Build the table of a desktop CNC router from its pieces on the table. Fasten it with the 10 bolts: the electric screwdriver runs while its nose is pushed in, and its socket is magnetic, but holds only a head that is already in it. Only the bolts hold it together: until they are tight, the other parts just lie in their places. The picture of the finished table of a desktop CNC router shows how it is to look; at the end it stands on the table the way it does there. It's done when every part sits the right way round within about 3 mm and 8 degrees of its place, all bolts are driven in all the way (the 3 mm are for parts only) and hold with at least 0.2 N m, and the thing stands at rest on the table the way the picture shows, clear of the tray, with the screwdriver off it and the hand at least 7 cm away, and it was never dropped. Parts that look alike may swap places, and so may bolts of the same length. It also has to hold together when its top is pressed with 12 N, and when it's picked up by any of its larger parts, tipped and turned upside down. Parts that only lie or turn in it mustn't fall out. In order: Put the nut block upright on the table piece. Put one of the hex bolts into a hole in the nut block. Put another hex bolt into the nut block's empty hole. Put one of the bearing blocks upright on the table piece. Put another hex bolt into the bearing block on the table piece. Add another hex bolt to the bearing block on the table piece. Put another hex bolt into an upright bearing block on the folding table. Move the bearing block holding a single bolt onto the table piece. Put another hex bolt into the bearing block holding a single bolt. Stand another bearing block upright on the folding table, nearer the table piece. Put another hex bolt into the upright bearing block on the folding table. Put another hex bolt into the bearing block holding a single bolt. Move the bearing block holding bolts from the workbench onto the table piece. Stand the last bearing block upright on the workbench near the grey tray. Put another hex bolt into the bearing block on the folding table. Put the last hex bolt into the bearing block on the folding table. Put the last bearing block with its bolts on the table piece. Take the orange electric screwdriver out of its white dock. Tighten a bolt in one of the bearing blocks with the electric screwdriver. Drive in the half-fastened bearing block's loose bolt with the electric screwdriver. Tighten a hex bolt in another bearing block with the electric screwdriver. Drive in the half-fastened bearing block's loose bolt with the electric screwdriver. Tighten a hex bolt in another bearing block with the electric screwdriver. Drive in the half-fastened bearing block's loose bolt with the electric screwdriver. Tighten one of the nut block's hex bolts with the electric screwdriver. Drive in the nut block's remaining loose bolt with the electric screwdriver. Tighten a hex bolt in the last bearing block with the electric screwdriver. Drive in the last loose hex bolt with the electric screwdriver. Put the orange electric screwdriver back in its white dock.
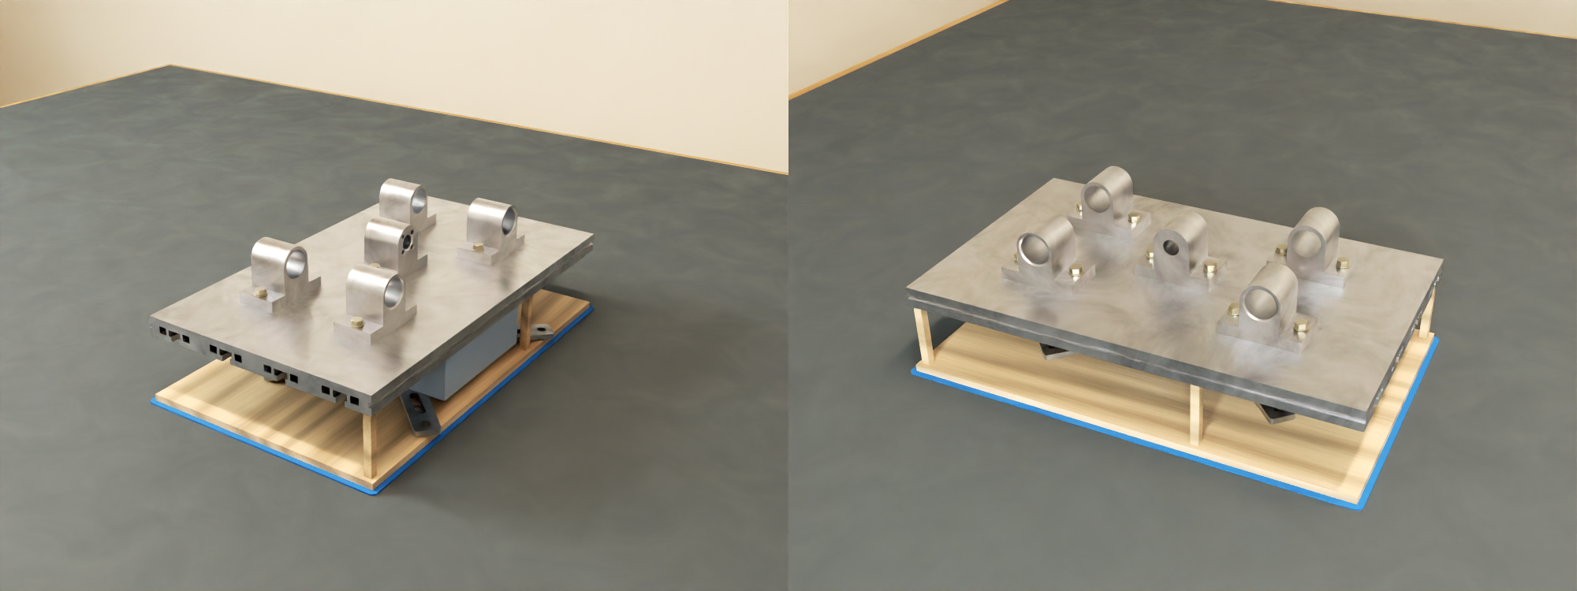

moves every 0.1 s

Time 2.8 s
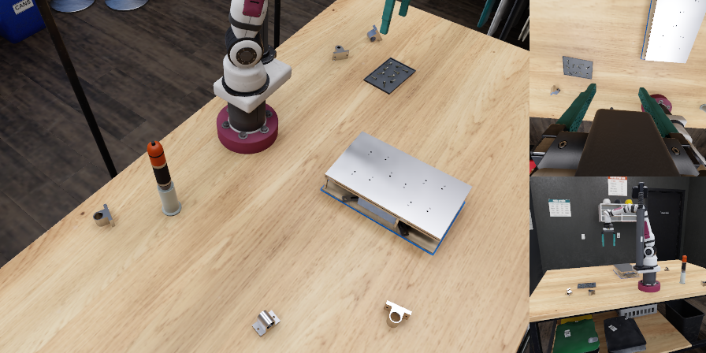C552 R577656487500600500438500421080

hold
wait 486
R499503505501501500500
R497510514503504501500
R494519524505507502500
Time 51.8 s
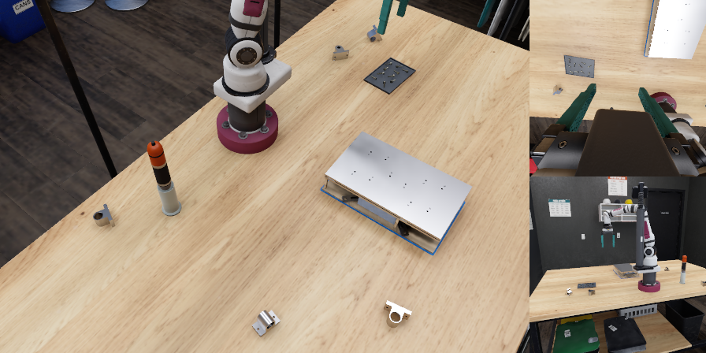C552 R576659491499600502435501424080

R493526532507509502500
R491530538509511502485
R490533542509512503500
R490534543509511504500
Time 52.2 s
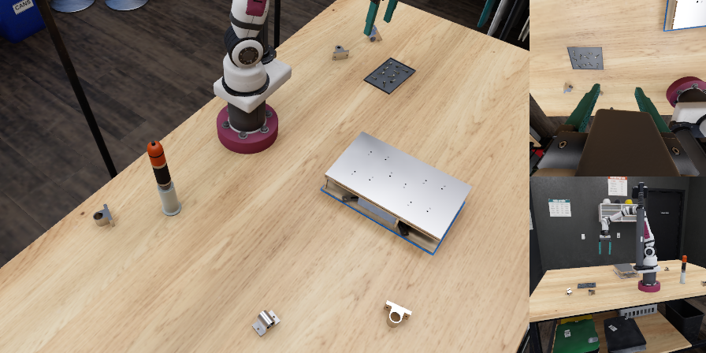C552 R572672508496599513424506436065

R490534542509511504500
R491534540510511504500
R492535540510511504500
R492535539509511504500
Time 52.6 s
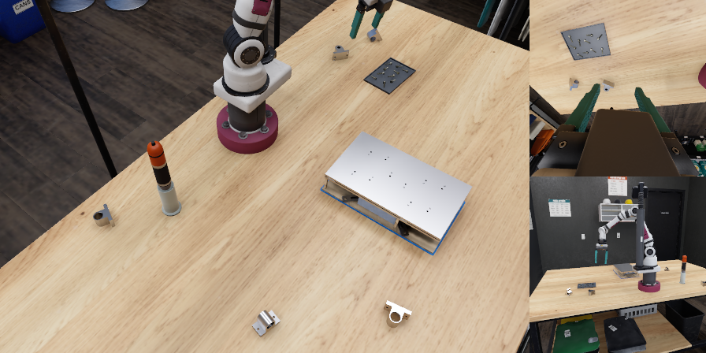C552 R568687525493596526414507449065

R492535538508510505500
R491537537509510505500
R491538536509510505500
R491538536508510505500
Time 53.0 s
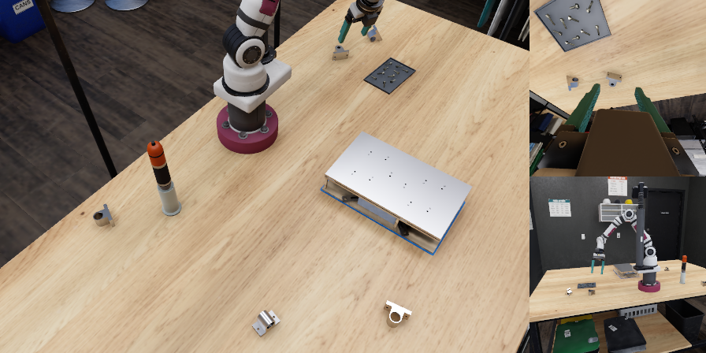C552 R565702540490592537407505463065

R492538536508510505500
R493536534507509505500
R495532529506508505500
R497527522505506503500
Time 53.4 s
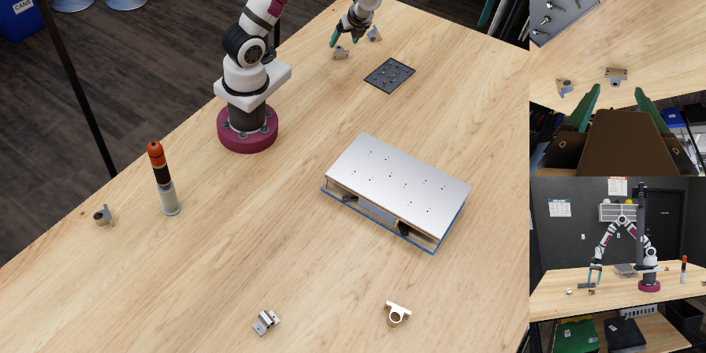C552 R562717554488588546403500475065

R499521514504503501500
R501514506
R501507502501501500500
hold
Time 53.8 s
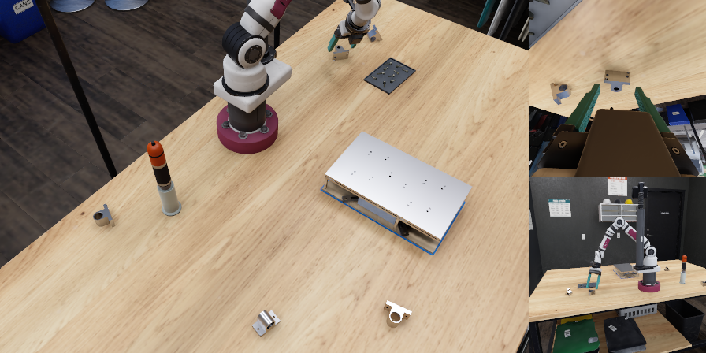C552 R562722556488587548403500477065

hold
hold
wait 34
R500502500
R501508500
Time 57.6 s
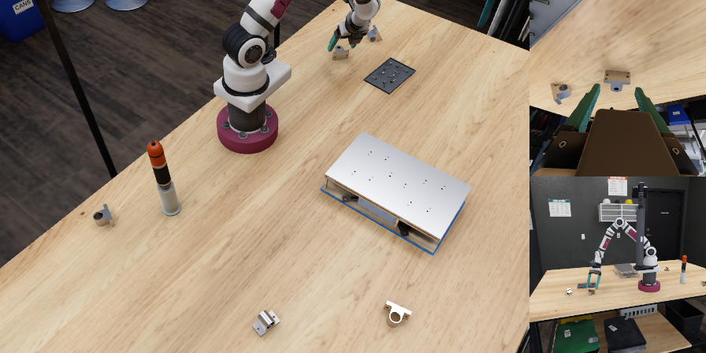C552 R562723556488587548403500477065

R501514501
R501516501501500500500
R500514500
R500510499
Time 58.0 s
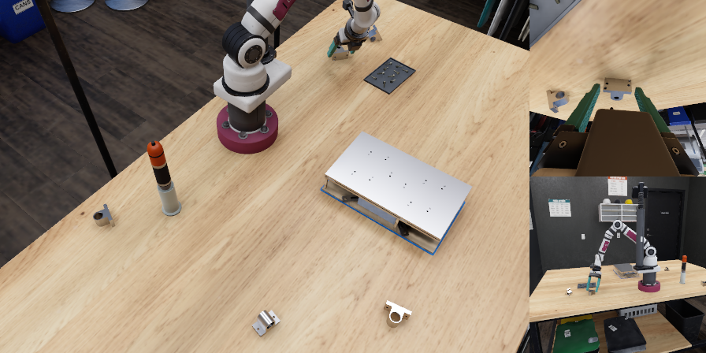C552 R562729557488586549403500477065

R500506500
hold
hold
R501500500500500500460
R500500500500500500460
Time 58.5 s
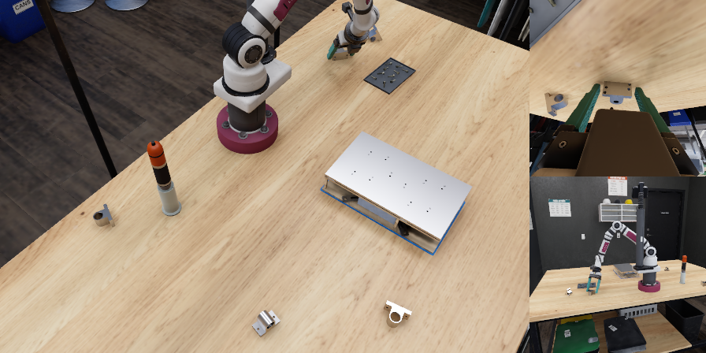C552 R562730557488586549403500477065

R500500500500500500460
R500500500500500500460
R500500500500500500490
R500500500500500500490
R500500500500500500490
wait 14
R500499500
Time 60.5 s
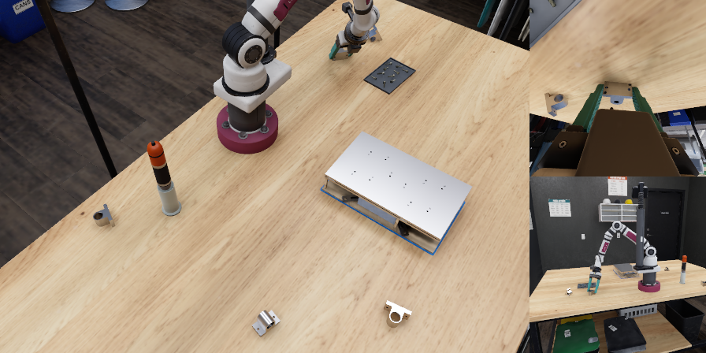C552 R562730557488586549403500477052

R501490499
R502479497500499500500
R508475485499493499500
R515479470498487499500
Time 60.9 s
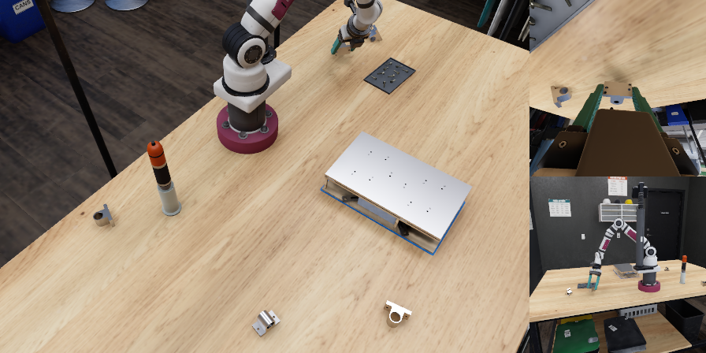C552 R564723554487587548404501473052

R521486460497483499500
R524491456497481499500
R526495454497479499500
R526497454497479499500
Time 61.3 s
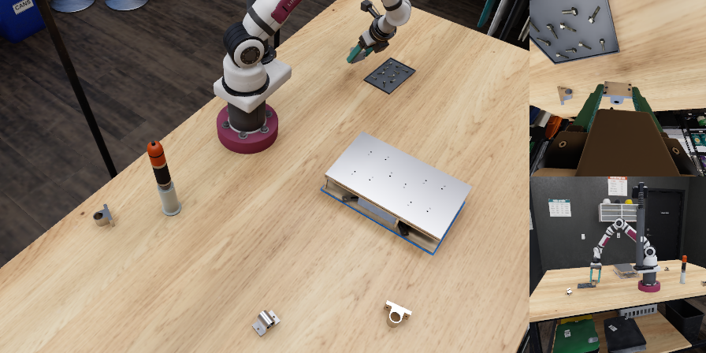C552 R573718536476588541414501448052

R526499453498479500500
R525500453498480500500
R525502454499480500500
R525503454500479501500
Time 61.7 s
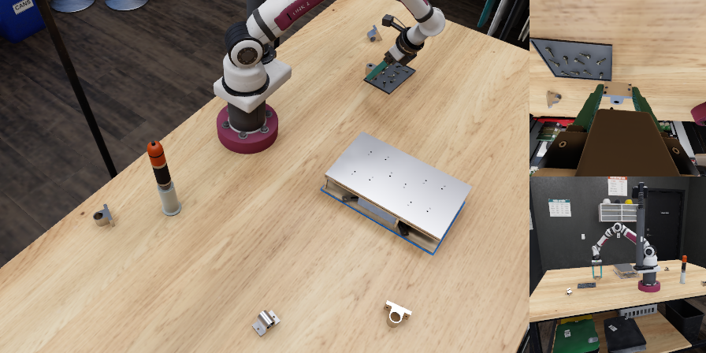C552 R584718517466589531433500426052

R525505454500479502500
R525507455500480502500
R522511460501482501500
R517514467501485501500
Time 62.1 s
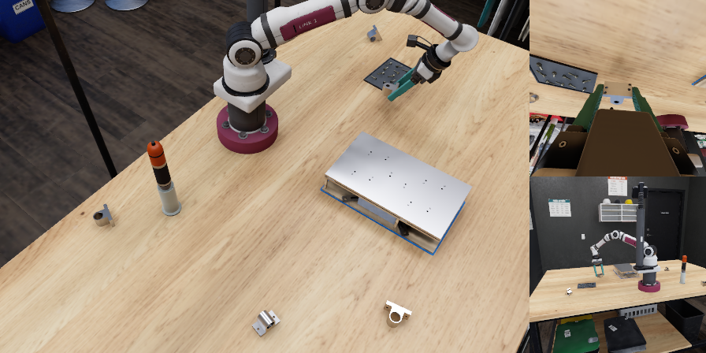C552 R594720498456587521457500410052

R511516478501490501500
R506517489
R503515496500498500500
R501510498
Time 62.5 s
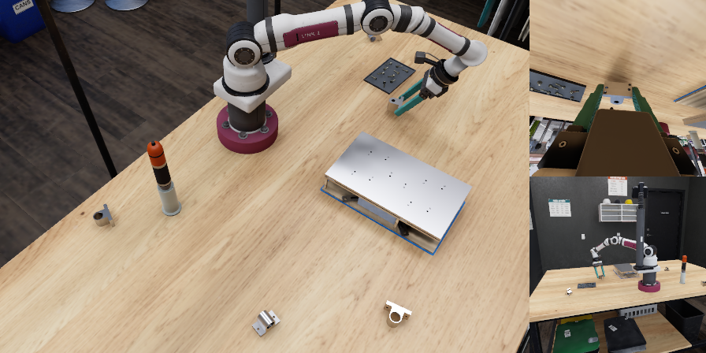C552 R597727492453586518465500406052

R500505499
hold
hold
hold
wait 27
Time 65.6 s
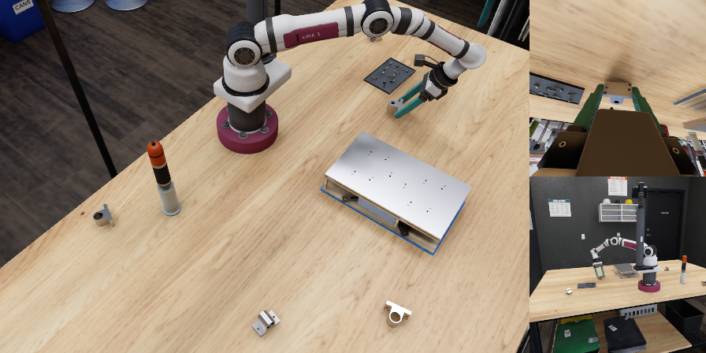C552 R597728492453586518466500406052

R501501500
R501502499499500499500
R501503498498500497500
R501503499
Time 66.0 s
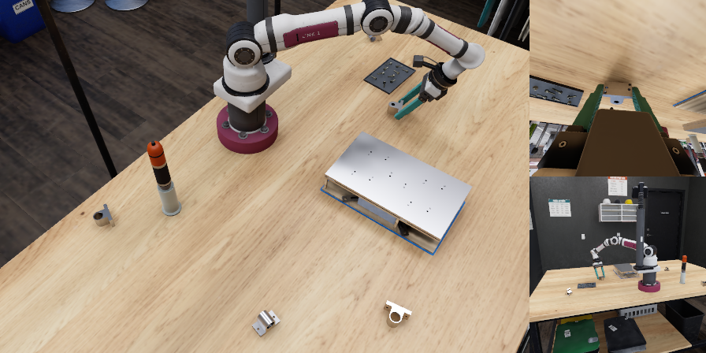C552 R597729491455588516465500406052

R500502500499500499500
R500502500
R500502500
hold
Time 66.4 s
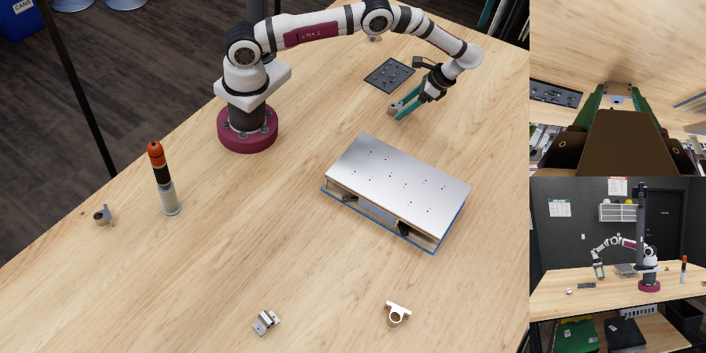C552 R597730491455588516466499406052

hold
R500501500
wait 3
R500501500500500500514
R500501500500500500513
hold
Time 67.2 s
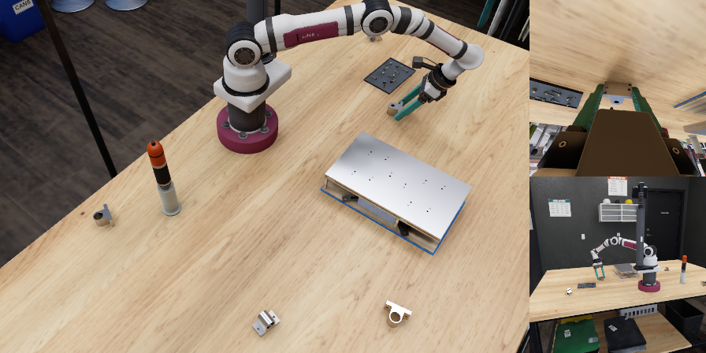C552 R597730491455588516465499406057

hold
hold
hold
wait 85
R500491500499500499500
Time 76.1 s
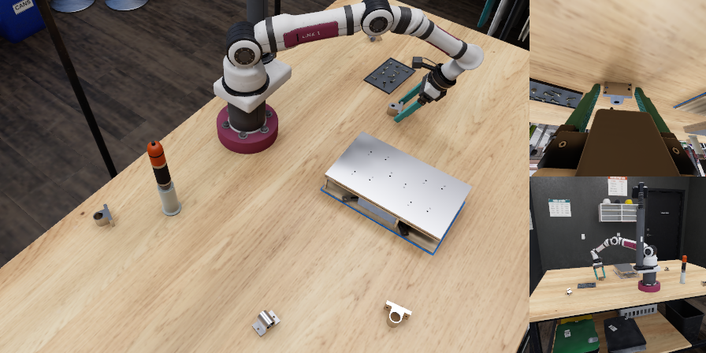C552 R597730491455588516466499406065

R499478501499500497473
R498474502497500491500
R497478502493500483500
R495485502491500477500
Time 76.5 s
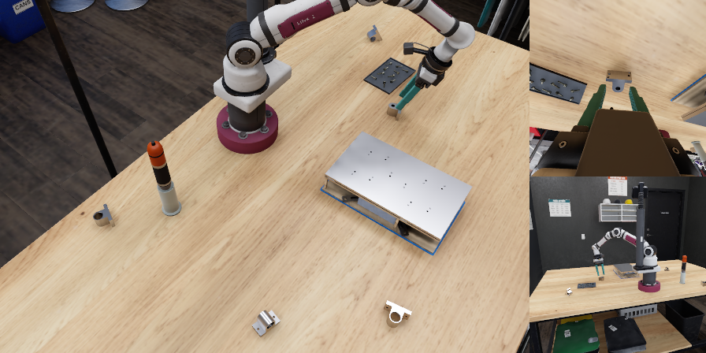C552 R596721492472596509465499406038

R494491502491500474500
R494496501491499475500
R495499500491499477500
R496504500493500483500
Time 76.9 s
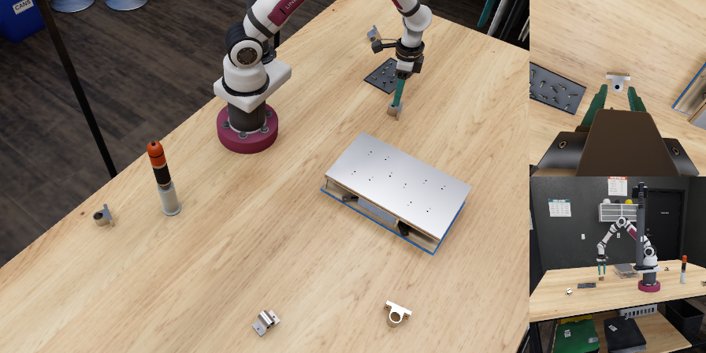C552 R594720492507600497466499406038

R498510501496500491500
R499509501499500496500
R500504500
R500501499500500500500
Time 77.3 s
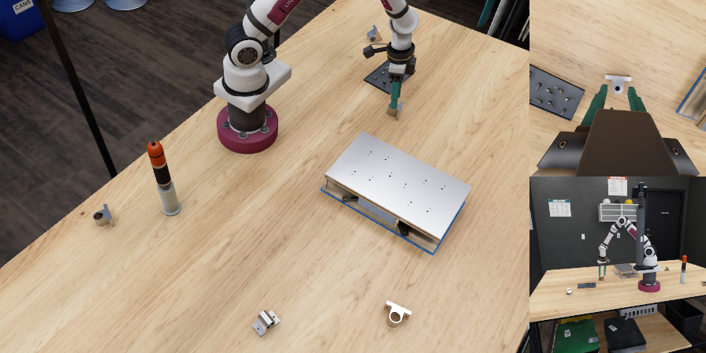C552 R594723493513599495465500406038

hold
R500500500
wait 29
R500502500
R499508500
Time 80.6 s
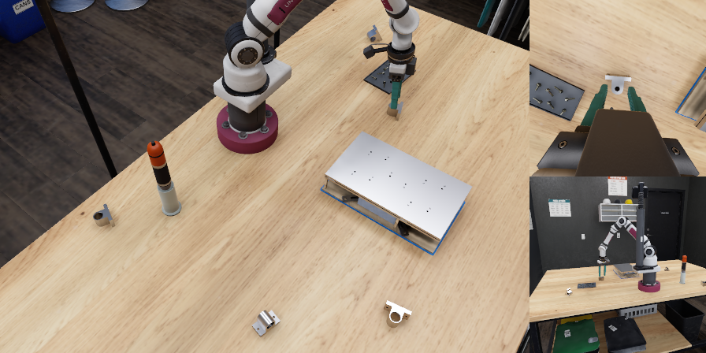C552 R594723493513599495465499406038

R499514500
R500517500
R500515501
R500511501
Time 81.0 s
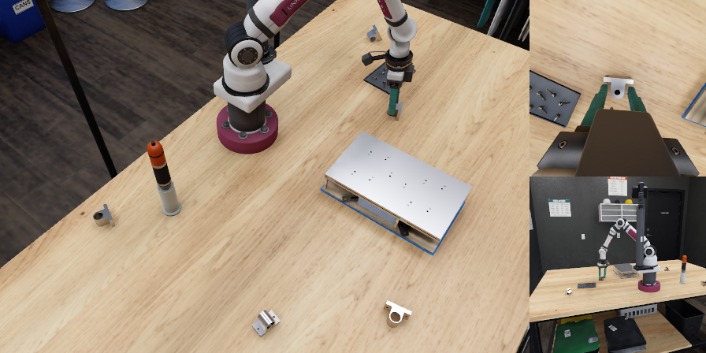C552 R594729493513599495465499406038

R500507500500500499500
hold
hold
hold
R500500500500500500462
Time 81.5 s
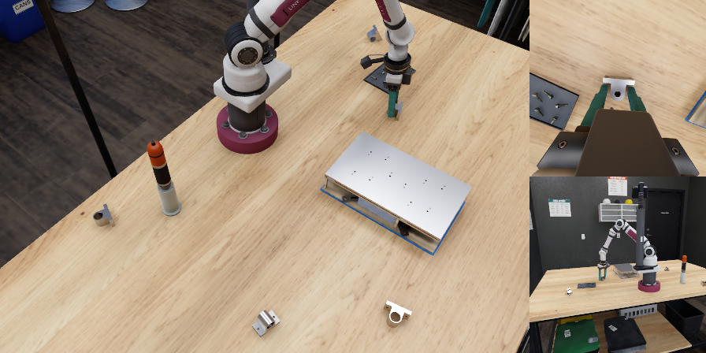C552 R594731493513599495465500406038

hold
hold
hold
hold
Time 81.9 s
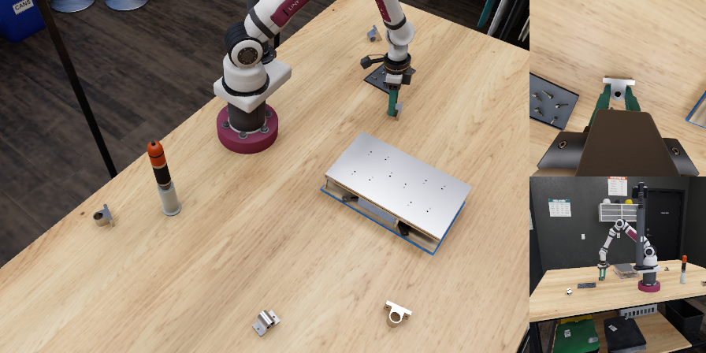C552 R594731493513599495465500406024

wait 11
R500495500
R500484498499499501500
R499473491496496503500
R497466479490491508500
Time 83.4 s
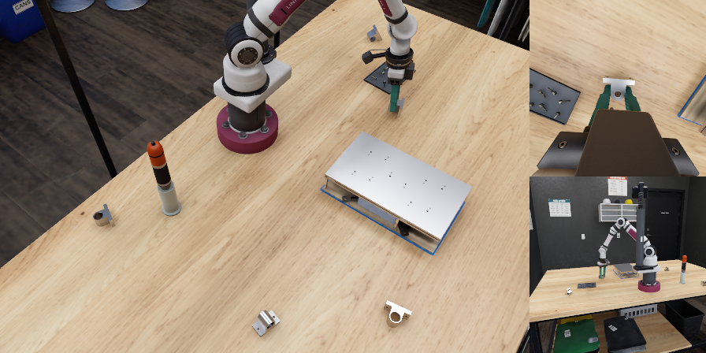C552 R593725491512599493468497405024

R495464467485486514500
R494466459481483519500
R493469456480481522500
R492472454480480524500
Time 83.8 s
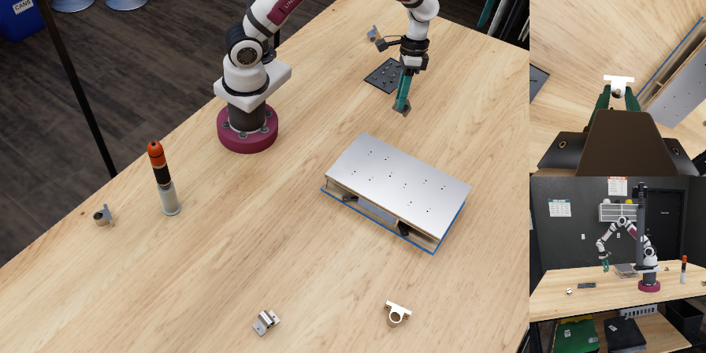C552 R591712478495597474490474404025

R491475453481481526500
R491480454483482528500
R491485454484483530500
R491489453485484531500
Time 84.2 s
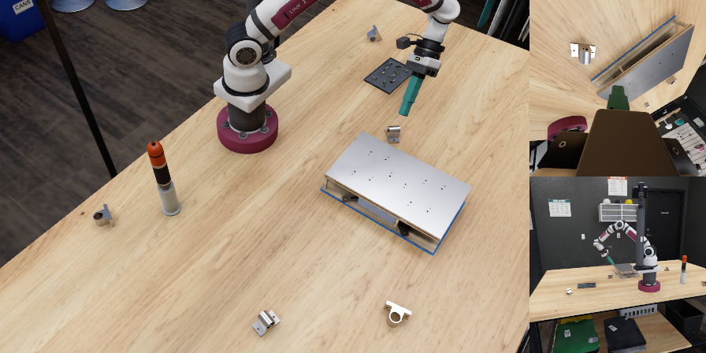C552 R587701456469578446534456417000

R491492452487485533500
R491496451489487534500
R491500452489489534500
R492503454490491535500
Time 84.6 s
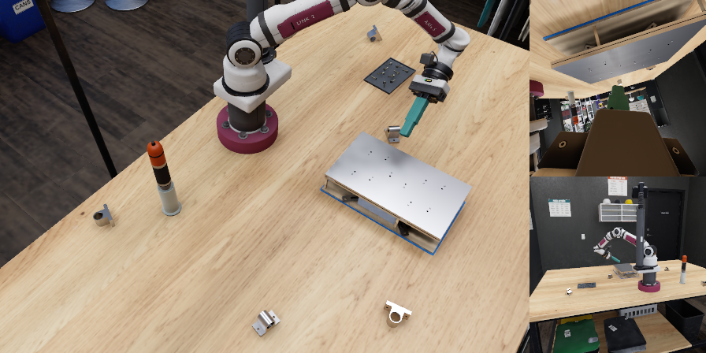C552 R584699436451549428567469433000

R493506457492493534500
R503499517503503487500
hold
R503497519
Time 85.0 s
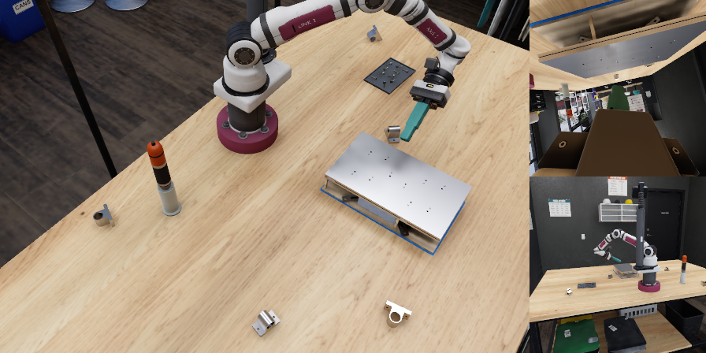C552 R584699435450548428568470433000

hold
R500500500
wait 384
R501502506503503498500
R502506517507508495500
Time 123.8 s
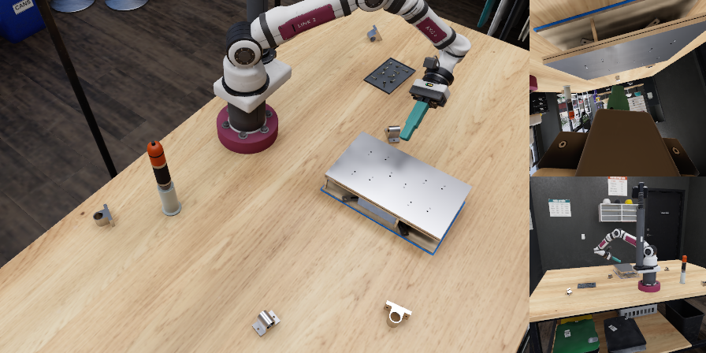C552 R584699436450548428567470433000

R504512529512514492538
R506518540516520490500
R507523545519524489500
R508526547519525489500
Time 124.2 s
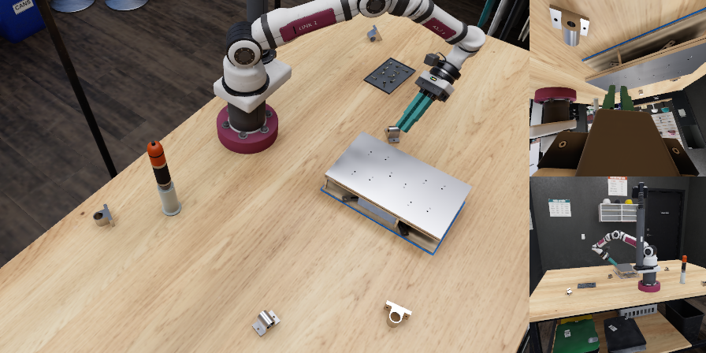C552 R586706452442569456542479412016

R507527544518523491500
R506525538516521492500
R504523527512516494500
R502521515507509497500
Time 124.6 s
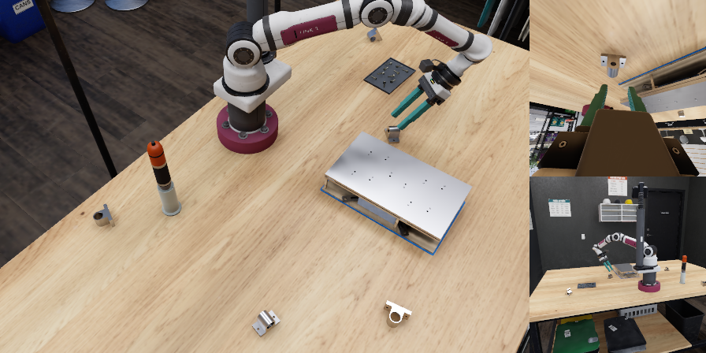C552 R588717467442581489514496401038

R500516507504504499500
R500508502502502499500
hold
hold
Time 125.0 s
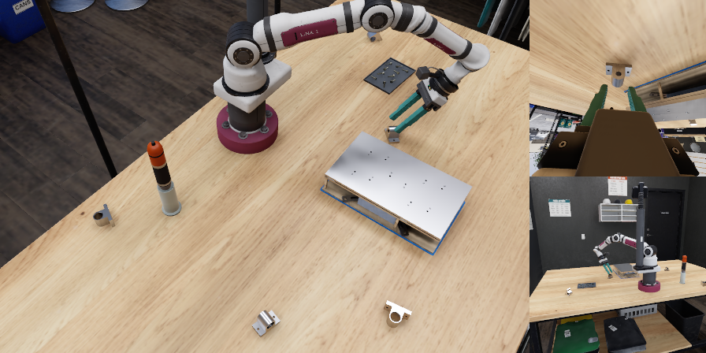C552 R588721469443582494510499400038

hold
hold
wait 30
R501506500
R501512500
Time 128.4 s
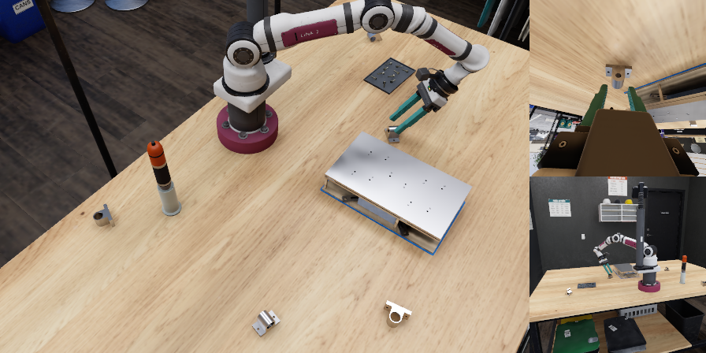C552 R589723469443582494510499400038

R501516501
R501516501501500500500
R501513501
R500508500
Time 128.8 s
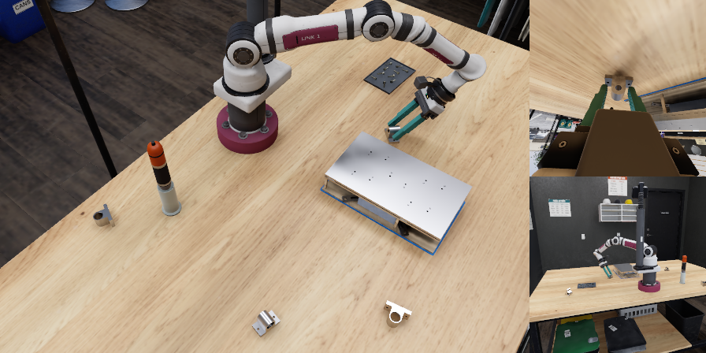C552 R589728469442582494510500400038

hold
hold
hold
R501500500500500499462
hold
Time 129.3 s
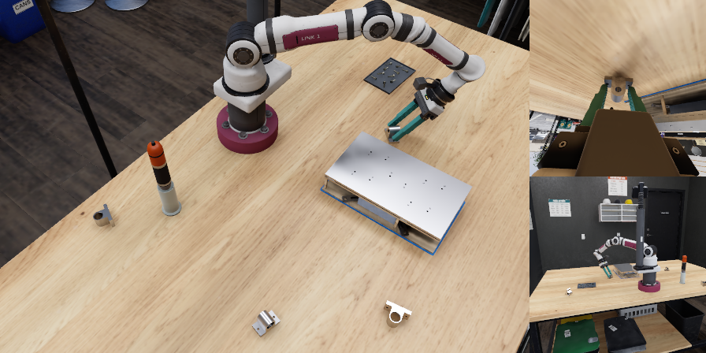C552 R589729469443582494510500400038

R500500500
hold
hold
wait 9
R500497500
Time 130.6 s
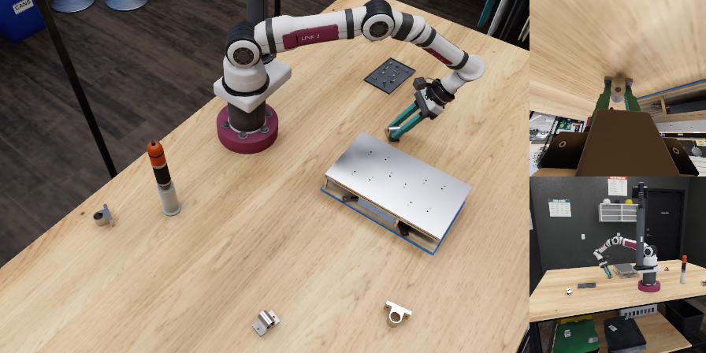C552 R589729469443582494510500400024

R500488499500499500500
R500476495500498500500
R498466486500494500500
R496461476500489499500
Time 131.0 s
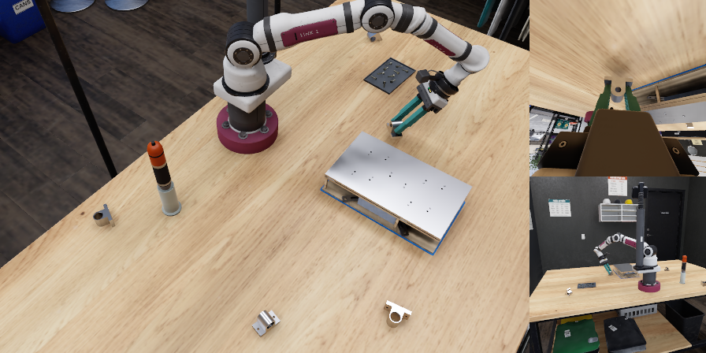C552 R589720466444583492514500401024

R495462468501485499500
R494466462500483499500
R493470458500481499500
R492474456499480500500
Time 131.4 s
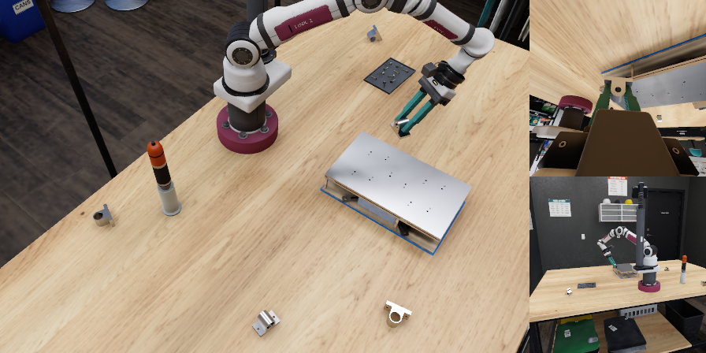C552 R586706451450585481537501407024

R493481453499478500500
R493489450499477501500
R493499450498476501500
R493507452497477501500
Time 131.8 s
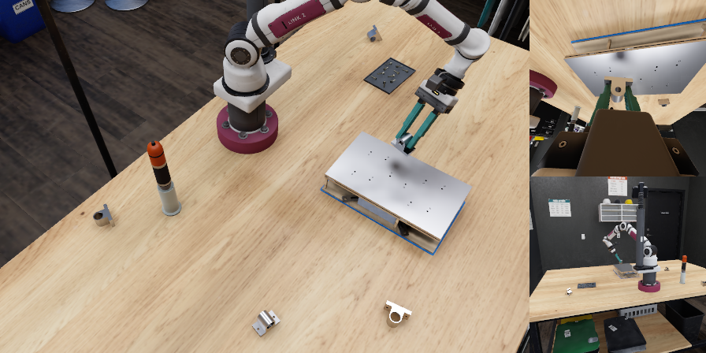C552 R583701431459584466565501424024

R494512460497481502500
R495515470498486502500
R497516483499491501500
R499515492
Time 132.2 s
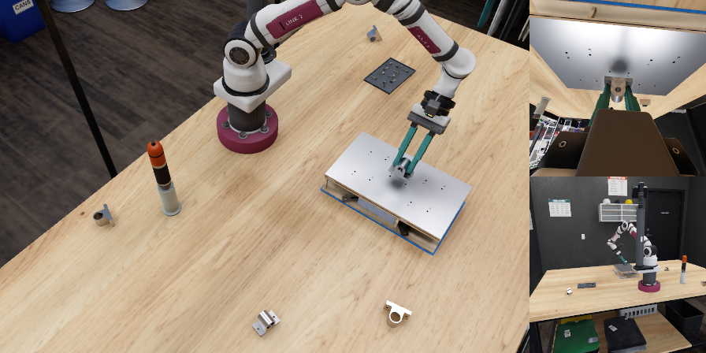C552 R581707418465583456579501439024

R500512497
R500508499
R500504500
hold
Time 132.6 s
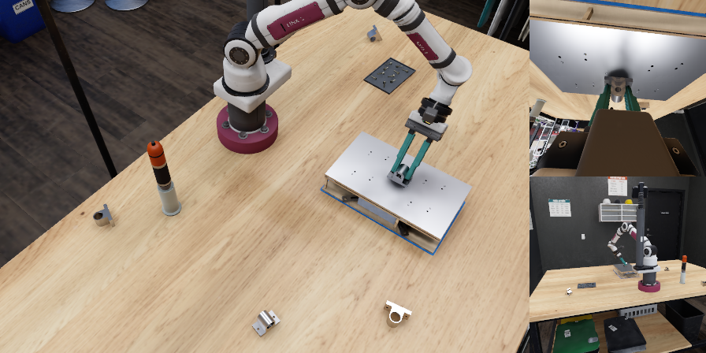C552 R581711417466583455580500440024

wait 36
R499501500
R499503501
R499504502
R500504501
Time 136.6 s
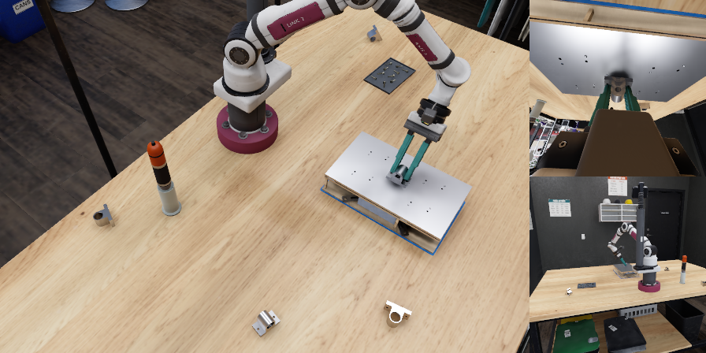C552 R581712418466582455580500440024

R500503500
R501503500
R500502500
hold
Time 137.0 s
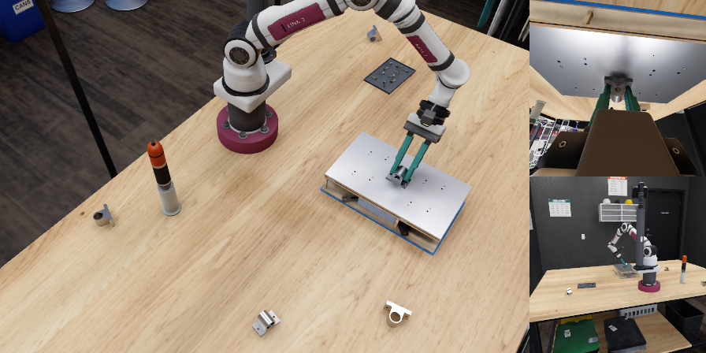C552 R581713418466582455580500439024

hold
hold
hold
hold
R500501500500500500515
R500501500500500500513
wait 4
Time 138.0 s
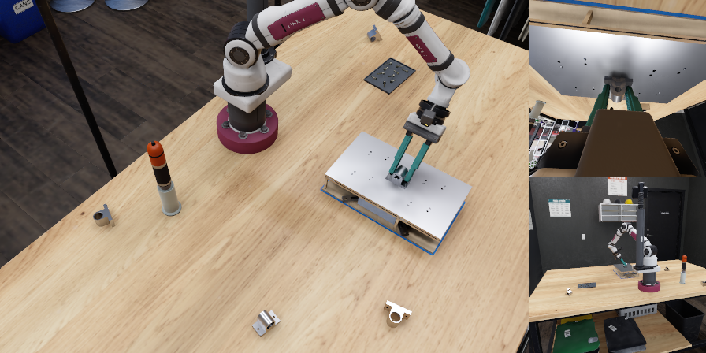C552 R581713418466582455580500440035

hold
hold
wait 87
R500497500
R500486500
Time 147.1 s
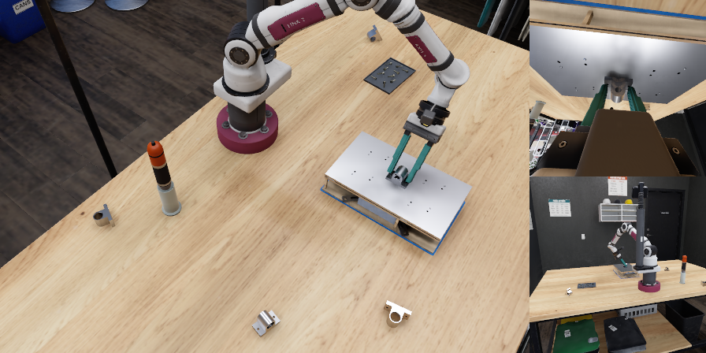C552 R581713418466582455580500440037

R500476504501502500500
R501477521503511498500
R501484539505520496500
R502493550506525496500
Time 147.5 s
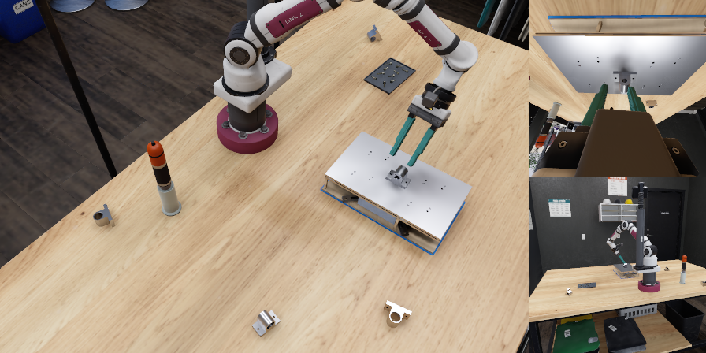C552 R581704423464584461573500432037

R502501554506527496500
R502505556507529498500
R502506557507530499475
R503507556506530500500
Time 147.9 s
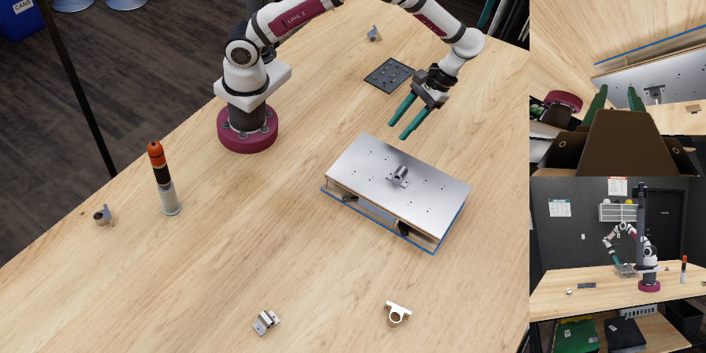C552 R582704446457589484542503409037

R503508556506529502500
R503510555506529503500
R504511555506529504500
R504512554506529506500
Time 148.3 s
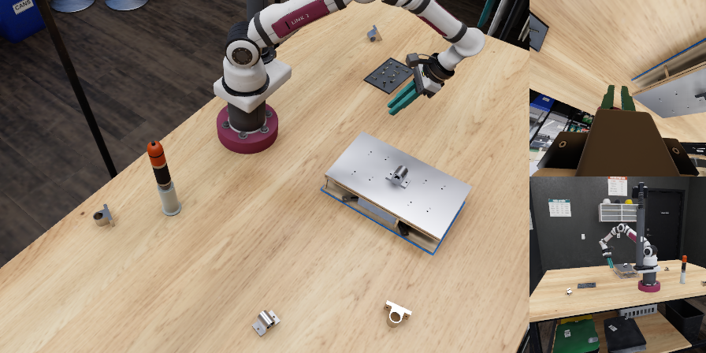C552 R584708472452587512496511401012

R503511555506528507500
R501510554506528509500
R500511554506528510500
R502513553506527511500
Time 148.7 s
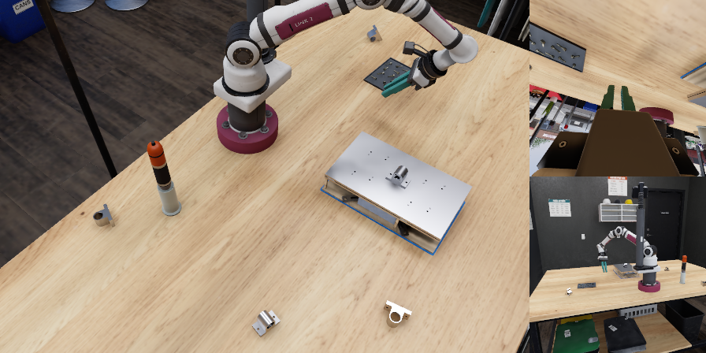C552 R584713495451579536457514411012

R503514553505526512500
R503514553505526514500
R503514552506525514500
R503514548506521514500
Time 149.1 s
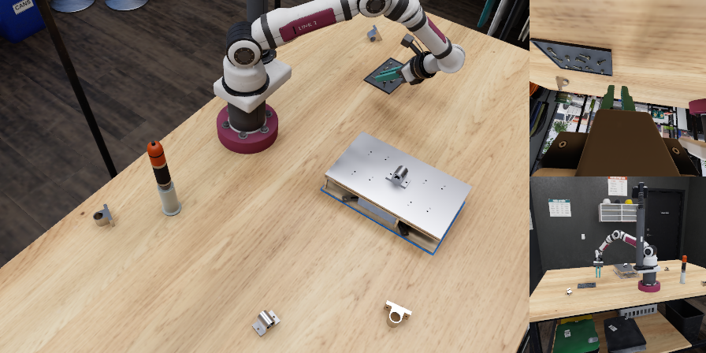C552 R585718517454567558426508433012

R503514541505517512500
R502514528503512508500
R500514516502508505500
R500512507
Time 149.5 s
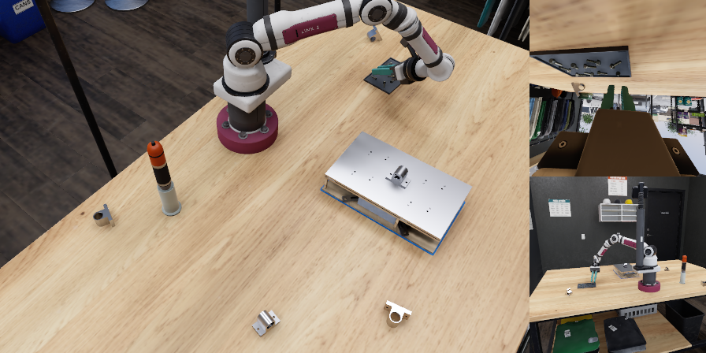C552 R586724530457558569415499447012

R501510502
hold
R500502499
hold
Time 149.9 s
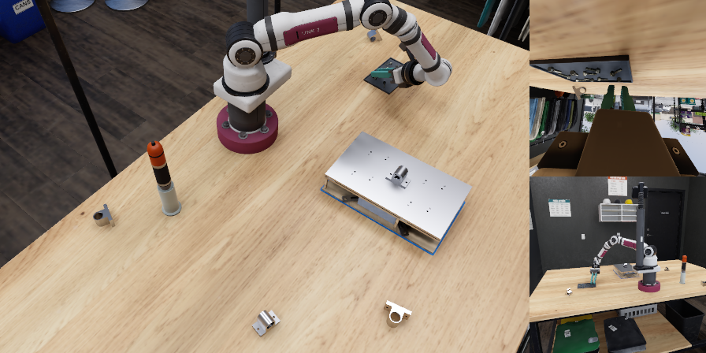C552 R586727530457558570415500448012

hold
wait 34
R500501500
R500504500500498500500
R500506499500497500500
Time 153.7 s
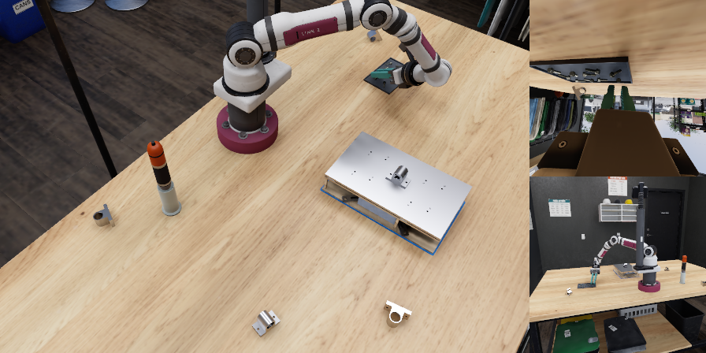C552 R586727530457558569415500447012

R500506500
R500506500
R500506500
R500505500
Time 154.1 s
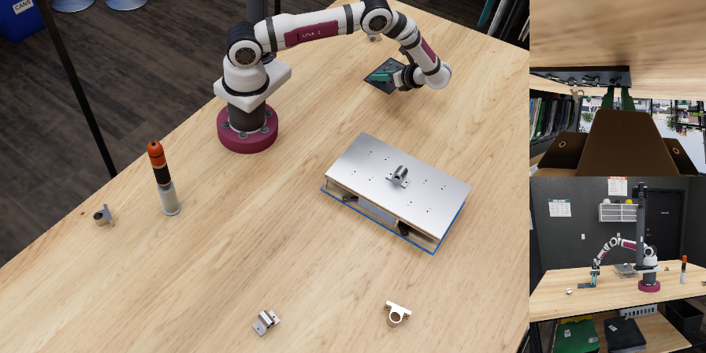C552 R586730530455558569416500446012

R500502500
hold
R500500500500500500488
hold
hold
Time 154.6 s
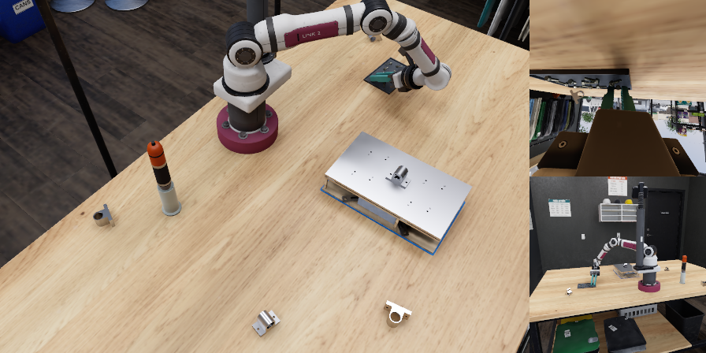C552 R586730530456558569416500446012

hold
hold
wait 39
R500496499
R500485498499501501500
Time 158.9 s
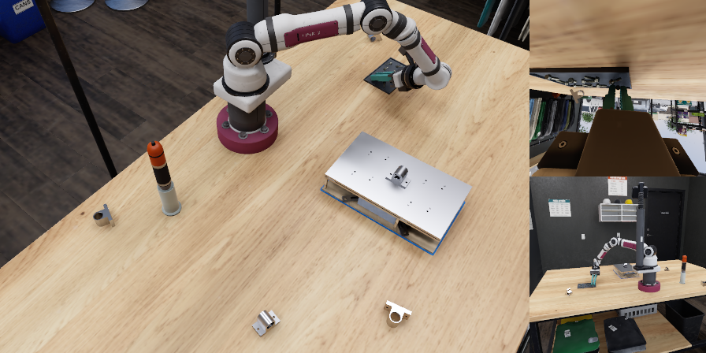C552 R586729530456558569416499446008

R502476491496504503500
R507476475489510510500
R510480460483517516500
R511484453480521519500
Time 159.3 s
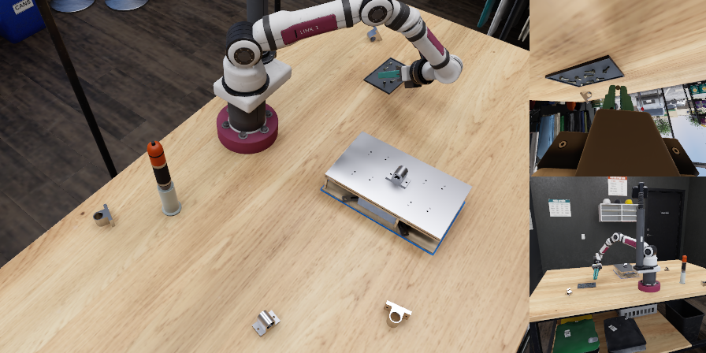C552 R589720518459563566409478465008

R511486451479522519500
R510488449479523519500
R509489448479524519500
R507489447479524518500
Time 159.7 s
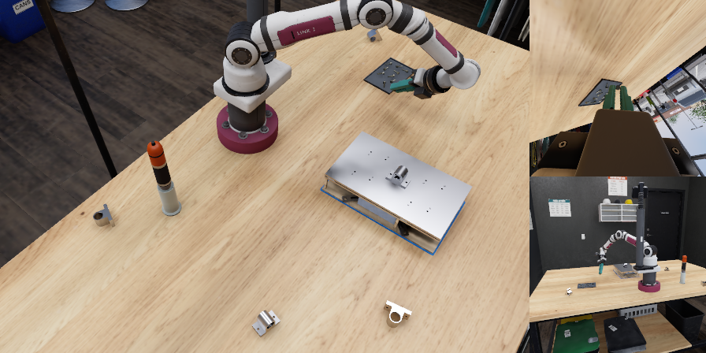C552 R594714497462571560415448507008

R505489448479524518500
R505490448480525517500
R505491448480526517500
R504492448480526516500
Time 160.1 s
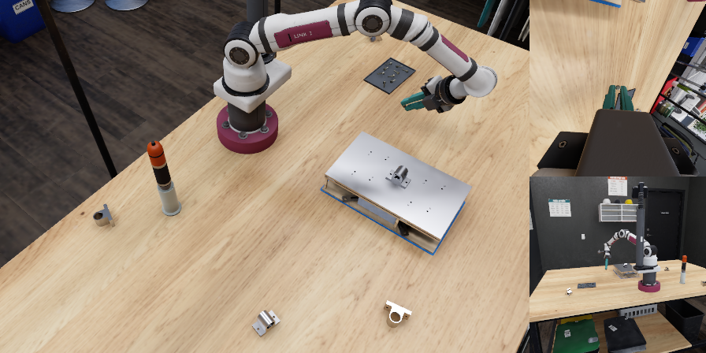C552 R596710475464578552440438551008

R502493448480526516500
R499494448480527516500
R497495448480528515500
R496496448480528514500
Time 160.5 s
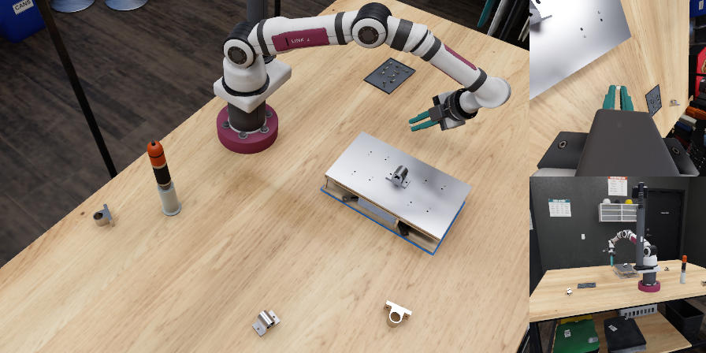C552 R596708453466583544481448583008

R495496449480528514500
R494497451481528514500
R493497451481528514500
R492497451481529513500
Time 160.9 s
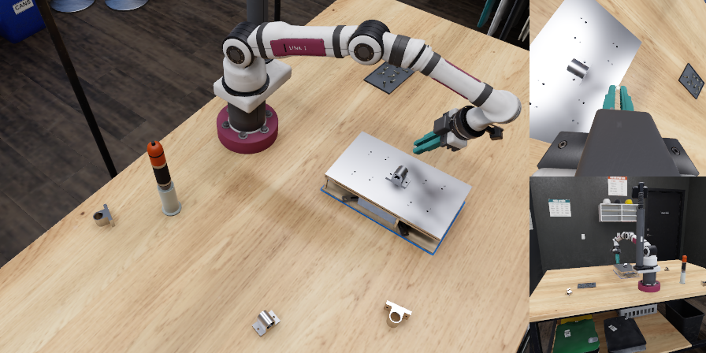C552 R593706435465587536520469593008

R492498453481528512500
R491500458483525510500
R490503466486520508500
R491508479491513505500
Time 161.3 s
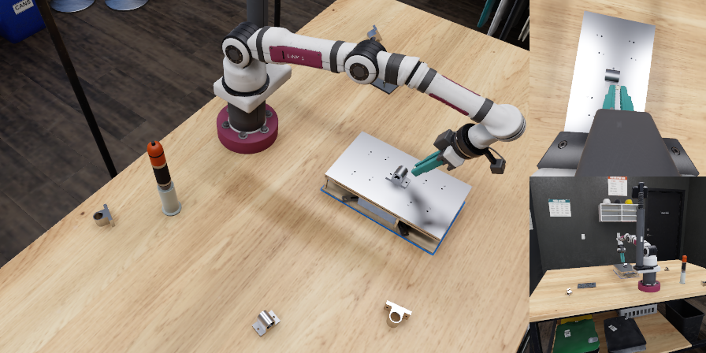C552 R589706416464589528557498582008

R493512491495507503500
R495511498
R497508500
hold
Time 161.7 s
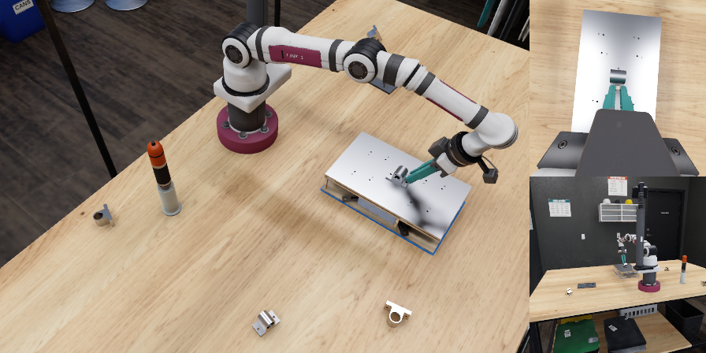C552 R587711415463589527561501580008

hold
hold
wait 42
R499502500
R499503499
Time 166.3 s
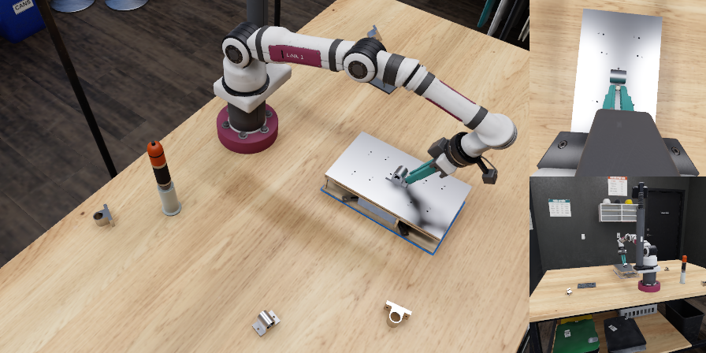C552 R587711415464589527561501580008

R499502499
R499502499
R500502500
R500502500
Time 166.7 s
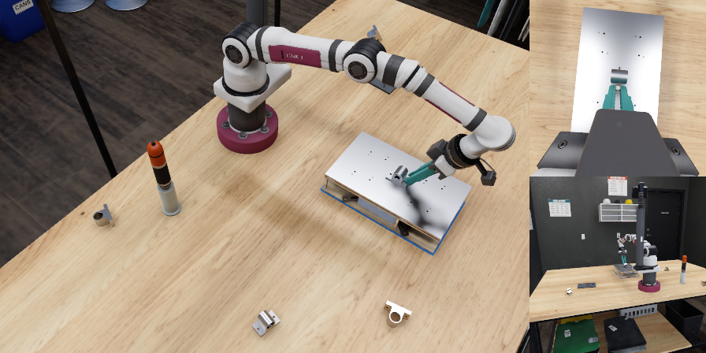C552 R587712415463589527560501580008

R500503500
R500503500
R500503500
R500503500
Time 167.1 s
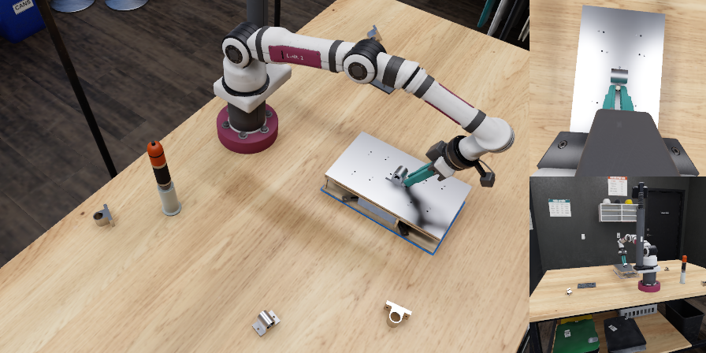C552 R587713415463589527561501580008

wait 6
R500500500500500500514
R500500500500500500508
hold
hold
hold
hold
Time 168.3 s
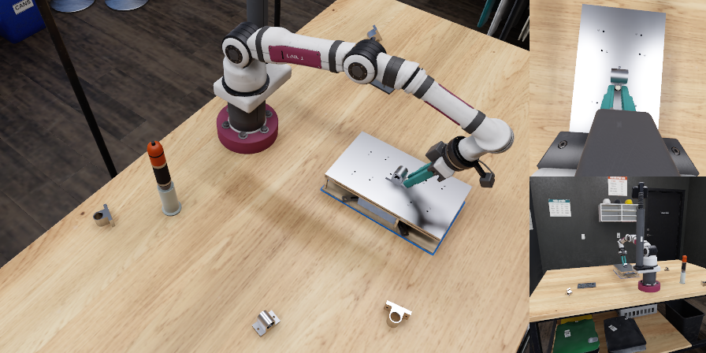C552 R587714415464589527561501580016

hold
hold
hold
hold
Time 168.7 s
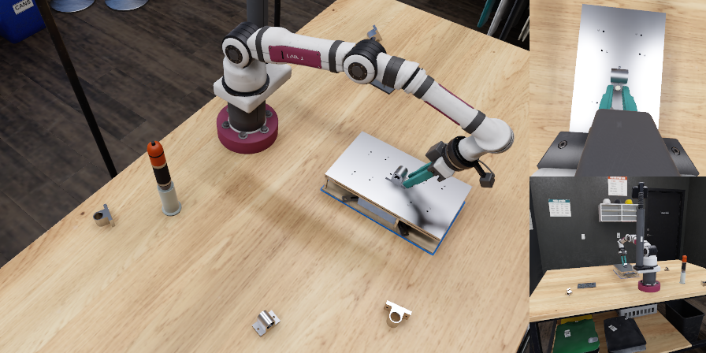C552 R587714415464589527561501580016

hold
hold
hold
hold
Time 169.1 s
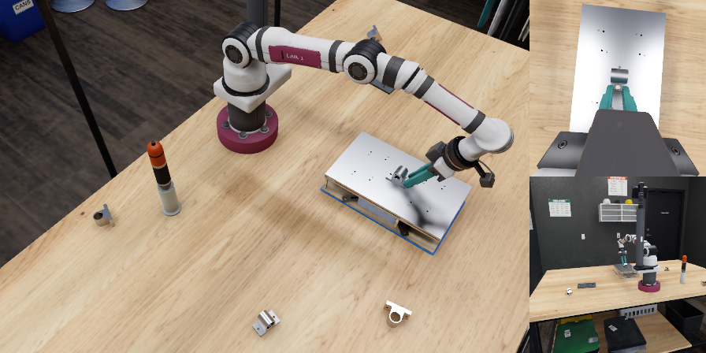C552 R587714415464589527561501580016

hold
hold
hold
hold
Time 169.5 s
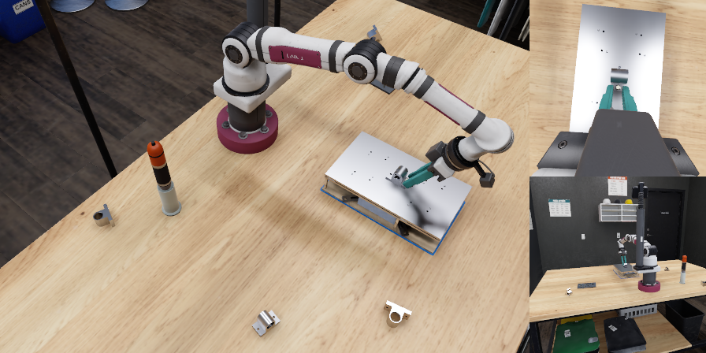C552 R587714415464589527561501580016

hold
hold
hold
hold
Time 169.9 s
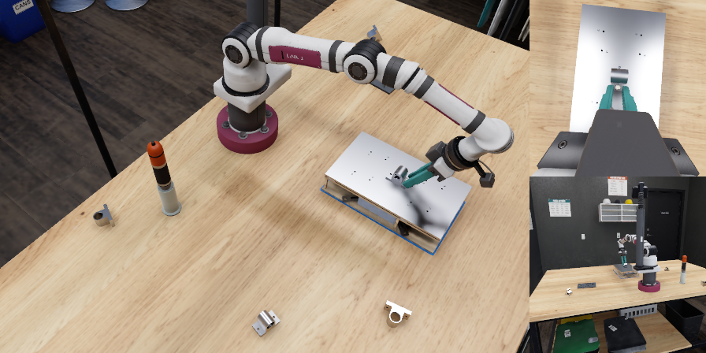C552 R587714415464589527561501580016

hold
hold
hold
hold
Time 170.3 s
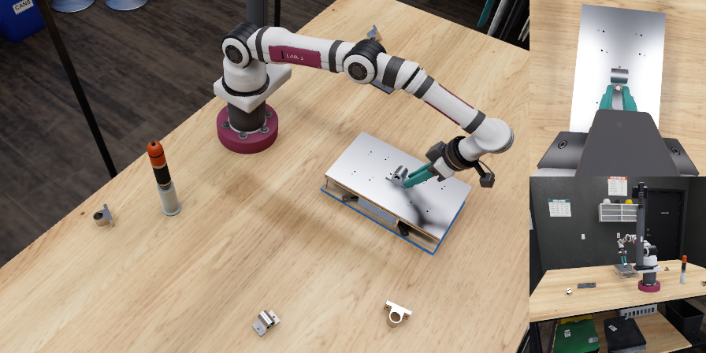C552 R587714415464589527561501580016

hold
hold
hold
hold
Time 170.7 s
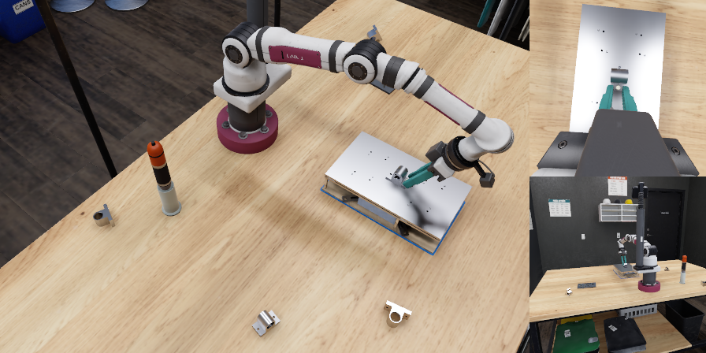C552 R587714415464589527561501580016

hold
hold
hold
hold
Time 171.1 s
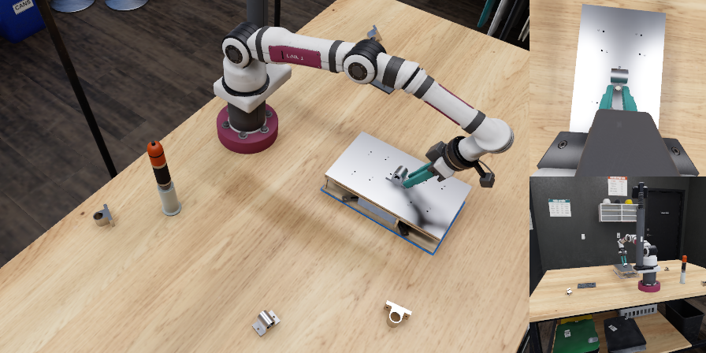C552 R587714415464589527561501580016

hold
hold
hold
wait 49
R501499500
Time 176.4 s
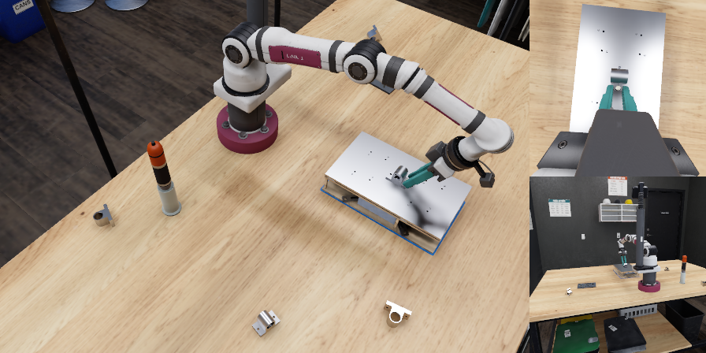C552 R587714415464589527561501580016

R505490501500497499500
R510481504500493497500
R516484513501482493500
R521492523502472489500
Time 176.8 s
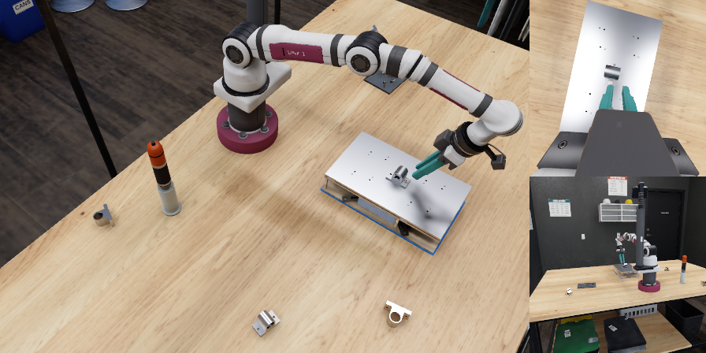C552 R592708418466592521544497589016

R523497530502467488500
R524498532501466488500
R523498533501466488500
R521498534501466489500
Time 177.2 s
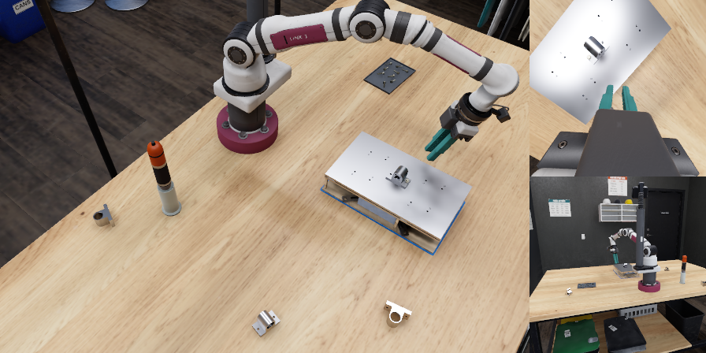C552 R601707432475597507495492600016

R519499535501466490500
R518500536501465490496
R518501537500465490500
R517501538499465491500
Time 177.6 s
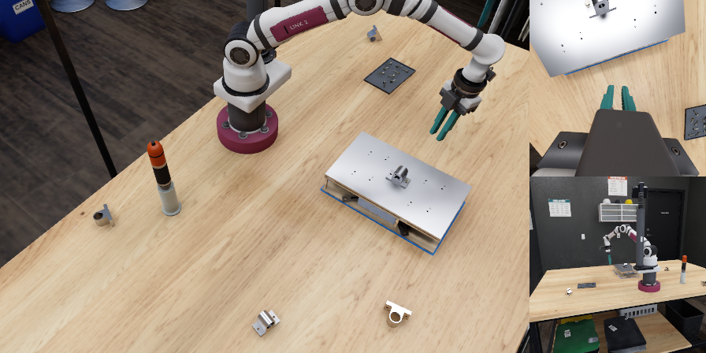C552 R609707448488599497445496583012

R514500539499465492500
R512501539499465492500
R511502540498465492500
R511503541497465492500
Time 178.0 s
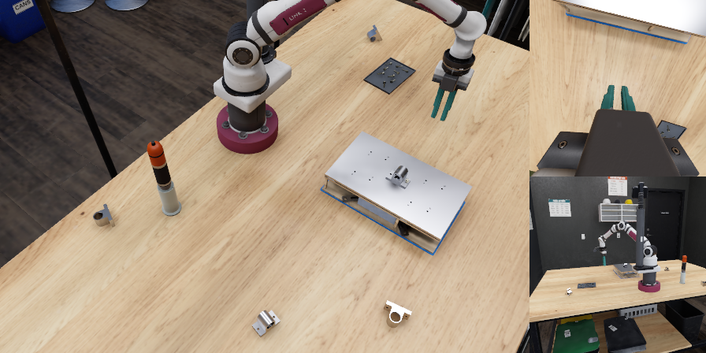C552 R614708465503600490411507545012

R509504541497465493500
R507505540496465493500
R506505540495465492500
R505506541495465492500
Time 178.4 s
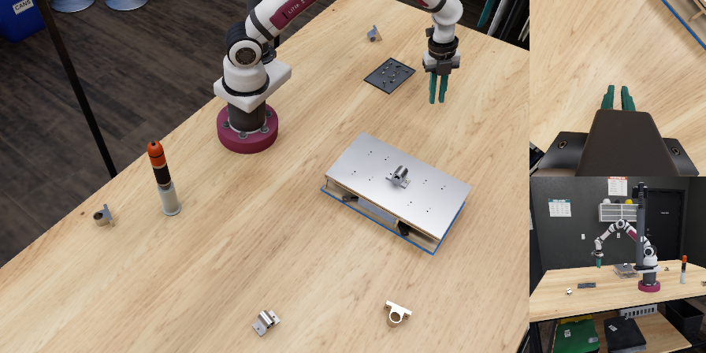C552 R617710482519598489402518494012

R503506542494465493500
R500507543493465493500
R498508544492466492500
R497508545492466492500
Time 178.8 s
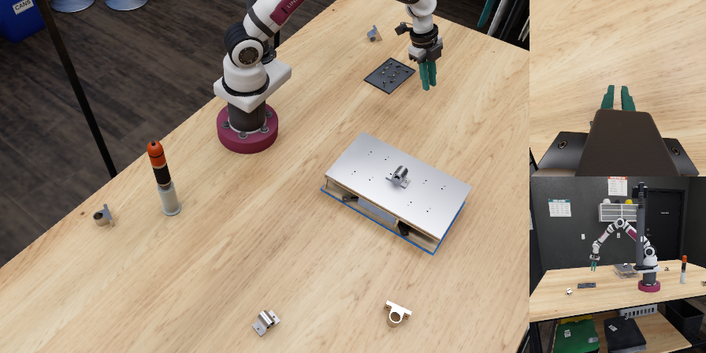C552 R617713498533594491417524450012

R496508545492466492500
R495509543491467491500
R494509542490468491500
R493509541490470491500
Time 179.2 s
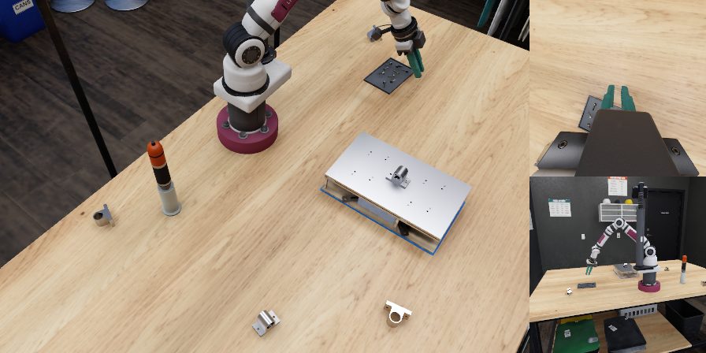C552 R614717519549587498459521411012

R492509537491473492500
R492508534492476492500
R493507531492478492500
R493507530492478492500
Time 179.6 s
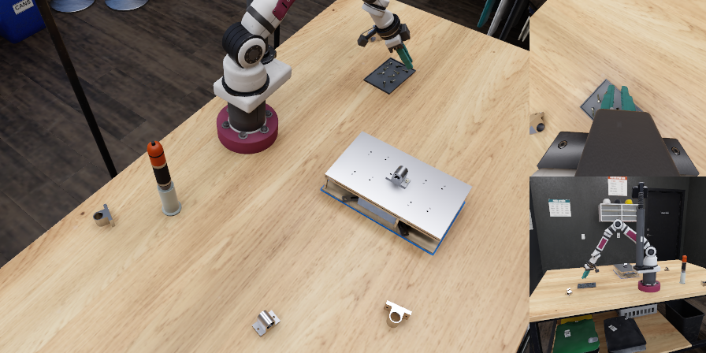C552 R611720531557582505490513401012

R492507530492479492500
R491507530493480492500
R493510522495485494500
R496511514497491496500
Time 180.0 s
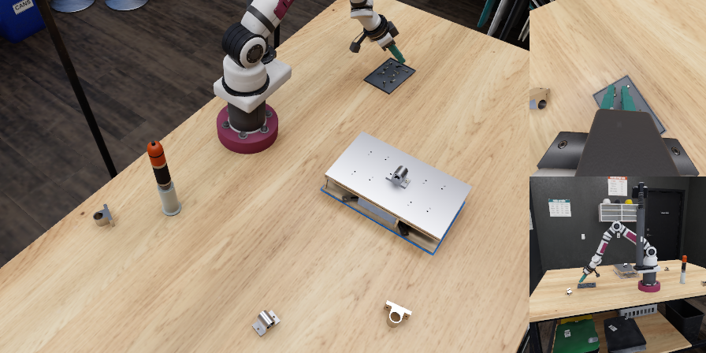C552 R608725543563576513520501402012

R498511507498495498500
R500508502
R501505500
hold
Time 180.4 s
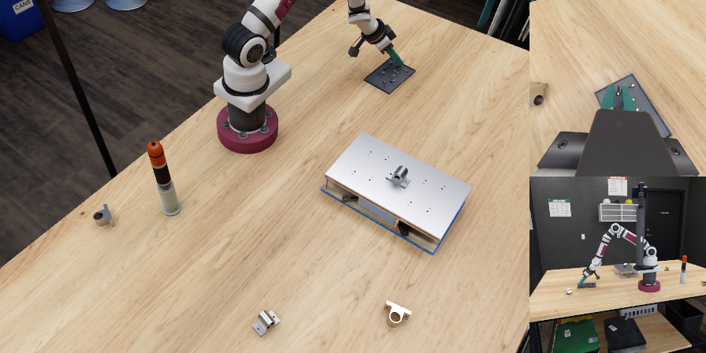C552 R608728544564575514523499403012

hold
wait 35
R500501499
R500503498
R500504498
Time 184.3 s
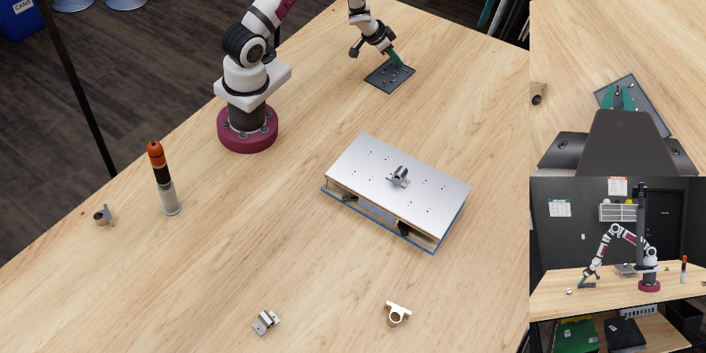C552 R608729543564576514523500403012

R500505499
R500505500
R500506500
hold
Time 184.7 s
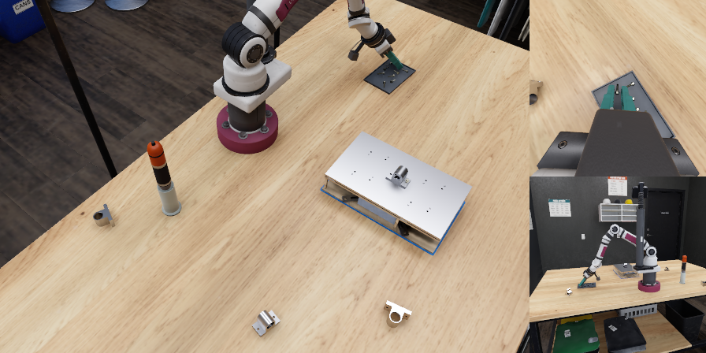C552 R608731543564576514522499403012

R500502500
R499501500500500500488
hold
R500500500
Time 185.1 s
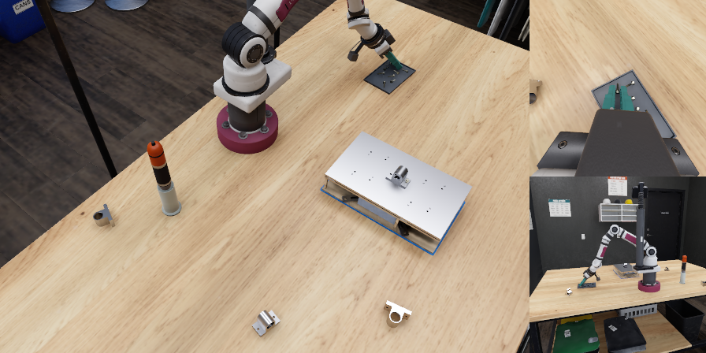C552 R608731543564575514522500403008

hold
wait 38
R500499500
R500491499499499500500
R499480496498499500500
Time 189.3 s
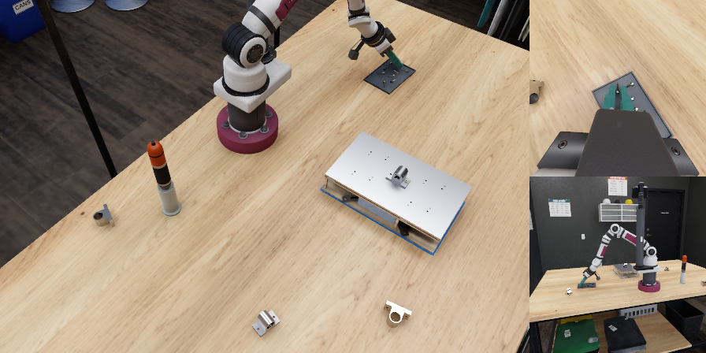C552 R608730543564575514523499403008

R496475482492495500500
R492477466484489499500
R488482454478485499500
R486485447476483500500
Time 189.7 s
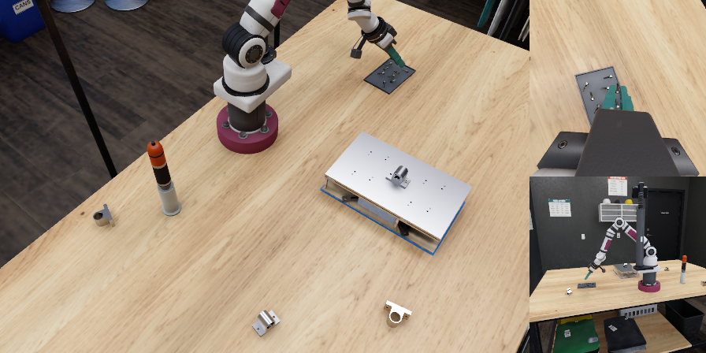C552 R604719528563577508539477411008

R485488446475483501500
R485489446475483501500
R485491447475483502500
R486491447475483503500
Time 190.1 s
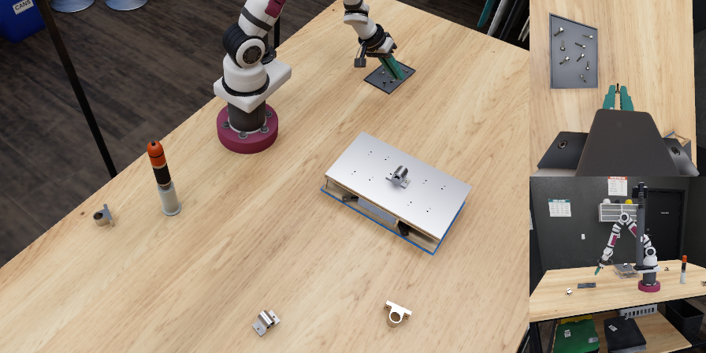C552 R598714506561579497561451437008

R486491447475482503500
R486491446475482504500
R487491446476483505500
R487492446476483506500
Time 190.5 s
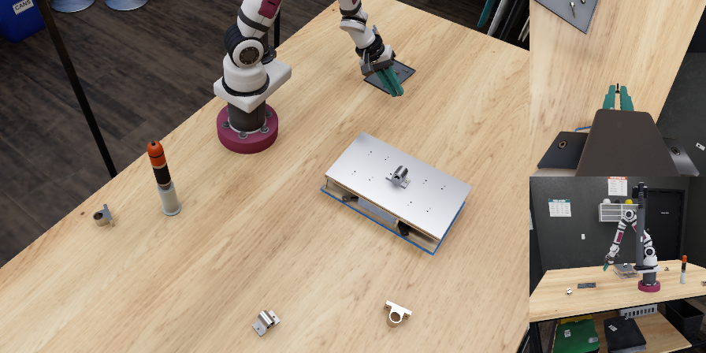C552 R592709484558580486576440475008

R486494446475482507500
R485495446476482508500
R485496446476482508500
R485496446476482509500
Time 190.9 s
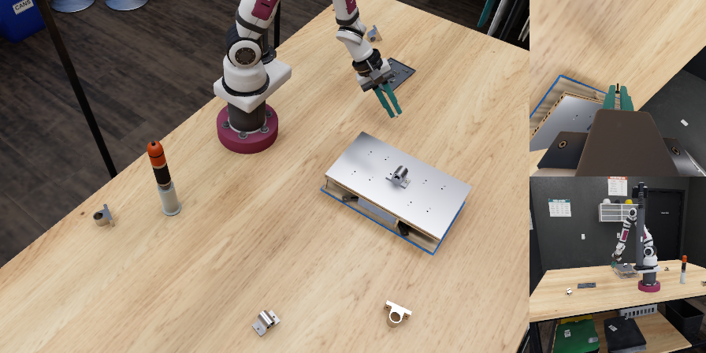C552 R586707462555580475584448516008

R485496447476482510500
R485497447477482511500
R484498447478483512500
R485498447478483513500
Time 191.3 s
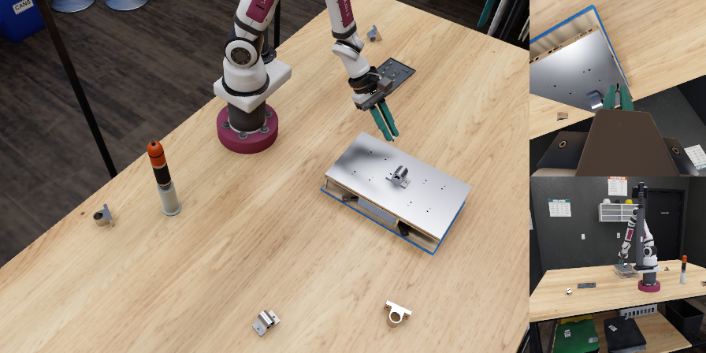C552 R580706440550579464581472551008

R486499451479484512500
R489499456482486511500
R494503467487490508500
R499510480492495505500
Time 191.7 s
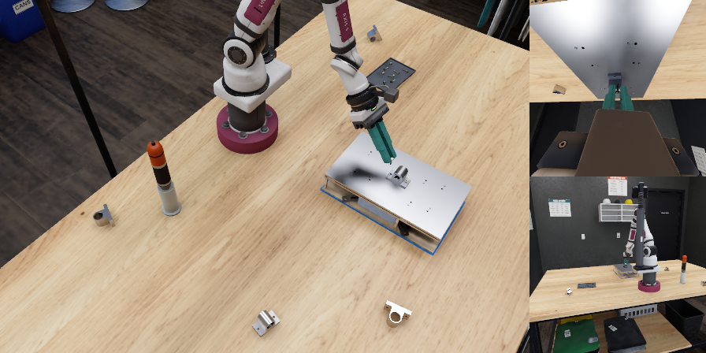C552 R576706425547577457573494569008

R502512490496498502500
R502510495
R502506498
hold
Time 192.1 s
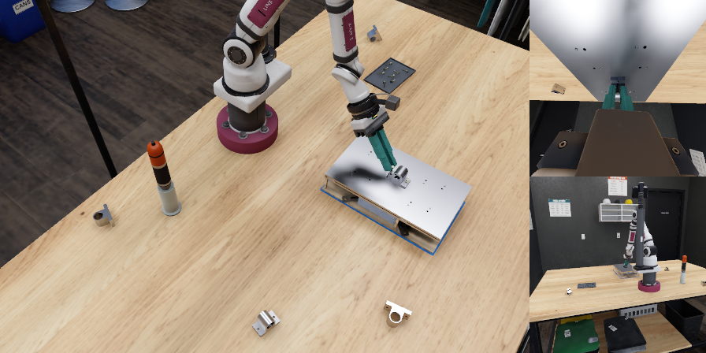C552 R577710422546576455571498570008

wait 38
R500501499
R500502498
R500503499
hold
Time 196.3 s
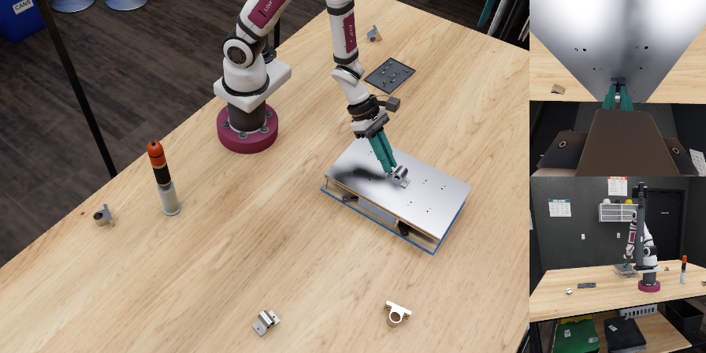C552 R577711422546576455571498570008

R501502500
R500502500
R500503500
R500504500
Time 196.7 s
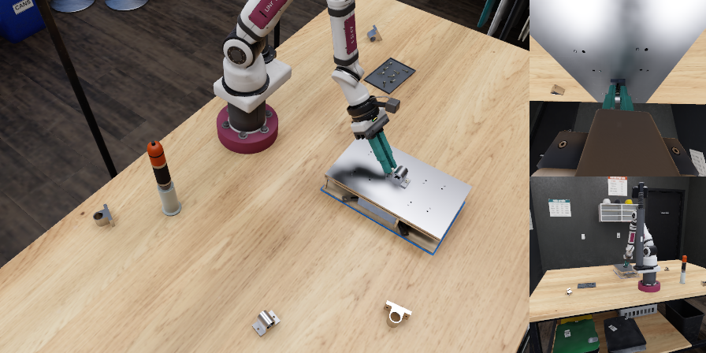C552 R577712422546576455571498570008

R500503500
R500502500
hold
R500501500
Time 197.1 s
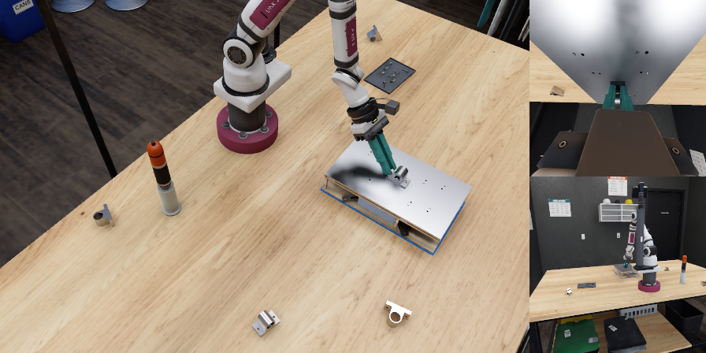C552 R577713422546576455571498570008

hold
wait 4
R500500500500500500515
R500500500500500500508
hold
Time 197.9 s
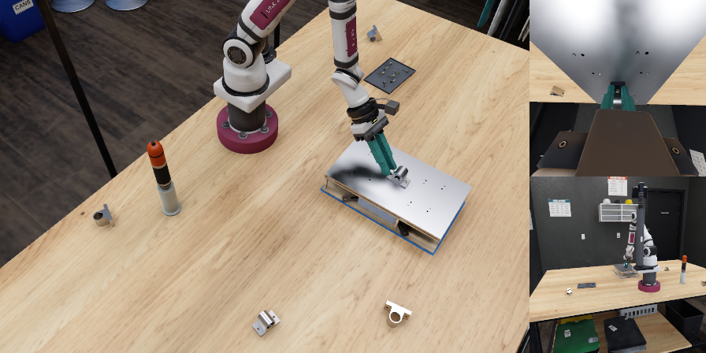C552 R577713422546576455571498570016

hold
hold
hold
hold
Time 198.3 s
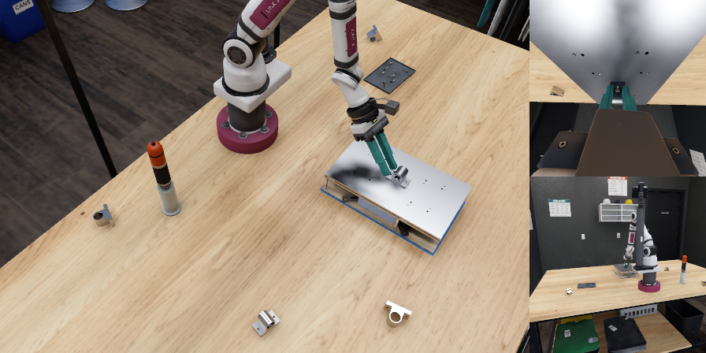C552 R577713422546576455571498570016

hold
hold
hold
hold
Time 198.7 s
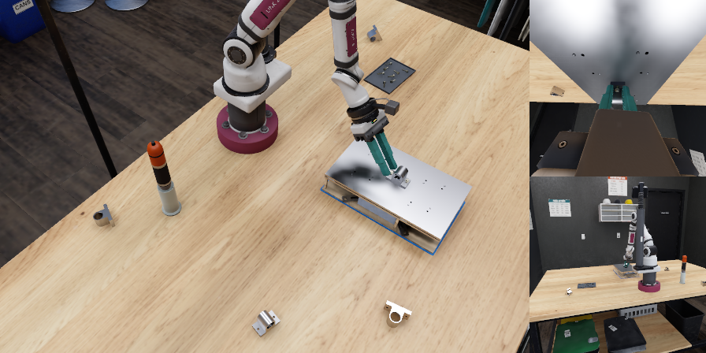C552 R577713422546576455571498570016

hold
hold
hold
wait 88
R500497499
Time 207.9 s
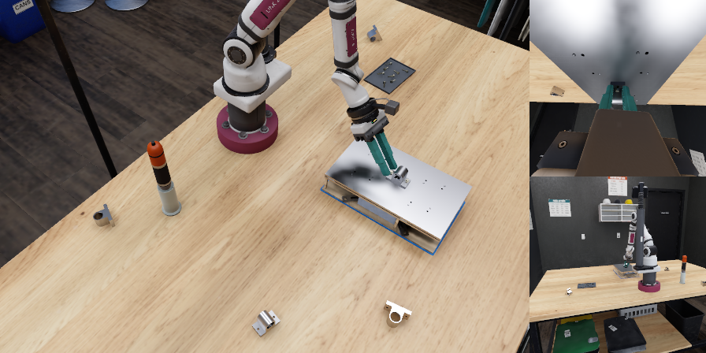C552 R577713422546576455571498570016

R498487498500501500500
R497478493501504500500
R496478479504510501500
R496483466506514502500
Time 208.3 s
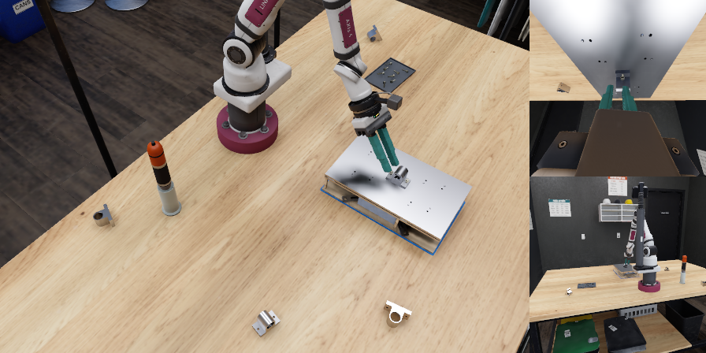C552 R576707419544577454574497567016

R497489466506515502500
R498493470505514502500
R498495473504513502500
R499496472503512501540
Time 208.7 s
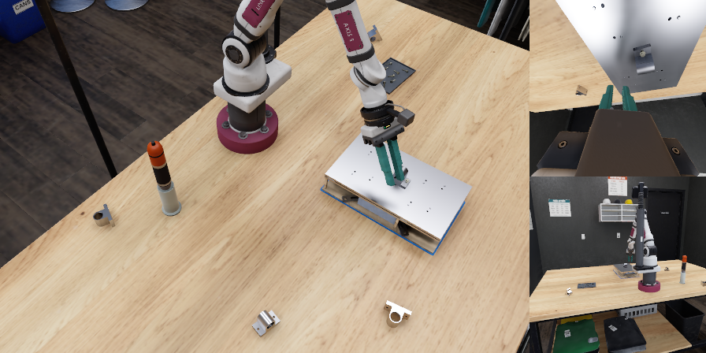C552 R575702404531583453587494548016

R498495467503514501540
R497496461504518502540
R497499454504521502532
R497503449504523503500
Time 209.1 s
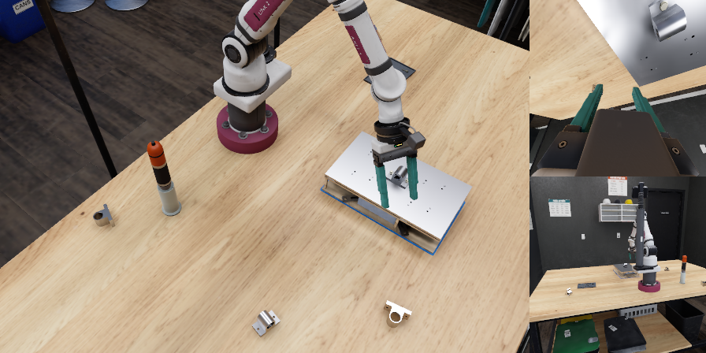C552 R574701388518586452597494525062

R496508447503524503500
R495513448502524502500
R495517448500524502500
R495519449499523502500
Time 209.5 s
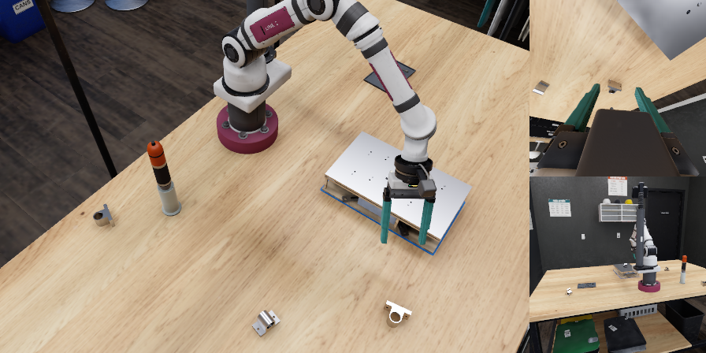C552 R572706366498589454599497490065

R496522449498522503500
R496524451497521503500
R496523459496518502500
R497521469496515501500
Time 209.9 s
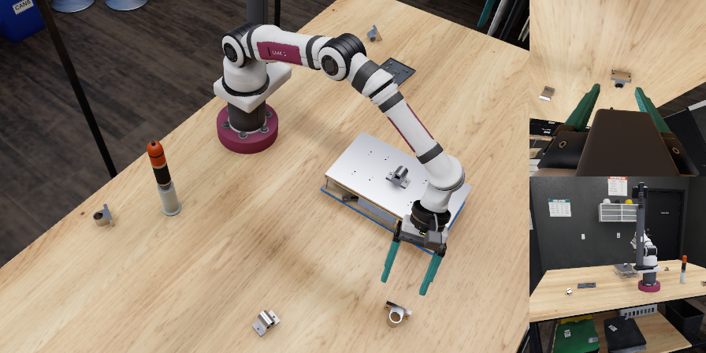C552 R571716347481588456592500462065

R498519480497509501500
R499517490498504501500
R500510496
hold
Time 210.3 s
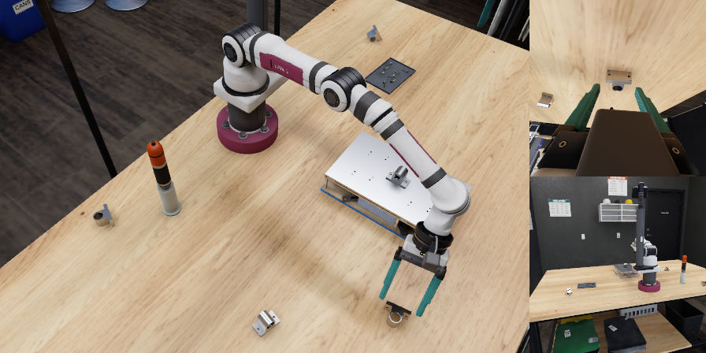C552 R570722342477587457589501454065

R501500499
R501500499499500500500
R500500500
hold
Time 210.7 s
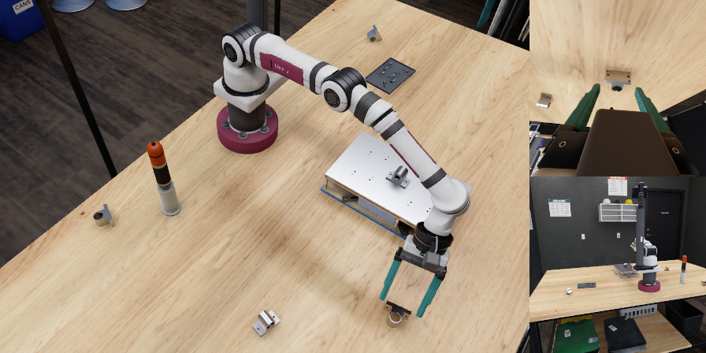C552 R570722342477587456589500454065

hold
hold
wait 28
R500505500
R501512500
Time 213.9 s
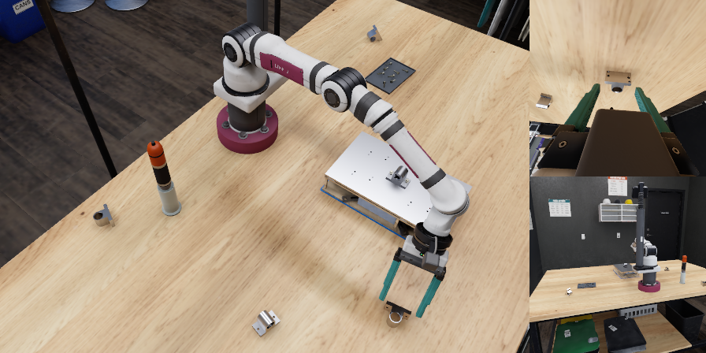C552 R570724342477586456589500454065

R501516500
R501517500
R500513500
R500509500
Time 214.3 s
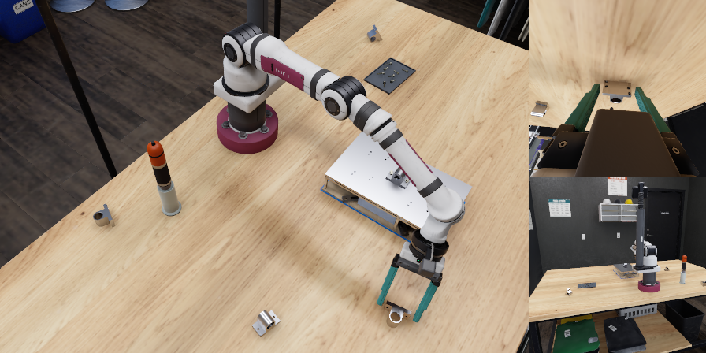C552 R570730342476586456589501454065

hold
R500501500
R500500500500500499460
R500500500500500499460
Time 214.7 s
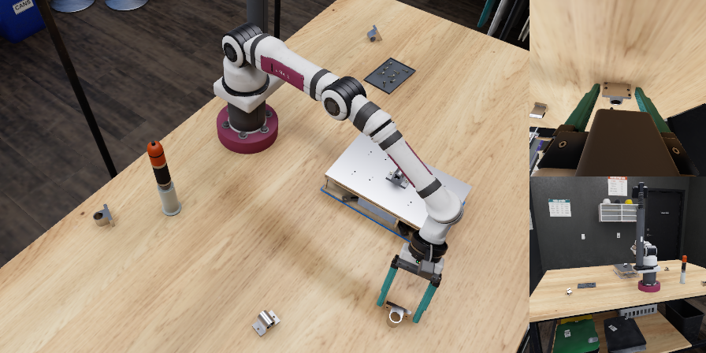C552 R571730342477587456589500454065

R500500500500500500460
R500500500500500500460
R500500500500500500490
R500500500500500500490
R500500500500500500490
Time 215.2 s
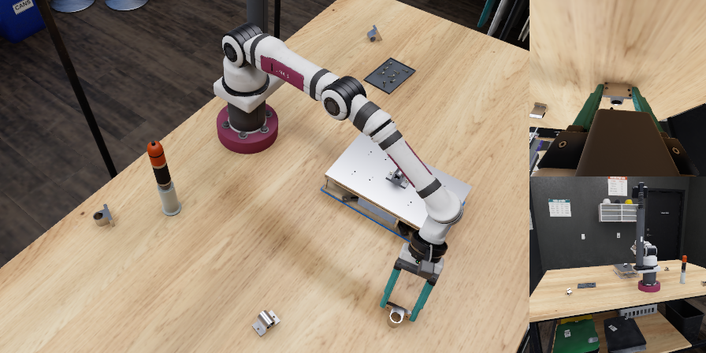C552 R570730342477587456589500454052

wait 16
R500491501500501500500
R499479502500502500500
R497475515501511500500
R495479532502523499500
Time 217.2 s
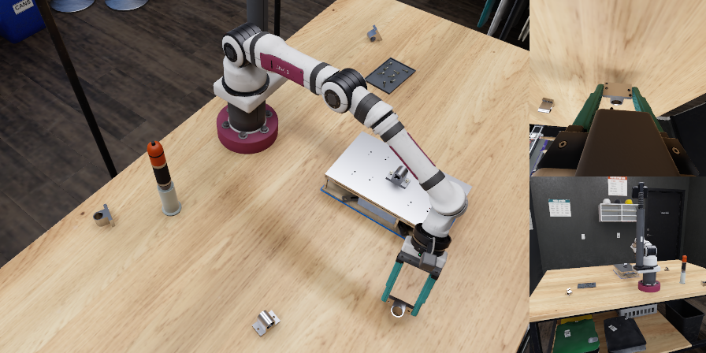C552 R570724344475587457586499448052

R493487545502532499500
R492496550502535500500
R492503547501533502500
R494508540500529502500
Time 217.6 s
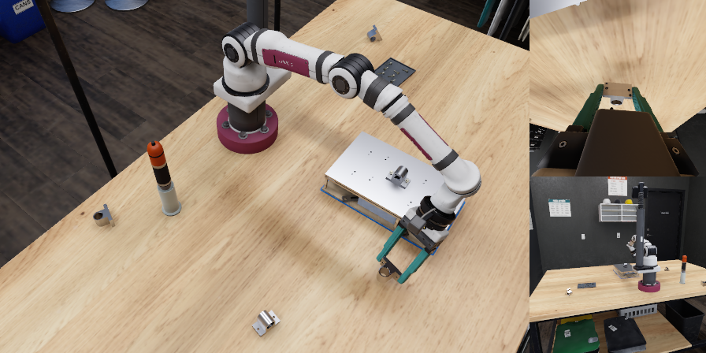C552 R567721363460588473554499416052

R496513529500520502500
R497516517500511502500
R499515508500505501500
R500512503
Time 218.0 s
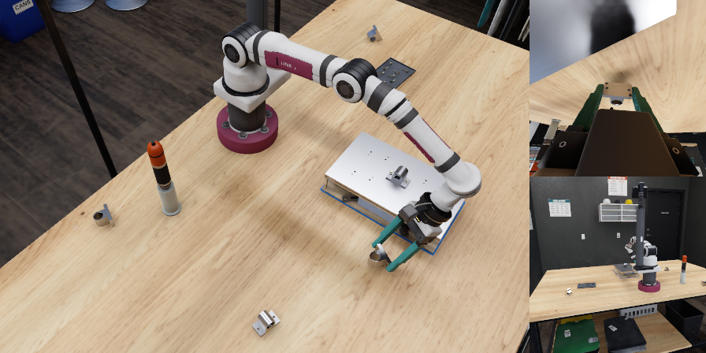C552 R566727371453586482536500407052

R500506500
R500502500
hold
R500500500
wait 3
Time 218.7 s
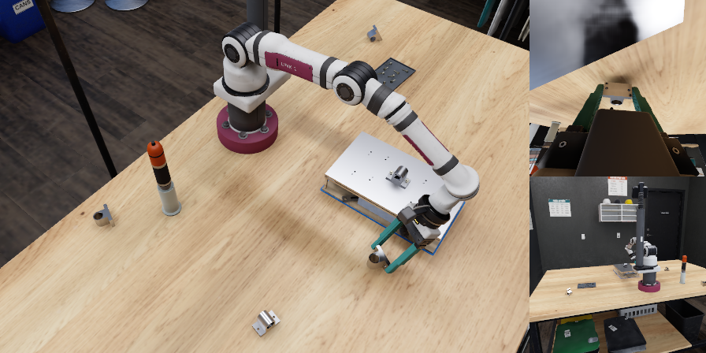C552 R566728371453587482536499407052

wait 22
R500502500501500498500
R500504500502500497500
R500504499
R500503499501500499500
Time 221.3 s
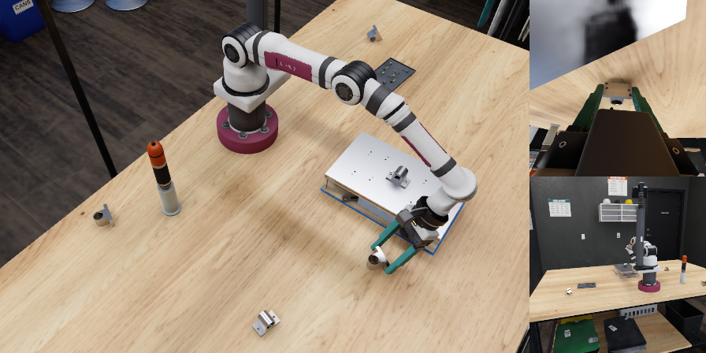C552 R566730371456588483536500407052

R500503500
R500503500
hold
hold
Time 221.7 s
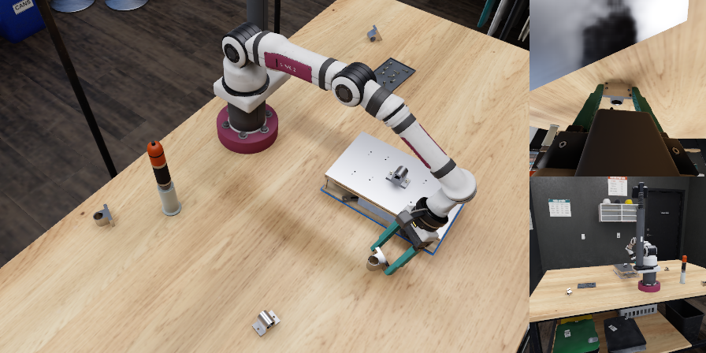C552 R566730371456588483536500407052

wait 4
R500502500500500500515
R500502500500500500513
hold
hold
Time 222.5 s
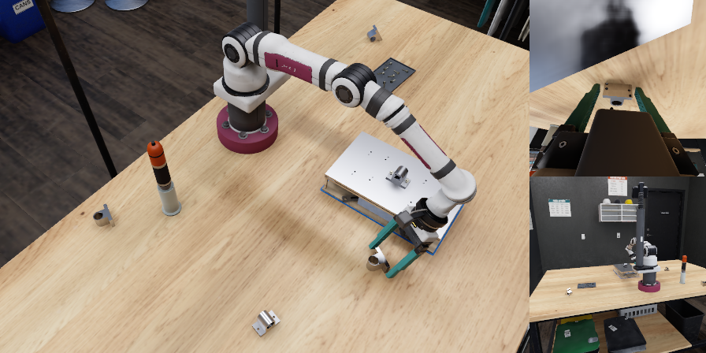C552 R566731371455588483536500407065

hold
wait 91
R500499500
R500489500501500498500
R500477501502500496500
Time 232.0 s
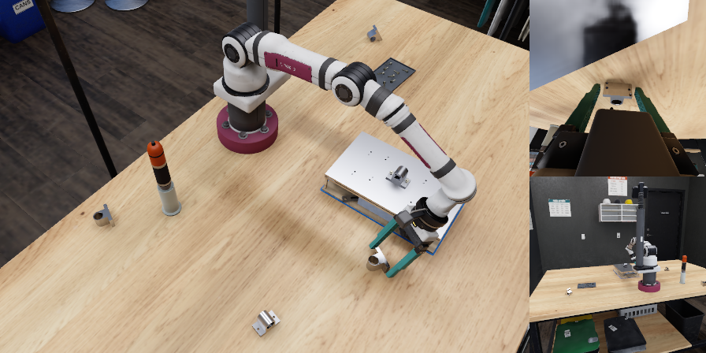C552 R566729371456588484536500407065

R498474500505500487500
R497478500510500475473
R496484500513500467500
R497489499514500465500
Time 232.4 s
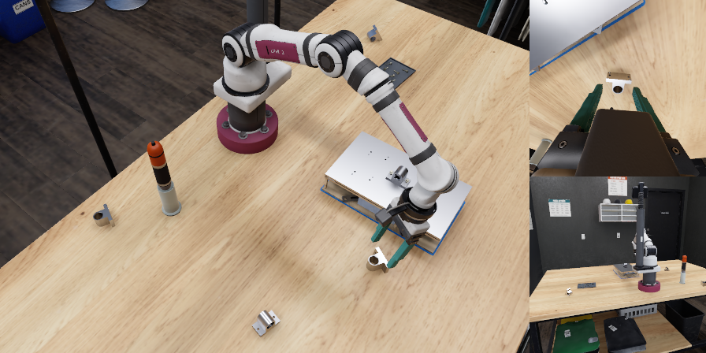C552 R565720371486599495536500407049

R497494499514501465500
R498498498514501465500
R498500498512500467500
R498501498511500470500
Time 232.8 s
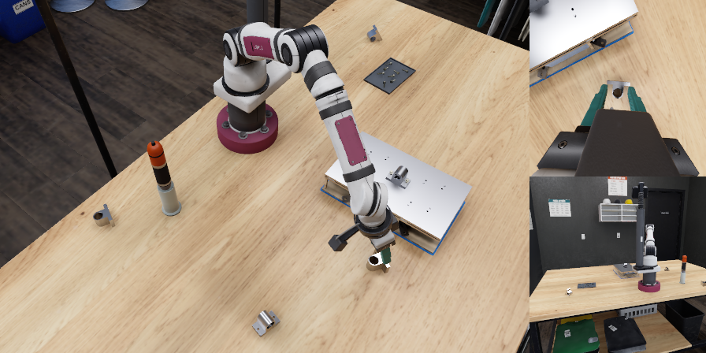C552 R564719371534593514536500407038

R498506498508500478500
R499512498504500487500
R500511499
R500505500
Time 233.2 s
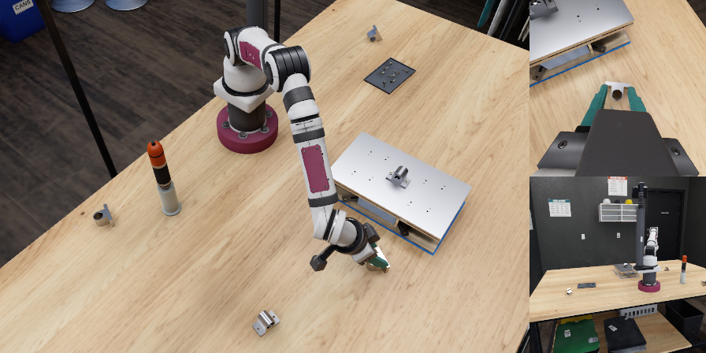C552 R564723370553582520536500407038

hold
hold
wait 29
R500503500
R500510500501500499500
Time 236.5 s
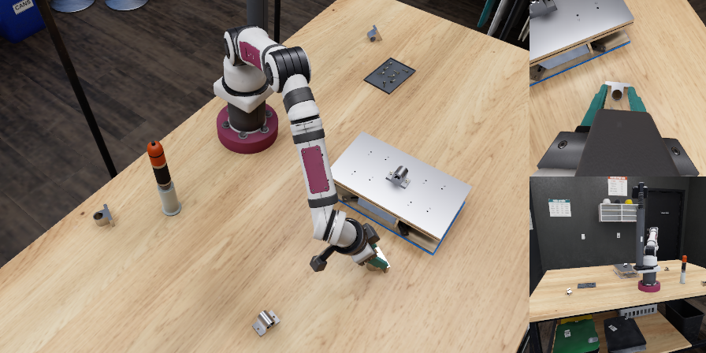C552 R564723370553582520536500407038

R500515500
R500517499
R499514500
R499509500
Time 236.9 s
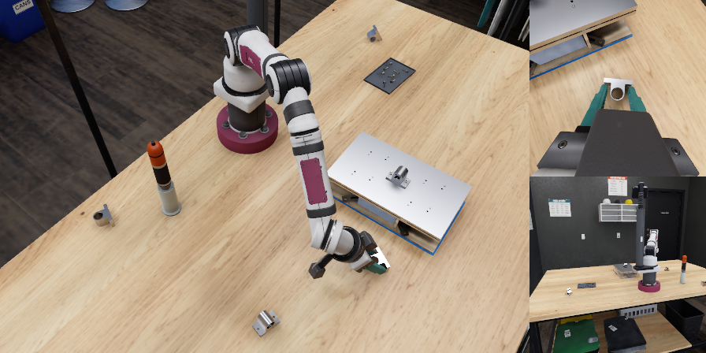C552 R564730370554582521536500407038

R500505500
hold
hold
R500500500499501500462
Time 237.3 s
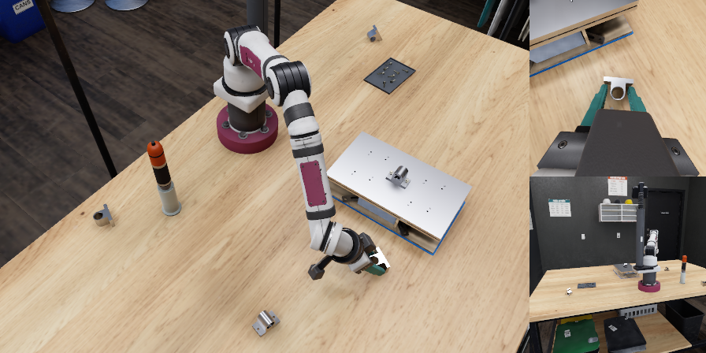C552 R564731370554582521536500407038

hold
R500500500500500500500
hold
hold
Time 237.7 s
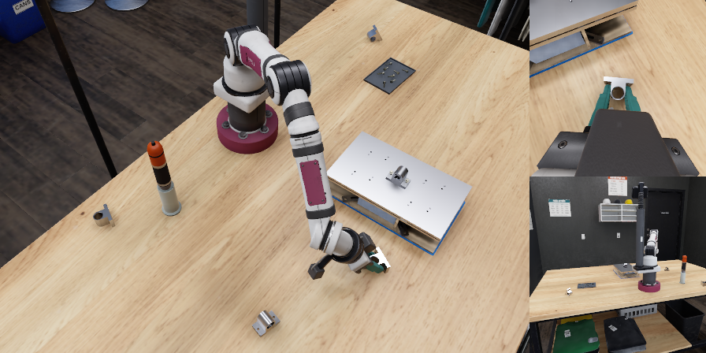C552 R564731370554582520535500406024

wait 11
R500494501
R500482502499500501500
R501471507496499504500
R502465519490497508500
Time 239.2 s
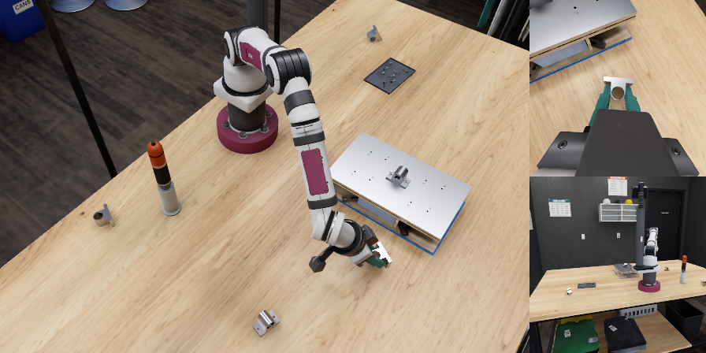C552 R564724371552583518535498407024

R504465529484496512500
R504468536481495516500
R504472539481494518500
R504476537482494518500
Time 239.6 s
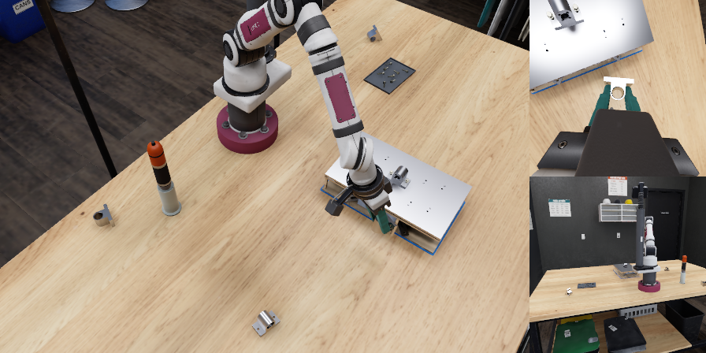C552 R565711385533594496543481412024

R505480535484494517500
R505484533485494517500
R505487534486494518500
R506488538485494521500
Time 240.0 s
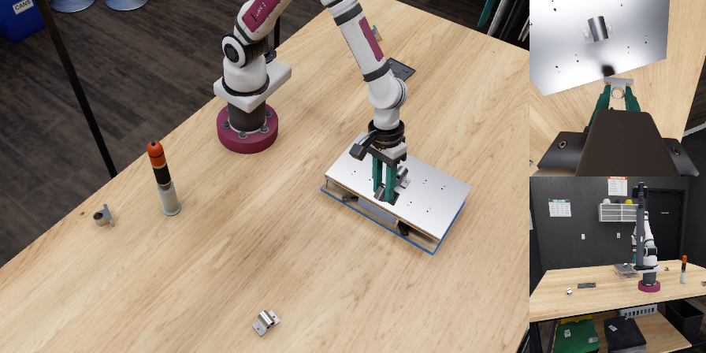C552 R567703400510597476556475422024

R507489542483494524500
R507493545481494527500
R508498547482494529500
R508503548483495531500
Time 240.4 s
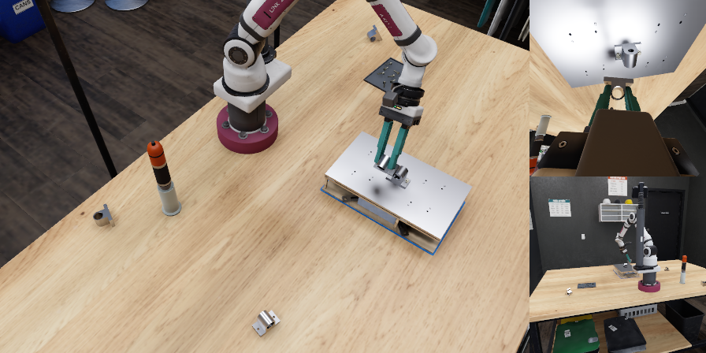C552 R570700418478584451572480434024

R506508545485496530500
R504513539488497526500
R502516529492498520500
R501517517496500511500
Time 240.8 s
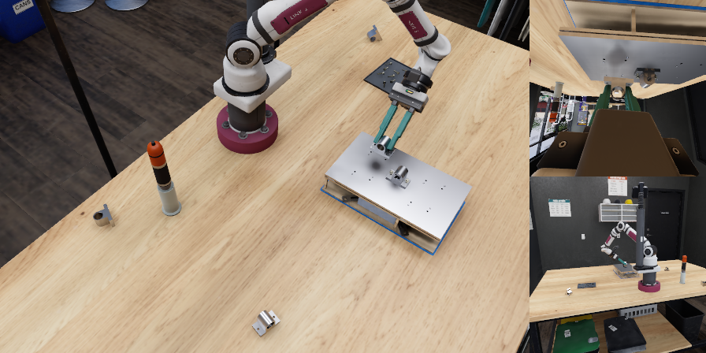C552 R572704434453561436580497440024

R500517508498500505500
R500514503
R500509501
R500504501
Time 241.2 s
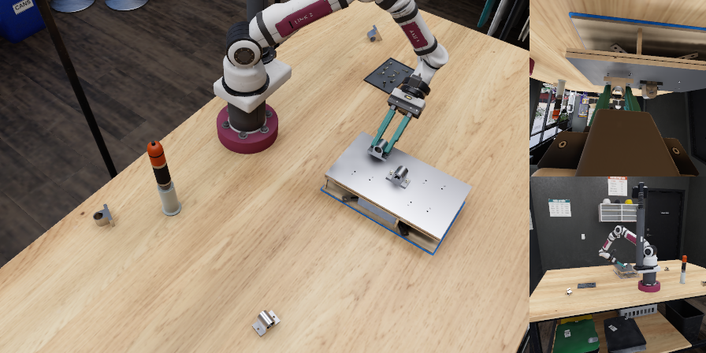C552 R572710436451557435580500440024

hold
R500500500
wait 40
R500502500
R501503500
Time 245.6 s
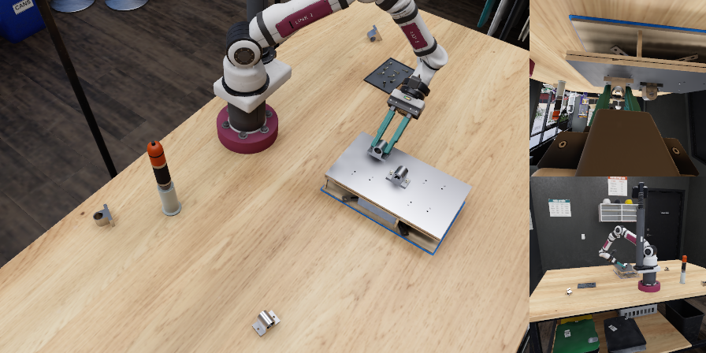C552 R572711437451558435580500440024

R501504500
R500504500
R500504501
hold
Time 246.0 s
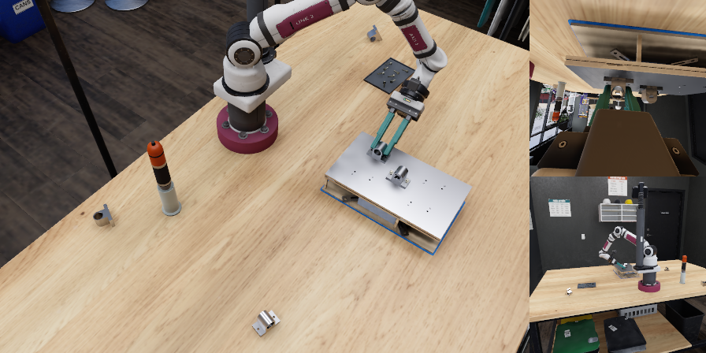C552 R572712437451557435580500439024

R500501500
hold
hold
hold
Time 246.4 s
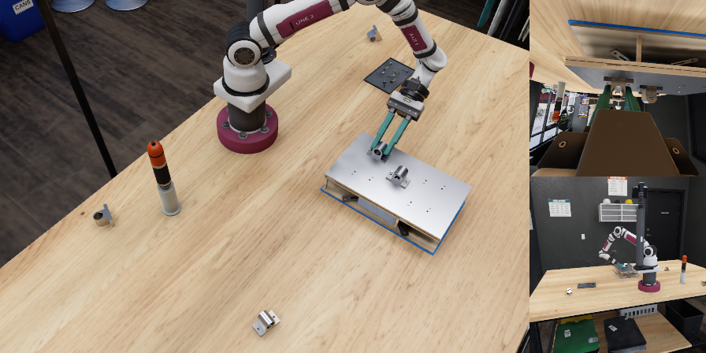C552 R572712437451557435580500439024

hold
R500501500500500500515
R500501500500500500513
hold
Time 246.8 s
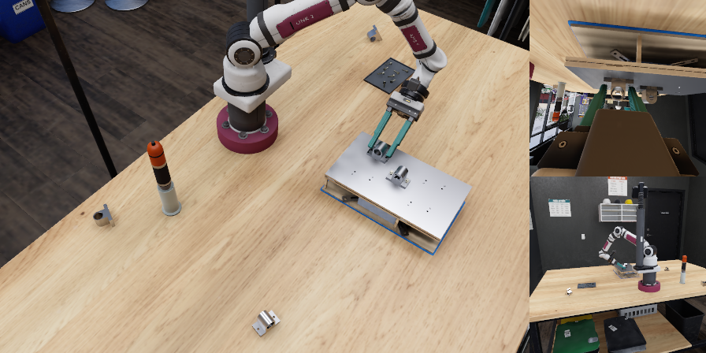C552 R572712437451557435580499439039

hold
hold
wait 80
R500494501501501500500
R500482503502501499500
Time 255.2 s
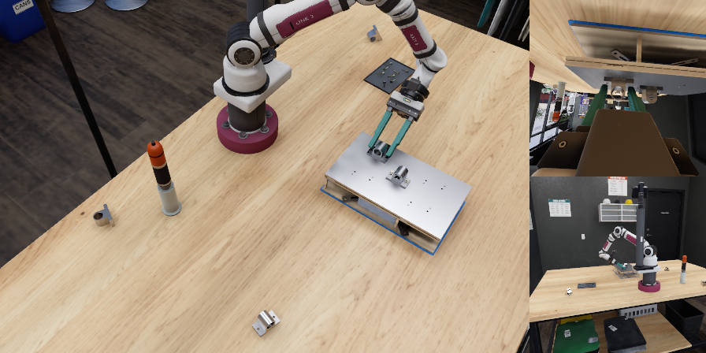C552 R572712437451558435580500439037

R498475514505505496500
R493475531510511492500
R490480544515515489500
R491484552517517488500
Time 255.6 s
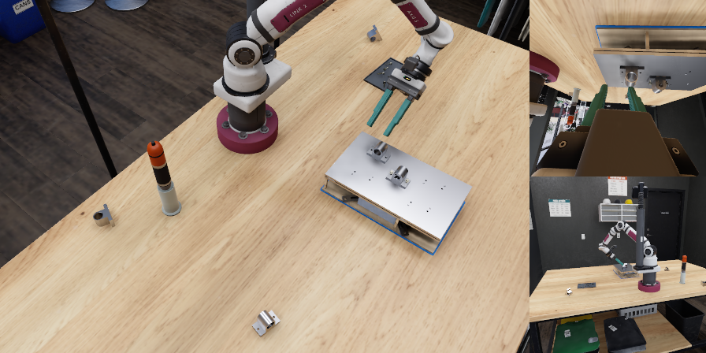C552 R570702448450571450571500430037

R494486555518518489500
R496486555518517490500
R497485554518517490500
R498483553518516491500
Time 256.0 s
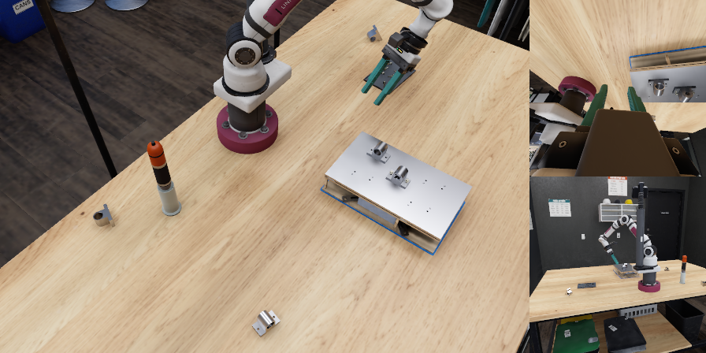C552 R568696471455587481553509416037

R499482553519516493500
R500483553519516494500
R500481553519516494475
R500479552519516495500
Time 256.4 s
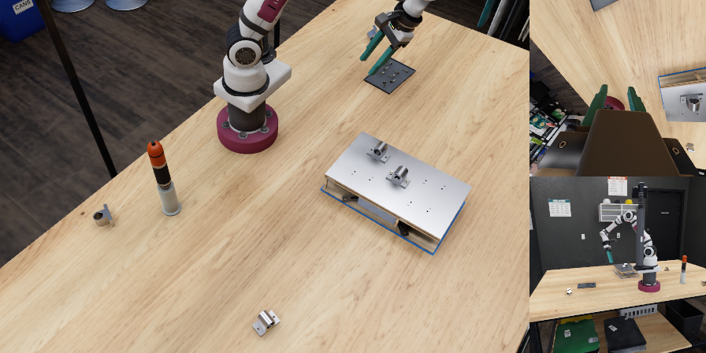C552 R567688493464593513536527411037

R500476551519516497500
R501474550519516498500
R502472549520516499500
R503472548520517500500
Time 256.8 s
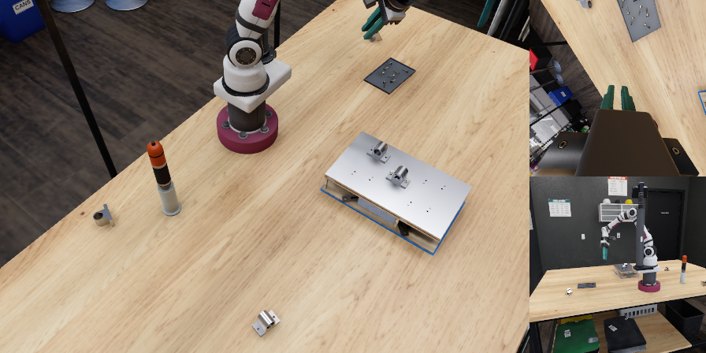C552 R568678514474586544518548414012

R505471547521518502500
R506471546522519504500
R510471545523520506500
R514470544524522509500
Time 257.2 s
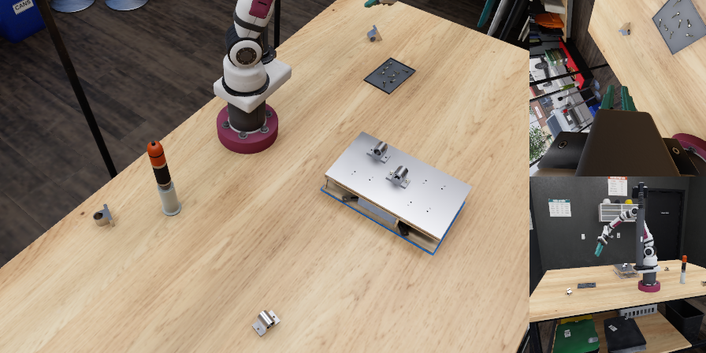C552 R570666533487568572494572430012

R518474539524524512500
R522479533523526515500
R526487525522526518500
R529496518520526520500
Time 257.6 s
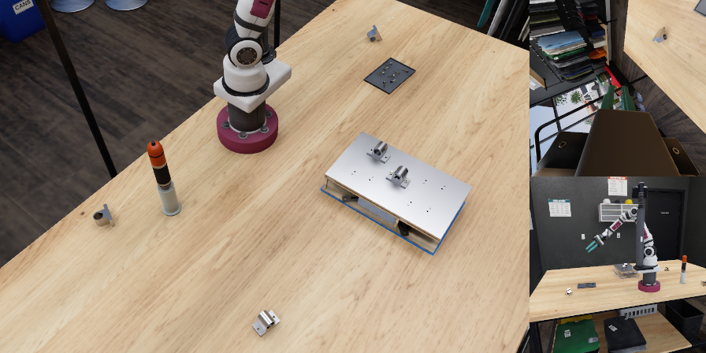C552 R578657547502544590463583459012

R532507511518526522500
R533517505516527523500
R532527498513527524500
R530536493511527524500
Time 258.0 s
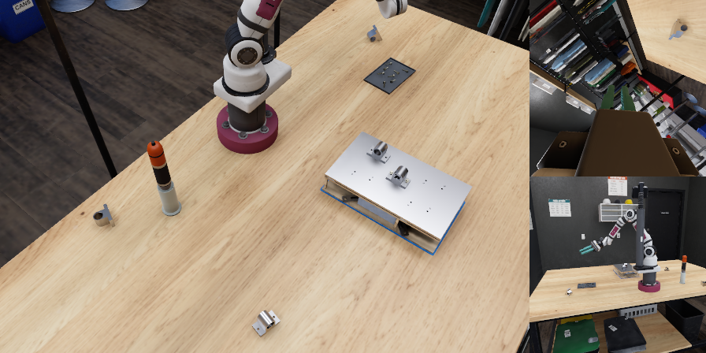C552 R591661551525526593429571499012

R527543489509526524500
R522548487507524524500
R517551484505523522500
R511553481503522521500
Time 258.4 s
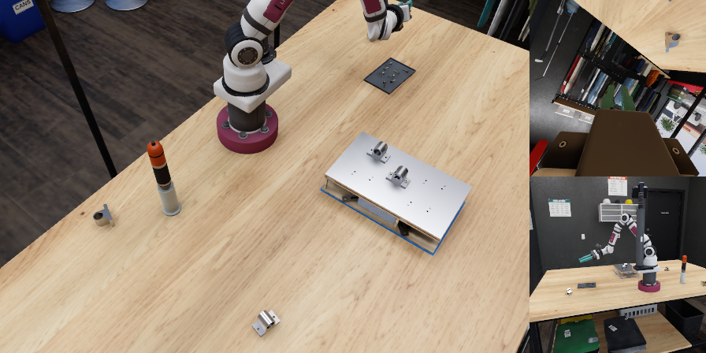C552 R602681546549529582416538538012

R507553479502521520500
R503554477501520519500
R499553477500519518500
R495552477499518518500
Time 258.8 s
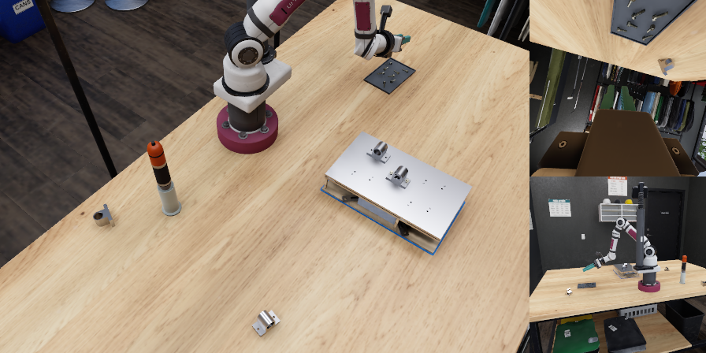C552 R604703537561542568422515561012

R492548477498516516500
R491542479498514513500
R493534483498511510500
R495526489498507507500
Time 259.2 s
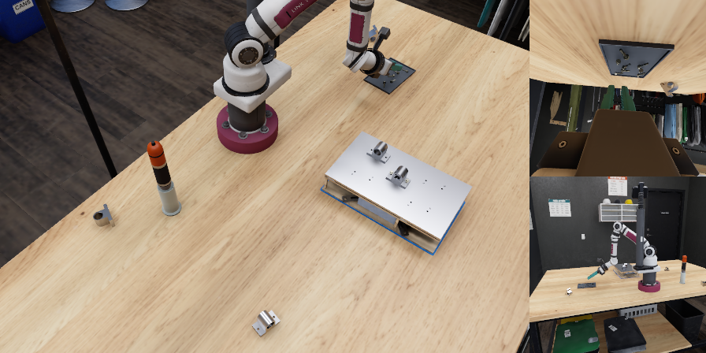C552 R601720528564554555434502575012

R497519494499504504500
R498514497
R500508499
hold
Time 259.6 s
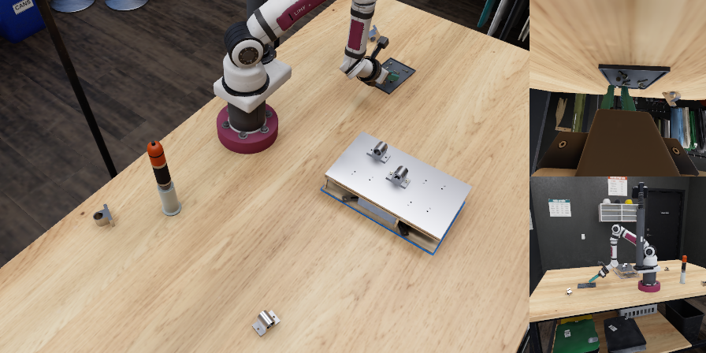C552 R600727527564557552437500577012

R500501500
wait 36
R500501500
R500502499
R499504499
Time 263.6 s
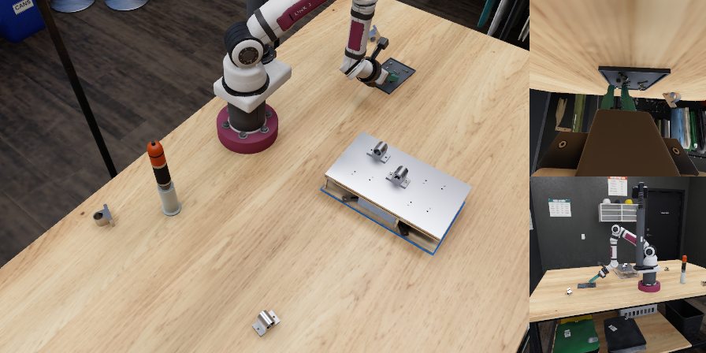C552 R600727526564557552437500577012

R499506499
R500506499
R501505499
R500504500
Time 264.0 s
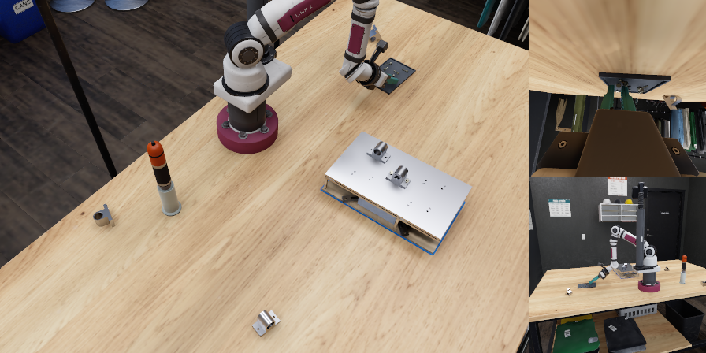C552 R600730526564557552437500577012

hold
hold
R500500500500500500488
hold
hold
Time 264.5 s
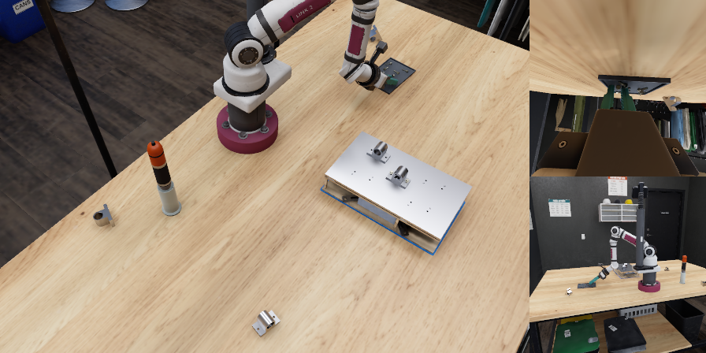C552 R600730526564557552437500577009

hold
hold
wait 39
R500498500
R500488501500499500500
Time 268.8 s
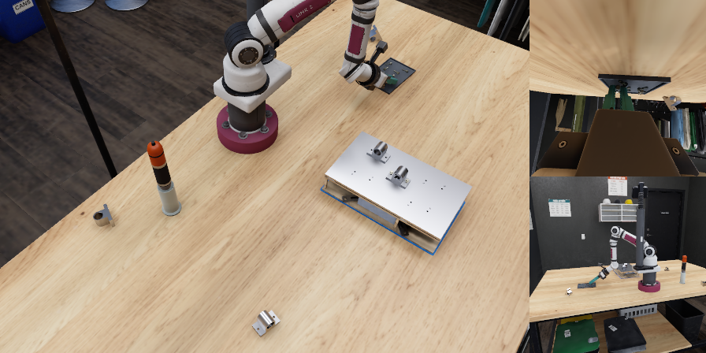C552 R600730526564557552437500577008

R497476504501497500500
R488468512502490501500
R478464518503482503500
R468465518502476504500
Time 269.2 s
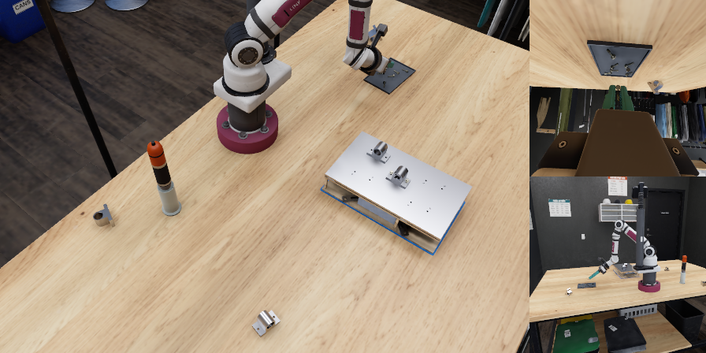C552 R594716531552557563424497565008

R460469513499473505500
R454477502494472505500
R451484490490472505500
R453491477486474504500
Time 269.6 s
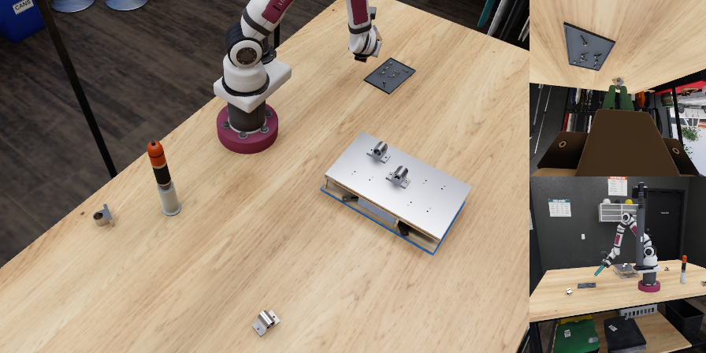C552 R574706530522567571406497533008

R458497467482477503500
R465502459480480502500
R471504455479482501500
R476506452478485500500
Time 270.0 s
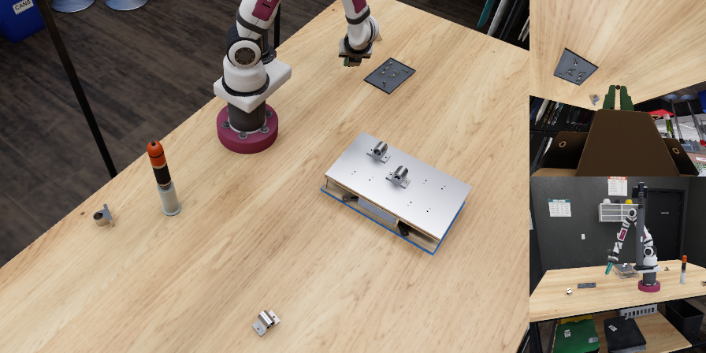C552 R560707513504584554400501506008

R482507449478487500500
R487507448478488499500
R491506447477488498500
R495503447477488496500
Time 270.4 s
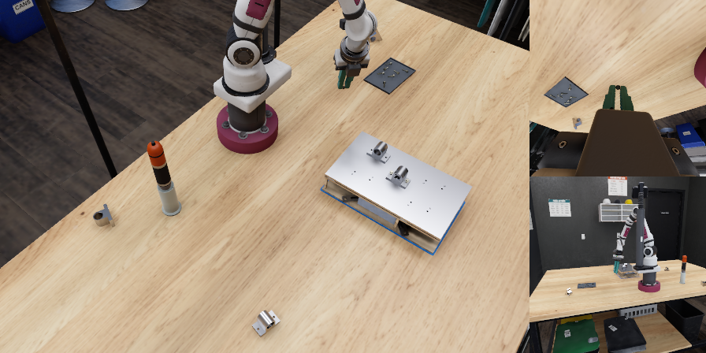C552 R555709494500595530400503491008

R498501445477489495500
R502499445478489495500
R506498446478488494500
R509497446477487493500
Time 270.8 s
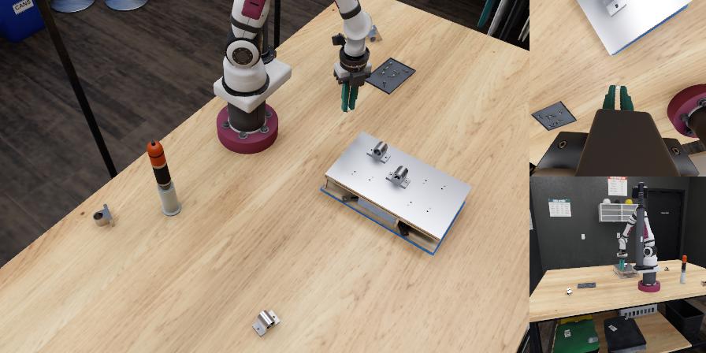C552 R556709469507600498405506470008

R512495447477486493500
R515493450479483492500
R517492455480481492500
R517493465483480492500
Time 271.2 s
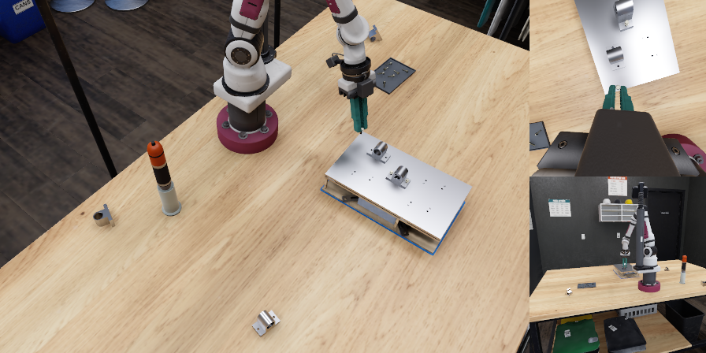C552 R563706449522594474416505446008

R516494474486480494500
R512500483491485496500
R508506490495491498500
R505509495
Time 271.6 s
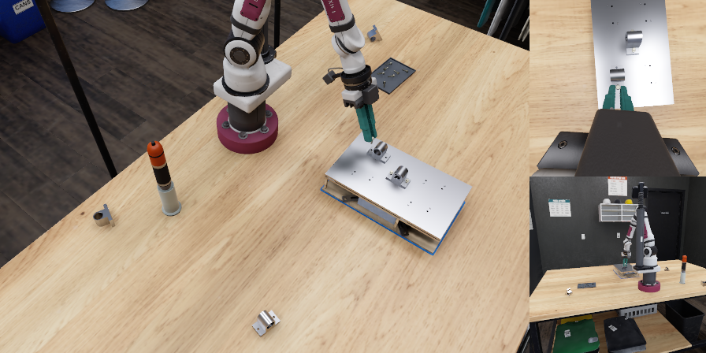C552 R567708443532590470428502431008

R503509497499498500500
R502507499
R500505500
hold
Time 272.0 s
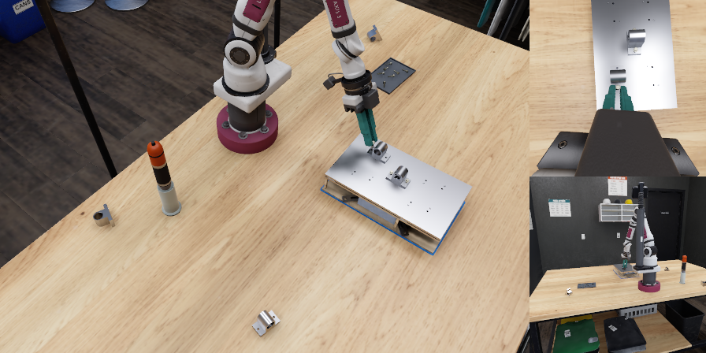C552 R568710442532590469429502430008

hold
hold
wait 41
R501501499
R501502498
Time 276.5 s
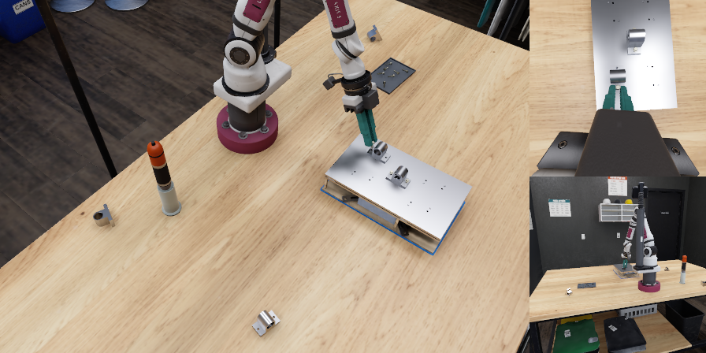C552 R568710442532590470429502430008

R500503499
R500502500
R500502500
R500502500
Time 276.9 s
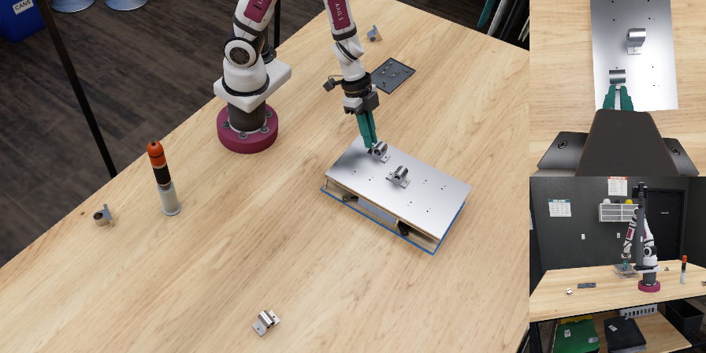C552 R568711442532590470429502430008

R500503500
R500503501
R500503501
R500503500
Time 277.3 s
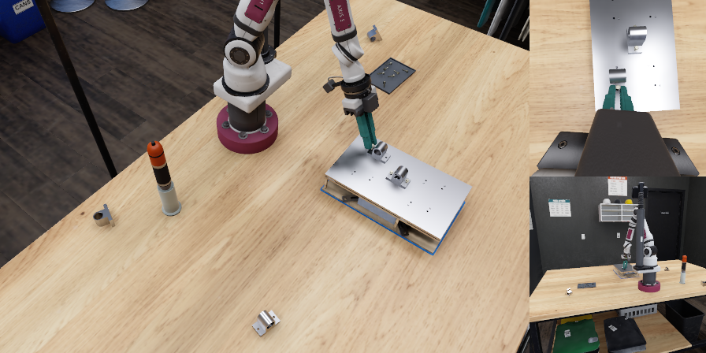C552 R568713442532590469429501430008

hold
hold
hold
hold
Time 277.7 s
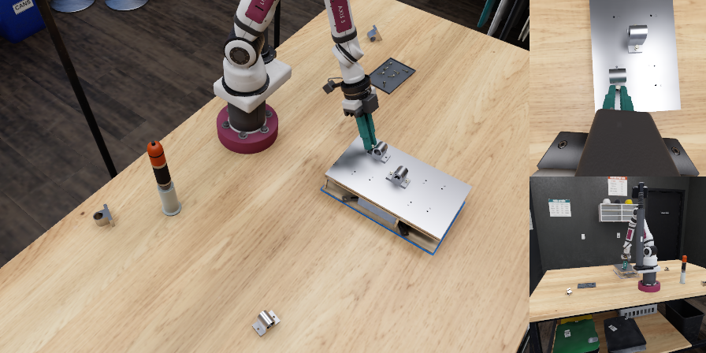C552 R568713442532590469429502430008

hold
hold
R500500500500500500515
R500500500500500500508
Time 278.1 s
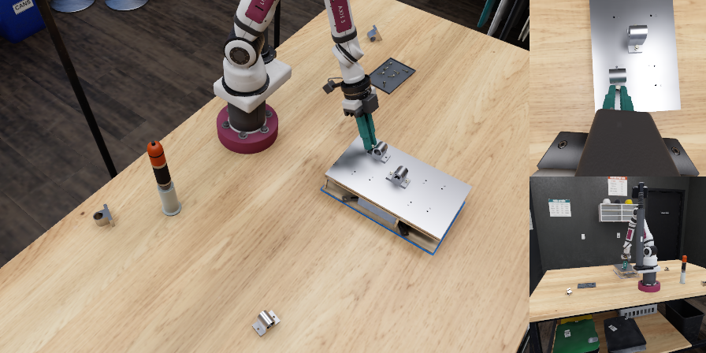C552 R568713442532590469429502430008

hold
hold
hold
hold
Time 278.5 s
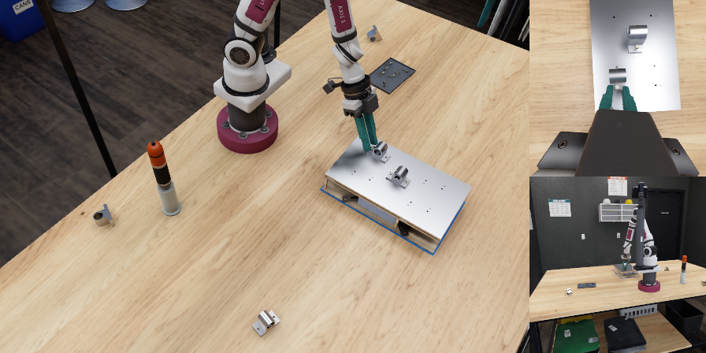C552 R568713442532590469429502430016

hold
hold
hold
hold
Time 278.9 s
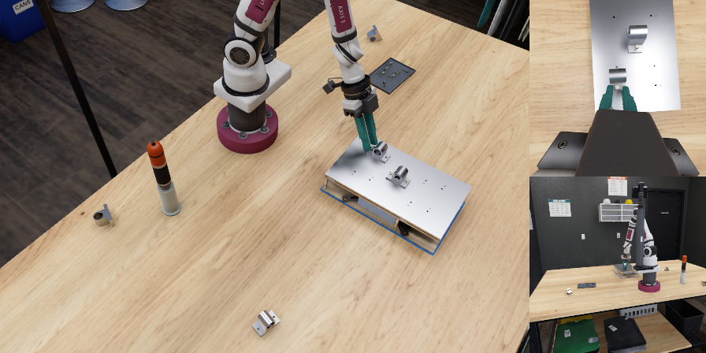C552 R568713442532590469429502430016

hold
hold
hold
hold
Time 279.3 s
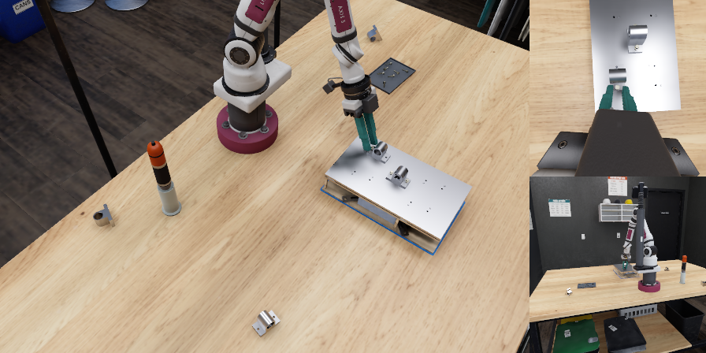C552 R568713442532590469429502430016

hold
hold
hold
hold
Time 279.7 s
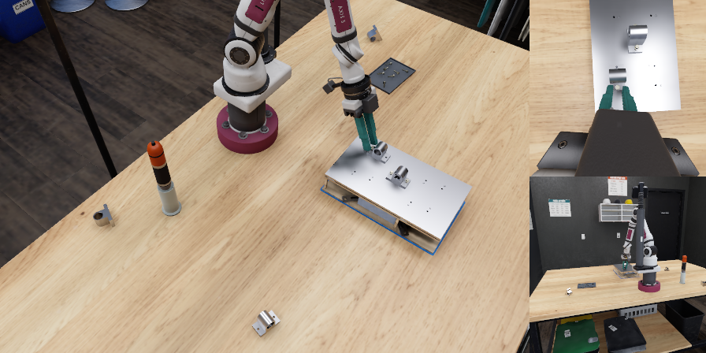C552 R568713442532590469429502430016

hold
hold
hold
hold
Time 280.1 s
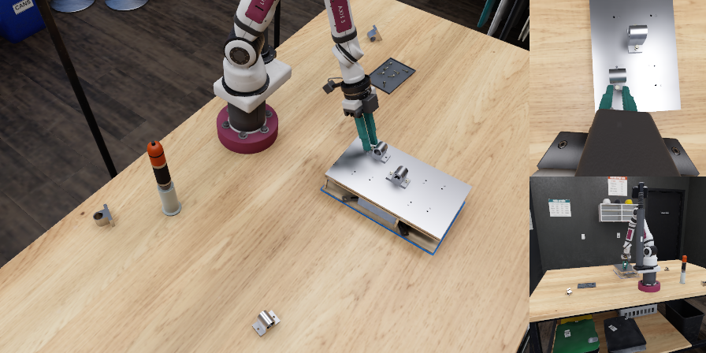C552 R568713442532590469429502430016

hold
hold
hold
hold
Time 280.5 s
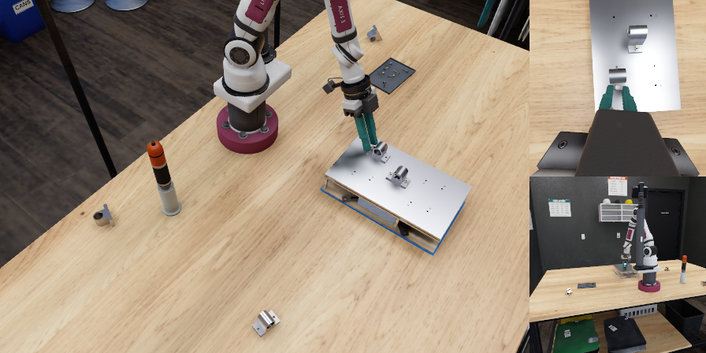C552 R568713442532590469429502430016

hold
hold
hold
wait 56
R499495501
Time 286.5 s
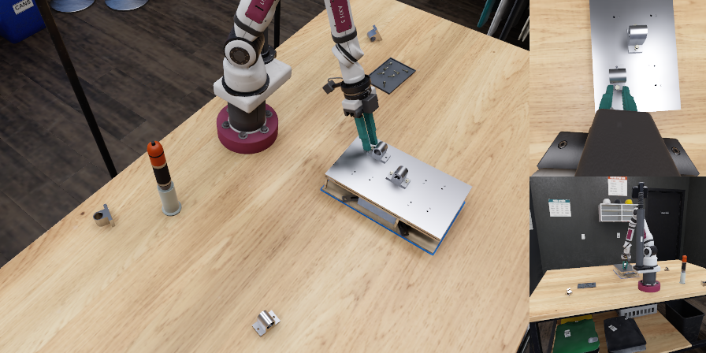C552 R568713442532590469429502430016

R499488504
R501485511500503500500
R504487521500507500500
R510493535500511501500
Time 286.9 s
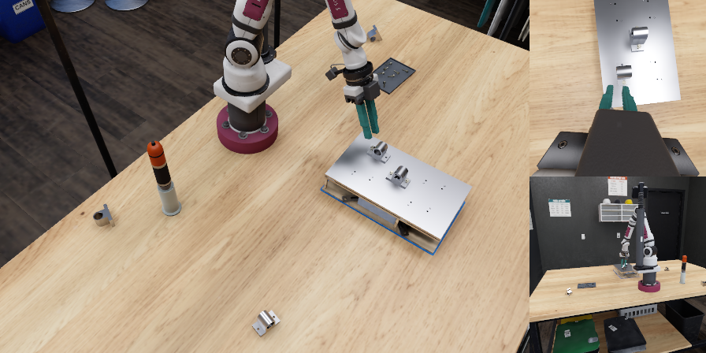C552 R569707448530589467424501435016

R514500546499515502496
R516505552499517502500
R516507555499518501500
R517508554499518500500
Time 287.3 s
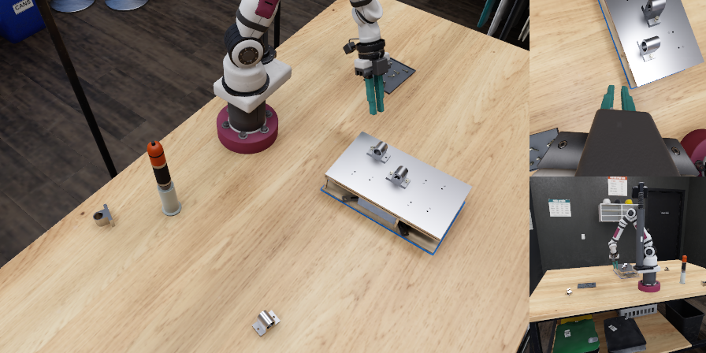C552 R574708467520589459412498453012

R518508551499517500500
R518509550498517500500
R518510550497517499500
R518513551497517498500
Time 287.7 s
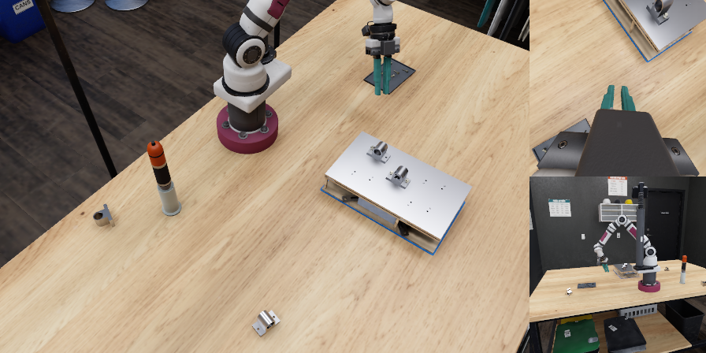C552 R583712492507586450402496481012

R518516551497517498500
R518518550496517498500
R518519549496516498500
R516517545496514498500
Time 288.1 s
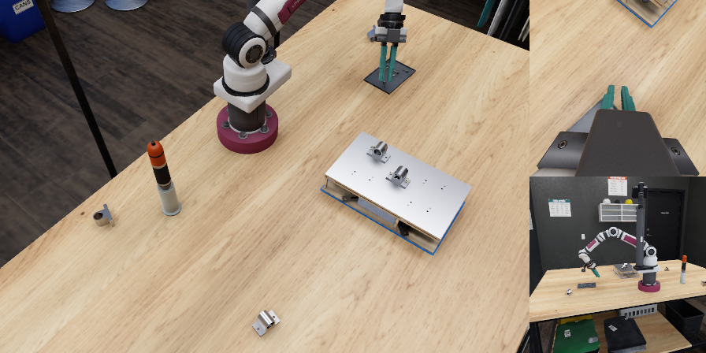C552 R589719510496583445400497502012

R514515538496512498500
R510515526497509497500
R506516516498506498500
R504515507
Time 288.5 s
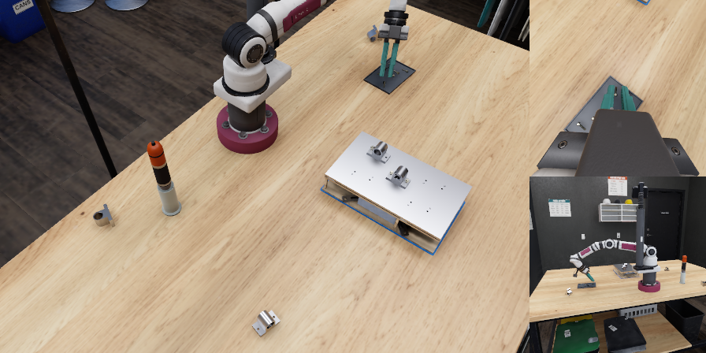C552 R593726523489581442401499517012

R502512502
R502507500
hold
R501500500500500499500
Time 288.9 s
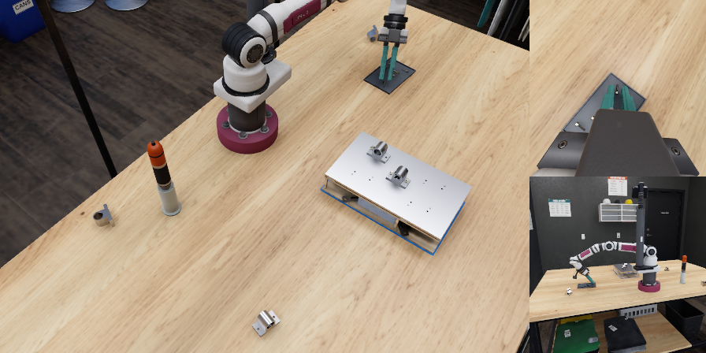C552 R593728523490581442401500517012

hold
hold
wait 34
R500501499
R500502499500501500500
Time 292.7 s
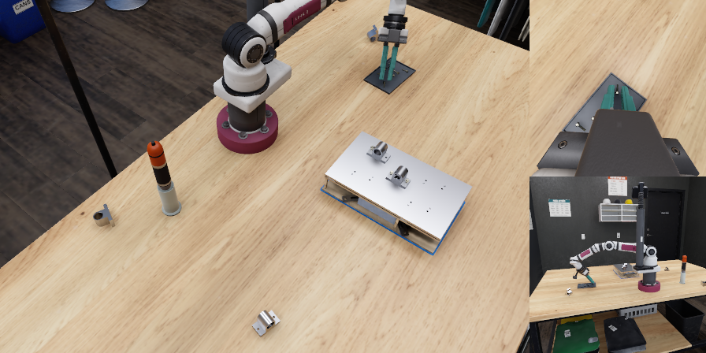C552 R593728523490581442401500517012

R500504499500502500500
R500505499
R500505500
R500506501
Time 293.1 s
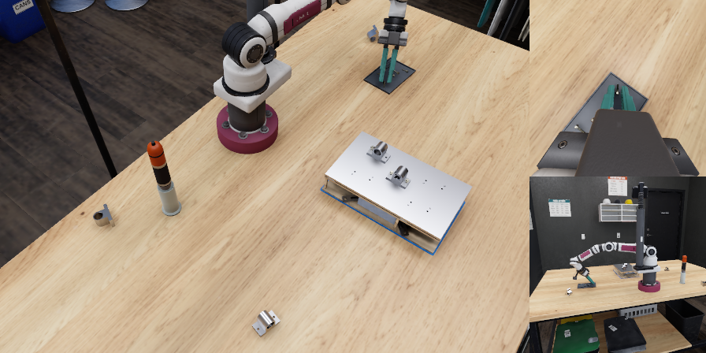C552 R593730523489581442402500519012

R500505501
hold
hold
R500500500500500500488
hold
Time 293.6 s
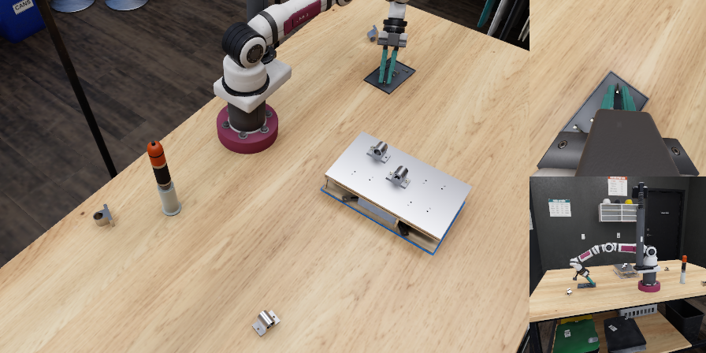C552 R593731523489581442402500519012

hold
hold
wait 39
R500496499
R500485497500499501500
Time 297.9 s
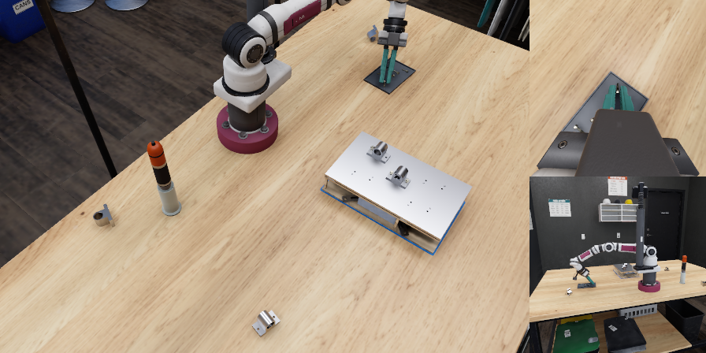C552 R593730523489581442402500519008

R501476490502498504500
R501475474507496512500
R501478459512494519500
R501481452515492522500
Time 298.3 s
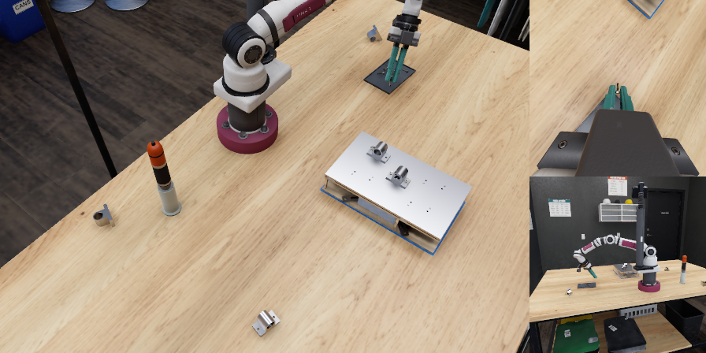C552 R594721513480584450402484512008

R500483451516491521500
R497486451518490520500
R495487450520490519500
R494488450521490517500
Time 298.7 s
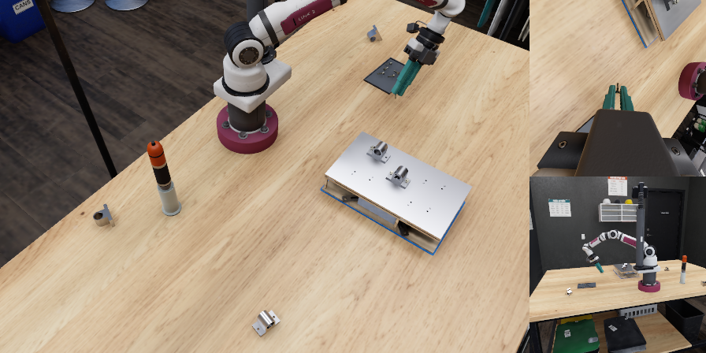C552 R593714490459587472412455487008

R494488451522490515500
R494489451524490513500
R493490450526489511500
R489491450526490509500
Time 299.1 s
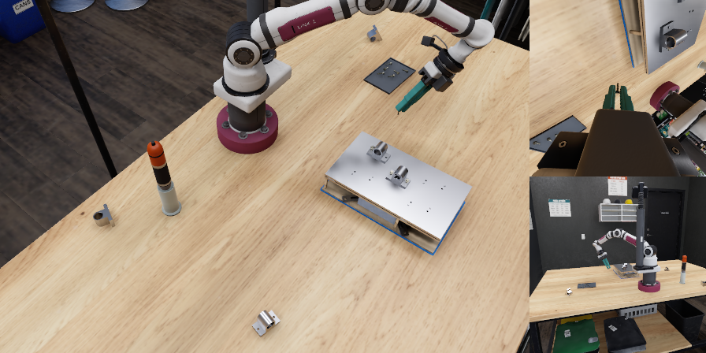C552 R590709469447585496424451456008

R487492449527490507500
R486494449528490505500
R485495451528491502500
R484496454528492500500
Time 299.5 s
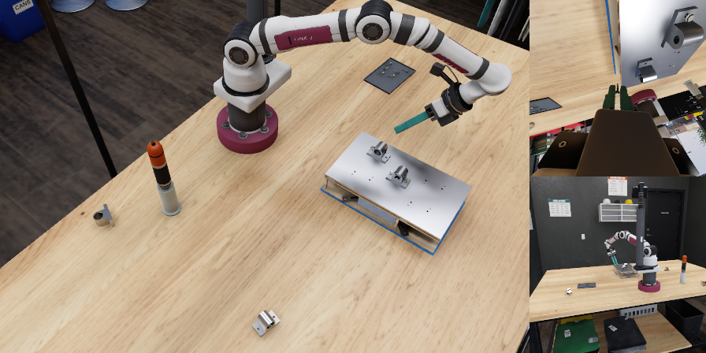C552 R584706448442578523434472431008

R485497458526493499500
R487499465521494498500
R490503474516496497500
R492509485510497498500
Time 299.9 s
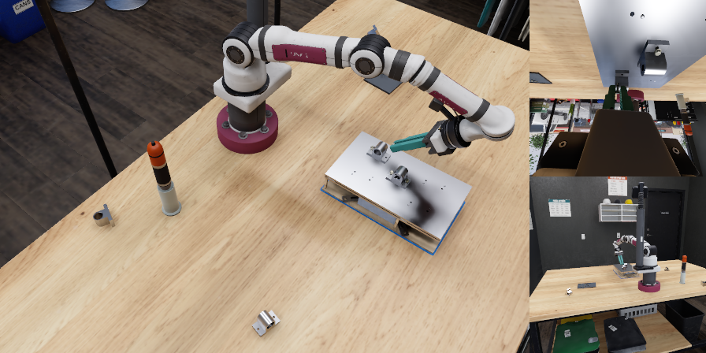C552 R579706436443572540438494422008

R493512494506498499500
R495510499
R497507501
R500504501
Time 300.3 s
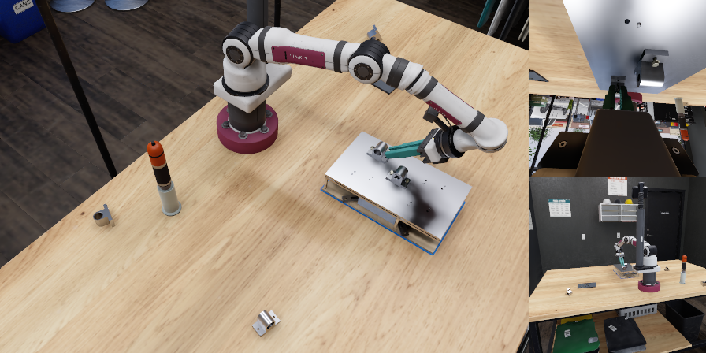C552 R577710434442570543440499420008

hold
R500500500
hold
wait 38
R500501500
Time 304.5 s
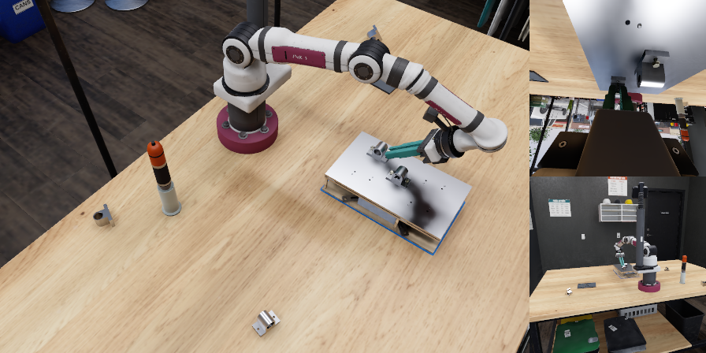C552 R577710435443570543440499420008

R500501499
R500502499
R500503500
hold
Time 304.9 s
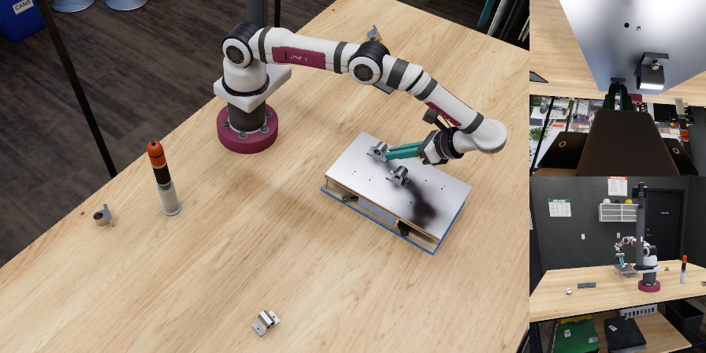C552 R577711434443570543439499420008

R500502500
R500503500
R500504500
R501504500
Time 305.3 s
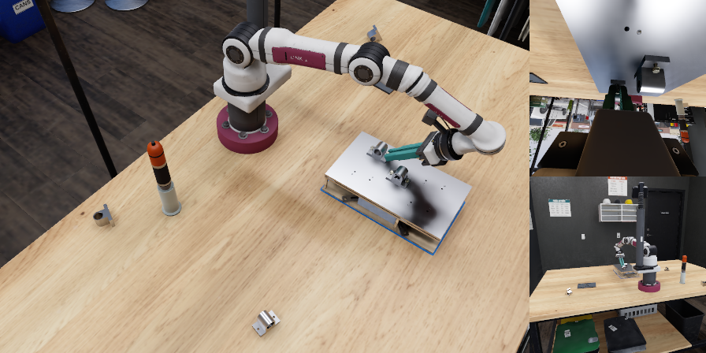C552 R577712434442570543440499420008

R501503500
hold
hold
hold
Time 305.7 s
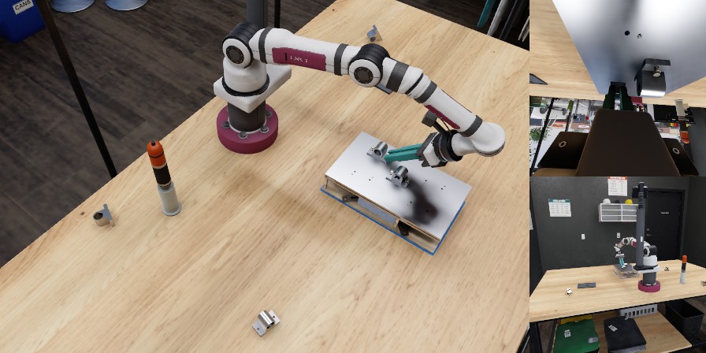C552 R577713434442570543440499420008

hold
hold
R500500500500500500514
R500500500500500500508
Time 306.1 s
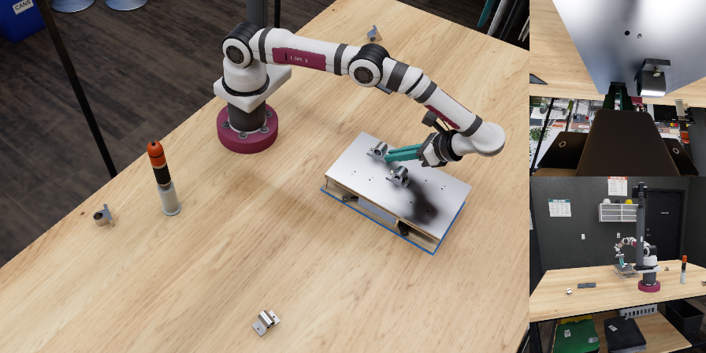C552 R577713434442570543440499420011

hold
hold
hold
hold
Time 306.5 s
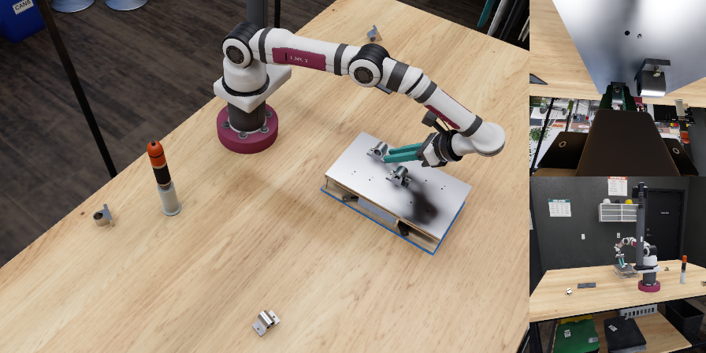C552 R577713434442570543440499420016

hold
hold
hold
hold
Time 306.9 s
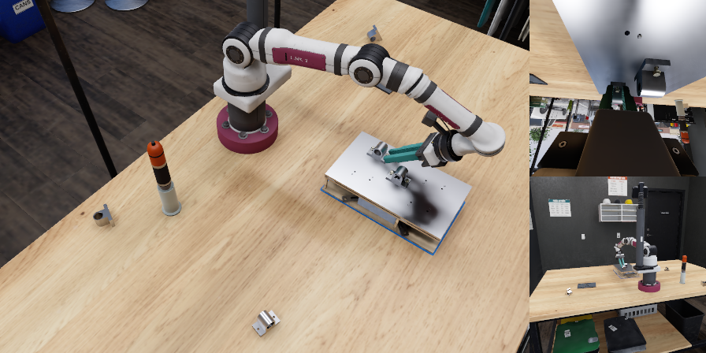C552 R577713434442570543440499420016

hold
hold
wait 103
R502492501500500499500
R506481504500499499500
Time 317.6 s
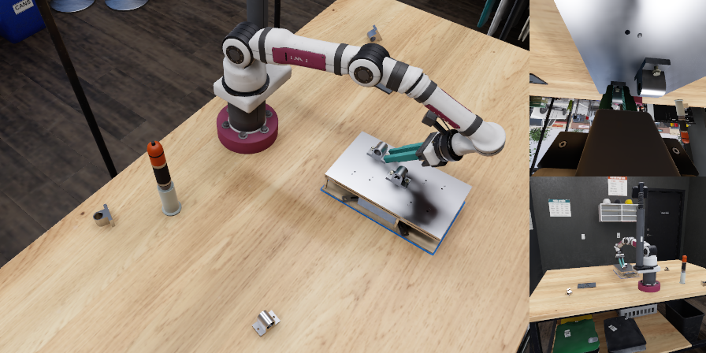C552 R577712435443570543440499420016

R511482518500496498500
R515492536499493496500
R516499548499491494500
R516503552500490494496
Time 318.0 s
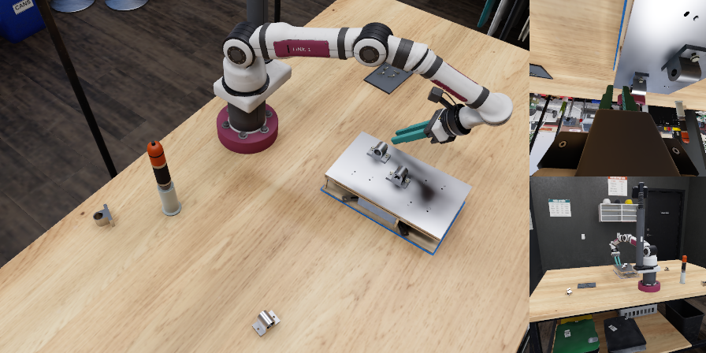C552 R583708447443574536447501415016

R516504553501490494500
R515503554500491494500
R513504553500491494500
R510506553501491494500
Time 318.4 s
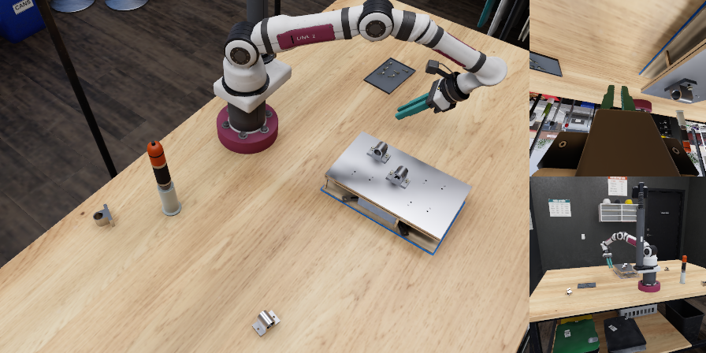C552 R589709470444578528461504408012

R509508553501491494500
R508509553501491494500
R507510553501491494500
R505510553501491494500
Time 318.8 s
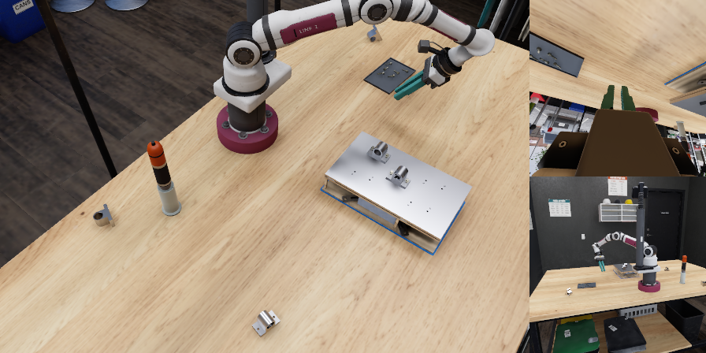C552 R592713492447582520474507404012

R504510553501491494500
R503511553502491494500
R502513553502491494500
R500514553501491494500
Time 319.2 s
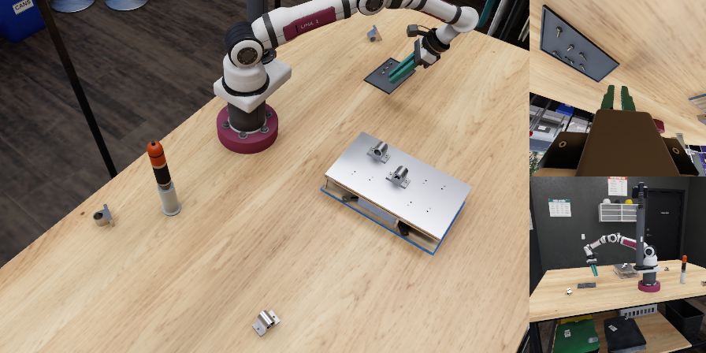C552 R593717511451586515487509401012

R499513550501492495500
R498512545502493495500
R498513533502495496500
R499514521501497498500
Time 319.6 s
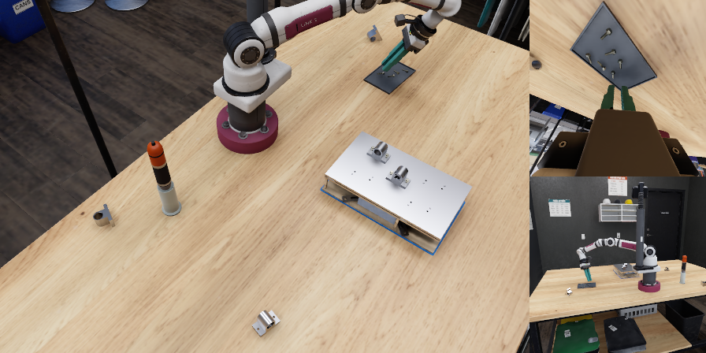C552 R592723532456589510500511401012

R500513511501498499500
R500511505
R500507501
hold
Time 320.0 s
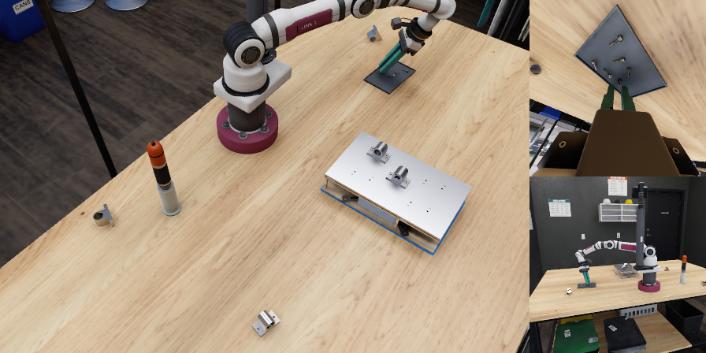C552 R592727535456589509502511401012

hold
hold
hold
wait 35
R501501500
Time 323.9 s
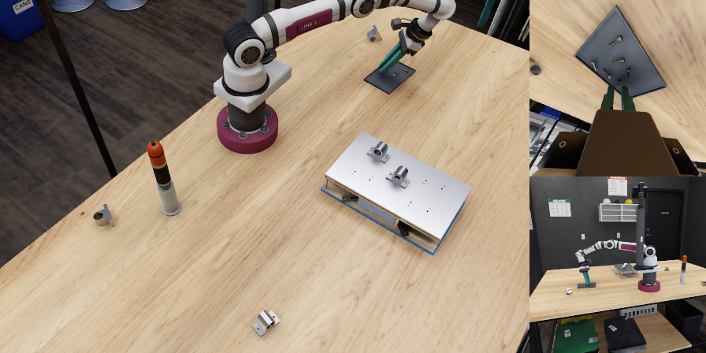C552 R592728535456589510502512401012

R501503500
R501504500
R500505500
R500506500
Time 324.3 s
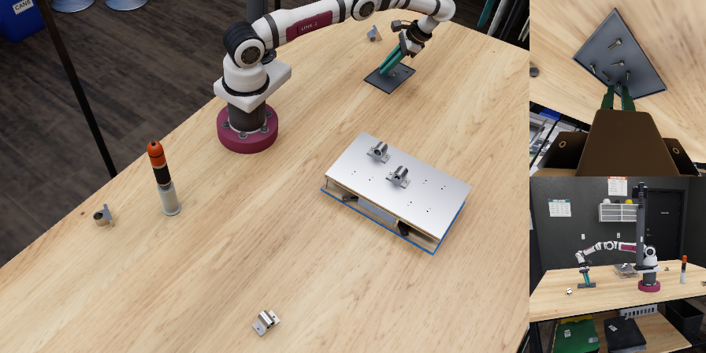C552 R592729535456589510502512401012

R500506500
hold
hold
R500501500500500500488
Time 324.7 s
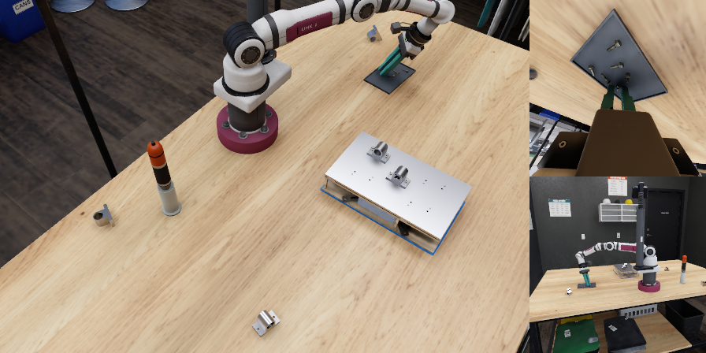C552 R592731535456589510502512401012

hold
hold
hold
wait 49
R499491498
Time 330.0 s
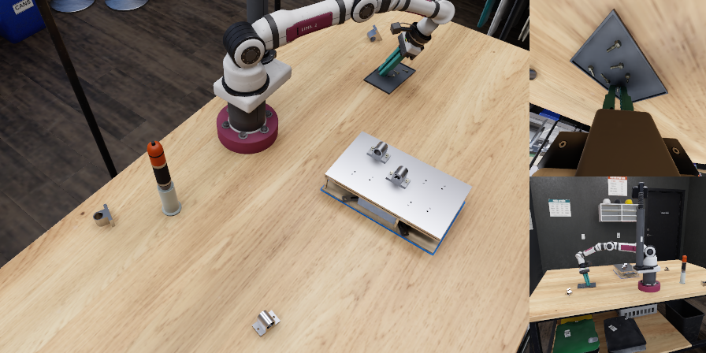C552 R592731535456589510502512401008

R498479497499501500500
R494473485496505501500
R486475467491510503500
R481479454488514504500
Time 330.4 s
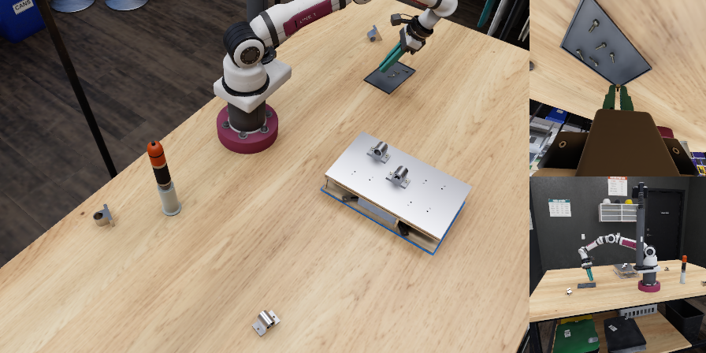C552 R588720526456589508491504400008

R478482450486515505500
R476484449485515505500
R476484448485515505500
R476484448485515504500
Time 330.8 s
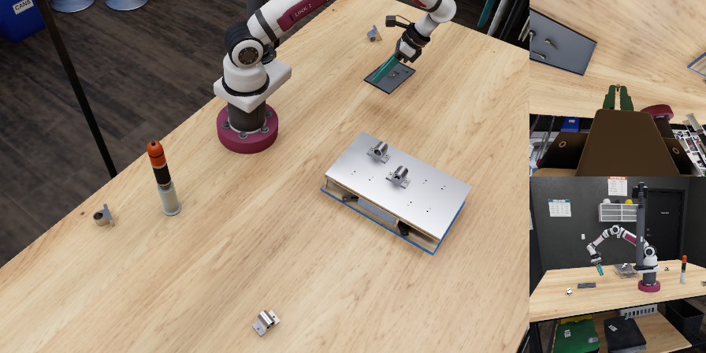C552 R579714505452588501469484406008

R477484448484515504500
R477485448484515504500
R477487448484515503500
R477488448484515502500
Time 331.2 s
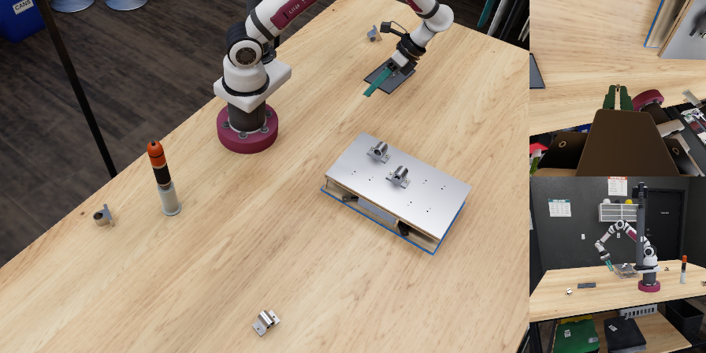C552 R569708483449586494450465421008

R477489448484515502500
R477490448483514502500
R477491448483514502500
R478493448483515501500
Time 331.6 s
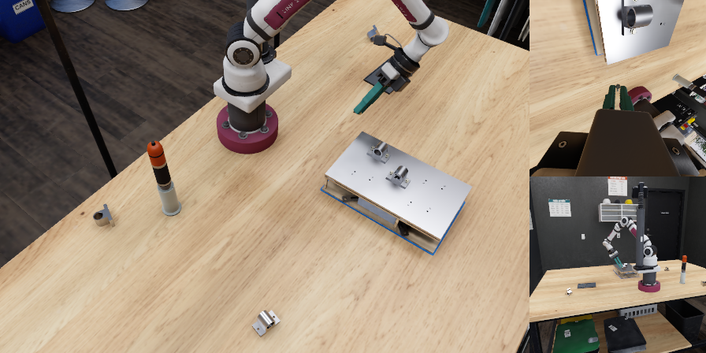C552 R560704462446583486436448443008

R478495447483515500500
R478497446482514500500
R479498447482513500500
R479499447482513499500
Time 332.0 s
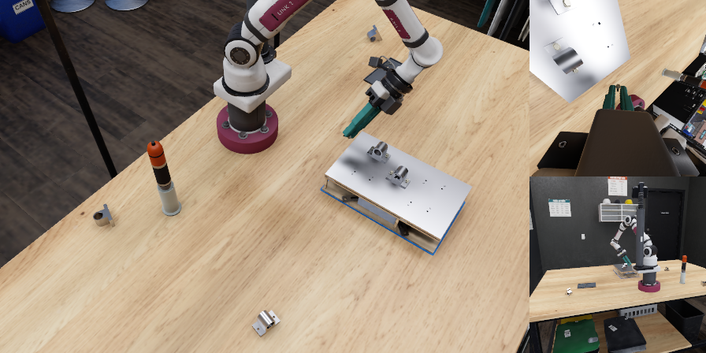C552 R552703442443580480427440468008

R479500447482514498500
R479502447482514498500
R479504447482513498500
R479505448482512497500
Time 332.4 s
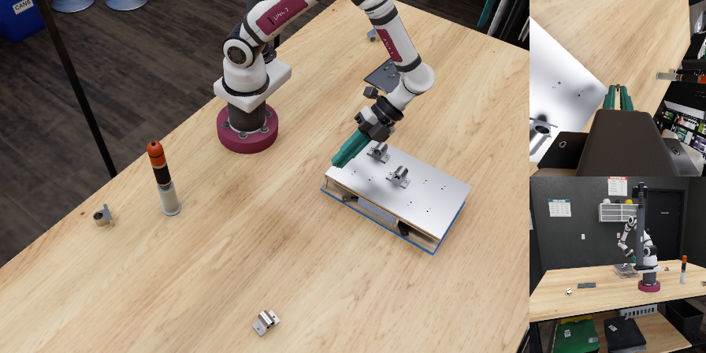C552 R542704418440575472421438502008

R478504448482512497500
R478505447482512496500
R479508447481512496500
R479510448481512496500
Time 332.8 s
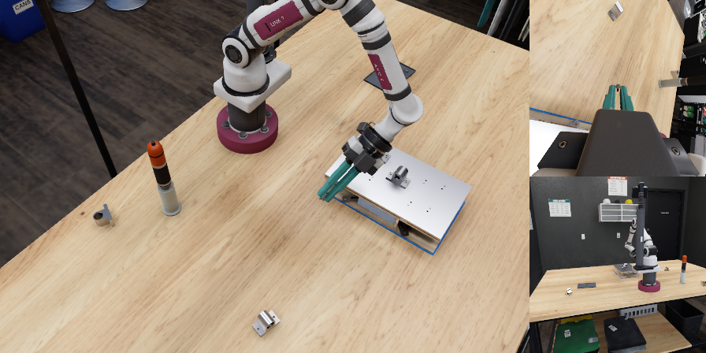C552 R532707396438571465421447532008

R477511449482511495500
R477511449482511494500
R477512449482510494500
R477513449482510495500
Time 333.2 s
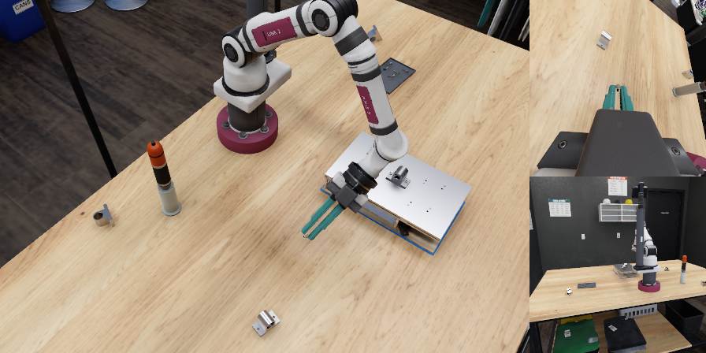C552 R523712375437566459425464556008

R478513449481510494500
R479513448481510493500
R479514449482509493500
R480515452483508494500
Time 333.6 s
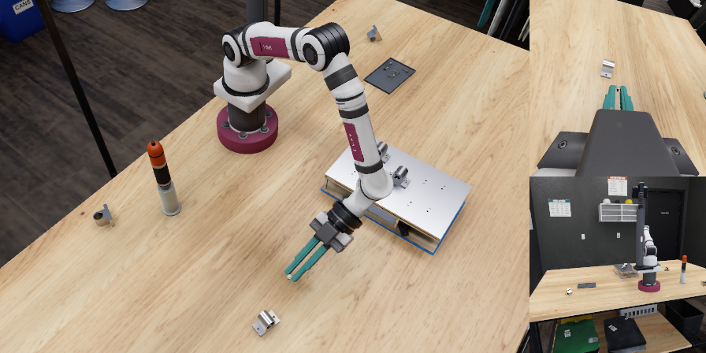C552 R514718353436561453433486573008

R481516456484507494500
R485517466488505495500
R490517479493502497500
R494514489
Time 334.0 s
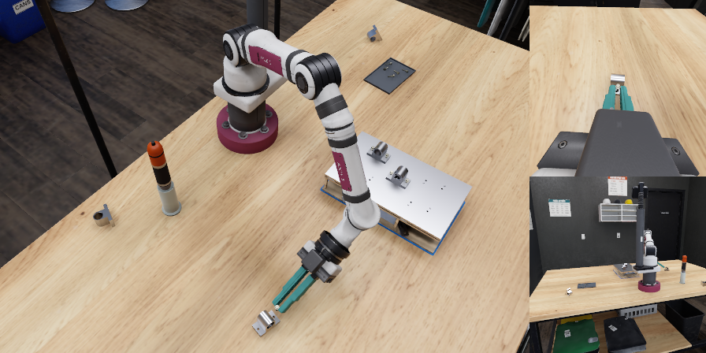C552 R508725341436558449438500578008

R496511494498500499500
R498508497
R500504499500500500500
R500501500
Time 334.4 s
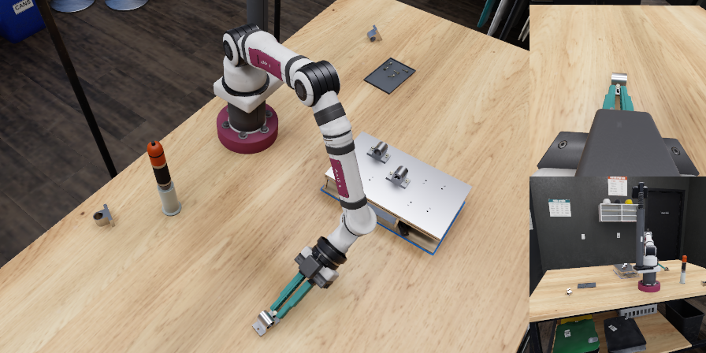C552 R507728340436557449438501578008

hold
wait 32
R499501500499500502500
R499502500498500504500
R499503500
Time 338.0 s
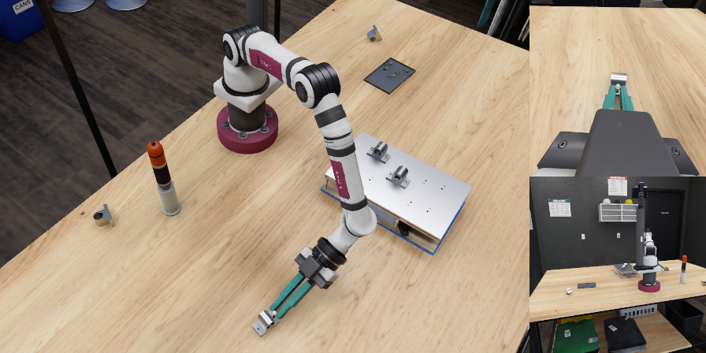C552 R507728340435555448438500578008

R499503500
R499503500
R500503500
R500503500
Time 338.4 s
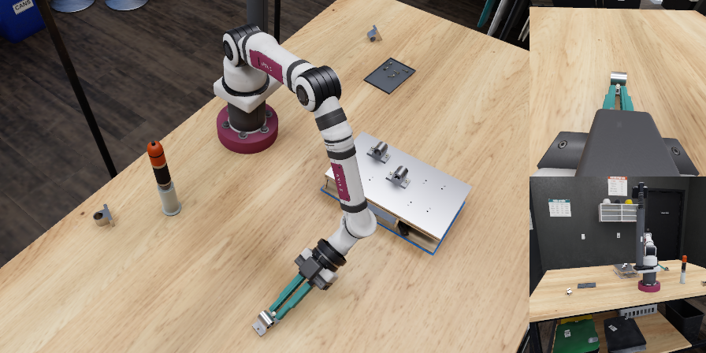C552 R507729340434554448438500579008

R500504500
R500500500500500500500
hold
hold
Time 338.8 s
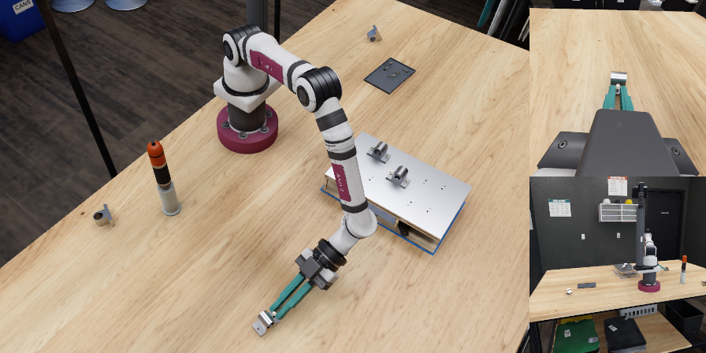C552 R507729340434553447438501579008

hold
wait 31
R500501501
hold
hold
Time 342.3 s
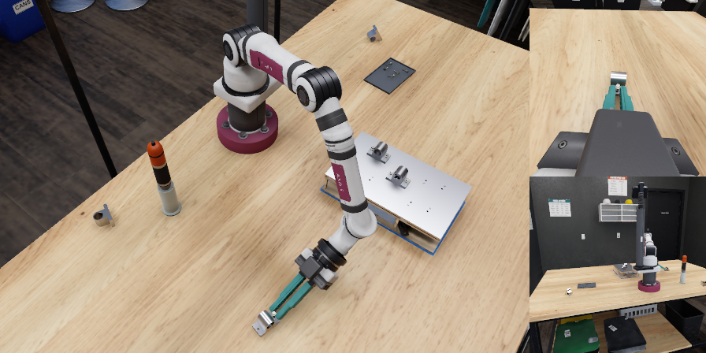C552 R507729340434553447438501578008

R500503500
R500504500
R500500500500500500500
hold
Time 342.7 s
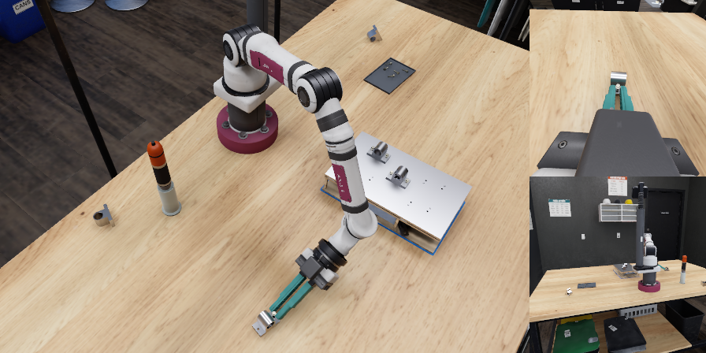C552 R507729340433552447438500579008

hold
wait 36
R499500500
R499501499
hold
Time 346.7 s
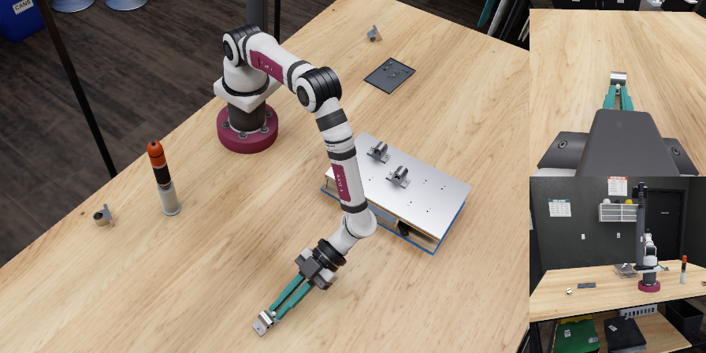C552 R506729340434553447438501579008

R500503500
R500504500
hold
R500500500
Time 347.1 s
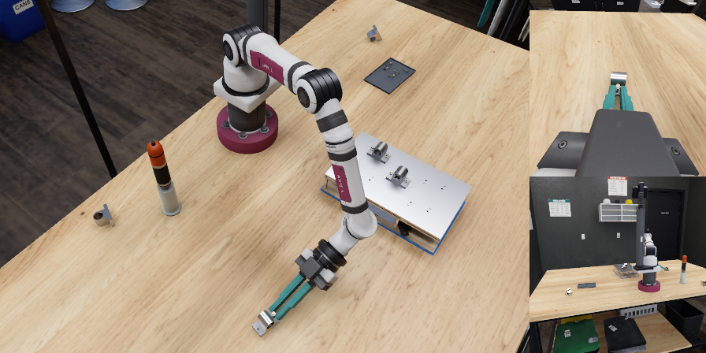C552 R506729340433552447438501579008

hold
hold
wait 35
R500499500
R500498500
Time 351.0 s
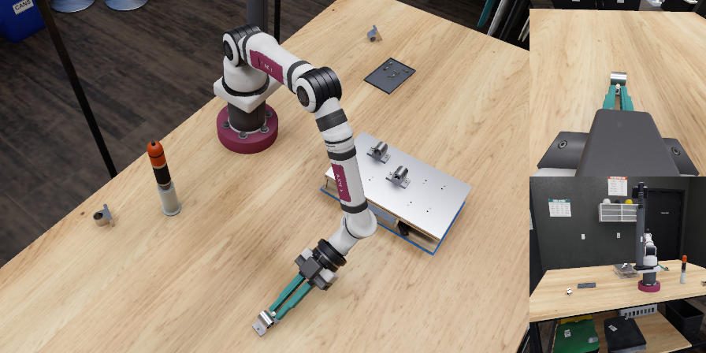C552 R506729340434553447438501579008

hold
hold
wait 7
R501499500
hold
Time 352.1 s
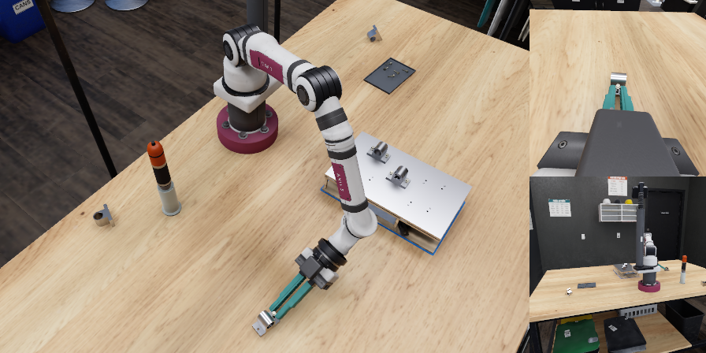C552 R507728340434553447438501579008

R501501500
hold
R500502500
R500503500
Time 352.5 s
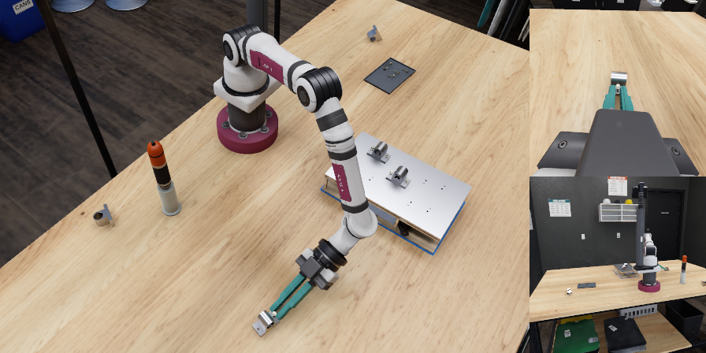C552 R507729340434553447438501579008

R500503500
R500503500
hold
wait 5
R500500500500500500515
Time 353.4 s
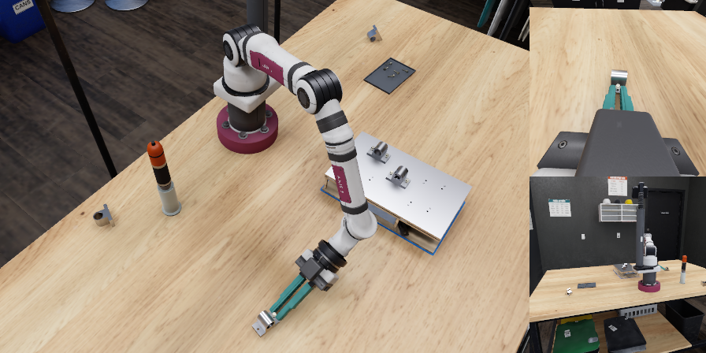C552 R507730340434553447438501579008

R500500500500500500509
hold
hold
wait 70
R500499500
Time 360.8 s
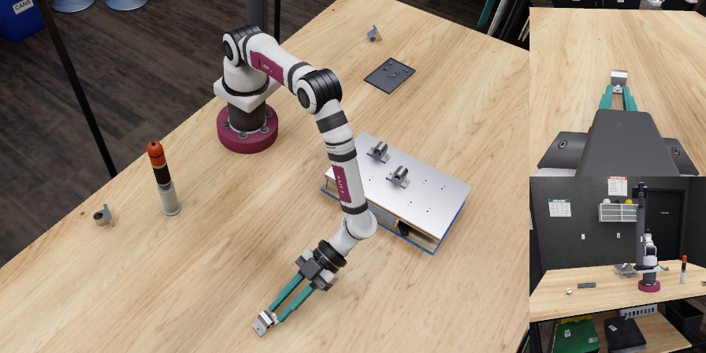C552 R507730340434553447438501579017

R501490501501500499500
R501480502503500496525
R498479500509500489500
R495483498516500481500
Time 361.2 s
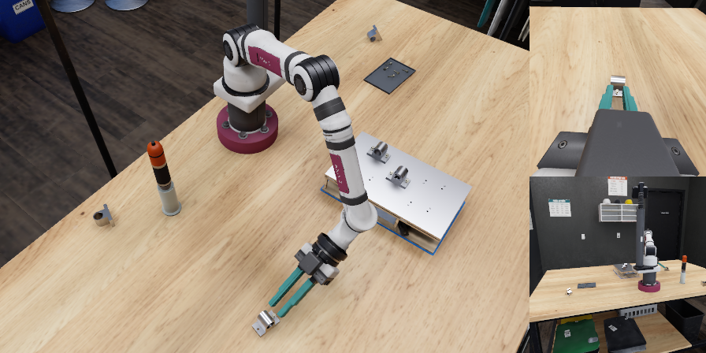C552 R507724341438561451438501579023

R494488496519500477500
R494492494518500476500
R494495493517500478500
R494497494516500480500
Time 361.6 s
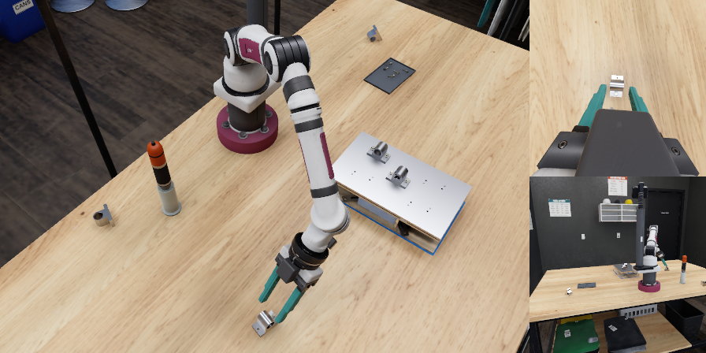C552 R504720339462588470438500579042

R495500495515500481500
R495502496513500484500
R497507497508499489500
R498512499504499493500
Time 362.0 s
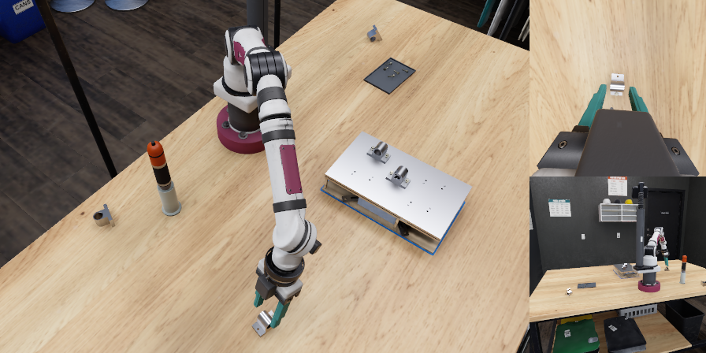C552 R502721337484598487438500579042

R499510500502500497500
hold
hold
hold
hold
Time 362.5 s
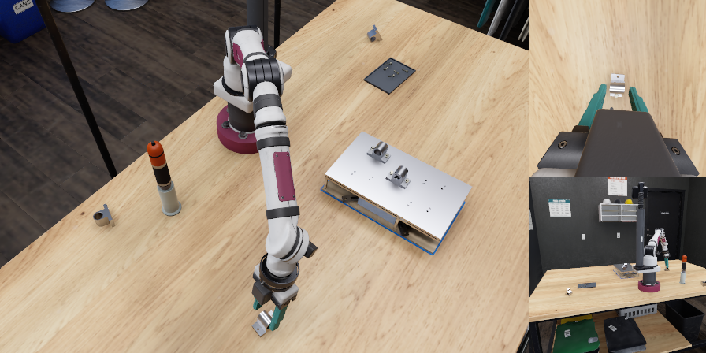C552 R502723337486598489438500579042

hold
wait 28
R500506499
R501512499
R501516499
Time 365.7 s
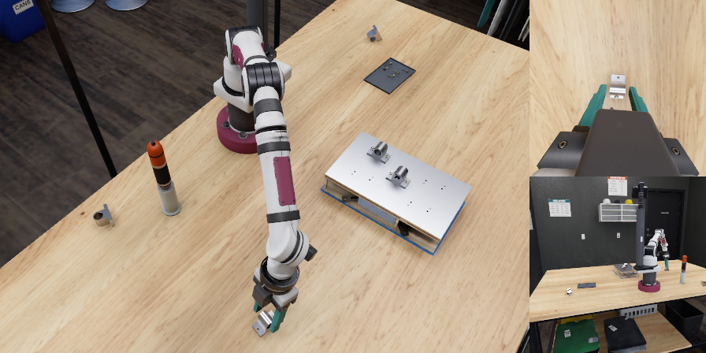C552 R502726337486598489438500579042

R501516499
R500512499
R500506500
R500503500
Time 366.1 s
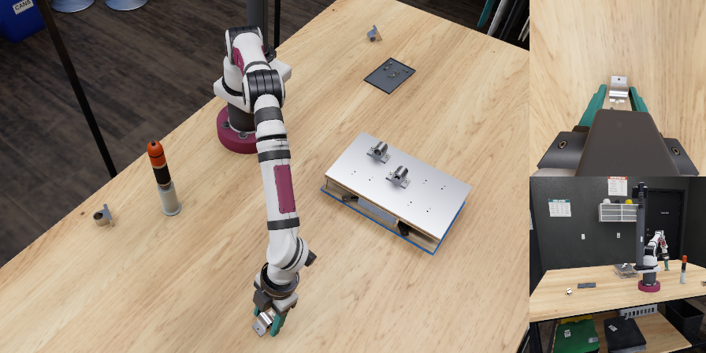C552 R502731337486598489438500579042

hold
hold
R500500500500500500460
R500500500500500500460
R500500500500500500460
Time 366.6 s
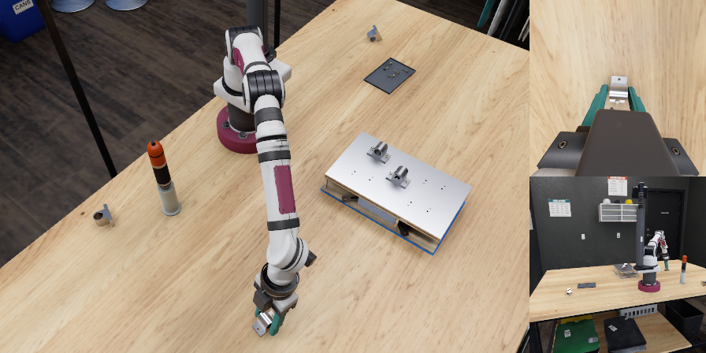C552 R502731337486598489438500579036

R500500500500500500464
hold
hold
hold
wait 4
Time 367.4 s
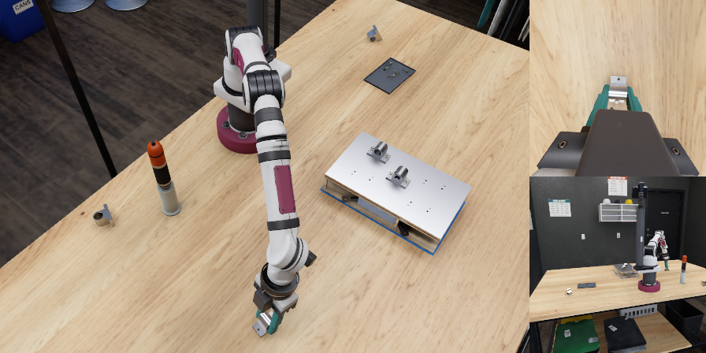C552 R502731337486598489438500579029

hold
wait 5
R500496501
R501484502
R507474505500503499500
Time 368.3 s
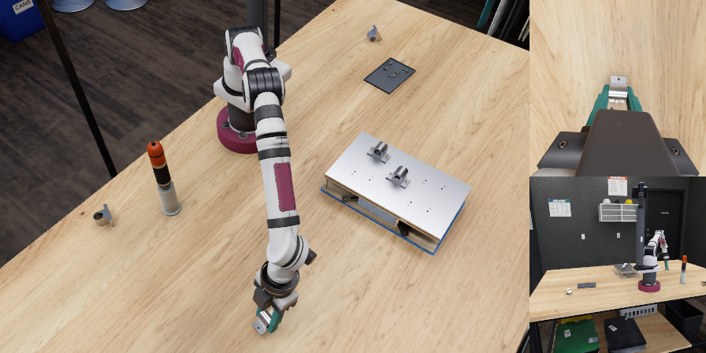C552 R503728337486598489438500579029

R520474516501508499500
R534478526501513499500
R541483532501515499500
R543487534501516499500
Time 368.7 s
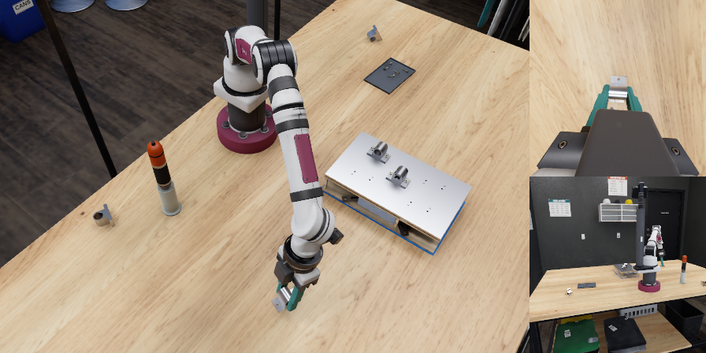C552 R512719344486599490449501586029

R544488535502516498500
R545488535502517498500
R545489535501517499500
R544490534501517499500
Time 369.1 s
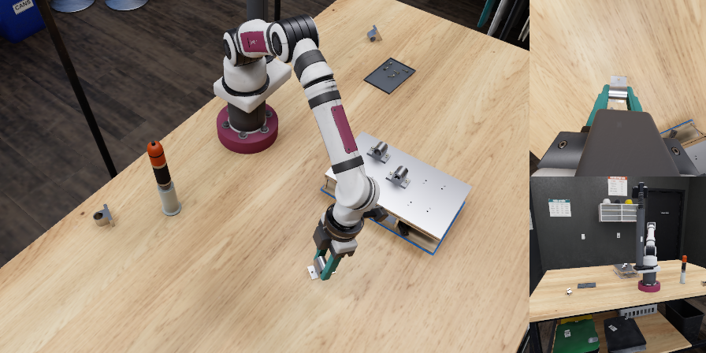C552 R533714361485599495474501596029

R544490534501516499500
R544491535502517499500
R545492536501517499500
R545493537501517499500
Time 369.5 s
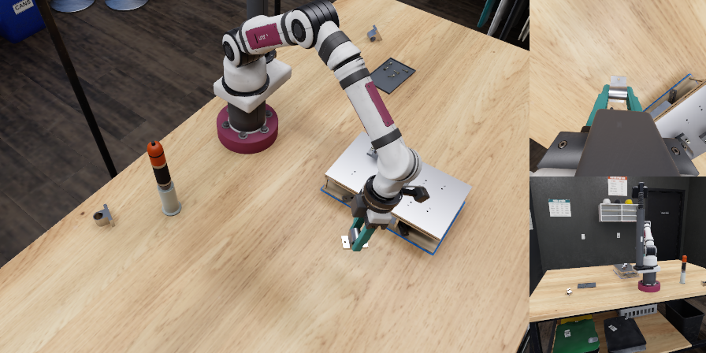C552 R552710375485599499498501600029

R545493537501517499500
R545493536501517500500
R544494535501517500500
R544496534501517500500
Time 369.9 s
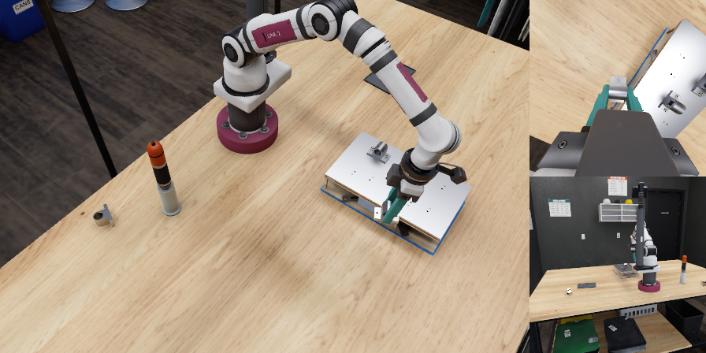C552 R570707390485599503522501598029

R544496534501516500500
R544497534501516500500
R544497535501517500500
R544497535501517500500
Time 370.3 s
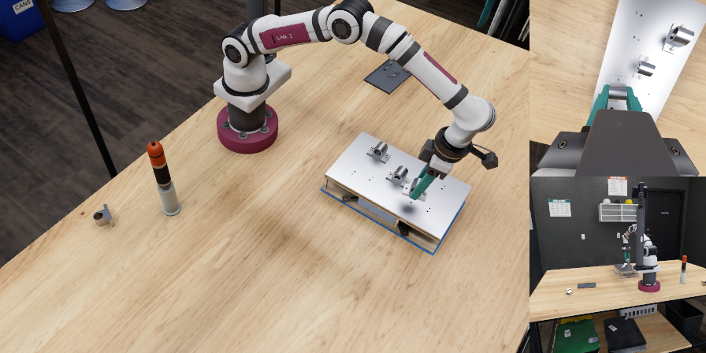C552 R588705404485599507545500589029

R540499532501515500500
R533503526500512500500
R521511516500508500500
R511515508500504500500
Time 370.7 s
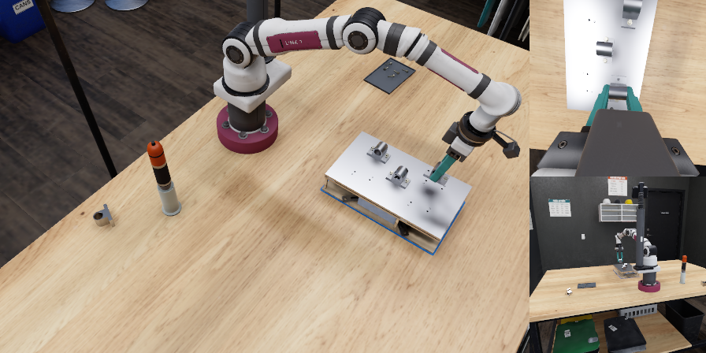C552 R602707414485598510560501580029

R505514503
R502510501
R500505500
hold
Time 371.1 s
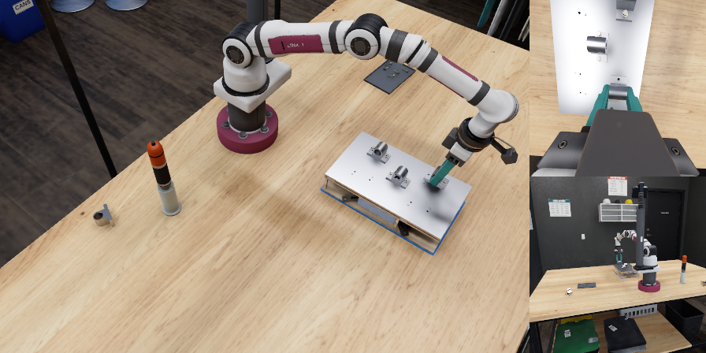C552 R603711415485598510560501580029

hold
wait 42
R500501500
R500503500
R500504499
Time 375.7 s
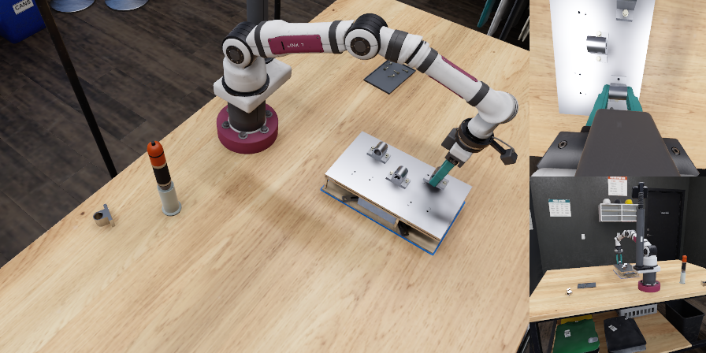C552 R603711415485598510560501580029

R500505499
R500505499
R500504499
R500503499
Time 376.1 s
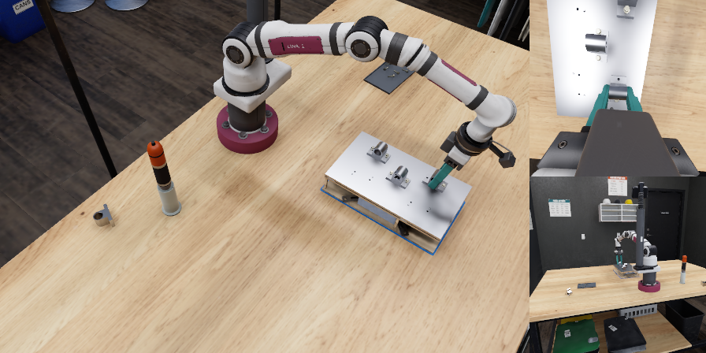C552 R603714415485598510560501580029

R500503500
R501503500
hold
R500501500
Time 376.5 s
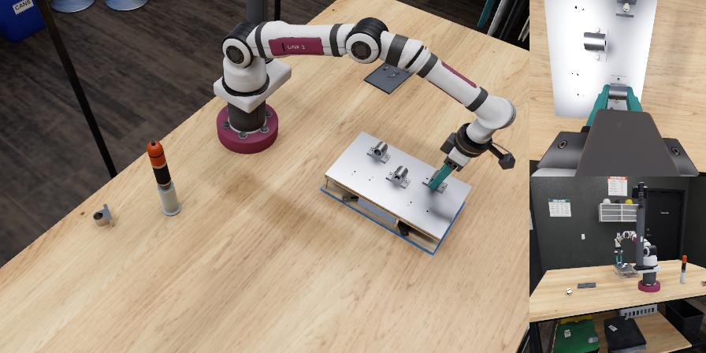C552 R603715415485598510561501580029

hold
hold
hold
hold
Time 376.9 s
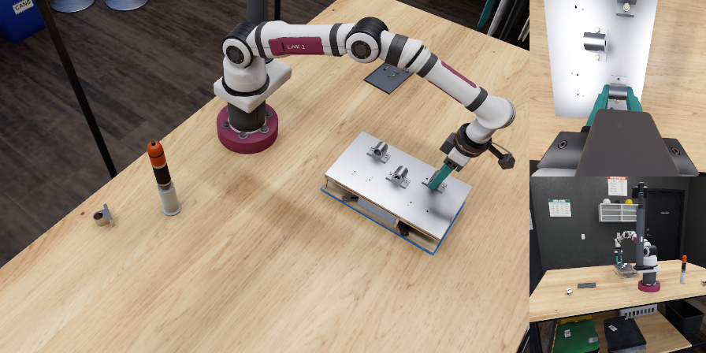C552 R603715415485598510561501580029

R500501500500500500515
R500501500500500500513
hold
hold
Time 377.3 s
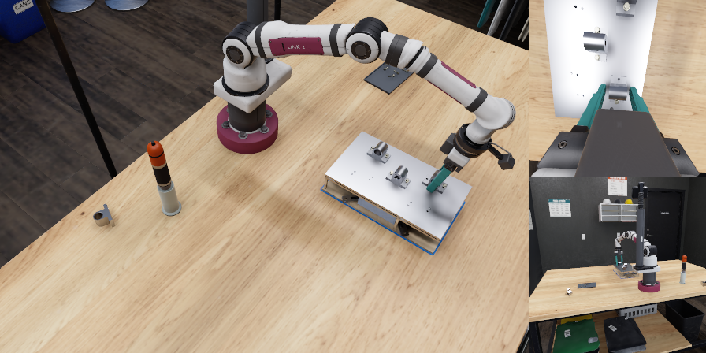C552 R603715415485598510561501580042

hold
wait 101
R500493500
R500480500
R500466501
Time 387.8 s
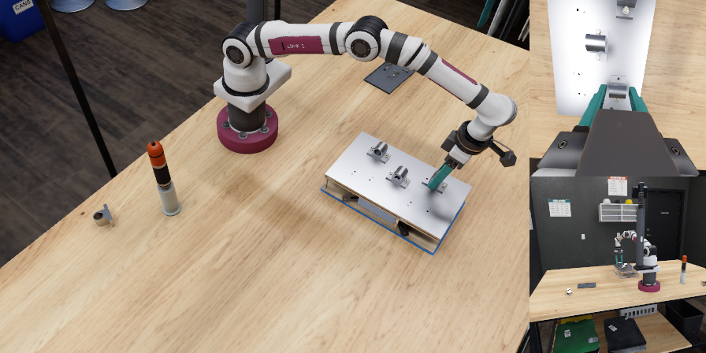C552 R603713415485598510561501580042

R500455501500499500500
R501459512502492500500
R500476533506479500500
R500492549510470499500
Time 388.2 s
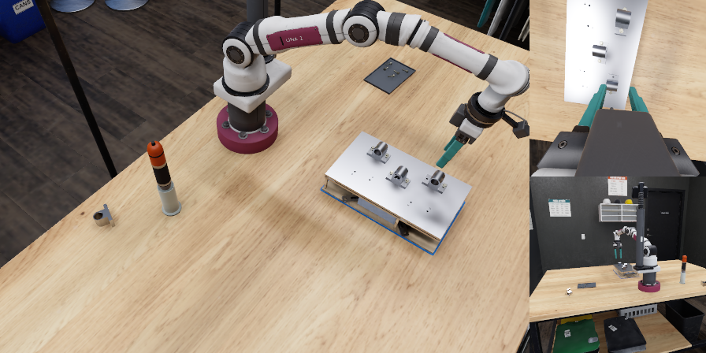C552 R603696421485598511549498587042

R501501555512466498500
R501505556513465497500
R502507556513465496500
R502508556513466496471
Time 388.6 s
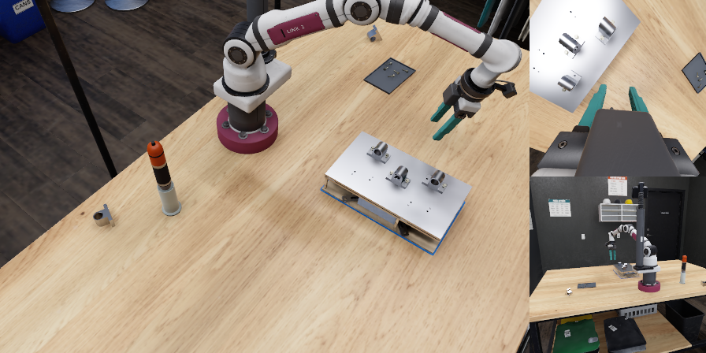C552 R604697444481596519501481598042

R502508556513466495500
R502510555514466494500
R503511554515466493500
R503511554515467493500
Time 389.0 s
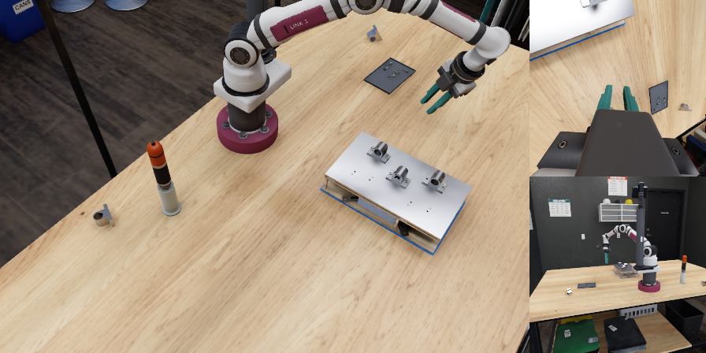C552 R604701465478594526458467585020

R501511554515467492500
R501512554515468491500
R502513554515468490500
R501514554515468490500
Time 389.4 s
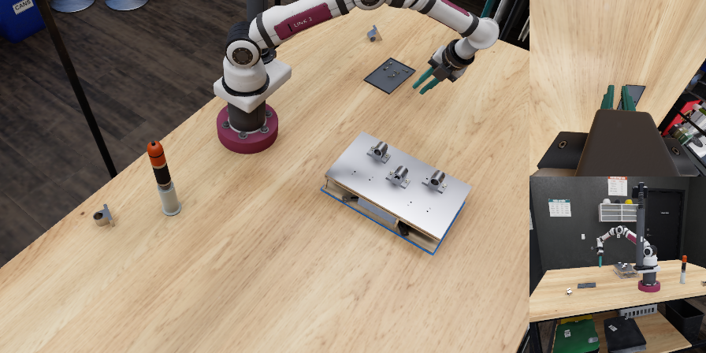C552 R605706490474591534418461542013

R499515554516469489500
R499515554516470488500
R500515554516470488500
R502515554517470488500
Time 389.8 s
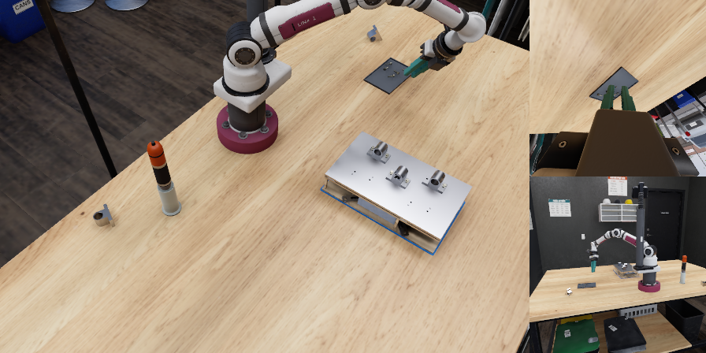C552 R604711510472587540405470500013

R502516554517470487500
R502518550516474487500
R501520542513479488500
R501521529510485491500
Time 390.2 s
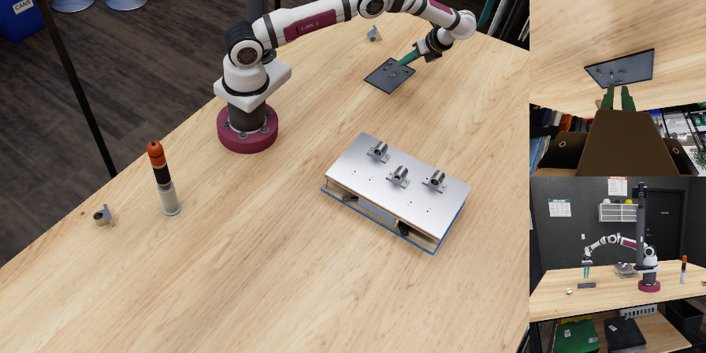C552 R605718531469583547410491456013

R502521515506492495500
R502518506503497498500
R501514502
R501509500
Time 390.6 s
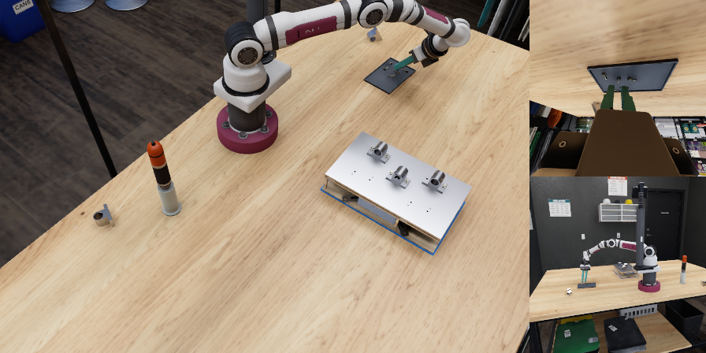C552 R605726537468581549416500446013

hold
hold
hold
hold
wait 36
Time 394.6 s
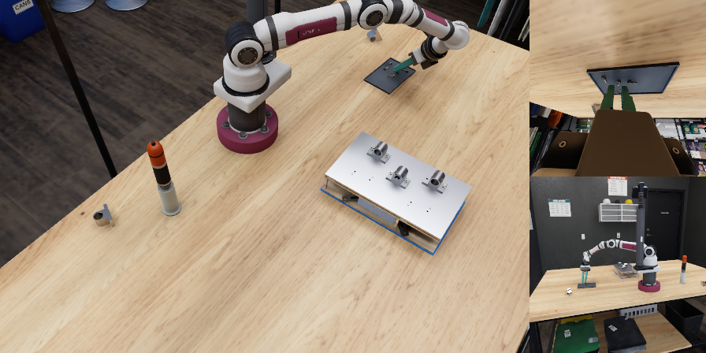C552 R605727537469581549416500446013

R500502501
R500504501
R499505500
R499505500
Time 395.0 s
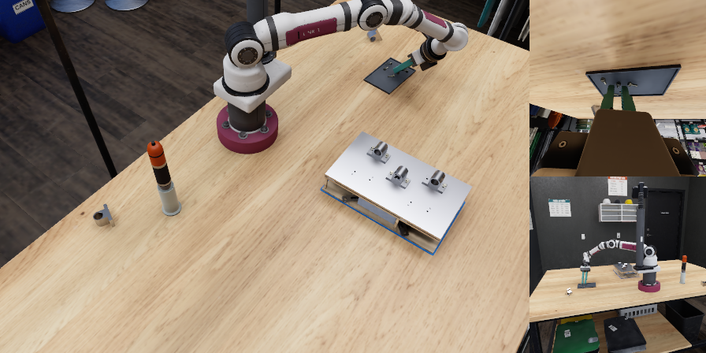C552 R605729537469581549416500446013

R500505500
R500505500
hold
hold
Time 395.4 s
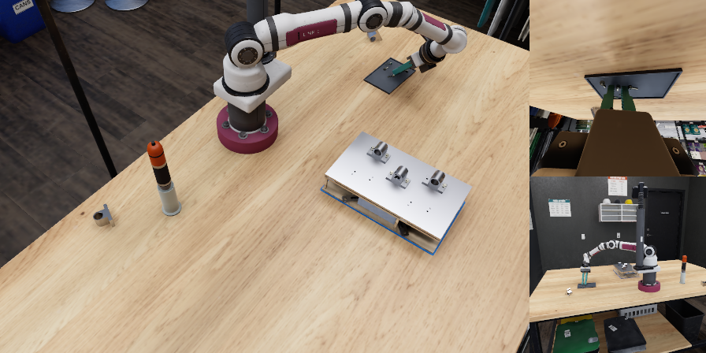C552 R605731537469581549416500446013

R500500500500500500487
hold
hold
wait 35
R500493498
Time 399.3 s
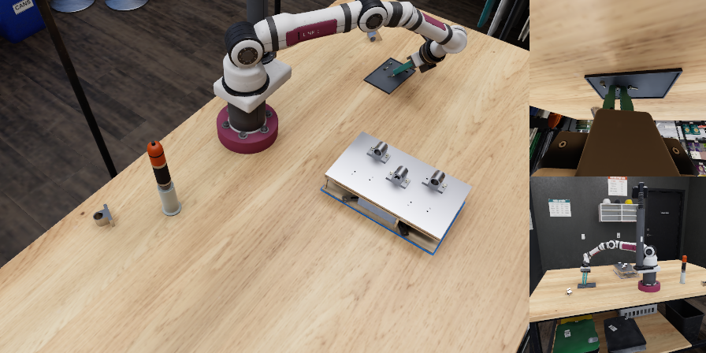C552 R605731537468581549416500446008

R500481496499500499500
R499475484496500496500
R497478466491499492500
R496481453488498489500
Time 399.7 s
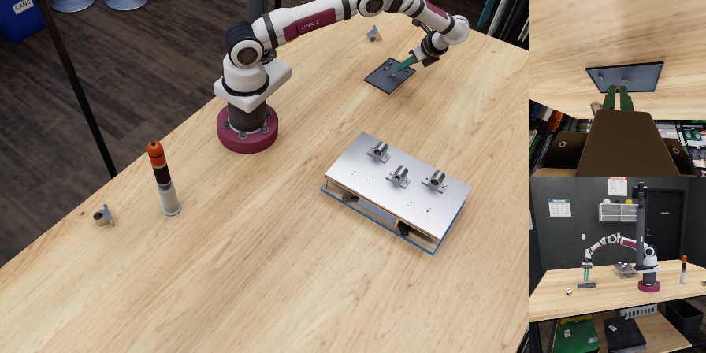C552 R605722530474586545415503447009

R496483449486497488500
R496485448486497488500
R497487448485498488500
R497488447485498488500
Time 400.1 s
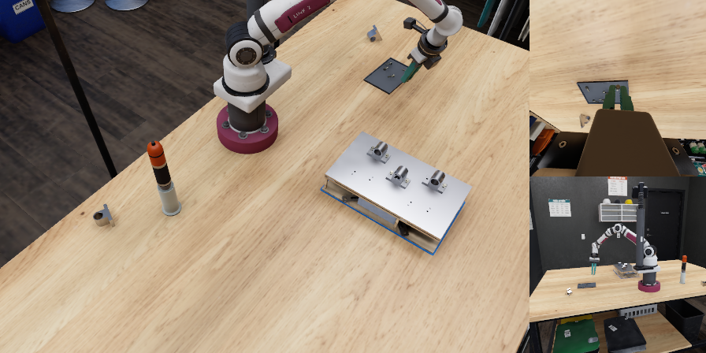C552 R603716508490596527418508444008

R496488446484498488500
R496489446484498489500
R497490446484498489500
R497491446484498488500
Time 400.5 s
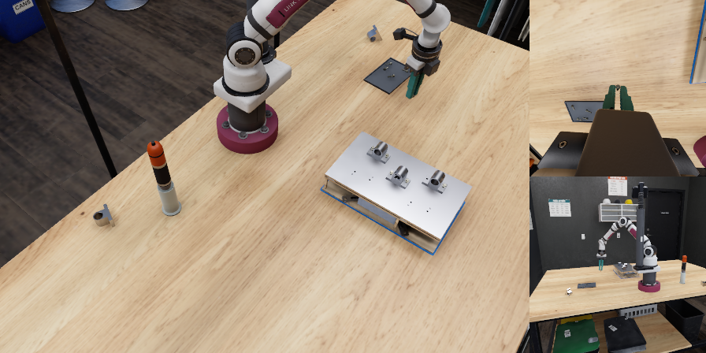C552 R602712486507600507421510439008

R496491445484498488500
R496492444484498489500
R497493444483498489500
R497493446483499489500
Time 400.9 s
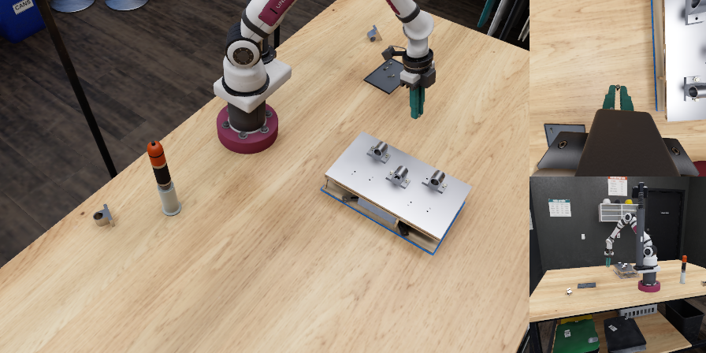C552 R600708462524596486425510435008

R497493450484499490500
R497495456486499491500
R496497462488499492500
R497497466489499493500
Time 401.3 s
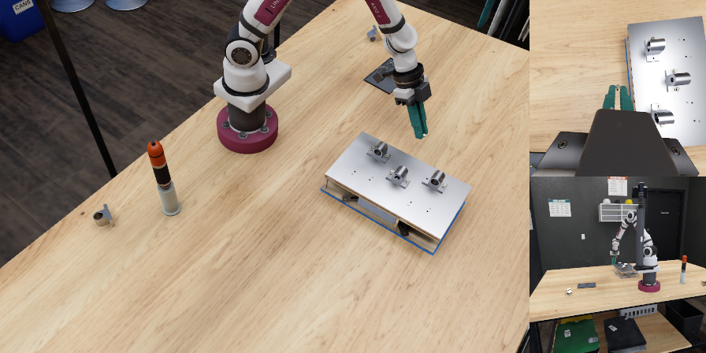C552 R599707445536589471427507432008

R498497469490499494500
R498498469490500494500
R498498469490500494500
R498499469490500494500
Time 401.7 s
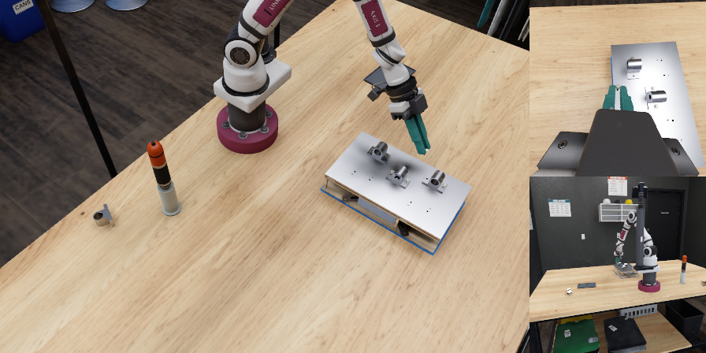C552 R597706430545579458428504430008

R498500469490500494500
R500504475492500495500
R502509483495500496500
R503511490
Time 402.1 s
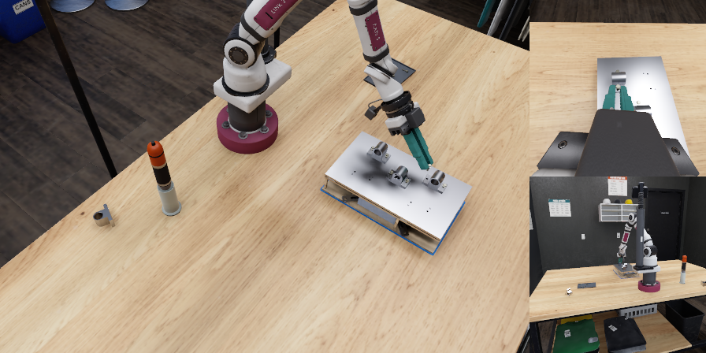C552 R597708420550571450429501430008

R503510495
R502506498
hold
hold
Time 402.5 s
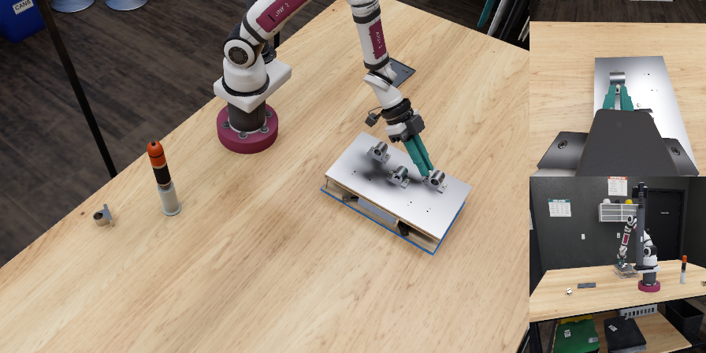C552 R598710419550570450429501430008

R500500500
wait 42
R500502499498500499500
R500503499497500496500
R500503500497500496500
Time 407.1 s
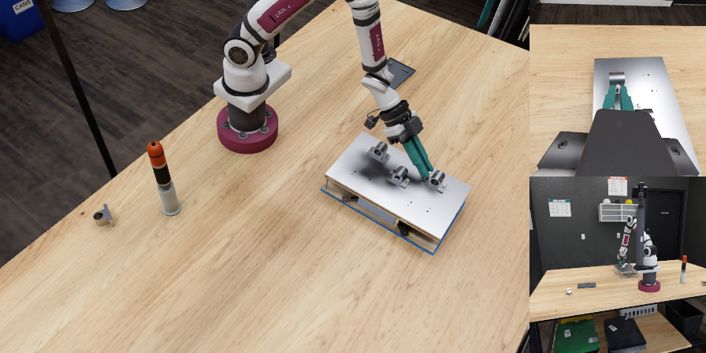C552 R598711418553567448429502430008

R500503501
R500503500
R500502500
R500502500
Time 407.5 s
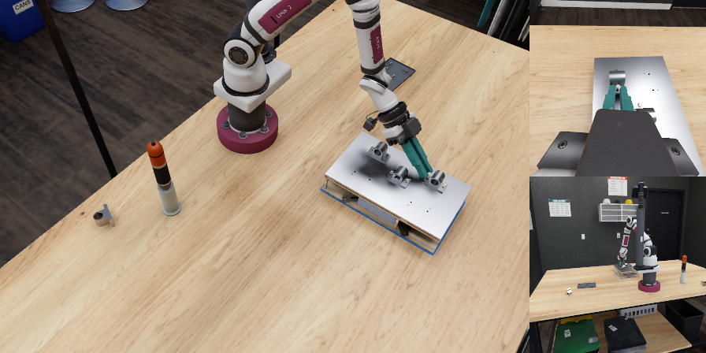C552 R598712419553566447429502430008

R500503500
R501505500
R500500500500500500500
R500500500
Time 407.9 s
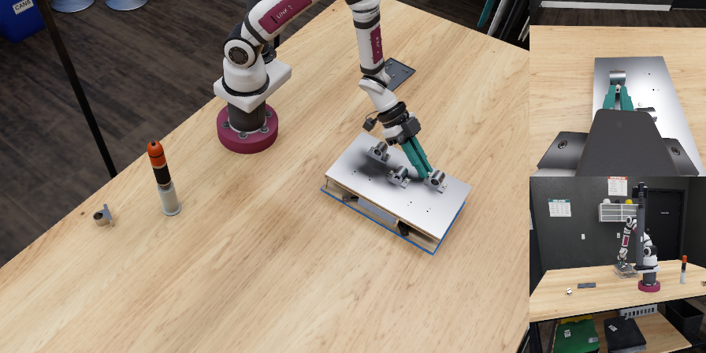C552 R598712419554566447429502430008

hold
hold
hold
hold
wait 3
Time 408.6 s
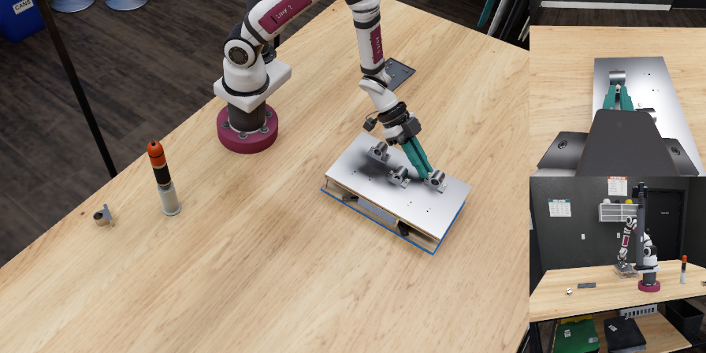C552 R598712419554566447429502430008

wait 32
R501500500
hold
R501501500
hold
R500503501
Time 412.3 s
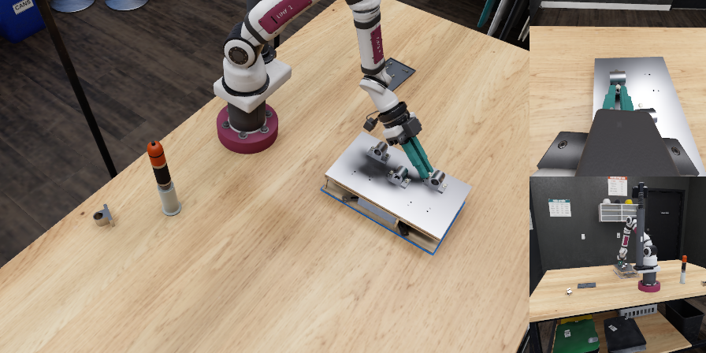C552 R598712419553566447429502430008

R500504501
R500505501
R500500500
hold
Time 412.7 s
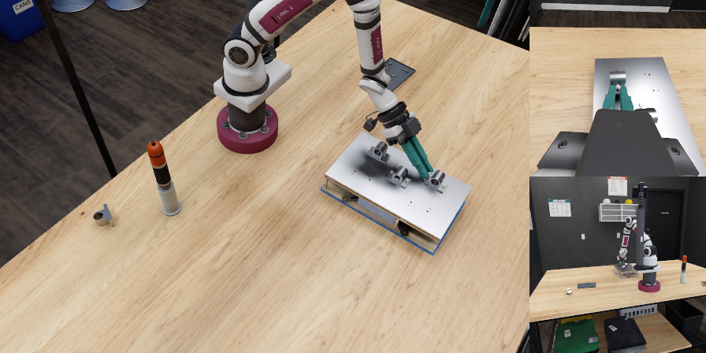C552 R598712419554565447429501430008

hold
hold
hold
hold
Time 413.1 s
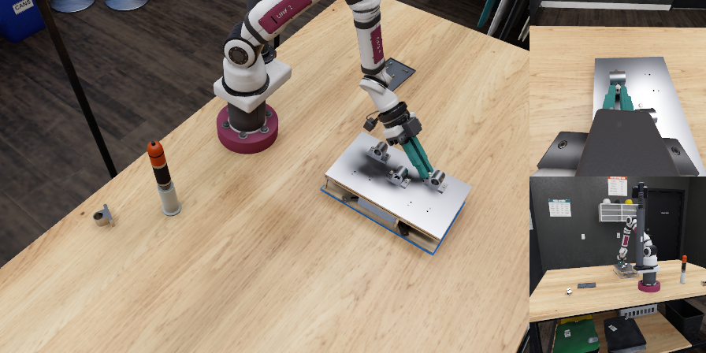C552 R598712419554566447429502430008

hold
hold
hold
hold
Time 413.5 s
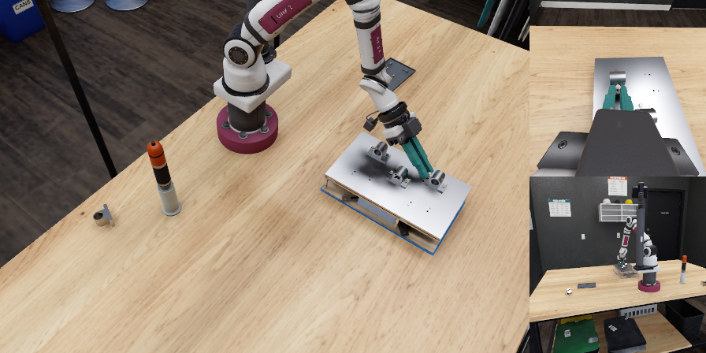C552 R598712419554566447429502430008

hold
hold
hold
hold
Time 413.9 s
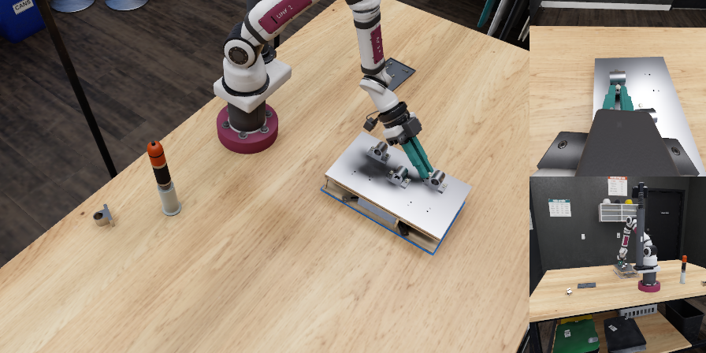C552 R598712419554566447429502430008

hold
hold
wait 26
R499500501
R499501501
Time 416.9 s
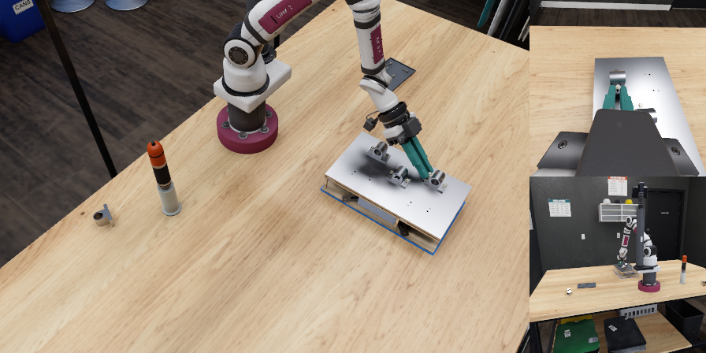C552 R598712419553566447429502430008

hold
R500502500
R500503499
R500503499
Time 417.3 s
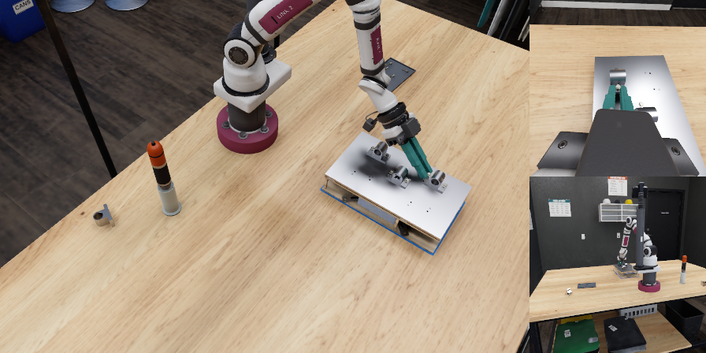C552 R598713419554566447429502430008

R500503499
R500503500
hold
hold
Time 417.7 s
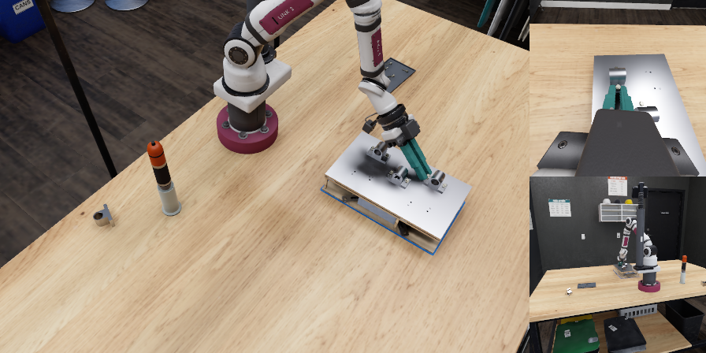C552 R598714419553566447429502430008

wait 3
R500500500500500500515
R500500500500500500508
hold
hold
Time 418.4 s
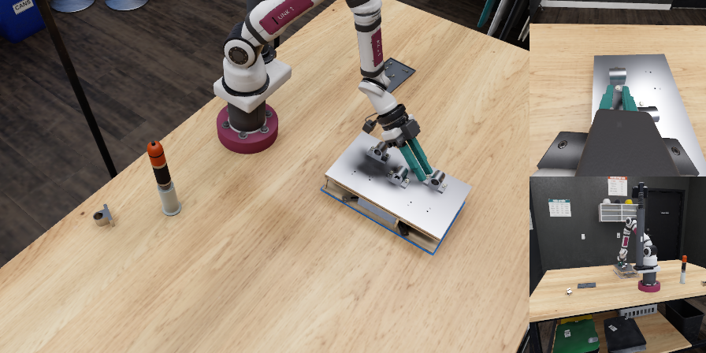C552 R598714419553566447429502430016

hold
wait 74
R500496501
R498486506501500500500
R497480516503501501500
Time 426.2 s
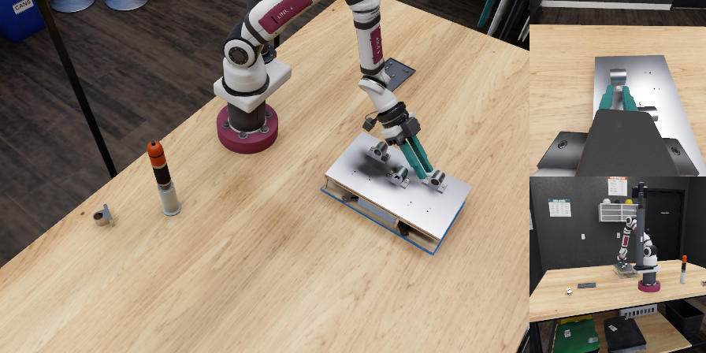C552 R597712420554566447429502430016

R497485533507502502500
R499494548510502503500
R500499554512503503500
R501501555513503504500
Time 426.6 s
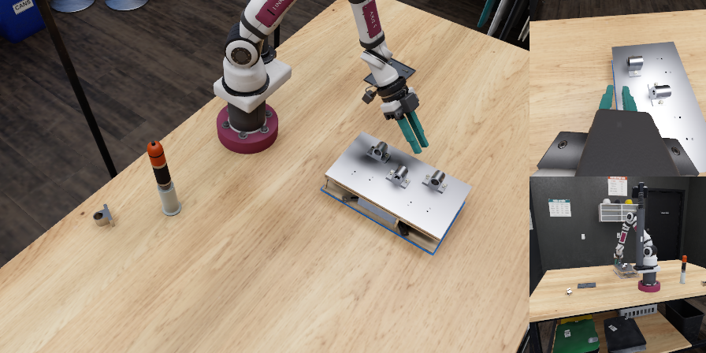C552 R596708437549574454426508433016

R501502555513503504500
R500502556513503504500
R500502556513503504500
R499503556513503505540
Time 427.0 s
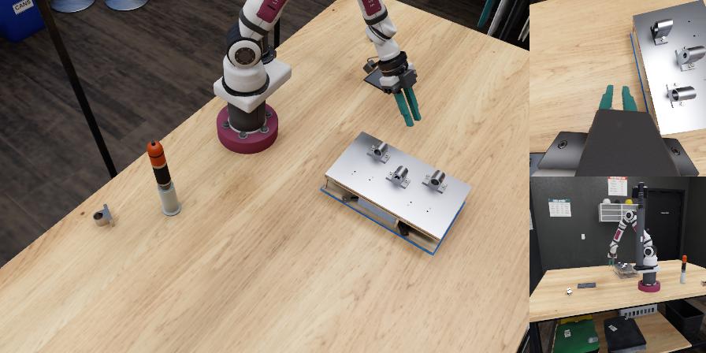C552 R597708460543583465422515439016

R499503555513504505540
R498504555513504505540
R498504555513504505540
R499504556513504506529
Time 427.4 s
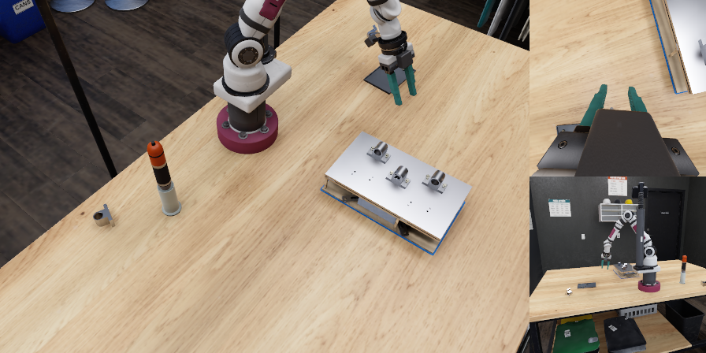C552 R596709483535591477417519447046

R499505557513504506500
R498505558512504506500
R499506557512504506500
R499507556512504507500
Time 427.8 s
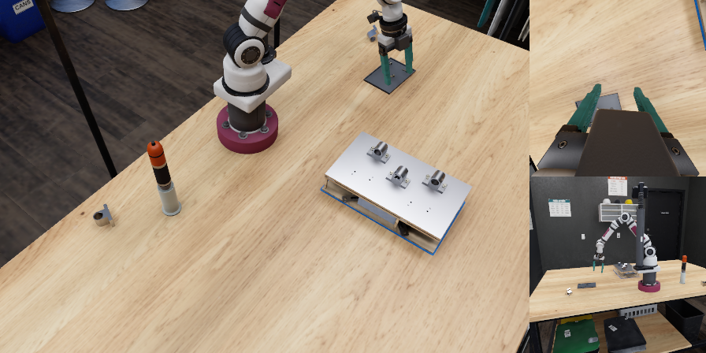C552 R596711507527596490412520456061

R498507556512504507500
R498506557512504507500
R497506558512504507500
R497507558512505507500
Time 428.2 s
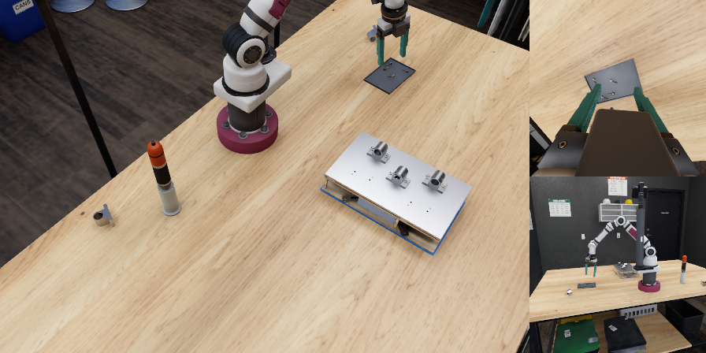C552 R595713531517599503408517465061

R497508556512505507500
R498509555511505507500
R498509556511504508500
R499509555511504508500
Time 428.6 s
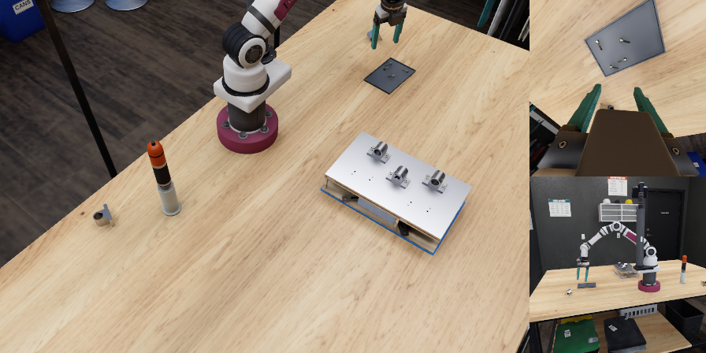C552 R594716554507598517404511474061

R500508554511505508500
R500508553510505508500
R500507550509504507500
R500508542508503506500
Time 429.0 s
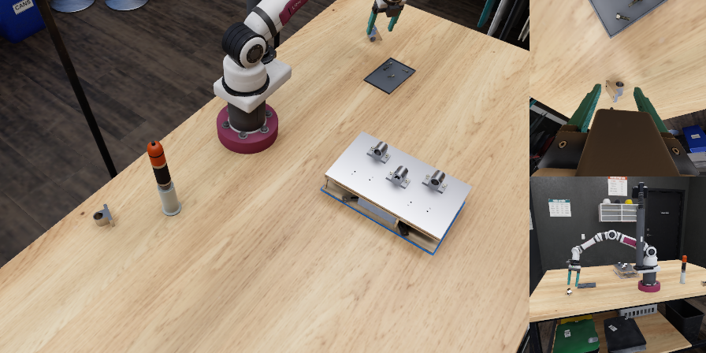C552 R594719576497596528402502481061

R500512527506502503500
R501514513504501501500
R501509505
hold
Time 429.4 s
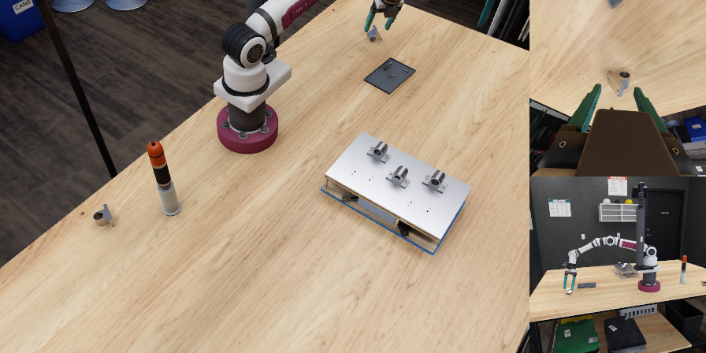C552 R594724583494594533401500483061

hold
hold
hold
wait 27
R500501500
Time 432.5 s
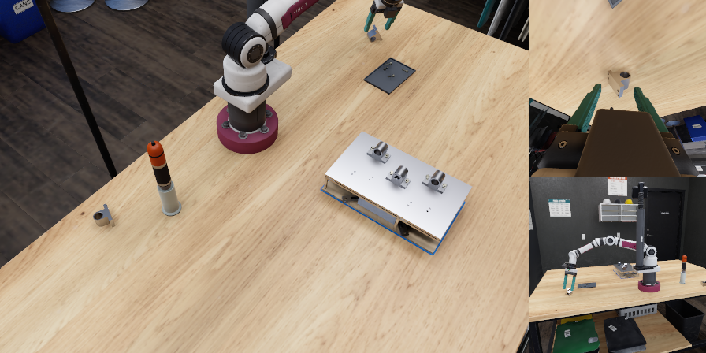C552 R594724583495594534401500483061

R500506500
R501513501
R500516500
R499517500
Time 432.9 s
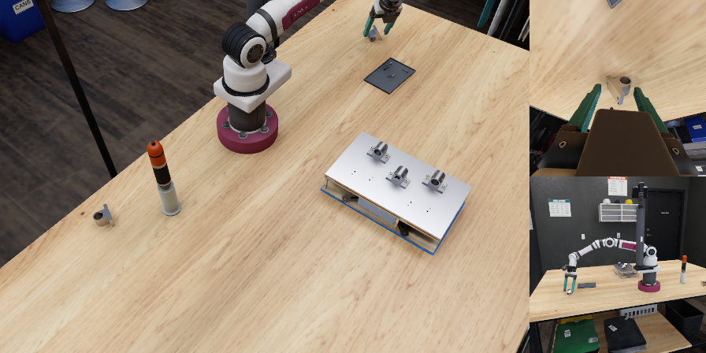C552 R594728583494594534401500483061

R500512500
R500508500
hold
hold
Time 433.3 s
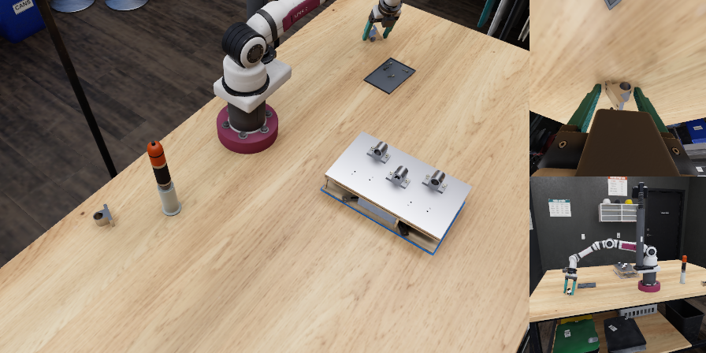C552 R594732583494594534401500483061

hold
R500500500500500500460
R500500500500500500460
R500500500500500500460
R500500500500500500490
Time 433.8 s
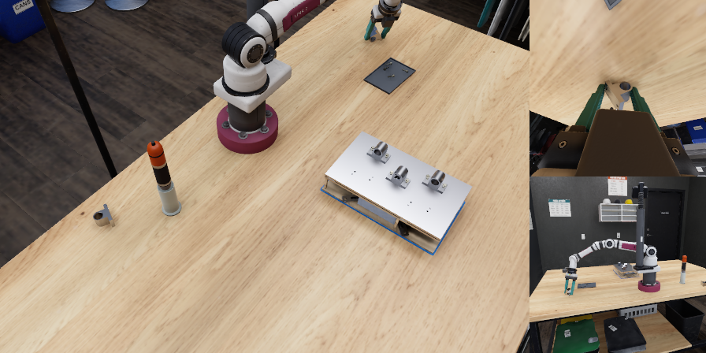C552 R594732583494594534401500483047

R500500500500500500490
R500500500500500500490
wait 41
R500499500
R500490499500499500500
R499478498500497500500
R495474488498487500500
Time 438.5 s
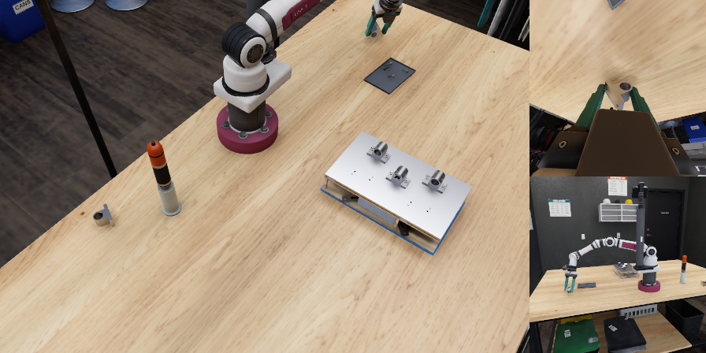C552 R594726582494594534402501479047

R489479475497474500500
R485488467498466500500
R484497464499463501500
R484504465499464501500
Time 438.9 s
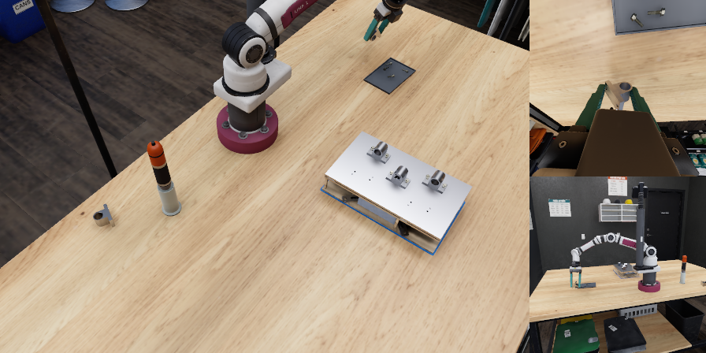C552 R589722571482595527419501441047

R486508469500468502500
R490512478500477502500
R495516487500486502500
R498516494500493501500
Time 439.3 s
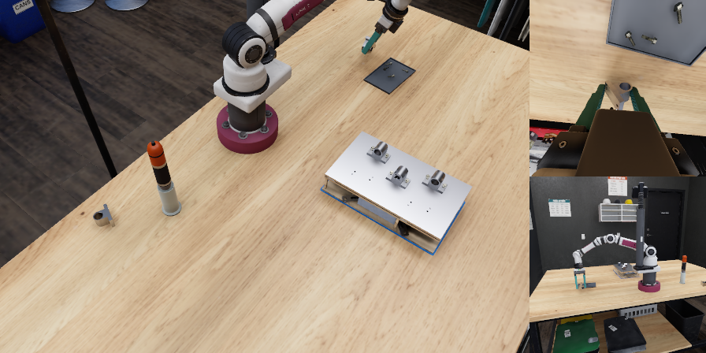C552 R584727561471594519445500417047

R500512498
R500507499
hold
hold
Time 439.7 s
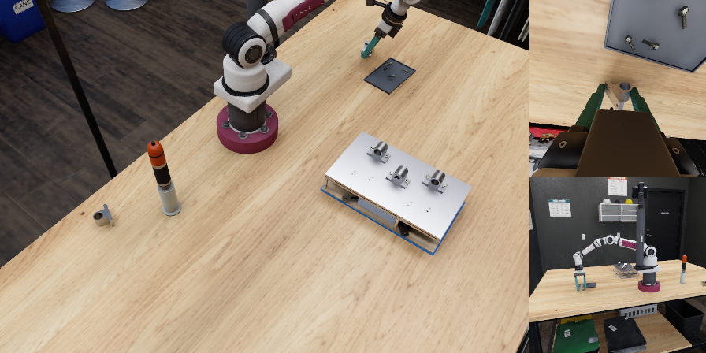C552 R584730560471594519446500416047

hold
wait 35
R500501501
R499502502501500501500
R499504502502500502500
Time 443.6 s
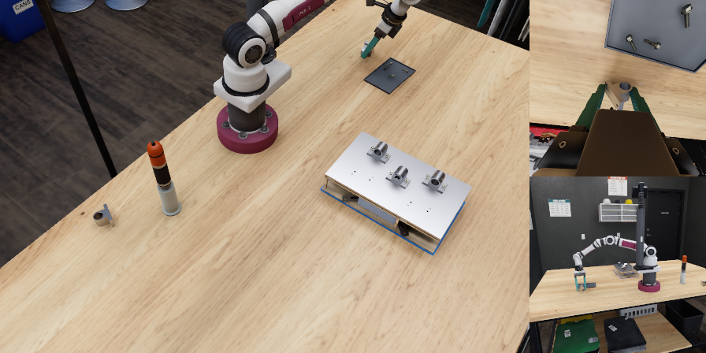C552 R584731561470594520446500416047

R500504501
R500503500
R500503500
hold
R500502500
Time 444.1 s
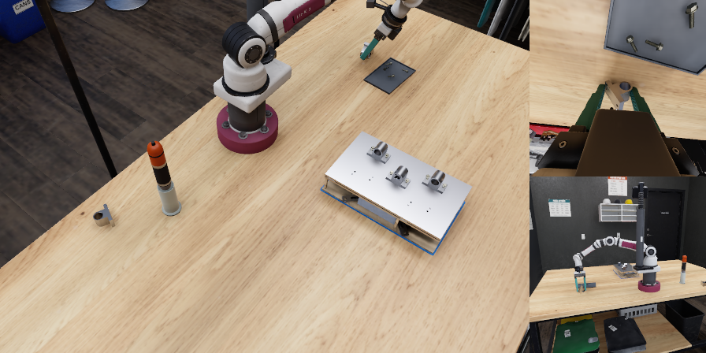C552 R584732561470593520446501416047

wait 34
R500500500
R501499500
R501501500
R500502500
R500502500
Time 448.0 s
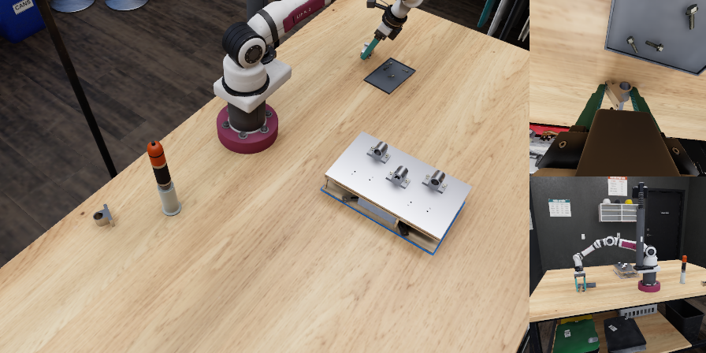C552 R584732561470593520446501416047

hold
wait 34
R499501499
R499500499
R499501499
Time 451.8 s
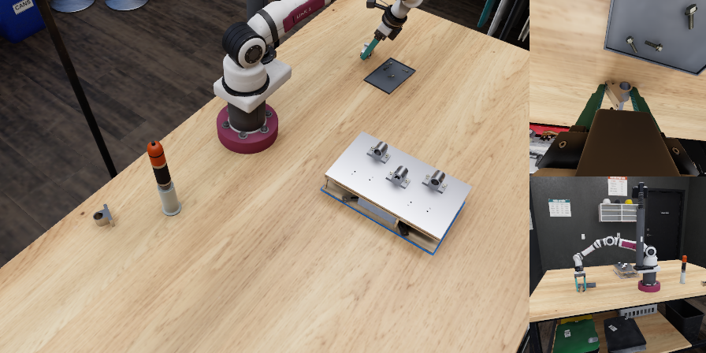C552 R584732561470593521446501416047

R499502500
R500503500
R500504500
hold
R500500500
hold
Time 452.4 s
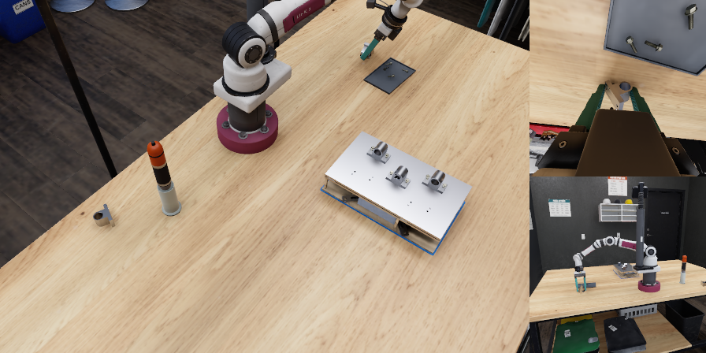C552 R584732561470593520446501416047

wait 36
R500499501500501500500
hold
R500501501
R500503500
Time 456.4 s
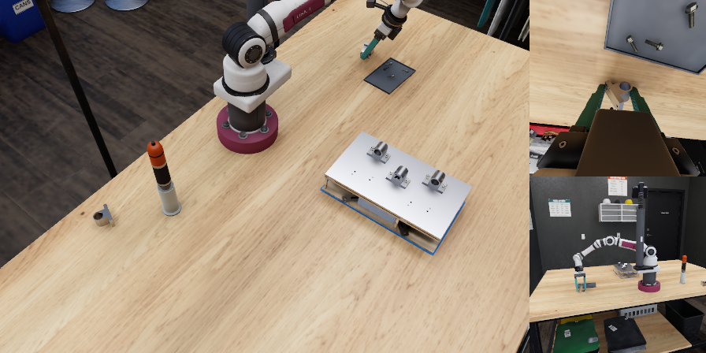C552 R584732561470593521445501417047

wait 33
R500501499
R500500499
R500501499
R500502499
hold
hold
hold
hold
hold
hold
hold
hold
hold
hold
hold
hold
hold
hold
hold
hold
hold
hold
hold
hold
hold
hold
hold
hold
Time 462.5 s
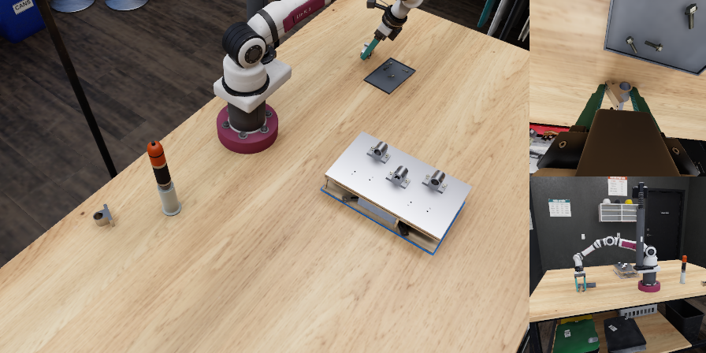C552 R584732561470593521445501417047

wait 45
R500502500
hold
hold
hold
hold
hold
hold
hold
hold
hold
hold
hold
hold
hold
hold
hold
hold
hold
hold
hold
hold
hold
hold
hold
hold
hold
hold
hold
hold
hold
hold
hold
hold
hold
hold
hold
R499501500
R499501500500500500514
R499500500500500500513
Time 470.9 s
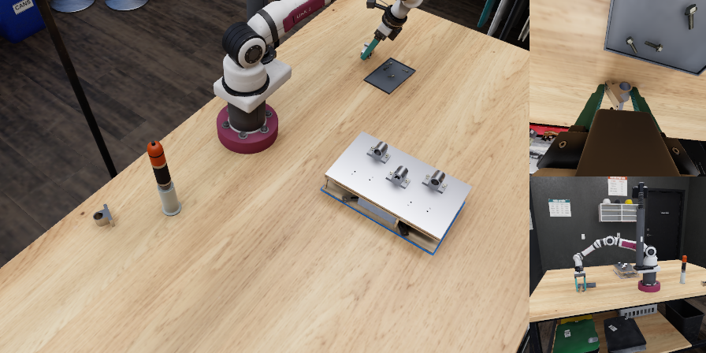C552 R584732561470593521445501417056

hold
R500500500
hold
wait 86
R500493500500501500500
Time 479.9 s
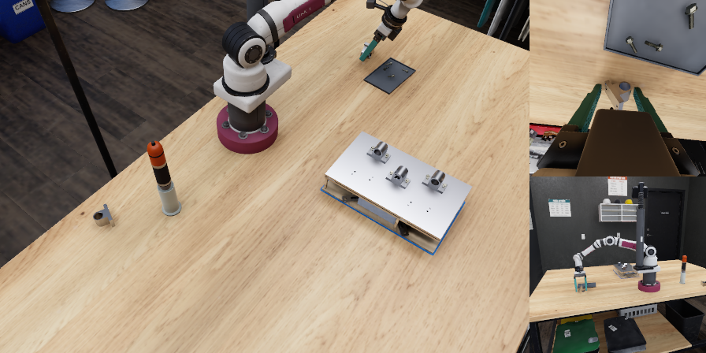C552 R584732561470593521445501417060

R500481499500502500500
R500470500502509498500
R500465500506520495500
R500466501510528494500
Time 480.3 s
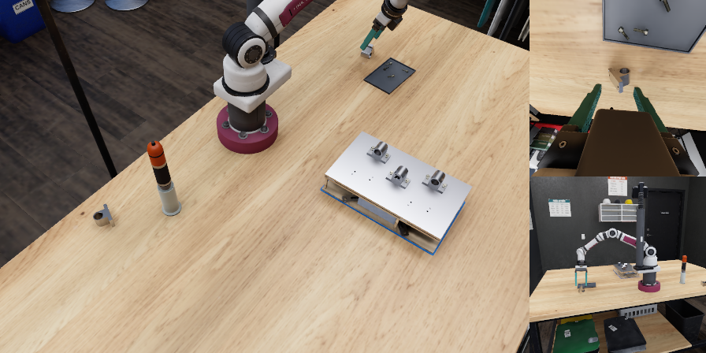C552 R584719561480593532429509430060

R500471501512532495500
R500478501514532497482
R500483500515530498500
R501489499514527499500
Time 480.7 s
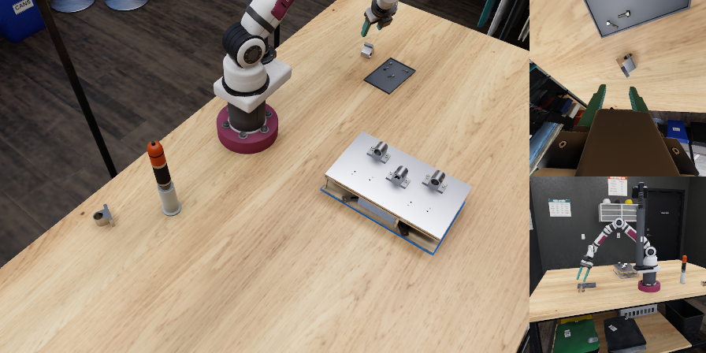C552 R585710561505584554407524471042

R501493499513523500500
R501497500513519501500
R501499500513517501500
R501502501514518502500
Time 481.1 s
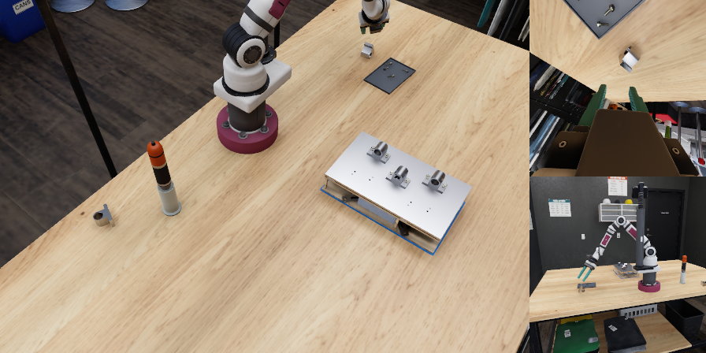C552 R585709561521573565403525503042

R501504501516519503500
R501508501520521503500
R502512500523523503500
R504514499524522503500
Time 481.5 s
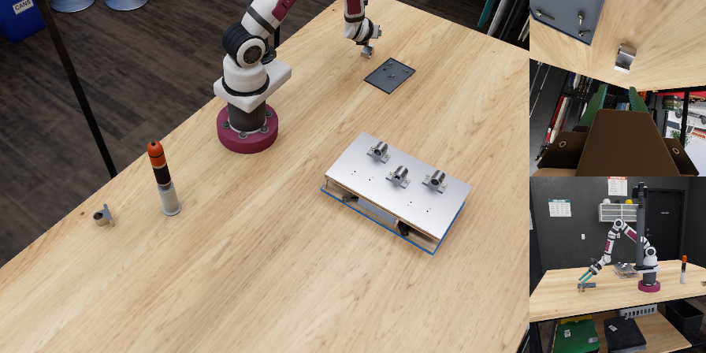C552 R585712562536557574407515534042

R503515499523519503500
R502516499518514503500
R501517500511508502500
R500514501505503500500
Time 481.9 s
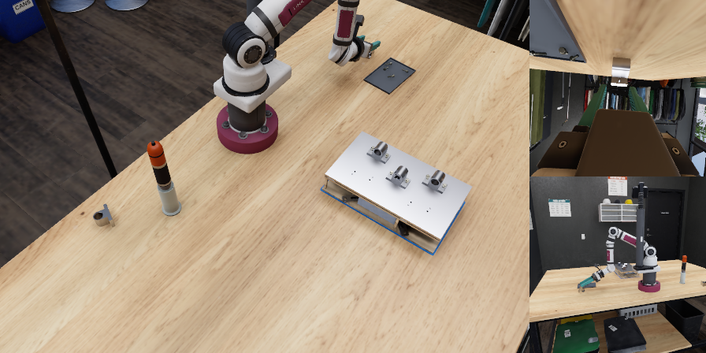C552 R586720561551538577417500555042

R499507501502501500500
hold
hold
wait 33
R500501500
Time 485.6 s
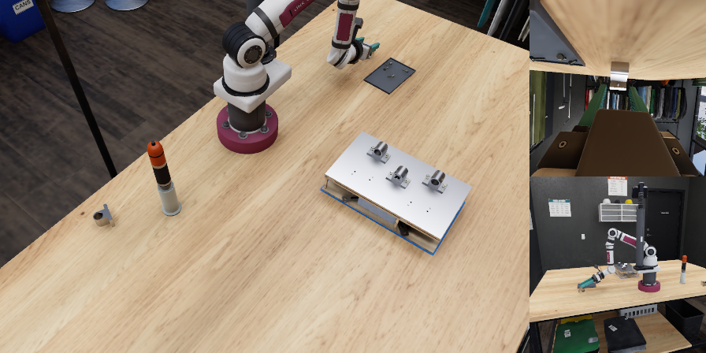C552 R586721561551538577417499555042

R500507500
R499513500
R500516499500500499500
R501516500
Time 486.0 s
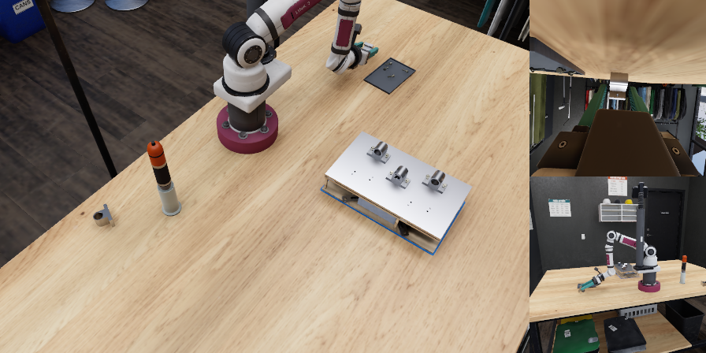C552 R586726561551537577417500555042

R500512500
R499507500
hold
hold
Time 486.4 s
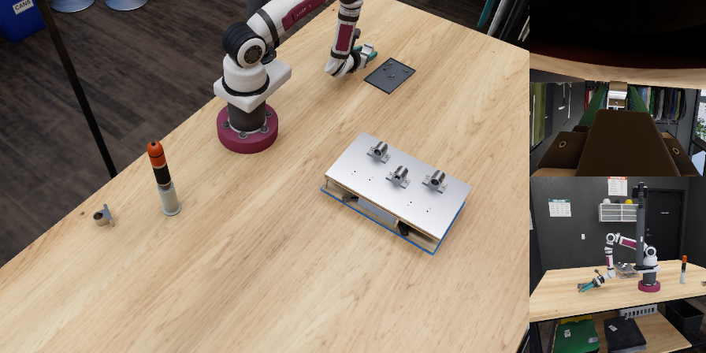C552 R586729561552537577417500555042

R500500500500499500460
R500500500500499500460
R500500500500500500460
R500500500500500500471
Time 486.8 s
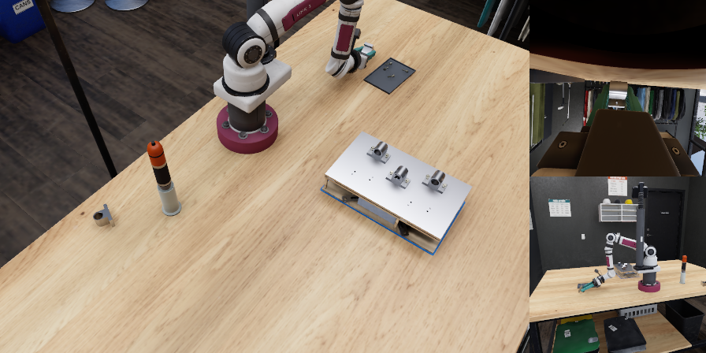C552 R586729561551537578416500555029

hold
hold
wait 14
R500497501
R500485502
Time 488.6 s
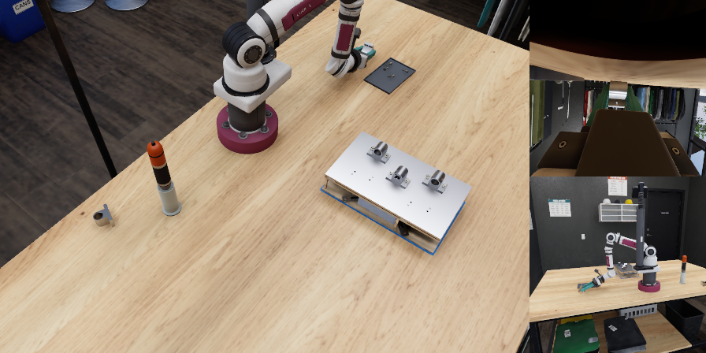C552 R586728561551537578416500555029

R500472506502498500500
R498462515506493499500
R495457524510489499500
R493454529512486499500
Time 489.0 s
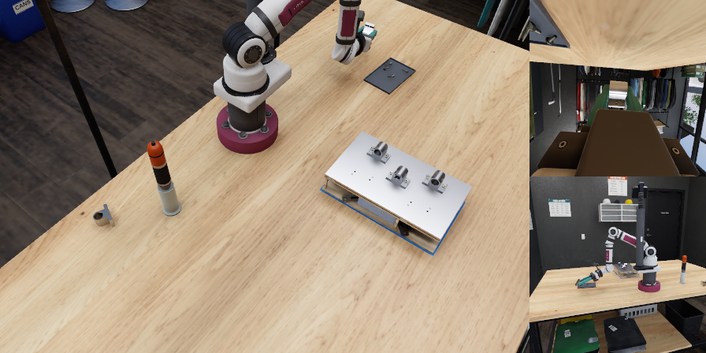C552 R584712569542529586411496545029

R491453531512483498500
R487453530511480498500
R482454527510478498500
R477454523508475498500
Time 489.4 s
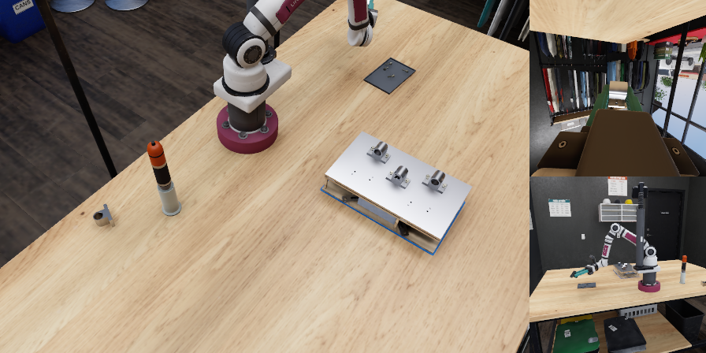C552 R578692581517516597402494518029

R472457519505472499500
R466464510499468499500
R463474500493466498500
R467489486485467497500
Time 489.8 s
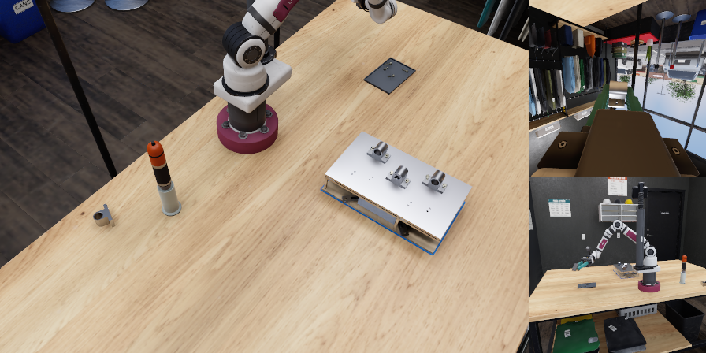C552 R564679583473521594404495474029

R474504474479470497500
R485519465473475497500
R496528459470480497500
R506531456469486496500
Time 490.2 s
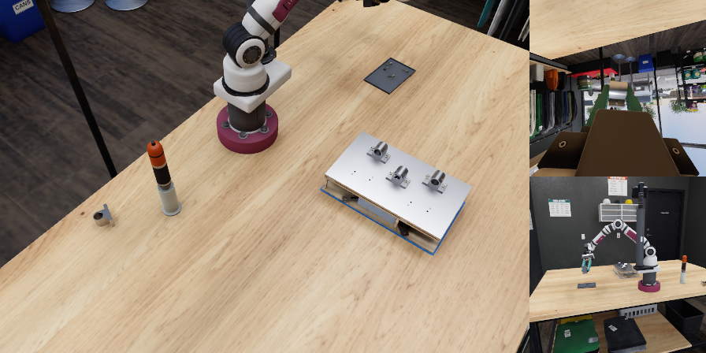C552 R559687568448554566417483447029

R512531456470490495500
R516531456472493494500
R519531456473495494500
R521529456473497494500
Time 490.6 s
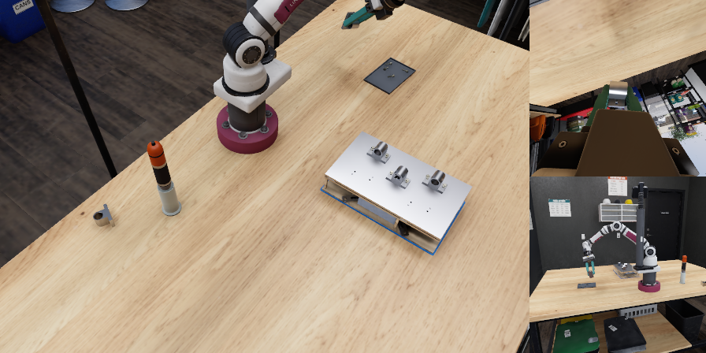C552 R566700550448578535420469450029

R523527455473498494500
R525525455474500493500
R527524455475501492500
R529522455475501492500
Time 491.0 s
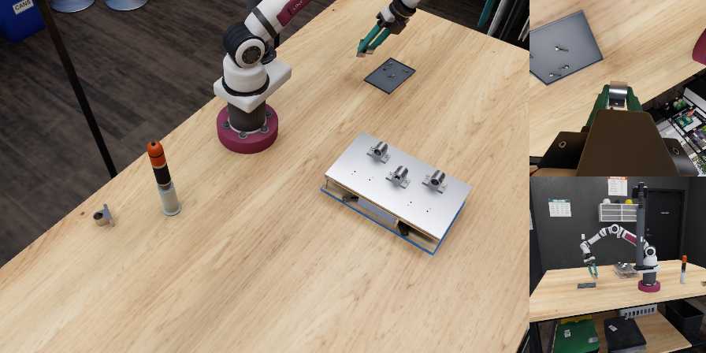C552 R577710531456590504416460463029

R529521454475501492500
R530519454475501491500
R531517454476501489500
R531515454476502488500
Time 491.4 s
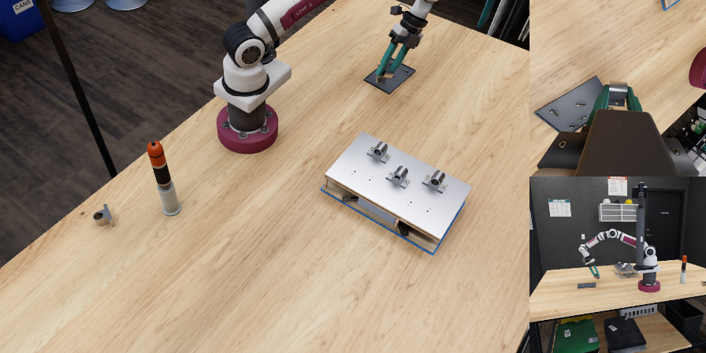C552 R589718512468591474410462479029

R531512454475502488500
R532510454475502487500
R533508455475501486500
R534507455475501484500
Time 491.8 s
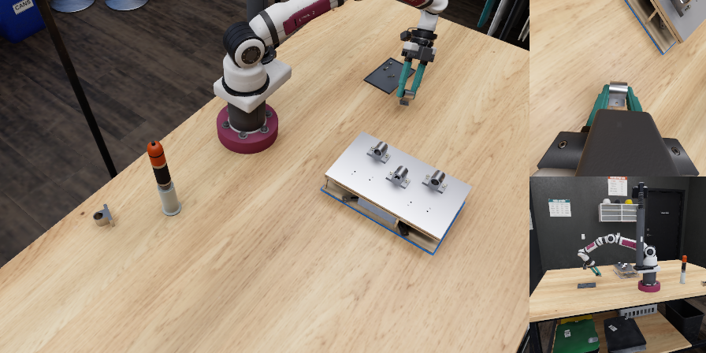C552 R603721493482581444404474493029

R535506457475500483500
R533505462477499483500
R528505469480499484500
R519509479486499488500
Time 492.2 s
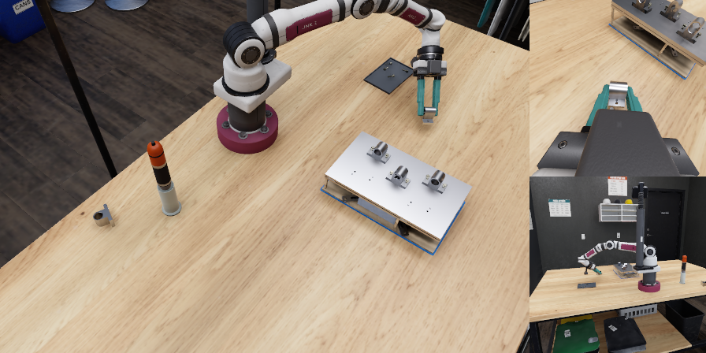C552 R615724478498563422400495498029

R511512489491499493500
R505512495
R501510499
hold
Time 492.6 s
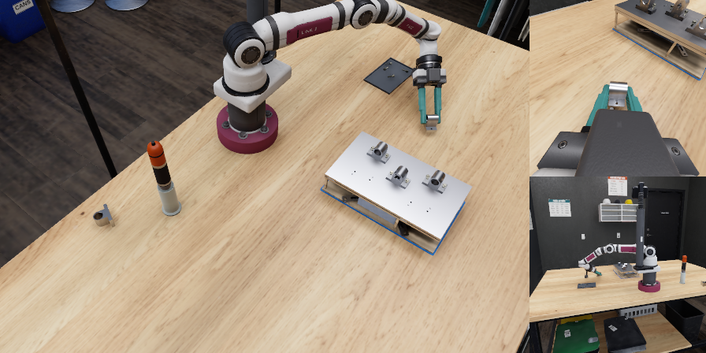C552 R617728476501559419400499498029

hold
hold
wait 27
R500502500
R500505501500500499500
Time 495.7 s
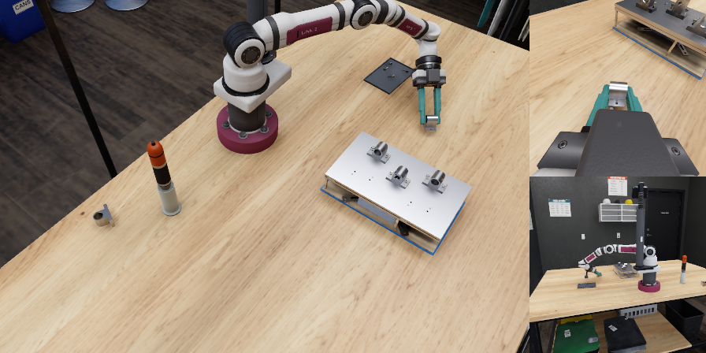C552 R617729477501559419400499498029

R500505501
R500504501
R500503501501500500500
R500503501
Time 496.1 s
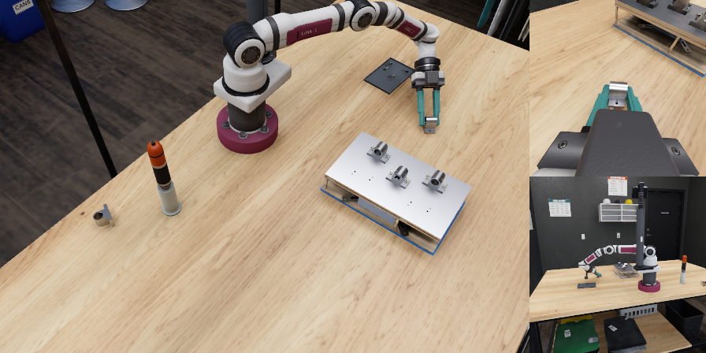C552 R617731477502559419400500498029

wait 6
R500502500500500500515
R500502500500500500513
hold
hold
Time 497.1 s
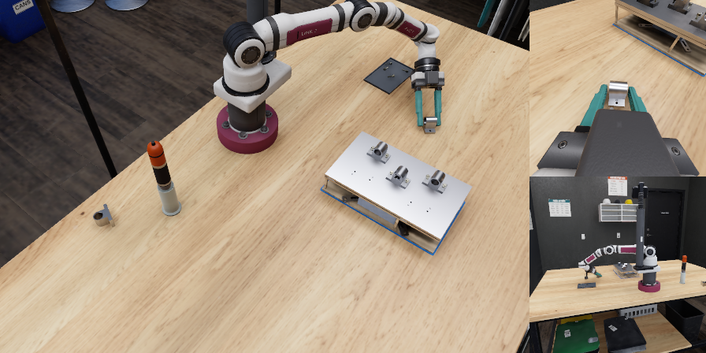C552 R617731477502559419400500498041

hold
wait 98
R500498501
R500487503502500500500
R499476508505500501500
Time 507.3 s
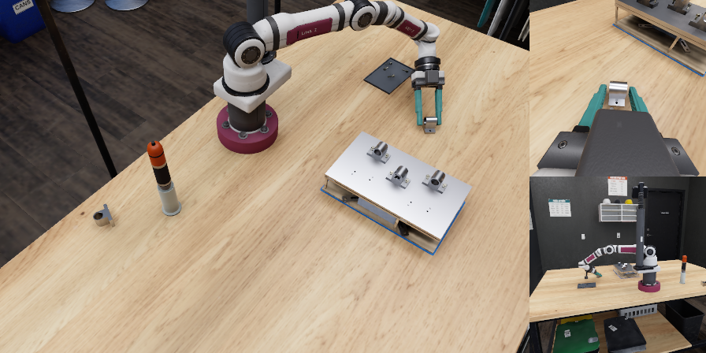C552 R617729478502560420400500498042

R497468521513499504500
R494466535522497507500
R491467544526496507500
R490470548527496505500
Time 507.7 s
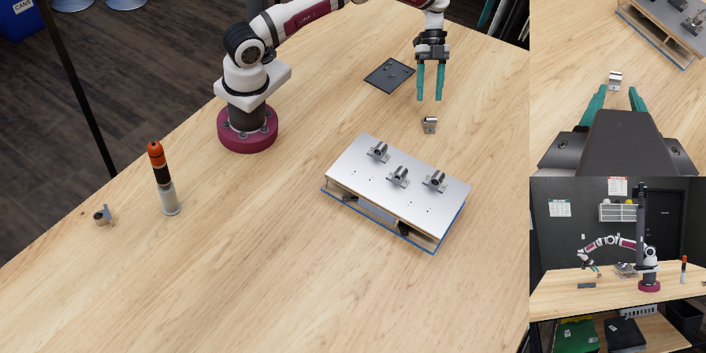C552 R615715491500579439400494492042

R489471548527495504500
R488471548527494503500
R488470547526494502500
R489469546525494502500
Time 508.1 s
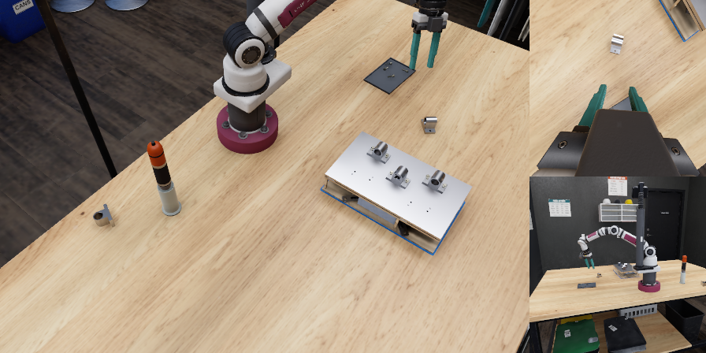C552 R610703511501596472402495482042

R489467546524494501500
R488466545524494500471
R487465544524494499500
R487464542524494498500
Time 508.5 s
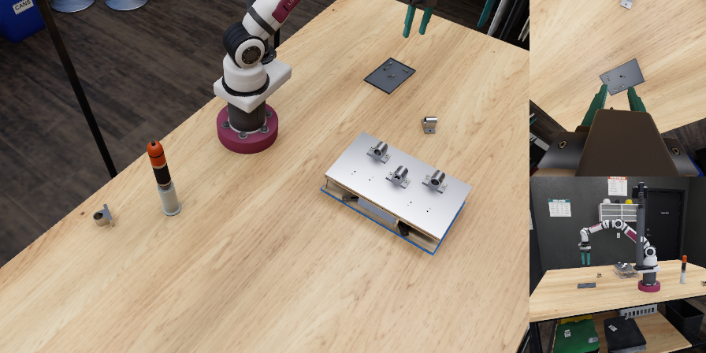C552 R605688529502600505404504473030

R486463542523494498500
R486463542523494498500
R486463542524495498500
R486462541525496497500
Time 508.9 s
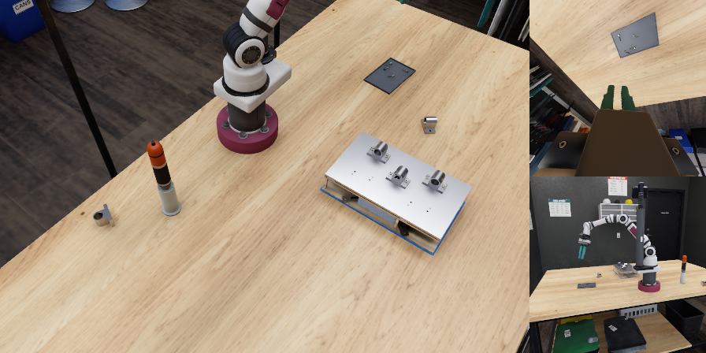C552 R599673547505593537407517468013

R486462540525497497500
R487462540527499497500
R491462540529502497500
R495463539531505498500
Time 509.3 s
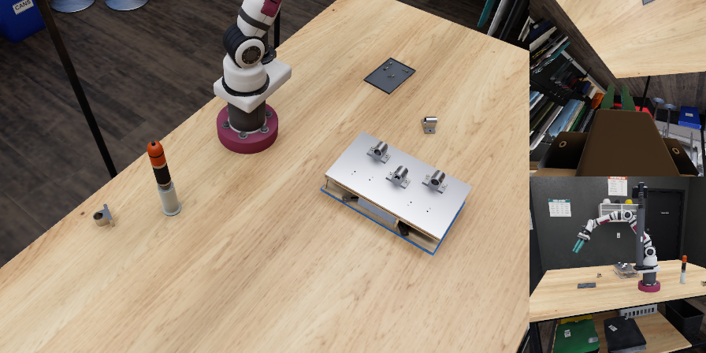C552 R594657564508572569408533477013

R504475532530511500500
R514492523527517503500
R522515509521522507500
R527535496514524509500
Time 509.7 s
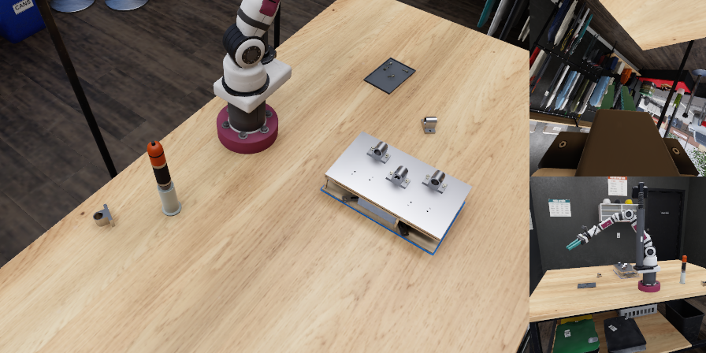C552 R598653573524544587406532510013

R524548486507523510500
R519553482502520511500
R513554480498518511500
R508553478496516510500
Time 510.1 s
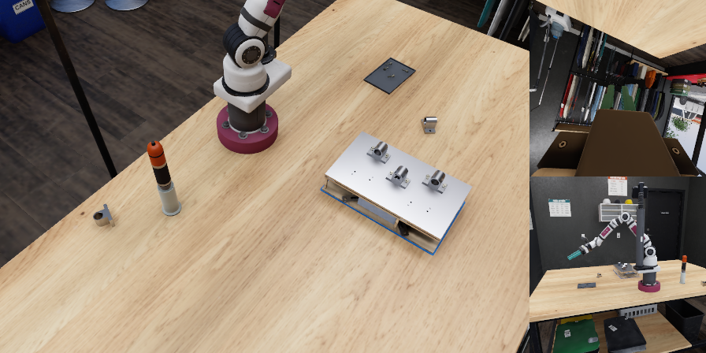C552 R607673567542544579409516539013

R502552477495515510500
R498552475494514511500
R494551475493513511500
R492550475493512511500
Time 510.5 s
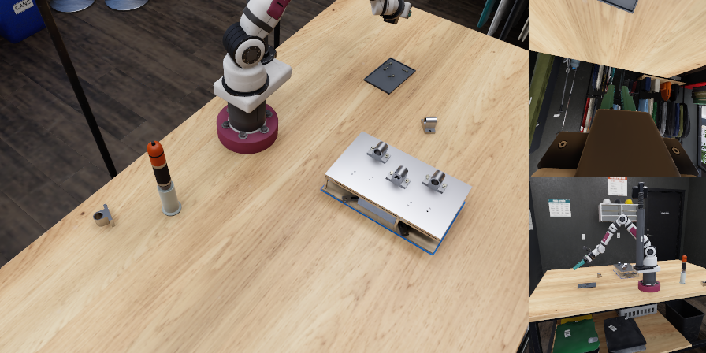C552 R606695557549557566417506555013

R489549474492512511500
R487548474492511511500
R485544477493509510500
R486539480493507508500
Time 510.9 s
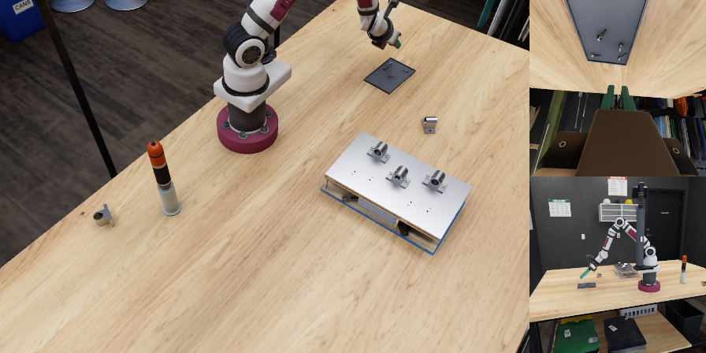C552 R601715546548570553426500567013

R489530485495505506500
R493522490497504504500
R496515495498502502500
R498510498
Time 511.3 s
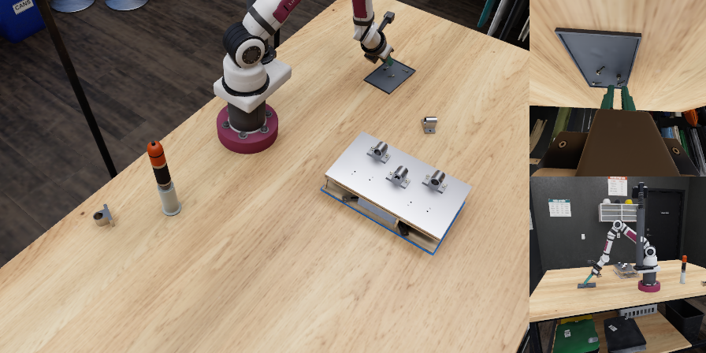C552 R598726542547575546430500571013

R499505500
hold
R500500500
hold
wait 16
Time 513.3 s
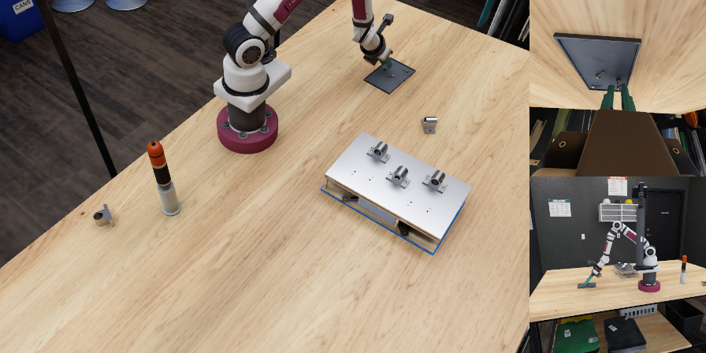C552 R598727542546576546430500571013

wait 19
R500503499
R500505499
R500505499
R500505500
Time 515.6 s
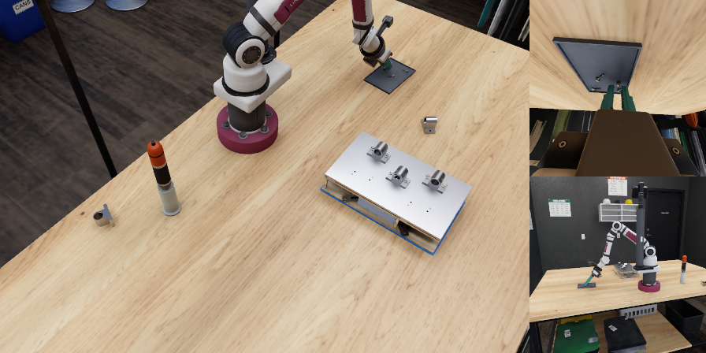C552 R597728541546576546430500571013

R500506500
R500506500
hold
hold
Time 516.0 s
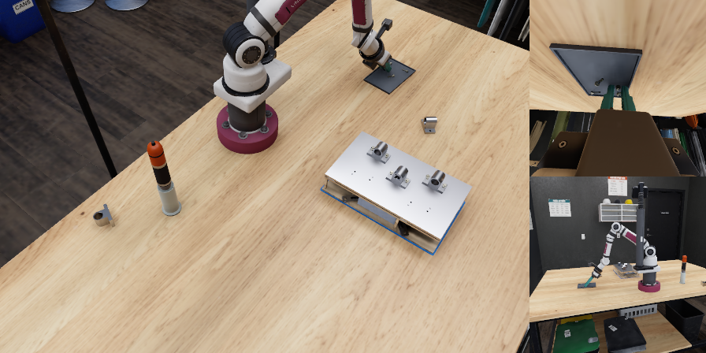C552 R597731541546576546430500571013

R500500500500500500487
hold
hold
hold
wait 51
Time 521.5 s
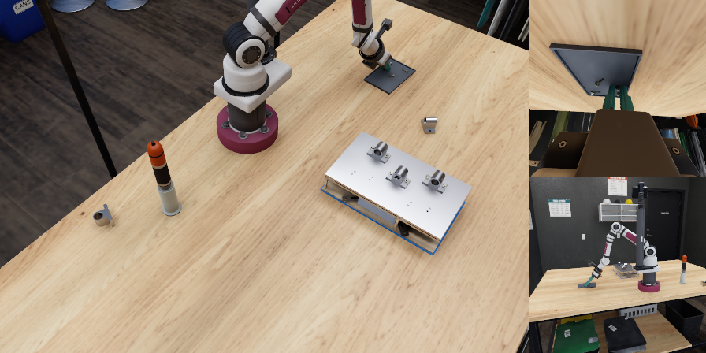C552 R597731541546576546430500571008

R500498500
R500488499499499499500
R500477496498496498500
R502472489493486494500
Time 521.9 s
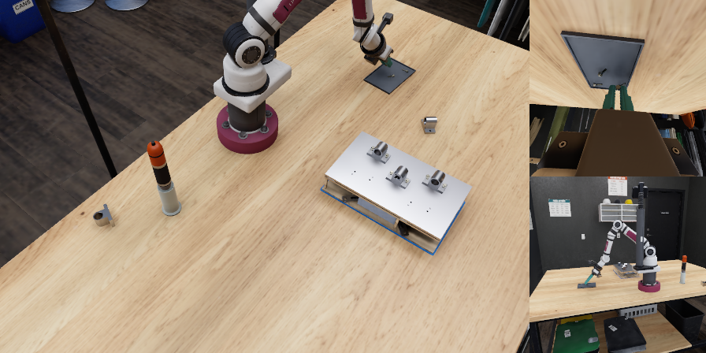C552 R597724540546576547426503568008

R504472482488476490500
R507475478486471488500
R508478476486469487500
R508480475486469486500
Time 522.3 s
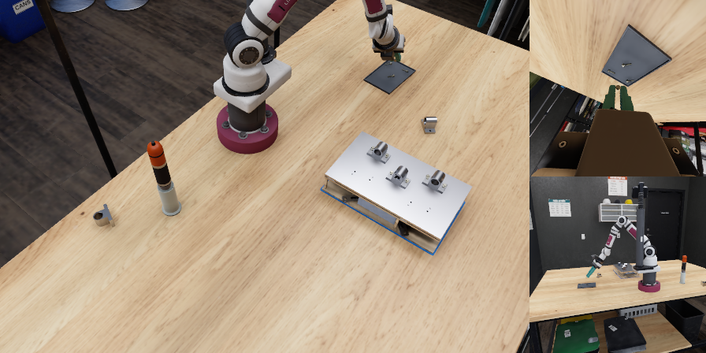C552 R600714531540577550409529528008

R506481476487469485500
R506483477488468485500
R507485477488468485500
R507487476489469485500
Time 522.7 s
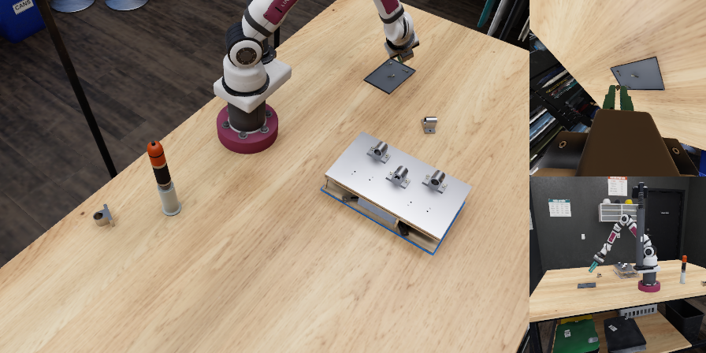C552 R603706521533578553416550480008

R507489476489469485500
R507491476490469484500
R507493476491468484500
R507494477491468484500
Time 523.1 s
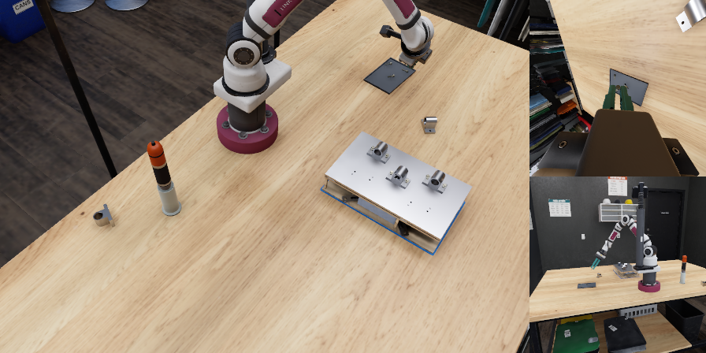C552 R605703510526578556449561439008

R507496477492469483500
R507498477493469483500
R507500477493469483500
R507504477494468483500
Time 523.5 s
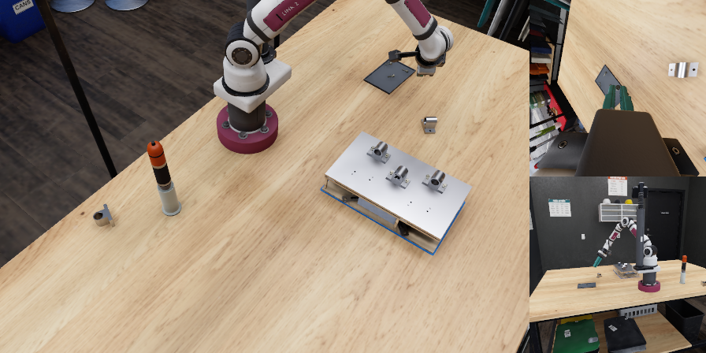C552 R608702500519579559497560420008

R507507477494468482500
R507509477495469482500
R507511477496469482500
R507513477497469481500
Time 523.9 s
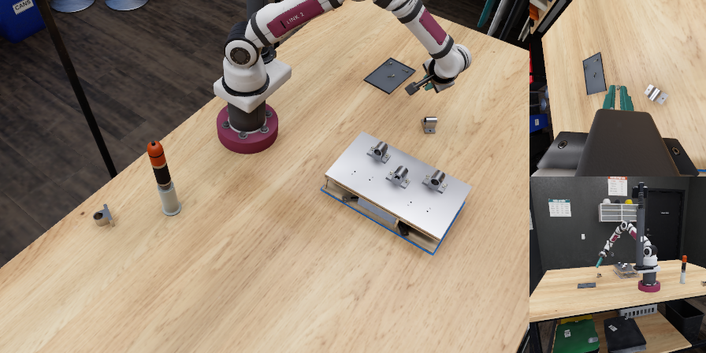C552 R611706490511578561549549428008

R507515476497469481500
R507516476498469481500
R507517476498469481500
R507518476499469480500
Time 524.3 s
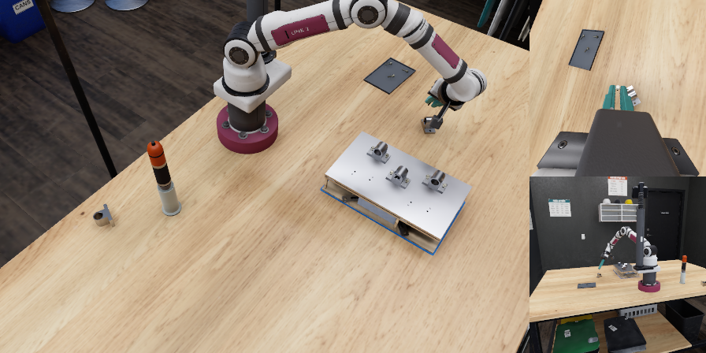C552 R614712481505578563583532454008

R507519476500469480500
R507520478501472482500
R506520483501476484500
R504519490500483489500
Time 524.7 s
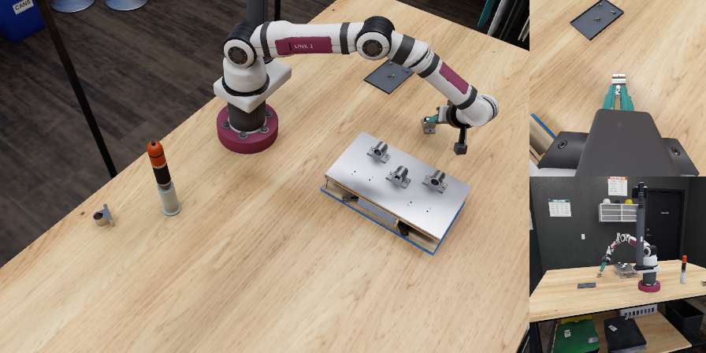C552 R617722471497576564600506497008

R502518497500490493500
R501514501
R501510503
hold
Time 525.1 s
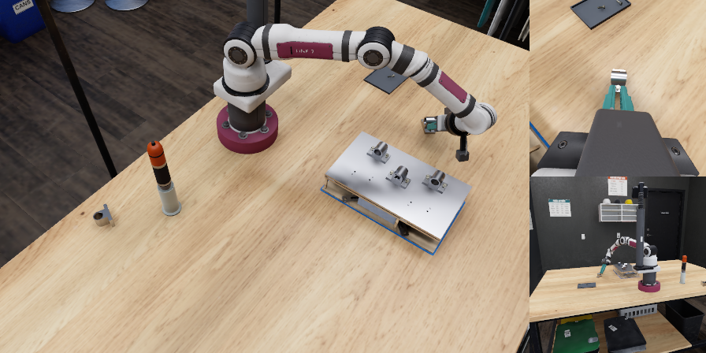C552 R617727472497577564600502503008

R500502501
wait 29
R500501501
R500502502
R500503501
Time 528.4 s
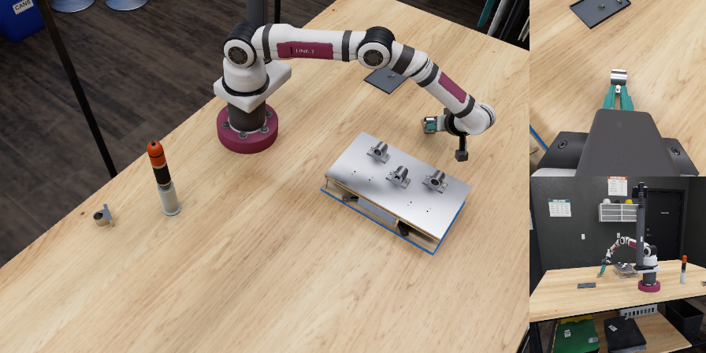C552 R617728472497577564600502502008

R500503500
R500503500
R500502500
R500503500
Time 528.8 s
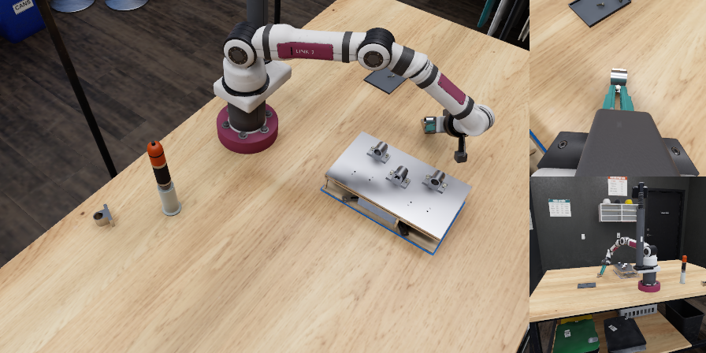C552 R617729472497577564600502502008

R500504500
R500503500
R500502500
hold
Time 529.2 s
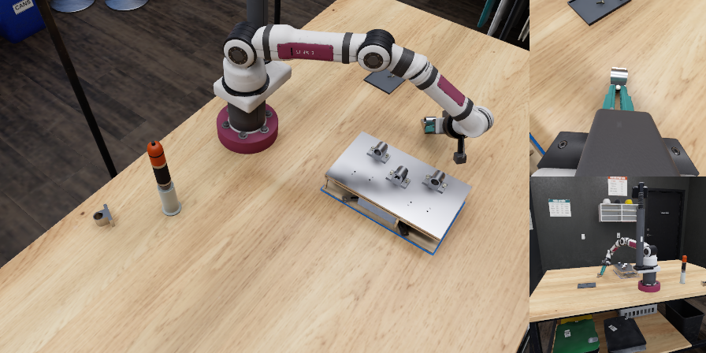C552 R617730472497577564600502502008

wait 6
R500500500500500500515
R500500500500500500508
hold
hold
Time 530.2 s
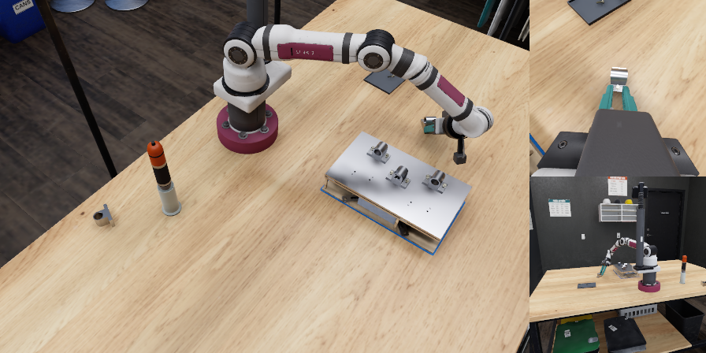C552 R617730472497577564600502502016

hold
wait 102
R500492500
R500481500499499499500
R499474511497495498500
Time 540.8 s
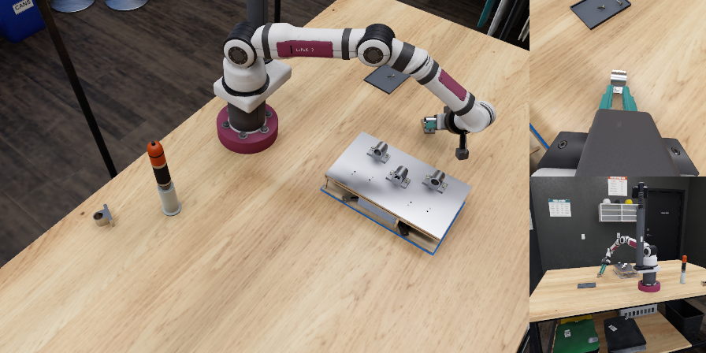C552 R617725472497578563600501503016

R498473527495491496500
R497475539493488494500
R496478544492487494496
R495482546493486494500
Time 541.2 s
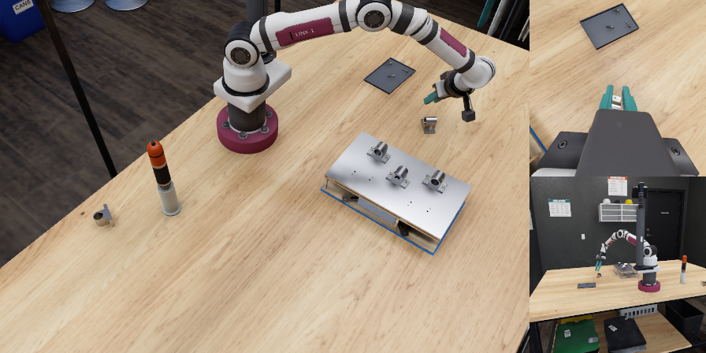C552 R616715489494584554598494521016

R495486548493486495500
R496492549493485495500
R497498549493485495500
R497505548493485495500
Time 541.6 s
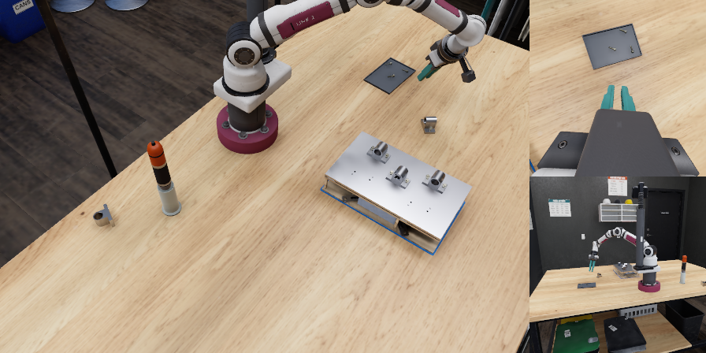C552 R615713510490590542590490542012

R496511547493485496500
R496515547493485497500
R497518546494485497500
R498519541495487497500
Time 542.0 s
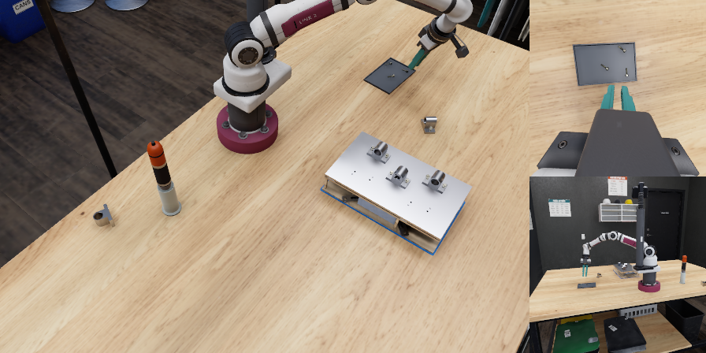C552 R613718527486594531579492560012

R498518535496489497500
R499516524497493498500
R500515514499496499500
R501513506
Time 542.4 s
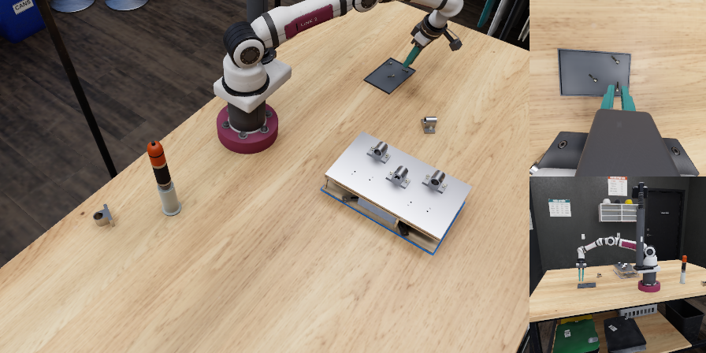C552 R612725538485596524571494570012

R501510502
R501506500
hold
hold
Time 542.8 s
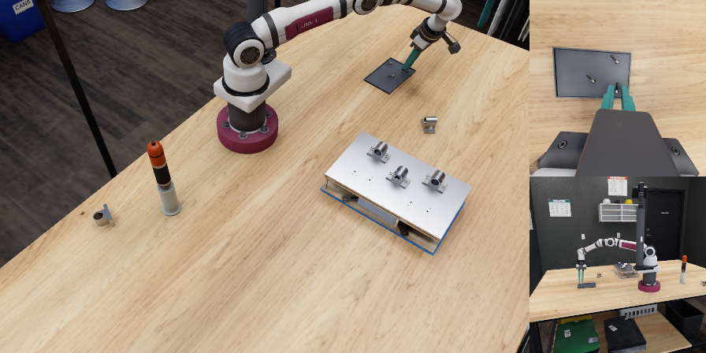C552 R613728538485596525571493570012

R500500499
hold
hold
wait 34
R500503500
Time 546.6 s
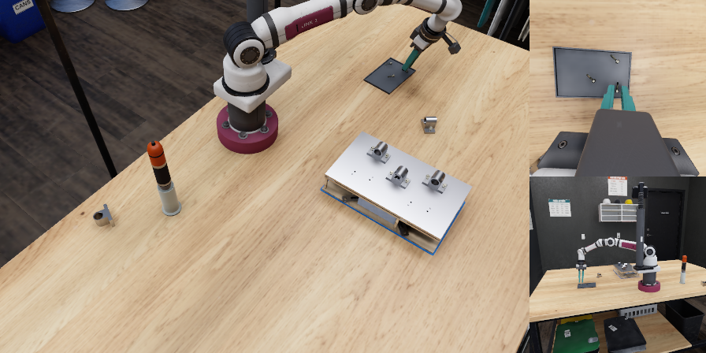C552 R613728538486596525571493570012

R500505500
R500506500
R500506500
R500506500
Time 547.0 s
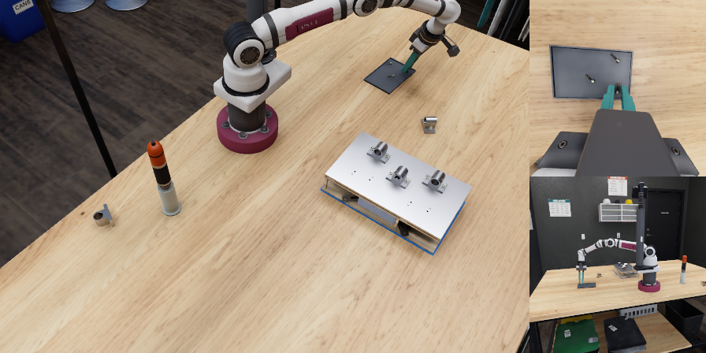C552 R613731538485596525571493570012

R500505500
hold
hold
R500500500500500500488
hold
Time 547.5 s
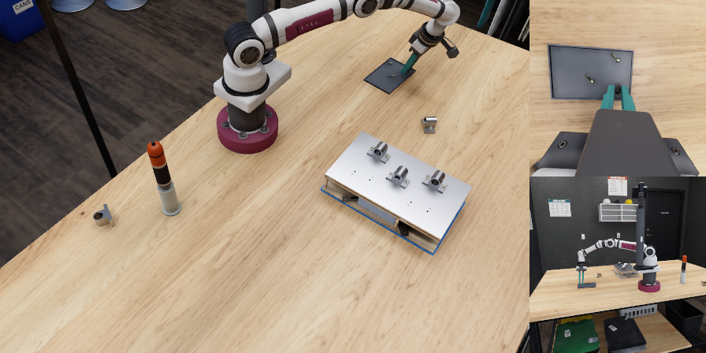C552 R613732538486596525571493570012

hold
hold
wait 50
R500495500499500500500
R500484498498501500500
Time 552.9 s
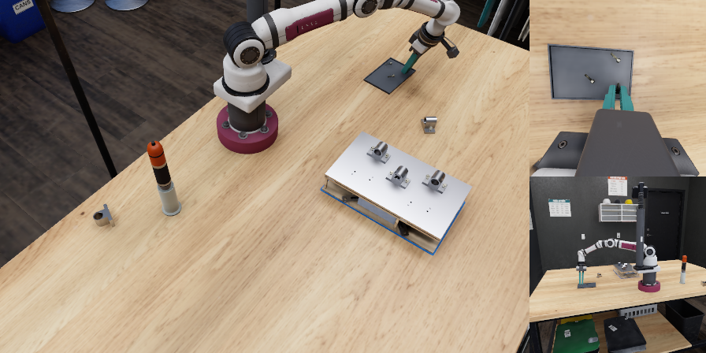C552 R613731538486596524571493570008

R501477490492503499500
R503480475480507498500
R503486464470511496500
R503490459466513494500
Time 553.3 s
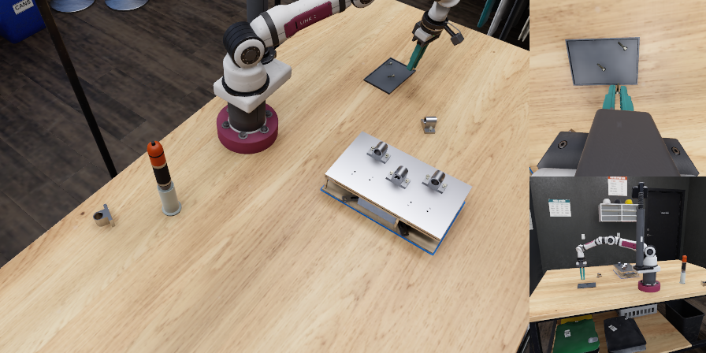C552 R614723529490600502578507562008

R503492457466513492500
R503494457466512490500
R503497457466512488500
R502498458466511486500
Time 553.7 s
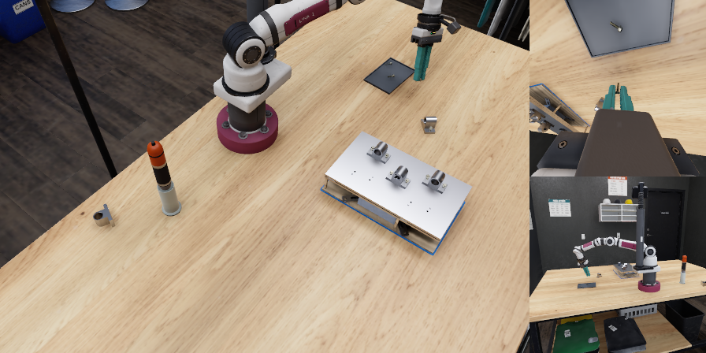C552 R615720513498593462588519543008

R502500458467510484500
R503501458467509483500
R504503459470508483500
R504505464474505484500
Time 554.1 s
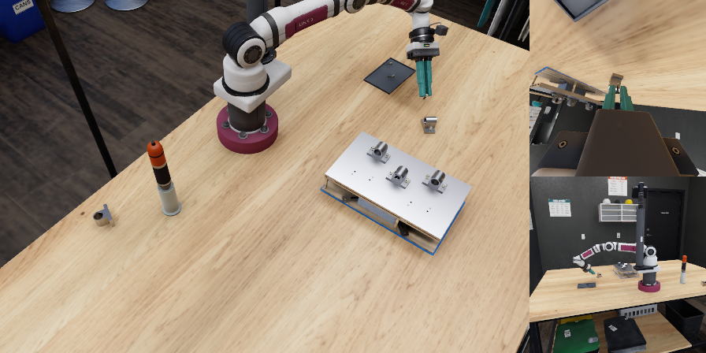C552 R616720494509562422597511520008

R503508471479503487500
R501512480487502492500
R500513488494501496500
R500511493
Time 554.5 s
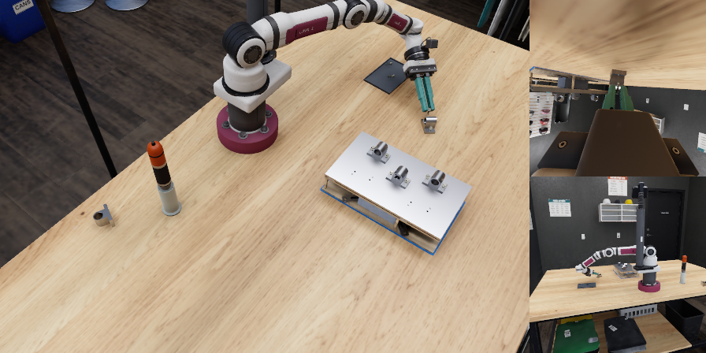C552 R617724485513543411599502515008

R501508497
R501504499
hold
hold
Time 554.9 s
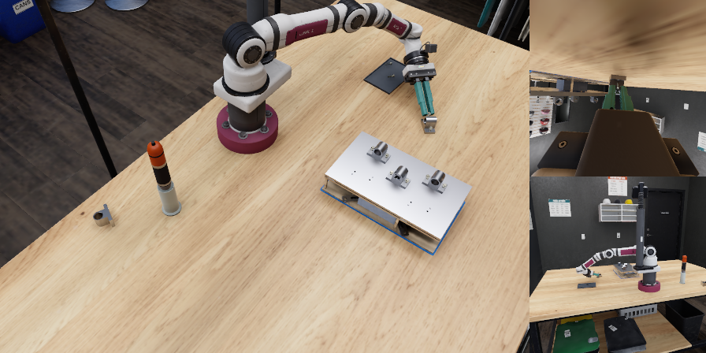C552 R617726484513543410599501515008

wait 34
R500501500
R499502499
R499502498
R500502499
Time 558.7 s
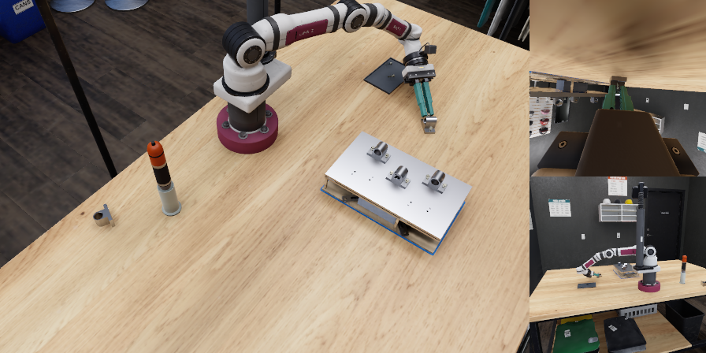C552 R617727483513543410599502515008

R500503500
R500503500
R500502500
R500502500
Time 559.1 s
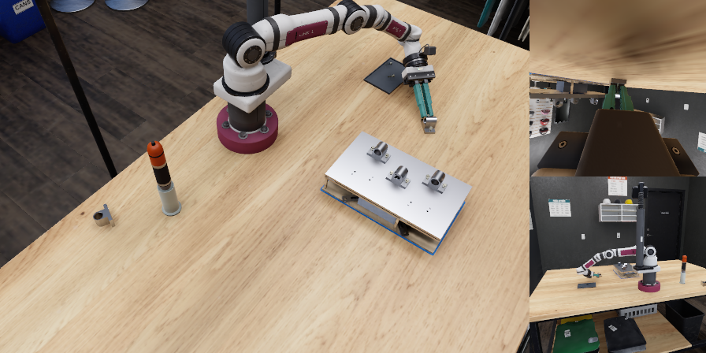C552 R617728483513543410599501515008

R500503500
hold
hold
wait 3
R500500500500500500514
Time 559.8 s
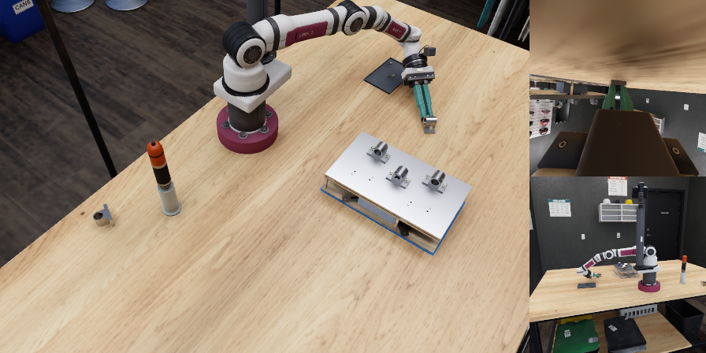C552 R617729483513543410599501515008

R500500500500500500509
hold
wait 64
R500499500
R500491501502500500500
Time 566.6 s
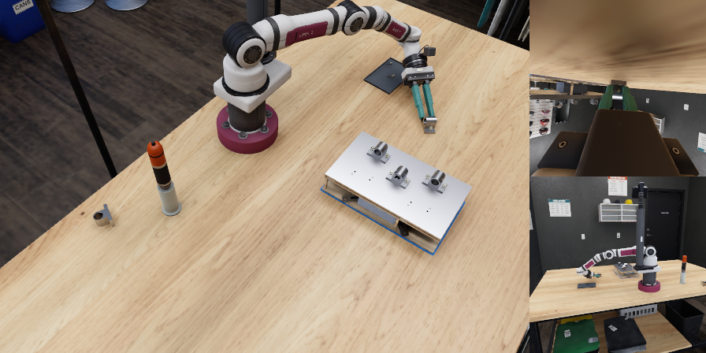C552 R617729483513543410599501515017

R500480503505500500500
R501478501514501501500
R501482498526502501525
R499487496534502501500
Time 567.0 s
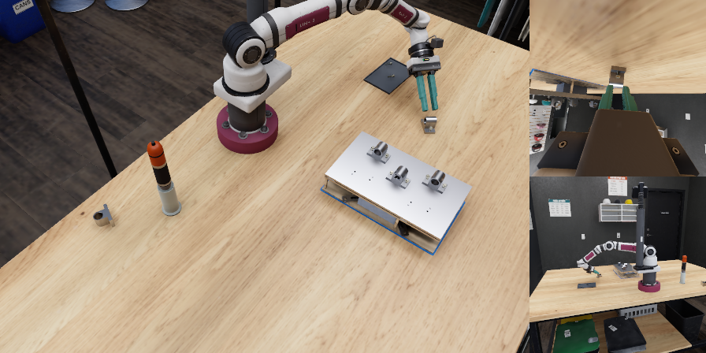C552 R617722484512555418599500515017

R498490495536503502500
R499494494536503503500
R500496494536503504500
R500498495536504504500
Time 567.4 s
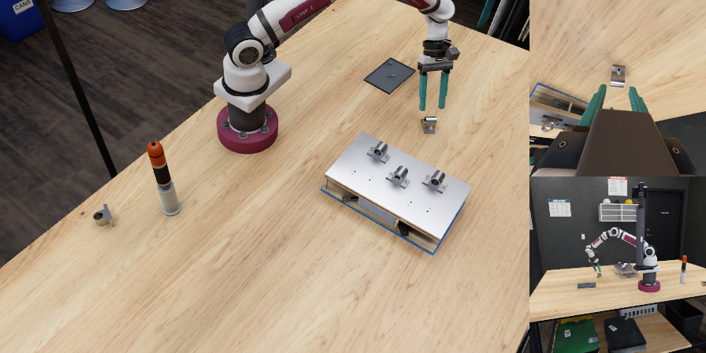C552 R617719481507592461599496509042

R501500495535504504500
R501501495533503504500
R501503495529502504500
R501507496520502502500
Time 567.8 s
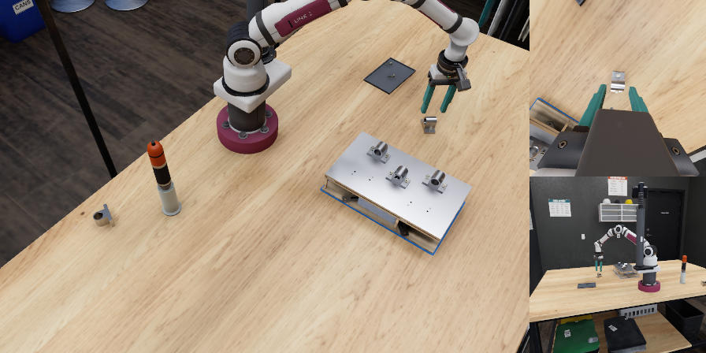C552 R617719479501600506600499503042

R501513499511501501500
R501511500505500501500
hold
hold
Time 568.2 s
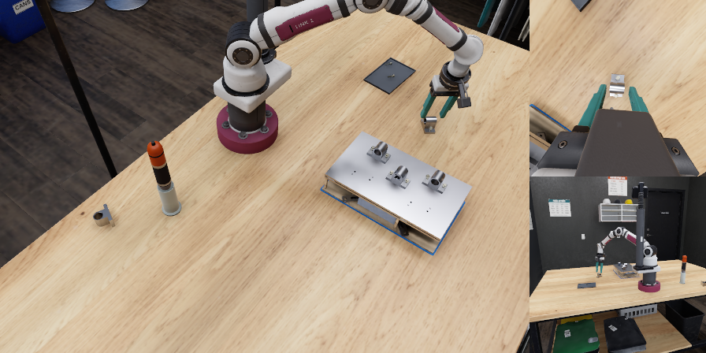C552 R617723478499599517600500502042

hold
hold
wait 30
R500505500
R499513499
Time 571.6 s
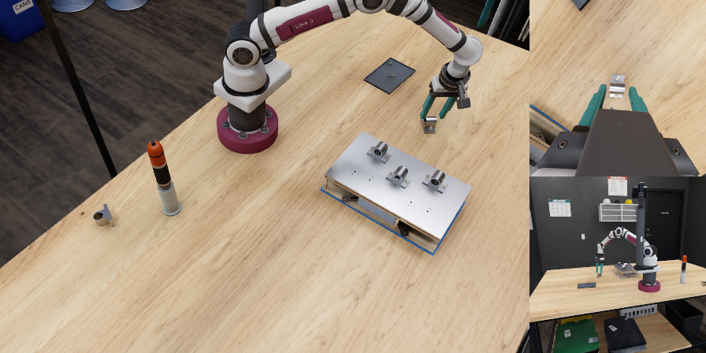C552 R617724478499599517600500502042

R499517499
R499517500
R500514500
R500509500
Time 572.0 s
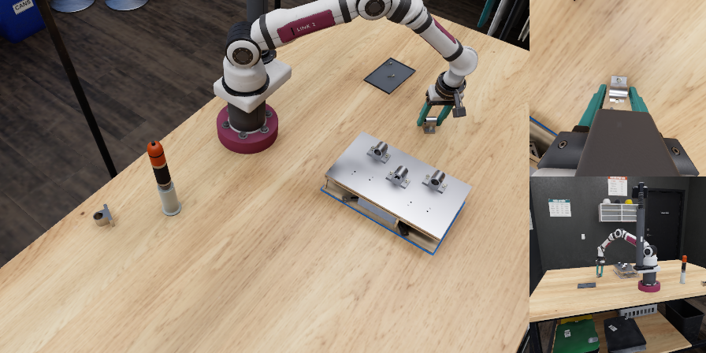C552 R617731478499599517600500502042

R500504500
hold
R500500500
R500500500500500500460
R500500500500500500460
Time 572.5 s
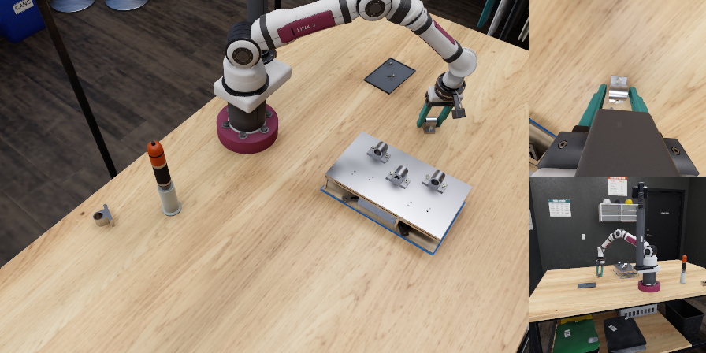C552 R617731478499599517600500502042

R500500500500500500460
R500500500500500500464
hold
hold
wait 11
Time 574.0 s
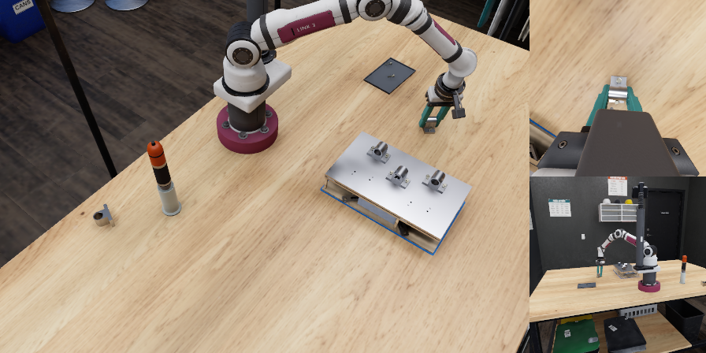C552 R617731478499599517600500502029

hold
R500498500
R499487499500502500500
R499475497500507501500
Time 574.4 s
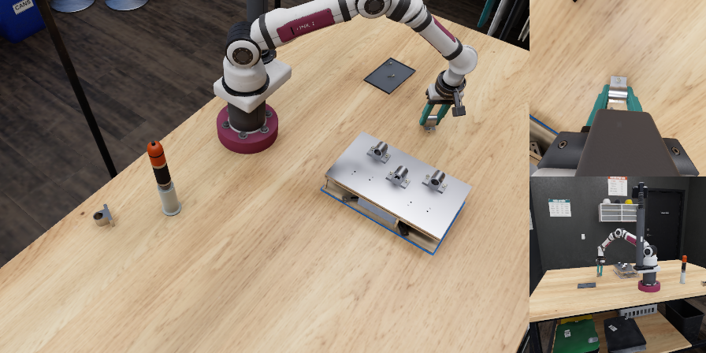C552 R617728478500599517600500500029

R497469491500518503500
R495469486500528506500
R494473482499534507500
R494478481499536508500
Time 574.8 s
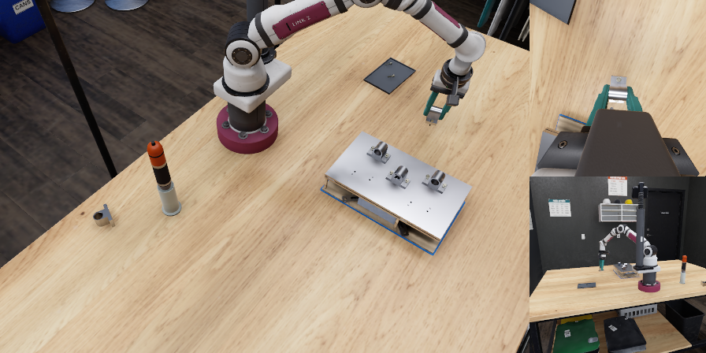C552 R615717473500599516594506466029

R494481481499536508500
R494483482499535508500
R494483482499536507500
R494483482498536507500
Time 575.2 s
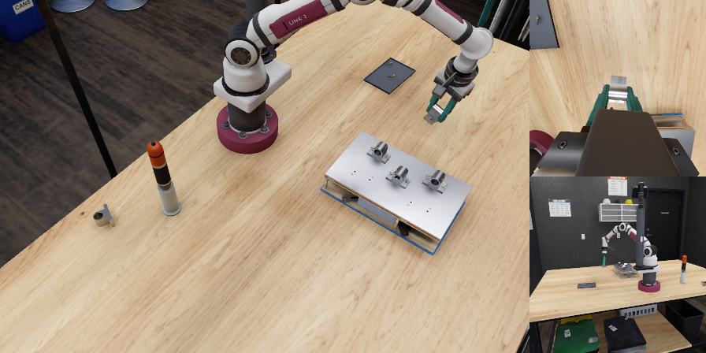C552 R612708464498599516557514419029

R493484481498536507500
R493485480498535507500
R494486481498535507500
R494487482498535507500
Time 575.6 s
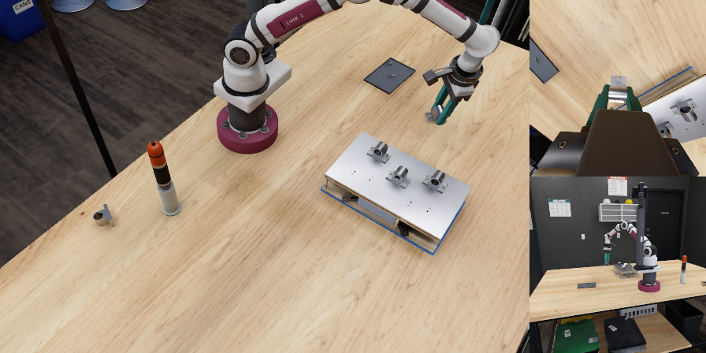C552 R609702456496599515507515401029

R494488482498536507500
R494489481498536506500
R494489481498535506500
R494490481498535506500
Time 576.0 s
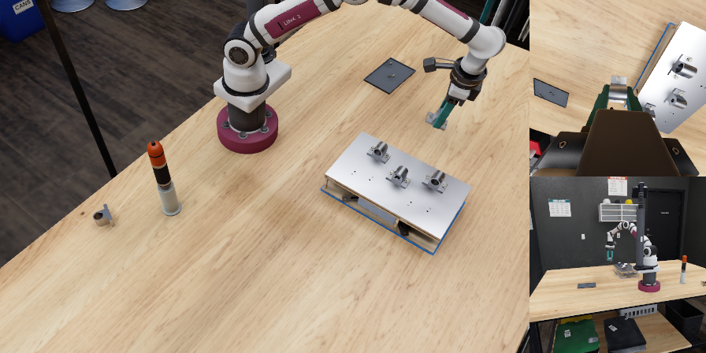C552 R606697449495599515455511411029

R494491481497536507500
R494492481497536507500
R494494482497535506500
R493495482497535506500
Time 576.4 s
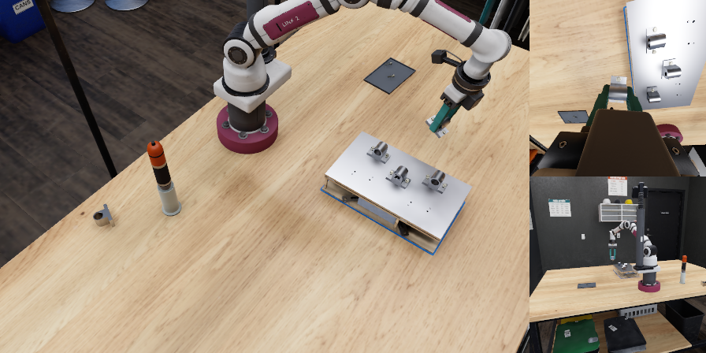C552 R604694441493599514416502446029

R493496482497536506500
R494497481496536506500
R495498482496536506500
R495499482496536505500
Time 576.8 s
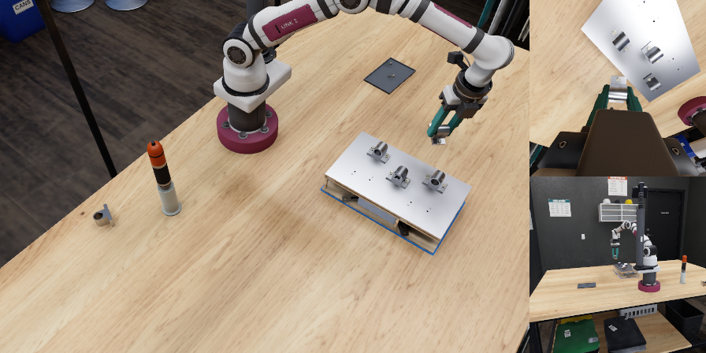C552 R601693433491599513400492496029

R494500482496535505500
R493501481497535505500
R494503482497536506500
R494504482496536506500
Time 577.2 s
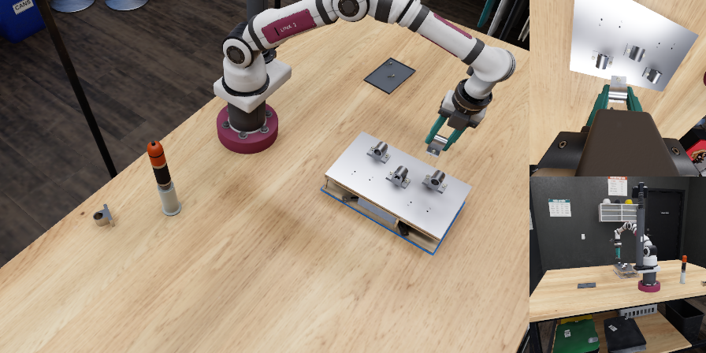C552 R599693425490599513413485547029

R494504482495535505500
R494505481495535505500
R494506481495536505500
R494507481495536505500
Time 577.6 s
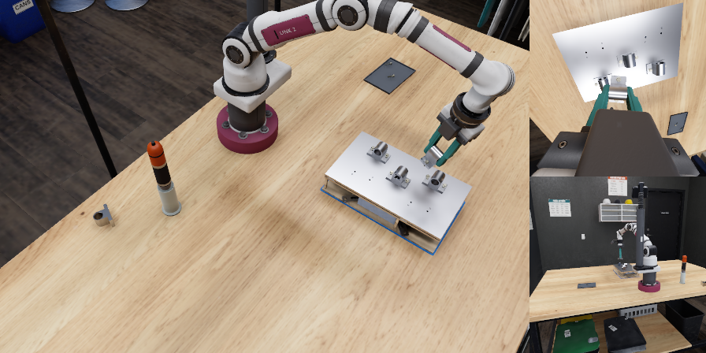C552 R596696417489599512450484585029

R494507481495535505500
R494507481495535505500
R494508481495536505500
R494509481495536505500
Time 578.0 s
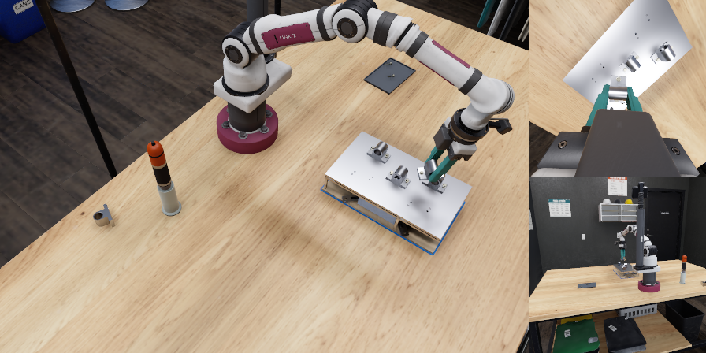C552 R594699409487599512501488599029

R493510481494536505500
R493510483494535504500
R494511484495531504500
R496513486496527504500
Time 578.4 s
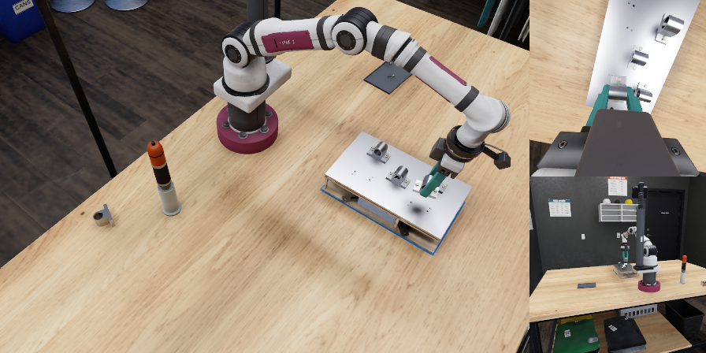C552 R591704402486598511548497588029

R498515490497519502500
R499516493498511501500
R499514497499505501500
R500509499
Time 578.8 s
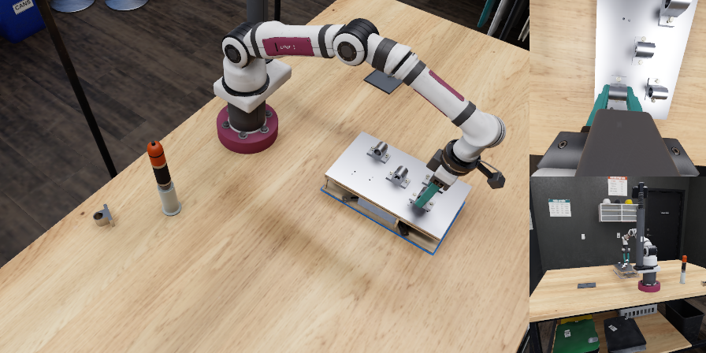C552 R591710399486598511561500579029

R500504500
hold
hold
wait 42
R500501500
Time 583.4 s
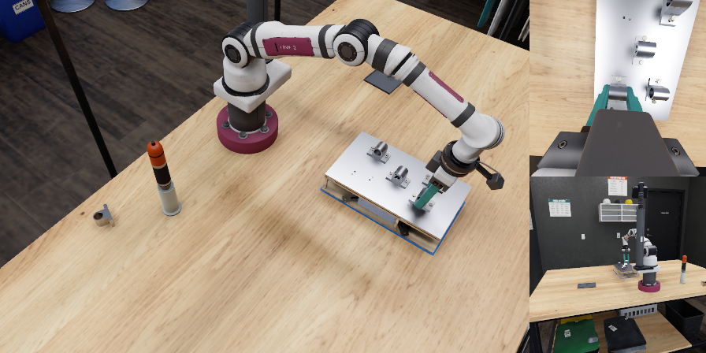C552 R591711399486598511561500580029

R500503500
R500505500499500499500
R500506500
R500506500
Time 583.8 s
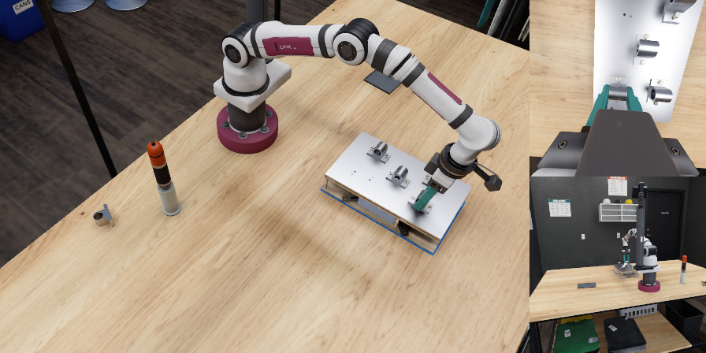C552 R591713399487599510561500580029

R500505500
R500504500
R500504500
R501503500
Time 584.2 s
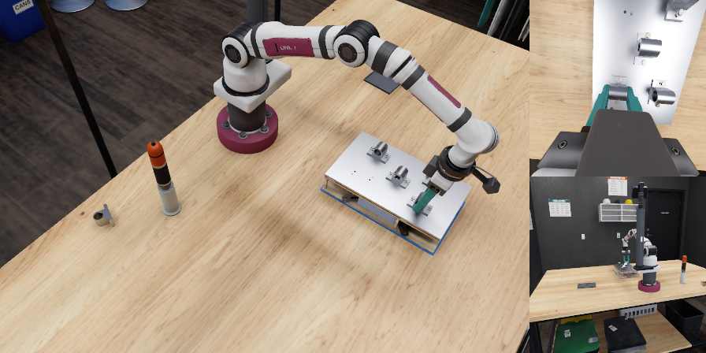C552 R591715399487599510560500580029

R501502500
hold
hold
hold
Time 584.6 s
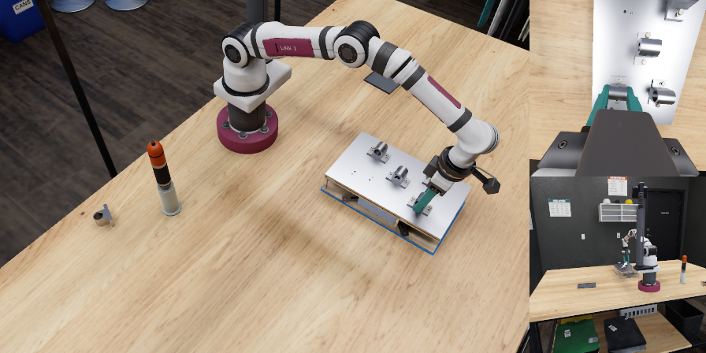C552 R591715399486599510560500580029

hold
hold
hold
R500502500500500500515
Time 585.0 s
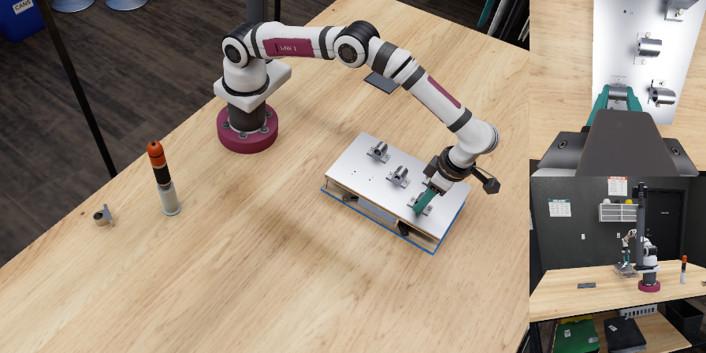C552 R591715399486599510560500580029

R500502500500500500513
hold
hold
hold
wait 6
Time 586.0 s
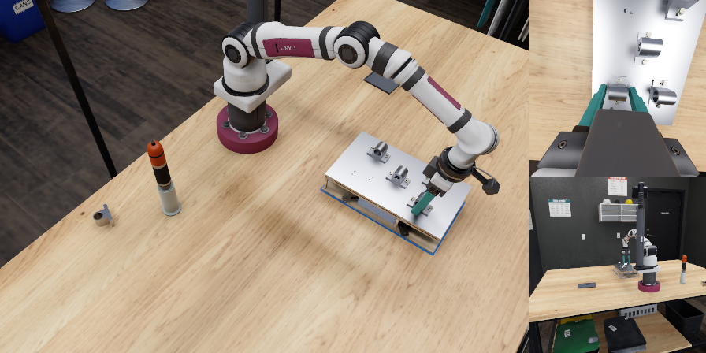C552 R591716399486599510560500580042

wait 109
R500493499
R500480499
R499465499
R498453499
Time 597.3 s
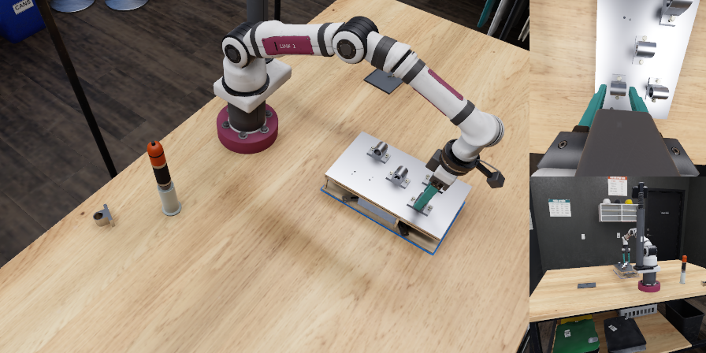C552 R591710399487599510560500580042

R488457494501504500500
R471474486501511500500
R457490480502515500500
R450498479502516500500
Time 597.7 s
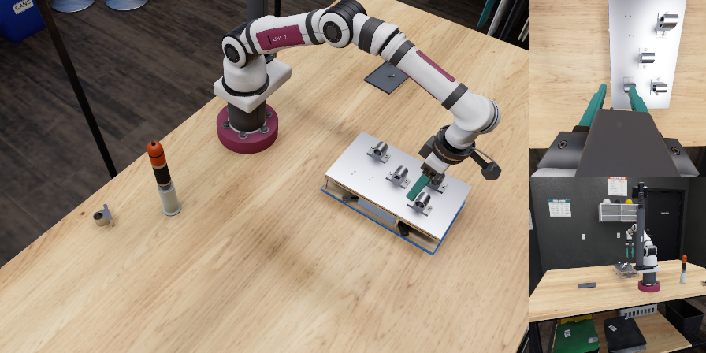C552 R580695394489599512570499571042

R447502480502517500500
R447503481502517500500
R447504482502516501500
R447505485502516501500
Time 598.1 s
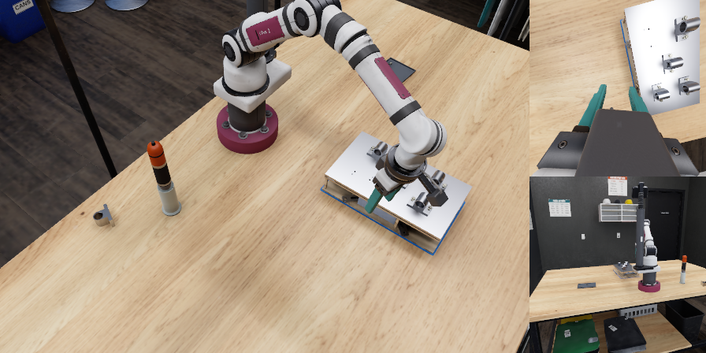C552 R561696386494598517584496555042

R446505487502516500496
R446504488502516501500
R446503489502516501500
R446504489502516501500
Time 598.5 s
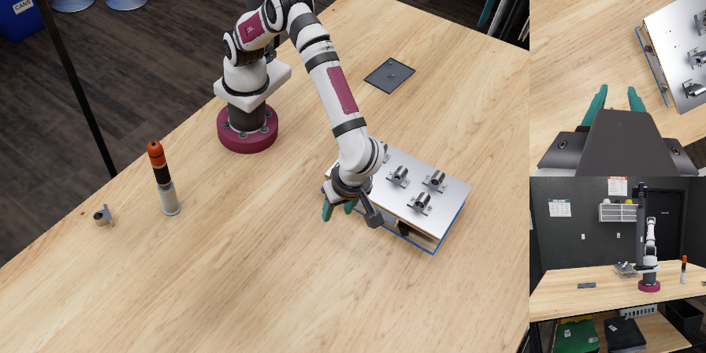C552 R536698380500598521595494531038

R445505491502516501500
R444506493502516501500
R443506496502516501500
R443506497502516500500
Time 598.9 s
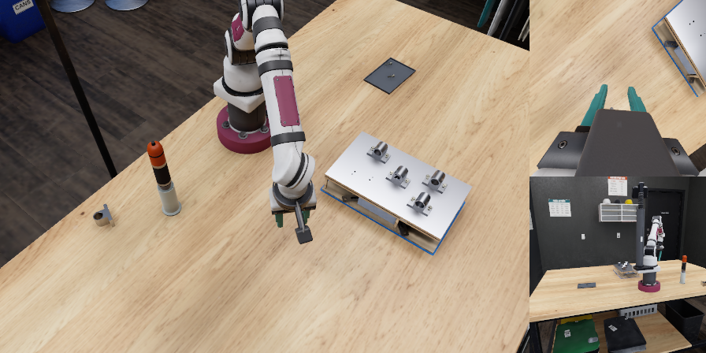C552 R516700377505597523599493510038

R443508499502516500500
R444509500503516501500
R444509503503515501500
R443507505503515501500
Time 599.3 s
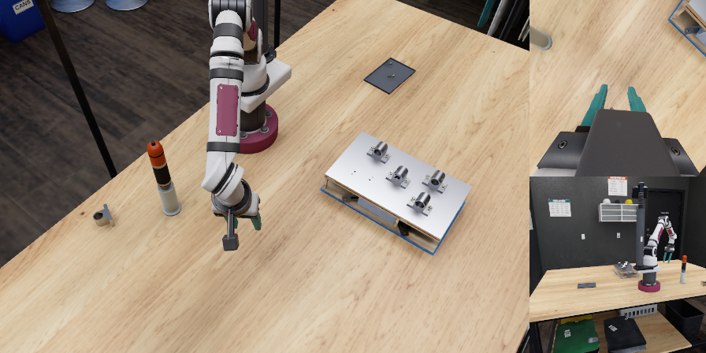C552 R489703377512596525598492484038

R444506505503516501500
R444506505503516501500
R445506506503516501500
R446506508503515501500
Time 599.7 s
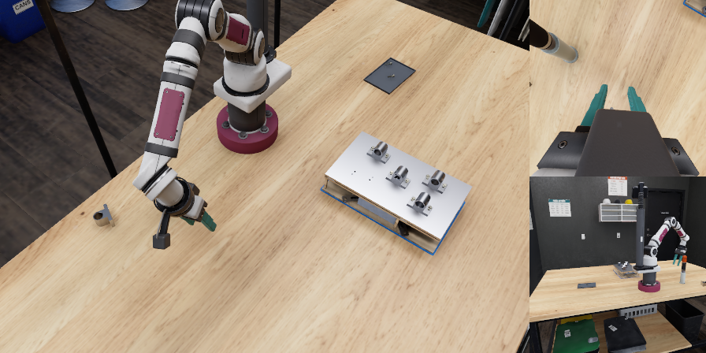C552 R466705380519595526592492461038

R446507510503515500500
R445509512503516500500
R445510513503516500500
R446510514503516501500
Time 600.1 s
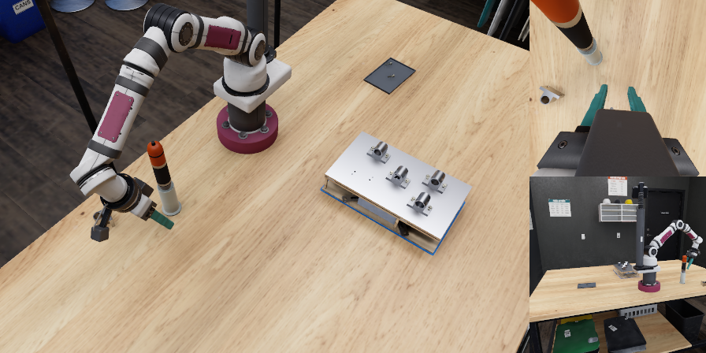C552 R444708384526593525580493441038

R447510515504516501500
R449511517504516500500
R449512520504517500500
R448512521504517500500
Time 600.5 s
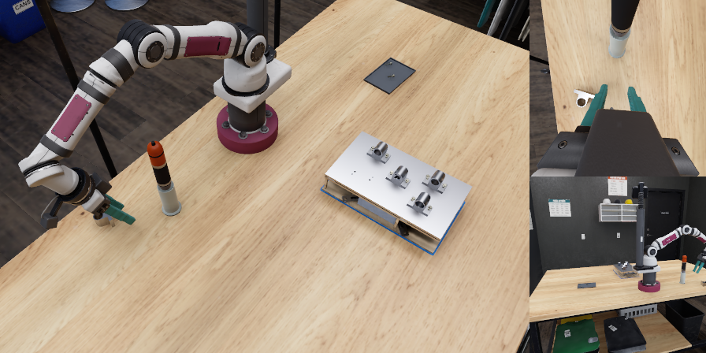C552 R422712391533592523564496423038

R452513520503515500500
R459516518503513500500
R472519514502510500500
R486521508
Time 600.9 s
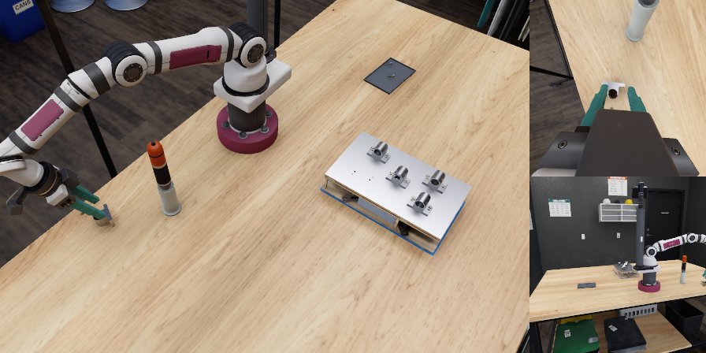C552 R405719399538590520548499412038

R495517503501501501500
hold
R500502500
hold
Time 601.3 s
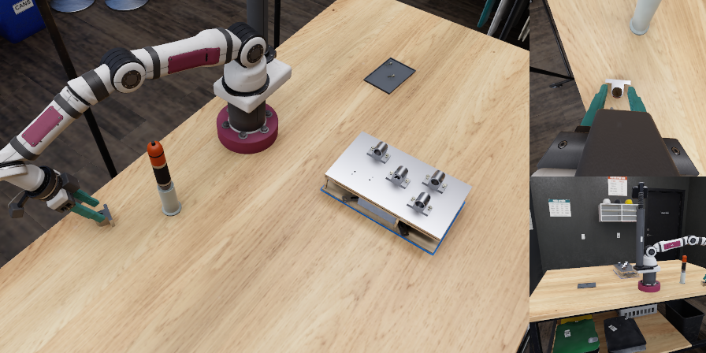C552 R404723400538590520547500412038

hold
hold
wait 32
R499502500
R499509500
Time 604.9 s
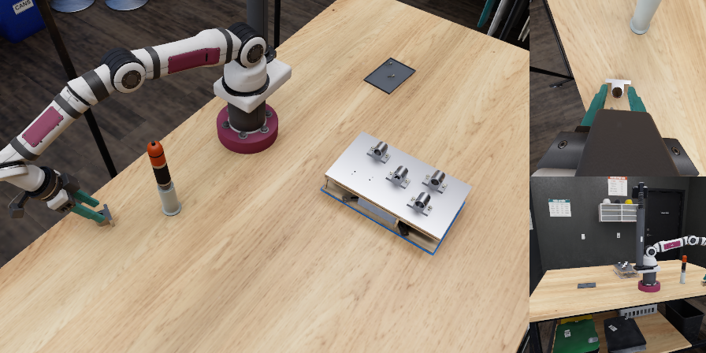C552 R404724400537591520547500412038

R500515500
R500517500
R500515500
R499510500
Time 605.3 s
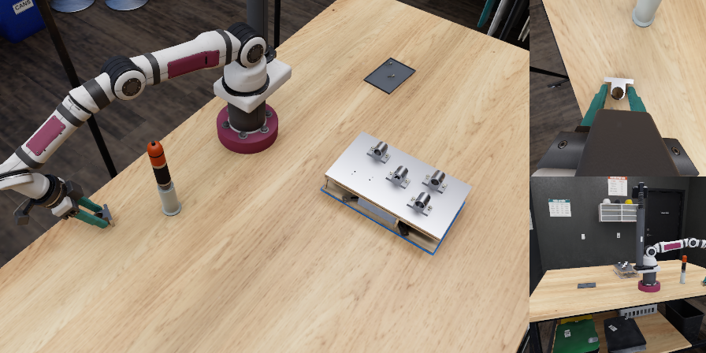C552 R404730400538590520547500412038

R500505499
R500502499
hold
hold
R500500500499500500462
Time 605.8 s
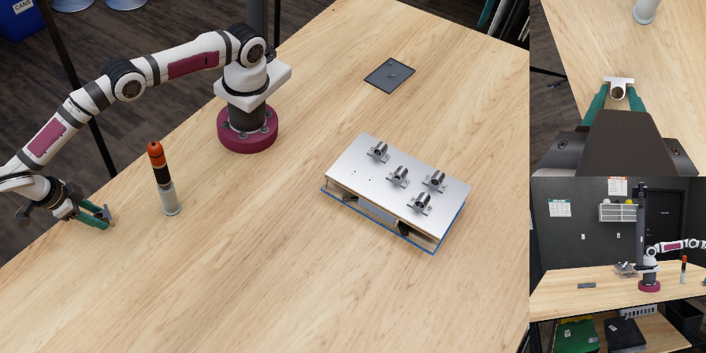C552 R404731399537591520547500412038

hold
hold
hold
hold
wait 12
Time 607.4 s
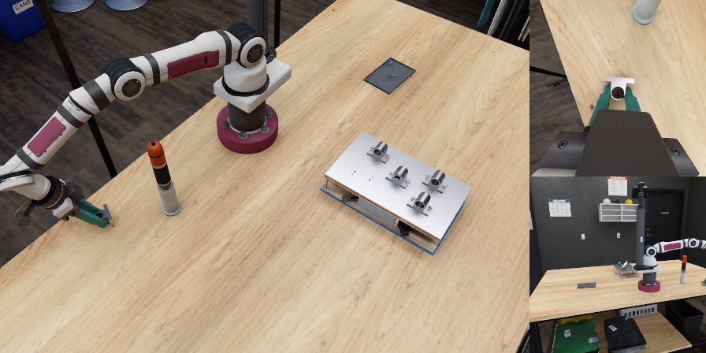C552 R404731399537591519547499412024

R500498500
R502487500500499500500
R506476499500496499500
R521471496499485497500
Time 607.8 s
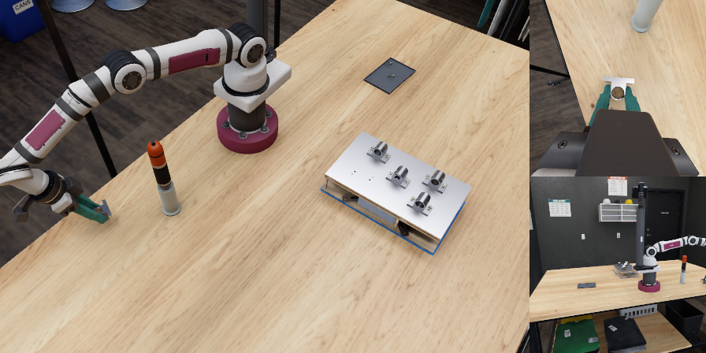C552 R406725399537591521551499414024

R537472492498474494500
R546477491497468493500
R550483492497466492500
R552485495498466491500
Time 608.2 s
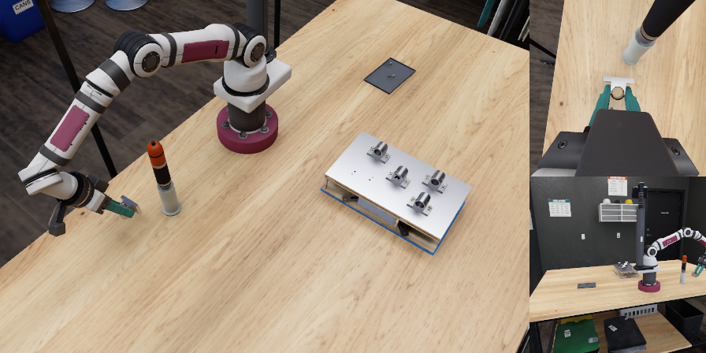C552 R425716395532589533584489447024

R553485497498466490500
R553486499498466489500
R553487501499467489500
R553488504500467488500
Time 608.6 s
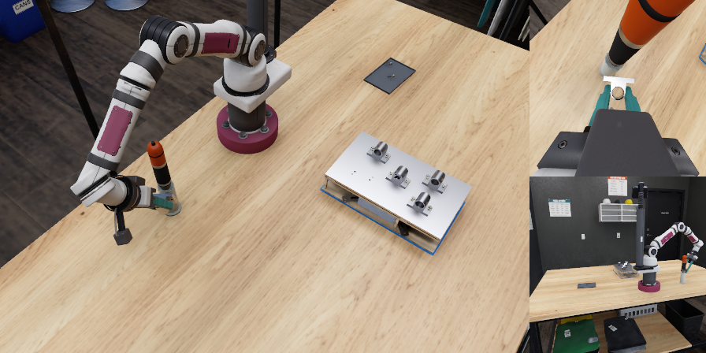C552 R448710395525586545597476493024

R554489505500468488500
R555489508500469488500
R554489511501469487500
R553490514502469487500
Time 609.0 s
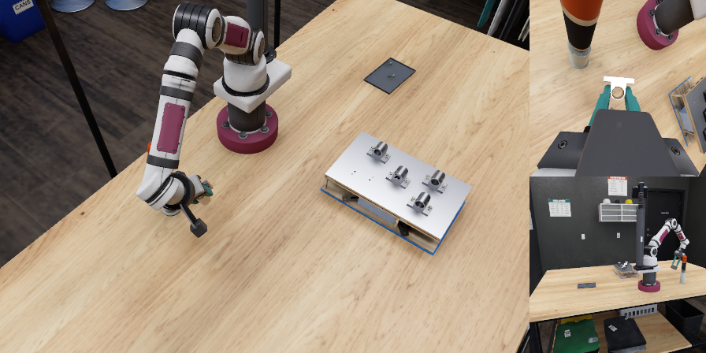C552 R470705399515582554585461536024

R552491515503469487500
R551492516503470487500
R551494518504470486500
R550495521505470486500
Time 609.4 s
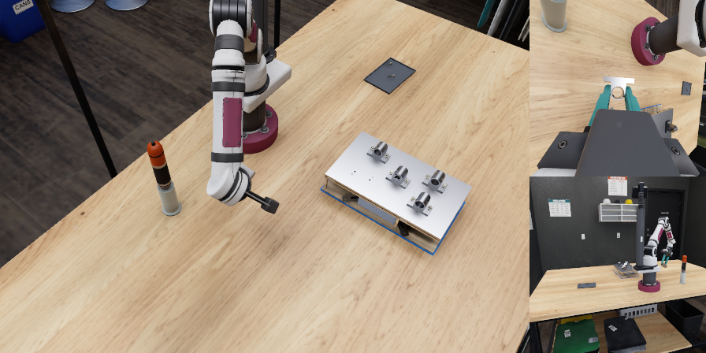C552 R492702406503578562553446566024

R549495524505471486500
R548496526506471485500
R547497527507471485500
R546498529507472485500
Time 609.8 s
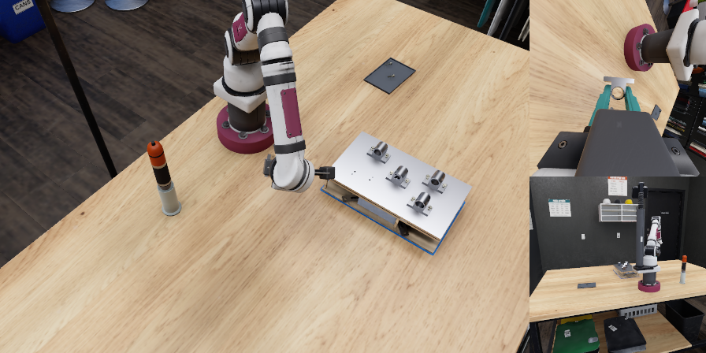C552 R512701418490574567510434574024

R544498531508472485500
R543500534509472485500
R543502537510472486500
R543503538511472486500
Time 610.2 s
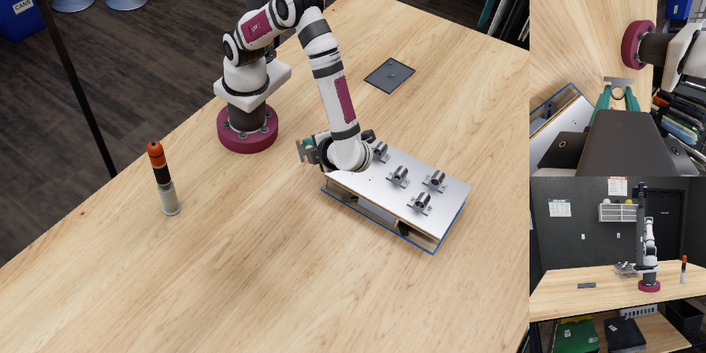C552 R529701432475569568467428560024

R542505537512472485500
R539507537513473485500
R537507538514473485500
R535508540514473486500
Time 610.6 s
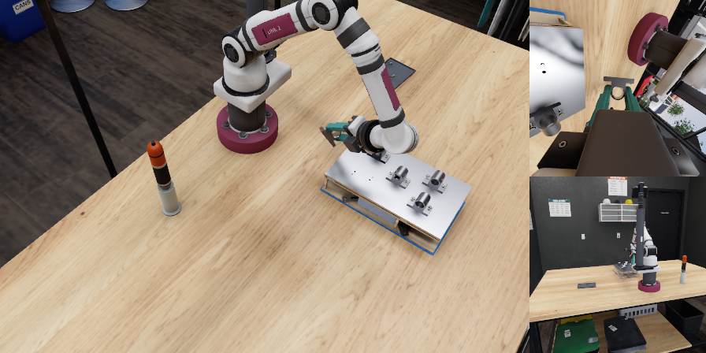C552 R545703448460563567434430526024

R533509542515473486500
R531510542517473486500
R529511542518474487500
R527512543518474487500
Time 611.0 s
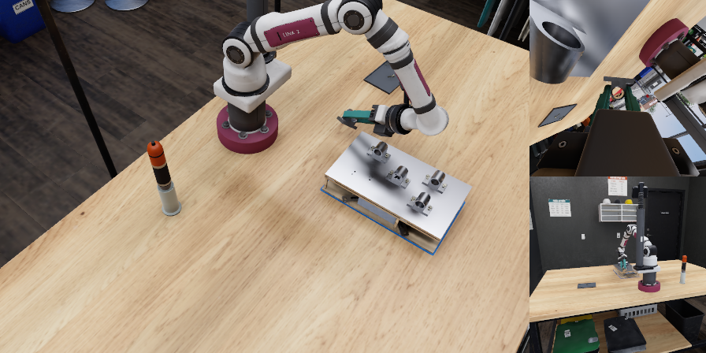C552 R556707463446557562421441486024

R525512545519474488500
R522511544519476489500
R518512542519477490500
R515513538519479491500
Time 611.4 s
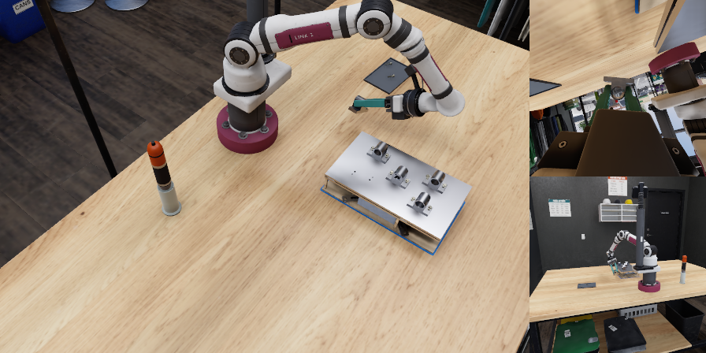C552 R566712483431550553428465439024

R514513536519480492500
R512512533518482493500
R510512530516483494500
R507513526514486495500
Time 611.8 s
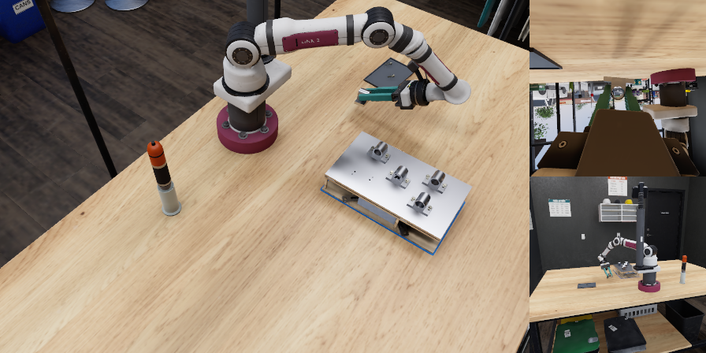C552 R570717496422544544446489417024

R505515522513488496500
R503517514509492498500
R502517508505496499500
R501514503502499499500
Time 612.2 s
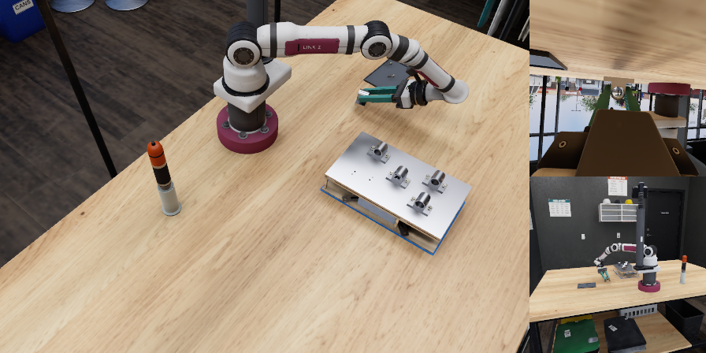C552 R571723501419541541455499411024

R501510501
R500506500
hold
hold
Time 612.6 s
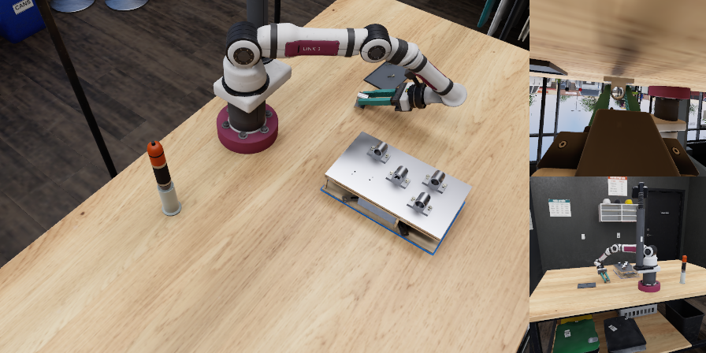C552 R571726501419542541455500411024

hold
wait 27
R501502501
R501503501
R500503500
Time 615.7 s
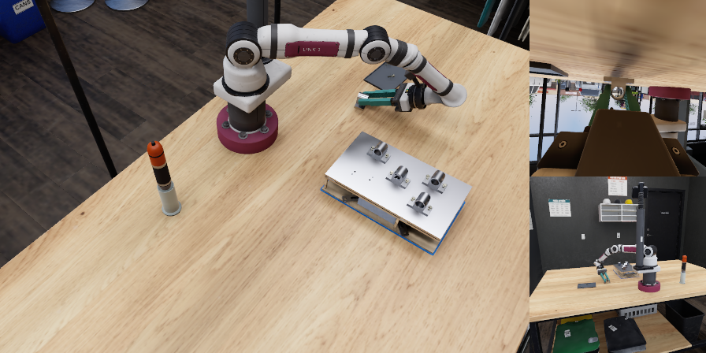C552 R572727502419542541455500411024

R500503500
R500503500
R500503500
hold
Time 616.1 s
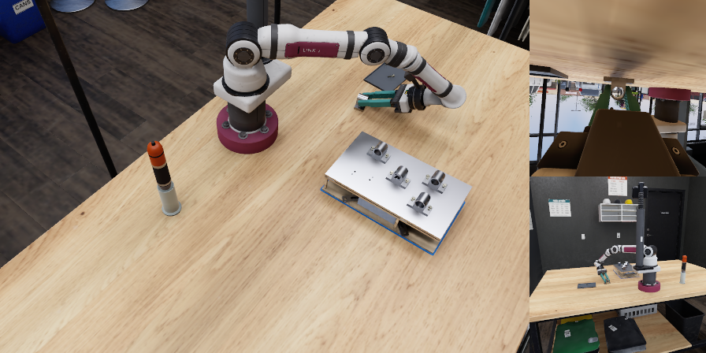C552 R572728502419542541454500411024

hold
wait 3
R500501499499500500514
R500501499499500500513
R500501500
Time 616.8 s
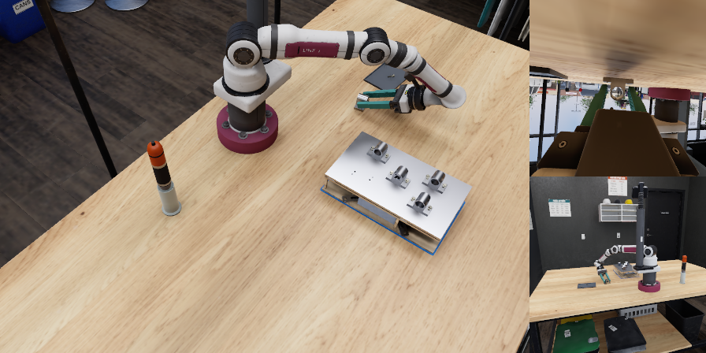C552 R572728501419542541454499411038

hold
hold
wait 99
R500490500499500500500
R501477502497501500500
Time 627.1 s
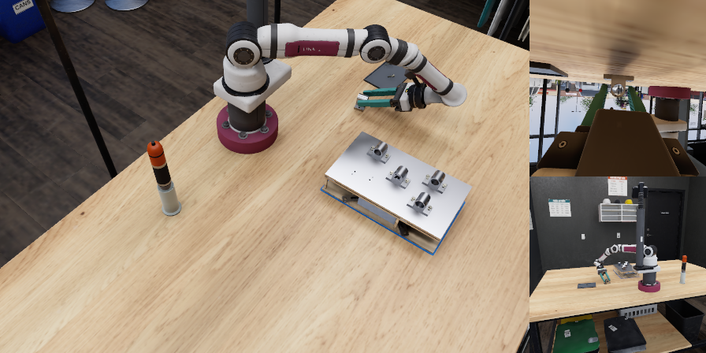C552 R572725502419543541454498411037

R505475506487506501500
R509481511476511503500
R512488513470515504500
R514494513468517503475
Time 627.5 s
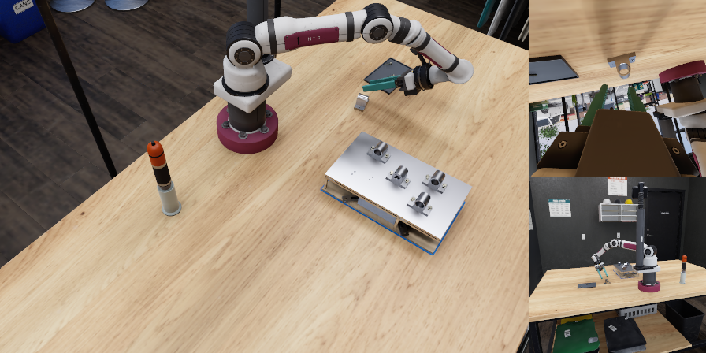C552 R576718506424553537441467426037

R513497514468518503500
R513498515469519502500
R513499515470521501500
R513499514471522500500
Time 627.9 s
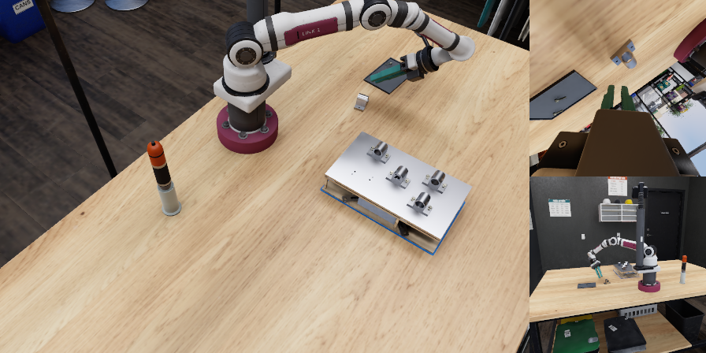C552 R581718513432567530427440467012

R514499514471523500500
R514499515472525499500
R514501514473526498500
R514503514474526497500
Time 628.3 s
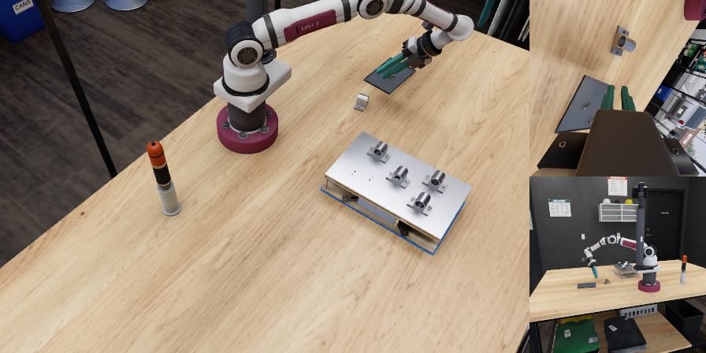C552 R587718519442579522424438520012

R514504515475527497500
R514503515476528496500
R514504514477529495500
R514505513478529494500
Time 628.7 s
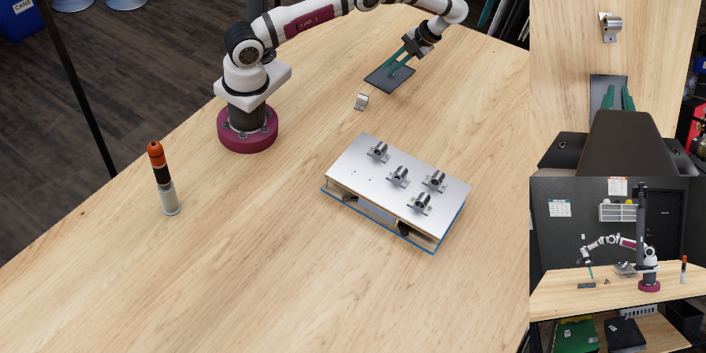C552 R592720524453587515436455562012

R514506513480530494500
R514507515481530493500
R513507514483529493500
R511506512486526493500
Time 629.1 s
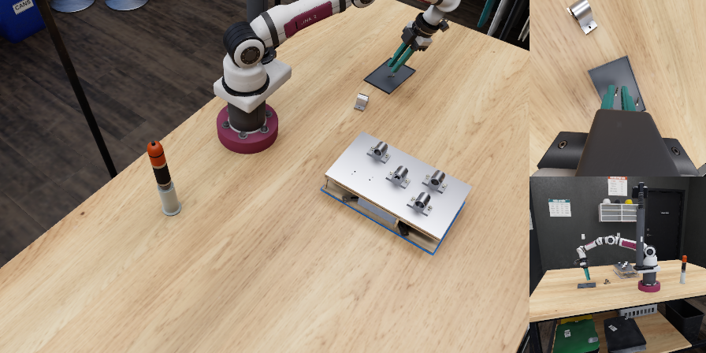C552 R599723530467594506471484594012

R508508508490519495500
R505511505493512496500
R503512503497506498500
R501510501499502499500
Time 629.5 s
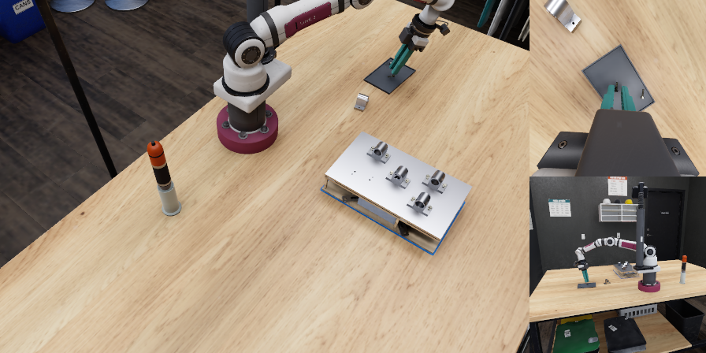C552 R601727532472596503486493599012

R500507500
hold
hold
hold
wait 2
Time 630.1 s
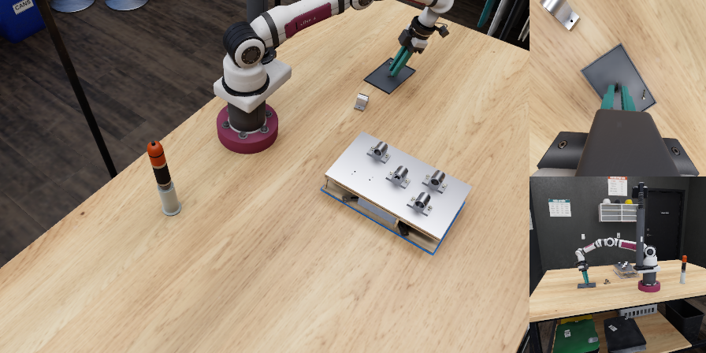C552 R601728532472596502486493599012

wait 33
R501501499
R501503499
R501504500
R500505500
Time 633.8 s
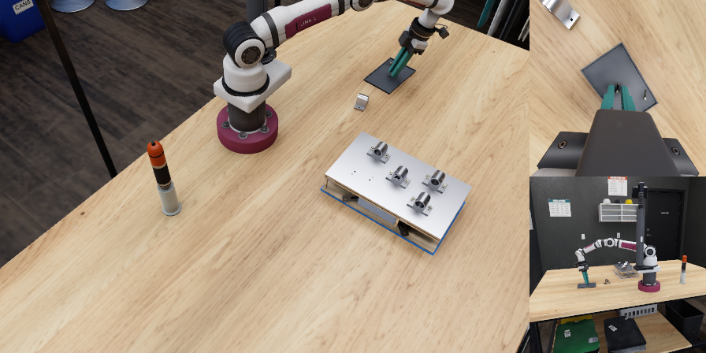C552 R601729532472596502486493599012

R500506500
R500506500
R500504500
hold
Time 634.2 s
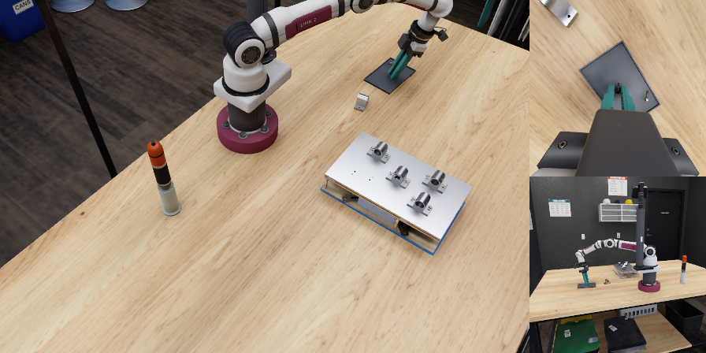C552 R601731532472596502486493599012

hold
R500500500500500500488
hold
hold
hold
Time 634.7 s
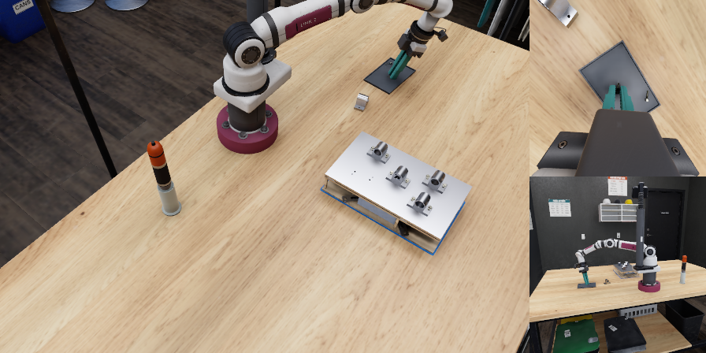C552 R601732532472596502486493599008

hold
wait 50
R500497500500499500500
R500486499500497500500
R499477497500491500500
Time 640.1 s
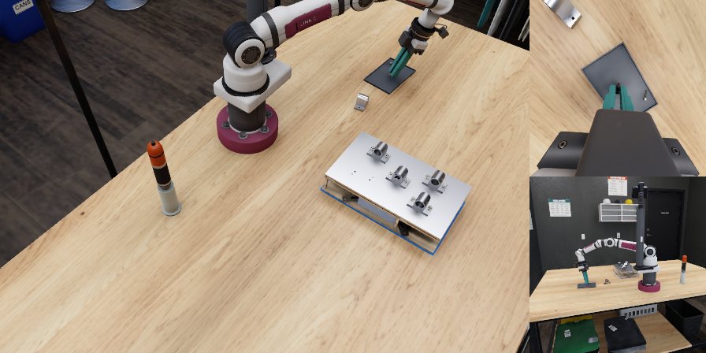C552 R601729532472596502484493598008

R496479495501479502500
R493487493501469503500
R492493493501464504500
R491495493501463506500
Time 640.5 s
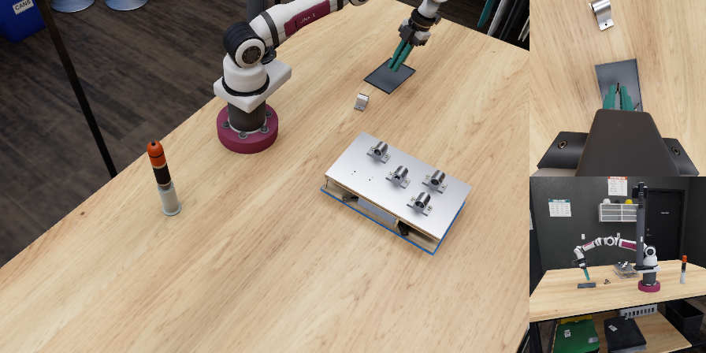C552 R598722529470595490442490581008

R491496493502463507500
R491496492502463508500
R492496492502463510500
R492496493502464511500
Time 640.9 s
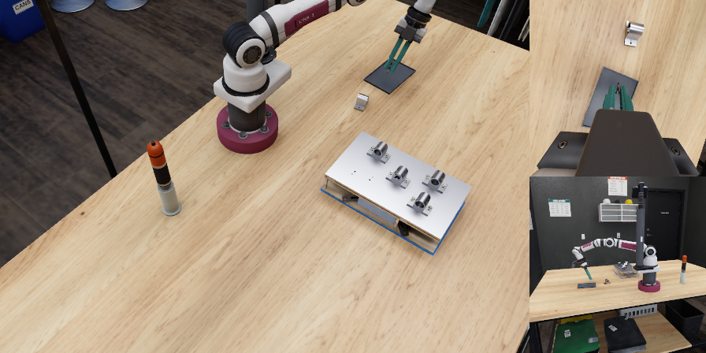C552 R595721526467591476411478539008

R492497493503465512500
R492498493503465513500
R493498492503465514500
R492498492503465515500
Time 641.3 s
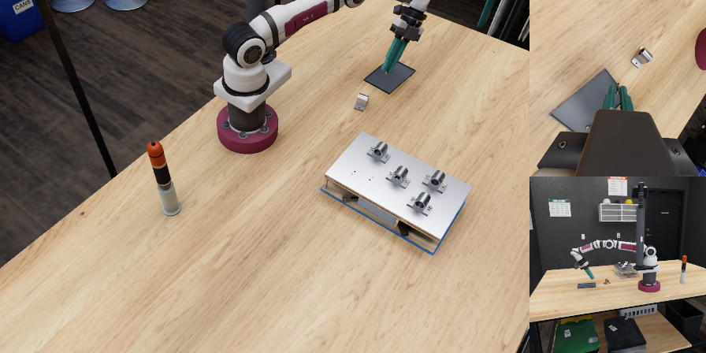C552 R591719523466587463409460490008

R492498492503466516500
R492499492503467518500
R492499493503468519500
R491500493503468520500
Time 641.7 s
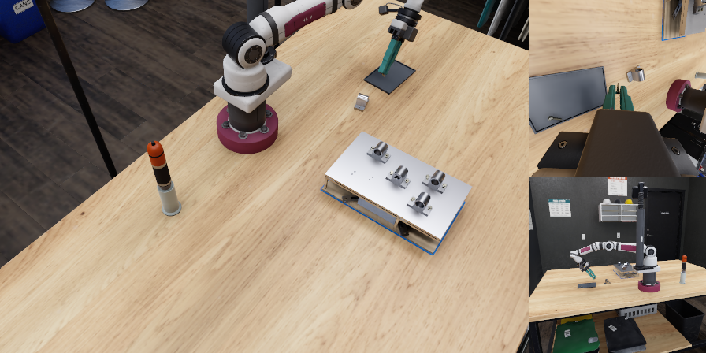C552 R588719520465580451437441449008

R491500493503469521500
R492500492503470522500
R492500492504470523500
R492501492504471524500
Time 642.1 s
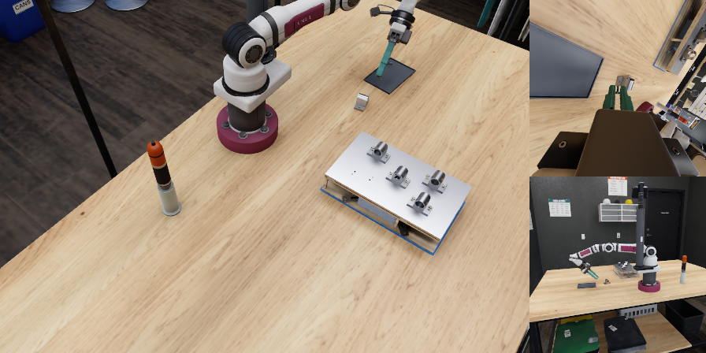C552 R585719517465573441480432429008

R492501492503472525500
R492501492503473526500
R492501493503473527500
R492501493503474528500
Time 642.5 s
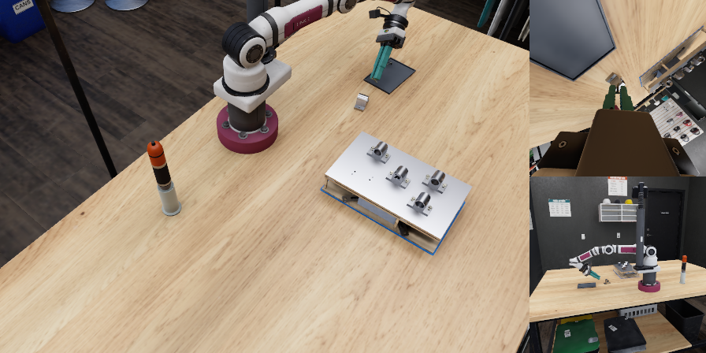C552 R581719513466561429541441430008

R492502493503476529500
R492503493503477529500
R492503492503478530500
R492503492503479530500
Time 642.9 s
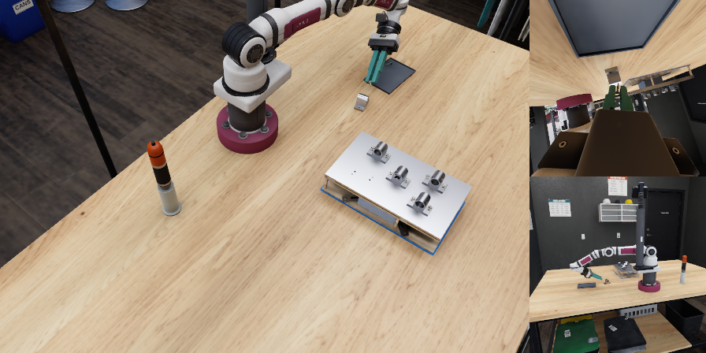C552 R578720510467550420581471449008

R493504493502481528500
R493506494502485524500
R495510494501490517500
R496512494501494511500
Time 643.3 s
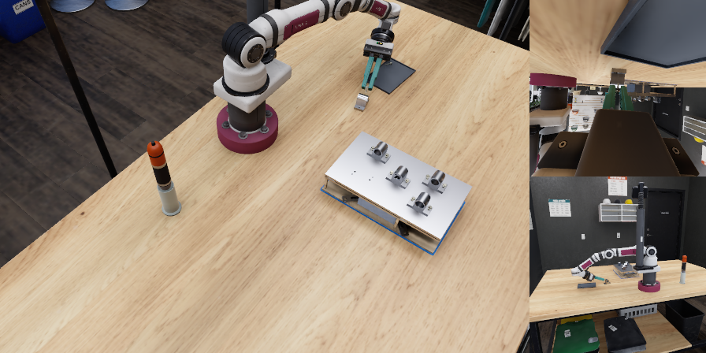C552 R576723507469542415594500466008

R498511495501497505500
R499509496
R500505498
hold
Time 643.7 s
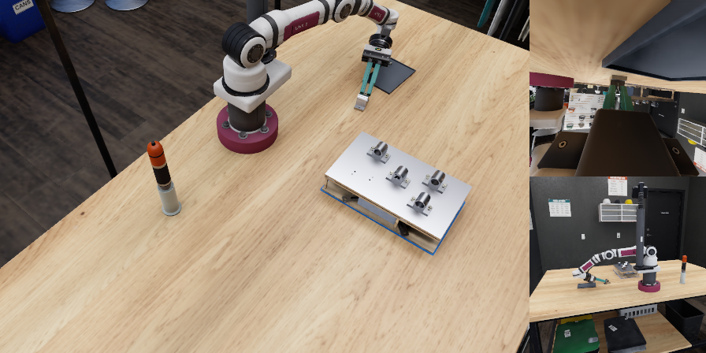C552 R576726506469542415594502467008

hold
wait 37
R500502499
R500503499
R500503499
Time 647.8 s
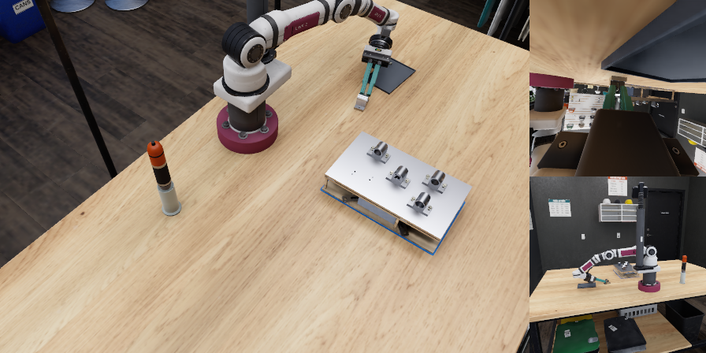C552 R575727505469542415594502467008

R500502500
R500502500
R500503500
R500503500
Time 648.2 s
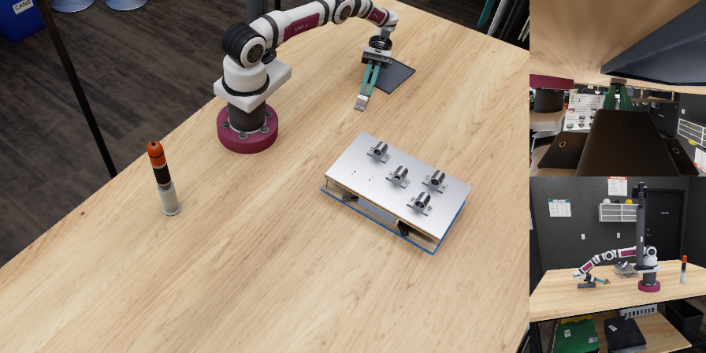C552 R575728505469542415594502467008

R500503500
hold
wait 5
R500500500500500500515
R500500500500500500509
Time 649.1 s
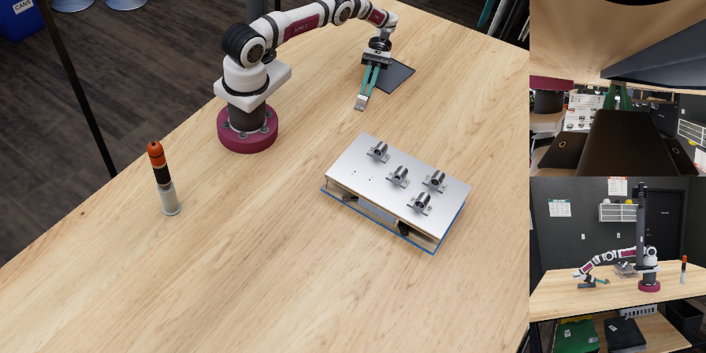C552 R575729505469542415594502467008

hold
hold
hold
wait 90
R501497501
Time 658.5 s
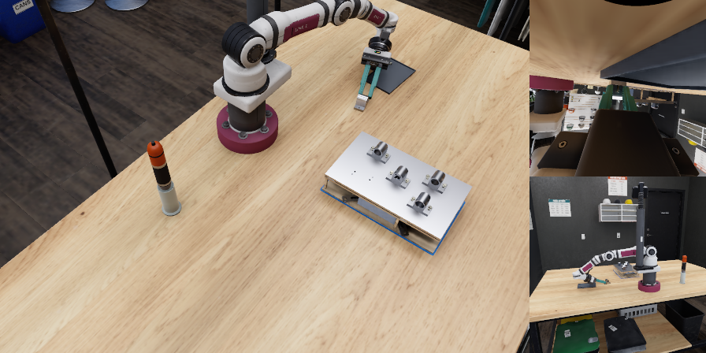C552 R575729505469542415594502467017

R502486505502498502500
R504478510507495504500
R509481517515489509500
R514488521522483514500
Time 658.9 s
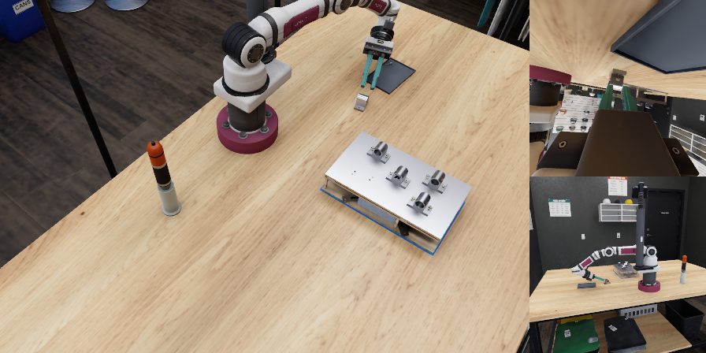C552 R578722509473549417596512476017

R516492523525478515500
R516495524525476514496
R516496524524475513500
R516497524523473511500
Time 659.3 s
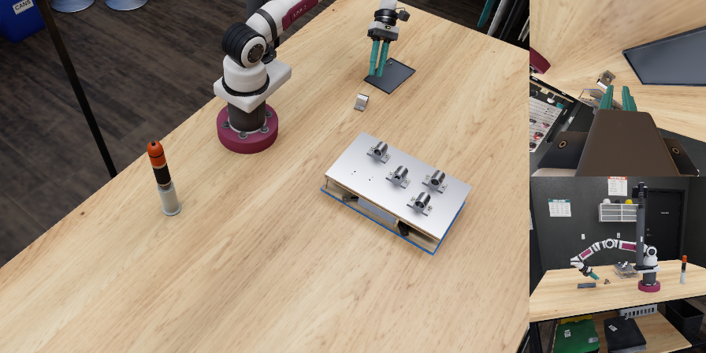C552 R584720518484569430594533511016

R517498523522472509500
R517499523521471508500
R517499523519469506500
R516501523518468504500
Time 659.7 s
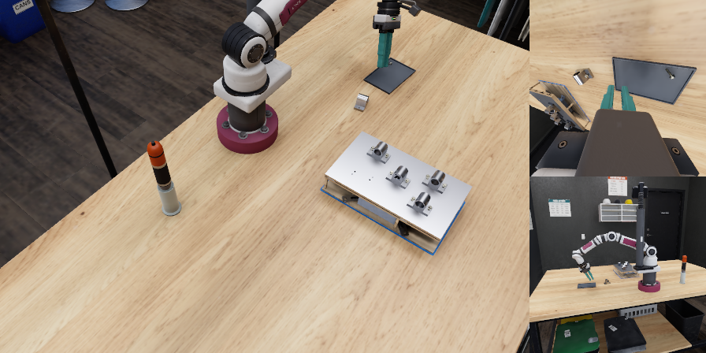C552 R591720529501588453570533563013

R516503523517467503500
R516504524517467501500
R516504524516466499500
R516505522514467497500
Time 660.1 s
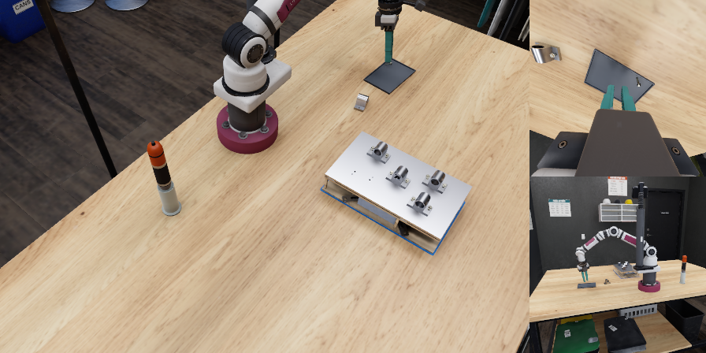C552 R597721538513596476536518592013

R514506519512470495500
R512507516509475495500
R508510511506482496500
R505512507504489497500
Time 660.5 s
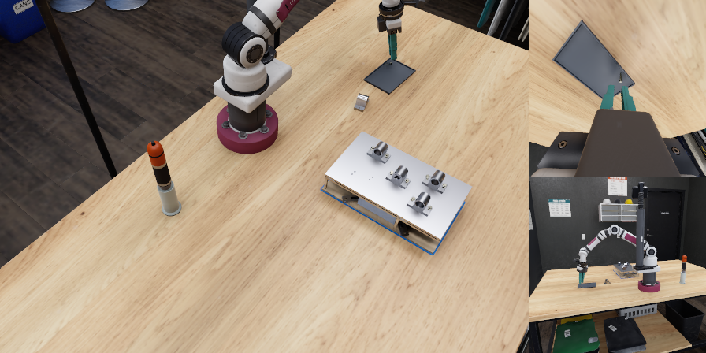C552 R603724546524597499494502600013

R502512503502495498500
R501510500
hold
hold
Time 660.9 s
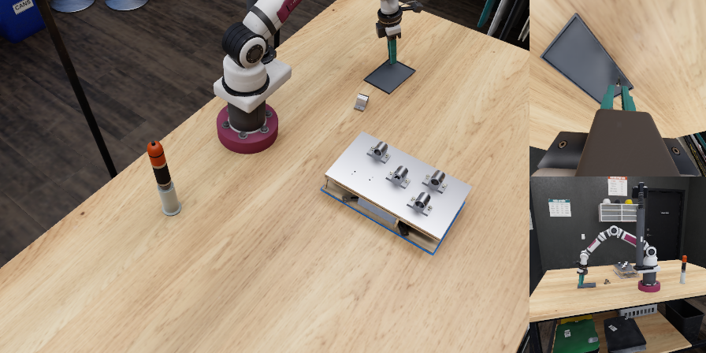C552 R604728547526597502490500599013

hold
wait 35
R500502500500501500500
R500504501500502500500
R500505501500502500500
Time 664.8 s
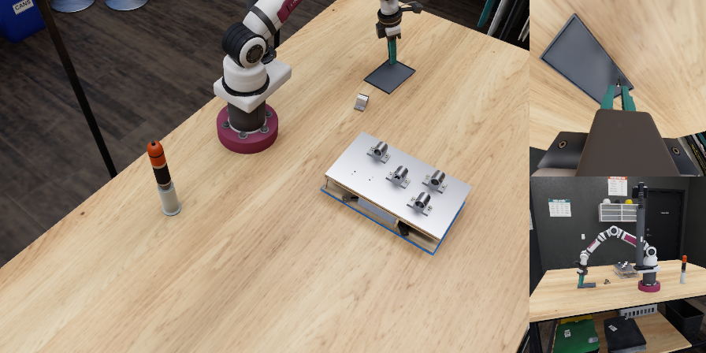C552 R604729547526597502491500600013

R500505500
R500506500
R500506500
R500504500
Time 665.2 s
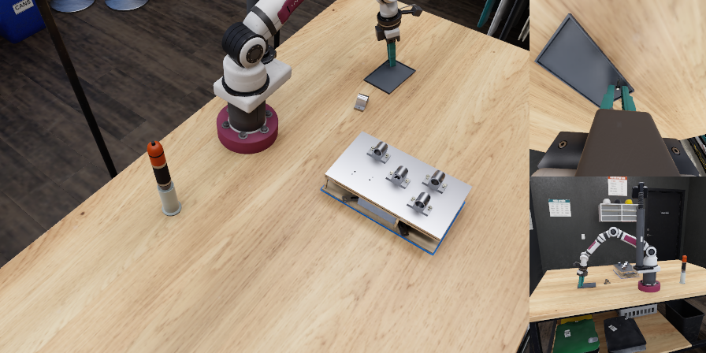C552 R604731547526597502492500600013

hold
hold
R499500500500500500487
hold
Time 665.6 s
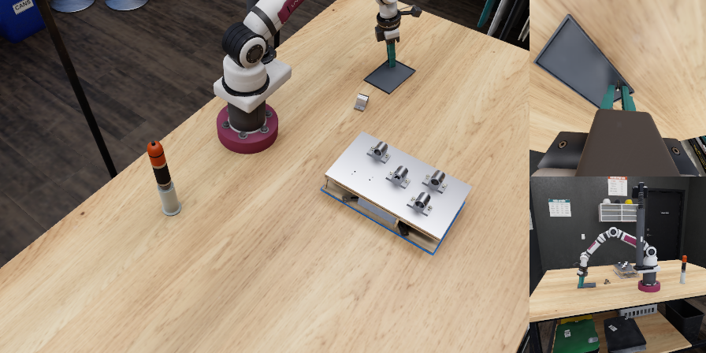C552 R604732547526597502492500600013

hold
hold
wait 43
R500496500500501500500
R501485498
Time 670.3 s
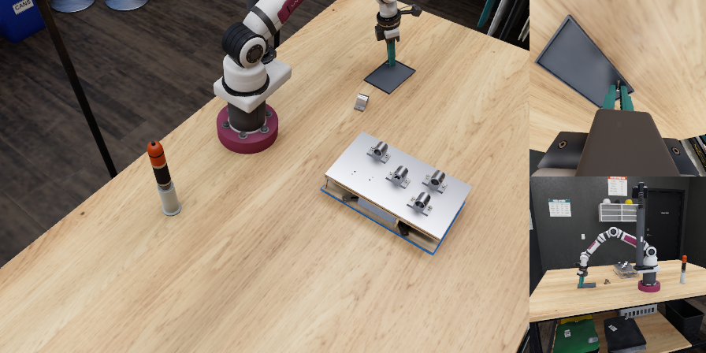C552 R603730547526597501493500600008

R502477490500506501500
R506479473500518502500
R510485458501528503500
R512491451500533503500
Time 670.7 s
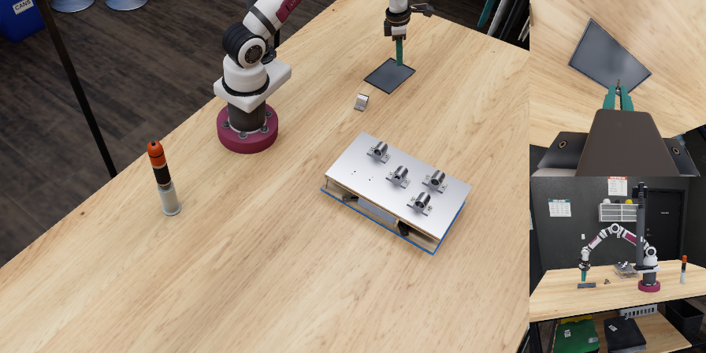C552 R606722535523597496521499598008

R513496449499534502500
R514499449499534501500
R513501449498535500500
R513503448497535500500
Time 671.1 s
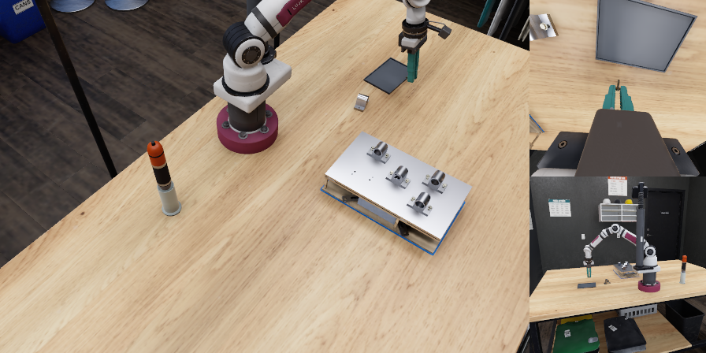C552 R612722513517598485566500575008

R512506451497533499500
R510507457497529498500
R507509466497522498500
R505511478498514498500
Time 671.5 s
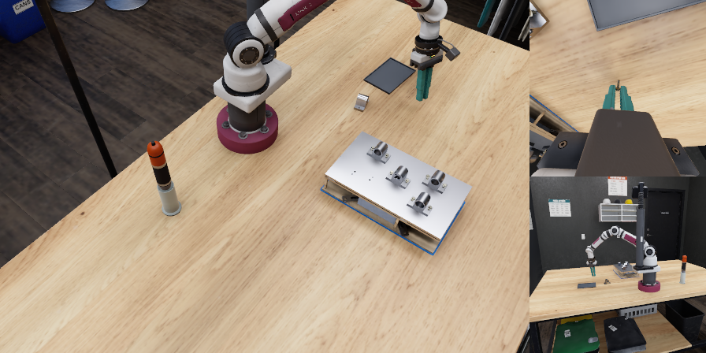C552 R615724498511597478588501548008

R503512488499508499500
R502511495
R501508498
R500504499
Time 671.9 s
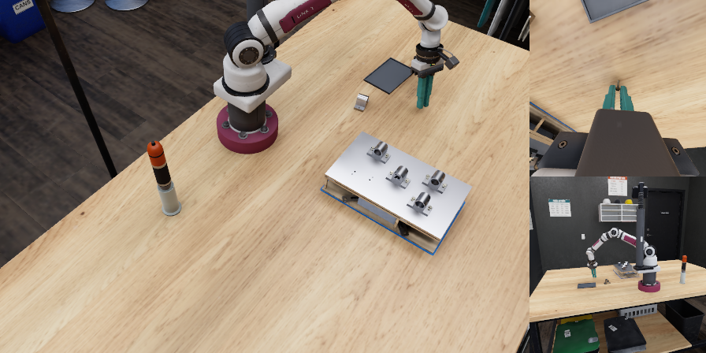C552 R616729495511597476591500542008

hold
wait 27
R500501500
R500503500
R500505500
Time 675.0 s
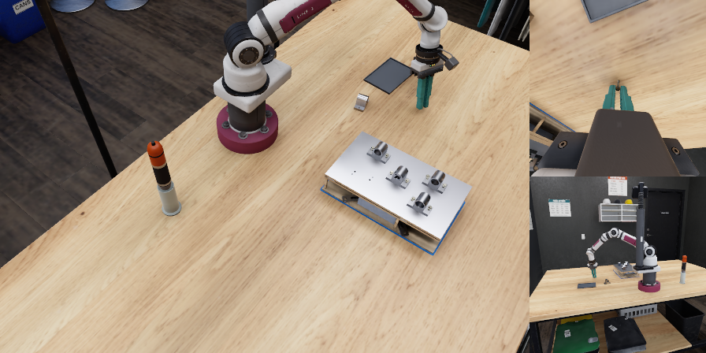C552 R616730494511597476591500542008

R500506500500501499500
R500506500
R500505500
R500504500
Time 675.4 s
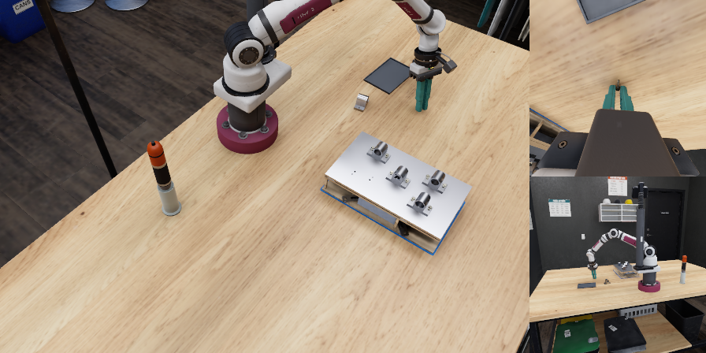C552 R616732494511596476591500541008

hold
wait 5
R500501500500500500515
R500501500500500500508
hold
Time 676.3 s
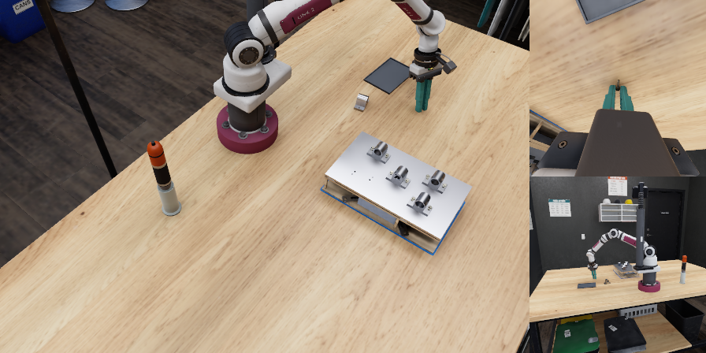C552 R616732494511596476591499541008

hold
hold
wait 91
R500497500501500501500
R500487501503500502500
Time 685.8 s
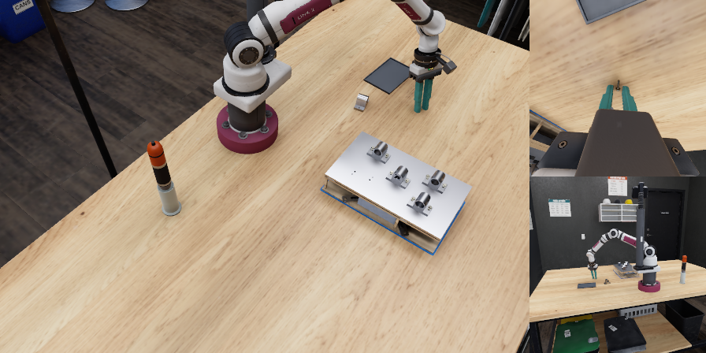C552 R616732494511597477591500541016

R500479501508500504496
R499482501518500509500
R499488502526499513500
R499493503531499515500
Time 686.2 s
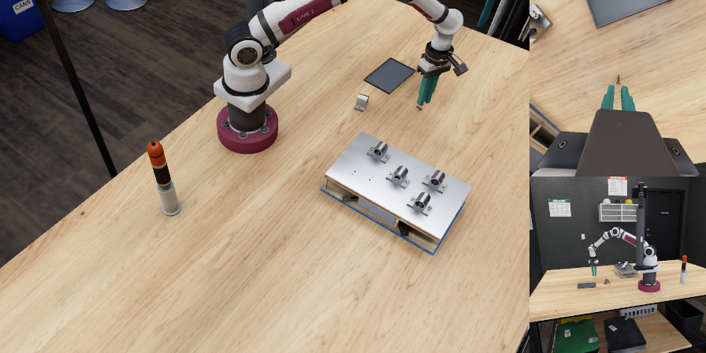C552 R616726495502600494591501541012

R500495503532499514500
R500498503529499512500
R500502502523500510500
R500508501516500507500
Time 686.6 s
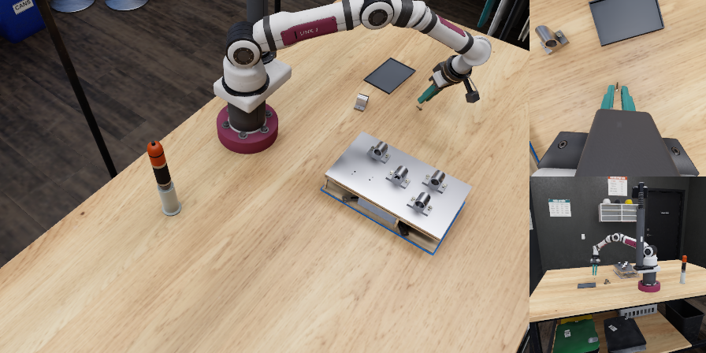C552 R616724496483592535590500543012

R500511501510500504500
R499511501505500502500
R499508501
R500504500
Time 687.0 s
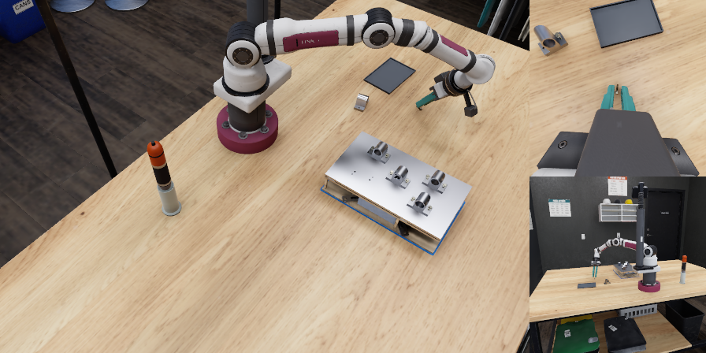C552 R615728497478586546590500543012

hold
hold
hold
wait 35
R499502500
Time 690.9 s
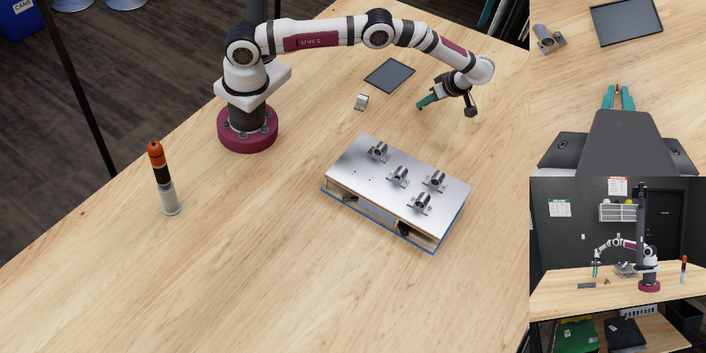C552 R615729496478586546590500543012

R499504500
R500505500
R500506499
R500506500
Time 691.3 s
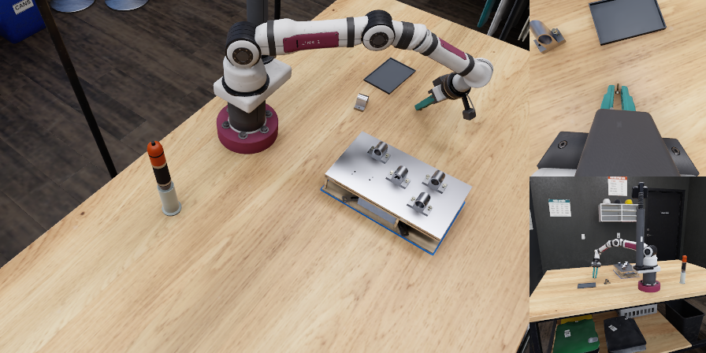C552 R615731496478586546590500543012

R500506500
hold
hold
R500500500500500500488
hold
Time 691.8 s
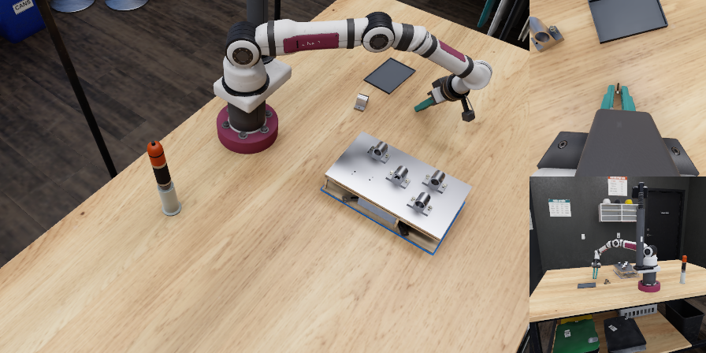C552 R615732496478586546590500543012

hold
hold
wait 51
R500493500500501500500
R498482500499503501500
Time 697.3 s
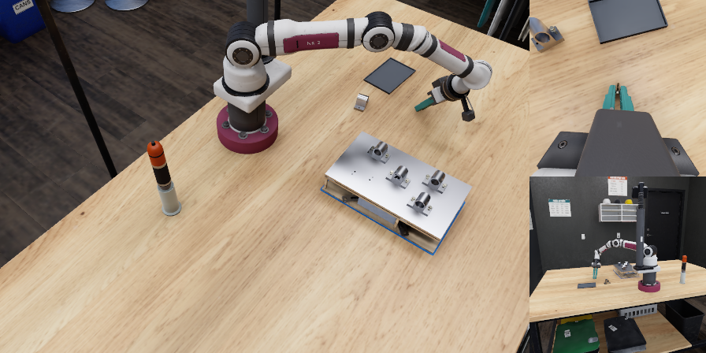C552 R615732496478586546590500543008

R494477500498511505500
R489482500498522509500
R486488499497530513500
R485492498497533515500
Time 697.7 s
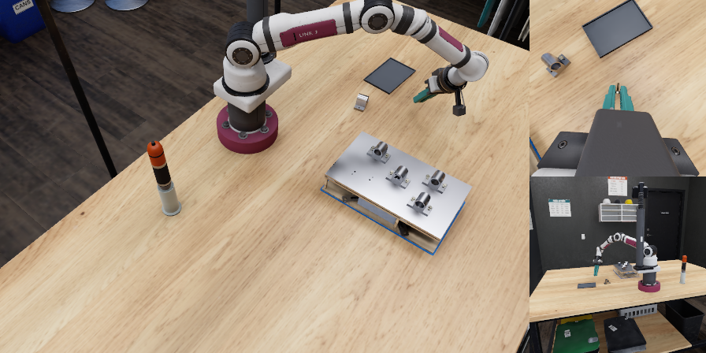C552 R611724496483585549598511515008

R484494498498533515500
R484495499498533515500
R485496499498533516500
R486496499499533517500
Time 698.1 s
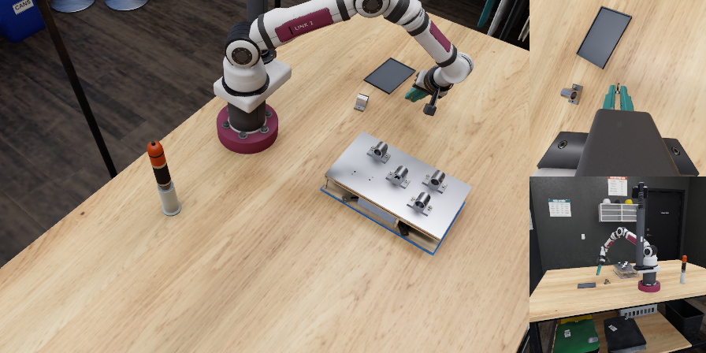C552 R604722496490584553589532467008

R485496500501532517500
R484496500501532517500
R485497500501531517500
R485498499502531518500
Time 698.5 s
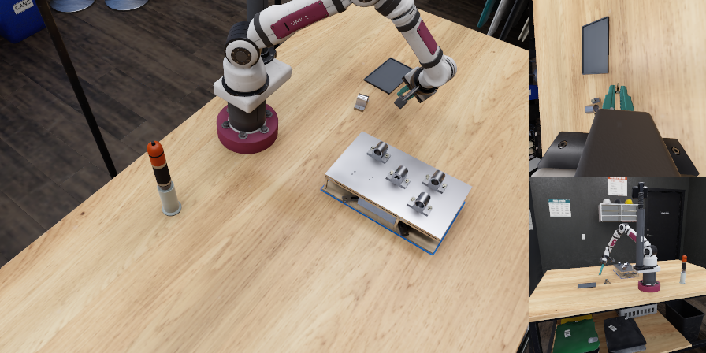C552 R598720496496582558553550432008

R485498499503531518500
R486498499504531518500
R486499499504531519500
R485499499504530519500
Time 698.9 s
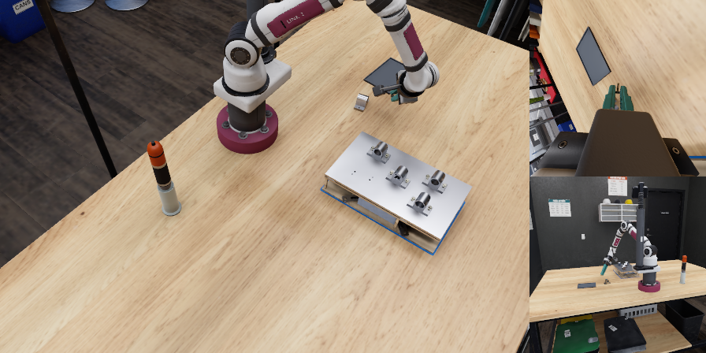C552 R592719495503578562503562422008

R485500499505530519500
R485500500506530520500
R485500500507529520500
R485500499507529520500
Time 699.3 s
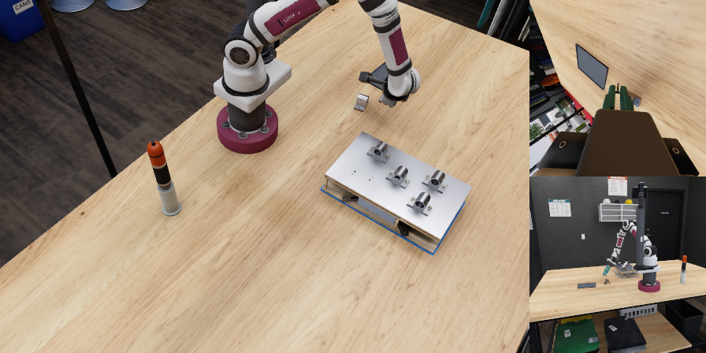C552 R585719495510575566453561437008

R484501498508529520500
R484502499508528521500
R485502499509528521500
R486502499509528521500
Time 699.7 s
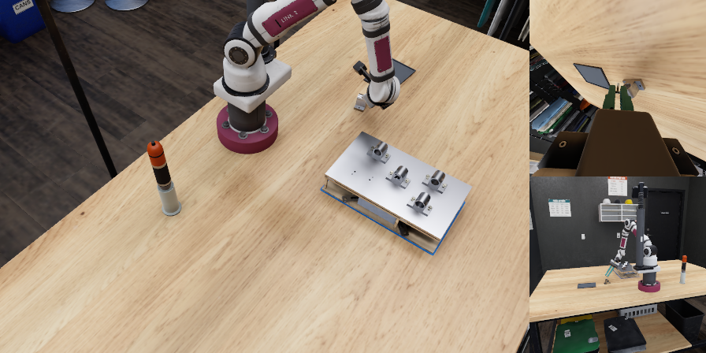C552 R579720495516571569416546472008

R486502499510527521500
R485503499511527522500
R486504499511525521500
R488505500509522518500
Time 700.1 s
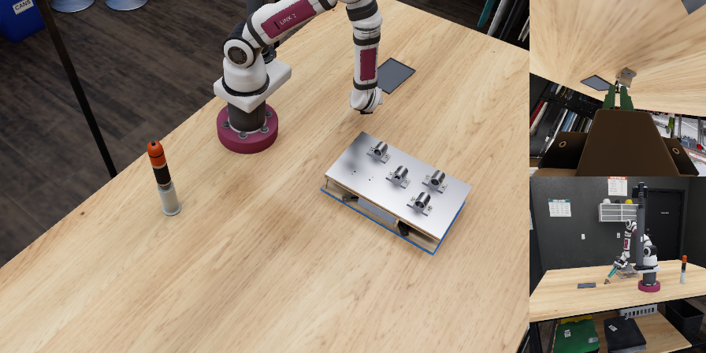C552 R573721495523566572403518515008

R491507502507516514500
R494511503505511510500
R496513504503506506500
R499511503
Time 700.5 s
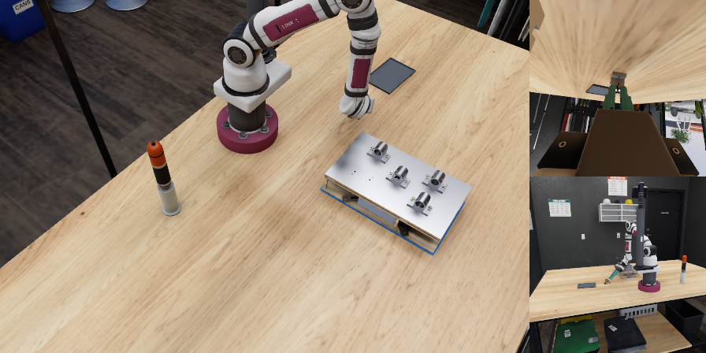C552 R570725496526564572406501533008

R501507502
hold
hold
hold
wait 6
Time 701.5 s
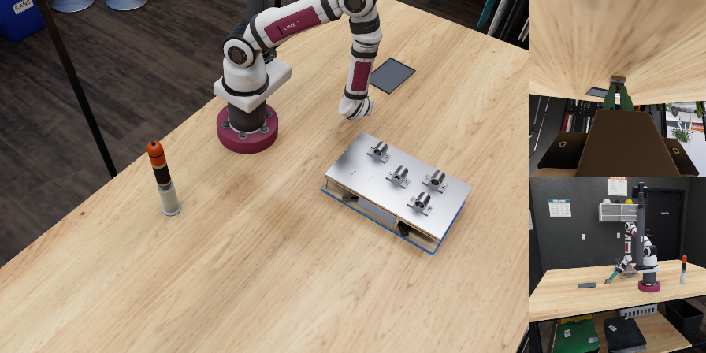C552 R570727496526564572406501533008

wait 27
R500501501
R500502501
R501502501
R501502501
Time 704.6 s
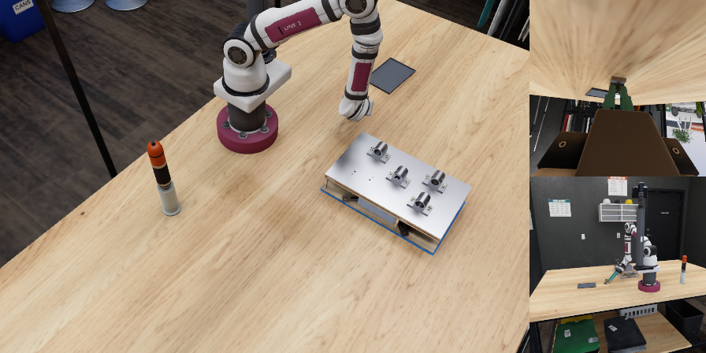C552 R570727497526564572406501533008

R500502500
R500502500
R500503500
R500505500
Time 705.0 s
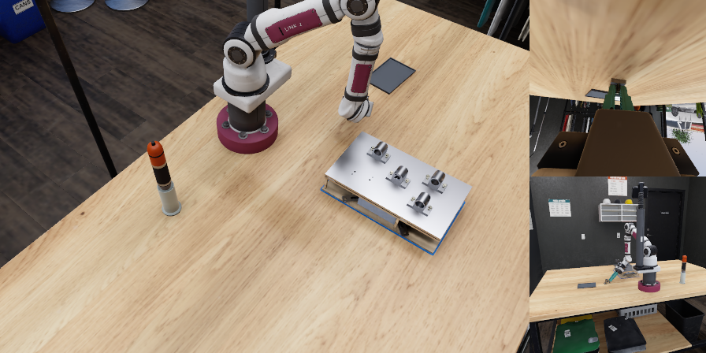C552 R570728497526564572406501533008

R500505500
hold
hold
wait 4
R500500500500500500515
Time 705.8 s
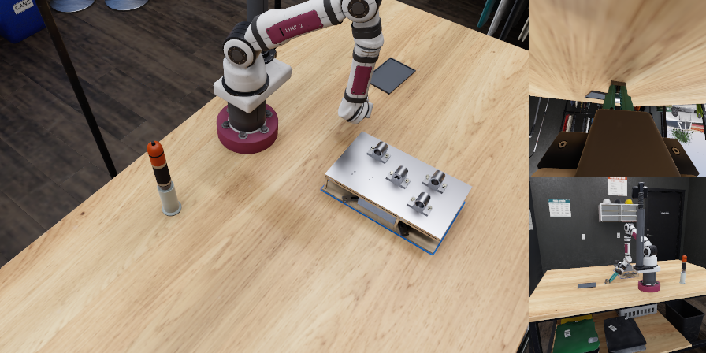C552 R571729497526564572406501533008

R500500500500500500508
hold
hold
hold
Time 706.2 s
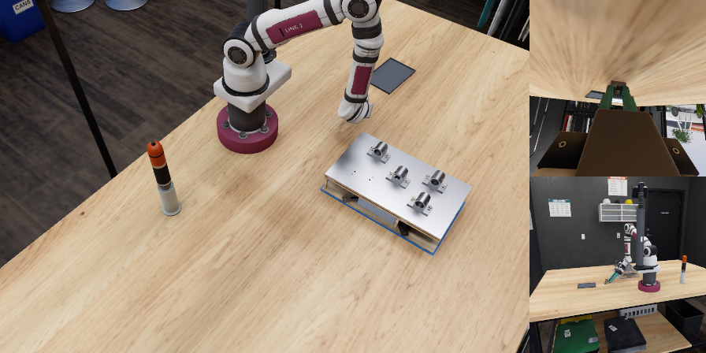C552 R571729497526564572406501533017

hold
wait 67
R499492499498500501500
R499480497496500502500
R499478498489500506500
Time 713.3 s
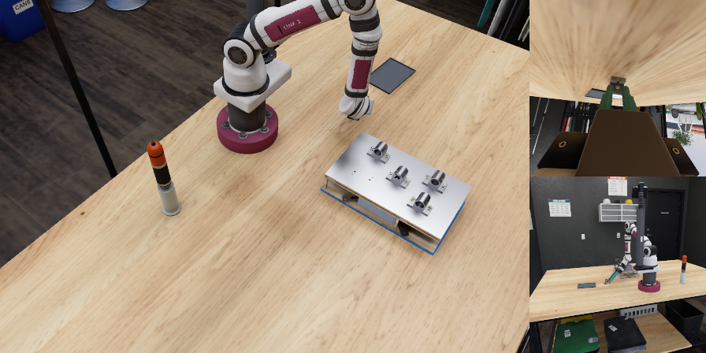C552 R570725496525566570406501533016

R499483501482500511500
R500489503479501512500
R502493502480501510526
R502495502483501509500
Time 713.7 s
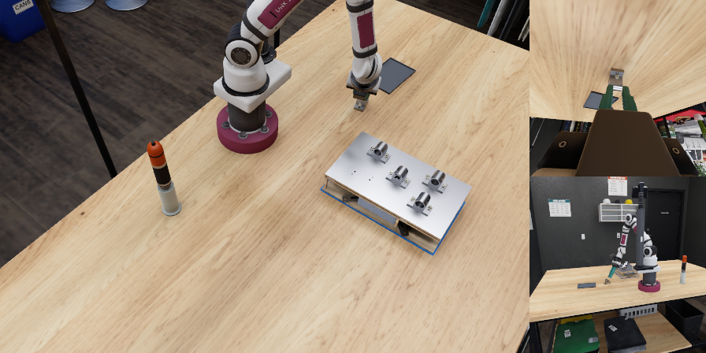C552 R570720497514586549406496534016

R502496502485501508500
R501496502485501507500
R501496502485502507500
R501497502485502508500
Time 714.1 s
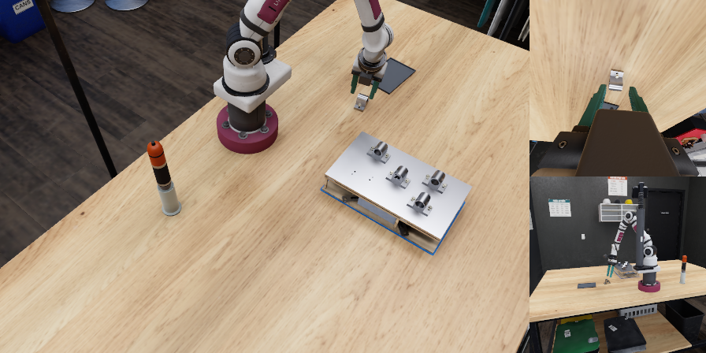C552 R571719498504596528407494536042

R501498502483502508500
R501498502478502510500
R501499503473502512500
R502500502468502513500
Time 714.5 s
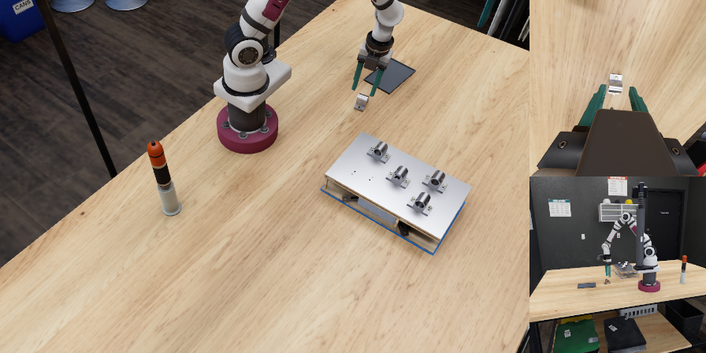C552 R571718499490599497409492541042

R502501501465502513500
R502502502467502511500
R501503503470502509500
R500507502478501507500
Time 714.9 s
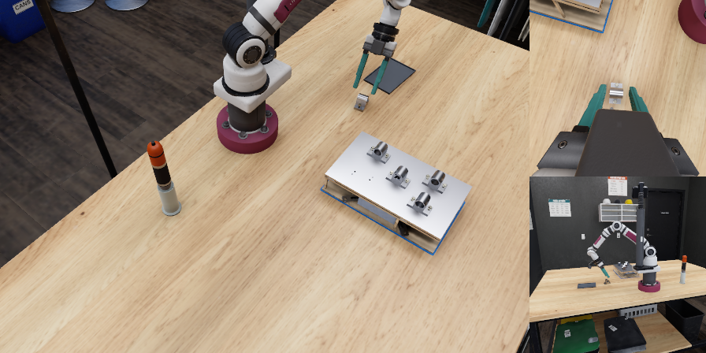C552 R572719500473584453411498546042

R500513500487500505500
R499512499495500502500
hold
R500502500500500500500
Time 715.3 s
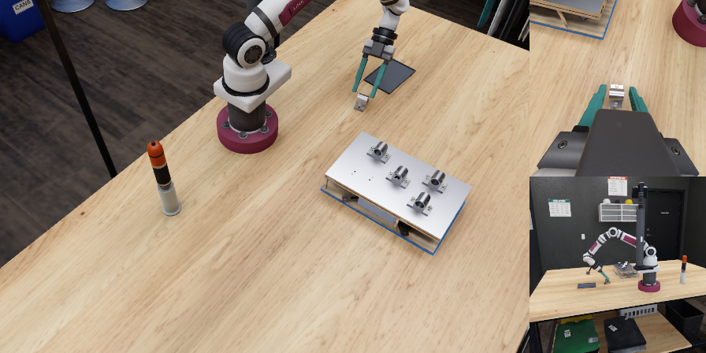C552 R572722500470577443412500547042

hold
hold
hold
hold
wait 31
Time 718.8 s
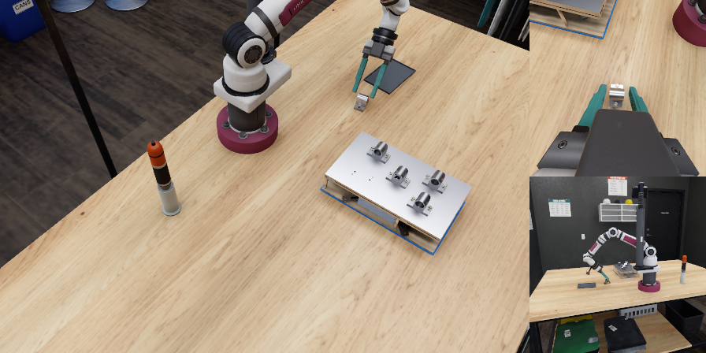C552 R572723500470577443412500547042

R500504500
R500511500
R500516500
R501518500
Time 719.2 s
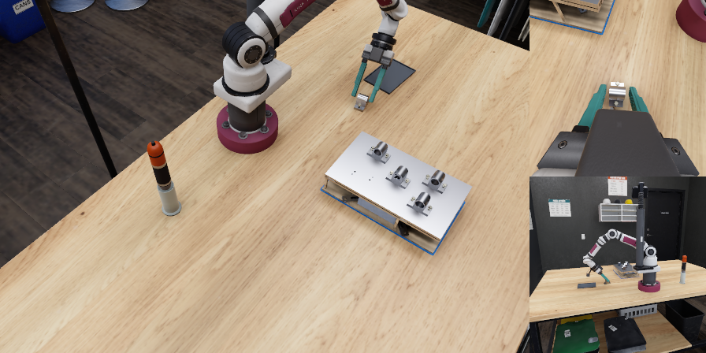C552 R572728500470577443412500547042

R501514500
R501508500
R500503500
hold
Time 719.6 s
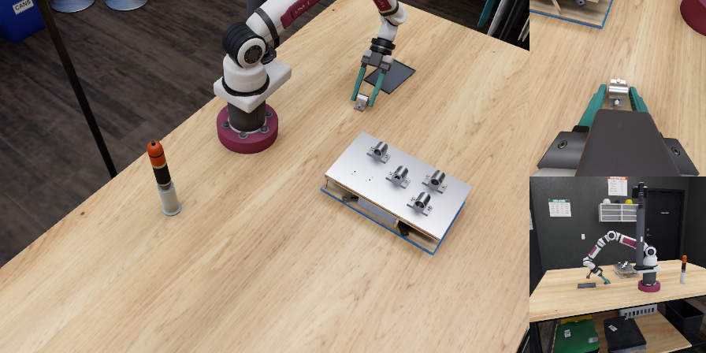C552 R572731500470577443412500547042

hold
R500500500500500500460
R500500500500500500460
R500500500500500500460
R500500500500500500469
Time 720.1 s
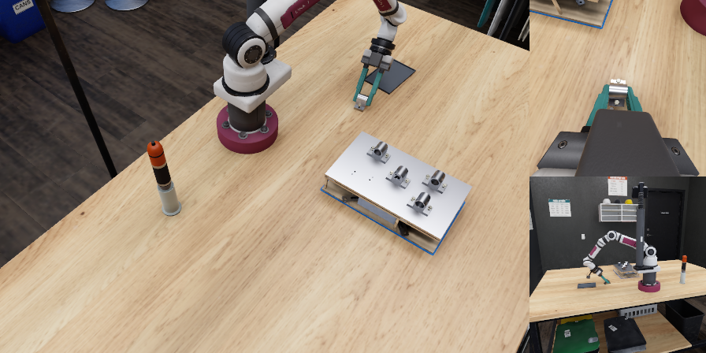C552 R572731500470577443412500547029

hold
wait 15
R500491499
R500479497500501500500
R499468490501506498500
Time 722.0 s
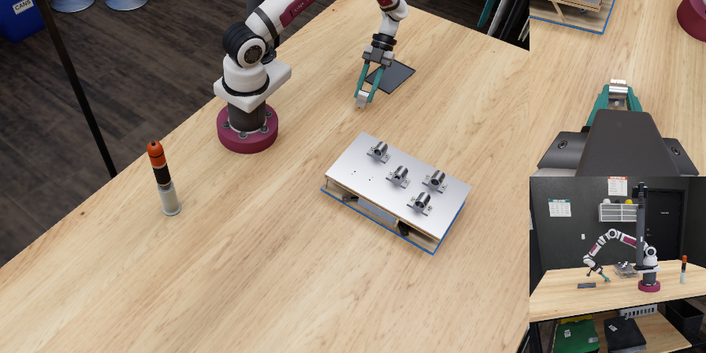C552 R572727500470577444412500547029

R497462481502512496500
R495461473503517495500
R494462468504521494500
R493464464504524495500
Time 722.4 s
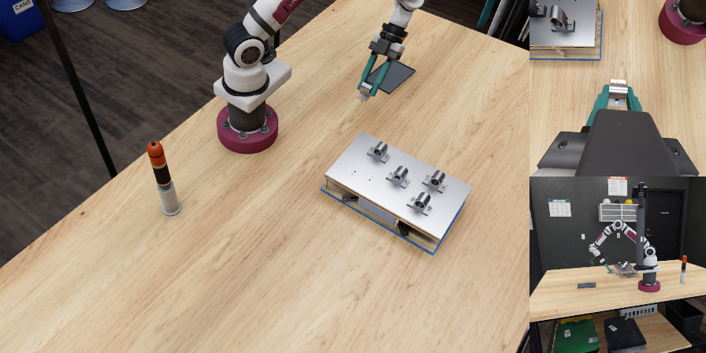C552 R570709488464584459428503569029

R493467461503525496500
R494469458503526497500
R494472457503527497500
R493476455503529498500
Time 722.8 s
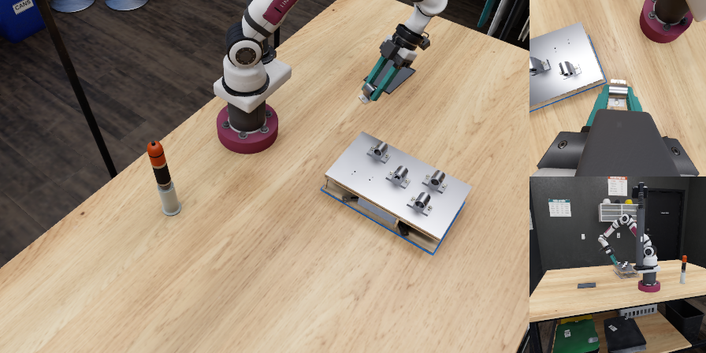C552 R568696470457588480460501592029

R492481453502530500500
R492488452502531502500
R492496452502531503500
R492504452502531504500
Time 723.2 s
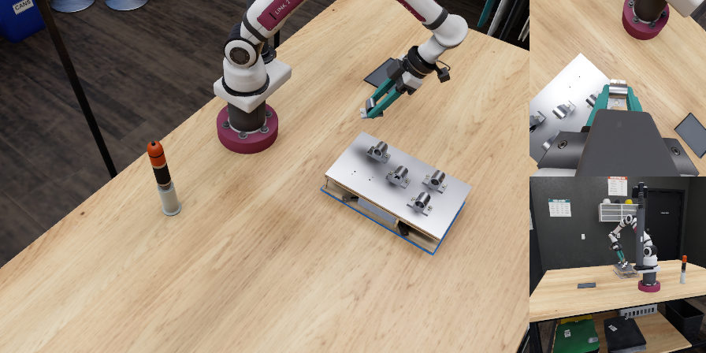C552 R565692450451587506505496600029

R492511452501531506500
R492517453501530508500
R492521454501528509500
R492523459501524508500
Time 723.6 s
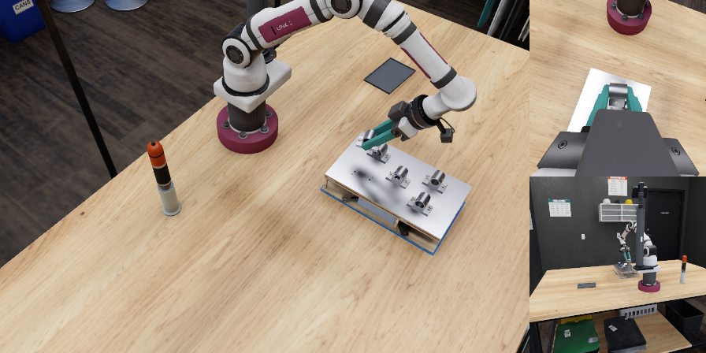C552 R561700431449581530546496588029

R494524467501520507500
R496523478500513505500
R499520489499507503500
R500516495
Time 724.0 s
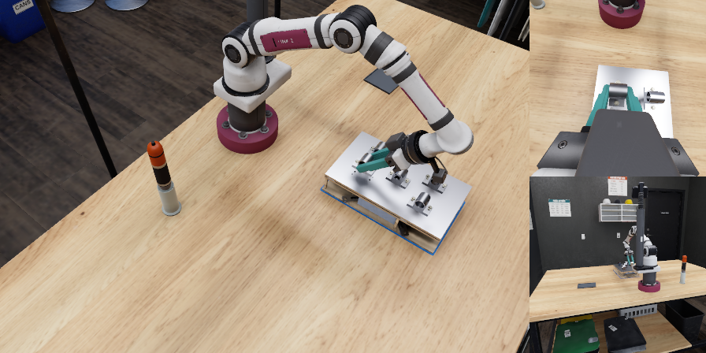C552 R560707423450577539560499580029

R500511498
R500506499500500500500
hold
hold
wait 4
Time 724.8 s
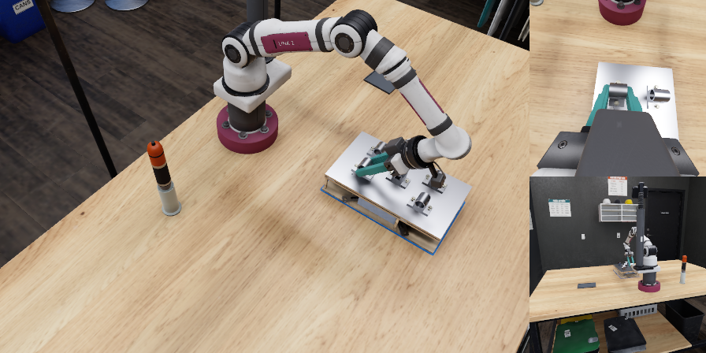C552 R560711422449577539561500579029

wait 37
R500502500
R500504500
R500506501
R500506501
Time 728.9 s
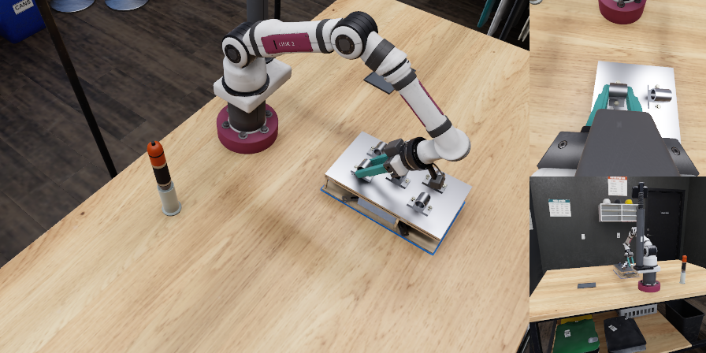C552 R560712422449577539561500579029

R501505501
R501504500
R500503500
R500503500
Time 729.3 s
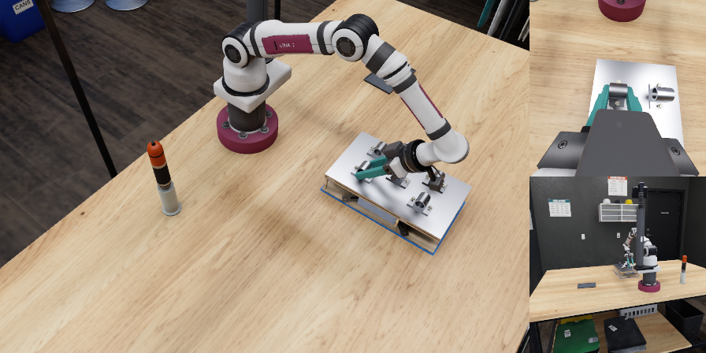C552 R560714423449577539561500579029

R500503500
hold
hold
hold
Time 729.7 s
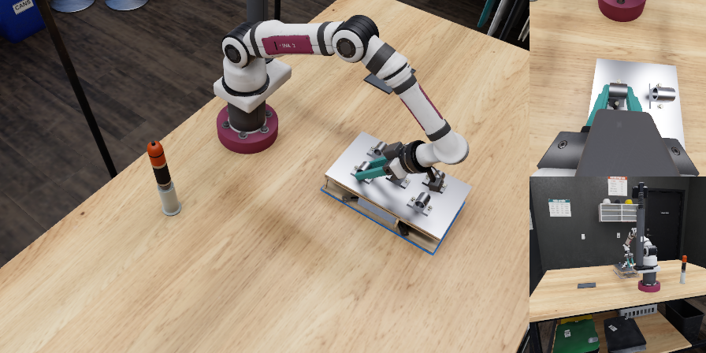C552 R560714423449577539561500579029

hold
hold
hold
R500502500500500499515
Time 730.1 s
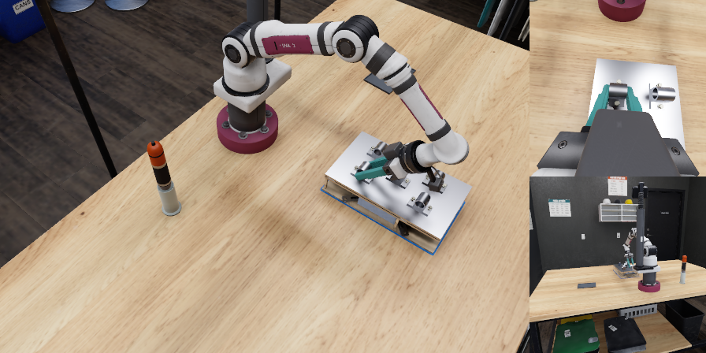C552 R560714423449577539561500579029

R500502500500500499513
hold
R500500500
hold
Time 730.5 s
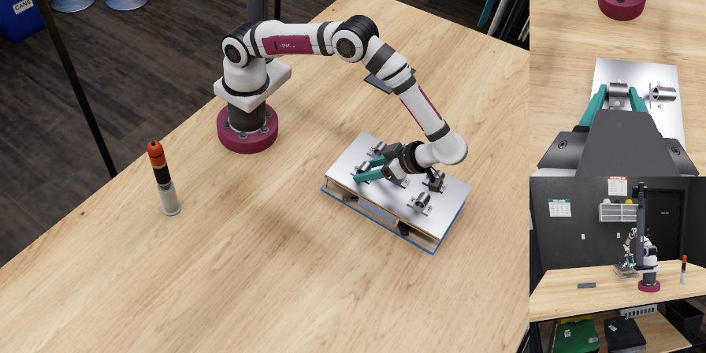C552 R560715423450577539561499579042

hold
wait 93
R500499500
R500490499
R500477499
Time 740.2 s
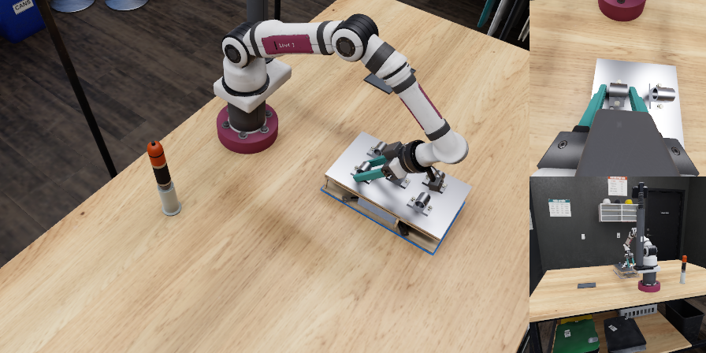C552 R560713423450577539561499579042

R495465498
R488458497500500501500
R474463494
R460473492500499501500
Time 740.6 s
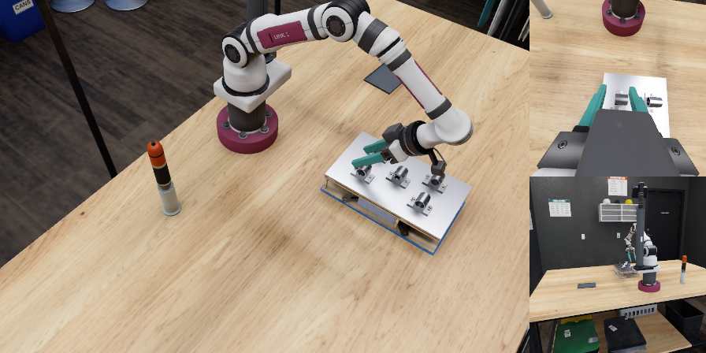C552 R555698421450578539561500579042

R452481490
R450486489501498501512
R448488490
R446489491
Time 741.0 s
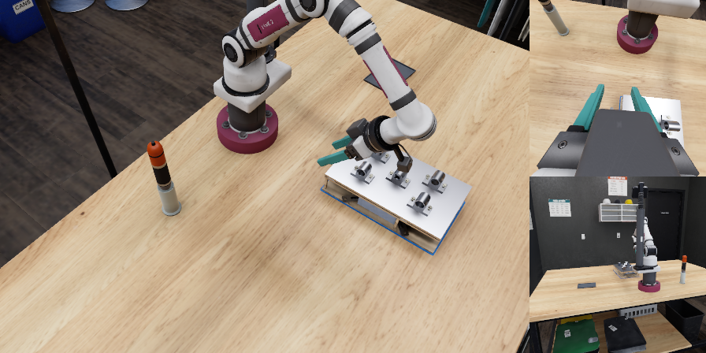C552 R534691417450578538560499580054

R446490490500499502500
R448492490500498502500
R447493490
R445493491
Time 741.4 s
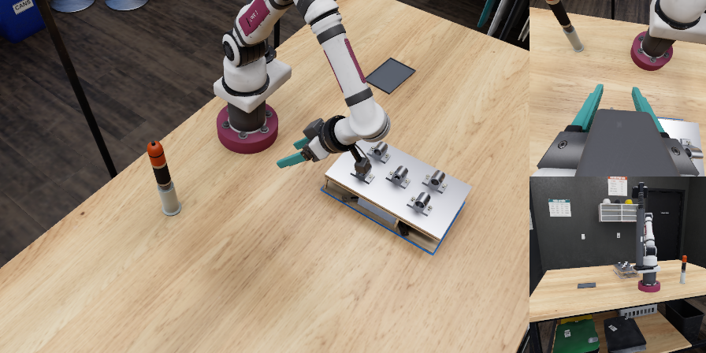C552 R512688413449577538559499581054

R445494491500498501500
R445495491
R446496491500498502500
R446495490
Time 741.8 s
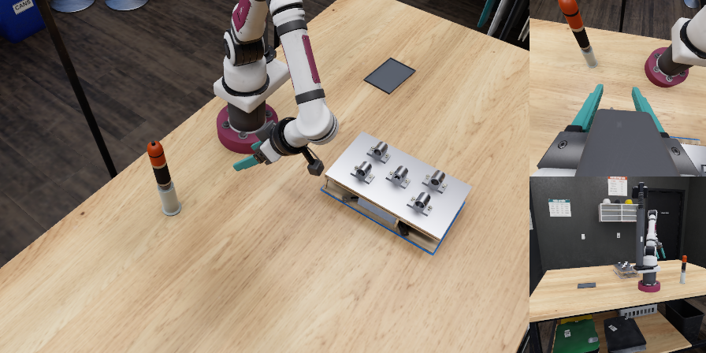C552 R489686409449577537557499582054

R447495489500498502500
R447496489
R446498490500498501500
R447501491
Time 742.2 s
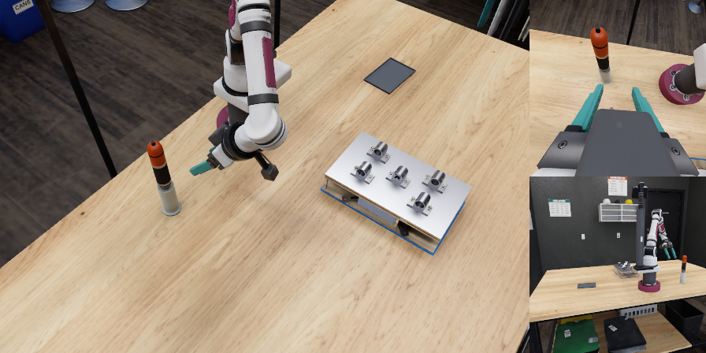C552 R467684405448577537556499583054

R454508497
R463515504500498502500
R475518507
R485517507
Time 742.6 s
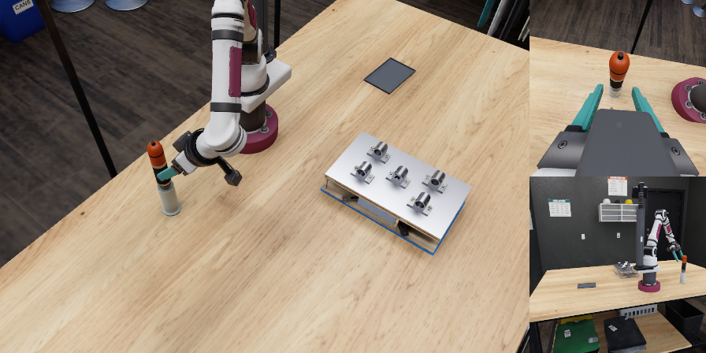C552 R451689406447577536555499583054

R492511504
hold
hold
hold
hold
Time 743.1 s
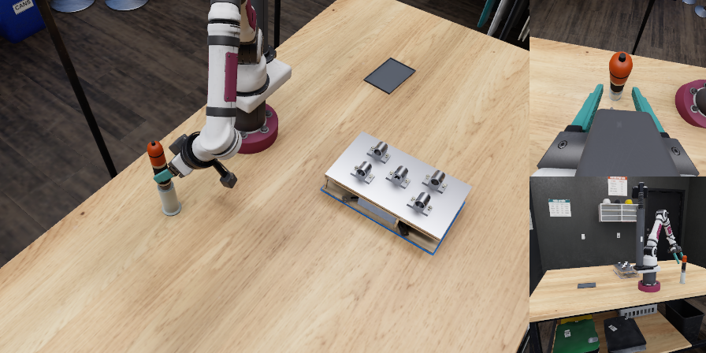C552 R449692407446576536555499584054

hold
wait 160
R497504502
R493509504
R491512506
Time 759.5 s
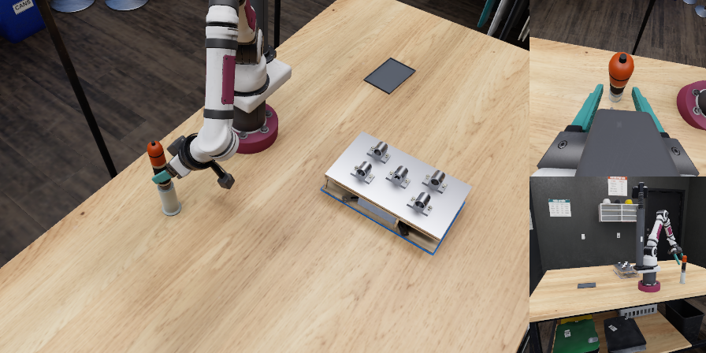C552 R448694407446576536555499584054

R491512506499499500500
R492512506
R492512505
R493510504
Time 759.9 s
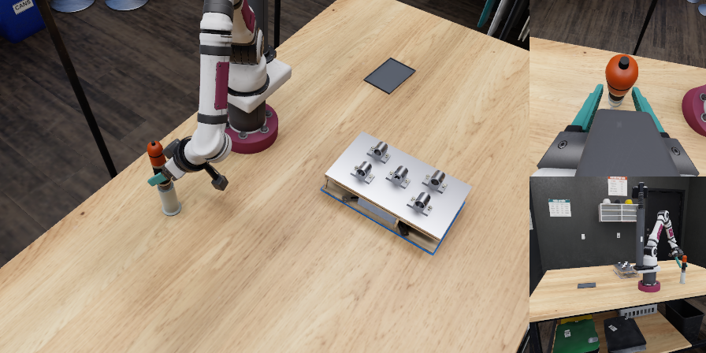C552 R443700410446577535554500584054

R494506503
R497503502
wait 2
R500500500500500500460
R500500500500500500460
R500500500500500500460
hold
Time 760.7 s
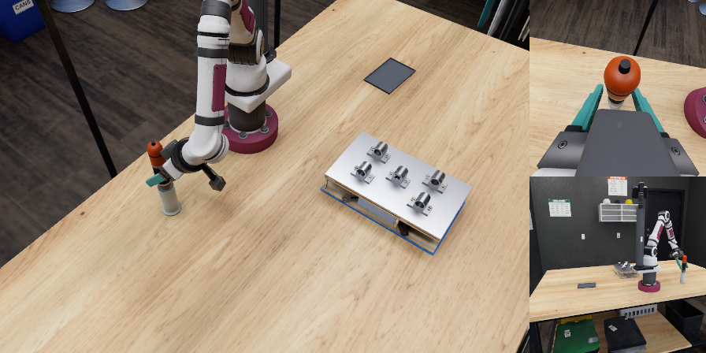C552 R442701411446577535554500584054

hold
hold
R500500500500500500460
R500500500500500500490
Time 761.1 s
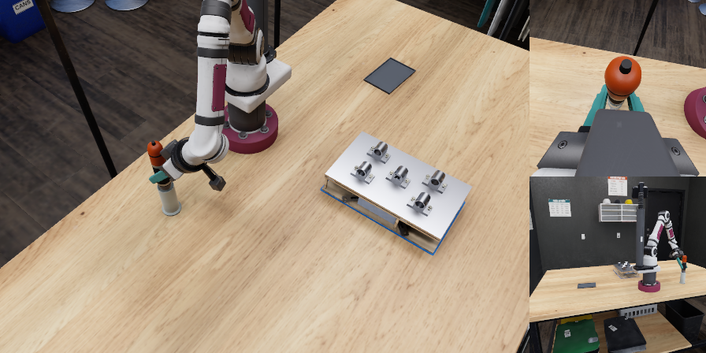C552 R442701411446577535554500584033

R500500500500500500490
R500500500500500500490
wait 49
R500494500
R500483499
R500473499
R500468500
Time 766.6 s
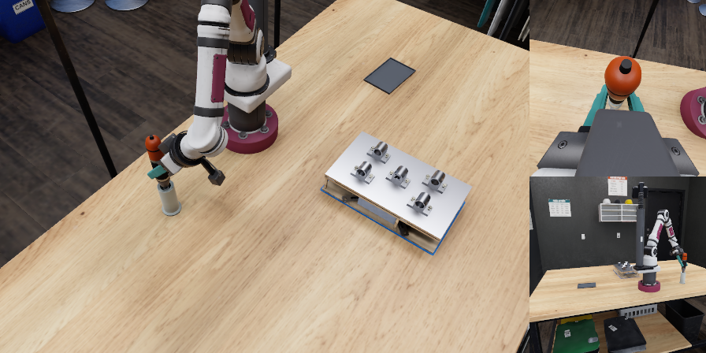C552 R442695411446577534554500584033

R500467500
R499468500
R500467500
R502465500501499500500
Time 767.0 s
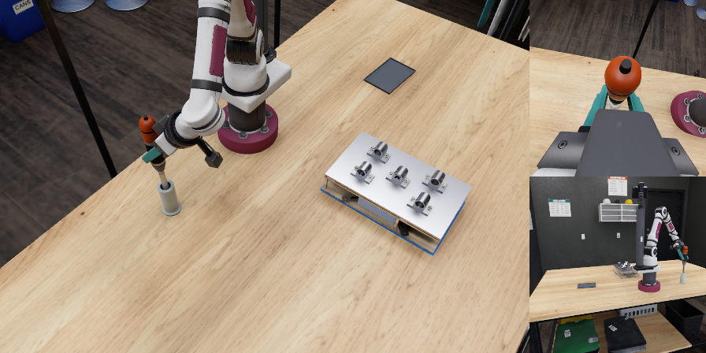C552 R442681411446577534554500584033

R514470503501497500500
R532480508500493499500
R546489511500490498500
R551494511500488497500
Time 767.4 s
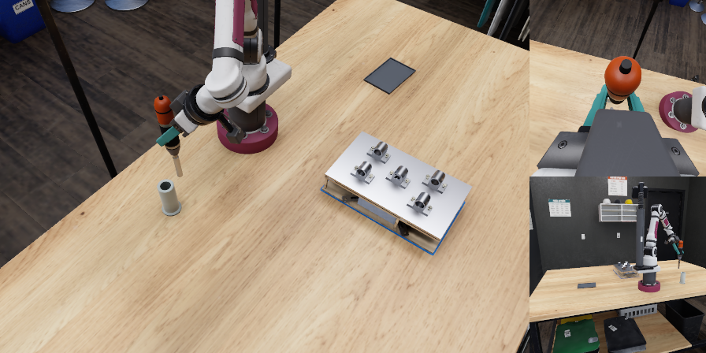C552 R454672413444578528545500589033

R553496512500488497500
R553496513500489497500
R553496513500489497500
R552497512500488497500
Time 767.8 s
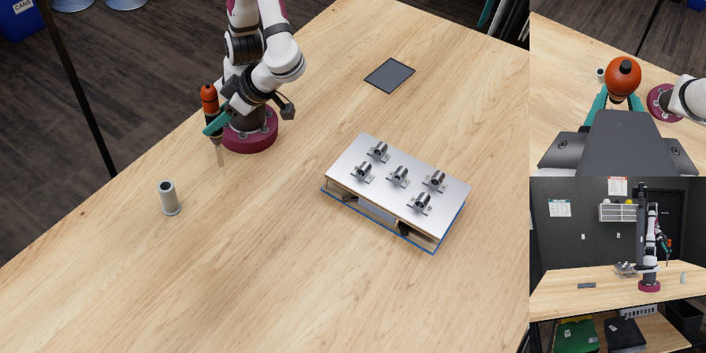C552 R473670418442579519531500595033

R552499512500488498500
R552500512500488498500
R551500511500488498500
R551500511501489498500
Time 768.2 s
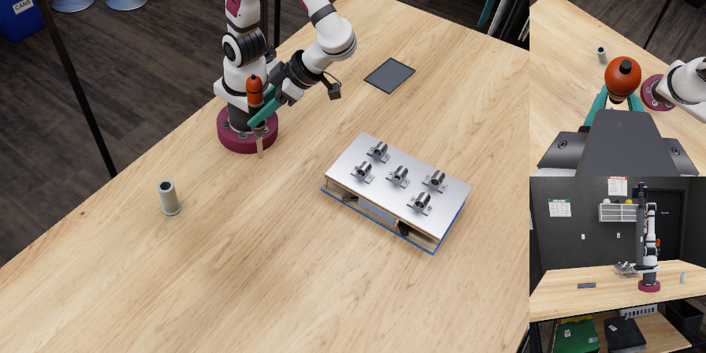C552 R495669423441580507512501599033

R551501512501488499500
R551502513500488499500
R551503513500488499500
R552503513500488500500
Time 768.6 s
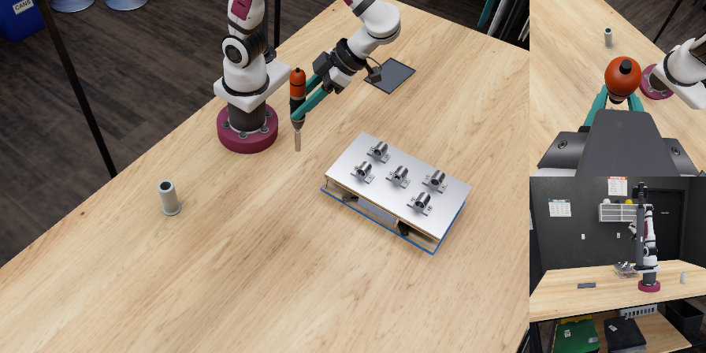C552 R519669428440580495492501600033

R552503514500488500500
R552503514500488500500
R552504513500488501500
R552505512500487501500
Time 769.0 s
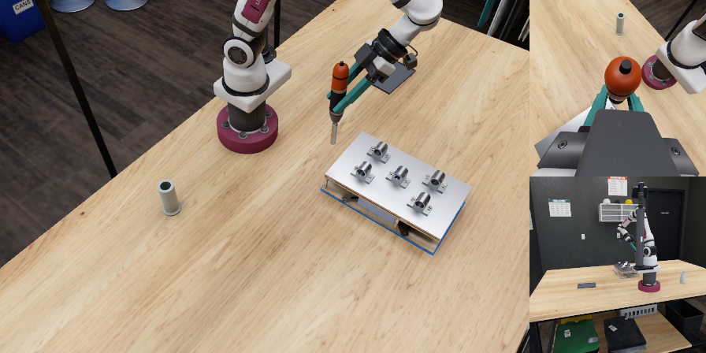C552 R541670434441579484475501597033

R551505512500488501500
R550505512500488501500
R544506511500490502500
R533508508500492501500
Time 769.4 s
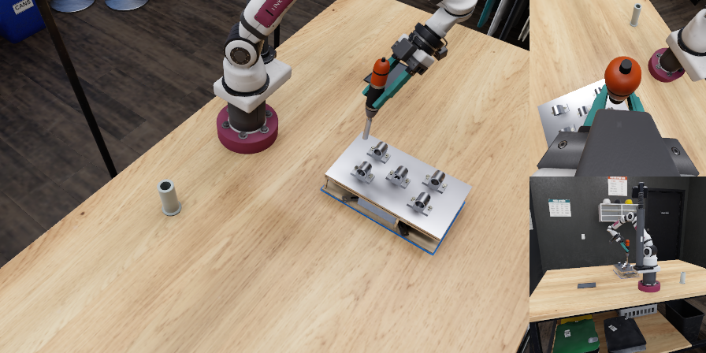C552 R562672439442577474459500591033

R520510505500495500500
R509511502
R503509500
R501504500
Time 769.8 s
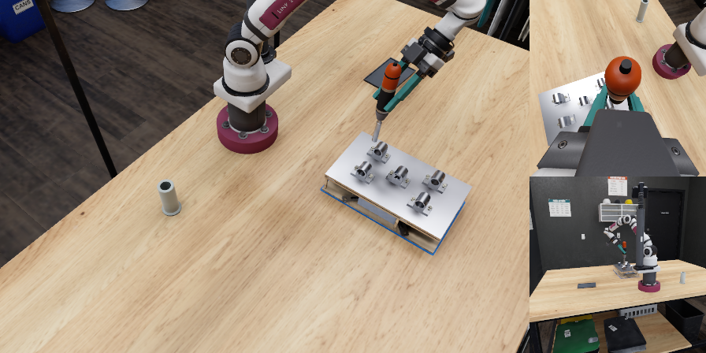C552 R567676440443577471455500589033

hold
hold
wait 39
R499501499
R499502499
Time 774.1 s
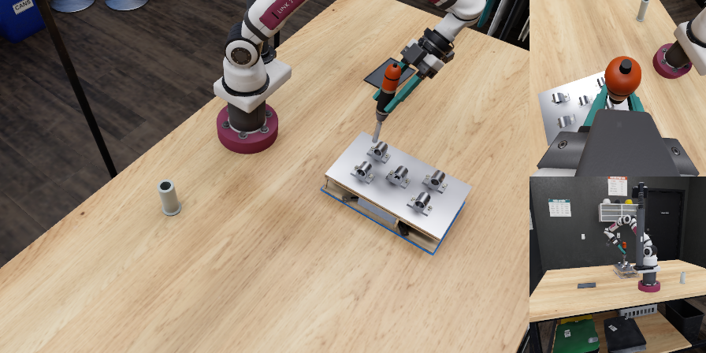C552 R567677440443577471455500589033

R499503499
R500503499
R500503500
R500503501
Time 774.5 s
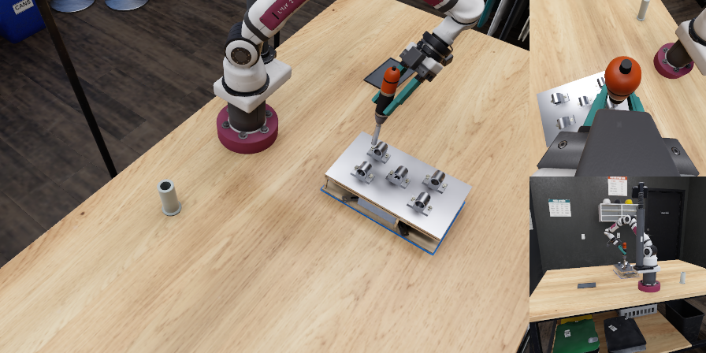C552 R567679440443577471455500589033

R500503501
R500502500
R500502500
R500502500
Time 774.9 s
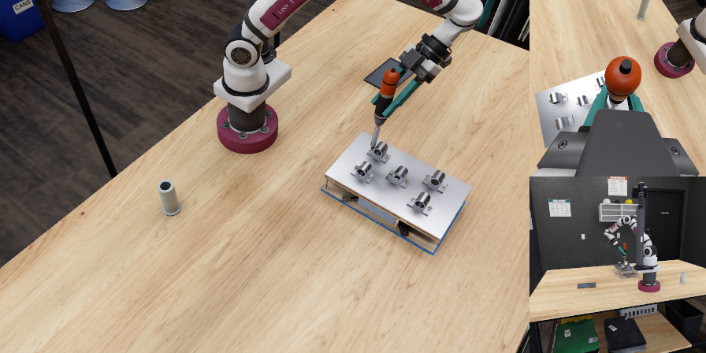C552 R566680440443577471455500589033

R500502500
R501502500
R501502500
R500502500
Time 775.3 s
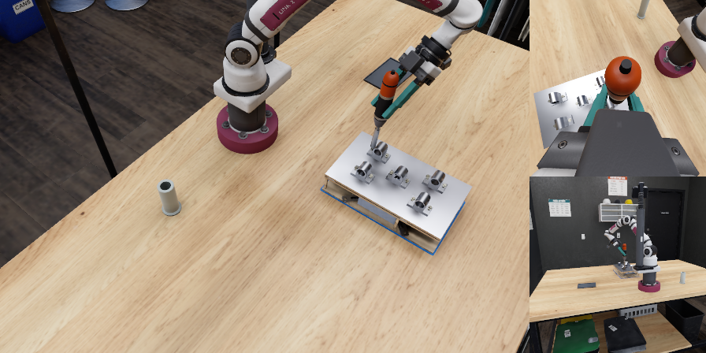C552 R567681440443577471455500589033

R500502500
R500502500
R500503500
hold
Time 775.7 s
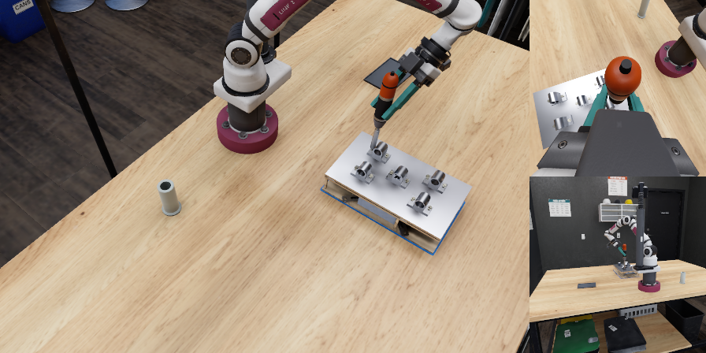C552 R567682440443577471455500589033

hold
hold
R500502500
R500503500
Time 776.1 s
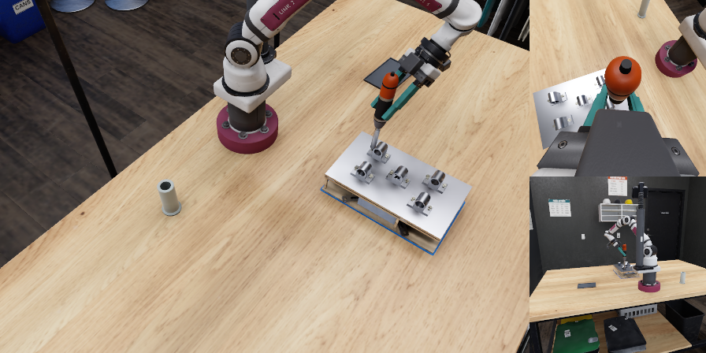C552 R567682440443577471455500589033

hold
hold
R500501500
hold
R500502500
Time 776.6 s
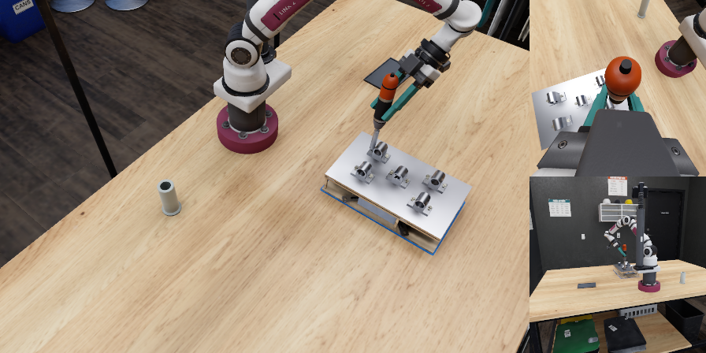C552 R567683440443577471455500589033

hold
hold
R500502500
hold
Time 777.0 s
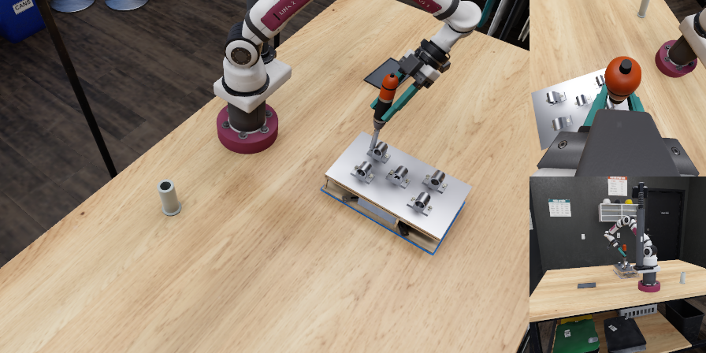C552 R567683440443577471455500589033

hold
R500502500
hold
R500502500
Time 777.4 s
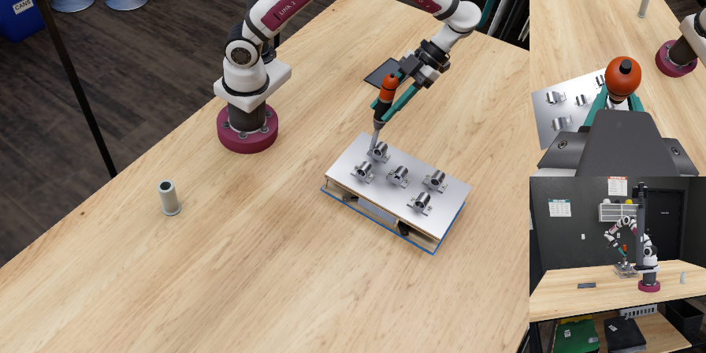C552 R567683440443577471455500589033

hold
R500502500
hold
R500502500
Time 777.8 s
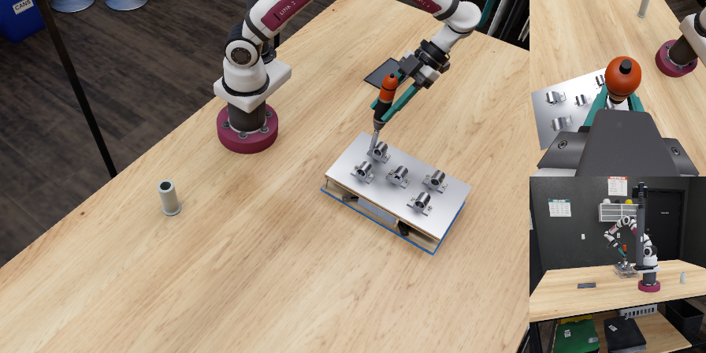C552 R567683440443577471455500589033

hold
R500502500
hold
R500502500
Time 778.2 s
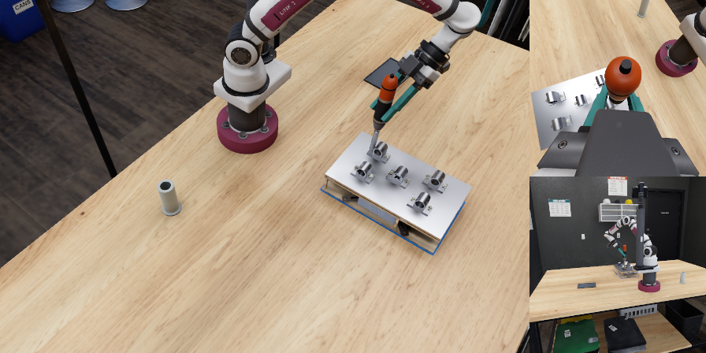C552 R567684440443577471455500589033

hold
R500503500
hold
hold
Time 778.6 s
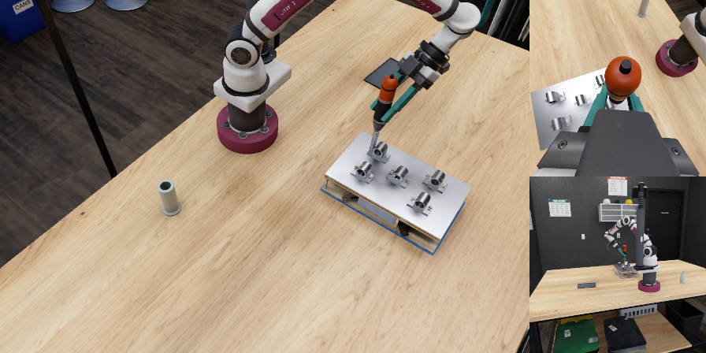C552 R567684440443577471455500589033

hold
hold
hold
hold
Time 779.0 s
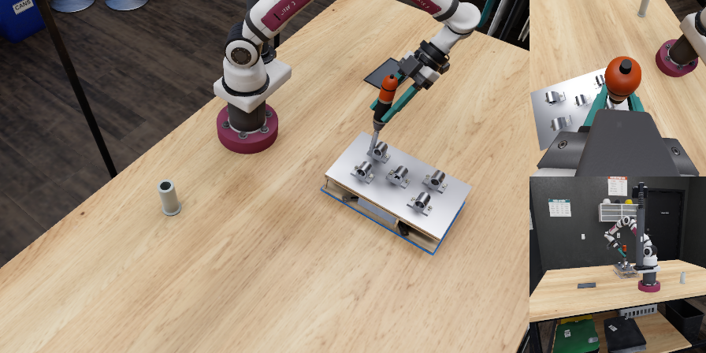C552 R567684440443577471455500589033

R500502500
hold
R500502500
hold
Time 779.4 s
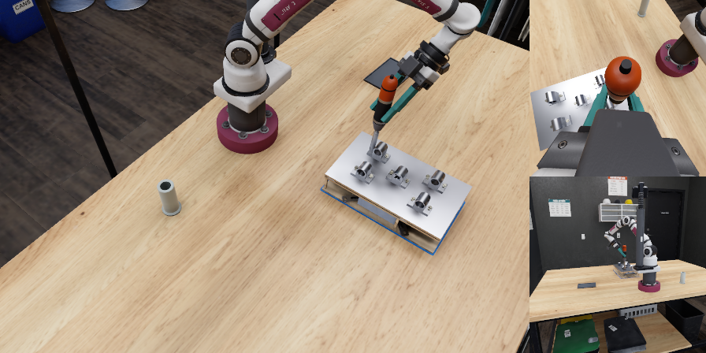C552 R567684440443577471455500589033

R500503500
hold
hold
hold
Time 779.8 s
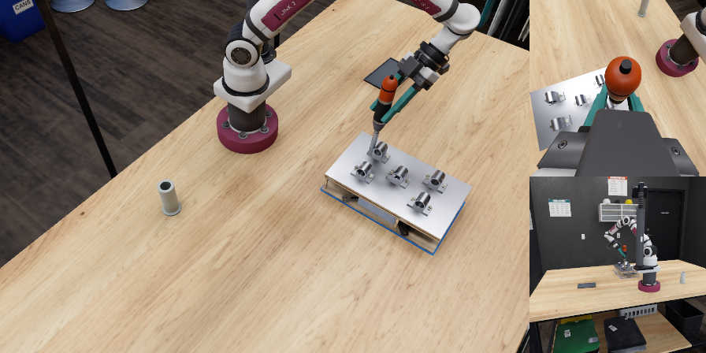C552 R567685440443577471455500589033

hold
hold
hold
hold
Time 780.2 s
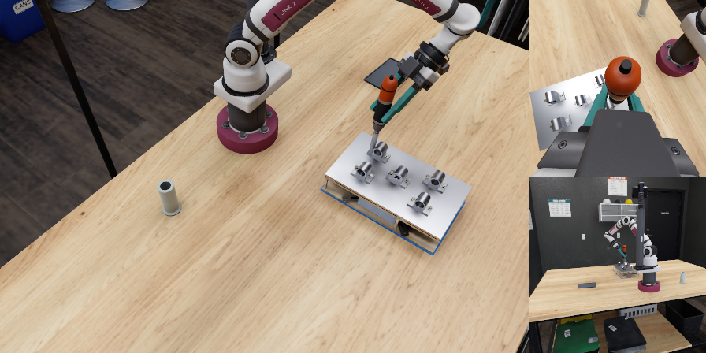C552 R567685440443577471455500589033

hold
hold
hold
hold
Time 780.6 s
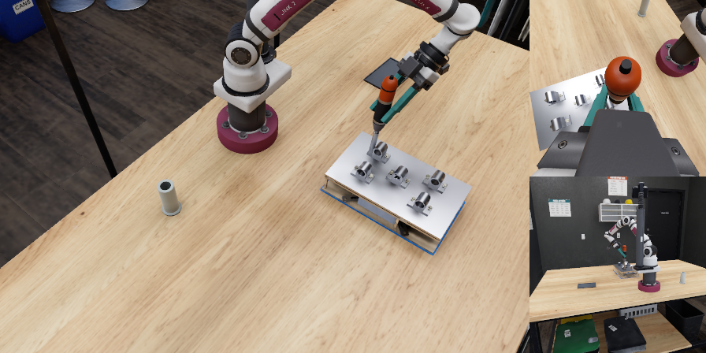C552 R567685440443577471455500589033

hold
R500502500
hold
R500502500
hold
R500503500
hold
R500502500
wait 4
R500503500
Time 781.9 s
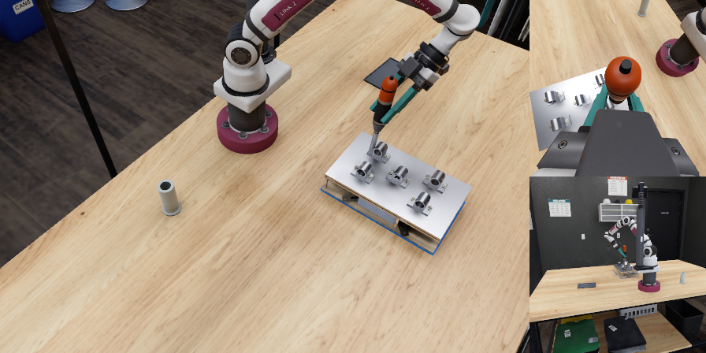C552 R567685440443577471455500589033

hold
hold
hold
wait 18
R500499500
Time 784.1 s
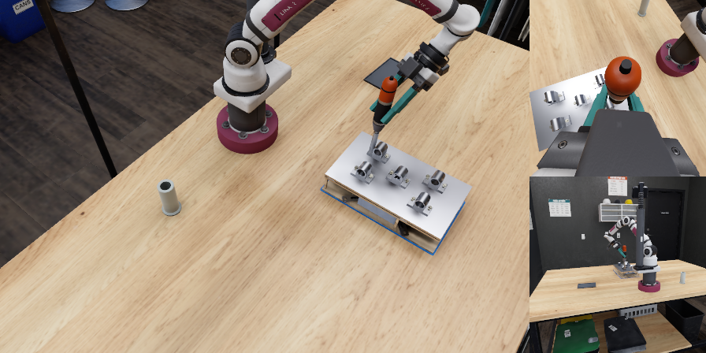C552 R567685440443577471455500589033

R500493500
R500486500
R500480499
R505477496500499500500
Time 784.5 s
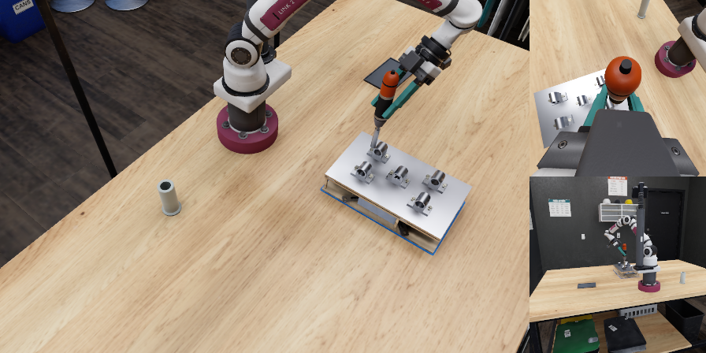C552 R567680440443577471455500589033

R514477489499496501500
R519484485499494501500
R518496486500494501500
R513505490500495500500
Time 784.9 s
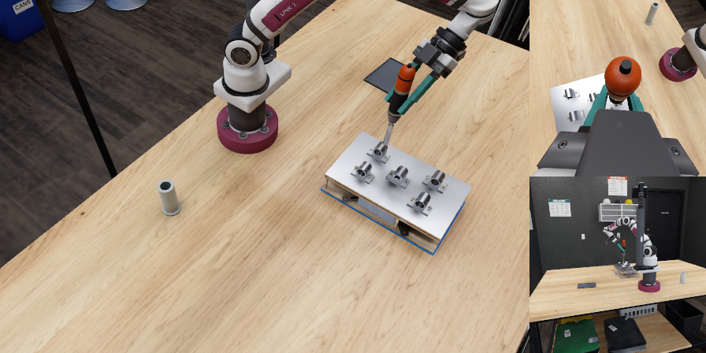C552 R572673436444577468450500587033

R507510495
R502509498
hold
hold
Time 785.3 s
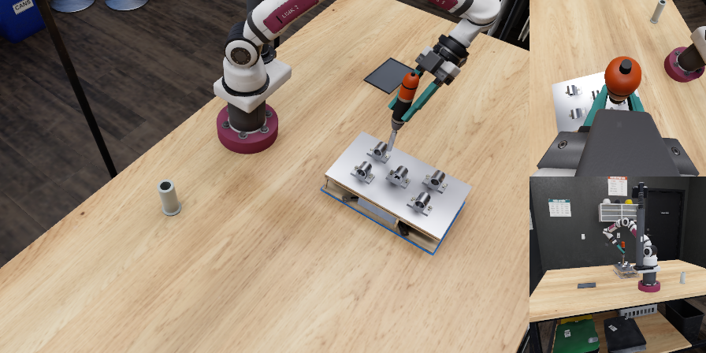C552 R575677434445577466447500585033

hold
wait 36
R500500500
R500501500
R500502500
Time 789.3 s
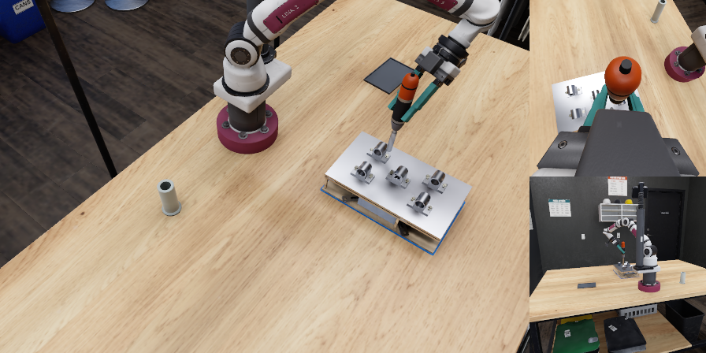C552 R575678434446577466447500585033

R501502500
R501502500
R500503500
R500503500
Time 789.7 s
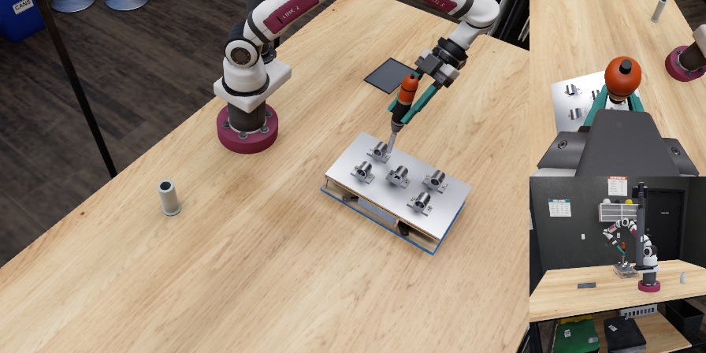C552 R575679433446577466447500585033

R500502500
R500502501
R500503501
R500503500
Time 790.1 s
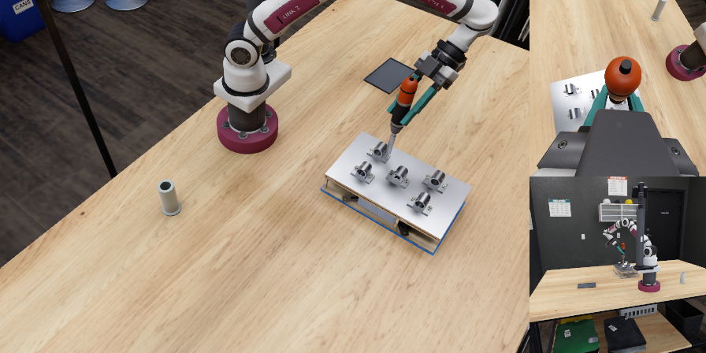C552 R575680434446577466447500585033

R500502500
R500502500
R500502500
R500502500
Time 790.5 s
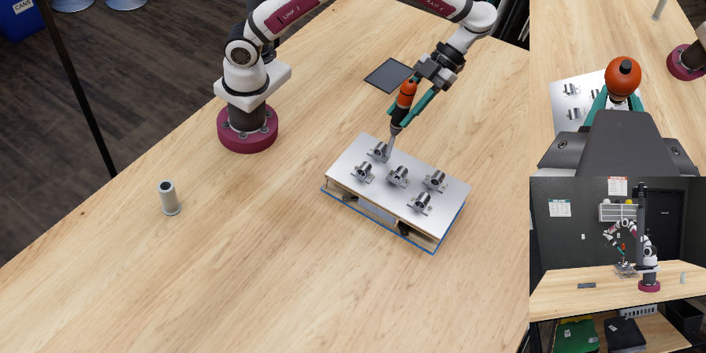C552 R575681434446577466447500585033

R500503500
R500503500
R500503500
hold
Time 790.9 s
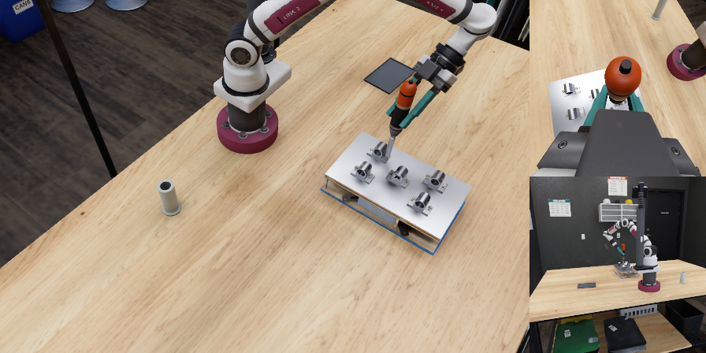C552 R575682434445577466447500585033

R500502500
R500502500
R500502500
R500502500
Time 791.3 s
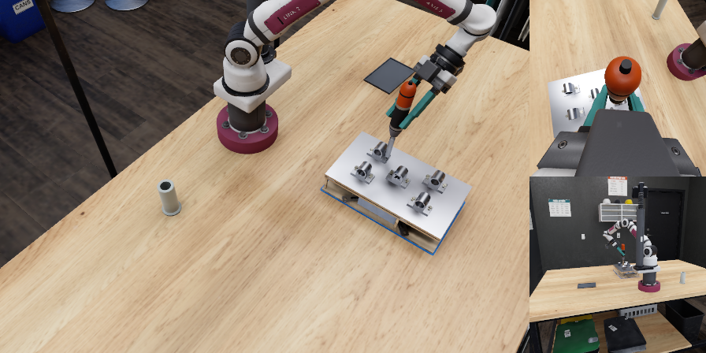C552 R575683434445577466447500585033

R500502500
R500503500
hold
hold
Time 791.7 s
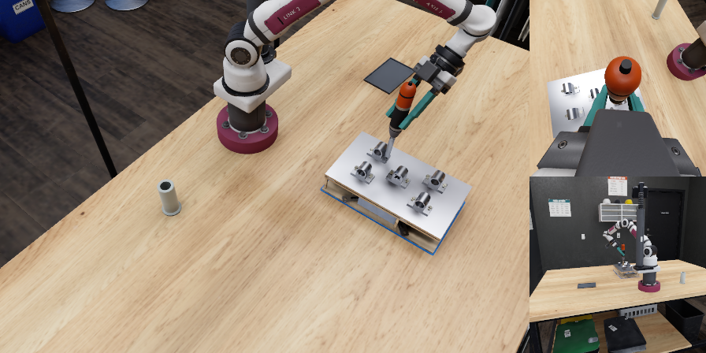C552 R575683434445577466447500585033

R500502500
hold
R500503500
hold
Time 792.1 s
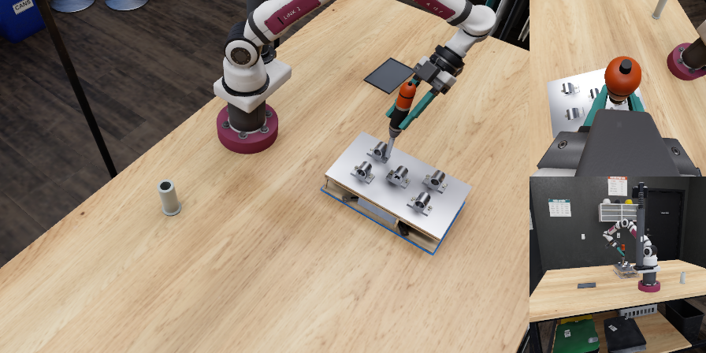C552 R575684434445577466447500585033

hold
hold
R500503500
hold
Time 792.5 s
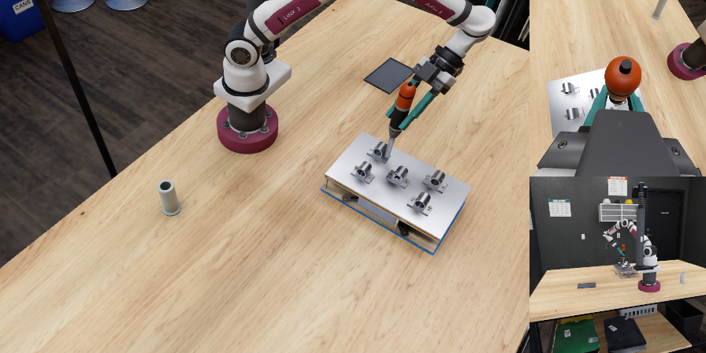C552 R575684434445577466447500585033

hold
hold
hold
R500503499
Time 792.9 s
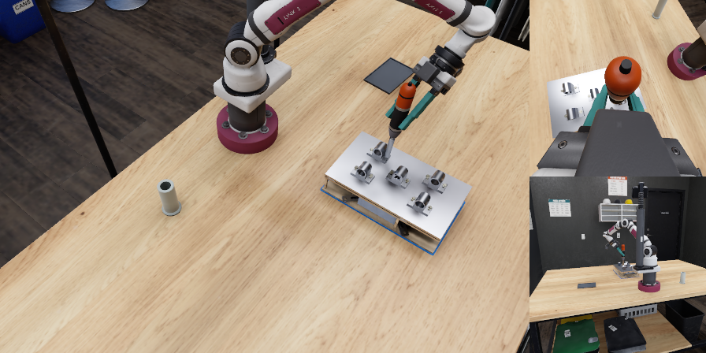C552 R575684434445577466447500585033

hold
hold
hold
R500503500
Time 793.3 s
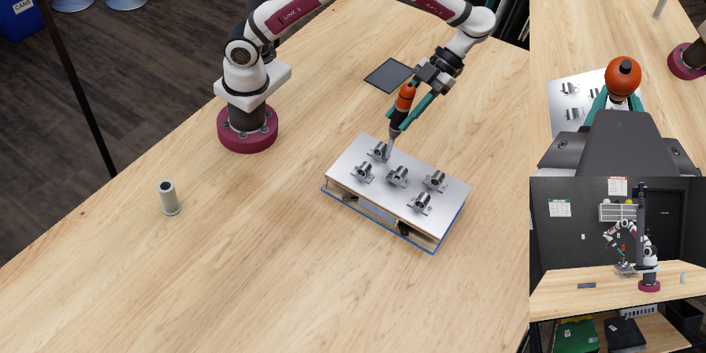C552 R575684434445577466447500585033

hold
hold
hold
hold
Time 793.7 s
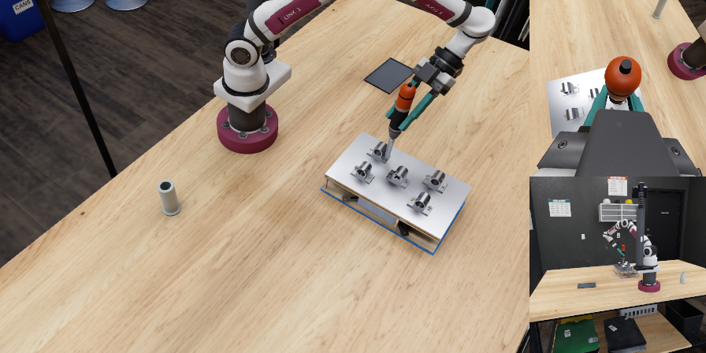C552 R575684434445577466447500585033

hold
R500503500
hold
hold
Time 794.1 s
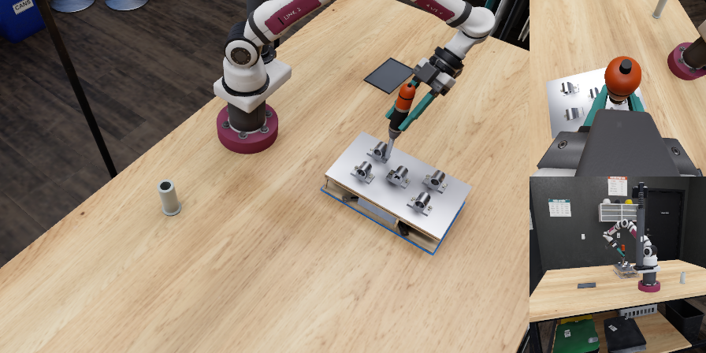C552 R575685434445576466447500585033

hold
R500503499
hold
hold
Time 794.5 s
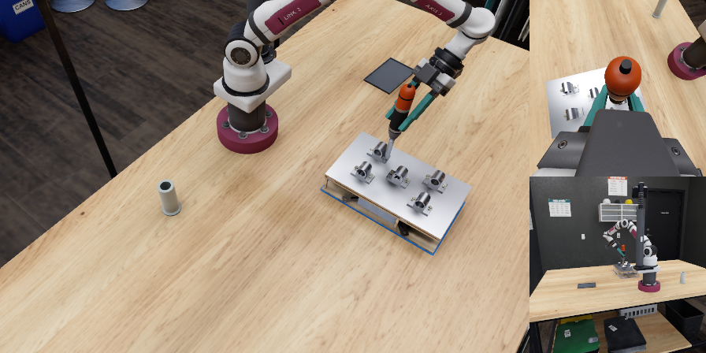C552 R575685434445577466447500585033

hold
R500503500
hold
hold
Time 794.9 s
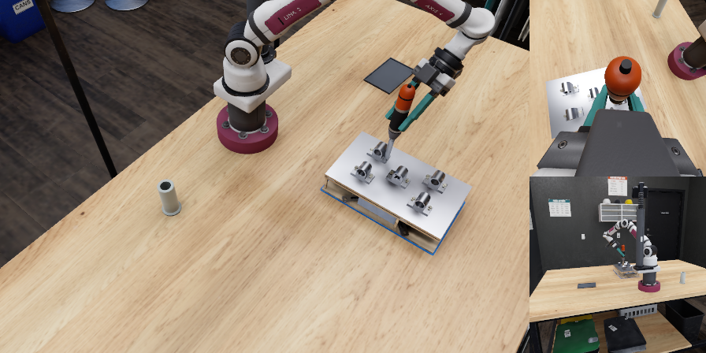C552 R575685434445577466447500585033

hold
hold
R500503500
hold
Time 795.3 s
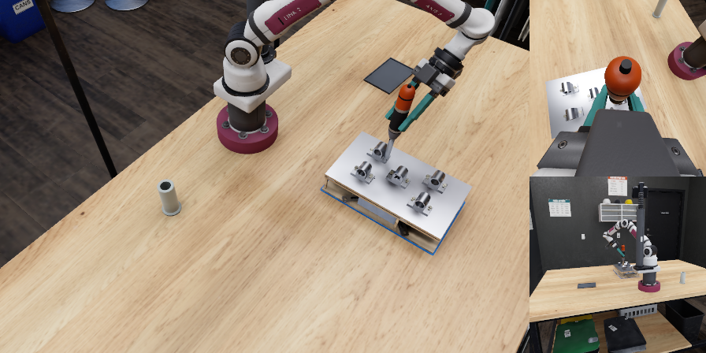C552 R575685434445576466447500585033

hold
R500503500
hold
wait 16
R500500499
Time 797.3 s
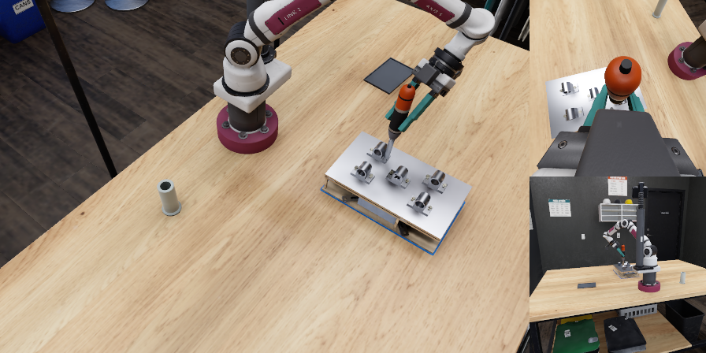C552 R575685434445576466447500585033

R500494499
R500486499
R502478499
R509474494500496500500
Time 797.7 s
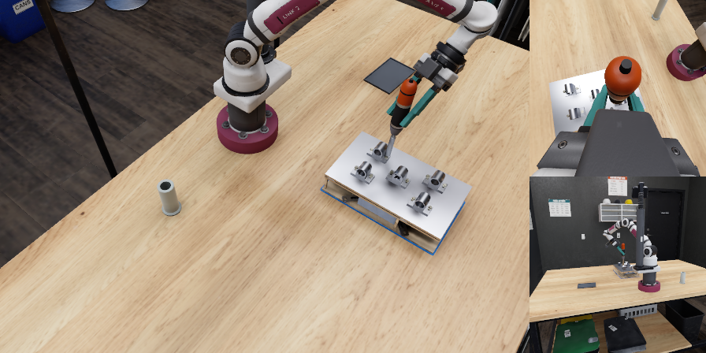C552 R575680433446577466447500585033

R522477481500487500500
R533484471500480500500
R540491468500477500500
R539498470499478500500
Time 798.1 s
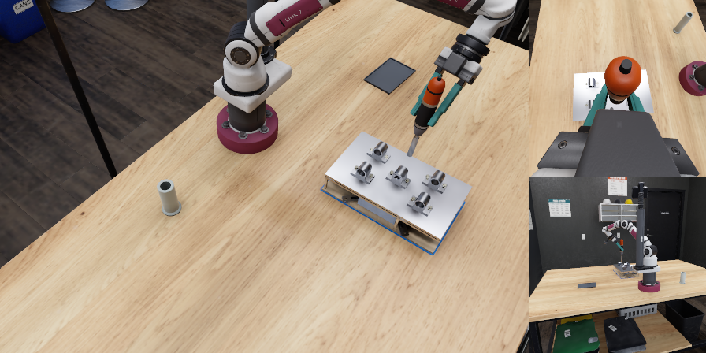C552 R587673423455577456429499570033

R531504476498482500500
R522508484499487499500
R512510492
R505509497
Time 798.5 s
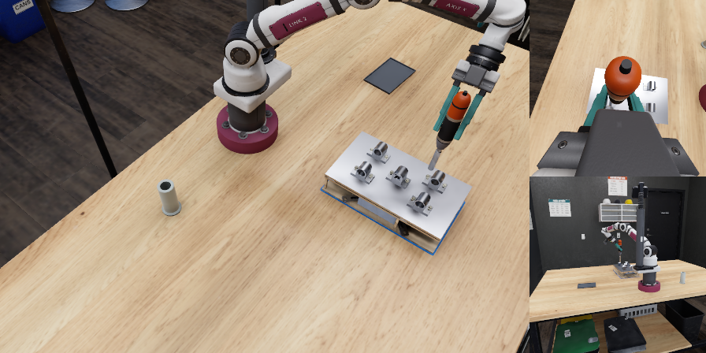C552 R597675416464577447417499556033

R501505500499499500500
hold
hold
hold
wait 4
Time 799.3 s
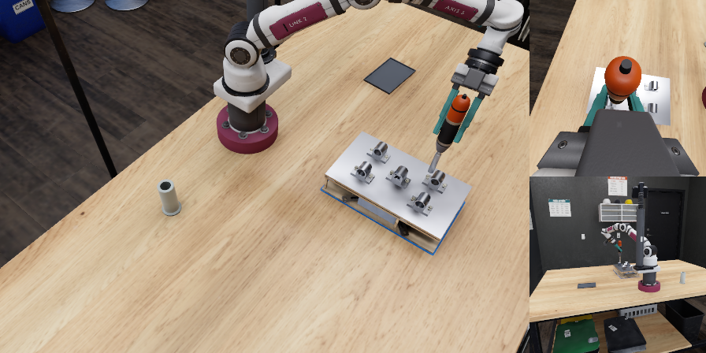C552 R597677416465577446416500555033

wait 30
R500500500
R500501501
R499502501
R499502501
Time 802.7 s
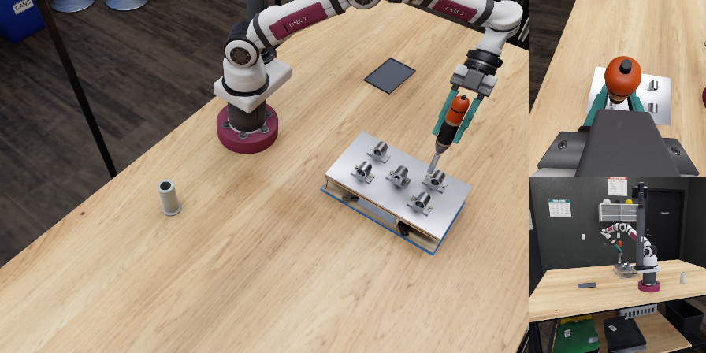C552 R597678416465577446416500555033

R500503500
R501503500
R500503500
R500502500
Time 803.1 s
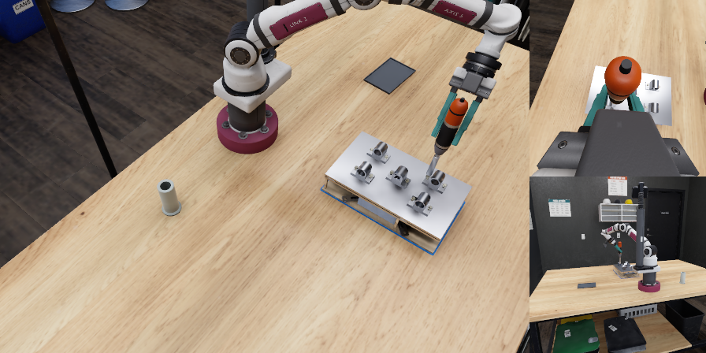C552 R597680416465577446416500555033

R500502500
R500503501
R500503501
R500503500
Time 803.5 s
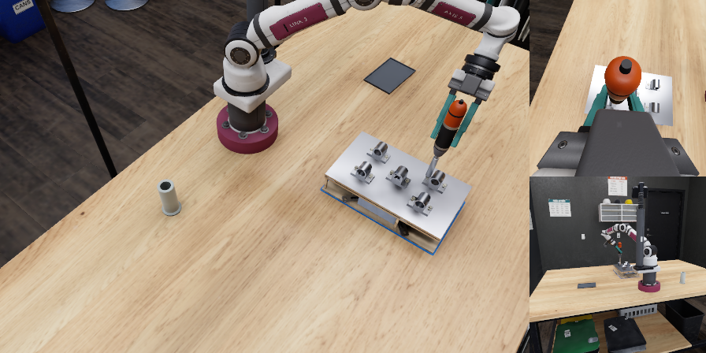C552 R597681416465577446416500555033

R500503500
R500502500
R500503500
R500503500
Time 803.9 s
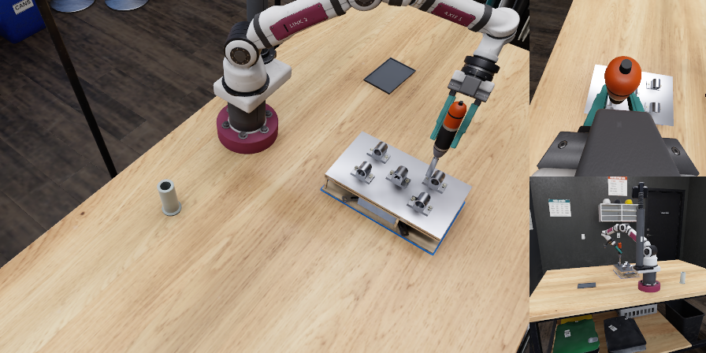C552 R597682416465577446416500555033

R500503500
hold
hold
R500502500
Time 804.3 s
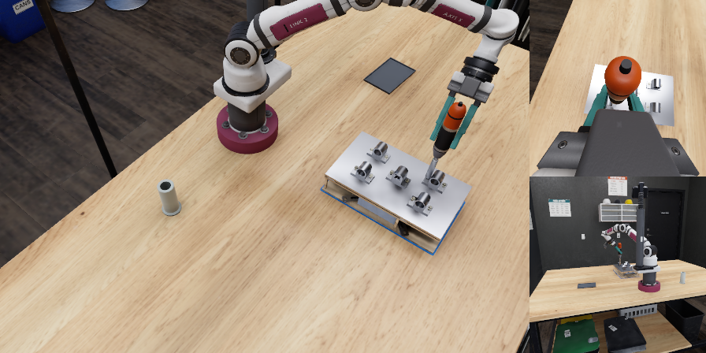C552 R597683416465577446416500555033

hold
R500503500
hold
hold
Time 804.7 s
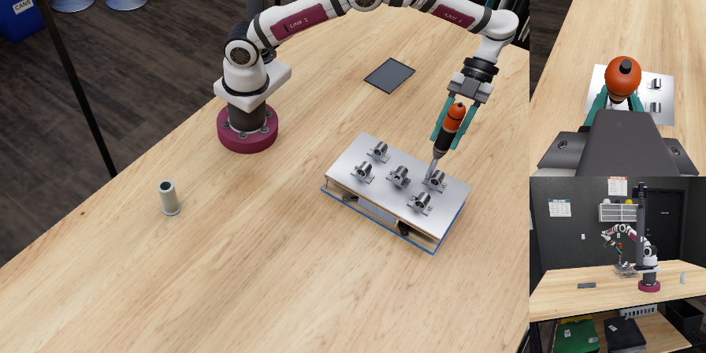C552 R597683416465577446416500555033

R499503500
hold
hold
R500503500
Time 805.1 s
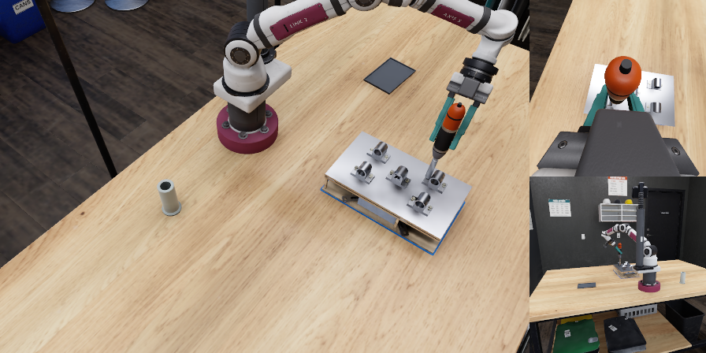C552 R597683416465577446416500555033

hold
hold
hold
R500503500
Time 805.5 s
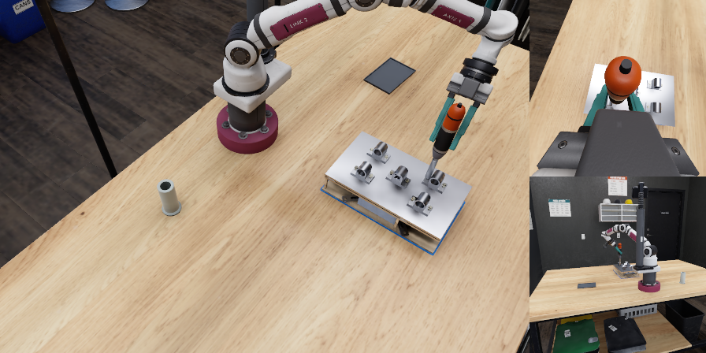C552 R597683417465577446416500555033

hold
R500503500
hold
R500503500
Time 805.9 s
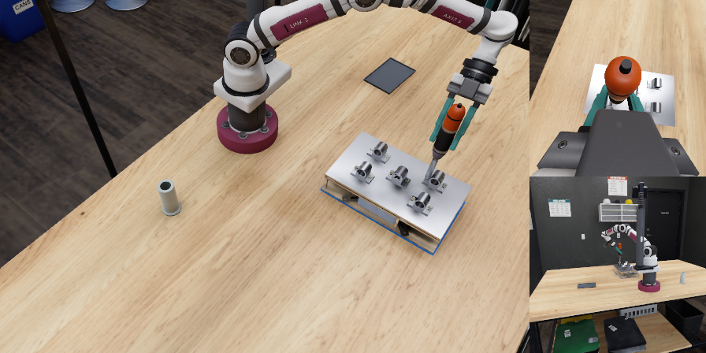C552 R597684417465576446416500555033

hold
R500503500
hold
R499503499
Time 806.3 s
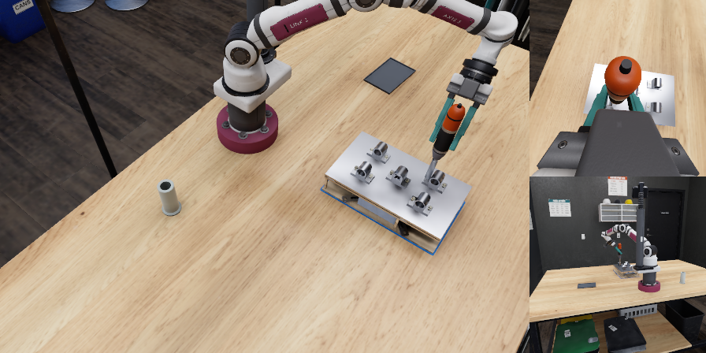C552 R597684417465576446416500555033

hold
R500503500
R500503500
hold
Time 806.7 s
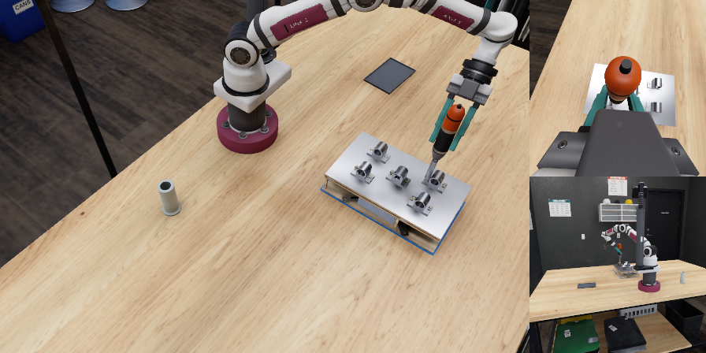C552 R597684417465577446416500555033

hold
R500504500
hold
hold
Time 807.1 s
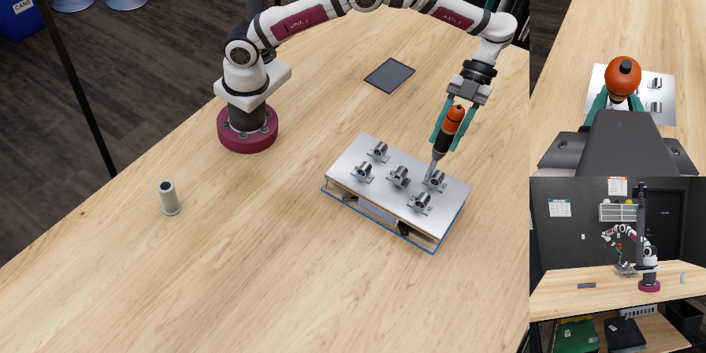C552 R597685417465576446416500555033

hold
hold
hold
hold
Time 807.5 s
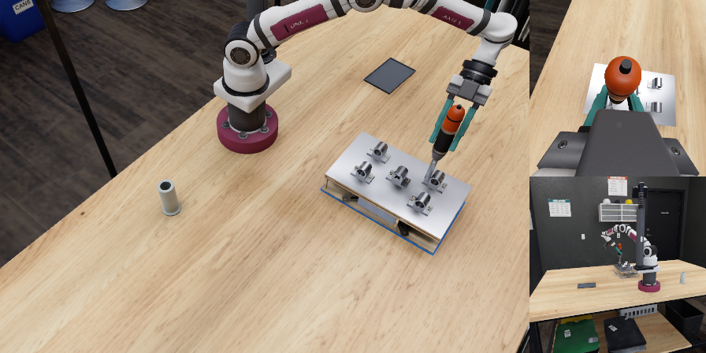C552 R597685417465576446416500555033

R500504500
hold
hold
hold
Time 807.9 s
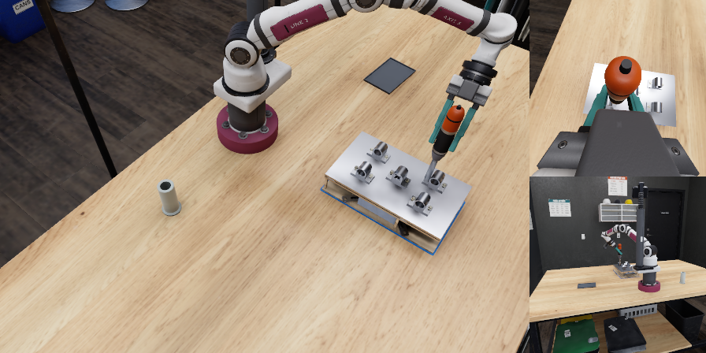C552 R597685417465576446416500555033

hold
hold
hold
R499503500
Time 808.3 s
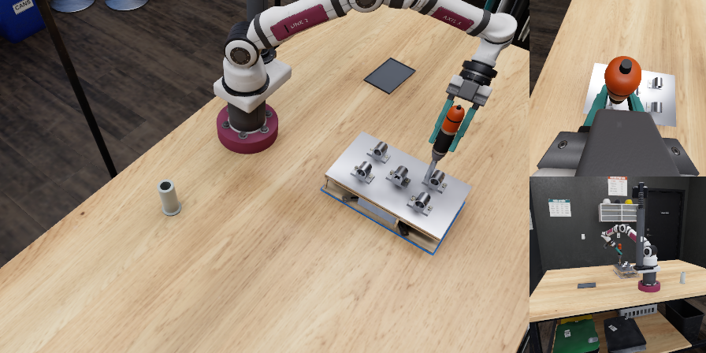C552 R597685417465576446416500555033

R499504500
hold
R500503500
hold
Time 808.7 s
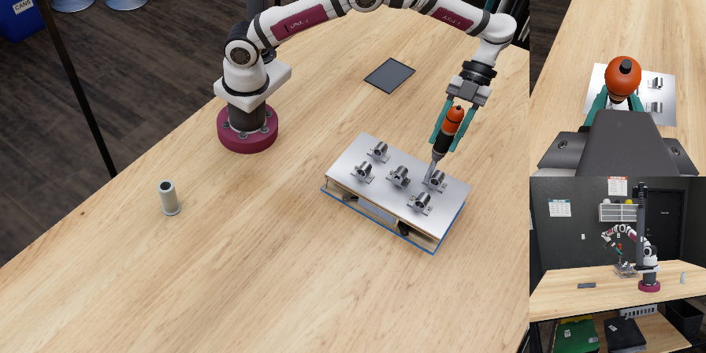C552 R597685416465576446416500555033

hold
hold
hold
hold
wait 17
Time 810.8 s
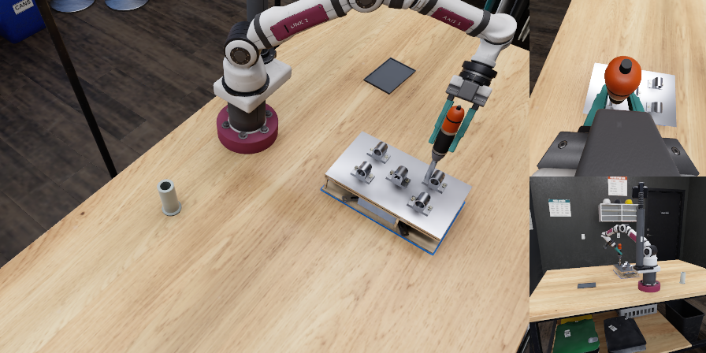C552 R597685416465576446416500555033

hold
hold
hold
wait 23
R499497499
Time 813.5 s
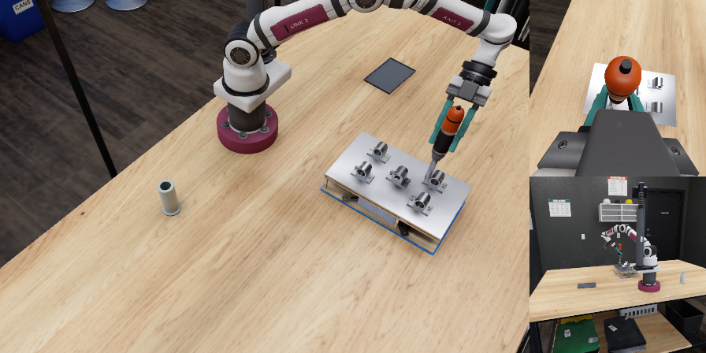C552 R597685416465576446416500555033

R500490499
R500484499
R502478498500499500500
R510477492500494500500
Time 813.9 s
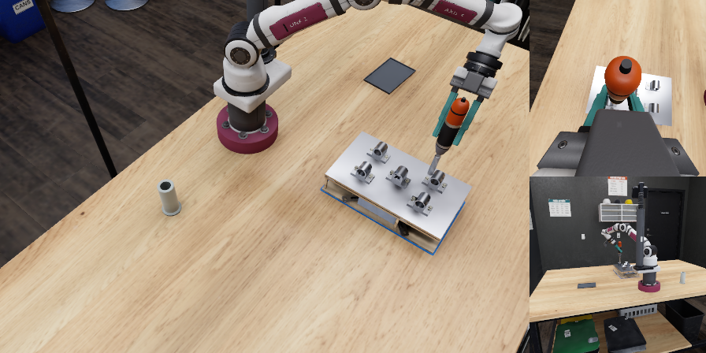C552 R598678416466577446416500554033

R518479485500489500500
R520490484499489500500
R517501487499491500500
R510507492499494500500
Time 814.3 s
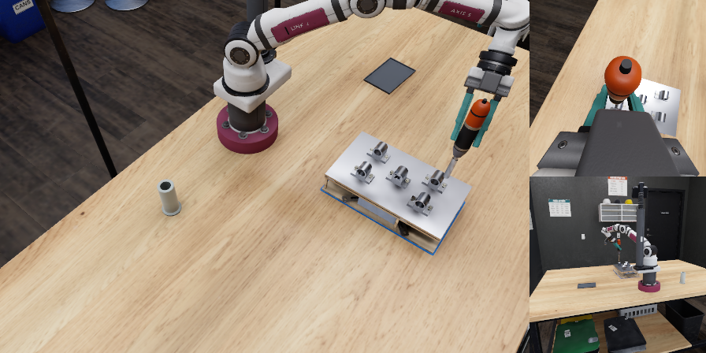C552 R605675410473577442409500541033

R504509497500497500500
R502506499
R501502500
hold
hold
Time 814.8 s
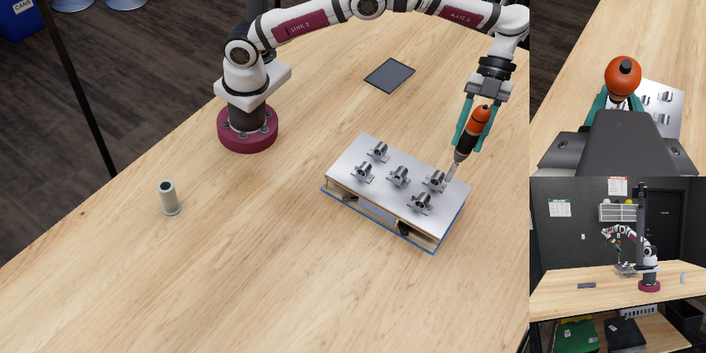C552 R606678409474577442408500540033

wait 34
R500500501
R500502502
R500503502
R500504501
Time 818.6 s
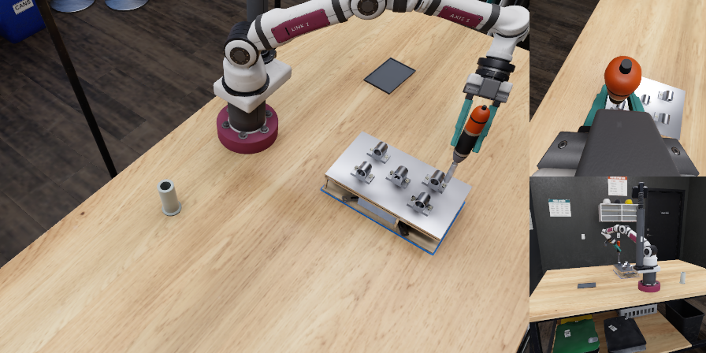C552 R606679410474577441408500540033

R500504501
R500504500
R500504500
R500504500
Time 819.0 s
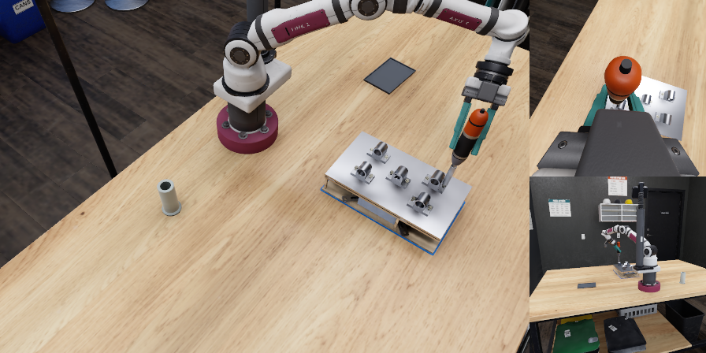C552 R606681410474577441408500540033

R500504501
R500505501
R500504500
R500504500
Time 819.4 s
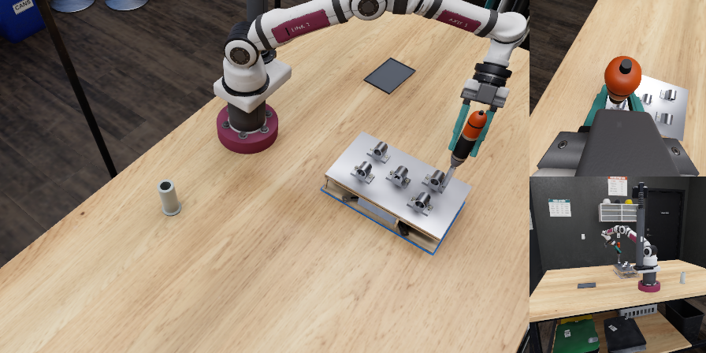C552 R606682410474577441408500540033

hold
R500503500
R500502500
R500503500
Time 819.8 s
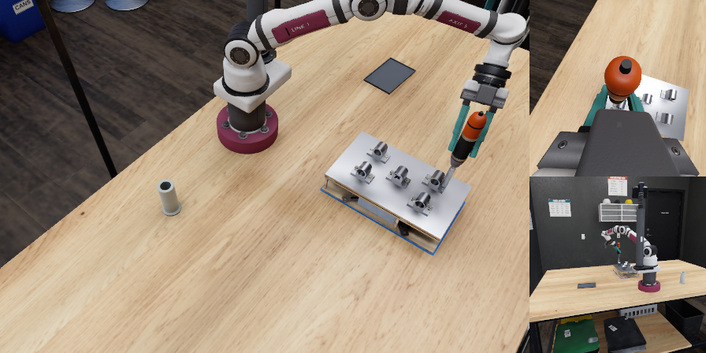C552 R606683410474577441408500540033

hold
R500503500
hold
R500503500
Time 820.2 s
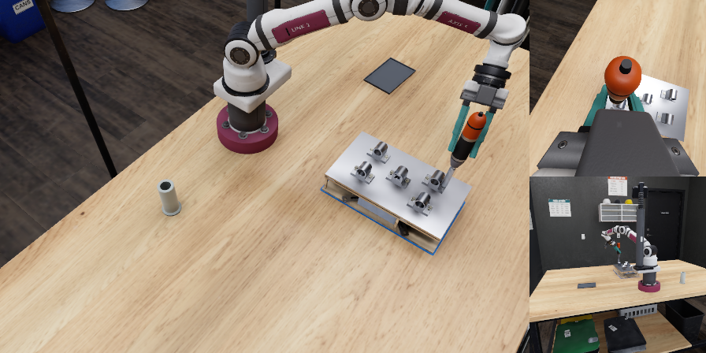C552 R606683410474577441408500540033

hold
R500503500
R500503500
hold
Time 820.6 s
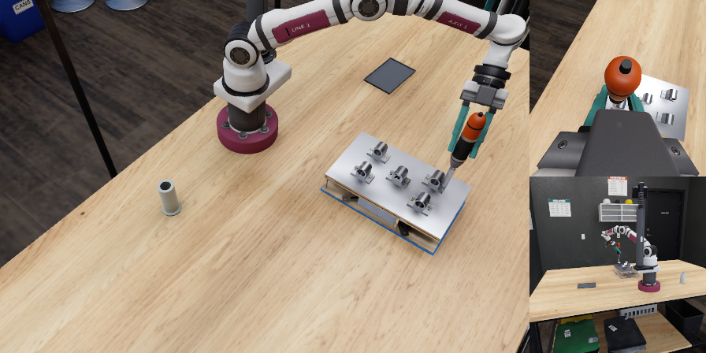C552 R606683410474577441408499540033

R500503500
R500504500
hold
hold
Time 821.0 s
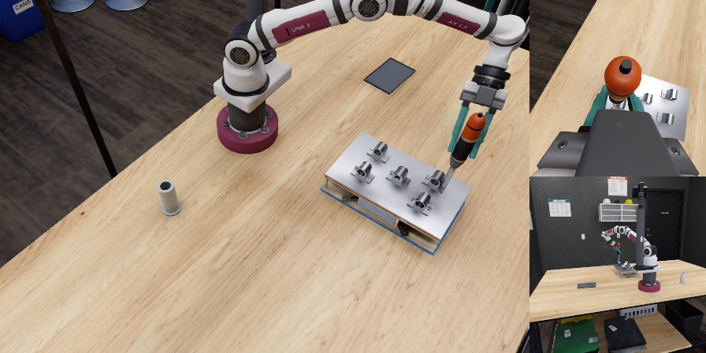C552 R606684410474577441408499540033

hold
hold
R500503500
R500504500
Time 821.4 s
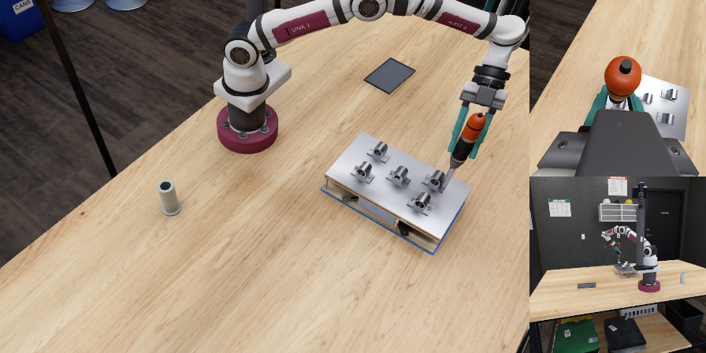C552 R606684410474577441408499540033

hold
hold
hold
hold
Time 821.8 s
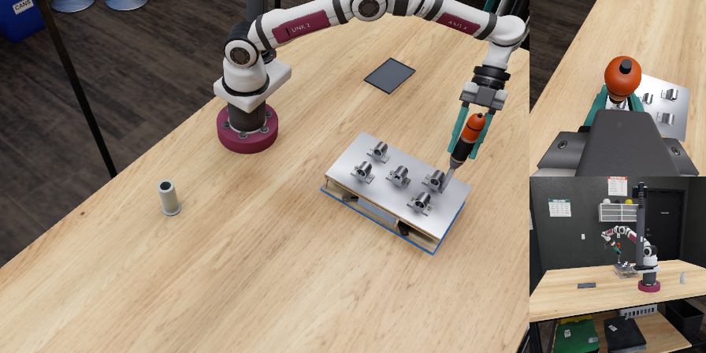C552 R606684410474577441408499540033

hold
R500504499
hold
R500503500
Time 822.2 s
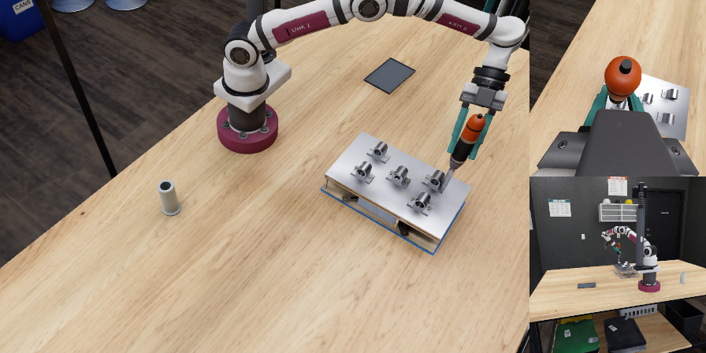C552 R606685410474577441408499540033

hold
R500503500
hold
hold
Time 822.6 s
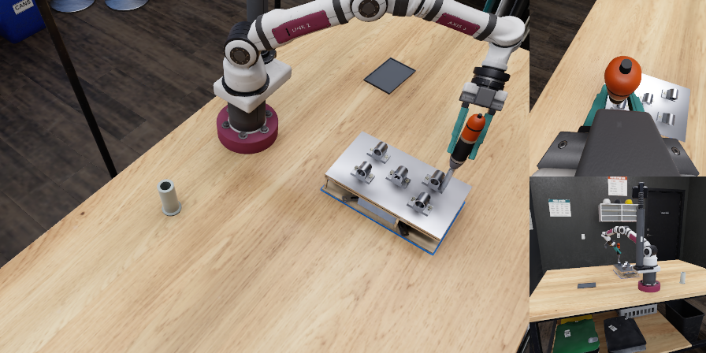C552 R606685410474577441408499540033

R500504500
hold
hold
hold
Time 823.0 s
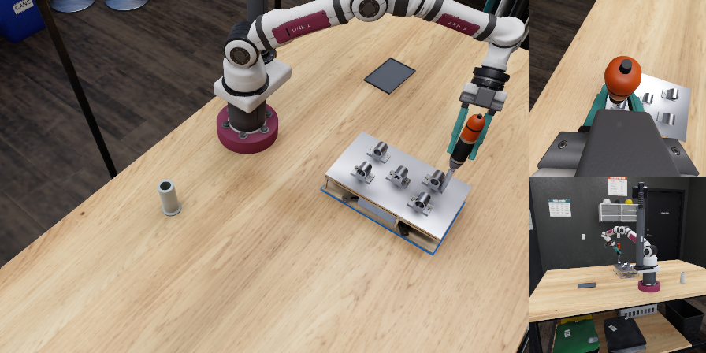C552 R606685410474577441408500540033

hold
hold
R500504499
hold
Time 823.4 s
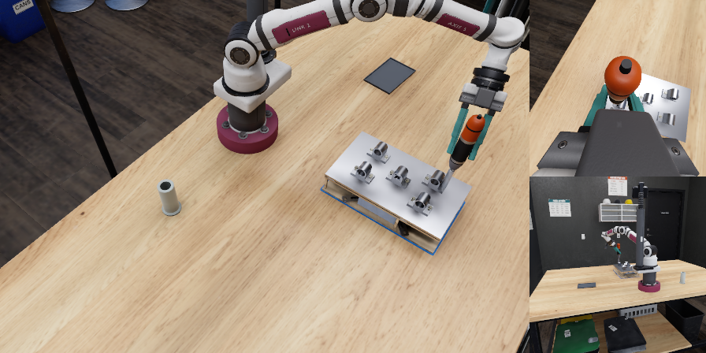C552 R606685410474577441408499540033

hold
hold
hold
hold
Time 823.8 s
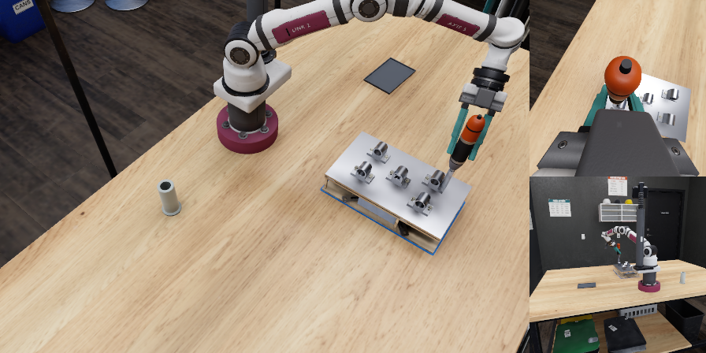C552 R606685410474577441408499540033

R500504500
hold
hold
hold
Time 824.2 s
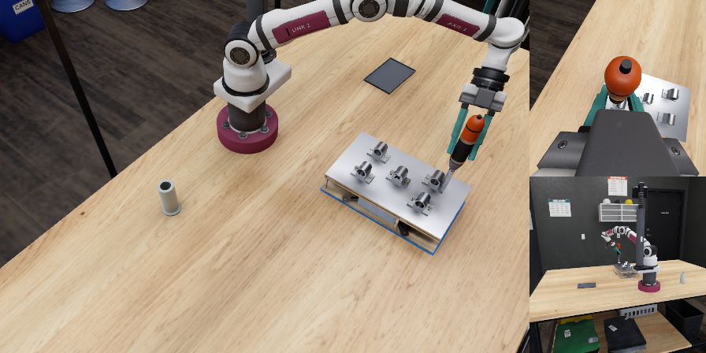C552 R606685410474577441408499540033

hold
hold
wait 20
R500501500
R500496499
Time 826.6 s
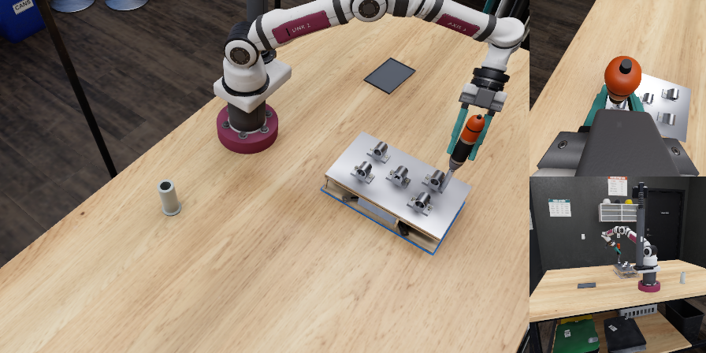C552 R606685410474577441408499540033

R500489499
R500482499
R495476494499501500500
R487476484499503500500
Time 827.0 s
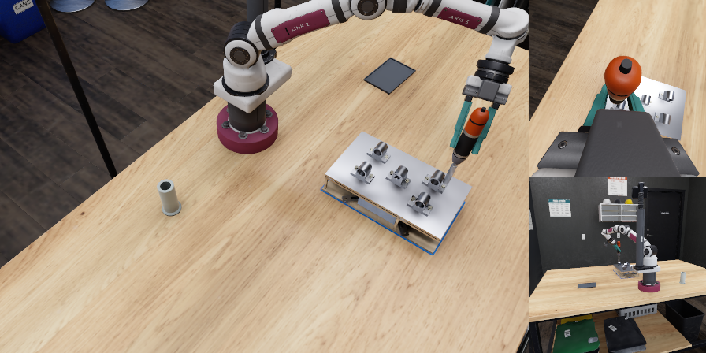C552 R605679409474577442408500540033

R480480474500504500500
R476488469500505500500
R478497472499504500500
R483504480499503500500
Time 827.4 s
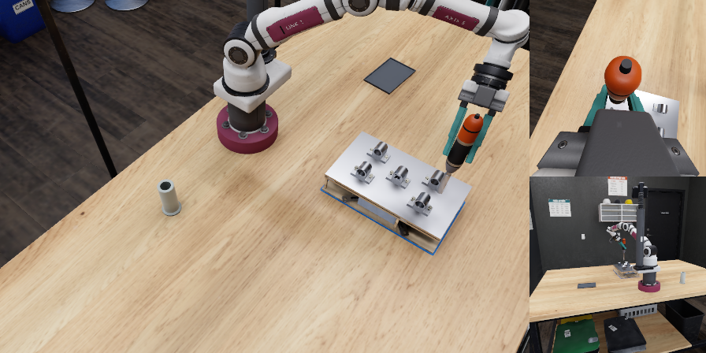C552 R596673397471577443411500546033

R490507488500502500500
R495509494
R498507498
hold
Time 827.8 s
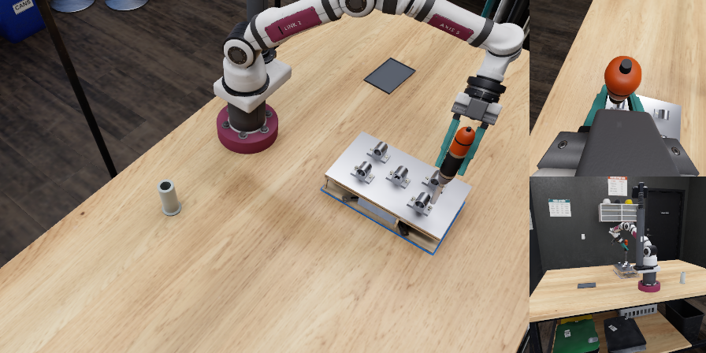C552 R593677394470577444412500547033

R501500501
hold
hold
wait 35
R500500500
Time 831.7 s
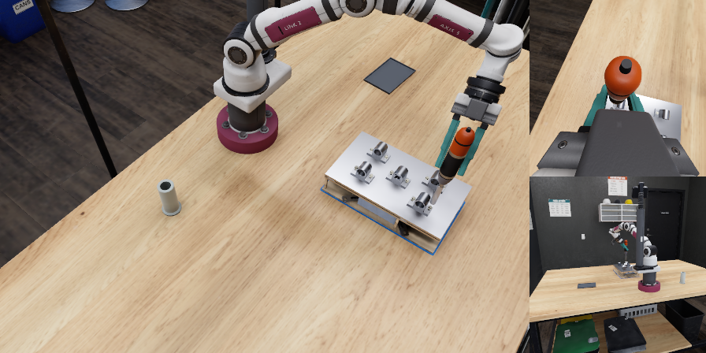C552 R593677394470577444412500547033

R500502500
R501503500
R501503501
R500503501
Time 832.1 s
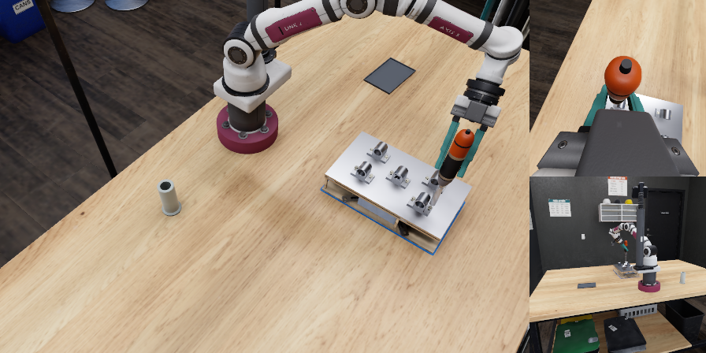C552 R594679394470577444412500547033

R500503500
R500502500
R500502500
R500503500
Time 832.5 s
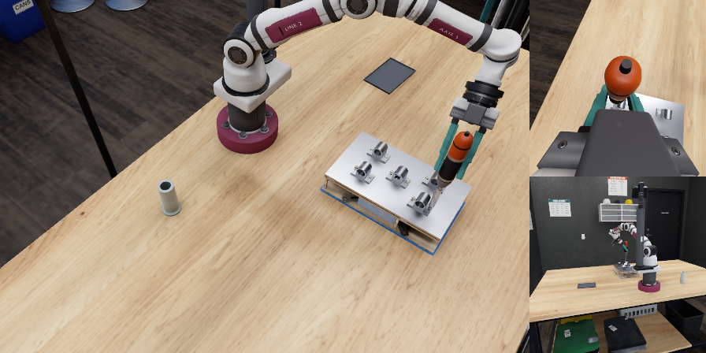C552 R594680394470577444412500547033

R500503500
R500503500
hold
R500501501
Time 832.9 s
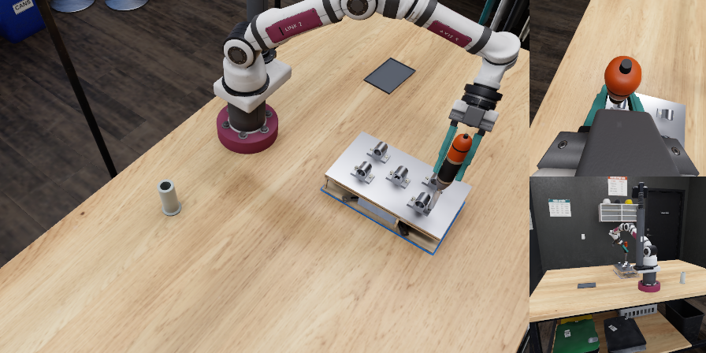C552 R594682394470577444412500547033

R500501501
R500502500
R500502500
R500503500
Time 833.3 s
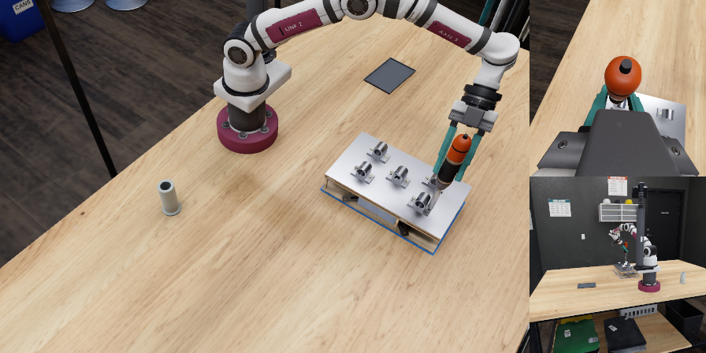C552 R594682394470577444412500547033

hold
hold
R500503500
hold
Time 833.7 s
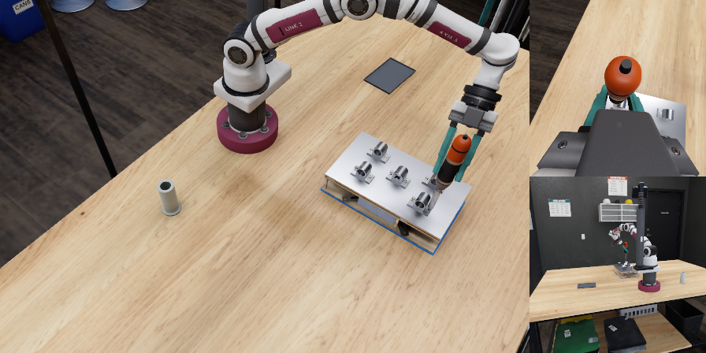C552 R594682394470577443412500547033

R500503500
hold
R500502500
R500503500
hold
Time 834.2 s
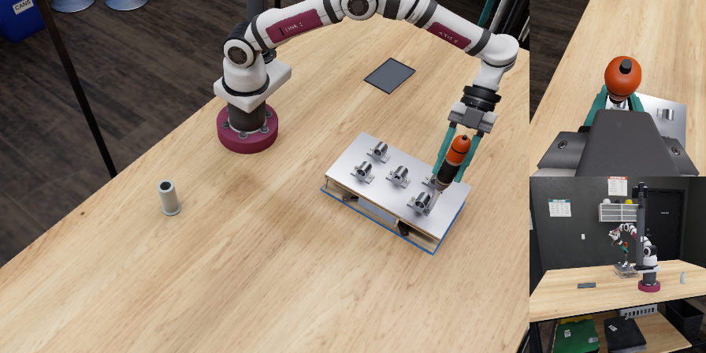C552 R593683394470577443412500547033

R500503500
hold
R500503500
hold
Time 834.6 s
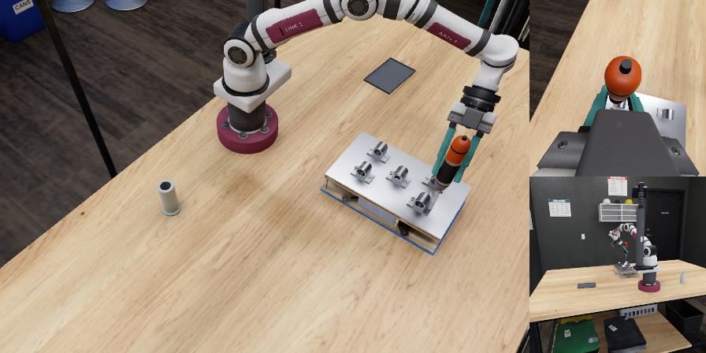C552 R593683394470577444412500547033

R501503499
R501504499
hold
hold
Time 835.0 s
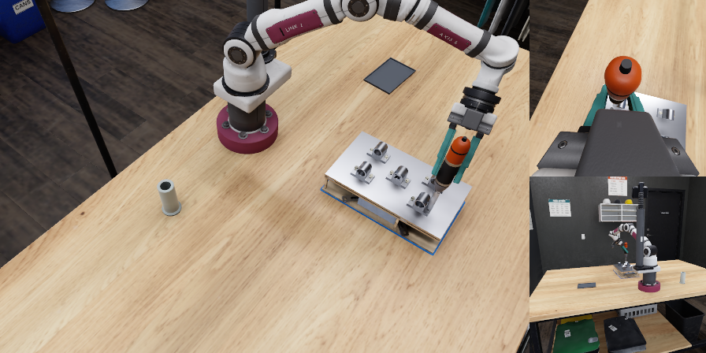C552 R593684394469577444412499547033

hold
hold
R500503500
hold
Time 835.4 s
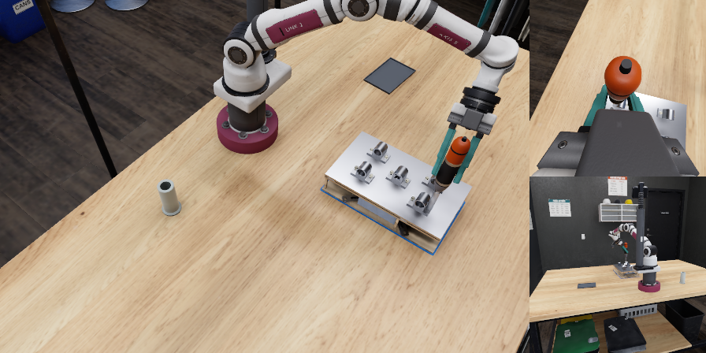C552 R593684394470577444412500547033

hold
R501504499
hold
hold
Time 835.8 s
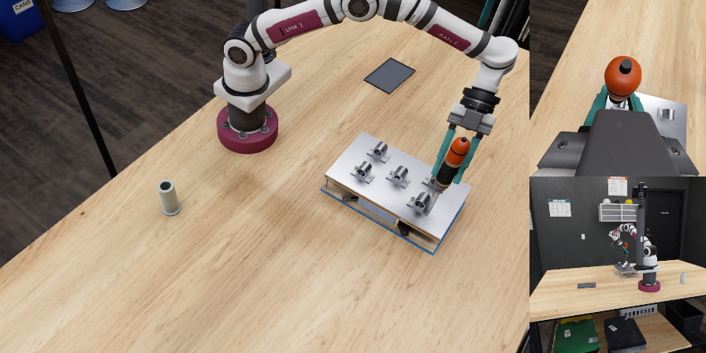C552 R593684394469577444412499547033

hold
hold
hold
R500503500
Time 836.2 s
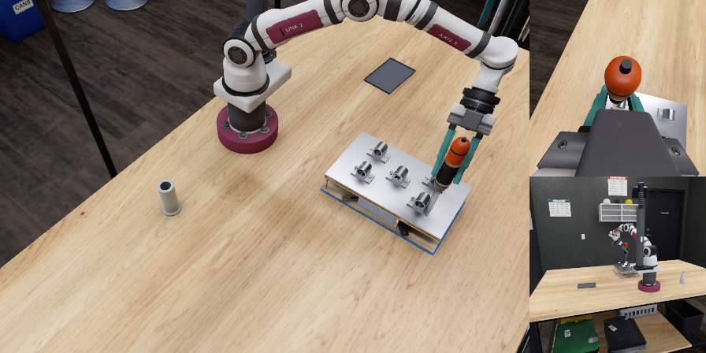C552 R593684394469577444412499547033

R500504500
hold
R501503499
hold
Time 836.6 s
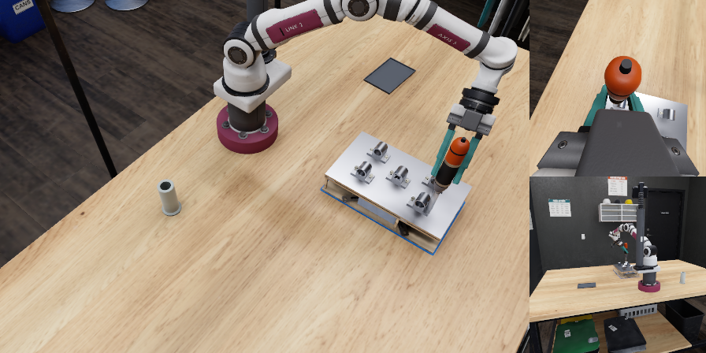C552 R593684394469577444412499547033

hold
R500504500
hold
hold
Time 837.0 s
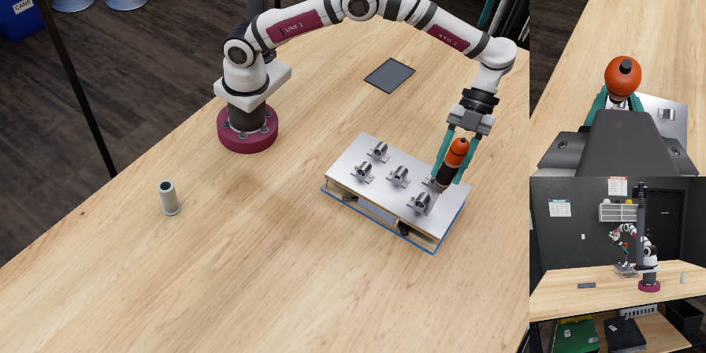C552 R593685394470577443412500547033

R501503499
hold
hold
hold
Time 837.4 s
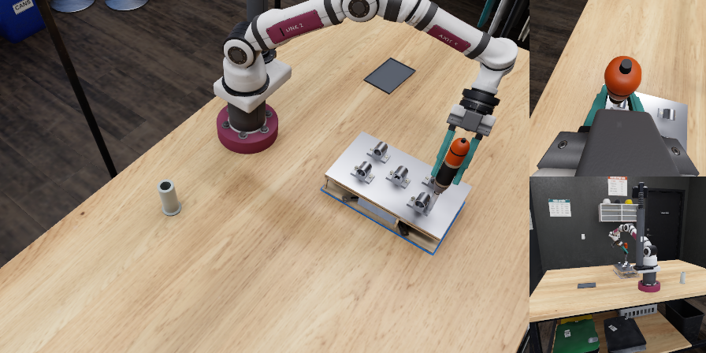C552 R593685394469577444412499547033

R500504499
hold
hold
hold
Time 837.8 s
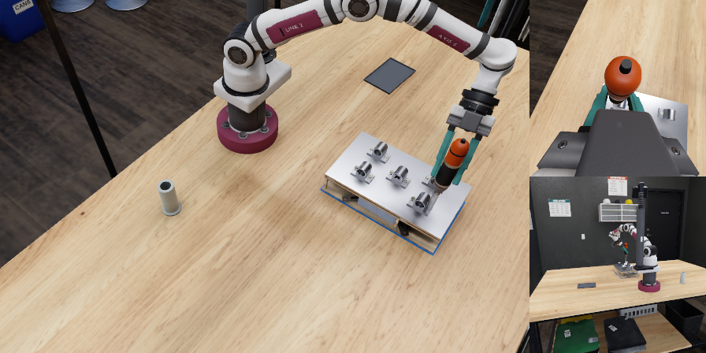C552 R593685394470577444412499547033

hold
hold
hold
hold
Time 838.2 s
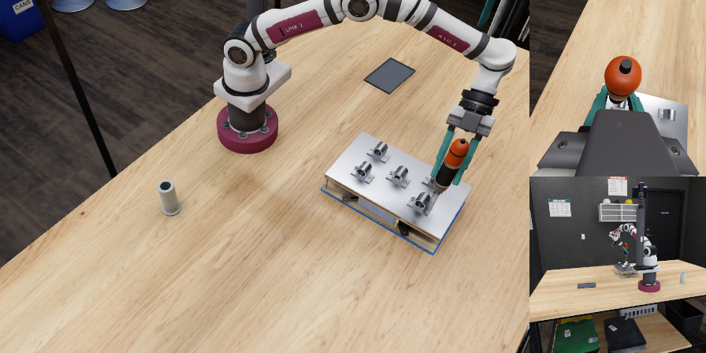C552 R593685394470577443411499546033

hold
hold
R501503500
hold
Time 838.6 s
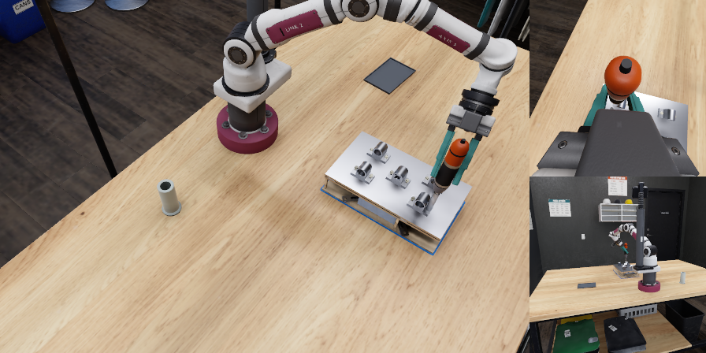C552 R593685394469577444412499547033

hold
hold
hold
hold
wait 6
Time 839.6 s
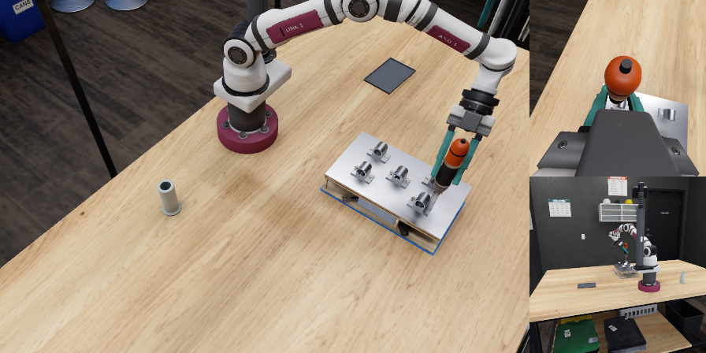C552 R593685394469577443412499547033

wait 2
R500499499
R501494499
R501488499
R501481499
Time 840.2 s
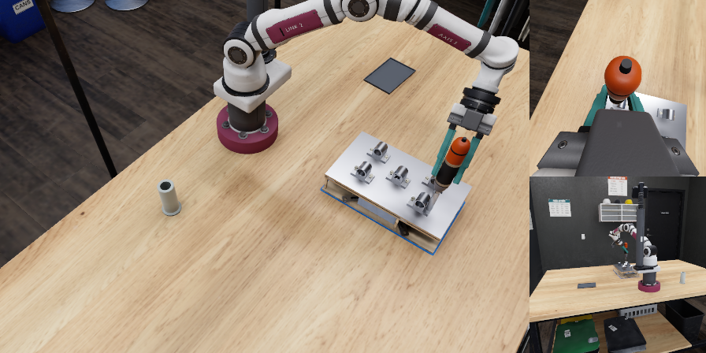C552 R593683394470577444412499547033

R495477504499502499500
R486477512499505500500
R481484516500506501500
R481495516500506501500
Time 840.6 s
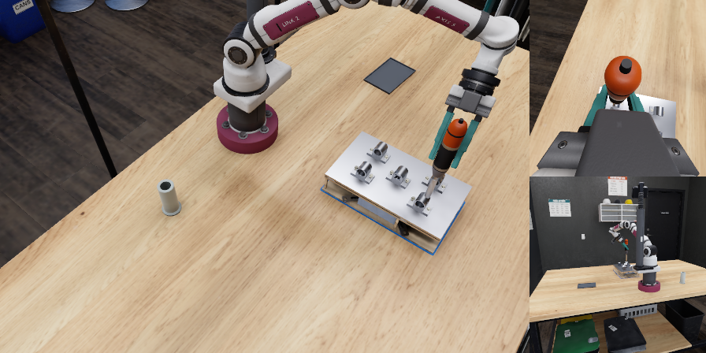C552 R589675398468577445414501551033

R486504512500505501500
R493509506
R497508502
R499504501
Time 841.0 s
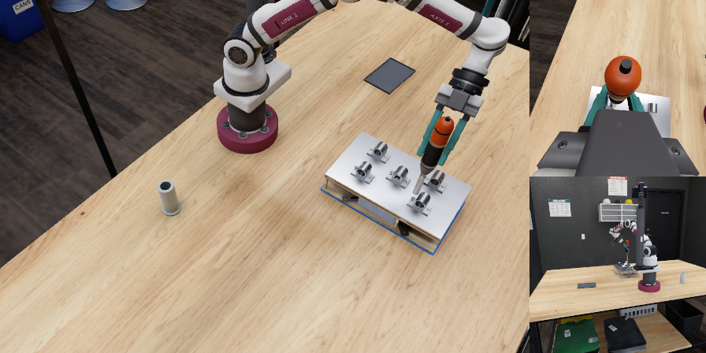C552 R585677401465576446416500555033

hold
hold
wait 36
R500500500
R501502499
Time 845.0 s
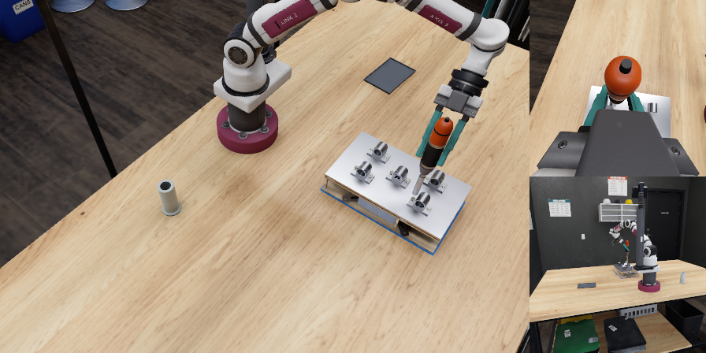C552 R585678401465577446416500555033

R501503499
R500502500
R500502501
R500502501
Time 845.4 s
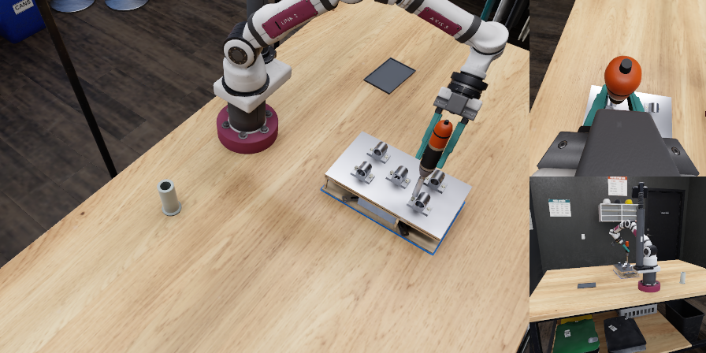C552 R585679401465577446416500555033

R500503500
R500503500
R500503500
R500503500
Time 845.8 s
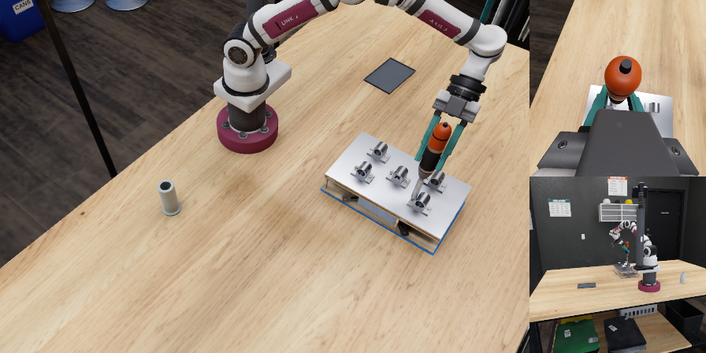C552 R585681400465576446416500555033

R500504500
R500504501
R500504501
R500505500
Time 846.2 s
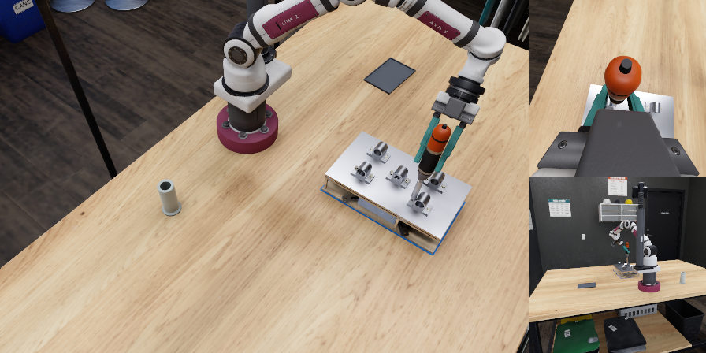C552 R585682401464576446416500555033

hold
hold
hold
R500503500
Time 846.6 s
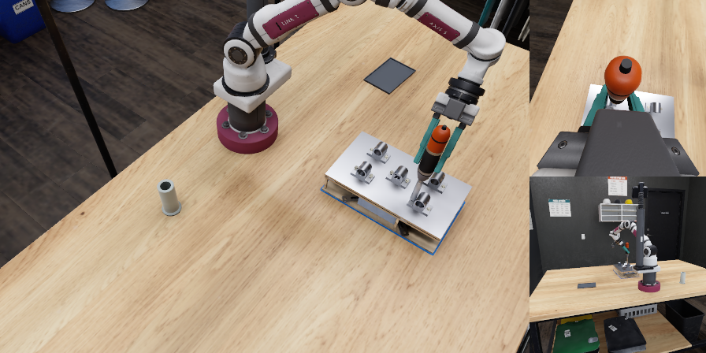C552 R585683400464576446416500555033

R500503500
R500503500
R500503500
R500503500
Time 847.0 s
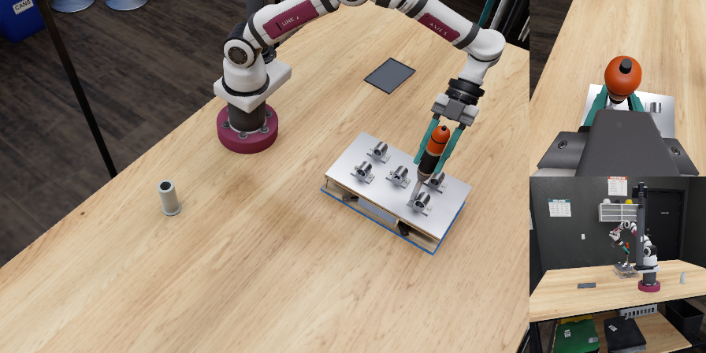C552 R585683401464576446416500555033

R500503500
R500503500
R500503500
R500504500
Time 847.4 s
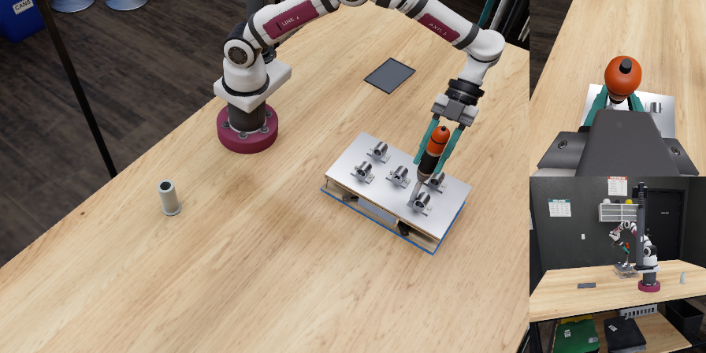C552 R585684401464576446416500555033

hold
hold
hold
R500503500
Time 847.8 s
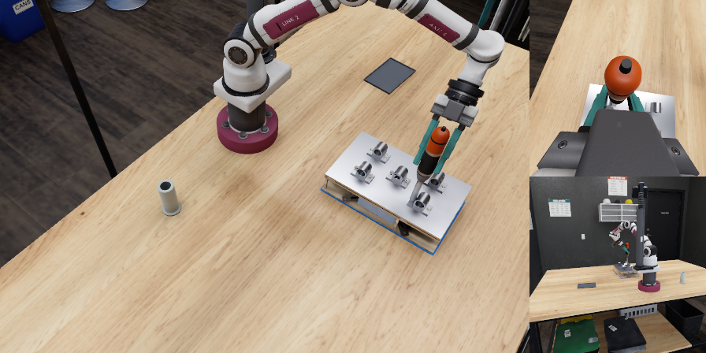C552 R585684401464576446416500555033

hold
R500504500
hold
hold
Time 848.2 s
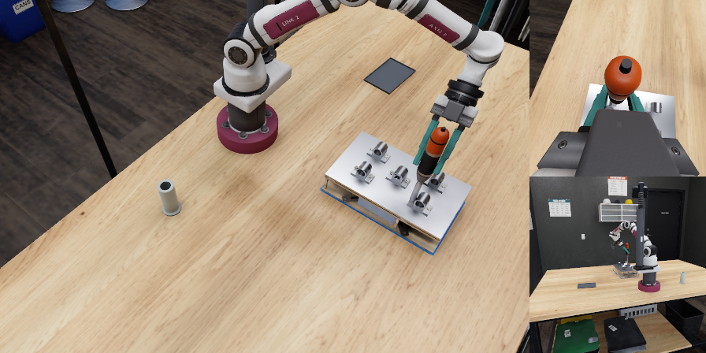C552 R585684401464576446416500555033

hold
hold
R500503500
R500504500
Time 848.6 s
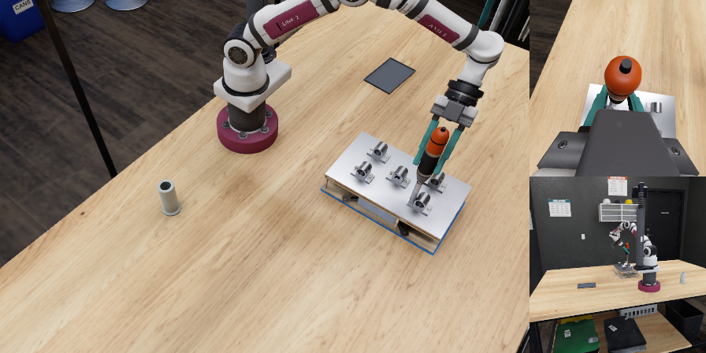C552 R585684401464576446416500555033

hold
hold
hold
hold
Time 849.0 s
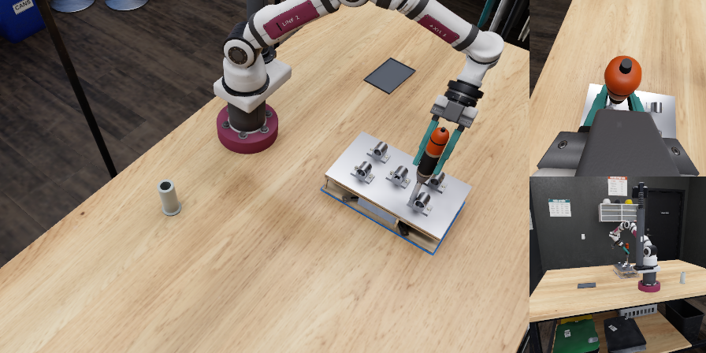C552 R585685401464576446416500555033

hold
R500504500
hold
hold
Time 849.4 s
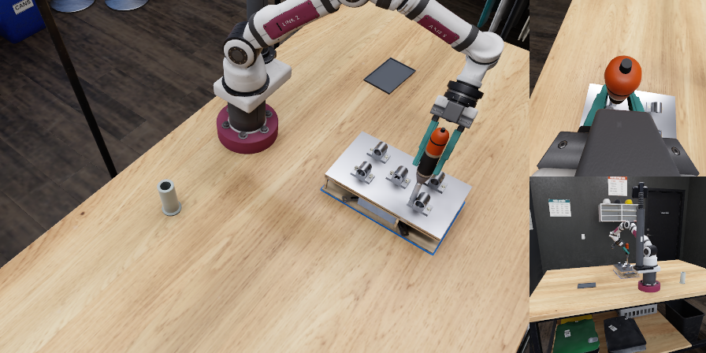C552 R585685401464576446416500555033

hold
hold
hold
hold
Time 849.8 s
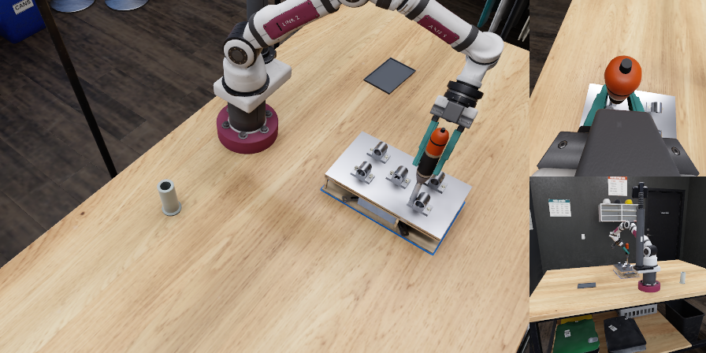C552 R585685401464576446416500555033

hold
R500503500
hold
hold
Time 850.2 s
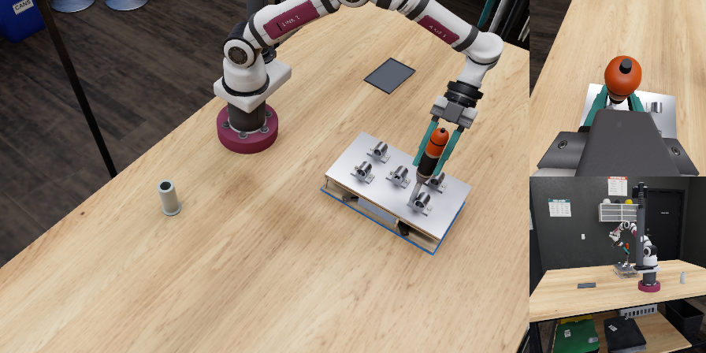C552 R585685401464576446416500555033

R500503500
hold
R500503500
R500503500
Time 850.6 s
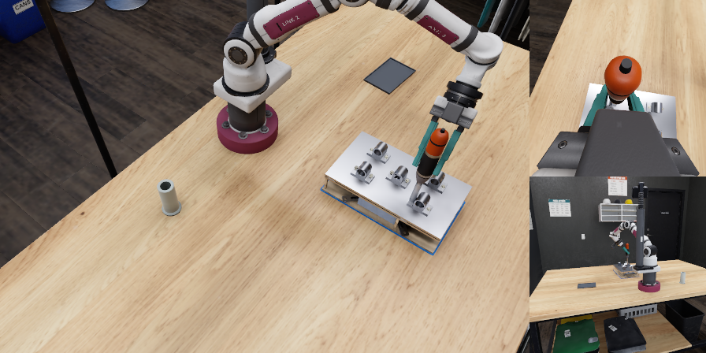C552 R585685401464576446416500555033

hold
hold
hold
hold
R500504500
hold
R500503500
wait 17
R500498500
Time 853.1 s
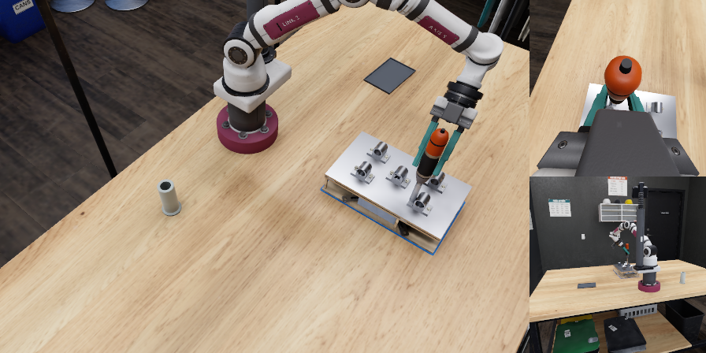C552 R585685401464576446416500555033

R500492500
R501485501
R501477502
R500476513
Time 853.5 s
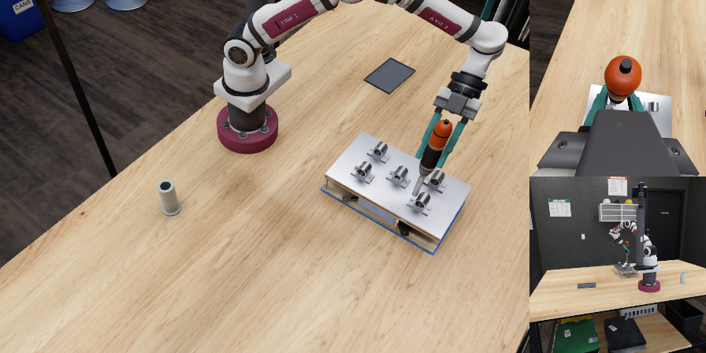C552 R585678402465577446416500555033

R499478526
R498488530
R498500525
R499507516
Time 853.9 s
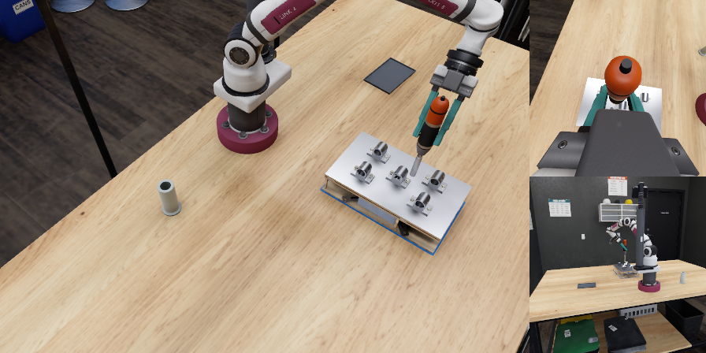C552 R585675412465576446416500555033

R500510507
R500507502
hold
hold
hold
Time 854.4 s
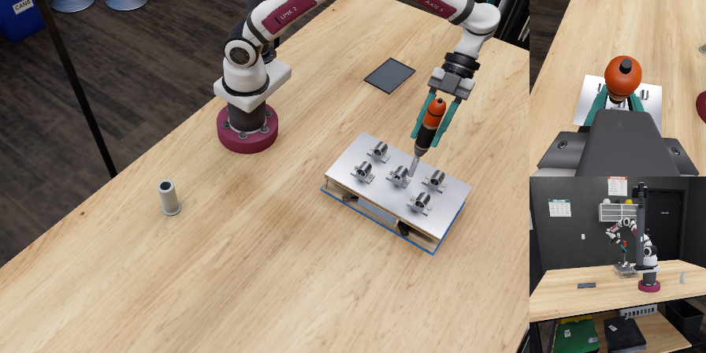C552 R585678413465577446416500555033

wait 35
R500500501
R499502501
R499503501
R500502501
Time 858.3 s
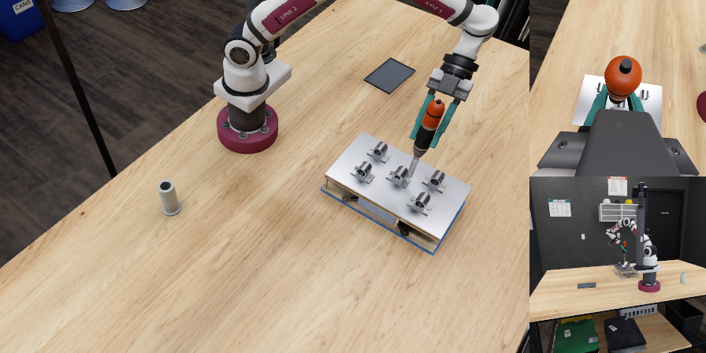C552 R584679414465576446416500555033

R500502501
R500503500
R500503500
R500503500
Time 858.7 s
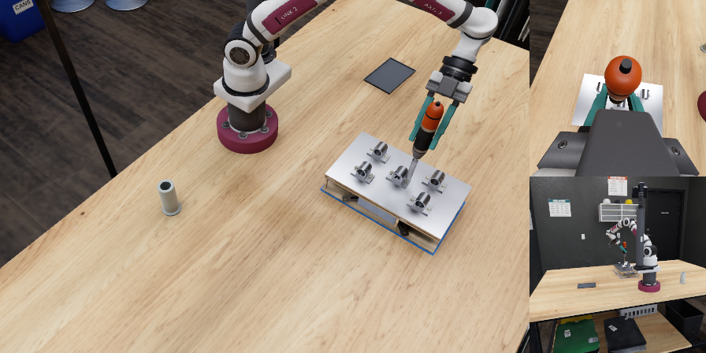C552 R584680414465577446417500555033

R500502500
R500502500
R500503500
R500503500
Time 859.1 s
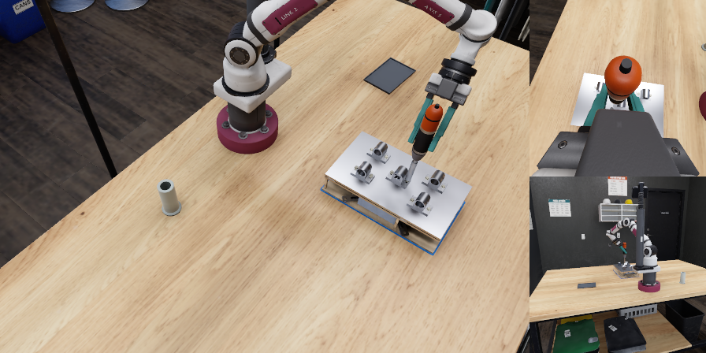C552 R584682414465577446417500555033

R500503500
R500503500
R500503500
R500503500
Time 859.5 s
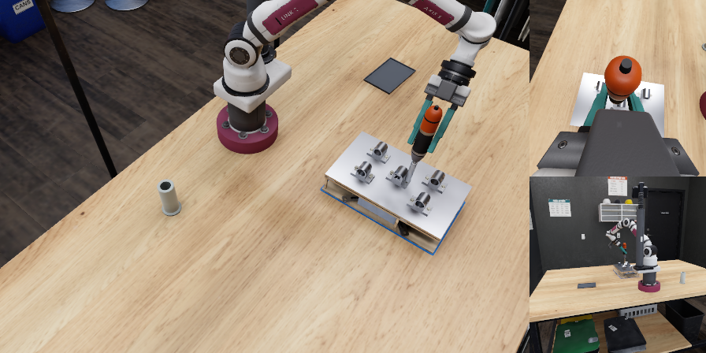C552 R584682414464576446416500555033

R500503500
R500503500
R500503500
hold
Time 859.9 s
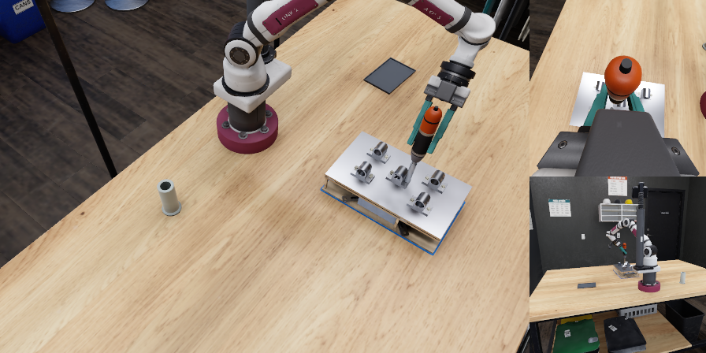C552 R584683414464576446416500555033

R500502500
R500503500
R500503500
hold
R500503500
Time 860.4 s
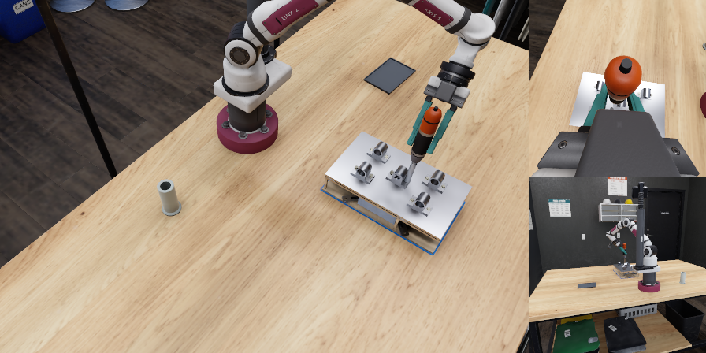C552 R584683414464576446416500555033

hold
R500503500
hold
R500503500
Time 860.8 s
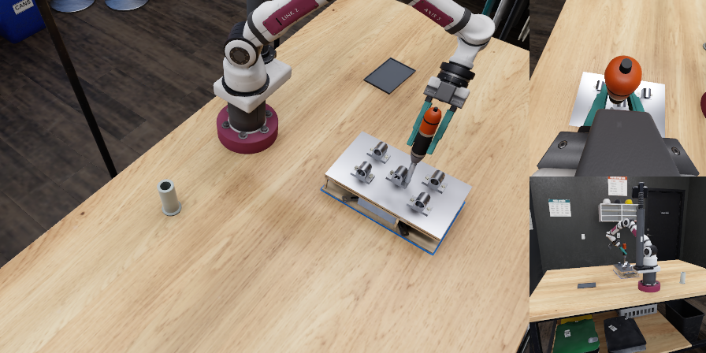C552 R584684414464576446416500555033

hold
hold
R500503499
hold
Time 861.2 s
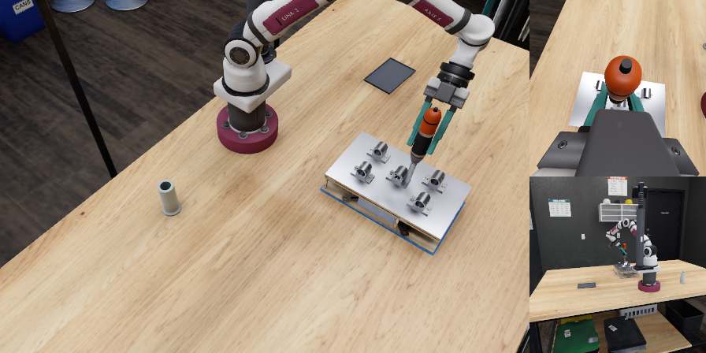C552 R584684414464576446416500555033

R500503500
hold
hold
R500503500
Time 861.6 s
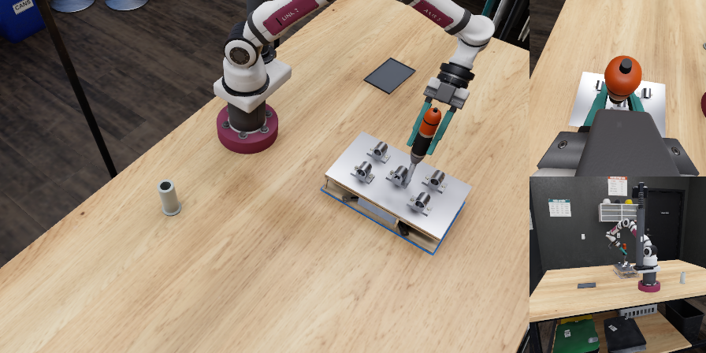C552 R584684414464576446416500555033

hold
hold
R500503499
hold
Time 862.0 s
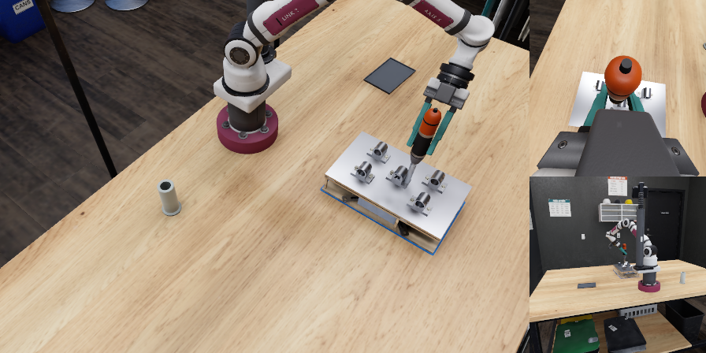C552 R584685414464576446416500555033

R500503500
hold
hold
hold
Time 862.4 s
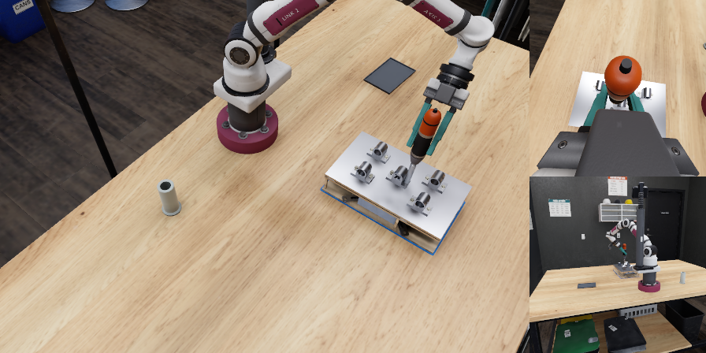C552 R584685414464576446416500555033

R500503500
hold
R500503500
hold
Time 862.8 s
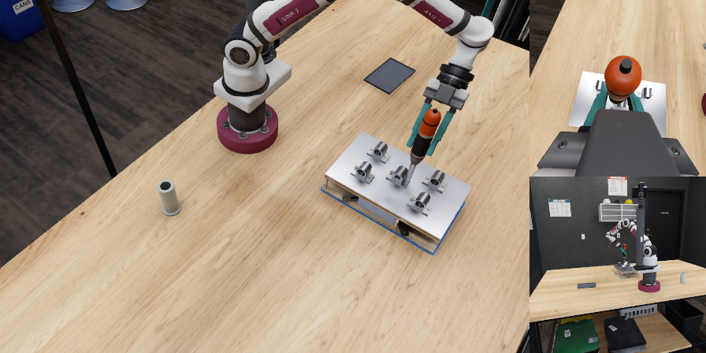C552 R584685414464576446416500555033

R500503499
hold
R500503500
R500503500
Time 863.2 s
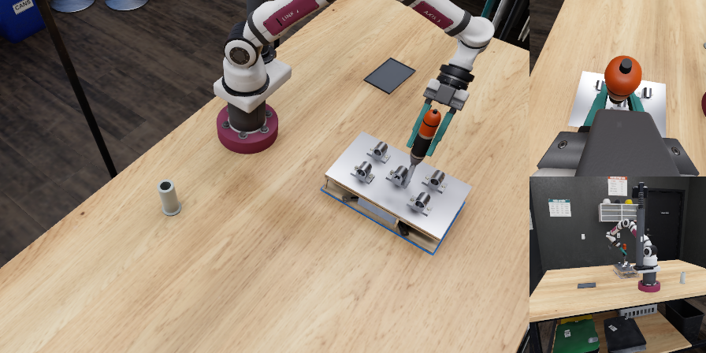C552 R584685414464576446416500555033

hold
hold
R500503500
R500503500
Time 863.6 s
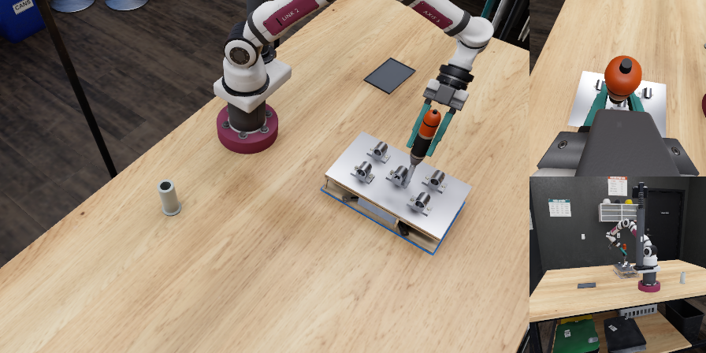C552 R584685414465576446416500554033

hold
hold
hold
hold
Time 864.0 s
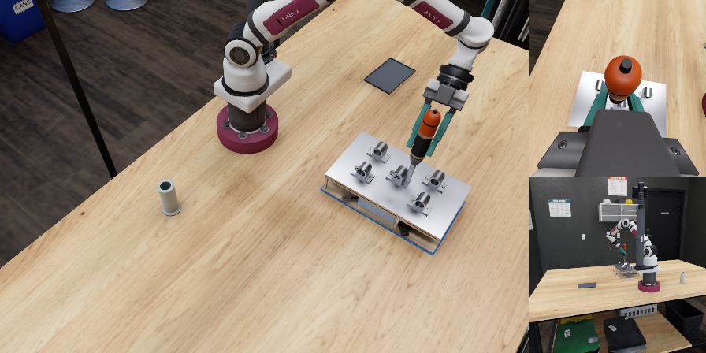C552 R584685414464576446416500555033

hold
hold
hold
hold
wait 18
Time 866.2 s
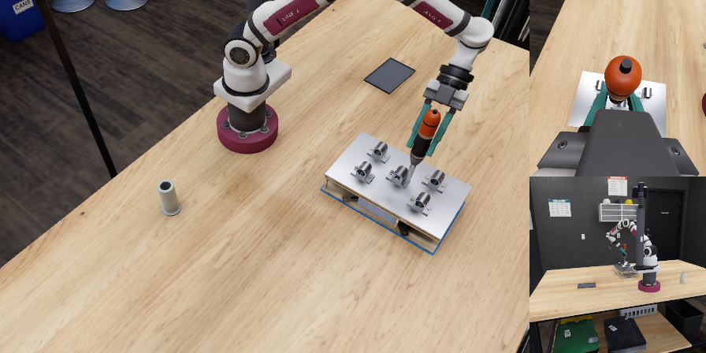C552 R584685414464576446416500555033

hold
hold
hold
hold
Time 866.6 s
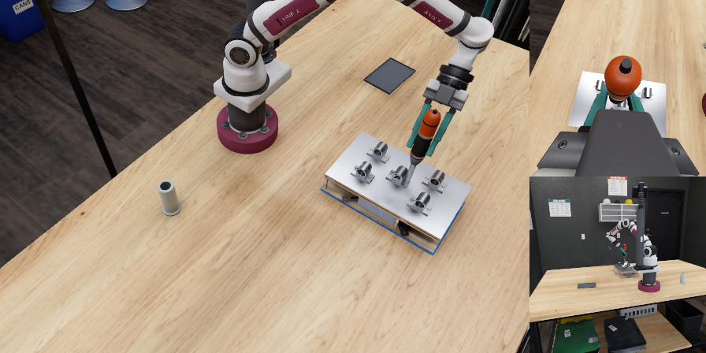C552 R584685414464576446416500555033

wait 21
R500500500
R500494500
R500487500
R499481500
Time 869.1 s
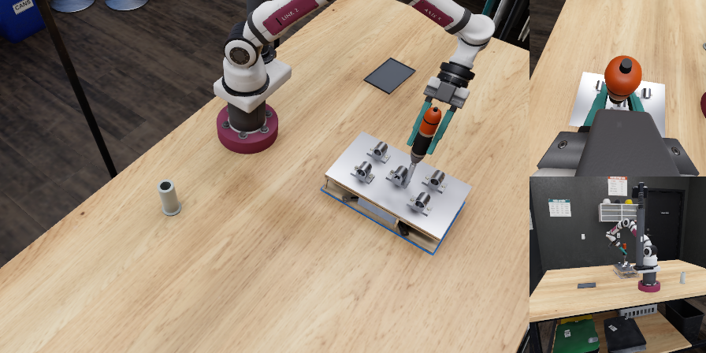C552 R584683414465576446416500555033

R494477505500502500500
R485477511500505500500
R481485515500506500500
R482496514500506501500
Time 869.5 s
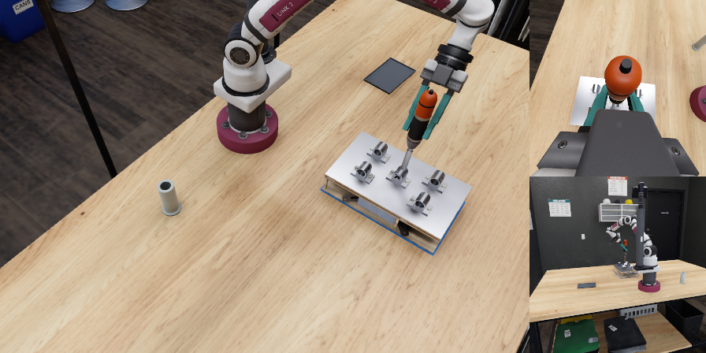C552 R580675417463577448419501558033

R487505510500504501500
R494509506
R498507502
hold
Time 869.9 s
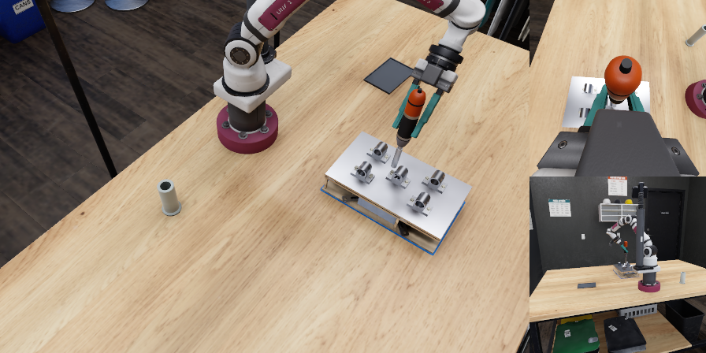C552 R576677420460577449421500562033

hold
hold
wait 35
R500500501
R501501500
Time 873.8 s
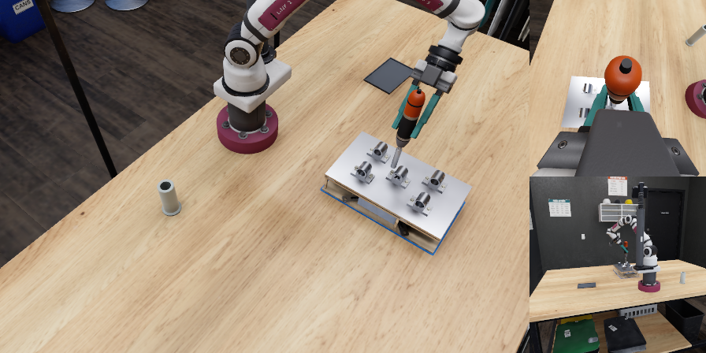C552 R576678420460577449421500562033

R501503500
R501503500
R500503500
R500504500
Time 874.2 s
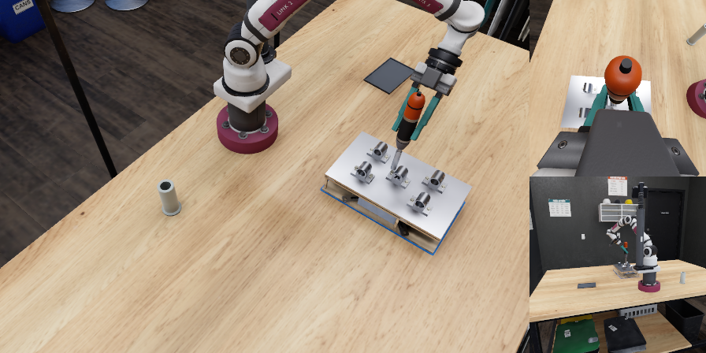C552 R576680420460577449421500562033

R500504500
R500504501
R500504501
R500503500
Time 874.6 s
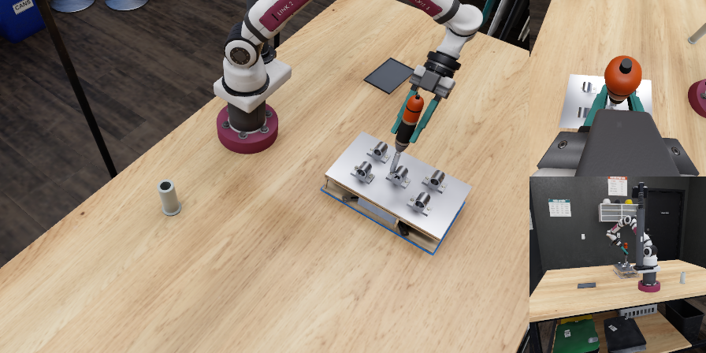C552 R576681420460577449421500562033

R500503500
R500504500
R500504500
R500503500
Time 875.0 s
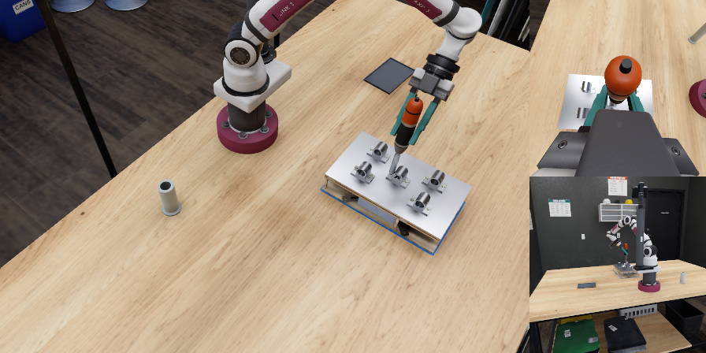C552 R576683420460576449421500562033

R500503500
hold
R500502500
hold
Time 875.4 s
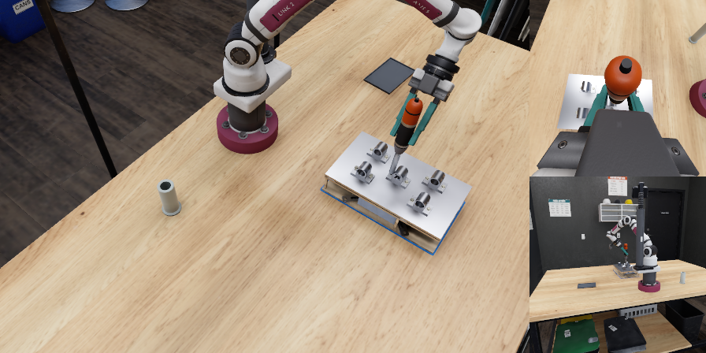C552 R576683420460576449421500562033

R500503500
hold
hold
R500502500
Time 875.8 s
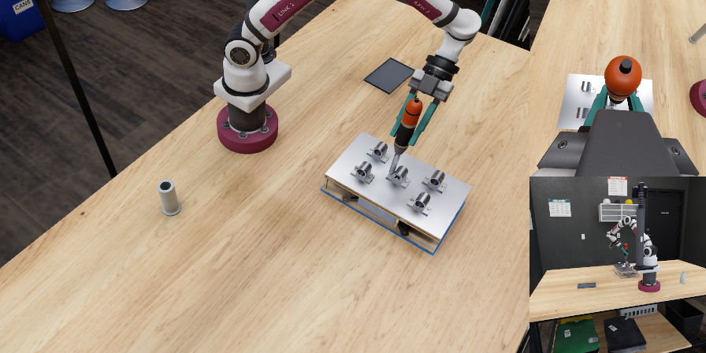C552 R576684420460576449421500562033

R500503500
hold
hold
hold
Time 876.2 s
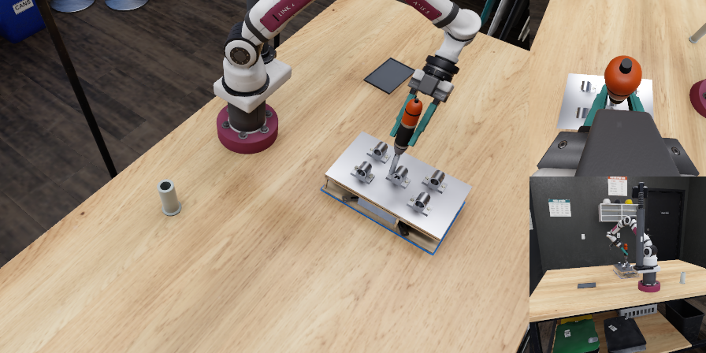C552 R576684420460576449421500562033

R500503500
hold
hold
hold
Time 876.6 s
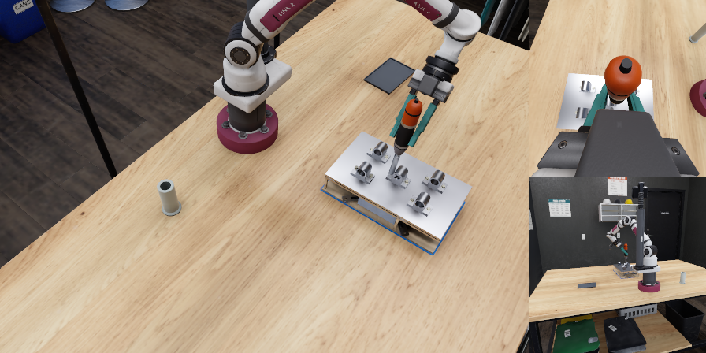C552 R576684420460576449421500562033

R500503500
hold
hold
hold
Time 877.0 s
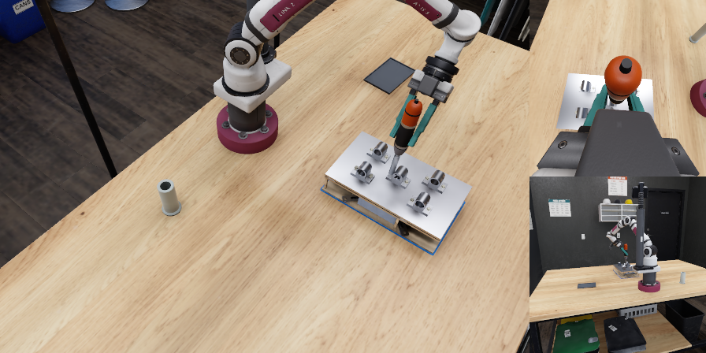C552 R576684420460576449421500562033

R500503500
hold
hold
R500503500
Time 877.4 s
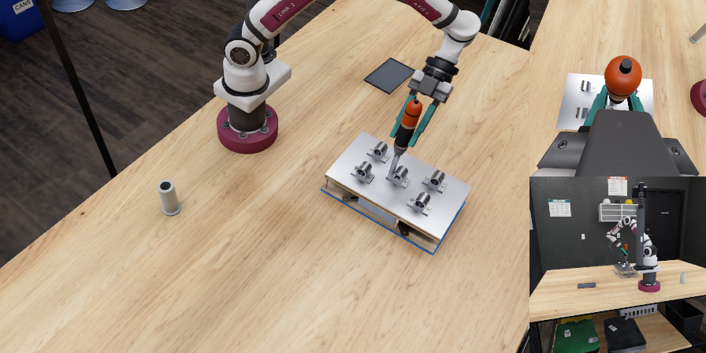C552 R576685420460576449421500562033

hold
hold
R500503500
hold
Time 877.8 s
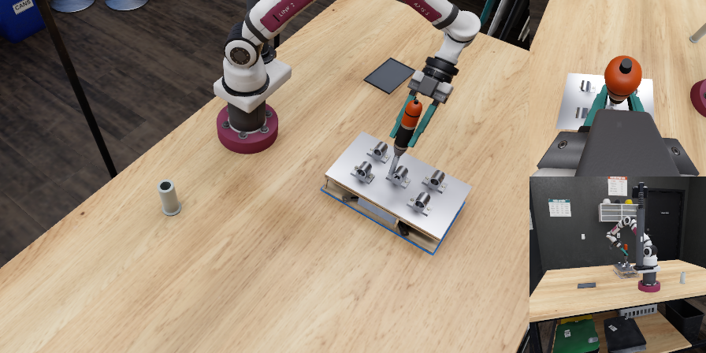C552 R576685420460576449421500562033

hold
hold
R500503500
hold
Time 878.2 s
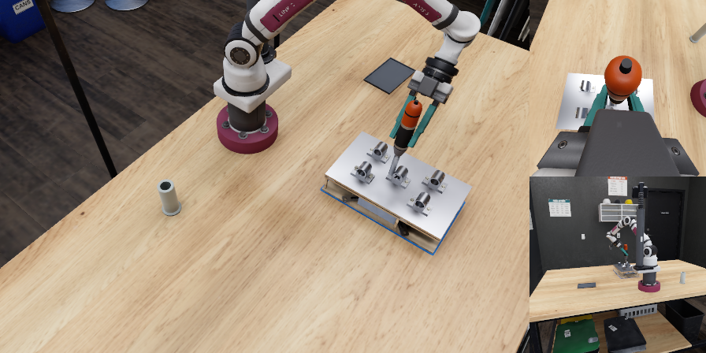C552 R576685420460576449421500562033

R500503500
R500503500
hold
R500503500
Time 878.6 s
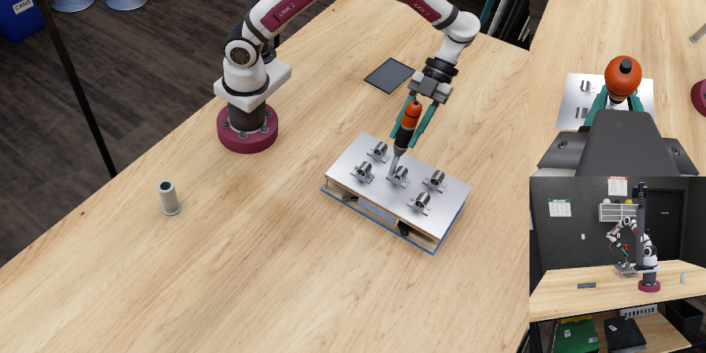C552 R576685420460576449421500562033

hold
R500503500
hold
hold
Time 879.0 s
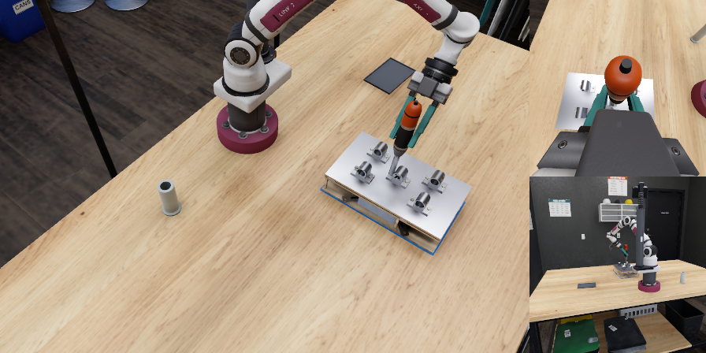C552 R576685420460576449421500561033

R500503500
hold
hold
R500504500
hold
R500503500
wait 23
R500499500
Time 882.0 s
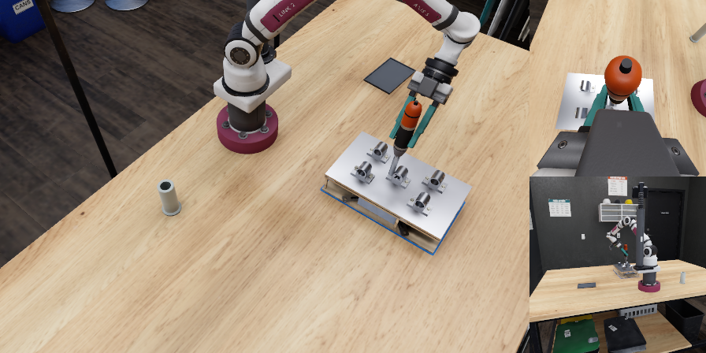C552 R576685420460576449421500562033

R500492500
R500484500
R499476500
R489476498500505500500
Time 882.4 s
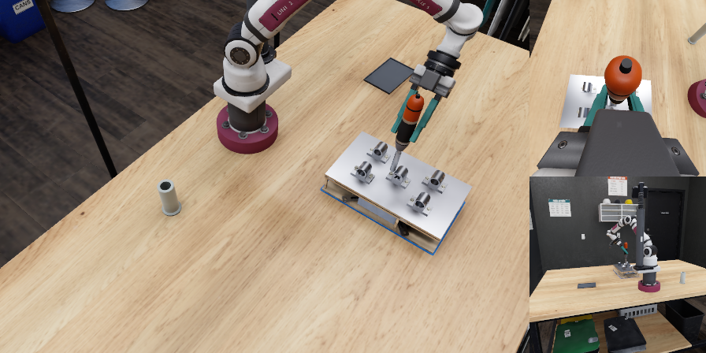C552 R576679420461577450421500562033

R474479494500511500500
R469488493500512500500
R473498495500511501500
R482506497500507501500
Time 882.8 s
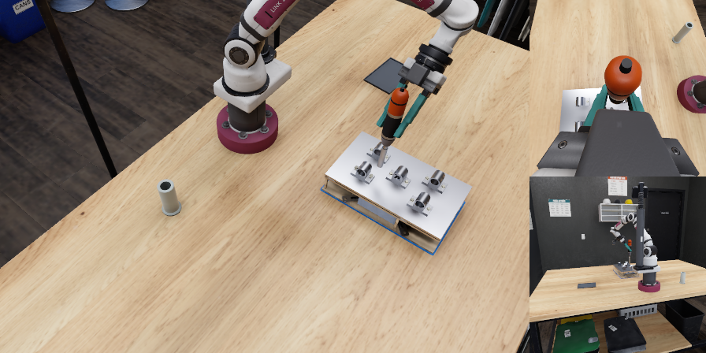C552 R565674418454577456431500573033

R492510499
R498508500500501500500
hold
hold
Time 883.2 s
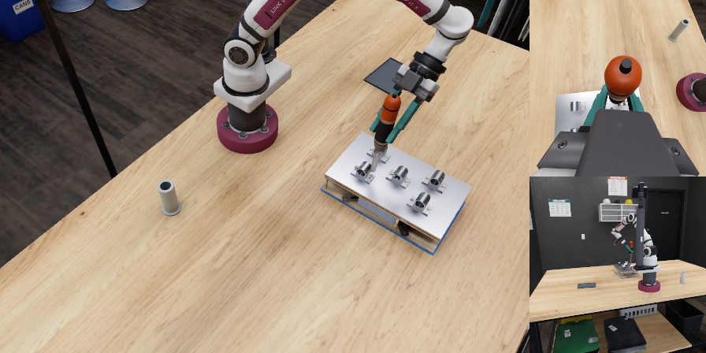C552 R563678417452577458434500575033

hold
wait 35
R500501499
R500502499
R500502500
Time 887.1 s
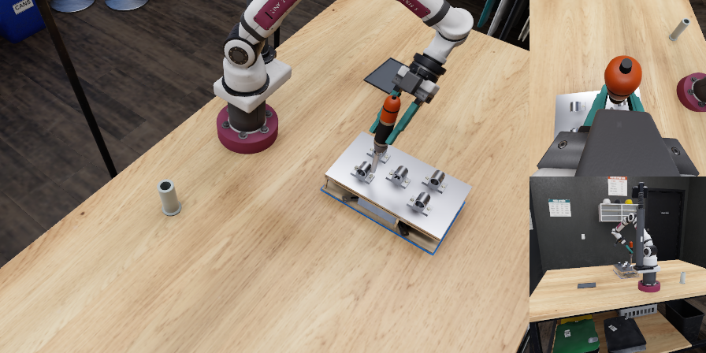C552 R563678417452577458434500575033

R500502500
R501503500
R500502500
R500502500
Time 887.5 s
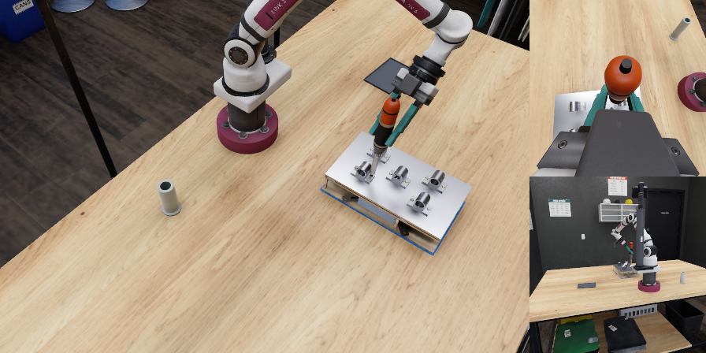C552 R563680417452577458434500575033

R500502500
R500502500
R500502500
R500502500
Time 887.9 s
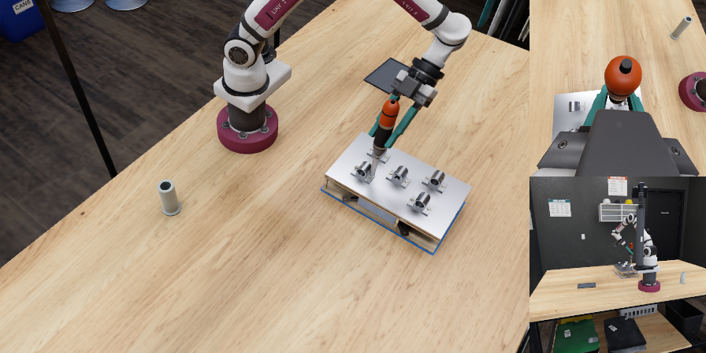C552 R563681417452577458434500575033

R500503501
R500503501
R501502500
R501502500
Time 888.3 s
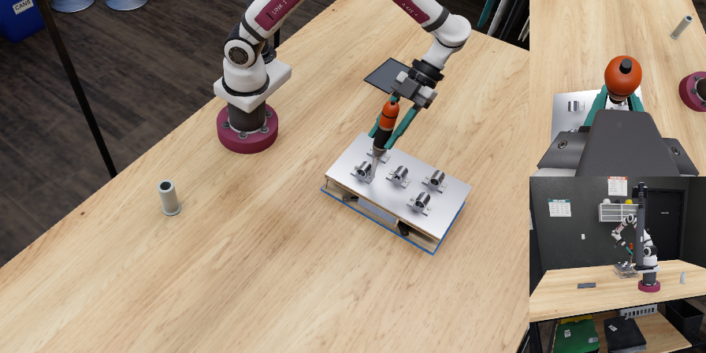C552 R563682417452577458434499575033

R500503500
hold
hold
R500502500
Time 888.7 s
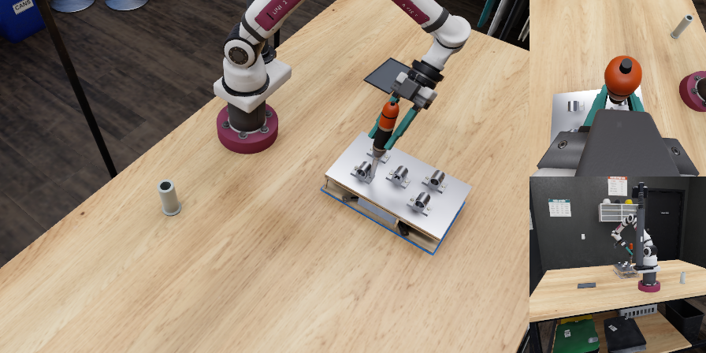C552 R563683417452577458434500575033

R500503500
hold
R500502500
R500502500
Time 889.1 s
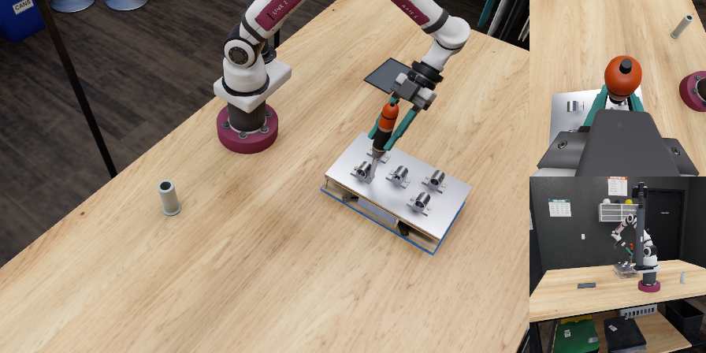C552 R563683417452577458434500575033

hold
R500502500
R500503500
hold
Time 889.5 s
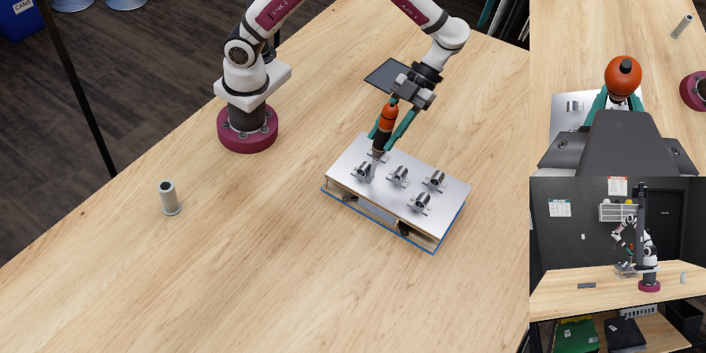C552 R563683417452577458434499575033

hold
hold
hold
R500503499
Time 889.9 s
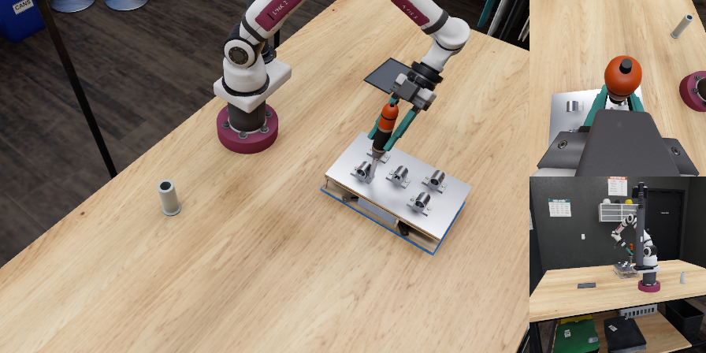C552 R563684417452577458434499575033

hold
hold
hold
hold
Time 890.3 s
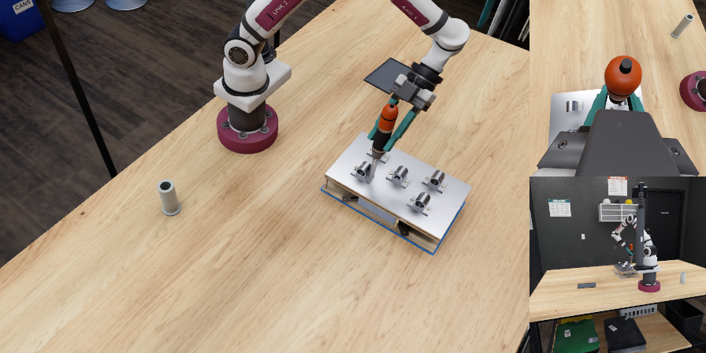C552 R563684417452577458434499575033

R501502500
R501503500
hold
hold
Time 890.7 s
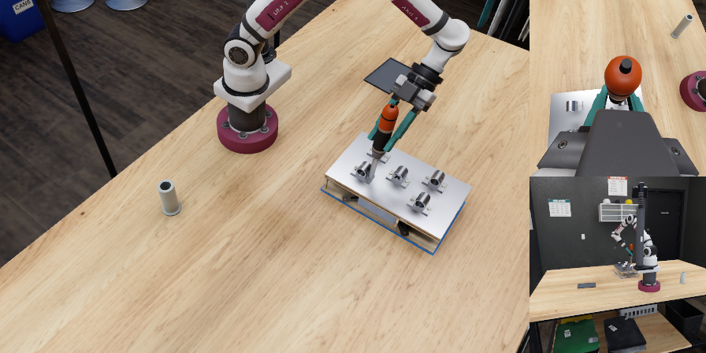C552 R563684417452577458434499575033

hold
hold
R500502499
R500503499
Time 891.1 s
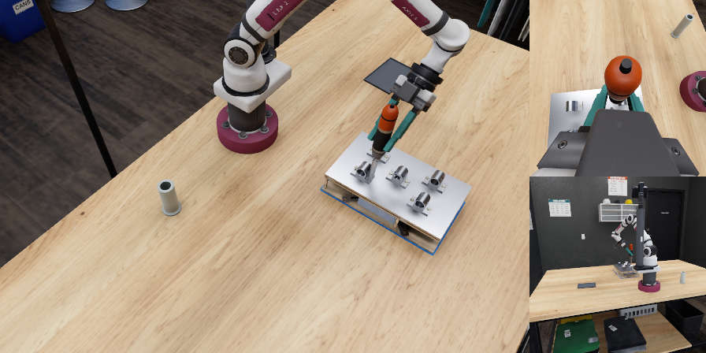C552 R563684417452577458434499575033

hold
hold
hold
R500502500
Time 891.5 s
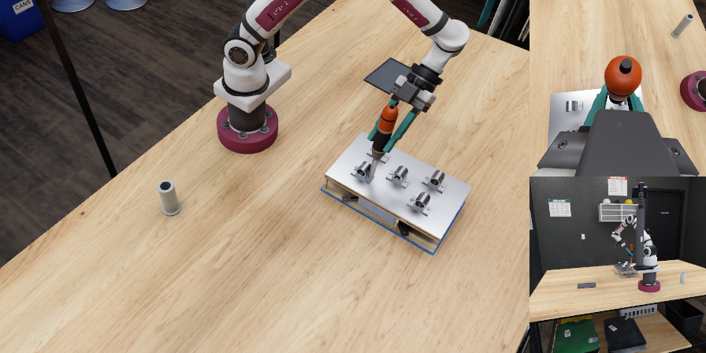C552 R563684417452577458434499575033

hold
R500503500
hold
hold
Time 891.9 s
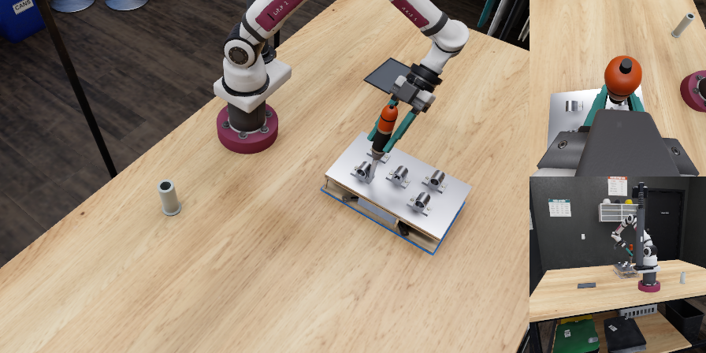C552 R563685417452577458434499575033

hold
hold
hold
R500503499
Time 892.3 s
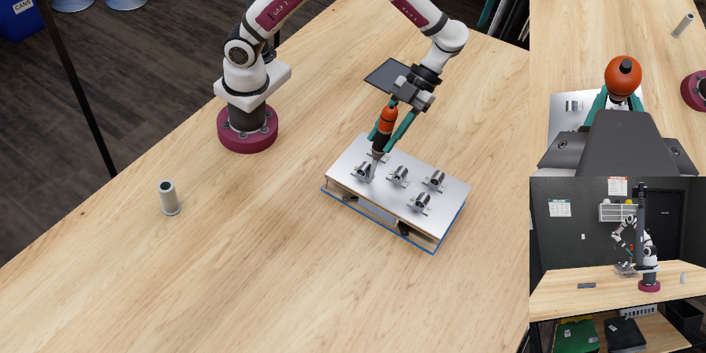C552 R563685417452577458434499575033

hold
hold
hold
hold
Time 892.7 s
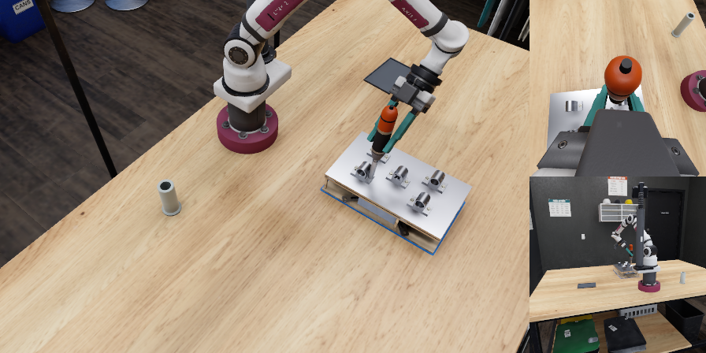C552 R563685417452577458434499575033

R501503500
hold
hold
R500502499
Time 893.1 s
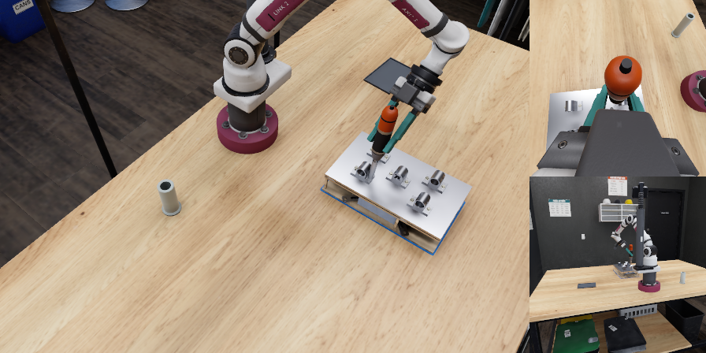C552 R563685417452577458433499574033

hold
hold
hold
hold
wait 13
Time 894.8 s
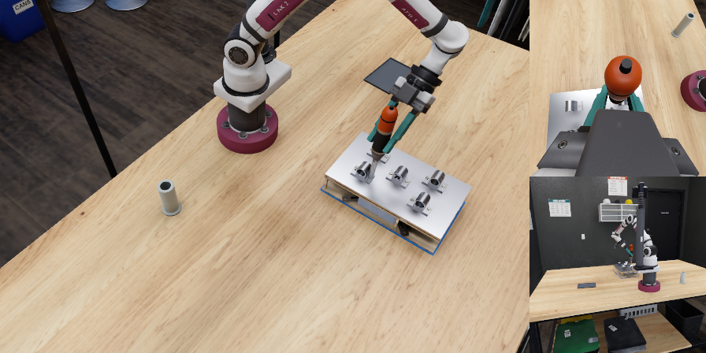C552 R563685417452577458434499575033

R500499500
R500494500
R500488500
R500481500
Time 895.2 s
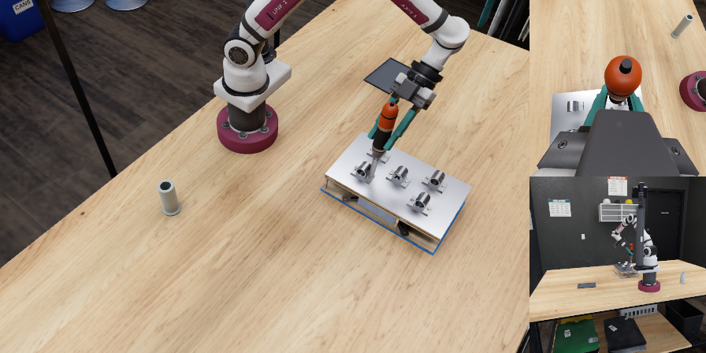C552 R563683417452577458434500575033

R496477504500501500500
R486477511500504500500
R480484515500506501500
R481495515500506501500
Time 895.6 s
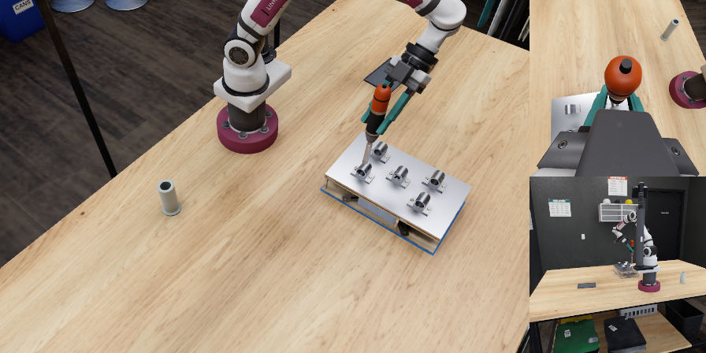C552 R557674422450577461438500578033

R487504511500505501500
R493509506
R498508502
R500504500
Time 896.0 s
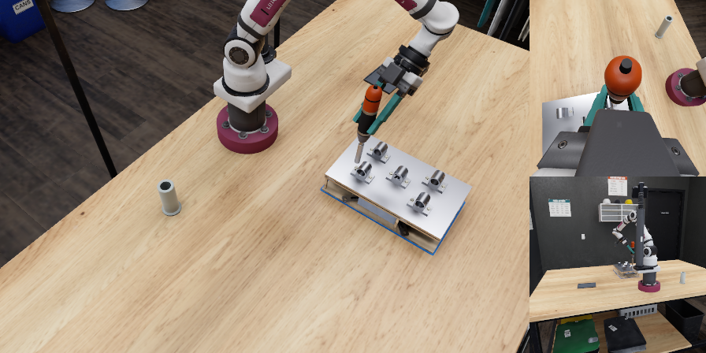C552 R555678424449577462440500580033

hold
hold
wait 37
R500500500
R501502500
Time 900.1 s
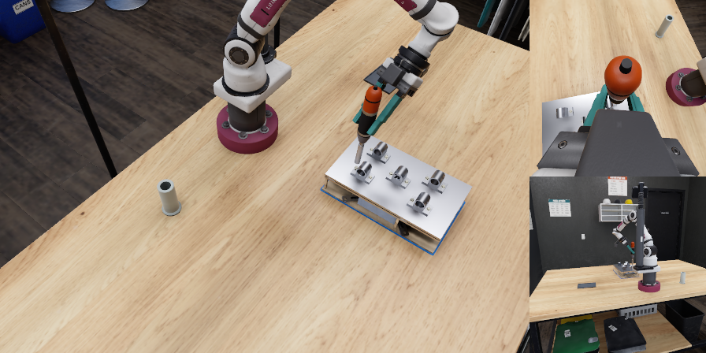C552 R555678424449577462440500580033

R501503500
R500503500
R500503500
R500503500
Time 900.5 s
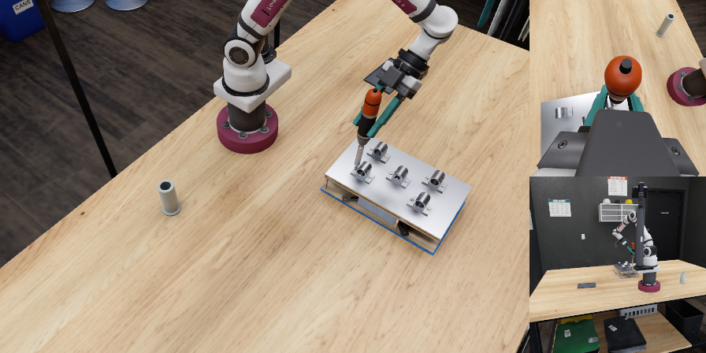C552 R555680424449577462440500580033

R500503500
R500503500
R500503500
R500504500
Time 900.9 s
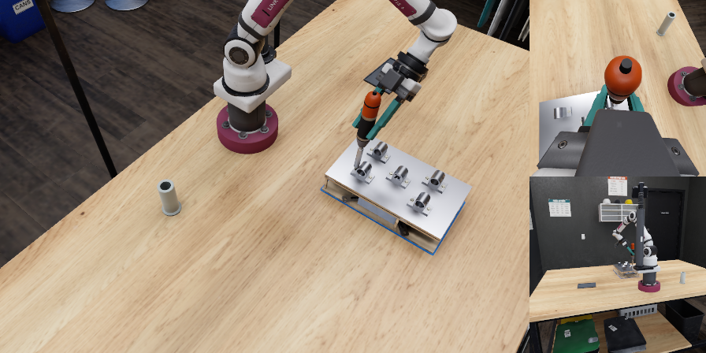C552 R555681424449577462440500580033

R500504500
R500503500
R500503500
R500503500
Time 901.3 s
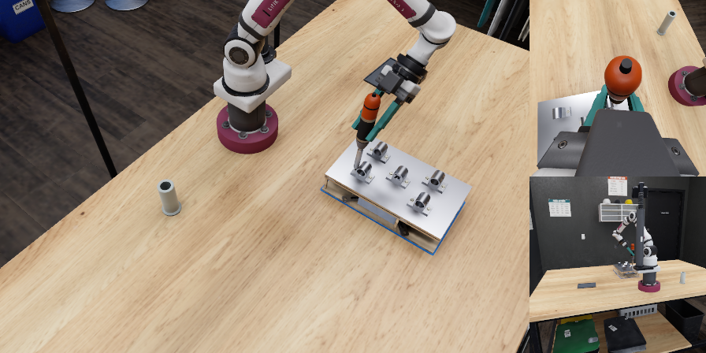C552 R555683424449577462440500580033

hold
hold
R500501500
R500502500
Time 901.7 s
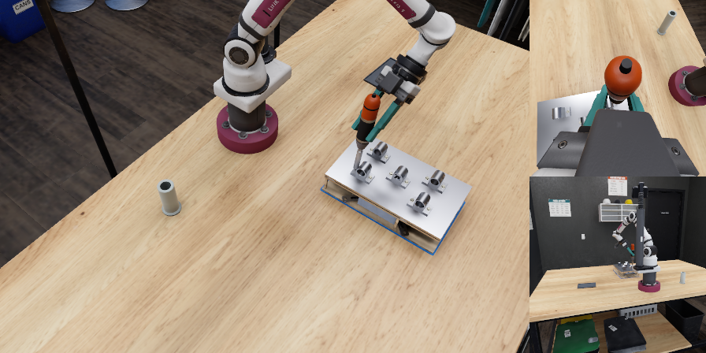C552 R555683424449577462440500580033

hold
R500502500
R500502500
R500502500
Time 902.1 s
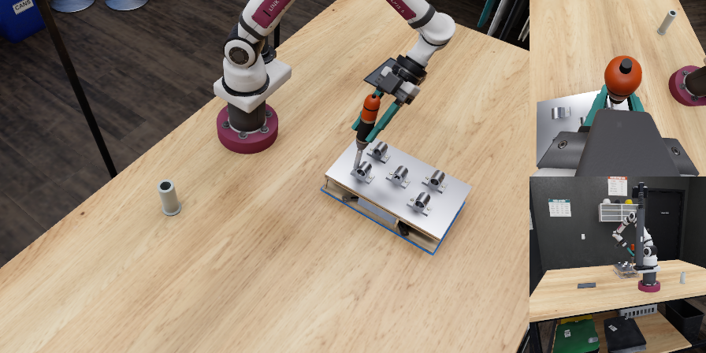C552 R555683424449577462440500580033

R500503500
hold
hold
hold
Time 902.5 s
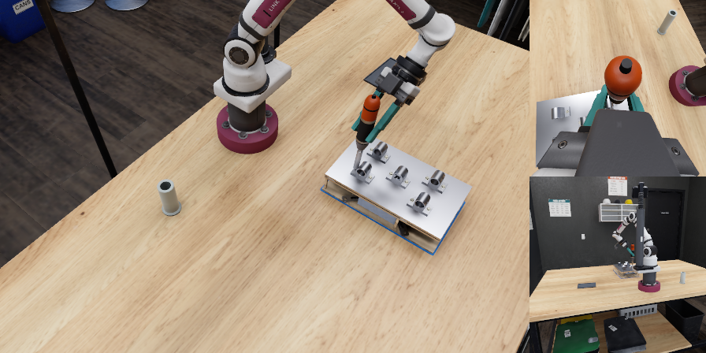C552 R555684424448577462440500580033

R500502500
hold
R500503500
hold
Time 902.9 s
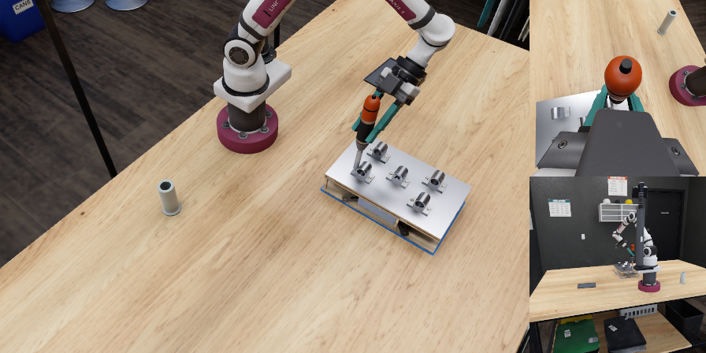C552 R555684424448577462440499580033

hold
hold
hold
R500503500
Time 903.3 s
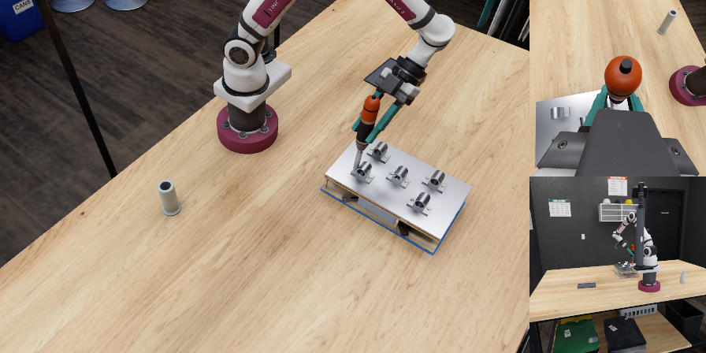C552 R555684424448577462440499580033

hold
hold
hold
hold
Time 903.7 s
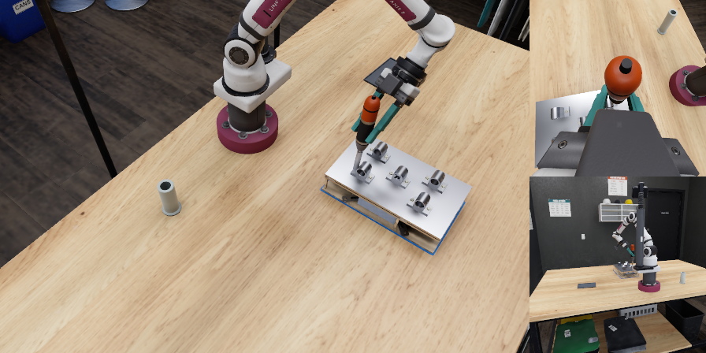C552 R555684424448577462440499580033

R500503500
hold
hold
hold
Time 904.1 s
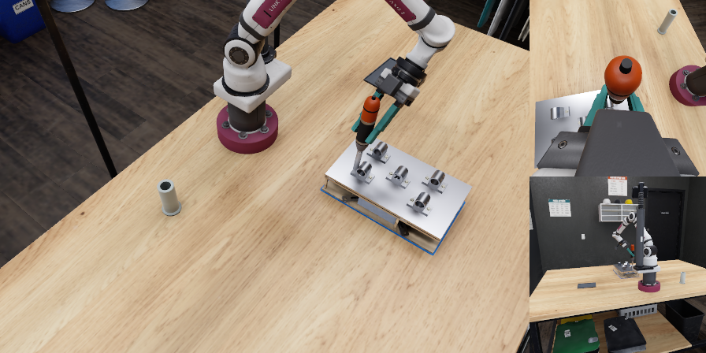C552 R555685424448577462440499580033

hold
hold
R500503500
hold
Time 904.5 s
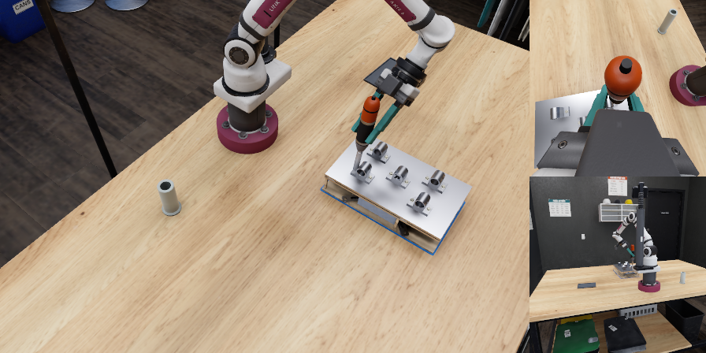C552 R555685424448577462440500580033

hold
hold
hold
R500503500
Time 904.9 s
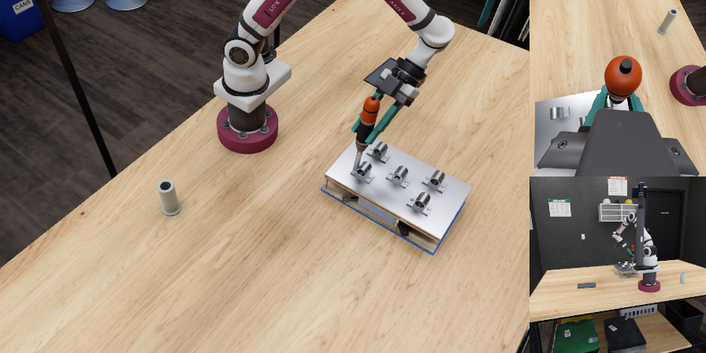C552 R555685424448577462440500580033

hold
hold
hold
hold
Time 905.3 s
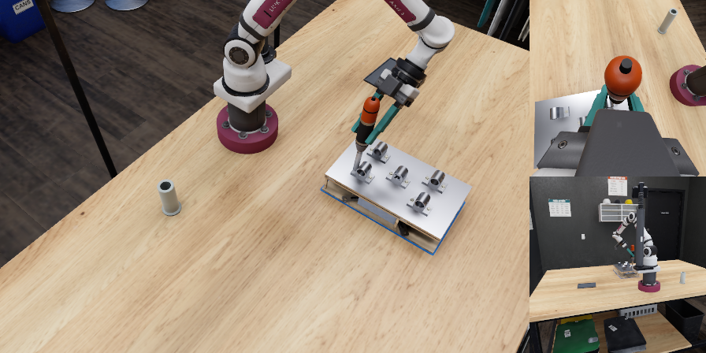C552 R555685424448577462440500580033

R500503500
hold
hold
hold
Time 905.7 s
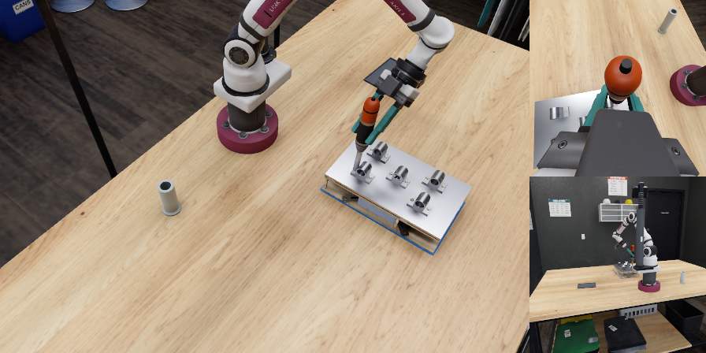C552 R555685424448577462440500580033

hold
hold
R500503500
hold
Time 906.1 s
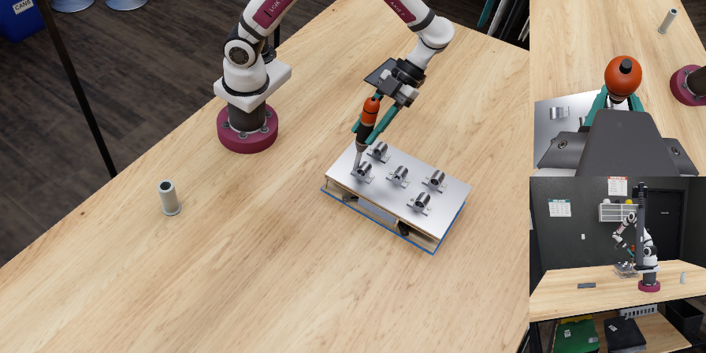C552 R555685424448577462440499580033

hold
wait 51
R500500500
R499490499
R496479498500501499500
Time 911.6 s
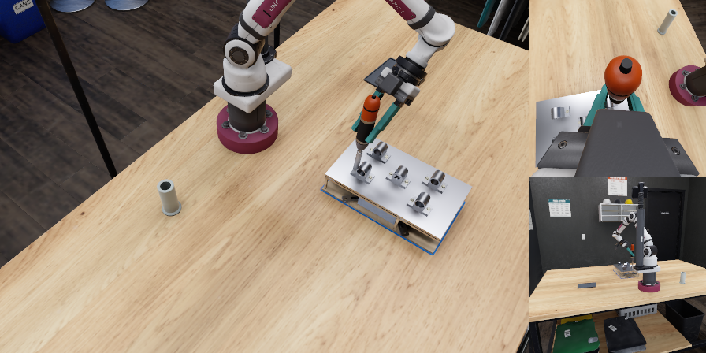C552 R554683424449577462440499580033

R484473498500504499500
R471473497500506499500
R459482496500509500500
R452490495501511500500
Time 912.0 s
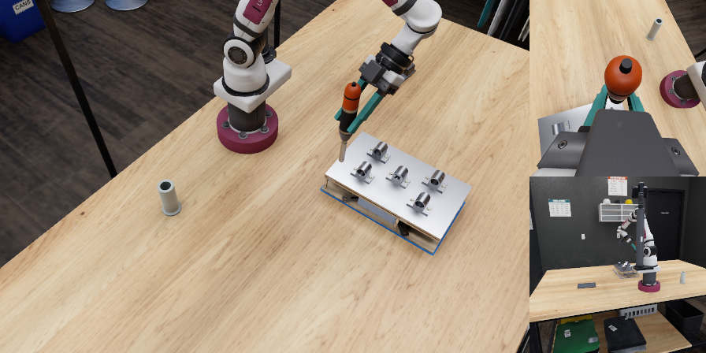C552 R541674422447579468449500586033

R448493494501512500500
R447493494500512500500
R447494494500512500500
R448495494500512500500
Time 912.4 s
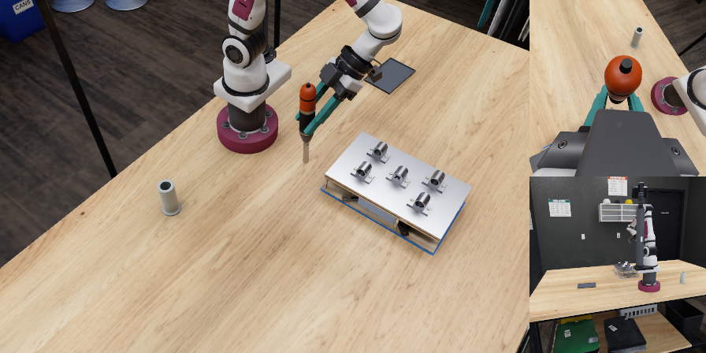C552 R519672419444580479464500593033

R447496494500512501500
R446497493500512501500
R447498494500512501500
R448498494500511502500
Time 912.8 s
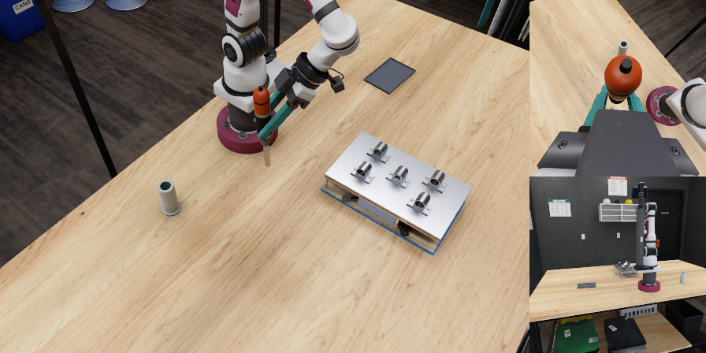C552 R496671417442581489481499598033

R448498494500511502500
R449499495500512502500
R449501495499512503500
R448501494499511503500
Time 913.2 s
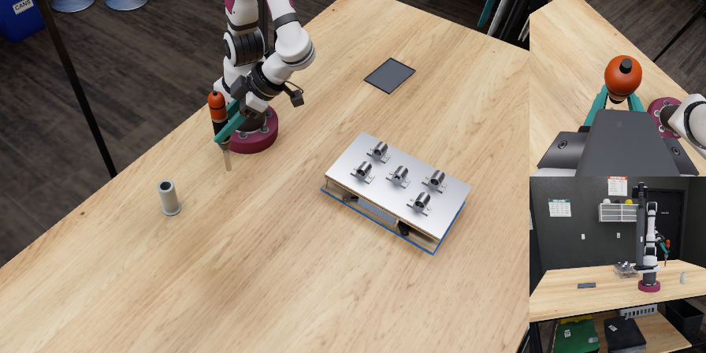C552 R475672414440580499498499600033

R447500493500511503500
R447500493500511503500
R447501493499511503500
R450502493499510503500
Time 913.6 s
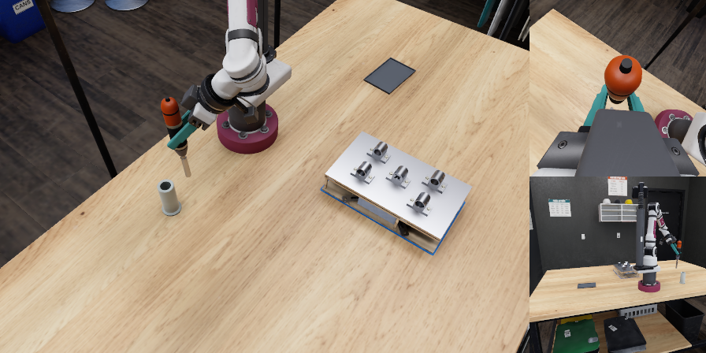C552 R452673411440579510515499599033

R460504494500508503500
R471507496500506503500
R484510498
R494511499
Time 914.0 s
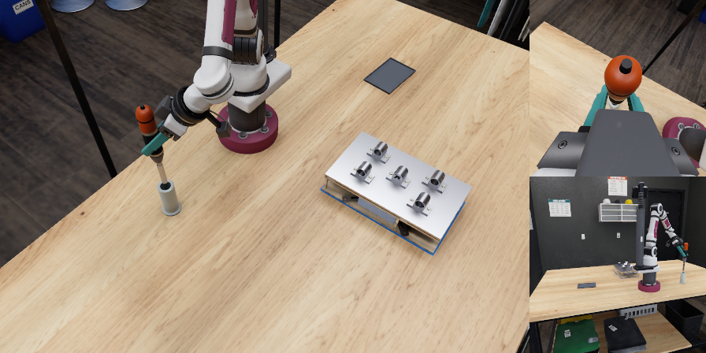C552 R442677410438578514522500598033

R499507500500500501500
hold
hold
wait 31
R500503499
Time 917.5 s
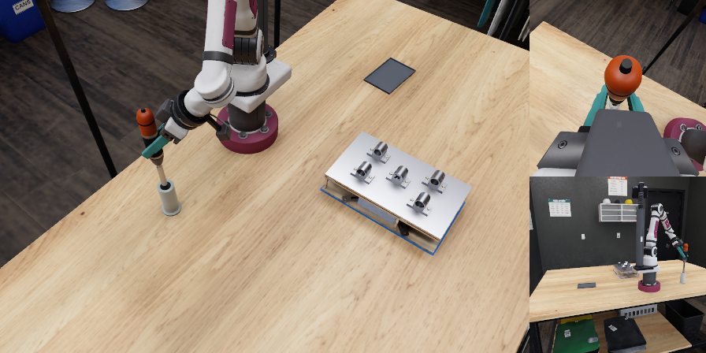C552 R442678410438577514522500598033

R501508499
R501514499
R500519500
R500522500
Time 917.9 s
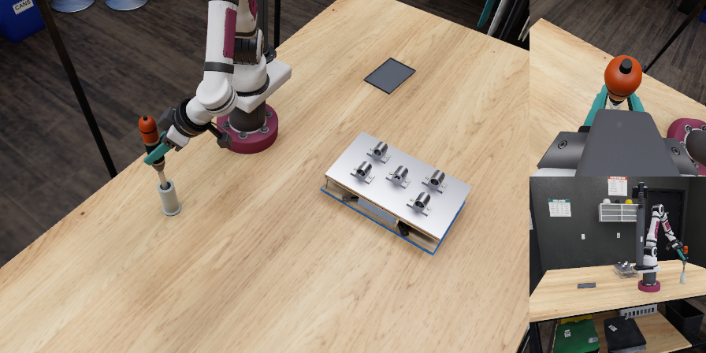C552 R442684410438577514522500598033

R501524500
R501524500
R501523501
R502520500
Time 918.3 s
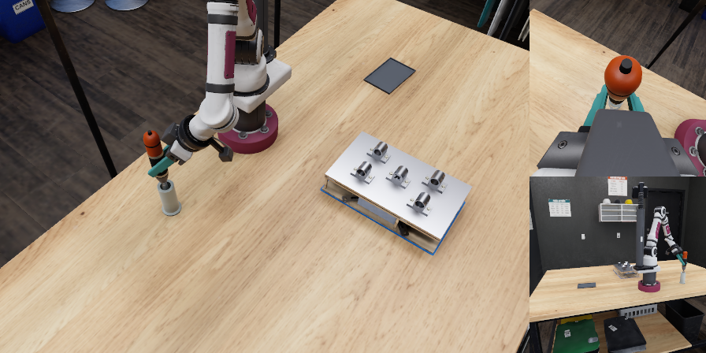C552 R442695410438577514522500598033

R502516500
R501512500
R501509500
R501506500
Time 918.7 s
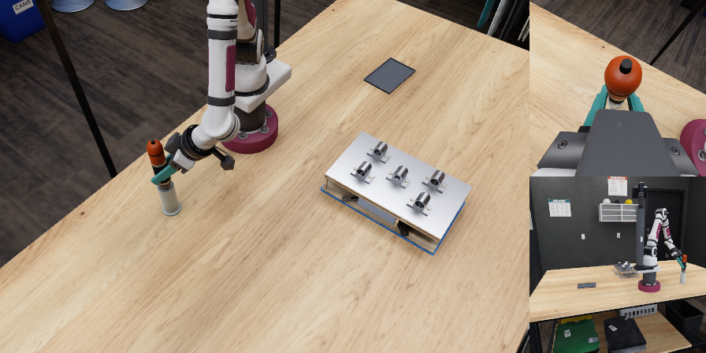C552 R442701410438577514522500598033

R500504500
hold
hold
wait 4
R501502499500500499521
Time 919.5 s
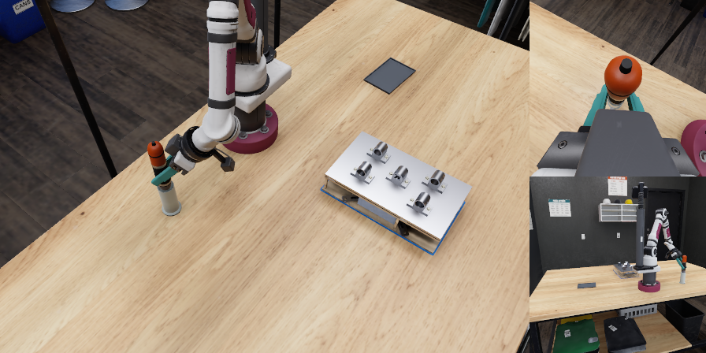C552 R442702410438577514522500598033

hold
hold
hold
hold
hold
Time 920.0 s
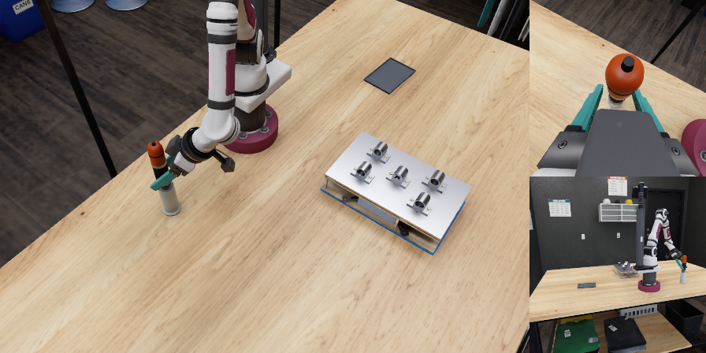C552 R442702410438577514522499598054

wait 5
R501498500
R505493500
R510487499
R514481498
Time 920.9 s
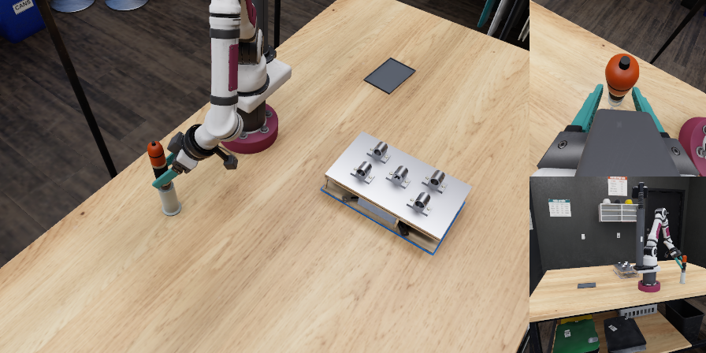C552 R444699410438577514522500598054

R517477497
R519474495
R519474495
R517479496
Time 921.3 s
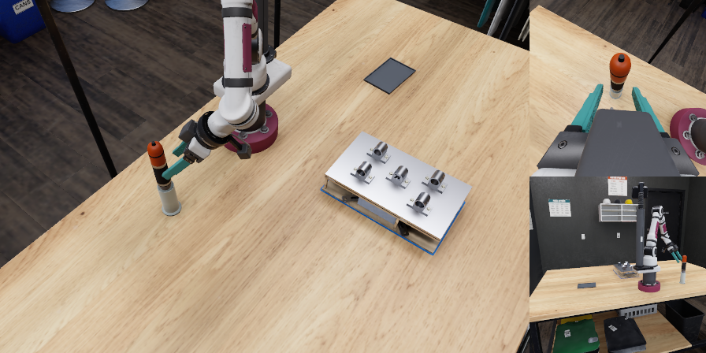C552 R452688408438577514522500598054

R513485497
R506492499
hold
R500500500
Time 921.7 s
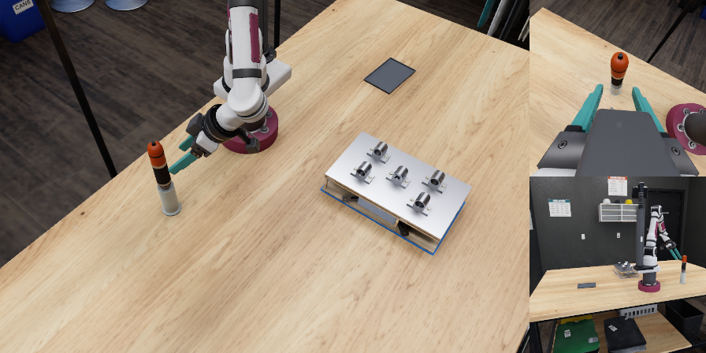C552 R455684407438577514522500598054

hold
hold
hold
hold
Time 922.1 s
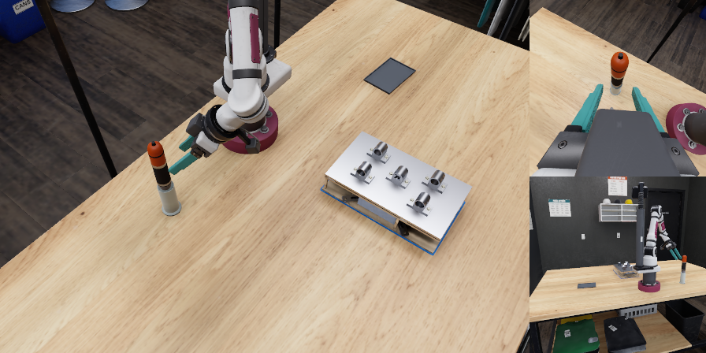C552 R456684407438577514522499598054

hold
hold
hold
hold
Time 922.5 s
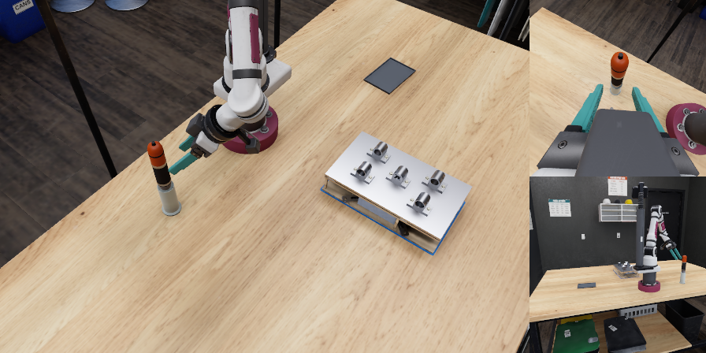C552 R456684407438577514522499598054

done
